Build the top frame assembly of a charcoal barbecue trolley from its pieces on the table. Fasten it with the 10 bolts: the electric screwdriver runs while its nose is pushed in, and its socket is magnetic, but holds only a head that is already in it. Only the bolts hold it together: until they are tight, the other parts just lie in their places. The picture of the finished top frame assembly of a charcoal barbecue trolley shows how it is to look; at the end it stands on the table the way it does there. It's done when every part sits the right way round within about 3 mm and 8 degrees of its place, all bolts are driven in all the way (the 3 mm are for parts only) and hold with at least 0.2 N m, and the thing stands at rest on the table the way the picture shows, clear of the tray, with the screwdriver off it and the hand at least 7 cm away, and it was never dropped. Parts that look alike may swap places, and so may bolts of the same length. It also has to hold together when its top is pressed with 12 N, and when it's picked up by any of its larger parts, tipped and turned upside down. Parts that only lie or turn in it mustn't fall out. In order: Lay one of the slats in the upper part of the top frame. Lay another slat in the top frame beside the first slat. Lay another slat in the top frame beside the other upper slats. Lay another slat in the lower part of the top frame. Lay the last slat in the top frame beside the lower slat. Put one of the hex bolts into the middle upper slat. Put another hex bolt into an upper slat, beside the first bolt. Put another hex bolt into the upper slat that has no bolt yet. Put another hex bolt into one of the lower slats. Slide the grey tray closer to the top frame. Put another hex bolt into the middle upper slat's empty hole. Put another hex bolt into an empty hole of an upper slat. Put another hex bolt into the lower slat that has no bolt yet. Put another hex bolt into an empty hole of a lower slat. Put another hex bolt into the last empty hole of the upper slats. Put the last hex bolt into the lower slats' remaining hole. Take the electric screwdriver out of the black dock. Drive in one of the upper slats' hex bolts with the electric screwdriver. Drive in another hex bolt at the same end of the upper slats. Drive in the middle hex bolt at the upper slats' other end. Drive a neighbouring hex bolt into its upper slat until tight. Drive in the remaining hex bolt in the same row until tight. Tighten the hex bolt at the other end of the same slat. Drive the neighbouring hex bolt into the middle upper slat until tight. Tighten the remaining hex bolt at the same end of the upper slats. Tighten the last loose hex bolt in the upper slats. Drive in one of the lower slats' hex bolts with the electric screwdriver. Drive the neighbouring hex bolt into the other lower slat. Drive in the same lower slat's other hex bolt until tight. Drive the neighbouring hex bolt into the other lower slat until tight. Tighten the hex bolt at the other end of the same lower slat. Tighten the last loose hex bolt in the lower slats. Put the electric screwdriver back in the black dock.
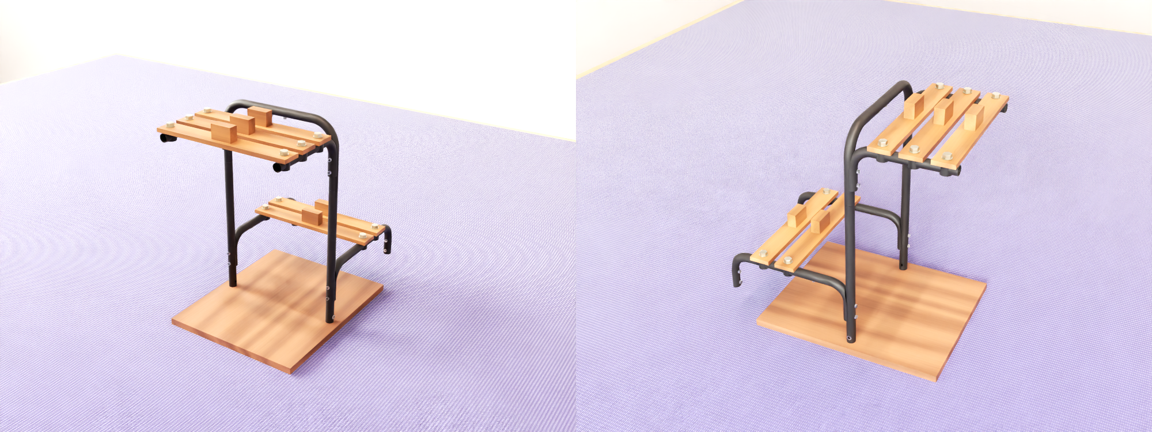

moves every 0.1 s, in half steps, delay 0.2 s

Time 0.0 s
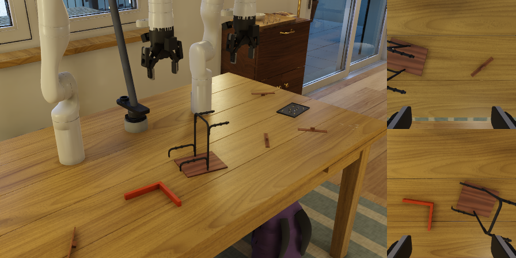C526 R473604553500600501575500567085e395516562 L539603593500600500575500566086e523517669

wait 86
R498496499 L500496500
R496476492 L505478504
R491462483500502500500 L511466506500498500500
R476482456500512500500 L525506514498490499500
R463518431498524499500 L535562520498480499500
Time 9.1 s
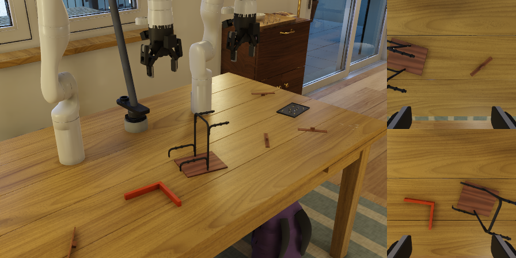C526 R472601552500600501575499567085e395516563 L540600594500600500575500567086e523517670

R462538425498532499500 L542592525497474498500
R467538439498536499500 L537594524496470495489
R470538444498538499500 L537594524496468495500
R470538444497538500500 L536594523496468495475
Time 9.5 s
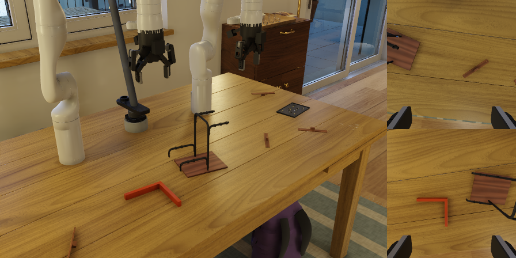C526 R464605538501600500587499549085e391516564 L548615598502600499561499579085e523517671

R469540445497538500500 L537594524495468494500
R471542447496538499500 L534594524495470494487
R471540447496538499500 L536594525496470495500
R471540447496538499493 L534594524498468493486
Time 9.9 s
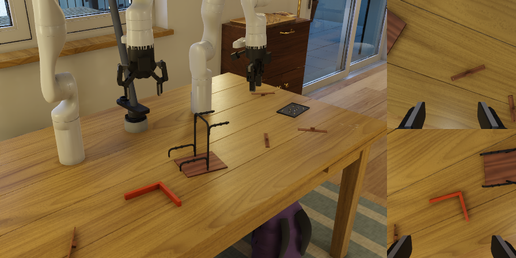C526 R458614526501600498598500522085e390516563 L555635602507600498542499591045e527518669

R471540447498538499500 L536594523498468493500
R471540447498538499487 L532594520498470493500
R469540445497538500500 L528590519498474493500
R471540447496538499494 L522580514498480496500
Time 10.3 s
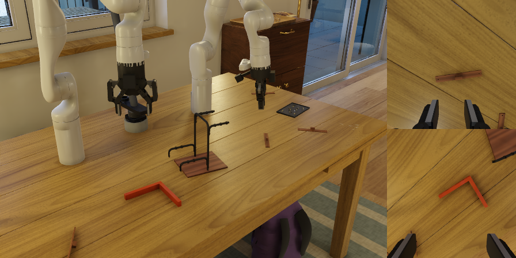C526 R453622516500600496600499497073e392516561 L562653606510599498522499598031e532520663

R471538447496538499500 L514560511500488497500
R471540449496538502494 L508542506
R471540447496538502500 L502528501
R471540449497538500494 L500522500
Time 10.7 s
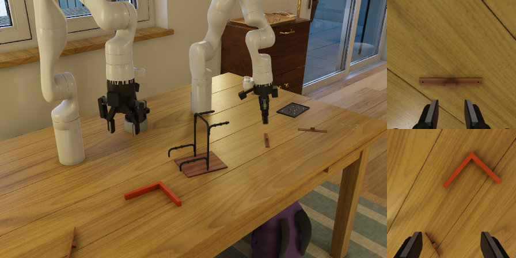C526 R446631504499600494595499468061e394517557 L566669609513599500509499600031e540525653

R471540449497538500500 L499512502
R472540448497538500494
R471540447496538502500
R471540447498538503494
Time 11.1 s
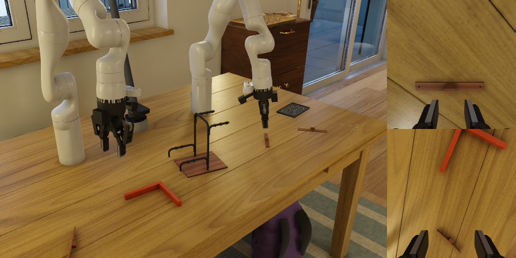C526 R440639493496600493582500442048e399519549 L566672609513599500510499600031e542527649

R472540448499538502500
R469540448497538500494
R471540447496538502500
R471542449498538503496
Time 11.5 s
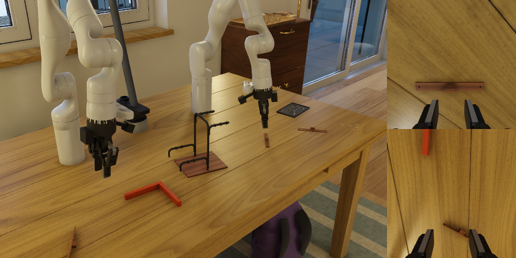C526 R433649480492600494559499419036e405523538 L566672609513599499510499600031e542527649

R472540448499538502500
R471542447499538502500
R467550444498534503500
R467556444499530502500
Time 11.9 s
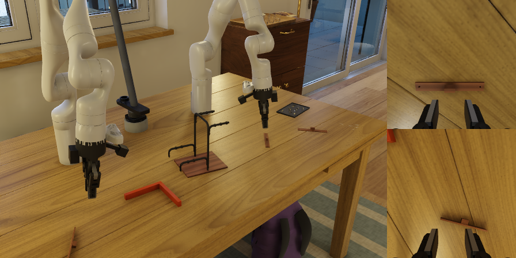C526 R428657470490599496537500407032e409528530 L566672609513599499510499600031e542527649

R474552455499518502500
R485544471499508502500
R497532488
R496522495498500499500
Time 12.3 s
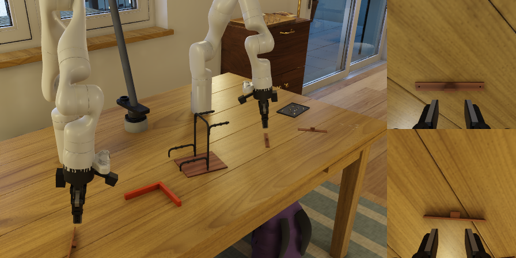C526 R422669459487599497519500402032e414537516 L566672609513599499510499600031e542527649

R501512498
hold
hold
hold
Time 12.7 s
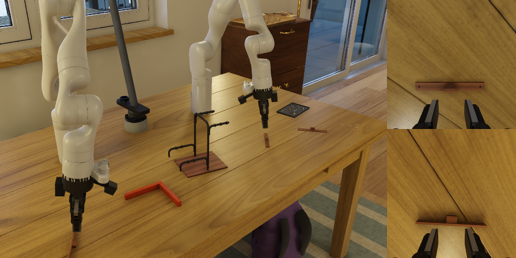C526 R421673458487599497519499402032e414539514 L566672609513599499510499600031e542527649

hold
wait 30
L504510498
L508528496498500499500
L510546497
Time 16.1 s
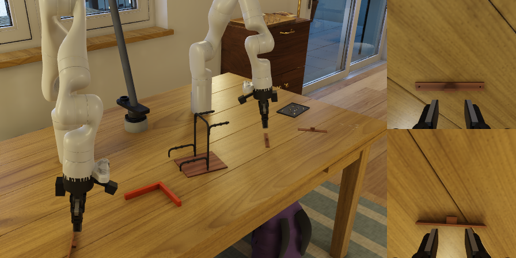C526 R422673458488599497519499402032e414539514 L567672609513599499510499600031e542527649

L510550497
L507546498
L504536498
L500524500
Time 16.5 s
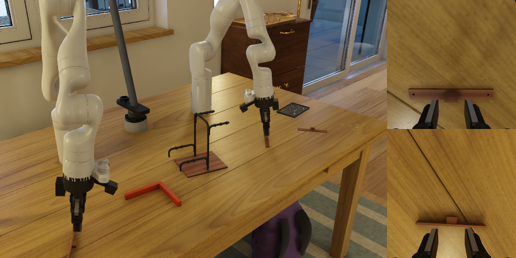C526 R422673458488599497519499402032e414539514 L569682608513599499509500600031e546531643

L500510500
hold
L500500500
L500500500500500500477
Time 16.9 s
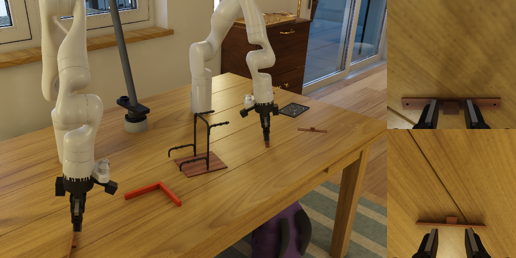C526 R422673458488599497519499402032e414539514 L569686608514599499510500600031e547535637

hold
hold
hold
hold
hold
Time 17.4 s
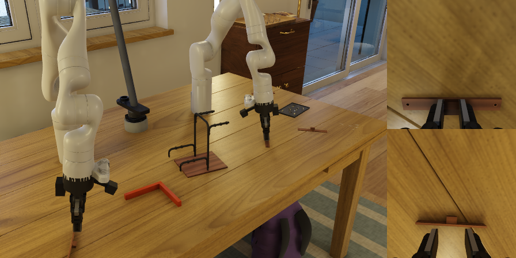C526 R422673458488599497519499402032e414539514 L569686608514599499510500600017e547534637

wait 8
L497480498
L494454495
L481430485500498500500
L462422473502494501500
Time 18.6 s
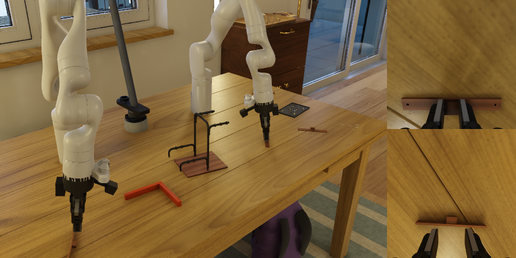C526 R422673458488599497519499402032e414539514 L568685608514599499510500600017e547534639

L449420461500488500500
L440424456502484501500e438472518
L436426455502484501500
L434426454502484501500
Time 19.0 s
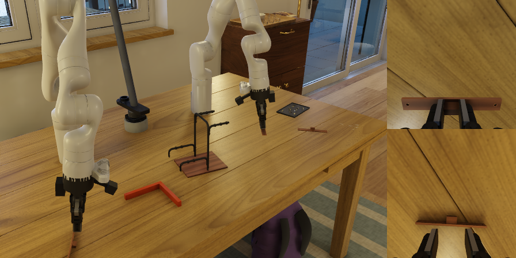C526 R422673458488599497519499402032e414539514 L560667602514599499503500600017e534524649

L434428454500484500500
L436428452500482500500
L434428454502482501500
L434428454502484501500
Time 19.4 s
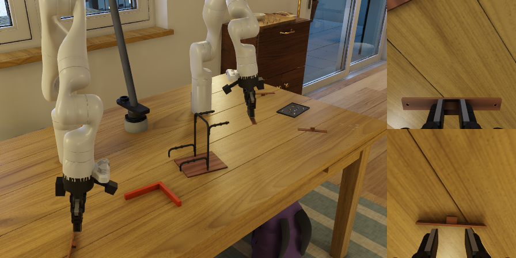C526 R422673458488599497519499402032e414539514 L547651592514599501491500600017e525521652

L434428454502484501500
L436428452502482501500
L434430451500482500500
L433432453500484500500
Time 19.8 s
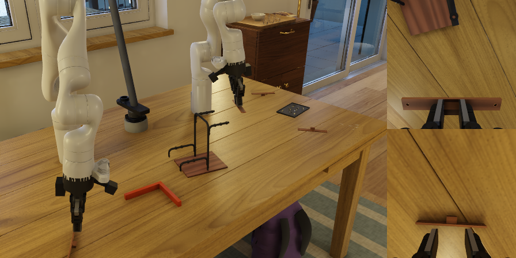C526 R422673458488599497519499402032e414539514 L535637584513599503480500598017e521521652

L428434452503484500500
L428440449502482501500
L431476452502484501500
L440522456500488500500
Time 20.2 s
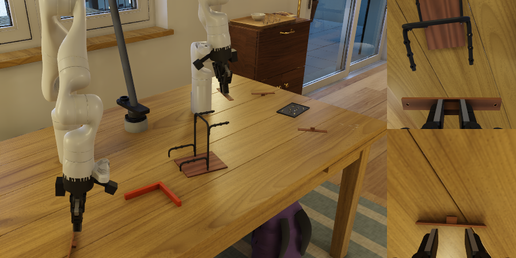C526 R422673458488599497519499402032e414539514 L521622574513599504468500595017e516522647

L458564470501492498500
L479582484
L494576495
L498554499
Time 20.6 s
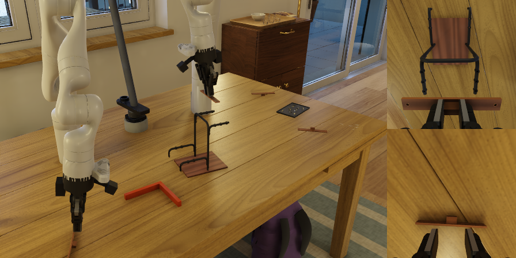C526 R422673458488599497519499402032e414539514 L508626565513599507459499591017e513527634

L500534500
L500524500499500502500
L500514500
hold
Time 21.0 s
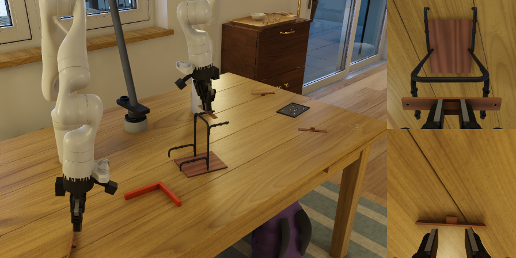C526 R422673458488599497519499402032e414539514 L507636564513599506459500591017e513528632

hold
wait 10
L501506498
L501514498
L503518500
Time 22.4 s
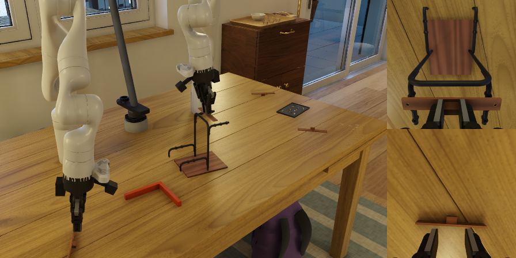C526 R422673458488599497519499402032e414539514 L507638564512599506459500591017e513528632

L501514498
L501508498
L500504500
hold
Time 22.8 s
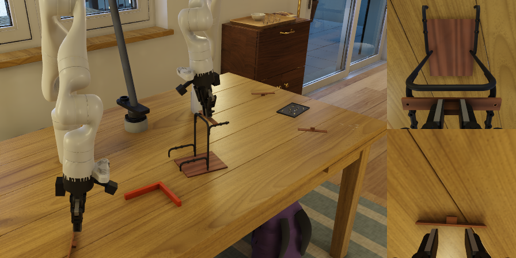C526 R422673458488599497519499402032e414539514 L508641564512599506459500591017e514529630

hold
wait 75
R498514499
R497534498
R493548499
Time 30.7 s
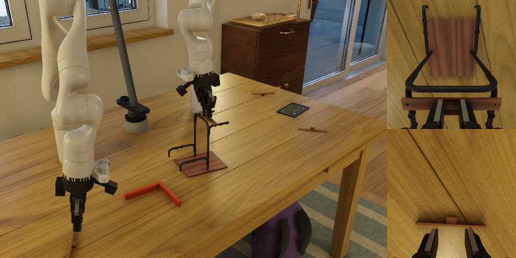C526 R422673458488599496519499402032e414539513 L508641564512599506459500591017e514529630

R494548498500502500500e517524478
R497542498
R500536500
R494522498
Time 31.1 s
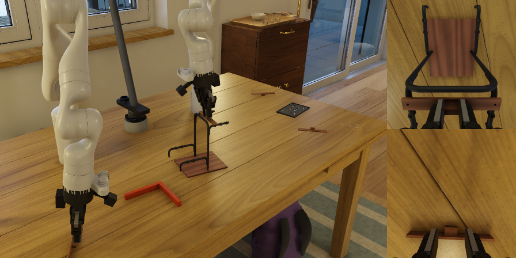C526 R420682458487599497518500402032e416543509 L508641564512599506459500591017e514529630

R486512499
R480502497
R478500498
R480498497500504500500
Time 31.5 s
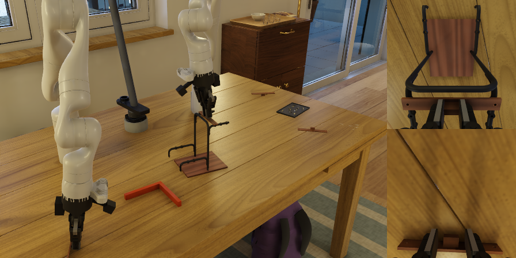C526 R419687457487599497518499402032e417546506 L508641564512599506459500591017e514529630

R481500498500506500500
R484500498500508500500
R484500498500508500500
R490500497
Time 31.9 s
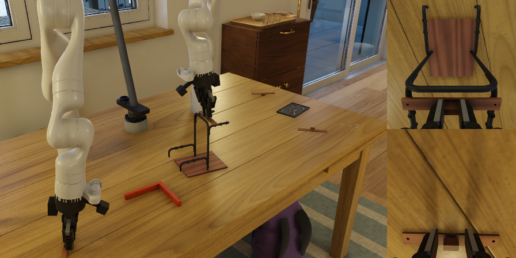C526 R414687457487599498515499401032e415545506 L508641564512599506459500591017e514529630

hold
hold
hold
hold
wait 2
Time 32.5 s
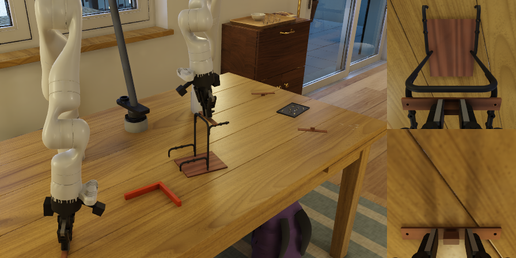C526 R413687457487599498512499401032e414545505 L508641564512599506459500591017e513529630

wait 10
R499500502500500500476
hold
hold
hold
hold
hold
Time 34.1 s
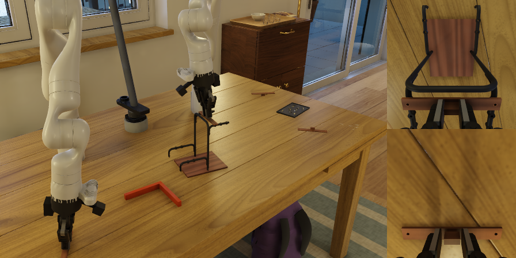C526 R413687457487599498512499401017e414545505 L508641564512599506459500591017e514529630

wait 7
L500502500500500500514
hold
hold
L500500500
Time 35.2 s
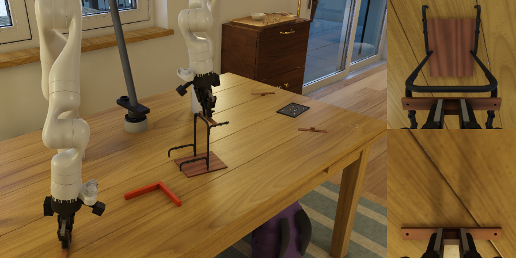C526 R413687457487599498512499401017e414545505 L508641564512599506459500591017e514529630

R500496500 L500494500
R505478504 L502476504
R511454509 L506454512
R528440526 L519454540500496500500
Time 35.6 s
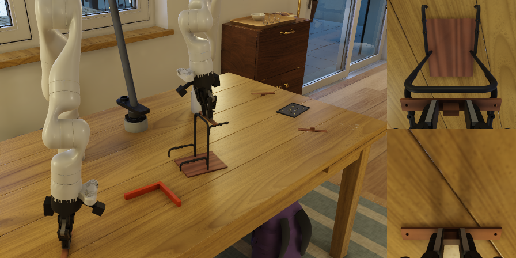C526 R413687457487599498512499401017e414545505 L508641564512599506459500591031e513529630

R543438549 L534470574500494500500
R556442564500496500500 L543492592500488500500
R560448567500494503500 L542502593500484500500
R563452569502494501500 L542512596502482501500
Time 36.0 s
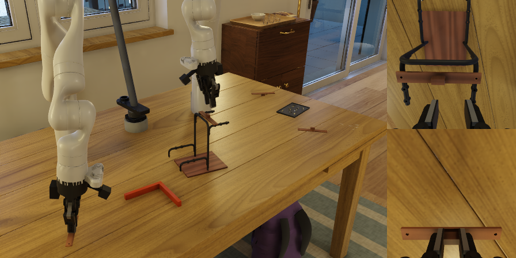C526 R418675463488599498512499401017e414538515 L512633573512599506457500590031e514524641

R567452570500494500500 L542514596500480500500
R564454568500494500500 L542516596500478500500
R565456566502494501500 L543516594500478500500
R565456566502494501500 L543518594502478501500
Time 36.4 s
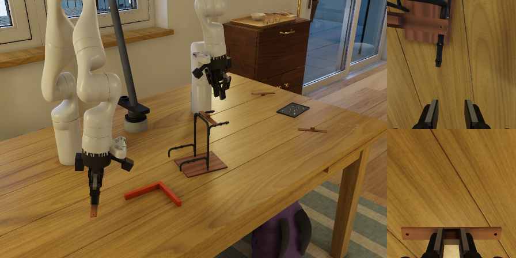C526 R433663479488599496517499401017e417529533 L522636595511599507444500583031e514517661

R565456566500494500500 L540520595503478500500
R564458568501494498500 L542520596501478498500
R564456568501494498500 L542518596500478500500
R563456569502494501500e507490543 L542518596500478500500
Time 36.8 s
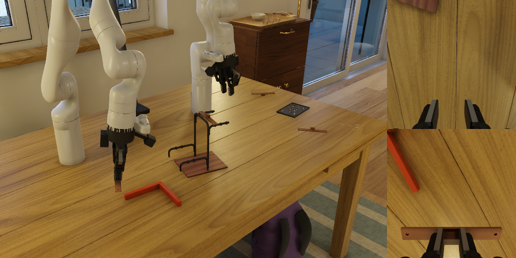C526 R446655492487599496521499402017e417526541 L530639613510599509432500573031e513516671

R564456570502494501500 L540518595500478500500
R564456570500494500500 L542520593500480500500
R563456569500494500500 L542520593501480498500
R563458569502494501500 L543520594501478498500
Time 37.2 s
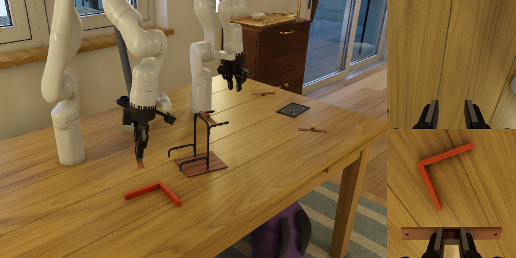C526 R459645507488599496525499403017e418523551 L540644634508599511421500561031e508515682

R564458568502494501500 L543520594501478498500
R564460570500492500500 L543520594501478498500
R563460569500492500500 L542520593501478498500
R563460569502494501500 L542520593501478498500
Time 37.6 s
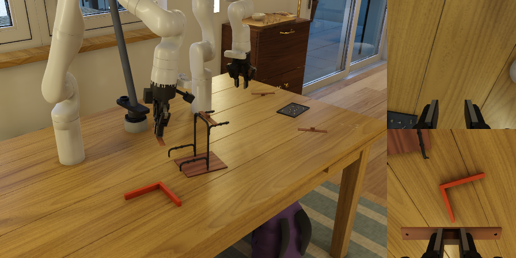C526 R473635522488599495530499404017e419523556 L549648654506599511412500548031e504515687

R563460569502494501500 L543520594501478498500
R563460572500494500500 L542520596503478500500
R566458572500494500500 L540520595503480500500
R567464570502494501500 L543520594501480498500
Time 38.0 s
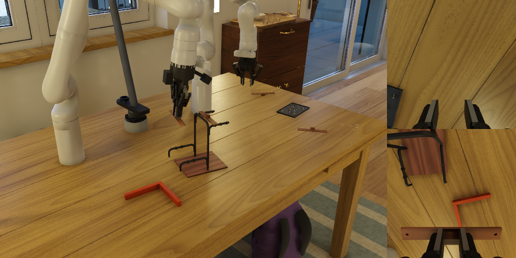C526 R487626537488599495534499406017e424524560 L558653674504599512406500533031e506515685

R569468571502494501500 L545520596501478498500
R570478572500494500500 L545518596503478500500
R570490572500494500500 L545520596503478500500
R562520563 L545520596501478498500
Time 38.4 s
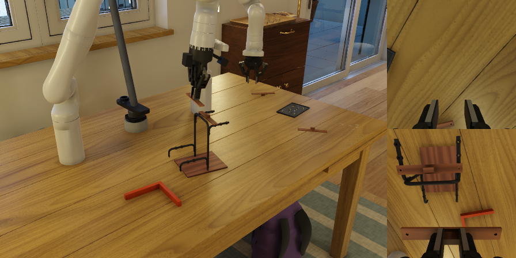C526 R501618552488599494539499408017e433528564 L567657694502599512402500518031e518516679

R551552552500498500500e550534526 L542522596501478498500
R531578532 L542524596501480498500
R515582514501498498500 L540526595500482500500e588532530
R504566501 L538528588500488500500
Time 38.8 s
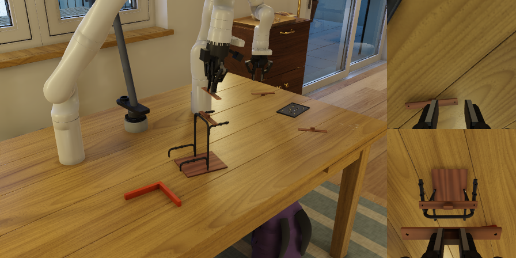C526 R514621566488599494541499409017e446536570 L577661715500599513400500501031e537519680

R501546498 L534530577501492498500
R500530497 L525528552
R500522497 L514524531
R500512497 L507522513
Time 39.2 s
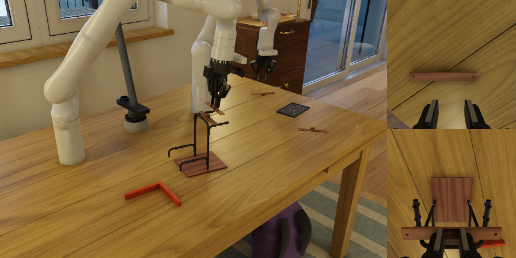C526 R516635569489599494542499409017e449538571 L585668734498599513400499491031e554526688

L502520504
L502512501
R500498500
hold
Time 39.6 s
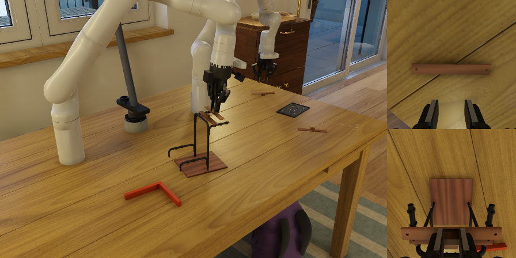C526 R516638568489599494542499409017e450538570 L587673738498599513400500491031e559530693

hold
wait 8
R500504500
R497514500
R496522499
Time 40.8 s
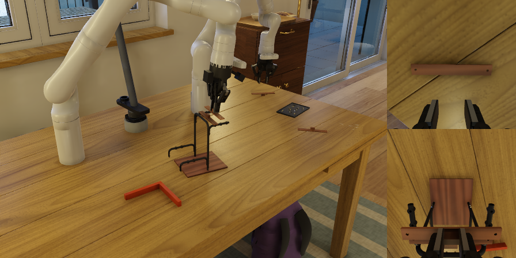C526 R516638568489599494542499409017e449538570 L587673739499599513400500491031e559530693

R498520499
R498512499
hold
hold
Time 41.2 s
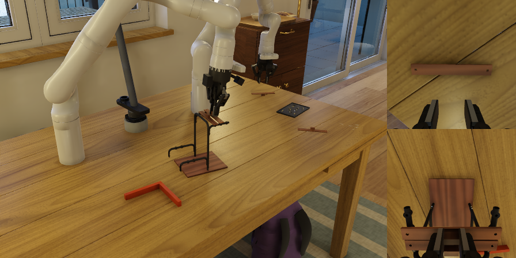C526 R515642568489599494542500409017e450539570 L587673739499599513400500491031e559530693

hold
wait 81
L500506500500498500500
L500524500500494500500
L500544500502492501500
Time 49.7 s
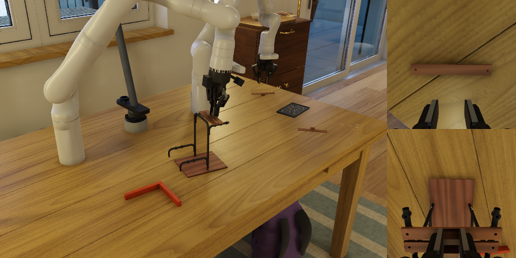C526 R515642568489599494542499409017e450539570 L587673739499599513400500491031e559530693

L501550498502494501500
L501546498500496500500
L500536497
L499526494
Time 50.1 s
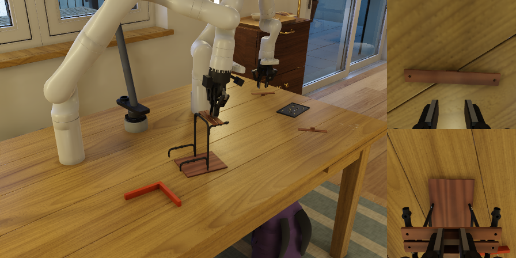C526 R515642568489599494542499409017e450539570 L587681738497599514401499486031e566534695

L501506486
L501494483
L503492480
L502498481
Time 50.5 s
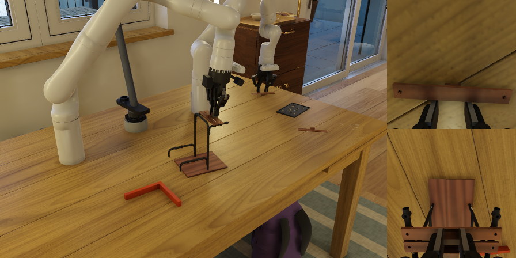C526 R515642568489599494542499409017e450539570 L587686737497599514401499485031e570537697

L503502480
L503502480
L500504477500502500500
L501502476500504500500
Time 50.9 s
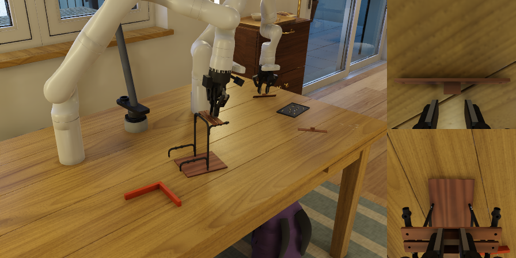C526 R515642568489599494542499409017e450539570 L588686732498599514401500485031e569536693

L503502477500506500500
L503500480500506500500
L503500480500506500500
L502502481500506500500
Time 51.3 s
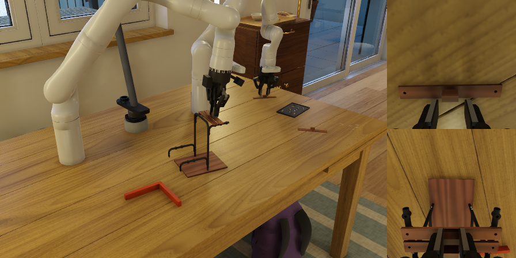C526 R515642568489599494542499409017e450539570 L588686728498599514401500488031e569536691

L501502488
hold
hold
hold
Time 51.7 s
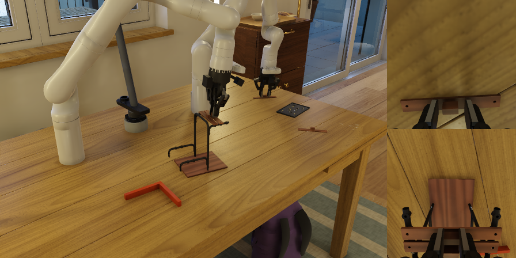C526 R515642568489599494542499409017e450539570 L588686724498599514400499492031e569536688

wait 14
L500500500500500500477
hold
hold
hold
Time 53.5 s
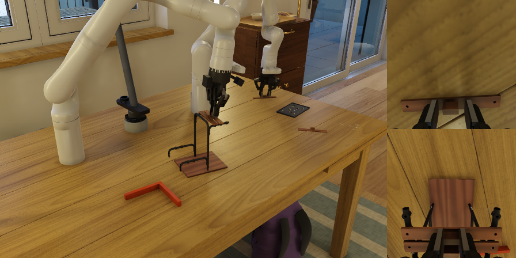C526 R515642568489599494542499409017e450539570 L588686724498599514400499492029e569536689

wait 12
R500502500500502500515
hold
R500502500500500500500
hold
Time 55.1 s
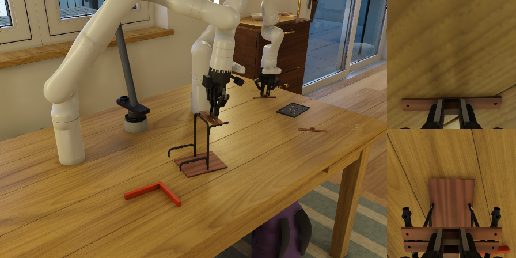C526 R515642568489599494542499409017e450539570 L588686724498599514400499492017e569536689

hold
R498482499 L495486494
R495460494 L487466485499500502500
R478452473 L471456465495502504500e454468464
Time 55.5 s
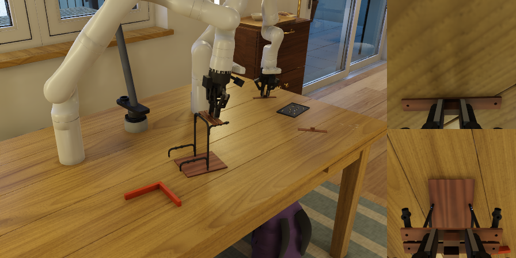C526 R515642568488599494542500409032e450539570 L588686724498599514400499492017e568535688

R452468448 L454460439492504507500
R436486430 L443468420493504509500
R433500430 L441474413491506511500
R430508428500502500500 L441478413489508511500
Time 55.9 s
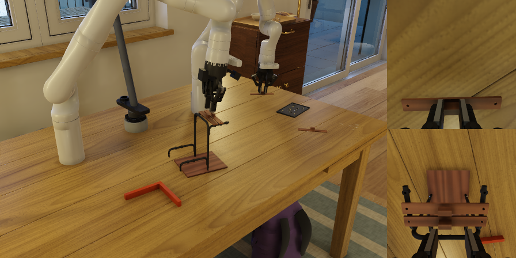C526 R508634560489599494542499409032e441532566 L581677714496599510400496494017e557528680

R429512425 L441478413489510511500
R431514423500502500500 L441478413490512513500
R432518424 L441478413492514514500
R432518424499502502500 L441478413493516512500
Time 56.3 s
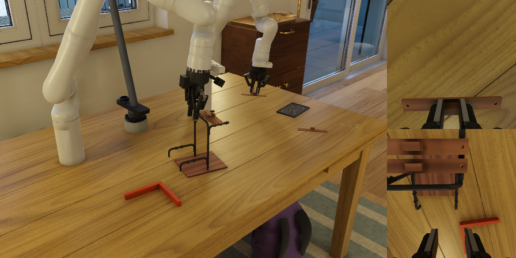C526 R495636546489599494541499409032e432528562 L570673698489599504401489499017e548524676

R434516426 L439476415493518512500
R432516427500502500500e470490487 L442474415493522512500
R431516426 L443470413495526514500
R429518425500502500500 L450466411496528512500
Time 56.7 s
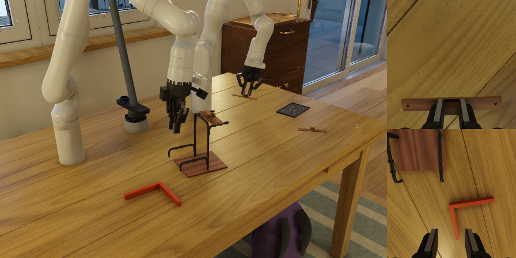C526 R480640530488599494540499408032e424525557 L557668679481598501403481512017e536520671

R431516426 L460464408499532512500
R431516426500502500500 L471464407500534510500
R431520426 L481464404501534506500
R429520425 L486464401502534501500
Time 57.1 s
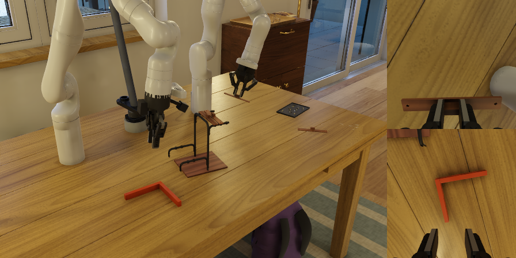C526 R465643514488599495539500408032e418523553 L546661660473596504409473532017e526518669

R431520426499502502500 L490464399501532498500
R432520424 L492466400501530496500
R430520428500502500500 L492468400501528493500e485504468
R430518428 L489468400499526492500
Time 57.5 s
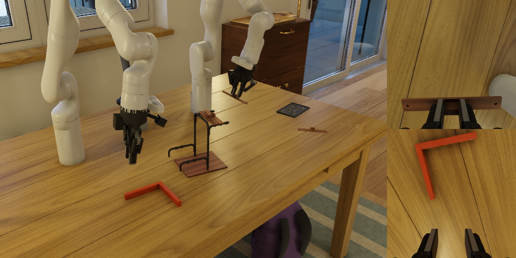C526 R449648496488599495538500407032e414523544 L541652637475596514421472555017e522518663

R431520426498502499500 L483468401497524490500
R432520424 L479468403496524489500
R431520423 L476468403497524488500
R432520424500502500500 L472468402497522488500
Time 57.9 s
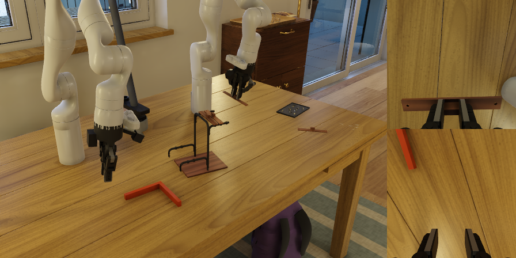C526 R435652482488599495537500407032e411525538 L539646619484597517430476568017e520519658

R431522426 L466468403494520488500
R431520426e490522451 L464470406493520487500
R431518426499502502500 L461472407493520487500
R434520426 L457476406493520487500
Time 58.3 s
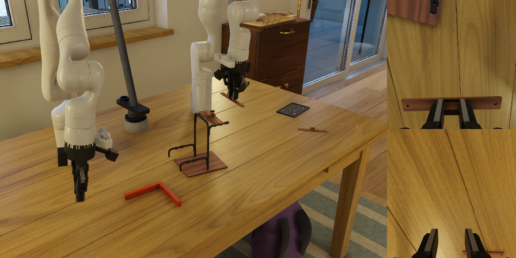C526 R419657464488599495536500407032e408530524 L531638595497599515442486580017e516521650

R434520426498502499500 L454482409491520488500
R431524426 L456494420491518488500
R430524428 L465512437492514491500
R436528432 L478522460494508495500
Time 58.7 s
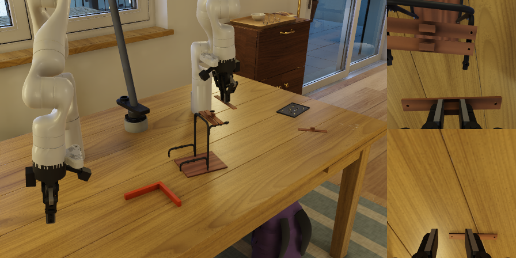C526 R406661450488599495535500406032e404535515 L523633578507599511453494588017e513523643

R442530437499502502500 L491524483497504498500
R457530454 L498516496
R474526472
R489522484 L502502501
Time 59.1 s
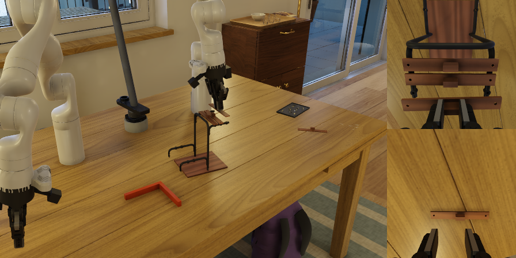C526 R390668434488599495534500406032e397545501 L517637568512599506459499591017e510526636

R498520493 L502500501
R498514499
L500500500
hold
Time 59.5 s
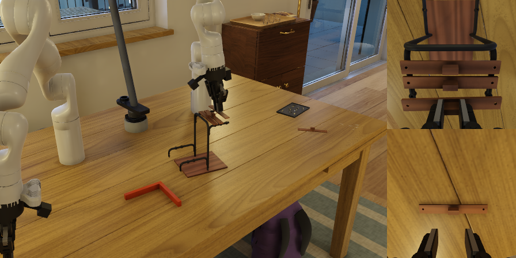C526 R388672431488599495534500406032e396547498 L517638569512599506459500591017e510526636

hold
hold
hold
hold
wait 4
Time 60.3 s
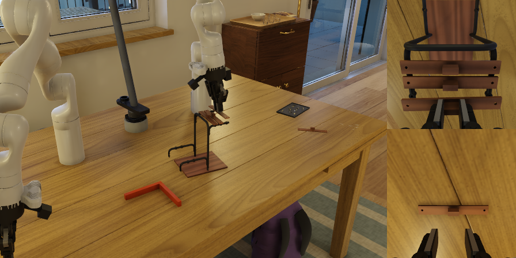C526 R388673431488599495534499406032e396547498 L517638569512599506459499591017e510526636

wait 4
L500506500500502500500
L503516500500504500500
L503520500500504500500
L501516498
hold
L500504500
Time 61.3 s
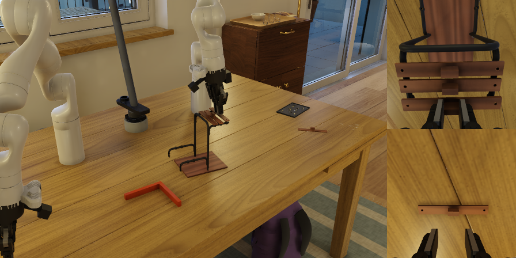C526 R388673431488599495534499406032e396547498 L518641569512599506461499592017e510526635

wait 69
R500504500
R501522498
R502542497
R502552497501500498500
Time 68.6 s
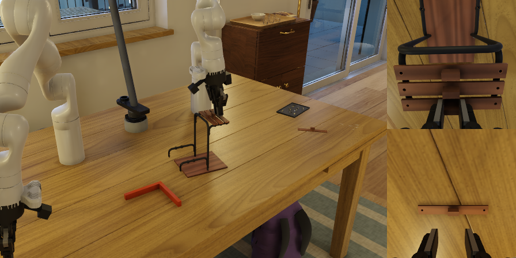C526 R388673431488599495534499406032e396547498 L518641568512599506461500592017e510526635

R501546496
R500540497
R500532500
R500518500
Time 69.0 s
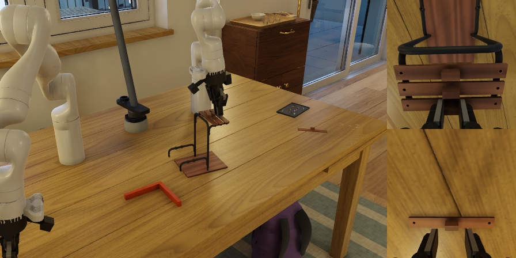C526 R388683430488599495534500406032e396554492 L518641568512599506461500592017e510526635

hold
R500500500
R500498500500500500476
hold
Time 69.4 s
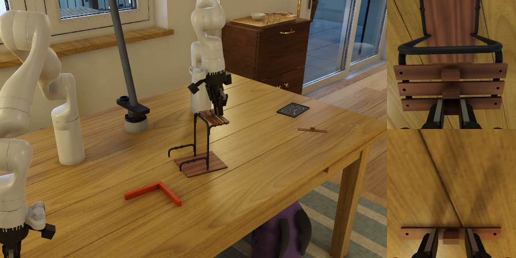C526 R388687430488599495534499406032e397555491 L518641568512599506461500592017e510526635

hold
hold
hold
hold
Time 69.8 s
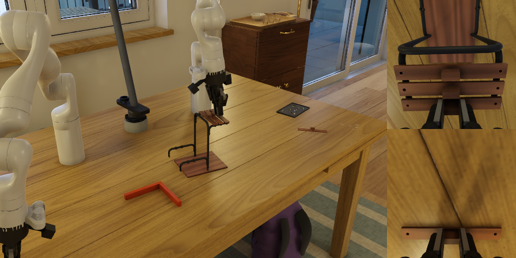C526 R388687430488599495534499406017e397555492 L518641568512599506461500592017e510526635

hold
hold
hold
hold
L502500501500500500514
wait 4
R502486504 L502484501
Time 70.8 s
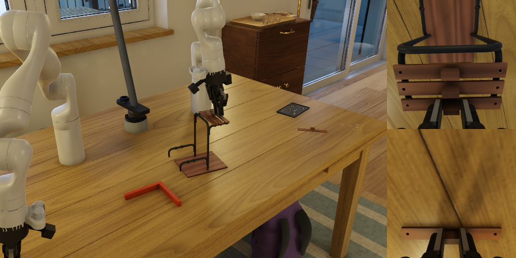C526 R388687430488599495534499406017e397555492 L518642569512599506461500592032e510526635

R507462511 L506460502
R526444528500506500500 L529454515500496500500e499486530
R545446553500514500500 L560472534500492500500
R556458569499524502500e550456556 L582496548500484500500
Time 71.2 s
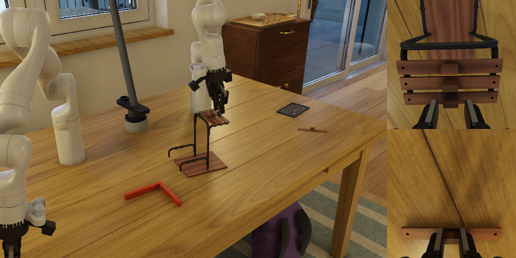C526 R389681431488599495533499406017e397550496 L519636569512599505461500592031e510525639

R551468568499532502500 L588510550500478500500
R549476564502536501500 L588522553500474500500
R546480558503538500500 L589526552500472500500
R544482554501538498500 L588526550500472500500
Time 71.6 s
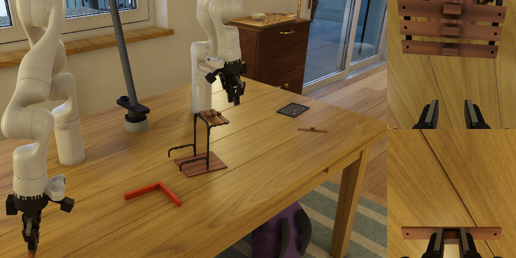C526 R399673443488599496517498402017e405542505 L534635577512599507451500587031e514523644

R542484550500538500500 L586528549500472500500
R542484553502538501500 L586530549500472500500
R544482552502538501500 L586530552501472498500
R541484552500538500500e532486537 L588528550501472498500
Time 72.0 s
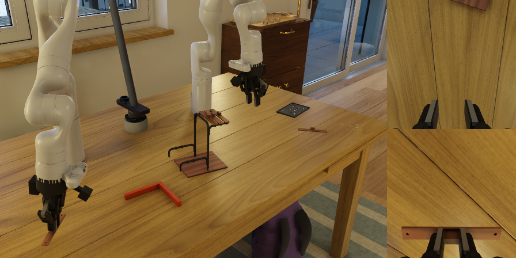C526 R409670455487599500489499401017e412538513 L553641588510599509434500575031e520523646

R542484553500538500500 L585530551500472500500
R542484553500538500500 L586530552500472500500
R542484553500538500500 L585532553500474500500
R542486553501536498500 L586530552500474500500
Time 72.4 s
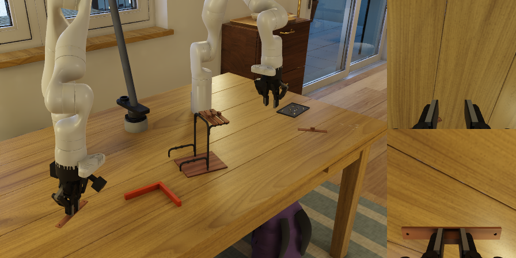C526 R418666467488599504461499408017e418535522 L572647599508599511420500560031e527525644

R541486555503536500500 L586530552500472500500e547520486
R542484553502538501500 L588530550498472499500
R542484553500538500500 L585532551498472499500
R544484552500538500500 L585532551501472498500
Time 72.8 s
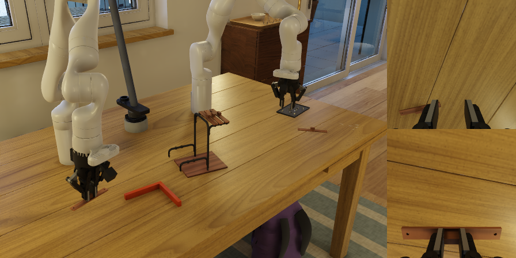C526 R427663478490599507437499423017e422532530 L591654610505599513409499542031e538529641

R544484552500538500500 L586534549501474498500
R544484554502536501500 L583538547500478500500
R544482552500536500500 L575540543500484500500
R544484552501538498500 L557536531498490499500
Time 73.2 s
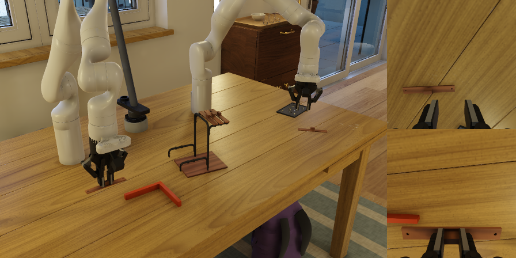C526 R436659489492599510417499444017e424530538 L610661621503599514403500523031e551535639

R544484552501538498500 L534532519
R544486552500538500500e507492543 L515526507
R544486554502536501500 L504522501
R541484555502538501500 L500514500
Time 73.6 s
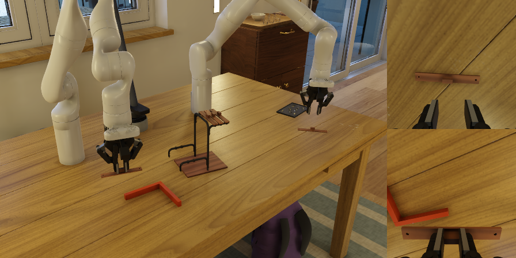C526 R447655502497599512404500473017e425527550 L623670629501599513401499514031e563543639

R541484552500538500500
R542484553500538500500
R544484552500538500500
R544484552500536500500
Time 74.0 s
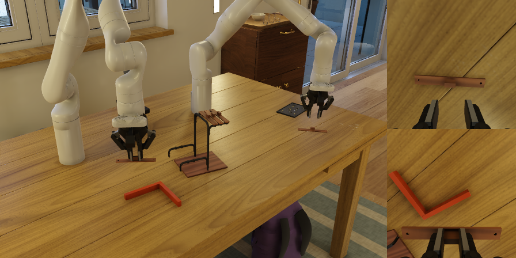C526 R455652512499599513400499498017e425525556 L623672629502599513401500514031e564543639

R544486552500536500500e498494542
R542486550500536500500
R539488551501534498500
R540488549501534498500e496496538
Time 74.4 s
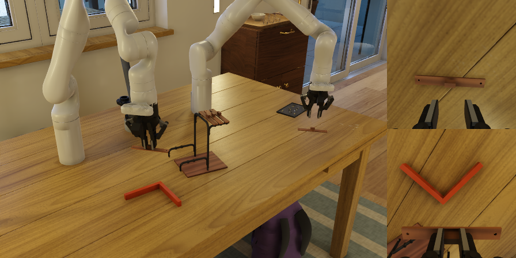C526 R464649523503599512403500526017e424523565 L623672629502599513401500514031e563543639

R540490549500536500500
R542490550500536500500
R539492551500534500500
R539494548500534500500
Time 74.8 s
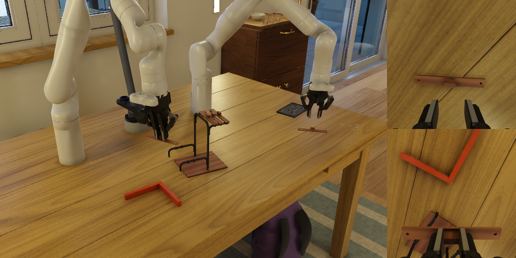C526 R472646534506599511414500551017e423523573 L623672629502599513401500514031e563543639

R542498550500534500500
R542504550500536500500
R541518552501536498500
R539534551501536498500
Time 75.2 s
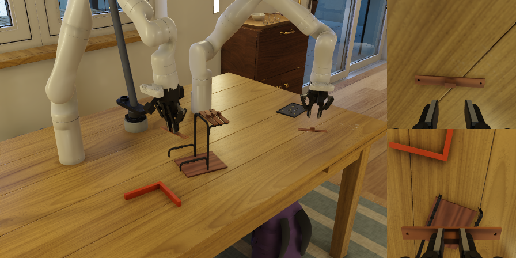C526 R481645545509599509430500571017e423523580 L623672629502599513401500514031e563543639

R531560542500532500500
R522580524500526500500
R510578510501516498500
R502558501501508498500
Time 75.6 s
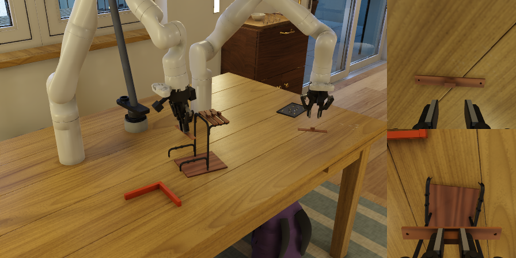C526 R490655556511599506453500588017e433529589 L623672629502599513401500514031e563543639

R500538497
R497526498
R500512497
hold
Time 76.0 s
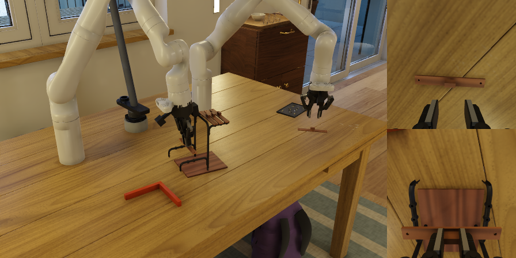C526 R490667556511599506458500591017e439532588 L623672629502599513401500514031e563543639

R498500499
hold
hold
hold
hold
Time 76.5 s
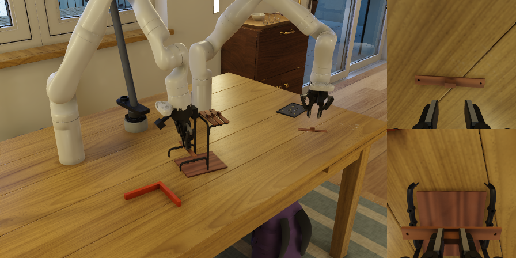C526 R490667556512599506458500591017e439532588 L623672629502599513401500514031e563543639

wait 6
R500508500
R500518500499502502500
R500520500
R502514501
R500508500
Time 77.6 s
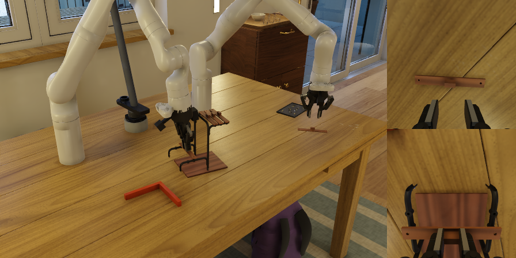C526 R490670556511599505459500591017e440533588 L623672629502599513401500514031e563543639

hold
hold
hold
hold
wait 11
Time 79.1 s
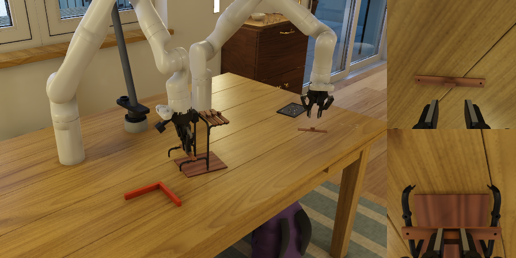C526 R490671556511599505459500591017e442534588 L623672629502599513401500514031e563543639

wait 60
L500510500
L503530500500506500500
L503546500502508501500
L503550500500508500500e518526481
L501544498
L500538500501502498500
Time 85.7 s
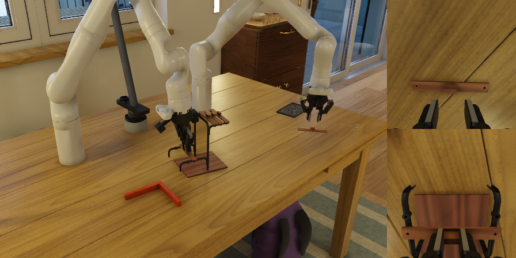C526 R490671556511599505459500591017e442534588 L623678629502599514402499518031e566546638

L501526498
hold
hold
hold
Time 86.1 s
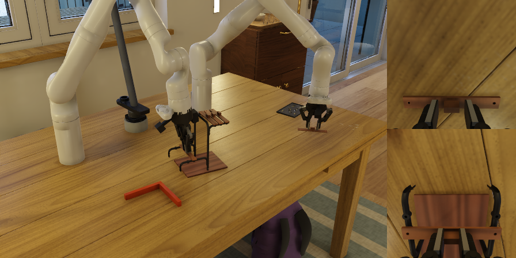C526 R490671556511599505459500591017e442534588 L623686628503599514402500520031e569551634

L500500500500500500477
hold
hold
hold
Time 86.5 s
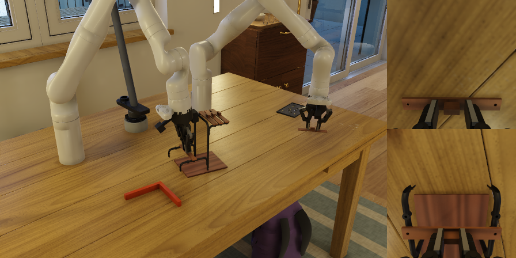C526 R490671556511599505459500591017e442534588 L623686628503599514402500520031e569551634

hold
hold
hold
hold
hold
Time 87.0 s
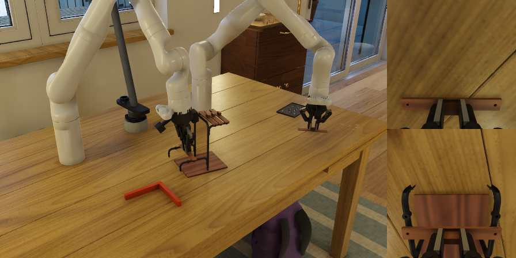C526 R490671556511599505459500591017e442534588 L623686628503599514402500520017e569551634

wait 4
R500502500500500500514
hold
hold
hold
R501484498 L498486499
R500460500e476486514 L492462497
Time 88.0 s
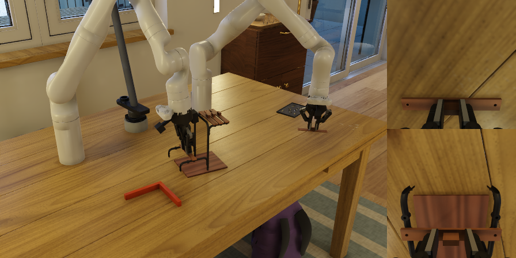C526 R490672557511599505459500591031e442534588 L623686628503599514402500520017e569551634

R500434500500506500500 L478440486500502500500
R495418496499516502500 L454432477500504500500
R490414490498524503500 L437432467500506500500
R481424485499532504500 L431434462500508500500
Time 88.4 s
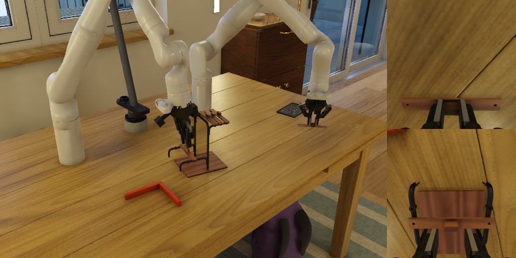C526 R490664556511599505460500592031e437531591 L621679627503599514402500520017e564546636

R470440479499536504500 L427440461502512501500
R458454470499536504500 L425442460502514501500
R449468465499536504500 L426444458502516501500
R444476461500536503500 L424448458502516501500
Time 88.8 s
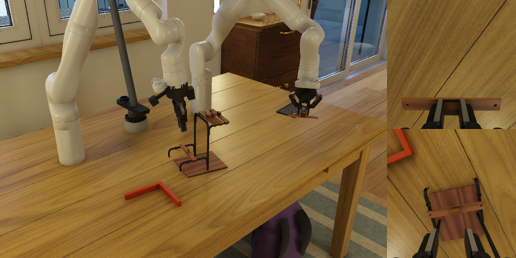C526 R486647553510599502481500598031e425526593 L607665619504599513404500526017e550535638

R441484462502536504500 L422450457500516500500
R439488458501536506500 L422450457500516500500
R439492458499536504500 L424448458502516501500
R438494457499536504500 L423448455500516503500
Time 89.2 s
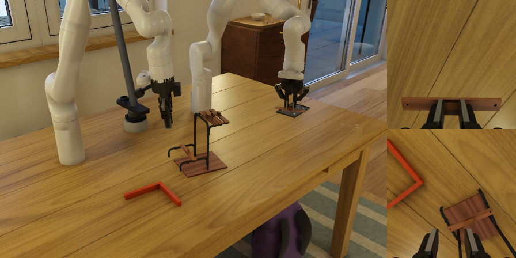C526 R474642545509600500508500600031e417522591 L590653610506599513407500538017e536528641

R439494458500536503504 L422450454499516502500
R441496459502536504500 L422450454500516500500
R439496458502536504500 L420450456502516501500
R438496459502536504500 L422452457502514501500
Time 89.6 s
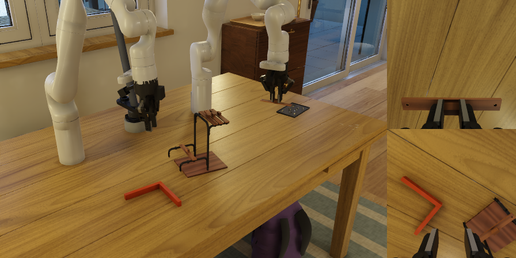C526 R461640537506600498535500594031e411520589 L573642601507599512413500548017e526523646

R438496459500536503500 L422452457500514500500e465494506
R438496459500536503500 L419454457500516500500
R439496458502536504505e522506502 L420452456500516500500
R438496459502536504500e544514509 L420454456502516501500
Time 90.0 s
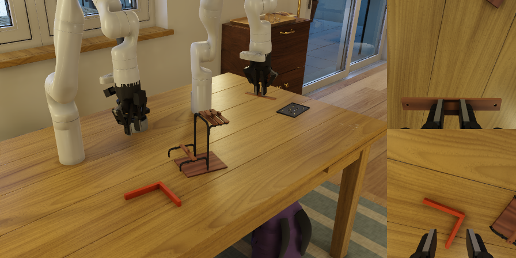C526 R448639528503600498559499581035e408519586 L556632592508599511419500558017e518521649

R439496461502536504500 L419456455502516501500
R438496459502536504500 L420458453502516501500
R438496457503534502500e543512480 L420460453502516501500
R434496454502530501500 L419462455500516500500
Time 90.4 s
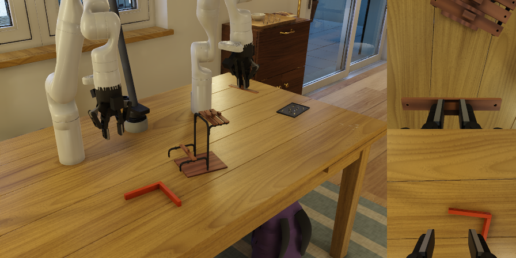C526 R434638519501600499578500562040e414520586 L538621582510599510426500568017e513521649

R439496458502522501500 L416462455500516500500
R455496467 L414466454500516500500
R472496478 L416472452502516501500
R479498484499500502500 L413478452502516501500
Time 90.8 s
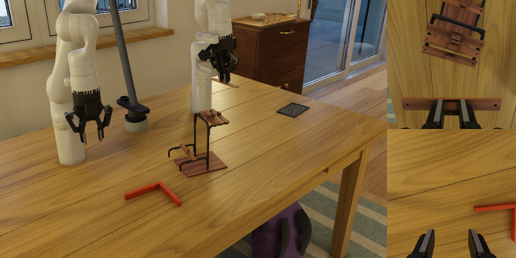C526 R421637510500600501590499544040e419521580 L520612572511599509435500576017e509522644

R486500492 L413492452500516500500
L413512452500516500500
L424540458500516500500
L440568466499516502500
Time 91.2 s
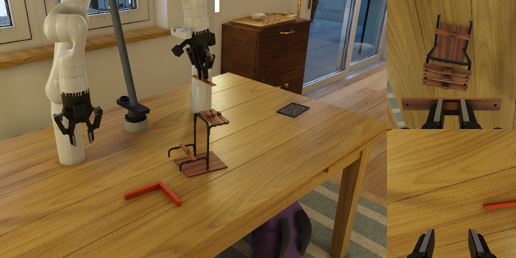C526 R416637506500600501590500543040e419521576 L501607562511599508445500583017e503526635

L458588475499514502500
L477598484499512502500e483516479
L486602492499508502500
L494604495497506500500
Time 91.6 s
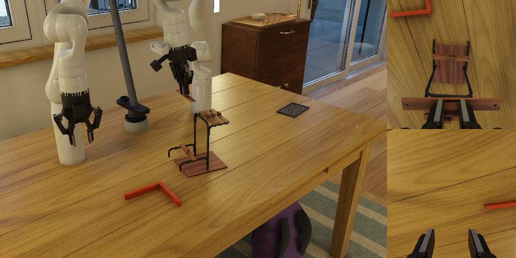C526 R416637506500600501590500543040e419521576 L487623554512599507455499589017e497533625

L497606498
L496604499
L498598499
L500590500
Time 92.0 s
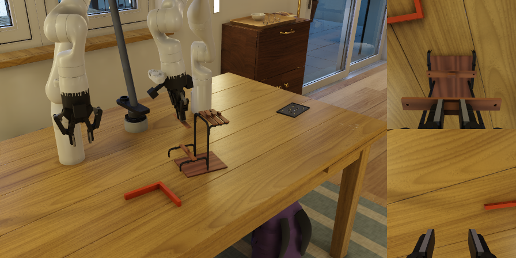C526 R416637506500600501590500543040e419521576 L485642553512599506459499591017e495536621

L501574498
L503552500
L503532500
L500522500
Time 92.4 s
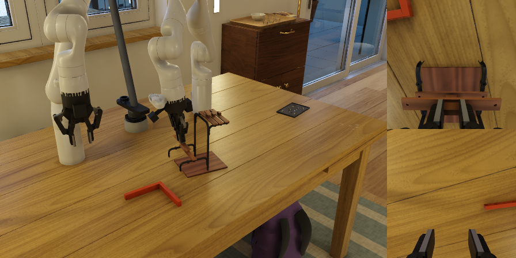C526 R416637506500600501590500543040e419521576 L485663553512599506459500591017e494542613

L500516500
hold
L500500500
hold
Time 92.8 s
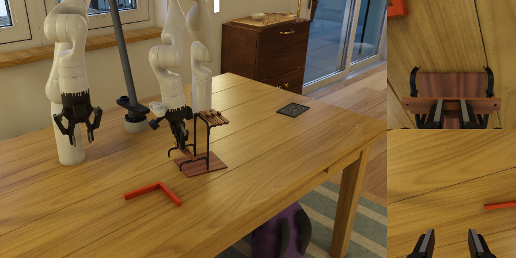C526 R416637506500600501590500543040e419521576 L485667553512599506459500591017e494543612

hold
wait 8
L500504500501500498500
L500514500
L497520500501498498500
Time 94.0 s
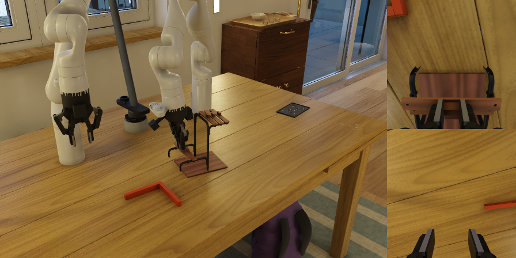C526 R416637506500600501590500543040e419521576 L485667553512599506459500591017e494543612

L497516500
L498508499
hold
hold
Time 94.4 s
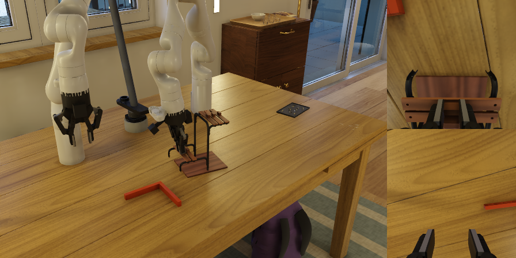C526 R416637506500600501590500543040e419521576 L485671553513599506458500591017e492545610

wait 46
L500500500500500500515
hold
hold
hold
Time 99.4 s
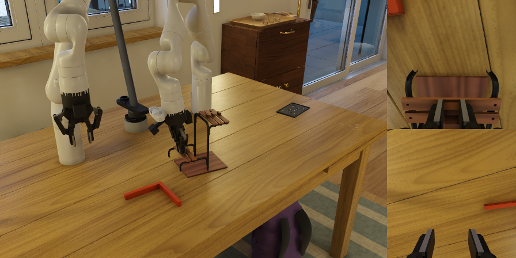C526 R416637506500600501590500543040e419521576 L485671553513599506458500591017e493545610

hold
hold
L500486500
L499462502
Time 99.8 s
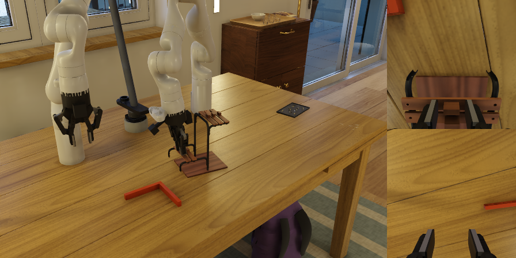C526 R416637506500600501590500543040e419521576 L485671553513599506458500591032e493545610

L500432500
L502412501
L505400504500498500500
L507396511500494500500
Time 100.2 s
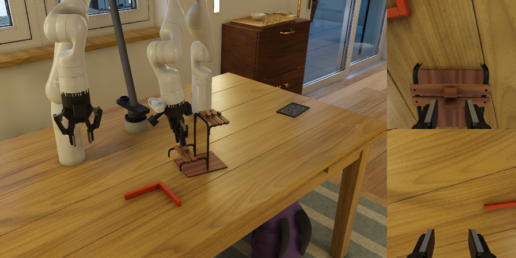C526 R416637506500600501590500543040e419521576 L485661553513599506458500591032e493542614

L520402520500486503500e512464547
L531410535499480504500
L545432550498474506500
L556456564498470506500
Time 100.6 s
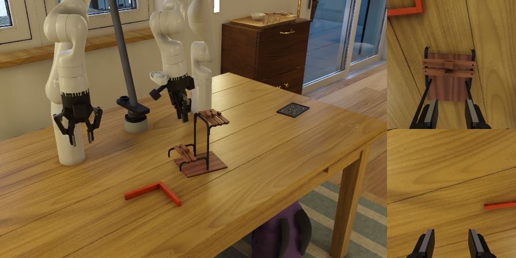C526 R416637506500600501590500543040e419521576 L488639557511599506452500588032e496534623

L569478574498468506500
L569492577495468506500
L569502577495468506500
L568510576496468505500
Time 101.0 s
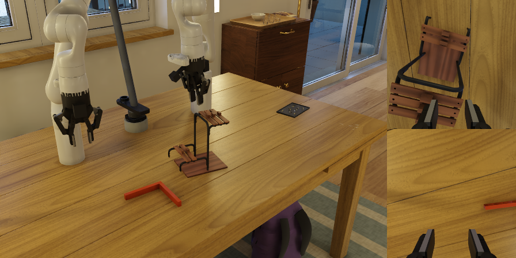C526 R416637506500600501590500543040e419521576 L501630571506600505434500575032e503525639

L568514576495468504500
L568516576494468505500
L569518574494468505504
L568520576495468504500
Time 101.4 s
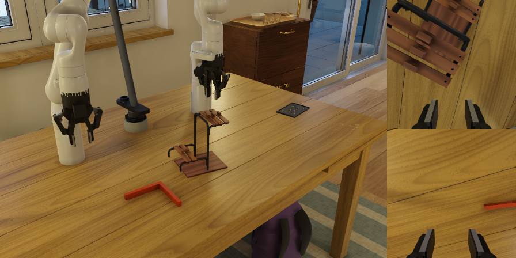C526 R416637506500600501590500543040e419521576 L516633587501600502418500557032e508519655

L568522576493470502509
L569522574493470502500
L566522574493468502505
L566520574492468501500
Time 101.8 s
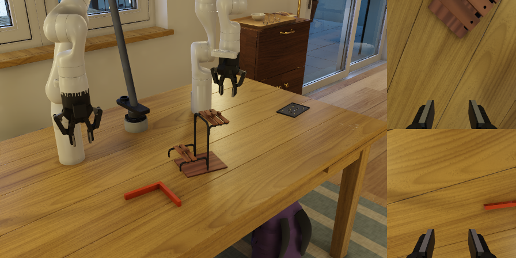C526 R416637506500600501590500543040e419521576 L533638605498600496406499534041e510516671

L568520573492468501505
L568522573493468499500
L566524574493468499505
L565524576493468499500
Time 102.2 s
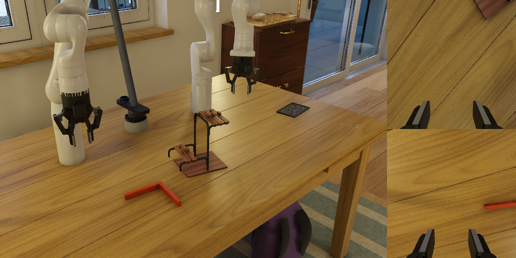C526 R416637506500600501590500543040e419521576 L546642619498599490401499513051e510515678

L568524576493468499505
L568524576494468498500
L568524576494468498505
L569524577494468498500
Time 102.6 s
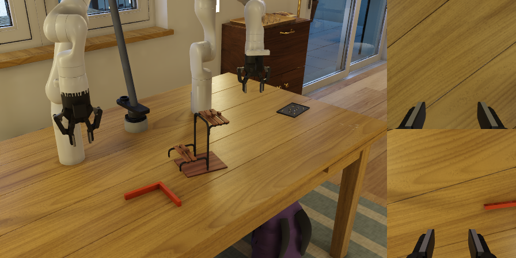C526 R416637506500600501590500543040e419521576 L561647635501599484401499489060e510515680

L568524578494468498504
L568524578492468497500
L569524577494468495508e558510471
L571524575494468495500
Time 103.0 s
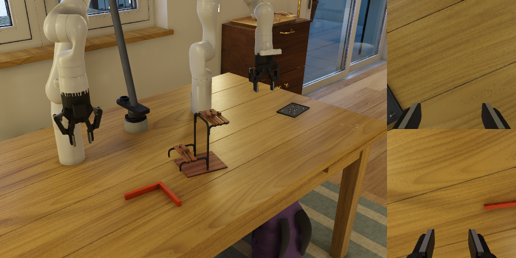C526 R416637506500600501590500543040e419521576 L575652652506598480406499466069e516516675

L571522575494468495500
L568524576494468495500
L566526574494470495500
L566526574496474495500
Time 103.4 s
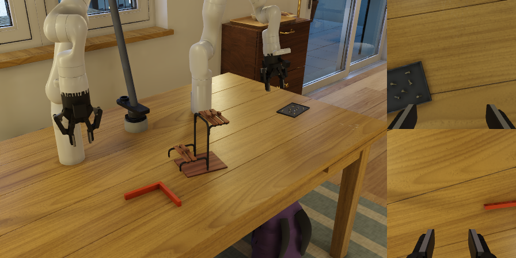C526 R416637506500600501590500543040e419521576 L591658669514597478417499444076e531518671

L564530570496480495500
L558534563498486496500e582534515
L544536547498492499500
L528532526
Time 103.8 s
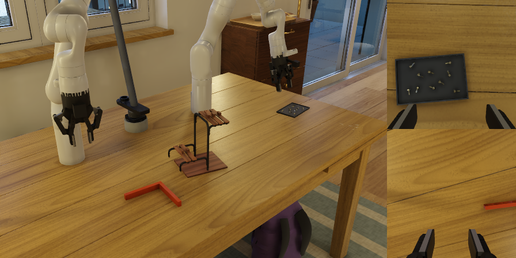C526 R416637506500600501590500543040e419521576 L605664685521595478428500431076e548524673

L513528513
L502522504
L500514500
hold
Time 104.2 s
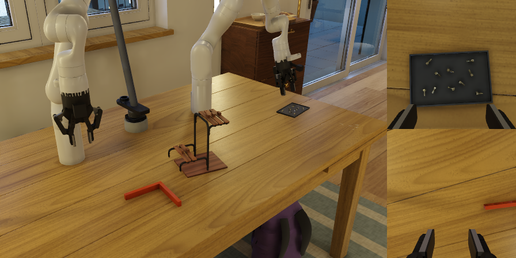C526 R416637506500600501590500543040e419521576 L610671690521595478429499429076e561530676

hold
L498500499
hold
hold
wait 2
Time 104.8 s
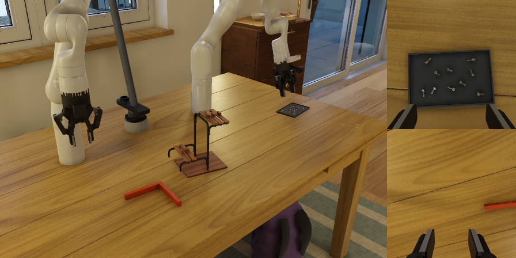C526 R416637506500600501590500543040e419521576 L610672690521595478429500429076e562531676

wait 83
L501484498
L503460500498500499500
L511452499493508492500
L518468499487518487500e488492544
L528488496481526485500e515508572
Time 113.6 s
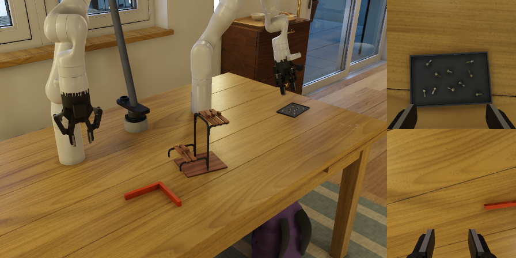C526 R416637506500600501590500543040e419521576 L610666690523595477429500430076e557528677

L531506499478528483484e531520590
L531518499477526484500e544534593
L531520499475526486468
L531520496475526486500
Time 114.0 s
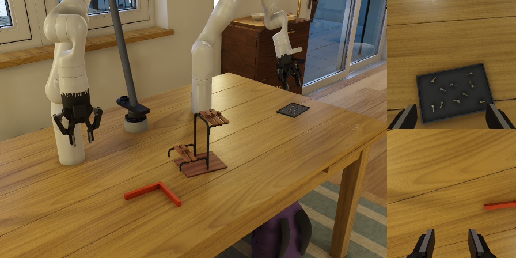C526 R416637506500600501590500543040e419521576 L615664689526589463418500442076e560530689

L530522498474526488468
L530522498473528489500
L528524499473528489485
L525526497472526491500
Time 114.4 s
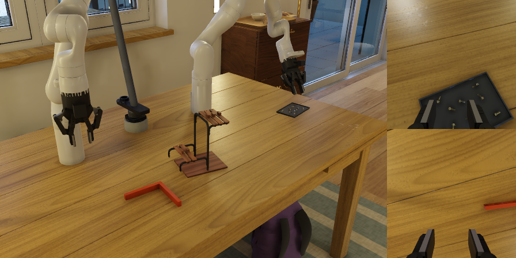C526 R416637506500600501590500543040e419521576 L622669689524577441408500462029e574544708

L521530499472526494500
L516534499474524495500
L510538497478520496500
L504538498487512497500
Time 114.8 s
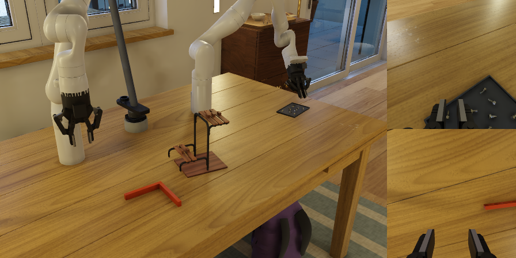C526 R416637506500600501590500543040e419521576 L627673688516564425402500479013e582557719

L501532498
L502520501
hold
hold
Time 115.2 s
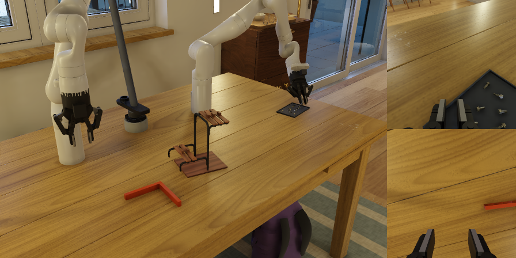C526 R416637506500600501590500543040e419521576 L628681688509556418401500489013e589571727

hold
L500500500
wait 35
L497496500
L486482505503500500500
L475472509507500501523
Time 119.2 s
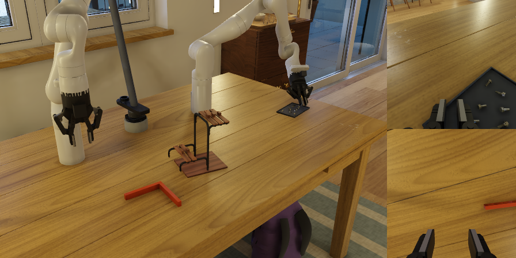C526 R416637506500600501590500543040e419521576 L628682688510556418401500488013e588571727

L470474512519500502500
L467484510525500504540
L473486509525500504529
L475492509520500503517
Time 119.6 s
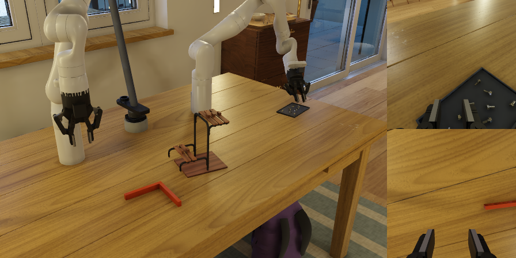C526 R416637506500600501590500543040e419521576 L623678690509561422401500488036e585563724

L478492506516500502500
L478494506512500501500
L481494508
L484496505
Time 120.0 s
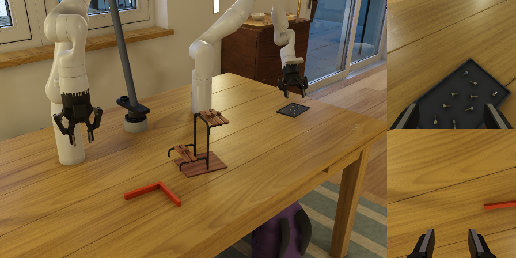C526 R416637506500600501590500543040e419521576 L618675691508572432401500488072e580553716

hold
hold
hold
hold
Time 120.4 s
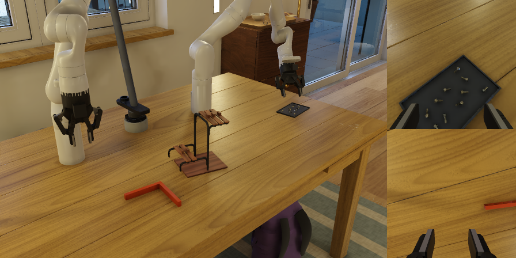C526 R416637506500600501590500543040e419521576 L615674692508574433401500488072e578550715

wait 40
L512498504
L529498508497498500487e516516499
L537498508490494500500
L534500506481488498460
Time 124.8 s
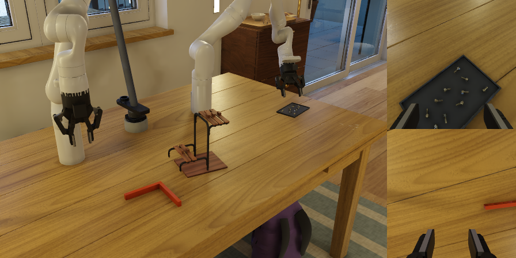C526 R416637506500600501590500543040e419521576 L616674693508574433401500488072e578550715

L527508508476484494460
L518518504475482493463
L509524502478484493500
L503524500484488495500
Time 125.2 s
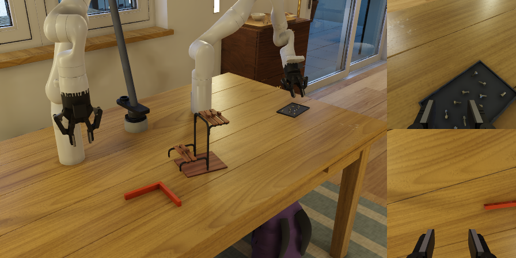C526 R416637506500600501590500543040e419521576 L623674694514566426402500481029e581557721

L502522501491494498500
L500520500496498499500
L500514500
hold
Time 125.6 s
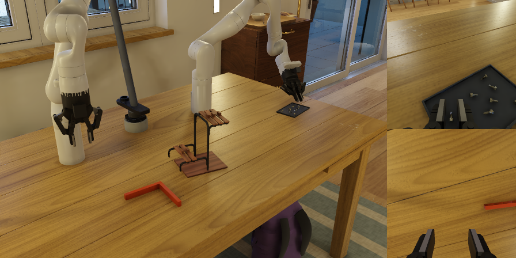C526 R416637506500600501590500543040e419521576 L624680695523556420404500472013e583566731

hold
hold
hold
hold
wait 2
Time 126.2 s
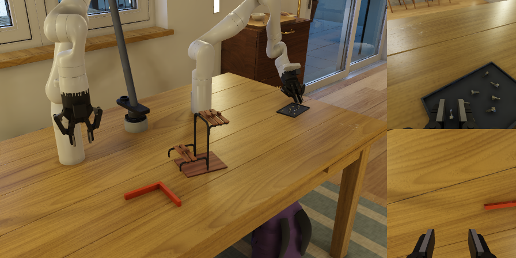C526 R416637506500600501590500543040e419521576 L624681695523556420404500472013e583567732

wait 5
L500506500
L500516500
L500520500500502500500
L500518500
L500510500
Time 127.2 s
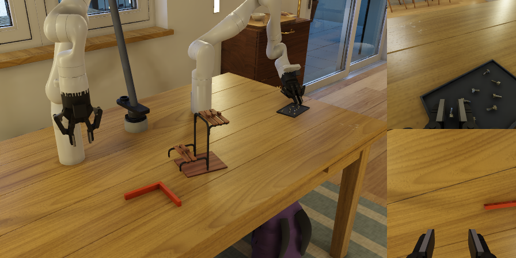C526 R416637506500600501590500543040e419521576 L624683695523556420404500472013e584568732

hold
hold
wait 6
L500502500500500500494
hold
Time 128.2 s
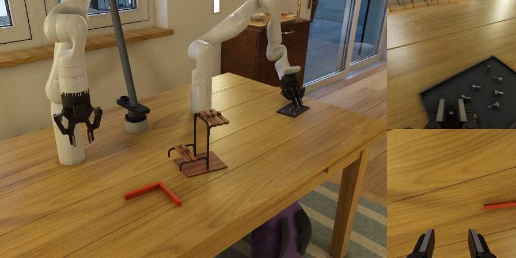C526 R416637506500600501590500543040e419521576 L624685695522556420404500473013e585570733

hold
L500498500
hold
L500502500500500500497
hold
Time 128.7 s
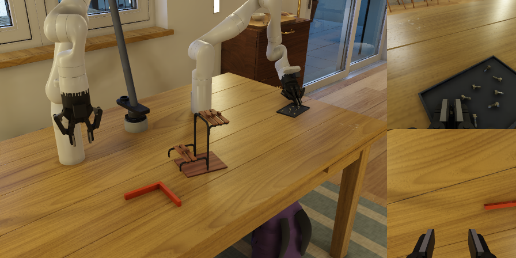C526 R416637506500600501590500543040e419521576 L624685695522556420404500473006e584571733

hold
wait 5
L500498497
L501478493
L499450484502500501500
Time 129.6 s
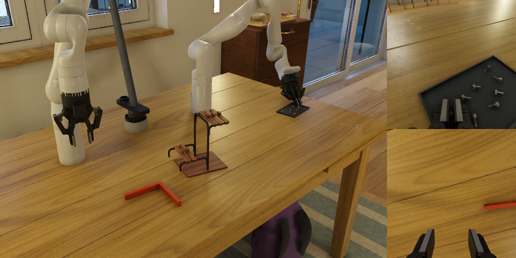C526 R416637506500600501590500543040e419521576 L624685695522556420404500473006e584571733

L496428469504500501500
L489424449508500503500
L484426432512498504500e463406413
L480430424516498505500
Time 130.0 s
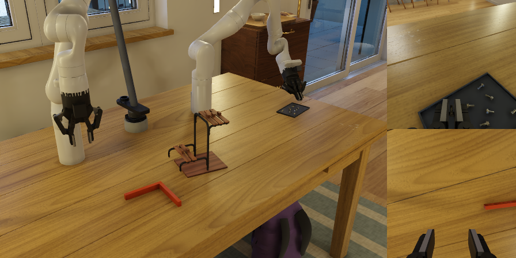C526 R416637506500600501590500543040e419521576 L623674690522557421404500473006e581562728

L473440418521498506500
L468442417524498506500
L464448416522498507500
L464452419522498507500
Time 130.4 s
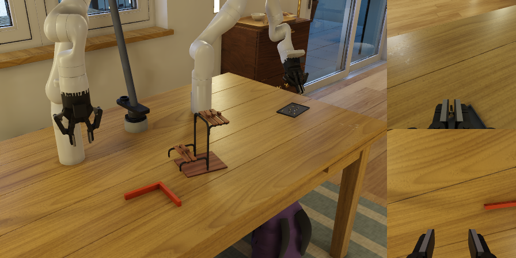C526 R416637506500600501590500543040e419521576 L617659670521569431404500471006e567537703

L465458422522498507500
L467460429521498506500
L469468435518498506500e425466440
L471472442515498504500
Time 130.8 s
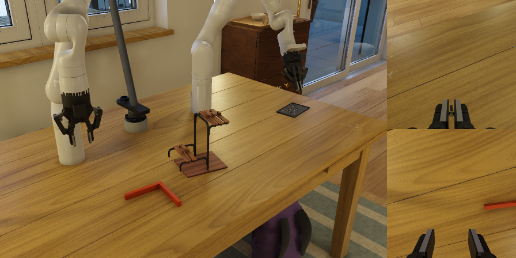C526 R416637506500600501590500543040e419521576 L611650656519579442405500469006e553526689

L474476449513498503500
L473478454514500505500
L471480452514500505500
L474480455512498504500
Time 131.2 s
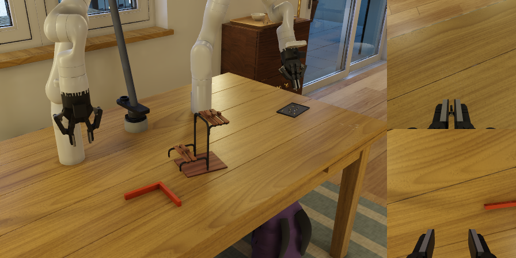C526 R416637506500600501590500543040e419521576 L605645643517585451405500468006e538520679

L474482455512498504500
L476482456512500504500
L473484456512500504500
L475486458512498504500
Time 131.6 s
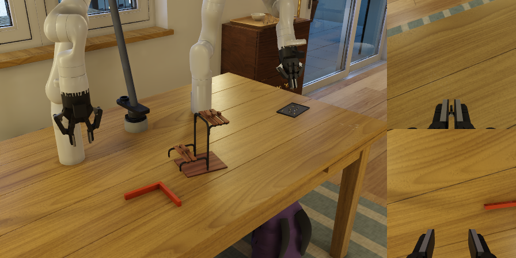C526 R416637506500600501590500543040e419521576 L599641634514590459406500467006e529518675

L473486456512498504500
L472484458512500504500
L469484455512500504500
L467486451512498504500
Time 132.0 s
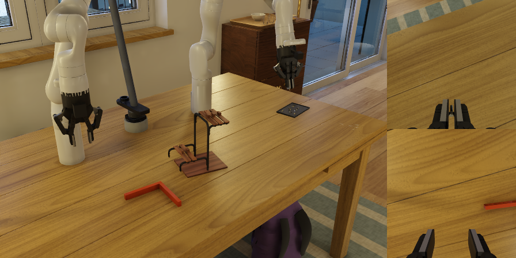C526 R416637506500600501590500543040e419521576 L593637624512594467406500466006e524517673

L465488450512498504500
L464488449514498505500
L460486444515498507500
L455484440518498506500
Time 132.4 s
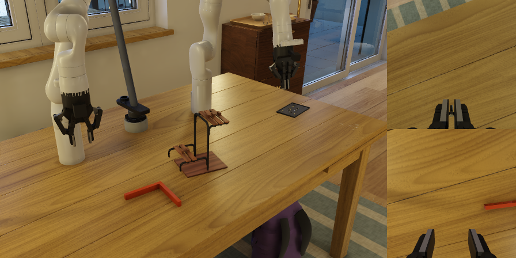C526 R416637506500600501590500543040e419521576 L586634614509597476406500465006e521517670

L449486432519498508500
L442488425519498508500
L435488421521498509500
L433486420523498510500
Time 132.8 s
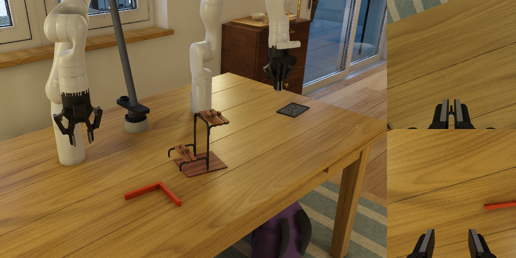C526 R416637506500600501590500543040e419521576 L576631600504599489407500463006e522518663

L430488420523498510500e503530408
L429492422523498510500
L426496422523498510500
L423498423523498510500
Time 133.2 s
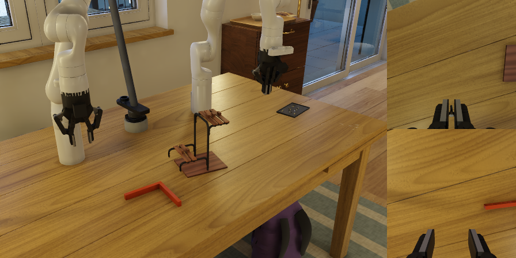C526 R416637506500600501590500543040e419521576 L560628581497600507408500461006e523525641

L421500426523498510500
L421504429521498512500
L420508433520498510500
L419512435520498510500
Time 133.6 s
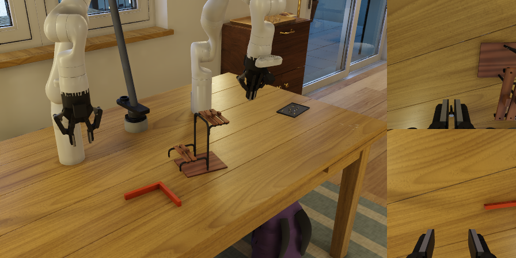C526 R416637506500600501590500543040e419521576 L543628565491597523409500459006e522537621

L419522442515500509500
L427536454509500507500
L448540469
L471538488502498501500
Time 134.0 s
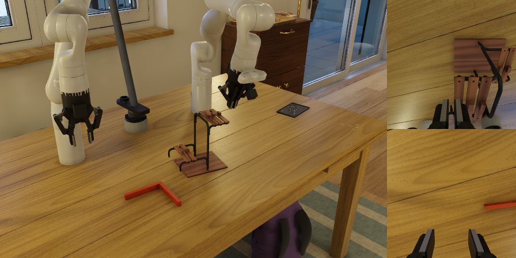C526 R416637506500600501590500543040e419521576 L528631554486593533409500459006e521549607

L490530497
L496524499
L500514500
hold
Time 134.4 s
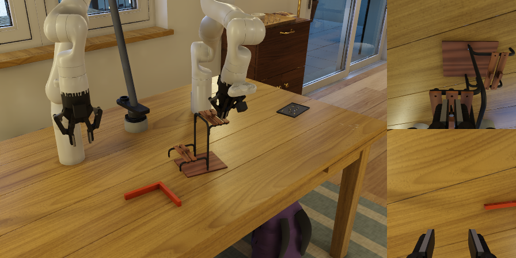C526 R416637506500600501590500543040e419521576 L522638551485593534409501458006e518554602

hold
hold
hold
hold
hold
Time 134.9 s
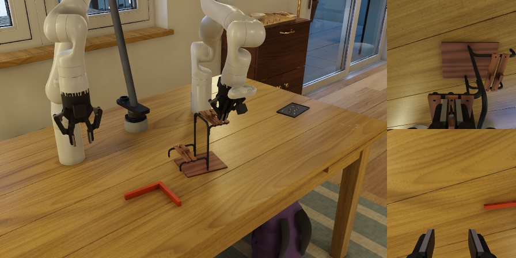C526 R416637506500600501590500543040e419521576 L522639551485593534409500458006e518554602

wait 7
L500502500
L500506500
L500512500
L500514500
L499510502
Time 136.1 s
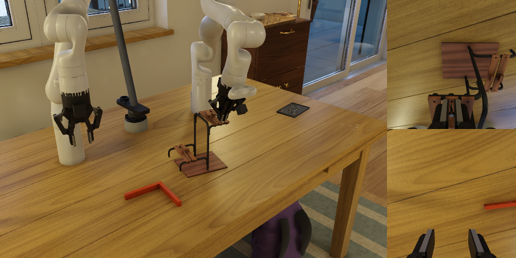C526 R416637506500600501590500543040e419521576 L522640551485593533409500458006e518554602

hold
L500506500
hold
hold
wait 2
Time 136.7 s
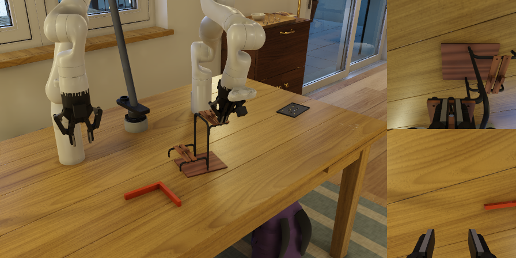C526 R416637506500600501590500543040e419521576 L522641551485593534409500458006e518555601

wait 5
L500504500
L500500500
L500498500
hold
L497500500
hold
hold
L502500501
hold
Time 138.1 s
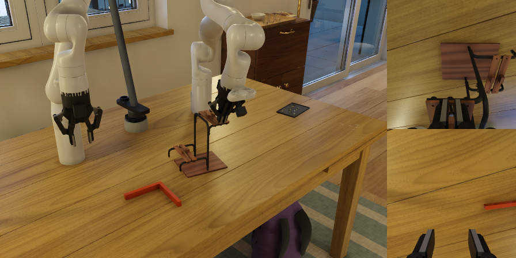C526 R416637506500600501590500543040e419521576 L522641551485593534409500458006e518554601

hold
hold
L498502499
hold
L500502500
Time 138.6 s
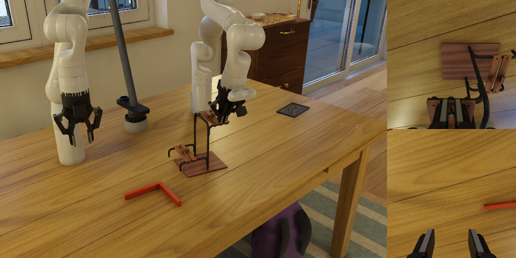C526 R416637506500600501590500543040e419521576 L522642552485593534409500458006e518554602

hold
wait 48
L503500500
hold
L502502501500500500506
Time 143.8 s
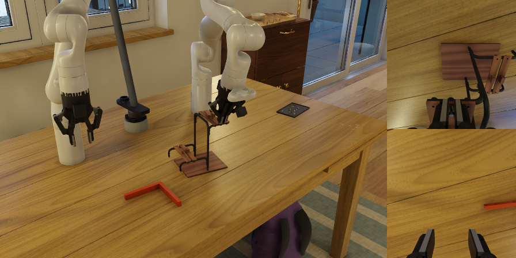C526 R416637506500600501590500543040e419521576 L522642551485593534409500458006e518554601

hold
hold
hold
L500498500
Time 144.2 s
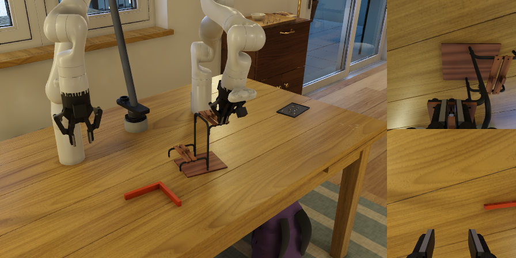C526 R416637506500600501590500543040e419521576 L522642552485593534409500458013e518554601

L509482502
L522462504
L551466519496504499500
L575488541494510498500
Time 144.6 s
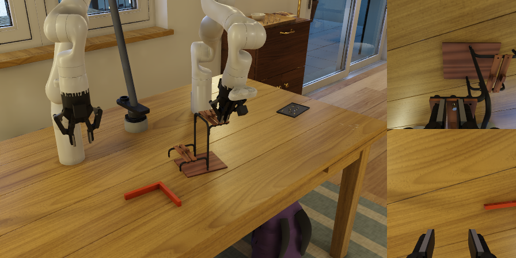C526 R416637506500600501590500543040e419521576 L524640552485593534409500458012e518554602

L587506555490516497500
L581512558484522495500
L579516561479528494500
L578522566478530493500e505436582
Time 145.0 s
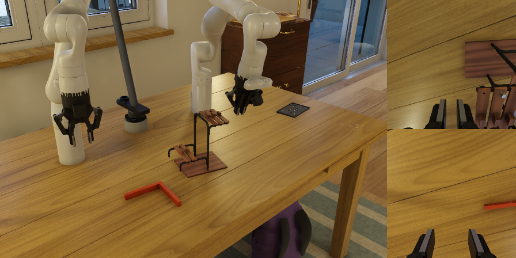C526 R416637506500600501590500543040e419521576 L539638561489595529406499467012e523546610

L578522566476530494500
L575522566475530496500
L571522568477530497500e530456592
L564522568477528497500e543464594
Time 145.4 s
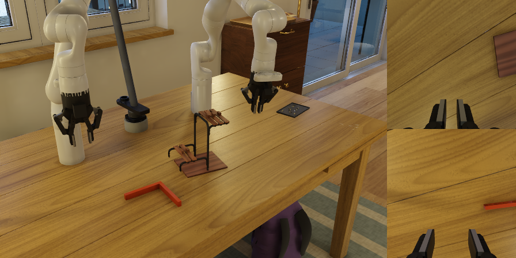C526 R416637506500600501590500543040e419521576 L556642574497599514401499488012e526533627

L559520564478526498500e550472592
L553516559480524500500e549482586
L548516555480522502500e547488580
L547516554482522504500e548496575
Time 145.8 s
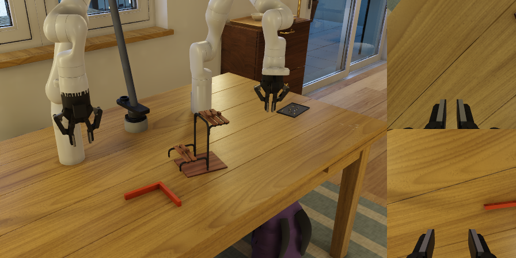C526 R416637506500600501590500543040e419521576 L569647588500600499400500510012e534526646

L547518554484520505500e553502572
L544518552484520505500e555508573
L544520554485520506500e559514577
L542518553485520506500e563520582
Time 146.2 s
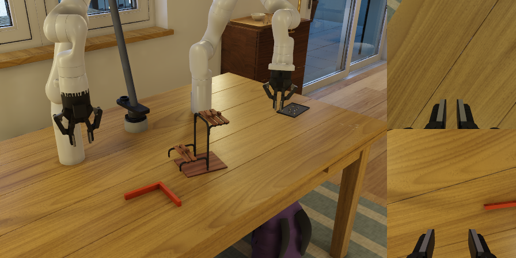C526 R416637506500600501590500543040e419521576 L579650600496599486403500526012e545524662

L541516555485520506500
L540516556484520508500
L540518556485520509500
L539522558485520509500
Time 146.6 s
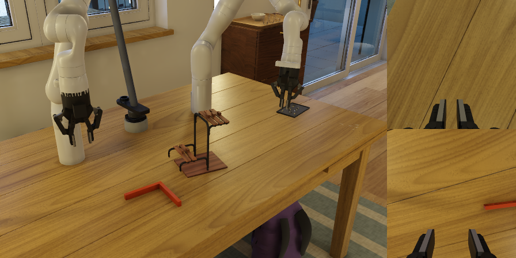C526 R416637506500600501590500543040e419521576 L587654611490597477409500541012e557528679

L538522562485522509500e559548584
L542524570484524511500
L547524577483526512500
L547526582482528516500
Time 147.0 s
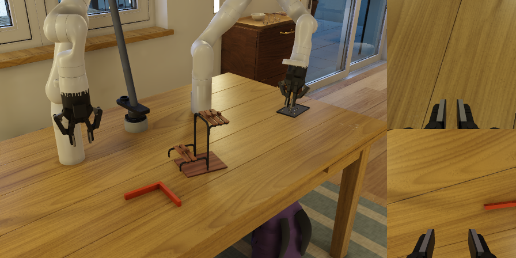C526 R416637506500600501590500543040e419521576 L595658625479593469417500555012e568536695

L547528587484530518500
L543528584484530518500
L540528582487530517500
L536528584488528519500
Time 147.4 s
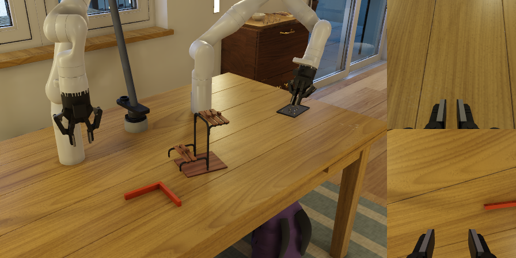C526 R416637506500600501590500543040e419521576 L605663643463585463430501572012e581552713

L533530581491528518500
L531530585491528518500
L527530582492526517500
L523536584496520515500
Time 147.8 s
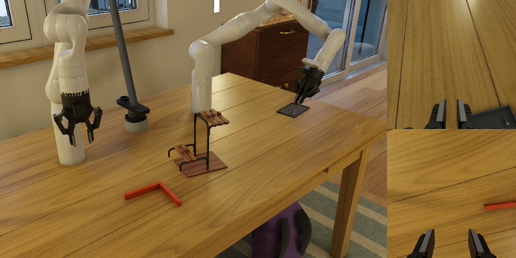C526 R416637506500600501590500543040e419521576 L613668661445576464446501584012e592572721

L520540579497516513500
L513542561501510508500
L506538535502506504500
L503530512
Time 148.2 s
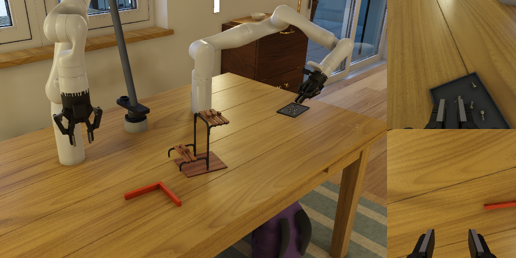C526 R416637506500600501590500543040e419521576 L618676679434568468457501590012e600591722

L501524506
hold
hold
hold
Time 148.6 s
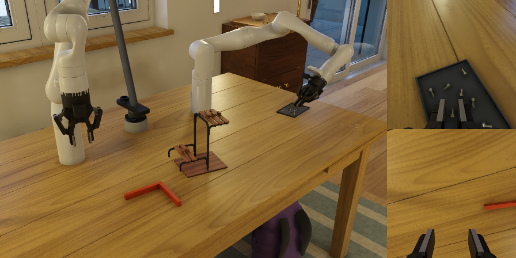C526 R416637506500600501590500543040e419521576 L619681682433568470459500591012e601598722

hold
hold
hold
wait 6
L500506500500502500500
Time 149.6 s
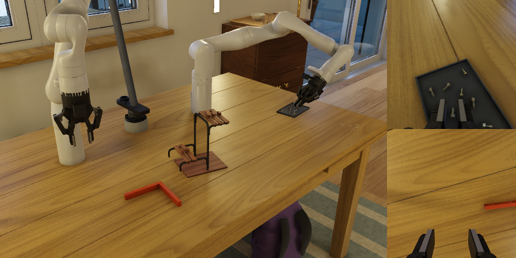C526 R416637506500600501590500543040e419521576 L619681682433568470459500591012e602598722

L499514502500504500500
L499520502500504500500
L499518502
L499512502501502498500
hold
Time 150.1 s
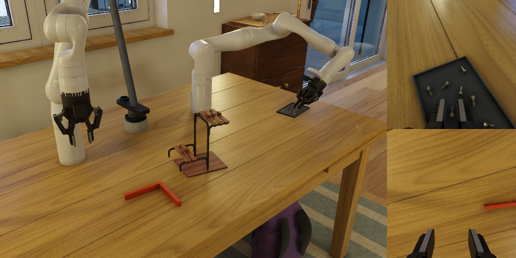C526 R416637506500600501590500543040e419521576 L619684682432568471461500592012e602600721

hold
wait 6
L500502500500500500494
hold
hold
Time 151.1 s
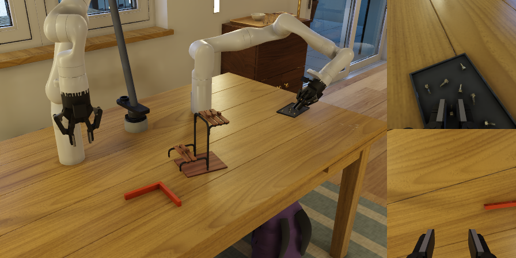C526 R416637506500600501590500543040e419521576 L618685682432568472462500592012e602600721

hold
L502498501
hold
L500502500500500500497
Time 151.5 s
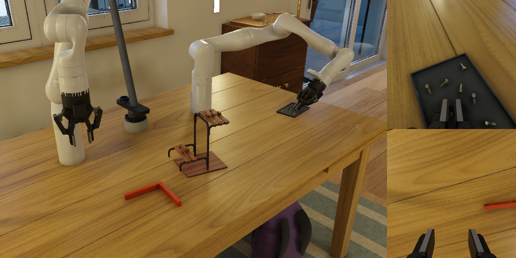C526 R416637506500600501590500543040e419521576 L618685682432568472462500593006e602600721

L498502499500500500505
hold
hold
L500502500
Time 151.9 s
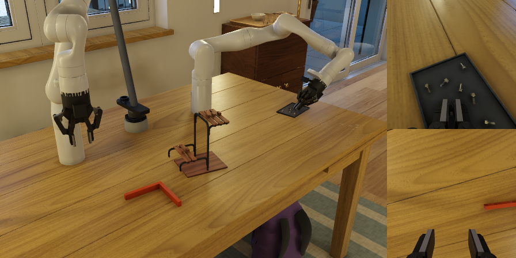C526 R416637506500600501590500543040e419521576 L619685682432568472462500592006e602600721

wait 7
L498496499
L495474494
L488450483
L473436464501500496500
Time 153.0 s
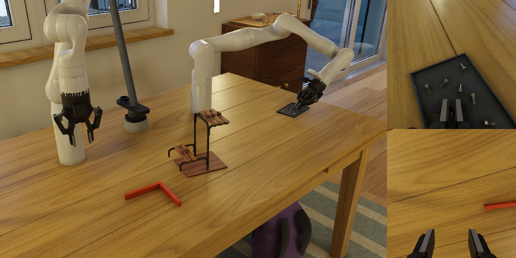C526 R416637506500600501590500543040e419521576 L618685682432568472462500592006e602600721

L453440443503500492500
L443446430504500488500
L442450427505498484500
L440454428506498482500
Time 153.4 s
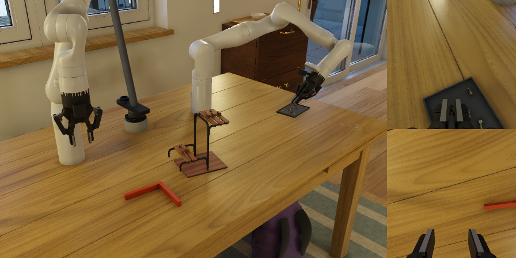C526 R416637506500600501590500543040e419521576 L612674674434570473462500593006e598585721

L438456427508498481500
L438456424508498481500
L439456425508500481500
L439458425508500481500
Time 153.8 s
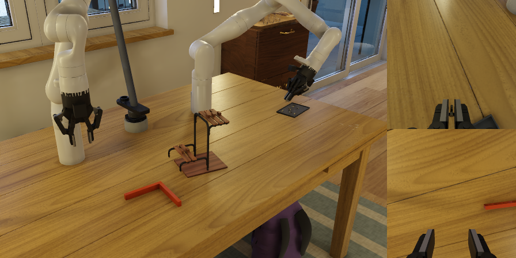C526 R416637506500600501590500543040e419521576 L599664659444579477461500592006e588563718

L438460424508500481500
L438460424506500479500
L438460424506498479500
L438460424508498481500
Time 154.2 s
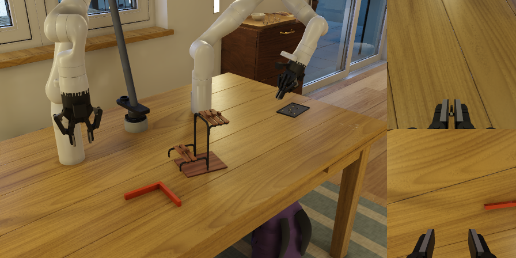C526 R416637506500600501590500543040e419521576 L586655642456588482461499592006e576545707

L439458425508500481500
L439458425508500481500
L439460425508500481500
L441460423508500481500
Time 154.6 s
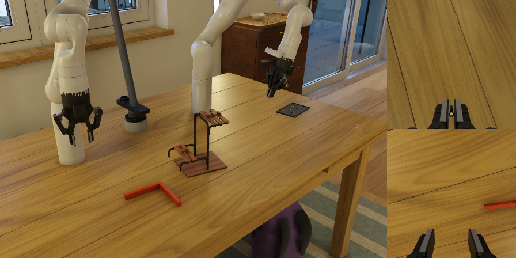C526 R416637506500600501590500543040e419521576 L572647626470595487460500592006e561531694

L439460425508500481500
L439460425508500481500
L439460425508500481500
L438460424508500481500
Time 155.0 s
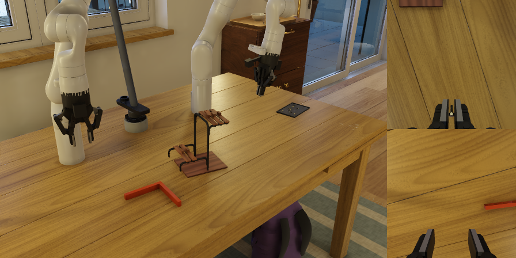C526 R416637506500600501590500543040e419521576 L559639610484599494460500592006e547523680

L436460422508500481500
L438462424509500482500
L438464424509500482500
L438464424508500481500
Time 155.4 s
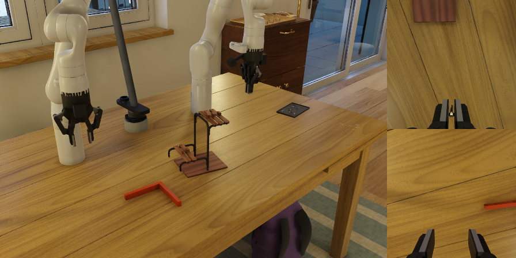C526 R416637506500600501590500543040e419521576 L545630593498600499460500592006e540522668

L438466424508500481500
L438468424509500479500
L436474422509500479500
L434480418508500481500
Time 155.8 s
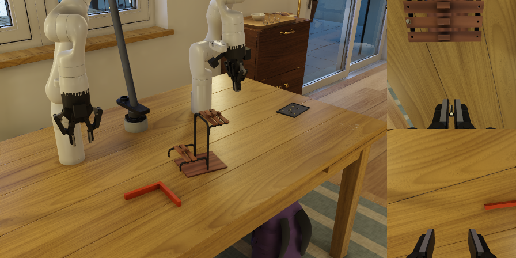C526 R416637506500600501590500543040e419521576 L532622577512599505459500591006e537525649

L436494420508500483500
L440520428507500488500
L453550440505500491500e462558412
L474576462
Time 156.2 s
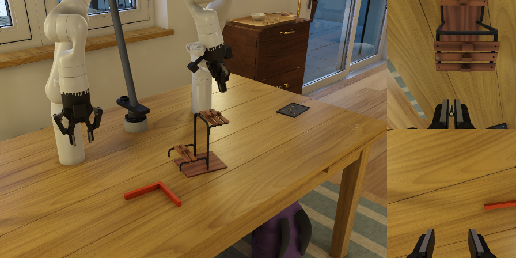C526 R416637506500600501590500543040e419521576 L518618560525596511459500591006e527534625

L489584484
L499570494
L503546500
L504528501
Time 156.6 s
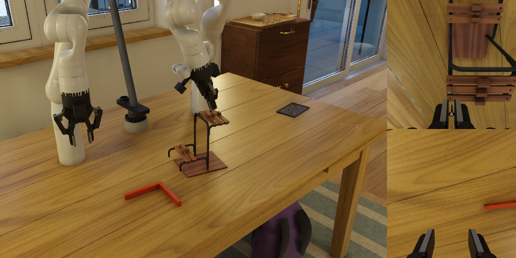C526 R416637506500600501590500543040e419521576 L511631551529595514458500591006e522544612

L503520500
hold
L500504500
hold
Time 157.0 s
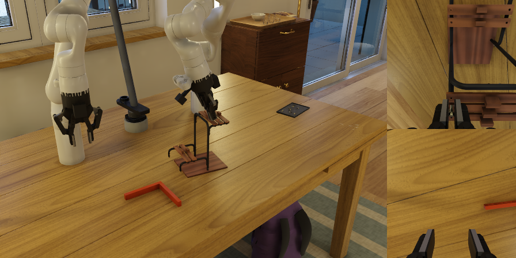C526 R416637506500600501590500543040e419521576 L511639551529595513458500591006e523546610

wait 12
L502504501
L503510500
L503514500
L502512501501500498500
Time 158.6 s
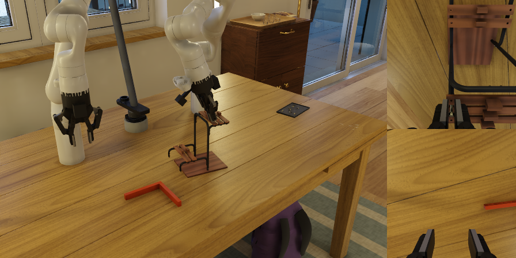C526 R416637506500600501590500543040e419521576 L512640551529595513459500591006e523546610

L500506500
hold
hold
hold
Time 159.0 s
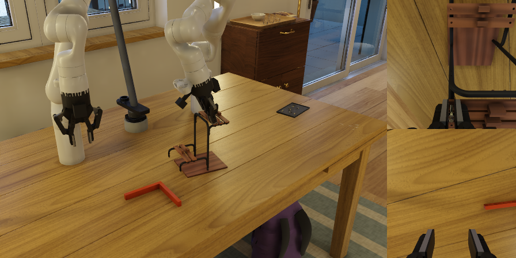C526 R416637506500600501590500543040e419521576 L512642551529595514459500591006e523546610

hold
hold
hold
hold
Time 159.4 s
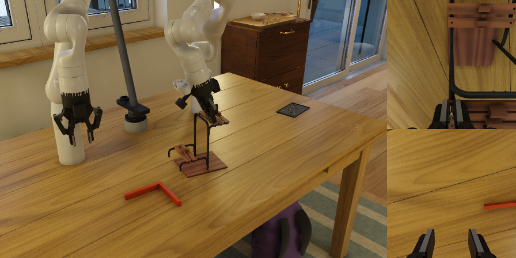C526 R416637506500600501590500543040e419521576 L512642551529595514459500591006e523547609

hold
hold
hold
hold
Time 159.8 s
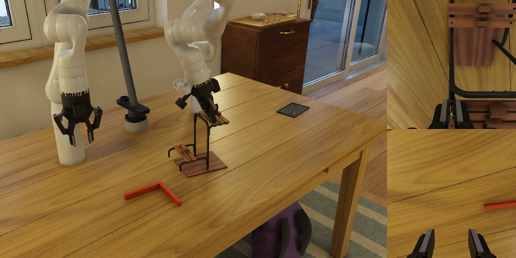C526 R416637506500600501590500543040e419521576 L512642551529595514459500591006e523546609

hold
hold
hold
hold
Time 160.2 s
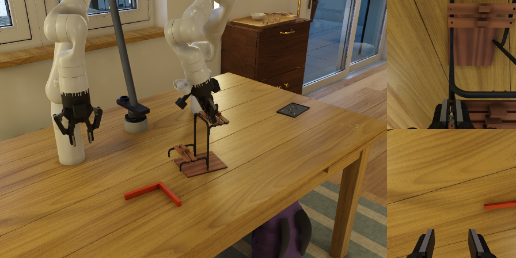C526 R416637506500600501590500543040e419521576 L512642551529595514459500591006e523546609

hold
hold
hold
hold
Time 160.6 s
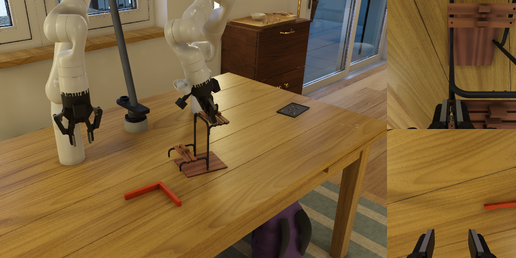C526 R416637506500600501590500543040e419521576 L512642551529595514459500591006e523546609

hold
hold
hold
hold
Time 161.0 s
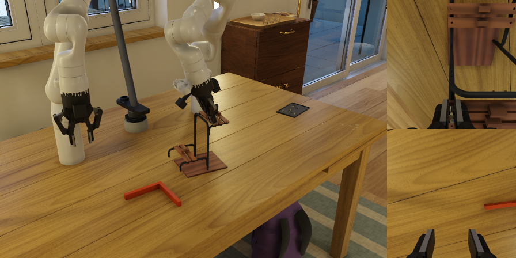C526 R416637506500600501590500543040e419521576 L512642551529595514459500591006e523546609

hold
hold
hold
hold
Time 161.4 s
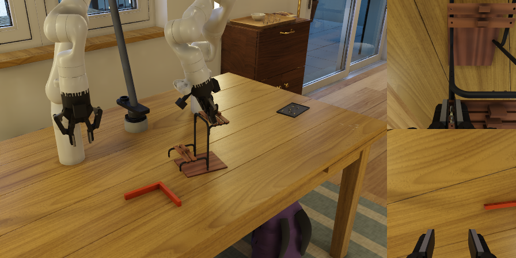C526 R416637506500600501590500543040e419521576 L512642551529595514459500591006e523546609

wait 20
L500500500500500500515
L500500500500500500506
hold
hold
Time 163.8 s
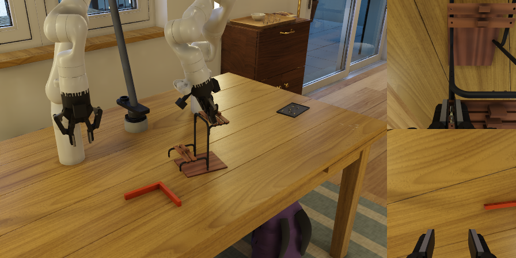C526 R416637506500600501590500543040e419521576 L512642551529595514459500591007e523546609

hold
hold
L502498501
L505478506500498497500
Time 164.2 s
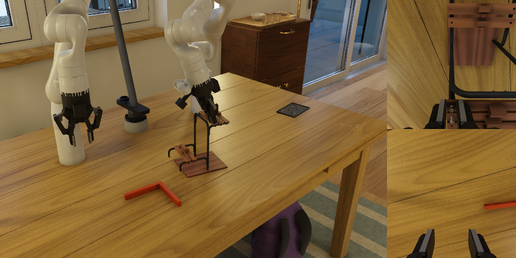C526 R416637506500600501590500543040e419521576 L512642551529595514459500591013e523546609

L511456516499494494500
L526450538499484492500
L548462562498474486500
L562474571498468483500
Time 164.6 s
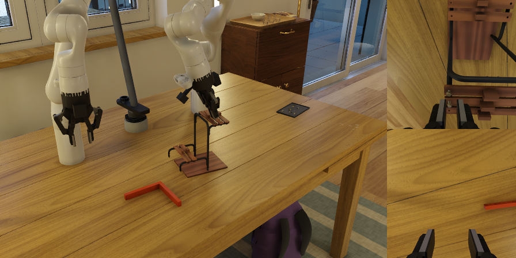C526 R416637506500600501590500543040e419521576 L513636553531594514456501590013e522544612

L558482568498466483500e511472539
L559492564498464483500
L555496560498466483500
L553498559499466484500
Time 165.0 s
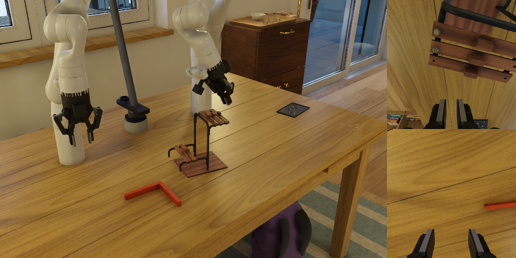C526 R416637506500600501590500543040e419521576 L526631568538590521436509577013e524536621

L551500558498464486500
L551502558495464486500
L545500556495466486500
L544500554497464485500
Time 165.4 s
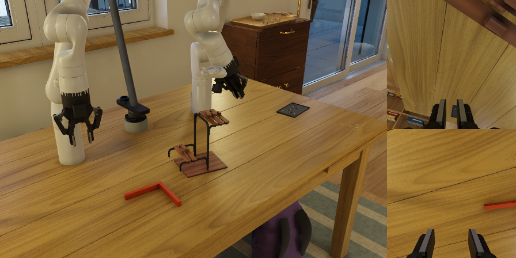C526 R416637506500600501590500543040e419521576 L538631580541586530420519557013e525533627

L544502554497464485500
L541506552495466486500
L539508551495466486500
L536506551497464485500
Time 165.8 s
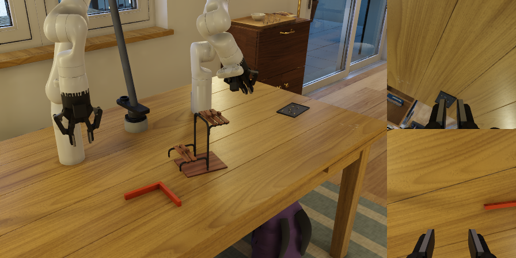C526 R416637506500600501590500543040e419521576 L548631592542583538411530534013e526530632

L534504551497464485500
L532506550495466486500
L531506552495466486500
L529506551497464485500
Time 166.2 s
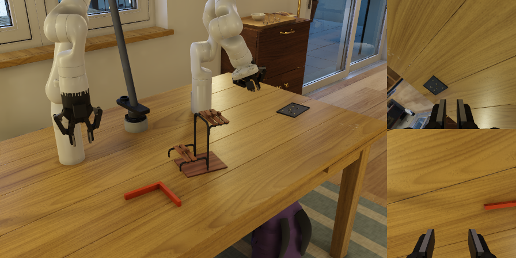C526 R416637506500600501590500543040e419521576 L556633603539580546409540508013e527529635

L528506549497464485500
L527508546497466485500
L526508545497466485500e515500507
L521508544497466485500
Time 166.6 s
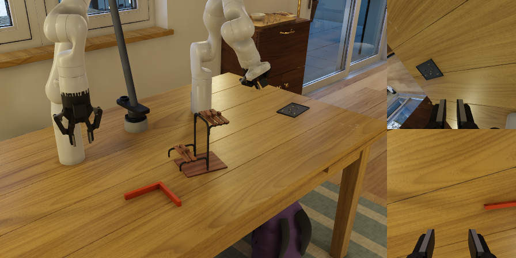C526 R416637506500600501590500543040e419521576 L563634614535577554415550483013e528528637

L523508546497466485500
L522510543497466485500
L521510542498466483500
L518510542499466484500
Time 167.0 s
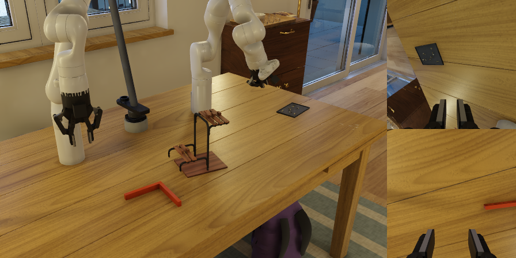C526 R416637506500600501590500543040e419521576 L568636624529575560429559461013e531528638

L518508542498466483500
L518510542498466483500
L518510539498468483500
L516510538499468482500
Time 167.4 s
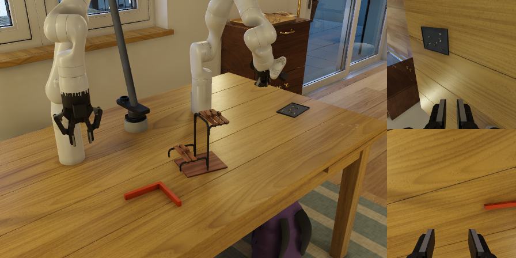C526 R416637506500600501590500543040e419521576 L573638635521572566452566443013e533529638

L515510537499466482500
L515512537501466483500
L516510535501466483500
L516512535500468480500
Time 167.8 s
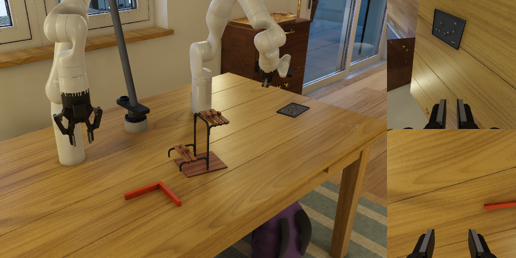C526 R416637506500600501590500543040e419521576 L576640642515571569474570434013e535530637

L516512535500468480500
L514514534502468481500
L515512532502468481500
L517512531503468480500
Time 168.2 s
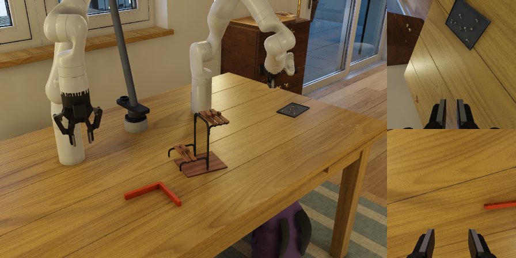C526 R416637506500600501590500543040e419521576 L579642650507569572501572431013e538532636

L517512531503468480500
L518514529503468480500
L518514529503468480500
L518516529504470478500
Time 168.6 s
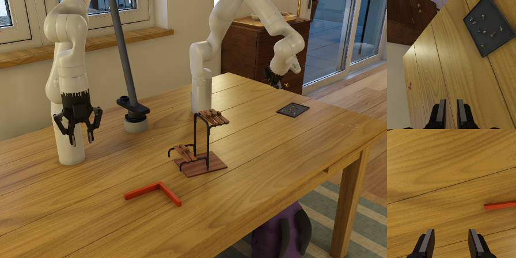C526 R416637506500600501590500543040e419521576 L582645657499567575528572436013e542534633

L518516532504470478500
L518516529504470478500
L521516529506470479500
L521518529507470478500
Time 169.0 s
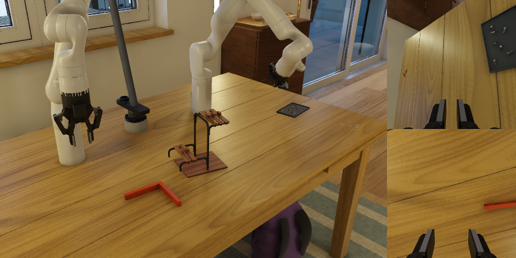C526 R416637506500600501590500543040e419521576 L586648664492565575553567448013e547538631

L522518530507470478500
L522520527507470478500e532524492
L525522527508472476500
L526522528508472476500
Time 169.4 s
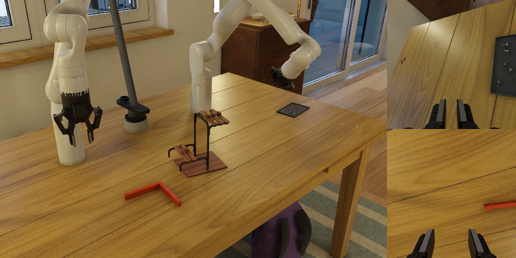C526 R416637506500600501590500543040e419521576 L590652670485563576573559466013e552543628

L526524528508472476500
L529524531508472476500
L532524530511474476500
L534528531511474476500
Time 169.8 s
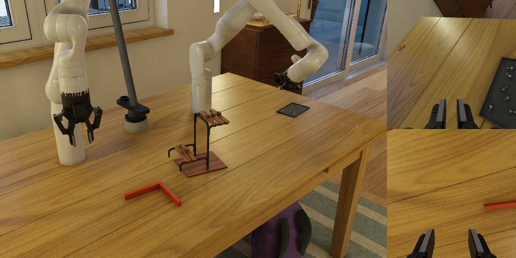C526 R416637506500600501590500543040e419521576 L596657676480561576588545487013e559550625

L535532533511474476500
L539532535511476473500
L541536532512476471500
L545544533514478473500
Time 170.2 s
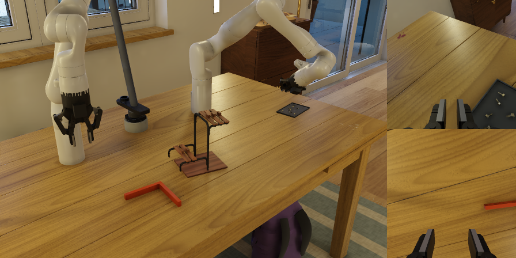C526 R416637506500600501590500543040e419521576 L603663683475559577595528509013e567559622

L548552532512480474500
L543554526510484477500
L535554520509488482500
L523544510506494489500e524544498
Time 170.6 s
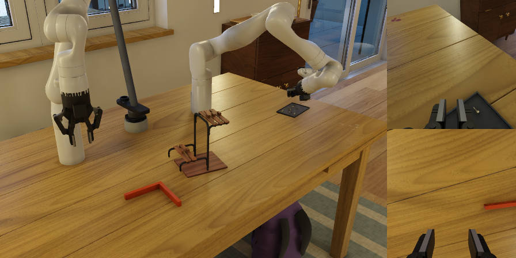C526 R416637506500600501590500543040e419521576 L613674691474556578596505528013e578576620

L510532503
L503516502
hold
hold
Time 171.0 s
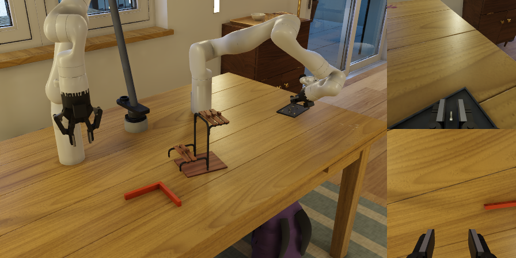C526 R416637506500600501590500543040e419521576 L616682692474555579595500531013e582584620

hold
hold
hold
hold
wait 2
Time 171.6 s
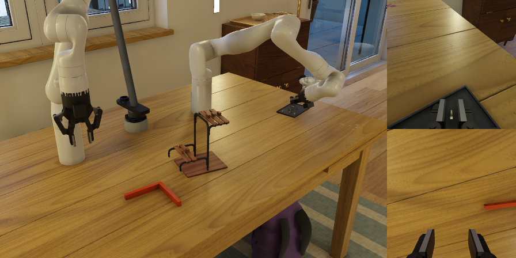C526 R416637506500600501590500543040e419521576 L616681692475556579595500530013e582583619

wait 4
L500504500
L500514500
L500520500500502500500
L500518500
L501510498
hold
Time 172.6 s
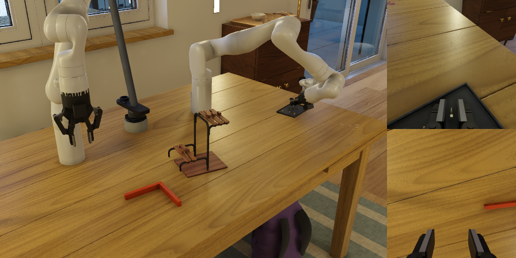C526 R416637506500600501590500543040e419521576 L616684692475556579596500530013e582586619

L500500500
hold
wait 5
L500500500500500500494
hold
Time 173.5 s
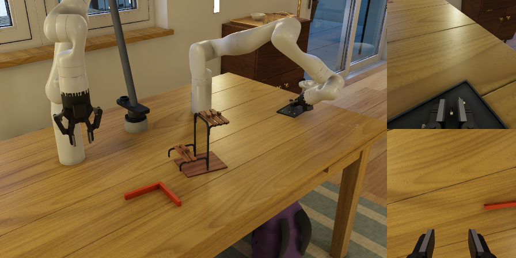C526 R416637506500600501590500543040e419521576 L616685692476556579596500529013e583586619

hold
hold
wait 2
L500500500500500500497
hold
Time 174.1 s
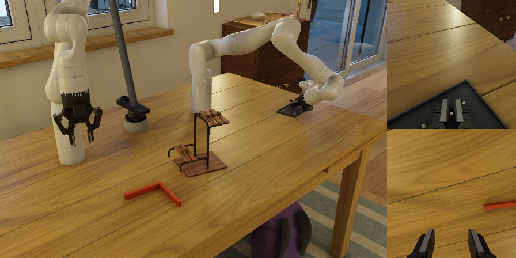C526 R416637506500600501590500543040e419521576 L616685692476556579596500529006e582586619

hold
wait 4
L500498500
L496480495
L493456487
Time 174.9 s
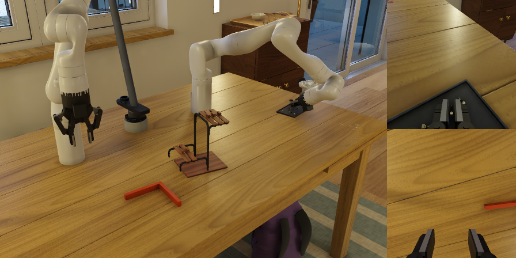C526 R416637506500600501590500543040e419521576 L616685692476556579596500529006e582586619

L480444464496506499500
L460446444491512498500
L454454426485522496500
L457464428482528496500
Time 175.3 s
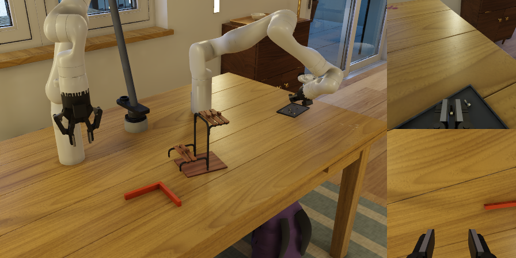C526 R416637506500600501590500543040e419521576 L613676687478557579596500527006e578579618

L458470430480530497500e414408504
L459474432478530498500
L460474434480530500500
L459474435480530500500
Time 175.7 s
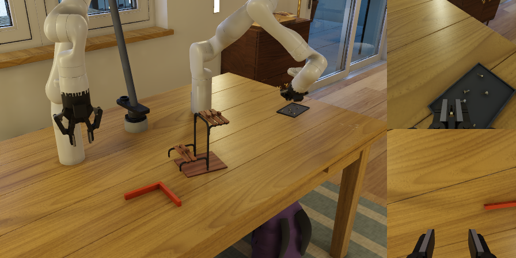C526 R416637506500600501590500543040e419521576 L604669672495568573600500507006e559559615

L460474434479530501500
L460474434479530504500
L460476434478530506500
L459478432478530506500
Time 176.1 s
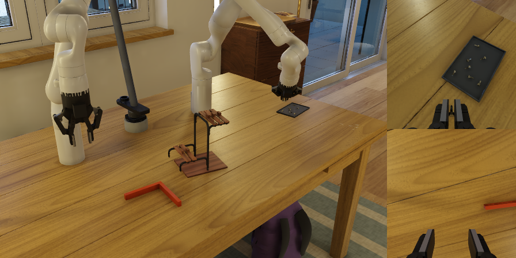C526 R416637506500600501590500543040e419521576 L595663658510579561599500484006e541543621

L458478434479530507500
L456476433481530508500
L458476434481530508500
L459478432480530510500
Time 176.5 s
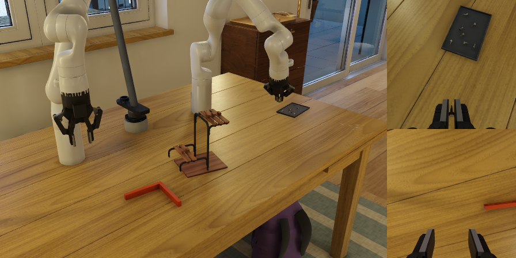C526 R416637506500600501590500543040e419521576 L587658644519588545592500462006e529531632

L456478436481530511500
L458476434483530512500
L458476434483530515500
L459476435483530515500
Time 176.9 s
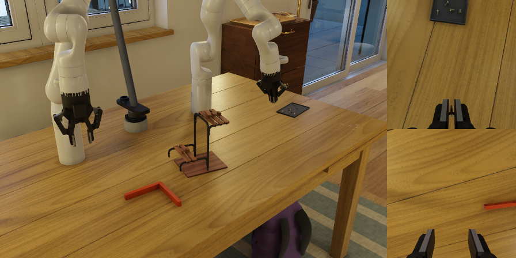C526 R416637506500600501590500543040e419521576 L577654630520594528581499442006e523524644

L458478437485530516500
L459478435485530516500
L459476432486530517500
L456476433485530519500
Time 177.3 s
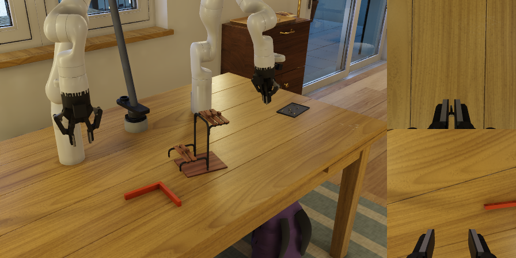C526 R416637506500600501590500543040e419521576 L568648614514598511564500423006e520520653

L458478434487528520500
L459478435490528520500
L458480434491530521500
L458480434491530521500
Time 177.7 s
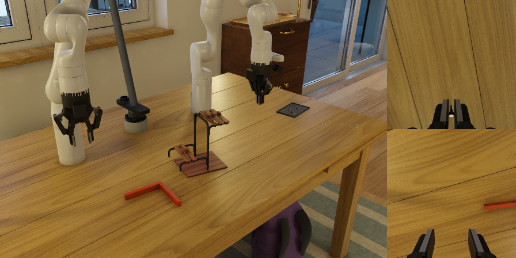C526 R416637506500600501590500543040e419521576 L560644601503600501547500412006e521520654

L456480436491530521500
L456478436494530521500e534516473
L456480436496530522500
L455482434497530523500
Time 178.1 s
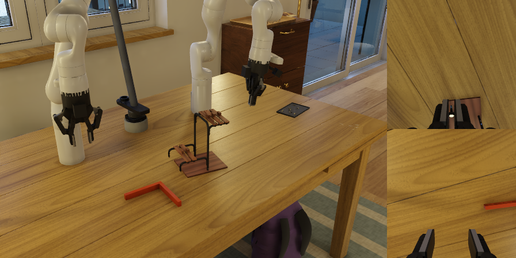C526 R416637506500600501590500543040e419521576 L550639587488599496526499403006e526522650

L453482433497530523500
L452482432498530522500
L448488427501526518500
L445498424501520516500
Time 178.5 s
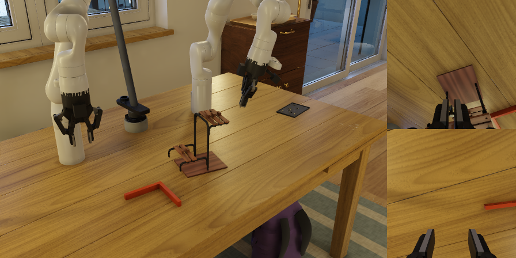C526 R416637506500600501590500543040e419521576 L539634571470595499501499400006e534529638

L456514443500512510500
L476528466
L488532486500500503500
L494526495
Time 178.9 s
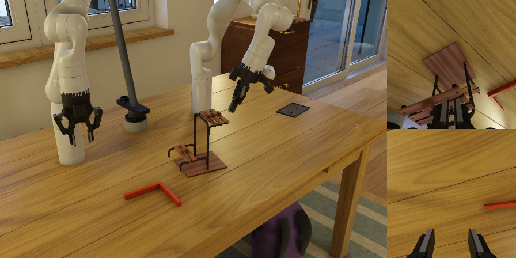C526 R416637506500600501590500543040e419521576 L531635559464593503491499400006e537535628

L500514500
hold
hold
L501500498
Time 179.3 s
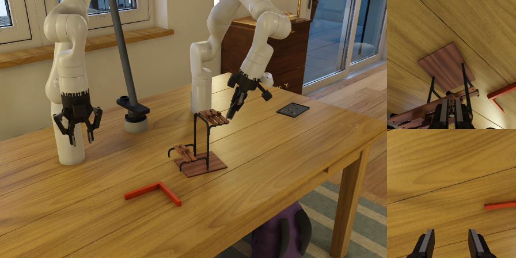C526 R416637506500600501590500543040e419521576 L529640558463593503491500400006e537538625

hold
L500500500
hold
hold
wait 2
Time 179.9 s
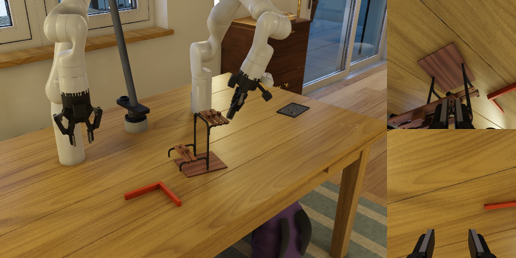C526 R416637506500600501590500543040e419521576 L530640558463593503491499400006e537538625

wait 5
L500504500
L497510500
L497512500
L498510499
L500508500
hold
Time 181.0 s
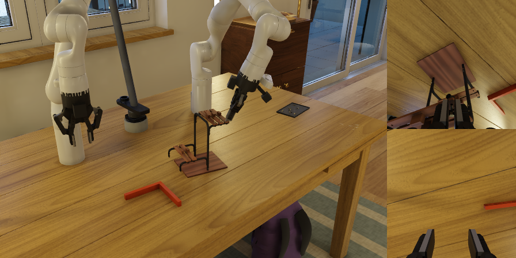C526 R416637506500600501590500543040e419521576 L529641558463593503491499400006e538538625

L502506501501500498500
hold
hold
hold
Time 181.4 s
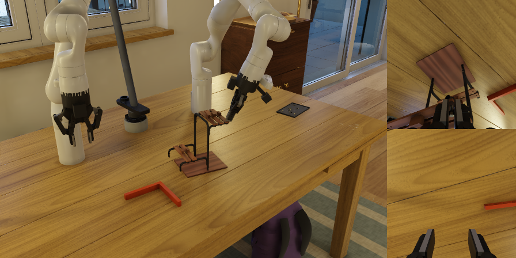C526 R416637506500600501590500543040e419521576 L529642558463593503491499400006e537538625

hold
hold
hold
hold
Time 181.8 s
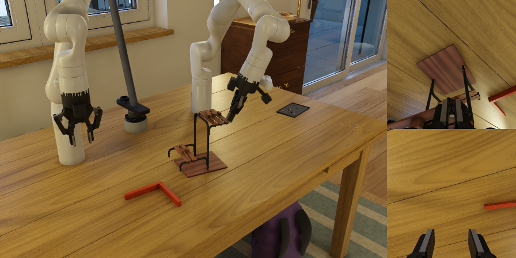C526 R416637506500600501590500543040e419521576 L529642558463593503491500400006e537538625

hold
hold
hold
hold
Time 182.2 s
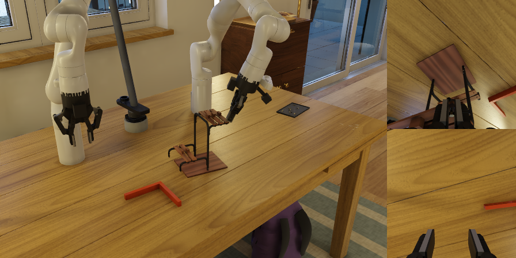C526 R416637506500600501590500543040e419521576 L529642558463593503491500400006e537538625

hold
hold
hold
hold
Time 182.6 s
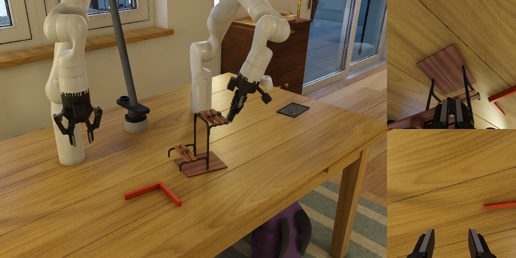C526 R416637506500600501590500543040e419521576 L529642558463593503491500400006e537538625

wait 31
L500500500500500500506
hold
hold
hold
L502486504
L508464509
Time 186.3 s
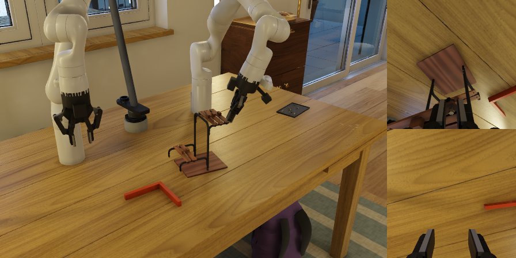C526 R416637506500600501590500543040e419521576 L529642558463593503491500400012e537538625

L525450527500496497500
L544456554499490494500
L555468573500480490500
L555480576501472486500
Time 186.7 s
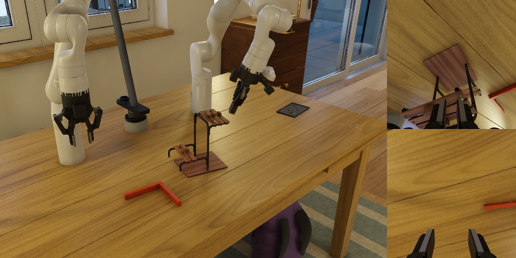C526 R416637506500600501590500543040e419521576 L533635562465594502493500400012e537535628

L549490571501468483500
L547496567502466481500
L544496564505468481500
L544498564505468481500
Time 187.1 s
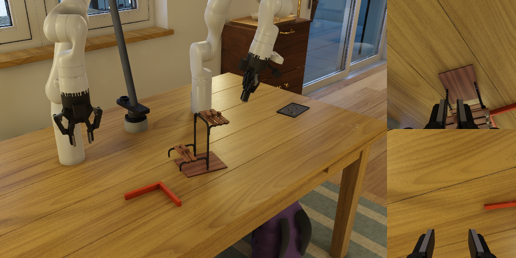C526 R416637506500600501590500543040e419521576 L545631580477597495517499401012e530524648

L545502563506466482500
L545504563508466481500
L544506564509468482500
L542506563509468482500
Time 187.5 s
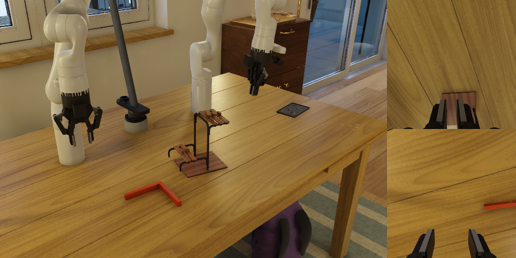C526 R416637506500600501590500543040e419521576 L554631592489599495538500408012e525520655

L545508563511466483500
L542508563512466484500
L542510563514468485500
L542512563514468485500
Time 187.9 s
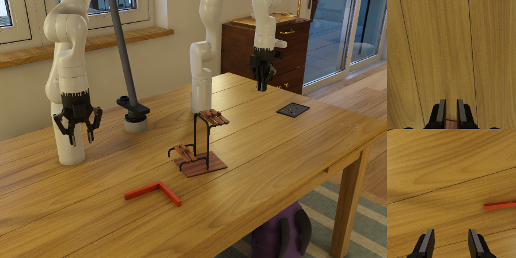C526 R416637506500600501590500543040e419521576 L563632606502600501560500420012e520518661

L544512564514466485500
L542514563515466487500
L541516562517468488500
L541516562517468491500
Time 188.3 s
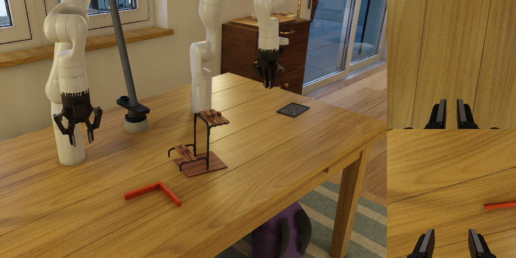C526 R416637506500600501590500543040e419521576 L572635620511599512578499438012e519518662

L542516563517466491500
L542516563519466492500
L542518563519466492500
L542520563518468494500
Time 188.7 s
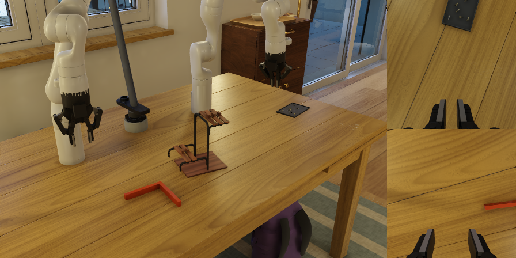C526 R416637506500600501590500543040e419521576 L580638634513595528591500459012e522519657

L539522563519468495500
L538522562521466496500
L539524561520466498500e557534453
L539526561518466499500
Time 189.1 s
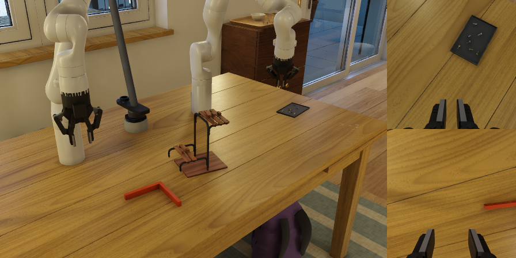C526 R416637506500600501590500543040e419521576 L588642647508590543598500483012e529523648

L539528561518466499500
L537528559520468500500
L537528559519468502500
L537530559518466504500
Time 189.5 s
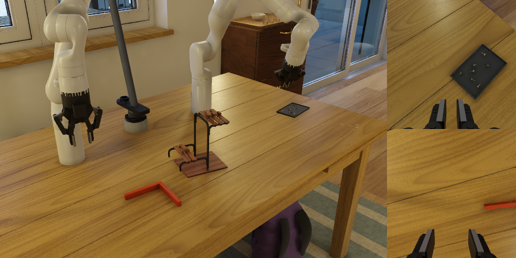C526 R416637506500600501590500543040e419521576 L597647660496583556600500508012e542532638

L537530559518466506500
L534534557518468506500
L534536557518466506500
L535538555517466508500
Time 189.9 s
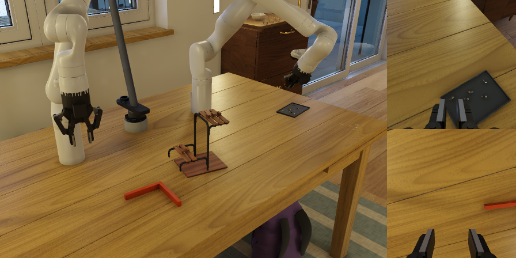C526 R416637506500600501590500543040e419521576 L604654672478574563594500533012e559546630

L534540554517466511500
L532544553517468511500
L533554556514470511500
L535566560511472509500
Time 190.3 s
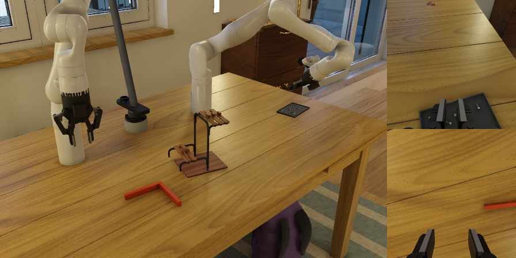C526 R416637506500600501590500543040e419521576 L613663685455562564582500558012e584571631

L529570553508478506500
L520562533505488504500
L512548514
L504534505
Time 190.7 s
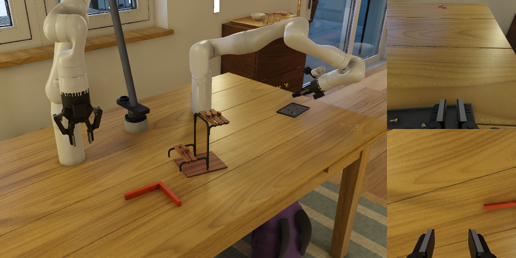C526 R416637506500600501590500543040e419521576 L619675694442556559572500570012e597589640

L502520501
hold
hold
L500500500
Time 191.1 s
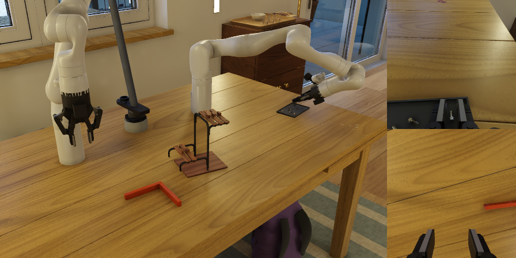C526 R416637506500600501590500543040e419521576 L619681696442555559571500570012e600597642

hold
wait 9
L500502500
L500506500499496502500
L500512500499494502500
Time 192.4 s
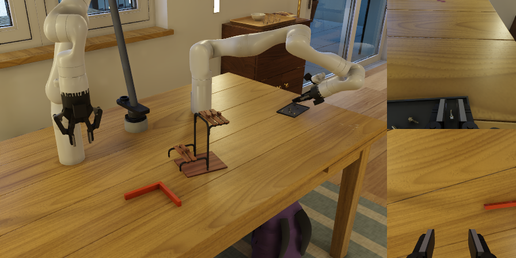C526 R416637506500600501590500543040e419521576 L619682696442556559571500570012e600597641

L500514503500494500500
L500514500500496500500
L500512500
L500510500
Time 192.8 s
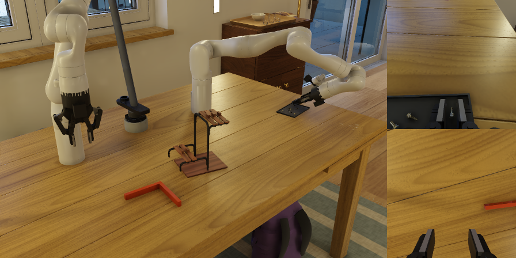C526 R416637506500600501590500543040e419521576 L620684696440556557569500572012e602599643

hold
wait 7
L500502500500500500494
hold
hold
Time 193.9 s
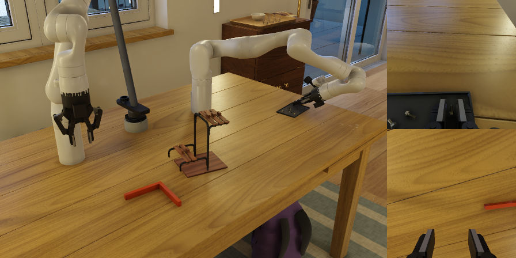C526 R416637506500600501590500543040e419521576 L620685696439555557568500573012e602601644

hold
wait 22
L498498499
L502478491498502499500e494474501
L506456479496506499500
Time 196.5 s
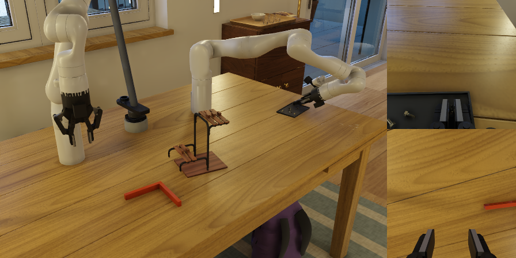C526 R416637506500600501590500543040e419521576 L620685696439555557568500573006e602601644

L516444454487514500500
L518454431479522504500
L519462416475528506500
L516472414477530507500
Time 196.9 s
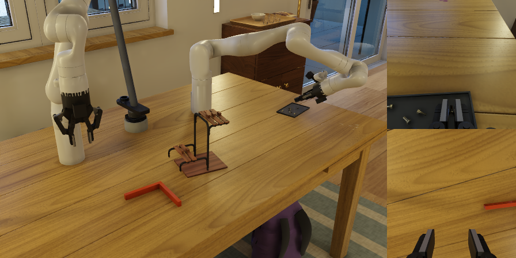C526 R416637506500600501590500543040e419521576 L621678691442558557572504569006e600594642

L511482415478530508500
L508484415479530507500
L504484417479530507500
L501486414478532508500
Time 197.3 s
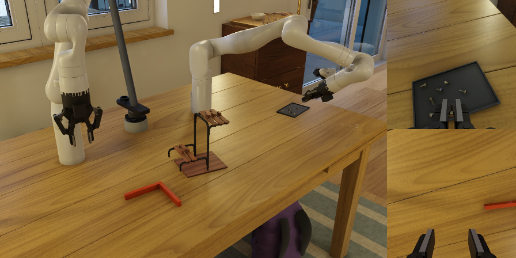C526 R416637506500600501590500543040e419521576 L625671671453566558586520547006e593585634

L498488415478532508500
L495486415480530510500
L491486414481530511500
L487488416483532509500
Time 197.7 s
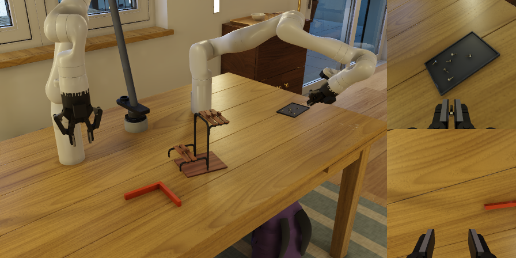C526 R416637506500600501590500543040e419521576 L625669655461572558592530525006e588581629

L483486414483532509500
L482486415483532509500
L477490419483532512500
L473488418483532512500
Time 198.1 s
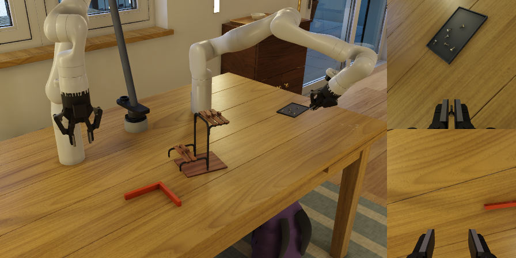C526 R416637506500600501590500543040e419521576 L623665637469577556592538499006e582577623

L470488418484532511500
L467490419484532511500
L465492422484532511500
L463490423486532512500
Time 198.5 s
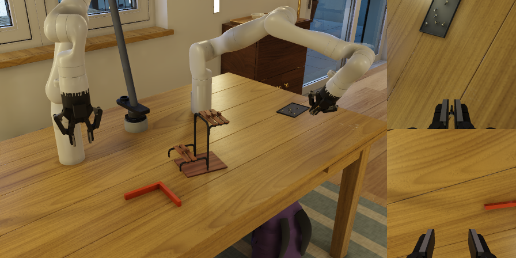C526 R416637506500600501590500543040e419521576 L618663619476581553585544472006e576574618

L459488422486534512500
L455492424486534512500
L452492428486534512500
L450492431487534513500e477492484
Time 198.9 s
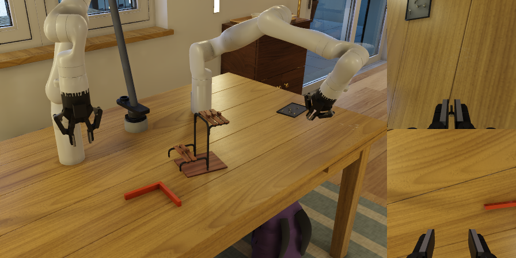C526 R416637506500600501590500543040e419521576 L609661600482585549569546444006e567572612

L447490431487534513500
L446490433487532513500
L443490433489532511500
L439490435489534511500
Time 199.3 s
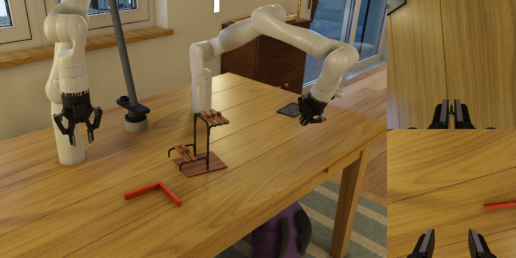C526 R416637506500600501590500543040e419521576 L599659587485588545550546427006e563570609

L437490438489536514500
L439490442489534514500
L435494444490534513500
L429494445490534513500
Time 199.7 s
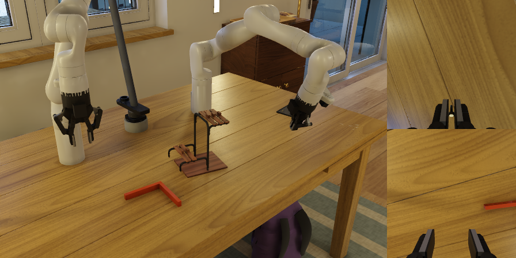C526 R416637506500600501590500543040e419521576 L587657573488590541525543413006e556570605

L429492448490534513500
L428492452490534513500
L424496454492534514500
L423496455492534514500
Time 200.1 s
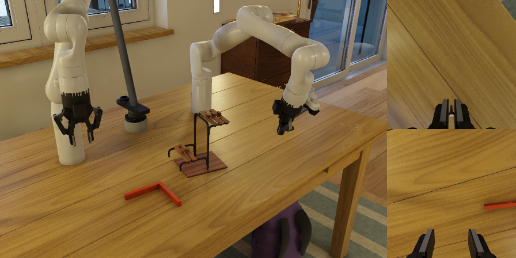C526 R416637506500600501590500543040e419521576 L572656561490592538498538407006e549569601

L422498457492534514500
L421496459492534514500
L419498465492534514500
L418500469492534514500
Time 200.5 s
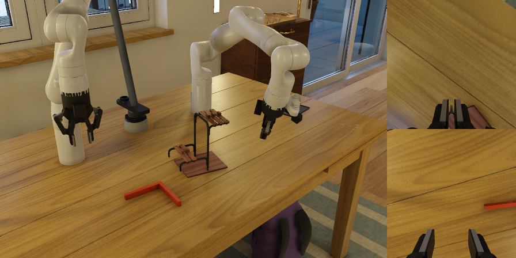C526 R416637506500600501590500543040e419521576 L554655549490593534467529410006e540570596

L415500472493534515500
L416498475493534515500
L415502479495534514500
L414504481495534514500
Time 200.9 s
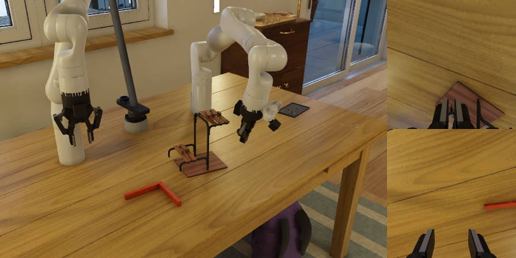C526 R416637506500600501590500543040e419521576 L536655542488594532442520421006e532570594

L413510485493536515500
L415514489495536516500
L412520495496534515500e474512488
L413530501496532515500
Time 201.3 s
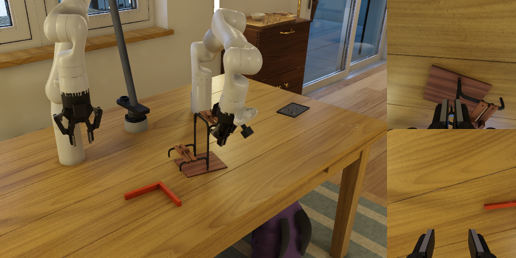C526 R416637506500600501590500543040e419521576 L519656539487594532424511436006e526571592

L434540507499526512500
L457544512498516509500
L481540515
L494524511499502502500
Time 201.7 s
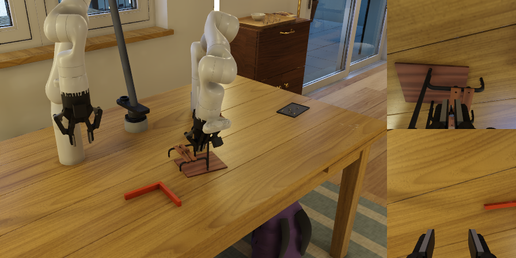C526 R416637506500600501590500543040e419521576 L501664539485593533410501457006e520574589

L502510507
hold
hold
hold
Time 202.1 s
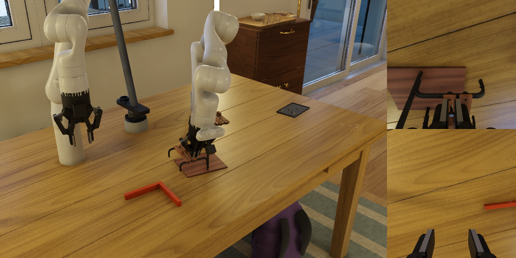C526 R416637506500600501590500543040e419521576 L499668541485593533409500459006e521573590

hold
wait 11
L501504498
L501510498
L502512501
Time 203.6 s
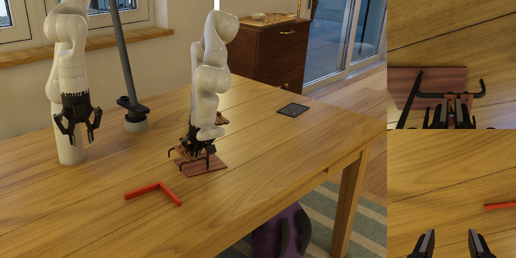C526 R416637506500600501590500543040e419521576 L499668541485593533409500459006e521573590

L502510501
L502508501
L502508501
hold
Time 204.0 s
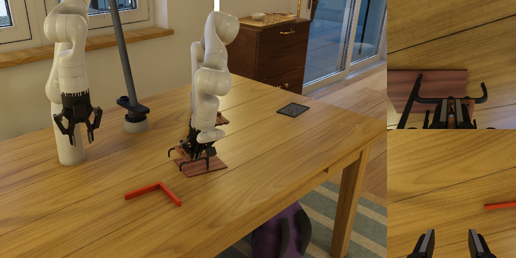C526 R416637506500600501590500543040e419521576 L499671541485593533409500459006e521574590

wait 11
L500502503
L500500503
L500500503
L499500502
L499500502
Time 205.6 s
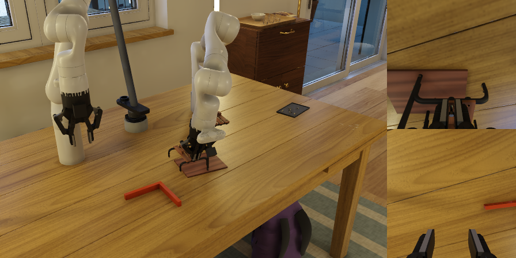C526 R416637506500600501590500543040e419521576 L499671541484593533409500459006e522573590

hold
L503502500
hold
L501502498
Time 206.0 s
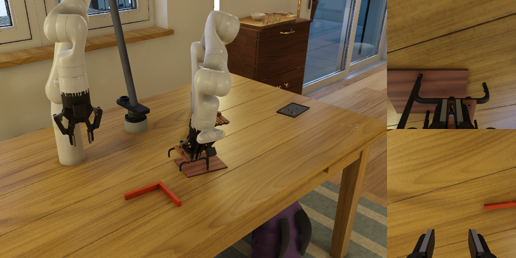C526 R416637506500600501590500543040e419521576 L499671542485593533409500459006e522573590

hold
hold
L499500502
hold
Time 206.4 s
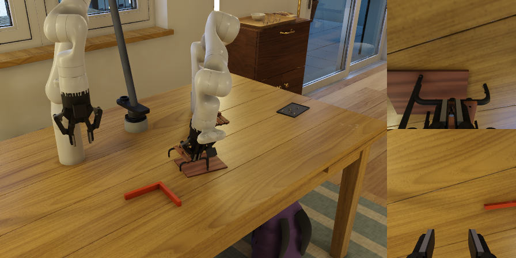C526 R416637506500600501590500543040e419521576 L500671541485593533409500459006e522573590

hold
L500500500
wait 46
L498500499
L500500497500500500508
hold
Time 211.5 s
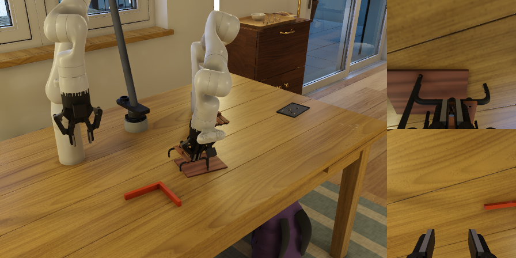C526 R416637506500600501590500543040e419521576 L500671542485593533409500459006e522573590

hold
hold
L500494497
L499472489
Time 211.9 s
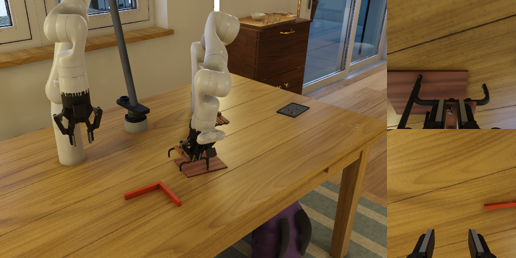C526 R416637506500600501590500543040e419521576 L499671541485593533409500459015e522574590

L511454483
L543452483496502502500
L579468493495502504500
L599486503494500505500
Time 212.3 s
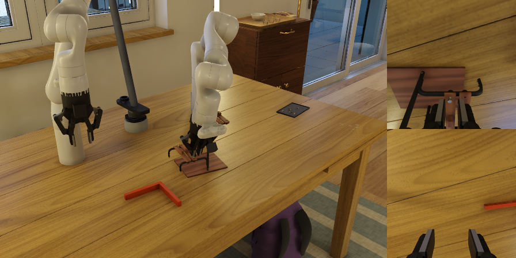C526 R416637506500600501590500543040e419521576 L501665539484593533409499459015e521574590

L600500515492500504500
L601508520493500502500
L602510526493500502500
L598512533493498502500
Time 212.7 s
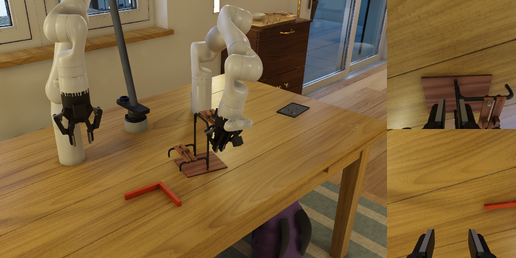C526 R416637506500600501590500543040e419521576 L521662540482594528409495460015e532570594

L596512536492496501500
L592510541492496501500
L593512547493496499500
L588512553493496499500e557476554
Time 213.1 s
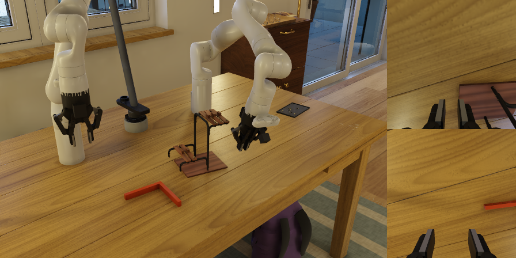C526 R416637506500600501590500543040e419521576 L542665547480595522409491459015e545564603

L583512557493496499500
L581510558493496499500
L579510561494494498500
L575510566494494498500
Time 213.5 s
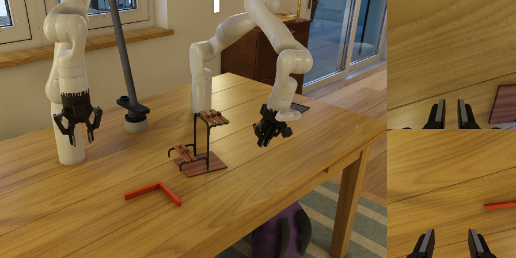C526 R416637506500600501590500543040e419521576 L561668559480597517411489457015e557559614

L574510568494494498500
L570510572494494498500
L568510576494492498500
L564508580495492496500
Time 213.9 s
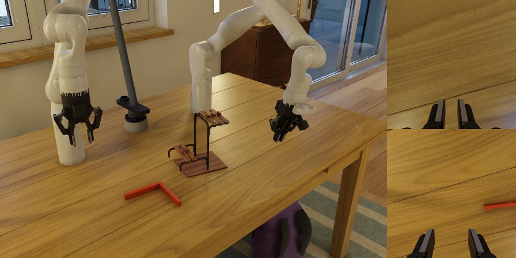C526 R416637506500600501590500543040e419521576 L577670573480597512412488453015e565554626

L559510584495492496500
L555508586494492495500
L552506589495490494500e516476571
L544506590496490495500
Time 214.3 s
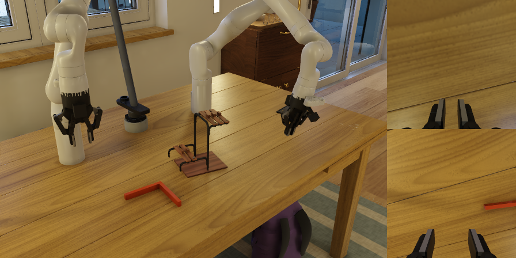C526 R416637506500600501590500543040e419521576 L591672591482598507415488449015e571549640

L540506592496490495500
L536506597496490495500
L532504596496490495500
L526504596498490493500
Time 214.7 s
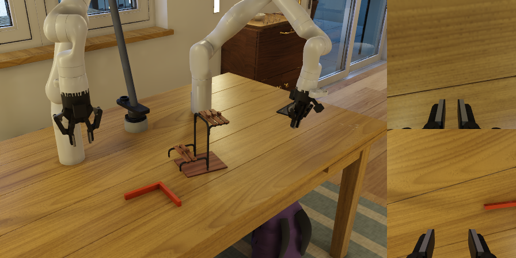C526 R416637506500600501590500543040e419521576 L600673611486599502418490443015e573544654

L521504597498490493500
L517502599498488493500
L511504603499488494500
L507504602501488493500
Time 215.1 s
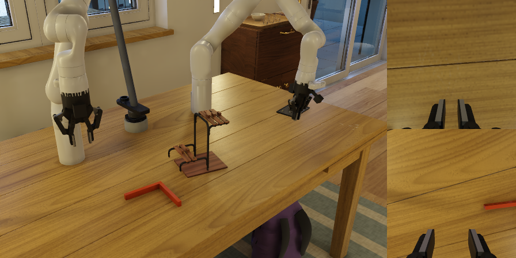C526 R416637506500600501590500543040e419521576 L606674635491600499423492436015e571538671

L501506602501488493500
L495506600501488493500
L491510597501488493500
L487516581502490494500
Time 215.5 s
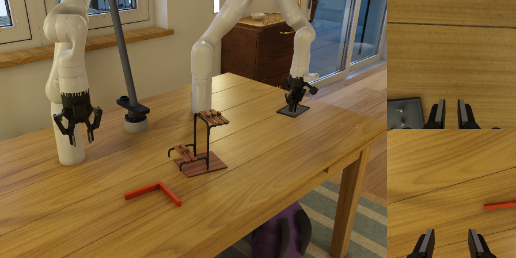C526 R416637506500600501590500543040e419521576 L607675654495600499428496430015e568535679

L489522563502492494500
L493524532
L496522512
hold
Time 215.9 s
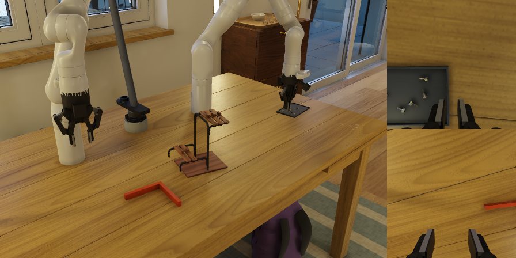C526 R416637506500600501590500543040e419521576 L605679670500600499433499426015e565533687

hold
L501500498
hold
hold
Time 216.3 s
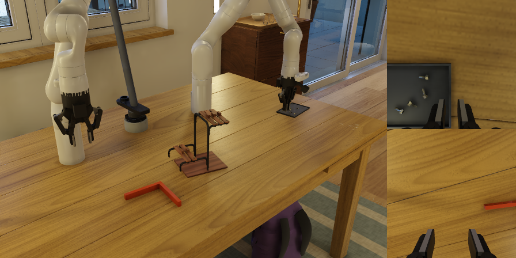C526 R416637506500600501590500543040e419521576 L604681670500600499433499426015e566534687

L500500500
hold
hold
hold
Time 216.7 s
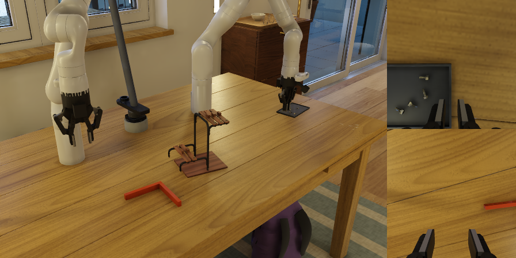C526 R416637506500600501590500543040e419521576 L604681670500600499433500426015e567534687

hold
hold
L500502500
L500514500
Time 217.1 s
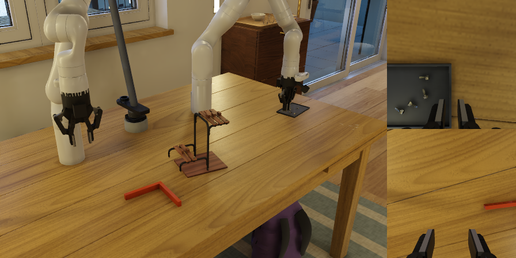C526 R416637506500600501590500543040e419521576 L604681670500600499433500426015e567534687

L500526503502498501500
L499528502
L502518501
L499510502
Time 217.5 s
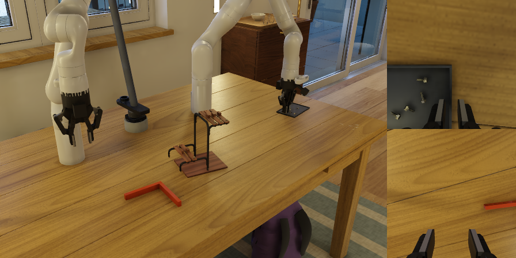C526 R416637506500600501590500543040e419521576 L604685671500600500434500425015e569536686

hold
hold
L500500500500500500486
hold
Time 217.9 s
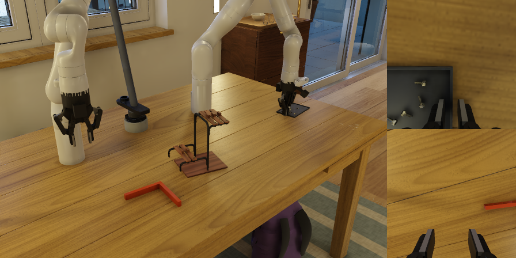C526 R416637506500600501590500543040e419521576 L604687671500600500434500425015e571537686

hold
hold
hold
L500500500500500500500
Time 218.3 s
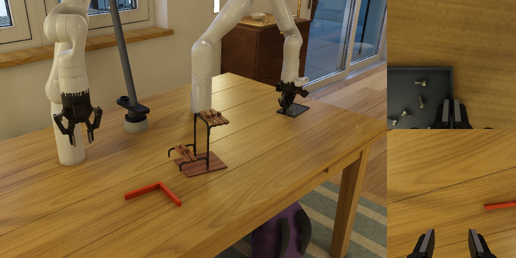C526 R416637506500600501590500543040e419521576 L604687671500600500434500425003e571537686

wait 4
L498500496500498500500
L494500488500494500500
L490498477500488500500
L487498467499484502500
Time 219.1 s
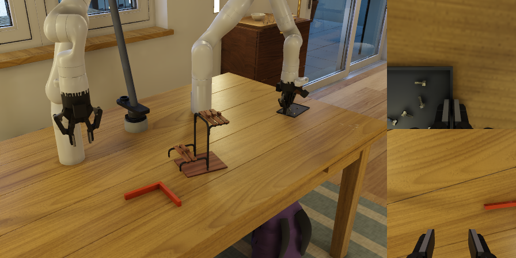C526 R416637506500600501590500543040e419521576 L604687671500600500434500425003e571537685

L485500463500482500500
L487500462500482500500
L485498458499482502500
L486498456499482502500
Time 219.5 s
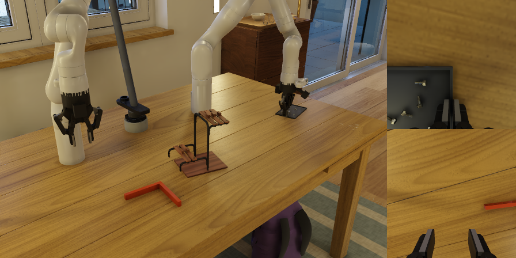C526 R416637506500600501590500543040e419521576 L603687666500600501443501418002e570537680

L491498460500482500500
L489498456497482500500
L490498454497482500500
L492498455498482499500
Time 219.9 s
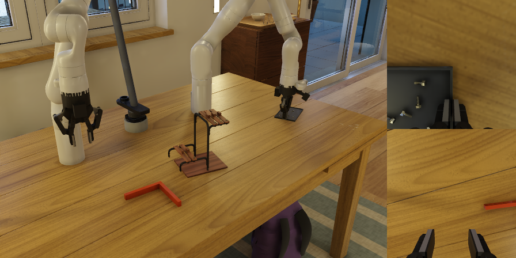C526 R416637506500600501590500543040e419521576 L601687657500600501454501411003e569536672

L496498454497482500500
L497498455497482500500
L499498456497482500500
L500498454497482500500
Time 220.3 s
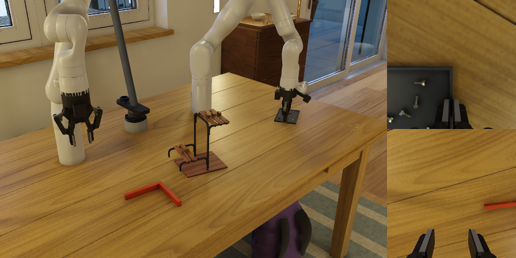C526 R416637506500600501590500543040e419521576 L599687649500600501467501406003e568536665

L503498460500482500500
L505498458498482499500
L506498454498482499500
L506498454498482499500
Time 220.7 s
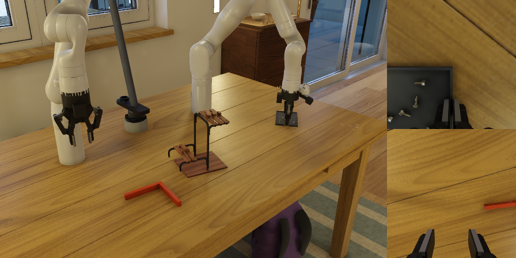C526 R416637506500600501590500543040e419521576 L600687642500600501480501402002e567537659

L507498455497482498500
L511500460498484499500
L512500456498484499500
L512500456497484498500
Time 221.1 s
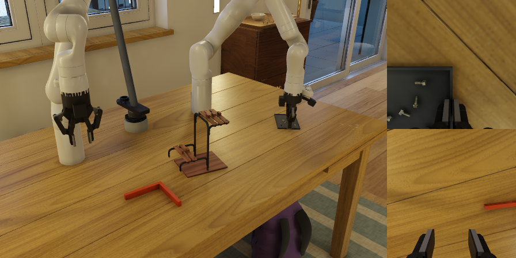C526 R416637506500600501590500543040e419521576 L601687634500600501494501400003e566539653

L512500459496486499500
L510500465498490499500
L508500471497492498500e504504498
L506500479496496499500
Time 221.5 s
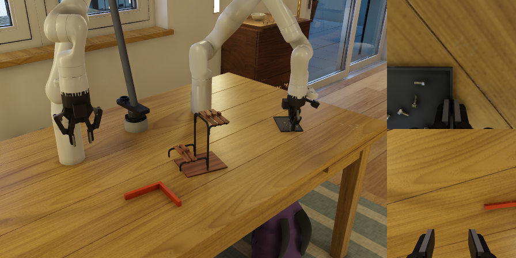C526 R416637506500600501590500543040e419521576 L603687627500600502506502400003e565541645

hold
hold
hold
hold
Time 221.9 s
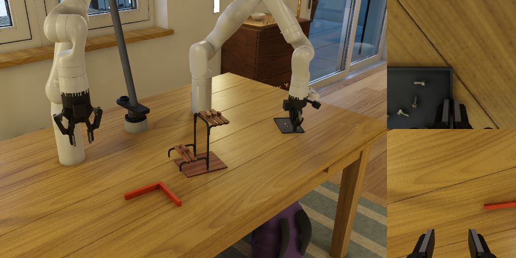C526 R416637506500600501590500543040e419521576 L603687625500600501507501400003e566541646

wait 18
L502500494498500499514
L502500494498500499503
L502494497
L500474500
L495456516499500494504
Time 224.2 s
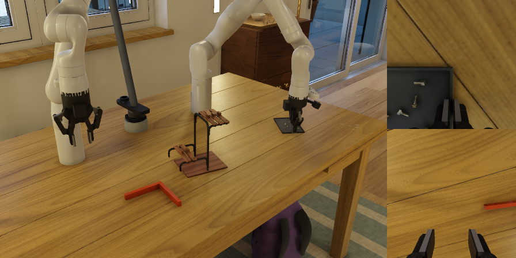C526 R416637506500600501590500543040e419521576 L603687625500600500507500400012e566541646

L483444535501500486500
L471442551503500477540
L469440557503500470540
L467450558503500470540
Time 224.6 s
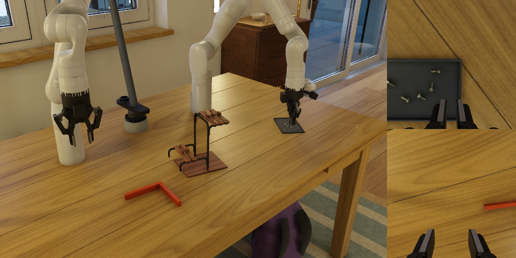C526 R416637506500600501590500543040e419521576 L601677630507600500507500400018e558535650

L471470554502500471526
L477490540502500478500
L486510522501500488500
L497520508
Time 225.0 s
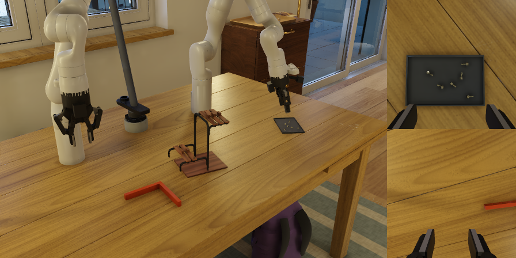C526 R416637506500600501590500543040e419521576 L594668641528596501507499400076e537524654

L499522502503500500500
L501514498
hold
L502502501
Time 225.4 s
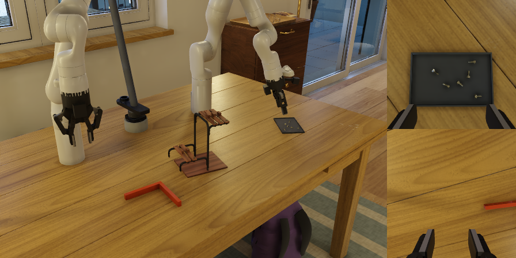C526 R416637506500600501590500543040e419521576 L593671643531595502507499400076e535524650

hold
hold
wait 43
L500496500
L499476502501498498500
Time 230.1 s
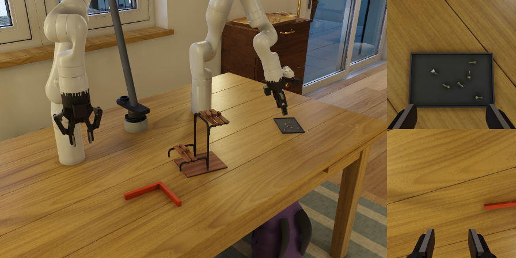C526 R416637506500600501590500543040e419521576 L593672643531595502507500400076e536525649

L502452504500496497500
L505450509502484491500
L509462517504472485500
L510472520505468484500
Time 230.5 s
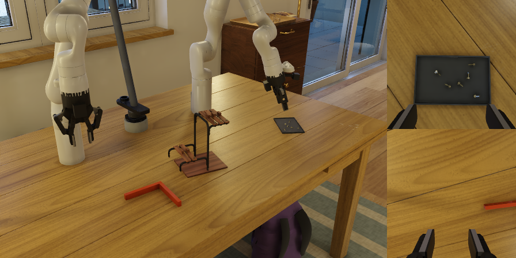C526 R416637506500600501590500543040e419521576 L594664644534594504513500401076e528522652

L513478523506468482500
L514484524508468481500
L516492525509466482489
L518504519509466482500
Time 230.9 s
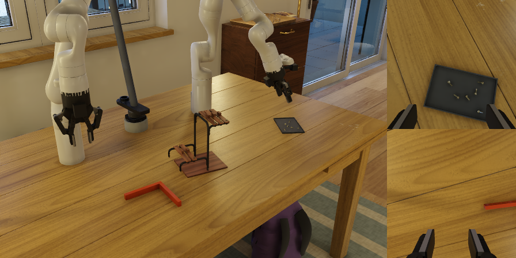C526 R416637506500600501590500543040e419521576 L595659648542590514533500405076e519523645

L518516509511468483478
L510524500512468484500
L505526491512466484490
L500528487512466484500
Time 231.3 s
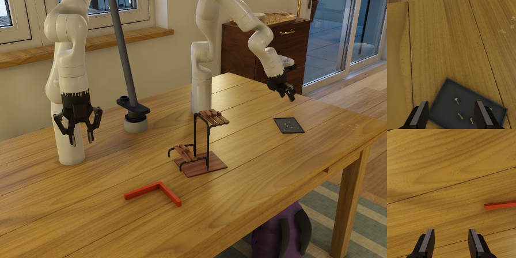C526 R416637506500600501590500543040e419521576 L599661651547582533557500418054e511536620

L500528487514468485491
L498526486514468488500
L498526486515468491490
L498528486515468491500
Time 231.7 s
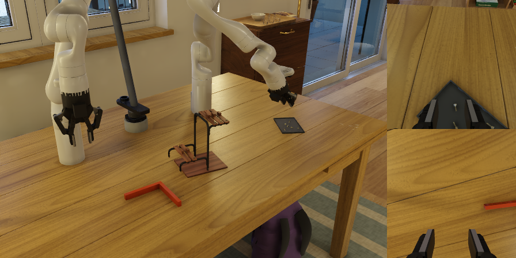C526 R416637506500600501590500543040e419521576 L598666649546574550574500432033e507551604

L497528488516466489493
L497528488516466492500
L497528490516468495500
L499532492514472495500
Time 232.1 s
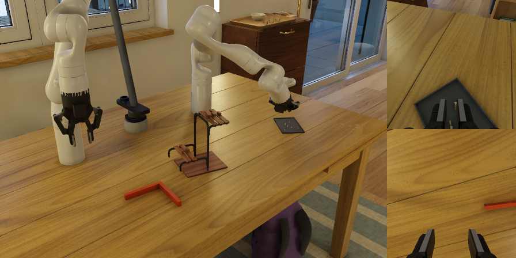C526 R416637506500600501590500543040e419521576 L597671645537564567588499452012e506571590

L497538490511478496500
L498536496508486499500
L500530500
hold
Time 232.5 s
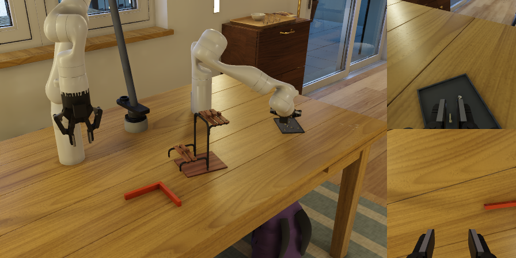C526 R416637506500600501590500543040e419521576 L596679643525555579595500470012e513591582

L500504500
hold
hold
hold
hold
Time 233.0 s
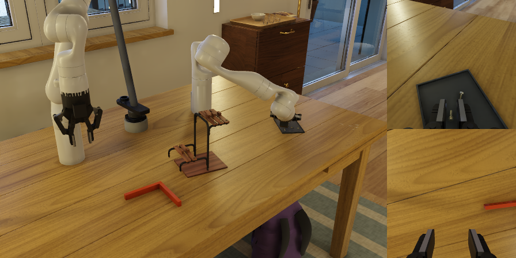C526 R416637506500600501590500543040e419521576 L596681643524555580596500471012e514593581

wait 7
L500506503
L501516506497498500500
L501520508
L502512504500498500500
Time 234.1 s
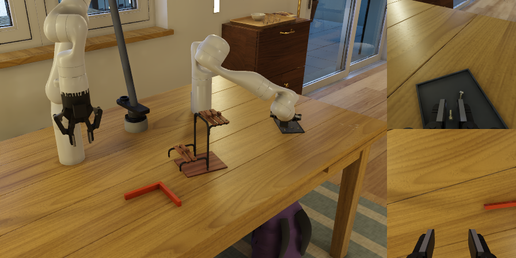C526 R416637506500600501590500543040e419521576 L596682643524556580596500471012e514593581

L500508500
hold
L500502500
L500500497
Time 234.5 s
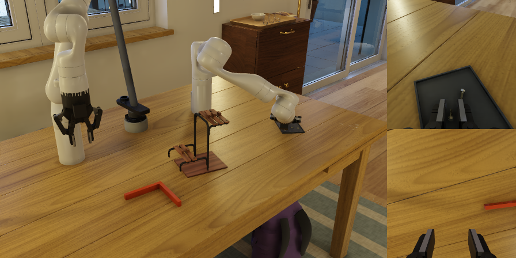C526 R416637506500600501590500543040e419521576 L597685644523556580596500472012e515595581

L498502496
L498502496
L500502497
hold
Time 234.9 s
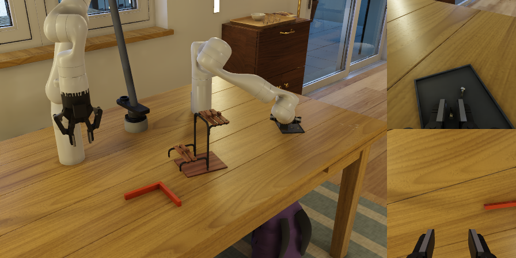C526 R416637506500600501590500543040e419521576 L596685644523556580596500472012e515595581

hold
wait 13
L498500499500500500494
hold
hold
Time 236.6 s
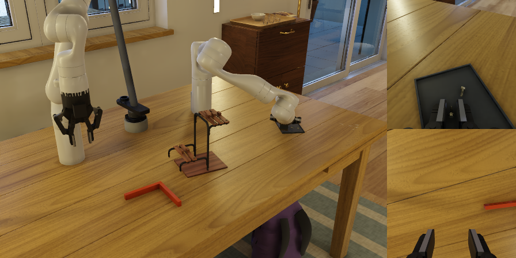C526 R416637506500600501590500543040e419521576 L596685643523556580596500472012e515595581

hold
hold
hold
L502500501500500500497
hold
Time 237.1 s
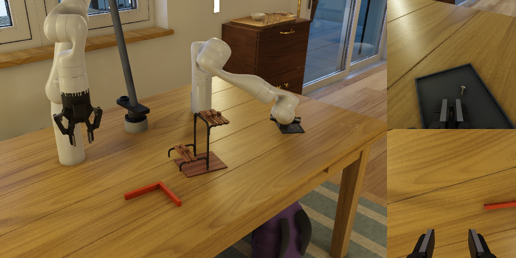C526 R416637506500600501590500543040e419521576 L596685643523556580596500472006e515595581

hold
hold
hold
hold
hold
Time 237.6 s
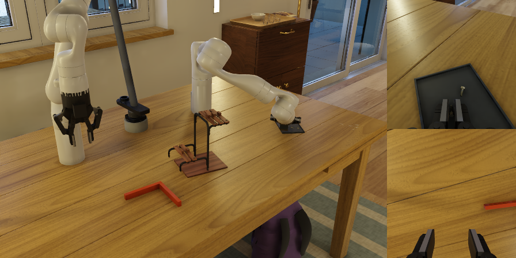C526 R416637506500600501590500543040e419521576 L596685643523556580596500472006e515595581

hold
L498494499
L494472498
L485448491497500500500
L462436473489498504500e470416525
L439436458481498505500
L427440451475496506500
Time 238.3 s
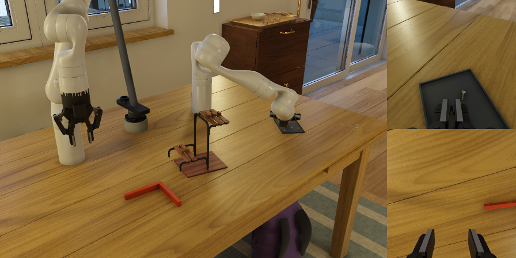C526 R416637506500600501590500543040e419521576 L595680643523556579596500472006e513590582

L422448450471494508500
L423450445468494508500
L419454445468494508500
L419454445468494508500
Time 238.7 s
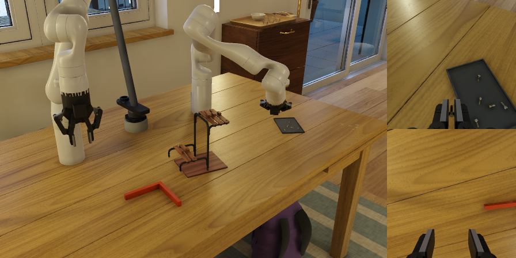C526 R416637506500600501590500543040e419521576 L580667633519571568597500474006e503567592

L419454447468494508500
L419456445468494508500
L417458443468494508500
L419456442468494508500
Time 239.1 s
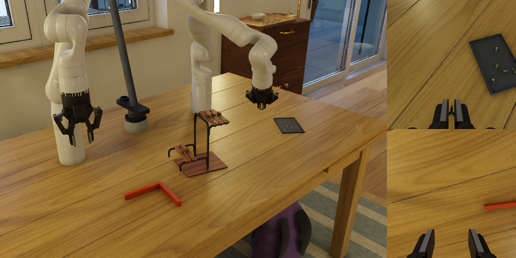C526 R416637506500600501590500543040e419521576 L563657621512586550598499478006e494547608

L420456443467494507500
L419456445467494507500
L419456445468494505500
L417458443468494505500
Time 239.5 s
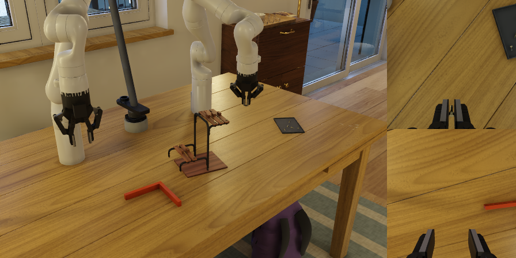C526 R416637506500600501590500543040e419521576 L545648609506596528598499482006e487533627

L419458442468494505500
L419458445467494507500
L417462443468496505500
L421474446475498503500
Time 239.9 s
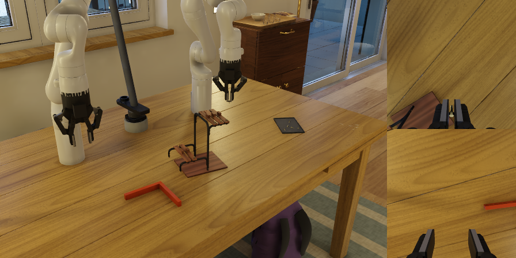C526 R416637506500600501590500543040e419521576 L528639597501600504599499487006e484523648

L431490452483498502500
L457510467489498501500
L479526481
L495528494
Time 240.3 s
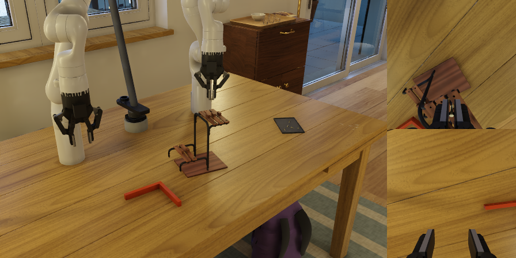C526 R416637506500600501590500543040e419521576 L510634585499599484600500490006e483520660

L500520497
L502510501
hold
hold
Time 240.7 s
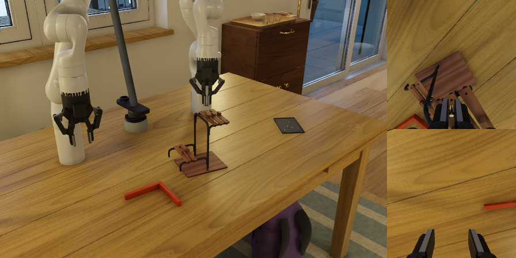C526 R416637506500600501590500543040e419521576 L508638583499599483600500490006e482521658

hold
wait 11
L501506498
L501512498
L500514500
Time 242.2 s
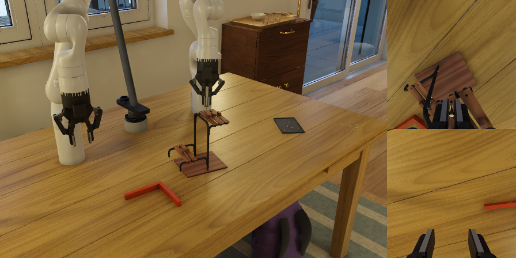C526 R416637506500600501590500543040e419521576 L508639583499599483600500490006e482521658

L500510500
hold
L500502500
hold
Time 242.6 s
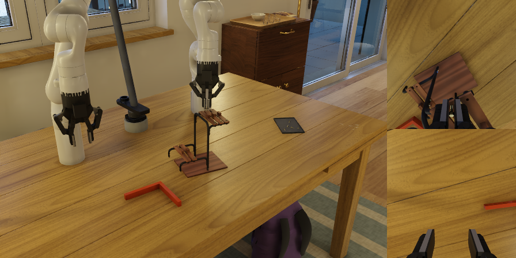C526 R416637506500600501590500543040e419521576 L508641583499599483600500490006e481522656

hold
hold
hold
hold
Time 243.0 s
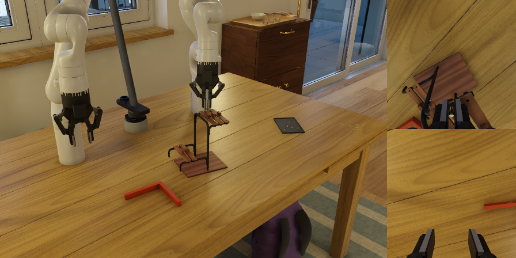C526 R416637506500600501590500543040e419521576 L508641583499599483600500490006e481522656

hold
hold
hold
hold
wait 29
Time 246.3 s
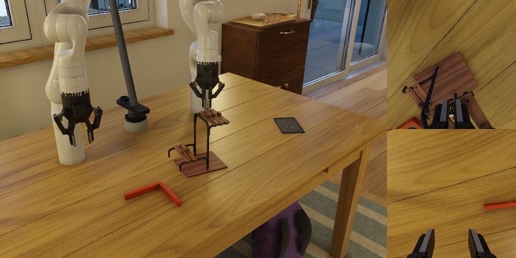C526 R416637506500600501590500543040e419521576 L508641583499599483600500490006e481522656

hold
hold
hold
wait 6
L500500500500500500506
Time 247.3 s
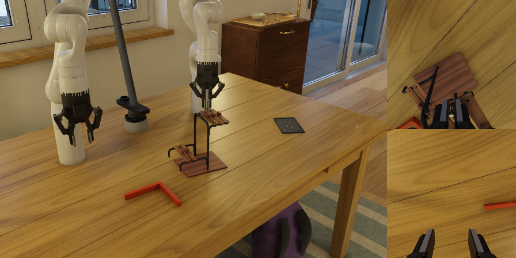C526 R416637506500600501590500543040e419521576 L508641583499599483600500490006e481522656

hold
hold
hold
hold
L503480500500504500500
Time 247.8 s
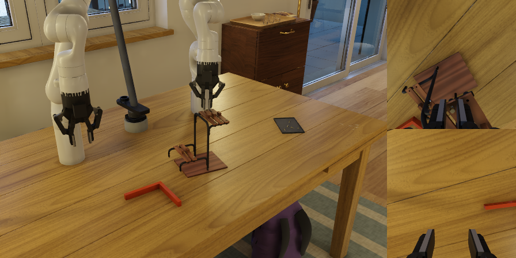C526 R416637506500600501590500543040e419521576 L508641583499599483600500490012e481522656

L509456502499508502500
L520448500497518500500
L530458501497530500500
L538468499496538499500
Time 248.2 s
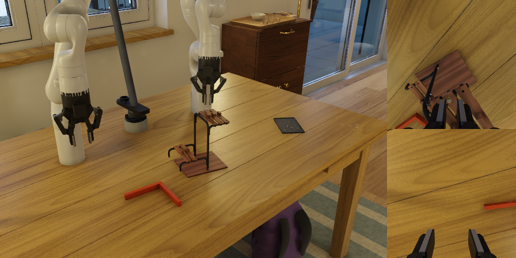C526 R416637506500600501590500543040e419521576 L510634583497598482599500483012e486519660

L540478501496538499500
L540484501494538498500
L540488501495538496500
L540490503495538496500e531496499
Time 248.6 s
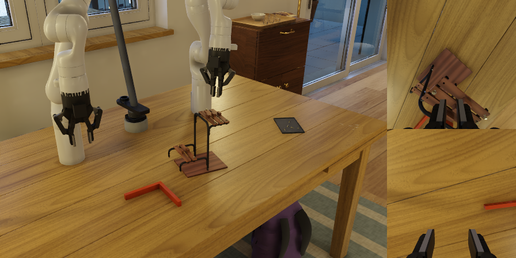C526 R416637506500600501590500543040e419521576 L518629583493598481592498460012e492518662

L540492503495536496500e537496501
L540492503494536495500e538496504
L539496505495536494500e533498503
L541498506495536494500e532498502
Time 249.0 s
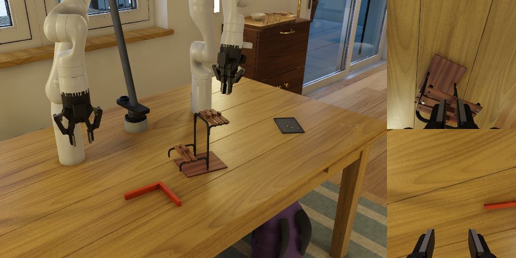C526 R416637506500600501590500543040e419521576 L528627584490597479574493433012e500517661

L539498505495536494500e531500499
L539500505495538494500e531500499
L539502508495538494500
L541504509494536495500e530502498
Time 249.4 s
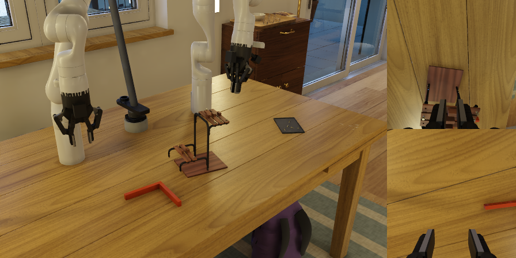C526 R416637506500600501590500543040e419521576 L536627585489597479555488418012e505517661

L541504509494536495500e534502501
L541504512495536494500e536502500
L540506513495536494500e536502500
L540508513494536495500e537504501
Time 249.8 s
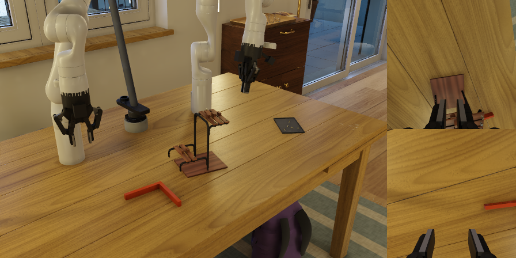C526 R416637506500600501590500543040e419521576 L545627587487597478530483406012e512517661

L539510512494536495500e537504501
L537510514494536495500e539504502
L538510517494536495500
L539512518492536497500e538506504
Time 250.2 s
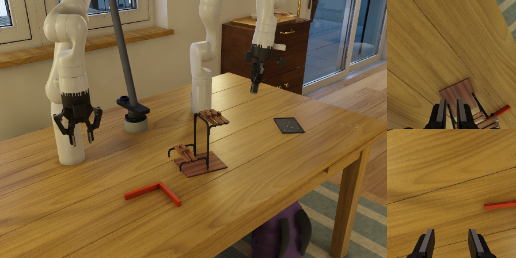C526 R416637506500600501590500543040e419521576 L555629589484596478499478403012e522518661

L538514517492536497500
L539516518492536497500e545508507
L536514518491536495500
L538518522490536497500e549510512
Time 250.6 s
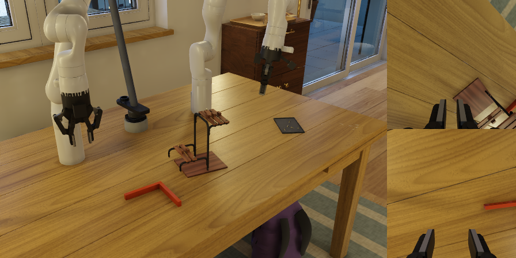C526 R416637506500600501590500543040e419521576 L562632592481596478475473407012e528519661

L537518521490536497500
L540520523490534497500e549514512
L537520524488536499500
L538522527488536499500
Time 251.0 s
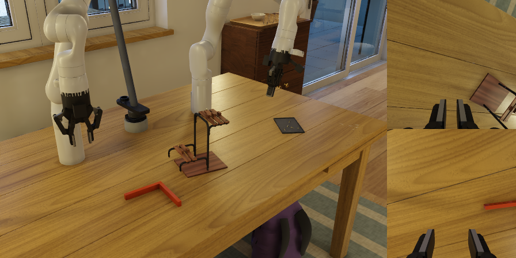C526 R416637506500600501590500543040e419521576 L570635596478595476450468419012e537521664

L536522525486534499500
L535522527486534499500
L535524530484534498500
L531524529482534496500
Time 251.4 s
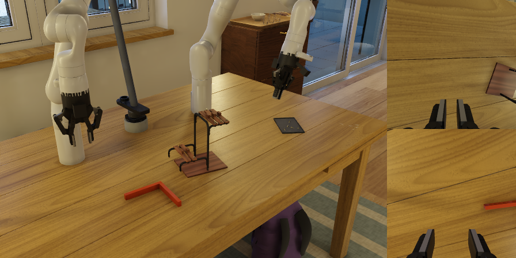C526 R416637506500600501590500543040e419521576 L578640602472592474431462439012e547525666

L531526532484532498500
L531526532481532498500
L530526533478532498500
L529528535478532498500
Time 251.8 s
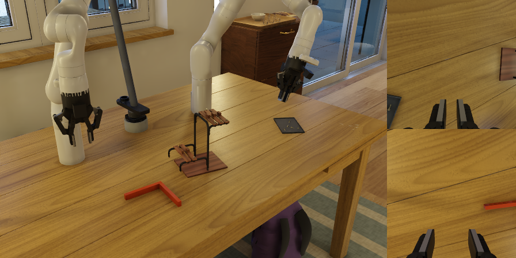C526 R416637506500600501590500543040e419521576 L585645608467590471417458463012e557529670

L527528534478530496500
L527528534475528496500
L524528534475528496500
L522530537474526495500
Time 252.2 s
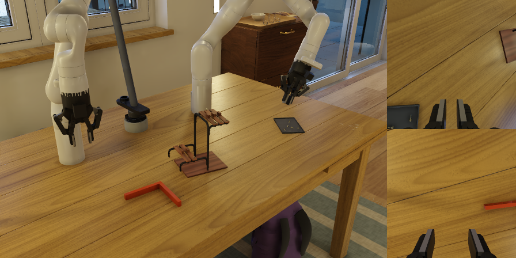C526 R416637506500600501590500543040e419521576 L592652616461584463410456495012e570536681

L520530536474526495500
L520532536472524494500
L517532533471522492500
L516534538471520492500
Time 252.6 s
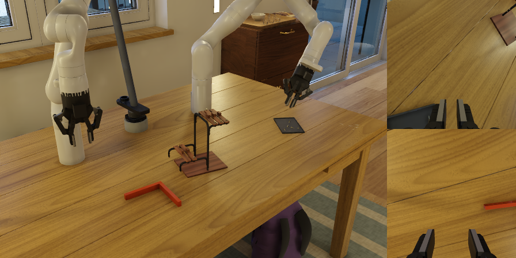C526 R416637506500600501590500543040e419521576 L595657623457579457410461518012e577542689

L515534537469520491500
L513534535469518491500
L513536533467516490500
L510540533466516489500
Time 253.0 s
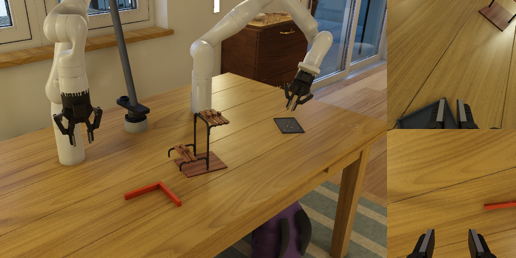C526 R416637506500600501590500543040e419521576 L598664631454571446412473539012e585553703

L506546535467514487500
L501550528470510489500
L498552522476506492500
L497546513485504496500
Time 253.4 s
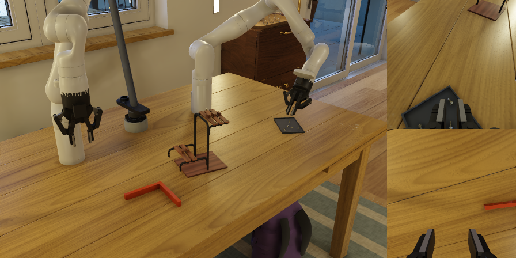C526 R416637506500600501590500543040e419521576 L600673638454561435416493554012e590568720

L501532506494502498500
L499518502
hold
hold
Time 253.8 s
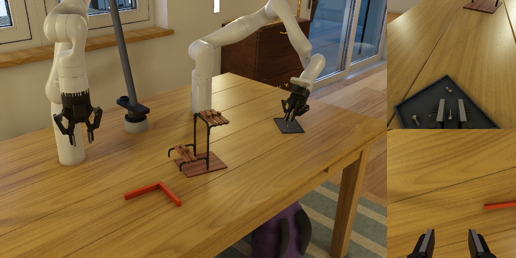C526 R416637506500600501590500543040e419521576 L600682640453555431417500556012e593581728

hold
hold
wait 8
L501504498
L501512496500498500500
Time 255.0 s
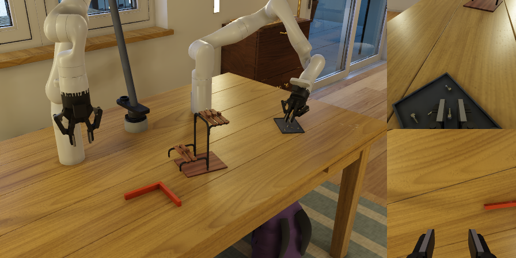C526 R416637506500600501590500543040e419521576 L600682640454556431417500556012e593581728

L499520494500496500500
L500518497
L500512500
hold
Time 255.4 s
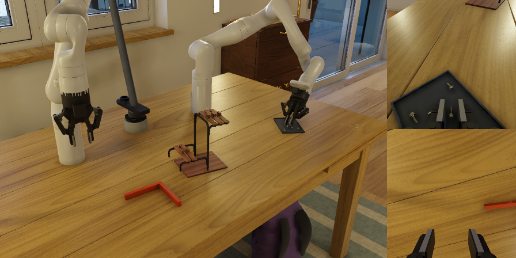C526 R416637506500600501590500543040e419521576 L600685640455556430416500555012e593583728

L500502500
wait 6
L500502500500500500494
hold
hold
L502500501
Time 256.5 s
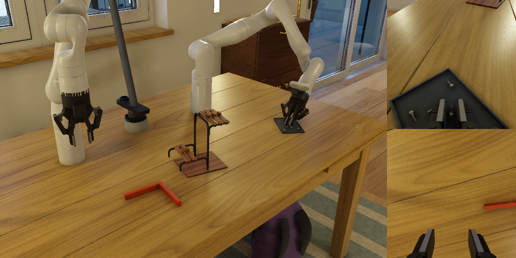C526 R416637506500600501590500543040e419521576 L600685640455556430416500555012e594584729

hold
L502500501501500498497
hold
L498502499
L498502499
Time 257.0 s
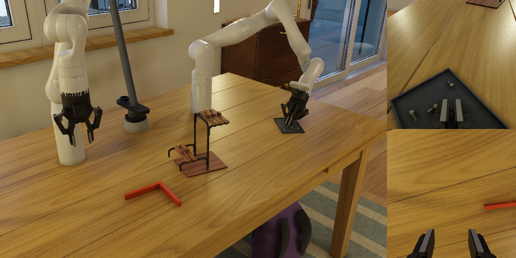C526 R416637506500600501590500543040e419521576 L600685640455556430416500555006e594584729

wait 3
L497496498
L494474495
L485448491
L466432479506502495500
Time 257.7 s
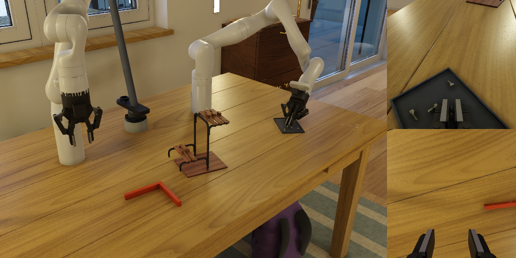C526 R416637506500600501590500543040e419521576 L600685640455556431416500555006e594583729

L443430463513506493500
L431432452517512488500
L427442454522514484500
L424444451523514483500
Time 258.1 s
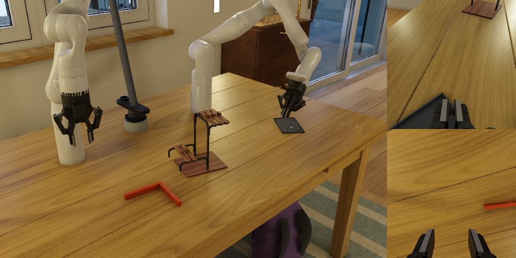C526 R416637506500600501590500543040e419521576 L592672635455560434417500556006e588568725

L423444453522514482500
L424446454522514482500
L424446451523514480500
L424448451522514479500
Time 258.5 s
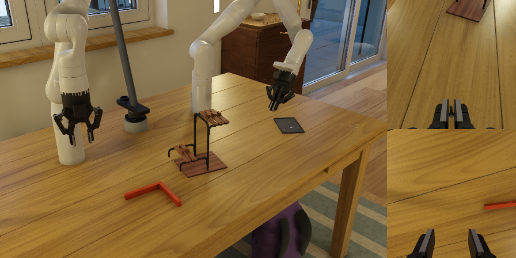C526 R416637506500600501590500543040e419521576 L576660624458575450423500564006e575544708

L423448453520514480500
L423448453520514480500
L424448451520514478500
L428450452517514478500
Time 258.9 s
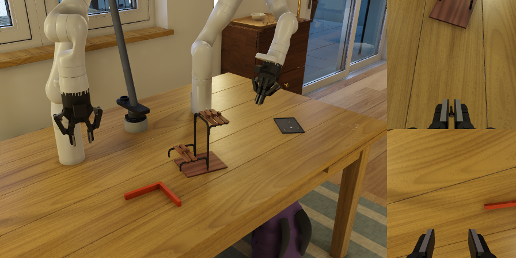C526 R416637506499600501590500543040e419521576 L559649614466588467431500572006e554527689

L433450453516512479500
L436452455516512479500
L435454457516512479500
L436456458515512481500
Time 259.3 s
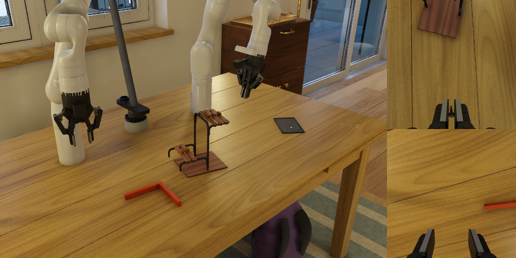C526 R416637506500600501590500543040e419521576 L542637602480597484439500579006e531518677

L436456455513512480500
L434458454514512478500
L430458453516514477500
L427458451516514477500
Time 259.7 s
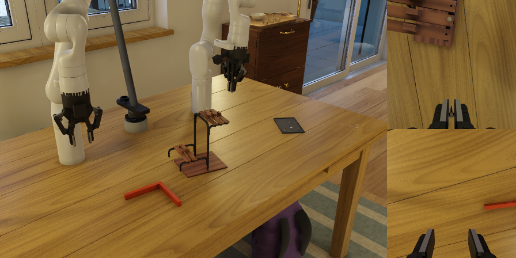C526 R416637506500600501590500543040e419521576 L530629594492600495445500584006e528518671

L424462448514512475500
L424472448513512477500
L428506452510512480500
L439542461508508483500
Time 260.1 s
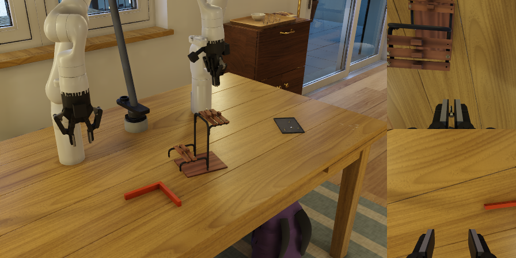C526 R416637506500600501590500543040e419521576 L514620584510599505453500588006e527521654

L461574475505504491500
L484584488
L498572499
L502548501
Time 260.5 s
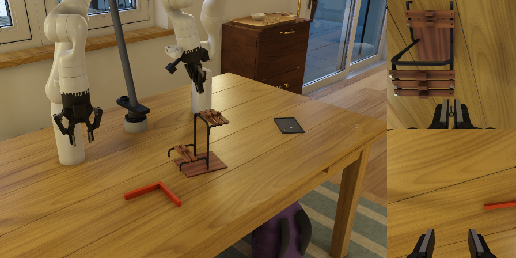C526 R416637506500600501590500543040e419521576 L501626575522597510458500591006e522528635

L502530501
L503524502
L502512501
hold
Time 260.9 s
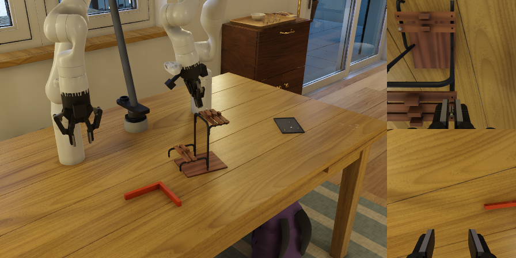C526 R416637506500600501590500543040e419521576 L501638575522597510459500591006e522530630

L500500500
hold
hold
hold
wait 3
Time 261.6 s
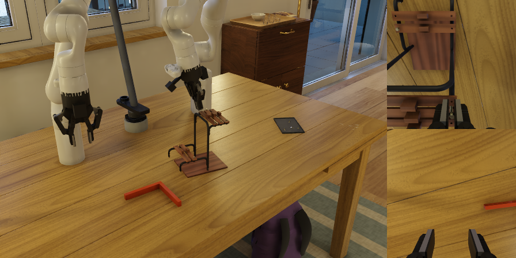C526 R416637506500600501590500543040e419521576 L501639575521597510459500591006e523531630

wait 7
L500506500
L497512500
L499514502
L500508500
L500504500
hold
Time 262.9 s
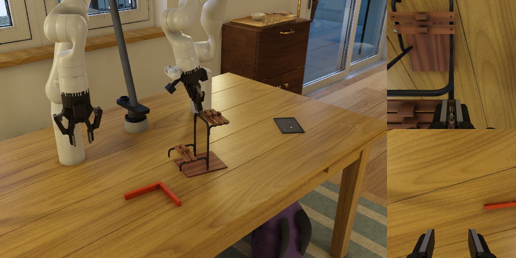C526 R416637506500600501590500543040e419521576 L500641575521597510459500591006e523531629

L500504500
hold
hold
hold
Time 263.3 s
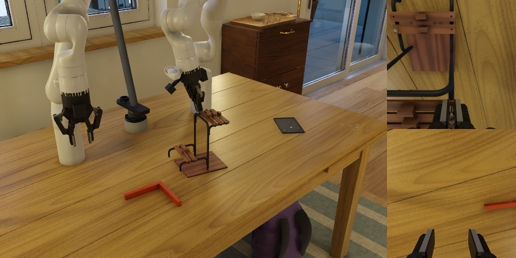C526 R416637506500600501590500543040e419521576 L500641575522597510459500591006e523531629

hold
hold
hold
hold
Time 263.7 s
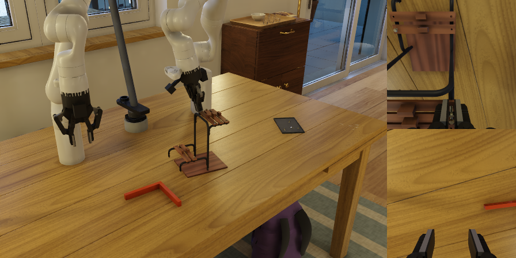C526 R416637506500600501590500543040e419521576 L500641575522597510459500591006e523531629

hold
hold
L500500500
L500498500
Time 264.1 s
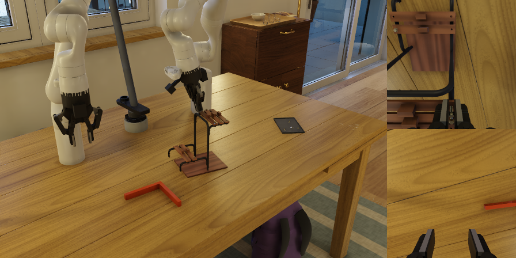C526 R416637506500600501590500543040e419521576 L500641575522597510459500591006e523531629

L502500501
hold
hold
L500502500
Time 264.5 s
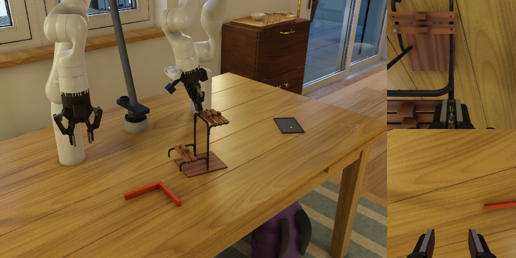C526 R416637506500600501590500543040e419521576 L501641575521597510459500591006e523531629

hold
hold
hold
hold
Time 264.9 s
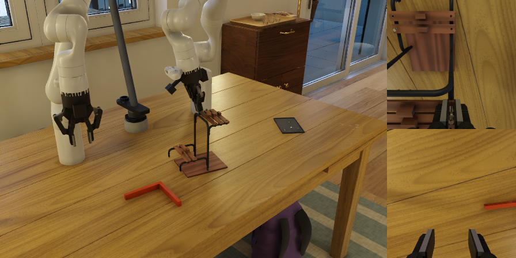C526 R416637506500600501590500543040e419521576 L501641575521597510459500591006e523531629

hold
L500502500
hold
hold
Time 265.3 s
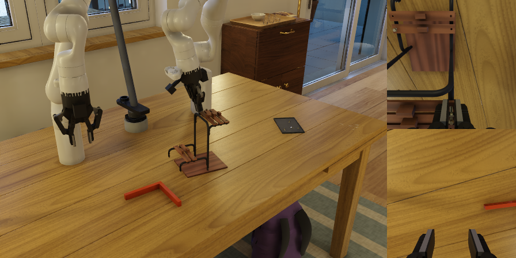C526 R416637506500600501590500543040e419521576 L501641575521597510459500591006e523531629

hold
hold
hold
hold
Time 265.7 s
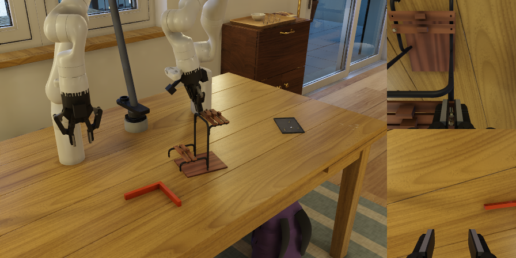C526 R416637506500600501590500543040e419521576 L501642575521597510459500591006e523531629

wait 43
L498500499
L500500497500500500506
hold
L500500500
hold
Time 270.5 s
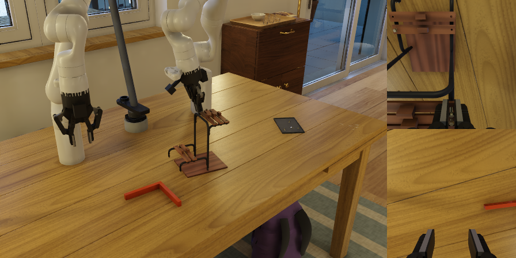C526 R416637506500600501590500543040e419521576 L501642575521597510459500591012e523531629

L502490501
L505468504
L517450514499500502500
L541450535498498506500
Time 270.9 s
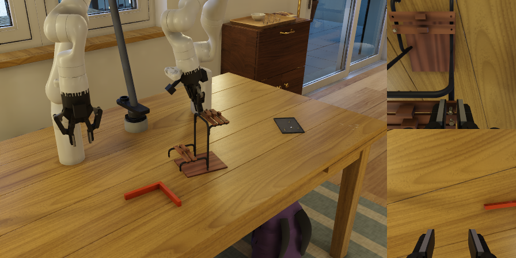C526 R416637506500600501590500543040e419521576 L501641575521597510459500591012e523531629

L565464550497494510500e536464591
L575480556492490517500
L577494557491488521500
L574500555490488523500
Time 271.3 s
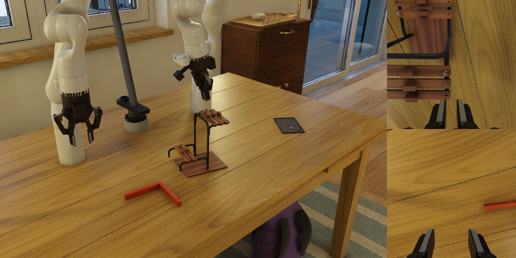C526 R416637506500600501590500543040e419521576 L511631583516598508456500590012e528523649

L571504552488488521500
L566506549487488520500
L564508548490488520500
L563510546490490520500
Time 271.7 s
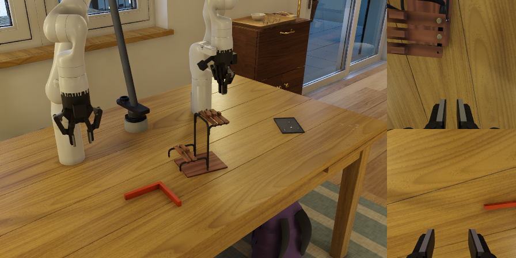C526 R416637506500600501590500543040e419521576 L525631593502600501450500586012e529519665

L563514546488490519500
L561514545486488517500
L566516546486488517500
L568520550487488520500
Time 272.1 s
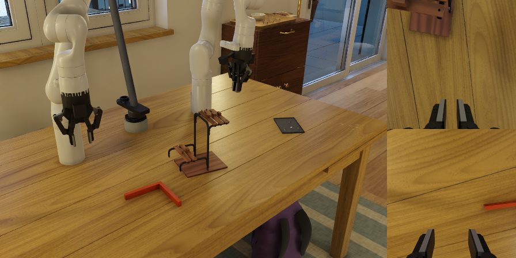C526 R416637506500600501590500543040e419521576 L538633603488599492443500582012e527517677

L571524552487488520500
L574528555484488521500
L577532557481486521500e584528552
L577536557481486521500
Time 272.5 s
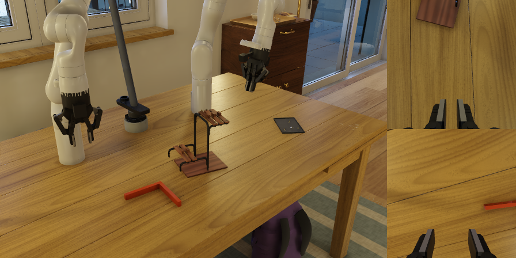C526 R416637506500600501590500543040e419521576 L553637614476595480436500577012e533518684

L577538555480486520500
L575542553480486520500
L575546553481486518500
L572548551481488518500
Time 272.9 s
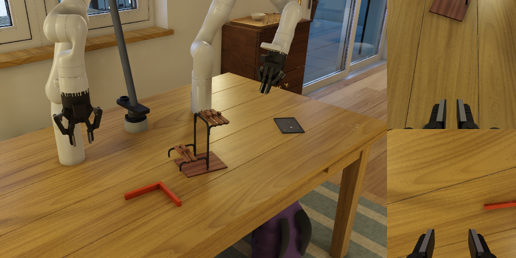C526 R416637506500600501590500543040e419521576 L570644626465586464428500570012e552526696

L572552551478486518500
L566558549478486518500
L564564548478486516500
L559566541479488514500
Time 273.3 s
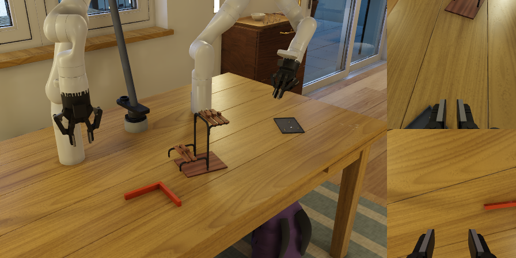C526 R416637506500600501590500543040e419521576 L586654637458574447422500562012e571542713

L555570540482488514500
L545572530485492509500
L534568524491494505500
L519552512
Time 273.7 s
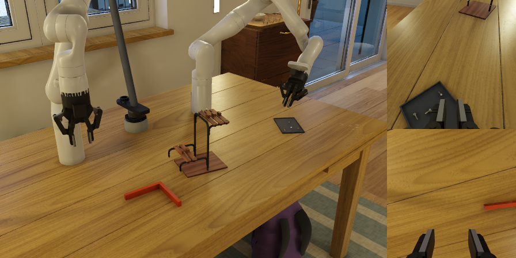C526 R416637506500600501590500543040e419521576 L600670648456558432416500554012e587571730

L509534505
L503524500
L500518500
hold
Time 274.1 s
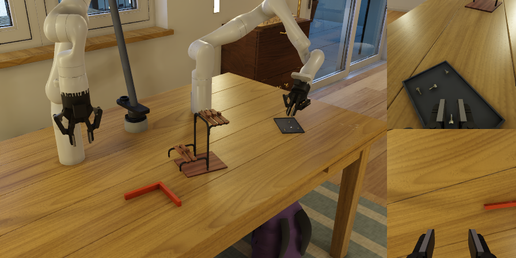C526 R416637506500600501590500543040e419521576 L604679651456555429415500553012e590579732

hold
hold
hold
hold
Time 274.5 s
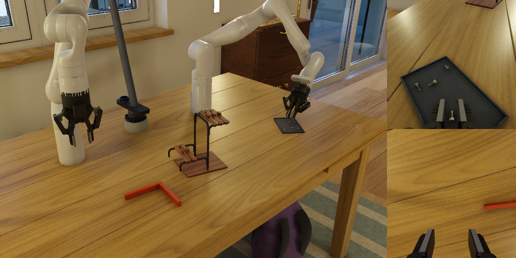C526 R416637506500600501590500543040e419521576 L604682651456556429415500553012e591581732

hold
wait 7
L500506500
L502516501
L499520502500502500500
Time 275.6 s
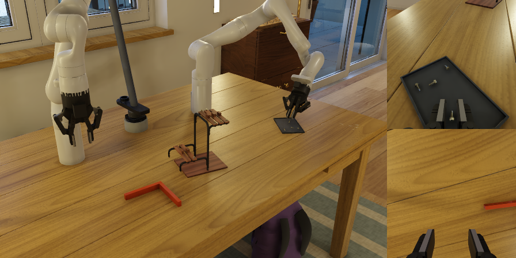C526 R416637506500600501590500543040e419521576 L604682651456556429415500553012e590580732

L499516502
L500510500
L502506501
hold
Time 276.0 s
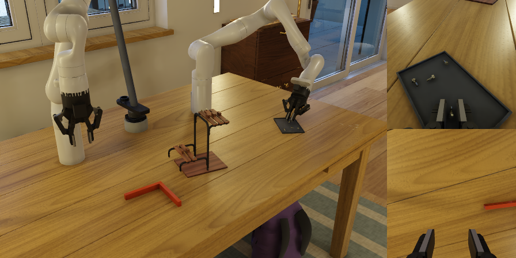C526 R416637506500600501590500543040e419521576 L604685651456556430415500553012e592584732

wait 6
L500502500500500500494
hold
hold
hold
hold
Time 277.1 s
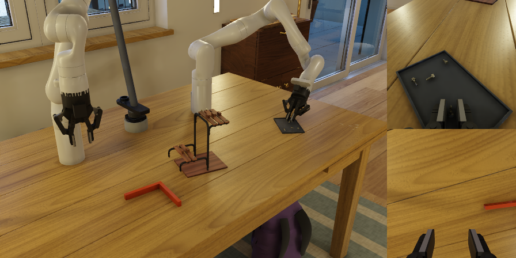C526 R416637506500600501590500543040e419521576 L604685651456556430416500554006e592584732

hold
L500502500500498500497
L500502500500498500505
hold
hold
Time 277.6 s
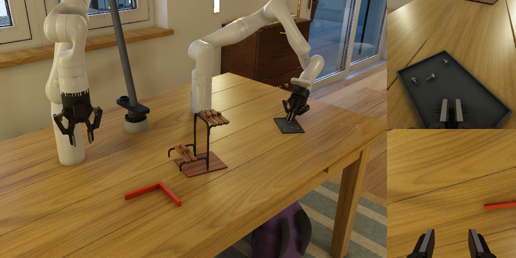C526 R416637506500600501590500543040e419521576 L604685651456555429415500553006e592584732

hold
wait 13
L501500498
L504482495503502500500
L506456489506504499500
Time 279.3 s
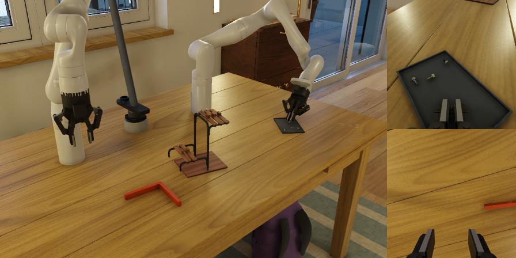C526 R416637506500600501590500543040e419521576 L604685651456555429415500553006e592584733

L511442466516510502500
L511450440526516505500
L508462418531520506500
L507472412534520506500
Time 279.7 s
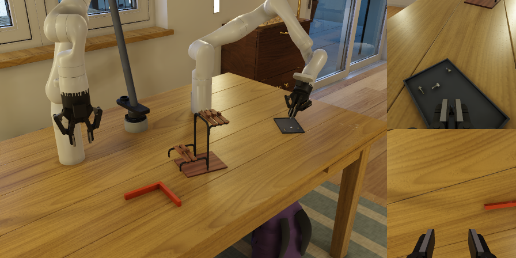C526 R416637506500600501590500543040e419521576 L606678648454559434417497555006e592577726

L501478404535518504500
L494478397536516500500
L487480396534514496500
L481480397531512496500
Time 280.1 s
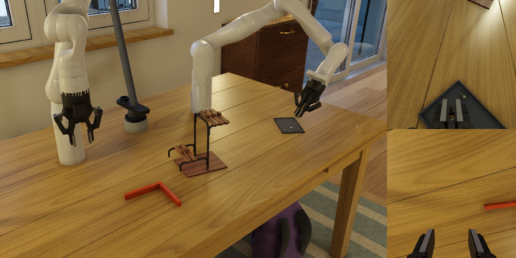C526 R416637506500600501590500543040e419521576 L607671629443570457426479563006e597569697

L475482399529510495500
L469482400529510492500
L465482402529508489500
L461482407526506490500
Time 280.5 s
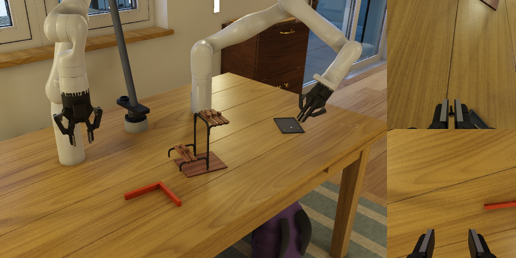C526 R416637506499600501590500543040e419521576 L602667604443580482431464563006e594566661

L453484410524504488500
L446486410523504487500
L439484412521504486500
L438484417519502485500
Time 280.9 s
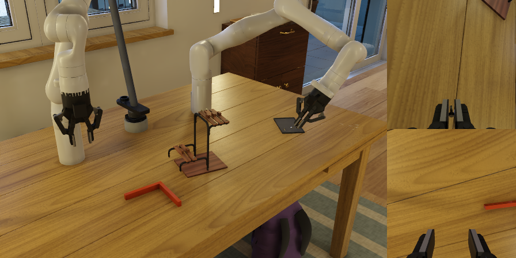C526 R416637506499600501590500543040e419521576 L595664587448585499430458558006e588566644

L435484421518502484500
L432486422518502484500
L425488427515500484500
L420490433514500483500
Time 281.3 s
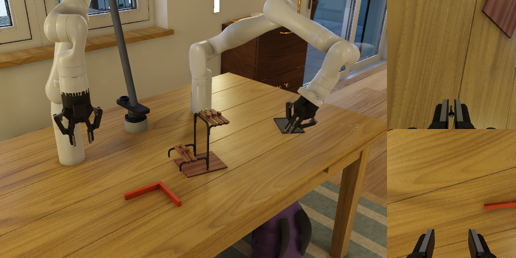C526 R416637506499600501590500543040e419521576 L581660568458590513427458553006e575567624

L419490437512498481500
L414490438512498481500
L412492444511498483500
L408492449509498482500
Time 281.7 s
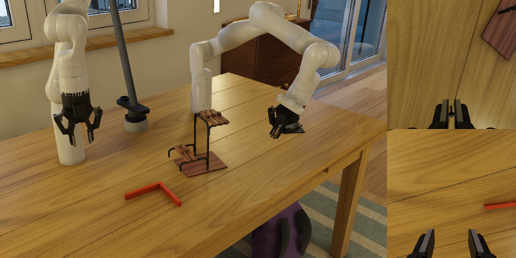C526 R416637506500600501590500543040e419521576 L565658553469592523421462549006e560569608

L406494455508498481500
L401496458508498481500
L401498464508496481500
L399496470505496481500
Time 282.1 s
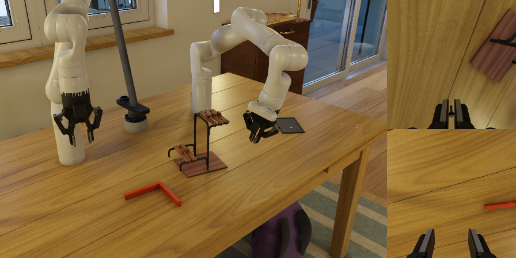C526 R416637506500600501590500543040e419521576 L545656542481594529416470545006e542571597

L397500476504496482500
L396502477504496482500
L398506484503496480500
L395510492503496480500
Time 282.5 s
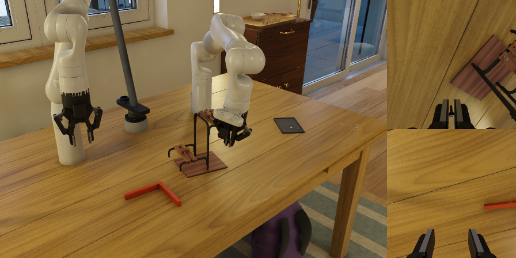C526 R416637506500600501590500543040e419521576 L523656535494594532411480541006e523575589

L396522500502494481500
L404532506500494480500
L432544516499496484500
L463548522499500492500
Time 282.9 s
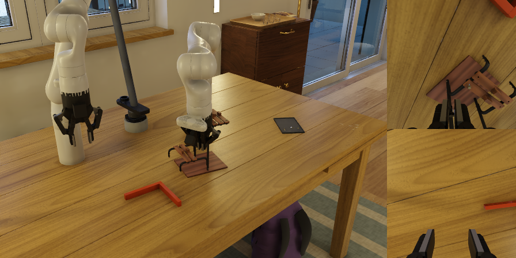C526 R416637506500600501590500543040e419521576 L501658533506594534407492537006e504581585

L494538518500498497500
L500524513
L501512508
hold
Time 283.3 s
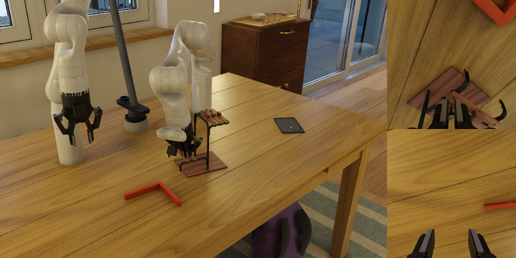C526 R416637506500600501590500543040e419521576 L491667537513593535406500535006e496579586

hold
hold
hold
hold
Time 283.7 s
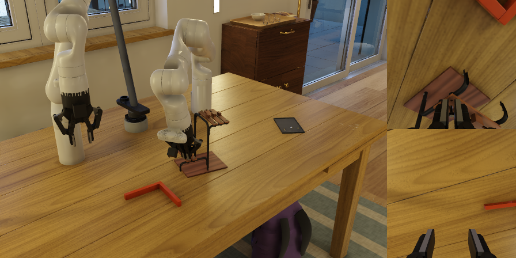C526 R416637506500600501590500543040e419521576 L491669538513593535406500535006e496578587

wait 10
L500504500
L498510499
L497512500
L499508502
L500504500
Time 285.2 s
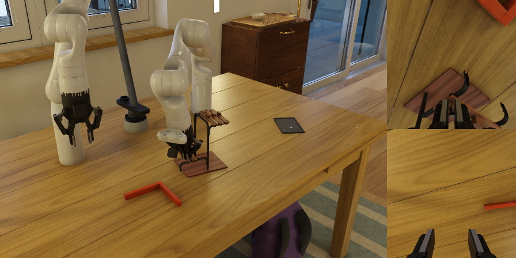C526 R416637506500600501590500543040e419521576 L491670538513593535406500535006e496578587

L501504498
L500504500
hold
hold
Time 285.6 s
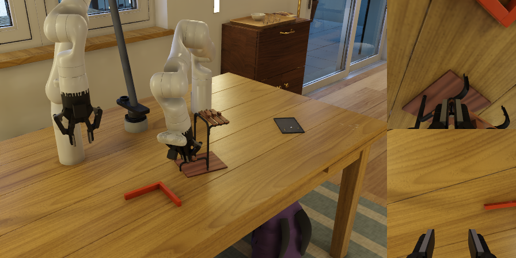C526 R416637506500600501590500543040e419521576 L491671538513593535406500535006e496579586

hold
hold
hold
hold
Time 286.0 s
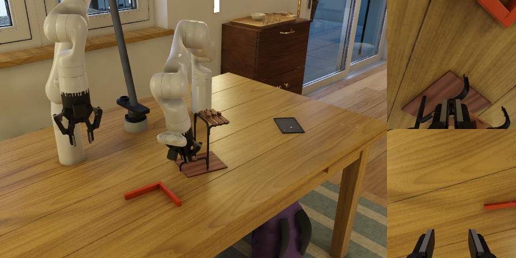C526 R416637506500600501590500543040e419521576 L491671538513593535406500535006e496579586

hold
hold
hold
hold
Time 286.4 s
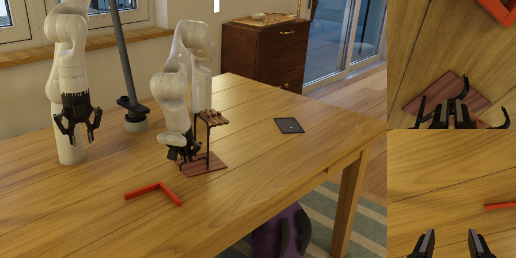C526 R416637506500600501590500543040e419521576 L491671538513593535406500535006e496579586

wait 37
L500500500500500500514
L500500500500500500506
hold
hold
L500498497
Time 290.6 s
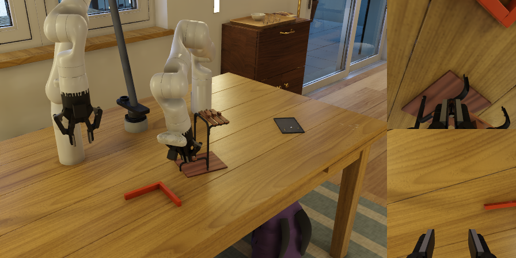C526 R416637506500600501590500543040e419521576 L491671538513593535406500535014e496579586

L499478489
L500458480499500502500
L530450475497498508500
L568462477497494513500
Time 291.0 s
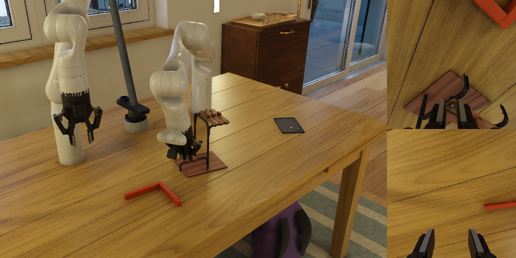C526 R416637506500600501590500543040e419521576 L491668536513593535406500535013e496580586

L599480483498490516500
L600496492496490518500
L603506501496492518500
L605510508495492516500
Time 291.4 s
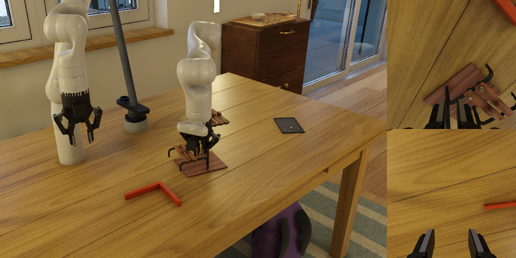C526 R416637506500600501590500543040e419521576 L508662532501595532405490530013e511579586

L603512511493492515500
L601516517493492515500
L601518523492492517500
L599520526491492515500
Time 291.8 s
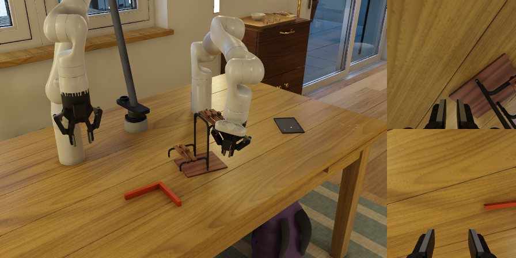C526 R416637506500600501590500543040e419521576 L528664534489595529405482526013e526576589

L595518531489492514500
L591520540488490516500
L593522547486490515500
L589520552485492513500
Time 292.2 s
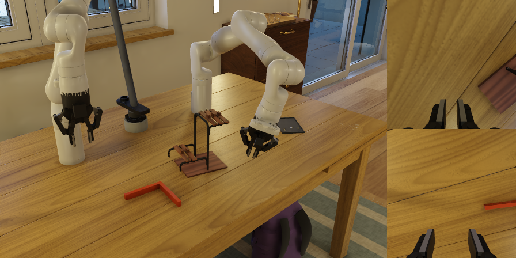C526 R416637506500600501590500543040e419521576 L549668540477595521406472522013e544573597

L581520555485492513500
L582518561482490514500
L575516566480488512500
L573516572479488511500
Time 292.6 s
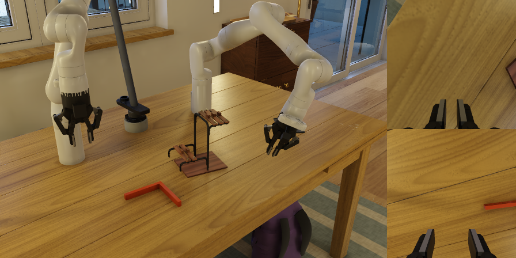C526 R416637506500600501590500543040e419521576 L567673552466594509408465519013e562568610

L565514576477490510500
L563512582475488509500
L555508586472488506500
L552506589471486505500
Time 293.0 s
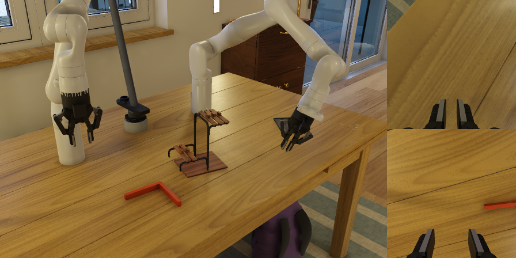C526 R416637506500600501590500543040e419521576 L582676568459591491410461518013e577563630

L544500590469486501500
L537494592468484498500
L529486593468484495500
L522484593466484494500
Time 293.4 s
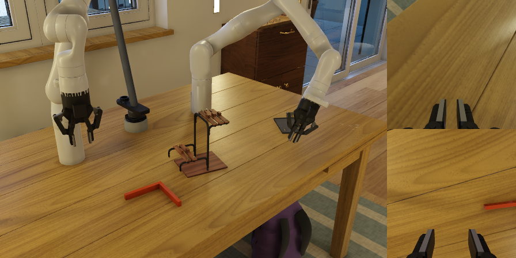C526 R416637506500600501590500543040e419521576 L593677587459585467409463518013e587558657

L514480587467482490500
L509478586469482488500
L503472578469482484500
L499474576472482484500
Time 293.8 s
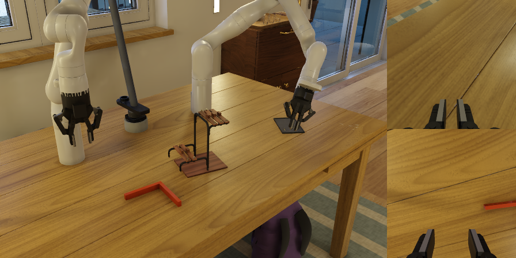C526 R416637506500600501590500543040e419521576 L597672606470577443405473514013e588554690

L493474568474482482500
L493482568475480480500
L492498559475480480500
L494518554478480480500
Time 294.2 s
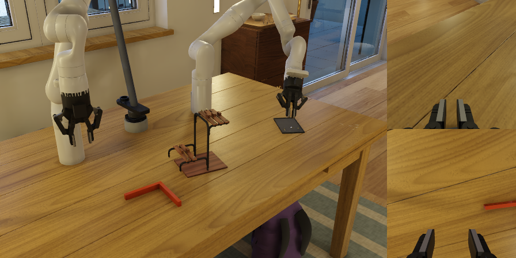C526 R416637506500600501590500543040e419521576 L596667623488567426401488505013e579556724

L494546534485486486500
L496564515492494494500
L493558502496498499500
L496540502
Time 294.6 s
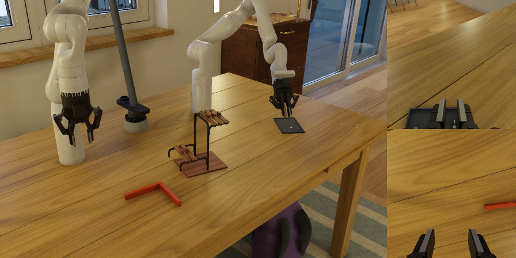C526 R416637506500600501590500543040e419521576 L595672632505556418400500494013e570575754

L496524499
L497520500
L498512499
L498504499
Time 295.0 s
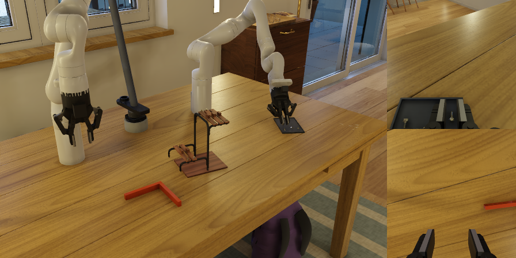C526 R416637506500600501590500543040e419521576 L594680632506555417400500493013e572589759

hold
hold
hold
hold
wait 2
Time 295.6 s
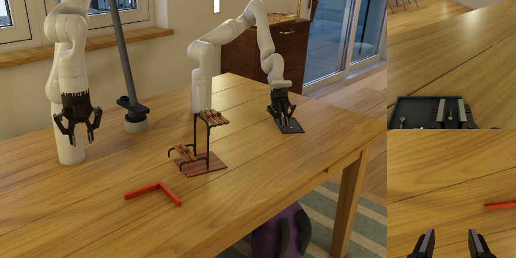C526 R416637506500600501590500543040e419521576 L594682632506555417400500493013e573590759

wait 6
L500504500500498500500
L500506500500496500500
L499506502502496501500
L499506502502496501500
L500508500501496498500
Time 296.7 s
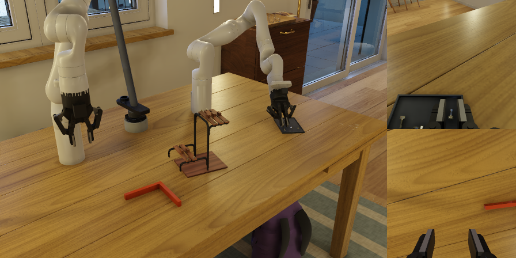C526 R416637506500600501590500543040e419521576 L594682632507556417400500492013e573592759

L498508499
L503506500
L506504502
L507502501499510502500
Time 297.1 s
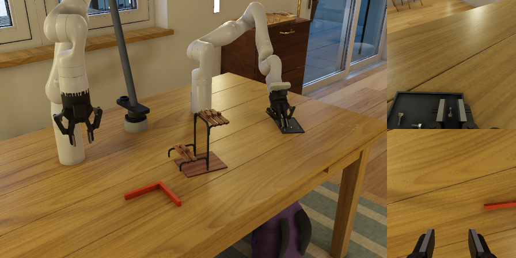C526 R416637506500600501590500543040e419521576 L594684632509556418401501490013e573594760

L506500499499524502500
L507500498500530500500e536450444
L504500498500532500500
L507498498500532500500
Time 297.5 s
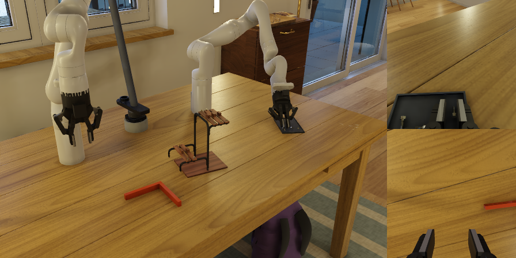C526 R416637506500600501590500543040e419521576 L595684632500556417400500500013e575591757

L506500499502530501500
L501500498502522501500
L497502500
L497504500
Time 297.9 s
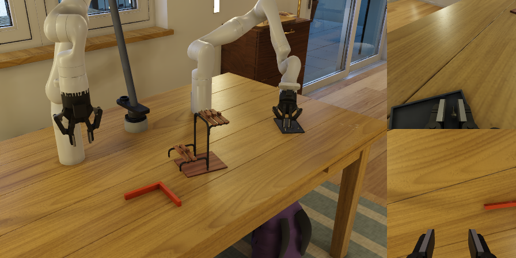C526 R416637506500600501590500543040e419521576 L596684632482556419402500522013e583584745

L497504500
L497504500
L498504499
L500504500
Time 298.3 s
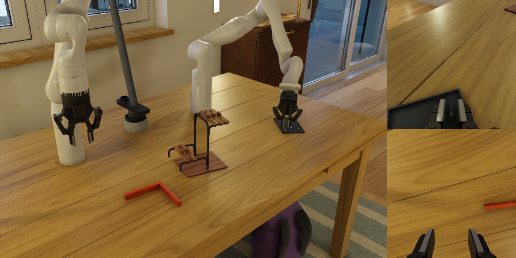C526 R416637506500600501590500543040e419521576 L595685632480556420403500524013e584584743

hold
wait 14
L500502500500500500494
hold
hold
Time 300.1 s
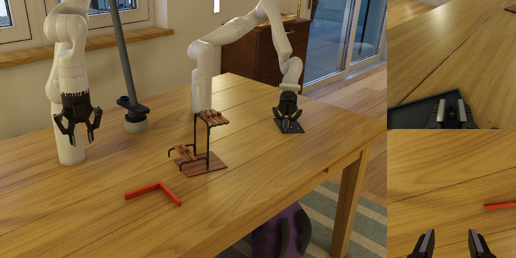C526 R416637506500600501590500543040e419521576 L595685632480556420403500524013e584584744

hold
L500498500
L500498500500500500497
L500502500501500498505
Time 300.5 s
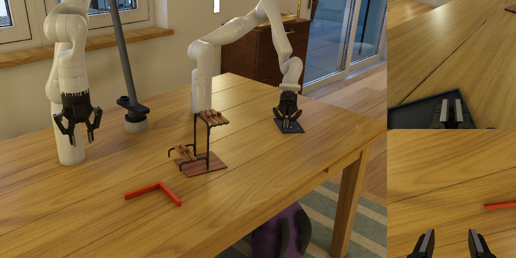C526 R416637506500600501590500543040e419521576 L595685632480556419403500524006e584585744

hold
L498502499500500500500
hold
hold
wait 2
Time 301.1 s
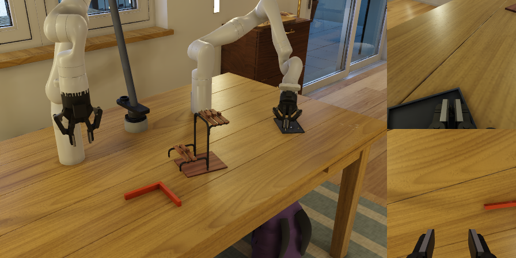C526 R416637506500600501590500543040e419521576 L595685632480556420403500524006e584584744

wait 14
L498500499
L495480496
L491454493503500500500
L477436484512502497500
L454430474522506494500
L440436466530508491500
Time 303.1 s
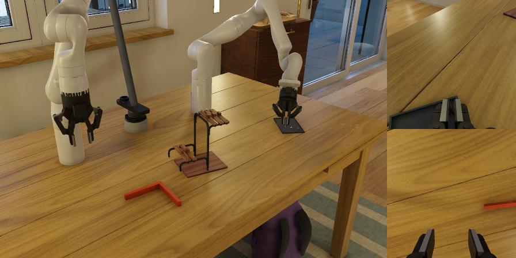C526 R416637506500600501590500543040e419521576 L593677630480559422403500524006e581574740

L439444465536508490500
L435450462536510490500
L435452462534512489500
L437456464534512489500
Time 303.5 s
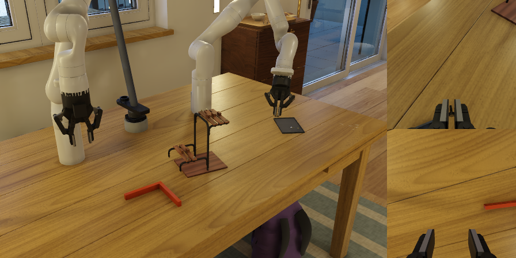C526 R416637506500600501590500543040e419521576 L581666623480575437404500530006e574550723

L440460466533512487500
L445462470530510488500
L451466472527508488500
L454470474526508490500
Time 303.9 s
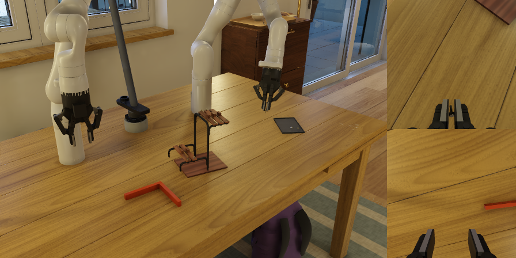C526 R416637506500600501590500543040e419521576 L568657616484590459407500538006e555527694

L456472476523508490500
L456472476523508490500
L454472474523508490500
L454474474524508488500
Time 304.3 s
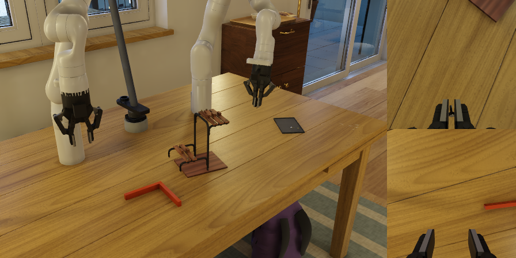C526 R416637506500600501590500543040e419521576 L558651610489597477410500543006e538520679

L454476474523508487500
L454476474523508487500
L451474472524510488500
L446470468525510487500
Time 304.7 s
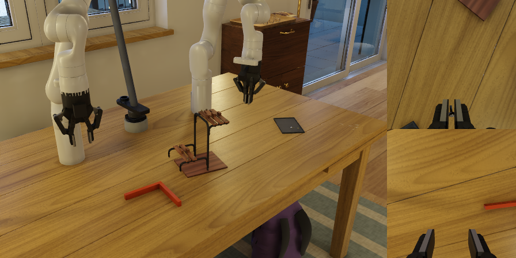C526 R416637506500600501590500543040e419521576 L548645605497600494412500548006e530518671

L437468464524510486500
L426462458520512488500
L418460452513514493500
L415460449507516498500
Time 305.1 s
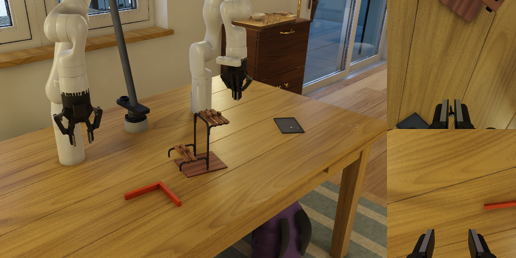C526 R416637506500600501590500543040e419521576 L535639597507599510416500554006e528520660

L414462448503514500500
L414462448502514501500
L411464448500514503500
L412468447499514502500
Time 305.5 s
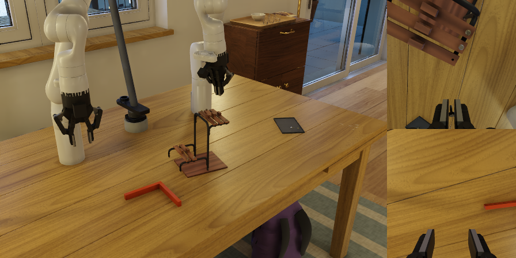C526 R416637506500600501590500543040e419521576 L517629586511598513422500562006e525522650

L412474447500514500500
L411484446502516501500
L412506447502514501500
L420536453502514501500
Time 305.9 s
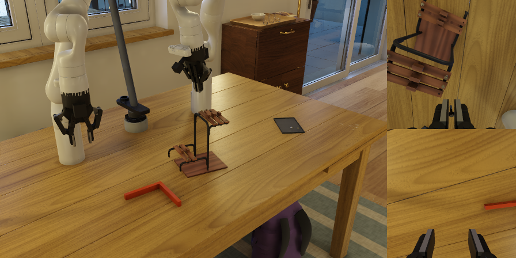C526 R416637506500600501590500543040e419521576 L498622575512598512429500570006e521525639

L439568465500512500500
L466594479499508502500
L485606491
L498612499
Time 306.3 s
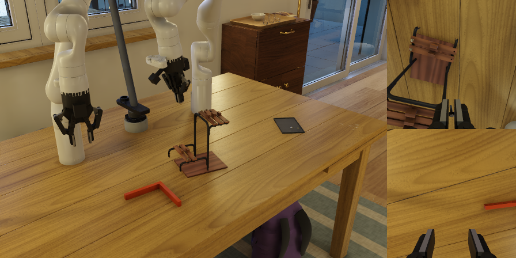C526 R416637506500600501590500543040e419521576 L483632566514598512435500576006e514533624

L503608502499502502500
L509602505e513528467
L506584505
L506560505
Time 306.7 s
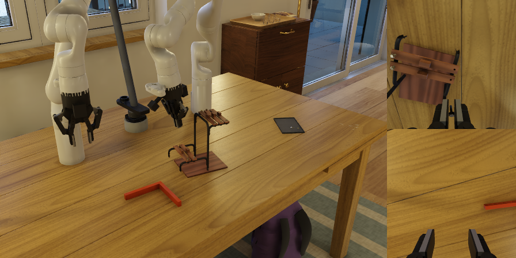C526 R416637506500600501590500543040e419521576 L483655566514598512437500577006e513539616

L504538501
L504526501
L503518502
L502510501
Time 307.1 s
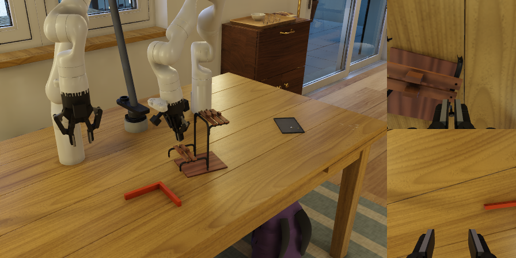C526 R416637506500600501590500543040e419521576 L484666567513598511437500577006e514544611

hold
hold
hold
hold
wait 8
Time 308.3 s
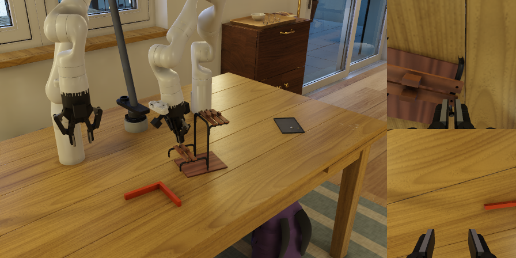C526 R416637506500600501590500543040e419521576 L484668567513598511437500577006e514545610

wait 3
L498504499
L497508500
L497512500
L497510500
L500508500
hold
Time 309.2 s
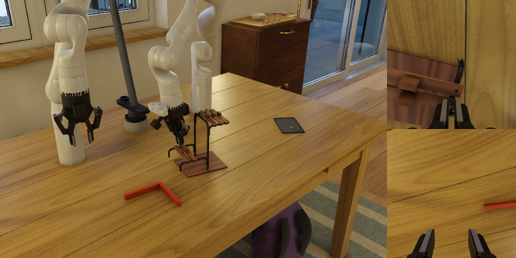C526 R416637506500600501590500543040e419521576 L484670567513598511437500577006e514545609

hold
L500500500
hold
hold
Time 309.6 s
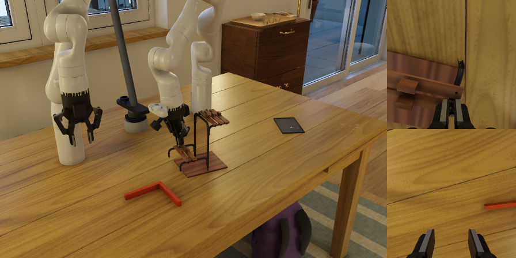C526 R416637506500600501590500543040e419521576 L484671567513598511437500577006e514546609

hold
hold
hold
hold
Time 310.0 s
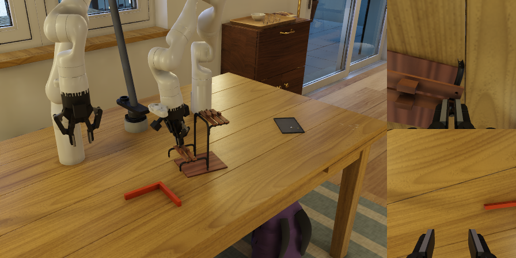C526 R416637506500600501590500543040e419521576 L484671567513598511437500577006e514546609

hold
hold
hold
hold
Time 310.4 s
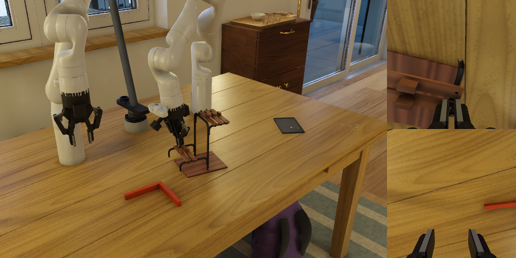C526 R416637506500600501590500543040e419521576 L484671567513598511437500577006e514546609

hold
hold
hold
hold
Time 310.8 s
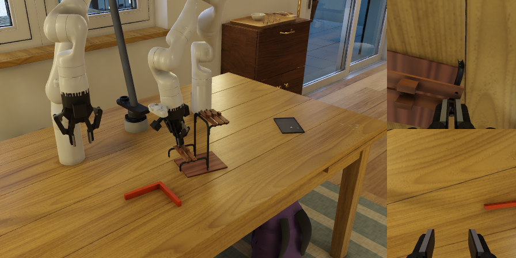C526 R416637506500600501590500543040e419521576 L484671567513598511437500577006e514546609

hold
hold
hold
hold
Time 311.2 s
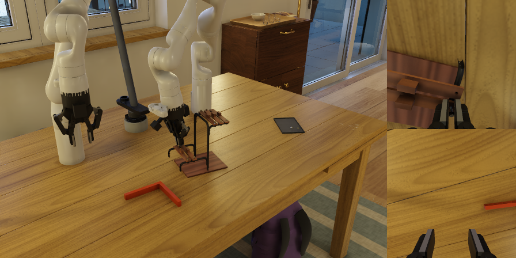C526 R416637506500600501590500543040e419521576 L484671567513598511437500577006e514546609

hold
hold
hold
hold
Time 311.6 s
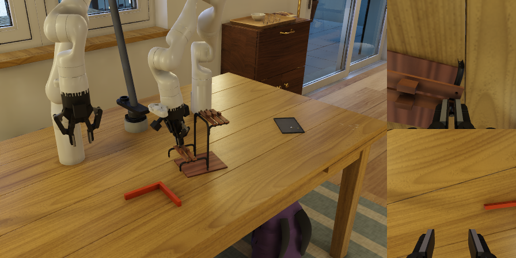C526 R416637506500600501590500543040e419521576 L484671567513598511437500577006e514546609

hold
hold
hold
hold
hold
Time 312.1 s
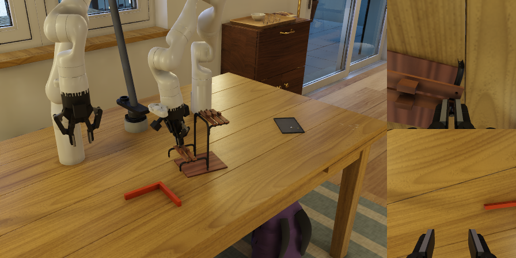C526 R416637506500600501590500543040e419521576 L484671567513598511437500577006e514546609

hold
hold
hold
hold
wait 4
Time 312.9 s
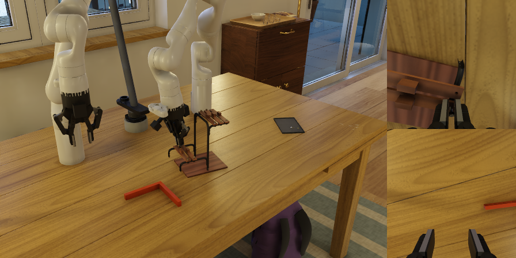C526 R416637506500600501590500543040e419521576 L484671567513598511437500577006e514546609

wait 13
L500500500500500500514
L500500500500500500506
hold
hold
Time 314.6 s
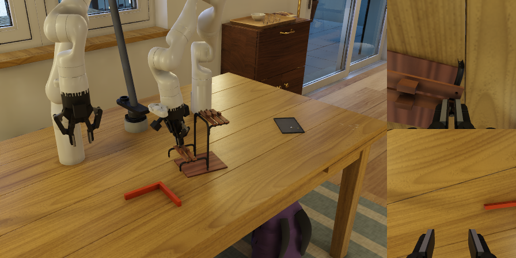C526 R416637506500600501590500543040e419521576 L484671567513598511437500577010e514546609

hold
hold
L500498500
L497476498
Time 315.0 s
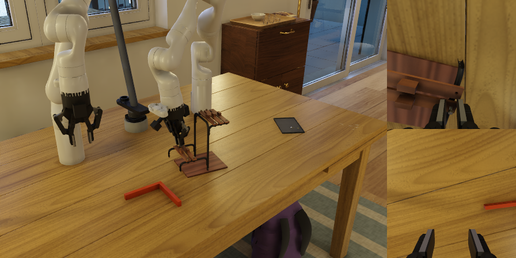C526 R416637506500600501590500543040e419521576 L484671567513598511437500577013e514546609

L492450494
L490422490
L493410492500498500500
L507398491499492502500
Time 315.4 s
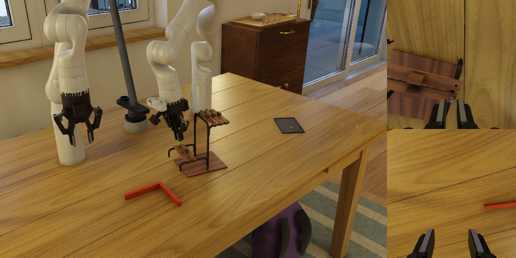C526 R416637506500600501590500543040e419521576 L483663566513599511437500577012e513544611

L521402493499486504500
L539414495496478505500
L553428501496470505500
L565444505495464506500
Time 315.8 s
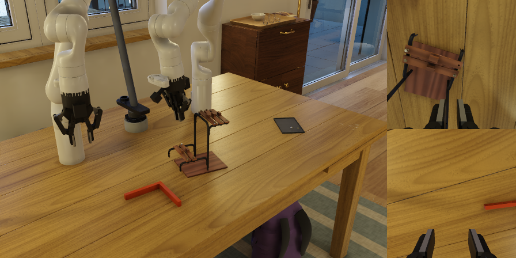C526 R416637506500600501590500543040e419521576 L485642564510599510431500573012e515537619

L568456507492462507500
L570466514494464505500
L573474516494464505500
L575480520492464504500
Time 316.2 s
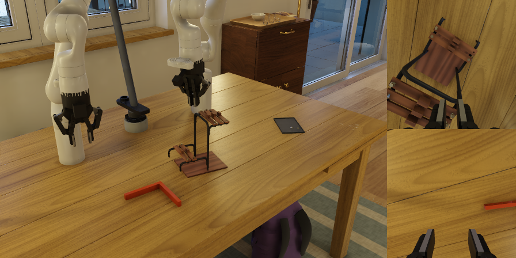C526 R416637506500600501590500543040e419521576 L499631565504600507415500552012e521530631

L576484523490464503500
L575490528490464503500
L576496529492464504500
L574500529492466501500
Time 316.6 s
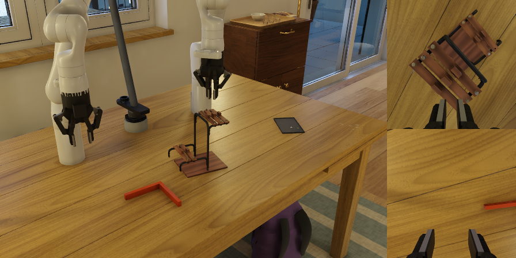C526 R416637506500600501590500543040e419521576 L515627570500600501404500528012e525524643

L574504529490464500500
L571506532490464500500
L573506536490464500500
L570510537490466500500
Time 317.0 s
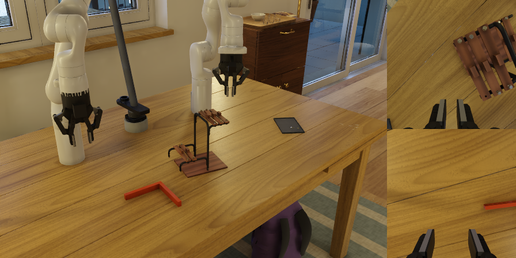C526 R416637506500600501590500543040e419521576 L534627577500600493400500498012e526520657

L570512537491464498500
L569516538491464498500
L568518540491464495500
L566520542491464495500
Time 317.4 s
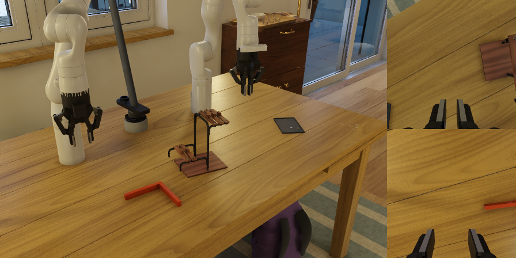C526 R416637506500600501590500543040e419521576 L549630586504599486404500471012e524518665

L563522539491466495500
L564526542491466495500
L562528543492464494500
L562530543492464494500
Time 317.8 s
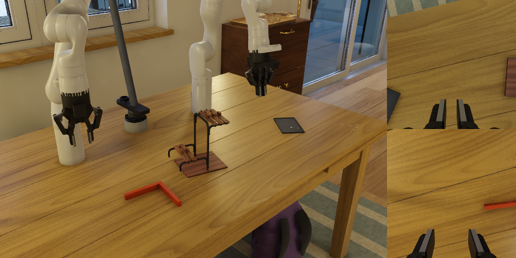C526 R416637506500600501590500543040e419521576 L562634594510598482413500450012e522517669

L558532543493464492500
L557536544493464492500
L555536543493464492500
L553540546495464491500
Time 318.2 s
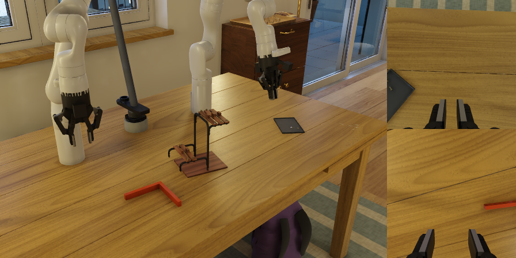C526 R416637506500600501590500543040e419521576 L577642605520596481432499426012e523517670

L548542545495466491500
L547544544496466492500
L545544543497466490500
L540546543497466490500
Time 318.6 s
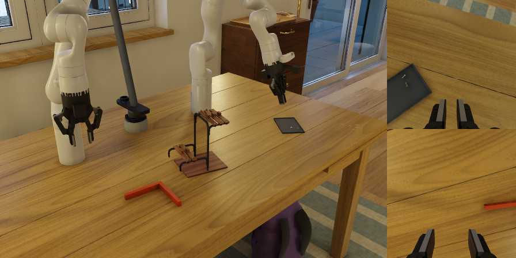C526 R416637506500600501590500543040e419521576 L588650615530594483454499411012e526518666

L538546542497468490500
L537550544499468489500
L537558547500466490500
L535568550500470490500
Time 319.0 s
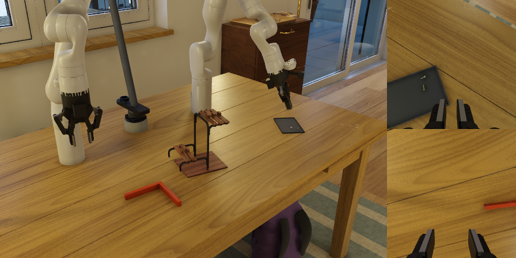C526 R416637506500600501590500543040e419521576 L595659623538592489475499403012e528520658

L532574547502476491500
L523568536502486494500
L512554520
L505538509501498498500
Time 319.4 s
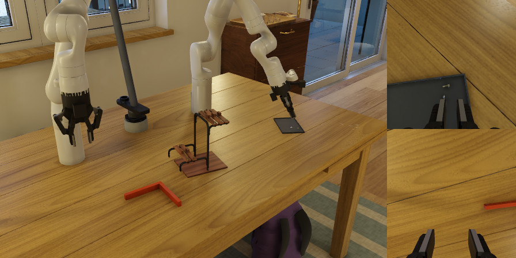C526 R416637506500600501590500543040e419521576 L603675634545589498495500400012e535533632

L502526504
L500516500
hold
hold
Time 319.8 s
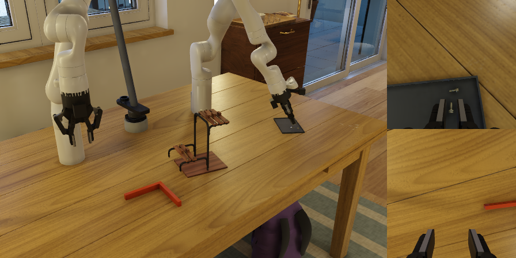C526 R416637506500600501590500543040e419521576 L603682636545589499497500400012e538539625

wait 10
L500502500
L500512500498502499500
L502520501
L502520501
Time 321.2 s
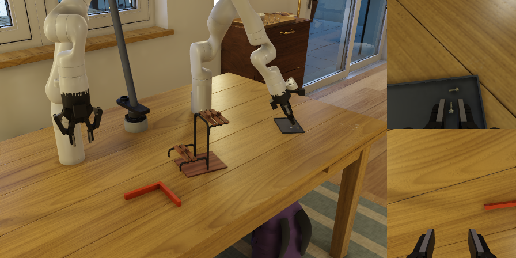C526 R416637506500600501590500543040e419521576 L603682636545589499496500400012e538539624

L501514498
hold
L500502500
hold
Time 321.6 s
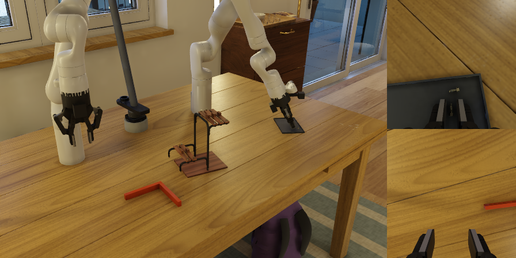C526 R416637506500600501590500543040e419521576 L603685636546589498496500400012e541543620

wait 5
L500502500500500500494
hold
hold
hold
hold
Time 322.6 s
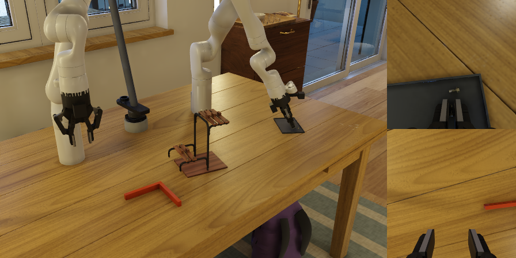C526 R416637506500600501590500543040e419521576 L604685636546589498496500400007e541543620

L500502500500500500497
hold
hold
hold
hold
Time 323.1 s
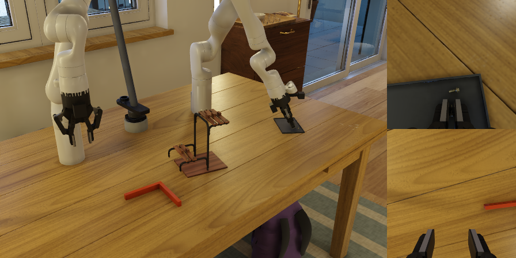C526 R416637506500600501590500543040e419521576 L604685636546589498496500400006e541543620

L500500500
L500492500500496500500
L500484500500490500500
L501484498500480500500
L500494503502470501500
L499500502502466501500
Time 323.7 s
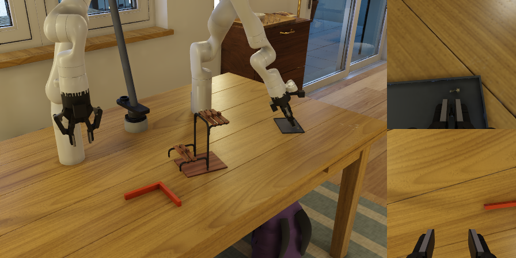C526 R416637506500600501590500543040e419521576 L603683636546589500501500400006e539541621

L499500502500464500500
L500498500500464500500
L500500500500464500500
L498502499500470500500
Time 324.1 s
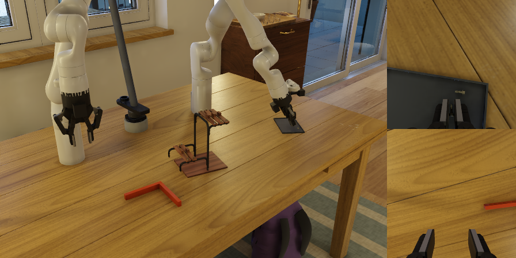C526 R416637506500600501590500543040e419521576 L603683636544589512526500404006e535542619

L497504500502476501500
L500510500503486500500
L502516501501494498500
L502512501
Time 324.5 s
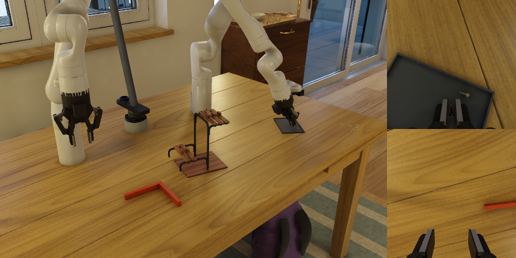C526 R416637506500600501590500543040e419521576 L603683636540589521546500411006e532544614

L500504500
hold
hold
hold
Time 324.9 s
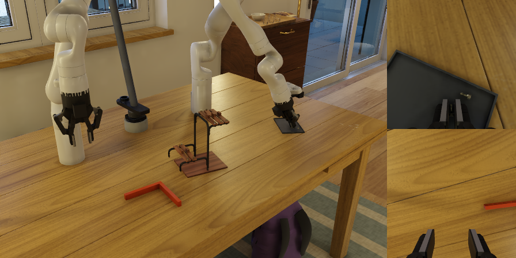C526 R416637506500600501590500543040e419521576 L603685637541589522547500412006e532547612

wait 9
L500500500500500500506
hold
hold
hold
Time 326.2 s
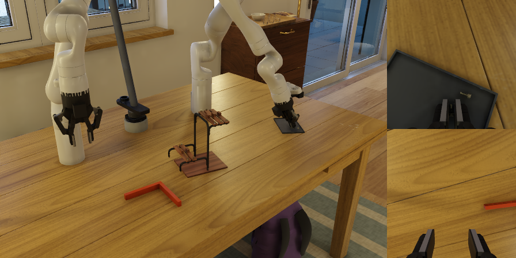C526 R416637506500600501590500543040e419521576 L603685636541589521547500412006e532547612

hold
L498484499
L497466498502500497500
L497462498507500488500
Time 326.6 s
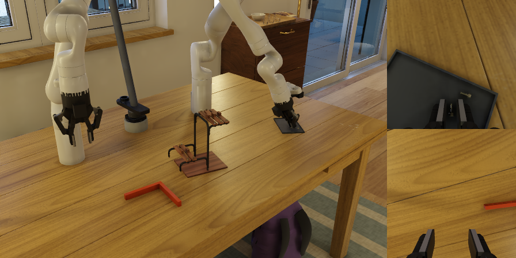C526 R416637506500600501590500543040e419521576 L603685637541589522547500412012e532547612

L496474499512500479500
L497480498516500472500
L497480498518500471500
L497488498516500469500
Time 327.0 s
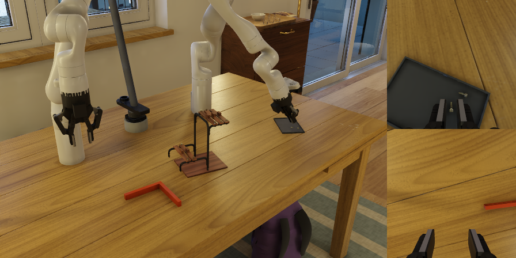C526 R416637506500600501590500543040e419521576 L602679636548584525547500412012e520547608

L496498499515500471500
L498504499514500475500
L501508498513500477500
L503514500510500480500
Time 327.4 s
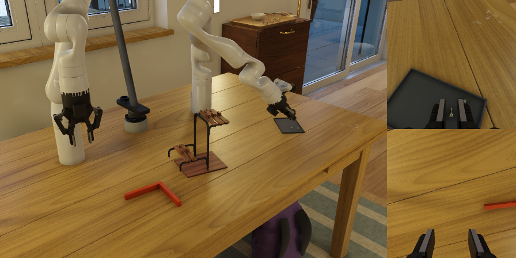C526 R416637506500600501590500543040e419521576 L601676635563570534547500412012e496566593

L500518500508500483500
L500520503505500491500
L500520500
L500514500
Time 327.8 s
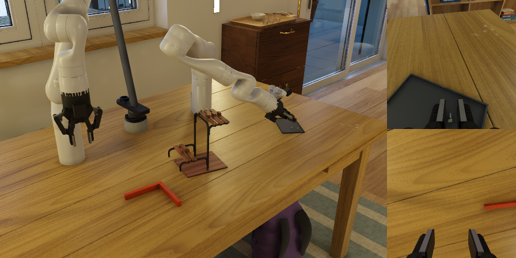C526 R416637506500600501590500543040e419521576 L601678635572557539547500412012e482587586

hold
hold
hold
hold
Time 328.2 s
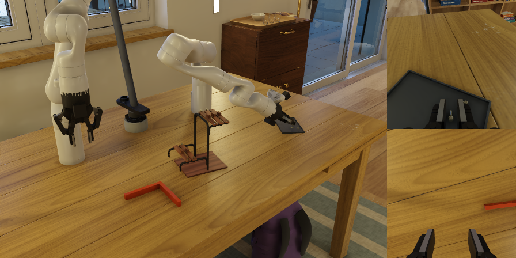C526 R416637506500600501590500543040e419521576 L601681635573556539547500412012e482592584

hold
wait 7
L500504500
L500514500501500498500
L500520500
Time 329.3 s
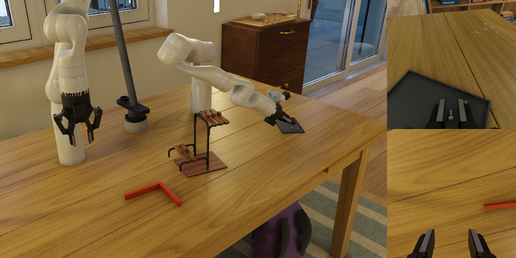C526 R416637506500600501590500543040e419521576 L601681635573556539547500412012e482592584

L500518500
L500512500
hold
hold
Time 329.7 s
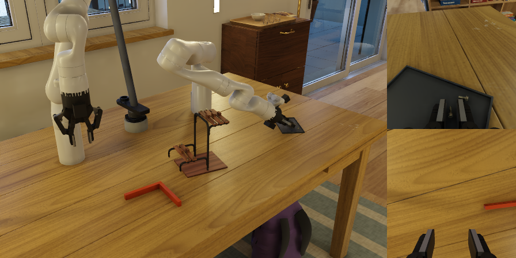C526 R416637506500600501590500543040e419521576 L601685635574555539547500412012e481596583

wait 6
L500502500500500500494
hold
hold
hold
hold
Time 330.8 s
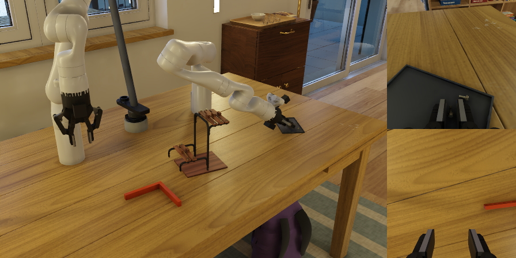C526 R416637506500600501590500543040e419521576 L601685635574555539547500412011e481597583

hold
L500502500500500500497
hold
hold
hold
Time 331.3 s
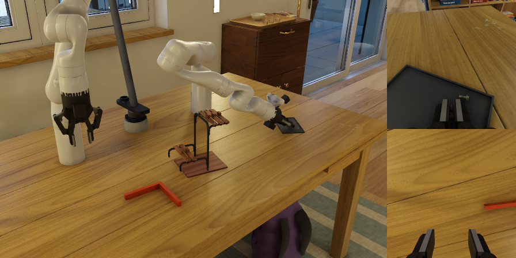C526 R416637506500600501590500543040e419521576 L601685635574555539547500412006e481597583

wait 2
L500500500
L496482499499500502500
L492458497
L474440485495498509500
L451434472492494517500
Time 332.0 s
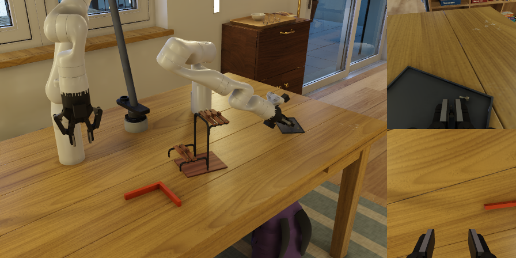C526 R416637506500600501590500543040e419521576 L600683635573555539547500412006e481595584

L437440464487490523500
L434450464484488528500e519354580
L435456462482488529500
L432460460482488529500
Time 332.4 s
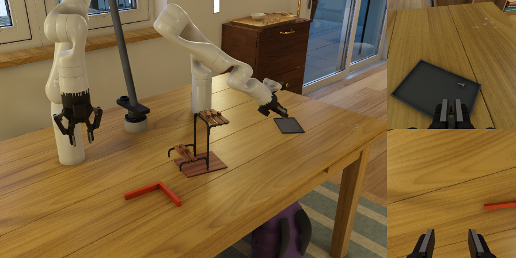C526 R416637506500600501590500543040e419521576 L590670629563568538551500414006e479570595

L431462459481488528500
L431462459479486530500e536412584
L429462458479486530500
L431462459479488530500
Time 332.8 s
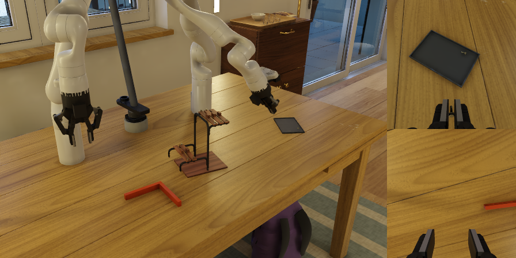C526 R416637506500600501590500543040e419521576 L575661621545584531558499419006e484545613

L428462459478488528500
L429460458476486527500
L429462455476488527500
L429462458476488527500
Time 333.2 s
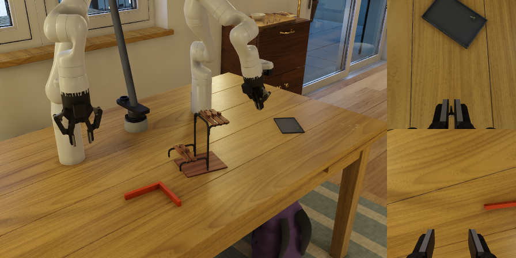C526 R416637506500600501590500543040e419521576 L560653613524595520565499424006e490531630

L429460458475488529500
L429460458474488528500
L429460458475488526500
L426460458473488525500
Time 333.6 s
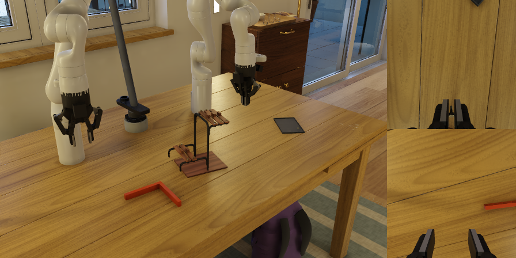C526 R416637506500600501590500543040e419521576 L545645604504600503572499430006e495523645

L429460458473488525500
L429462458472488524500
L426470455474490520500
L426480455479492517500
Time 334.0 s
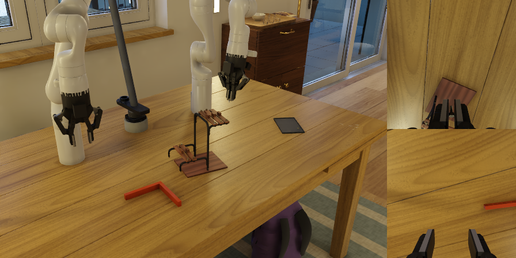C526 R416637506500600501590500543040e419521576 L530637595487598484578499437006e499518659

L446502465487494510500
L470522479494496505500
L489530491
L497524498
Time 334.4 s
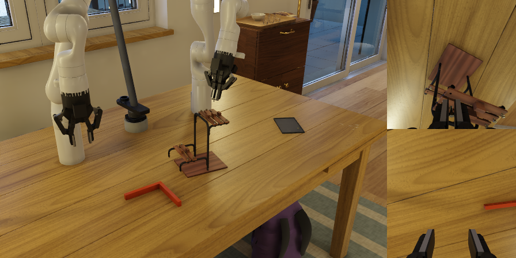C526 R416637506500600501590500543040e419521576 L517635587479593471581499442006e501516666

L500514500
hold
hold
hold
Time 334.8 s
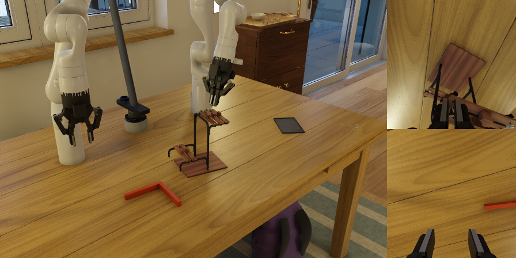C526 R416637506500600501590500543040e419521576 L516640586479593470581500442006e500517662

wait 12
L501506498
L501512496
L500514497
L500510500
L500506500
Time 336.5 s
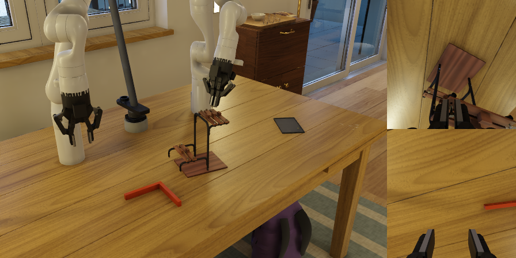C526 R416637506500600501590500543040e419521576 L516641586479593470581500442006e500518660

hold
hold
hold
hold
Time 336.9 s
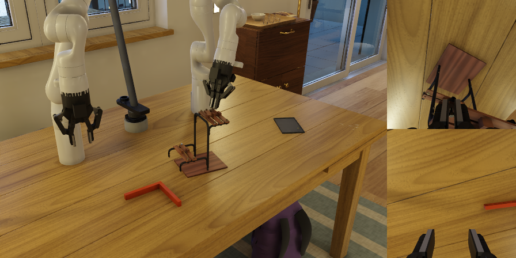C526 R416637506500600501590500543040e419521576 L516642586479593470581500442006e500518659

hold
hold
hold
hold
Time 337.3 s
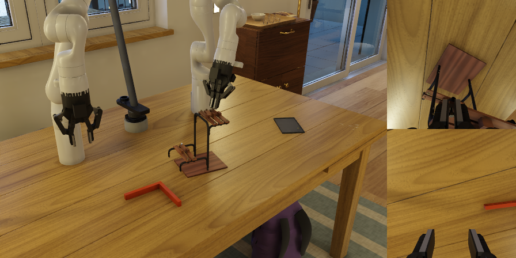C526 R416637506500600501590500543040e419521576 L516642586479593470581500442006e500518659

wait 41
L499500502500500500506
hold
hold
hold
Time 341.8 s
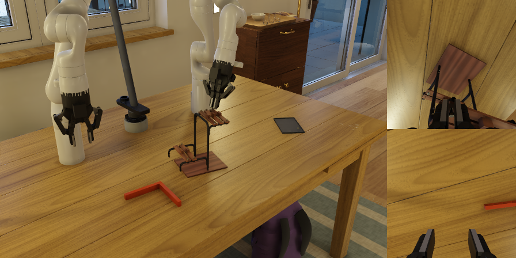C526 R416637506500600501590500543040e419521576 L516642586479593470581500442007e500518659

L502498501
L505482506
L509464517
L524468541505498496500
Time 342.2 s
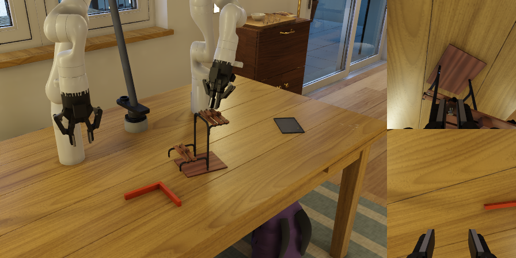C526 R416637506500600501590500543040e419521576 L516642586479593470581500442012e500518659

L542492566512494491500
L555512573520488488500
L557524567525484484500e491500495
L560530559528482484500
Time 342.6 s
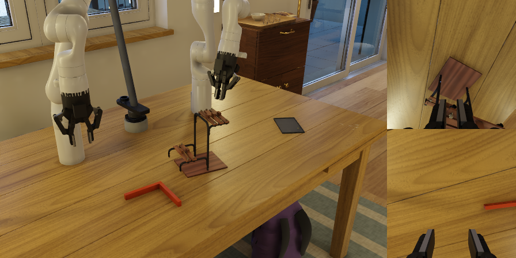C526 R416637506500600501590500543040e419521576 L523637597483595474583500445012e503516670

L561532558531482483500
L564532555531482483500
L566534552531482486500
L569534548533482487500
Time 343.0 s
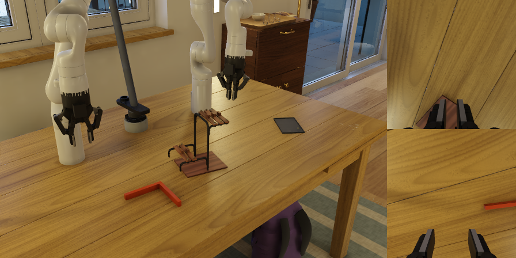C526 R416637506500600501590500543040e419521576 L535643609497600493590500456012e501516666

L567534544533482487500
L569534541531482489500
L571534540530482491500
L572534538530484491500
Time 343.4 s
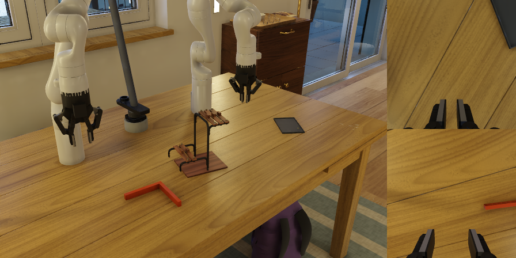C526 R416637506500600501590500543040e419521576 L549650620505599516595500468012e496522646

L571534535532484492500
L575534530533482493500
L576532529532482495500
L577532525531482496500
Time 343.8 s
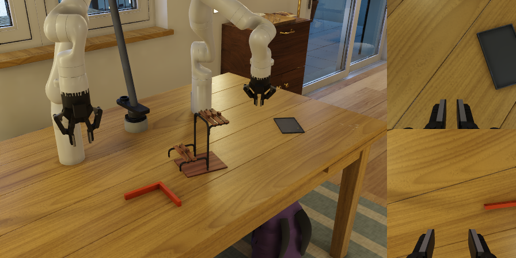C526 R416637506500600501590500543040e419521576 L565656627508592539598500481012e499536621

L577532522531482496500
L575534518532484497500
L576534516531484499500
L577534512533482500500
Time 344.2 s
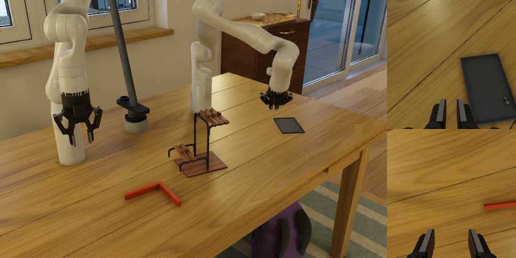C526 R416637506500600501590500543040e419521576 L581663632503580560600500494012e512556599

L578534507533482500500
L573538501527486501500
L570540498522488502500
L556540496514490501500
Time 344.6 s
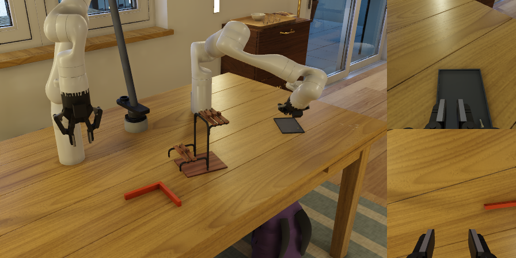C526 R416637506500600501590500543040e419521576 L597670633495563578600500507012e531583588

L536540495506496502500
L519534492502500501500
L508526496
L504516498
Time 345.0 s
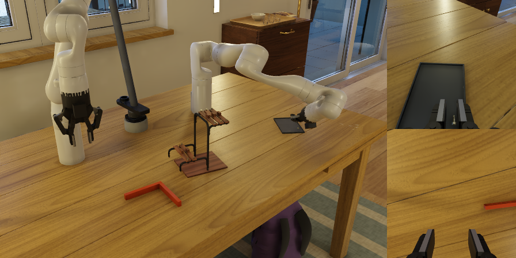C526 R416637506500600501590500543040e419521576 L608679632489555583599500512012e548602588

hold
hold
hold
hold
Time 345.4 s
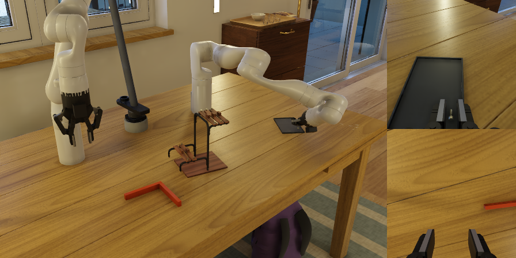C526 R416637506500600501590500543040e419521576 L608682632489555583599500512012e550606588

hold
hold
hold
hold
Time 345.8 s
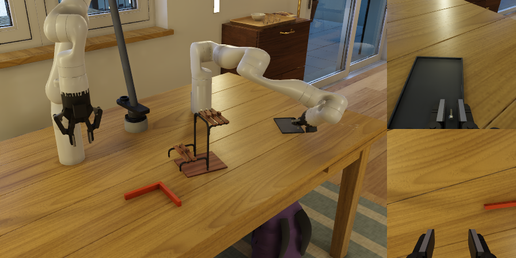C526 R416637506500600501590500543040e419521576 L608682632490555583599500512012e550605588

hold
hold
hold
hold
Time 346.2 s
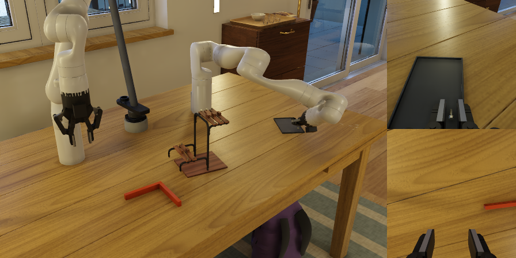C526 R416637506500600501590500543040e419521576 L608682632490555583599500512012e550605588

hold
hold
hold
L500504500
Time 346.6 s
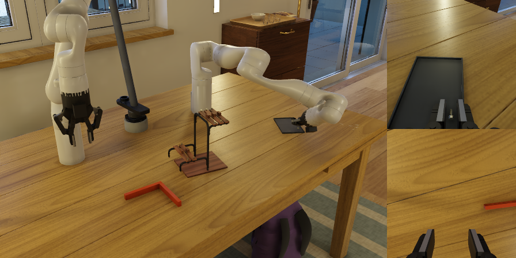C526 R416637506500600501590500543040e419521576 L608682632490555583599500512012e550605588

L499510502500498500500
L499514502
L500512503
L498508499
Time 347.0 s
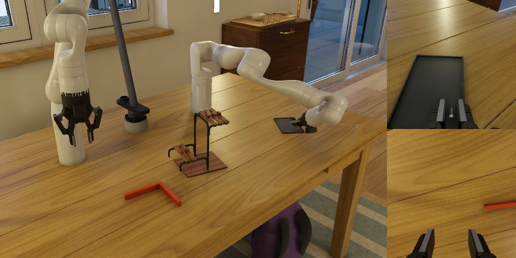C526 R416637506500600501590500543040e419521576 L608683632489555583599500513012e550606588

L496504499
L493500499498508499500
L493500499498520499500
L496500499500528500500
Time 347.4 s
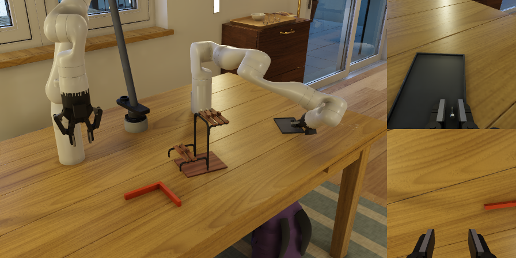C526 R416637506500600501590500543040e419521576 L608684632489555583599500513012e550607588

L496498499500532500500
L496498499500532500500
L496498499500532500500
L497498500500526500500
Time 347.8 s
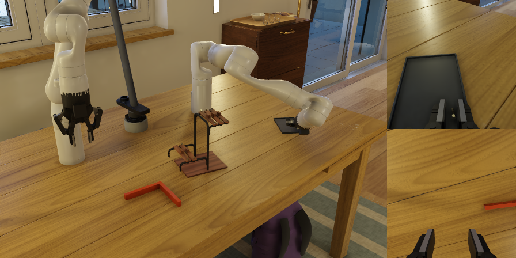C526 R416637506500600501590500543040e419521576 L607684632506556583600500493012e539603584

L500498497
L501502498
L503502500
L503504500
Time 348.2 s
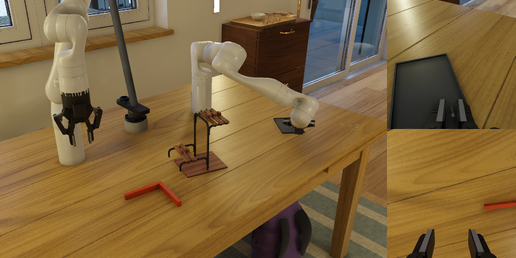C526 R416637506500600501590500543040e419521576 L606684633518556581598501479012e528599582

L503506500
hold
hold
hold
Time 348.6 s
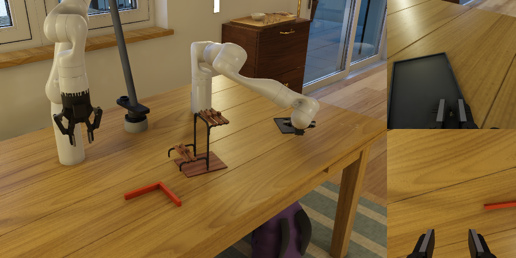C526 R416637506500600501590500543040e419521576 L607685632518556581598500478012e529600582

hold
hold
hold
hold
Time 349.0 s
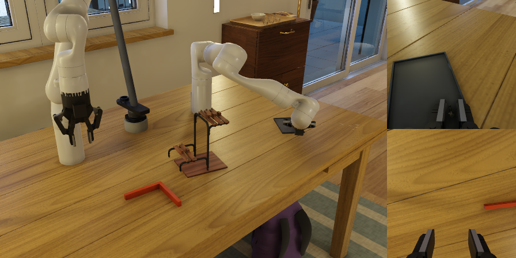C526 R416637506500600501590500543040e419521576 L607685632518556581598500478012e529600582

hold
hold
hold
hold
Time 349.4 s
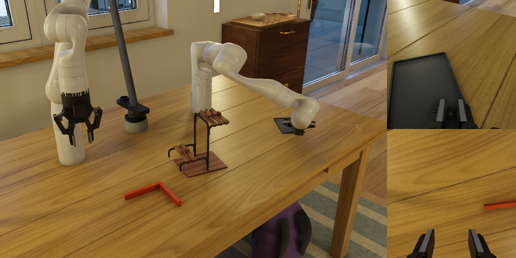C526 R416637506500600501590500543040e419521576 L607685632518556581598500478012e529600582

hold
hold
hold
hold
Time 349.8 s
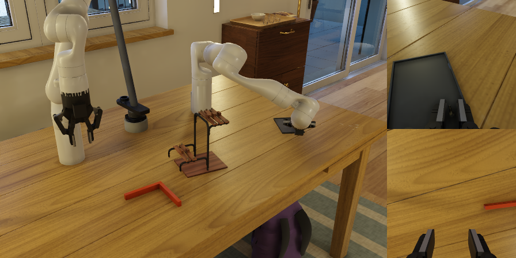C526 R416637506500600501590500543040e419521576 L607685632518556581598500478012e529600582

hold
L500500500500500500494
hold
hold
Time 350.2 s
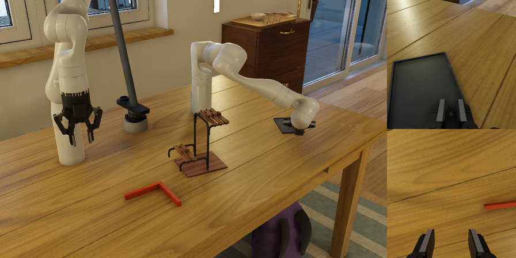C526 R416637506500600501590500543040e419521576 L607685632518556581598500478012e529600582

hold
hold
L500500500500500500497
hold
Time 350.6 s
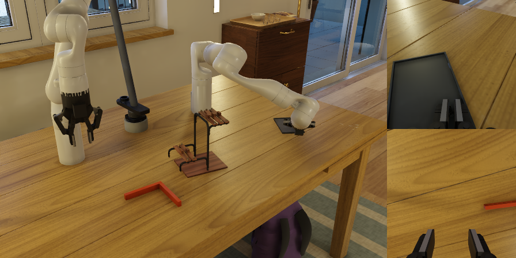C526 R416637506500600501590500543040e419521576 L607685632518556581598500478006e529600582

hold
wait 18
L498492499
L497470490499504502500
L494446475495508506500
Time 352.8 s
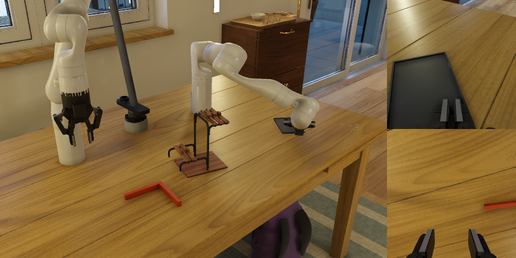C526 R416637506500600501590500543040e419521576 L607685632518556581598500478006e529600582

L488436450491518515500
L481440437488524521500
L474450429490528523500
L475458435493528522500
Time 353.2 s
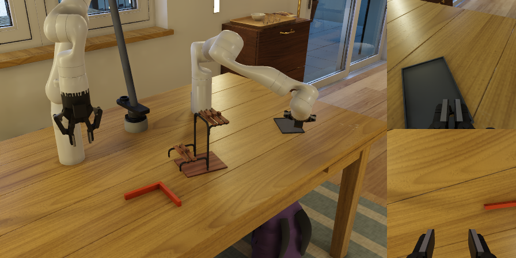C526 R416637506500600501590500543040e419521576 L605674625521561576595507469006e525590584

L471464437493530522500
L471466439493530522500
L467468444493530522500
L466470446496530522500
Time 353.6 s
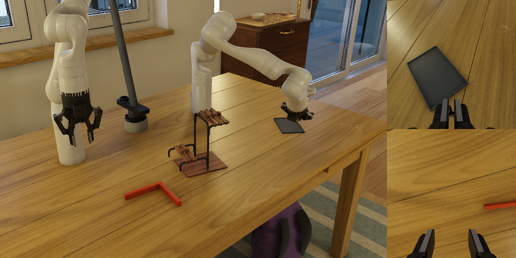C526 R416637506500600501590500543040e419521576 L599665611525570567584519449006e519575589

L463470446497532520500
L464472452497532520500
L460472451497532520500
L462474455498532519500
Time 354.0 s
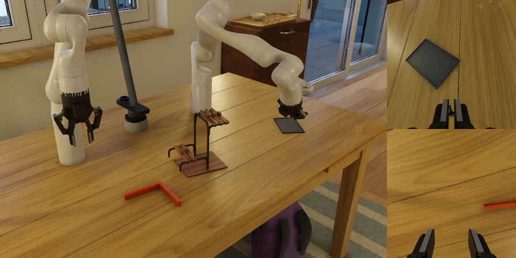C526 R416637506500600501590500543040e419521576 L592659599528576559565529430006e515565594

L462474455498534519500
L460474457499534517500
L458476457499534517500
L456476458499534517500
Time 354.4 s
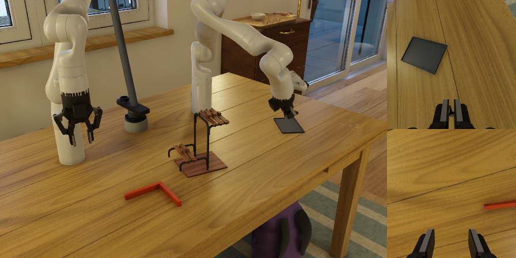C526 R416637506500600501590500543040e419521576 L584653589531581550541536416006e511556599

L458476460502534517500
L455476463502534517500
L456478466502534517500
L456478468502534514500
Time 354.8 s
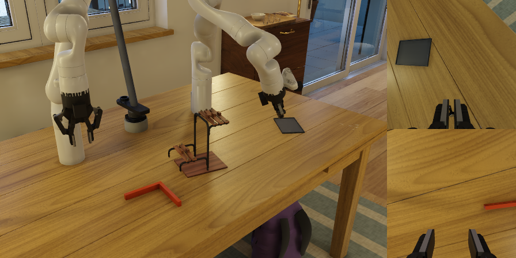C526 R416637506500600501590500543040e419521576 L574647579532585542510541409006e507549605

L453480469502534514500
L452480470502534514500
L454480472503536515500
L451484472505536514500e483488515
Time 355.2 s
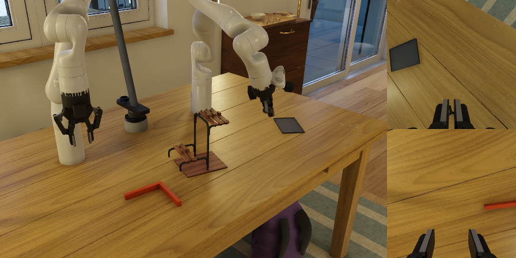C526 R416637506500600501590500543040e419521576 L566643573533588535485542410006e505545609

L451482475503536512500
L450482476506536512500
L452482478506534512500
L450486479506534512500
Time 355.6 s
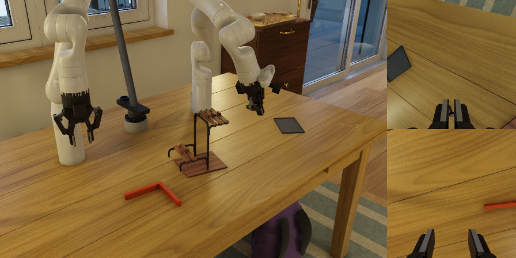C526 R416637506500600501590500543040e419521576 L555640567533590529457541420006e502542612

L452484480504536511500
L448486482504536511500
L449486484504536511500
L450488486507536511500
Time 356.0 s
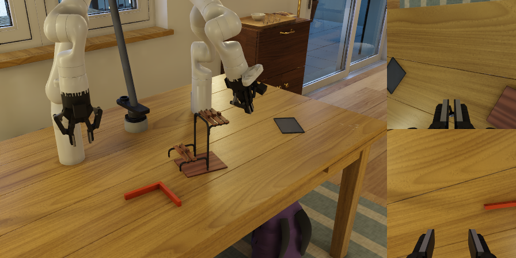C526 R416637506500600501590500543040e419521576 L544636562532592524434540436006e500540615

L449488488507536511500
L449490488507536511500
L450490489507536508500
L449492491507536508500
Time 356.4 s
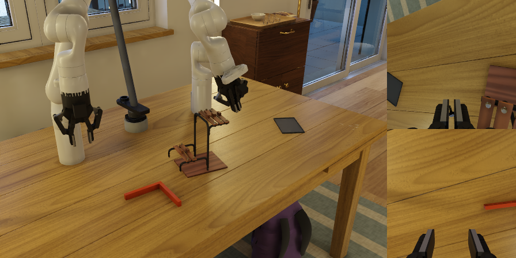C526 R416637506500600501590500543040e419521576 L533634559531593520417537458006e498537618

L448494492507536508500
L452494493507536508500
L449496494509538507500
L451494495509536507500
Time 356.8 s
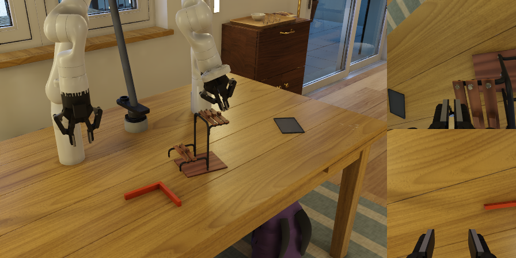C526 R416637506500600501590500543040e419521576 L522632557531594516407533484006e497536620

L448498498509536507500
L448500498508536506500
L448502498508536506500
L450502499509536507500
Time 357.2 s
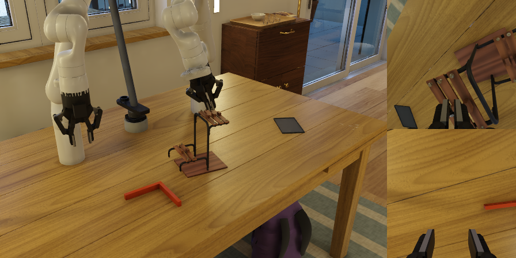C526 R416637506500600501590500543040e419521576 L510631556530594514405528513006e495536621

L450504502511536506500
L449508504511536506500
L448512505511536506500
L452514506510536503500
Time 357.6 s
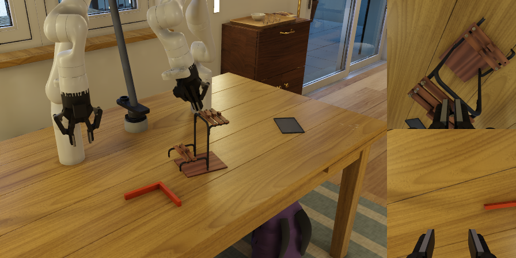C526 R416637506500600501590500543040e419521576 L499632556530595513411522540006e493536621

L451516508510536503500
L453520509512536504500
L454526510512536504500
L454534510513536503500
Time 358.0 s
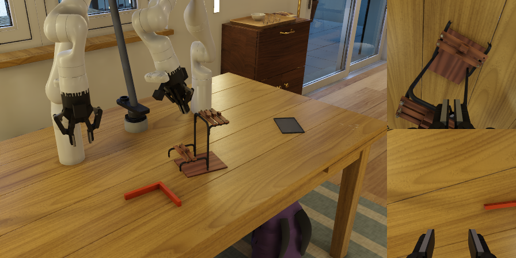C526 R416637506500600501590500543040e419521576 L488635557530595512425515564006e490538620

L456544511513536503500
L462558513513534503500
L472578516514530501500
L484588518513524500500
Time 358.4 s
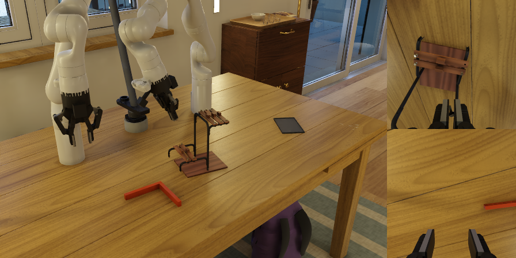C526 R416637506500600501590500543040e419521576 L478644559532594513445507583006e486541617

L498584516507514501500e484524478
L507568511502506501500
L509550507
L509532505
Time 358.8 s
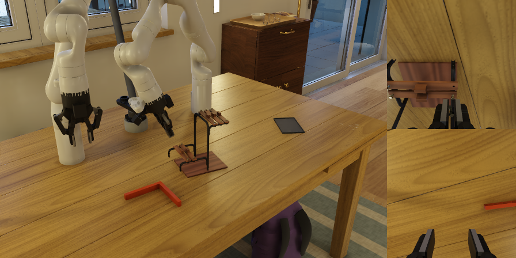C526 R416637506500600501590500543040e419521576 L475662563534593516458500591006e482547611

L508520503
L506516502
hold
L500502500
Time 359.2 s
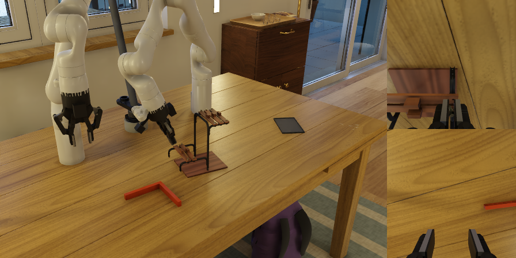C526 R416637506500600501590500543040e419521576 L477669564534593516458500591006e482549609

hold
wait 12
L499504502
L499508504
L499512504
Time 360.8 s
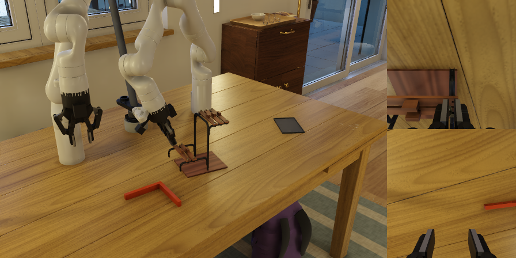C526 R416637506500600501590500543040e419521576 L477669564533593515458500591006e482549609

L499510502
hold
hold
hold
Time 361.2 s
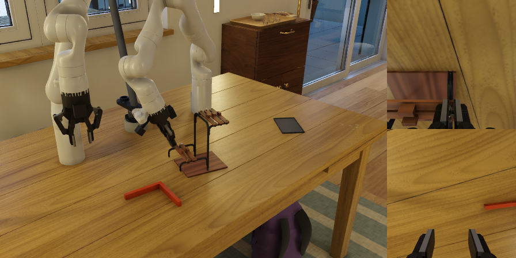C526 R416637506500600501590500543040e419521576 L477671565534593515458500591006e482550609

hold
hold
hold
hold
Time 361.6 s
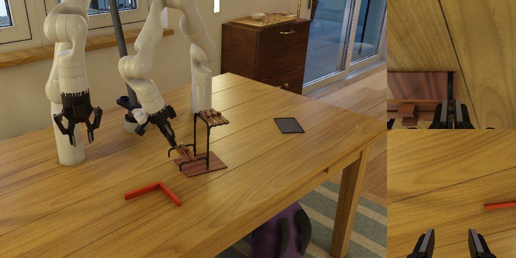C526 R416637506500600501590500543040e419521576 L477671565534593515458500591006e482550609

hold
hold
hold
hold
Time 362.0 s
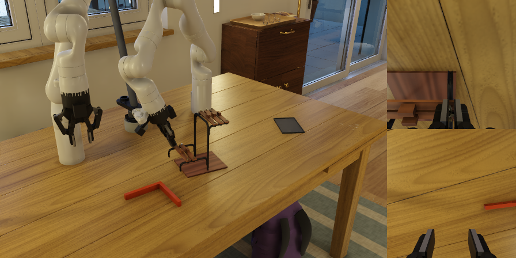C526 R416637506500600501590500543040e419521576 L477671565534593515458500591006e482550609

hold
L500500500
L498498499
hold
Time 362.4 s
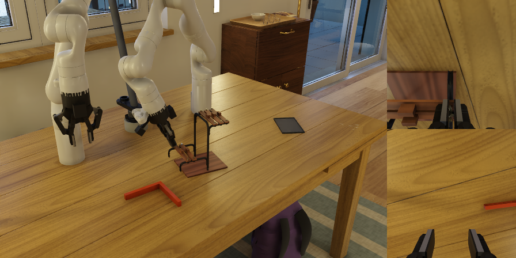C526 R416637506500600501590500543040e419521576 L477671565534593515458500591006e482550609

L498500499
hold
L499502502
hold
L502502501
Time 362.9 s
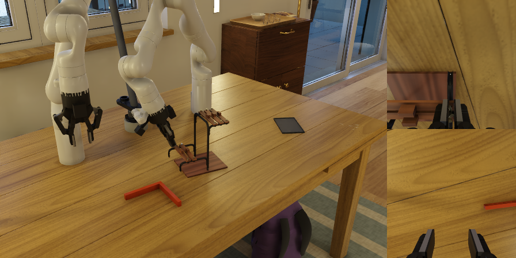C526 R416637506500600501590500543040e419521576 L476671565533593515458500591006e482550609

L502504501
hold
L500504500
hold
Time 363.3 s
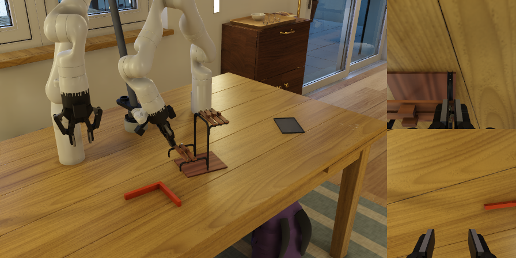C526 R416637506500600501590500543040e419521576 L476671565534593515459500591006e481550609

hold
hold
hold
hold
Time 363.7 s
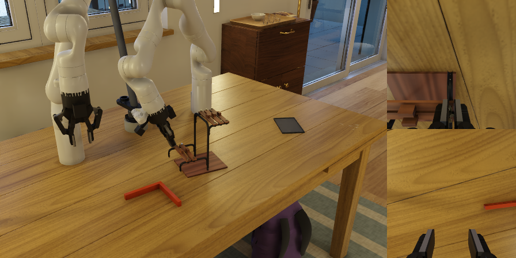C526 R416637506500600501590500543040e419521576 L476671565534593515458500591006e481550609

hold
hold
hold
hold
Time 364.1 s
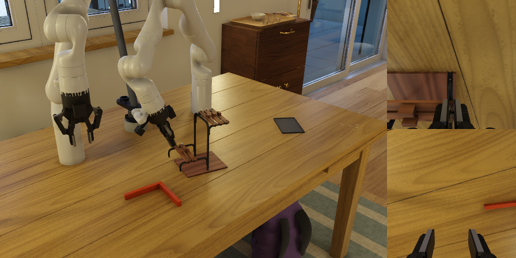C526 R416637506500600501590500543040e419521576 L476671565534593515458500591006e481550609

hold
hold
hold
hold
L502500501
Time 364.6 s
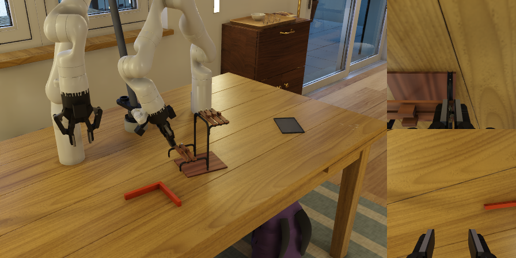C526 R416637506500600501590500543040e419521576 L476671565534593515458500591006e481550609

hold
hold
hold
L502502501
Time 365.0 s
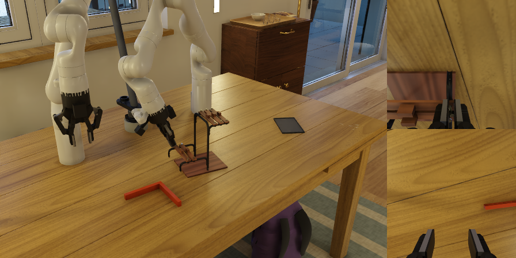C526 R416637506500600501590500543040e419521576 L476671565534593515458500591006e481550609

L503502500
L501502498
hold
hold
L500504500
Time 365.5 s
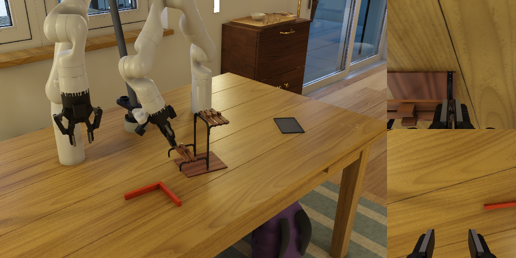C526 R416637506500600501590500543040e419521576 L477671565534593516458500591006e482550609

hold
hold
hold
L498504499
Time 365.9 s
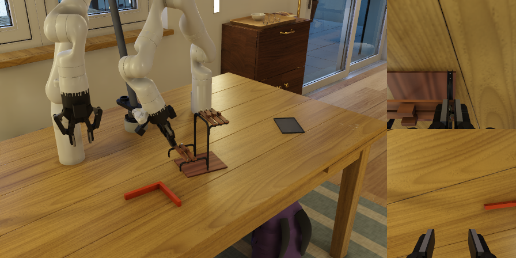C526 R416637506500600501590500543040e419521576 L477671565534593516458500591006e482550609

hold
hold
hold
hold
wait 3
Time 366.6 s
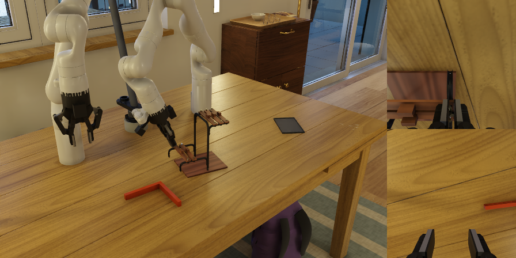C526 R416637506500600501590500543040e419521576 L477671565534593516458500591006e481550609

hold
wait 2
L498498499
hold
hold
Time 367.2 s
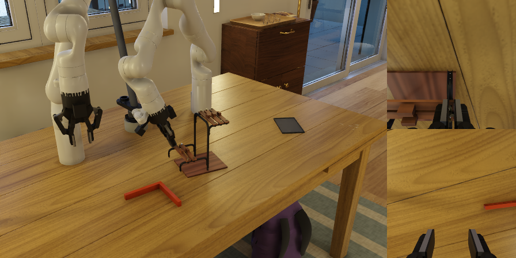C526 R416637506500600501590500543040e419521576 L477671565534593516458500591006e481550609

L500500500
hold
L500502500
hold
L502502501
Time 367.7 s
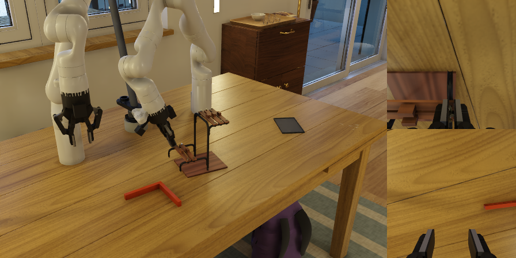C526 R416637506500600501590500543040e419521576 L477671565534593515458500591006e482550609

L500502500
L500504500
hold
hold
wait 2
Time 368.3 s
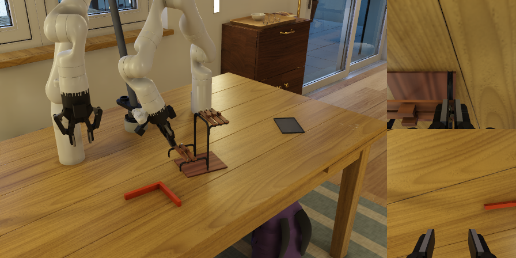C526 R416637506500600501590500543040e419521576 L477671565534593515458500591006e482550609

hold
hold
hold
hold
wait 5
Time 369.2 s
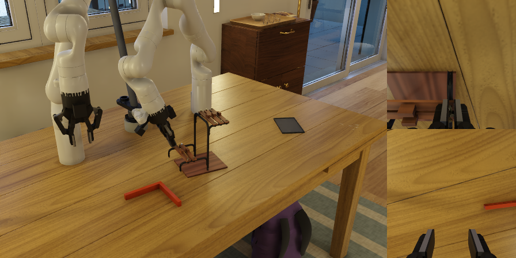C526 R416637506500600501590500543040e419521576 L477671565534593515458500591006e481550609

L500502500
L500498500
hold
L498500499
hold
L500502503
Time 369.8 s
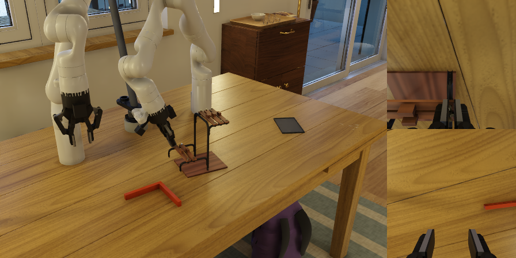C526 R416637506500600501590500543040e419521576 L477671565534593515458500591006e482550609

hold
L503502500
hold
L501502498
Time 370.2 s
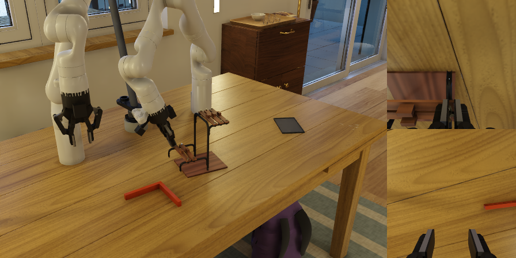C526 R416637506500600501590500543040e419521576 L477671565534593515459500591006e482550609

hold
hold
L500504500
hold
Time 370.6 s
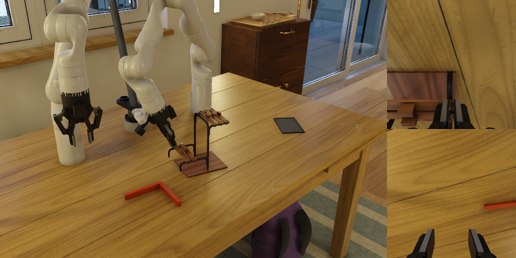C526 R416637506500600501590500543040e419521576 L477671565534593516458500591006e482550609

hold
hold
hold
hold
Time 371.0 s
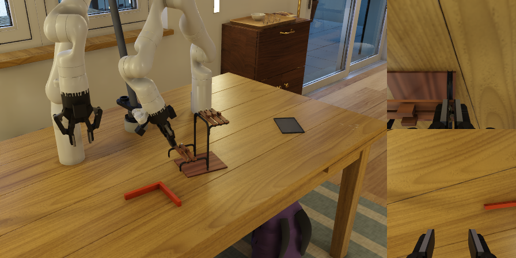C526 R416637506500600501590500543040e419521576 L477671565534593516458500591006e482550609

L500498497
L500494497
L498490499
L500488500
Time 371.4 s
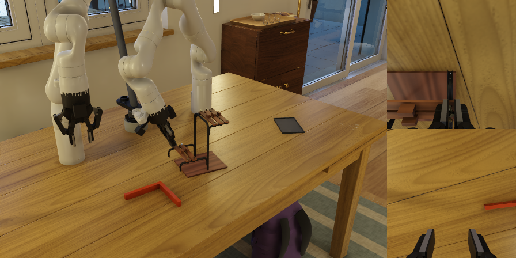C526 R416637506500600501590500543040e419521576 L477670564534593516458500591006e482550609

L500492500
hold
hold
hold
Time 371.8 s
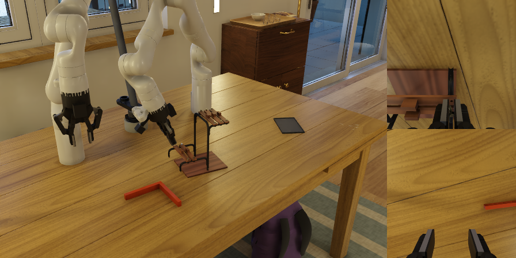C526 R416637506500600501590500543040e419521576 L477669565534593515458500591006e482549609

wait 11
L500502500
L500508500
L500512503
L500512503
L500508500
hold
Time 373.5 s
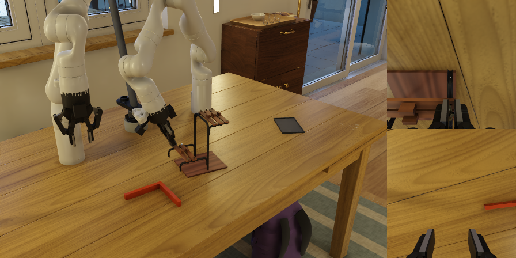C526 R416637506500600501590500543040e419521576 L477671565534593516458500591006e482549609

hold
hold
hold
hold
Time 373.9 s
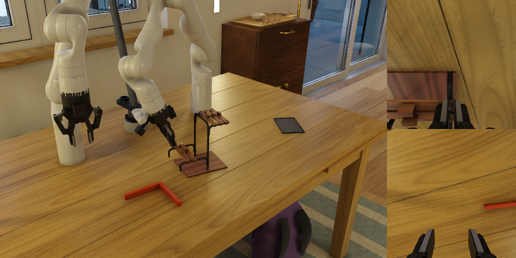C526 R416637506500600501590500543040e419521576 L477671565534593515458500591006e482550609

hold
hold
hold
hold
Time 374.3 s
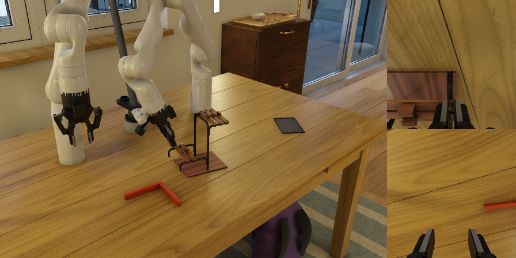C526 R416637506500600501590500543040e419521576 L477671565534593515458500591006e482550609

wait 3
L502500501
L502498501
hold
L500500500
L502502501
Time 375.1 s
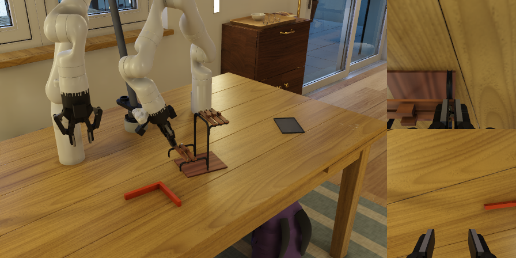C526 R416637506500600501590500543040e419521576 L477671565534593515458500591006e482549609

hold
hold
L501502498
hold
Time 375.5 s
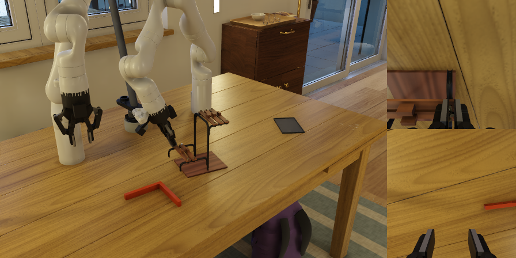C526 R416637506500600501590500543040e419521576 L477671565533593515458500591006e482549609

hold
L500504500
hold
hold
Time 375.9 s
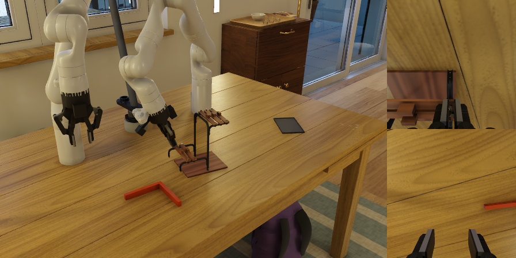C526 R416637506500600501590500543040e419521576 L477671565534593516458500591006e482549609

hold
hold
hold
hold
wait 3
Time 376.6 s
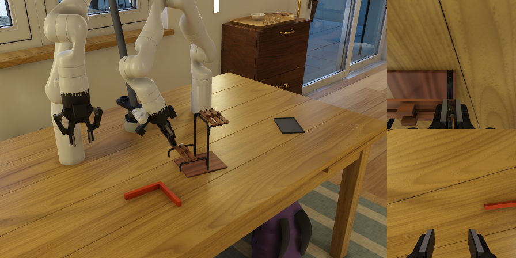C526 R416637506500600501590500543040e419521576 L477671565534593516458500591006e482549609

hold
hold
hold
L502502501
L502500501
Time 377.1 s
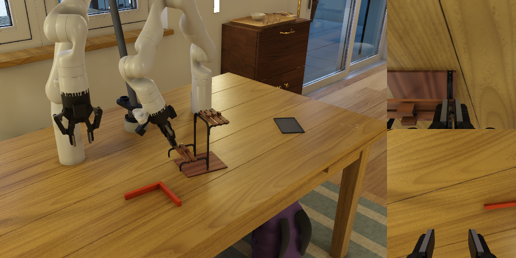C526 R416637506500600501590500543040e419521576 L477671565534593516458500591006e482550609

L500498500
hold
L498500499
L499500502
L500502503
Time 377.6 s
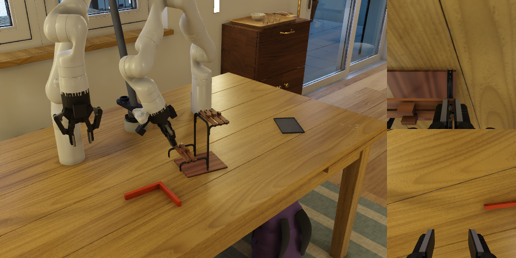C526 R416637506500600501590500543040e419521576 L477671565534593515458500591006e482549609

L502502501
L501502498
hold
hold
L500504500
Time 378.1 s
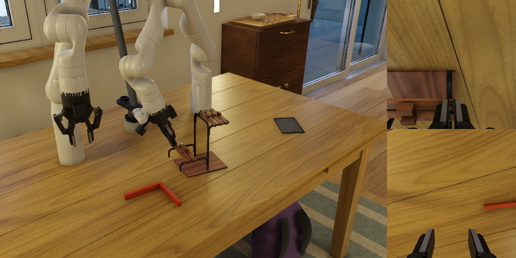C526 R416637506500600501590500543040e419521576 L477671565534593515459500591006e482549609

hold
hold
hold
hold
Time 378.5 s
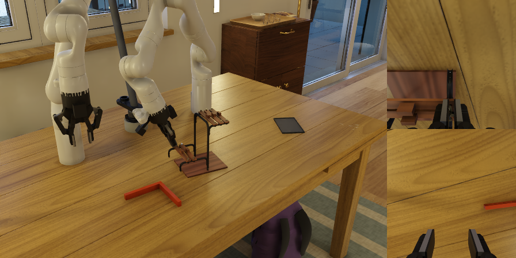C526 R416637506500600501590500543040e419521576 L477671565534593516458500591006e482549609

hold
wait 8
L500500500
L500496500
hold
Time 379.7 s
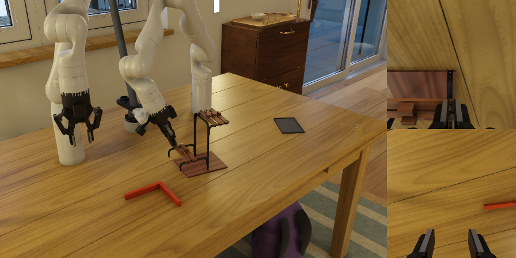C526 R416637506500600501590500543040e419521576 L477671565534593516458500591006e482549609

L498498499
L498502499
L497502500
L499502502
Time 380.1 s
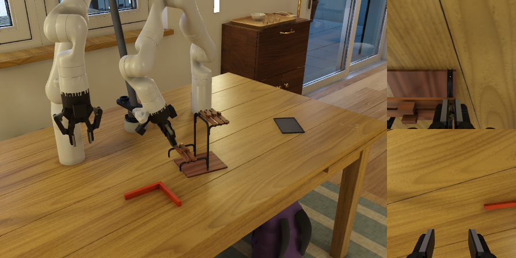C526 R416637506500600501590500543040e419521576 L477670565533593515458500591006e482549609

L500502503
hold
L501500498
hold
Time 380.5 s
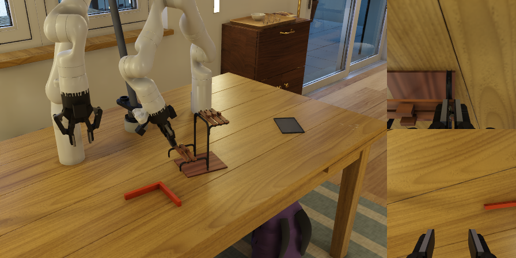C526 R416637506500600501590500543040e419521576 L477671565534593515458500591006e482549609

L501502498
hold
L500502500
hold
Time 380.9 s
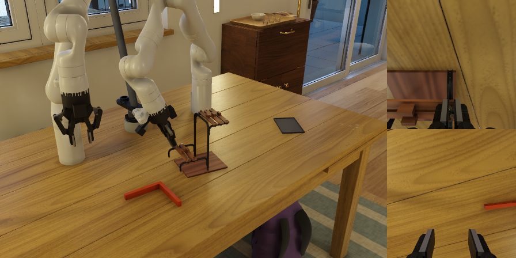C526 R416637506500600501590500543040e419521576 L477671565533593515458500591006e482549609

hold
hold
hold
hold
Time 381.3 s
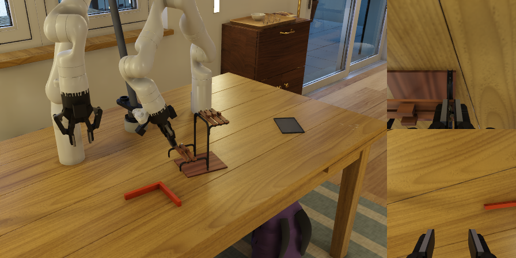C526 R416637506500600501590500543040e419521576 L477671565534593515458500591006e482549609

hold
hold
hold
hold
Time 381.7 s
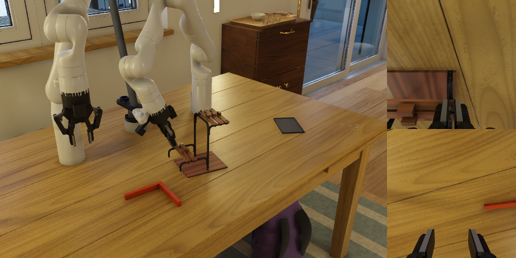C526 R416637506500600501590500543040e419521576 L477671565534593515458500591006e482549609

hold
L500498500
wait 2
L500500500
L502502501
hold
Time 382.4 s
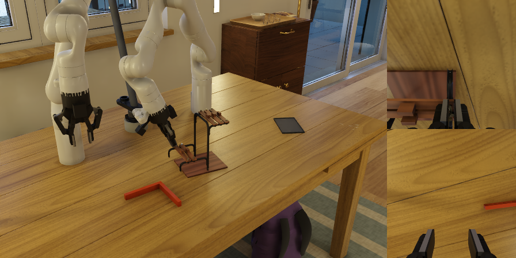C526 R416637506500600501590500543040e419521576 L477671565534593515458500591006e482549609

hold
L501502498
hold
L500502500
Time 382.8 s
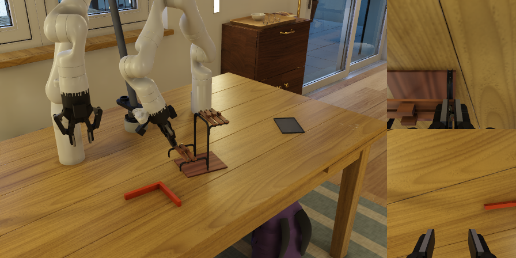C526 R416637506500600501590500543040e419521576 L477671565533593515458500591006e482549609

L500504500
hold
hold
hold
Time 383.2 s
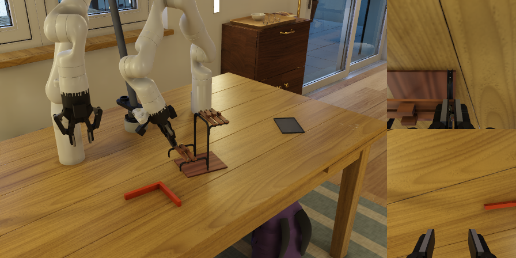C526 R416637506500600501590500543040e419521576 L477671565534593515458500591006e482549609

hold
hold
hold
hold
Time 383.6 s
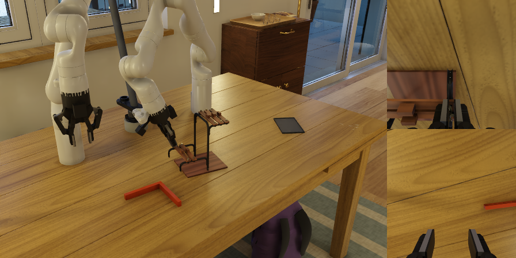C526 R416637506500600501590500543040e419521576 L477671565534593515458500591006e482549609

hold
hold
hold
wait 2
L500502500
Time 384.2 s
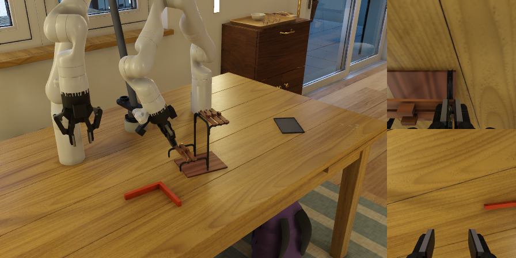C526 R416637506500600501590500543040e419521576 L477671565534593516458500591006e482549609

L500500500
L500498500
L500500500
hold
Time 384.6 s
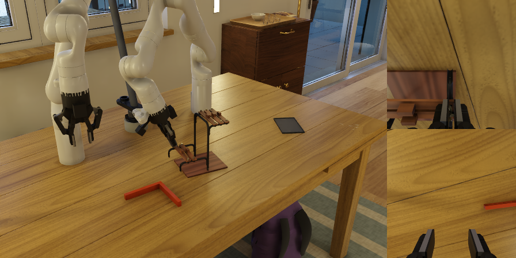C526 R416637506500600501590500543040e419521576 L477671565534593516458500591006e482549609

L502500501
hold
L501502498
hold
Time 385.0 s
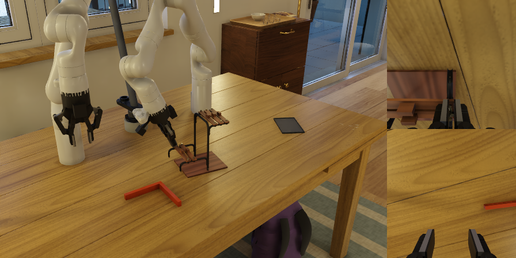C526 R416637506500600501590500543040e419521576 L477671565534593515458500591006e482549609

L500502500
hold
L500504500
hold
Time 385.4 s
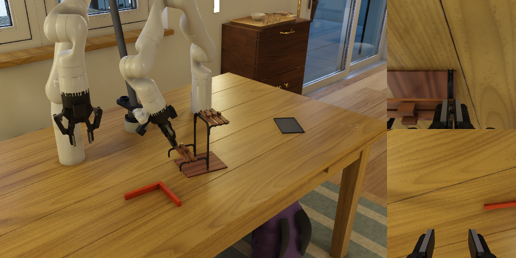C526 R416637506500600501590500543040e419521576 L477671565534593515458500591006e482549609

hold
hold
hold
hold
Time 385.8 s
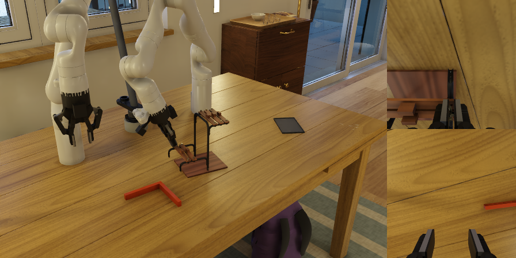C526 R416637506500600501590500543040e419521576 L477671565534593515458500591006e482549609

hold
hold
hold
hold
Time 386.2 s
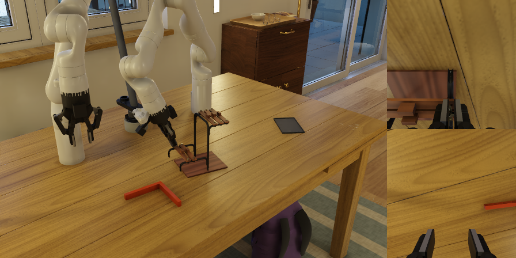C526 R416637506500600501590500543040e419521576 L477671565534593515458500591006e482549609

hold
hold
hold
L500502500
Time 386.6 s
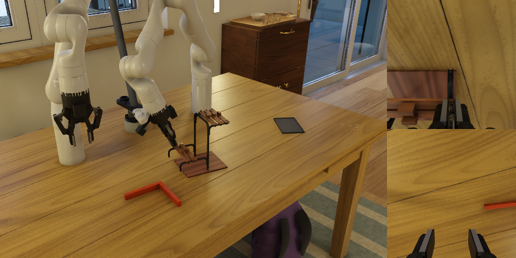C526 R416637506500600501590500543040e419521576 L477671565534593515458500591006e482549609

L499498502
hold
L498498499
L498500499
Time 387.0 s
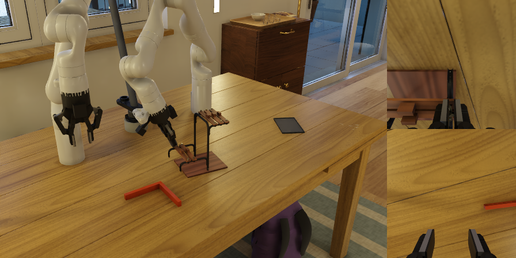C526 R416637506500600501590500543040e419521576 L477671565534593516458500591006e482549609

L499502502
hold
L502502501
hold
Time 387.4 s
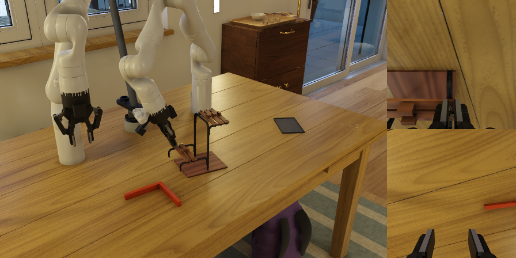C526 R416637506500600501590500543040e419521576 L477671565534593515458500591006e482549609

hold
L498500499
L498502499
L498502499
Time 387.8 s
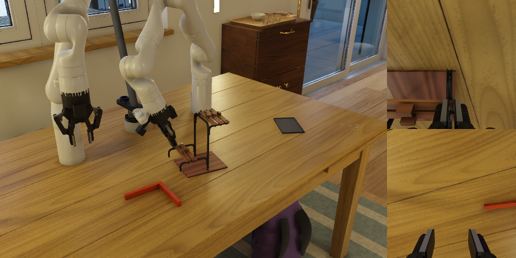C526 R416637506500600501590500543040e419521576 L477671565534593515458500591006e482549609

hold
hold
hold
hold
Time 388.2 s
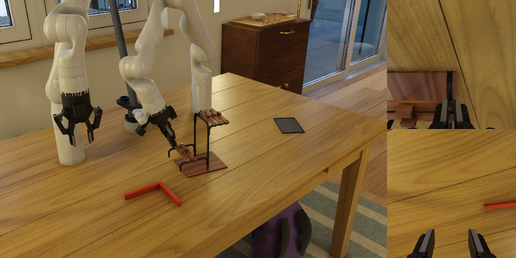C526 R416637506500600501590500543040e419521576 L477671565534593515458500591006e482550609

hold
hold
hold
hold
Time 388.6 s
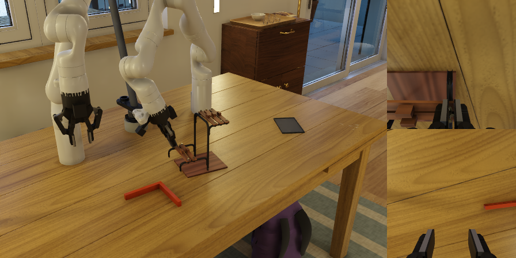C526 R416637506500600501590500543040e419521576 L477671565534593515458500591006e482550609

hold
hold
hold
hold
hold
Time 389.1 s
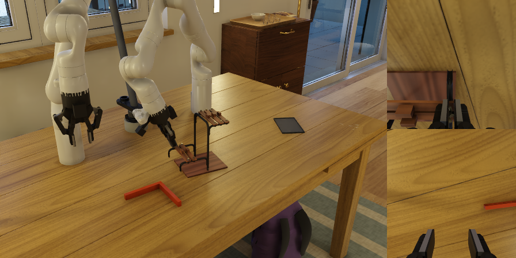C526 R416637506500600501590500543040e419521576 L477671565534593515458500591006e482550609

hold
hold
hold
hold
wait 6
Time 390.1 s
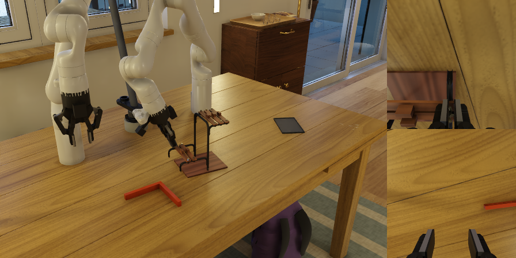C526 R416637506500600501590500543040e419521576 L477671565534593515458500591006e482550609

hold
hold
hold
hold
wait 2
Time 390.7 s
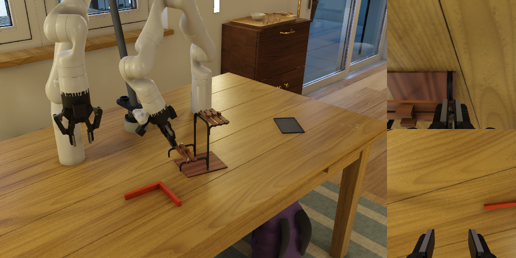C526 R416637506500600501590500543040e419521576 L477671565534593515458500591006e482550609

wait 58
L500500500502500501500
L500500500503500502500
L501500498505500506500
L501500498507500508500
L502498497507500508500
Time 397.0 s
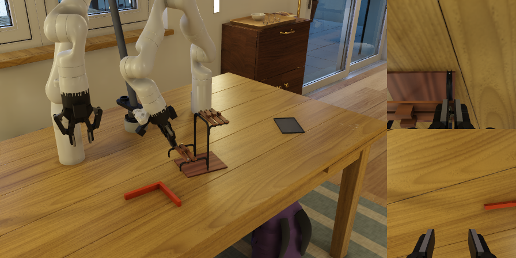C526 R416637506500600501590500543040e419521576 L477671565532593517459498591006e483550608

L500500500505500509500
L501500498505500509500
L501498498507500508500
L498500499505500506500
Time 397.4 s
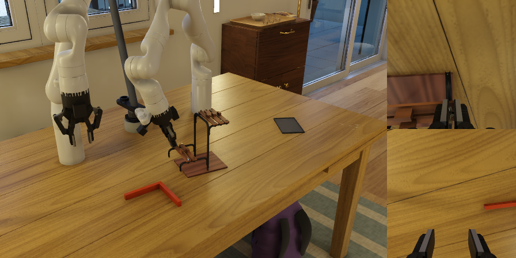C526 R416637506500600501590500543040e419521576 L477671565526594521459491591006e487551606

L501502498504500505500
hold
L500502500
hold
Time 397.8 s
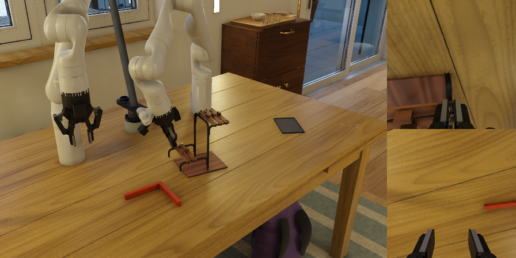C526 R416637506500600501590500543040e419521576 L477671564522594524460486590006e490552605

hold
hold
hold
hold
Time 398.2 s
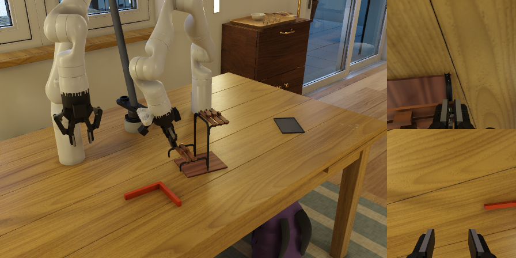C526 R416637506500600501590500543040e419521576 L477671564522595524460486590006e490552604

hold
hold
hold
hold
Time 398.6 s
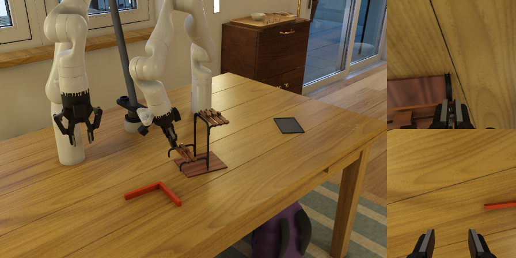C526 R416637506500600501590500543040e419521576 L477671564522595524460486590006e490552604

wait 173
L500500500500500500507
hold
hold
hold
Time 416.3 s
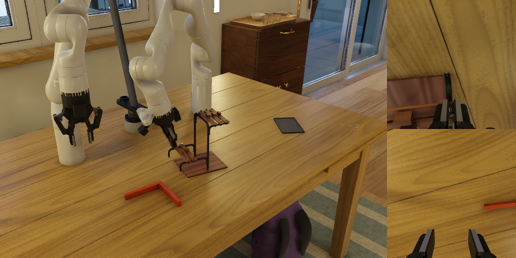C526 R416637506500600501590500543040e419521576 L477671564522595524460486590012e490552604

R500498500 L500498500
R497480498 L495482494
R494456495 L489458484497500500500
R476450489500490500500 L499438466488498499500
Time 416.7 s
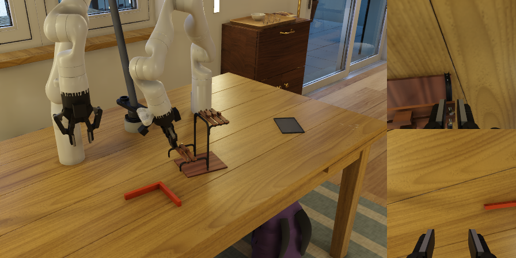C526 R416636506500600501590500543040e419521576 L477671564522594524460486590013e490552604

R454458484502476501500 L519432449480494497500
R446472481503466500500e429480478 L545436439474492498500
R452486483502464501500 L563446435470490497500
R457492484502464501500 L575456436470490497500
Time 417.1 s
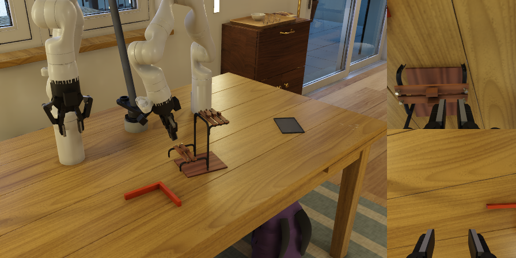C526 R409627504499600501585500553040e412519577 L479658556523596515457496590013e491547609

R459494484502464501500 L575462439471492495500
R458496482500464503500 L580466446469492494500
R459498484500464503500e471496482 L580468449471494495500
R458498485500464503500 L586468451472494494500
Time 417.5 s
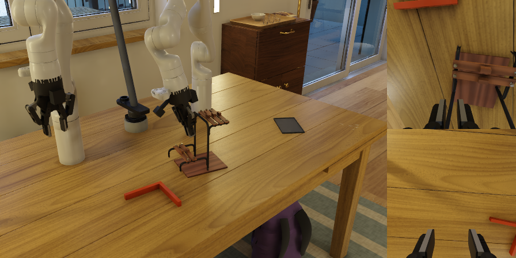C526 R398625499498600502565500576040e395516571 L497648541526596493451520585013e498539617

R457498484500464503500e495500486 L590470453472494494500
R457496484500464503500 L590470456469494494500
R455496483500464503500e501500486 L592470460471496495500
R458498482500464503500 L593470466472498494500
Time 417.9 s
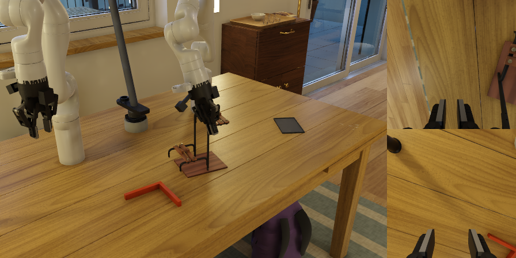C526 R390624496497600502545500589040e393515569 L514642532530592477448536578013e502535621

R458498482500464503504e499502484 L595472470472498494500
R457498484500464503500 L595474475471500495500
R457498484499464502500e491500488 L599474480471500495500
R460500487499466502500 L597478489472502496500
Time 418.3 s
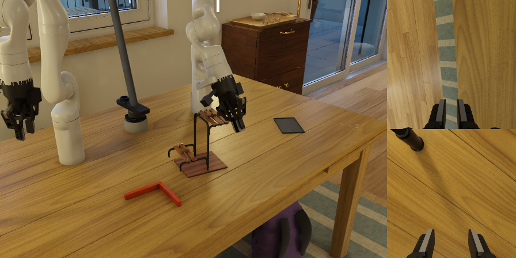C526 R379624492494600501515500599045e394516564 L536635524535583457449555566013e508530628

R463498486499468502500e490500490 L588488500476506499500e544486529
R465498486499470502500 L580498511478510503500
R467498487499474502500e492500491 L562512525479512507500
R469498488499476502500 L550522536481512511500
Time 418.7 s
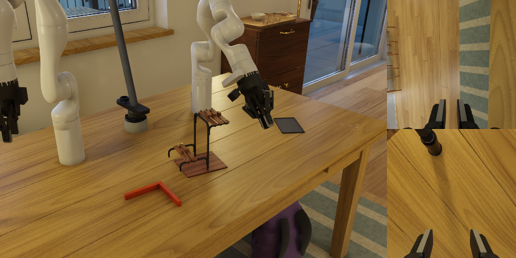C526 R372624490494600500493500600044e393516562 L554631523535575443451566557013e514528632

R470498489499476502504e492500491 L538532545486514515495
R472498491499476502500 L519536550489514517500
R472498491499476502500e491500493 L499542550492514519500
R471498488499474502500 L487546553496512522500
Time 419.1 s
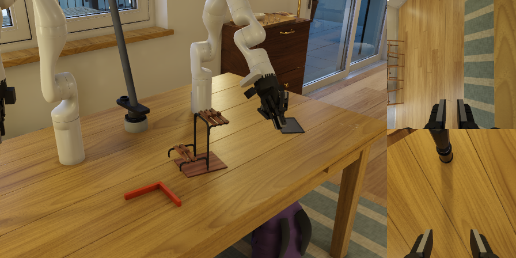C526 R366623487493600498474500597044e392516560 L564636531523570432451568554009e527527639

R470498487499474502500e490500490 L480546558499512524500
R469500488499472502500 L468546561500512526500e609528559
R464498487499470502500e485500491 L461546563501510528500
R462498483499468502505 L450546565500512533500
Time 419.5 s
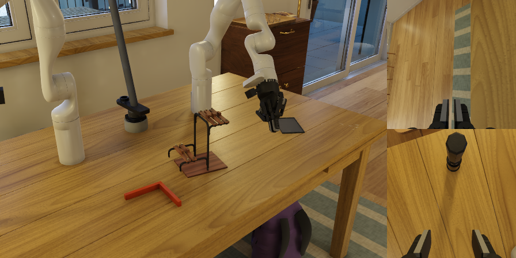C526 R359623485492600497456499590048e391516557 L561645543507570429445562556006e547529649

R459498484497468500500e483502486 L443544570502510537500
R459500484497466500500 L438538571502510537500
R455498483496464502500e479502488 L433532567502508537500
R457500484499464502500 L431530566502508540500
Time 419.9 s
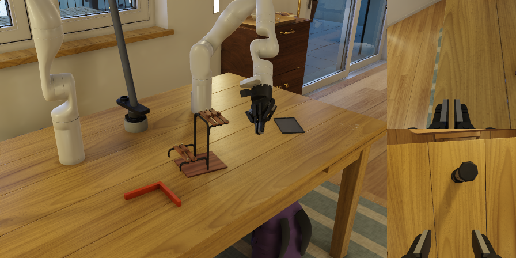C526 R351623481493600494436499576053e388517553 L551654558485570430436547561006e570539664

R454500484499464502500e474502485 L426524559502506540500
R452500483497464500500 L430520554502504540500
R448506482497472500500 L426516546502504540500
R452514480497482500500e478508470 L431518540502504540500
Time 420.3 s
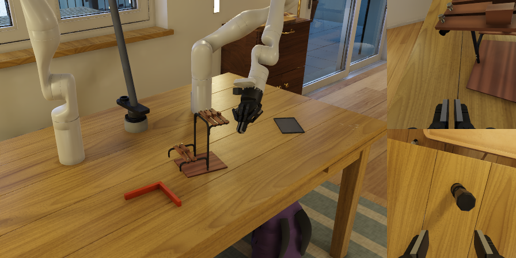C526 R342623477493599492417499556053e384518549 L537659571464564432428528564006e593560682

R464522487499492502500 L429530526502504537500
R482520494 L433550511501500531500
R496516499 L443560499501500521500
L462560491501500511500
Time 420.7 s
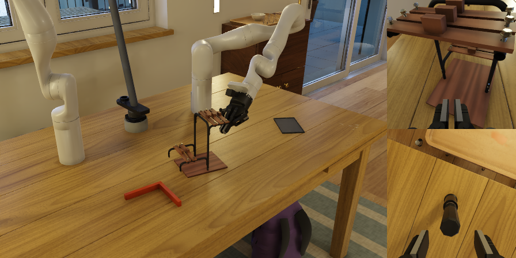C526 R333627474494599490411499545053e379519542 L521666578446551433424505565006e607588687

L479548488
L485534493e491488437
L491524495
L494520495503500500500
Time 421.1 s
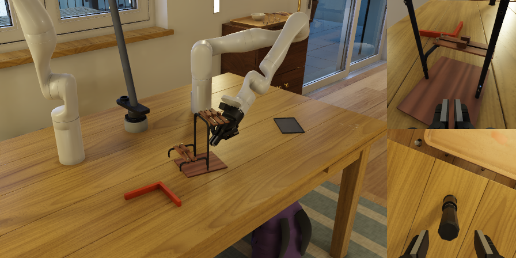C526 R333627474494599490411499546053e379520542 L515676577443549434424500565006e607592675

L498514496
L498506499
hold
hold
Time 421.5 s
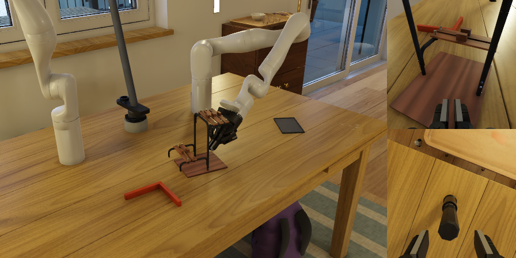C526 R333627474494599490411499546053e379519542 L514679576443549434424500565006e606591667

hold
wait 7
R500502500
R500506500500506500500
R502510501500512500500
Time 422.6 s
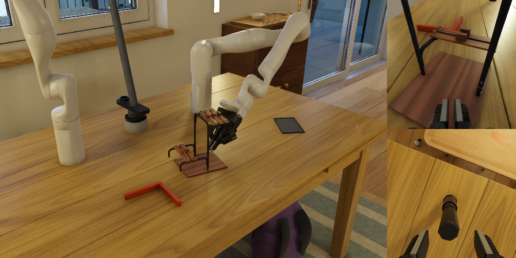C526 R333627474494599490411499546053e379519542 L514679576443550434424500565006e606590666

R503514500500518500500
R503516500500520500500
R503516500501520498500
R503516500498520499495
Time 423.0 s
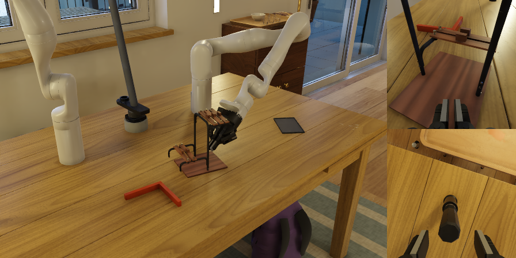C526 R333629474493599490415499553053e380520542 L514679576443550434424500565006e606590666

R503522500500518500500
R503528500500514500500
R503534500500508500500
R500536500
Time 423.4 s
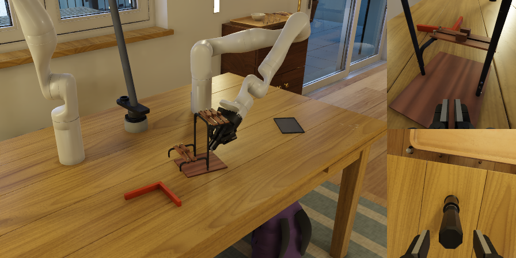C526 R333633474492599491424500565047e380520539 L514679576443550434424500565006e606590666

R502538501
R499532502
R500518500
R500506500
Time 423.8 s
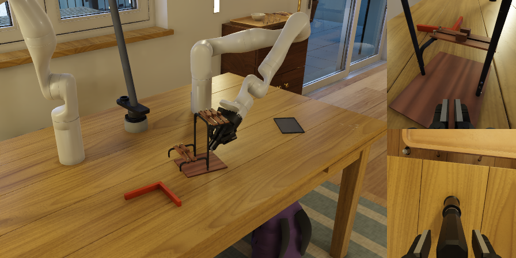C526 R334641474492599492426500567048e380522535 L514679576443550434424500565006e606590666

hold
R500500500500500500460
R500500500500500500460
R500500500500500500460
R500500500500500500460
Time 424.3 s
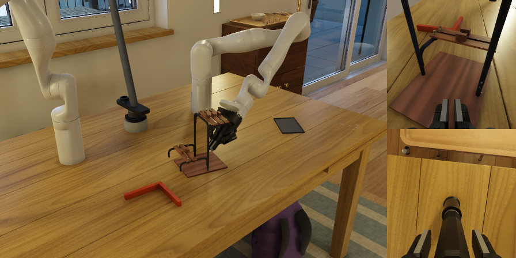C526 R334643474492599492426500567048e380522534 L514679576443550434424500565006e606590666

R500500500500500500472
hold
hold
hold
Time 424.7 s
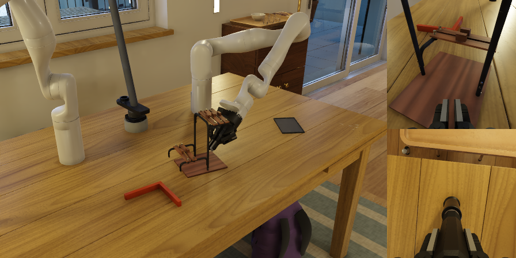C526 R334643474492599492426500567028e380522534 L514679576443550434424500565006e606590666

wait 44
R500482500
R500456500
R498424499
R498406499
R503396500
R509394502
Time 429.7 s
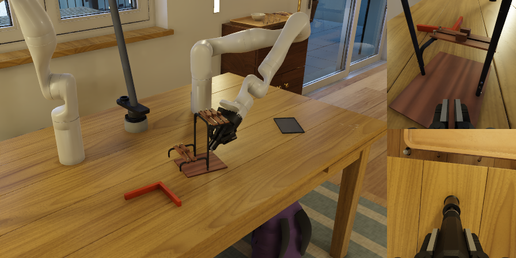C526 R334635474492599492426500567028e381521538 L514679576443550434424500565006e606590666

R530412513500496500500
R562438528500490500500
R587462535500482500500
R595472538500474500500
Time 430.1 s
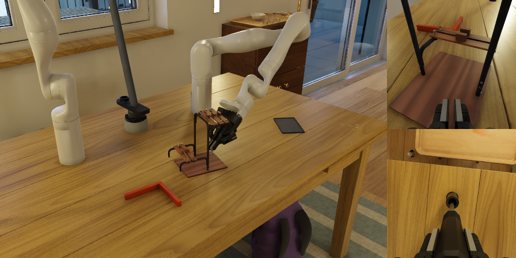C526 R336614476492599491425500567028e382518548 L514679576443550434424500565006e606590667

R596478542501468498500
R596480542501466498500
R596482542500464500500
R596482542500464500500
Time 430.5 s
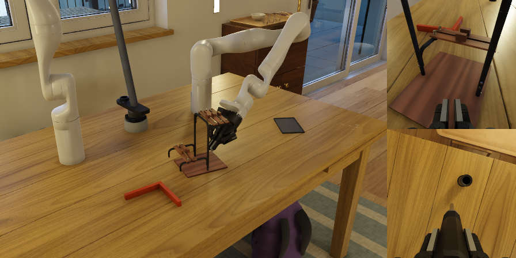C526 R358607485494599490413500549028e382515570 L514679576443550434424500565006e606590666

R596482542501464498500
R596484542501464498500
R597486545501464498500
R596486542500464500500
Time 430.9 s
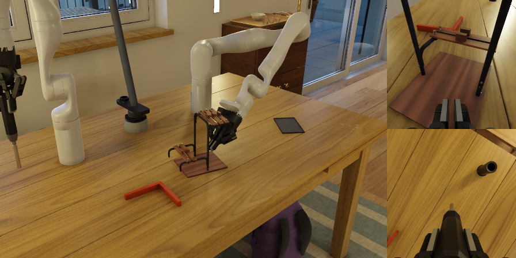C526 R377604493496599488404500528028e380515580 L514679576443550434424500565006e606590667

R596484542500464500500
R597486545501464498500
R596486542501462498500
R596484542501462498500
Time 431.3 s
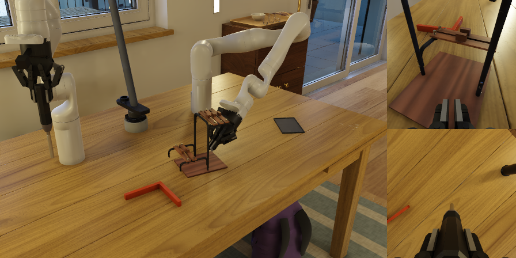C526 R398601502499599488400499501028e375516586 L514679576443550434424500565006e606590666

R596484542500464500500
R596486542500464500500
R596486542501464498500
R596486542501464498500
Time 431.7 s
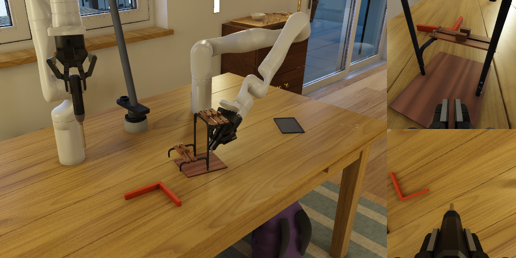C526 R419598511503599488404499474028e373516586 L514679576443550434424500565006e606590666

R598486543500464500500
R599486542500464500500
R598484540501464498500
R598486540501464498500
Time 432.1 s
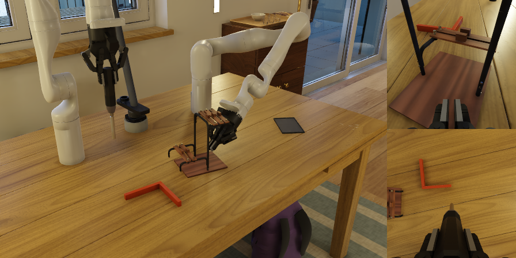C526 R440595521505599489414499449028e376515580 L514679576443550434424500565006e606590666

R599486542501464498500
R596488542500464500500
R594486542500464500500
R597484545501464498500
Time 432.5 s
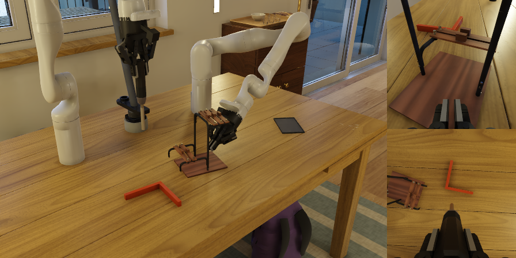C526 R461592530508599492431499428028e384515570 L514679576443550434424500565006e606590666

R598486543501464498500
R596488542501464498500
R596490542498464499500
R596490542498464499500
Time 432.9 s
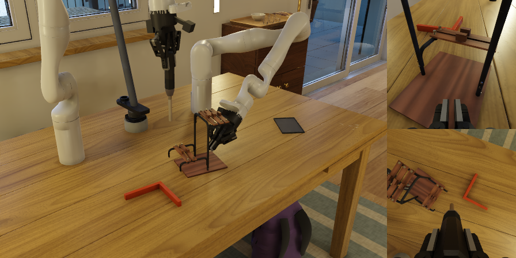C526 R485589541510599495456500410028e403518559 L514679576443550434424500565006e606590666

R597490545501466498500
R599490542501472498500
R595496541501478498500
R586502539498484499500
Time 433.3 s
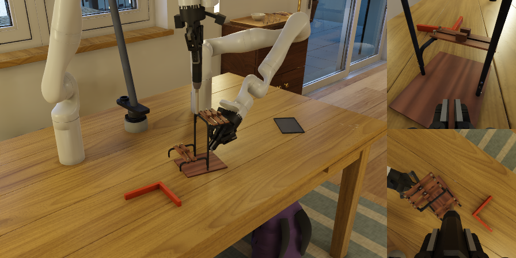C526 R503587549511599497478499402028e418522555 L514679576443550434424500565006e606590666

R566510529498492499500
R542518518
R521522506
R508518503
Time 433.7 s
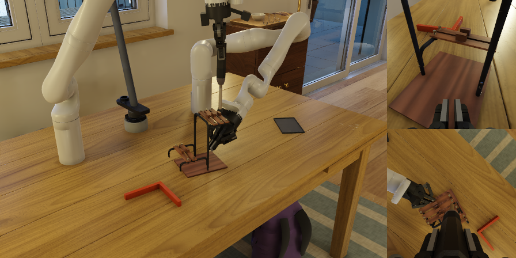C526 R521588557511599498491499400028e438532555 L514679576443550434424500565006e606590666

R502512501
R500504497501500498500
hold
hold
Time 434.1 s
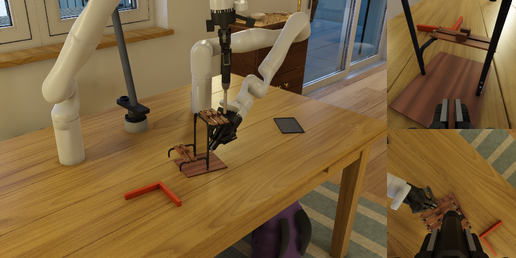C526 R524592558511599498490499400028e439533556 L514679576443550434424500565006e606590667

hold
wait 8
L500502500
L496512495
L490526487
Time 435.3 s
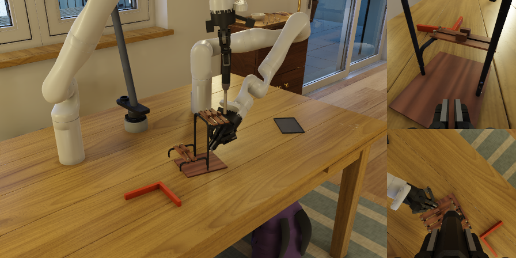C526 R524592558512599499490500400028e439532555 L514679576443550434424500565006e606590666

L490534487
L493534492
L498526499
L500526500
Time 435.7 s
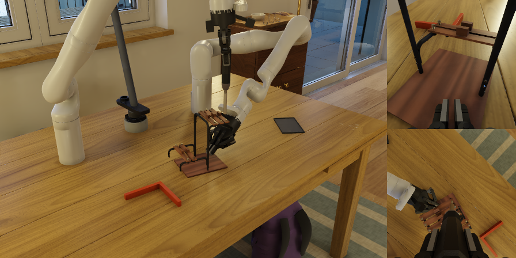C526 R524592558512599499490500400028e439532555 L513685574443549434424500565006e606594660

hold
hold
hold
hold
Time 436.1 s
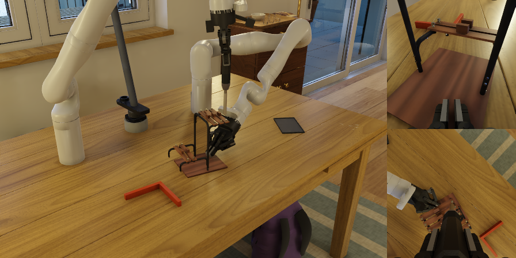C526 R524592558512599499490500400028e439532555 L513685574443548433424501565006e606596661

hold
hold
hold
hold
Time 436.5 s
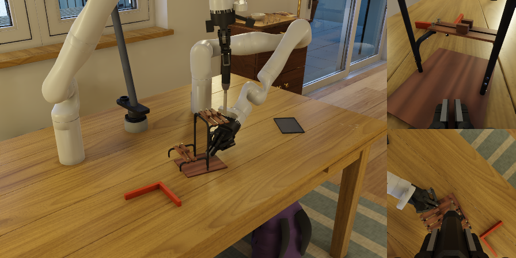C526 R524592558512599499490500400028e439532555 L513685574443548433424501565006e606596661

hold
hold
hold
hold
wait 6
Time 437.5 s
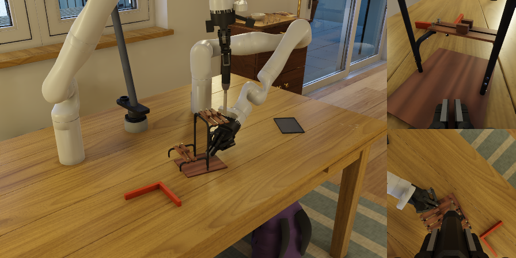C526 R524592558512599499490500400028e439532555 L513685574443548433424501565006e607596661

hold
hold
hold
hold
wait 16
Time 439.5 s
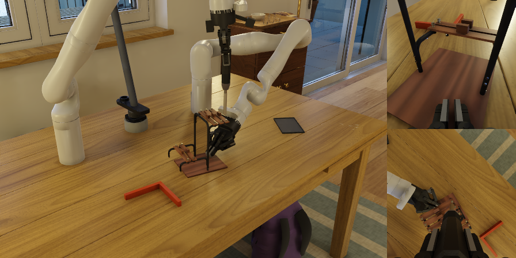C526 R524592558512599499490500400028e439532555 L513685574443548433424501565006e607596661

hold
hold
hold
hold
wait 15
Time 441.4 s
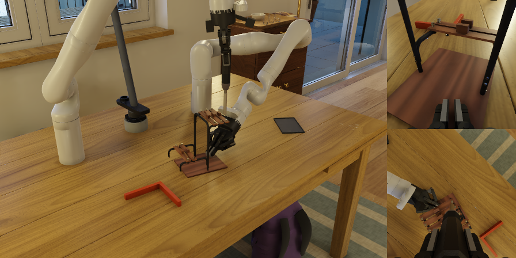C526 R524592558512599499490500400028e439532555 L513685574443548433424501565006e607596661

hold
hold
hold
hold
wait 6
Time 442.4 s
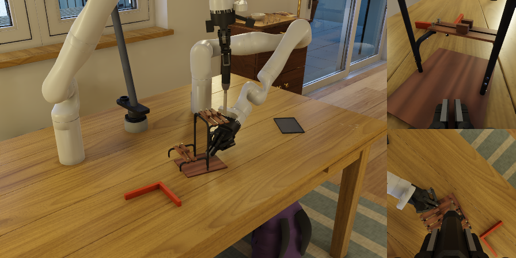C526 R524592558512599499490500400028e439532555 L513685574443548433424501565006e607596661

R500496500
R500478500
R499460504
R489458524
R478470548
R468490571
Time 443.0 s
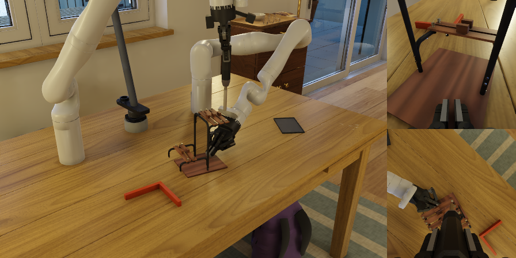C526 R524588558512599499490500400028e440533556 L513685574443548433424501565006e607596661

R461508579
R462522575
R468518564
R477516546
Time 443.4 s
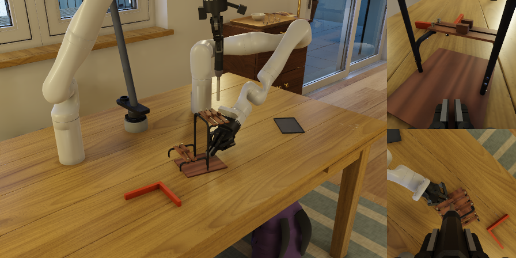C526 R517586572512599498490500400028e434528561 L513685574443548433424501565006e607596661

R486518527
R493518512
R498514506
R500508500
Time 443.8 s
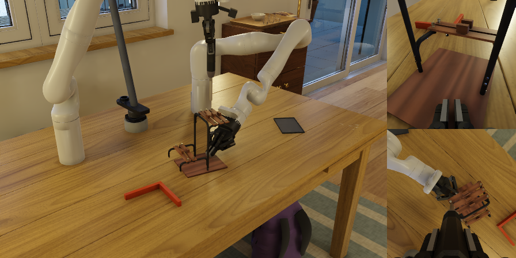C526 R512590582512599498490499400028e428525564 L513685574443548433424501565006e607596661

hold
hold
hold
hold
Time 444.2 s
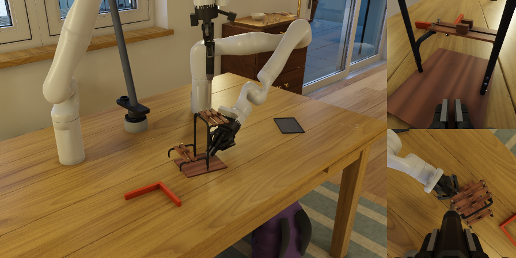C526 R512593582512599499490500400028e427525564 L513685574443548433424501565006e607596661

hold
hold
hold
hold
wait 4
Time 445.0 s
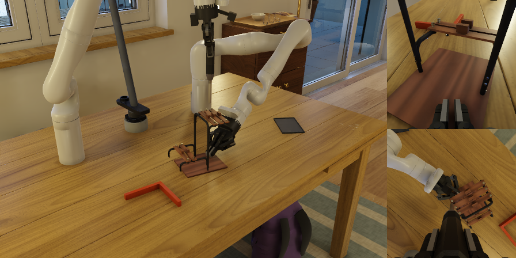C526 R512593582512599499490500400028e427525564 L513685574443548433424501565006e607596661

hold
hold
hold
hold
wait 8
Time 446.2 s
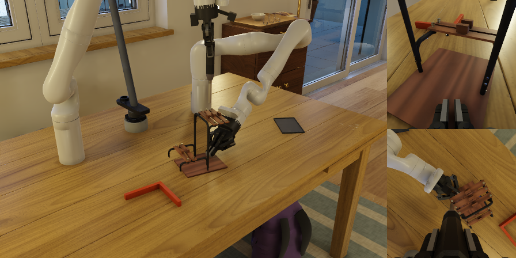C526 R512593582512599499490500400028e427525564 L513685574443548433424501565006e607596661

hold
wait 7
R498502499501500498500
R495510494503500492500
R491514488504500488500
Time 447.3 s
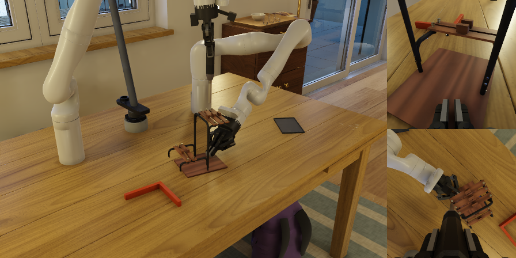C526 R512593582512599499490500400028e427525564 L513685574443548433424501565006e607596661

R490516490505500491500 L498526499
R494514495502500494500e474492488
R497508498
R498498499501500498500
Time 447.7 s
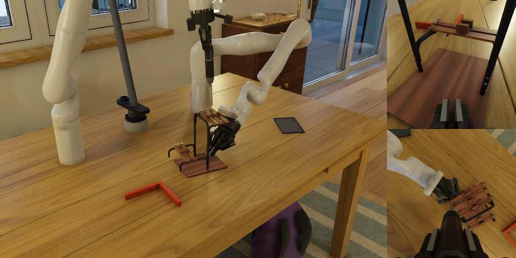C526 R511596581518598501491503400028e420522563 L513685574443548433424501565006e607596661

hold
hold
hold
hold
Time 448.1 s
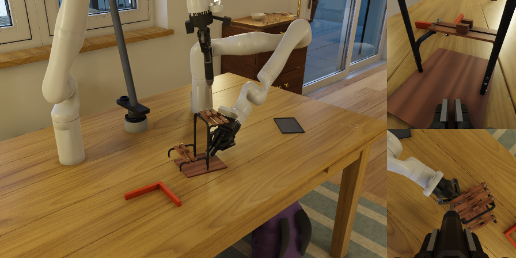C526 R510597580519598502491504401028e418522561 L513685574443548433424501565006e606596661

hold
hold
hold
hold
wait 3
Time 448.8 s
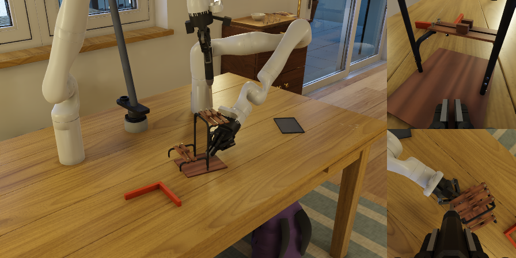C526 R510597581519598502491504401028e418522561 L513685574443548433424501565006e606596661

hold
hold
hold
hold
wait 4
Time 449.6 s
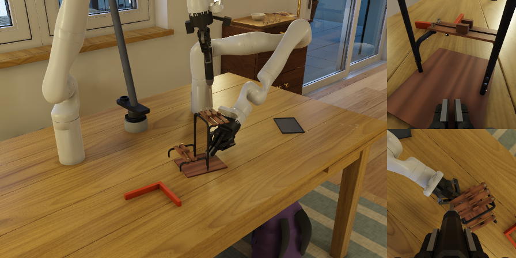C526 R510597581519598502491504401028e418522561 L513685574443548433424501565006e606596661

hold
R502500501
hold
R502502501
R502504501
R502506501
R500506500
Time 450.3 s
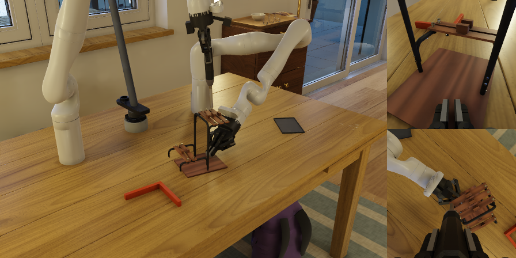C526 R510597581519598502491504401028e419522561 L513685574443548433424501565006e606596661

R501510498
R501512498
R501514498
hold
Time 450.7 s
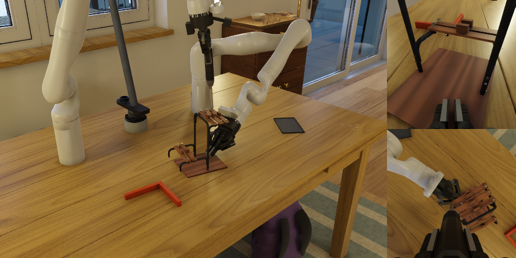C526 R511598581519598502491504400028e419522561 L513685574443548433424501565006e606596661

R500512500
hold
hold
hold
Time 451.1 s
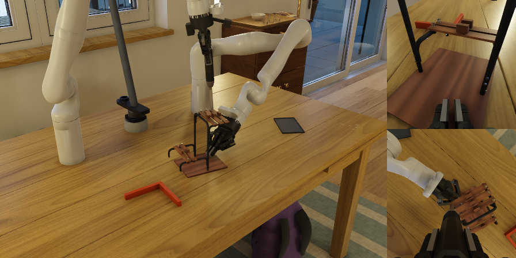C526 R511599581519598502491503401028e419522561 L513685574443548433424501565006e606596661

R502508501500500503500
R506510502499500504500
R509510505498500506500
R511510506497500508500
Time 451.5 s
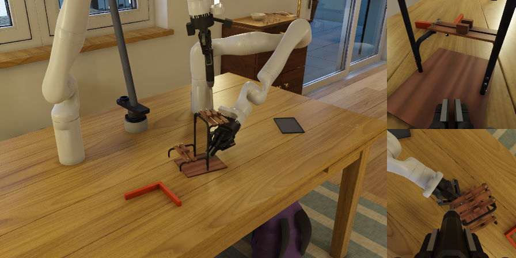C526 R511599581519598501491503400028e419522561 L513685574443548433424501565006e606596661

R511512506497500508500
R509512505498500506500
R508512503498500506500
hold
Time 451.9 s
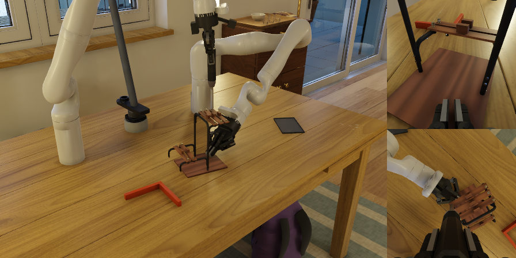C526 R514599582513599499490500400028e427525563 L513685574443548433424501565006e606596661

hold
R500508497502500501500
hold
hold
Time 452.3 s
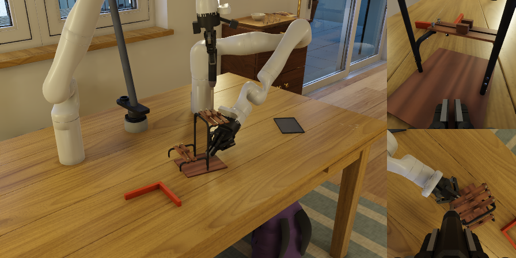C526 R514599583512599498491499400028e429526563 L513685574443548433424501565006e606596661

R500510500
hold
hold
R500512500
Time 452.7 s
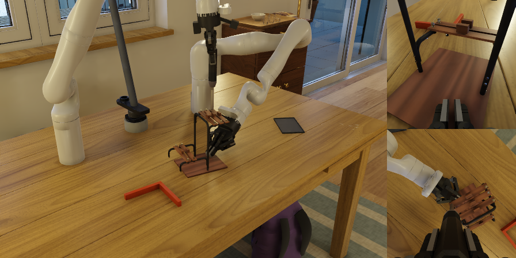C526 R514599582512599498491499400028e429526563 L513685574443548433424501565006e606596661

hold
hold
R500508500
R500506500
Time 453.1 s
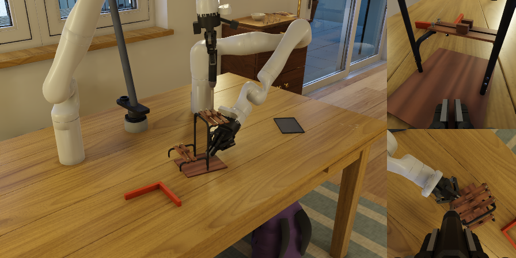C526 R514599583512599498491499400028e429526563 L513685574443548433424501565006e606596661

R500504500
R501500498
R501498498
hold
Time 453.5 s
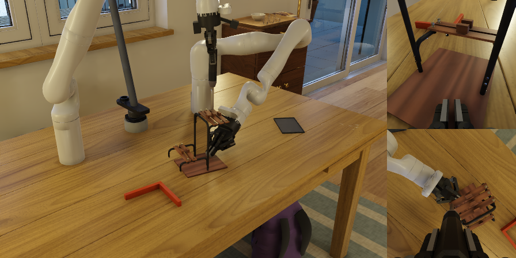C526 R514599582512599498491499400028e430526563 L513685574443548433424501565006e606596661

hold
hold
hold
hold
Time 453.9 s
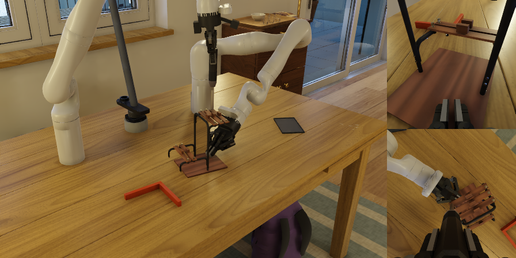C526 R514599582512599498491499400028e430526563 L513685574443548433424501565006e606596661

hold
hold
hold
hold
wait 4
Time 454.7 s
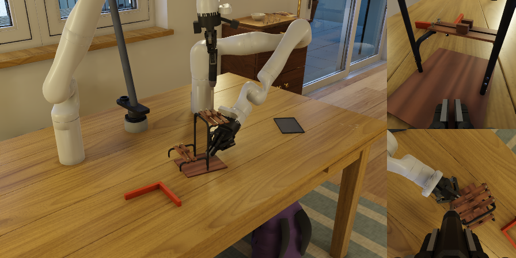C526 R514599582512599498491499400028e430526563 L513685574443548433424501565006e606596661

hold
hold
hold
hold
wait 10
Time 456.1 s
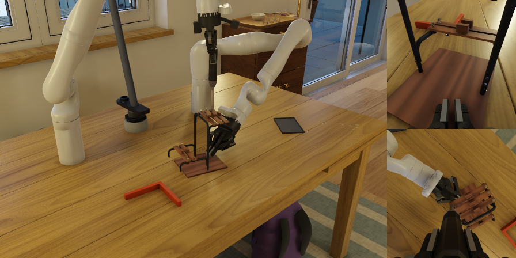C526 R514599582512599498491499400028e430526563 L513685574443548433424501565006e606596661

hold
hold
hold
hold
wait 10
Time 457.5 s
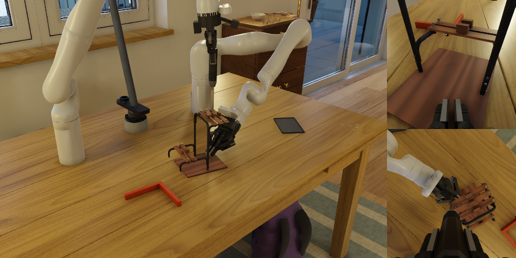C526 R514599582512599498491499400028e430526563 L513685574443548433424501565006e606596661

hold
hold
hold
hold
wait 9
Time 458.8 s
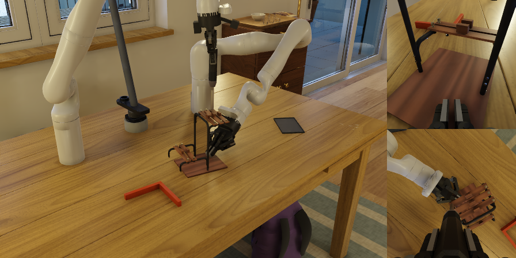C526 R514599582512599498491499400028e430526563 L513685574443548433424501565006e606596661

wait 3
R500488500
R500472500
R491464498
R476474494
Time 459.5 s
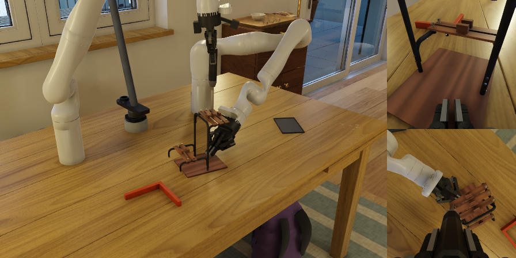C526 R514598582511599498491499400028e430526563 L513685574443548433424501565006e606596661

R469488491
R466492491
R475498493
R488498496
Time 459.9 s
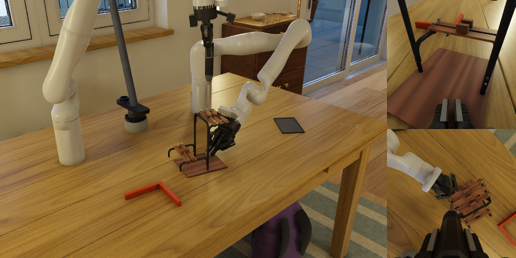C526 R510593581512599498491499400028e426524563 L513685574443548433424501565006e606596661

hold
hold
hold
hold
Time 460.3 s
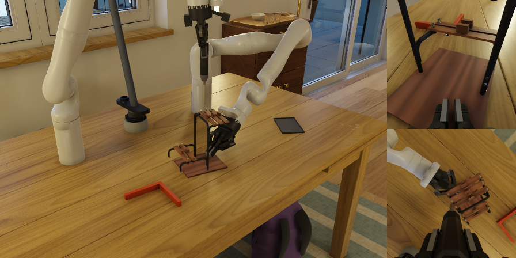C526 R507593580512599498491499400028e422523563 L513685574443548433424501565006e606596661

hold
hold
hold
hold
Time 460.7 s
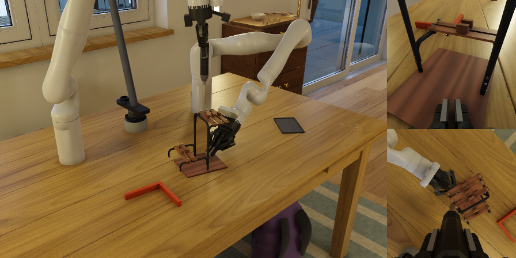C526 R507593580512599498491499400028e422523563 L513685574443548433424501565006e606596661

hold
hold
hold
hold
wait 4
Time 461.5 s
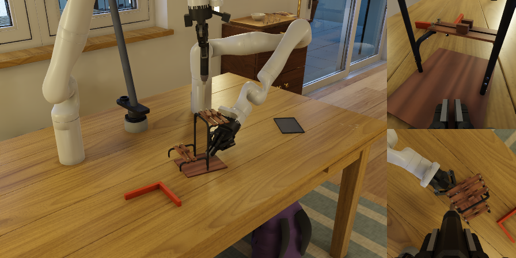C526 R507593580512599498491499400028e422523563 L513685574443548433424501565006e606596661

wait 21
R497500498
R489500494
R480498490
R477498490
R482498491
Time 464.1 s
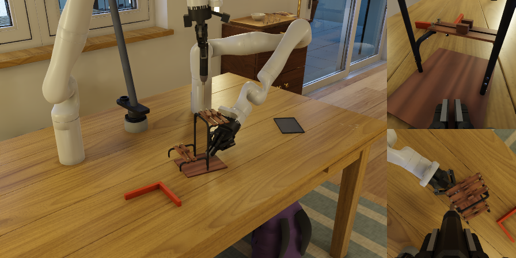C526 R506593580511599498491499400028e421522563 L513685574443548433424501565006e606596661

R489498494
hold
hold
hold
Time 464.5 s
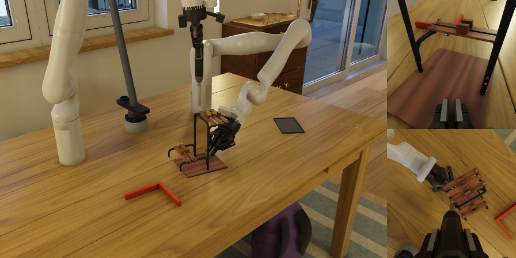C526 R502593578512599498491500400028e417521562 L513685574443548433424501565006e606596661

hold
hold
hold
hold
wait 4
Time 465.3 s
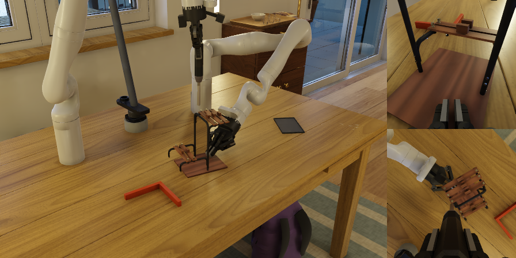C526 R502593578512599498491499400028e417521562 L513685574443548433424501565006e606596661

hold
hold
hold
hold
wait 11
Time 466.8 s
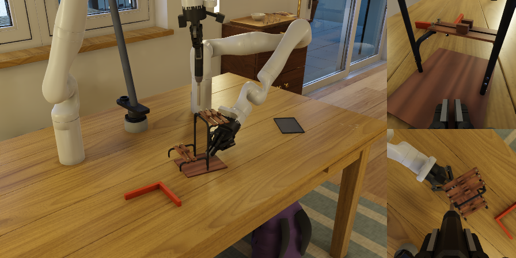C526 R502593578512599498491499400028e417521562 L513685574443548433424501565006e606596661

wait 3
R500500497501500498500
R500506490505500496500
R502512484509500495500
R502518484508500496500
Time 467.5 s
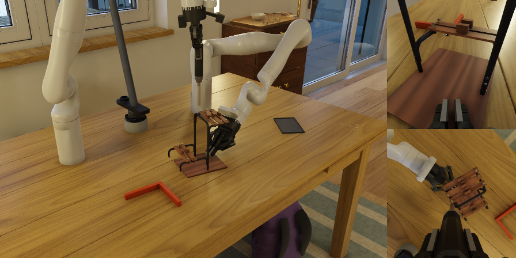C526 R502593578512599499491500400028e416521562 L513685574443548433424501565006e606596661

R502516491505500496500
R501508496
hold
hold
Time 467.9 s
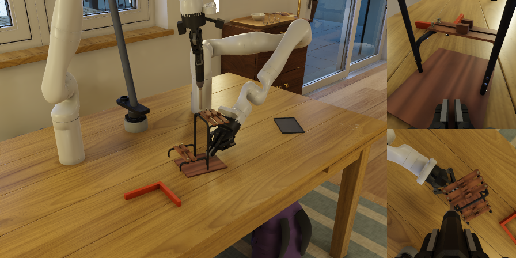C526 R503597575515599504491505401028e413520560 L513685574443548433424501565006e606596661

hold
hold
hold
hold
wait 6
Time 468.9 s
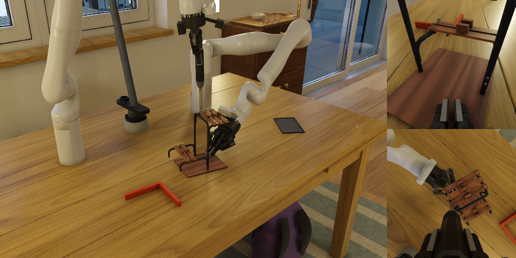C526 R503597575515599504491505401028e413520560 L513685574443548433424501565006e606596661

hold
hold
hold
hold
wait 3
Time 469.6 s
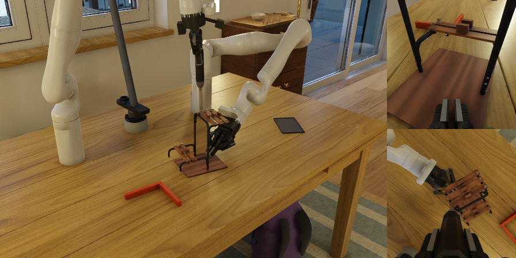C526 R503597575515599504491505401028e413520560 L513685574443548433424501565006e606596661

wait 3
R500500500
R500502500
R500504500
R500504500
R500506500
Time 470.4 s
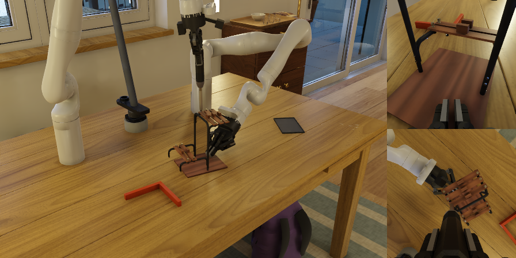C526 R503597575515599504491505401028e413520560 L513685574443548433424501565006e606596661

R500508500
R500512500
R500512500
R500512500
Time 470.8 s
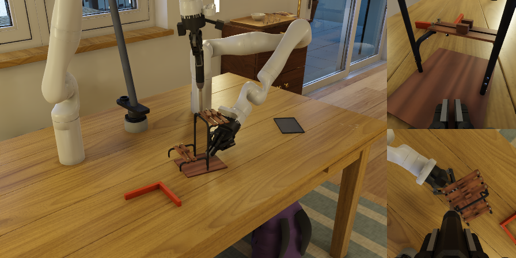C526 R503598575515599504491505401028e413520560 L513685574443548433424501565006e606596661

hold
R498510499
R500510500502500501500
R500508500
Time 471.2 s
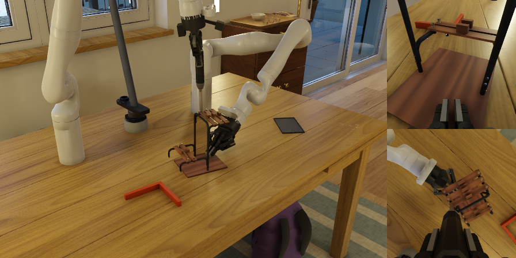C526 R503599575515599504491505401028e413520560 L513685574443548433424501565006e606596661

R502508504499500502500
R503508510495500504500
R506510512494500505500
R506512512494500505500
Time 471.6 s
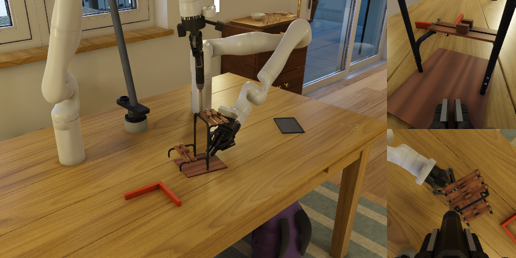C526 R503598575515599503491504401028e414520561 L513685574443548433424501565006e606596661

R505510509496500505500
hold
R500510500
hold
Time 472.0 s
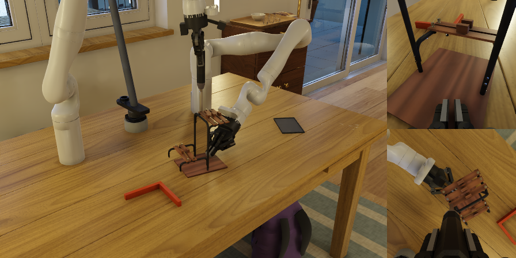C526 R504599578512599498490499400028e418521562 L513685574443548433424501565006e606596661

hold
hold
R500510500
hold
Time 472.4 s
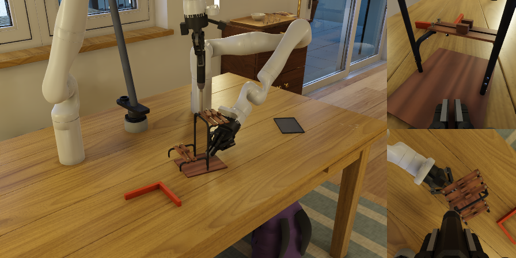C526 R504599578512599498490499400028e418521562 L513685574443548433424501565006e606596661

hold
hold
hold
R502506501
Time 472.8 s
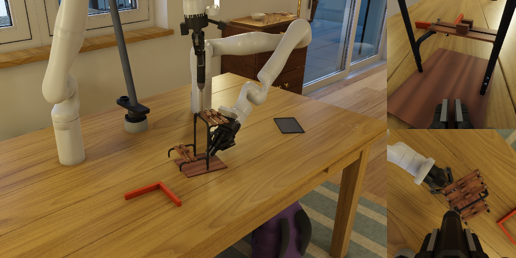C526 R504599578512599498491499400028e418521562 L513685574443548433424501565006e606596661

R502504501
R502500501
R500500500
hold
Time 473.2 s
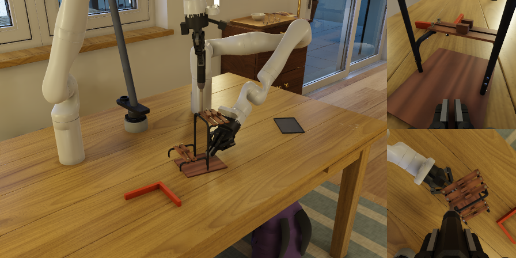C526 R504599578512599498490499400028e418521562 L513685574443548433424501565006e606596661

hold
hold
hold
hold
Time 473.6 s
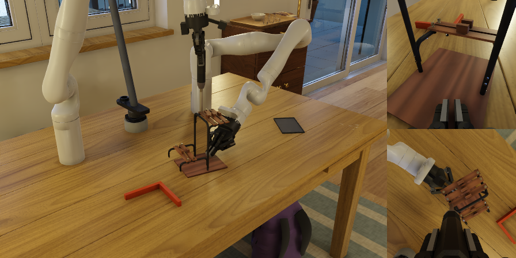C526 R504598577512599498491499400028e418521562 L513685574443548433424501565006e606596661

hold
hold
hold
hold
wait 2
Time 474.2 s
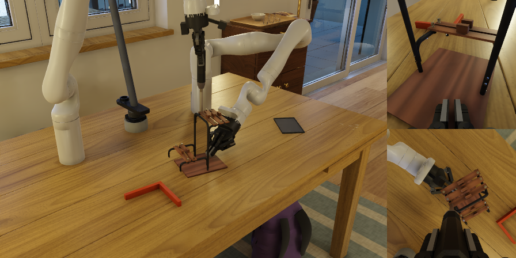C526 R504598578512599498491499400028e418521562 L513685574443548433424501565006e606596661

hold
hold
hold
hold
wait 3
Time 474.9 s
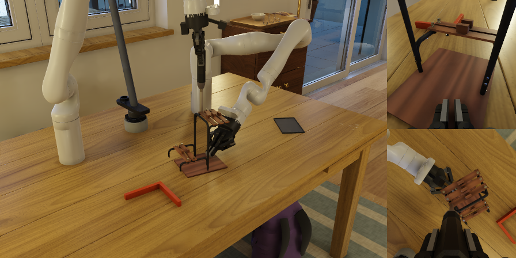C526 R504598578512599498491499400028e418521562 L513685574443548433424501565006e606596661

hold
hold
R500494500
R500476500
R505456494
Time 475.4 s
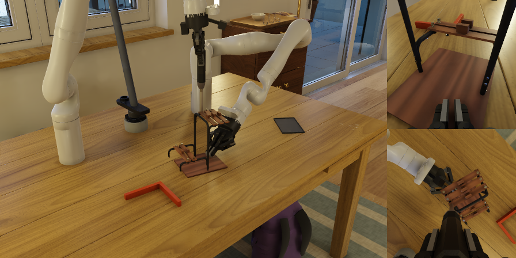C526 R504598578512599498491499400028e418521562 L513685574443548433424501565006e606596661

R517446475
R531462451
R543480432
R546494427
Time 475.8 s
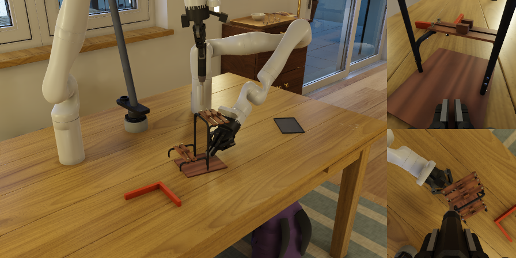C526 R506590574512599499491500400028e422523561 L513685574443548433424501565006e606596661

R543502432
R536504444
R524508463
R515512481
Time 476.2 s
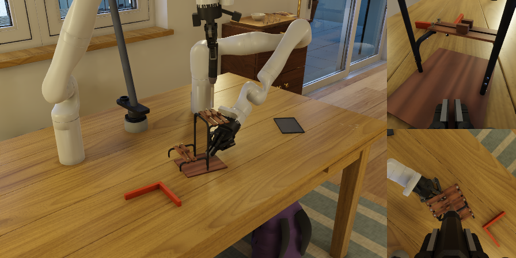C526 R515589561511599499491500400028e429527556 L513685574443548433424501565006e606596661

R508516493
R502514497
hold
R498498499
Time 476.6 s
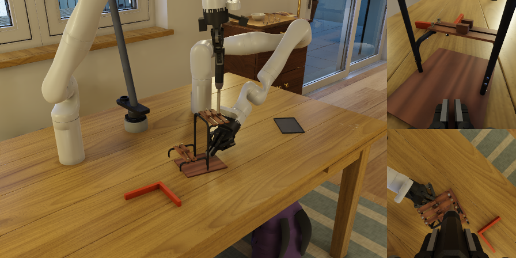C526 R518592556512599499491500400028e433529554 L513685574443548433424501565006e606596661

hold
hold
hold
hold
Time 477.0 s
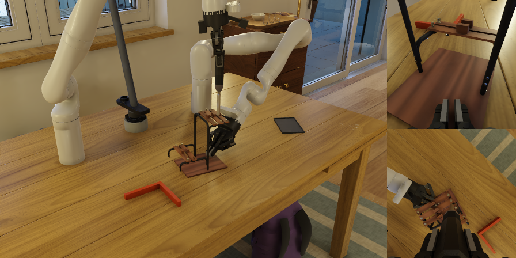C526 R518593555512599499491500400028e432529554 L513685574443548433424501565006e606596661

hold
hold
hold
hold
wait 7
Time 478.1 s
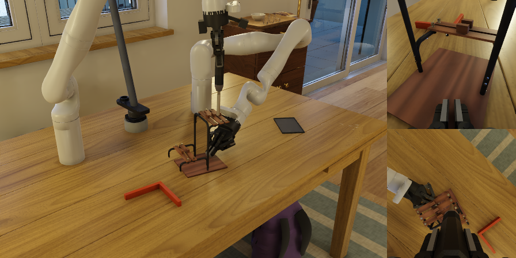C526 R518593556512599499491500400028e432529554 L513685574443548433424501565006e606596661

hold
hold
hold
hold
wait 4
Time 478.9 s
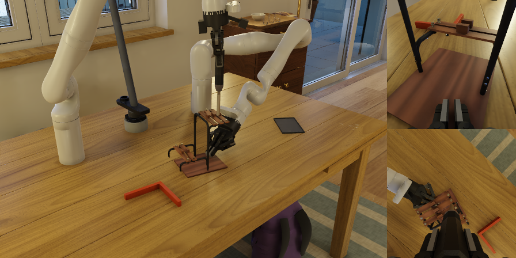C526 R518593556512599499491500400028e432529554 L513685574443548433424501565006e606596661

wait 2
R509502505498500503500
R519506512494500508500
R528512519490500513500
R531514519489500511500
R528518516490500510500
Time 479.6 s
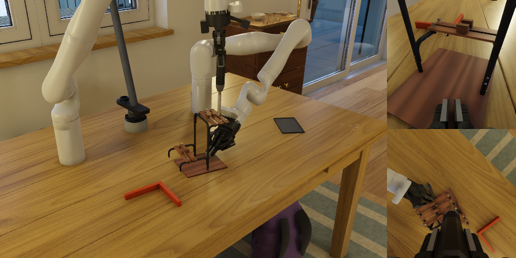C526 R520593557509600497491498400028e436531555 L513685574443548433424501565006e606596661

R519518512492500507500
R509512507
hold
R501498498500500500500
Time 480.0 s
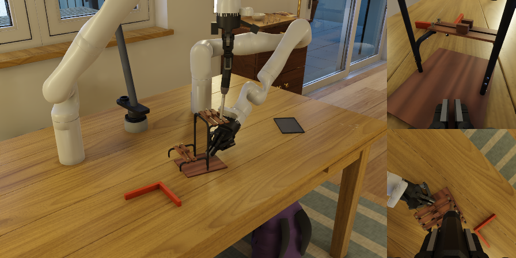C526 R526597560502599490491490401028e449539561 L513685574443548433424501565006e606596661

hold
hold
hold
hold
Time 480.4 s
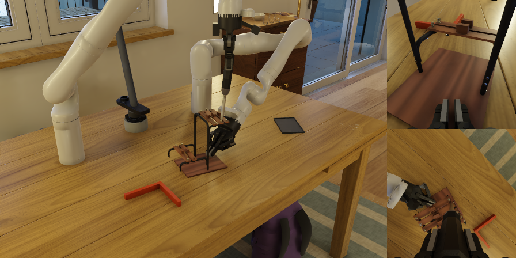C526 R526597560501599489491490401028e450540561 L513685574443548433424501565006e606596661

hold
hold
hold
hold
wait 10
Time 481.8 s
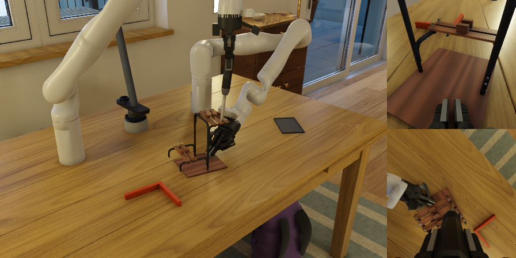C526 R526598560501599489491490401028e450540561 L513685574443548433424501565006e606596661

hold
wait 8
R498500499
hold
R498502499
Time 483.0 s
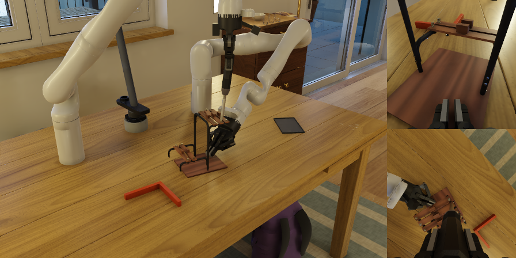C526 R526598560501599489491490401028e450540561 L513685574443548433424501565006e606596661

R498504499
R498508499
R498512499
R498514499
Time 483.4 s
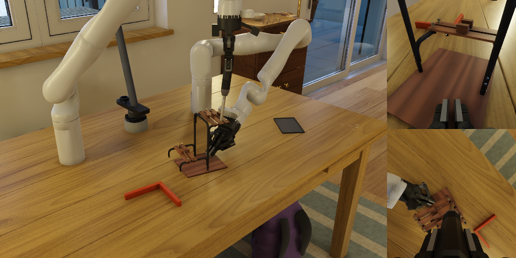C526 R526598560502599489491490401028e449539561 L513685574443548433424501565006e606596661

R498516496
hold
R498514499
hold
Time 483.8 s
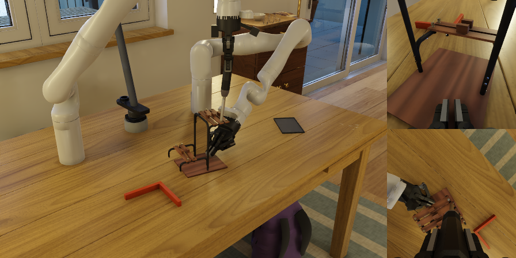C526 R525599560502599489491490401028e448538560 L513685574443548433424501565006e606596661

hold
hold
R498512496
R493512492504500498500
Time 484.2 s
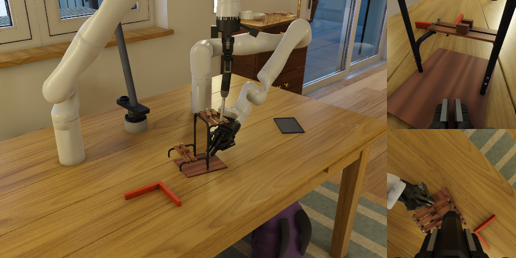C526 R525599560502599489491489401028e448538560 L513685574443548433424501565006e606596661

R487510487506500495500
R484510485508500493500
R487512485508500493500
R485510483509500492500
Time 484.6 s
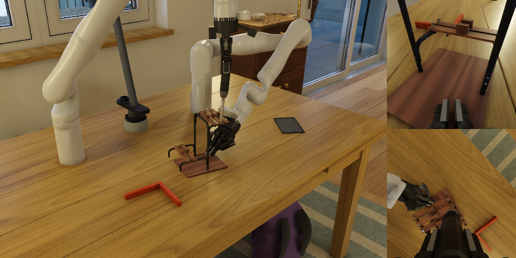C526 R524599559505600492491492401028e443535558 L513685574443548433424501565006e606596661

R487514487508500493500
R492512494
R498512499
hold
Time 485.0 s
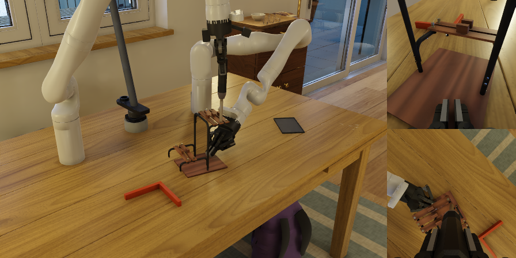C526 R521599555512599498491500400028e433530554 L513685574443548433424501565006e606596661

hold
hold
hold
hold
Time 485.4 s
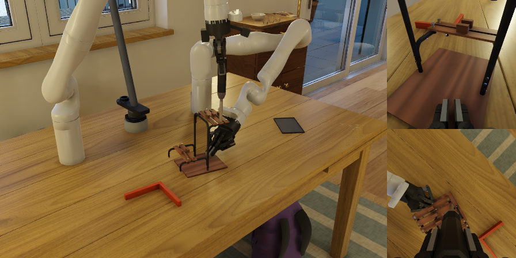C526 R520599555512599499491500400028e433529553 L513685574443548433424501565006e606596661

hold
hold
hold
hold
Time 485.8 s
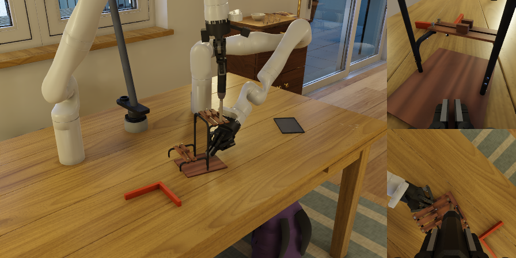C526 R520599555512599499491500400028e433529553 L513685574443548433424501565006e606596661

hold
R500510500
R500506500
R501500498
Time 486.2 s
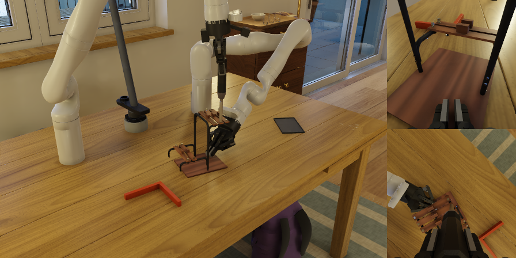C526 R520599555512599499491500400028e433529553 L513685574443548433424501565006e606596661

R501498498
hold
hold
hold
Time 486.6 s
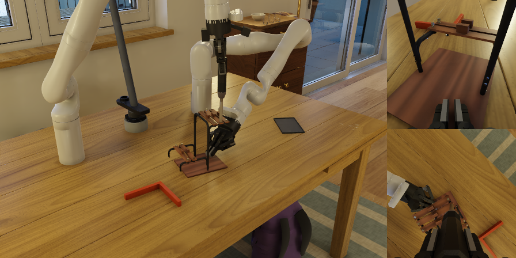C526 R521599555512599499491500400028e434530553 L513685574443548433424501565006e606596661

hold
hold
hold
hold
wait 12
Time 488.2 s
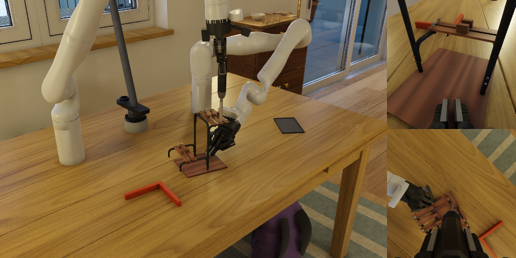C526 R521599555512599499491500400028e434530553 L513685574443548433424501565006e606596661

hold
hold
hold
hold
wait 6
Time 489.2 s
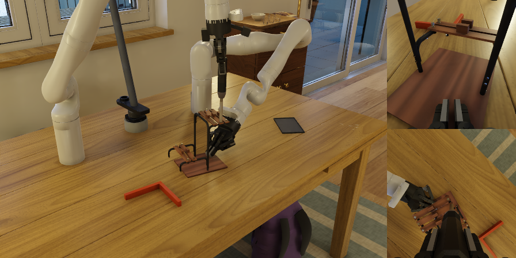C526 R521599555512599499491500400028e434530553 L513685574443548433424501565006e606596661

hold
hold
hold
hold
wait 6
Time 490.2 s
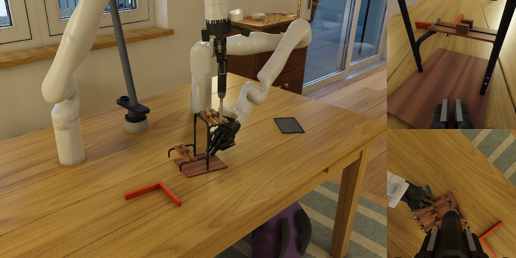C526 R521599555512599499491500400028e434530553 L513685574443548433424501565006e606596661

hold
hold
hold
hold
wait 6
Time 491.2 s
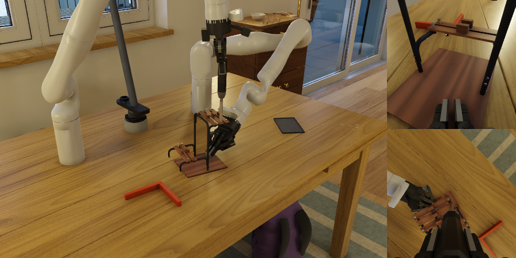C526 R521599555512599499491500400028e434530553 L513685574443548433424501565006e606596661

hold
hold
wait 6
R500494500
R500480500
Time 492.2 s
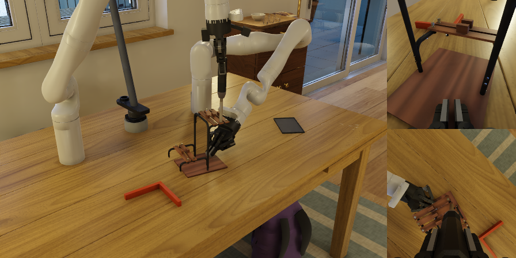C526 R521599555512599499491500400028e434530553 L513685574443548433424501565006e606596661

R496466499
R482464496
R472480494
R469490491
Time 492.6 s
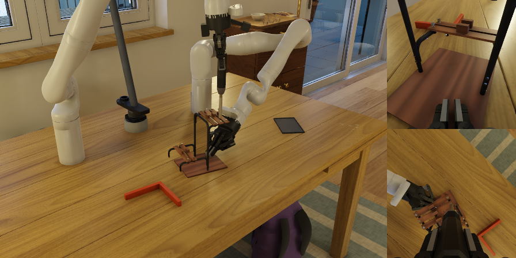C526 R519594555511599498491499400028e433529554 L513685574443548433424501565006e606596661

R473496492
R484500495
R494498498
hold
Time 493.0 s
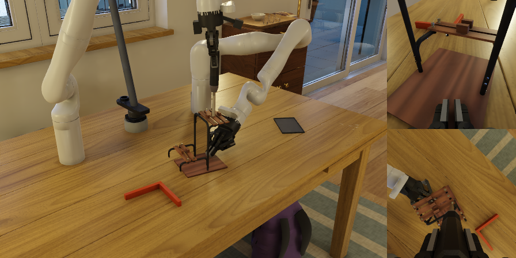C526 R514593553512599498491499400028e428527554 L513685574443548433424501565006e606596661

hold
hold
hold
hold
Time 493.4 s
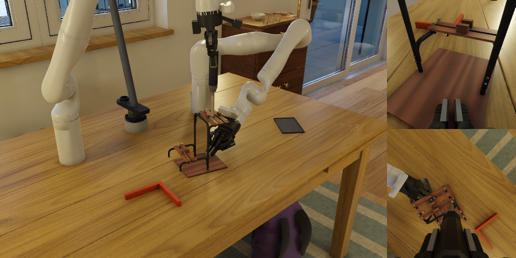C526 R513593553511599498491499400028e427526554 L513685574443548433424501565006e606596661

hold
hold
hold
hold
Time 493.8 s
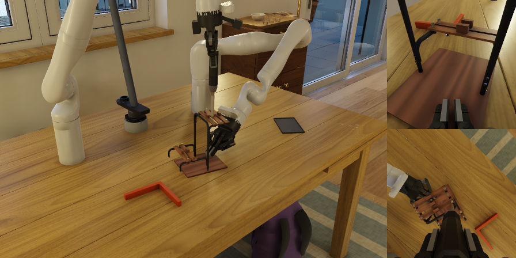C526 R513593553511599498491499400028e427526554 L513685574443548433424501565006e606596661

hold
hold
hold
hold
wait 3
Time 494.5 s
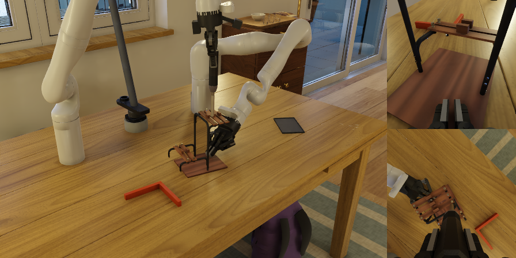C526 R513593553511599498491499400028e427526554 L513685574443548433424501565006e606596661

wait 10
R497500498501500498500
R493506492505500494500
R487508487507500488500
R482510484508500486500
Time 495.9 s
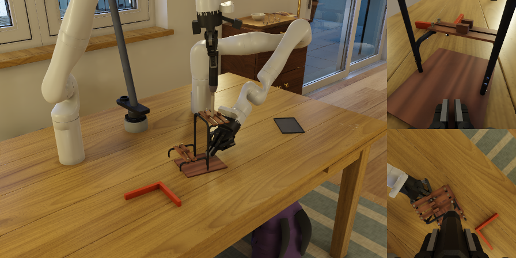C526 R513593553512599499491500400028e427526554 L513685574443548433424501565006e606596661

R481512485508500486500
R485514486506502489500
R492512491503502492500
R497506498502500497500
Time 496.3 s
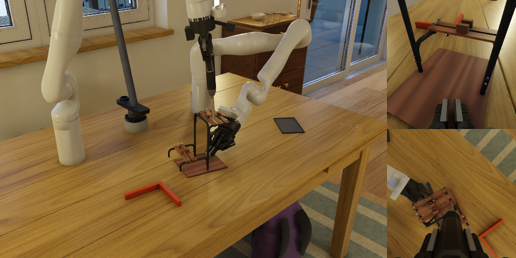C526 R510596550521598504491506401028e415522553 L513685574443548433424501565006e606596661

hold
hold
hold
hold
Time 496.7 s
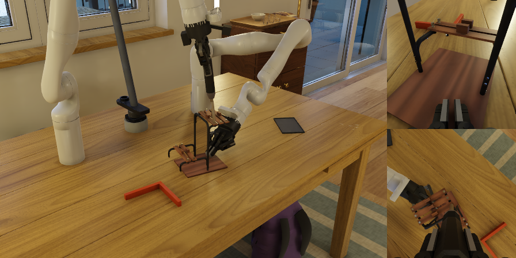C526 R509597549524597506491508401028e412521553 L513685574443548433424501565006e606596661

hold
hold
hold
hold
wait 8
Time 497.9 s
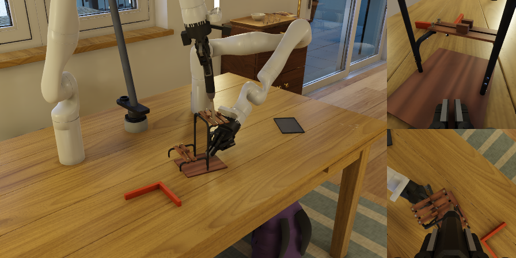C526 R509597549524597506491508401028e412521553 L513685574443548433424501565006e606596661

hold
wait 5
R500500500
R500502500
R500506500
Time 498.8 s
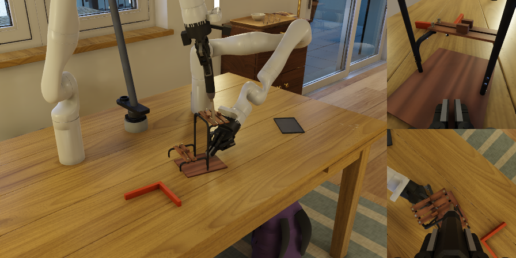C526 R509597549524597506491508401028e412521553 L513685574443548433424501565006e606596661

R500508500
R500508500
R500508500
R502510501
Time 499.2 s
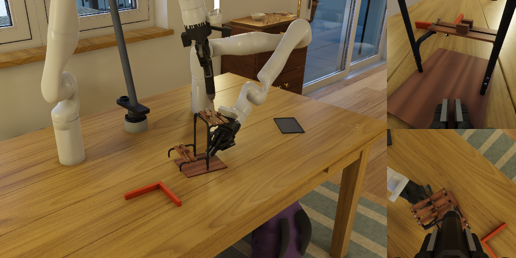C526 R509599549525597506491508401028e412521553 L513685574443548433424501565006e606596661

R502512501
hold
hold
hold
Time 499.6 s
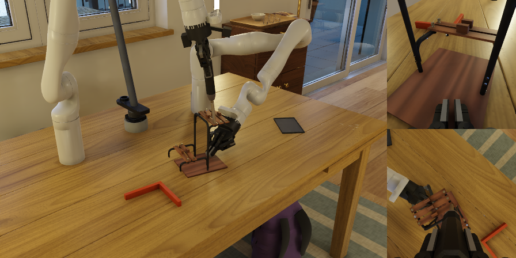C526 R509599550525597506491508401028e412521553 L513685574443548433424501565006e606596661

hold
R504508501500500503500
R511508506497500508500e529512489
R517510511494500511500
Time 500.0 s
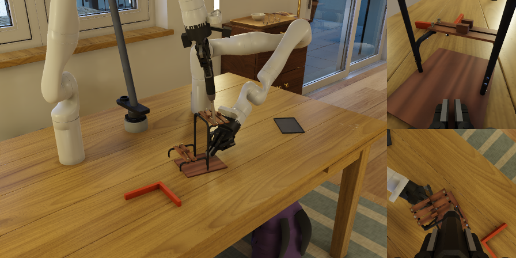C526 R509599550525597505491508401028e412521553 L513685574443548433424501565006e606596661

R519510512493500512500
R520512510494500511500
R519512512494500511500
R515512509495500509500
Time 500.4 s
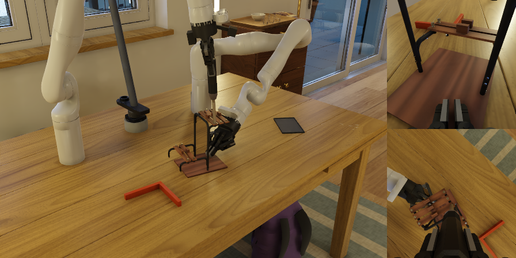C526 R512599551518598502491504401028e420524551 L513685574443548433424501565006e606596661

hold
hold
R501512498502500501500
hold
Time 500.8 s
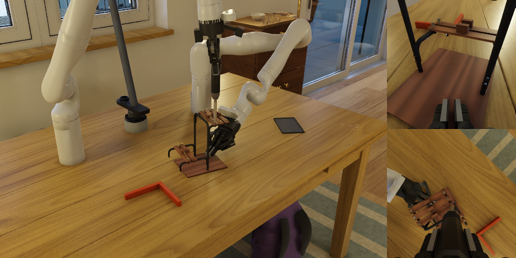C526 R515599553512599498491499400028e427527553 L513685574443548433424501565006e606596661

hold
R500510500
hold
hold
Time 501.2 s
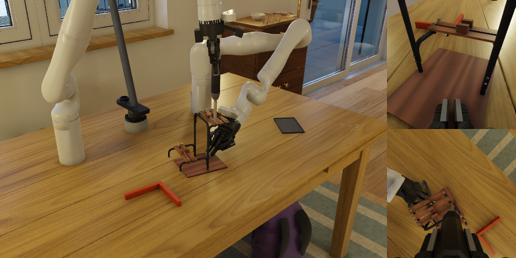C526 R515599553512599498491499400028e428527552 L513685574443548433424501565006e606596661

hold
hold
hold
hold
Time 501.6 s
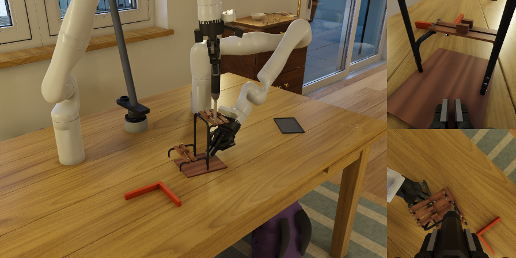C526 R515599553512599498491499400028e428527552 L513685574443548433424501565006e606596661

hold
hold
hold
hold
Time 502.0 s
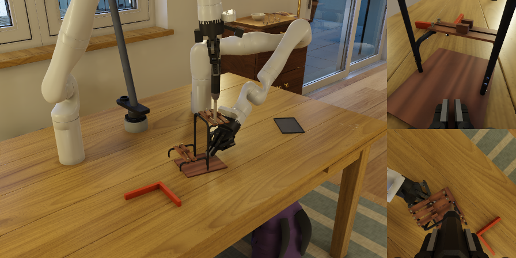C526 R515599553512599498491499400028e428527552 L513685574443548433424501565006e606596661

hold
hold
hold
hold
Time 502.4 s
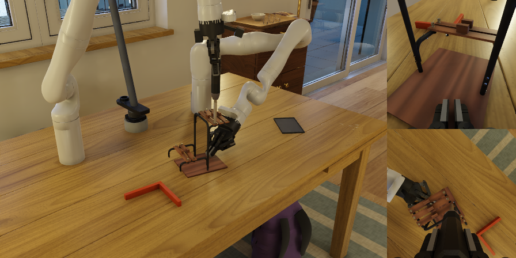C526 R515599553512599498491499400028e428527552 L513685574443548433424501565006e606596661

hold
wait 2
R500512500
R500514500
hold
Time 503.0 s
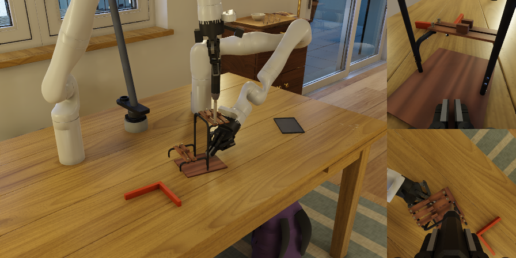C526 R515599553512599498491499400028e428527552 L513685574443548433424501565006e606596661

hold
hold
R500512500
hold
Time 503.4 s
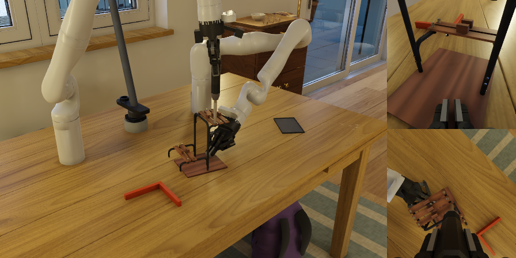C526 R515599553512599498491499400028e428527552 L513685574443548433424501565006e606596661

hold
R500512500
hold
hold
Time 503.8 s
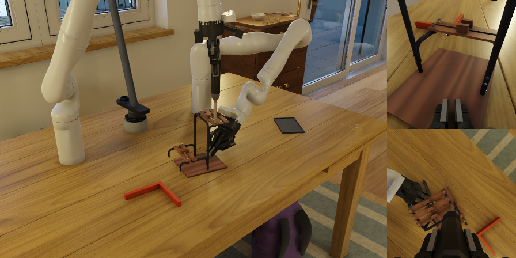C526 R515599553512599498491499400028e428527552 L513685574443548433424501565006e606596661

R500512500
hold
hold
R501512498
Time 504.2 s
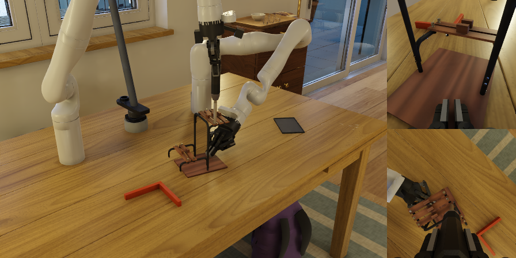C526 R515600553512599498491499400028e428527552 L513685574443548433424501565006e606596661

hold
hold
R500512500
hold
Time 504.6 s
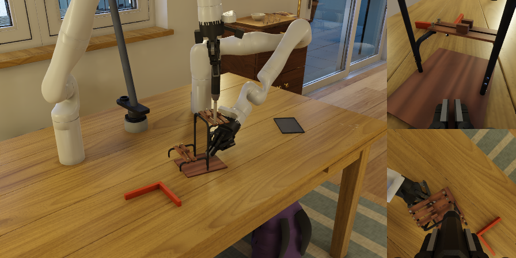C526 R515600553512599498491499400028e428527552 L513685574443548433424501565006e606596661

R500512500
R500512500
hold
hold
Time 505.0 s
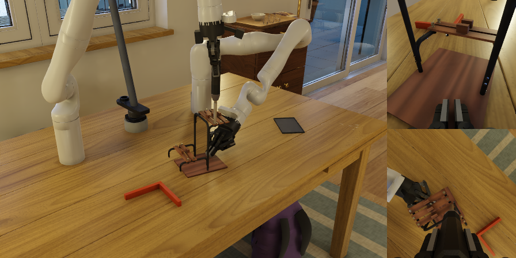C526 R515600553512599498491499400028e428527552 L513685574443548433424501565006e606596661

hold
hold
hold
hold
hold
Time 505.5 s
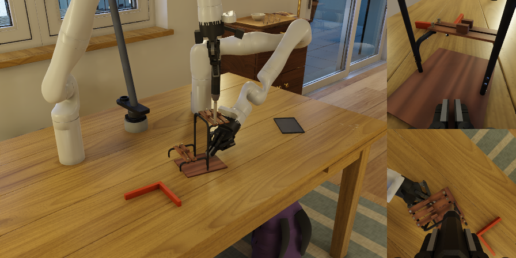C526 R515600553512599498491499400028e428527552 L513685574443548433424501565006e606596661

hold
hold
hold
hold
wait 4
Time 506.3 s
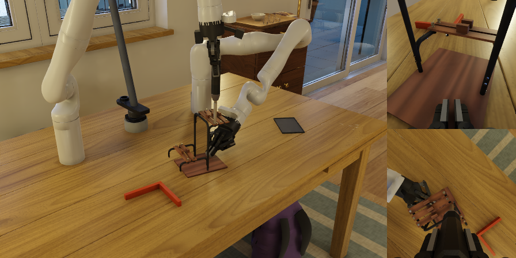C526 R515600553512599498491499400028e428527552 L513685574443548433424501565006e606596661

hold
hold
hold
hold
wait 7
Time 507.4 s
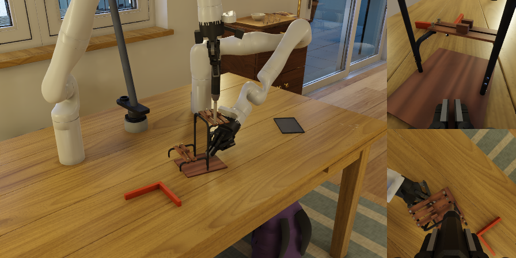C526 R515600553512599498491499400028e428527552 L513685574443548433424501565006e606596661

hold
hold
hold
hold
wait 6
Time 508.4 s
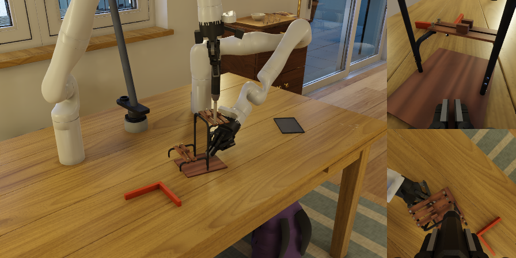C526 R515600553512599498491499400028e428527552 L513685574443548433424501565006e606596661

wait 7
R500504500
R500488500
R502474501
R505460504
R514462508
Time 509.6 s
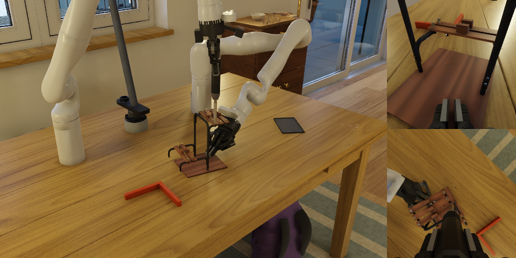C526 R515599553512599498491499400028e428527552 L513685574443548433424501565006e606596661

R526484515
R535498520
R534500519
R525498514
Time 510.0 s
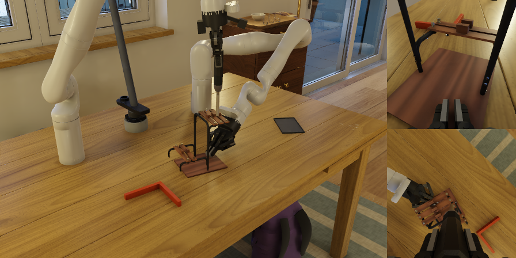C526 R519593556512599499491500400028e435530554 L513685574443548433424501565006e606596661

R512498507
hold
hold
hold
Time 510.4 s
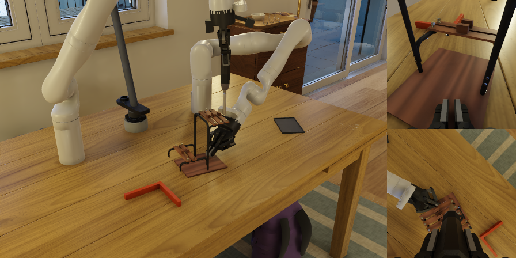C526 R524593558512599498491500400028e438532555 L512685574443548433424501565006e606596661

hold
hold
hold
hold
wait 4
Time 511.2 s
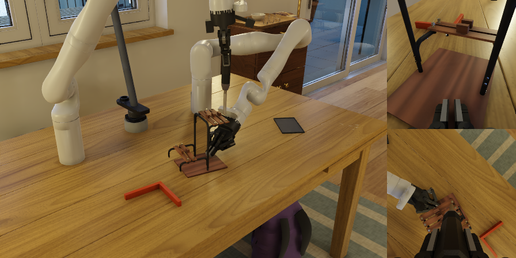C526 R524593558512599499491500400028e438532555 L513685574443548433424501565006e606596661

hold
hold
hold
hold
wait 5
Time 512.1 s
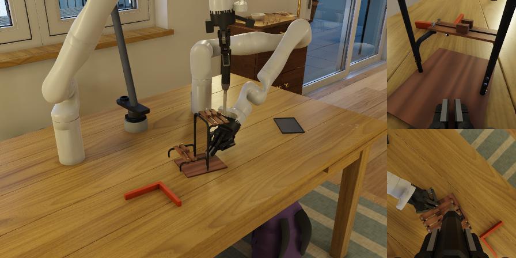C526 R524593558512599499491500400028e438532555 L513685574443548433424501565006e606596661

hold
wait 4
R496502492504500498500
R492508484508500493500
R488510476511500489500
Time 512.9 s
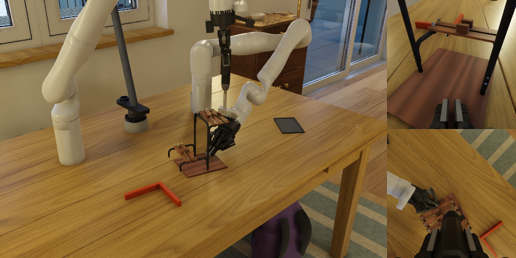C526 R524593558512599499491500400028e438532555 L513685574443548433424501565006e606596661

R487510477513500490500
R490510480511500493500
R494512488506500495500
R496508495
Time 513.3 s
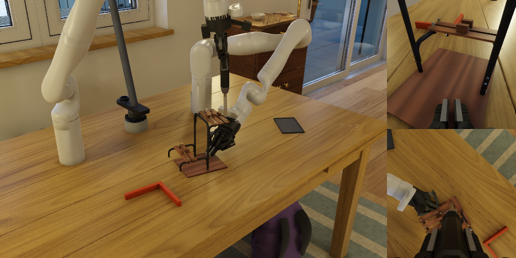C526 R521595553519598507491508401028e429528549 L513685574443548433424501565006e606596661

R497502498501500498500
hold
R501498498
hold
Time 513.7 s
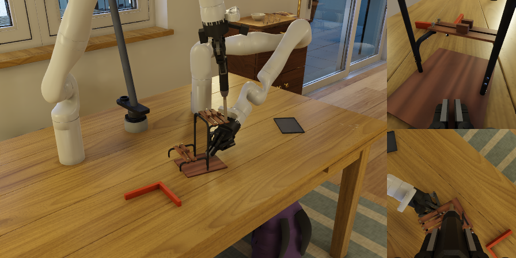C526 R521597552521597509491511401028e427527548 L513685574443548433424501565006e606596661

hold
hold
hold
hold
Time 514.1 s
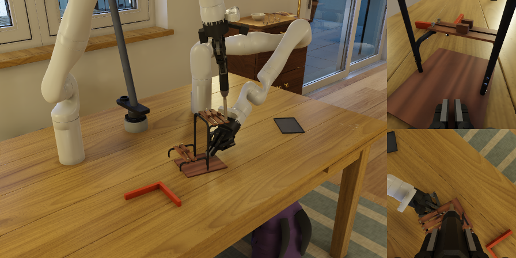C526 R521597552521597509491511401028e427528548 L512685574443548433424501565006e606596661

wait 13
R500500500
R502502501
R502502501
R500504500
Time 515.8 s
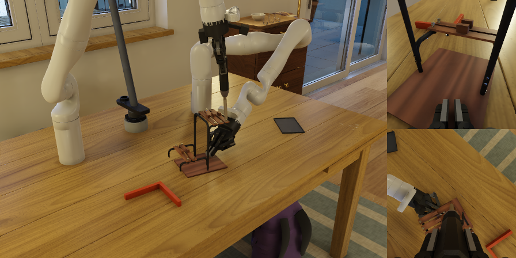C526 R521597552521597509491511401028e427528548 L512685574443548433424501565006e606596661

R500508500
R500510500
R499512502
R499514502
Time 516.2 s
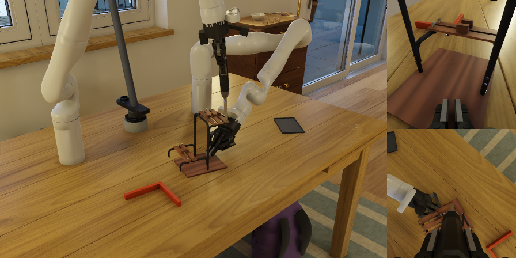C526 R521598552521597509491511401028e427527548 L512685574443548433424501565006e606596661

R502514501
R502514501
hold
hold
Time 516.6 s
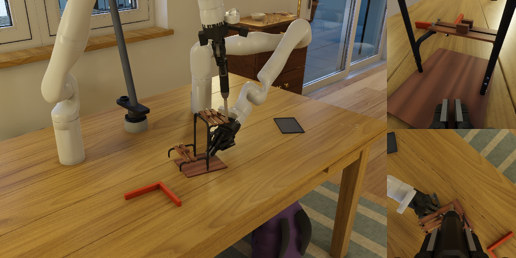C526 R521599553522597509491511401028e426527548 L512685574443548433424501565006e606596661

hold
R502512504499500504500
R507512511495500506500
R511512516491500508500
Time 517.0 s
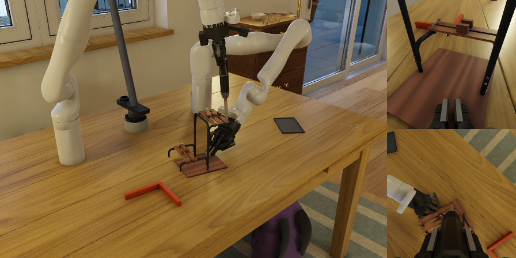C526 R522599553521597508491510401028e427528548 L512685574443548433424501565006e606596661

R514512518491500508500
R513512515491500508500
R513514515491500508500
R511512511494500508500
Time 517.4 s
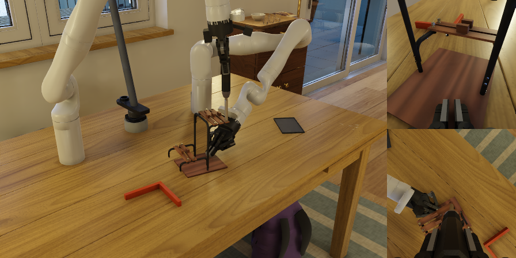C526 R524599556516599502491504401028e433530551 L512685574443548433424501565006e606596661

R506514505
hold
hold
hold
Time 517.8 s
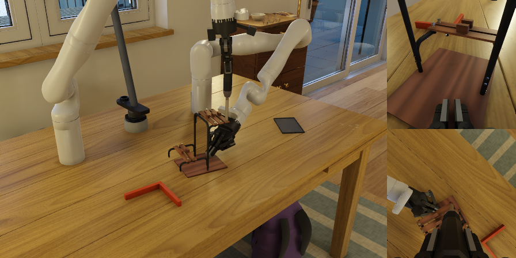C526 R525599558512599498490499400028e438532554 L512685574443548433424501565006e606596661

hold
hold
hold
hold
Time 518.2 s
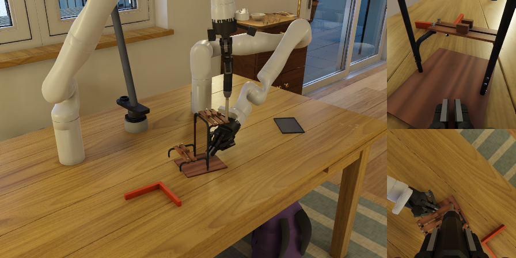C526 R525599558512599498490500400028e439533554 L512685574443548433424501565006e606596661

hold
hold
hold
hold
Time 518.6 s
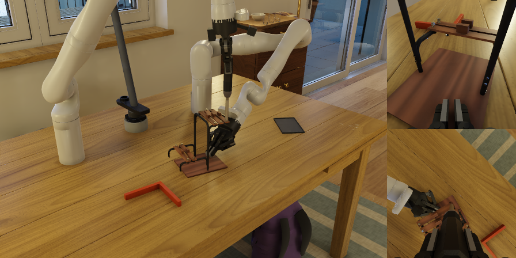C526 R525599558512599498490500400028e439532554 L512685574443548433424501565006e606596661

hold
hold
hold
hold
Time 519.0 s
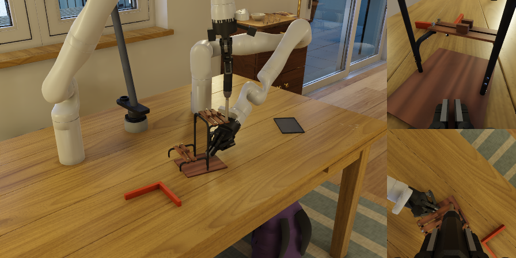C526 R525599558512599498490500400028e439532554 L512685574443548433424501565006e606596661

hold
hold
hold
hold
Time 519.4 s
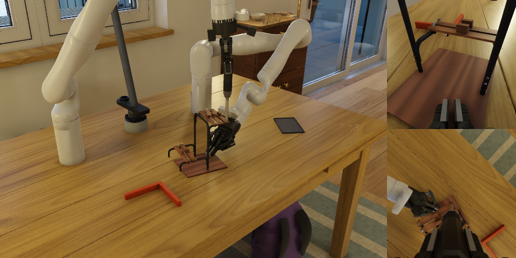C526 R525599558512599498490500400028e438532554 L512685574443548433424501565006e606596661

hold
R500510500
R500514500
R500514500
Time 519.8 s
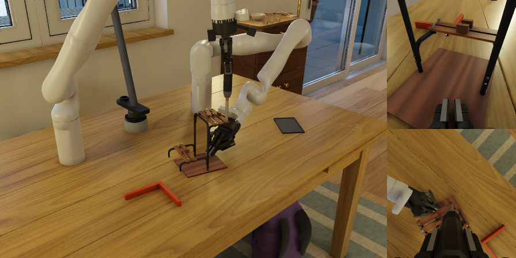C526 R525599558512599498490500400028e438532554 L512685574443548433424501565006e606596661

R500514500
hold
hold
hold
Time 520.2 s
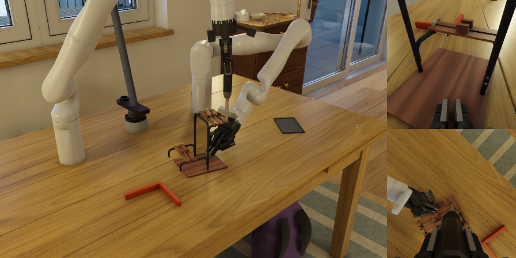C526 R525600558512599498490500400028e438532554 L512685574443548433424501565006e606596661

hold
hold
hold
hold
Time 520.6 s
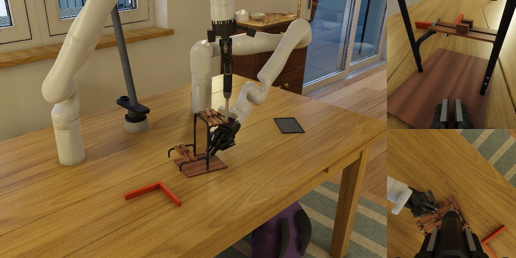C526 R525600558513599498490500400028e438532554 L512685574443548433424501565006e606596661

hold
hold
R500514500
hold
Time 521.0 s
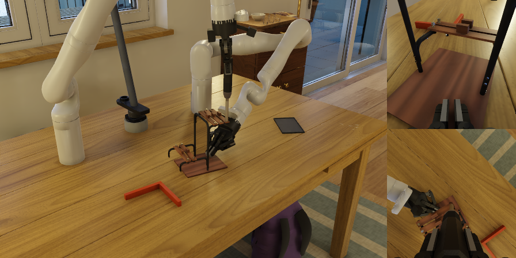C526 R525600558512599498492499400028e438532554 L512685574443548433424501565006e606596661

hold
hold
hold
hold
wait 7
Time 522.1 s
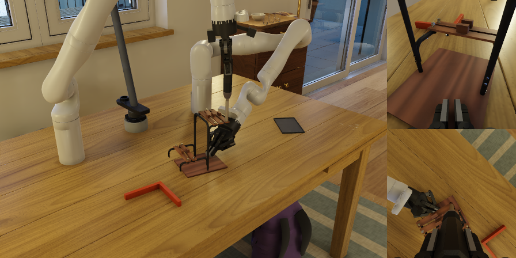C526 R525600558513599498490500400028e438532554 L512685574443548433424501565006e606596661

hold
hold
hold
hold
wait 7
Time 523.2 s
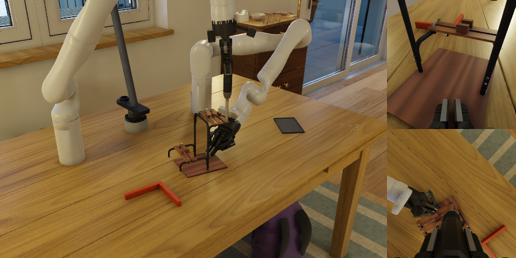C526 R525600558513599498490500400028e438532554 L512685574443548433424501565006e606596661

hold
hold
hold
hold
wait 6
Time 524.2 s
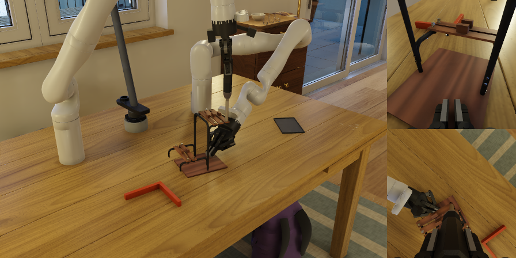C526 R525600558513599498490500400028e438532554 L512685574443548433424501565006e606596661

hold
hold
hold
hold
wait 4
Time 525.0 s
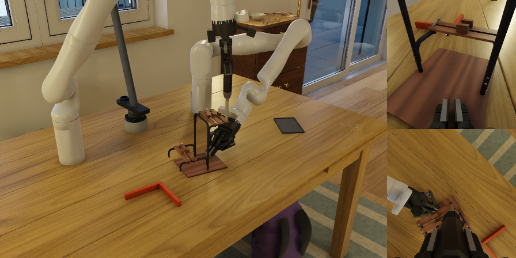C526 R525600558513599498490500400028e438532554 L512685574443548433424501565006e606596661

hold
hold
hold
hold
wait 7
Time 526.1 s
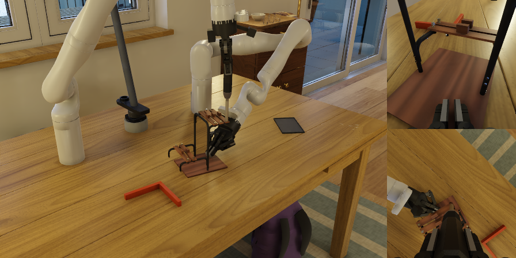C526 R525600558513599498490500400028e438532554 L512685574443548433424501565006e606596661

hold
hold
hold
hold
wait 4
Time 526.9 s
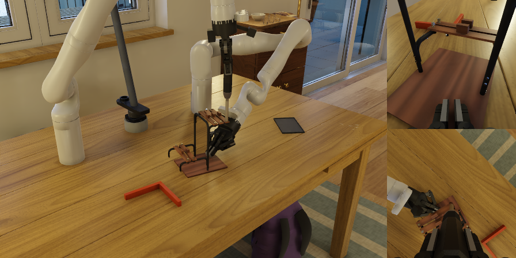C526 R525600558513599498490500400028e438532554 L512685574443548433424501565006e606596661

hold
hold
hold
hold
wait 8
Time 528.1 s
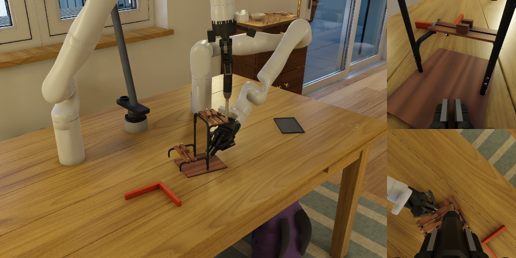C526 R525600558513599498490500400028e438532554 L512685574443548433424501565006e606596661

hold
hold
hold
hold
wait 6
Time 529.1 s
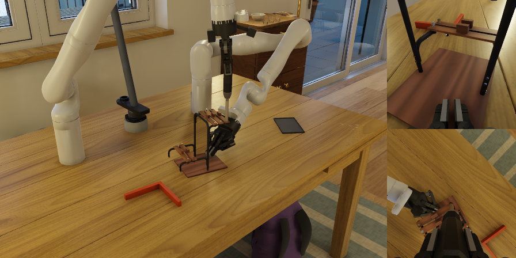C526 R525600558513599498490500400028e438532554 L512685574443548433424501565006e606596661

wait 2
R500504500
R500484500
R494468511
R482452536
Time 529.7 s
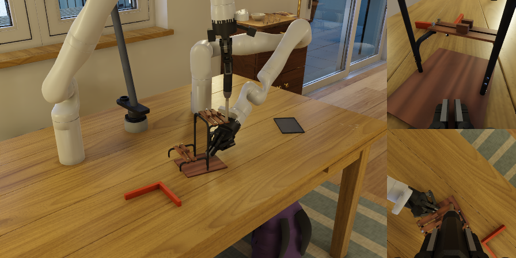C526 R525599558512599499490500400028e438532554 L512685574443548433424501565006e606596661

R474454563
R467478578
R463496577
R465502574
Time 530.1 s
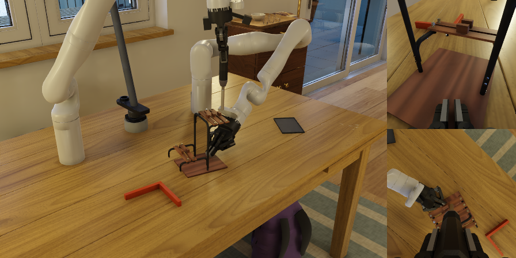C526 R521592567512599499490500400028e437531558 L512685574443548433424501565006e606596661

R471508561
R483516535
R493520515
R499520504
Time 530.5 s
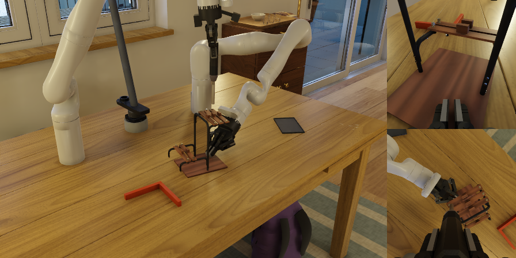C526 R514594581512599498491499400028e429526564 L512685574443548433424501565006e606596661

R500514500
hold
hold
hold
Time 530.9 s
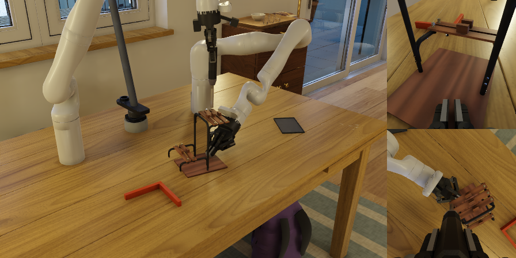C526 R514597582512599499490500400028e429526564 L512685574443548433424501565006e606596661

hold
hold
hold
hold
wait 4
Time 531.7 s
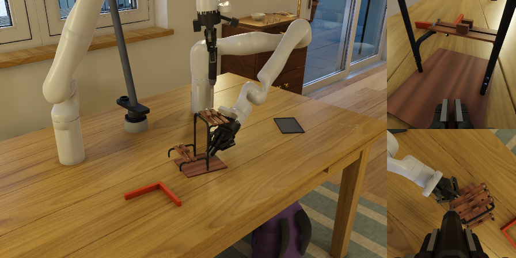C526 R514597582512599499490500400028e429526564 L512685574443548433424501565006e606596661

hold
hold
hold
hold
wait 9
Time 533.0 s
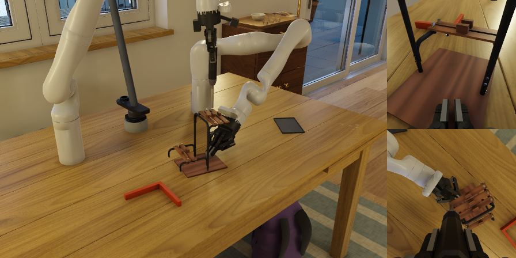C526 R514597582512599499490500400028e429526563 L512685574443548433424501565006e606596661

hold
R500500500
R500502500
R500504500
R501504498
hold
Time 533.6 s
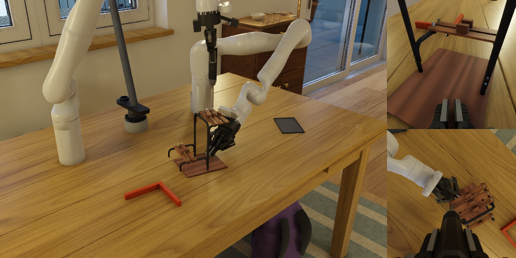C526 R514597582512599499491500400028e429526563 L512685574443548433424501565006e606596661

R504500498
R503500500
R500498503
R498498503
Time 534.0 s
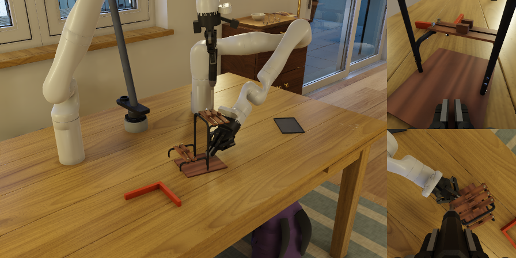C526 R514598582512599499491500400028e429526563 L512685574443548433424501565006e606596661

R496498502
R497498498
hold
R501500498
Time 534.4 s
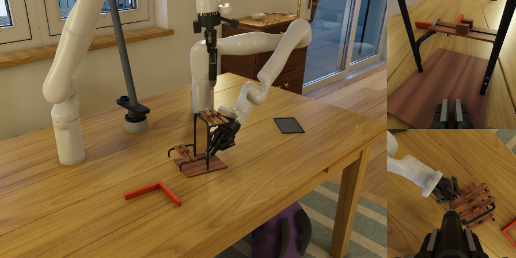C526 R514598582512599498490500400028e429526564 L512685574443548433424501565006e606596661

R503502500
R502506501499500502500
R500508500
R498508499
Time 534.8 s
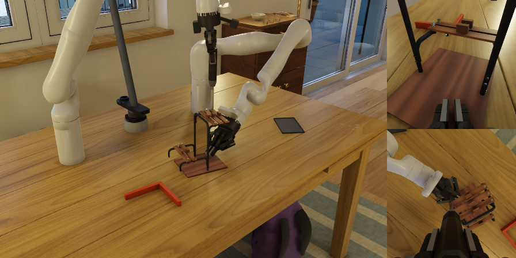C526 R514598582512599499491500400028e429526563 L512685574443548433424501565006e606596661

R498510499
R498510499
R498510499
hold
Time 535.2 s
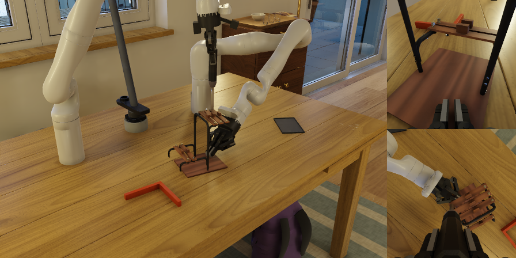C526 R514599582512599499490500400028e429526563 L512685574443548433424501565006e606596661

R500510497
hold
hold
R498512499
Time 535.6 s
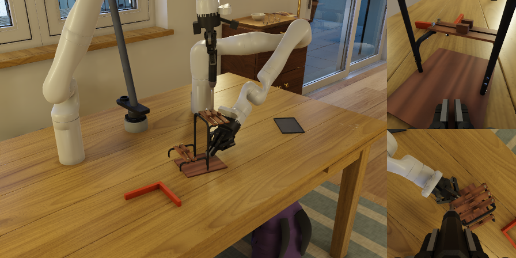C526 R514599582512599499491500400028e429526563 L512685574443548433424501565006e606596661

hold
hold
hold
R500512500
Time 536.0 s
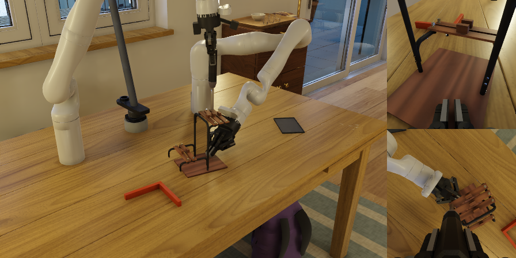C526 R514599582512599499491500400028e429526563 L512685574443548433424501565006e606596661

hold
hold
R500512497
hold
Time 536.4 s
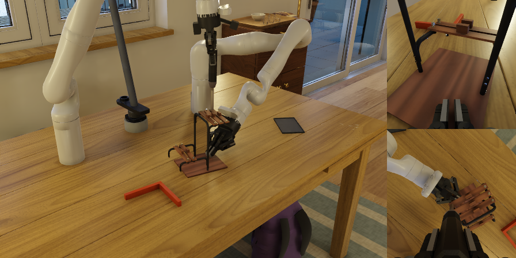C526 R514599582512599498490499400028e429526564 L512685574443548433424501565006e606596661

hold
R498512499
hold
hold
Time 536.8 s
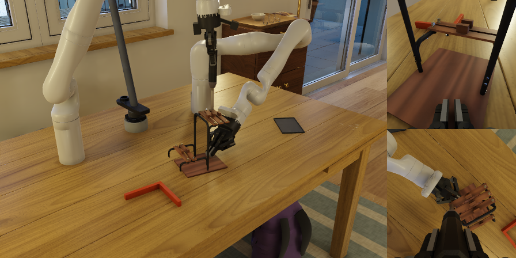C526 R514600582512599499491500400028e429526563 L512685574443548433424501565006e606596661

hold
hold
hold
hold
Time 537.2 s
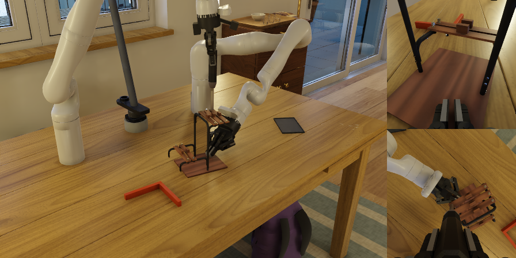C526 R514600582512599498491500400028e429526563 L512685574443548433424501565006e606596661

hold
hold
hold
hold
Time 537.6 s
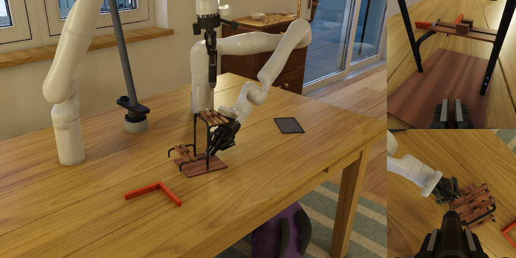C526 R514600582512599499491500400028e429526563 L512685574443548433424501565006e606596661

hold
hold
hold
hold
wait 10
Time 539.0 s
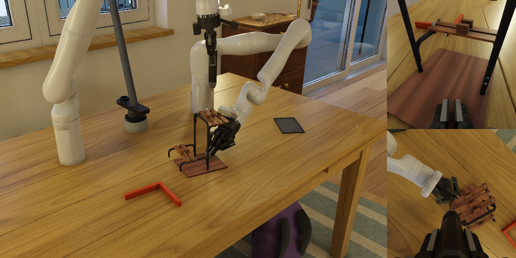C526 R514600582512599498491500400028e429526563 L512685574443548433424501565006e606596661

hold
hold
hold
hold
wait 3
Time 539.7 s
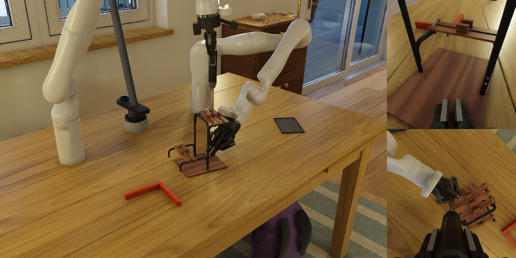C526 R514600582512599498491500400028e429526563 L512685574443548433424501565006e606596661

hold
hold
hold
hold
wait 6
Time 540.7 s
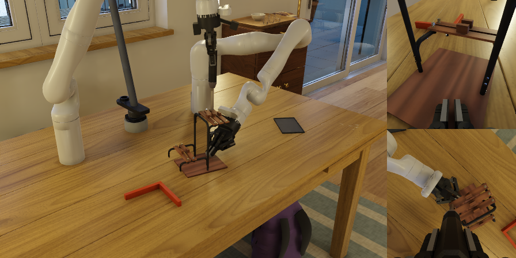C526 R514600582512599498491500400028e429526563 L512685574443548433424501565006e606596661

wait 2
R498498499
R498484499
R497474500
R496460499
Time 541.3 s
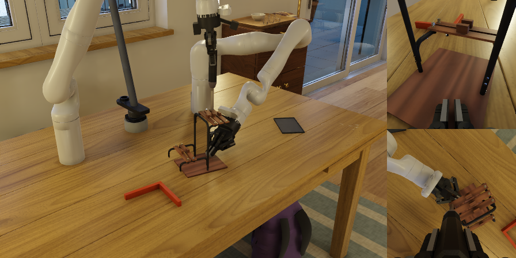C526 R514599582512599499491500400028e429526563 L512685574443548433424501565006e606596661

R487470497
R475486493
R469494491
R472496494
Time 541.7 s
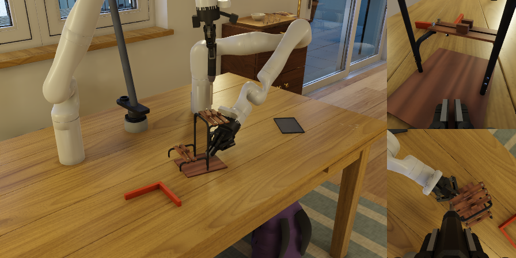C526 R513594582511599498491499400028e429526564 L512685574443548433424501565006e606596661

R482498494
hold
hold
hold
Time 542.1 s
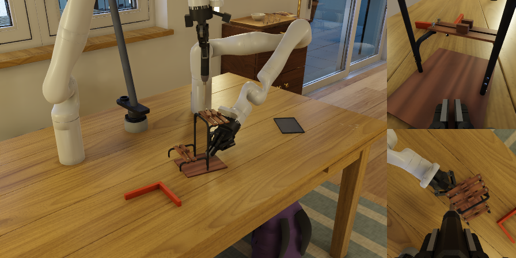C526 R507593580512599498491499400028e422523563 L512685574443548433424501565006e606596661

hold
hold
hold
hold
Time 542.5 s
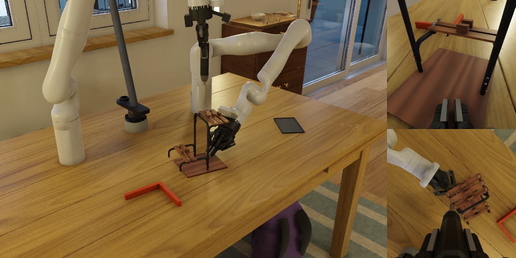C526 R507593580511599498490499400028e422523563 L512685574443548433424501565006e606596661

hold
hold
hold
hold
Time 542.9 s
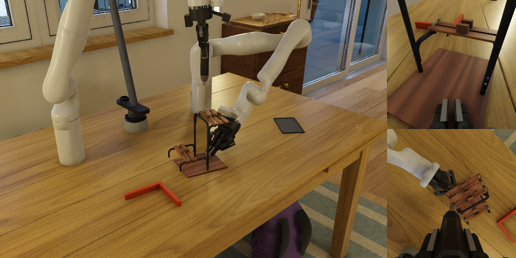C526 R507593580511599498490499400028e422523563 L512685574443548433424501565006e606596661

hold
hold
hold
hold
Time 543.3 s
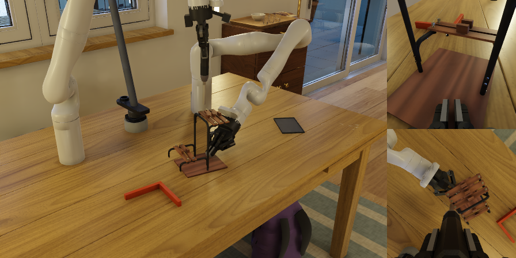C526 R507593580511599498490499400028e422523563 L512685574443548433424501565006e606596661

hold
hold
hold
hold
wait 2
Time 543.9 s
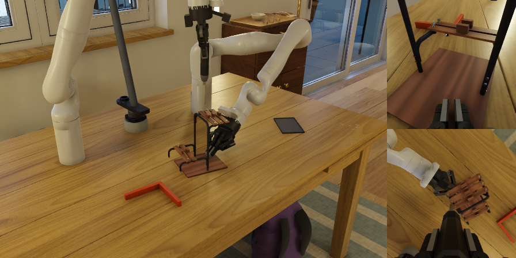C526 R507593580512599498490499400028e422523563 L512685574443548433424501565006e606596661

hold
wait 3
R498500499501500498500
R494502498502500494500
R488506496503500490500
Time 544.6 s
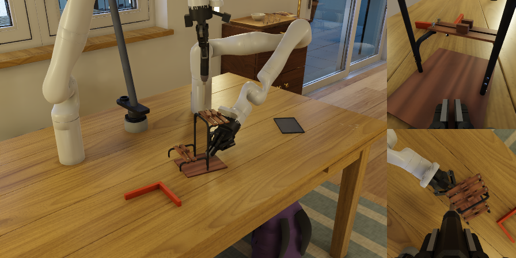C526 R507593580512599498490499400028e422523563 L512685574443548433424501565006e606596661

R485508493503500487500
R483508492501500486500
R486510495501500488500
R491512498502500491500
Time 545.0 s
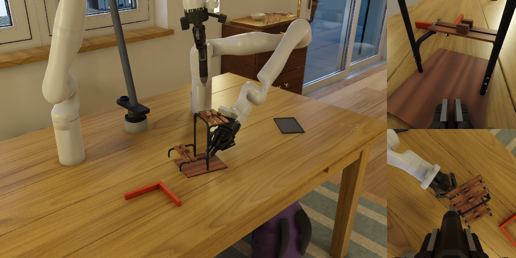C526 R505595579519598500491502400028e411519563 L512685574443548433424501565006e606596661

R496508499
hold
hold
hold
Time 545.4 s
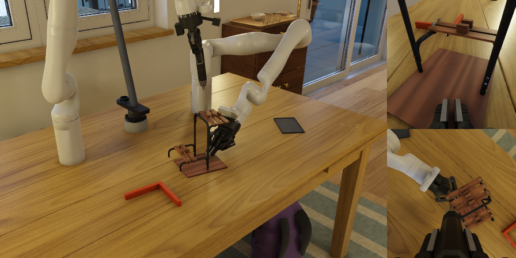C526 R503597579524597501491503400028e406518564 L512685574443548433424501565006e606596661

R500500500
hold
hold
hold
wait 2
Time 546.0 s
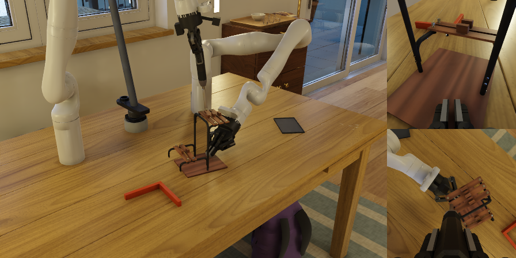C526 R503597579524597501491503400028e406518564 L512685574443548433424501565006e606596661

hold
hold
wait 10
R500500500
R500502497
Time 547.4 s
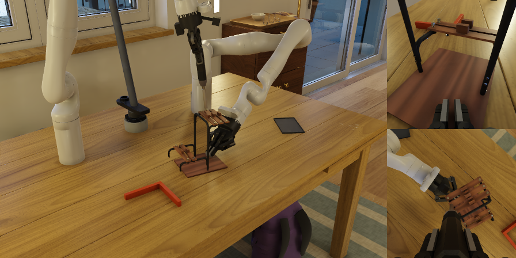C526 R503597579524597501491503400028e406518564 L512685574443548433424501565006e606596661

R500504497
R501504498
R502506501
R502508501
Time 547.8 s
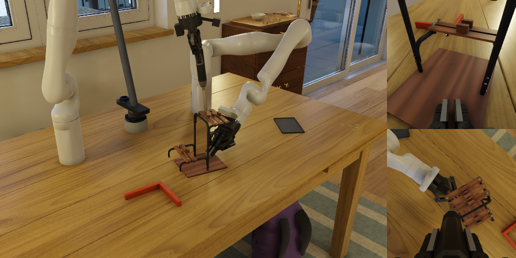C526 R503598578524597501491503400028e406518564 L512685574443548433424501565006e606596661

R500510500
R501512498
R501512498
R501512498
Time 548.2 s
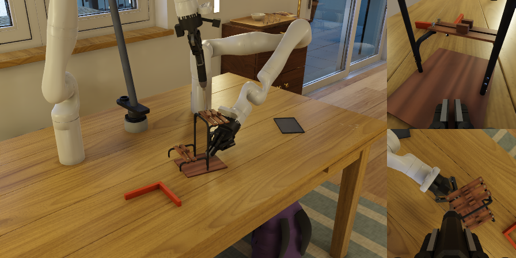C526 R503598579525597501491504400028e407518564 L512685574443548433424501565006e606596661

hold
hold
hold
hold
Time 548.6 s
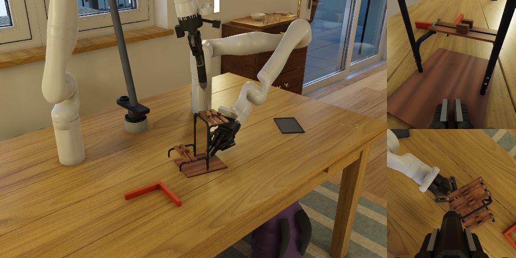C526 R503599579525597501491503400028e407518564 L512685574443548433424501565006e606596661

R507508501498500506500
R514508501497500510500e547514486
R517512501499500512500
R516510499499500512500
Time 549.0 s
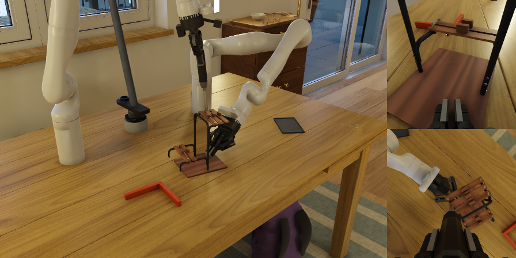C526 R505599579522598500491502400028e408518564 L512685574443548433424501565006e606596661

R519510502497500513500
R516512502497500510500
R508512499499500507500
hold
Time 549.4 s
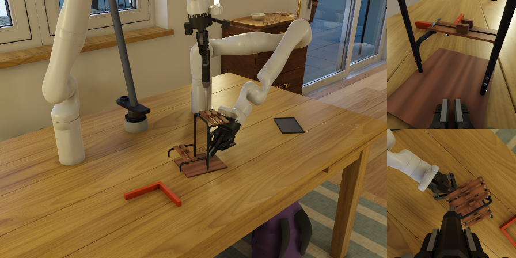C526 R509599580513599499491500400028e422523562 L512685574443548433424501565006e606596661

hold
R500510500499500502500
hold
hold
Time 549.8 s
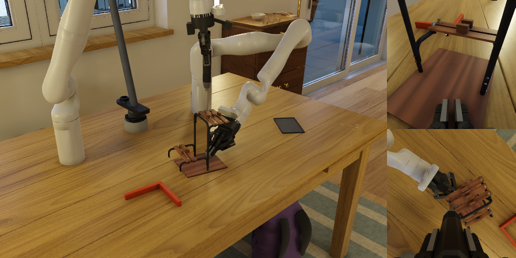C526 R509599579512599499491500400028e423523561 L512685574443548433424501565006e606596661

hold
hold
hold
hold
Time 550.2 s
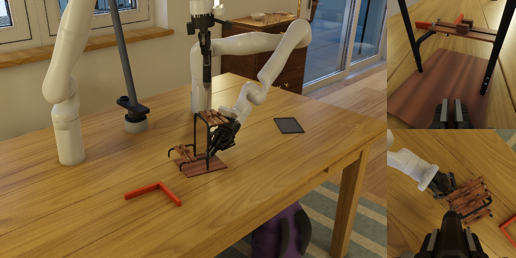C526 R509599580512599499491500400028e424524562 L512685574443548433424501565006e606596661

hold
hold
hold
hold
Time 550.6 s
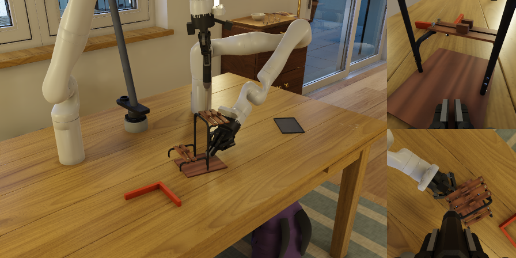C526 R509599580512599499491500400028e424524562 L512685574443548433424501565006e606596661

hold
hold
hold
hold
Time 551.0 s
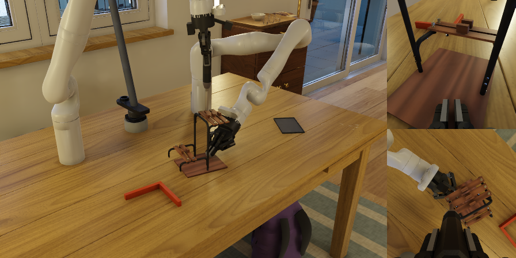C526 R509599580512599499491500400028e424524561 L512685574443548433424501565006e606596661

hold
hold
hold
hold
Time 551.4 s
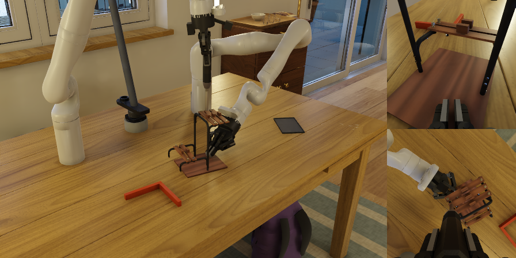C526 R509599580512599499491500400028e424524561 L512685574443548433424501565006e606596661

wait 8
R498510499
R498512499
hold
hold
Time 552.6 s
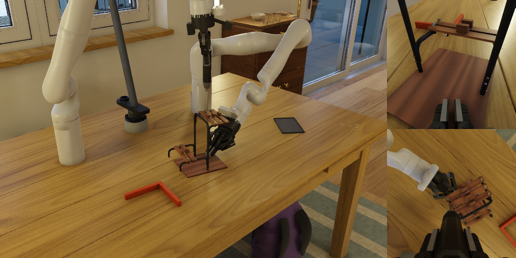C526 R509599580512599499491500400028e423524561 L512685574443548433424501565006e606596661

hold
hold
hold
hold
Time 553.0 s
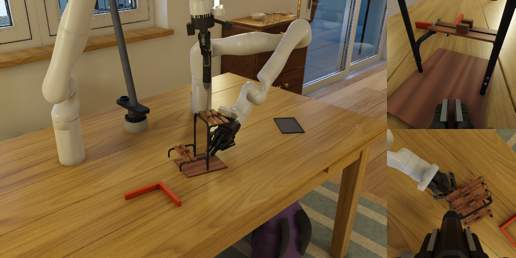C526 R509599580512599499491500400028e423523561 L512685574443548433424501565006e606596661

hold
hold
R501512498
hold
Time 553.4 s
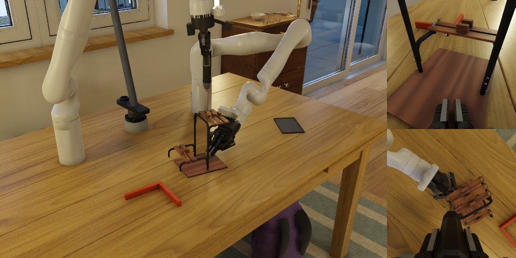C526 R509600580512599499491500400028e423523561 L512685574443548433424501565006e606596661

hold
hold
hold
hold
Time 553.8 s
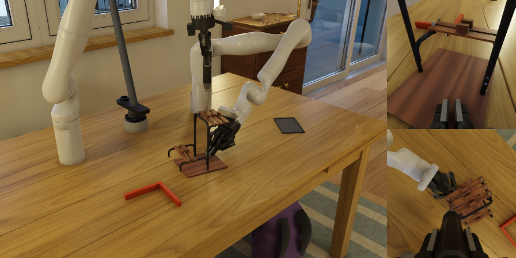C526 R509600580512599499491500400028e424524561 L512685574443548433424501565006e606596661

hold
hold
hold
hold
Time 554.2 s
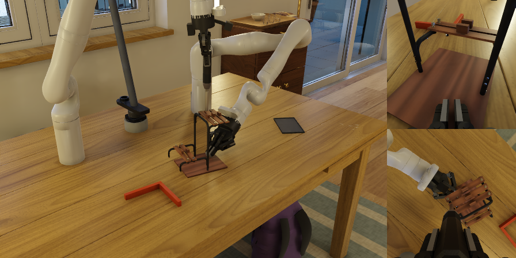C526 R509600580512599499491500400028e424524561 L512685574443548433424501565006e606596661

hold
hold
hold
hold
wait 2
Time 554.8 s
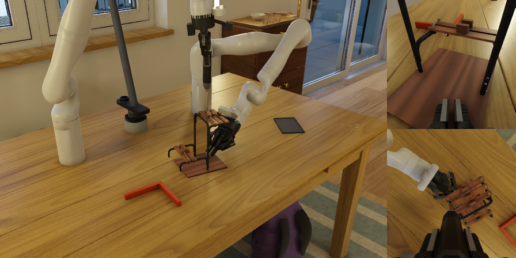C526 R509600580512599499491500400028e424524561 L512685574443548433424501565006e606596661

hold
hold
hold
hold
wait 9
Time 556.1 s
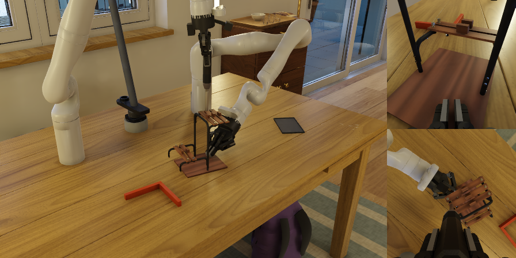C526 R509600580512599499491500400028e424524561 L512685574443548433424501565006e606596661

hold
hold
hold
hold
hold
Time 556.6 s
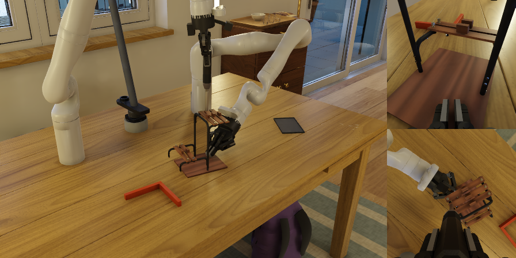C526 R509600580512599499491500400028e424524561 L512685574443548433424501565006e606596661

hold
hold
hold
hold
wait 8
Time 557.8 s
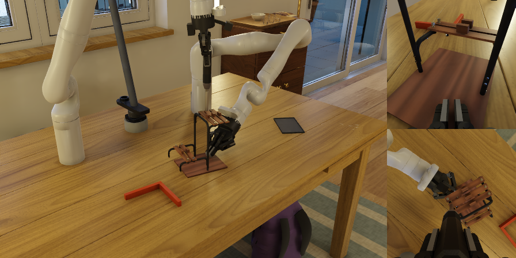C526 R509600580512599499491500400028e424524561 L512685574443548433424501565006e606596661

hold
hold
hold
hold
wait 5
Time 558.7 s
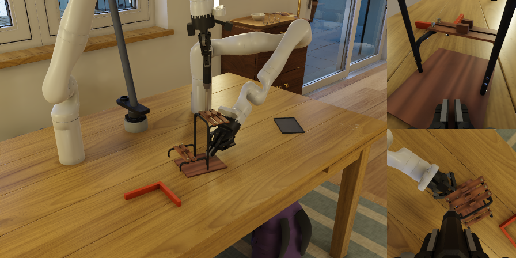C526 R509600580512599499491500400028e424524561 L512685574443548433424501565006e606596661

hold
hold
hold
hold
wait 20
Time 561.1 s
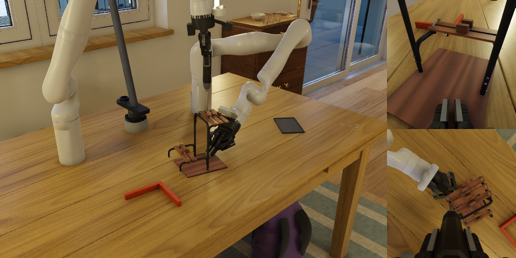C526 R509600580512599499491500400028e424524561 L512685574443548433424501565006e606596661

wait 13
R498502499
R498488499
R494480495
R485474491
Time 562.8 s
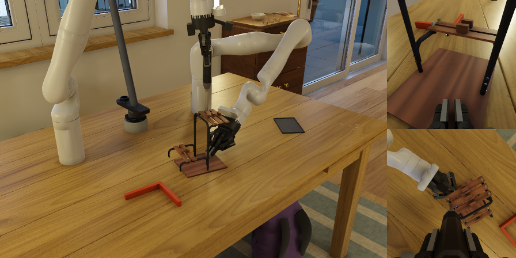C526 R509599580512599499491500400028e424524561 L512685574443548433424501565006e606596661

R480482490
R479500491
R485508493
hold
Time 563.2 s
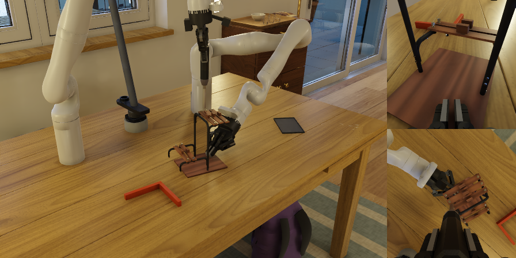C526 R507596578512599498491500400028e421523561 L512685574443548433424501565006e606596661

hold
hold
hold
hold
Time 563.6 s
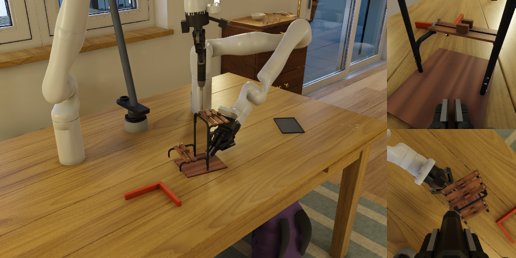C526 R505597577512599498491500400028e419522561 L512685574443548433424501565006e606596661

hold
R500498500
hold
hold
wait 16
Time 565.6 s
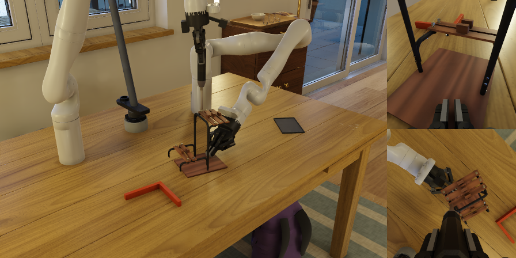C526 R505597577512599498491500400028e419522561 L512685574443548433424501565006e606596661

R500500500
R500502500
R500504500
R500504500
hold
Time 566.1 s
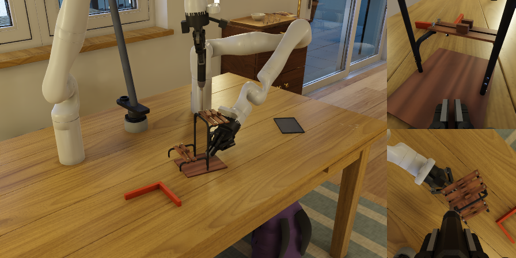C526 R505597577512599498491500400028e419522561 L512685574443548433424501565006e606596661

R501500498
R500500500
hold
R498500503
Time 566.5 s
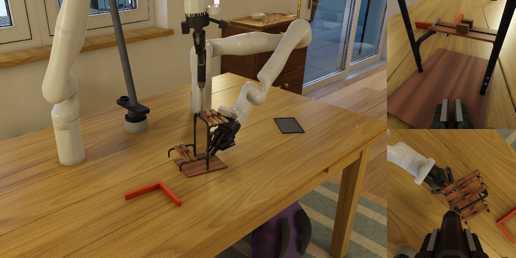C526 R505598577511599499491500400028e419522561 L512685574443548433424501565006e606596661

R497500500
hold
R498500496
R500500497
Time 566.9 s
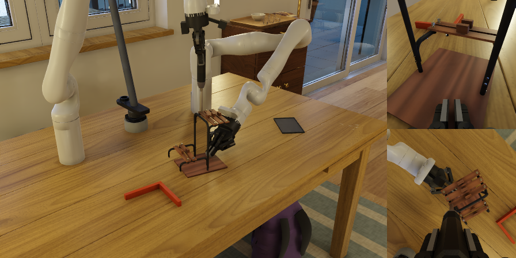C526 R504598578512599498491499400028e418522561 L512685574443548433424501565006e606596661

R500502500
R502506501
R502510501
R500512500
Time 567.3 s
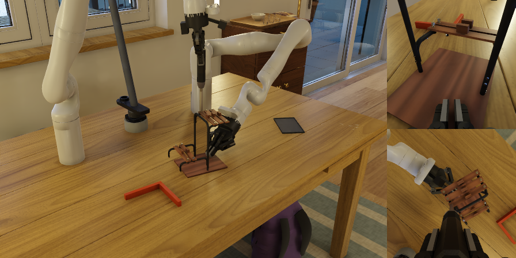C526 R504598577512599499491500400028e418521561 L512685574443548433424501565006e606596661

R498512499
hold
R500510500
hold
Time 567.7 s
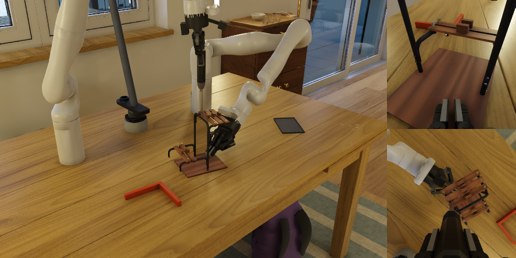C526 R504599577512599498491500400028e418521561 L512685574443548433424501565006e606596661

R500510500
hold
hold
R500510500
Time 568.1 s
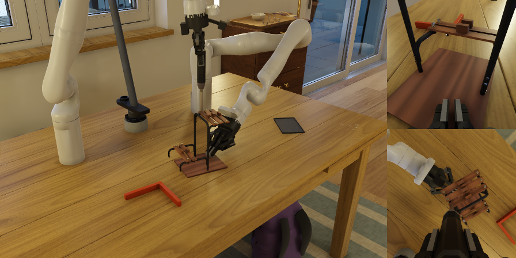C526 R504599577512599498491499400028e418521561 L512685574443548433424501565006e606596661

hold
R500512500
hold
hold
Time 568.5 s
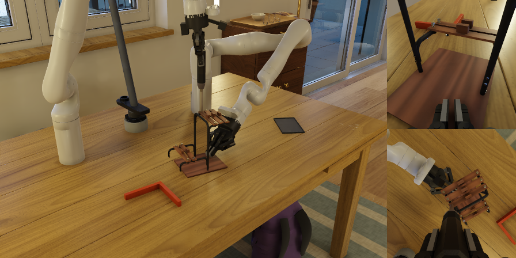C526 R504599577512599498491499400028e418521561 L512685574443548433424501565006e606596661

hold
hold
hold
hold
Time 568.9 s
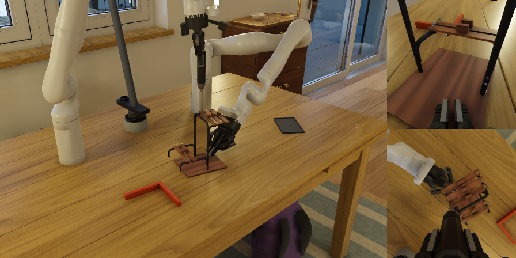C526 R504599577512599498491499400028e418521561 L512685574443548433424501565006e606596661

R500512500
hold
hold
hold
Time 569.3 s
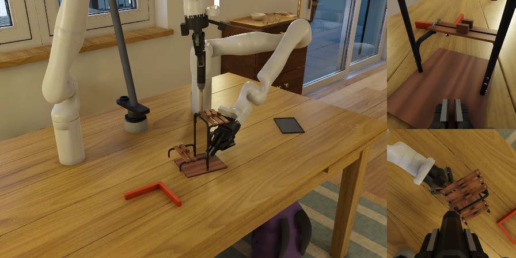C526 R504599577512599498491499400028e418521561 L512685574443548433424501565006e606596661

R498512499
hold
hold
hold
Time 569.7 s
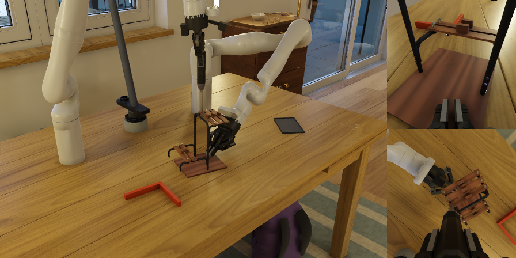C526 R504599577512599498491499400028e418521561 L512685574443548433424501565006e606596661

R500510500
R500510500
hold
hold
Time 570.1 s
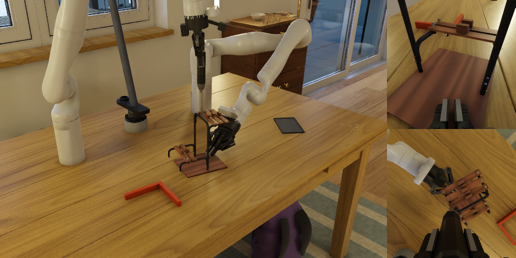C526 R504600577512599498491499400029e418521561 L512685574443548433424501565006e606596661

hold
hold
hold
hold
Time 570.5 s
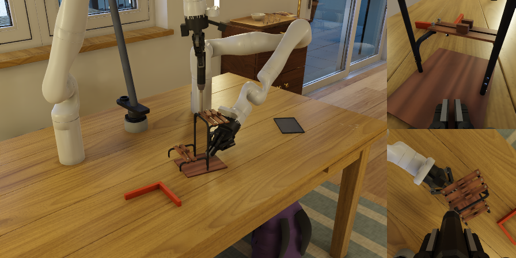C526 R504600577512599498491499400029e418521561 L512685574443548433424501565006e606596661

hold
hold
hold
hold
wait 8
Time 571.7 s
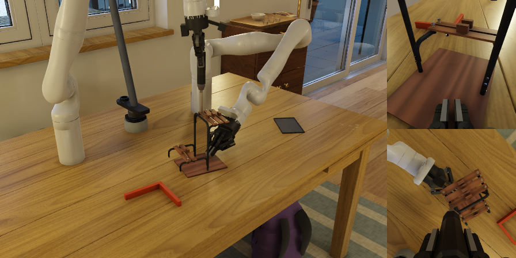C526 R504600577512599498491499400029e418521561 L512685574443548433424501565006e606596661

hold
hold
hold
hold
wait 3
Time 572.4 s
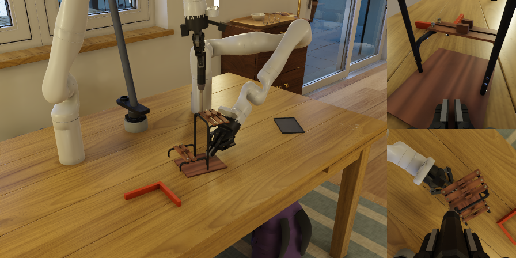C526 R504600577512599498491499400029e418521561 L512685574443548433424501565006e606596661

hold
hold
hold
hold
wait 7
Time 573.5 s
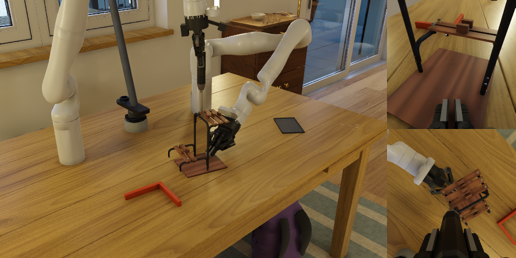C526 R504600577512599498491499400029e418521561 L512685574443548433424501565006e606596661

hold
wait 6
R498500499
R498478499
R507462488
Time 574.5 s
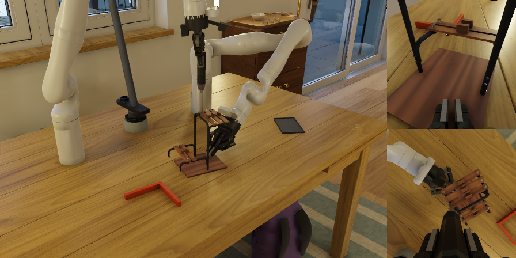C526 R504600577512599498491499400029e418521561 L512685574443548433424501565006e606596661

R524450466
R544466443
R554484428
R556496427
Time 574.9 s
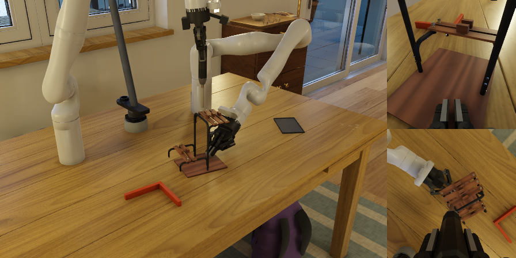C526 R506593574512599498491499400029e420522561 L512685574443548433424501565006e606596661

R552504434
R541512448
R525520468
R510522487
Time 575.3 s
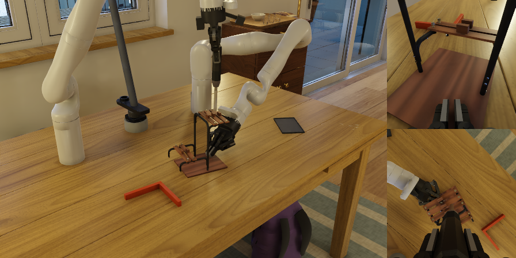C526 R518592560511599499491500400029e432529555 L512685574443548433424501565006e606596661

R502520497
R500512500
hold
hold
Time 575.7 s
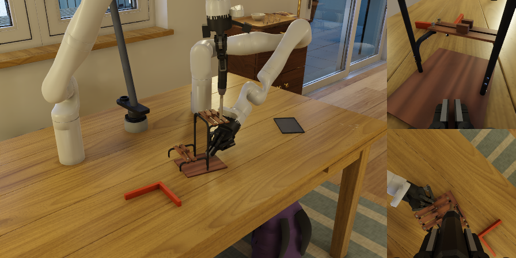C526 R521597555512599498491499400029e434530553 L512685574443548433424501565006e606596661

hold
hold
hold
hold
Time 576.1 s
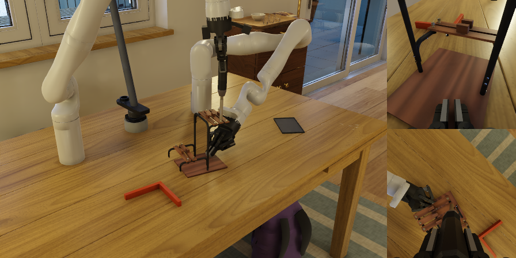C526 R521597555512599498491499400029e434530553 L512685574443548433424501565006e606596661

hold
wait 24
R498502499
R498504499
R498506499
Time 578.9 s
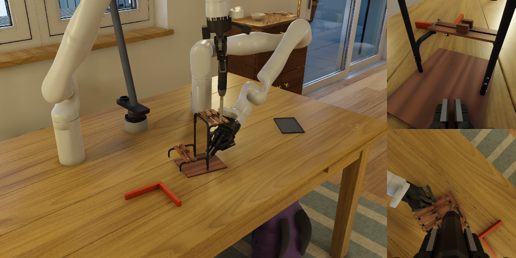C526 R521597555512599498491499400029e434530553 L512685574443548433424501565006e606596661

R500504500
hold
hold
R502500501
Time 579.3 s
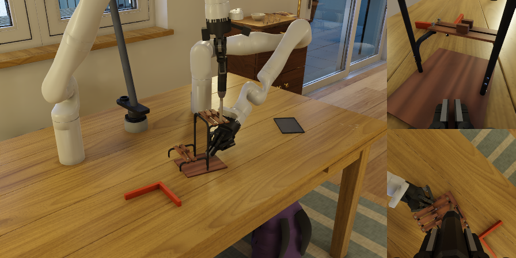C526 R521598555512599498491499400029e434530553 L512685574443548433424501565006e606596661

R502500504
R499500504
R497500500
R497500498
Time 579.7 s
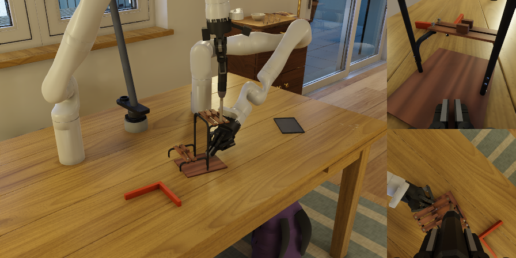C526 R521598556512599498491499400029e434530553 L512685574443548433424501565006e606596661

R498500496
R500502497
R500504500
R500508500
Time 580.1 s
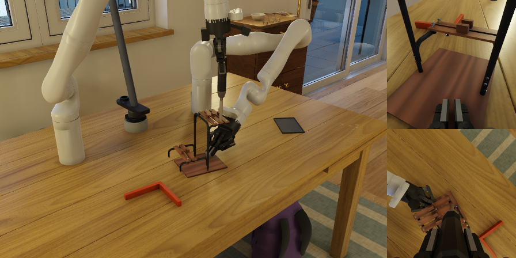C526 R520598555512599499491500400029e433530553 L512685574443548433424501565006e606596661

R500512500
R500512500
R500512500
R500514500
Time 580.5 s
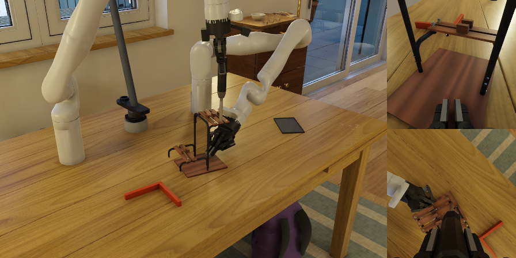C526 R520599555512599498491500400029e433530553 L512685574443548433424501565006e606596661

hold
R500510500
hold
hold
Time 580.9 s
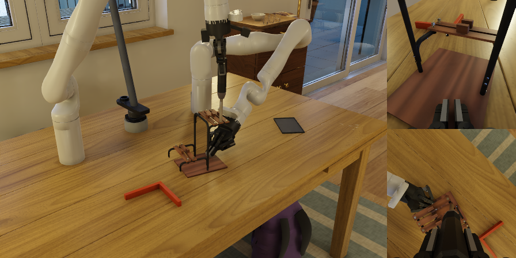C526 R520599555512599498491500400029e433530553 L512685574443548433424501565006e606596661

hold
hold
hold
R500512500
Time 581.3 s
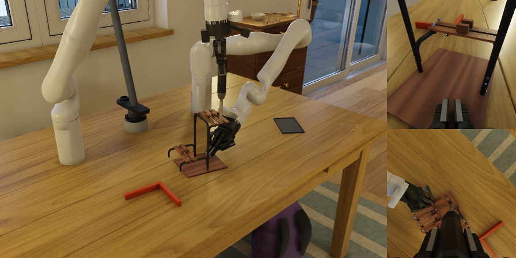C526 R520600555512599498491499400029e433529553 L512685574443548433424501565006e606596661

hold
hold
hold
R500512500
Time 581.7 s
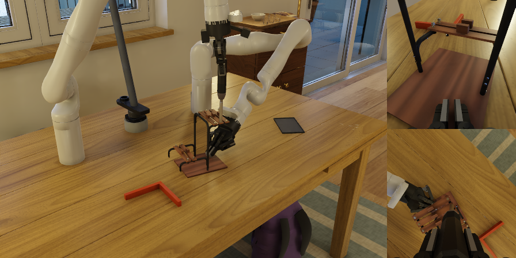C526 R520600555512599498491499400029e433529553 L512685574443548433424501565006e606596661

R500512500
hold
hold
R501512498
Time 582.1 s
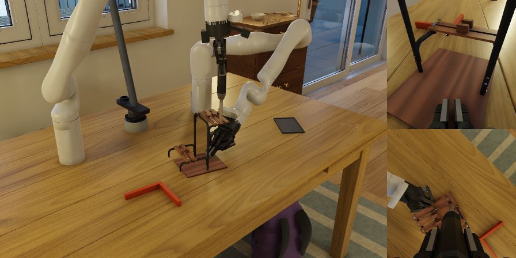C526 R520600555512599498491499400029e433529553 L512685574443548433424501565006e606596661

hold
R500512500
hold
R500512500
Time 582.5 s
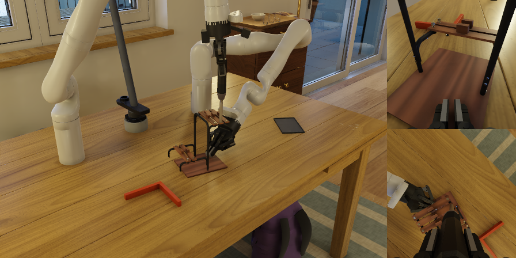C526 R520600555512599499491500400029e433530553 L512685574443548433424501565006e606596661

R500514500
hold
hold
hold
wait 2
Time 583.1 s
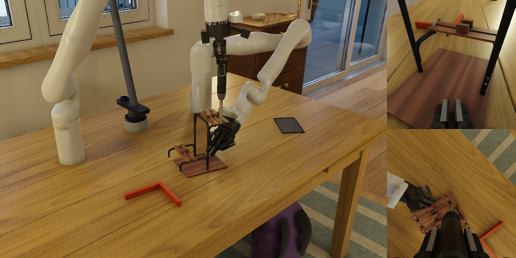C526 R520600555512599498491499400029e433529553 L512685574443548433424501565006e606596661

hold
hold
hold
hold
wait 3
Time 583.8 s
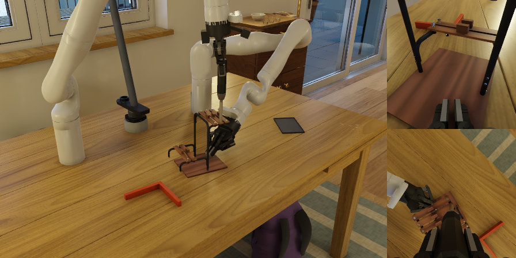C526 R520600555512599498491499400029e433529553 L512685574443548433424501565006e606596661

hold
hold
hold
hold
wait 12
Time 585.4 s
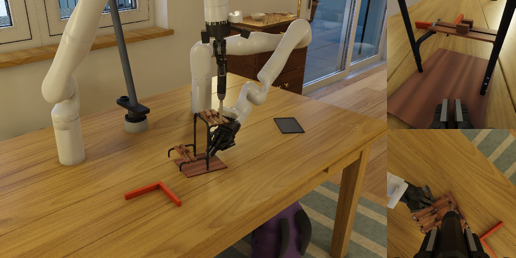C526 R520600555512599498491499400029e433529553 L512685574443548433424501565006e606596661

hold
hold
hold
hold
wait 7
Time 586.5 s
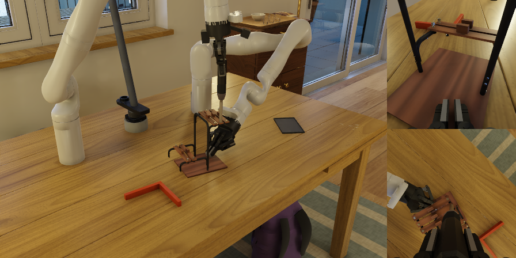C526 R520600555512599498491499400029e433529553 L512685574443548433424501565006e606596661

hold
hold
hold
hold
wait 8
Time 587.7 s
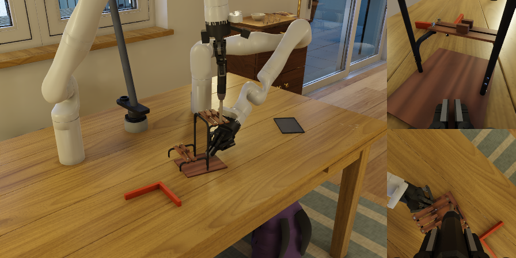C526 R520600555512599498491499400029e433529553 L512685574443548433424501565006e606596661

hold
hold
hold
hold
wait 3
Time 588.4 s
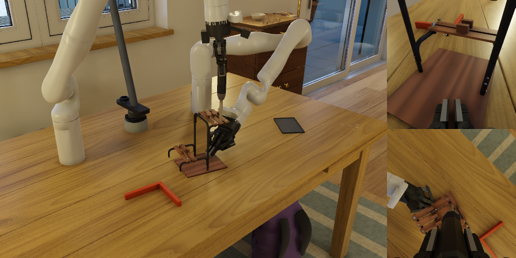C526 R520600555512599498491499400029e433529553 L512685574443548433424501565006e606596661

hold
hold
hold
hold
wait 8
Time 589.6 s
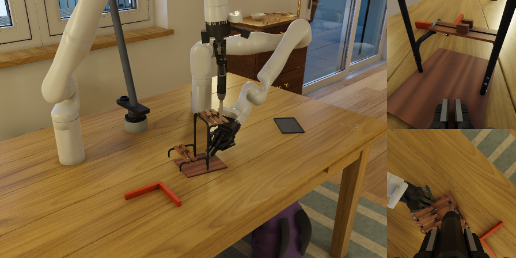C526 R520600555512599498491499400029e433529553 L512685574443548433424501565006e606596661

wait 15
R500506500
R500484500
R491466495
R459466484
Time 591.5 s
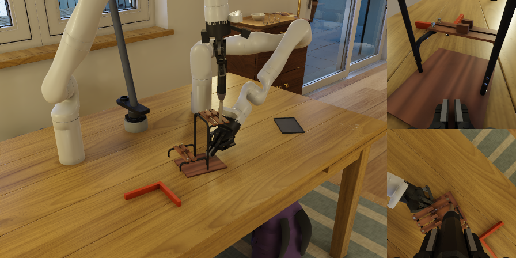C526 R520600555512599498491499400029e433529553 L512685574443548433424501565006e606596661

R429476470
R411506464
R411524464
R428550469
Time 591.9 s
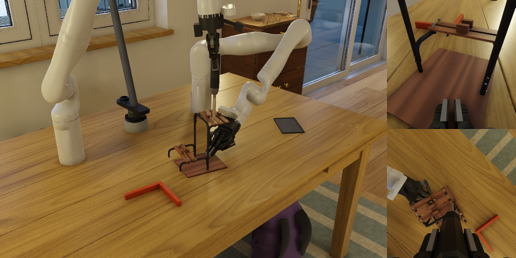C526 R512595552512599498491499400029e425526553 L512685574443548433424501565006e606596661

R449572478
R473586489
R489578494
R497560498
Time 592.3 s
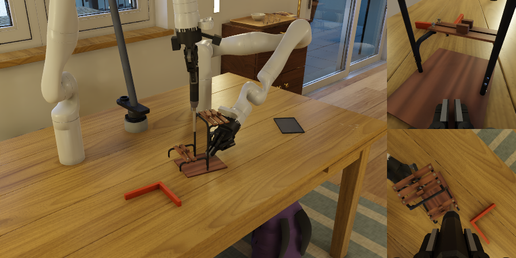C526 R496608545512599499491500400029e410520554 L512685574443548433424501565006e606596661

R498542499
R500526500
R499518502
R502508501
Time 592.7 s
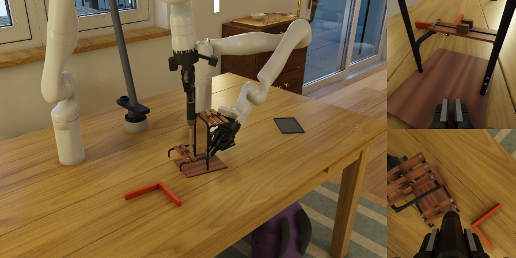C526 R496619545512599498491499400029e411521553 L512685574443548433424501565006e606596661

hold
R500498500
hold
hold
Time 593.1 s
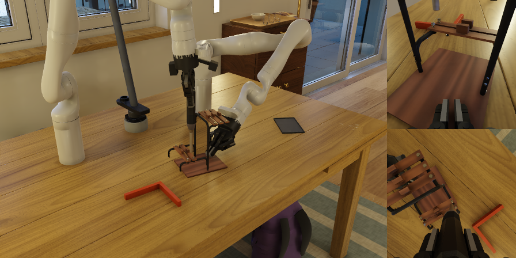C526 R496622545512599498491499400029e412521552 L512685574443548433424501565006e606596661

hold
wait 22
R500498500
R500480500
R500460500
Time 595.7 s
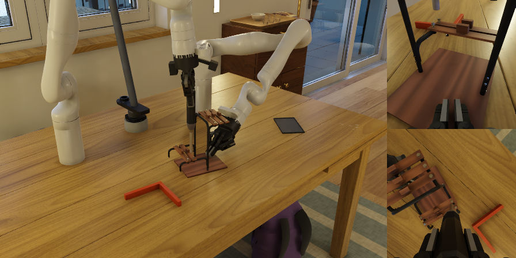C526 R496622545512599498491499400029e411521553 L512685574443548433424501565006e606596661

R491456521
R479470547
R470490571
R465506577
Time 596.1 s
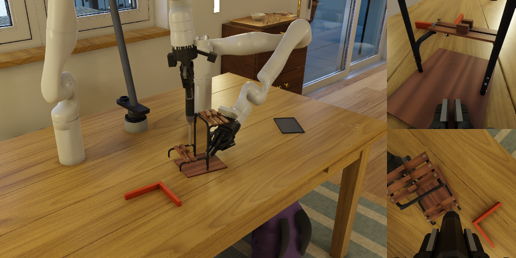C526 R494615548512599499491500400029e409520554 L512685574443548433424501565006e606596661

R465520574
R468518567
R476518547
R486518527
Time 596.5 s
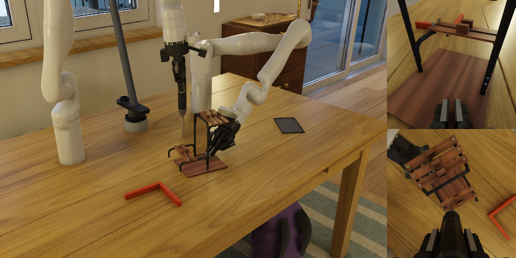C526 R487617564512599498491499400029e403517560 L512685574443548433424501565006e606596661

R495518514
R498516506
R499510502
hold
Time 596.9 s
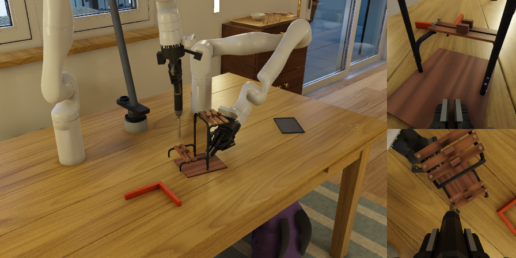C526 R485621569512599498491499400029e401517562 L512685574443548433424501565006e606596661

hold
hold
hold
hold
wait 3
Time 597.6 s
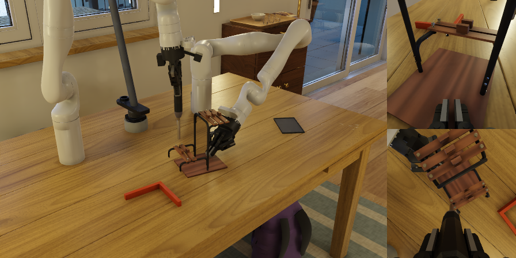C526 R484622570512599498491500400029e402517562 L512685574443548433424501565006e606596661

hold
hold
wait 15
R507500501500500503500
R519504502499500507500
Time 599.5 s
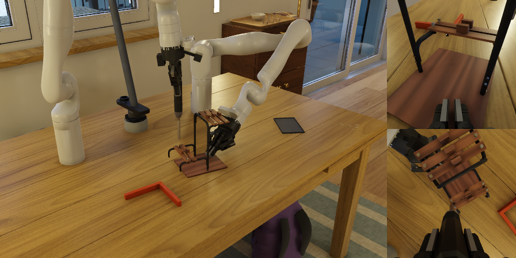C526 R484622570512599498491500400029e402517562 L512685574443548433424501565006e606596661

R529510502499500512500
R536512503498500516500
R534512501496500515500
R526514502497500510500
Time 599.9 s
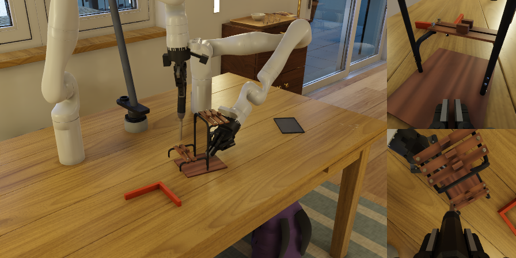C526 R489624570505600498491498400029e409519560 L512685574443548433424501565006e606596661

R514512501499500504500e530514488
R507506501
hold
hold
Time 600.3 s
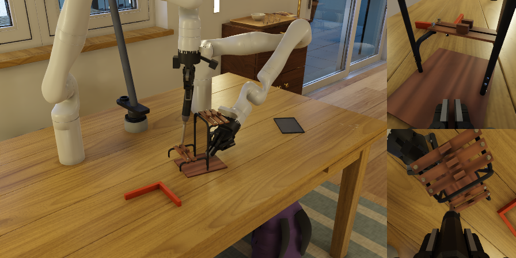C526 R494627570498600496491496400029e422523557 L512685574443548433424501565006e606596661

hold
hold
hold
hold
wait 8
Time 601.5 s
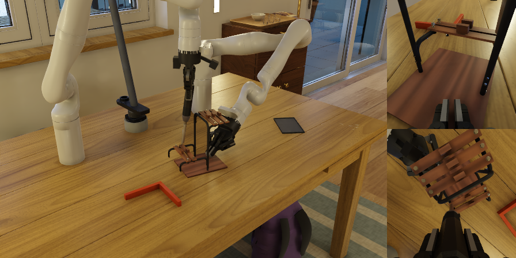C526 R494627570499600496491496400029e422523557 L512685574443548433424501565006e606596661

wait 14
R497500500
R496502502
R497502500
R499502502
R497504500
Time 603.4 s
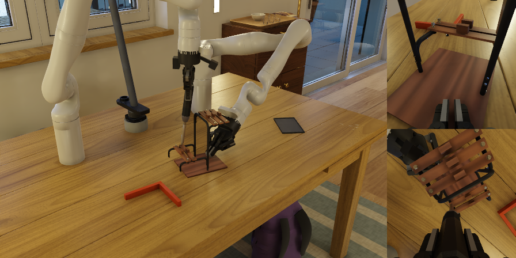C526 R493627570499600496491496400029e421523557 L512685574443548433424501565006e606596661

R498506499
R498508499
R497512498
R496512499
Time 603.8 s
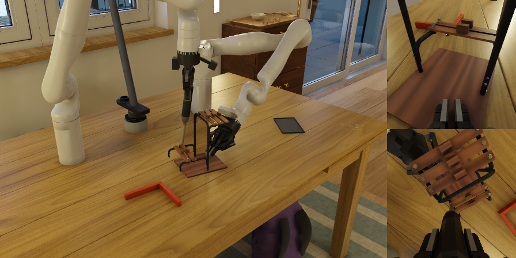C526 R493628570499600496491496400029e421523557 L512685574443548433424501565006e606596661

R495512496
hold
hold
hold
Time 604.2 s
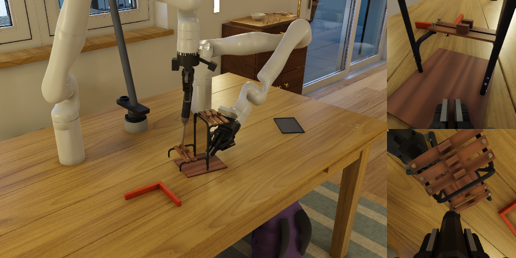C526 R493629570499600496491496400029e421523557 L512685574443548433424501565006e606596661

hold
R494508498500500500500
R487508497501500496500
R480508497502500491500
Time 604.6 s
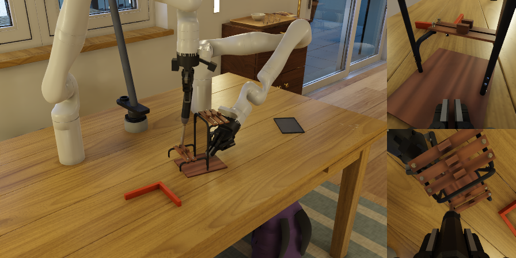C526 R493629570499600497491496400029e421523557 L512685574443548433424501565006e606596661

R477508497501500488500
R480508497502500491500
R481508498502500491500
R484508498501500493500
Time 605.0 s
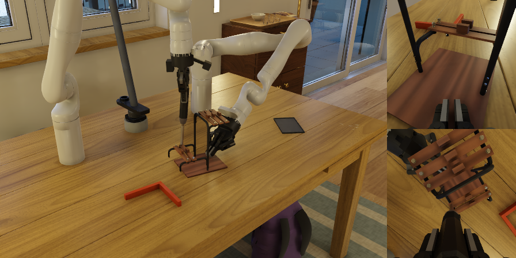C526 R489628570506600497491498400029e413520558 L512685574443548433424501565006e606596661

R490508500
hold
hold
hold
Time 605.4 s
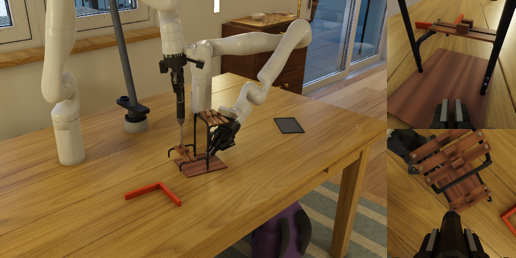C526 R486628569512599498491499400029e406518560 L512685574443548433424501565006e606596661

hold
hold
hold
hold
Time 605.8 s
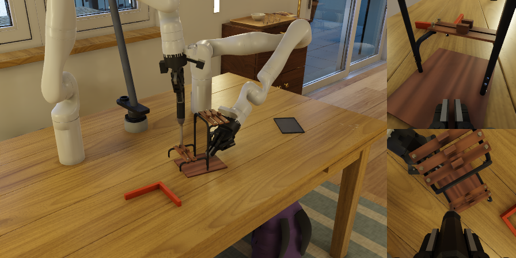C526 R487628569512599498491499400029e406518560 L512685574443548433424501565006e606596661

hold
hold
hold
hold
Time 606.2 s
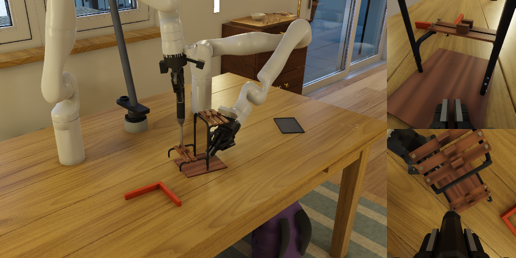C526 R487628569512599498491499400029e406518560 L512685574443548433424501565006e606596661

R498506499
R500502500
R500500500
R498500499
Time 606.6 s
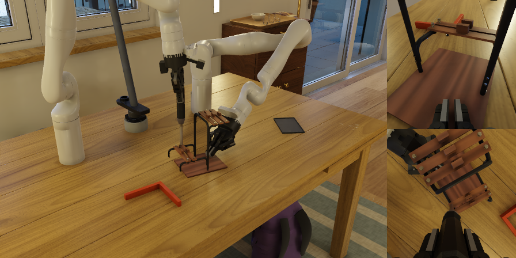C526 R487628569512599498491499400029e406518560 L512685574443548433424501565006e606596661

R498500499
hold
hold
hold
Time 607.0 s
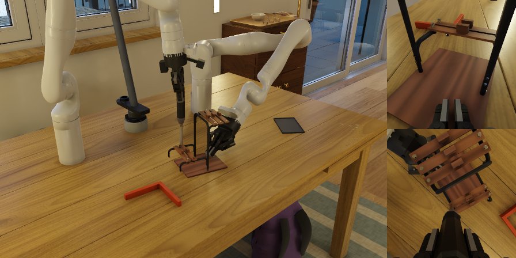C526 R487628569512599498491499400029e406518560 L512685574443548433424501565006e606596661

hold
hold
hold
hold
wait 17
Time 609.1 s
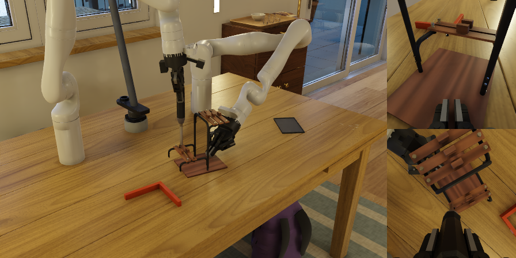C526 R487628569512599498491499400029e406518560 L512685574443548433424501565006e606596661

hold
hold
hold
hold
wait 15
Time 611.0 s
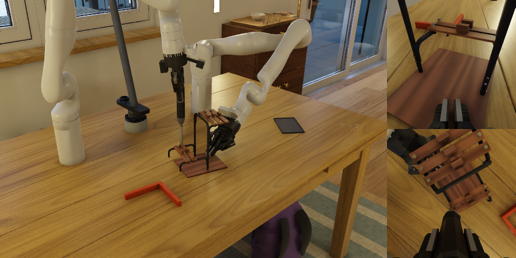C526 R487628569512599498491499400029e406518560 L512685574443548433424501565006e606596661

hold
hold
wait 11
R500490500
R498474499
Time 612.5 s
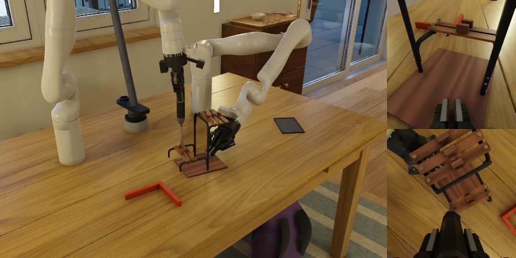C526 R487628569512599498491499400029e406518560 L512685574443548433424501565006e606596661

R491464498
R482472494
R472486491
R469492488
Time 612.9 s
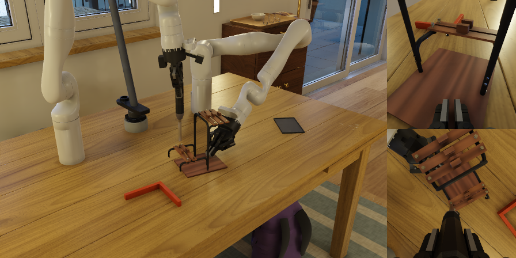C526 R485623569511599498491499400029e403518561 L512685574443548433424501565006e606596661

R478498493
R491498495
hold
hold
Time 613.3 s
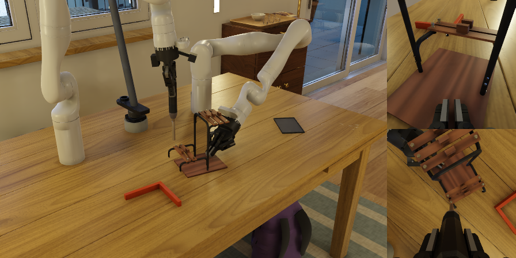C526 R480622567512599498491499400029e397516563 L512685574443548433424501565006e606596661

hold
hold
hold
hold
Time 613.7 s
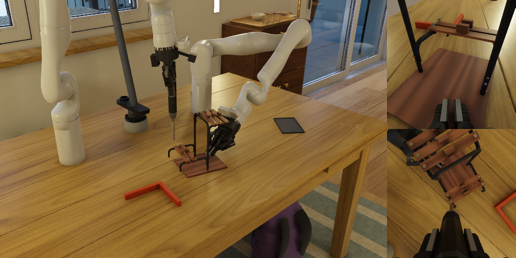C526 R480622567511599498491499400029e397516563 L512685574443548433424501565006e606596661

hold
hold
hold
hold
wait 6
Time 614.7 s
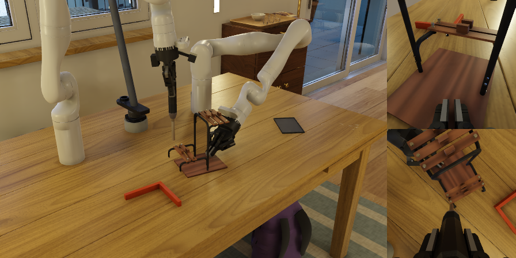C526 R480622567511599498491499400029e397516563 L512685574443548433424501565006e606596661

hold
hold
hold
hold
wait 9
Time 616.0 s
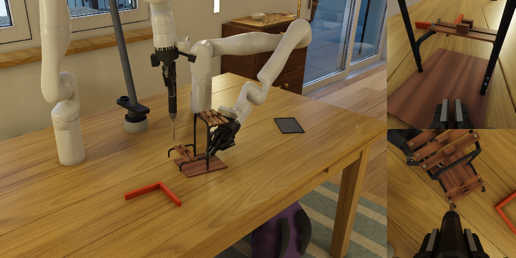C526 R480622567511599498491499400029e397516563 L512685574443548433424501565006e606596661

hold
hold
hold
hold
hold
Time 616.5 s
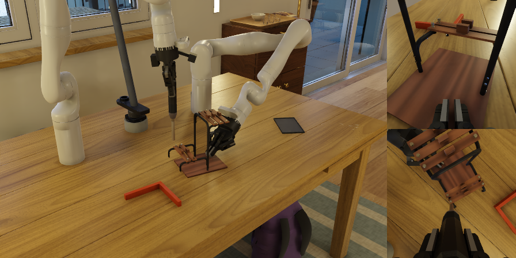C526 R480622567511599498491499400029e397516563 L512685574443548433424501565006e606596661

hold
hold
hold
hold
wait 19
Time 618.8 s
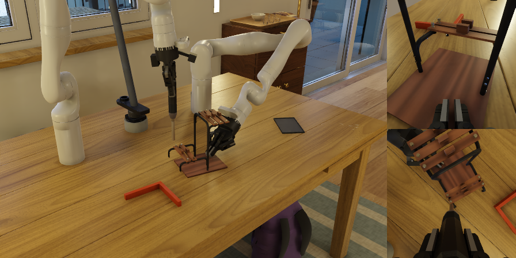C526 R480622567511599498491499400029e397516563 L512685574443548433424501565006e606596661

hold
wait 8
R504502505
R515508514495500504500
R521516522489500507500
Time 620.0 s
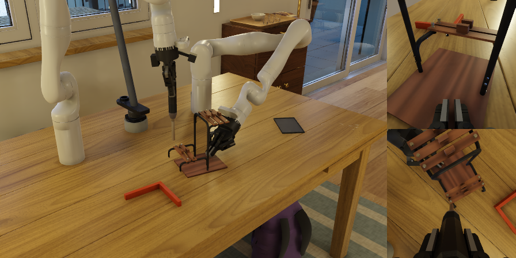C526 R480622567511599498491499400029e397516563 L512685574443548433424501565006e606596661

R519518518489500507500
R514516511493500502500
R506508505
hold
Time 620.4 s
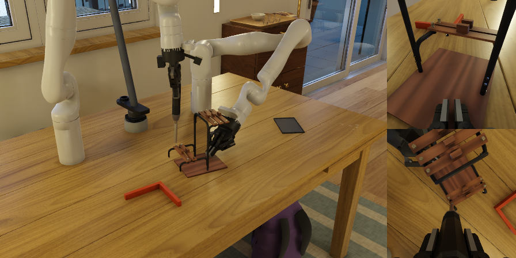C526 R484626571507599492491492401029e405518562 L512685574443548433424501565006e606596661

hold
R500498500
hold
hold
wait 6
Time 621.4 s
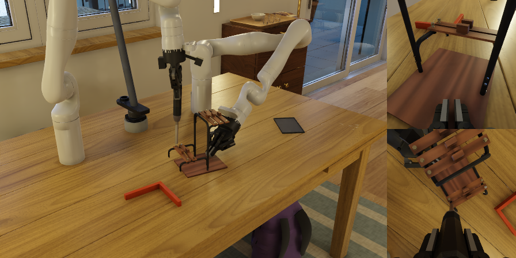C526 R484626571508599491491492401029e407518561 L512685574443548433424501565006e606596661

hold
hold
hold
hold
hold
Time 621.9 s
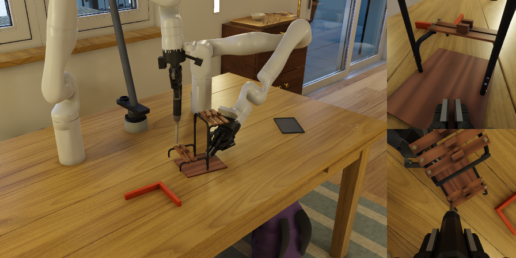C526 R484626571508599491491492401029e407518561 L512685574443548433424501565006e606596661

hold
hold
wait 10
R498500499
R496500495
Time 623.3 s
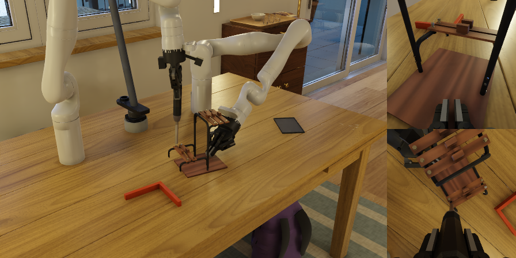C526 R484626571508599491491492401029e407518561 L512685574443548433424501565006e606596661

R496502495
R498502496
R498504499
R498506499
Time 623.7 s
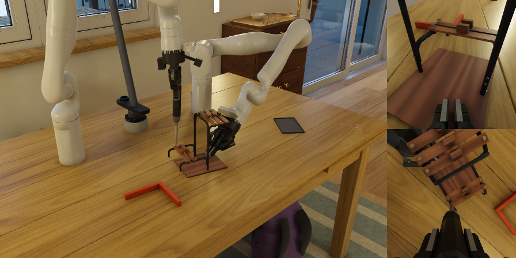C526 R483627570508599491491492401029e406518561 L512685574443548433424501565006e606596661

R498506499
R498508499
R500510497
hold
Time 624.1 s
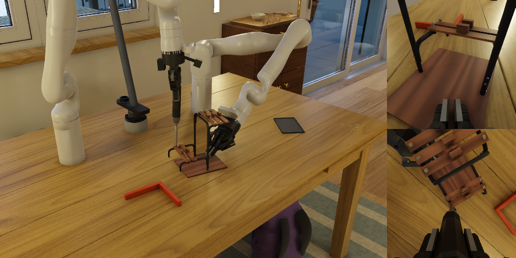C526 R483628570508599491491492401029e406518561 L512685574443548433424501565006e606596661

R498508496
hold
R498508499
hold
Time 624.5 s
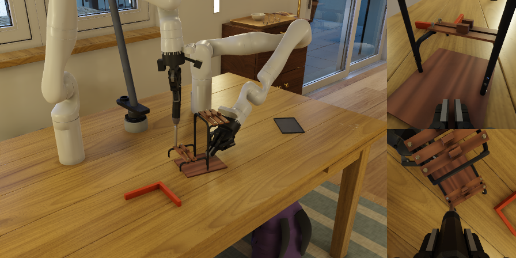C526 R483628570507599491491492401029e407518561 L512685574443548433424501565006e606596661

R497508498501500498500
R496508492504500498500
R493506489505500496500
R493508489506500495500
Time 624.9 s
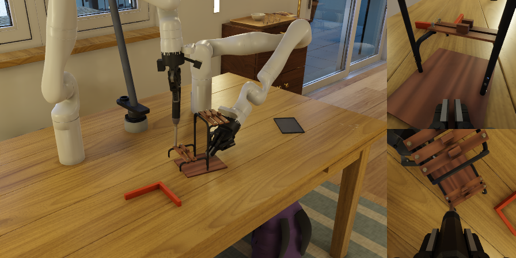C526 R483628570508599492491493401029e406518561 L512685574443548433424501565006e606596661

R493508489506500495500
R493508489506500495500
R493508492
hold
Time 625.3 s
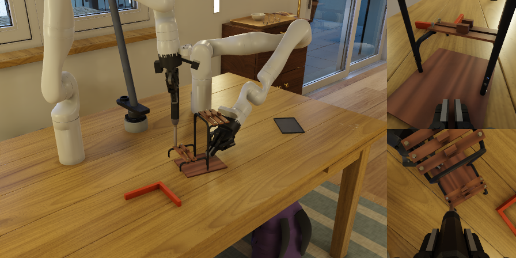C526 R482628567511599497491498400029e402517561 L512685574443548433424501565006e606596661

hold
R500508500500500500500
hold
hold
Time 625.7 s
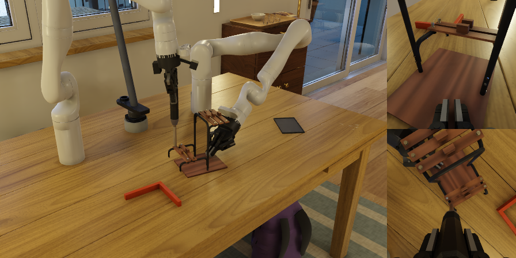C526 R481628567512599498491499400029e400517561 L512685574443548433424501565006e606596661

hold
hold
R498510499
hold
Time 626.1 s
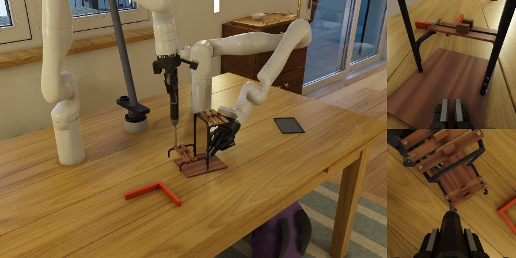C526 R481628567511599498491499400029e401517561 L512685574443548433424501565006e606596661

hold
hold
R498508499
R501506498
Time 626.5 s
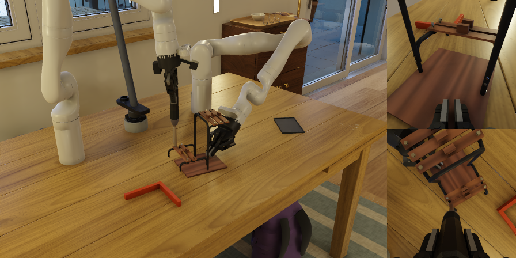C526 R481628567512599498491499400029e401517561 L512685574443548433424501565006e606596661

R501502498
R501502498
R498502499
hold
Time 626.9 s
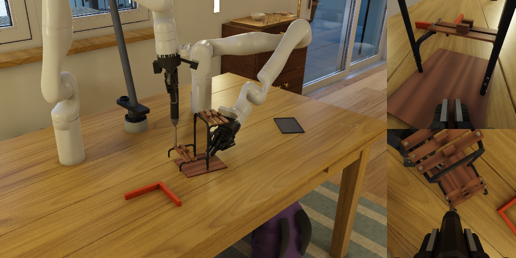C526 R481628567511599498491499400029e401517561 L512685574443548433424501565006e606596661

hold
hold
hold
hold
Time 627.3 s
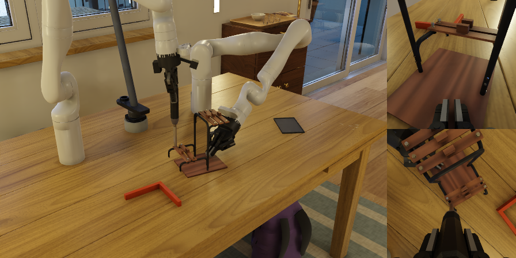C526 R481627567512599498491499400029e400517561 L512685574443548433424501565006e606596661

hold
hold
hold
hold
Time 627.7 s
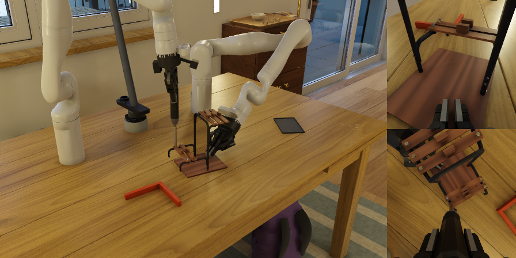C526 R481627567512599498491499400029e400517561 L512685574443548433424501565006e606596661

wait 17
R500502500
R500498500
R500496500500500500500
R502496501
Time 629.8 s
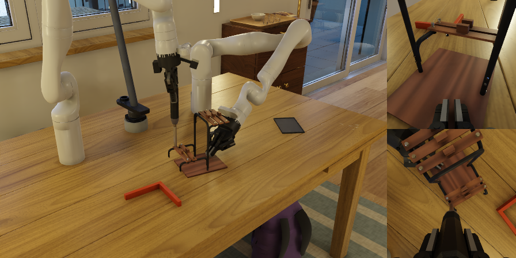C526 R481627567512599498491499400029e400517561 L512685574443548433424501565006e606596661

hold
hold
R502500501
R502502501
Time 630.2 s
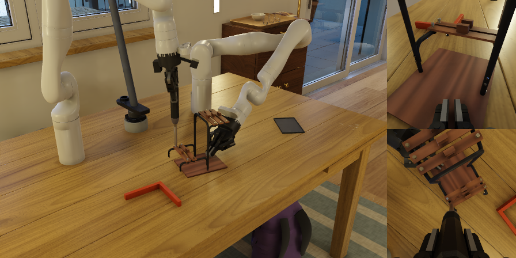C526 R481627567512599498491499400029e400517561 L512685574443548433424501565006e606596661

R500502500
hold
R500502500
R500502500
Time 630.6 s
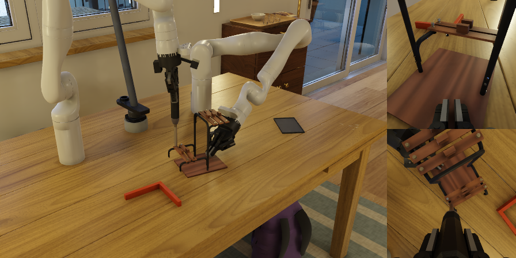C526 R482627567512599498491499400029e401517561 L512685574443548433424501565006e606596661

hold
hold
hold
hold
hold
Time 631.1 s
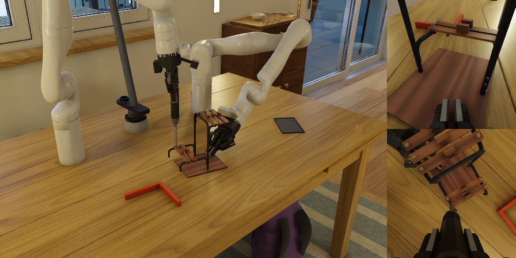C526 R482627567512599498491499400029e401517561 L512685574443548433424501565006e606596661

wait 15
R500504500
R499506502
R497508500
R497510500
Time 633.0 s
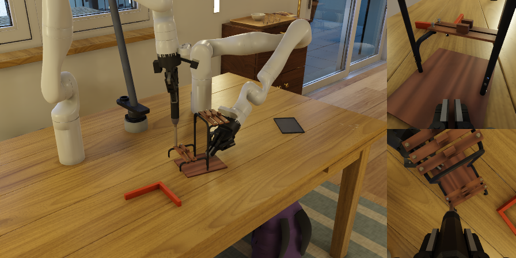C526 R482627567512599498491499400029e401517561 L512685574443548433424501565006e606596661

hold
R500508500
hold
hold
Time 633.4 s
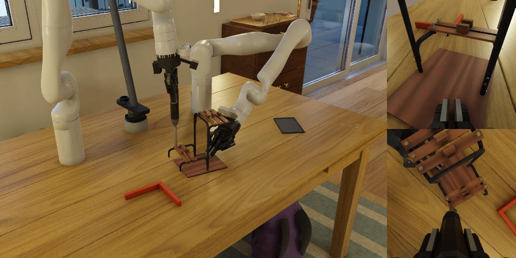C526 R481628567512599498491499400029e400517561 L512685574443548433424501565006e606596661

hold
hold
hold
hold
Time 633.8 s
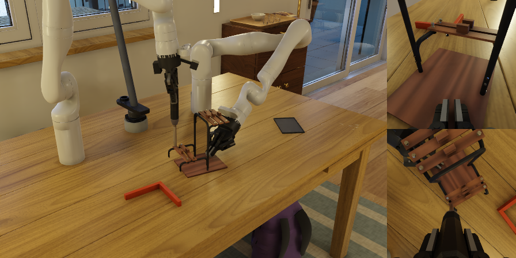C526 R481628567511599498491499400029e401517561 L512685574443548433424501565006e606596661

hold
R500508500
hold
hold
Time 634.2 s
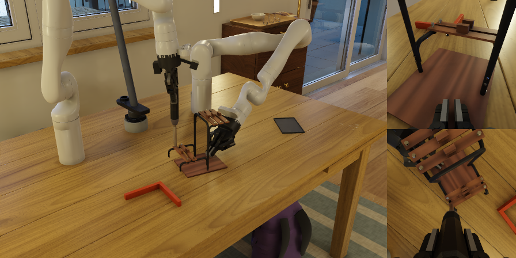C526 R481628567511599498491499400029e401517561 L512685574443548433424501565006e606596661

R501508498
hold
hold
hold
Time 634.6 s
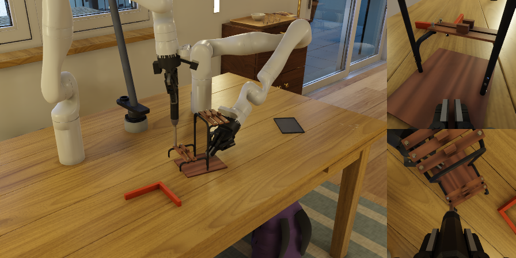C526 R481628567511599499491500400029e401517561 L512685574443548433424501565006e606596661

hold
hold
R500506497
R500502497
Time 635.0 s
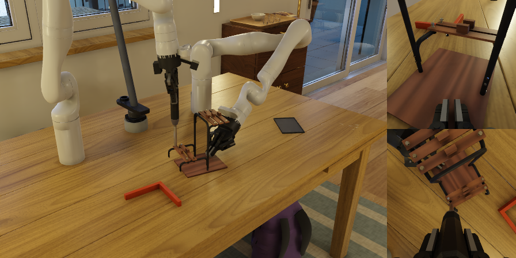C526 R482628567512599499491500400029e401517561 L512685574443548433424501565006e606596661

R500502497
R501496498
R500498497
hold
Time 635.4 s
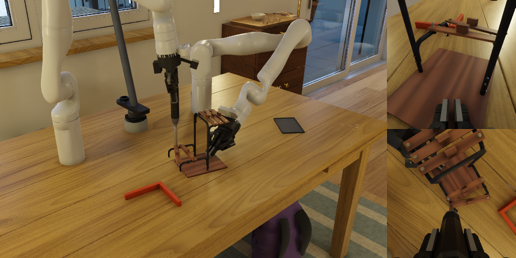C526 R482627567512599499491500400029e400517561 L512685574443548433424501565006e606596661

hold
hold
hold
hold
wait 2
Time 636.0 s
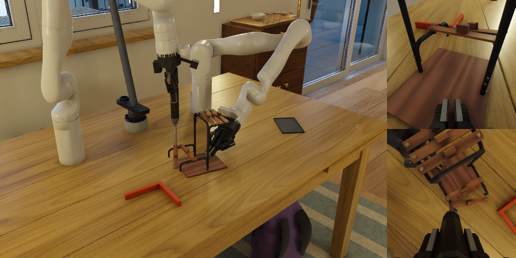C526 R482627567512599499491500400029e400517561 L512685574443548433424501565006e606596661

hold
hold
hold
hold
hold
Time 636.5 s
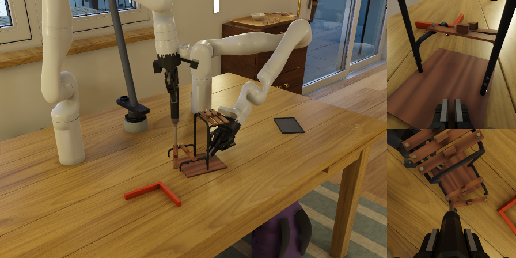C526 R482627567512599499491500400029e400517561 L512685574443548433424501565006e606596661

hold
hold
hold
hold
hold
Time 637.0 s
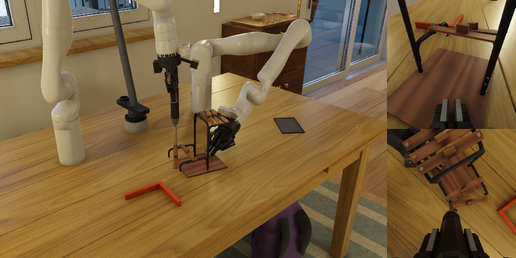C526 R482627567512599499491500400029e401517561 L512685574443548433424501565006e606596661

hold
hold
hold
hold
hold
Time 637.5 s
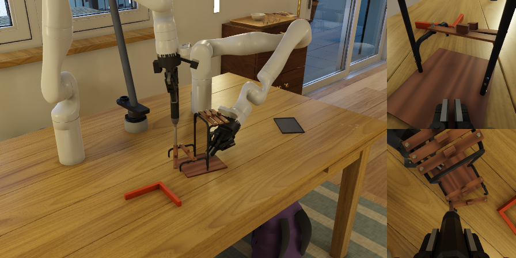C526 R482627567512599499491500400029e400517561 L512685574443548433424501565006e606596661

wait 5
R500498500
R500496500
hold
R503494500
R503496500
hold
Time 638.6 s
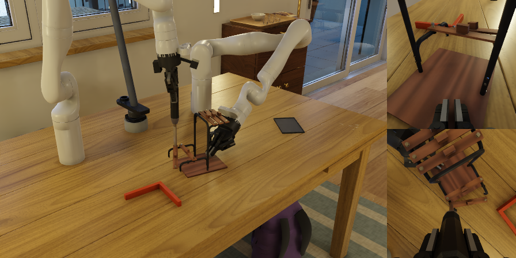C526 R481627567512599498491499400029e400517561 L512685574443548433424501565006e606596661

R500502500
hold
R500502500
hold
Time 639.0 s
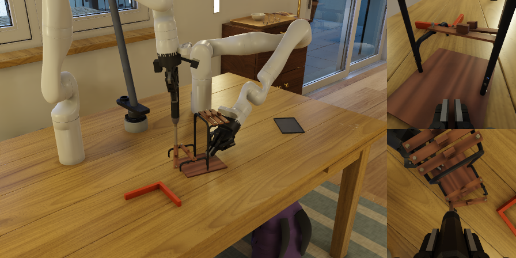C526 R482627567512599498491499400029e401517561 L512685574443548433424501565006e606596661

R500500500
hold
hold
hold
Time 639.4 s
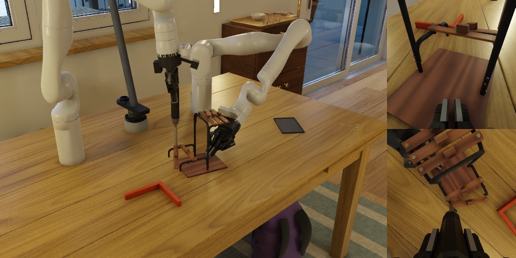C526 R482627567512599498491499400029e401517561 L512685574443548433424501565006e606596661

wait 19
R500496500
R500482500
R499468502
R490470503498500499500
R482482501498500499500
R486492502
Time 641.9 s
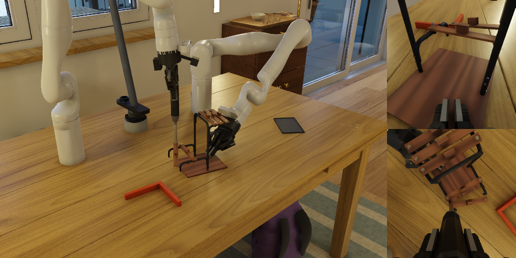C526 R482624567512599498491499400029e399517562 L512685574443548433424501565006e606596661

hold
R500498500500500500500
hold
hold
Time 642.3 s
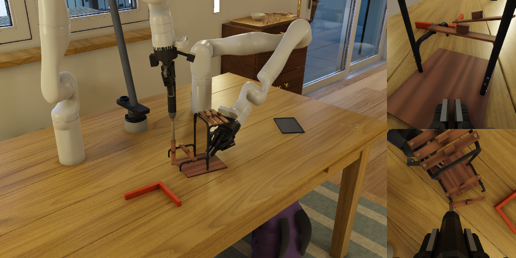C526 R479622567512599498491499400029e396516564 L512685574443548433424501565006e606596661

hold
hold
hold
hold
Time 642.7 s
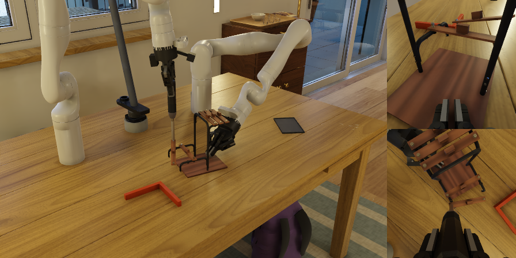C526 R479622567513599498491499400029e395516564 L512685574443548433424501565006e606596661

hold
hold
hold
hold
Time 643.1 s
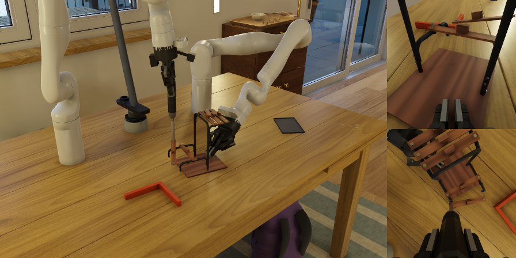C526 R479622567513599498491499400029e395516564 L512685574443548433424501565006e606596661

hold
hold
hold
hold
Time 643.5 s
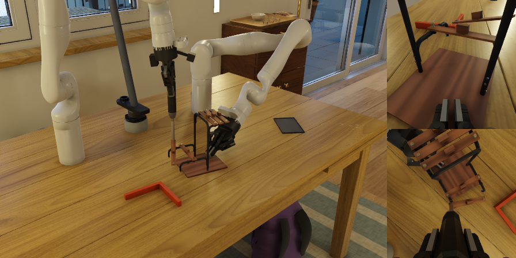C526 R479622567513599498491499400029e395516564 L512685574443548433424501565006e606596661

hold
hold
hold
hold
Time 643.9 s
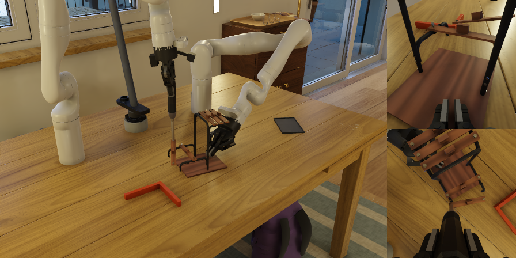C526 R479622567513599498491499400029e395516564 L512685574443548433424501565006e606596661

hold
hold
hold
hold
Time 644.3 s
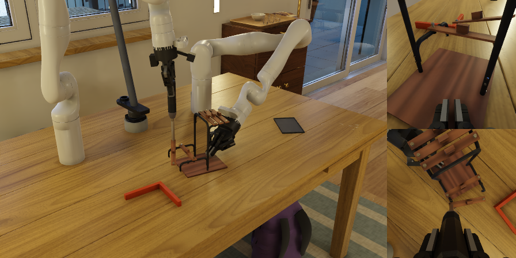C526 R479622567513599498491499400029e395516564 L512685574443548433424501565006e606596661

hold
hold
hold
hold
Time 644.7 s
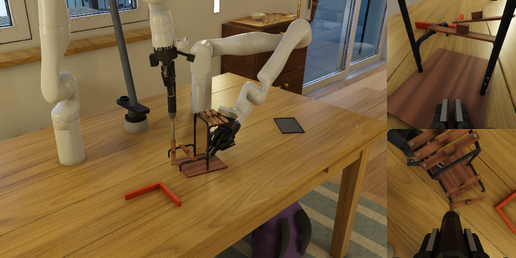C526 R479622567513599498491499400029e395516564 L512685574443548433424501565006e606596661

hold
hold
hold
hold
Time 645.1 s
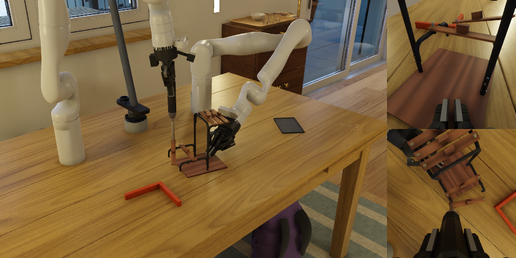C526 R479622567513599498491499400029e395516564 L512685574443548433424501565006e606596661

hold
hold
hold
hold
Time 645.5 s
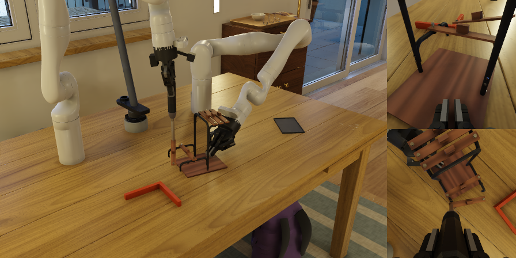C526 R479622567513599498491499400029e395516564 L512685574443548433424501565006e606596661

hold
hold
hold
hold
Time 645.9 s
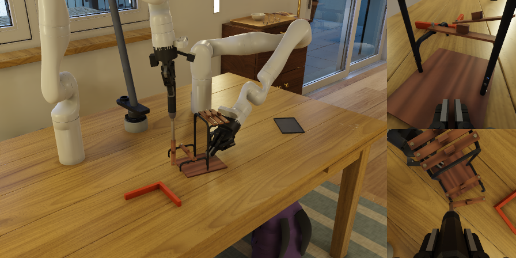C526 R479622567513599498491499400029e395516564 L512685574443548433424501565006e606596661

hold
hold
hold
hold
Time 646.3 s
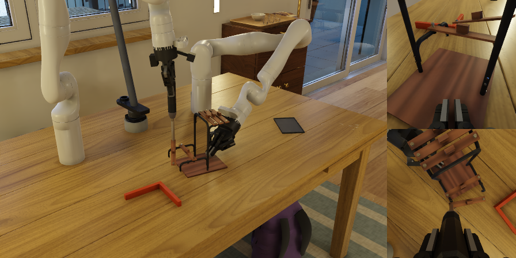C526 R479622567513599498491499400029e395516564 L512685574443548433424501565006e606596661

hold
hold
hold
hold
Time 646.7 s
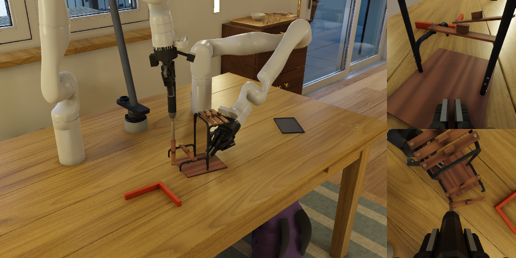C526 R479622567513599498491499400029e395516564 L512685574443548433424501565006e606596661

hold
hold
hold
hold
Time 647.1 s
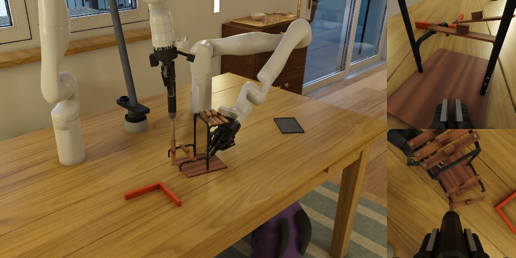C526 R479622567513599498491499400029e395516564 L512685574443548433424501565006e606596661

hold
hold
hold
hold
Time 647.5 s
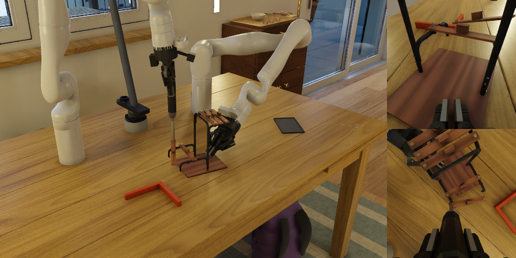C526 R479622567513599498491499400029e395516564 L512685574443548433424501565006e606596661

hold
hold
hold
hold
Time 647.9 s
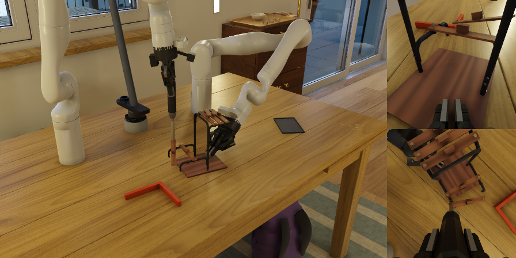C526 R479622567513599498491499400029e395516564 L512685574443548433424501565006e606596661

hold
hold
hold
hold
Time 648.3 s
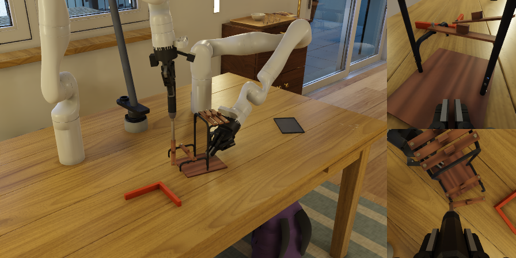C526 R479622567513599498491499400029e395516564 L512685574443548433424501565006e606596661

hold
hold
hold
hold
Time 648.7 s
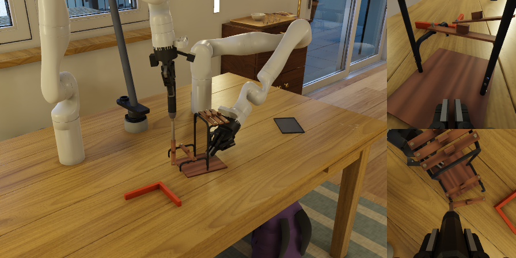C526 R479622567513599498491499400029e395516564 L512685574443548433424501565006e606596661

hold
hold
hold
hold
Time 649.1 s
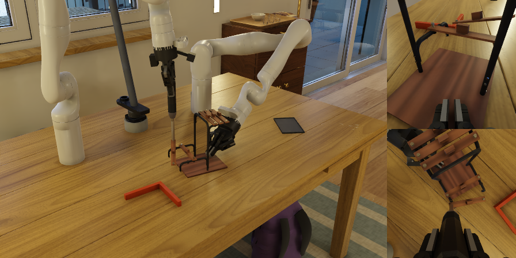C526 R479622567513599498491499400029e395516564 L512685574443548433424501565006e606596661

hold
hold
hold
hold
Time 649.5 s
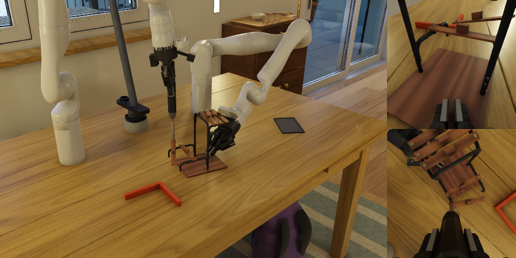C526 R479622567513599498491499400029e395516564 L512685574443548433424501565006e606596661

hold
hold
hold
hold
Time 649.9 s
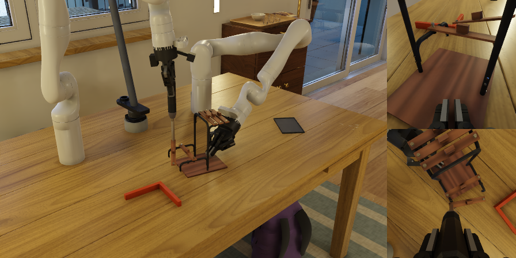C526 R479622567513599498491499400029e395516564 L512685574443548433424501565006e606596661

hold
hold
hold
hold
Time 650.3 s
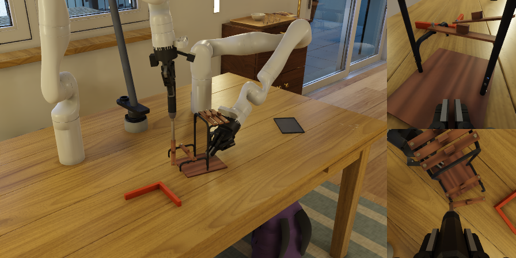C526 R479622567513599498491499400029e395516564 L512685574443548433424501565006e606596661

hold
hold
hold
hold
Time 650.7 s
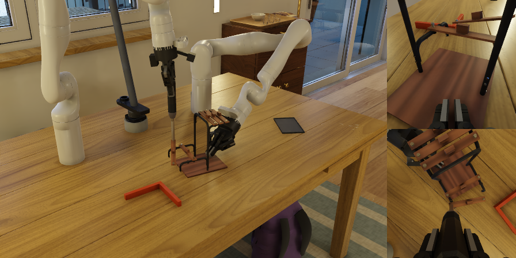C526 R479622567513599498491499400029e395516564 L512685574443548433424501565006e606596661

hold
hold
hold
hold
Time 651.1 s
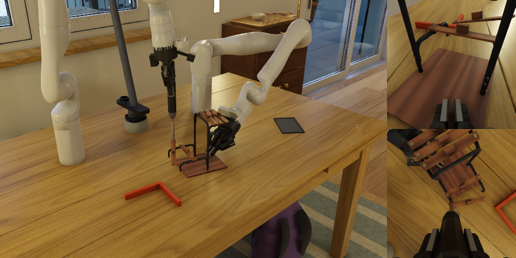C526 R479622567513599498491499400029e395516564 L512685574443548433424501565006e606596661

hold
hold
hold
hold
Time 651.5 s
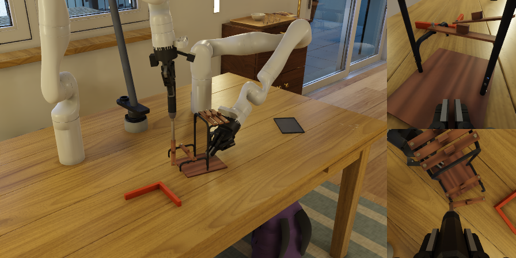C526 R479622567513599498491499400029e395516564 L512685574443548433424501565006e606596661

hold
hold
hold
hold
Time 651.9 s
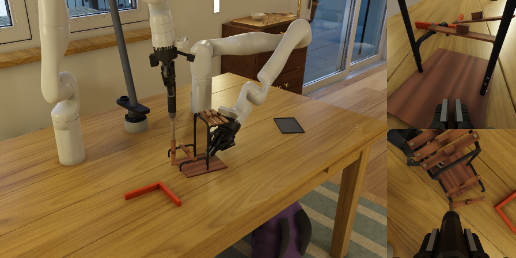C526 R479622567513599498491499400029e395516564 L512685574443548433424501565006e606596661

hold
hold
hold
hold
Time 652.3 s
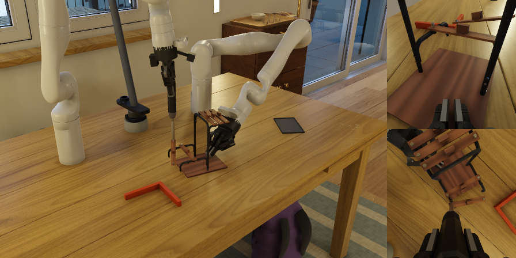C526 R479622567513599498491499400029e395516564 L512685574443548433424501565006e606596661

hold
hold
hold
hold
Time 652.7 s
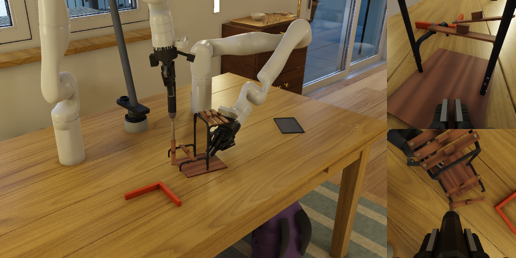C526 R479622567513599498491499400029e395516564 L512685574443548433424501565006e606596661

hold
hold
hold
hold
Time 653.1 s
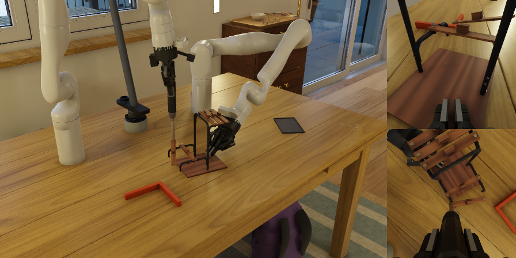C526 R479622567513599498491499400029e395516564 L512685574443548433424501565006e606596661

hold
hold
hold
hold
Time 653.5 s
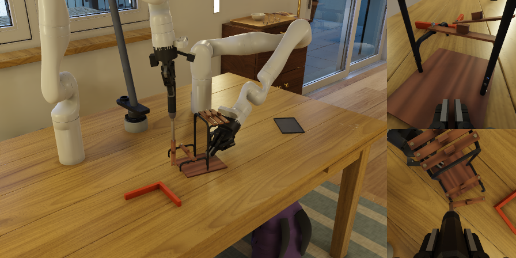C526 R479622567513599498491499400029e395516564 L512685574443548433424501565006e606596661

hold
R500496500
R500494500
R500492500500498500500
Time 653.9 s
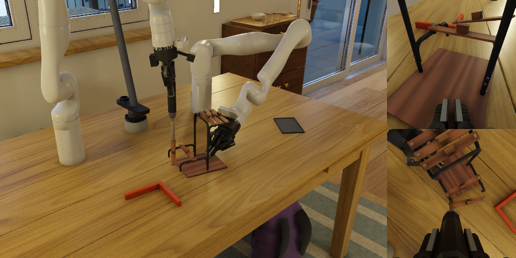C526 R479622567513599498491499400029e395516564 L512685574443548433424501565006e606596661

R500490500500496500500
R500488500500492500500
R500486500500490500500
R501486498500486500500
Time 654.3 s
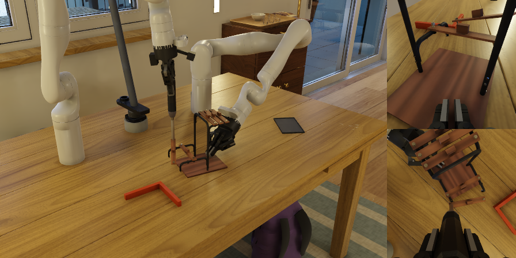C526 R479621567513599498493499400029e395516564 L512685574443548433424501565006e606596661

R503486500500484500500
R503488500500484500500
R502490501500482500500
R500492500500480500500
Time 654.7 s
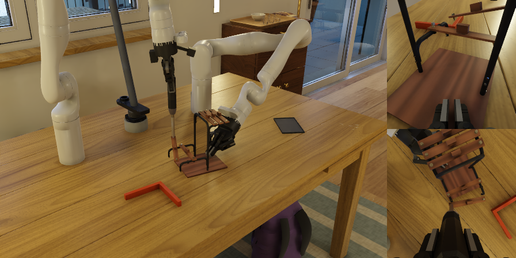C526 R479618567513599499503499400029e394516564 L512685574443548433424501565006e606596661

R502494501500482500500
R502496501500482500500
R502498501502484501500
R501500498502486501500
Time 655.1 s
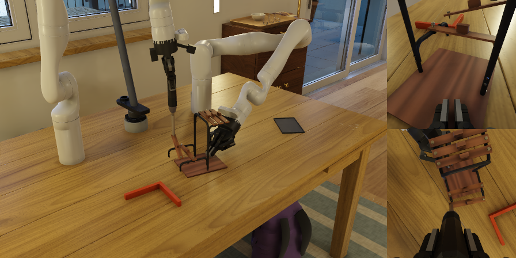C526 R479616567513599501516498401029e394516564 L512685574443548433424501565006e606596661

R501500498500488500500
R502498501500492500500
R500498503500496500500
R500498500500498500500
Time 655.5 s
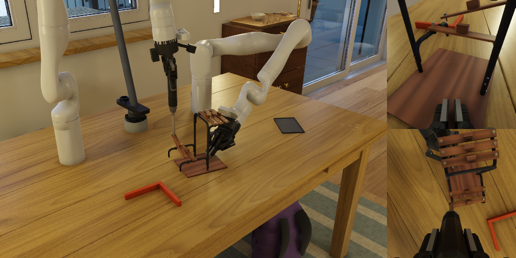C526 R480616567513599502527499404029e395516563 L512685574443548433424501565006e606596661

hold
R500498500
hold
hold
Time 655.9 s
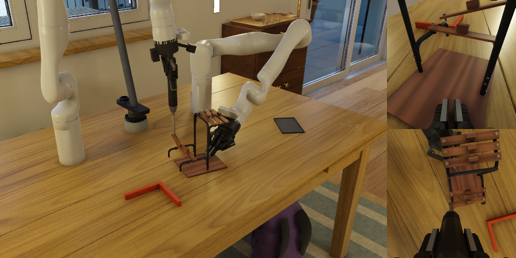C526 R480616568512599503529499404029e395516563 L512685574443548433424501565006e606596661

hold
hold
hold
hold
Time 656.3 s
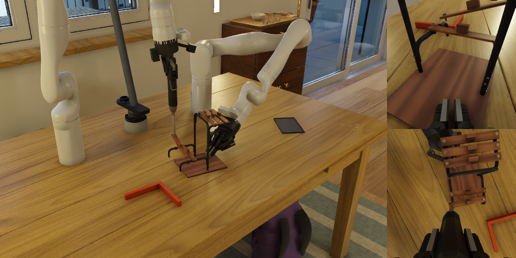C526 R480616568512599503529499404029e395516563 L512685574443548433424501565006e606596661

hold
hold
hold
hold
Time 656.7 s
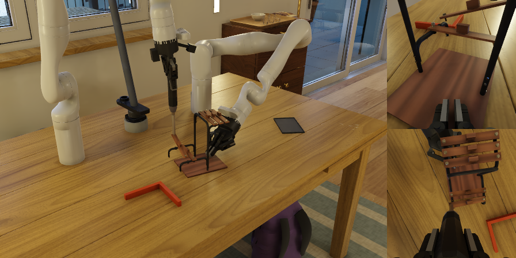C526 R480616568512599503529499404029e395516563 L512685574443548433424501565006e606596661

hold
hold
hold
hold
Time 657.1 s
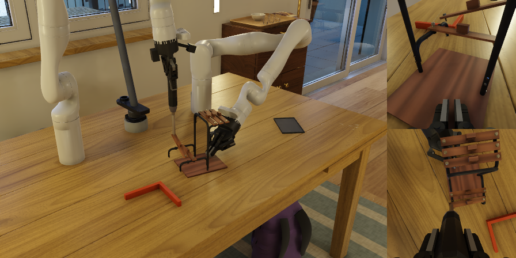C526 R480616568512599503529499404029e395516563 L512685574443548433424501565006e606596661

hold
hold
hold
hold
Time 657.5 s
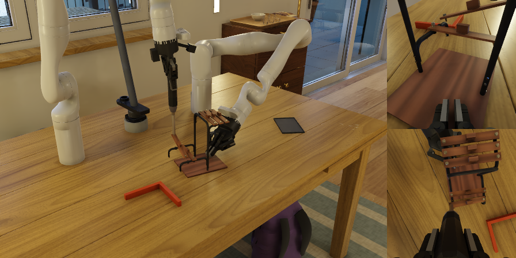C526 R480616568512599503529499404029e395516563 L512685574443548433424501565006e606596661

hold
hold
hold
hold
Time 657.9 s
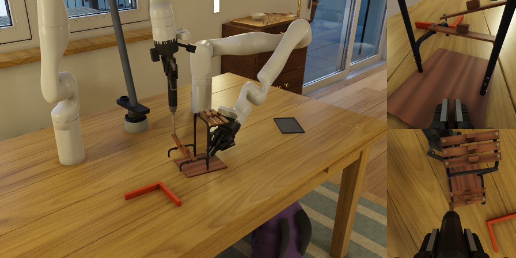C526 R480616568512599503529499404029e395516563 L512685574443548433424501565006e606596661

hold
hold
hold
hold
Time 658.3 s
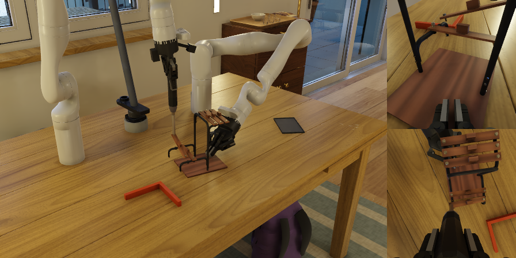C526 R480616568512599503529499404029e395516563 L512685574443548433424501565006e606596661

hold
hold
hold
hold
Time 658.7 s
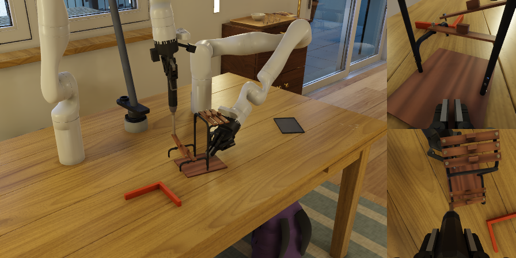C526 R480616568512599503529499404029e395516563 L512685574443548433424501565006e606596661

hold
hold
hold
hold
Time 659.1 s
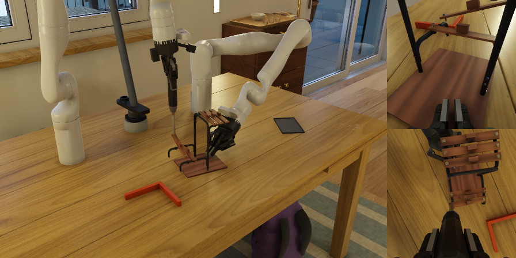C526 R480616568512599503529499404029e395516563 L512685574443548433424501565006e606596661

hold
hold
hold
hold
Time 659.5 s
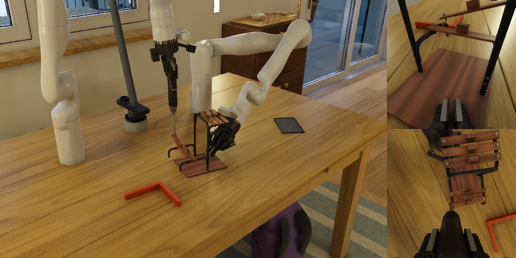C526 R480616568512599503529499404029e395516563 L512685574443548433424501565006e606596661

hold
hold
hold
hold
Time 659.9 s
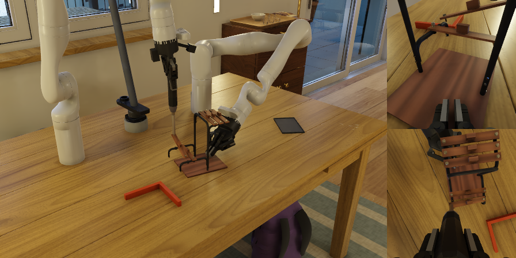C526 R480616568512599503529499404029e395516563 L512685574443548433424501565006e606596661

hold
hold
hold
hold
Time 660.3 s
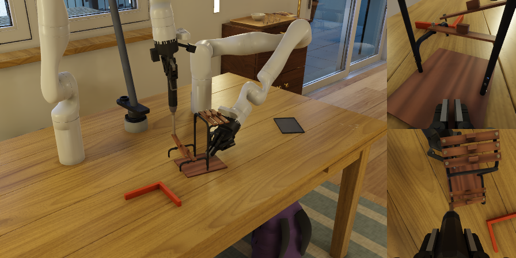C526 R480616568512599503529499404029e395516563 L512685574443548433424501565006e606596661

hold
hold
hold
hold
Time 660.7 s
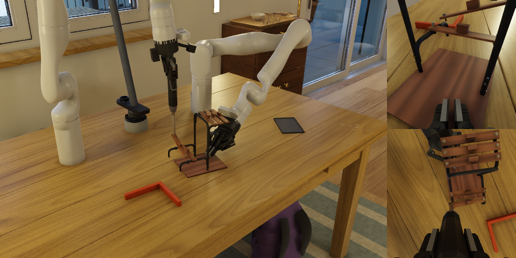C526 R480616568512599503529499404029e395516563 L512685574443548433424501565006e606596661

hold
hold
hold
hold
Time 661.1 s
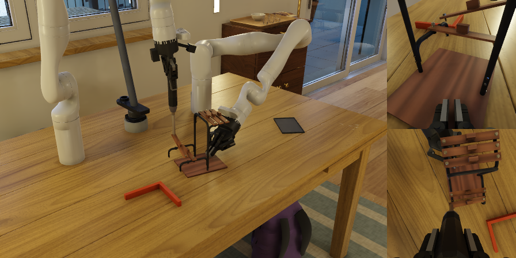C526 R480616568512599503529499404029e395516563 L512685574443548433424501565006e606596661

hold
hold
hold
hold
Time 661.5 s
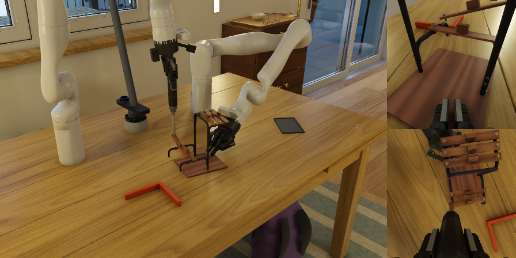C526 R480616568512599503529499404029e395516563 L512685574443548433424501565006e606596661

hold
R500500500498500499500
R500500503
R498500506497500498500
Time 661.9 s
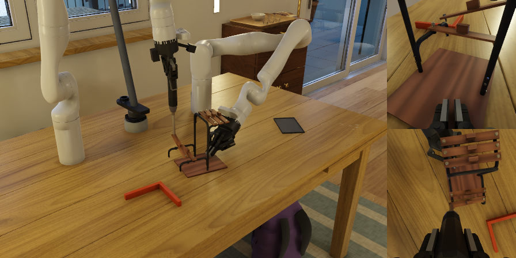C526 R480616568513599503529499404029e394516563 L512685574443548433424501565006e606596661

R497502508494500498500
R494504511494500498500
R495506514492500497500
R495506514492498494500
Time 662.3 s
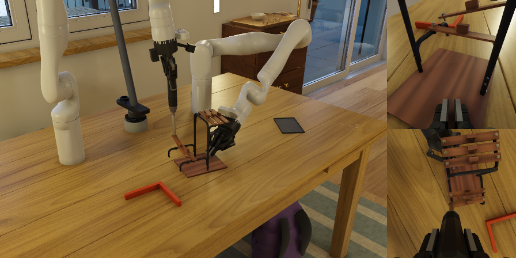C526 R479617569514599500529496404029e393516564 L512685574443548433424501565006e606596661

R493506515492498494500
R493508515491500495500
R494510518491500495500
R493510515491500495500
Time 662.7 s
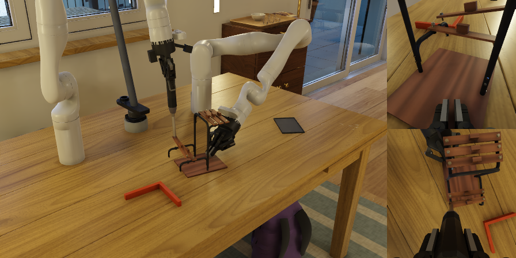C526 R478619572517598495529490405029e391515567 L512685574443548433424501565006e606596661

R493510515491500495500
R493512515491500495500
R495512514491500495500
R494510511491500495500
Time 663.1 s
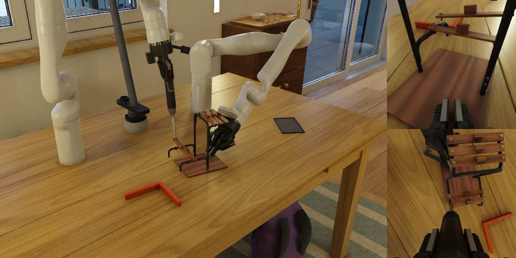C526 R477621575520597488529482406029e389515568 L512685574443548433424501565006e606596661

R497510510492500497500
R497508510494500498500
R497508508494500498500
R496504505
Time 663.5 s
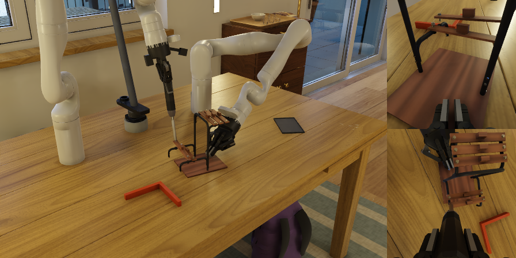C526 R476624578524595482528475407029e390515568 L512685574443548433424501565006e606596661

R498502503
hold
R500500500498500499500
R500498500
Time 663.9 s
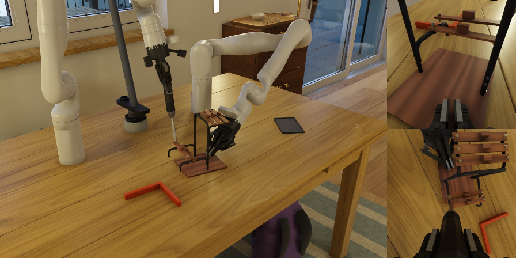C526 R475625579525595479528473408029e391515568 L512685574443548433424501565006e606596661

hold
hold
hold
hold
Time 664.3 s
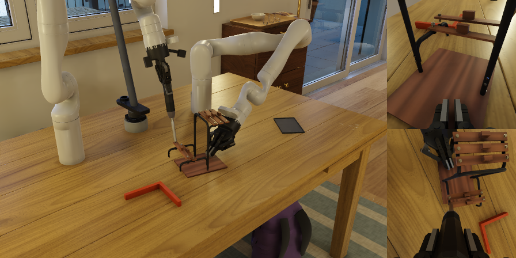C526 R475626579525594479528472408029e390515569 L512685574443548433424501565006e606596661

hold
hold
hold
hold
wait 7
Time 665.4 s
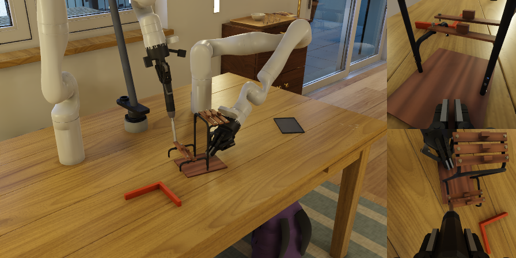C526 R475625579525594479528472408029e390515569 L512685574443548433424501565006e606596661

hold
hold
hold
hold
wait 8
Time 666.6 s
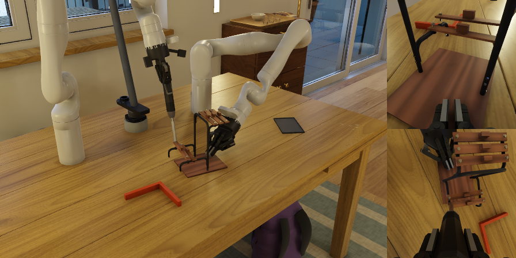C526 R475625579525594479528472408029e390515569 L512685574443548433424501565006e606596661

hold
hold
hold
hold
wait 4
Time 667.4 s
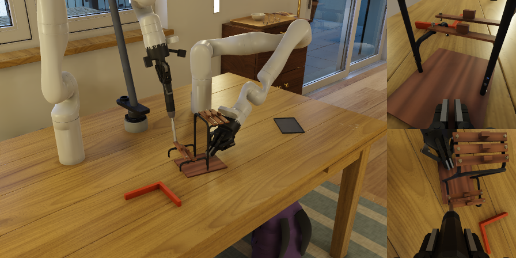C526 R475625579525594479528472408029e390515569 L512685574443548433424501565006e606596661

hold
hold
hold
hold
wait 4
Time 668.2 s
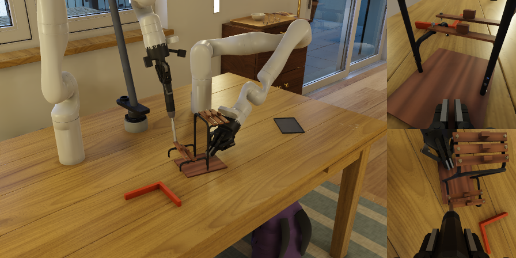C526 R475625579525594479528472408029e390515569 L512685574443548433424501565006e606596661

hold
hold
hold
hold
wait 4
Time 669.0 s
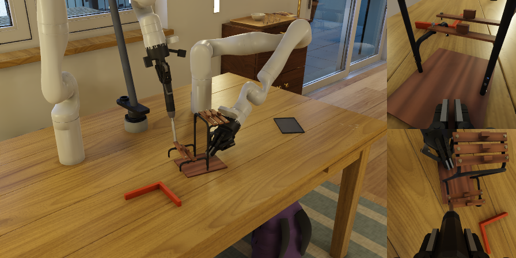C526 R475625579525594479528472408029e390515569 L512685574443548433424501565006e606596661

hold
hold
hold
hold
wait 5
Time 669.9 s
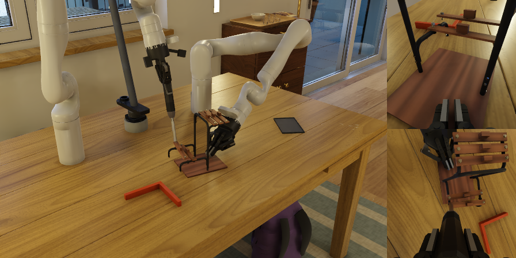C526 R475625579525594479528472408029e390515569 L512685574443548433424501565006e606596661

hold
hold
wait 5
R500500500500496500500
R497502500498492499500
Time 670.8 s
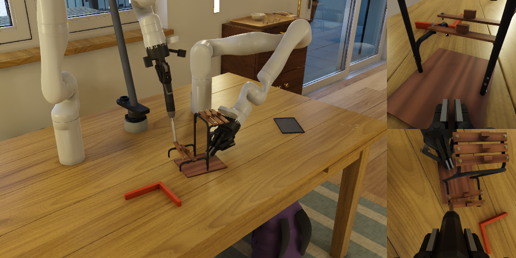C526 R475625579525594479528472408029e390515569 L512685574443548433424501565006e606596661

R494502501498490499500
R493502502497490498500
R493502499497490500500
R494502501497490500500
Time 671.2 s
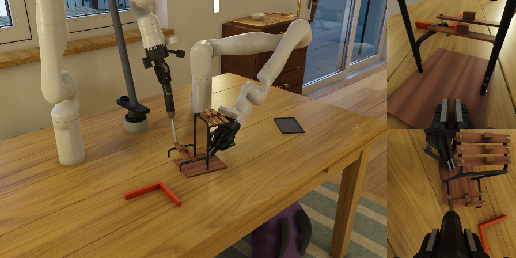C526 R475626579527594479532471410029e389515569 L512685574443548433424501565006e606596661

R497500500498494499500
R497504500
R500504500
hold
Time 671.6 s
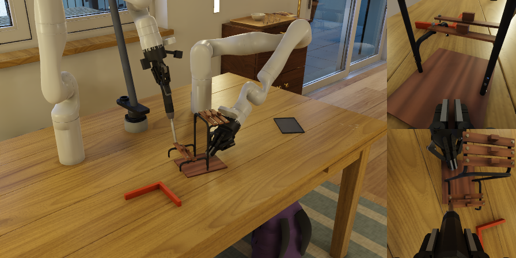C526 R473627579528594479538469412029e387515570 L512685574443548433424501565006e606596661

R502502501
R500502500
R500504500
R500502500
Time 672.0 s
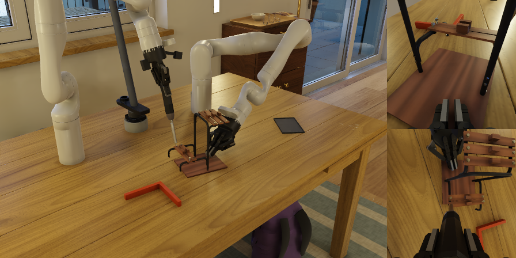C526 R473628579528594479537469412029e387515570 L512685574443548433424501565006e606596661

R500502500
R499504502
hold
R499502502
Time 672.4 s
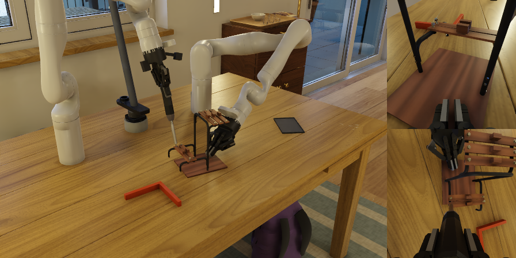C526 R473629579528594479538469413029e388515569 L512685574443548433424501565006e606596661

R500504500
hold
hold
hold
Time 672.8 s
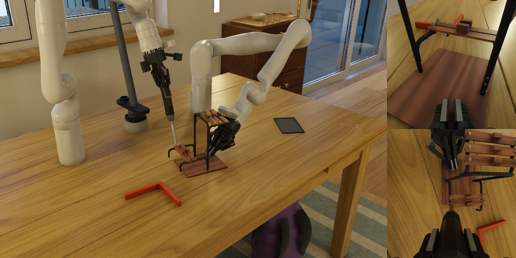C526 R473629579529593479537469413029e388515569 L512685574443548433424501565006e606596661

hold
hold
hold
hold
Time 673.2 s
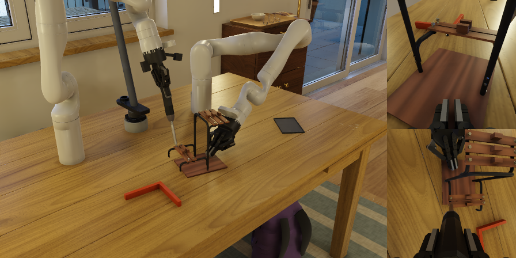C526 R473629580529593479537469413029e388515569 L512685574443548433424501565006e606596661

hold
hold
hold
hold
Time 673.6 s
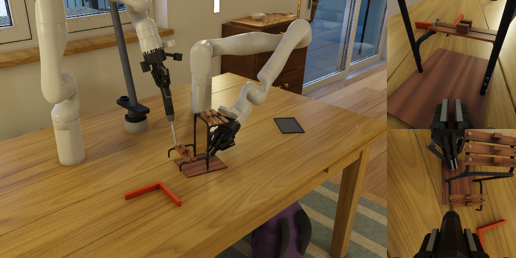C526 R473629580529593479537469413029e388515569 L512685574443548433424501565006e606596661

hold
hold
hold
hold
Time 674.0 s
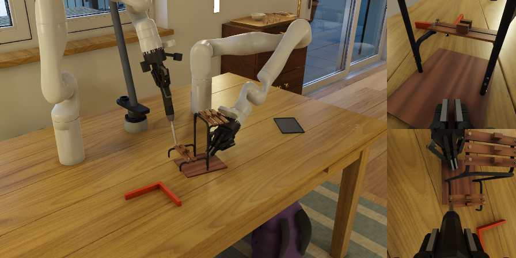C526 R473629580529593479537469413029e388515569 L512685574443548433424501565006e606596661

hold
hold
hold
hold
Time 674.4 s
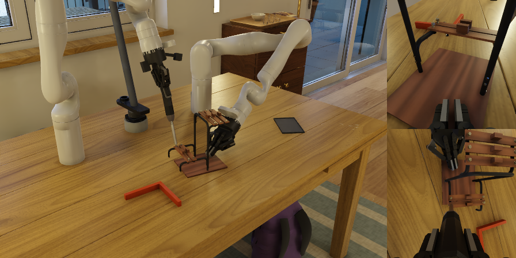C526 R473629580529593479537469413029e388515569 L512685574443548433424501565006e606596661

hold
hold
hold
hold
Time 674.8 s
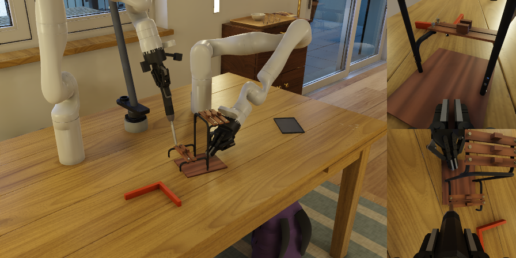C526 R473629580529593479537469413029e388515569 L512685574443548433424501565006e606596661

hold
hold
hold
hold
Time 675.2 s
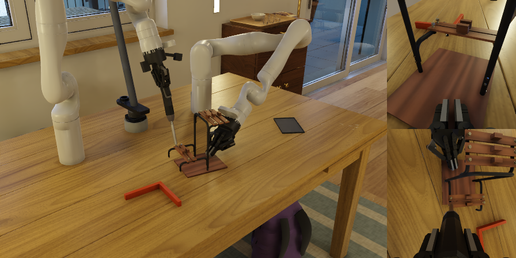C526 R473629580529593479537469413029e388515569 L512685574443548433424501565006e606596661

hold
hold
hold
hold
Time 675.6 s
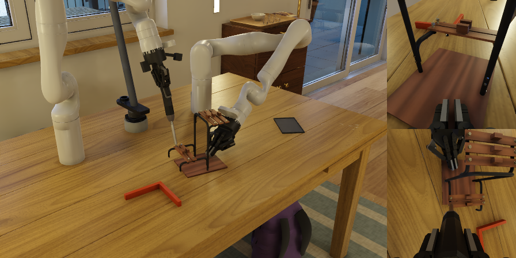C526 R473629580529593479537469413029e388515569 L512685574443548433424501565006e606596661

hold
hold
hold
hold
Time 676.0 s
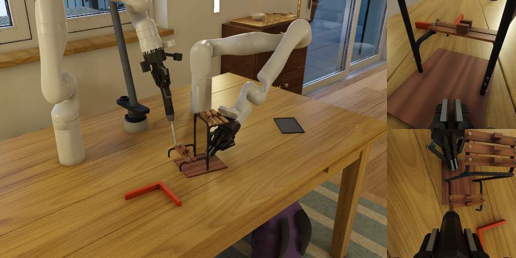C526 R473629580529593479537469413029e388515569 L512685574443548433424501565006e606596661

hold
hold
hold
hold
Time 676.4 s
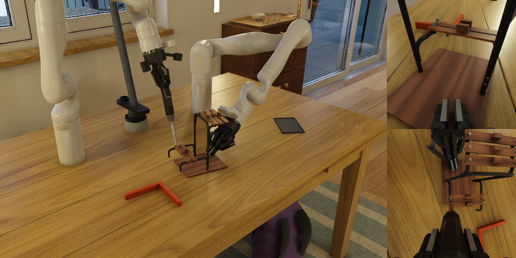C526 R473629580529593479537469413029e388515569 L512685574443548433424501565006e606596661

hold
hold
hold
hold
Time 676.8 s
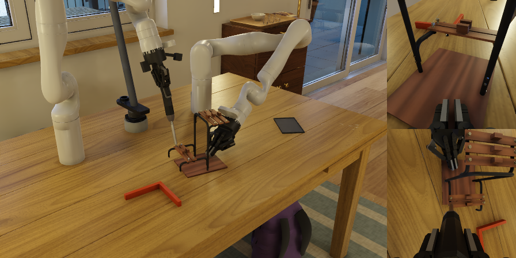C526 R473629580529593479537469413029e388515569 L512685574443548433424501565006e606596661

hold
hold
hold
hold
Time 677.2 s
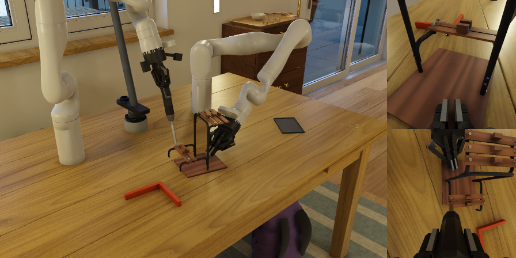C526 R473629580529593479537469413029e388515569 L512685574443548433424501565006e606596661

hold
hold
hold
hold
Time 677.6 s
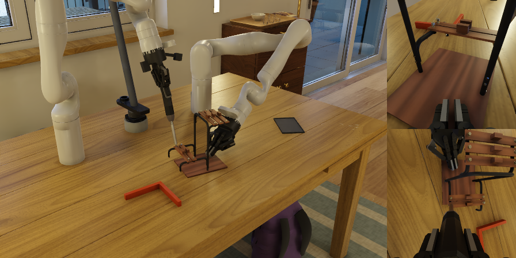C526 R473629580529593479537469413029e388515569 L512685574443548433424501565006e606596661

hold
hold
hold
hold
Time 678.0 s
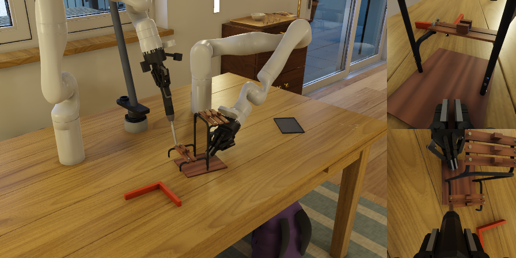C526 R473629580529593479537469413029e388515569 L512685574443548433424501565006e606596661

hold
hold
hold
hold
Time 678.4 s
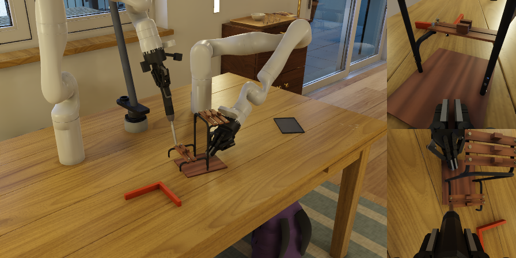C526 R473629580529593479537469413029e388515569 L512685574443548433424501565006e606596661

hold
R501502496503500502500
R503500492505500504500
R506498489508500503500
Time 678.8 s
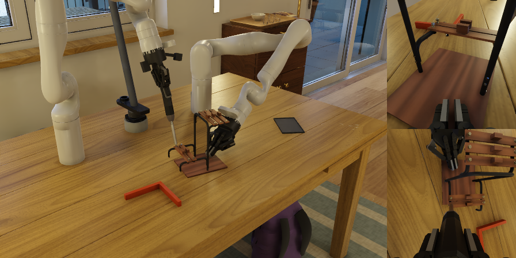C526 R473629580529593479537469413029e388515569 L512685574443548433424501565006e606596661

R506498489509500505500
R510496487509502507500
R511498486509500507500
R511498483511500509500
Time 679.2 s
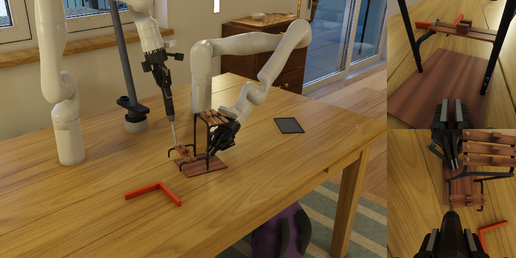C526 R475628577526595483538473412029e388515569 L512685574443548433424501565006e606596661

R509498482511500509500
R509498485509500507500
R507500488509500505500
R506500489506500505500
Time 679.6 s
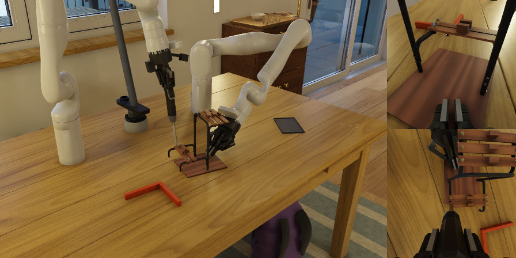C526 R477628574521597491540483410029e392515566 L512685574443548433424501565006e606596661

R503498492505500504500
hold
R501500498
hold
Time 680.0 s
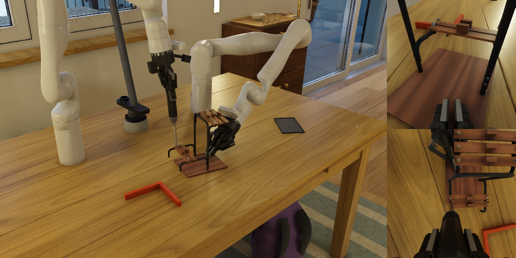C526 R478628572519598494540487409029e393516565 L512685574443548433424501565006e606596661

R500500500
hold
hold
hold
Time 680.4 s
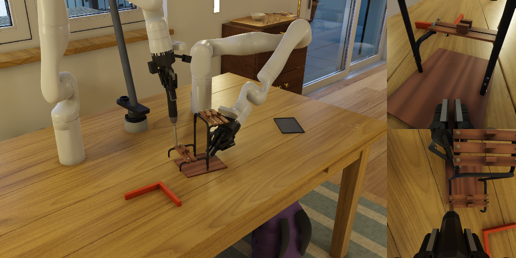C526 R478628572518598495540488409029e394516565 L512685574443548433424501565006e606596661

hold
hold
hold
hold
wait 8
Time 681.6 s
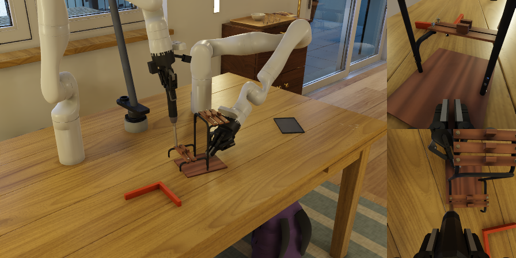C526 R478628572518598495540488409029e394516565 L512685574443548433424501565006e606596661

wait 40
R501498498503500502500
R504498495
R506496492506500505500
R507496491508500506500
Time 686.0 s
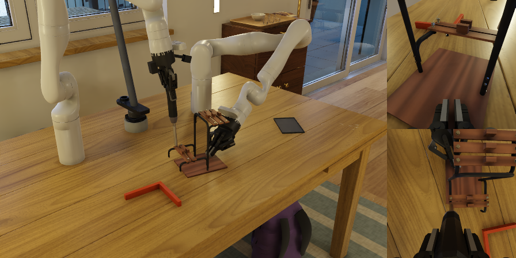C526 R478628571518598495540488409029e394516565 L512685574443548433424501565006e606596661

R509496485508502506500
R509498485508500506500
R511500483508500506500
R510498487508500506500
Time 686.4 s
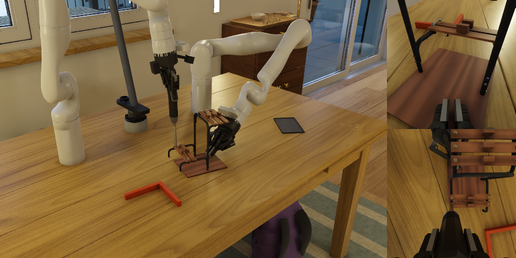C526 R480627569514599500540494409029e397516562 L512685574443548433424501565006e606596661

R507498491506500505500
R505500494
R504502495503500500500
R501502498
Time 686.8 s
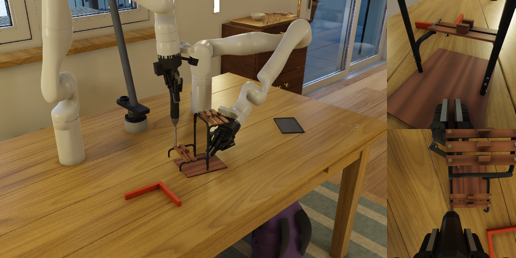C526 R482627566510599506541501409029e402518558 L512685574443548433424501565006e606596661

hold
hold
hold
R499502502500500500500
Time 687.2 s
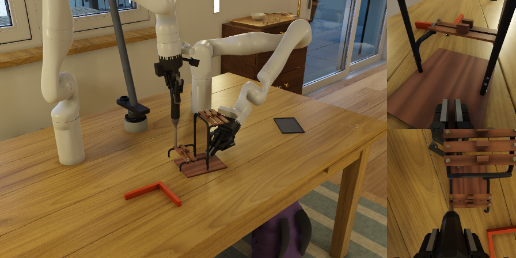C526 R482627566509599507540503409029e403518557 L512685574443548433424501565006e606596661

hold
hold
R500502500
hold
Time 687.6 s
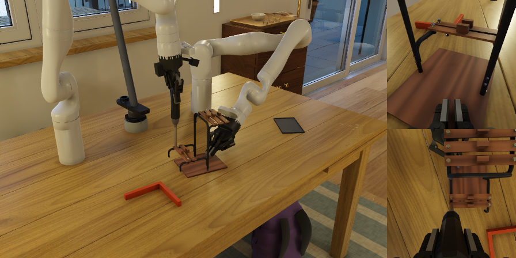C526 R482627566509599506540502409029e402518557 L512685574443548433424501565006e606596661

hold
hold
hold
hold
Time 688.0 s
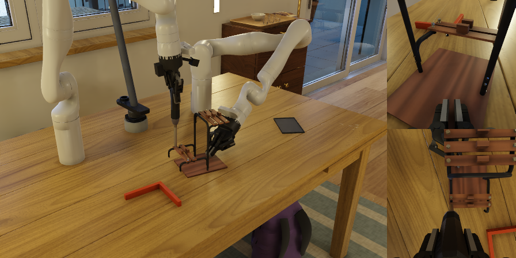C526 R482627566509599506540502409029e402518557 L512685574443548433424501565006e606596661

hold
hold
hold
hold
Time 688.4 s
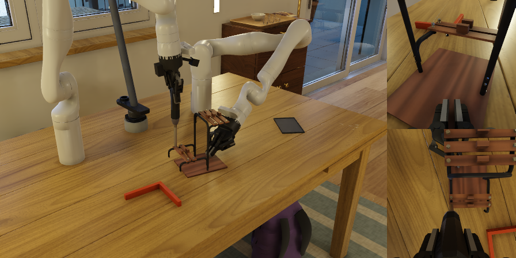C526 R482627566509599506540502409029e402518557 L512685574443548433424501565006e606596661

hold
hold
hold
hold
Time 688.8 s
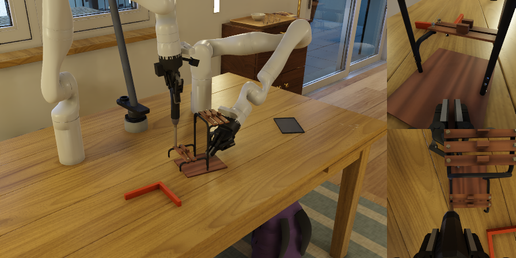C526 R482627566509599506540502409029e402518557 L512685574443548433424501565006e606596661

hold
hold
hold
hold
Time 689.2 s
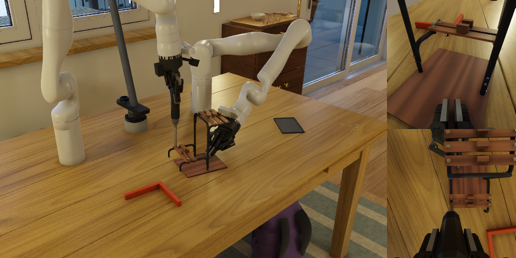C526 R482627566509599506540502409029e402518557 L512685574443548433424501565006e606596661

hold
hold
hold
hold
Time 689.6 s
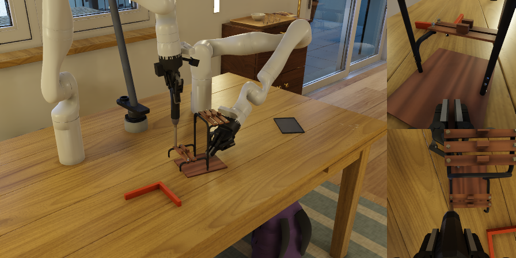C526 R482627566509599506540502409029e402518557 L512685574443548433424501565006e606596661

hold
hold
hold
hold
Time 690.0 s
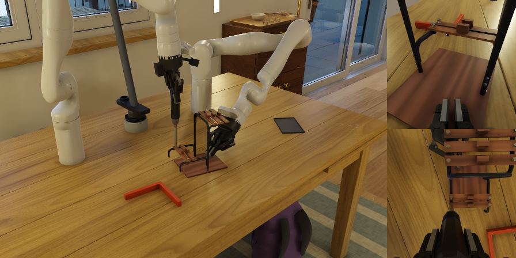C526 R482627566509599506540502409029e402518557 L512685574443548433424501565006e606596661

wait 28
R500500500
R500498500
R502496501
hold
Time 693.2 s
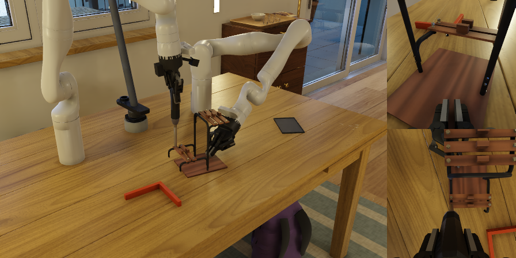C526 R482627566509599507540502409029e402518557 L512685574443548433424501565006e606596661

hold
hold
R502498501
R502500501
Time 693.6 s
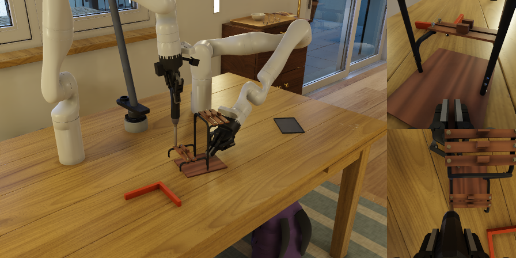C526 R482627566509599507540502409029e403518557 L512685574443548433424501565006e606596661

hold
R500502500
hold
hold
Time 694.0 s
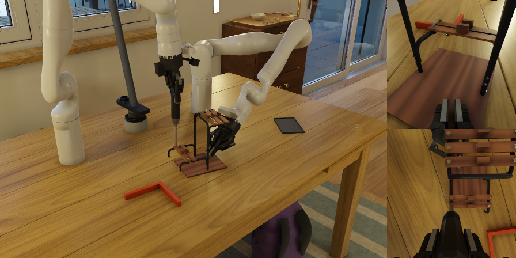C526 R482627566509599507540502409029e403518557 L512685574443548433424501565006e606596661

hold
hold
hold
hold
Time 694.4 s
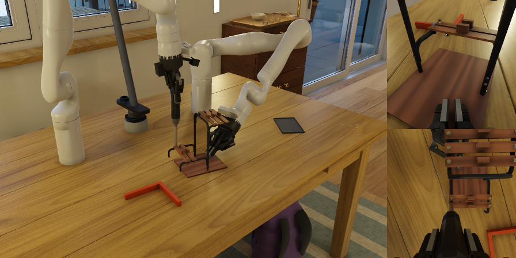C526 R482627566509599507540502409029e403518557 L512685574443548433424501565006e606596661

hold
hold
hold
hold
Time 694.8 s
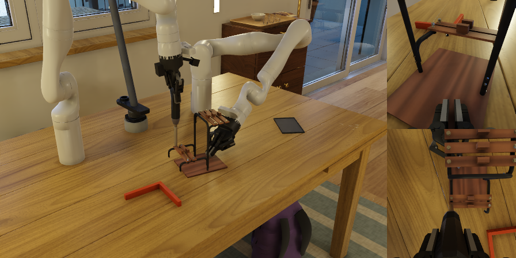C526 R482627566509599507540502409029e403518557 L512685574443548433424501565006e606596661

hold
hold
hold
hold
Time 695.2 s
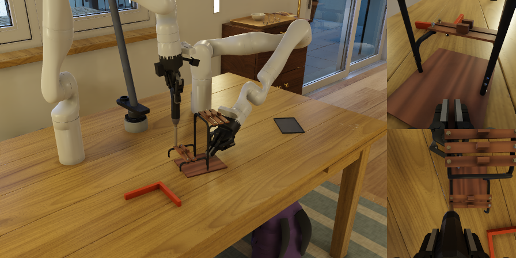C526 R482627566509599507540502409029e403518557 L512685574443548433424501565006e606596661

hold
hold
hold
hold
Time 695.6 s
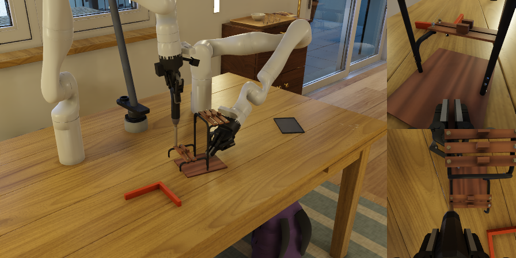C526 R482627566509599507540502409029e403518557 L512685574443548433424501565006e606596661

hold
hold
hold
hold
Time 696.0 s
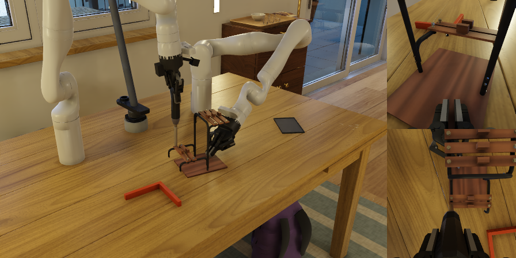C526 R482627566509599507540502409029e403518557 L512685574443548433424501565006e606596661

hold
hold
hold
hold
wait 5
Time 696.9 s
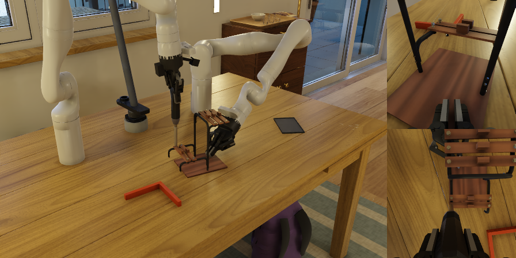C526 R482627566509599507540502409029e403518557 L512685574443548433424501565006e606596661

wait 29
R501498498
hold
R502498497
hold
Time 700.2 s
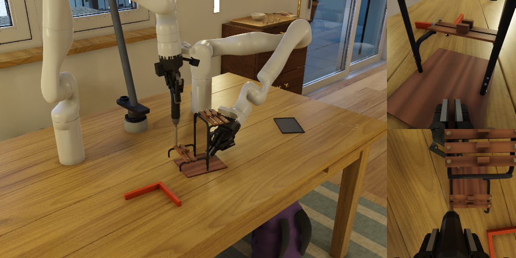C526 R482627566509599507541502409029e403518557 L512685574443548433424501565006e606596661

hold
R499498502
hold
hold
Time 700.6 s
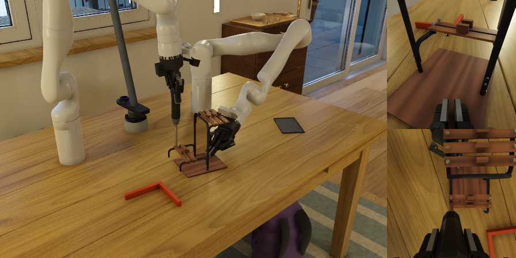C526 R483627566509599507540503409029e403518557 L512685574443548433424501565006e606596661

R498498499
hold
R501498498
R502500501
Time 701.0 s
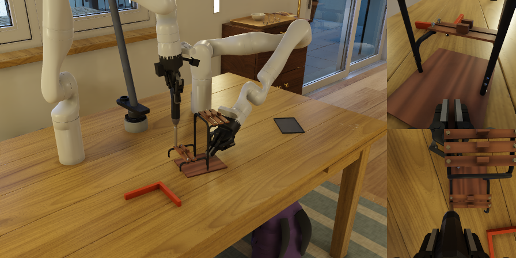C526 R482627566509599507541502409029e403518557 L512685574443548433424501565006e606596661

hold
R500502500
R500502500
hold
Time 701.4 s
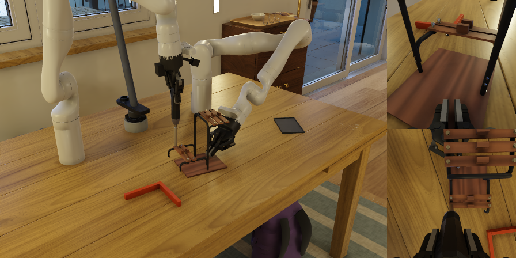C526 R482627566509599507540502409029e403518557 L512685574443548433424501565006e606596661

R500504500
hold
hold
hold
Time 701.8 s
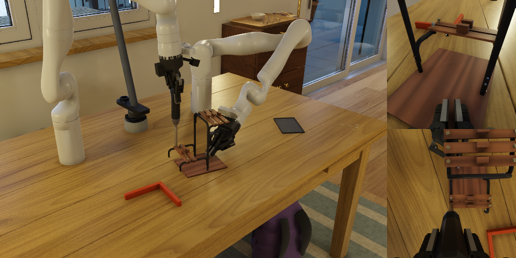C526 R482627566509599507540502409029e403518557 L512685574443548433424501565006e606596661

hold
hold
hold
hold
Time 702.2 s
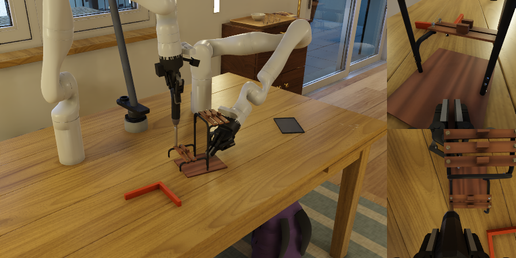C526 R482628566509599507540502409029e403518557 L512685574443548433424501565006e606596661

hold
hold
hold
hold
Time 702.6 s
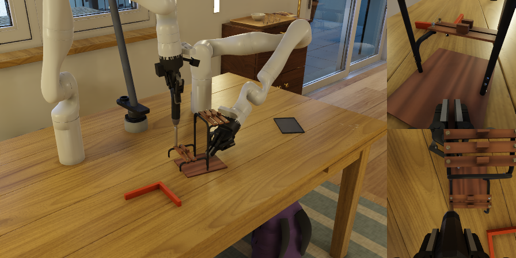C526 R482628566509599507540502409029e403518557 L512685574443548433424501565006e606596661

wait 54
R500504500
R500506500
R500508500
R498510499
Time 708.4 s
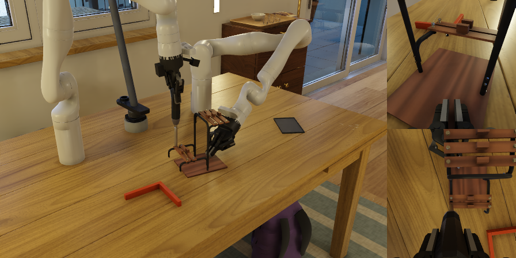C526 R482628566509599507540502409029e403518557 L512685574443548433424501565006e606596661

hold
hold
hold
R499508502
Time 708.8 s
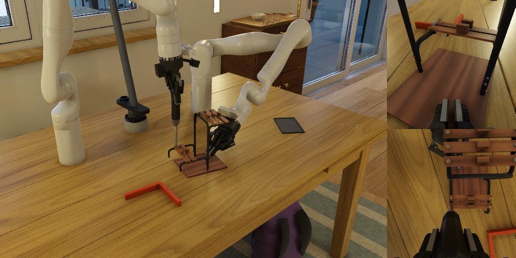C526 R482628566509599507540503409029e403518557 L512685574443548433424501565006e606596661

hold
hold
hold
hold
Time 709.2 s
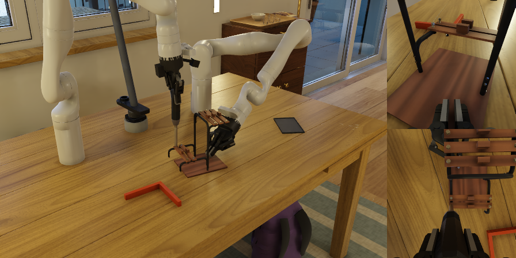C526 R482628566509599507541502409029e403518557 L512685574443548433424501565006e606596661

hold
hold
hold
hold
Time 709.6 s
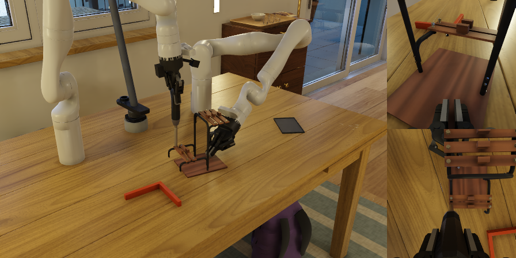C526 R482628566510599507541502409029e403518557 L512685574443548433424501565006e606596661

R500508500
hold
hold
R498508499
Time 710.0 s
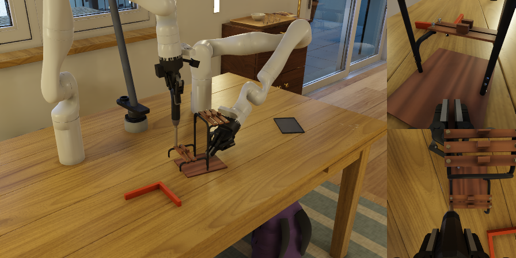C526 R482628566509599507541502409029e403518557 L512685574443548433424501565006e606596661

hold
hold
R500504500
R500502500
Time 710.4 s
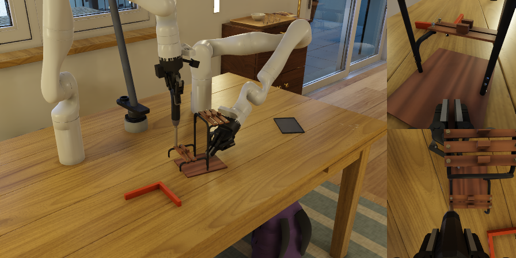C526 R482629566510599507541502409029e403518557 L512685574443548433424501565006e606596661

R500498500
R500496500
R500496500
hold
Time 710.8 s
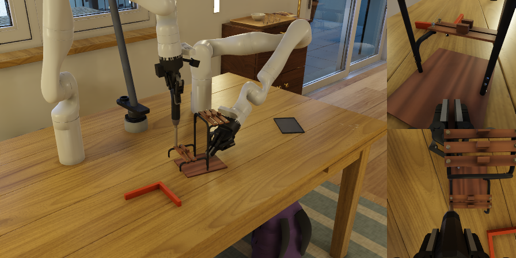C526 R482628566509599507540502409029e403518557 L512685574443548433424501565006e606596661

hold
hold
hold
hold
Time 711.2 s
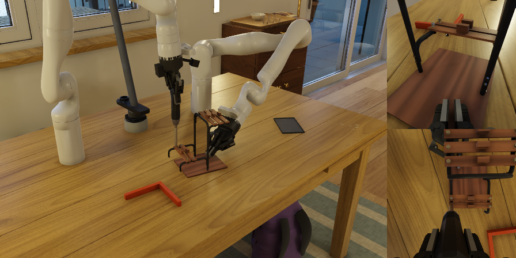C526 R482628566509599507540502409029e403518557 L512685574443548433424501565006e606596661

hold
hold
hold
hold
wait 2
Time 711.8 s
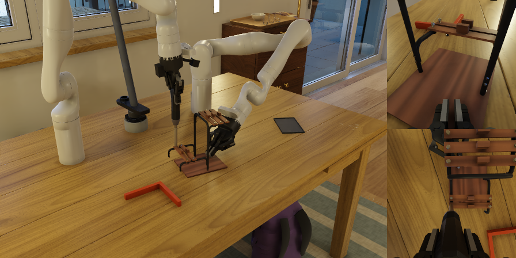C526 R482628566509599507540502409029e403518557 L512685574443548433424501565006e606596661

hold
hold
hold
hold
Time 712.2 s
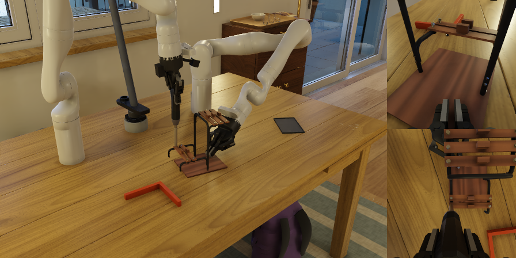C526 R482628566509599507540502409029e403518557 L512685574443548433424501565006e606596661

hold
hold
hold
hold
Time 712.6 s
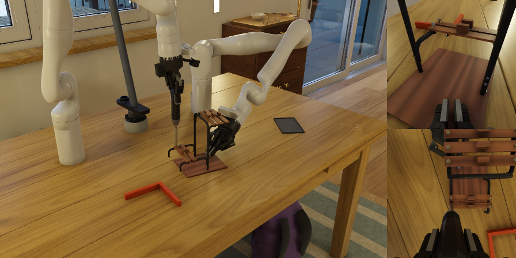C526 R482628566509599507540502409029e403518557 L512685574443548433424501565006e606596661

hold
hold
hold
hold
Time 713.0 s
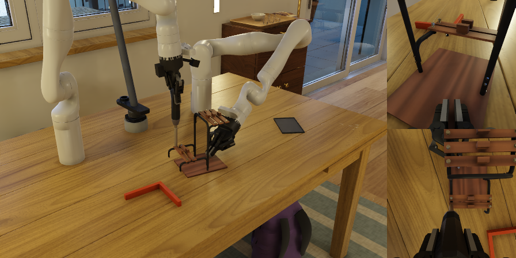C526 R482628566509599507540502409029e403518557 L512685574443548433424501565006e606596661

hold
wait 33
R500488500
R500468500
R502450494500504500500
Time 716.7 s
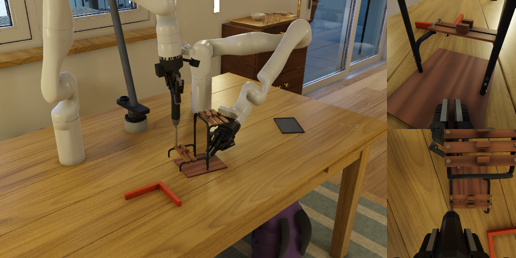C526 R482628566509599507540502409029e403518557 L512685574443548433424501565006e606596661

R510454475500512500500
R516468457500520500500
R516484449498530499500
R515496451498534499500
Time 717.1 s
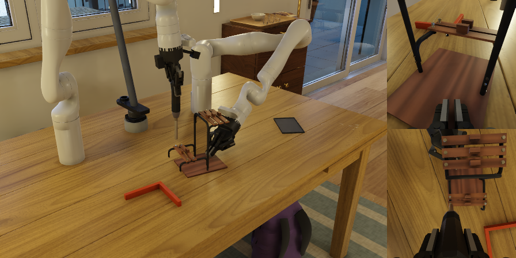C526 R484619563510599506535502406029e401517558 L512685574443548433424501565006e606596661

R517502452496534499500
R516502454496534499500
R515502458497534498500
R515502461497530498500
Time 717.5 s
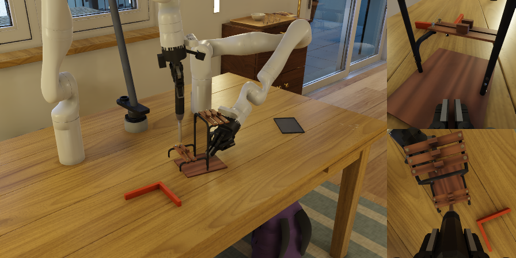C526 R487618553512599502514501401029e402518557 L512685574443548433424501565006e606596661

R511508466497520500500
R508512476500510500500
R504518485500504500500
R502514494
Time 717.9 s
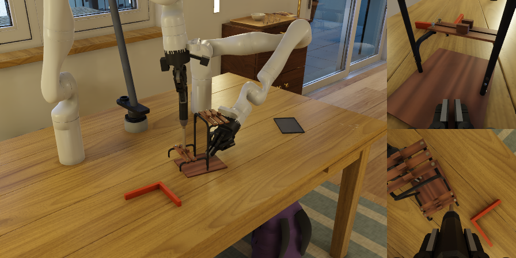C526 R490619545513599498493499400029e405519555 L512685574443548433424501565006e606596661

R500508500
hold
hold
hold
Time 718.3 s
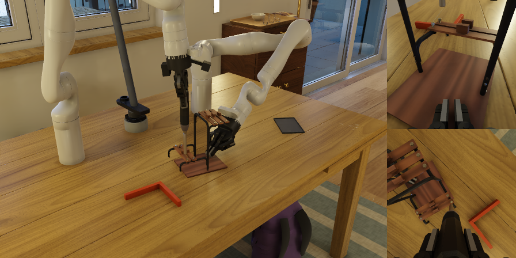C526 R490622543512599498491499400029e406519554 L512685574443548433424501565006e606596661

hold
hold
hold
hold
hold
hold
R500498500
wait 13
R498500499501500498500
R493504492504500495500
R489508484507500491500
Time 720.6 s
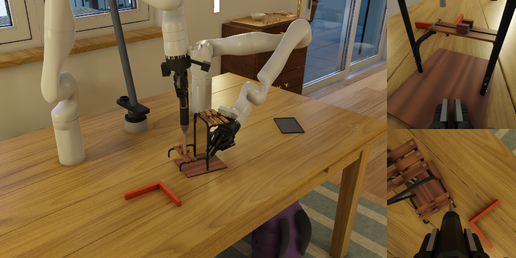C526 R490622543513599498491499400029e406519554 L512685574443548433424501565006e606596661

R488510480511500489500
R488512480511500489500
R489514484509502489500
R493512489506502492500
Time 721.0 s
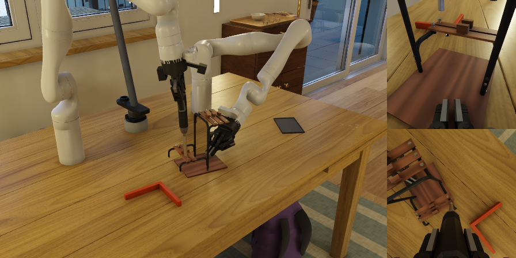C526 R488624540518598503491504400029e402518554 L512685574443547433424501565006e606596661

R496506495502500497500
hold
hold
hold
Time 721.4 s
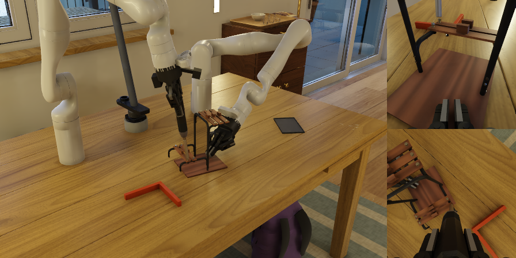C526 R487627538524597507491509401029e399518553 L512685574443547433424501565006e606596661

hold
R500498500
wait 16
R500500500
R499502502
R500504503
R500504503
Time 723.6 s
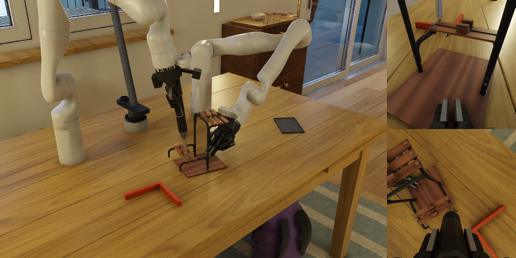C526 R487627538524597507491509401029e399518553 L512685574443548433424501565006e606596661

R502506501
R502508501
R500510503
R499508502
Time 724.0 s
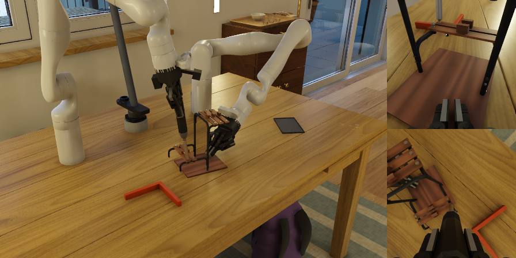C526 R487628538524597507491509401029e400518553 L512685574443548433424501565006e606596661

hold
R502508501
hold
hold
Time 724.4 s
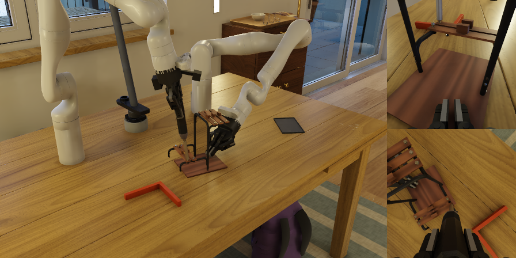C526 R487628538524597507491509401029e400518553 L512685574443548433424501565006e606596661

hold
R500508503
R507508508496500505500
R513506513494500508500
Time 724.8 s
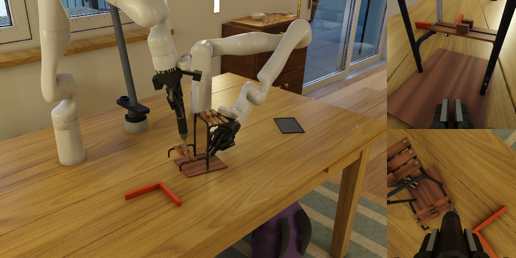C526 R487629538524597507491509401029e400518553 L512685574443548433424501565006e606596661

R515508514493500509500
R515510514493500509500
R513508515493500509500
R513510513493500509500
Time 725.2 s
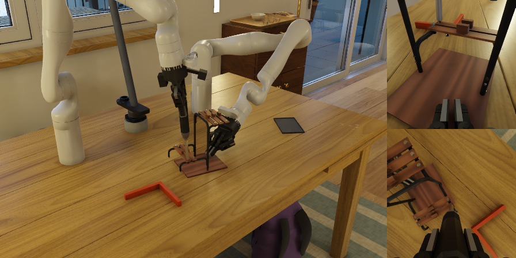C526 R491628541517599501491502400029e406519553 L512685574443548433424501565006e606596661

R507510508
hold
hold
hold
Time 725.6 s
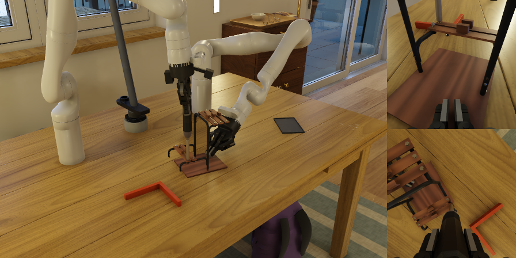C526 R492628543513599497491498400029e410520553 L512685574443548433424501565006e606596661

hold
hold
hold
hold
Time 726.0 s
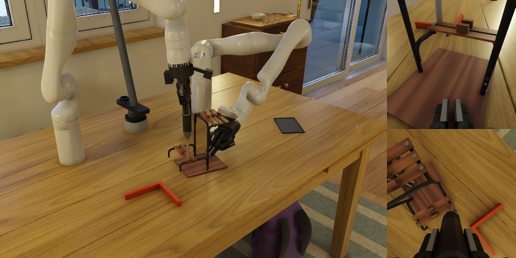C526 R492628543513599497491498400029e410520553 L512685574443548433424501565006e606596661

hold
hold
hold
hold
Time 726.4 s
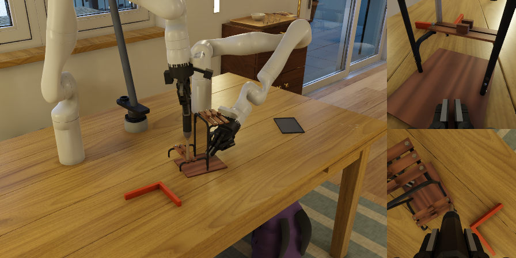C526 R492628543513599497491498400029e410520553 L512685574443548433424501565006e606596661

hold
hold
hold
hold
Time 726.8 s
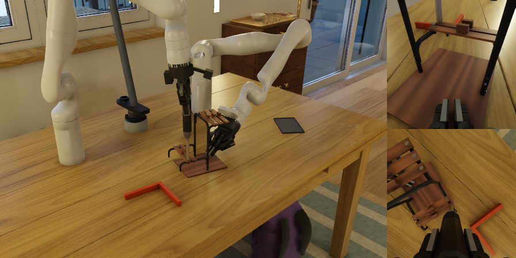C526 R492629543513599497491498400029e410520553 L512685574443548433424501565006e606596661

hold
hold
hold
hold
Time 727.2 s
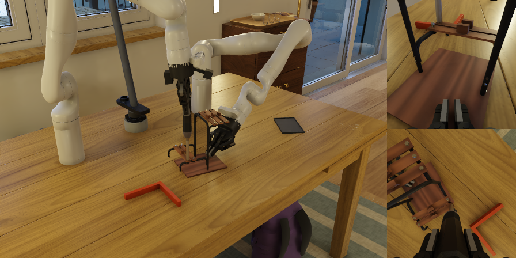C526 R492629543513599497491498400029e410520553 L512685574443548433424501565006e606596661

hold
R499508502
R499510502
R499512502
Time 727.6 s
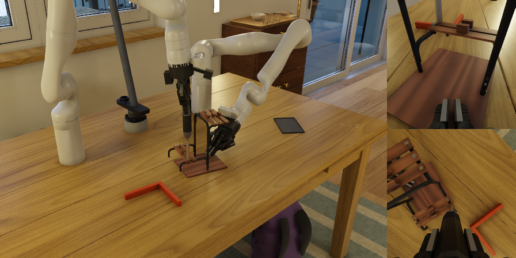C526 R492629543513599497491498400029e410520553 L512685574443548433424501565006e606596661

hold
hold
hold
R500510500
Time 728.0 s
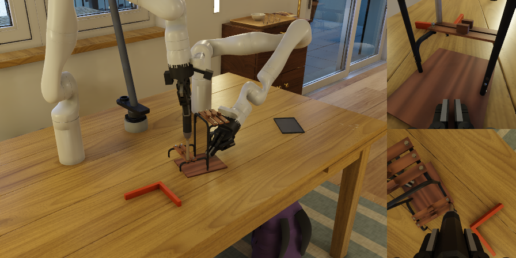C526 R492629543513599497491498400029e410520553 L512685574443548433424501565006e606596661

hold
hold
hold
R499510502
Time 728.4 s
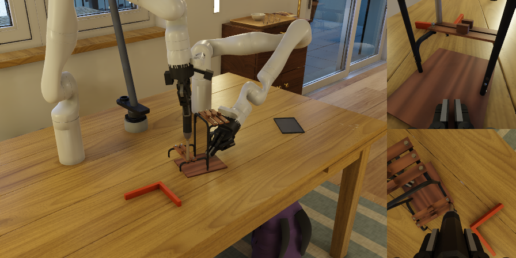C526 R492629543513599497491498400029e410520553 L512685574443548433424501565006e606596661

hold
hold
hold
hold
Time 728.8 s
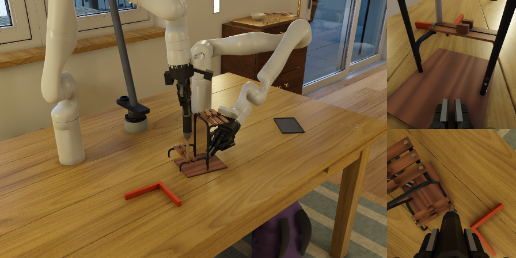C526 R492629543513599497491498400029e410520553 L512685574443548433424501565006e606596661

hold
hold
R500510500
hold
hold
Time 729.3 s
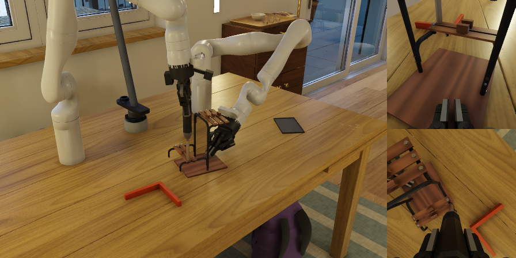C526 R492629543513599497491498400029e410520553 L512685574443548433424501565006e606596661

hold
hold
hold
hold
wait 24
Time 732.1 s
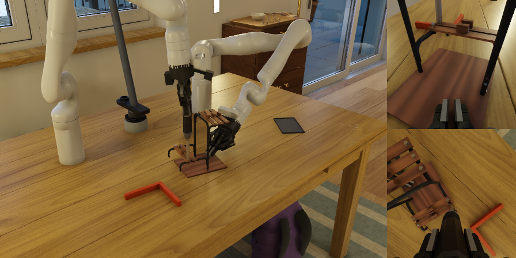C526 R493629543513599497491498400029e410520553 L512685574443548433424501565006e606596661

hold
hold
hold
hold
hold
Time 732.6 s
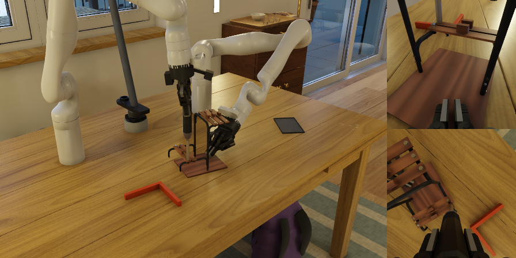C526 R493629543513599497491498400029e410520553 L512685574443548433424501565006e606596661

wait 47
R497502500
R497486500
R499474502
R502462504
R512466507
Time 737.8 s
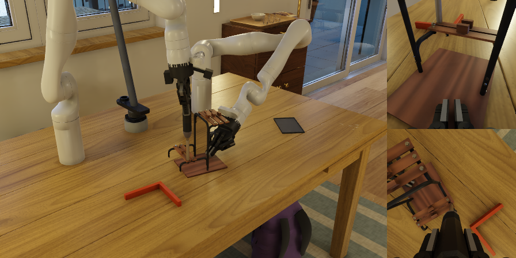C526 R492628543513599497491498400029e410520553 L512685574443548433424501565006e606596661

R517482514
R516496512
hold
hold
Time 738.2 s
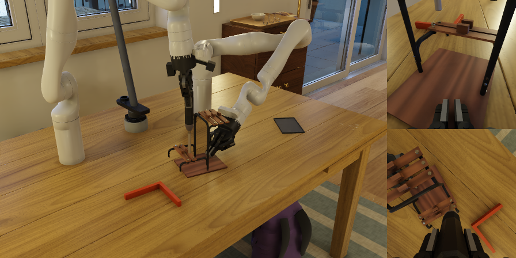C526 R495623545513599498491499400029e410520554 L512685574443548433424501565006e606596661

hold
hold
hold
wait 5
R500498500
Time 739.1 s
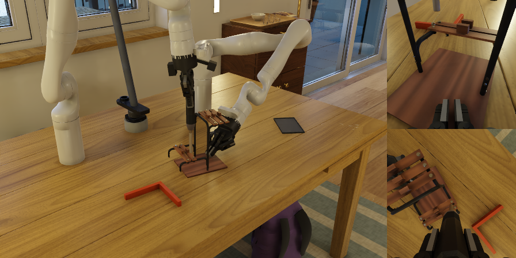C526 R495623545513599498491499400029e410520554 L512685574443548433424501565006e606596661

hold
hold
hold
hold
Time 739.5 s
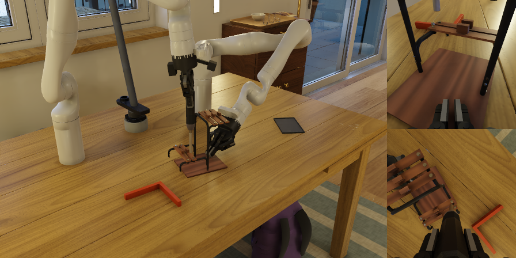C526 R495623545513599498491499400029e410520554 L512685574443548433424501565006e606596661

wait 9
R500500497501500498500
R497504490505500496500
R492508484509500492500
R492508478511500489500
R490508480509500489500
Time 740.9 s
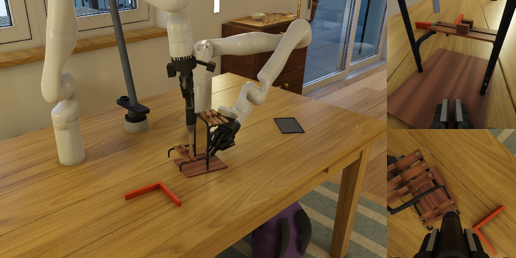C526 R495623544515599500491501400029e410520553 L512685574443547433424501565006e606596661

R494512485506500492500
R496512492504500495500
hold
hold
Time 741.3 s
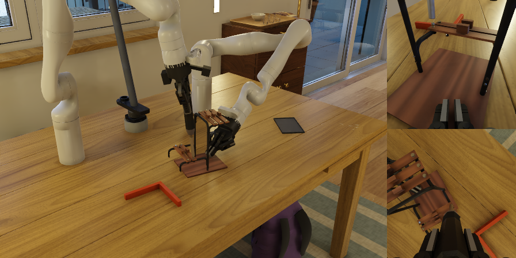C526 R493626541522597506491508401029e405519552 L512685574443547433424501565006e606596661

R500498500
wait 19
R500502503
R499504504
R499504504
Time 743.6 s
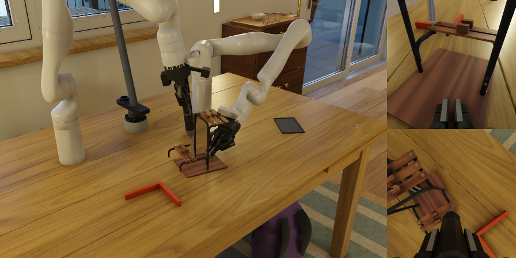C526 R493627540522597506491508401029e405519551 L512685574443548433424501565006e606596661

R499504502
R502506501
R499508502502500501500e501504488
R499510502
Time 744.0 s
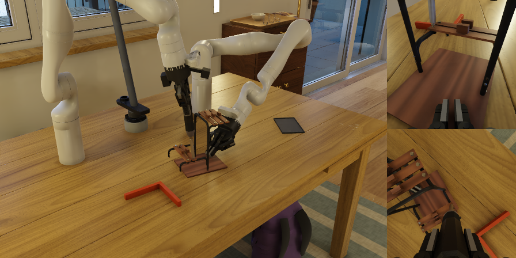C526 R493627541522597506491508401029e405519552 L512685574443548433424501565006e606596661

R499512502
R499512502
R499512502
hold
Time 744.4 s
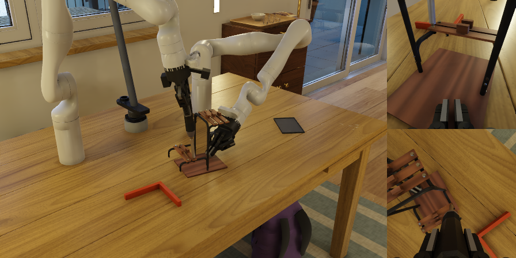C526 R493628541522597506491508401029e405520550 L512685574443548433424501565006e606596661

hold
R499510502
R500510503
R504510508496500505500
R510510513494500508500
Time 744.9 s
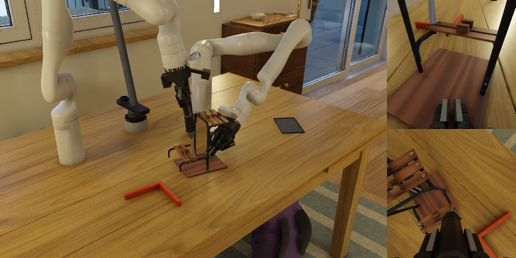C526 R493628541522597506491508401029e405520550 L512685574443548433424501565006e606596661

R512510514493500509500
R512510514494500508500
R512510514492500507500
R512510514494500508500
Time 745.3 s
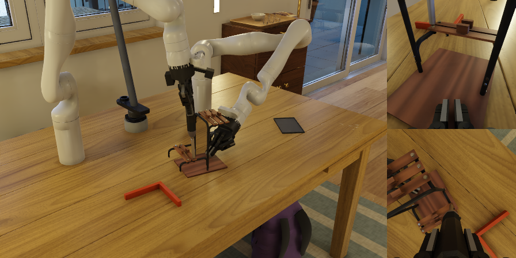C526 R495628543518598502491504400029e409520551 L512685574443548433424501565006e606596661

hold
R500510503500500500500
hold
hold
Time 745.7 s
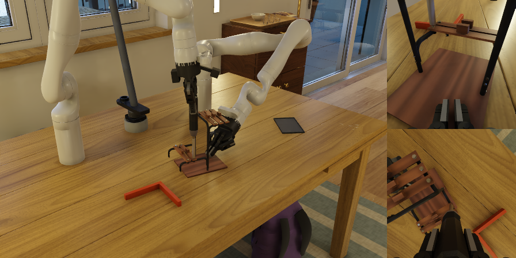C526 R498628545513599497491498400029e414522552 L512685574443548433424501565006e606596661

hold
hold
hold
hold
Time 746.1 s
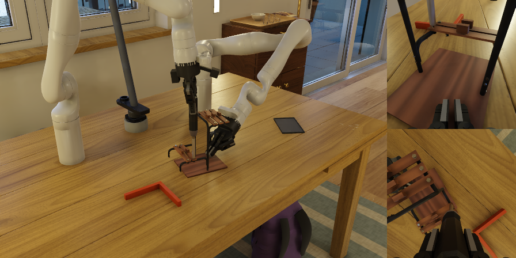C526 R497628545513599497491498400029e414522552 L512685574443548433424501565006e606596661

hold
hold
hold
hold
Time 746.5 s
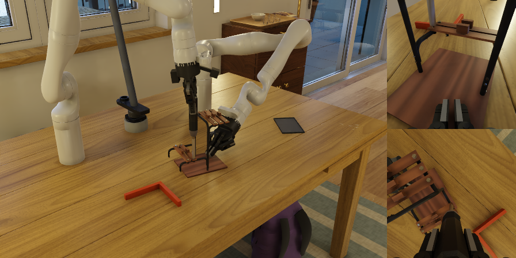C526 R497628545513599497491498400029e414522552 L512685574443548433424501565006e606596661

hold
hold
hold
hold
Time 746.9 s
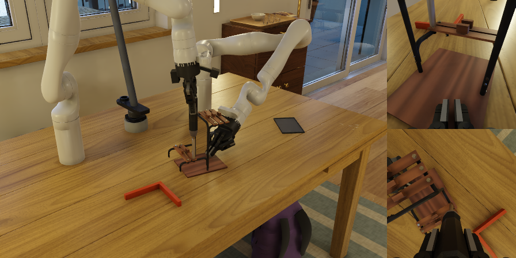C526 R497629545513599497491498400029e414522552 L512685574443548433424501565006e606596661

hold
hold
hold
hold
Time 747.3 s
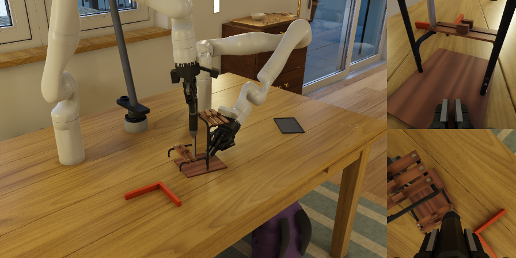C526 R497629545513599497491498400029e414522552 L512685574443548433424501565006e606596661

hold
hold
R499510502
R499512502
R500512503502500501500
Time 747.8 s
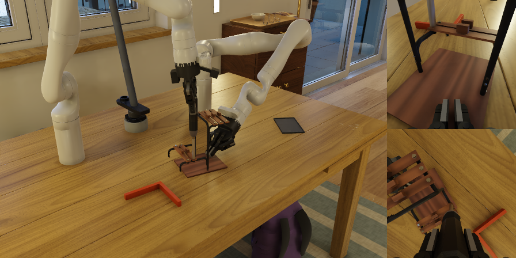C526 R497629545513599497491498400029e414522552 L512685574443548433424501565006e606596661

hold
hold
hold
hold
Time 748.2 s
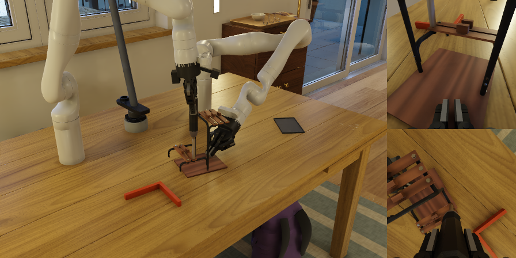C526 R498629545513599497491498400029e414522552 L512685574443548433424501565006e606596661

hold
R499510502
hold
hold
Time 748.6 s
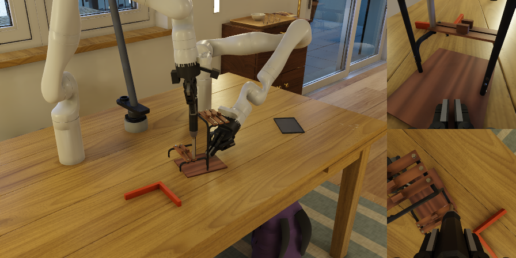C526 R497629545513599497491498400029e414522552 L512685574443548433424501565006e606596661

R499510502
hold
hold
R499510502
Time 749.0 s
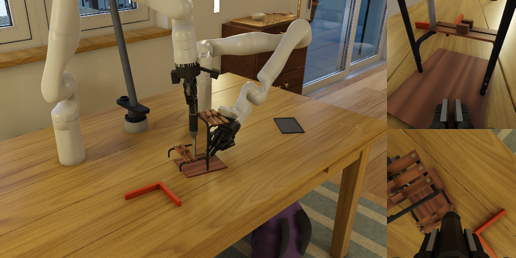C526 R497629545513599497491498400029e414522552 L512685574443548433424501565006e606596661

hold
hold
R499510502
hold
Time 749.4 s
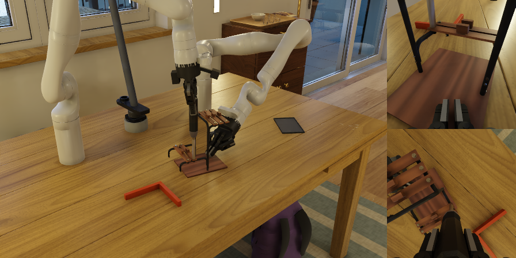C526 R497629545513599497491498400029e414522552 L512685574443548433424501565006e606596661

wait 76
R499506502
R499488502
R497468508
R487456530
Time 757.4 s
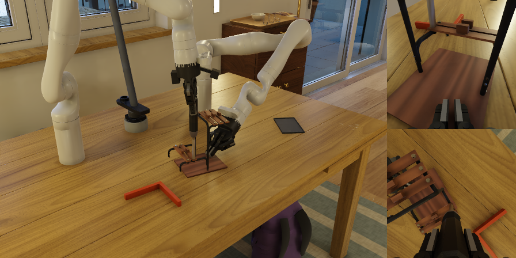C526 R498629545513599497491498400029e414522552 L512685574443548433424501565006e606596661

R479454552
R468474574
R463492577
R464504576
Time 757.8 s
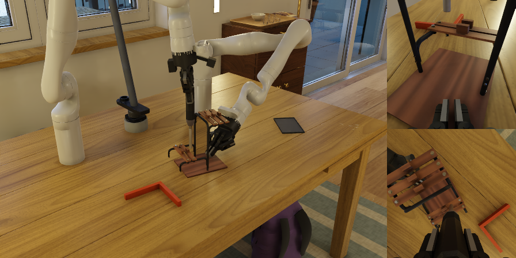C526 R493621555513599498491499400029e408519557 L512685574443547433424501565006e606596661

R470508565
R481516541
R491520518
R499520504
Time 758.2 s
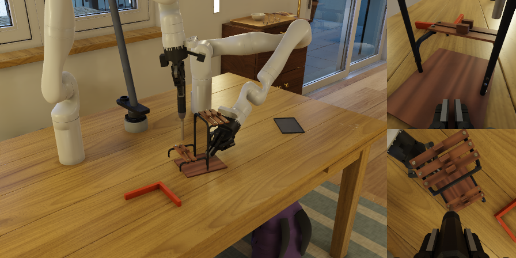C526 R487622568513599497491498400029e403517561 L512685574443547433424501565006e606596661

R499516502
R500510500
hold
hold
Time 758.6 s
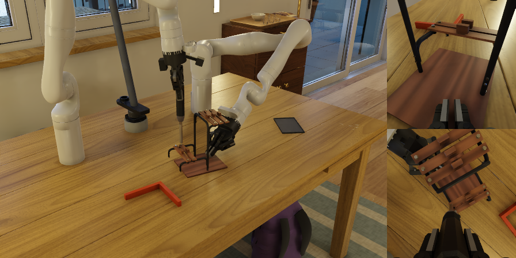C526 R486627570513599498491499400029e404518562 L512685574443547433424501565006e606596661

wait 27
R501500498
hold
R501502498
R501502498
R501504498
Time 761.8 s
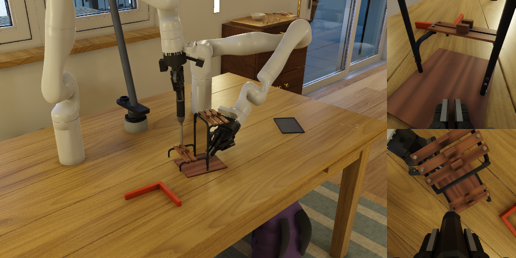C526 R486627569513599498491499400029e405518561 L512685574443547433424501565006e606596661

hold
hold
R500502503
R499502502
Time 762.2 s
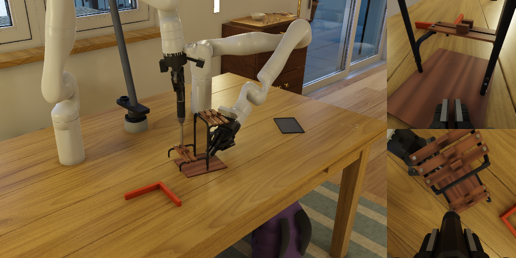C526 R487627569513599498491499400029e405518561 L512685574443547433424501565006e606596661

R496500502
R496500499
R498500496
R501500498
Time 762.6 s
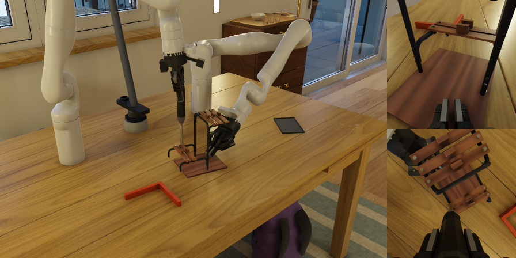C526 R486627570513599498491499400029e404518562 L512685574443547433424501565006e606596661

R503502500
R502504501
R500506500
R498508499
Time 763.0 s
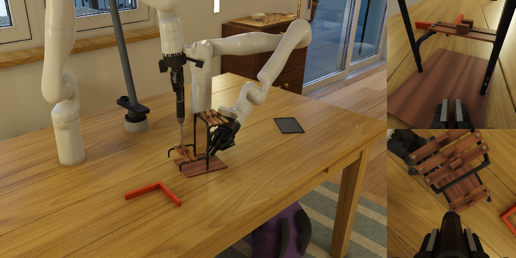C526 R486628569513599498491499400029e405518561 L512685574443547433424501565006e606596661

R498510499
hold
hold
hold
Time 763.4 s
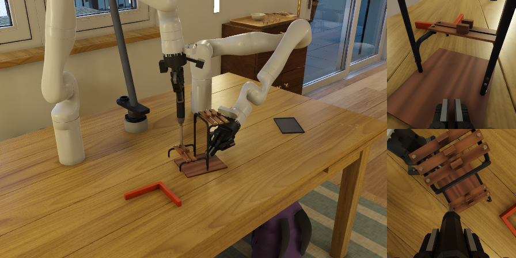C526 R486628569513599498491499400029e405518561 L512685574443547433424501565006e606596661

R500508500
hold
hold
hold
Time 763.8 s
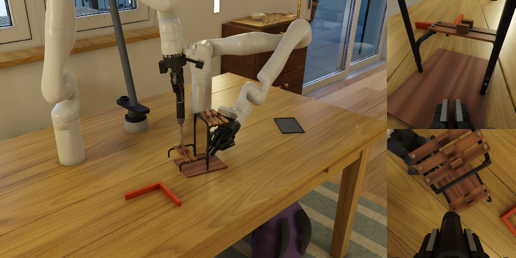C526 R486629569513599498491499400029e405518561 L512685574443547433424501565006e606596661

hold
R500508500
hold
hold
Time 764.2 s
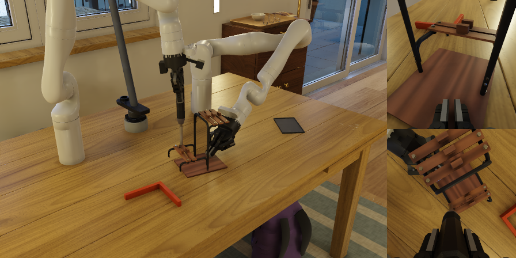C526 R486629569513599498491499400029e405518561 L512685574443547433424501565006e606596661

hold
hold
R498508499
hold
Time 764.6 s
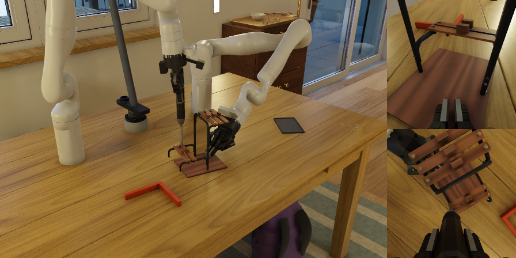C526 R486629569513599498491499400029e405518561 L512685574443547433424501565006e606596661

hold
hold
R500508500
hold
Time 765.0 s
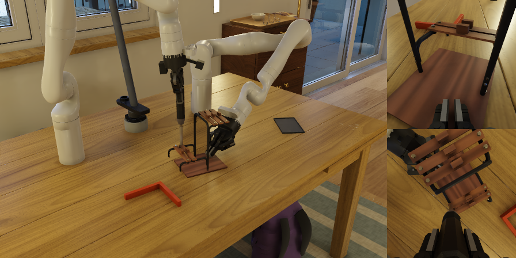C526 R486629569513599498491499400029e405518561 L512685574443547433424501565006e606596661

hold
hold
R500508500
hold
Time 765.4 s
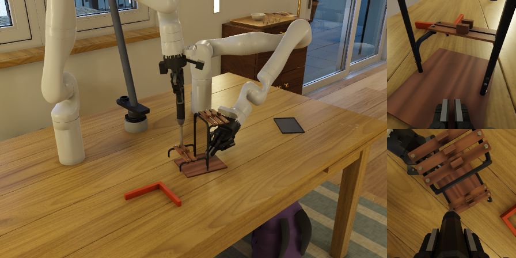C526 R486629569513599498491499400029e405518561 L512685574443547433424501565006e606596661

R498508499
hold
hold
hold
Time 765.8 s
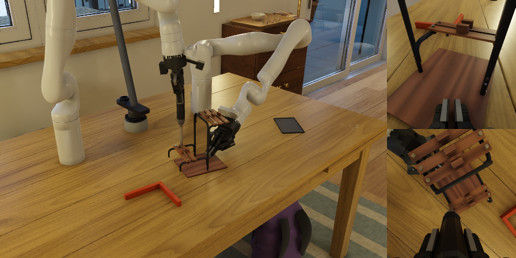C526 R486629569513599498491499400029e405518561 L512685574443547433424501565006e606596661

R500508500
hold
hold
hold
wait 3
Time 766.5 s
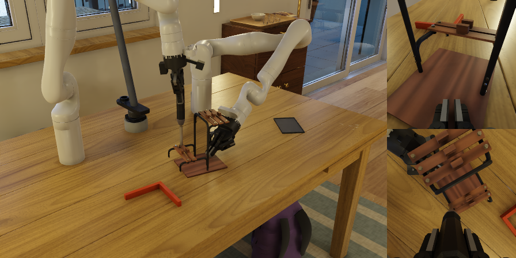C526 R486629569513599498491499400029e406518561 L512685574443547433424501565006e606596661

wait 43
R498496499
R498484499
R488480496
R481476492
R480488490
R480502490
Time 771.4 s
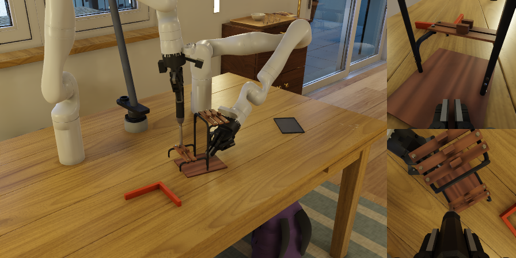C526 R485627569513599498491499400029e403517562 L512685574443547433424501565006e606596661

R488506493
R494500498
hold
hold
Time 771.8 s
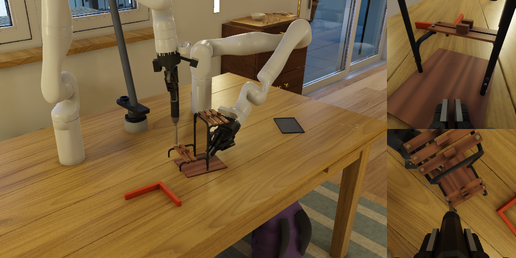C526 R481627567513599498491499400029e399517563 L512685574443547433424501565006e606596661

hold
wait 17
R500500500
R500504500
R501506498
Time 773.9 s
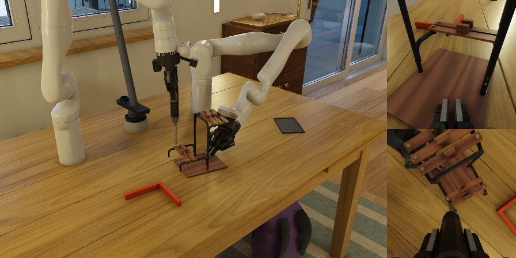C526 R481626567513599498491499400029e399517563 L512685574443547433424501565006e606596661

R501506498
hold
R500502500
hold
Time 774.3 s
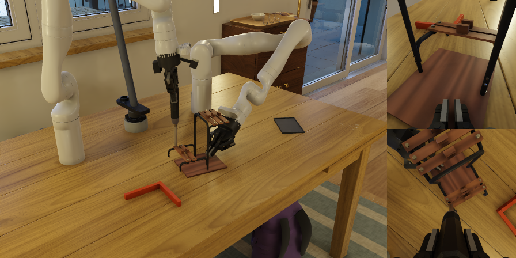C526 R481627567513599498491499400029e400517563 L512685574443547433424501565006e606596661

R502502501
R500502503
R498502503
hold
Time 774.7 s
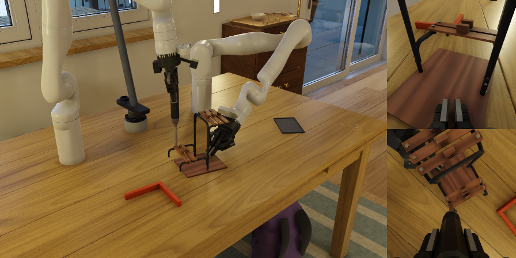C526 R482627567513599498491499400029e400517563 L512685574443547433424501565006e606596661

R497502498
R498502496
R500504497
hold
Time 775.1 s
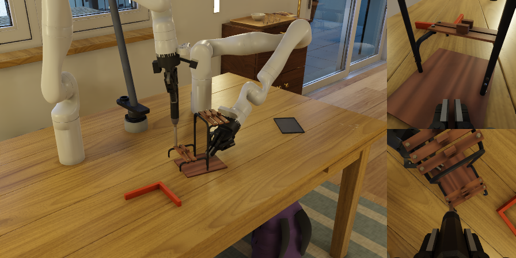C526 R481628567513599497491498400029e399517563 L512685574443547433424501565006e606596661

R500508500
R500506500
R500506500
R500508500
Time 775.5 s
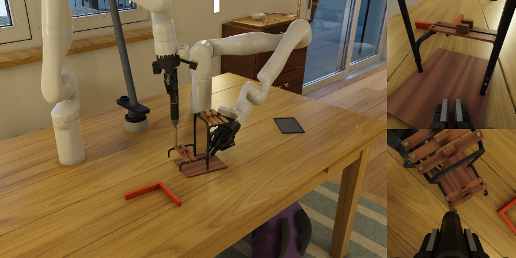C526 R481628567513599498491499400029e400517563 L512685574443547433424501565006e606596661

hold
hold
hold
R497508500
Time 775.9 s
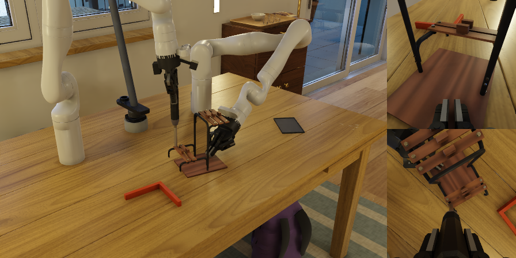C526 R481629567513599498491499400029e400517563 L512685574443547433424501565006e606596661

hold
hold
hold
R500508500
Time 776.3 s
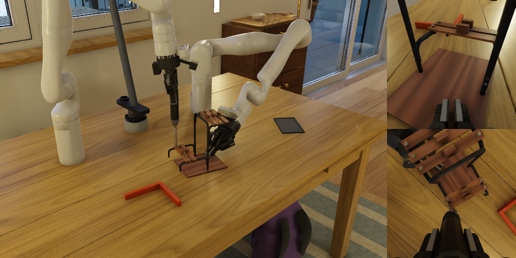C526 R481629567513599497491499400029e400517563 L512685574443547433424501565006e606596661

hold
hold
R498508499
hold
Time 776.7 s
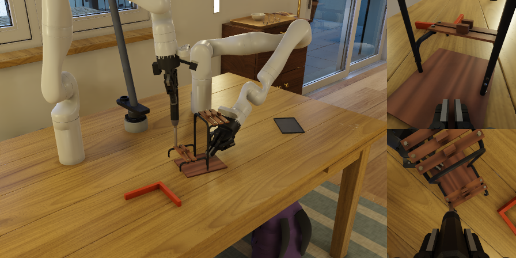C526 R481629567513599497491499400029e400517563 L512685574443547433424501565006e606596661

hold
hold
R500508500
hold
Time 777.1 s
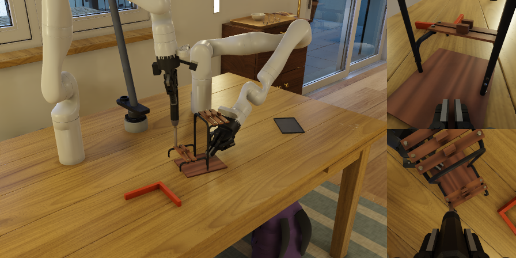C526 R481629567513599498491499400029e400517563 L512685574443547433424501565006e606596661

hold
hold
hold
R498508499
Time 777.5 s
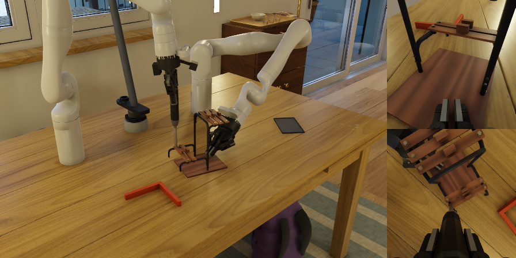C526 R481629567513599498491499400029e400517563 L512685574443547433424501565006e606596661

hold
hold
hold
hold
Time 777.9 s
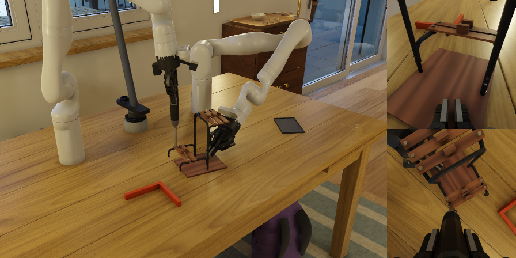C526 R481629567513599498491499400029e400517563 L512685574443547433424501565006e606596661

hold
hold
hold
hold
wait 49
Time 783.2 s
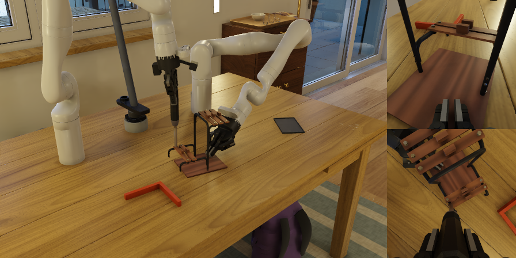C526 R481629567513599498491499400029e400517563 L512685574443547433424501565006e606596661

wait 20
R500496500
R498472499
R483456489
R456450471498504499500
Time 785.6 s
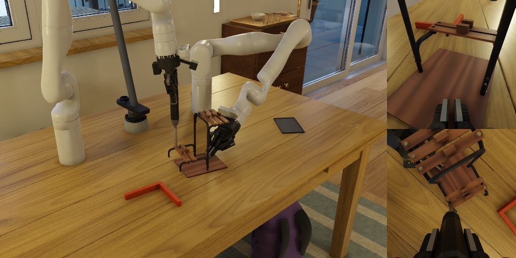C526 R481628567513599498491499400029e400517563 L512685574443547433424501565006e606596661

R430462456500510500500
R418478449500518500500
R416486448500526500500
R415490447502534501500
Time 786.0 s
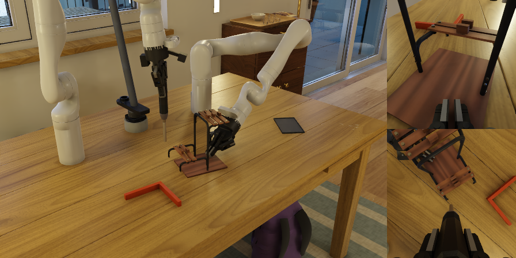C526 R470620560513599497486499401029e388515568 L512685574443547433424501565006e606596661

R415490447502536501500 L500518500505500496506
R415492447499538502500 L500504500
R416492445499538502500 L508488503504500498509
R418492446499538502500 L525474510
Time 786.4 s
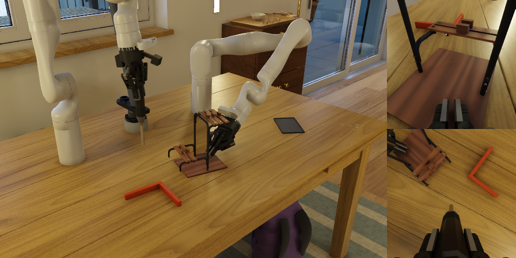C526 R452618548512599494462500408029e374515579 L512685574443548433424501565006e606595661

R428490452499532502500 L541470512501500498504
R444492464500524503500 L546482513505500496500
R458494472500520503500 L545490510508500493500
R464496475499518502500 L545492510508500493500
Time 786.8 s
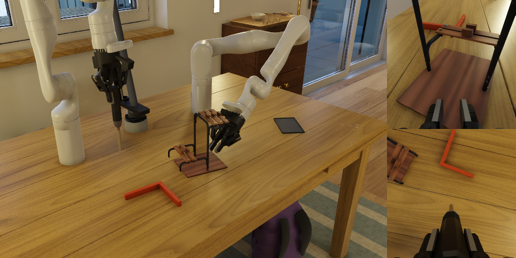C526 R435616538510599491440499420029e366517589 L518680576444550434424500565020e608594671

R462494473500516500500 L544490512508500493509e503522561
R452494468500522500500 L559490515514500488500e493472538
R435492460499528502500 L572486518521500483507
R426492455499532502500 L584484522524500478500
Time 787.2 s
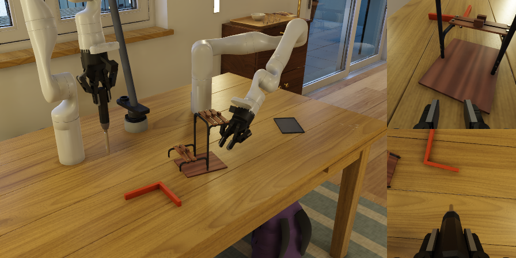C526 R427616532509599491429499429029e365518592 L528678578447557438424500565029e610601687

R421492451500536500500 L586484523527502478503
R418492449500538500500 L575486521523500480500
R416492448500536500500 L556490516519500485500
R416492448499536502500 L532496507513500490500
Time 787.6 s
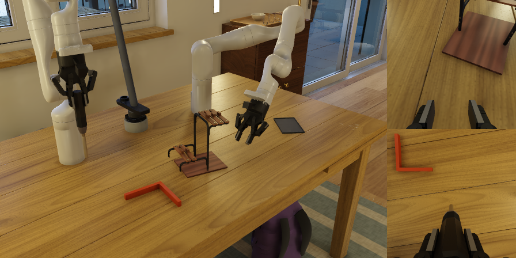C526 R410614522506599489414500449029e366519596 L546675583457575449424500565041e606587692

R416494448500538503500 L514498501
R418492446499538502500
R419492447500538500500
R419492447499536502500
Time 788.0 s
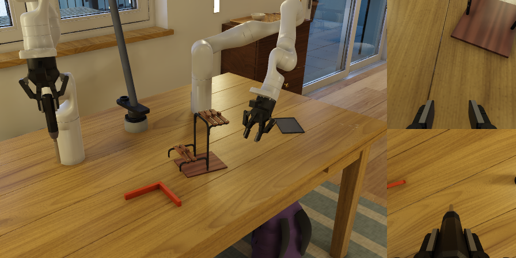C526 R392613510503599488403499475029e371518595 L552674584461581455424500565040e603580690

R419492447500536503500
R418490446499538502500
R416490448500538500500
R418492449500536500500
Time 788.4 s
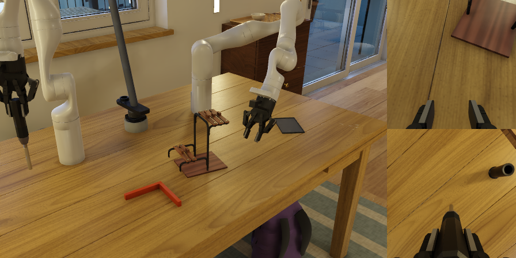C526 R374612499499599488400499502029e377516587 L552674584462581455424500565040e603580690

R419494447499536502500
R418494446499536502500
R415494447500534500500
R416496448500528500500
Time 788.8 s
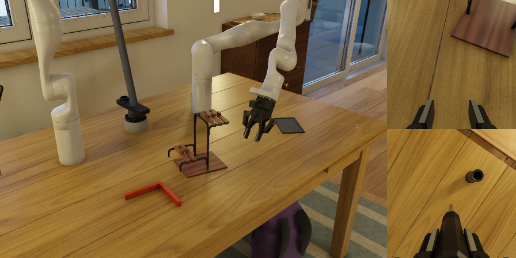C526 R356610488496599489404499530029e382515572 L552674584462581455424500565040e603580690

R422498450499520502500
R437502461499512502500
R455506473
R474510485
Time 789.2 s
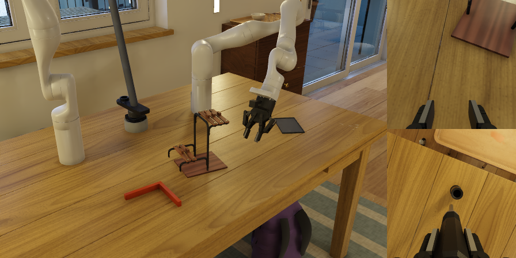C526 R339610477494599490412499547029e384517553 L552674584462581455424500565040e603580690

R487514490
R495512496
hold
R502498501
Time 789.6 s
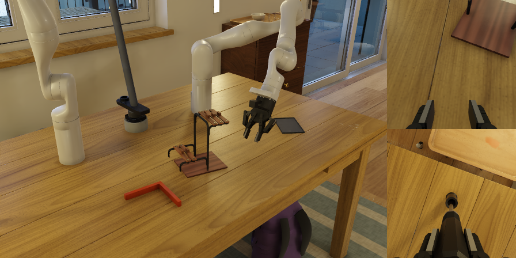C526 R334613474494599490412499548029e383519545 L552674584462581455424500565040e603580690

hold
hold
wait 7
R500504500
R498522499
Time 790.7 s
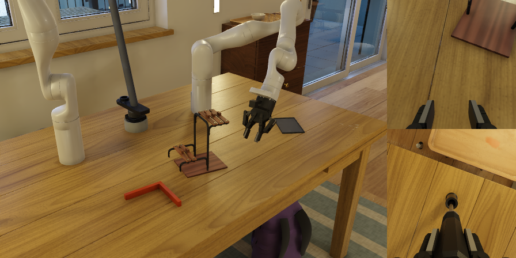C526 R334613474494599490412499548029e383519545 L552674584462581455424500565040e603580690

R498542499
R498554499
R499556502
R499556502
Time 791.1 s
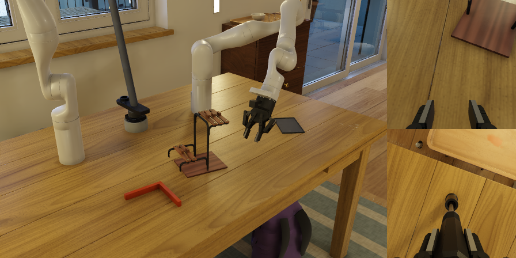C526 R334621474494599490412499548029e382519543 L552674584462581455424500565040e603580690

R499556502
R500552500
R499544502
R500534500
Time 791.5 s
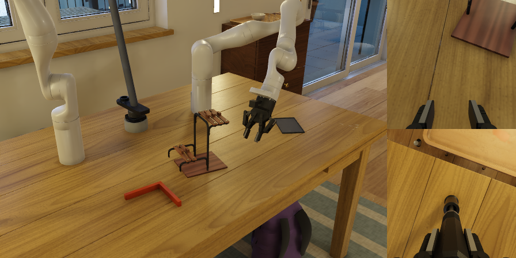C526 R333633474494599490412499548029e382521538 L552674584462581455424500565040e603580690

R500528500
R502522501
R502520501
R500516500
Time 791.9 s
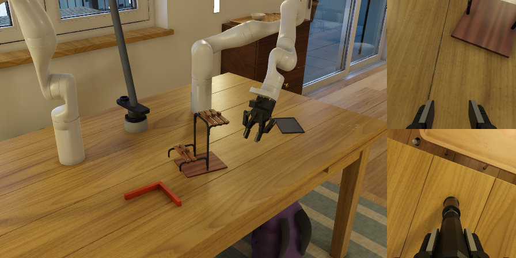C526 R333640474494599490412499548029e381522535 L552674584462581455424500565040e603580690

R500512500
hold
hold
hold
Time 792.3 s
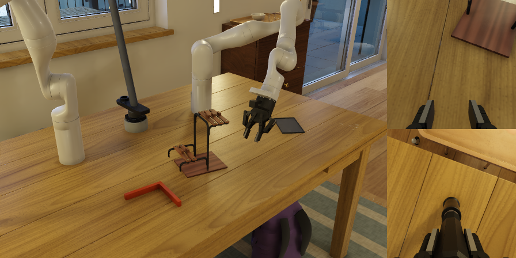C526 R334643474494599490412499548029e381523533 L552674584462581455424500565040e603580690

hold
hold
R500500500500500500521
hold
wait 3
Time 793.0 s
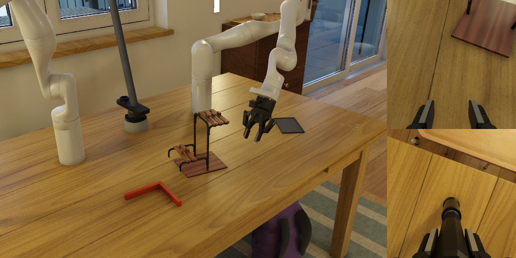C526 R334643474494599490412499548041e381523533 L552674584462581455424500565040e603580690

hold
R499490502
R497470500
R498446499500500500510
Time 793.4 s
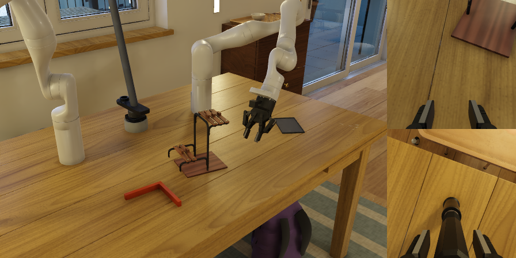C526 R334643474494599490412499548050e381523533 L552674584462581455424500565040e603580690

R501434498
R500432500
R500442500
R500462500
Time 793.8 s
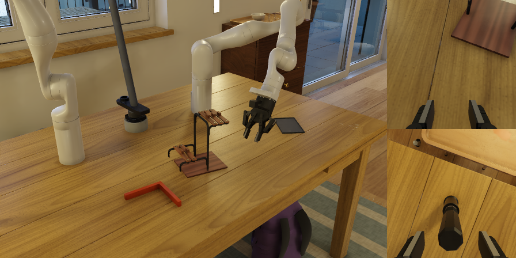C526 R333631474494599490412499548059e382521538 L552674584462581455424500565040e603580690

R500482500
hold
hold
hold
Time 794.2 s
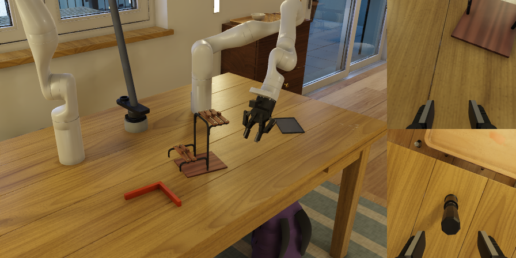C526 R333624474494599490412499548060e382520542 L552674584462581455424500565040e603580690

hold
hold
hold
hold
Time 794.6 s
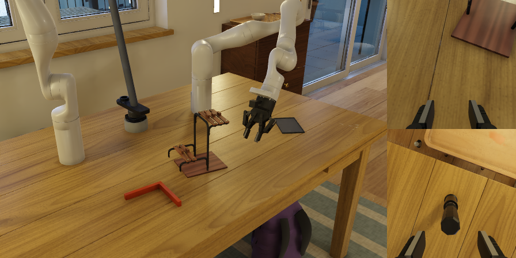C526 R333624474494599490412499548060e382520542 L552674584462581455424500565040e603580690

hold
hold
hold
hold
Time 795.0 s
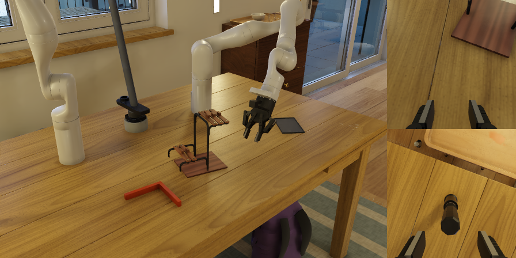C526 R333624474494599490412499548060e382520542 L552674584462581455424500565040e603580690

done
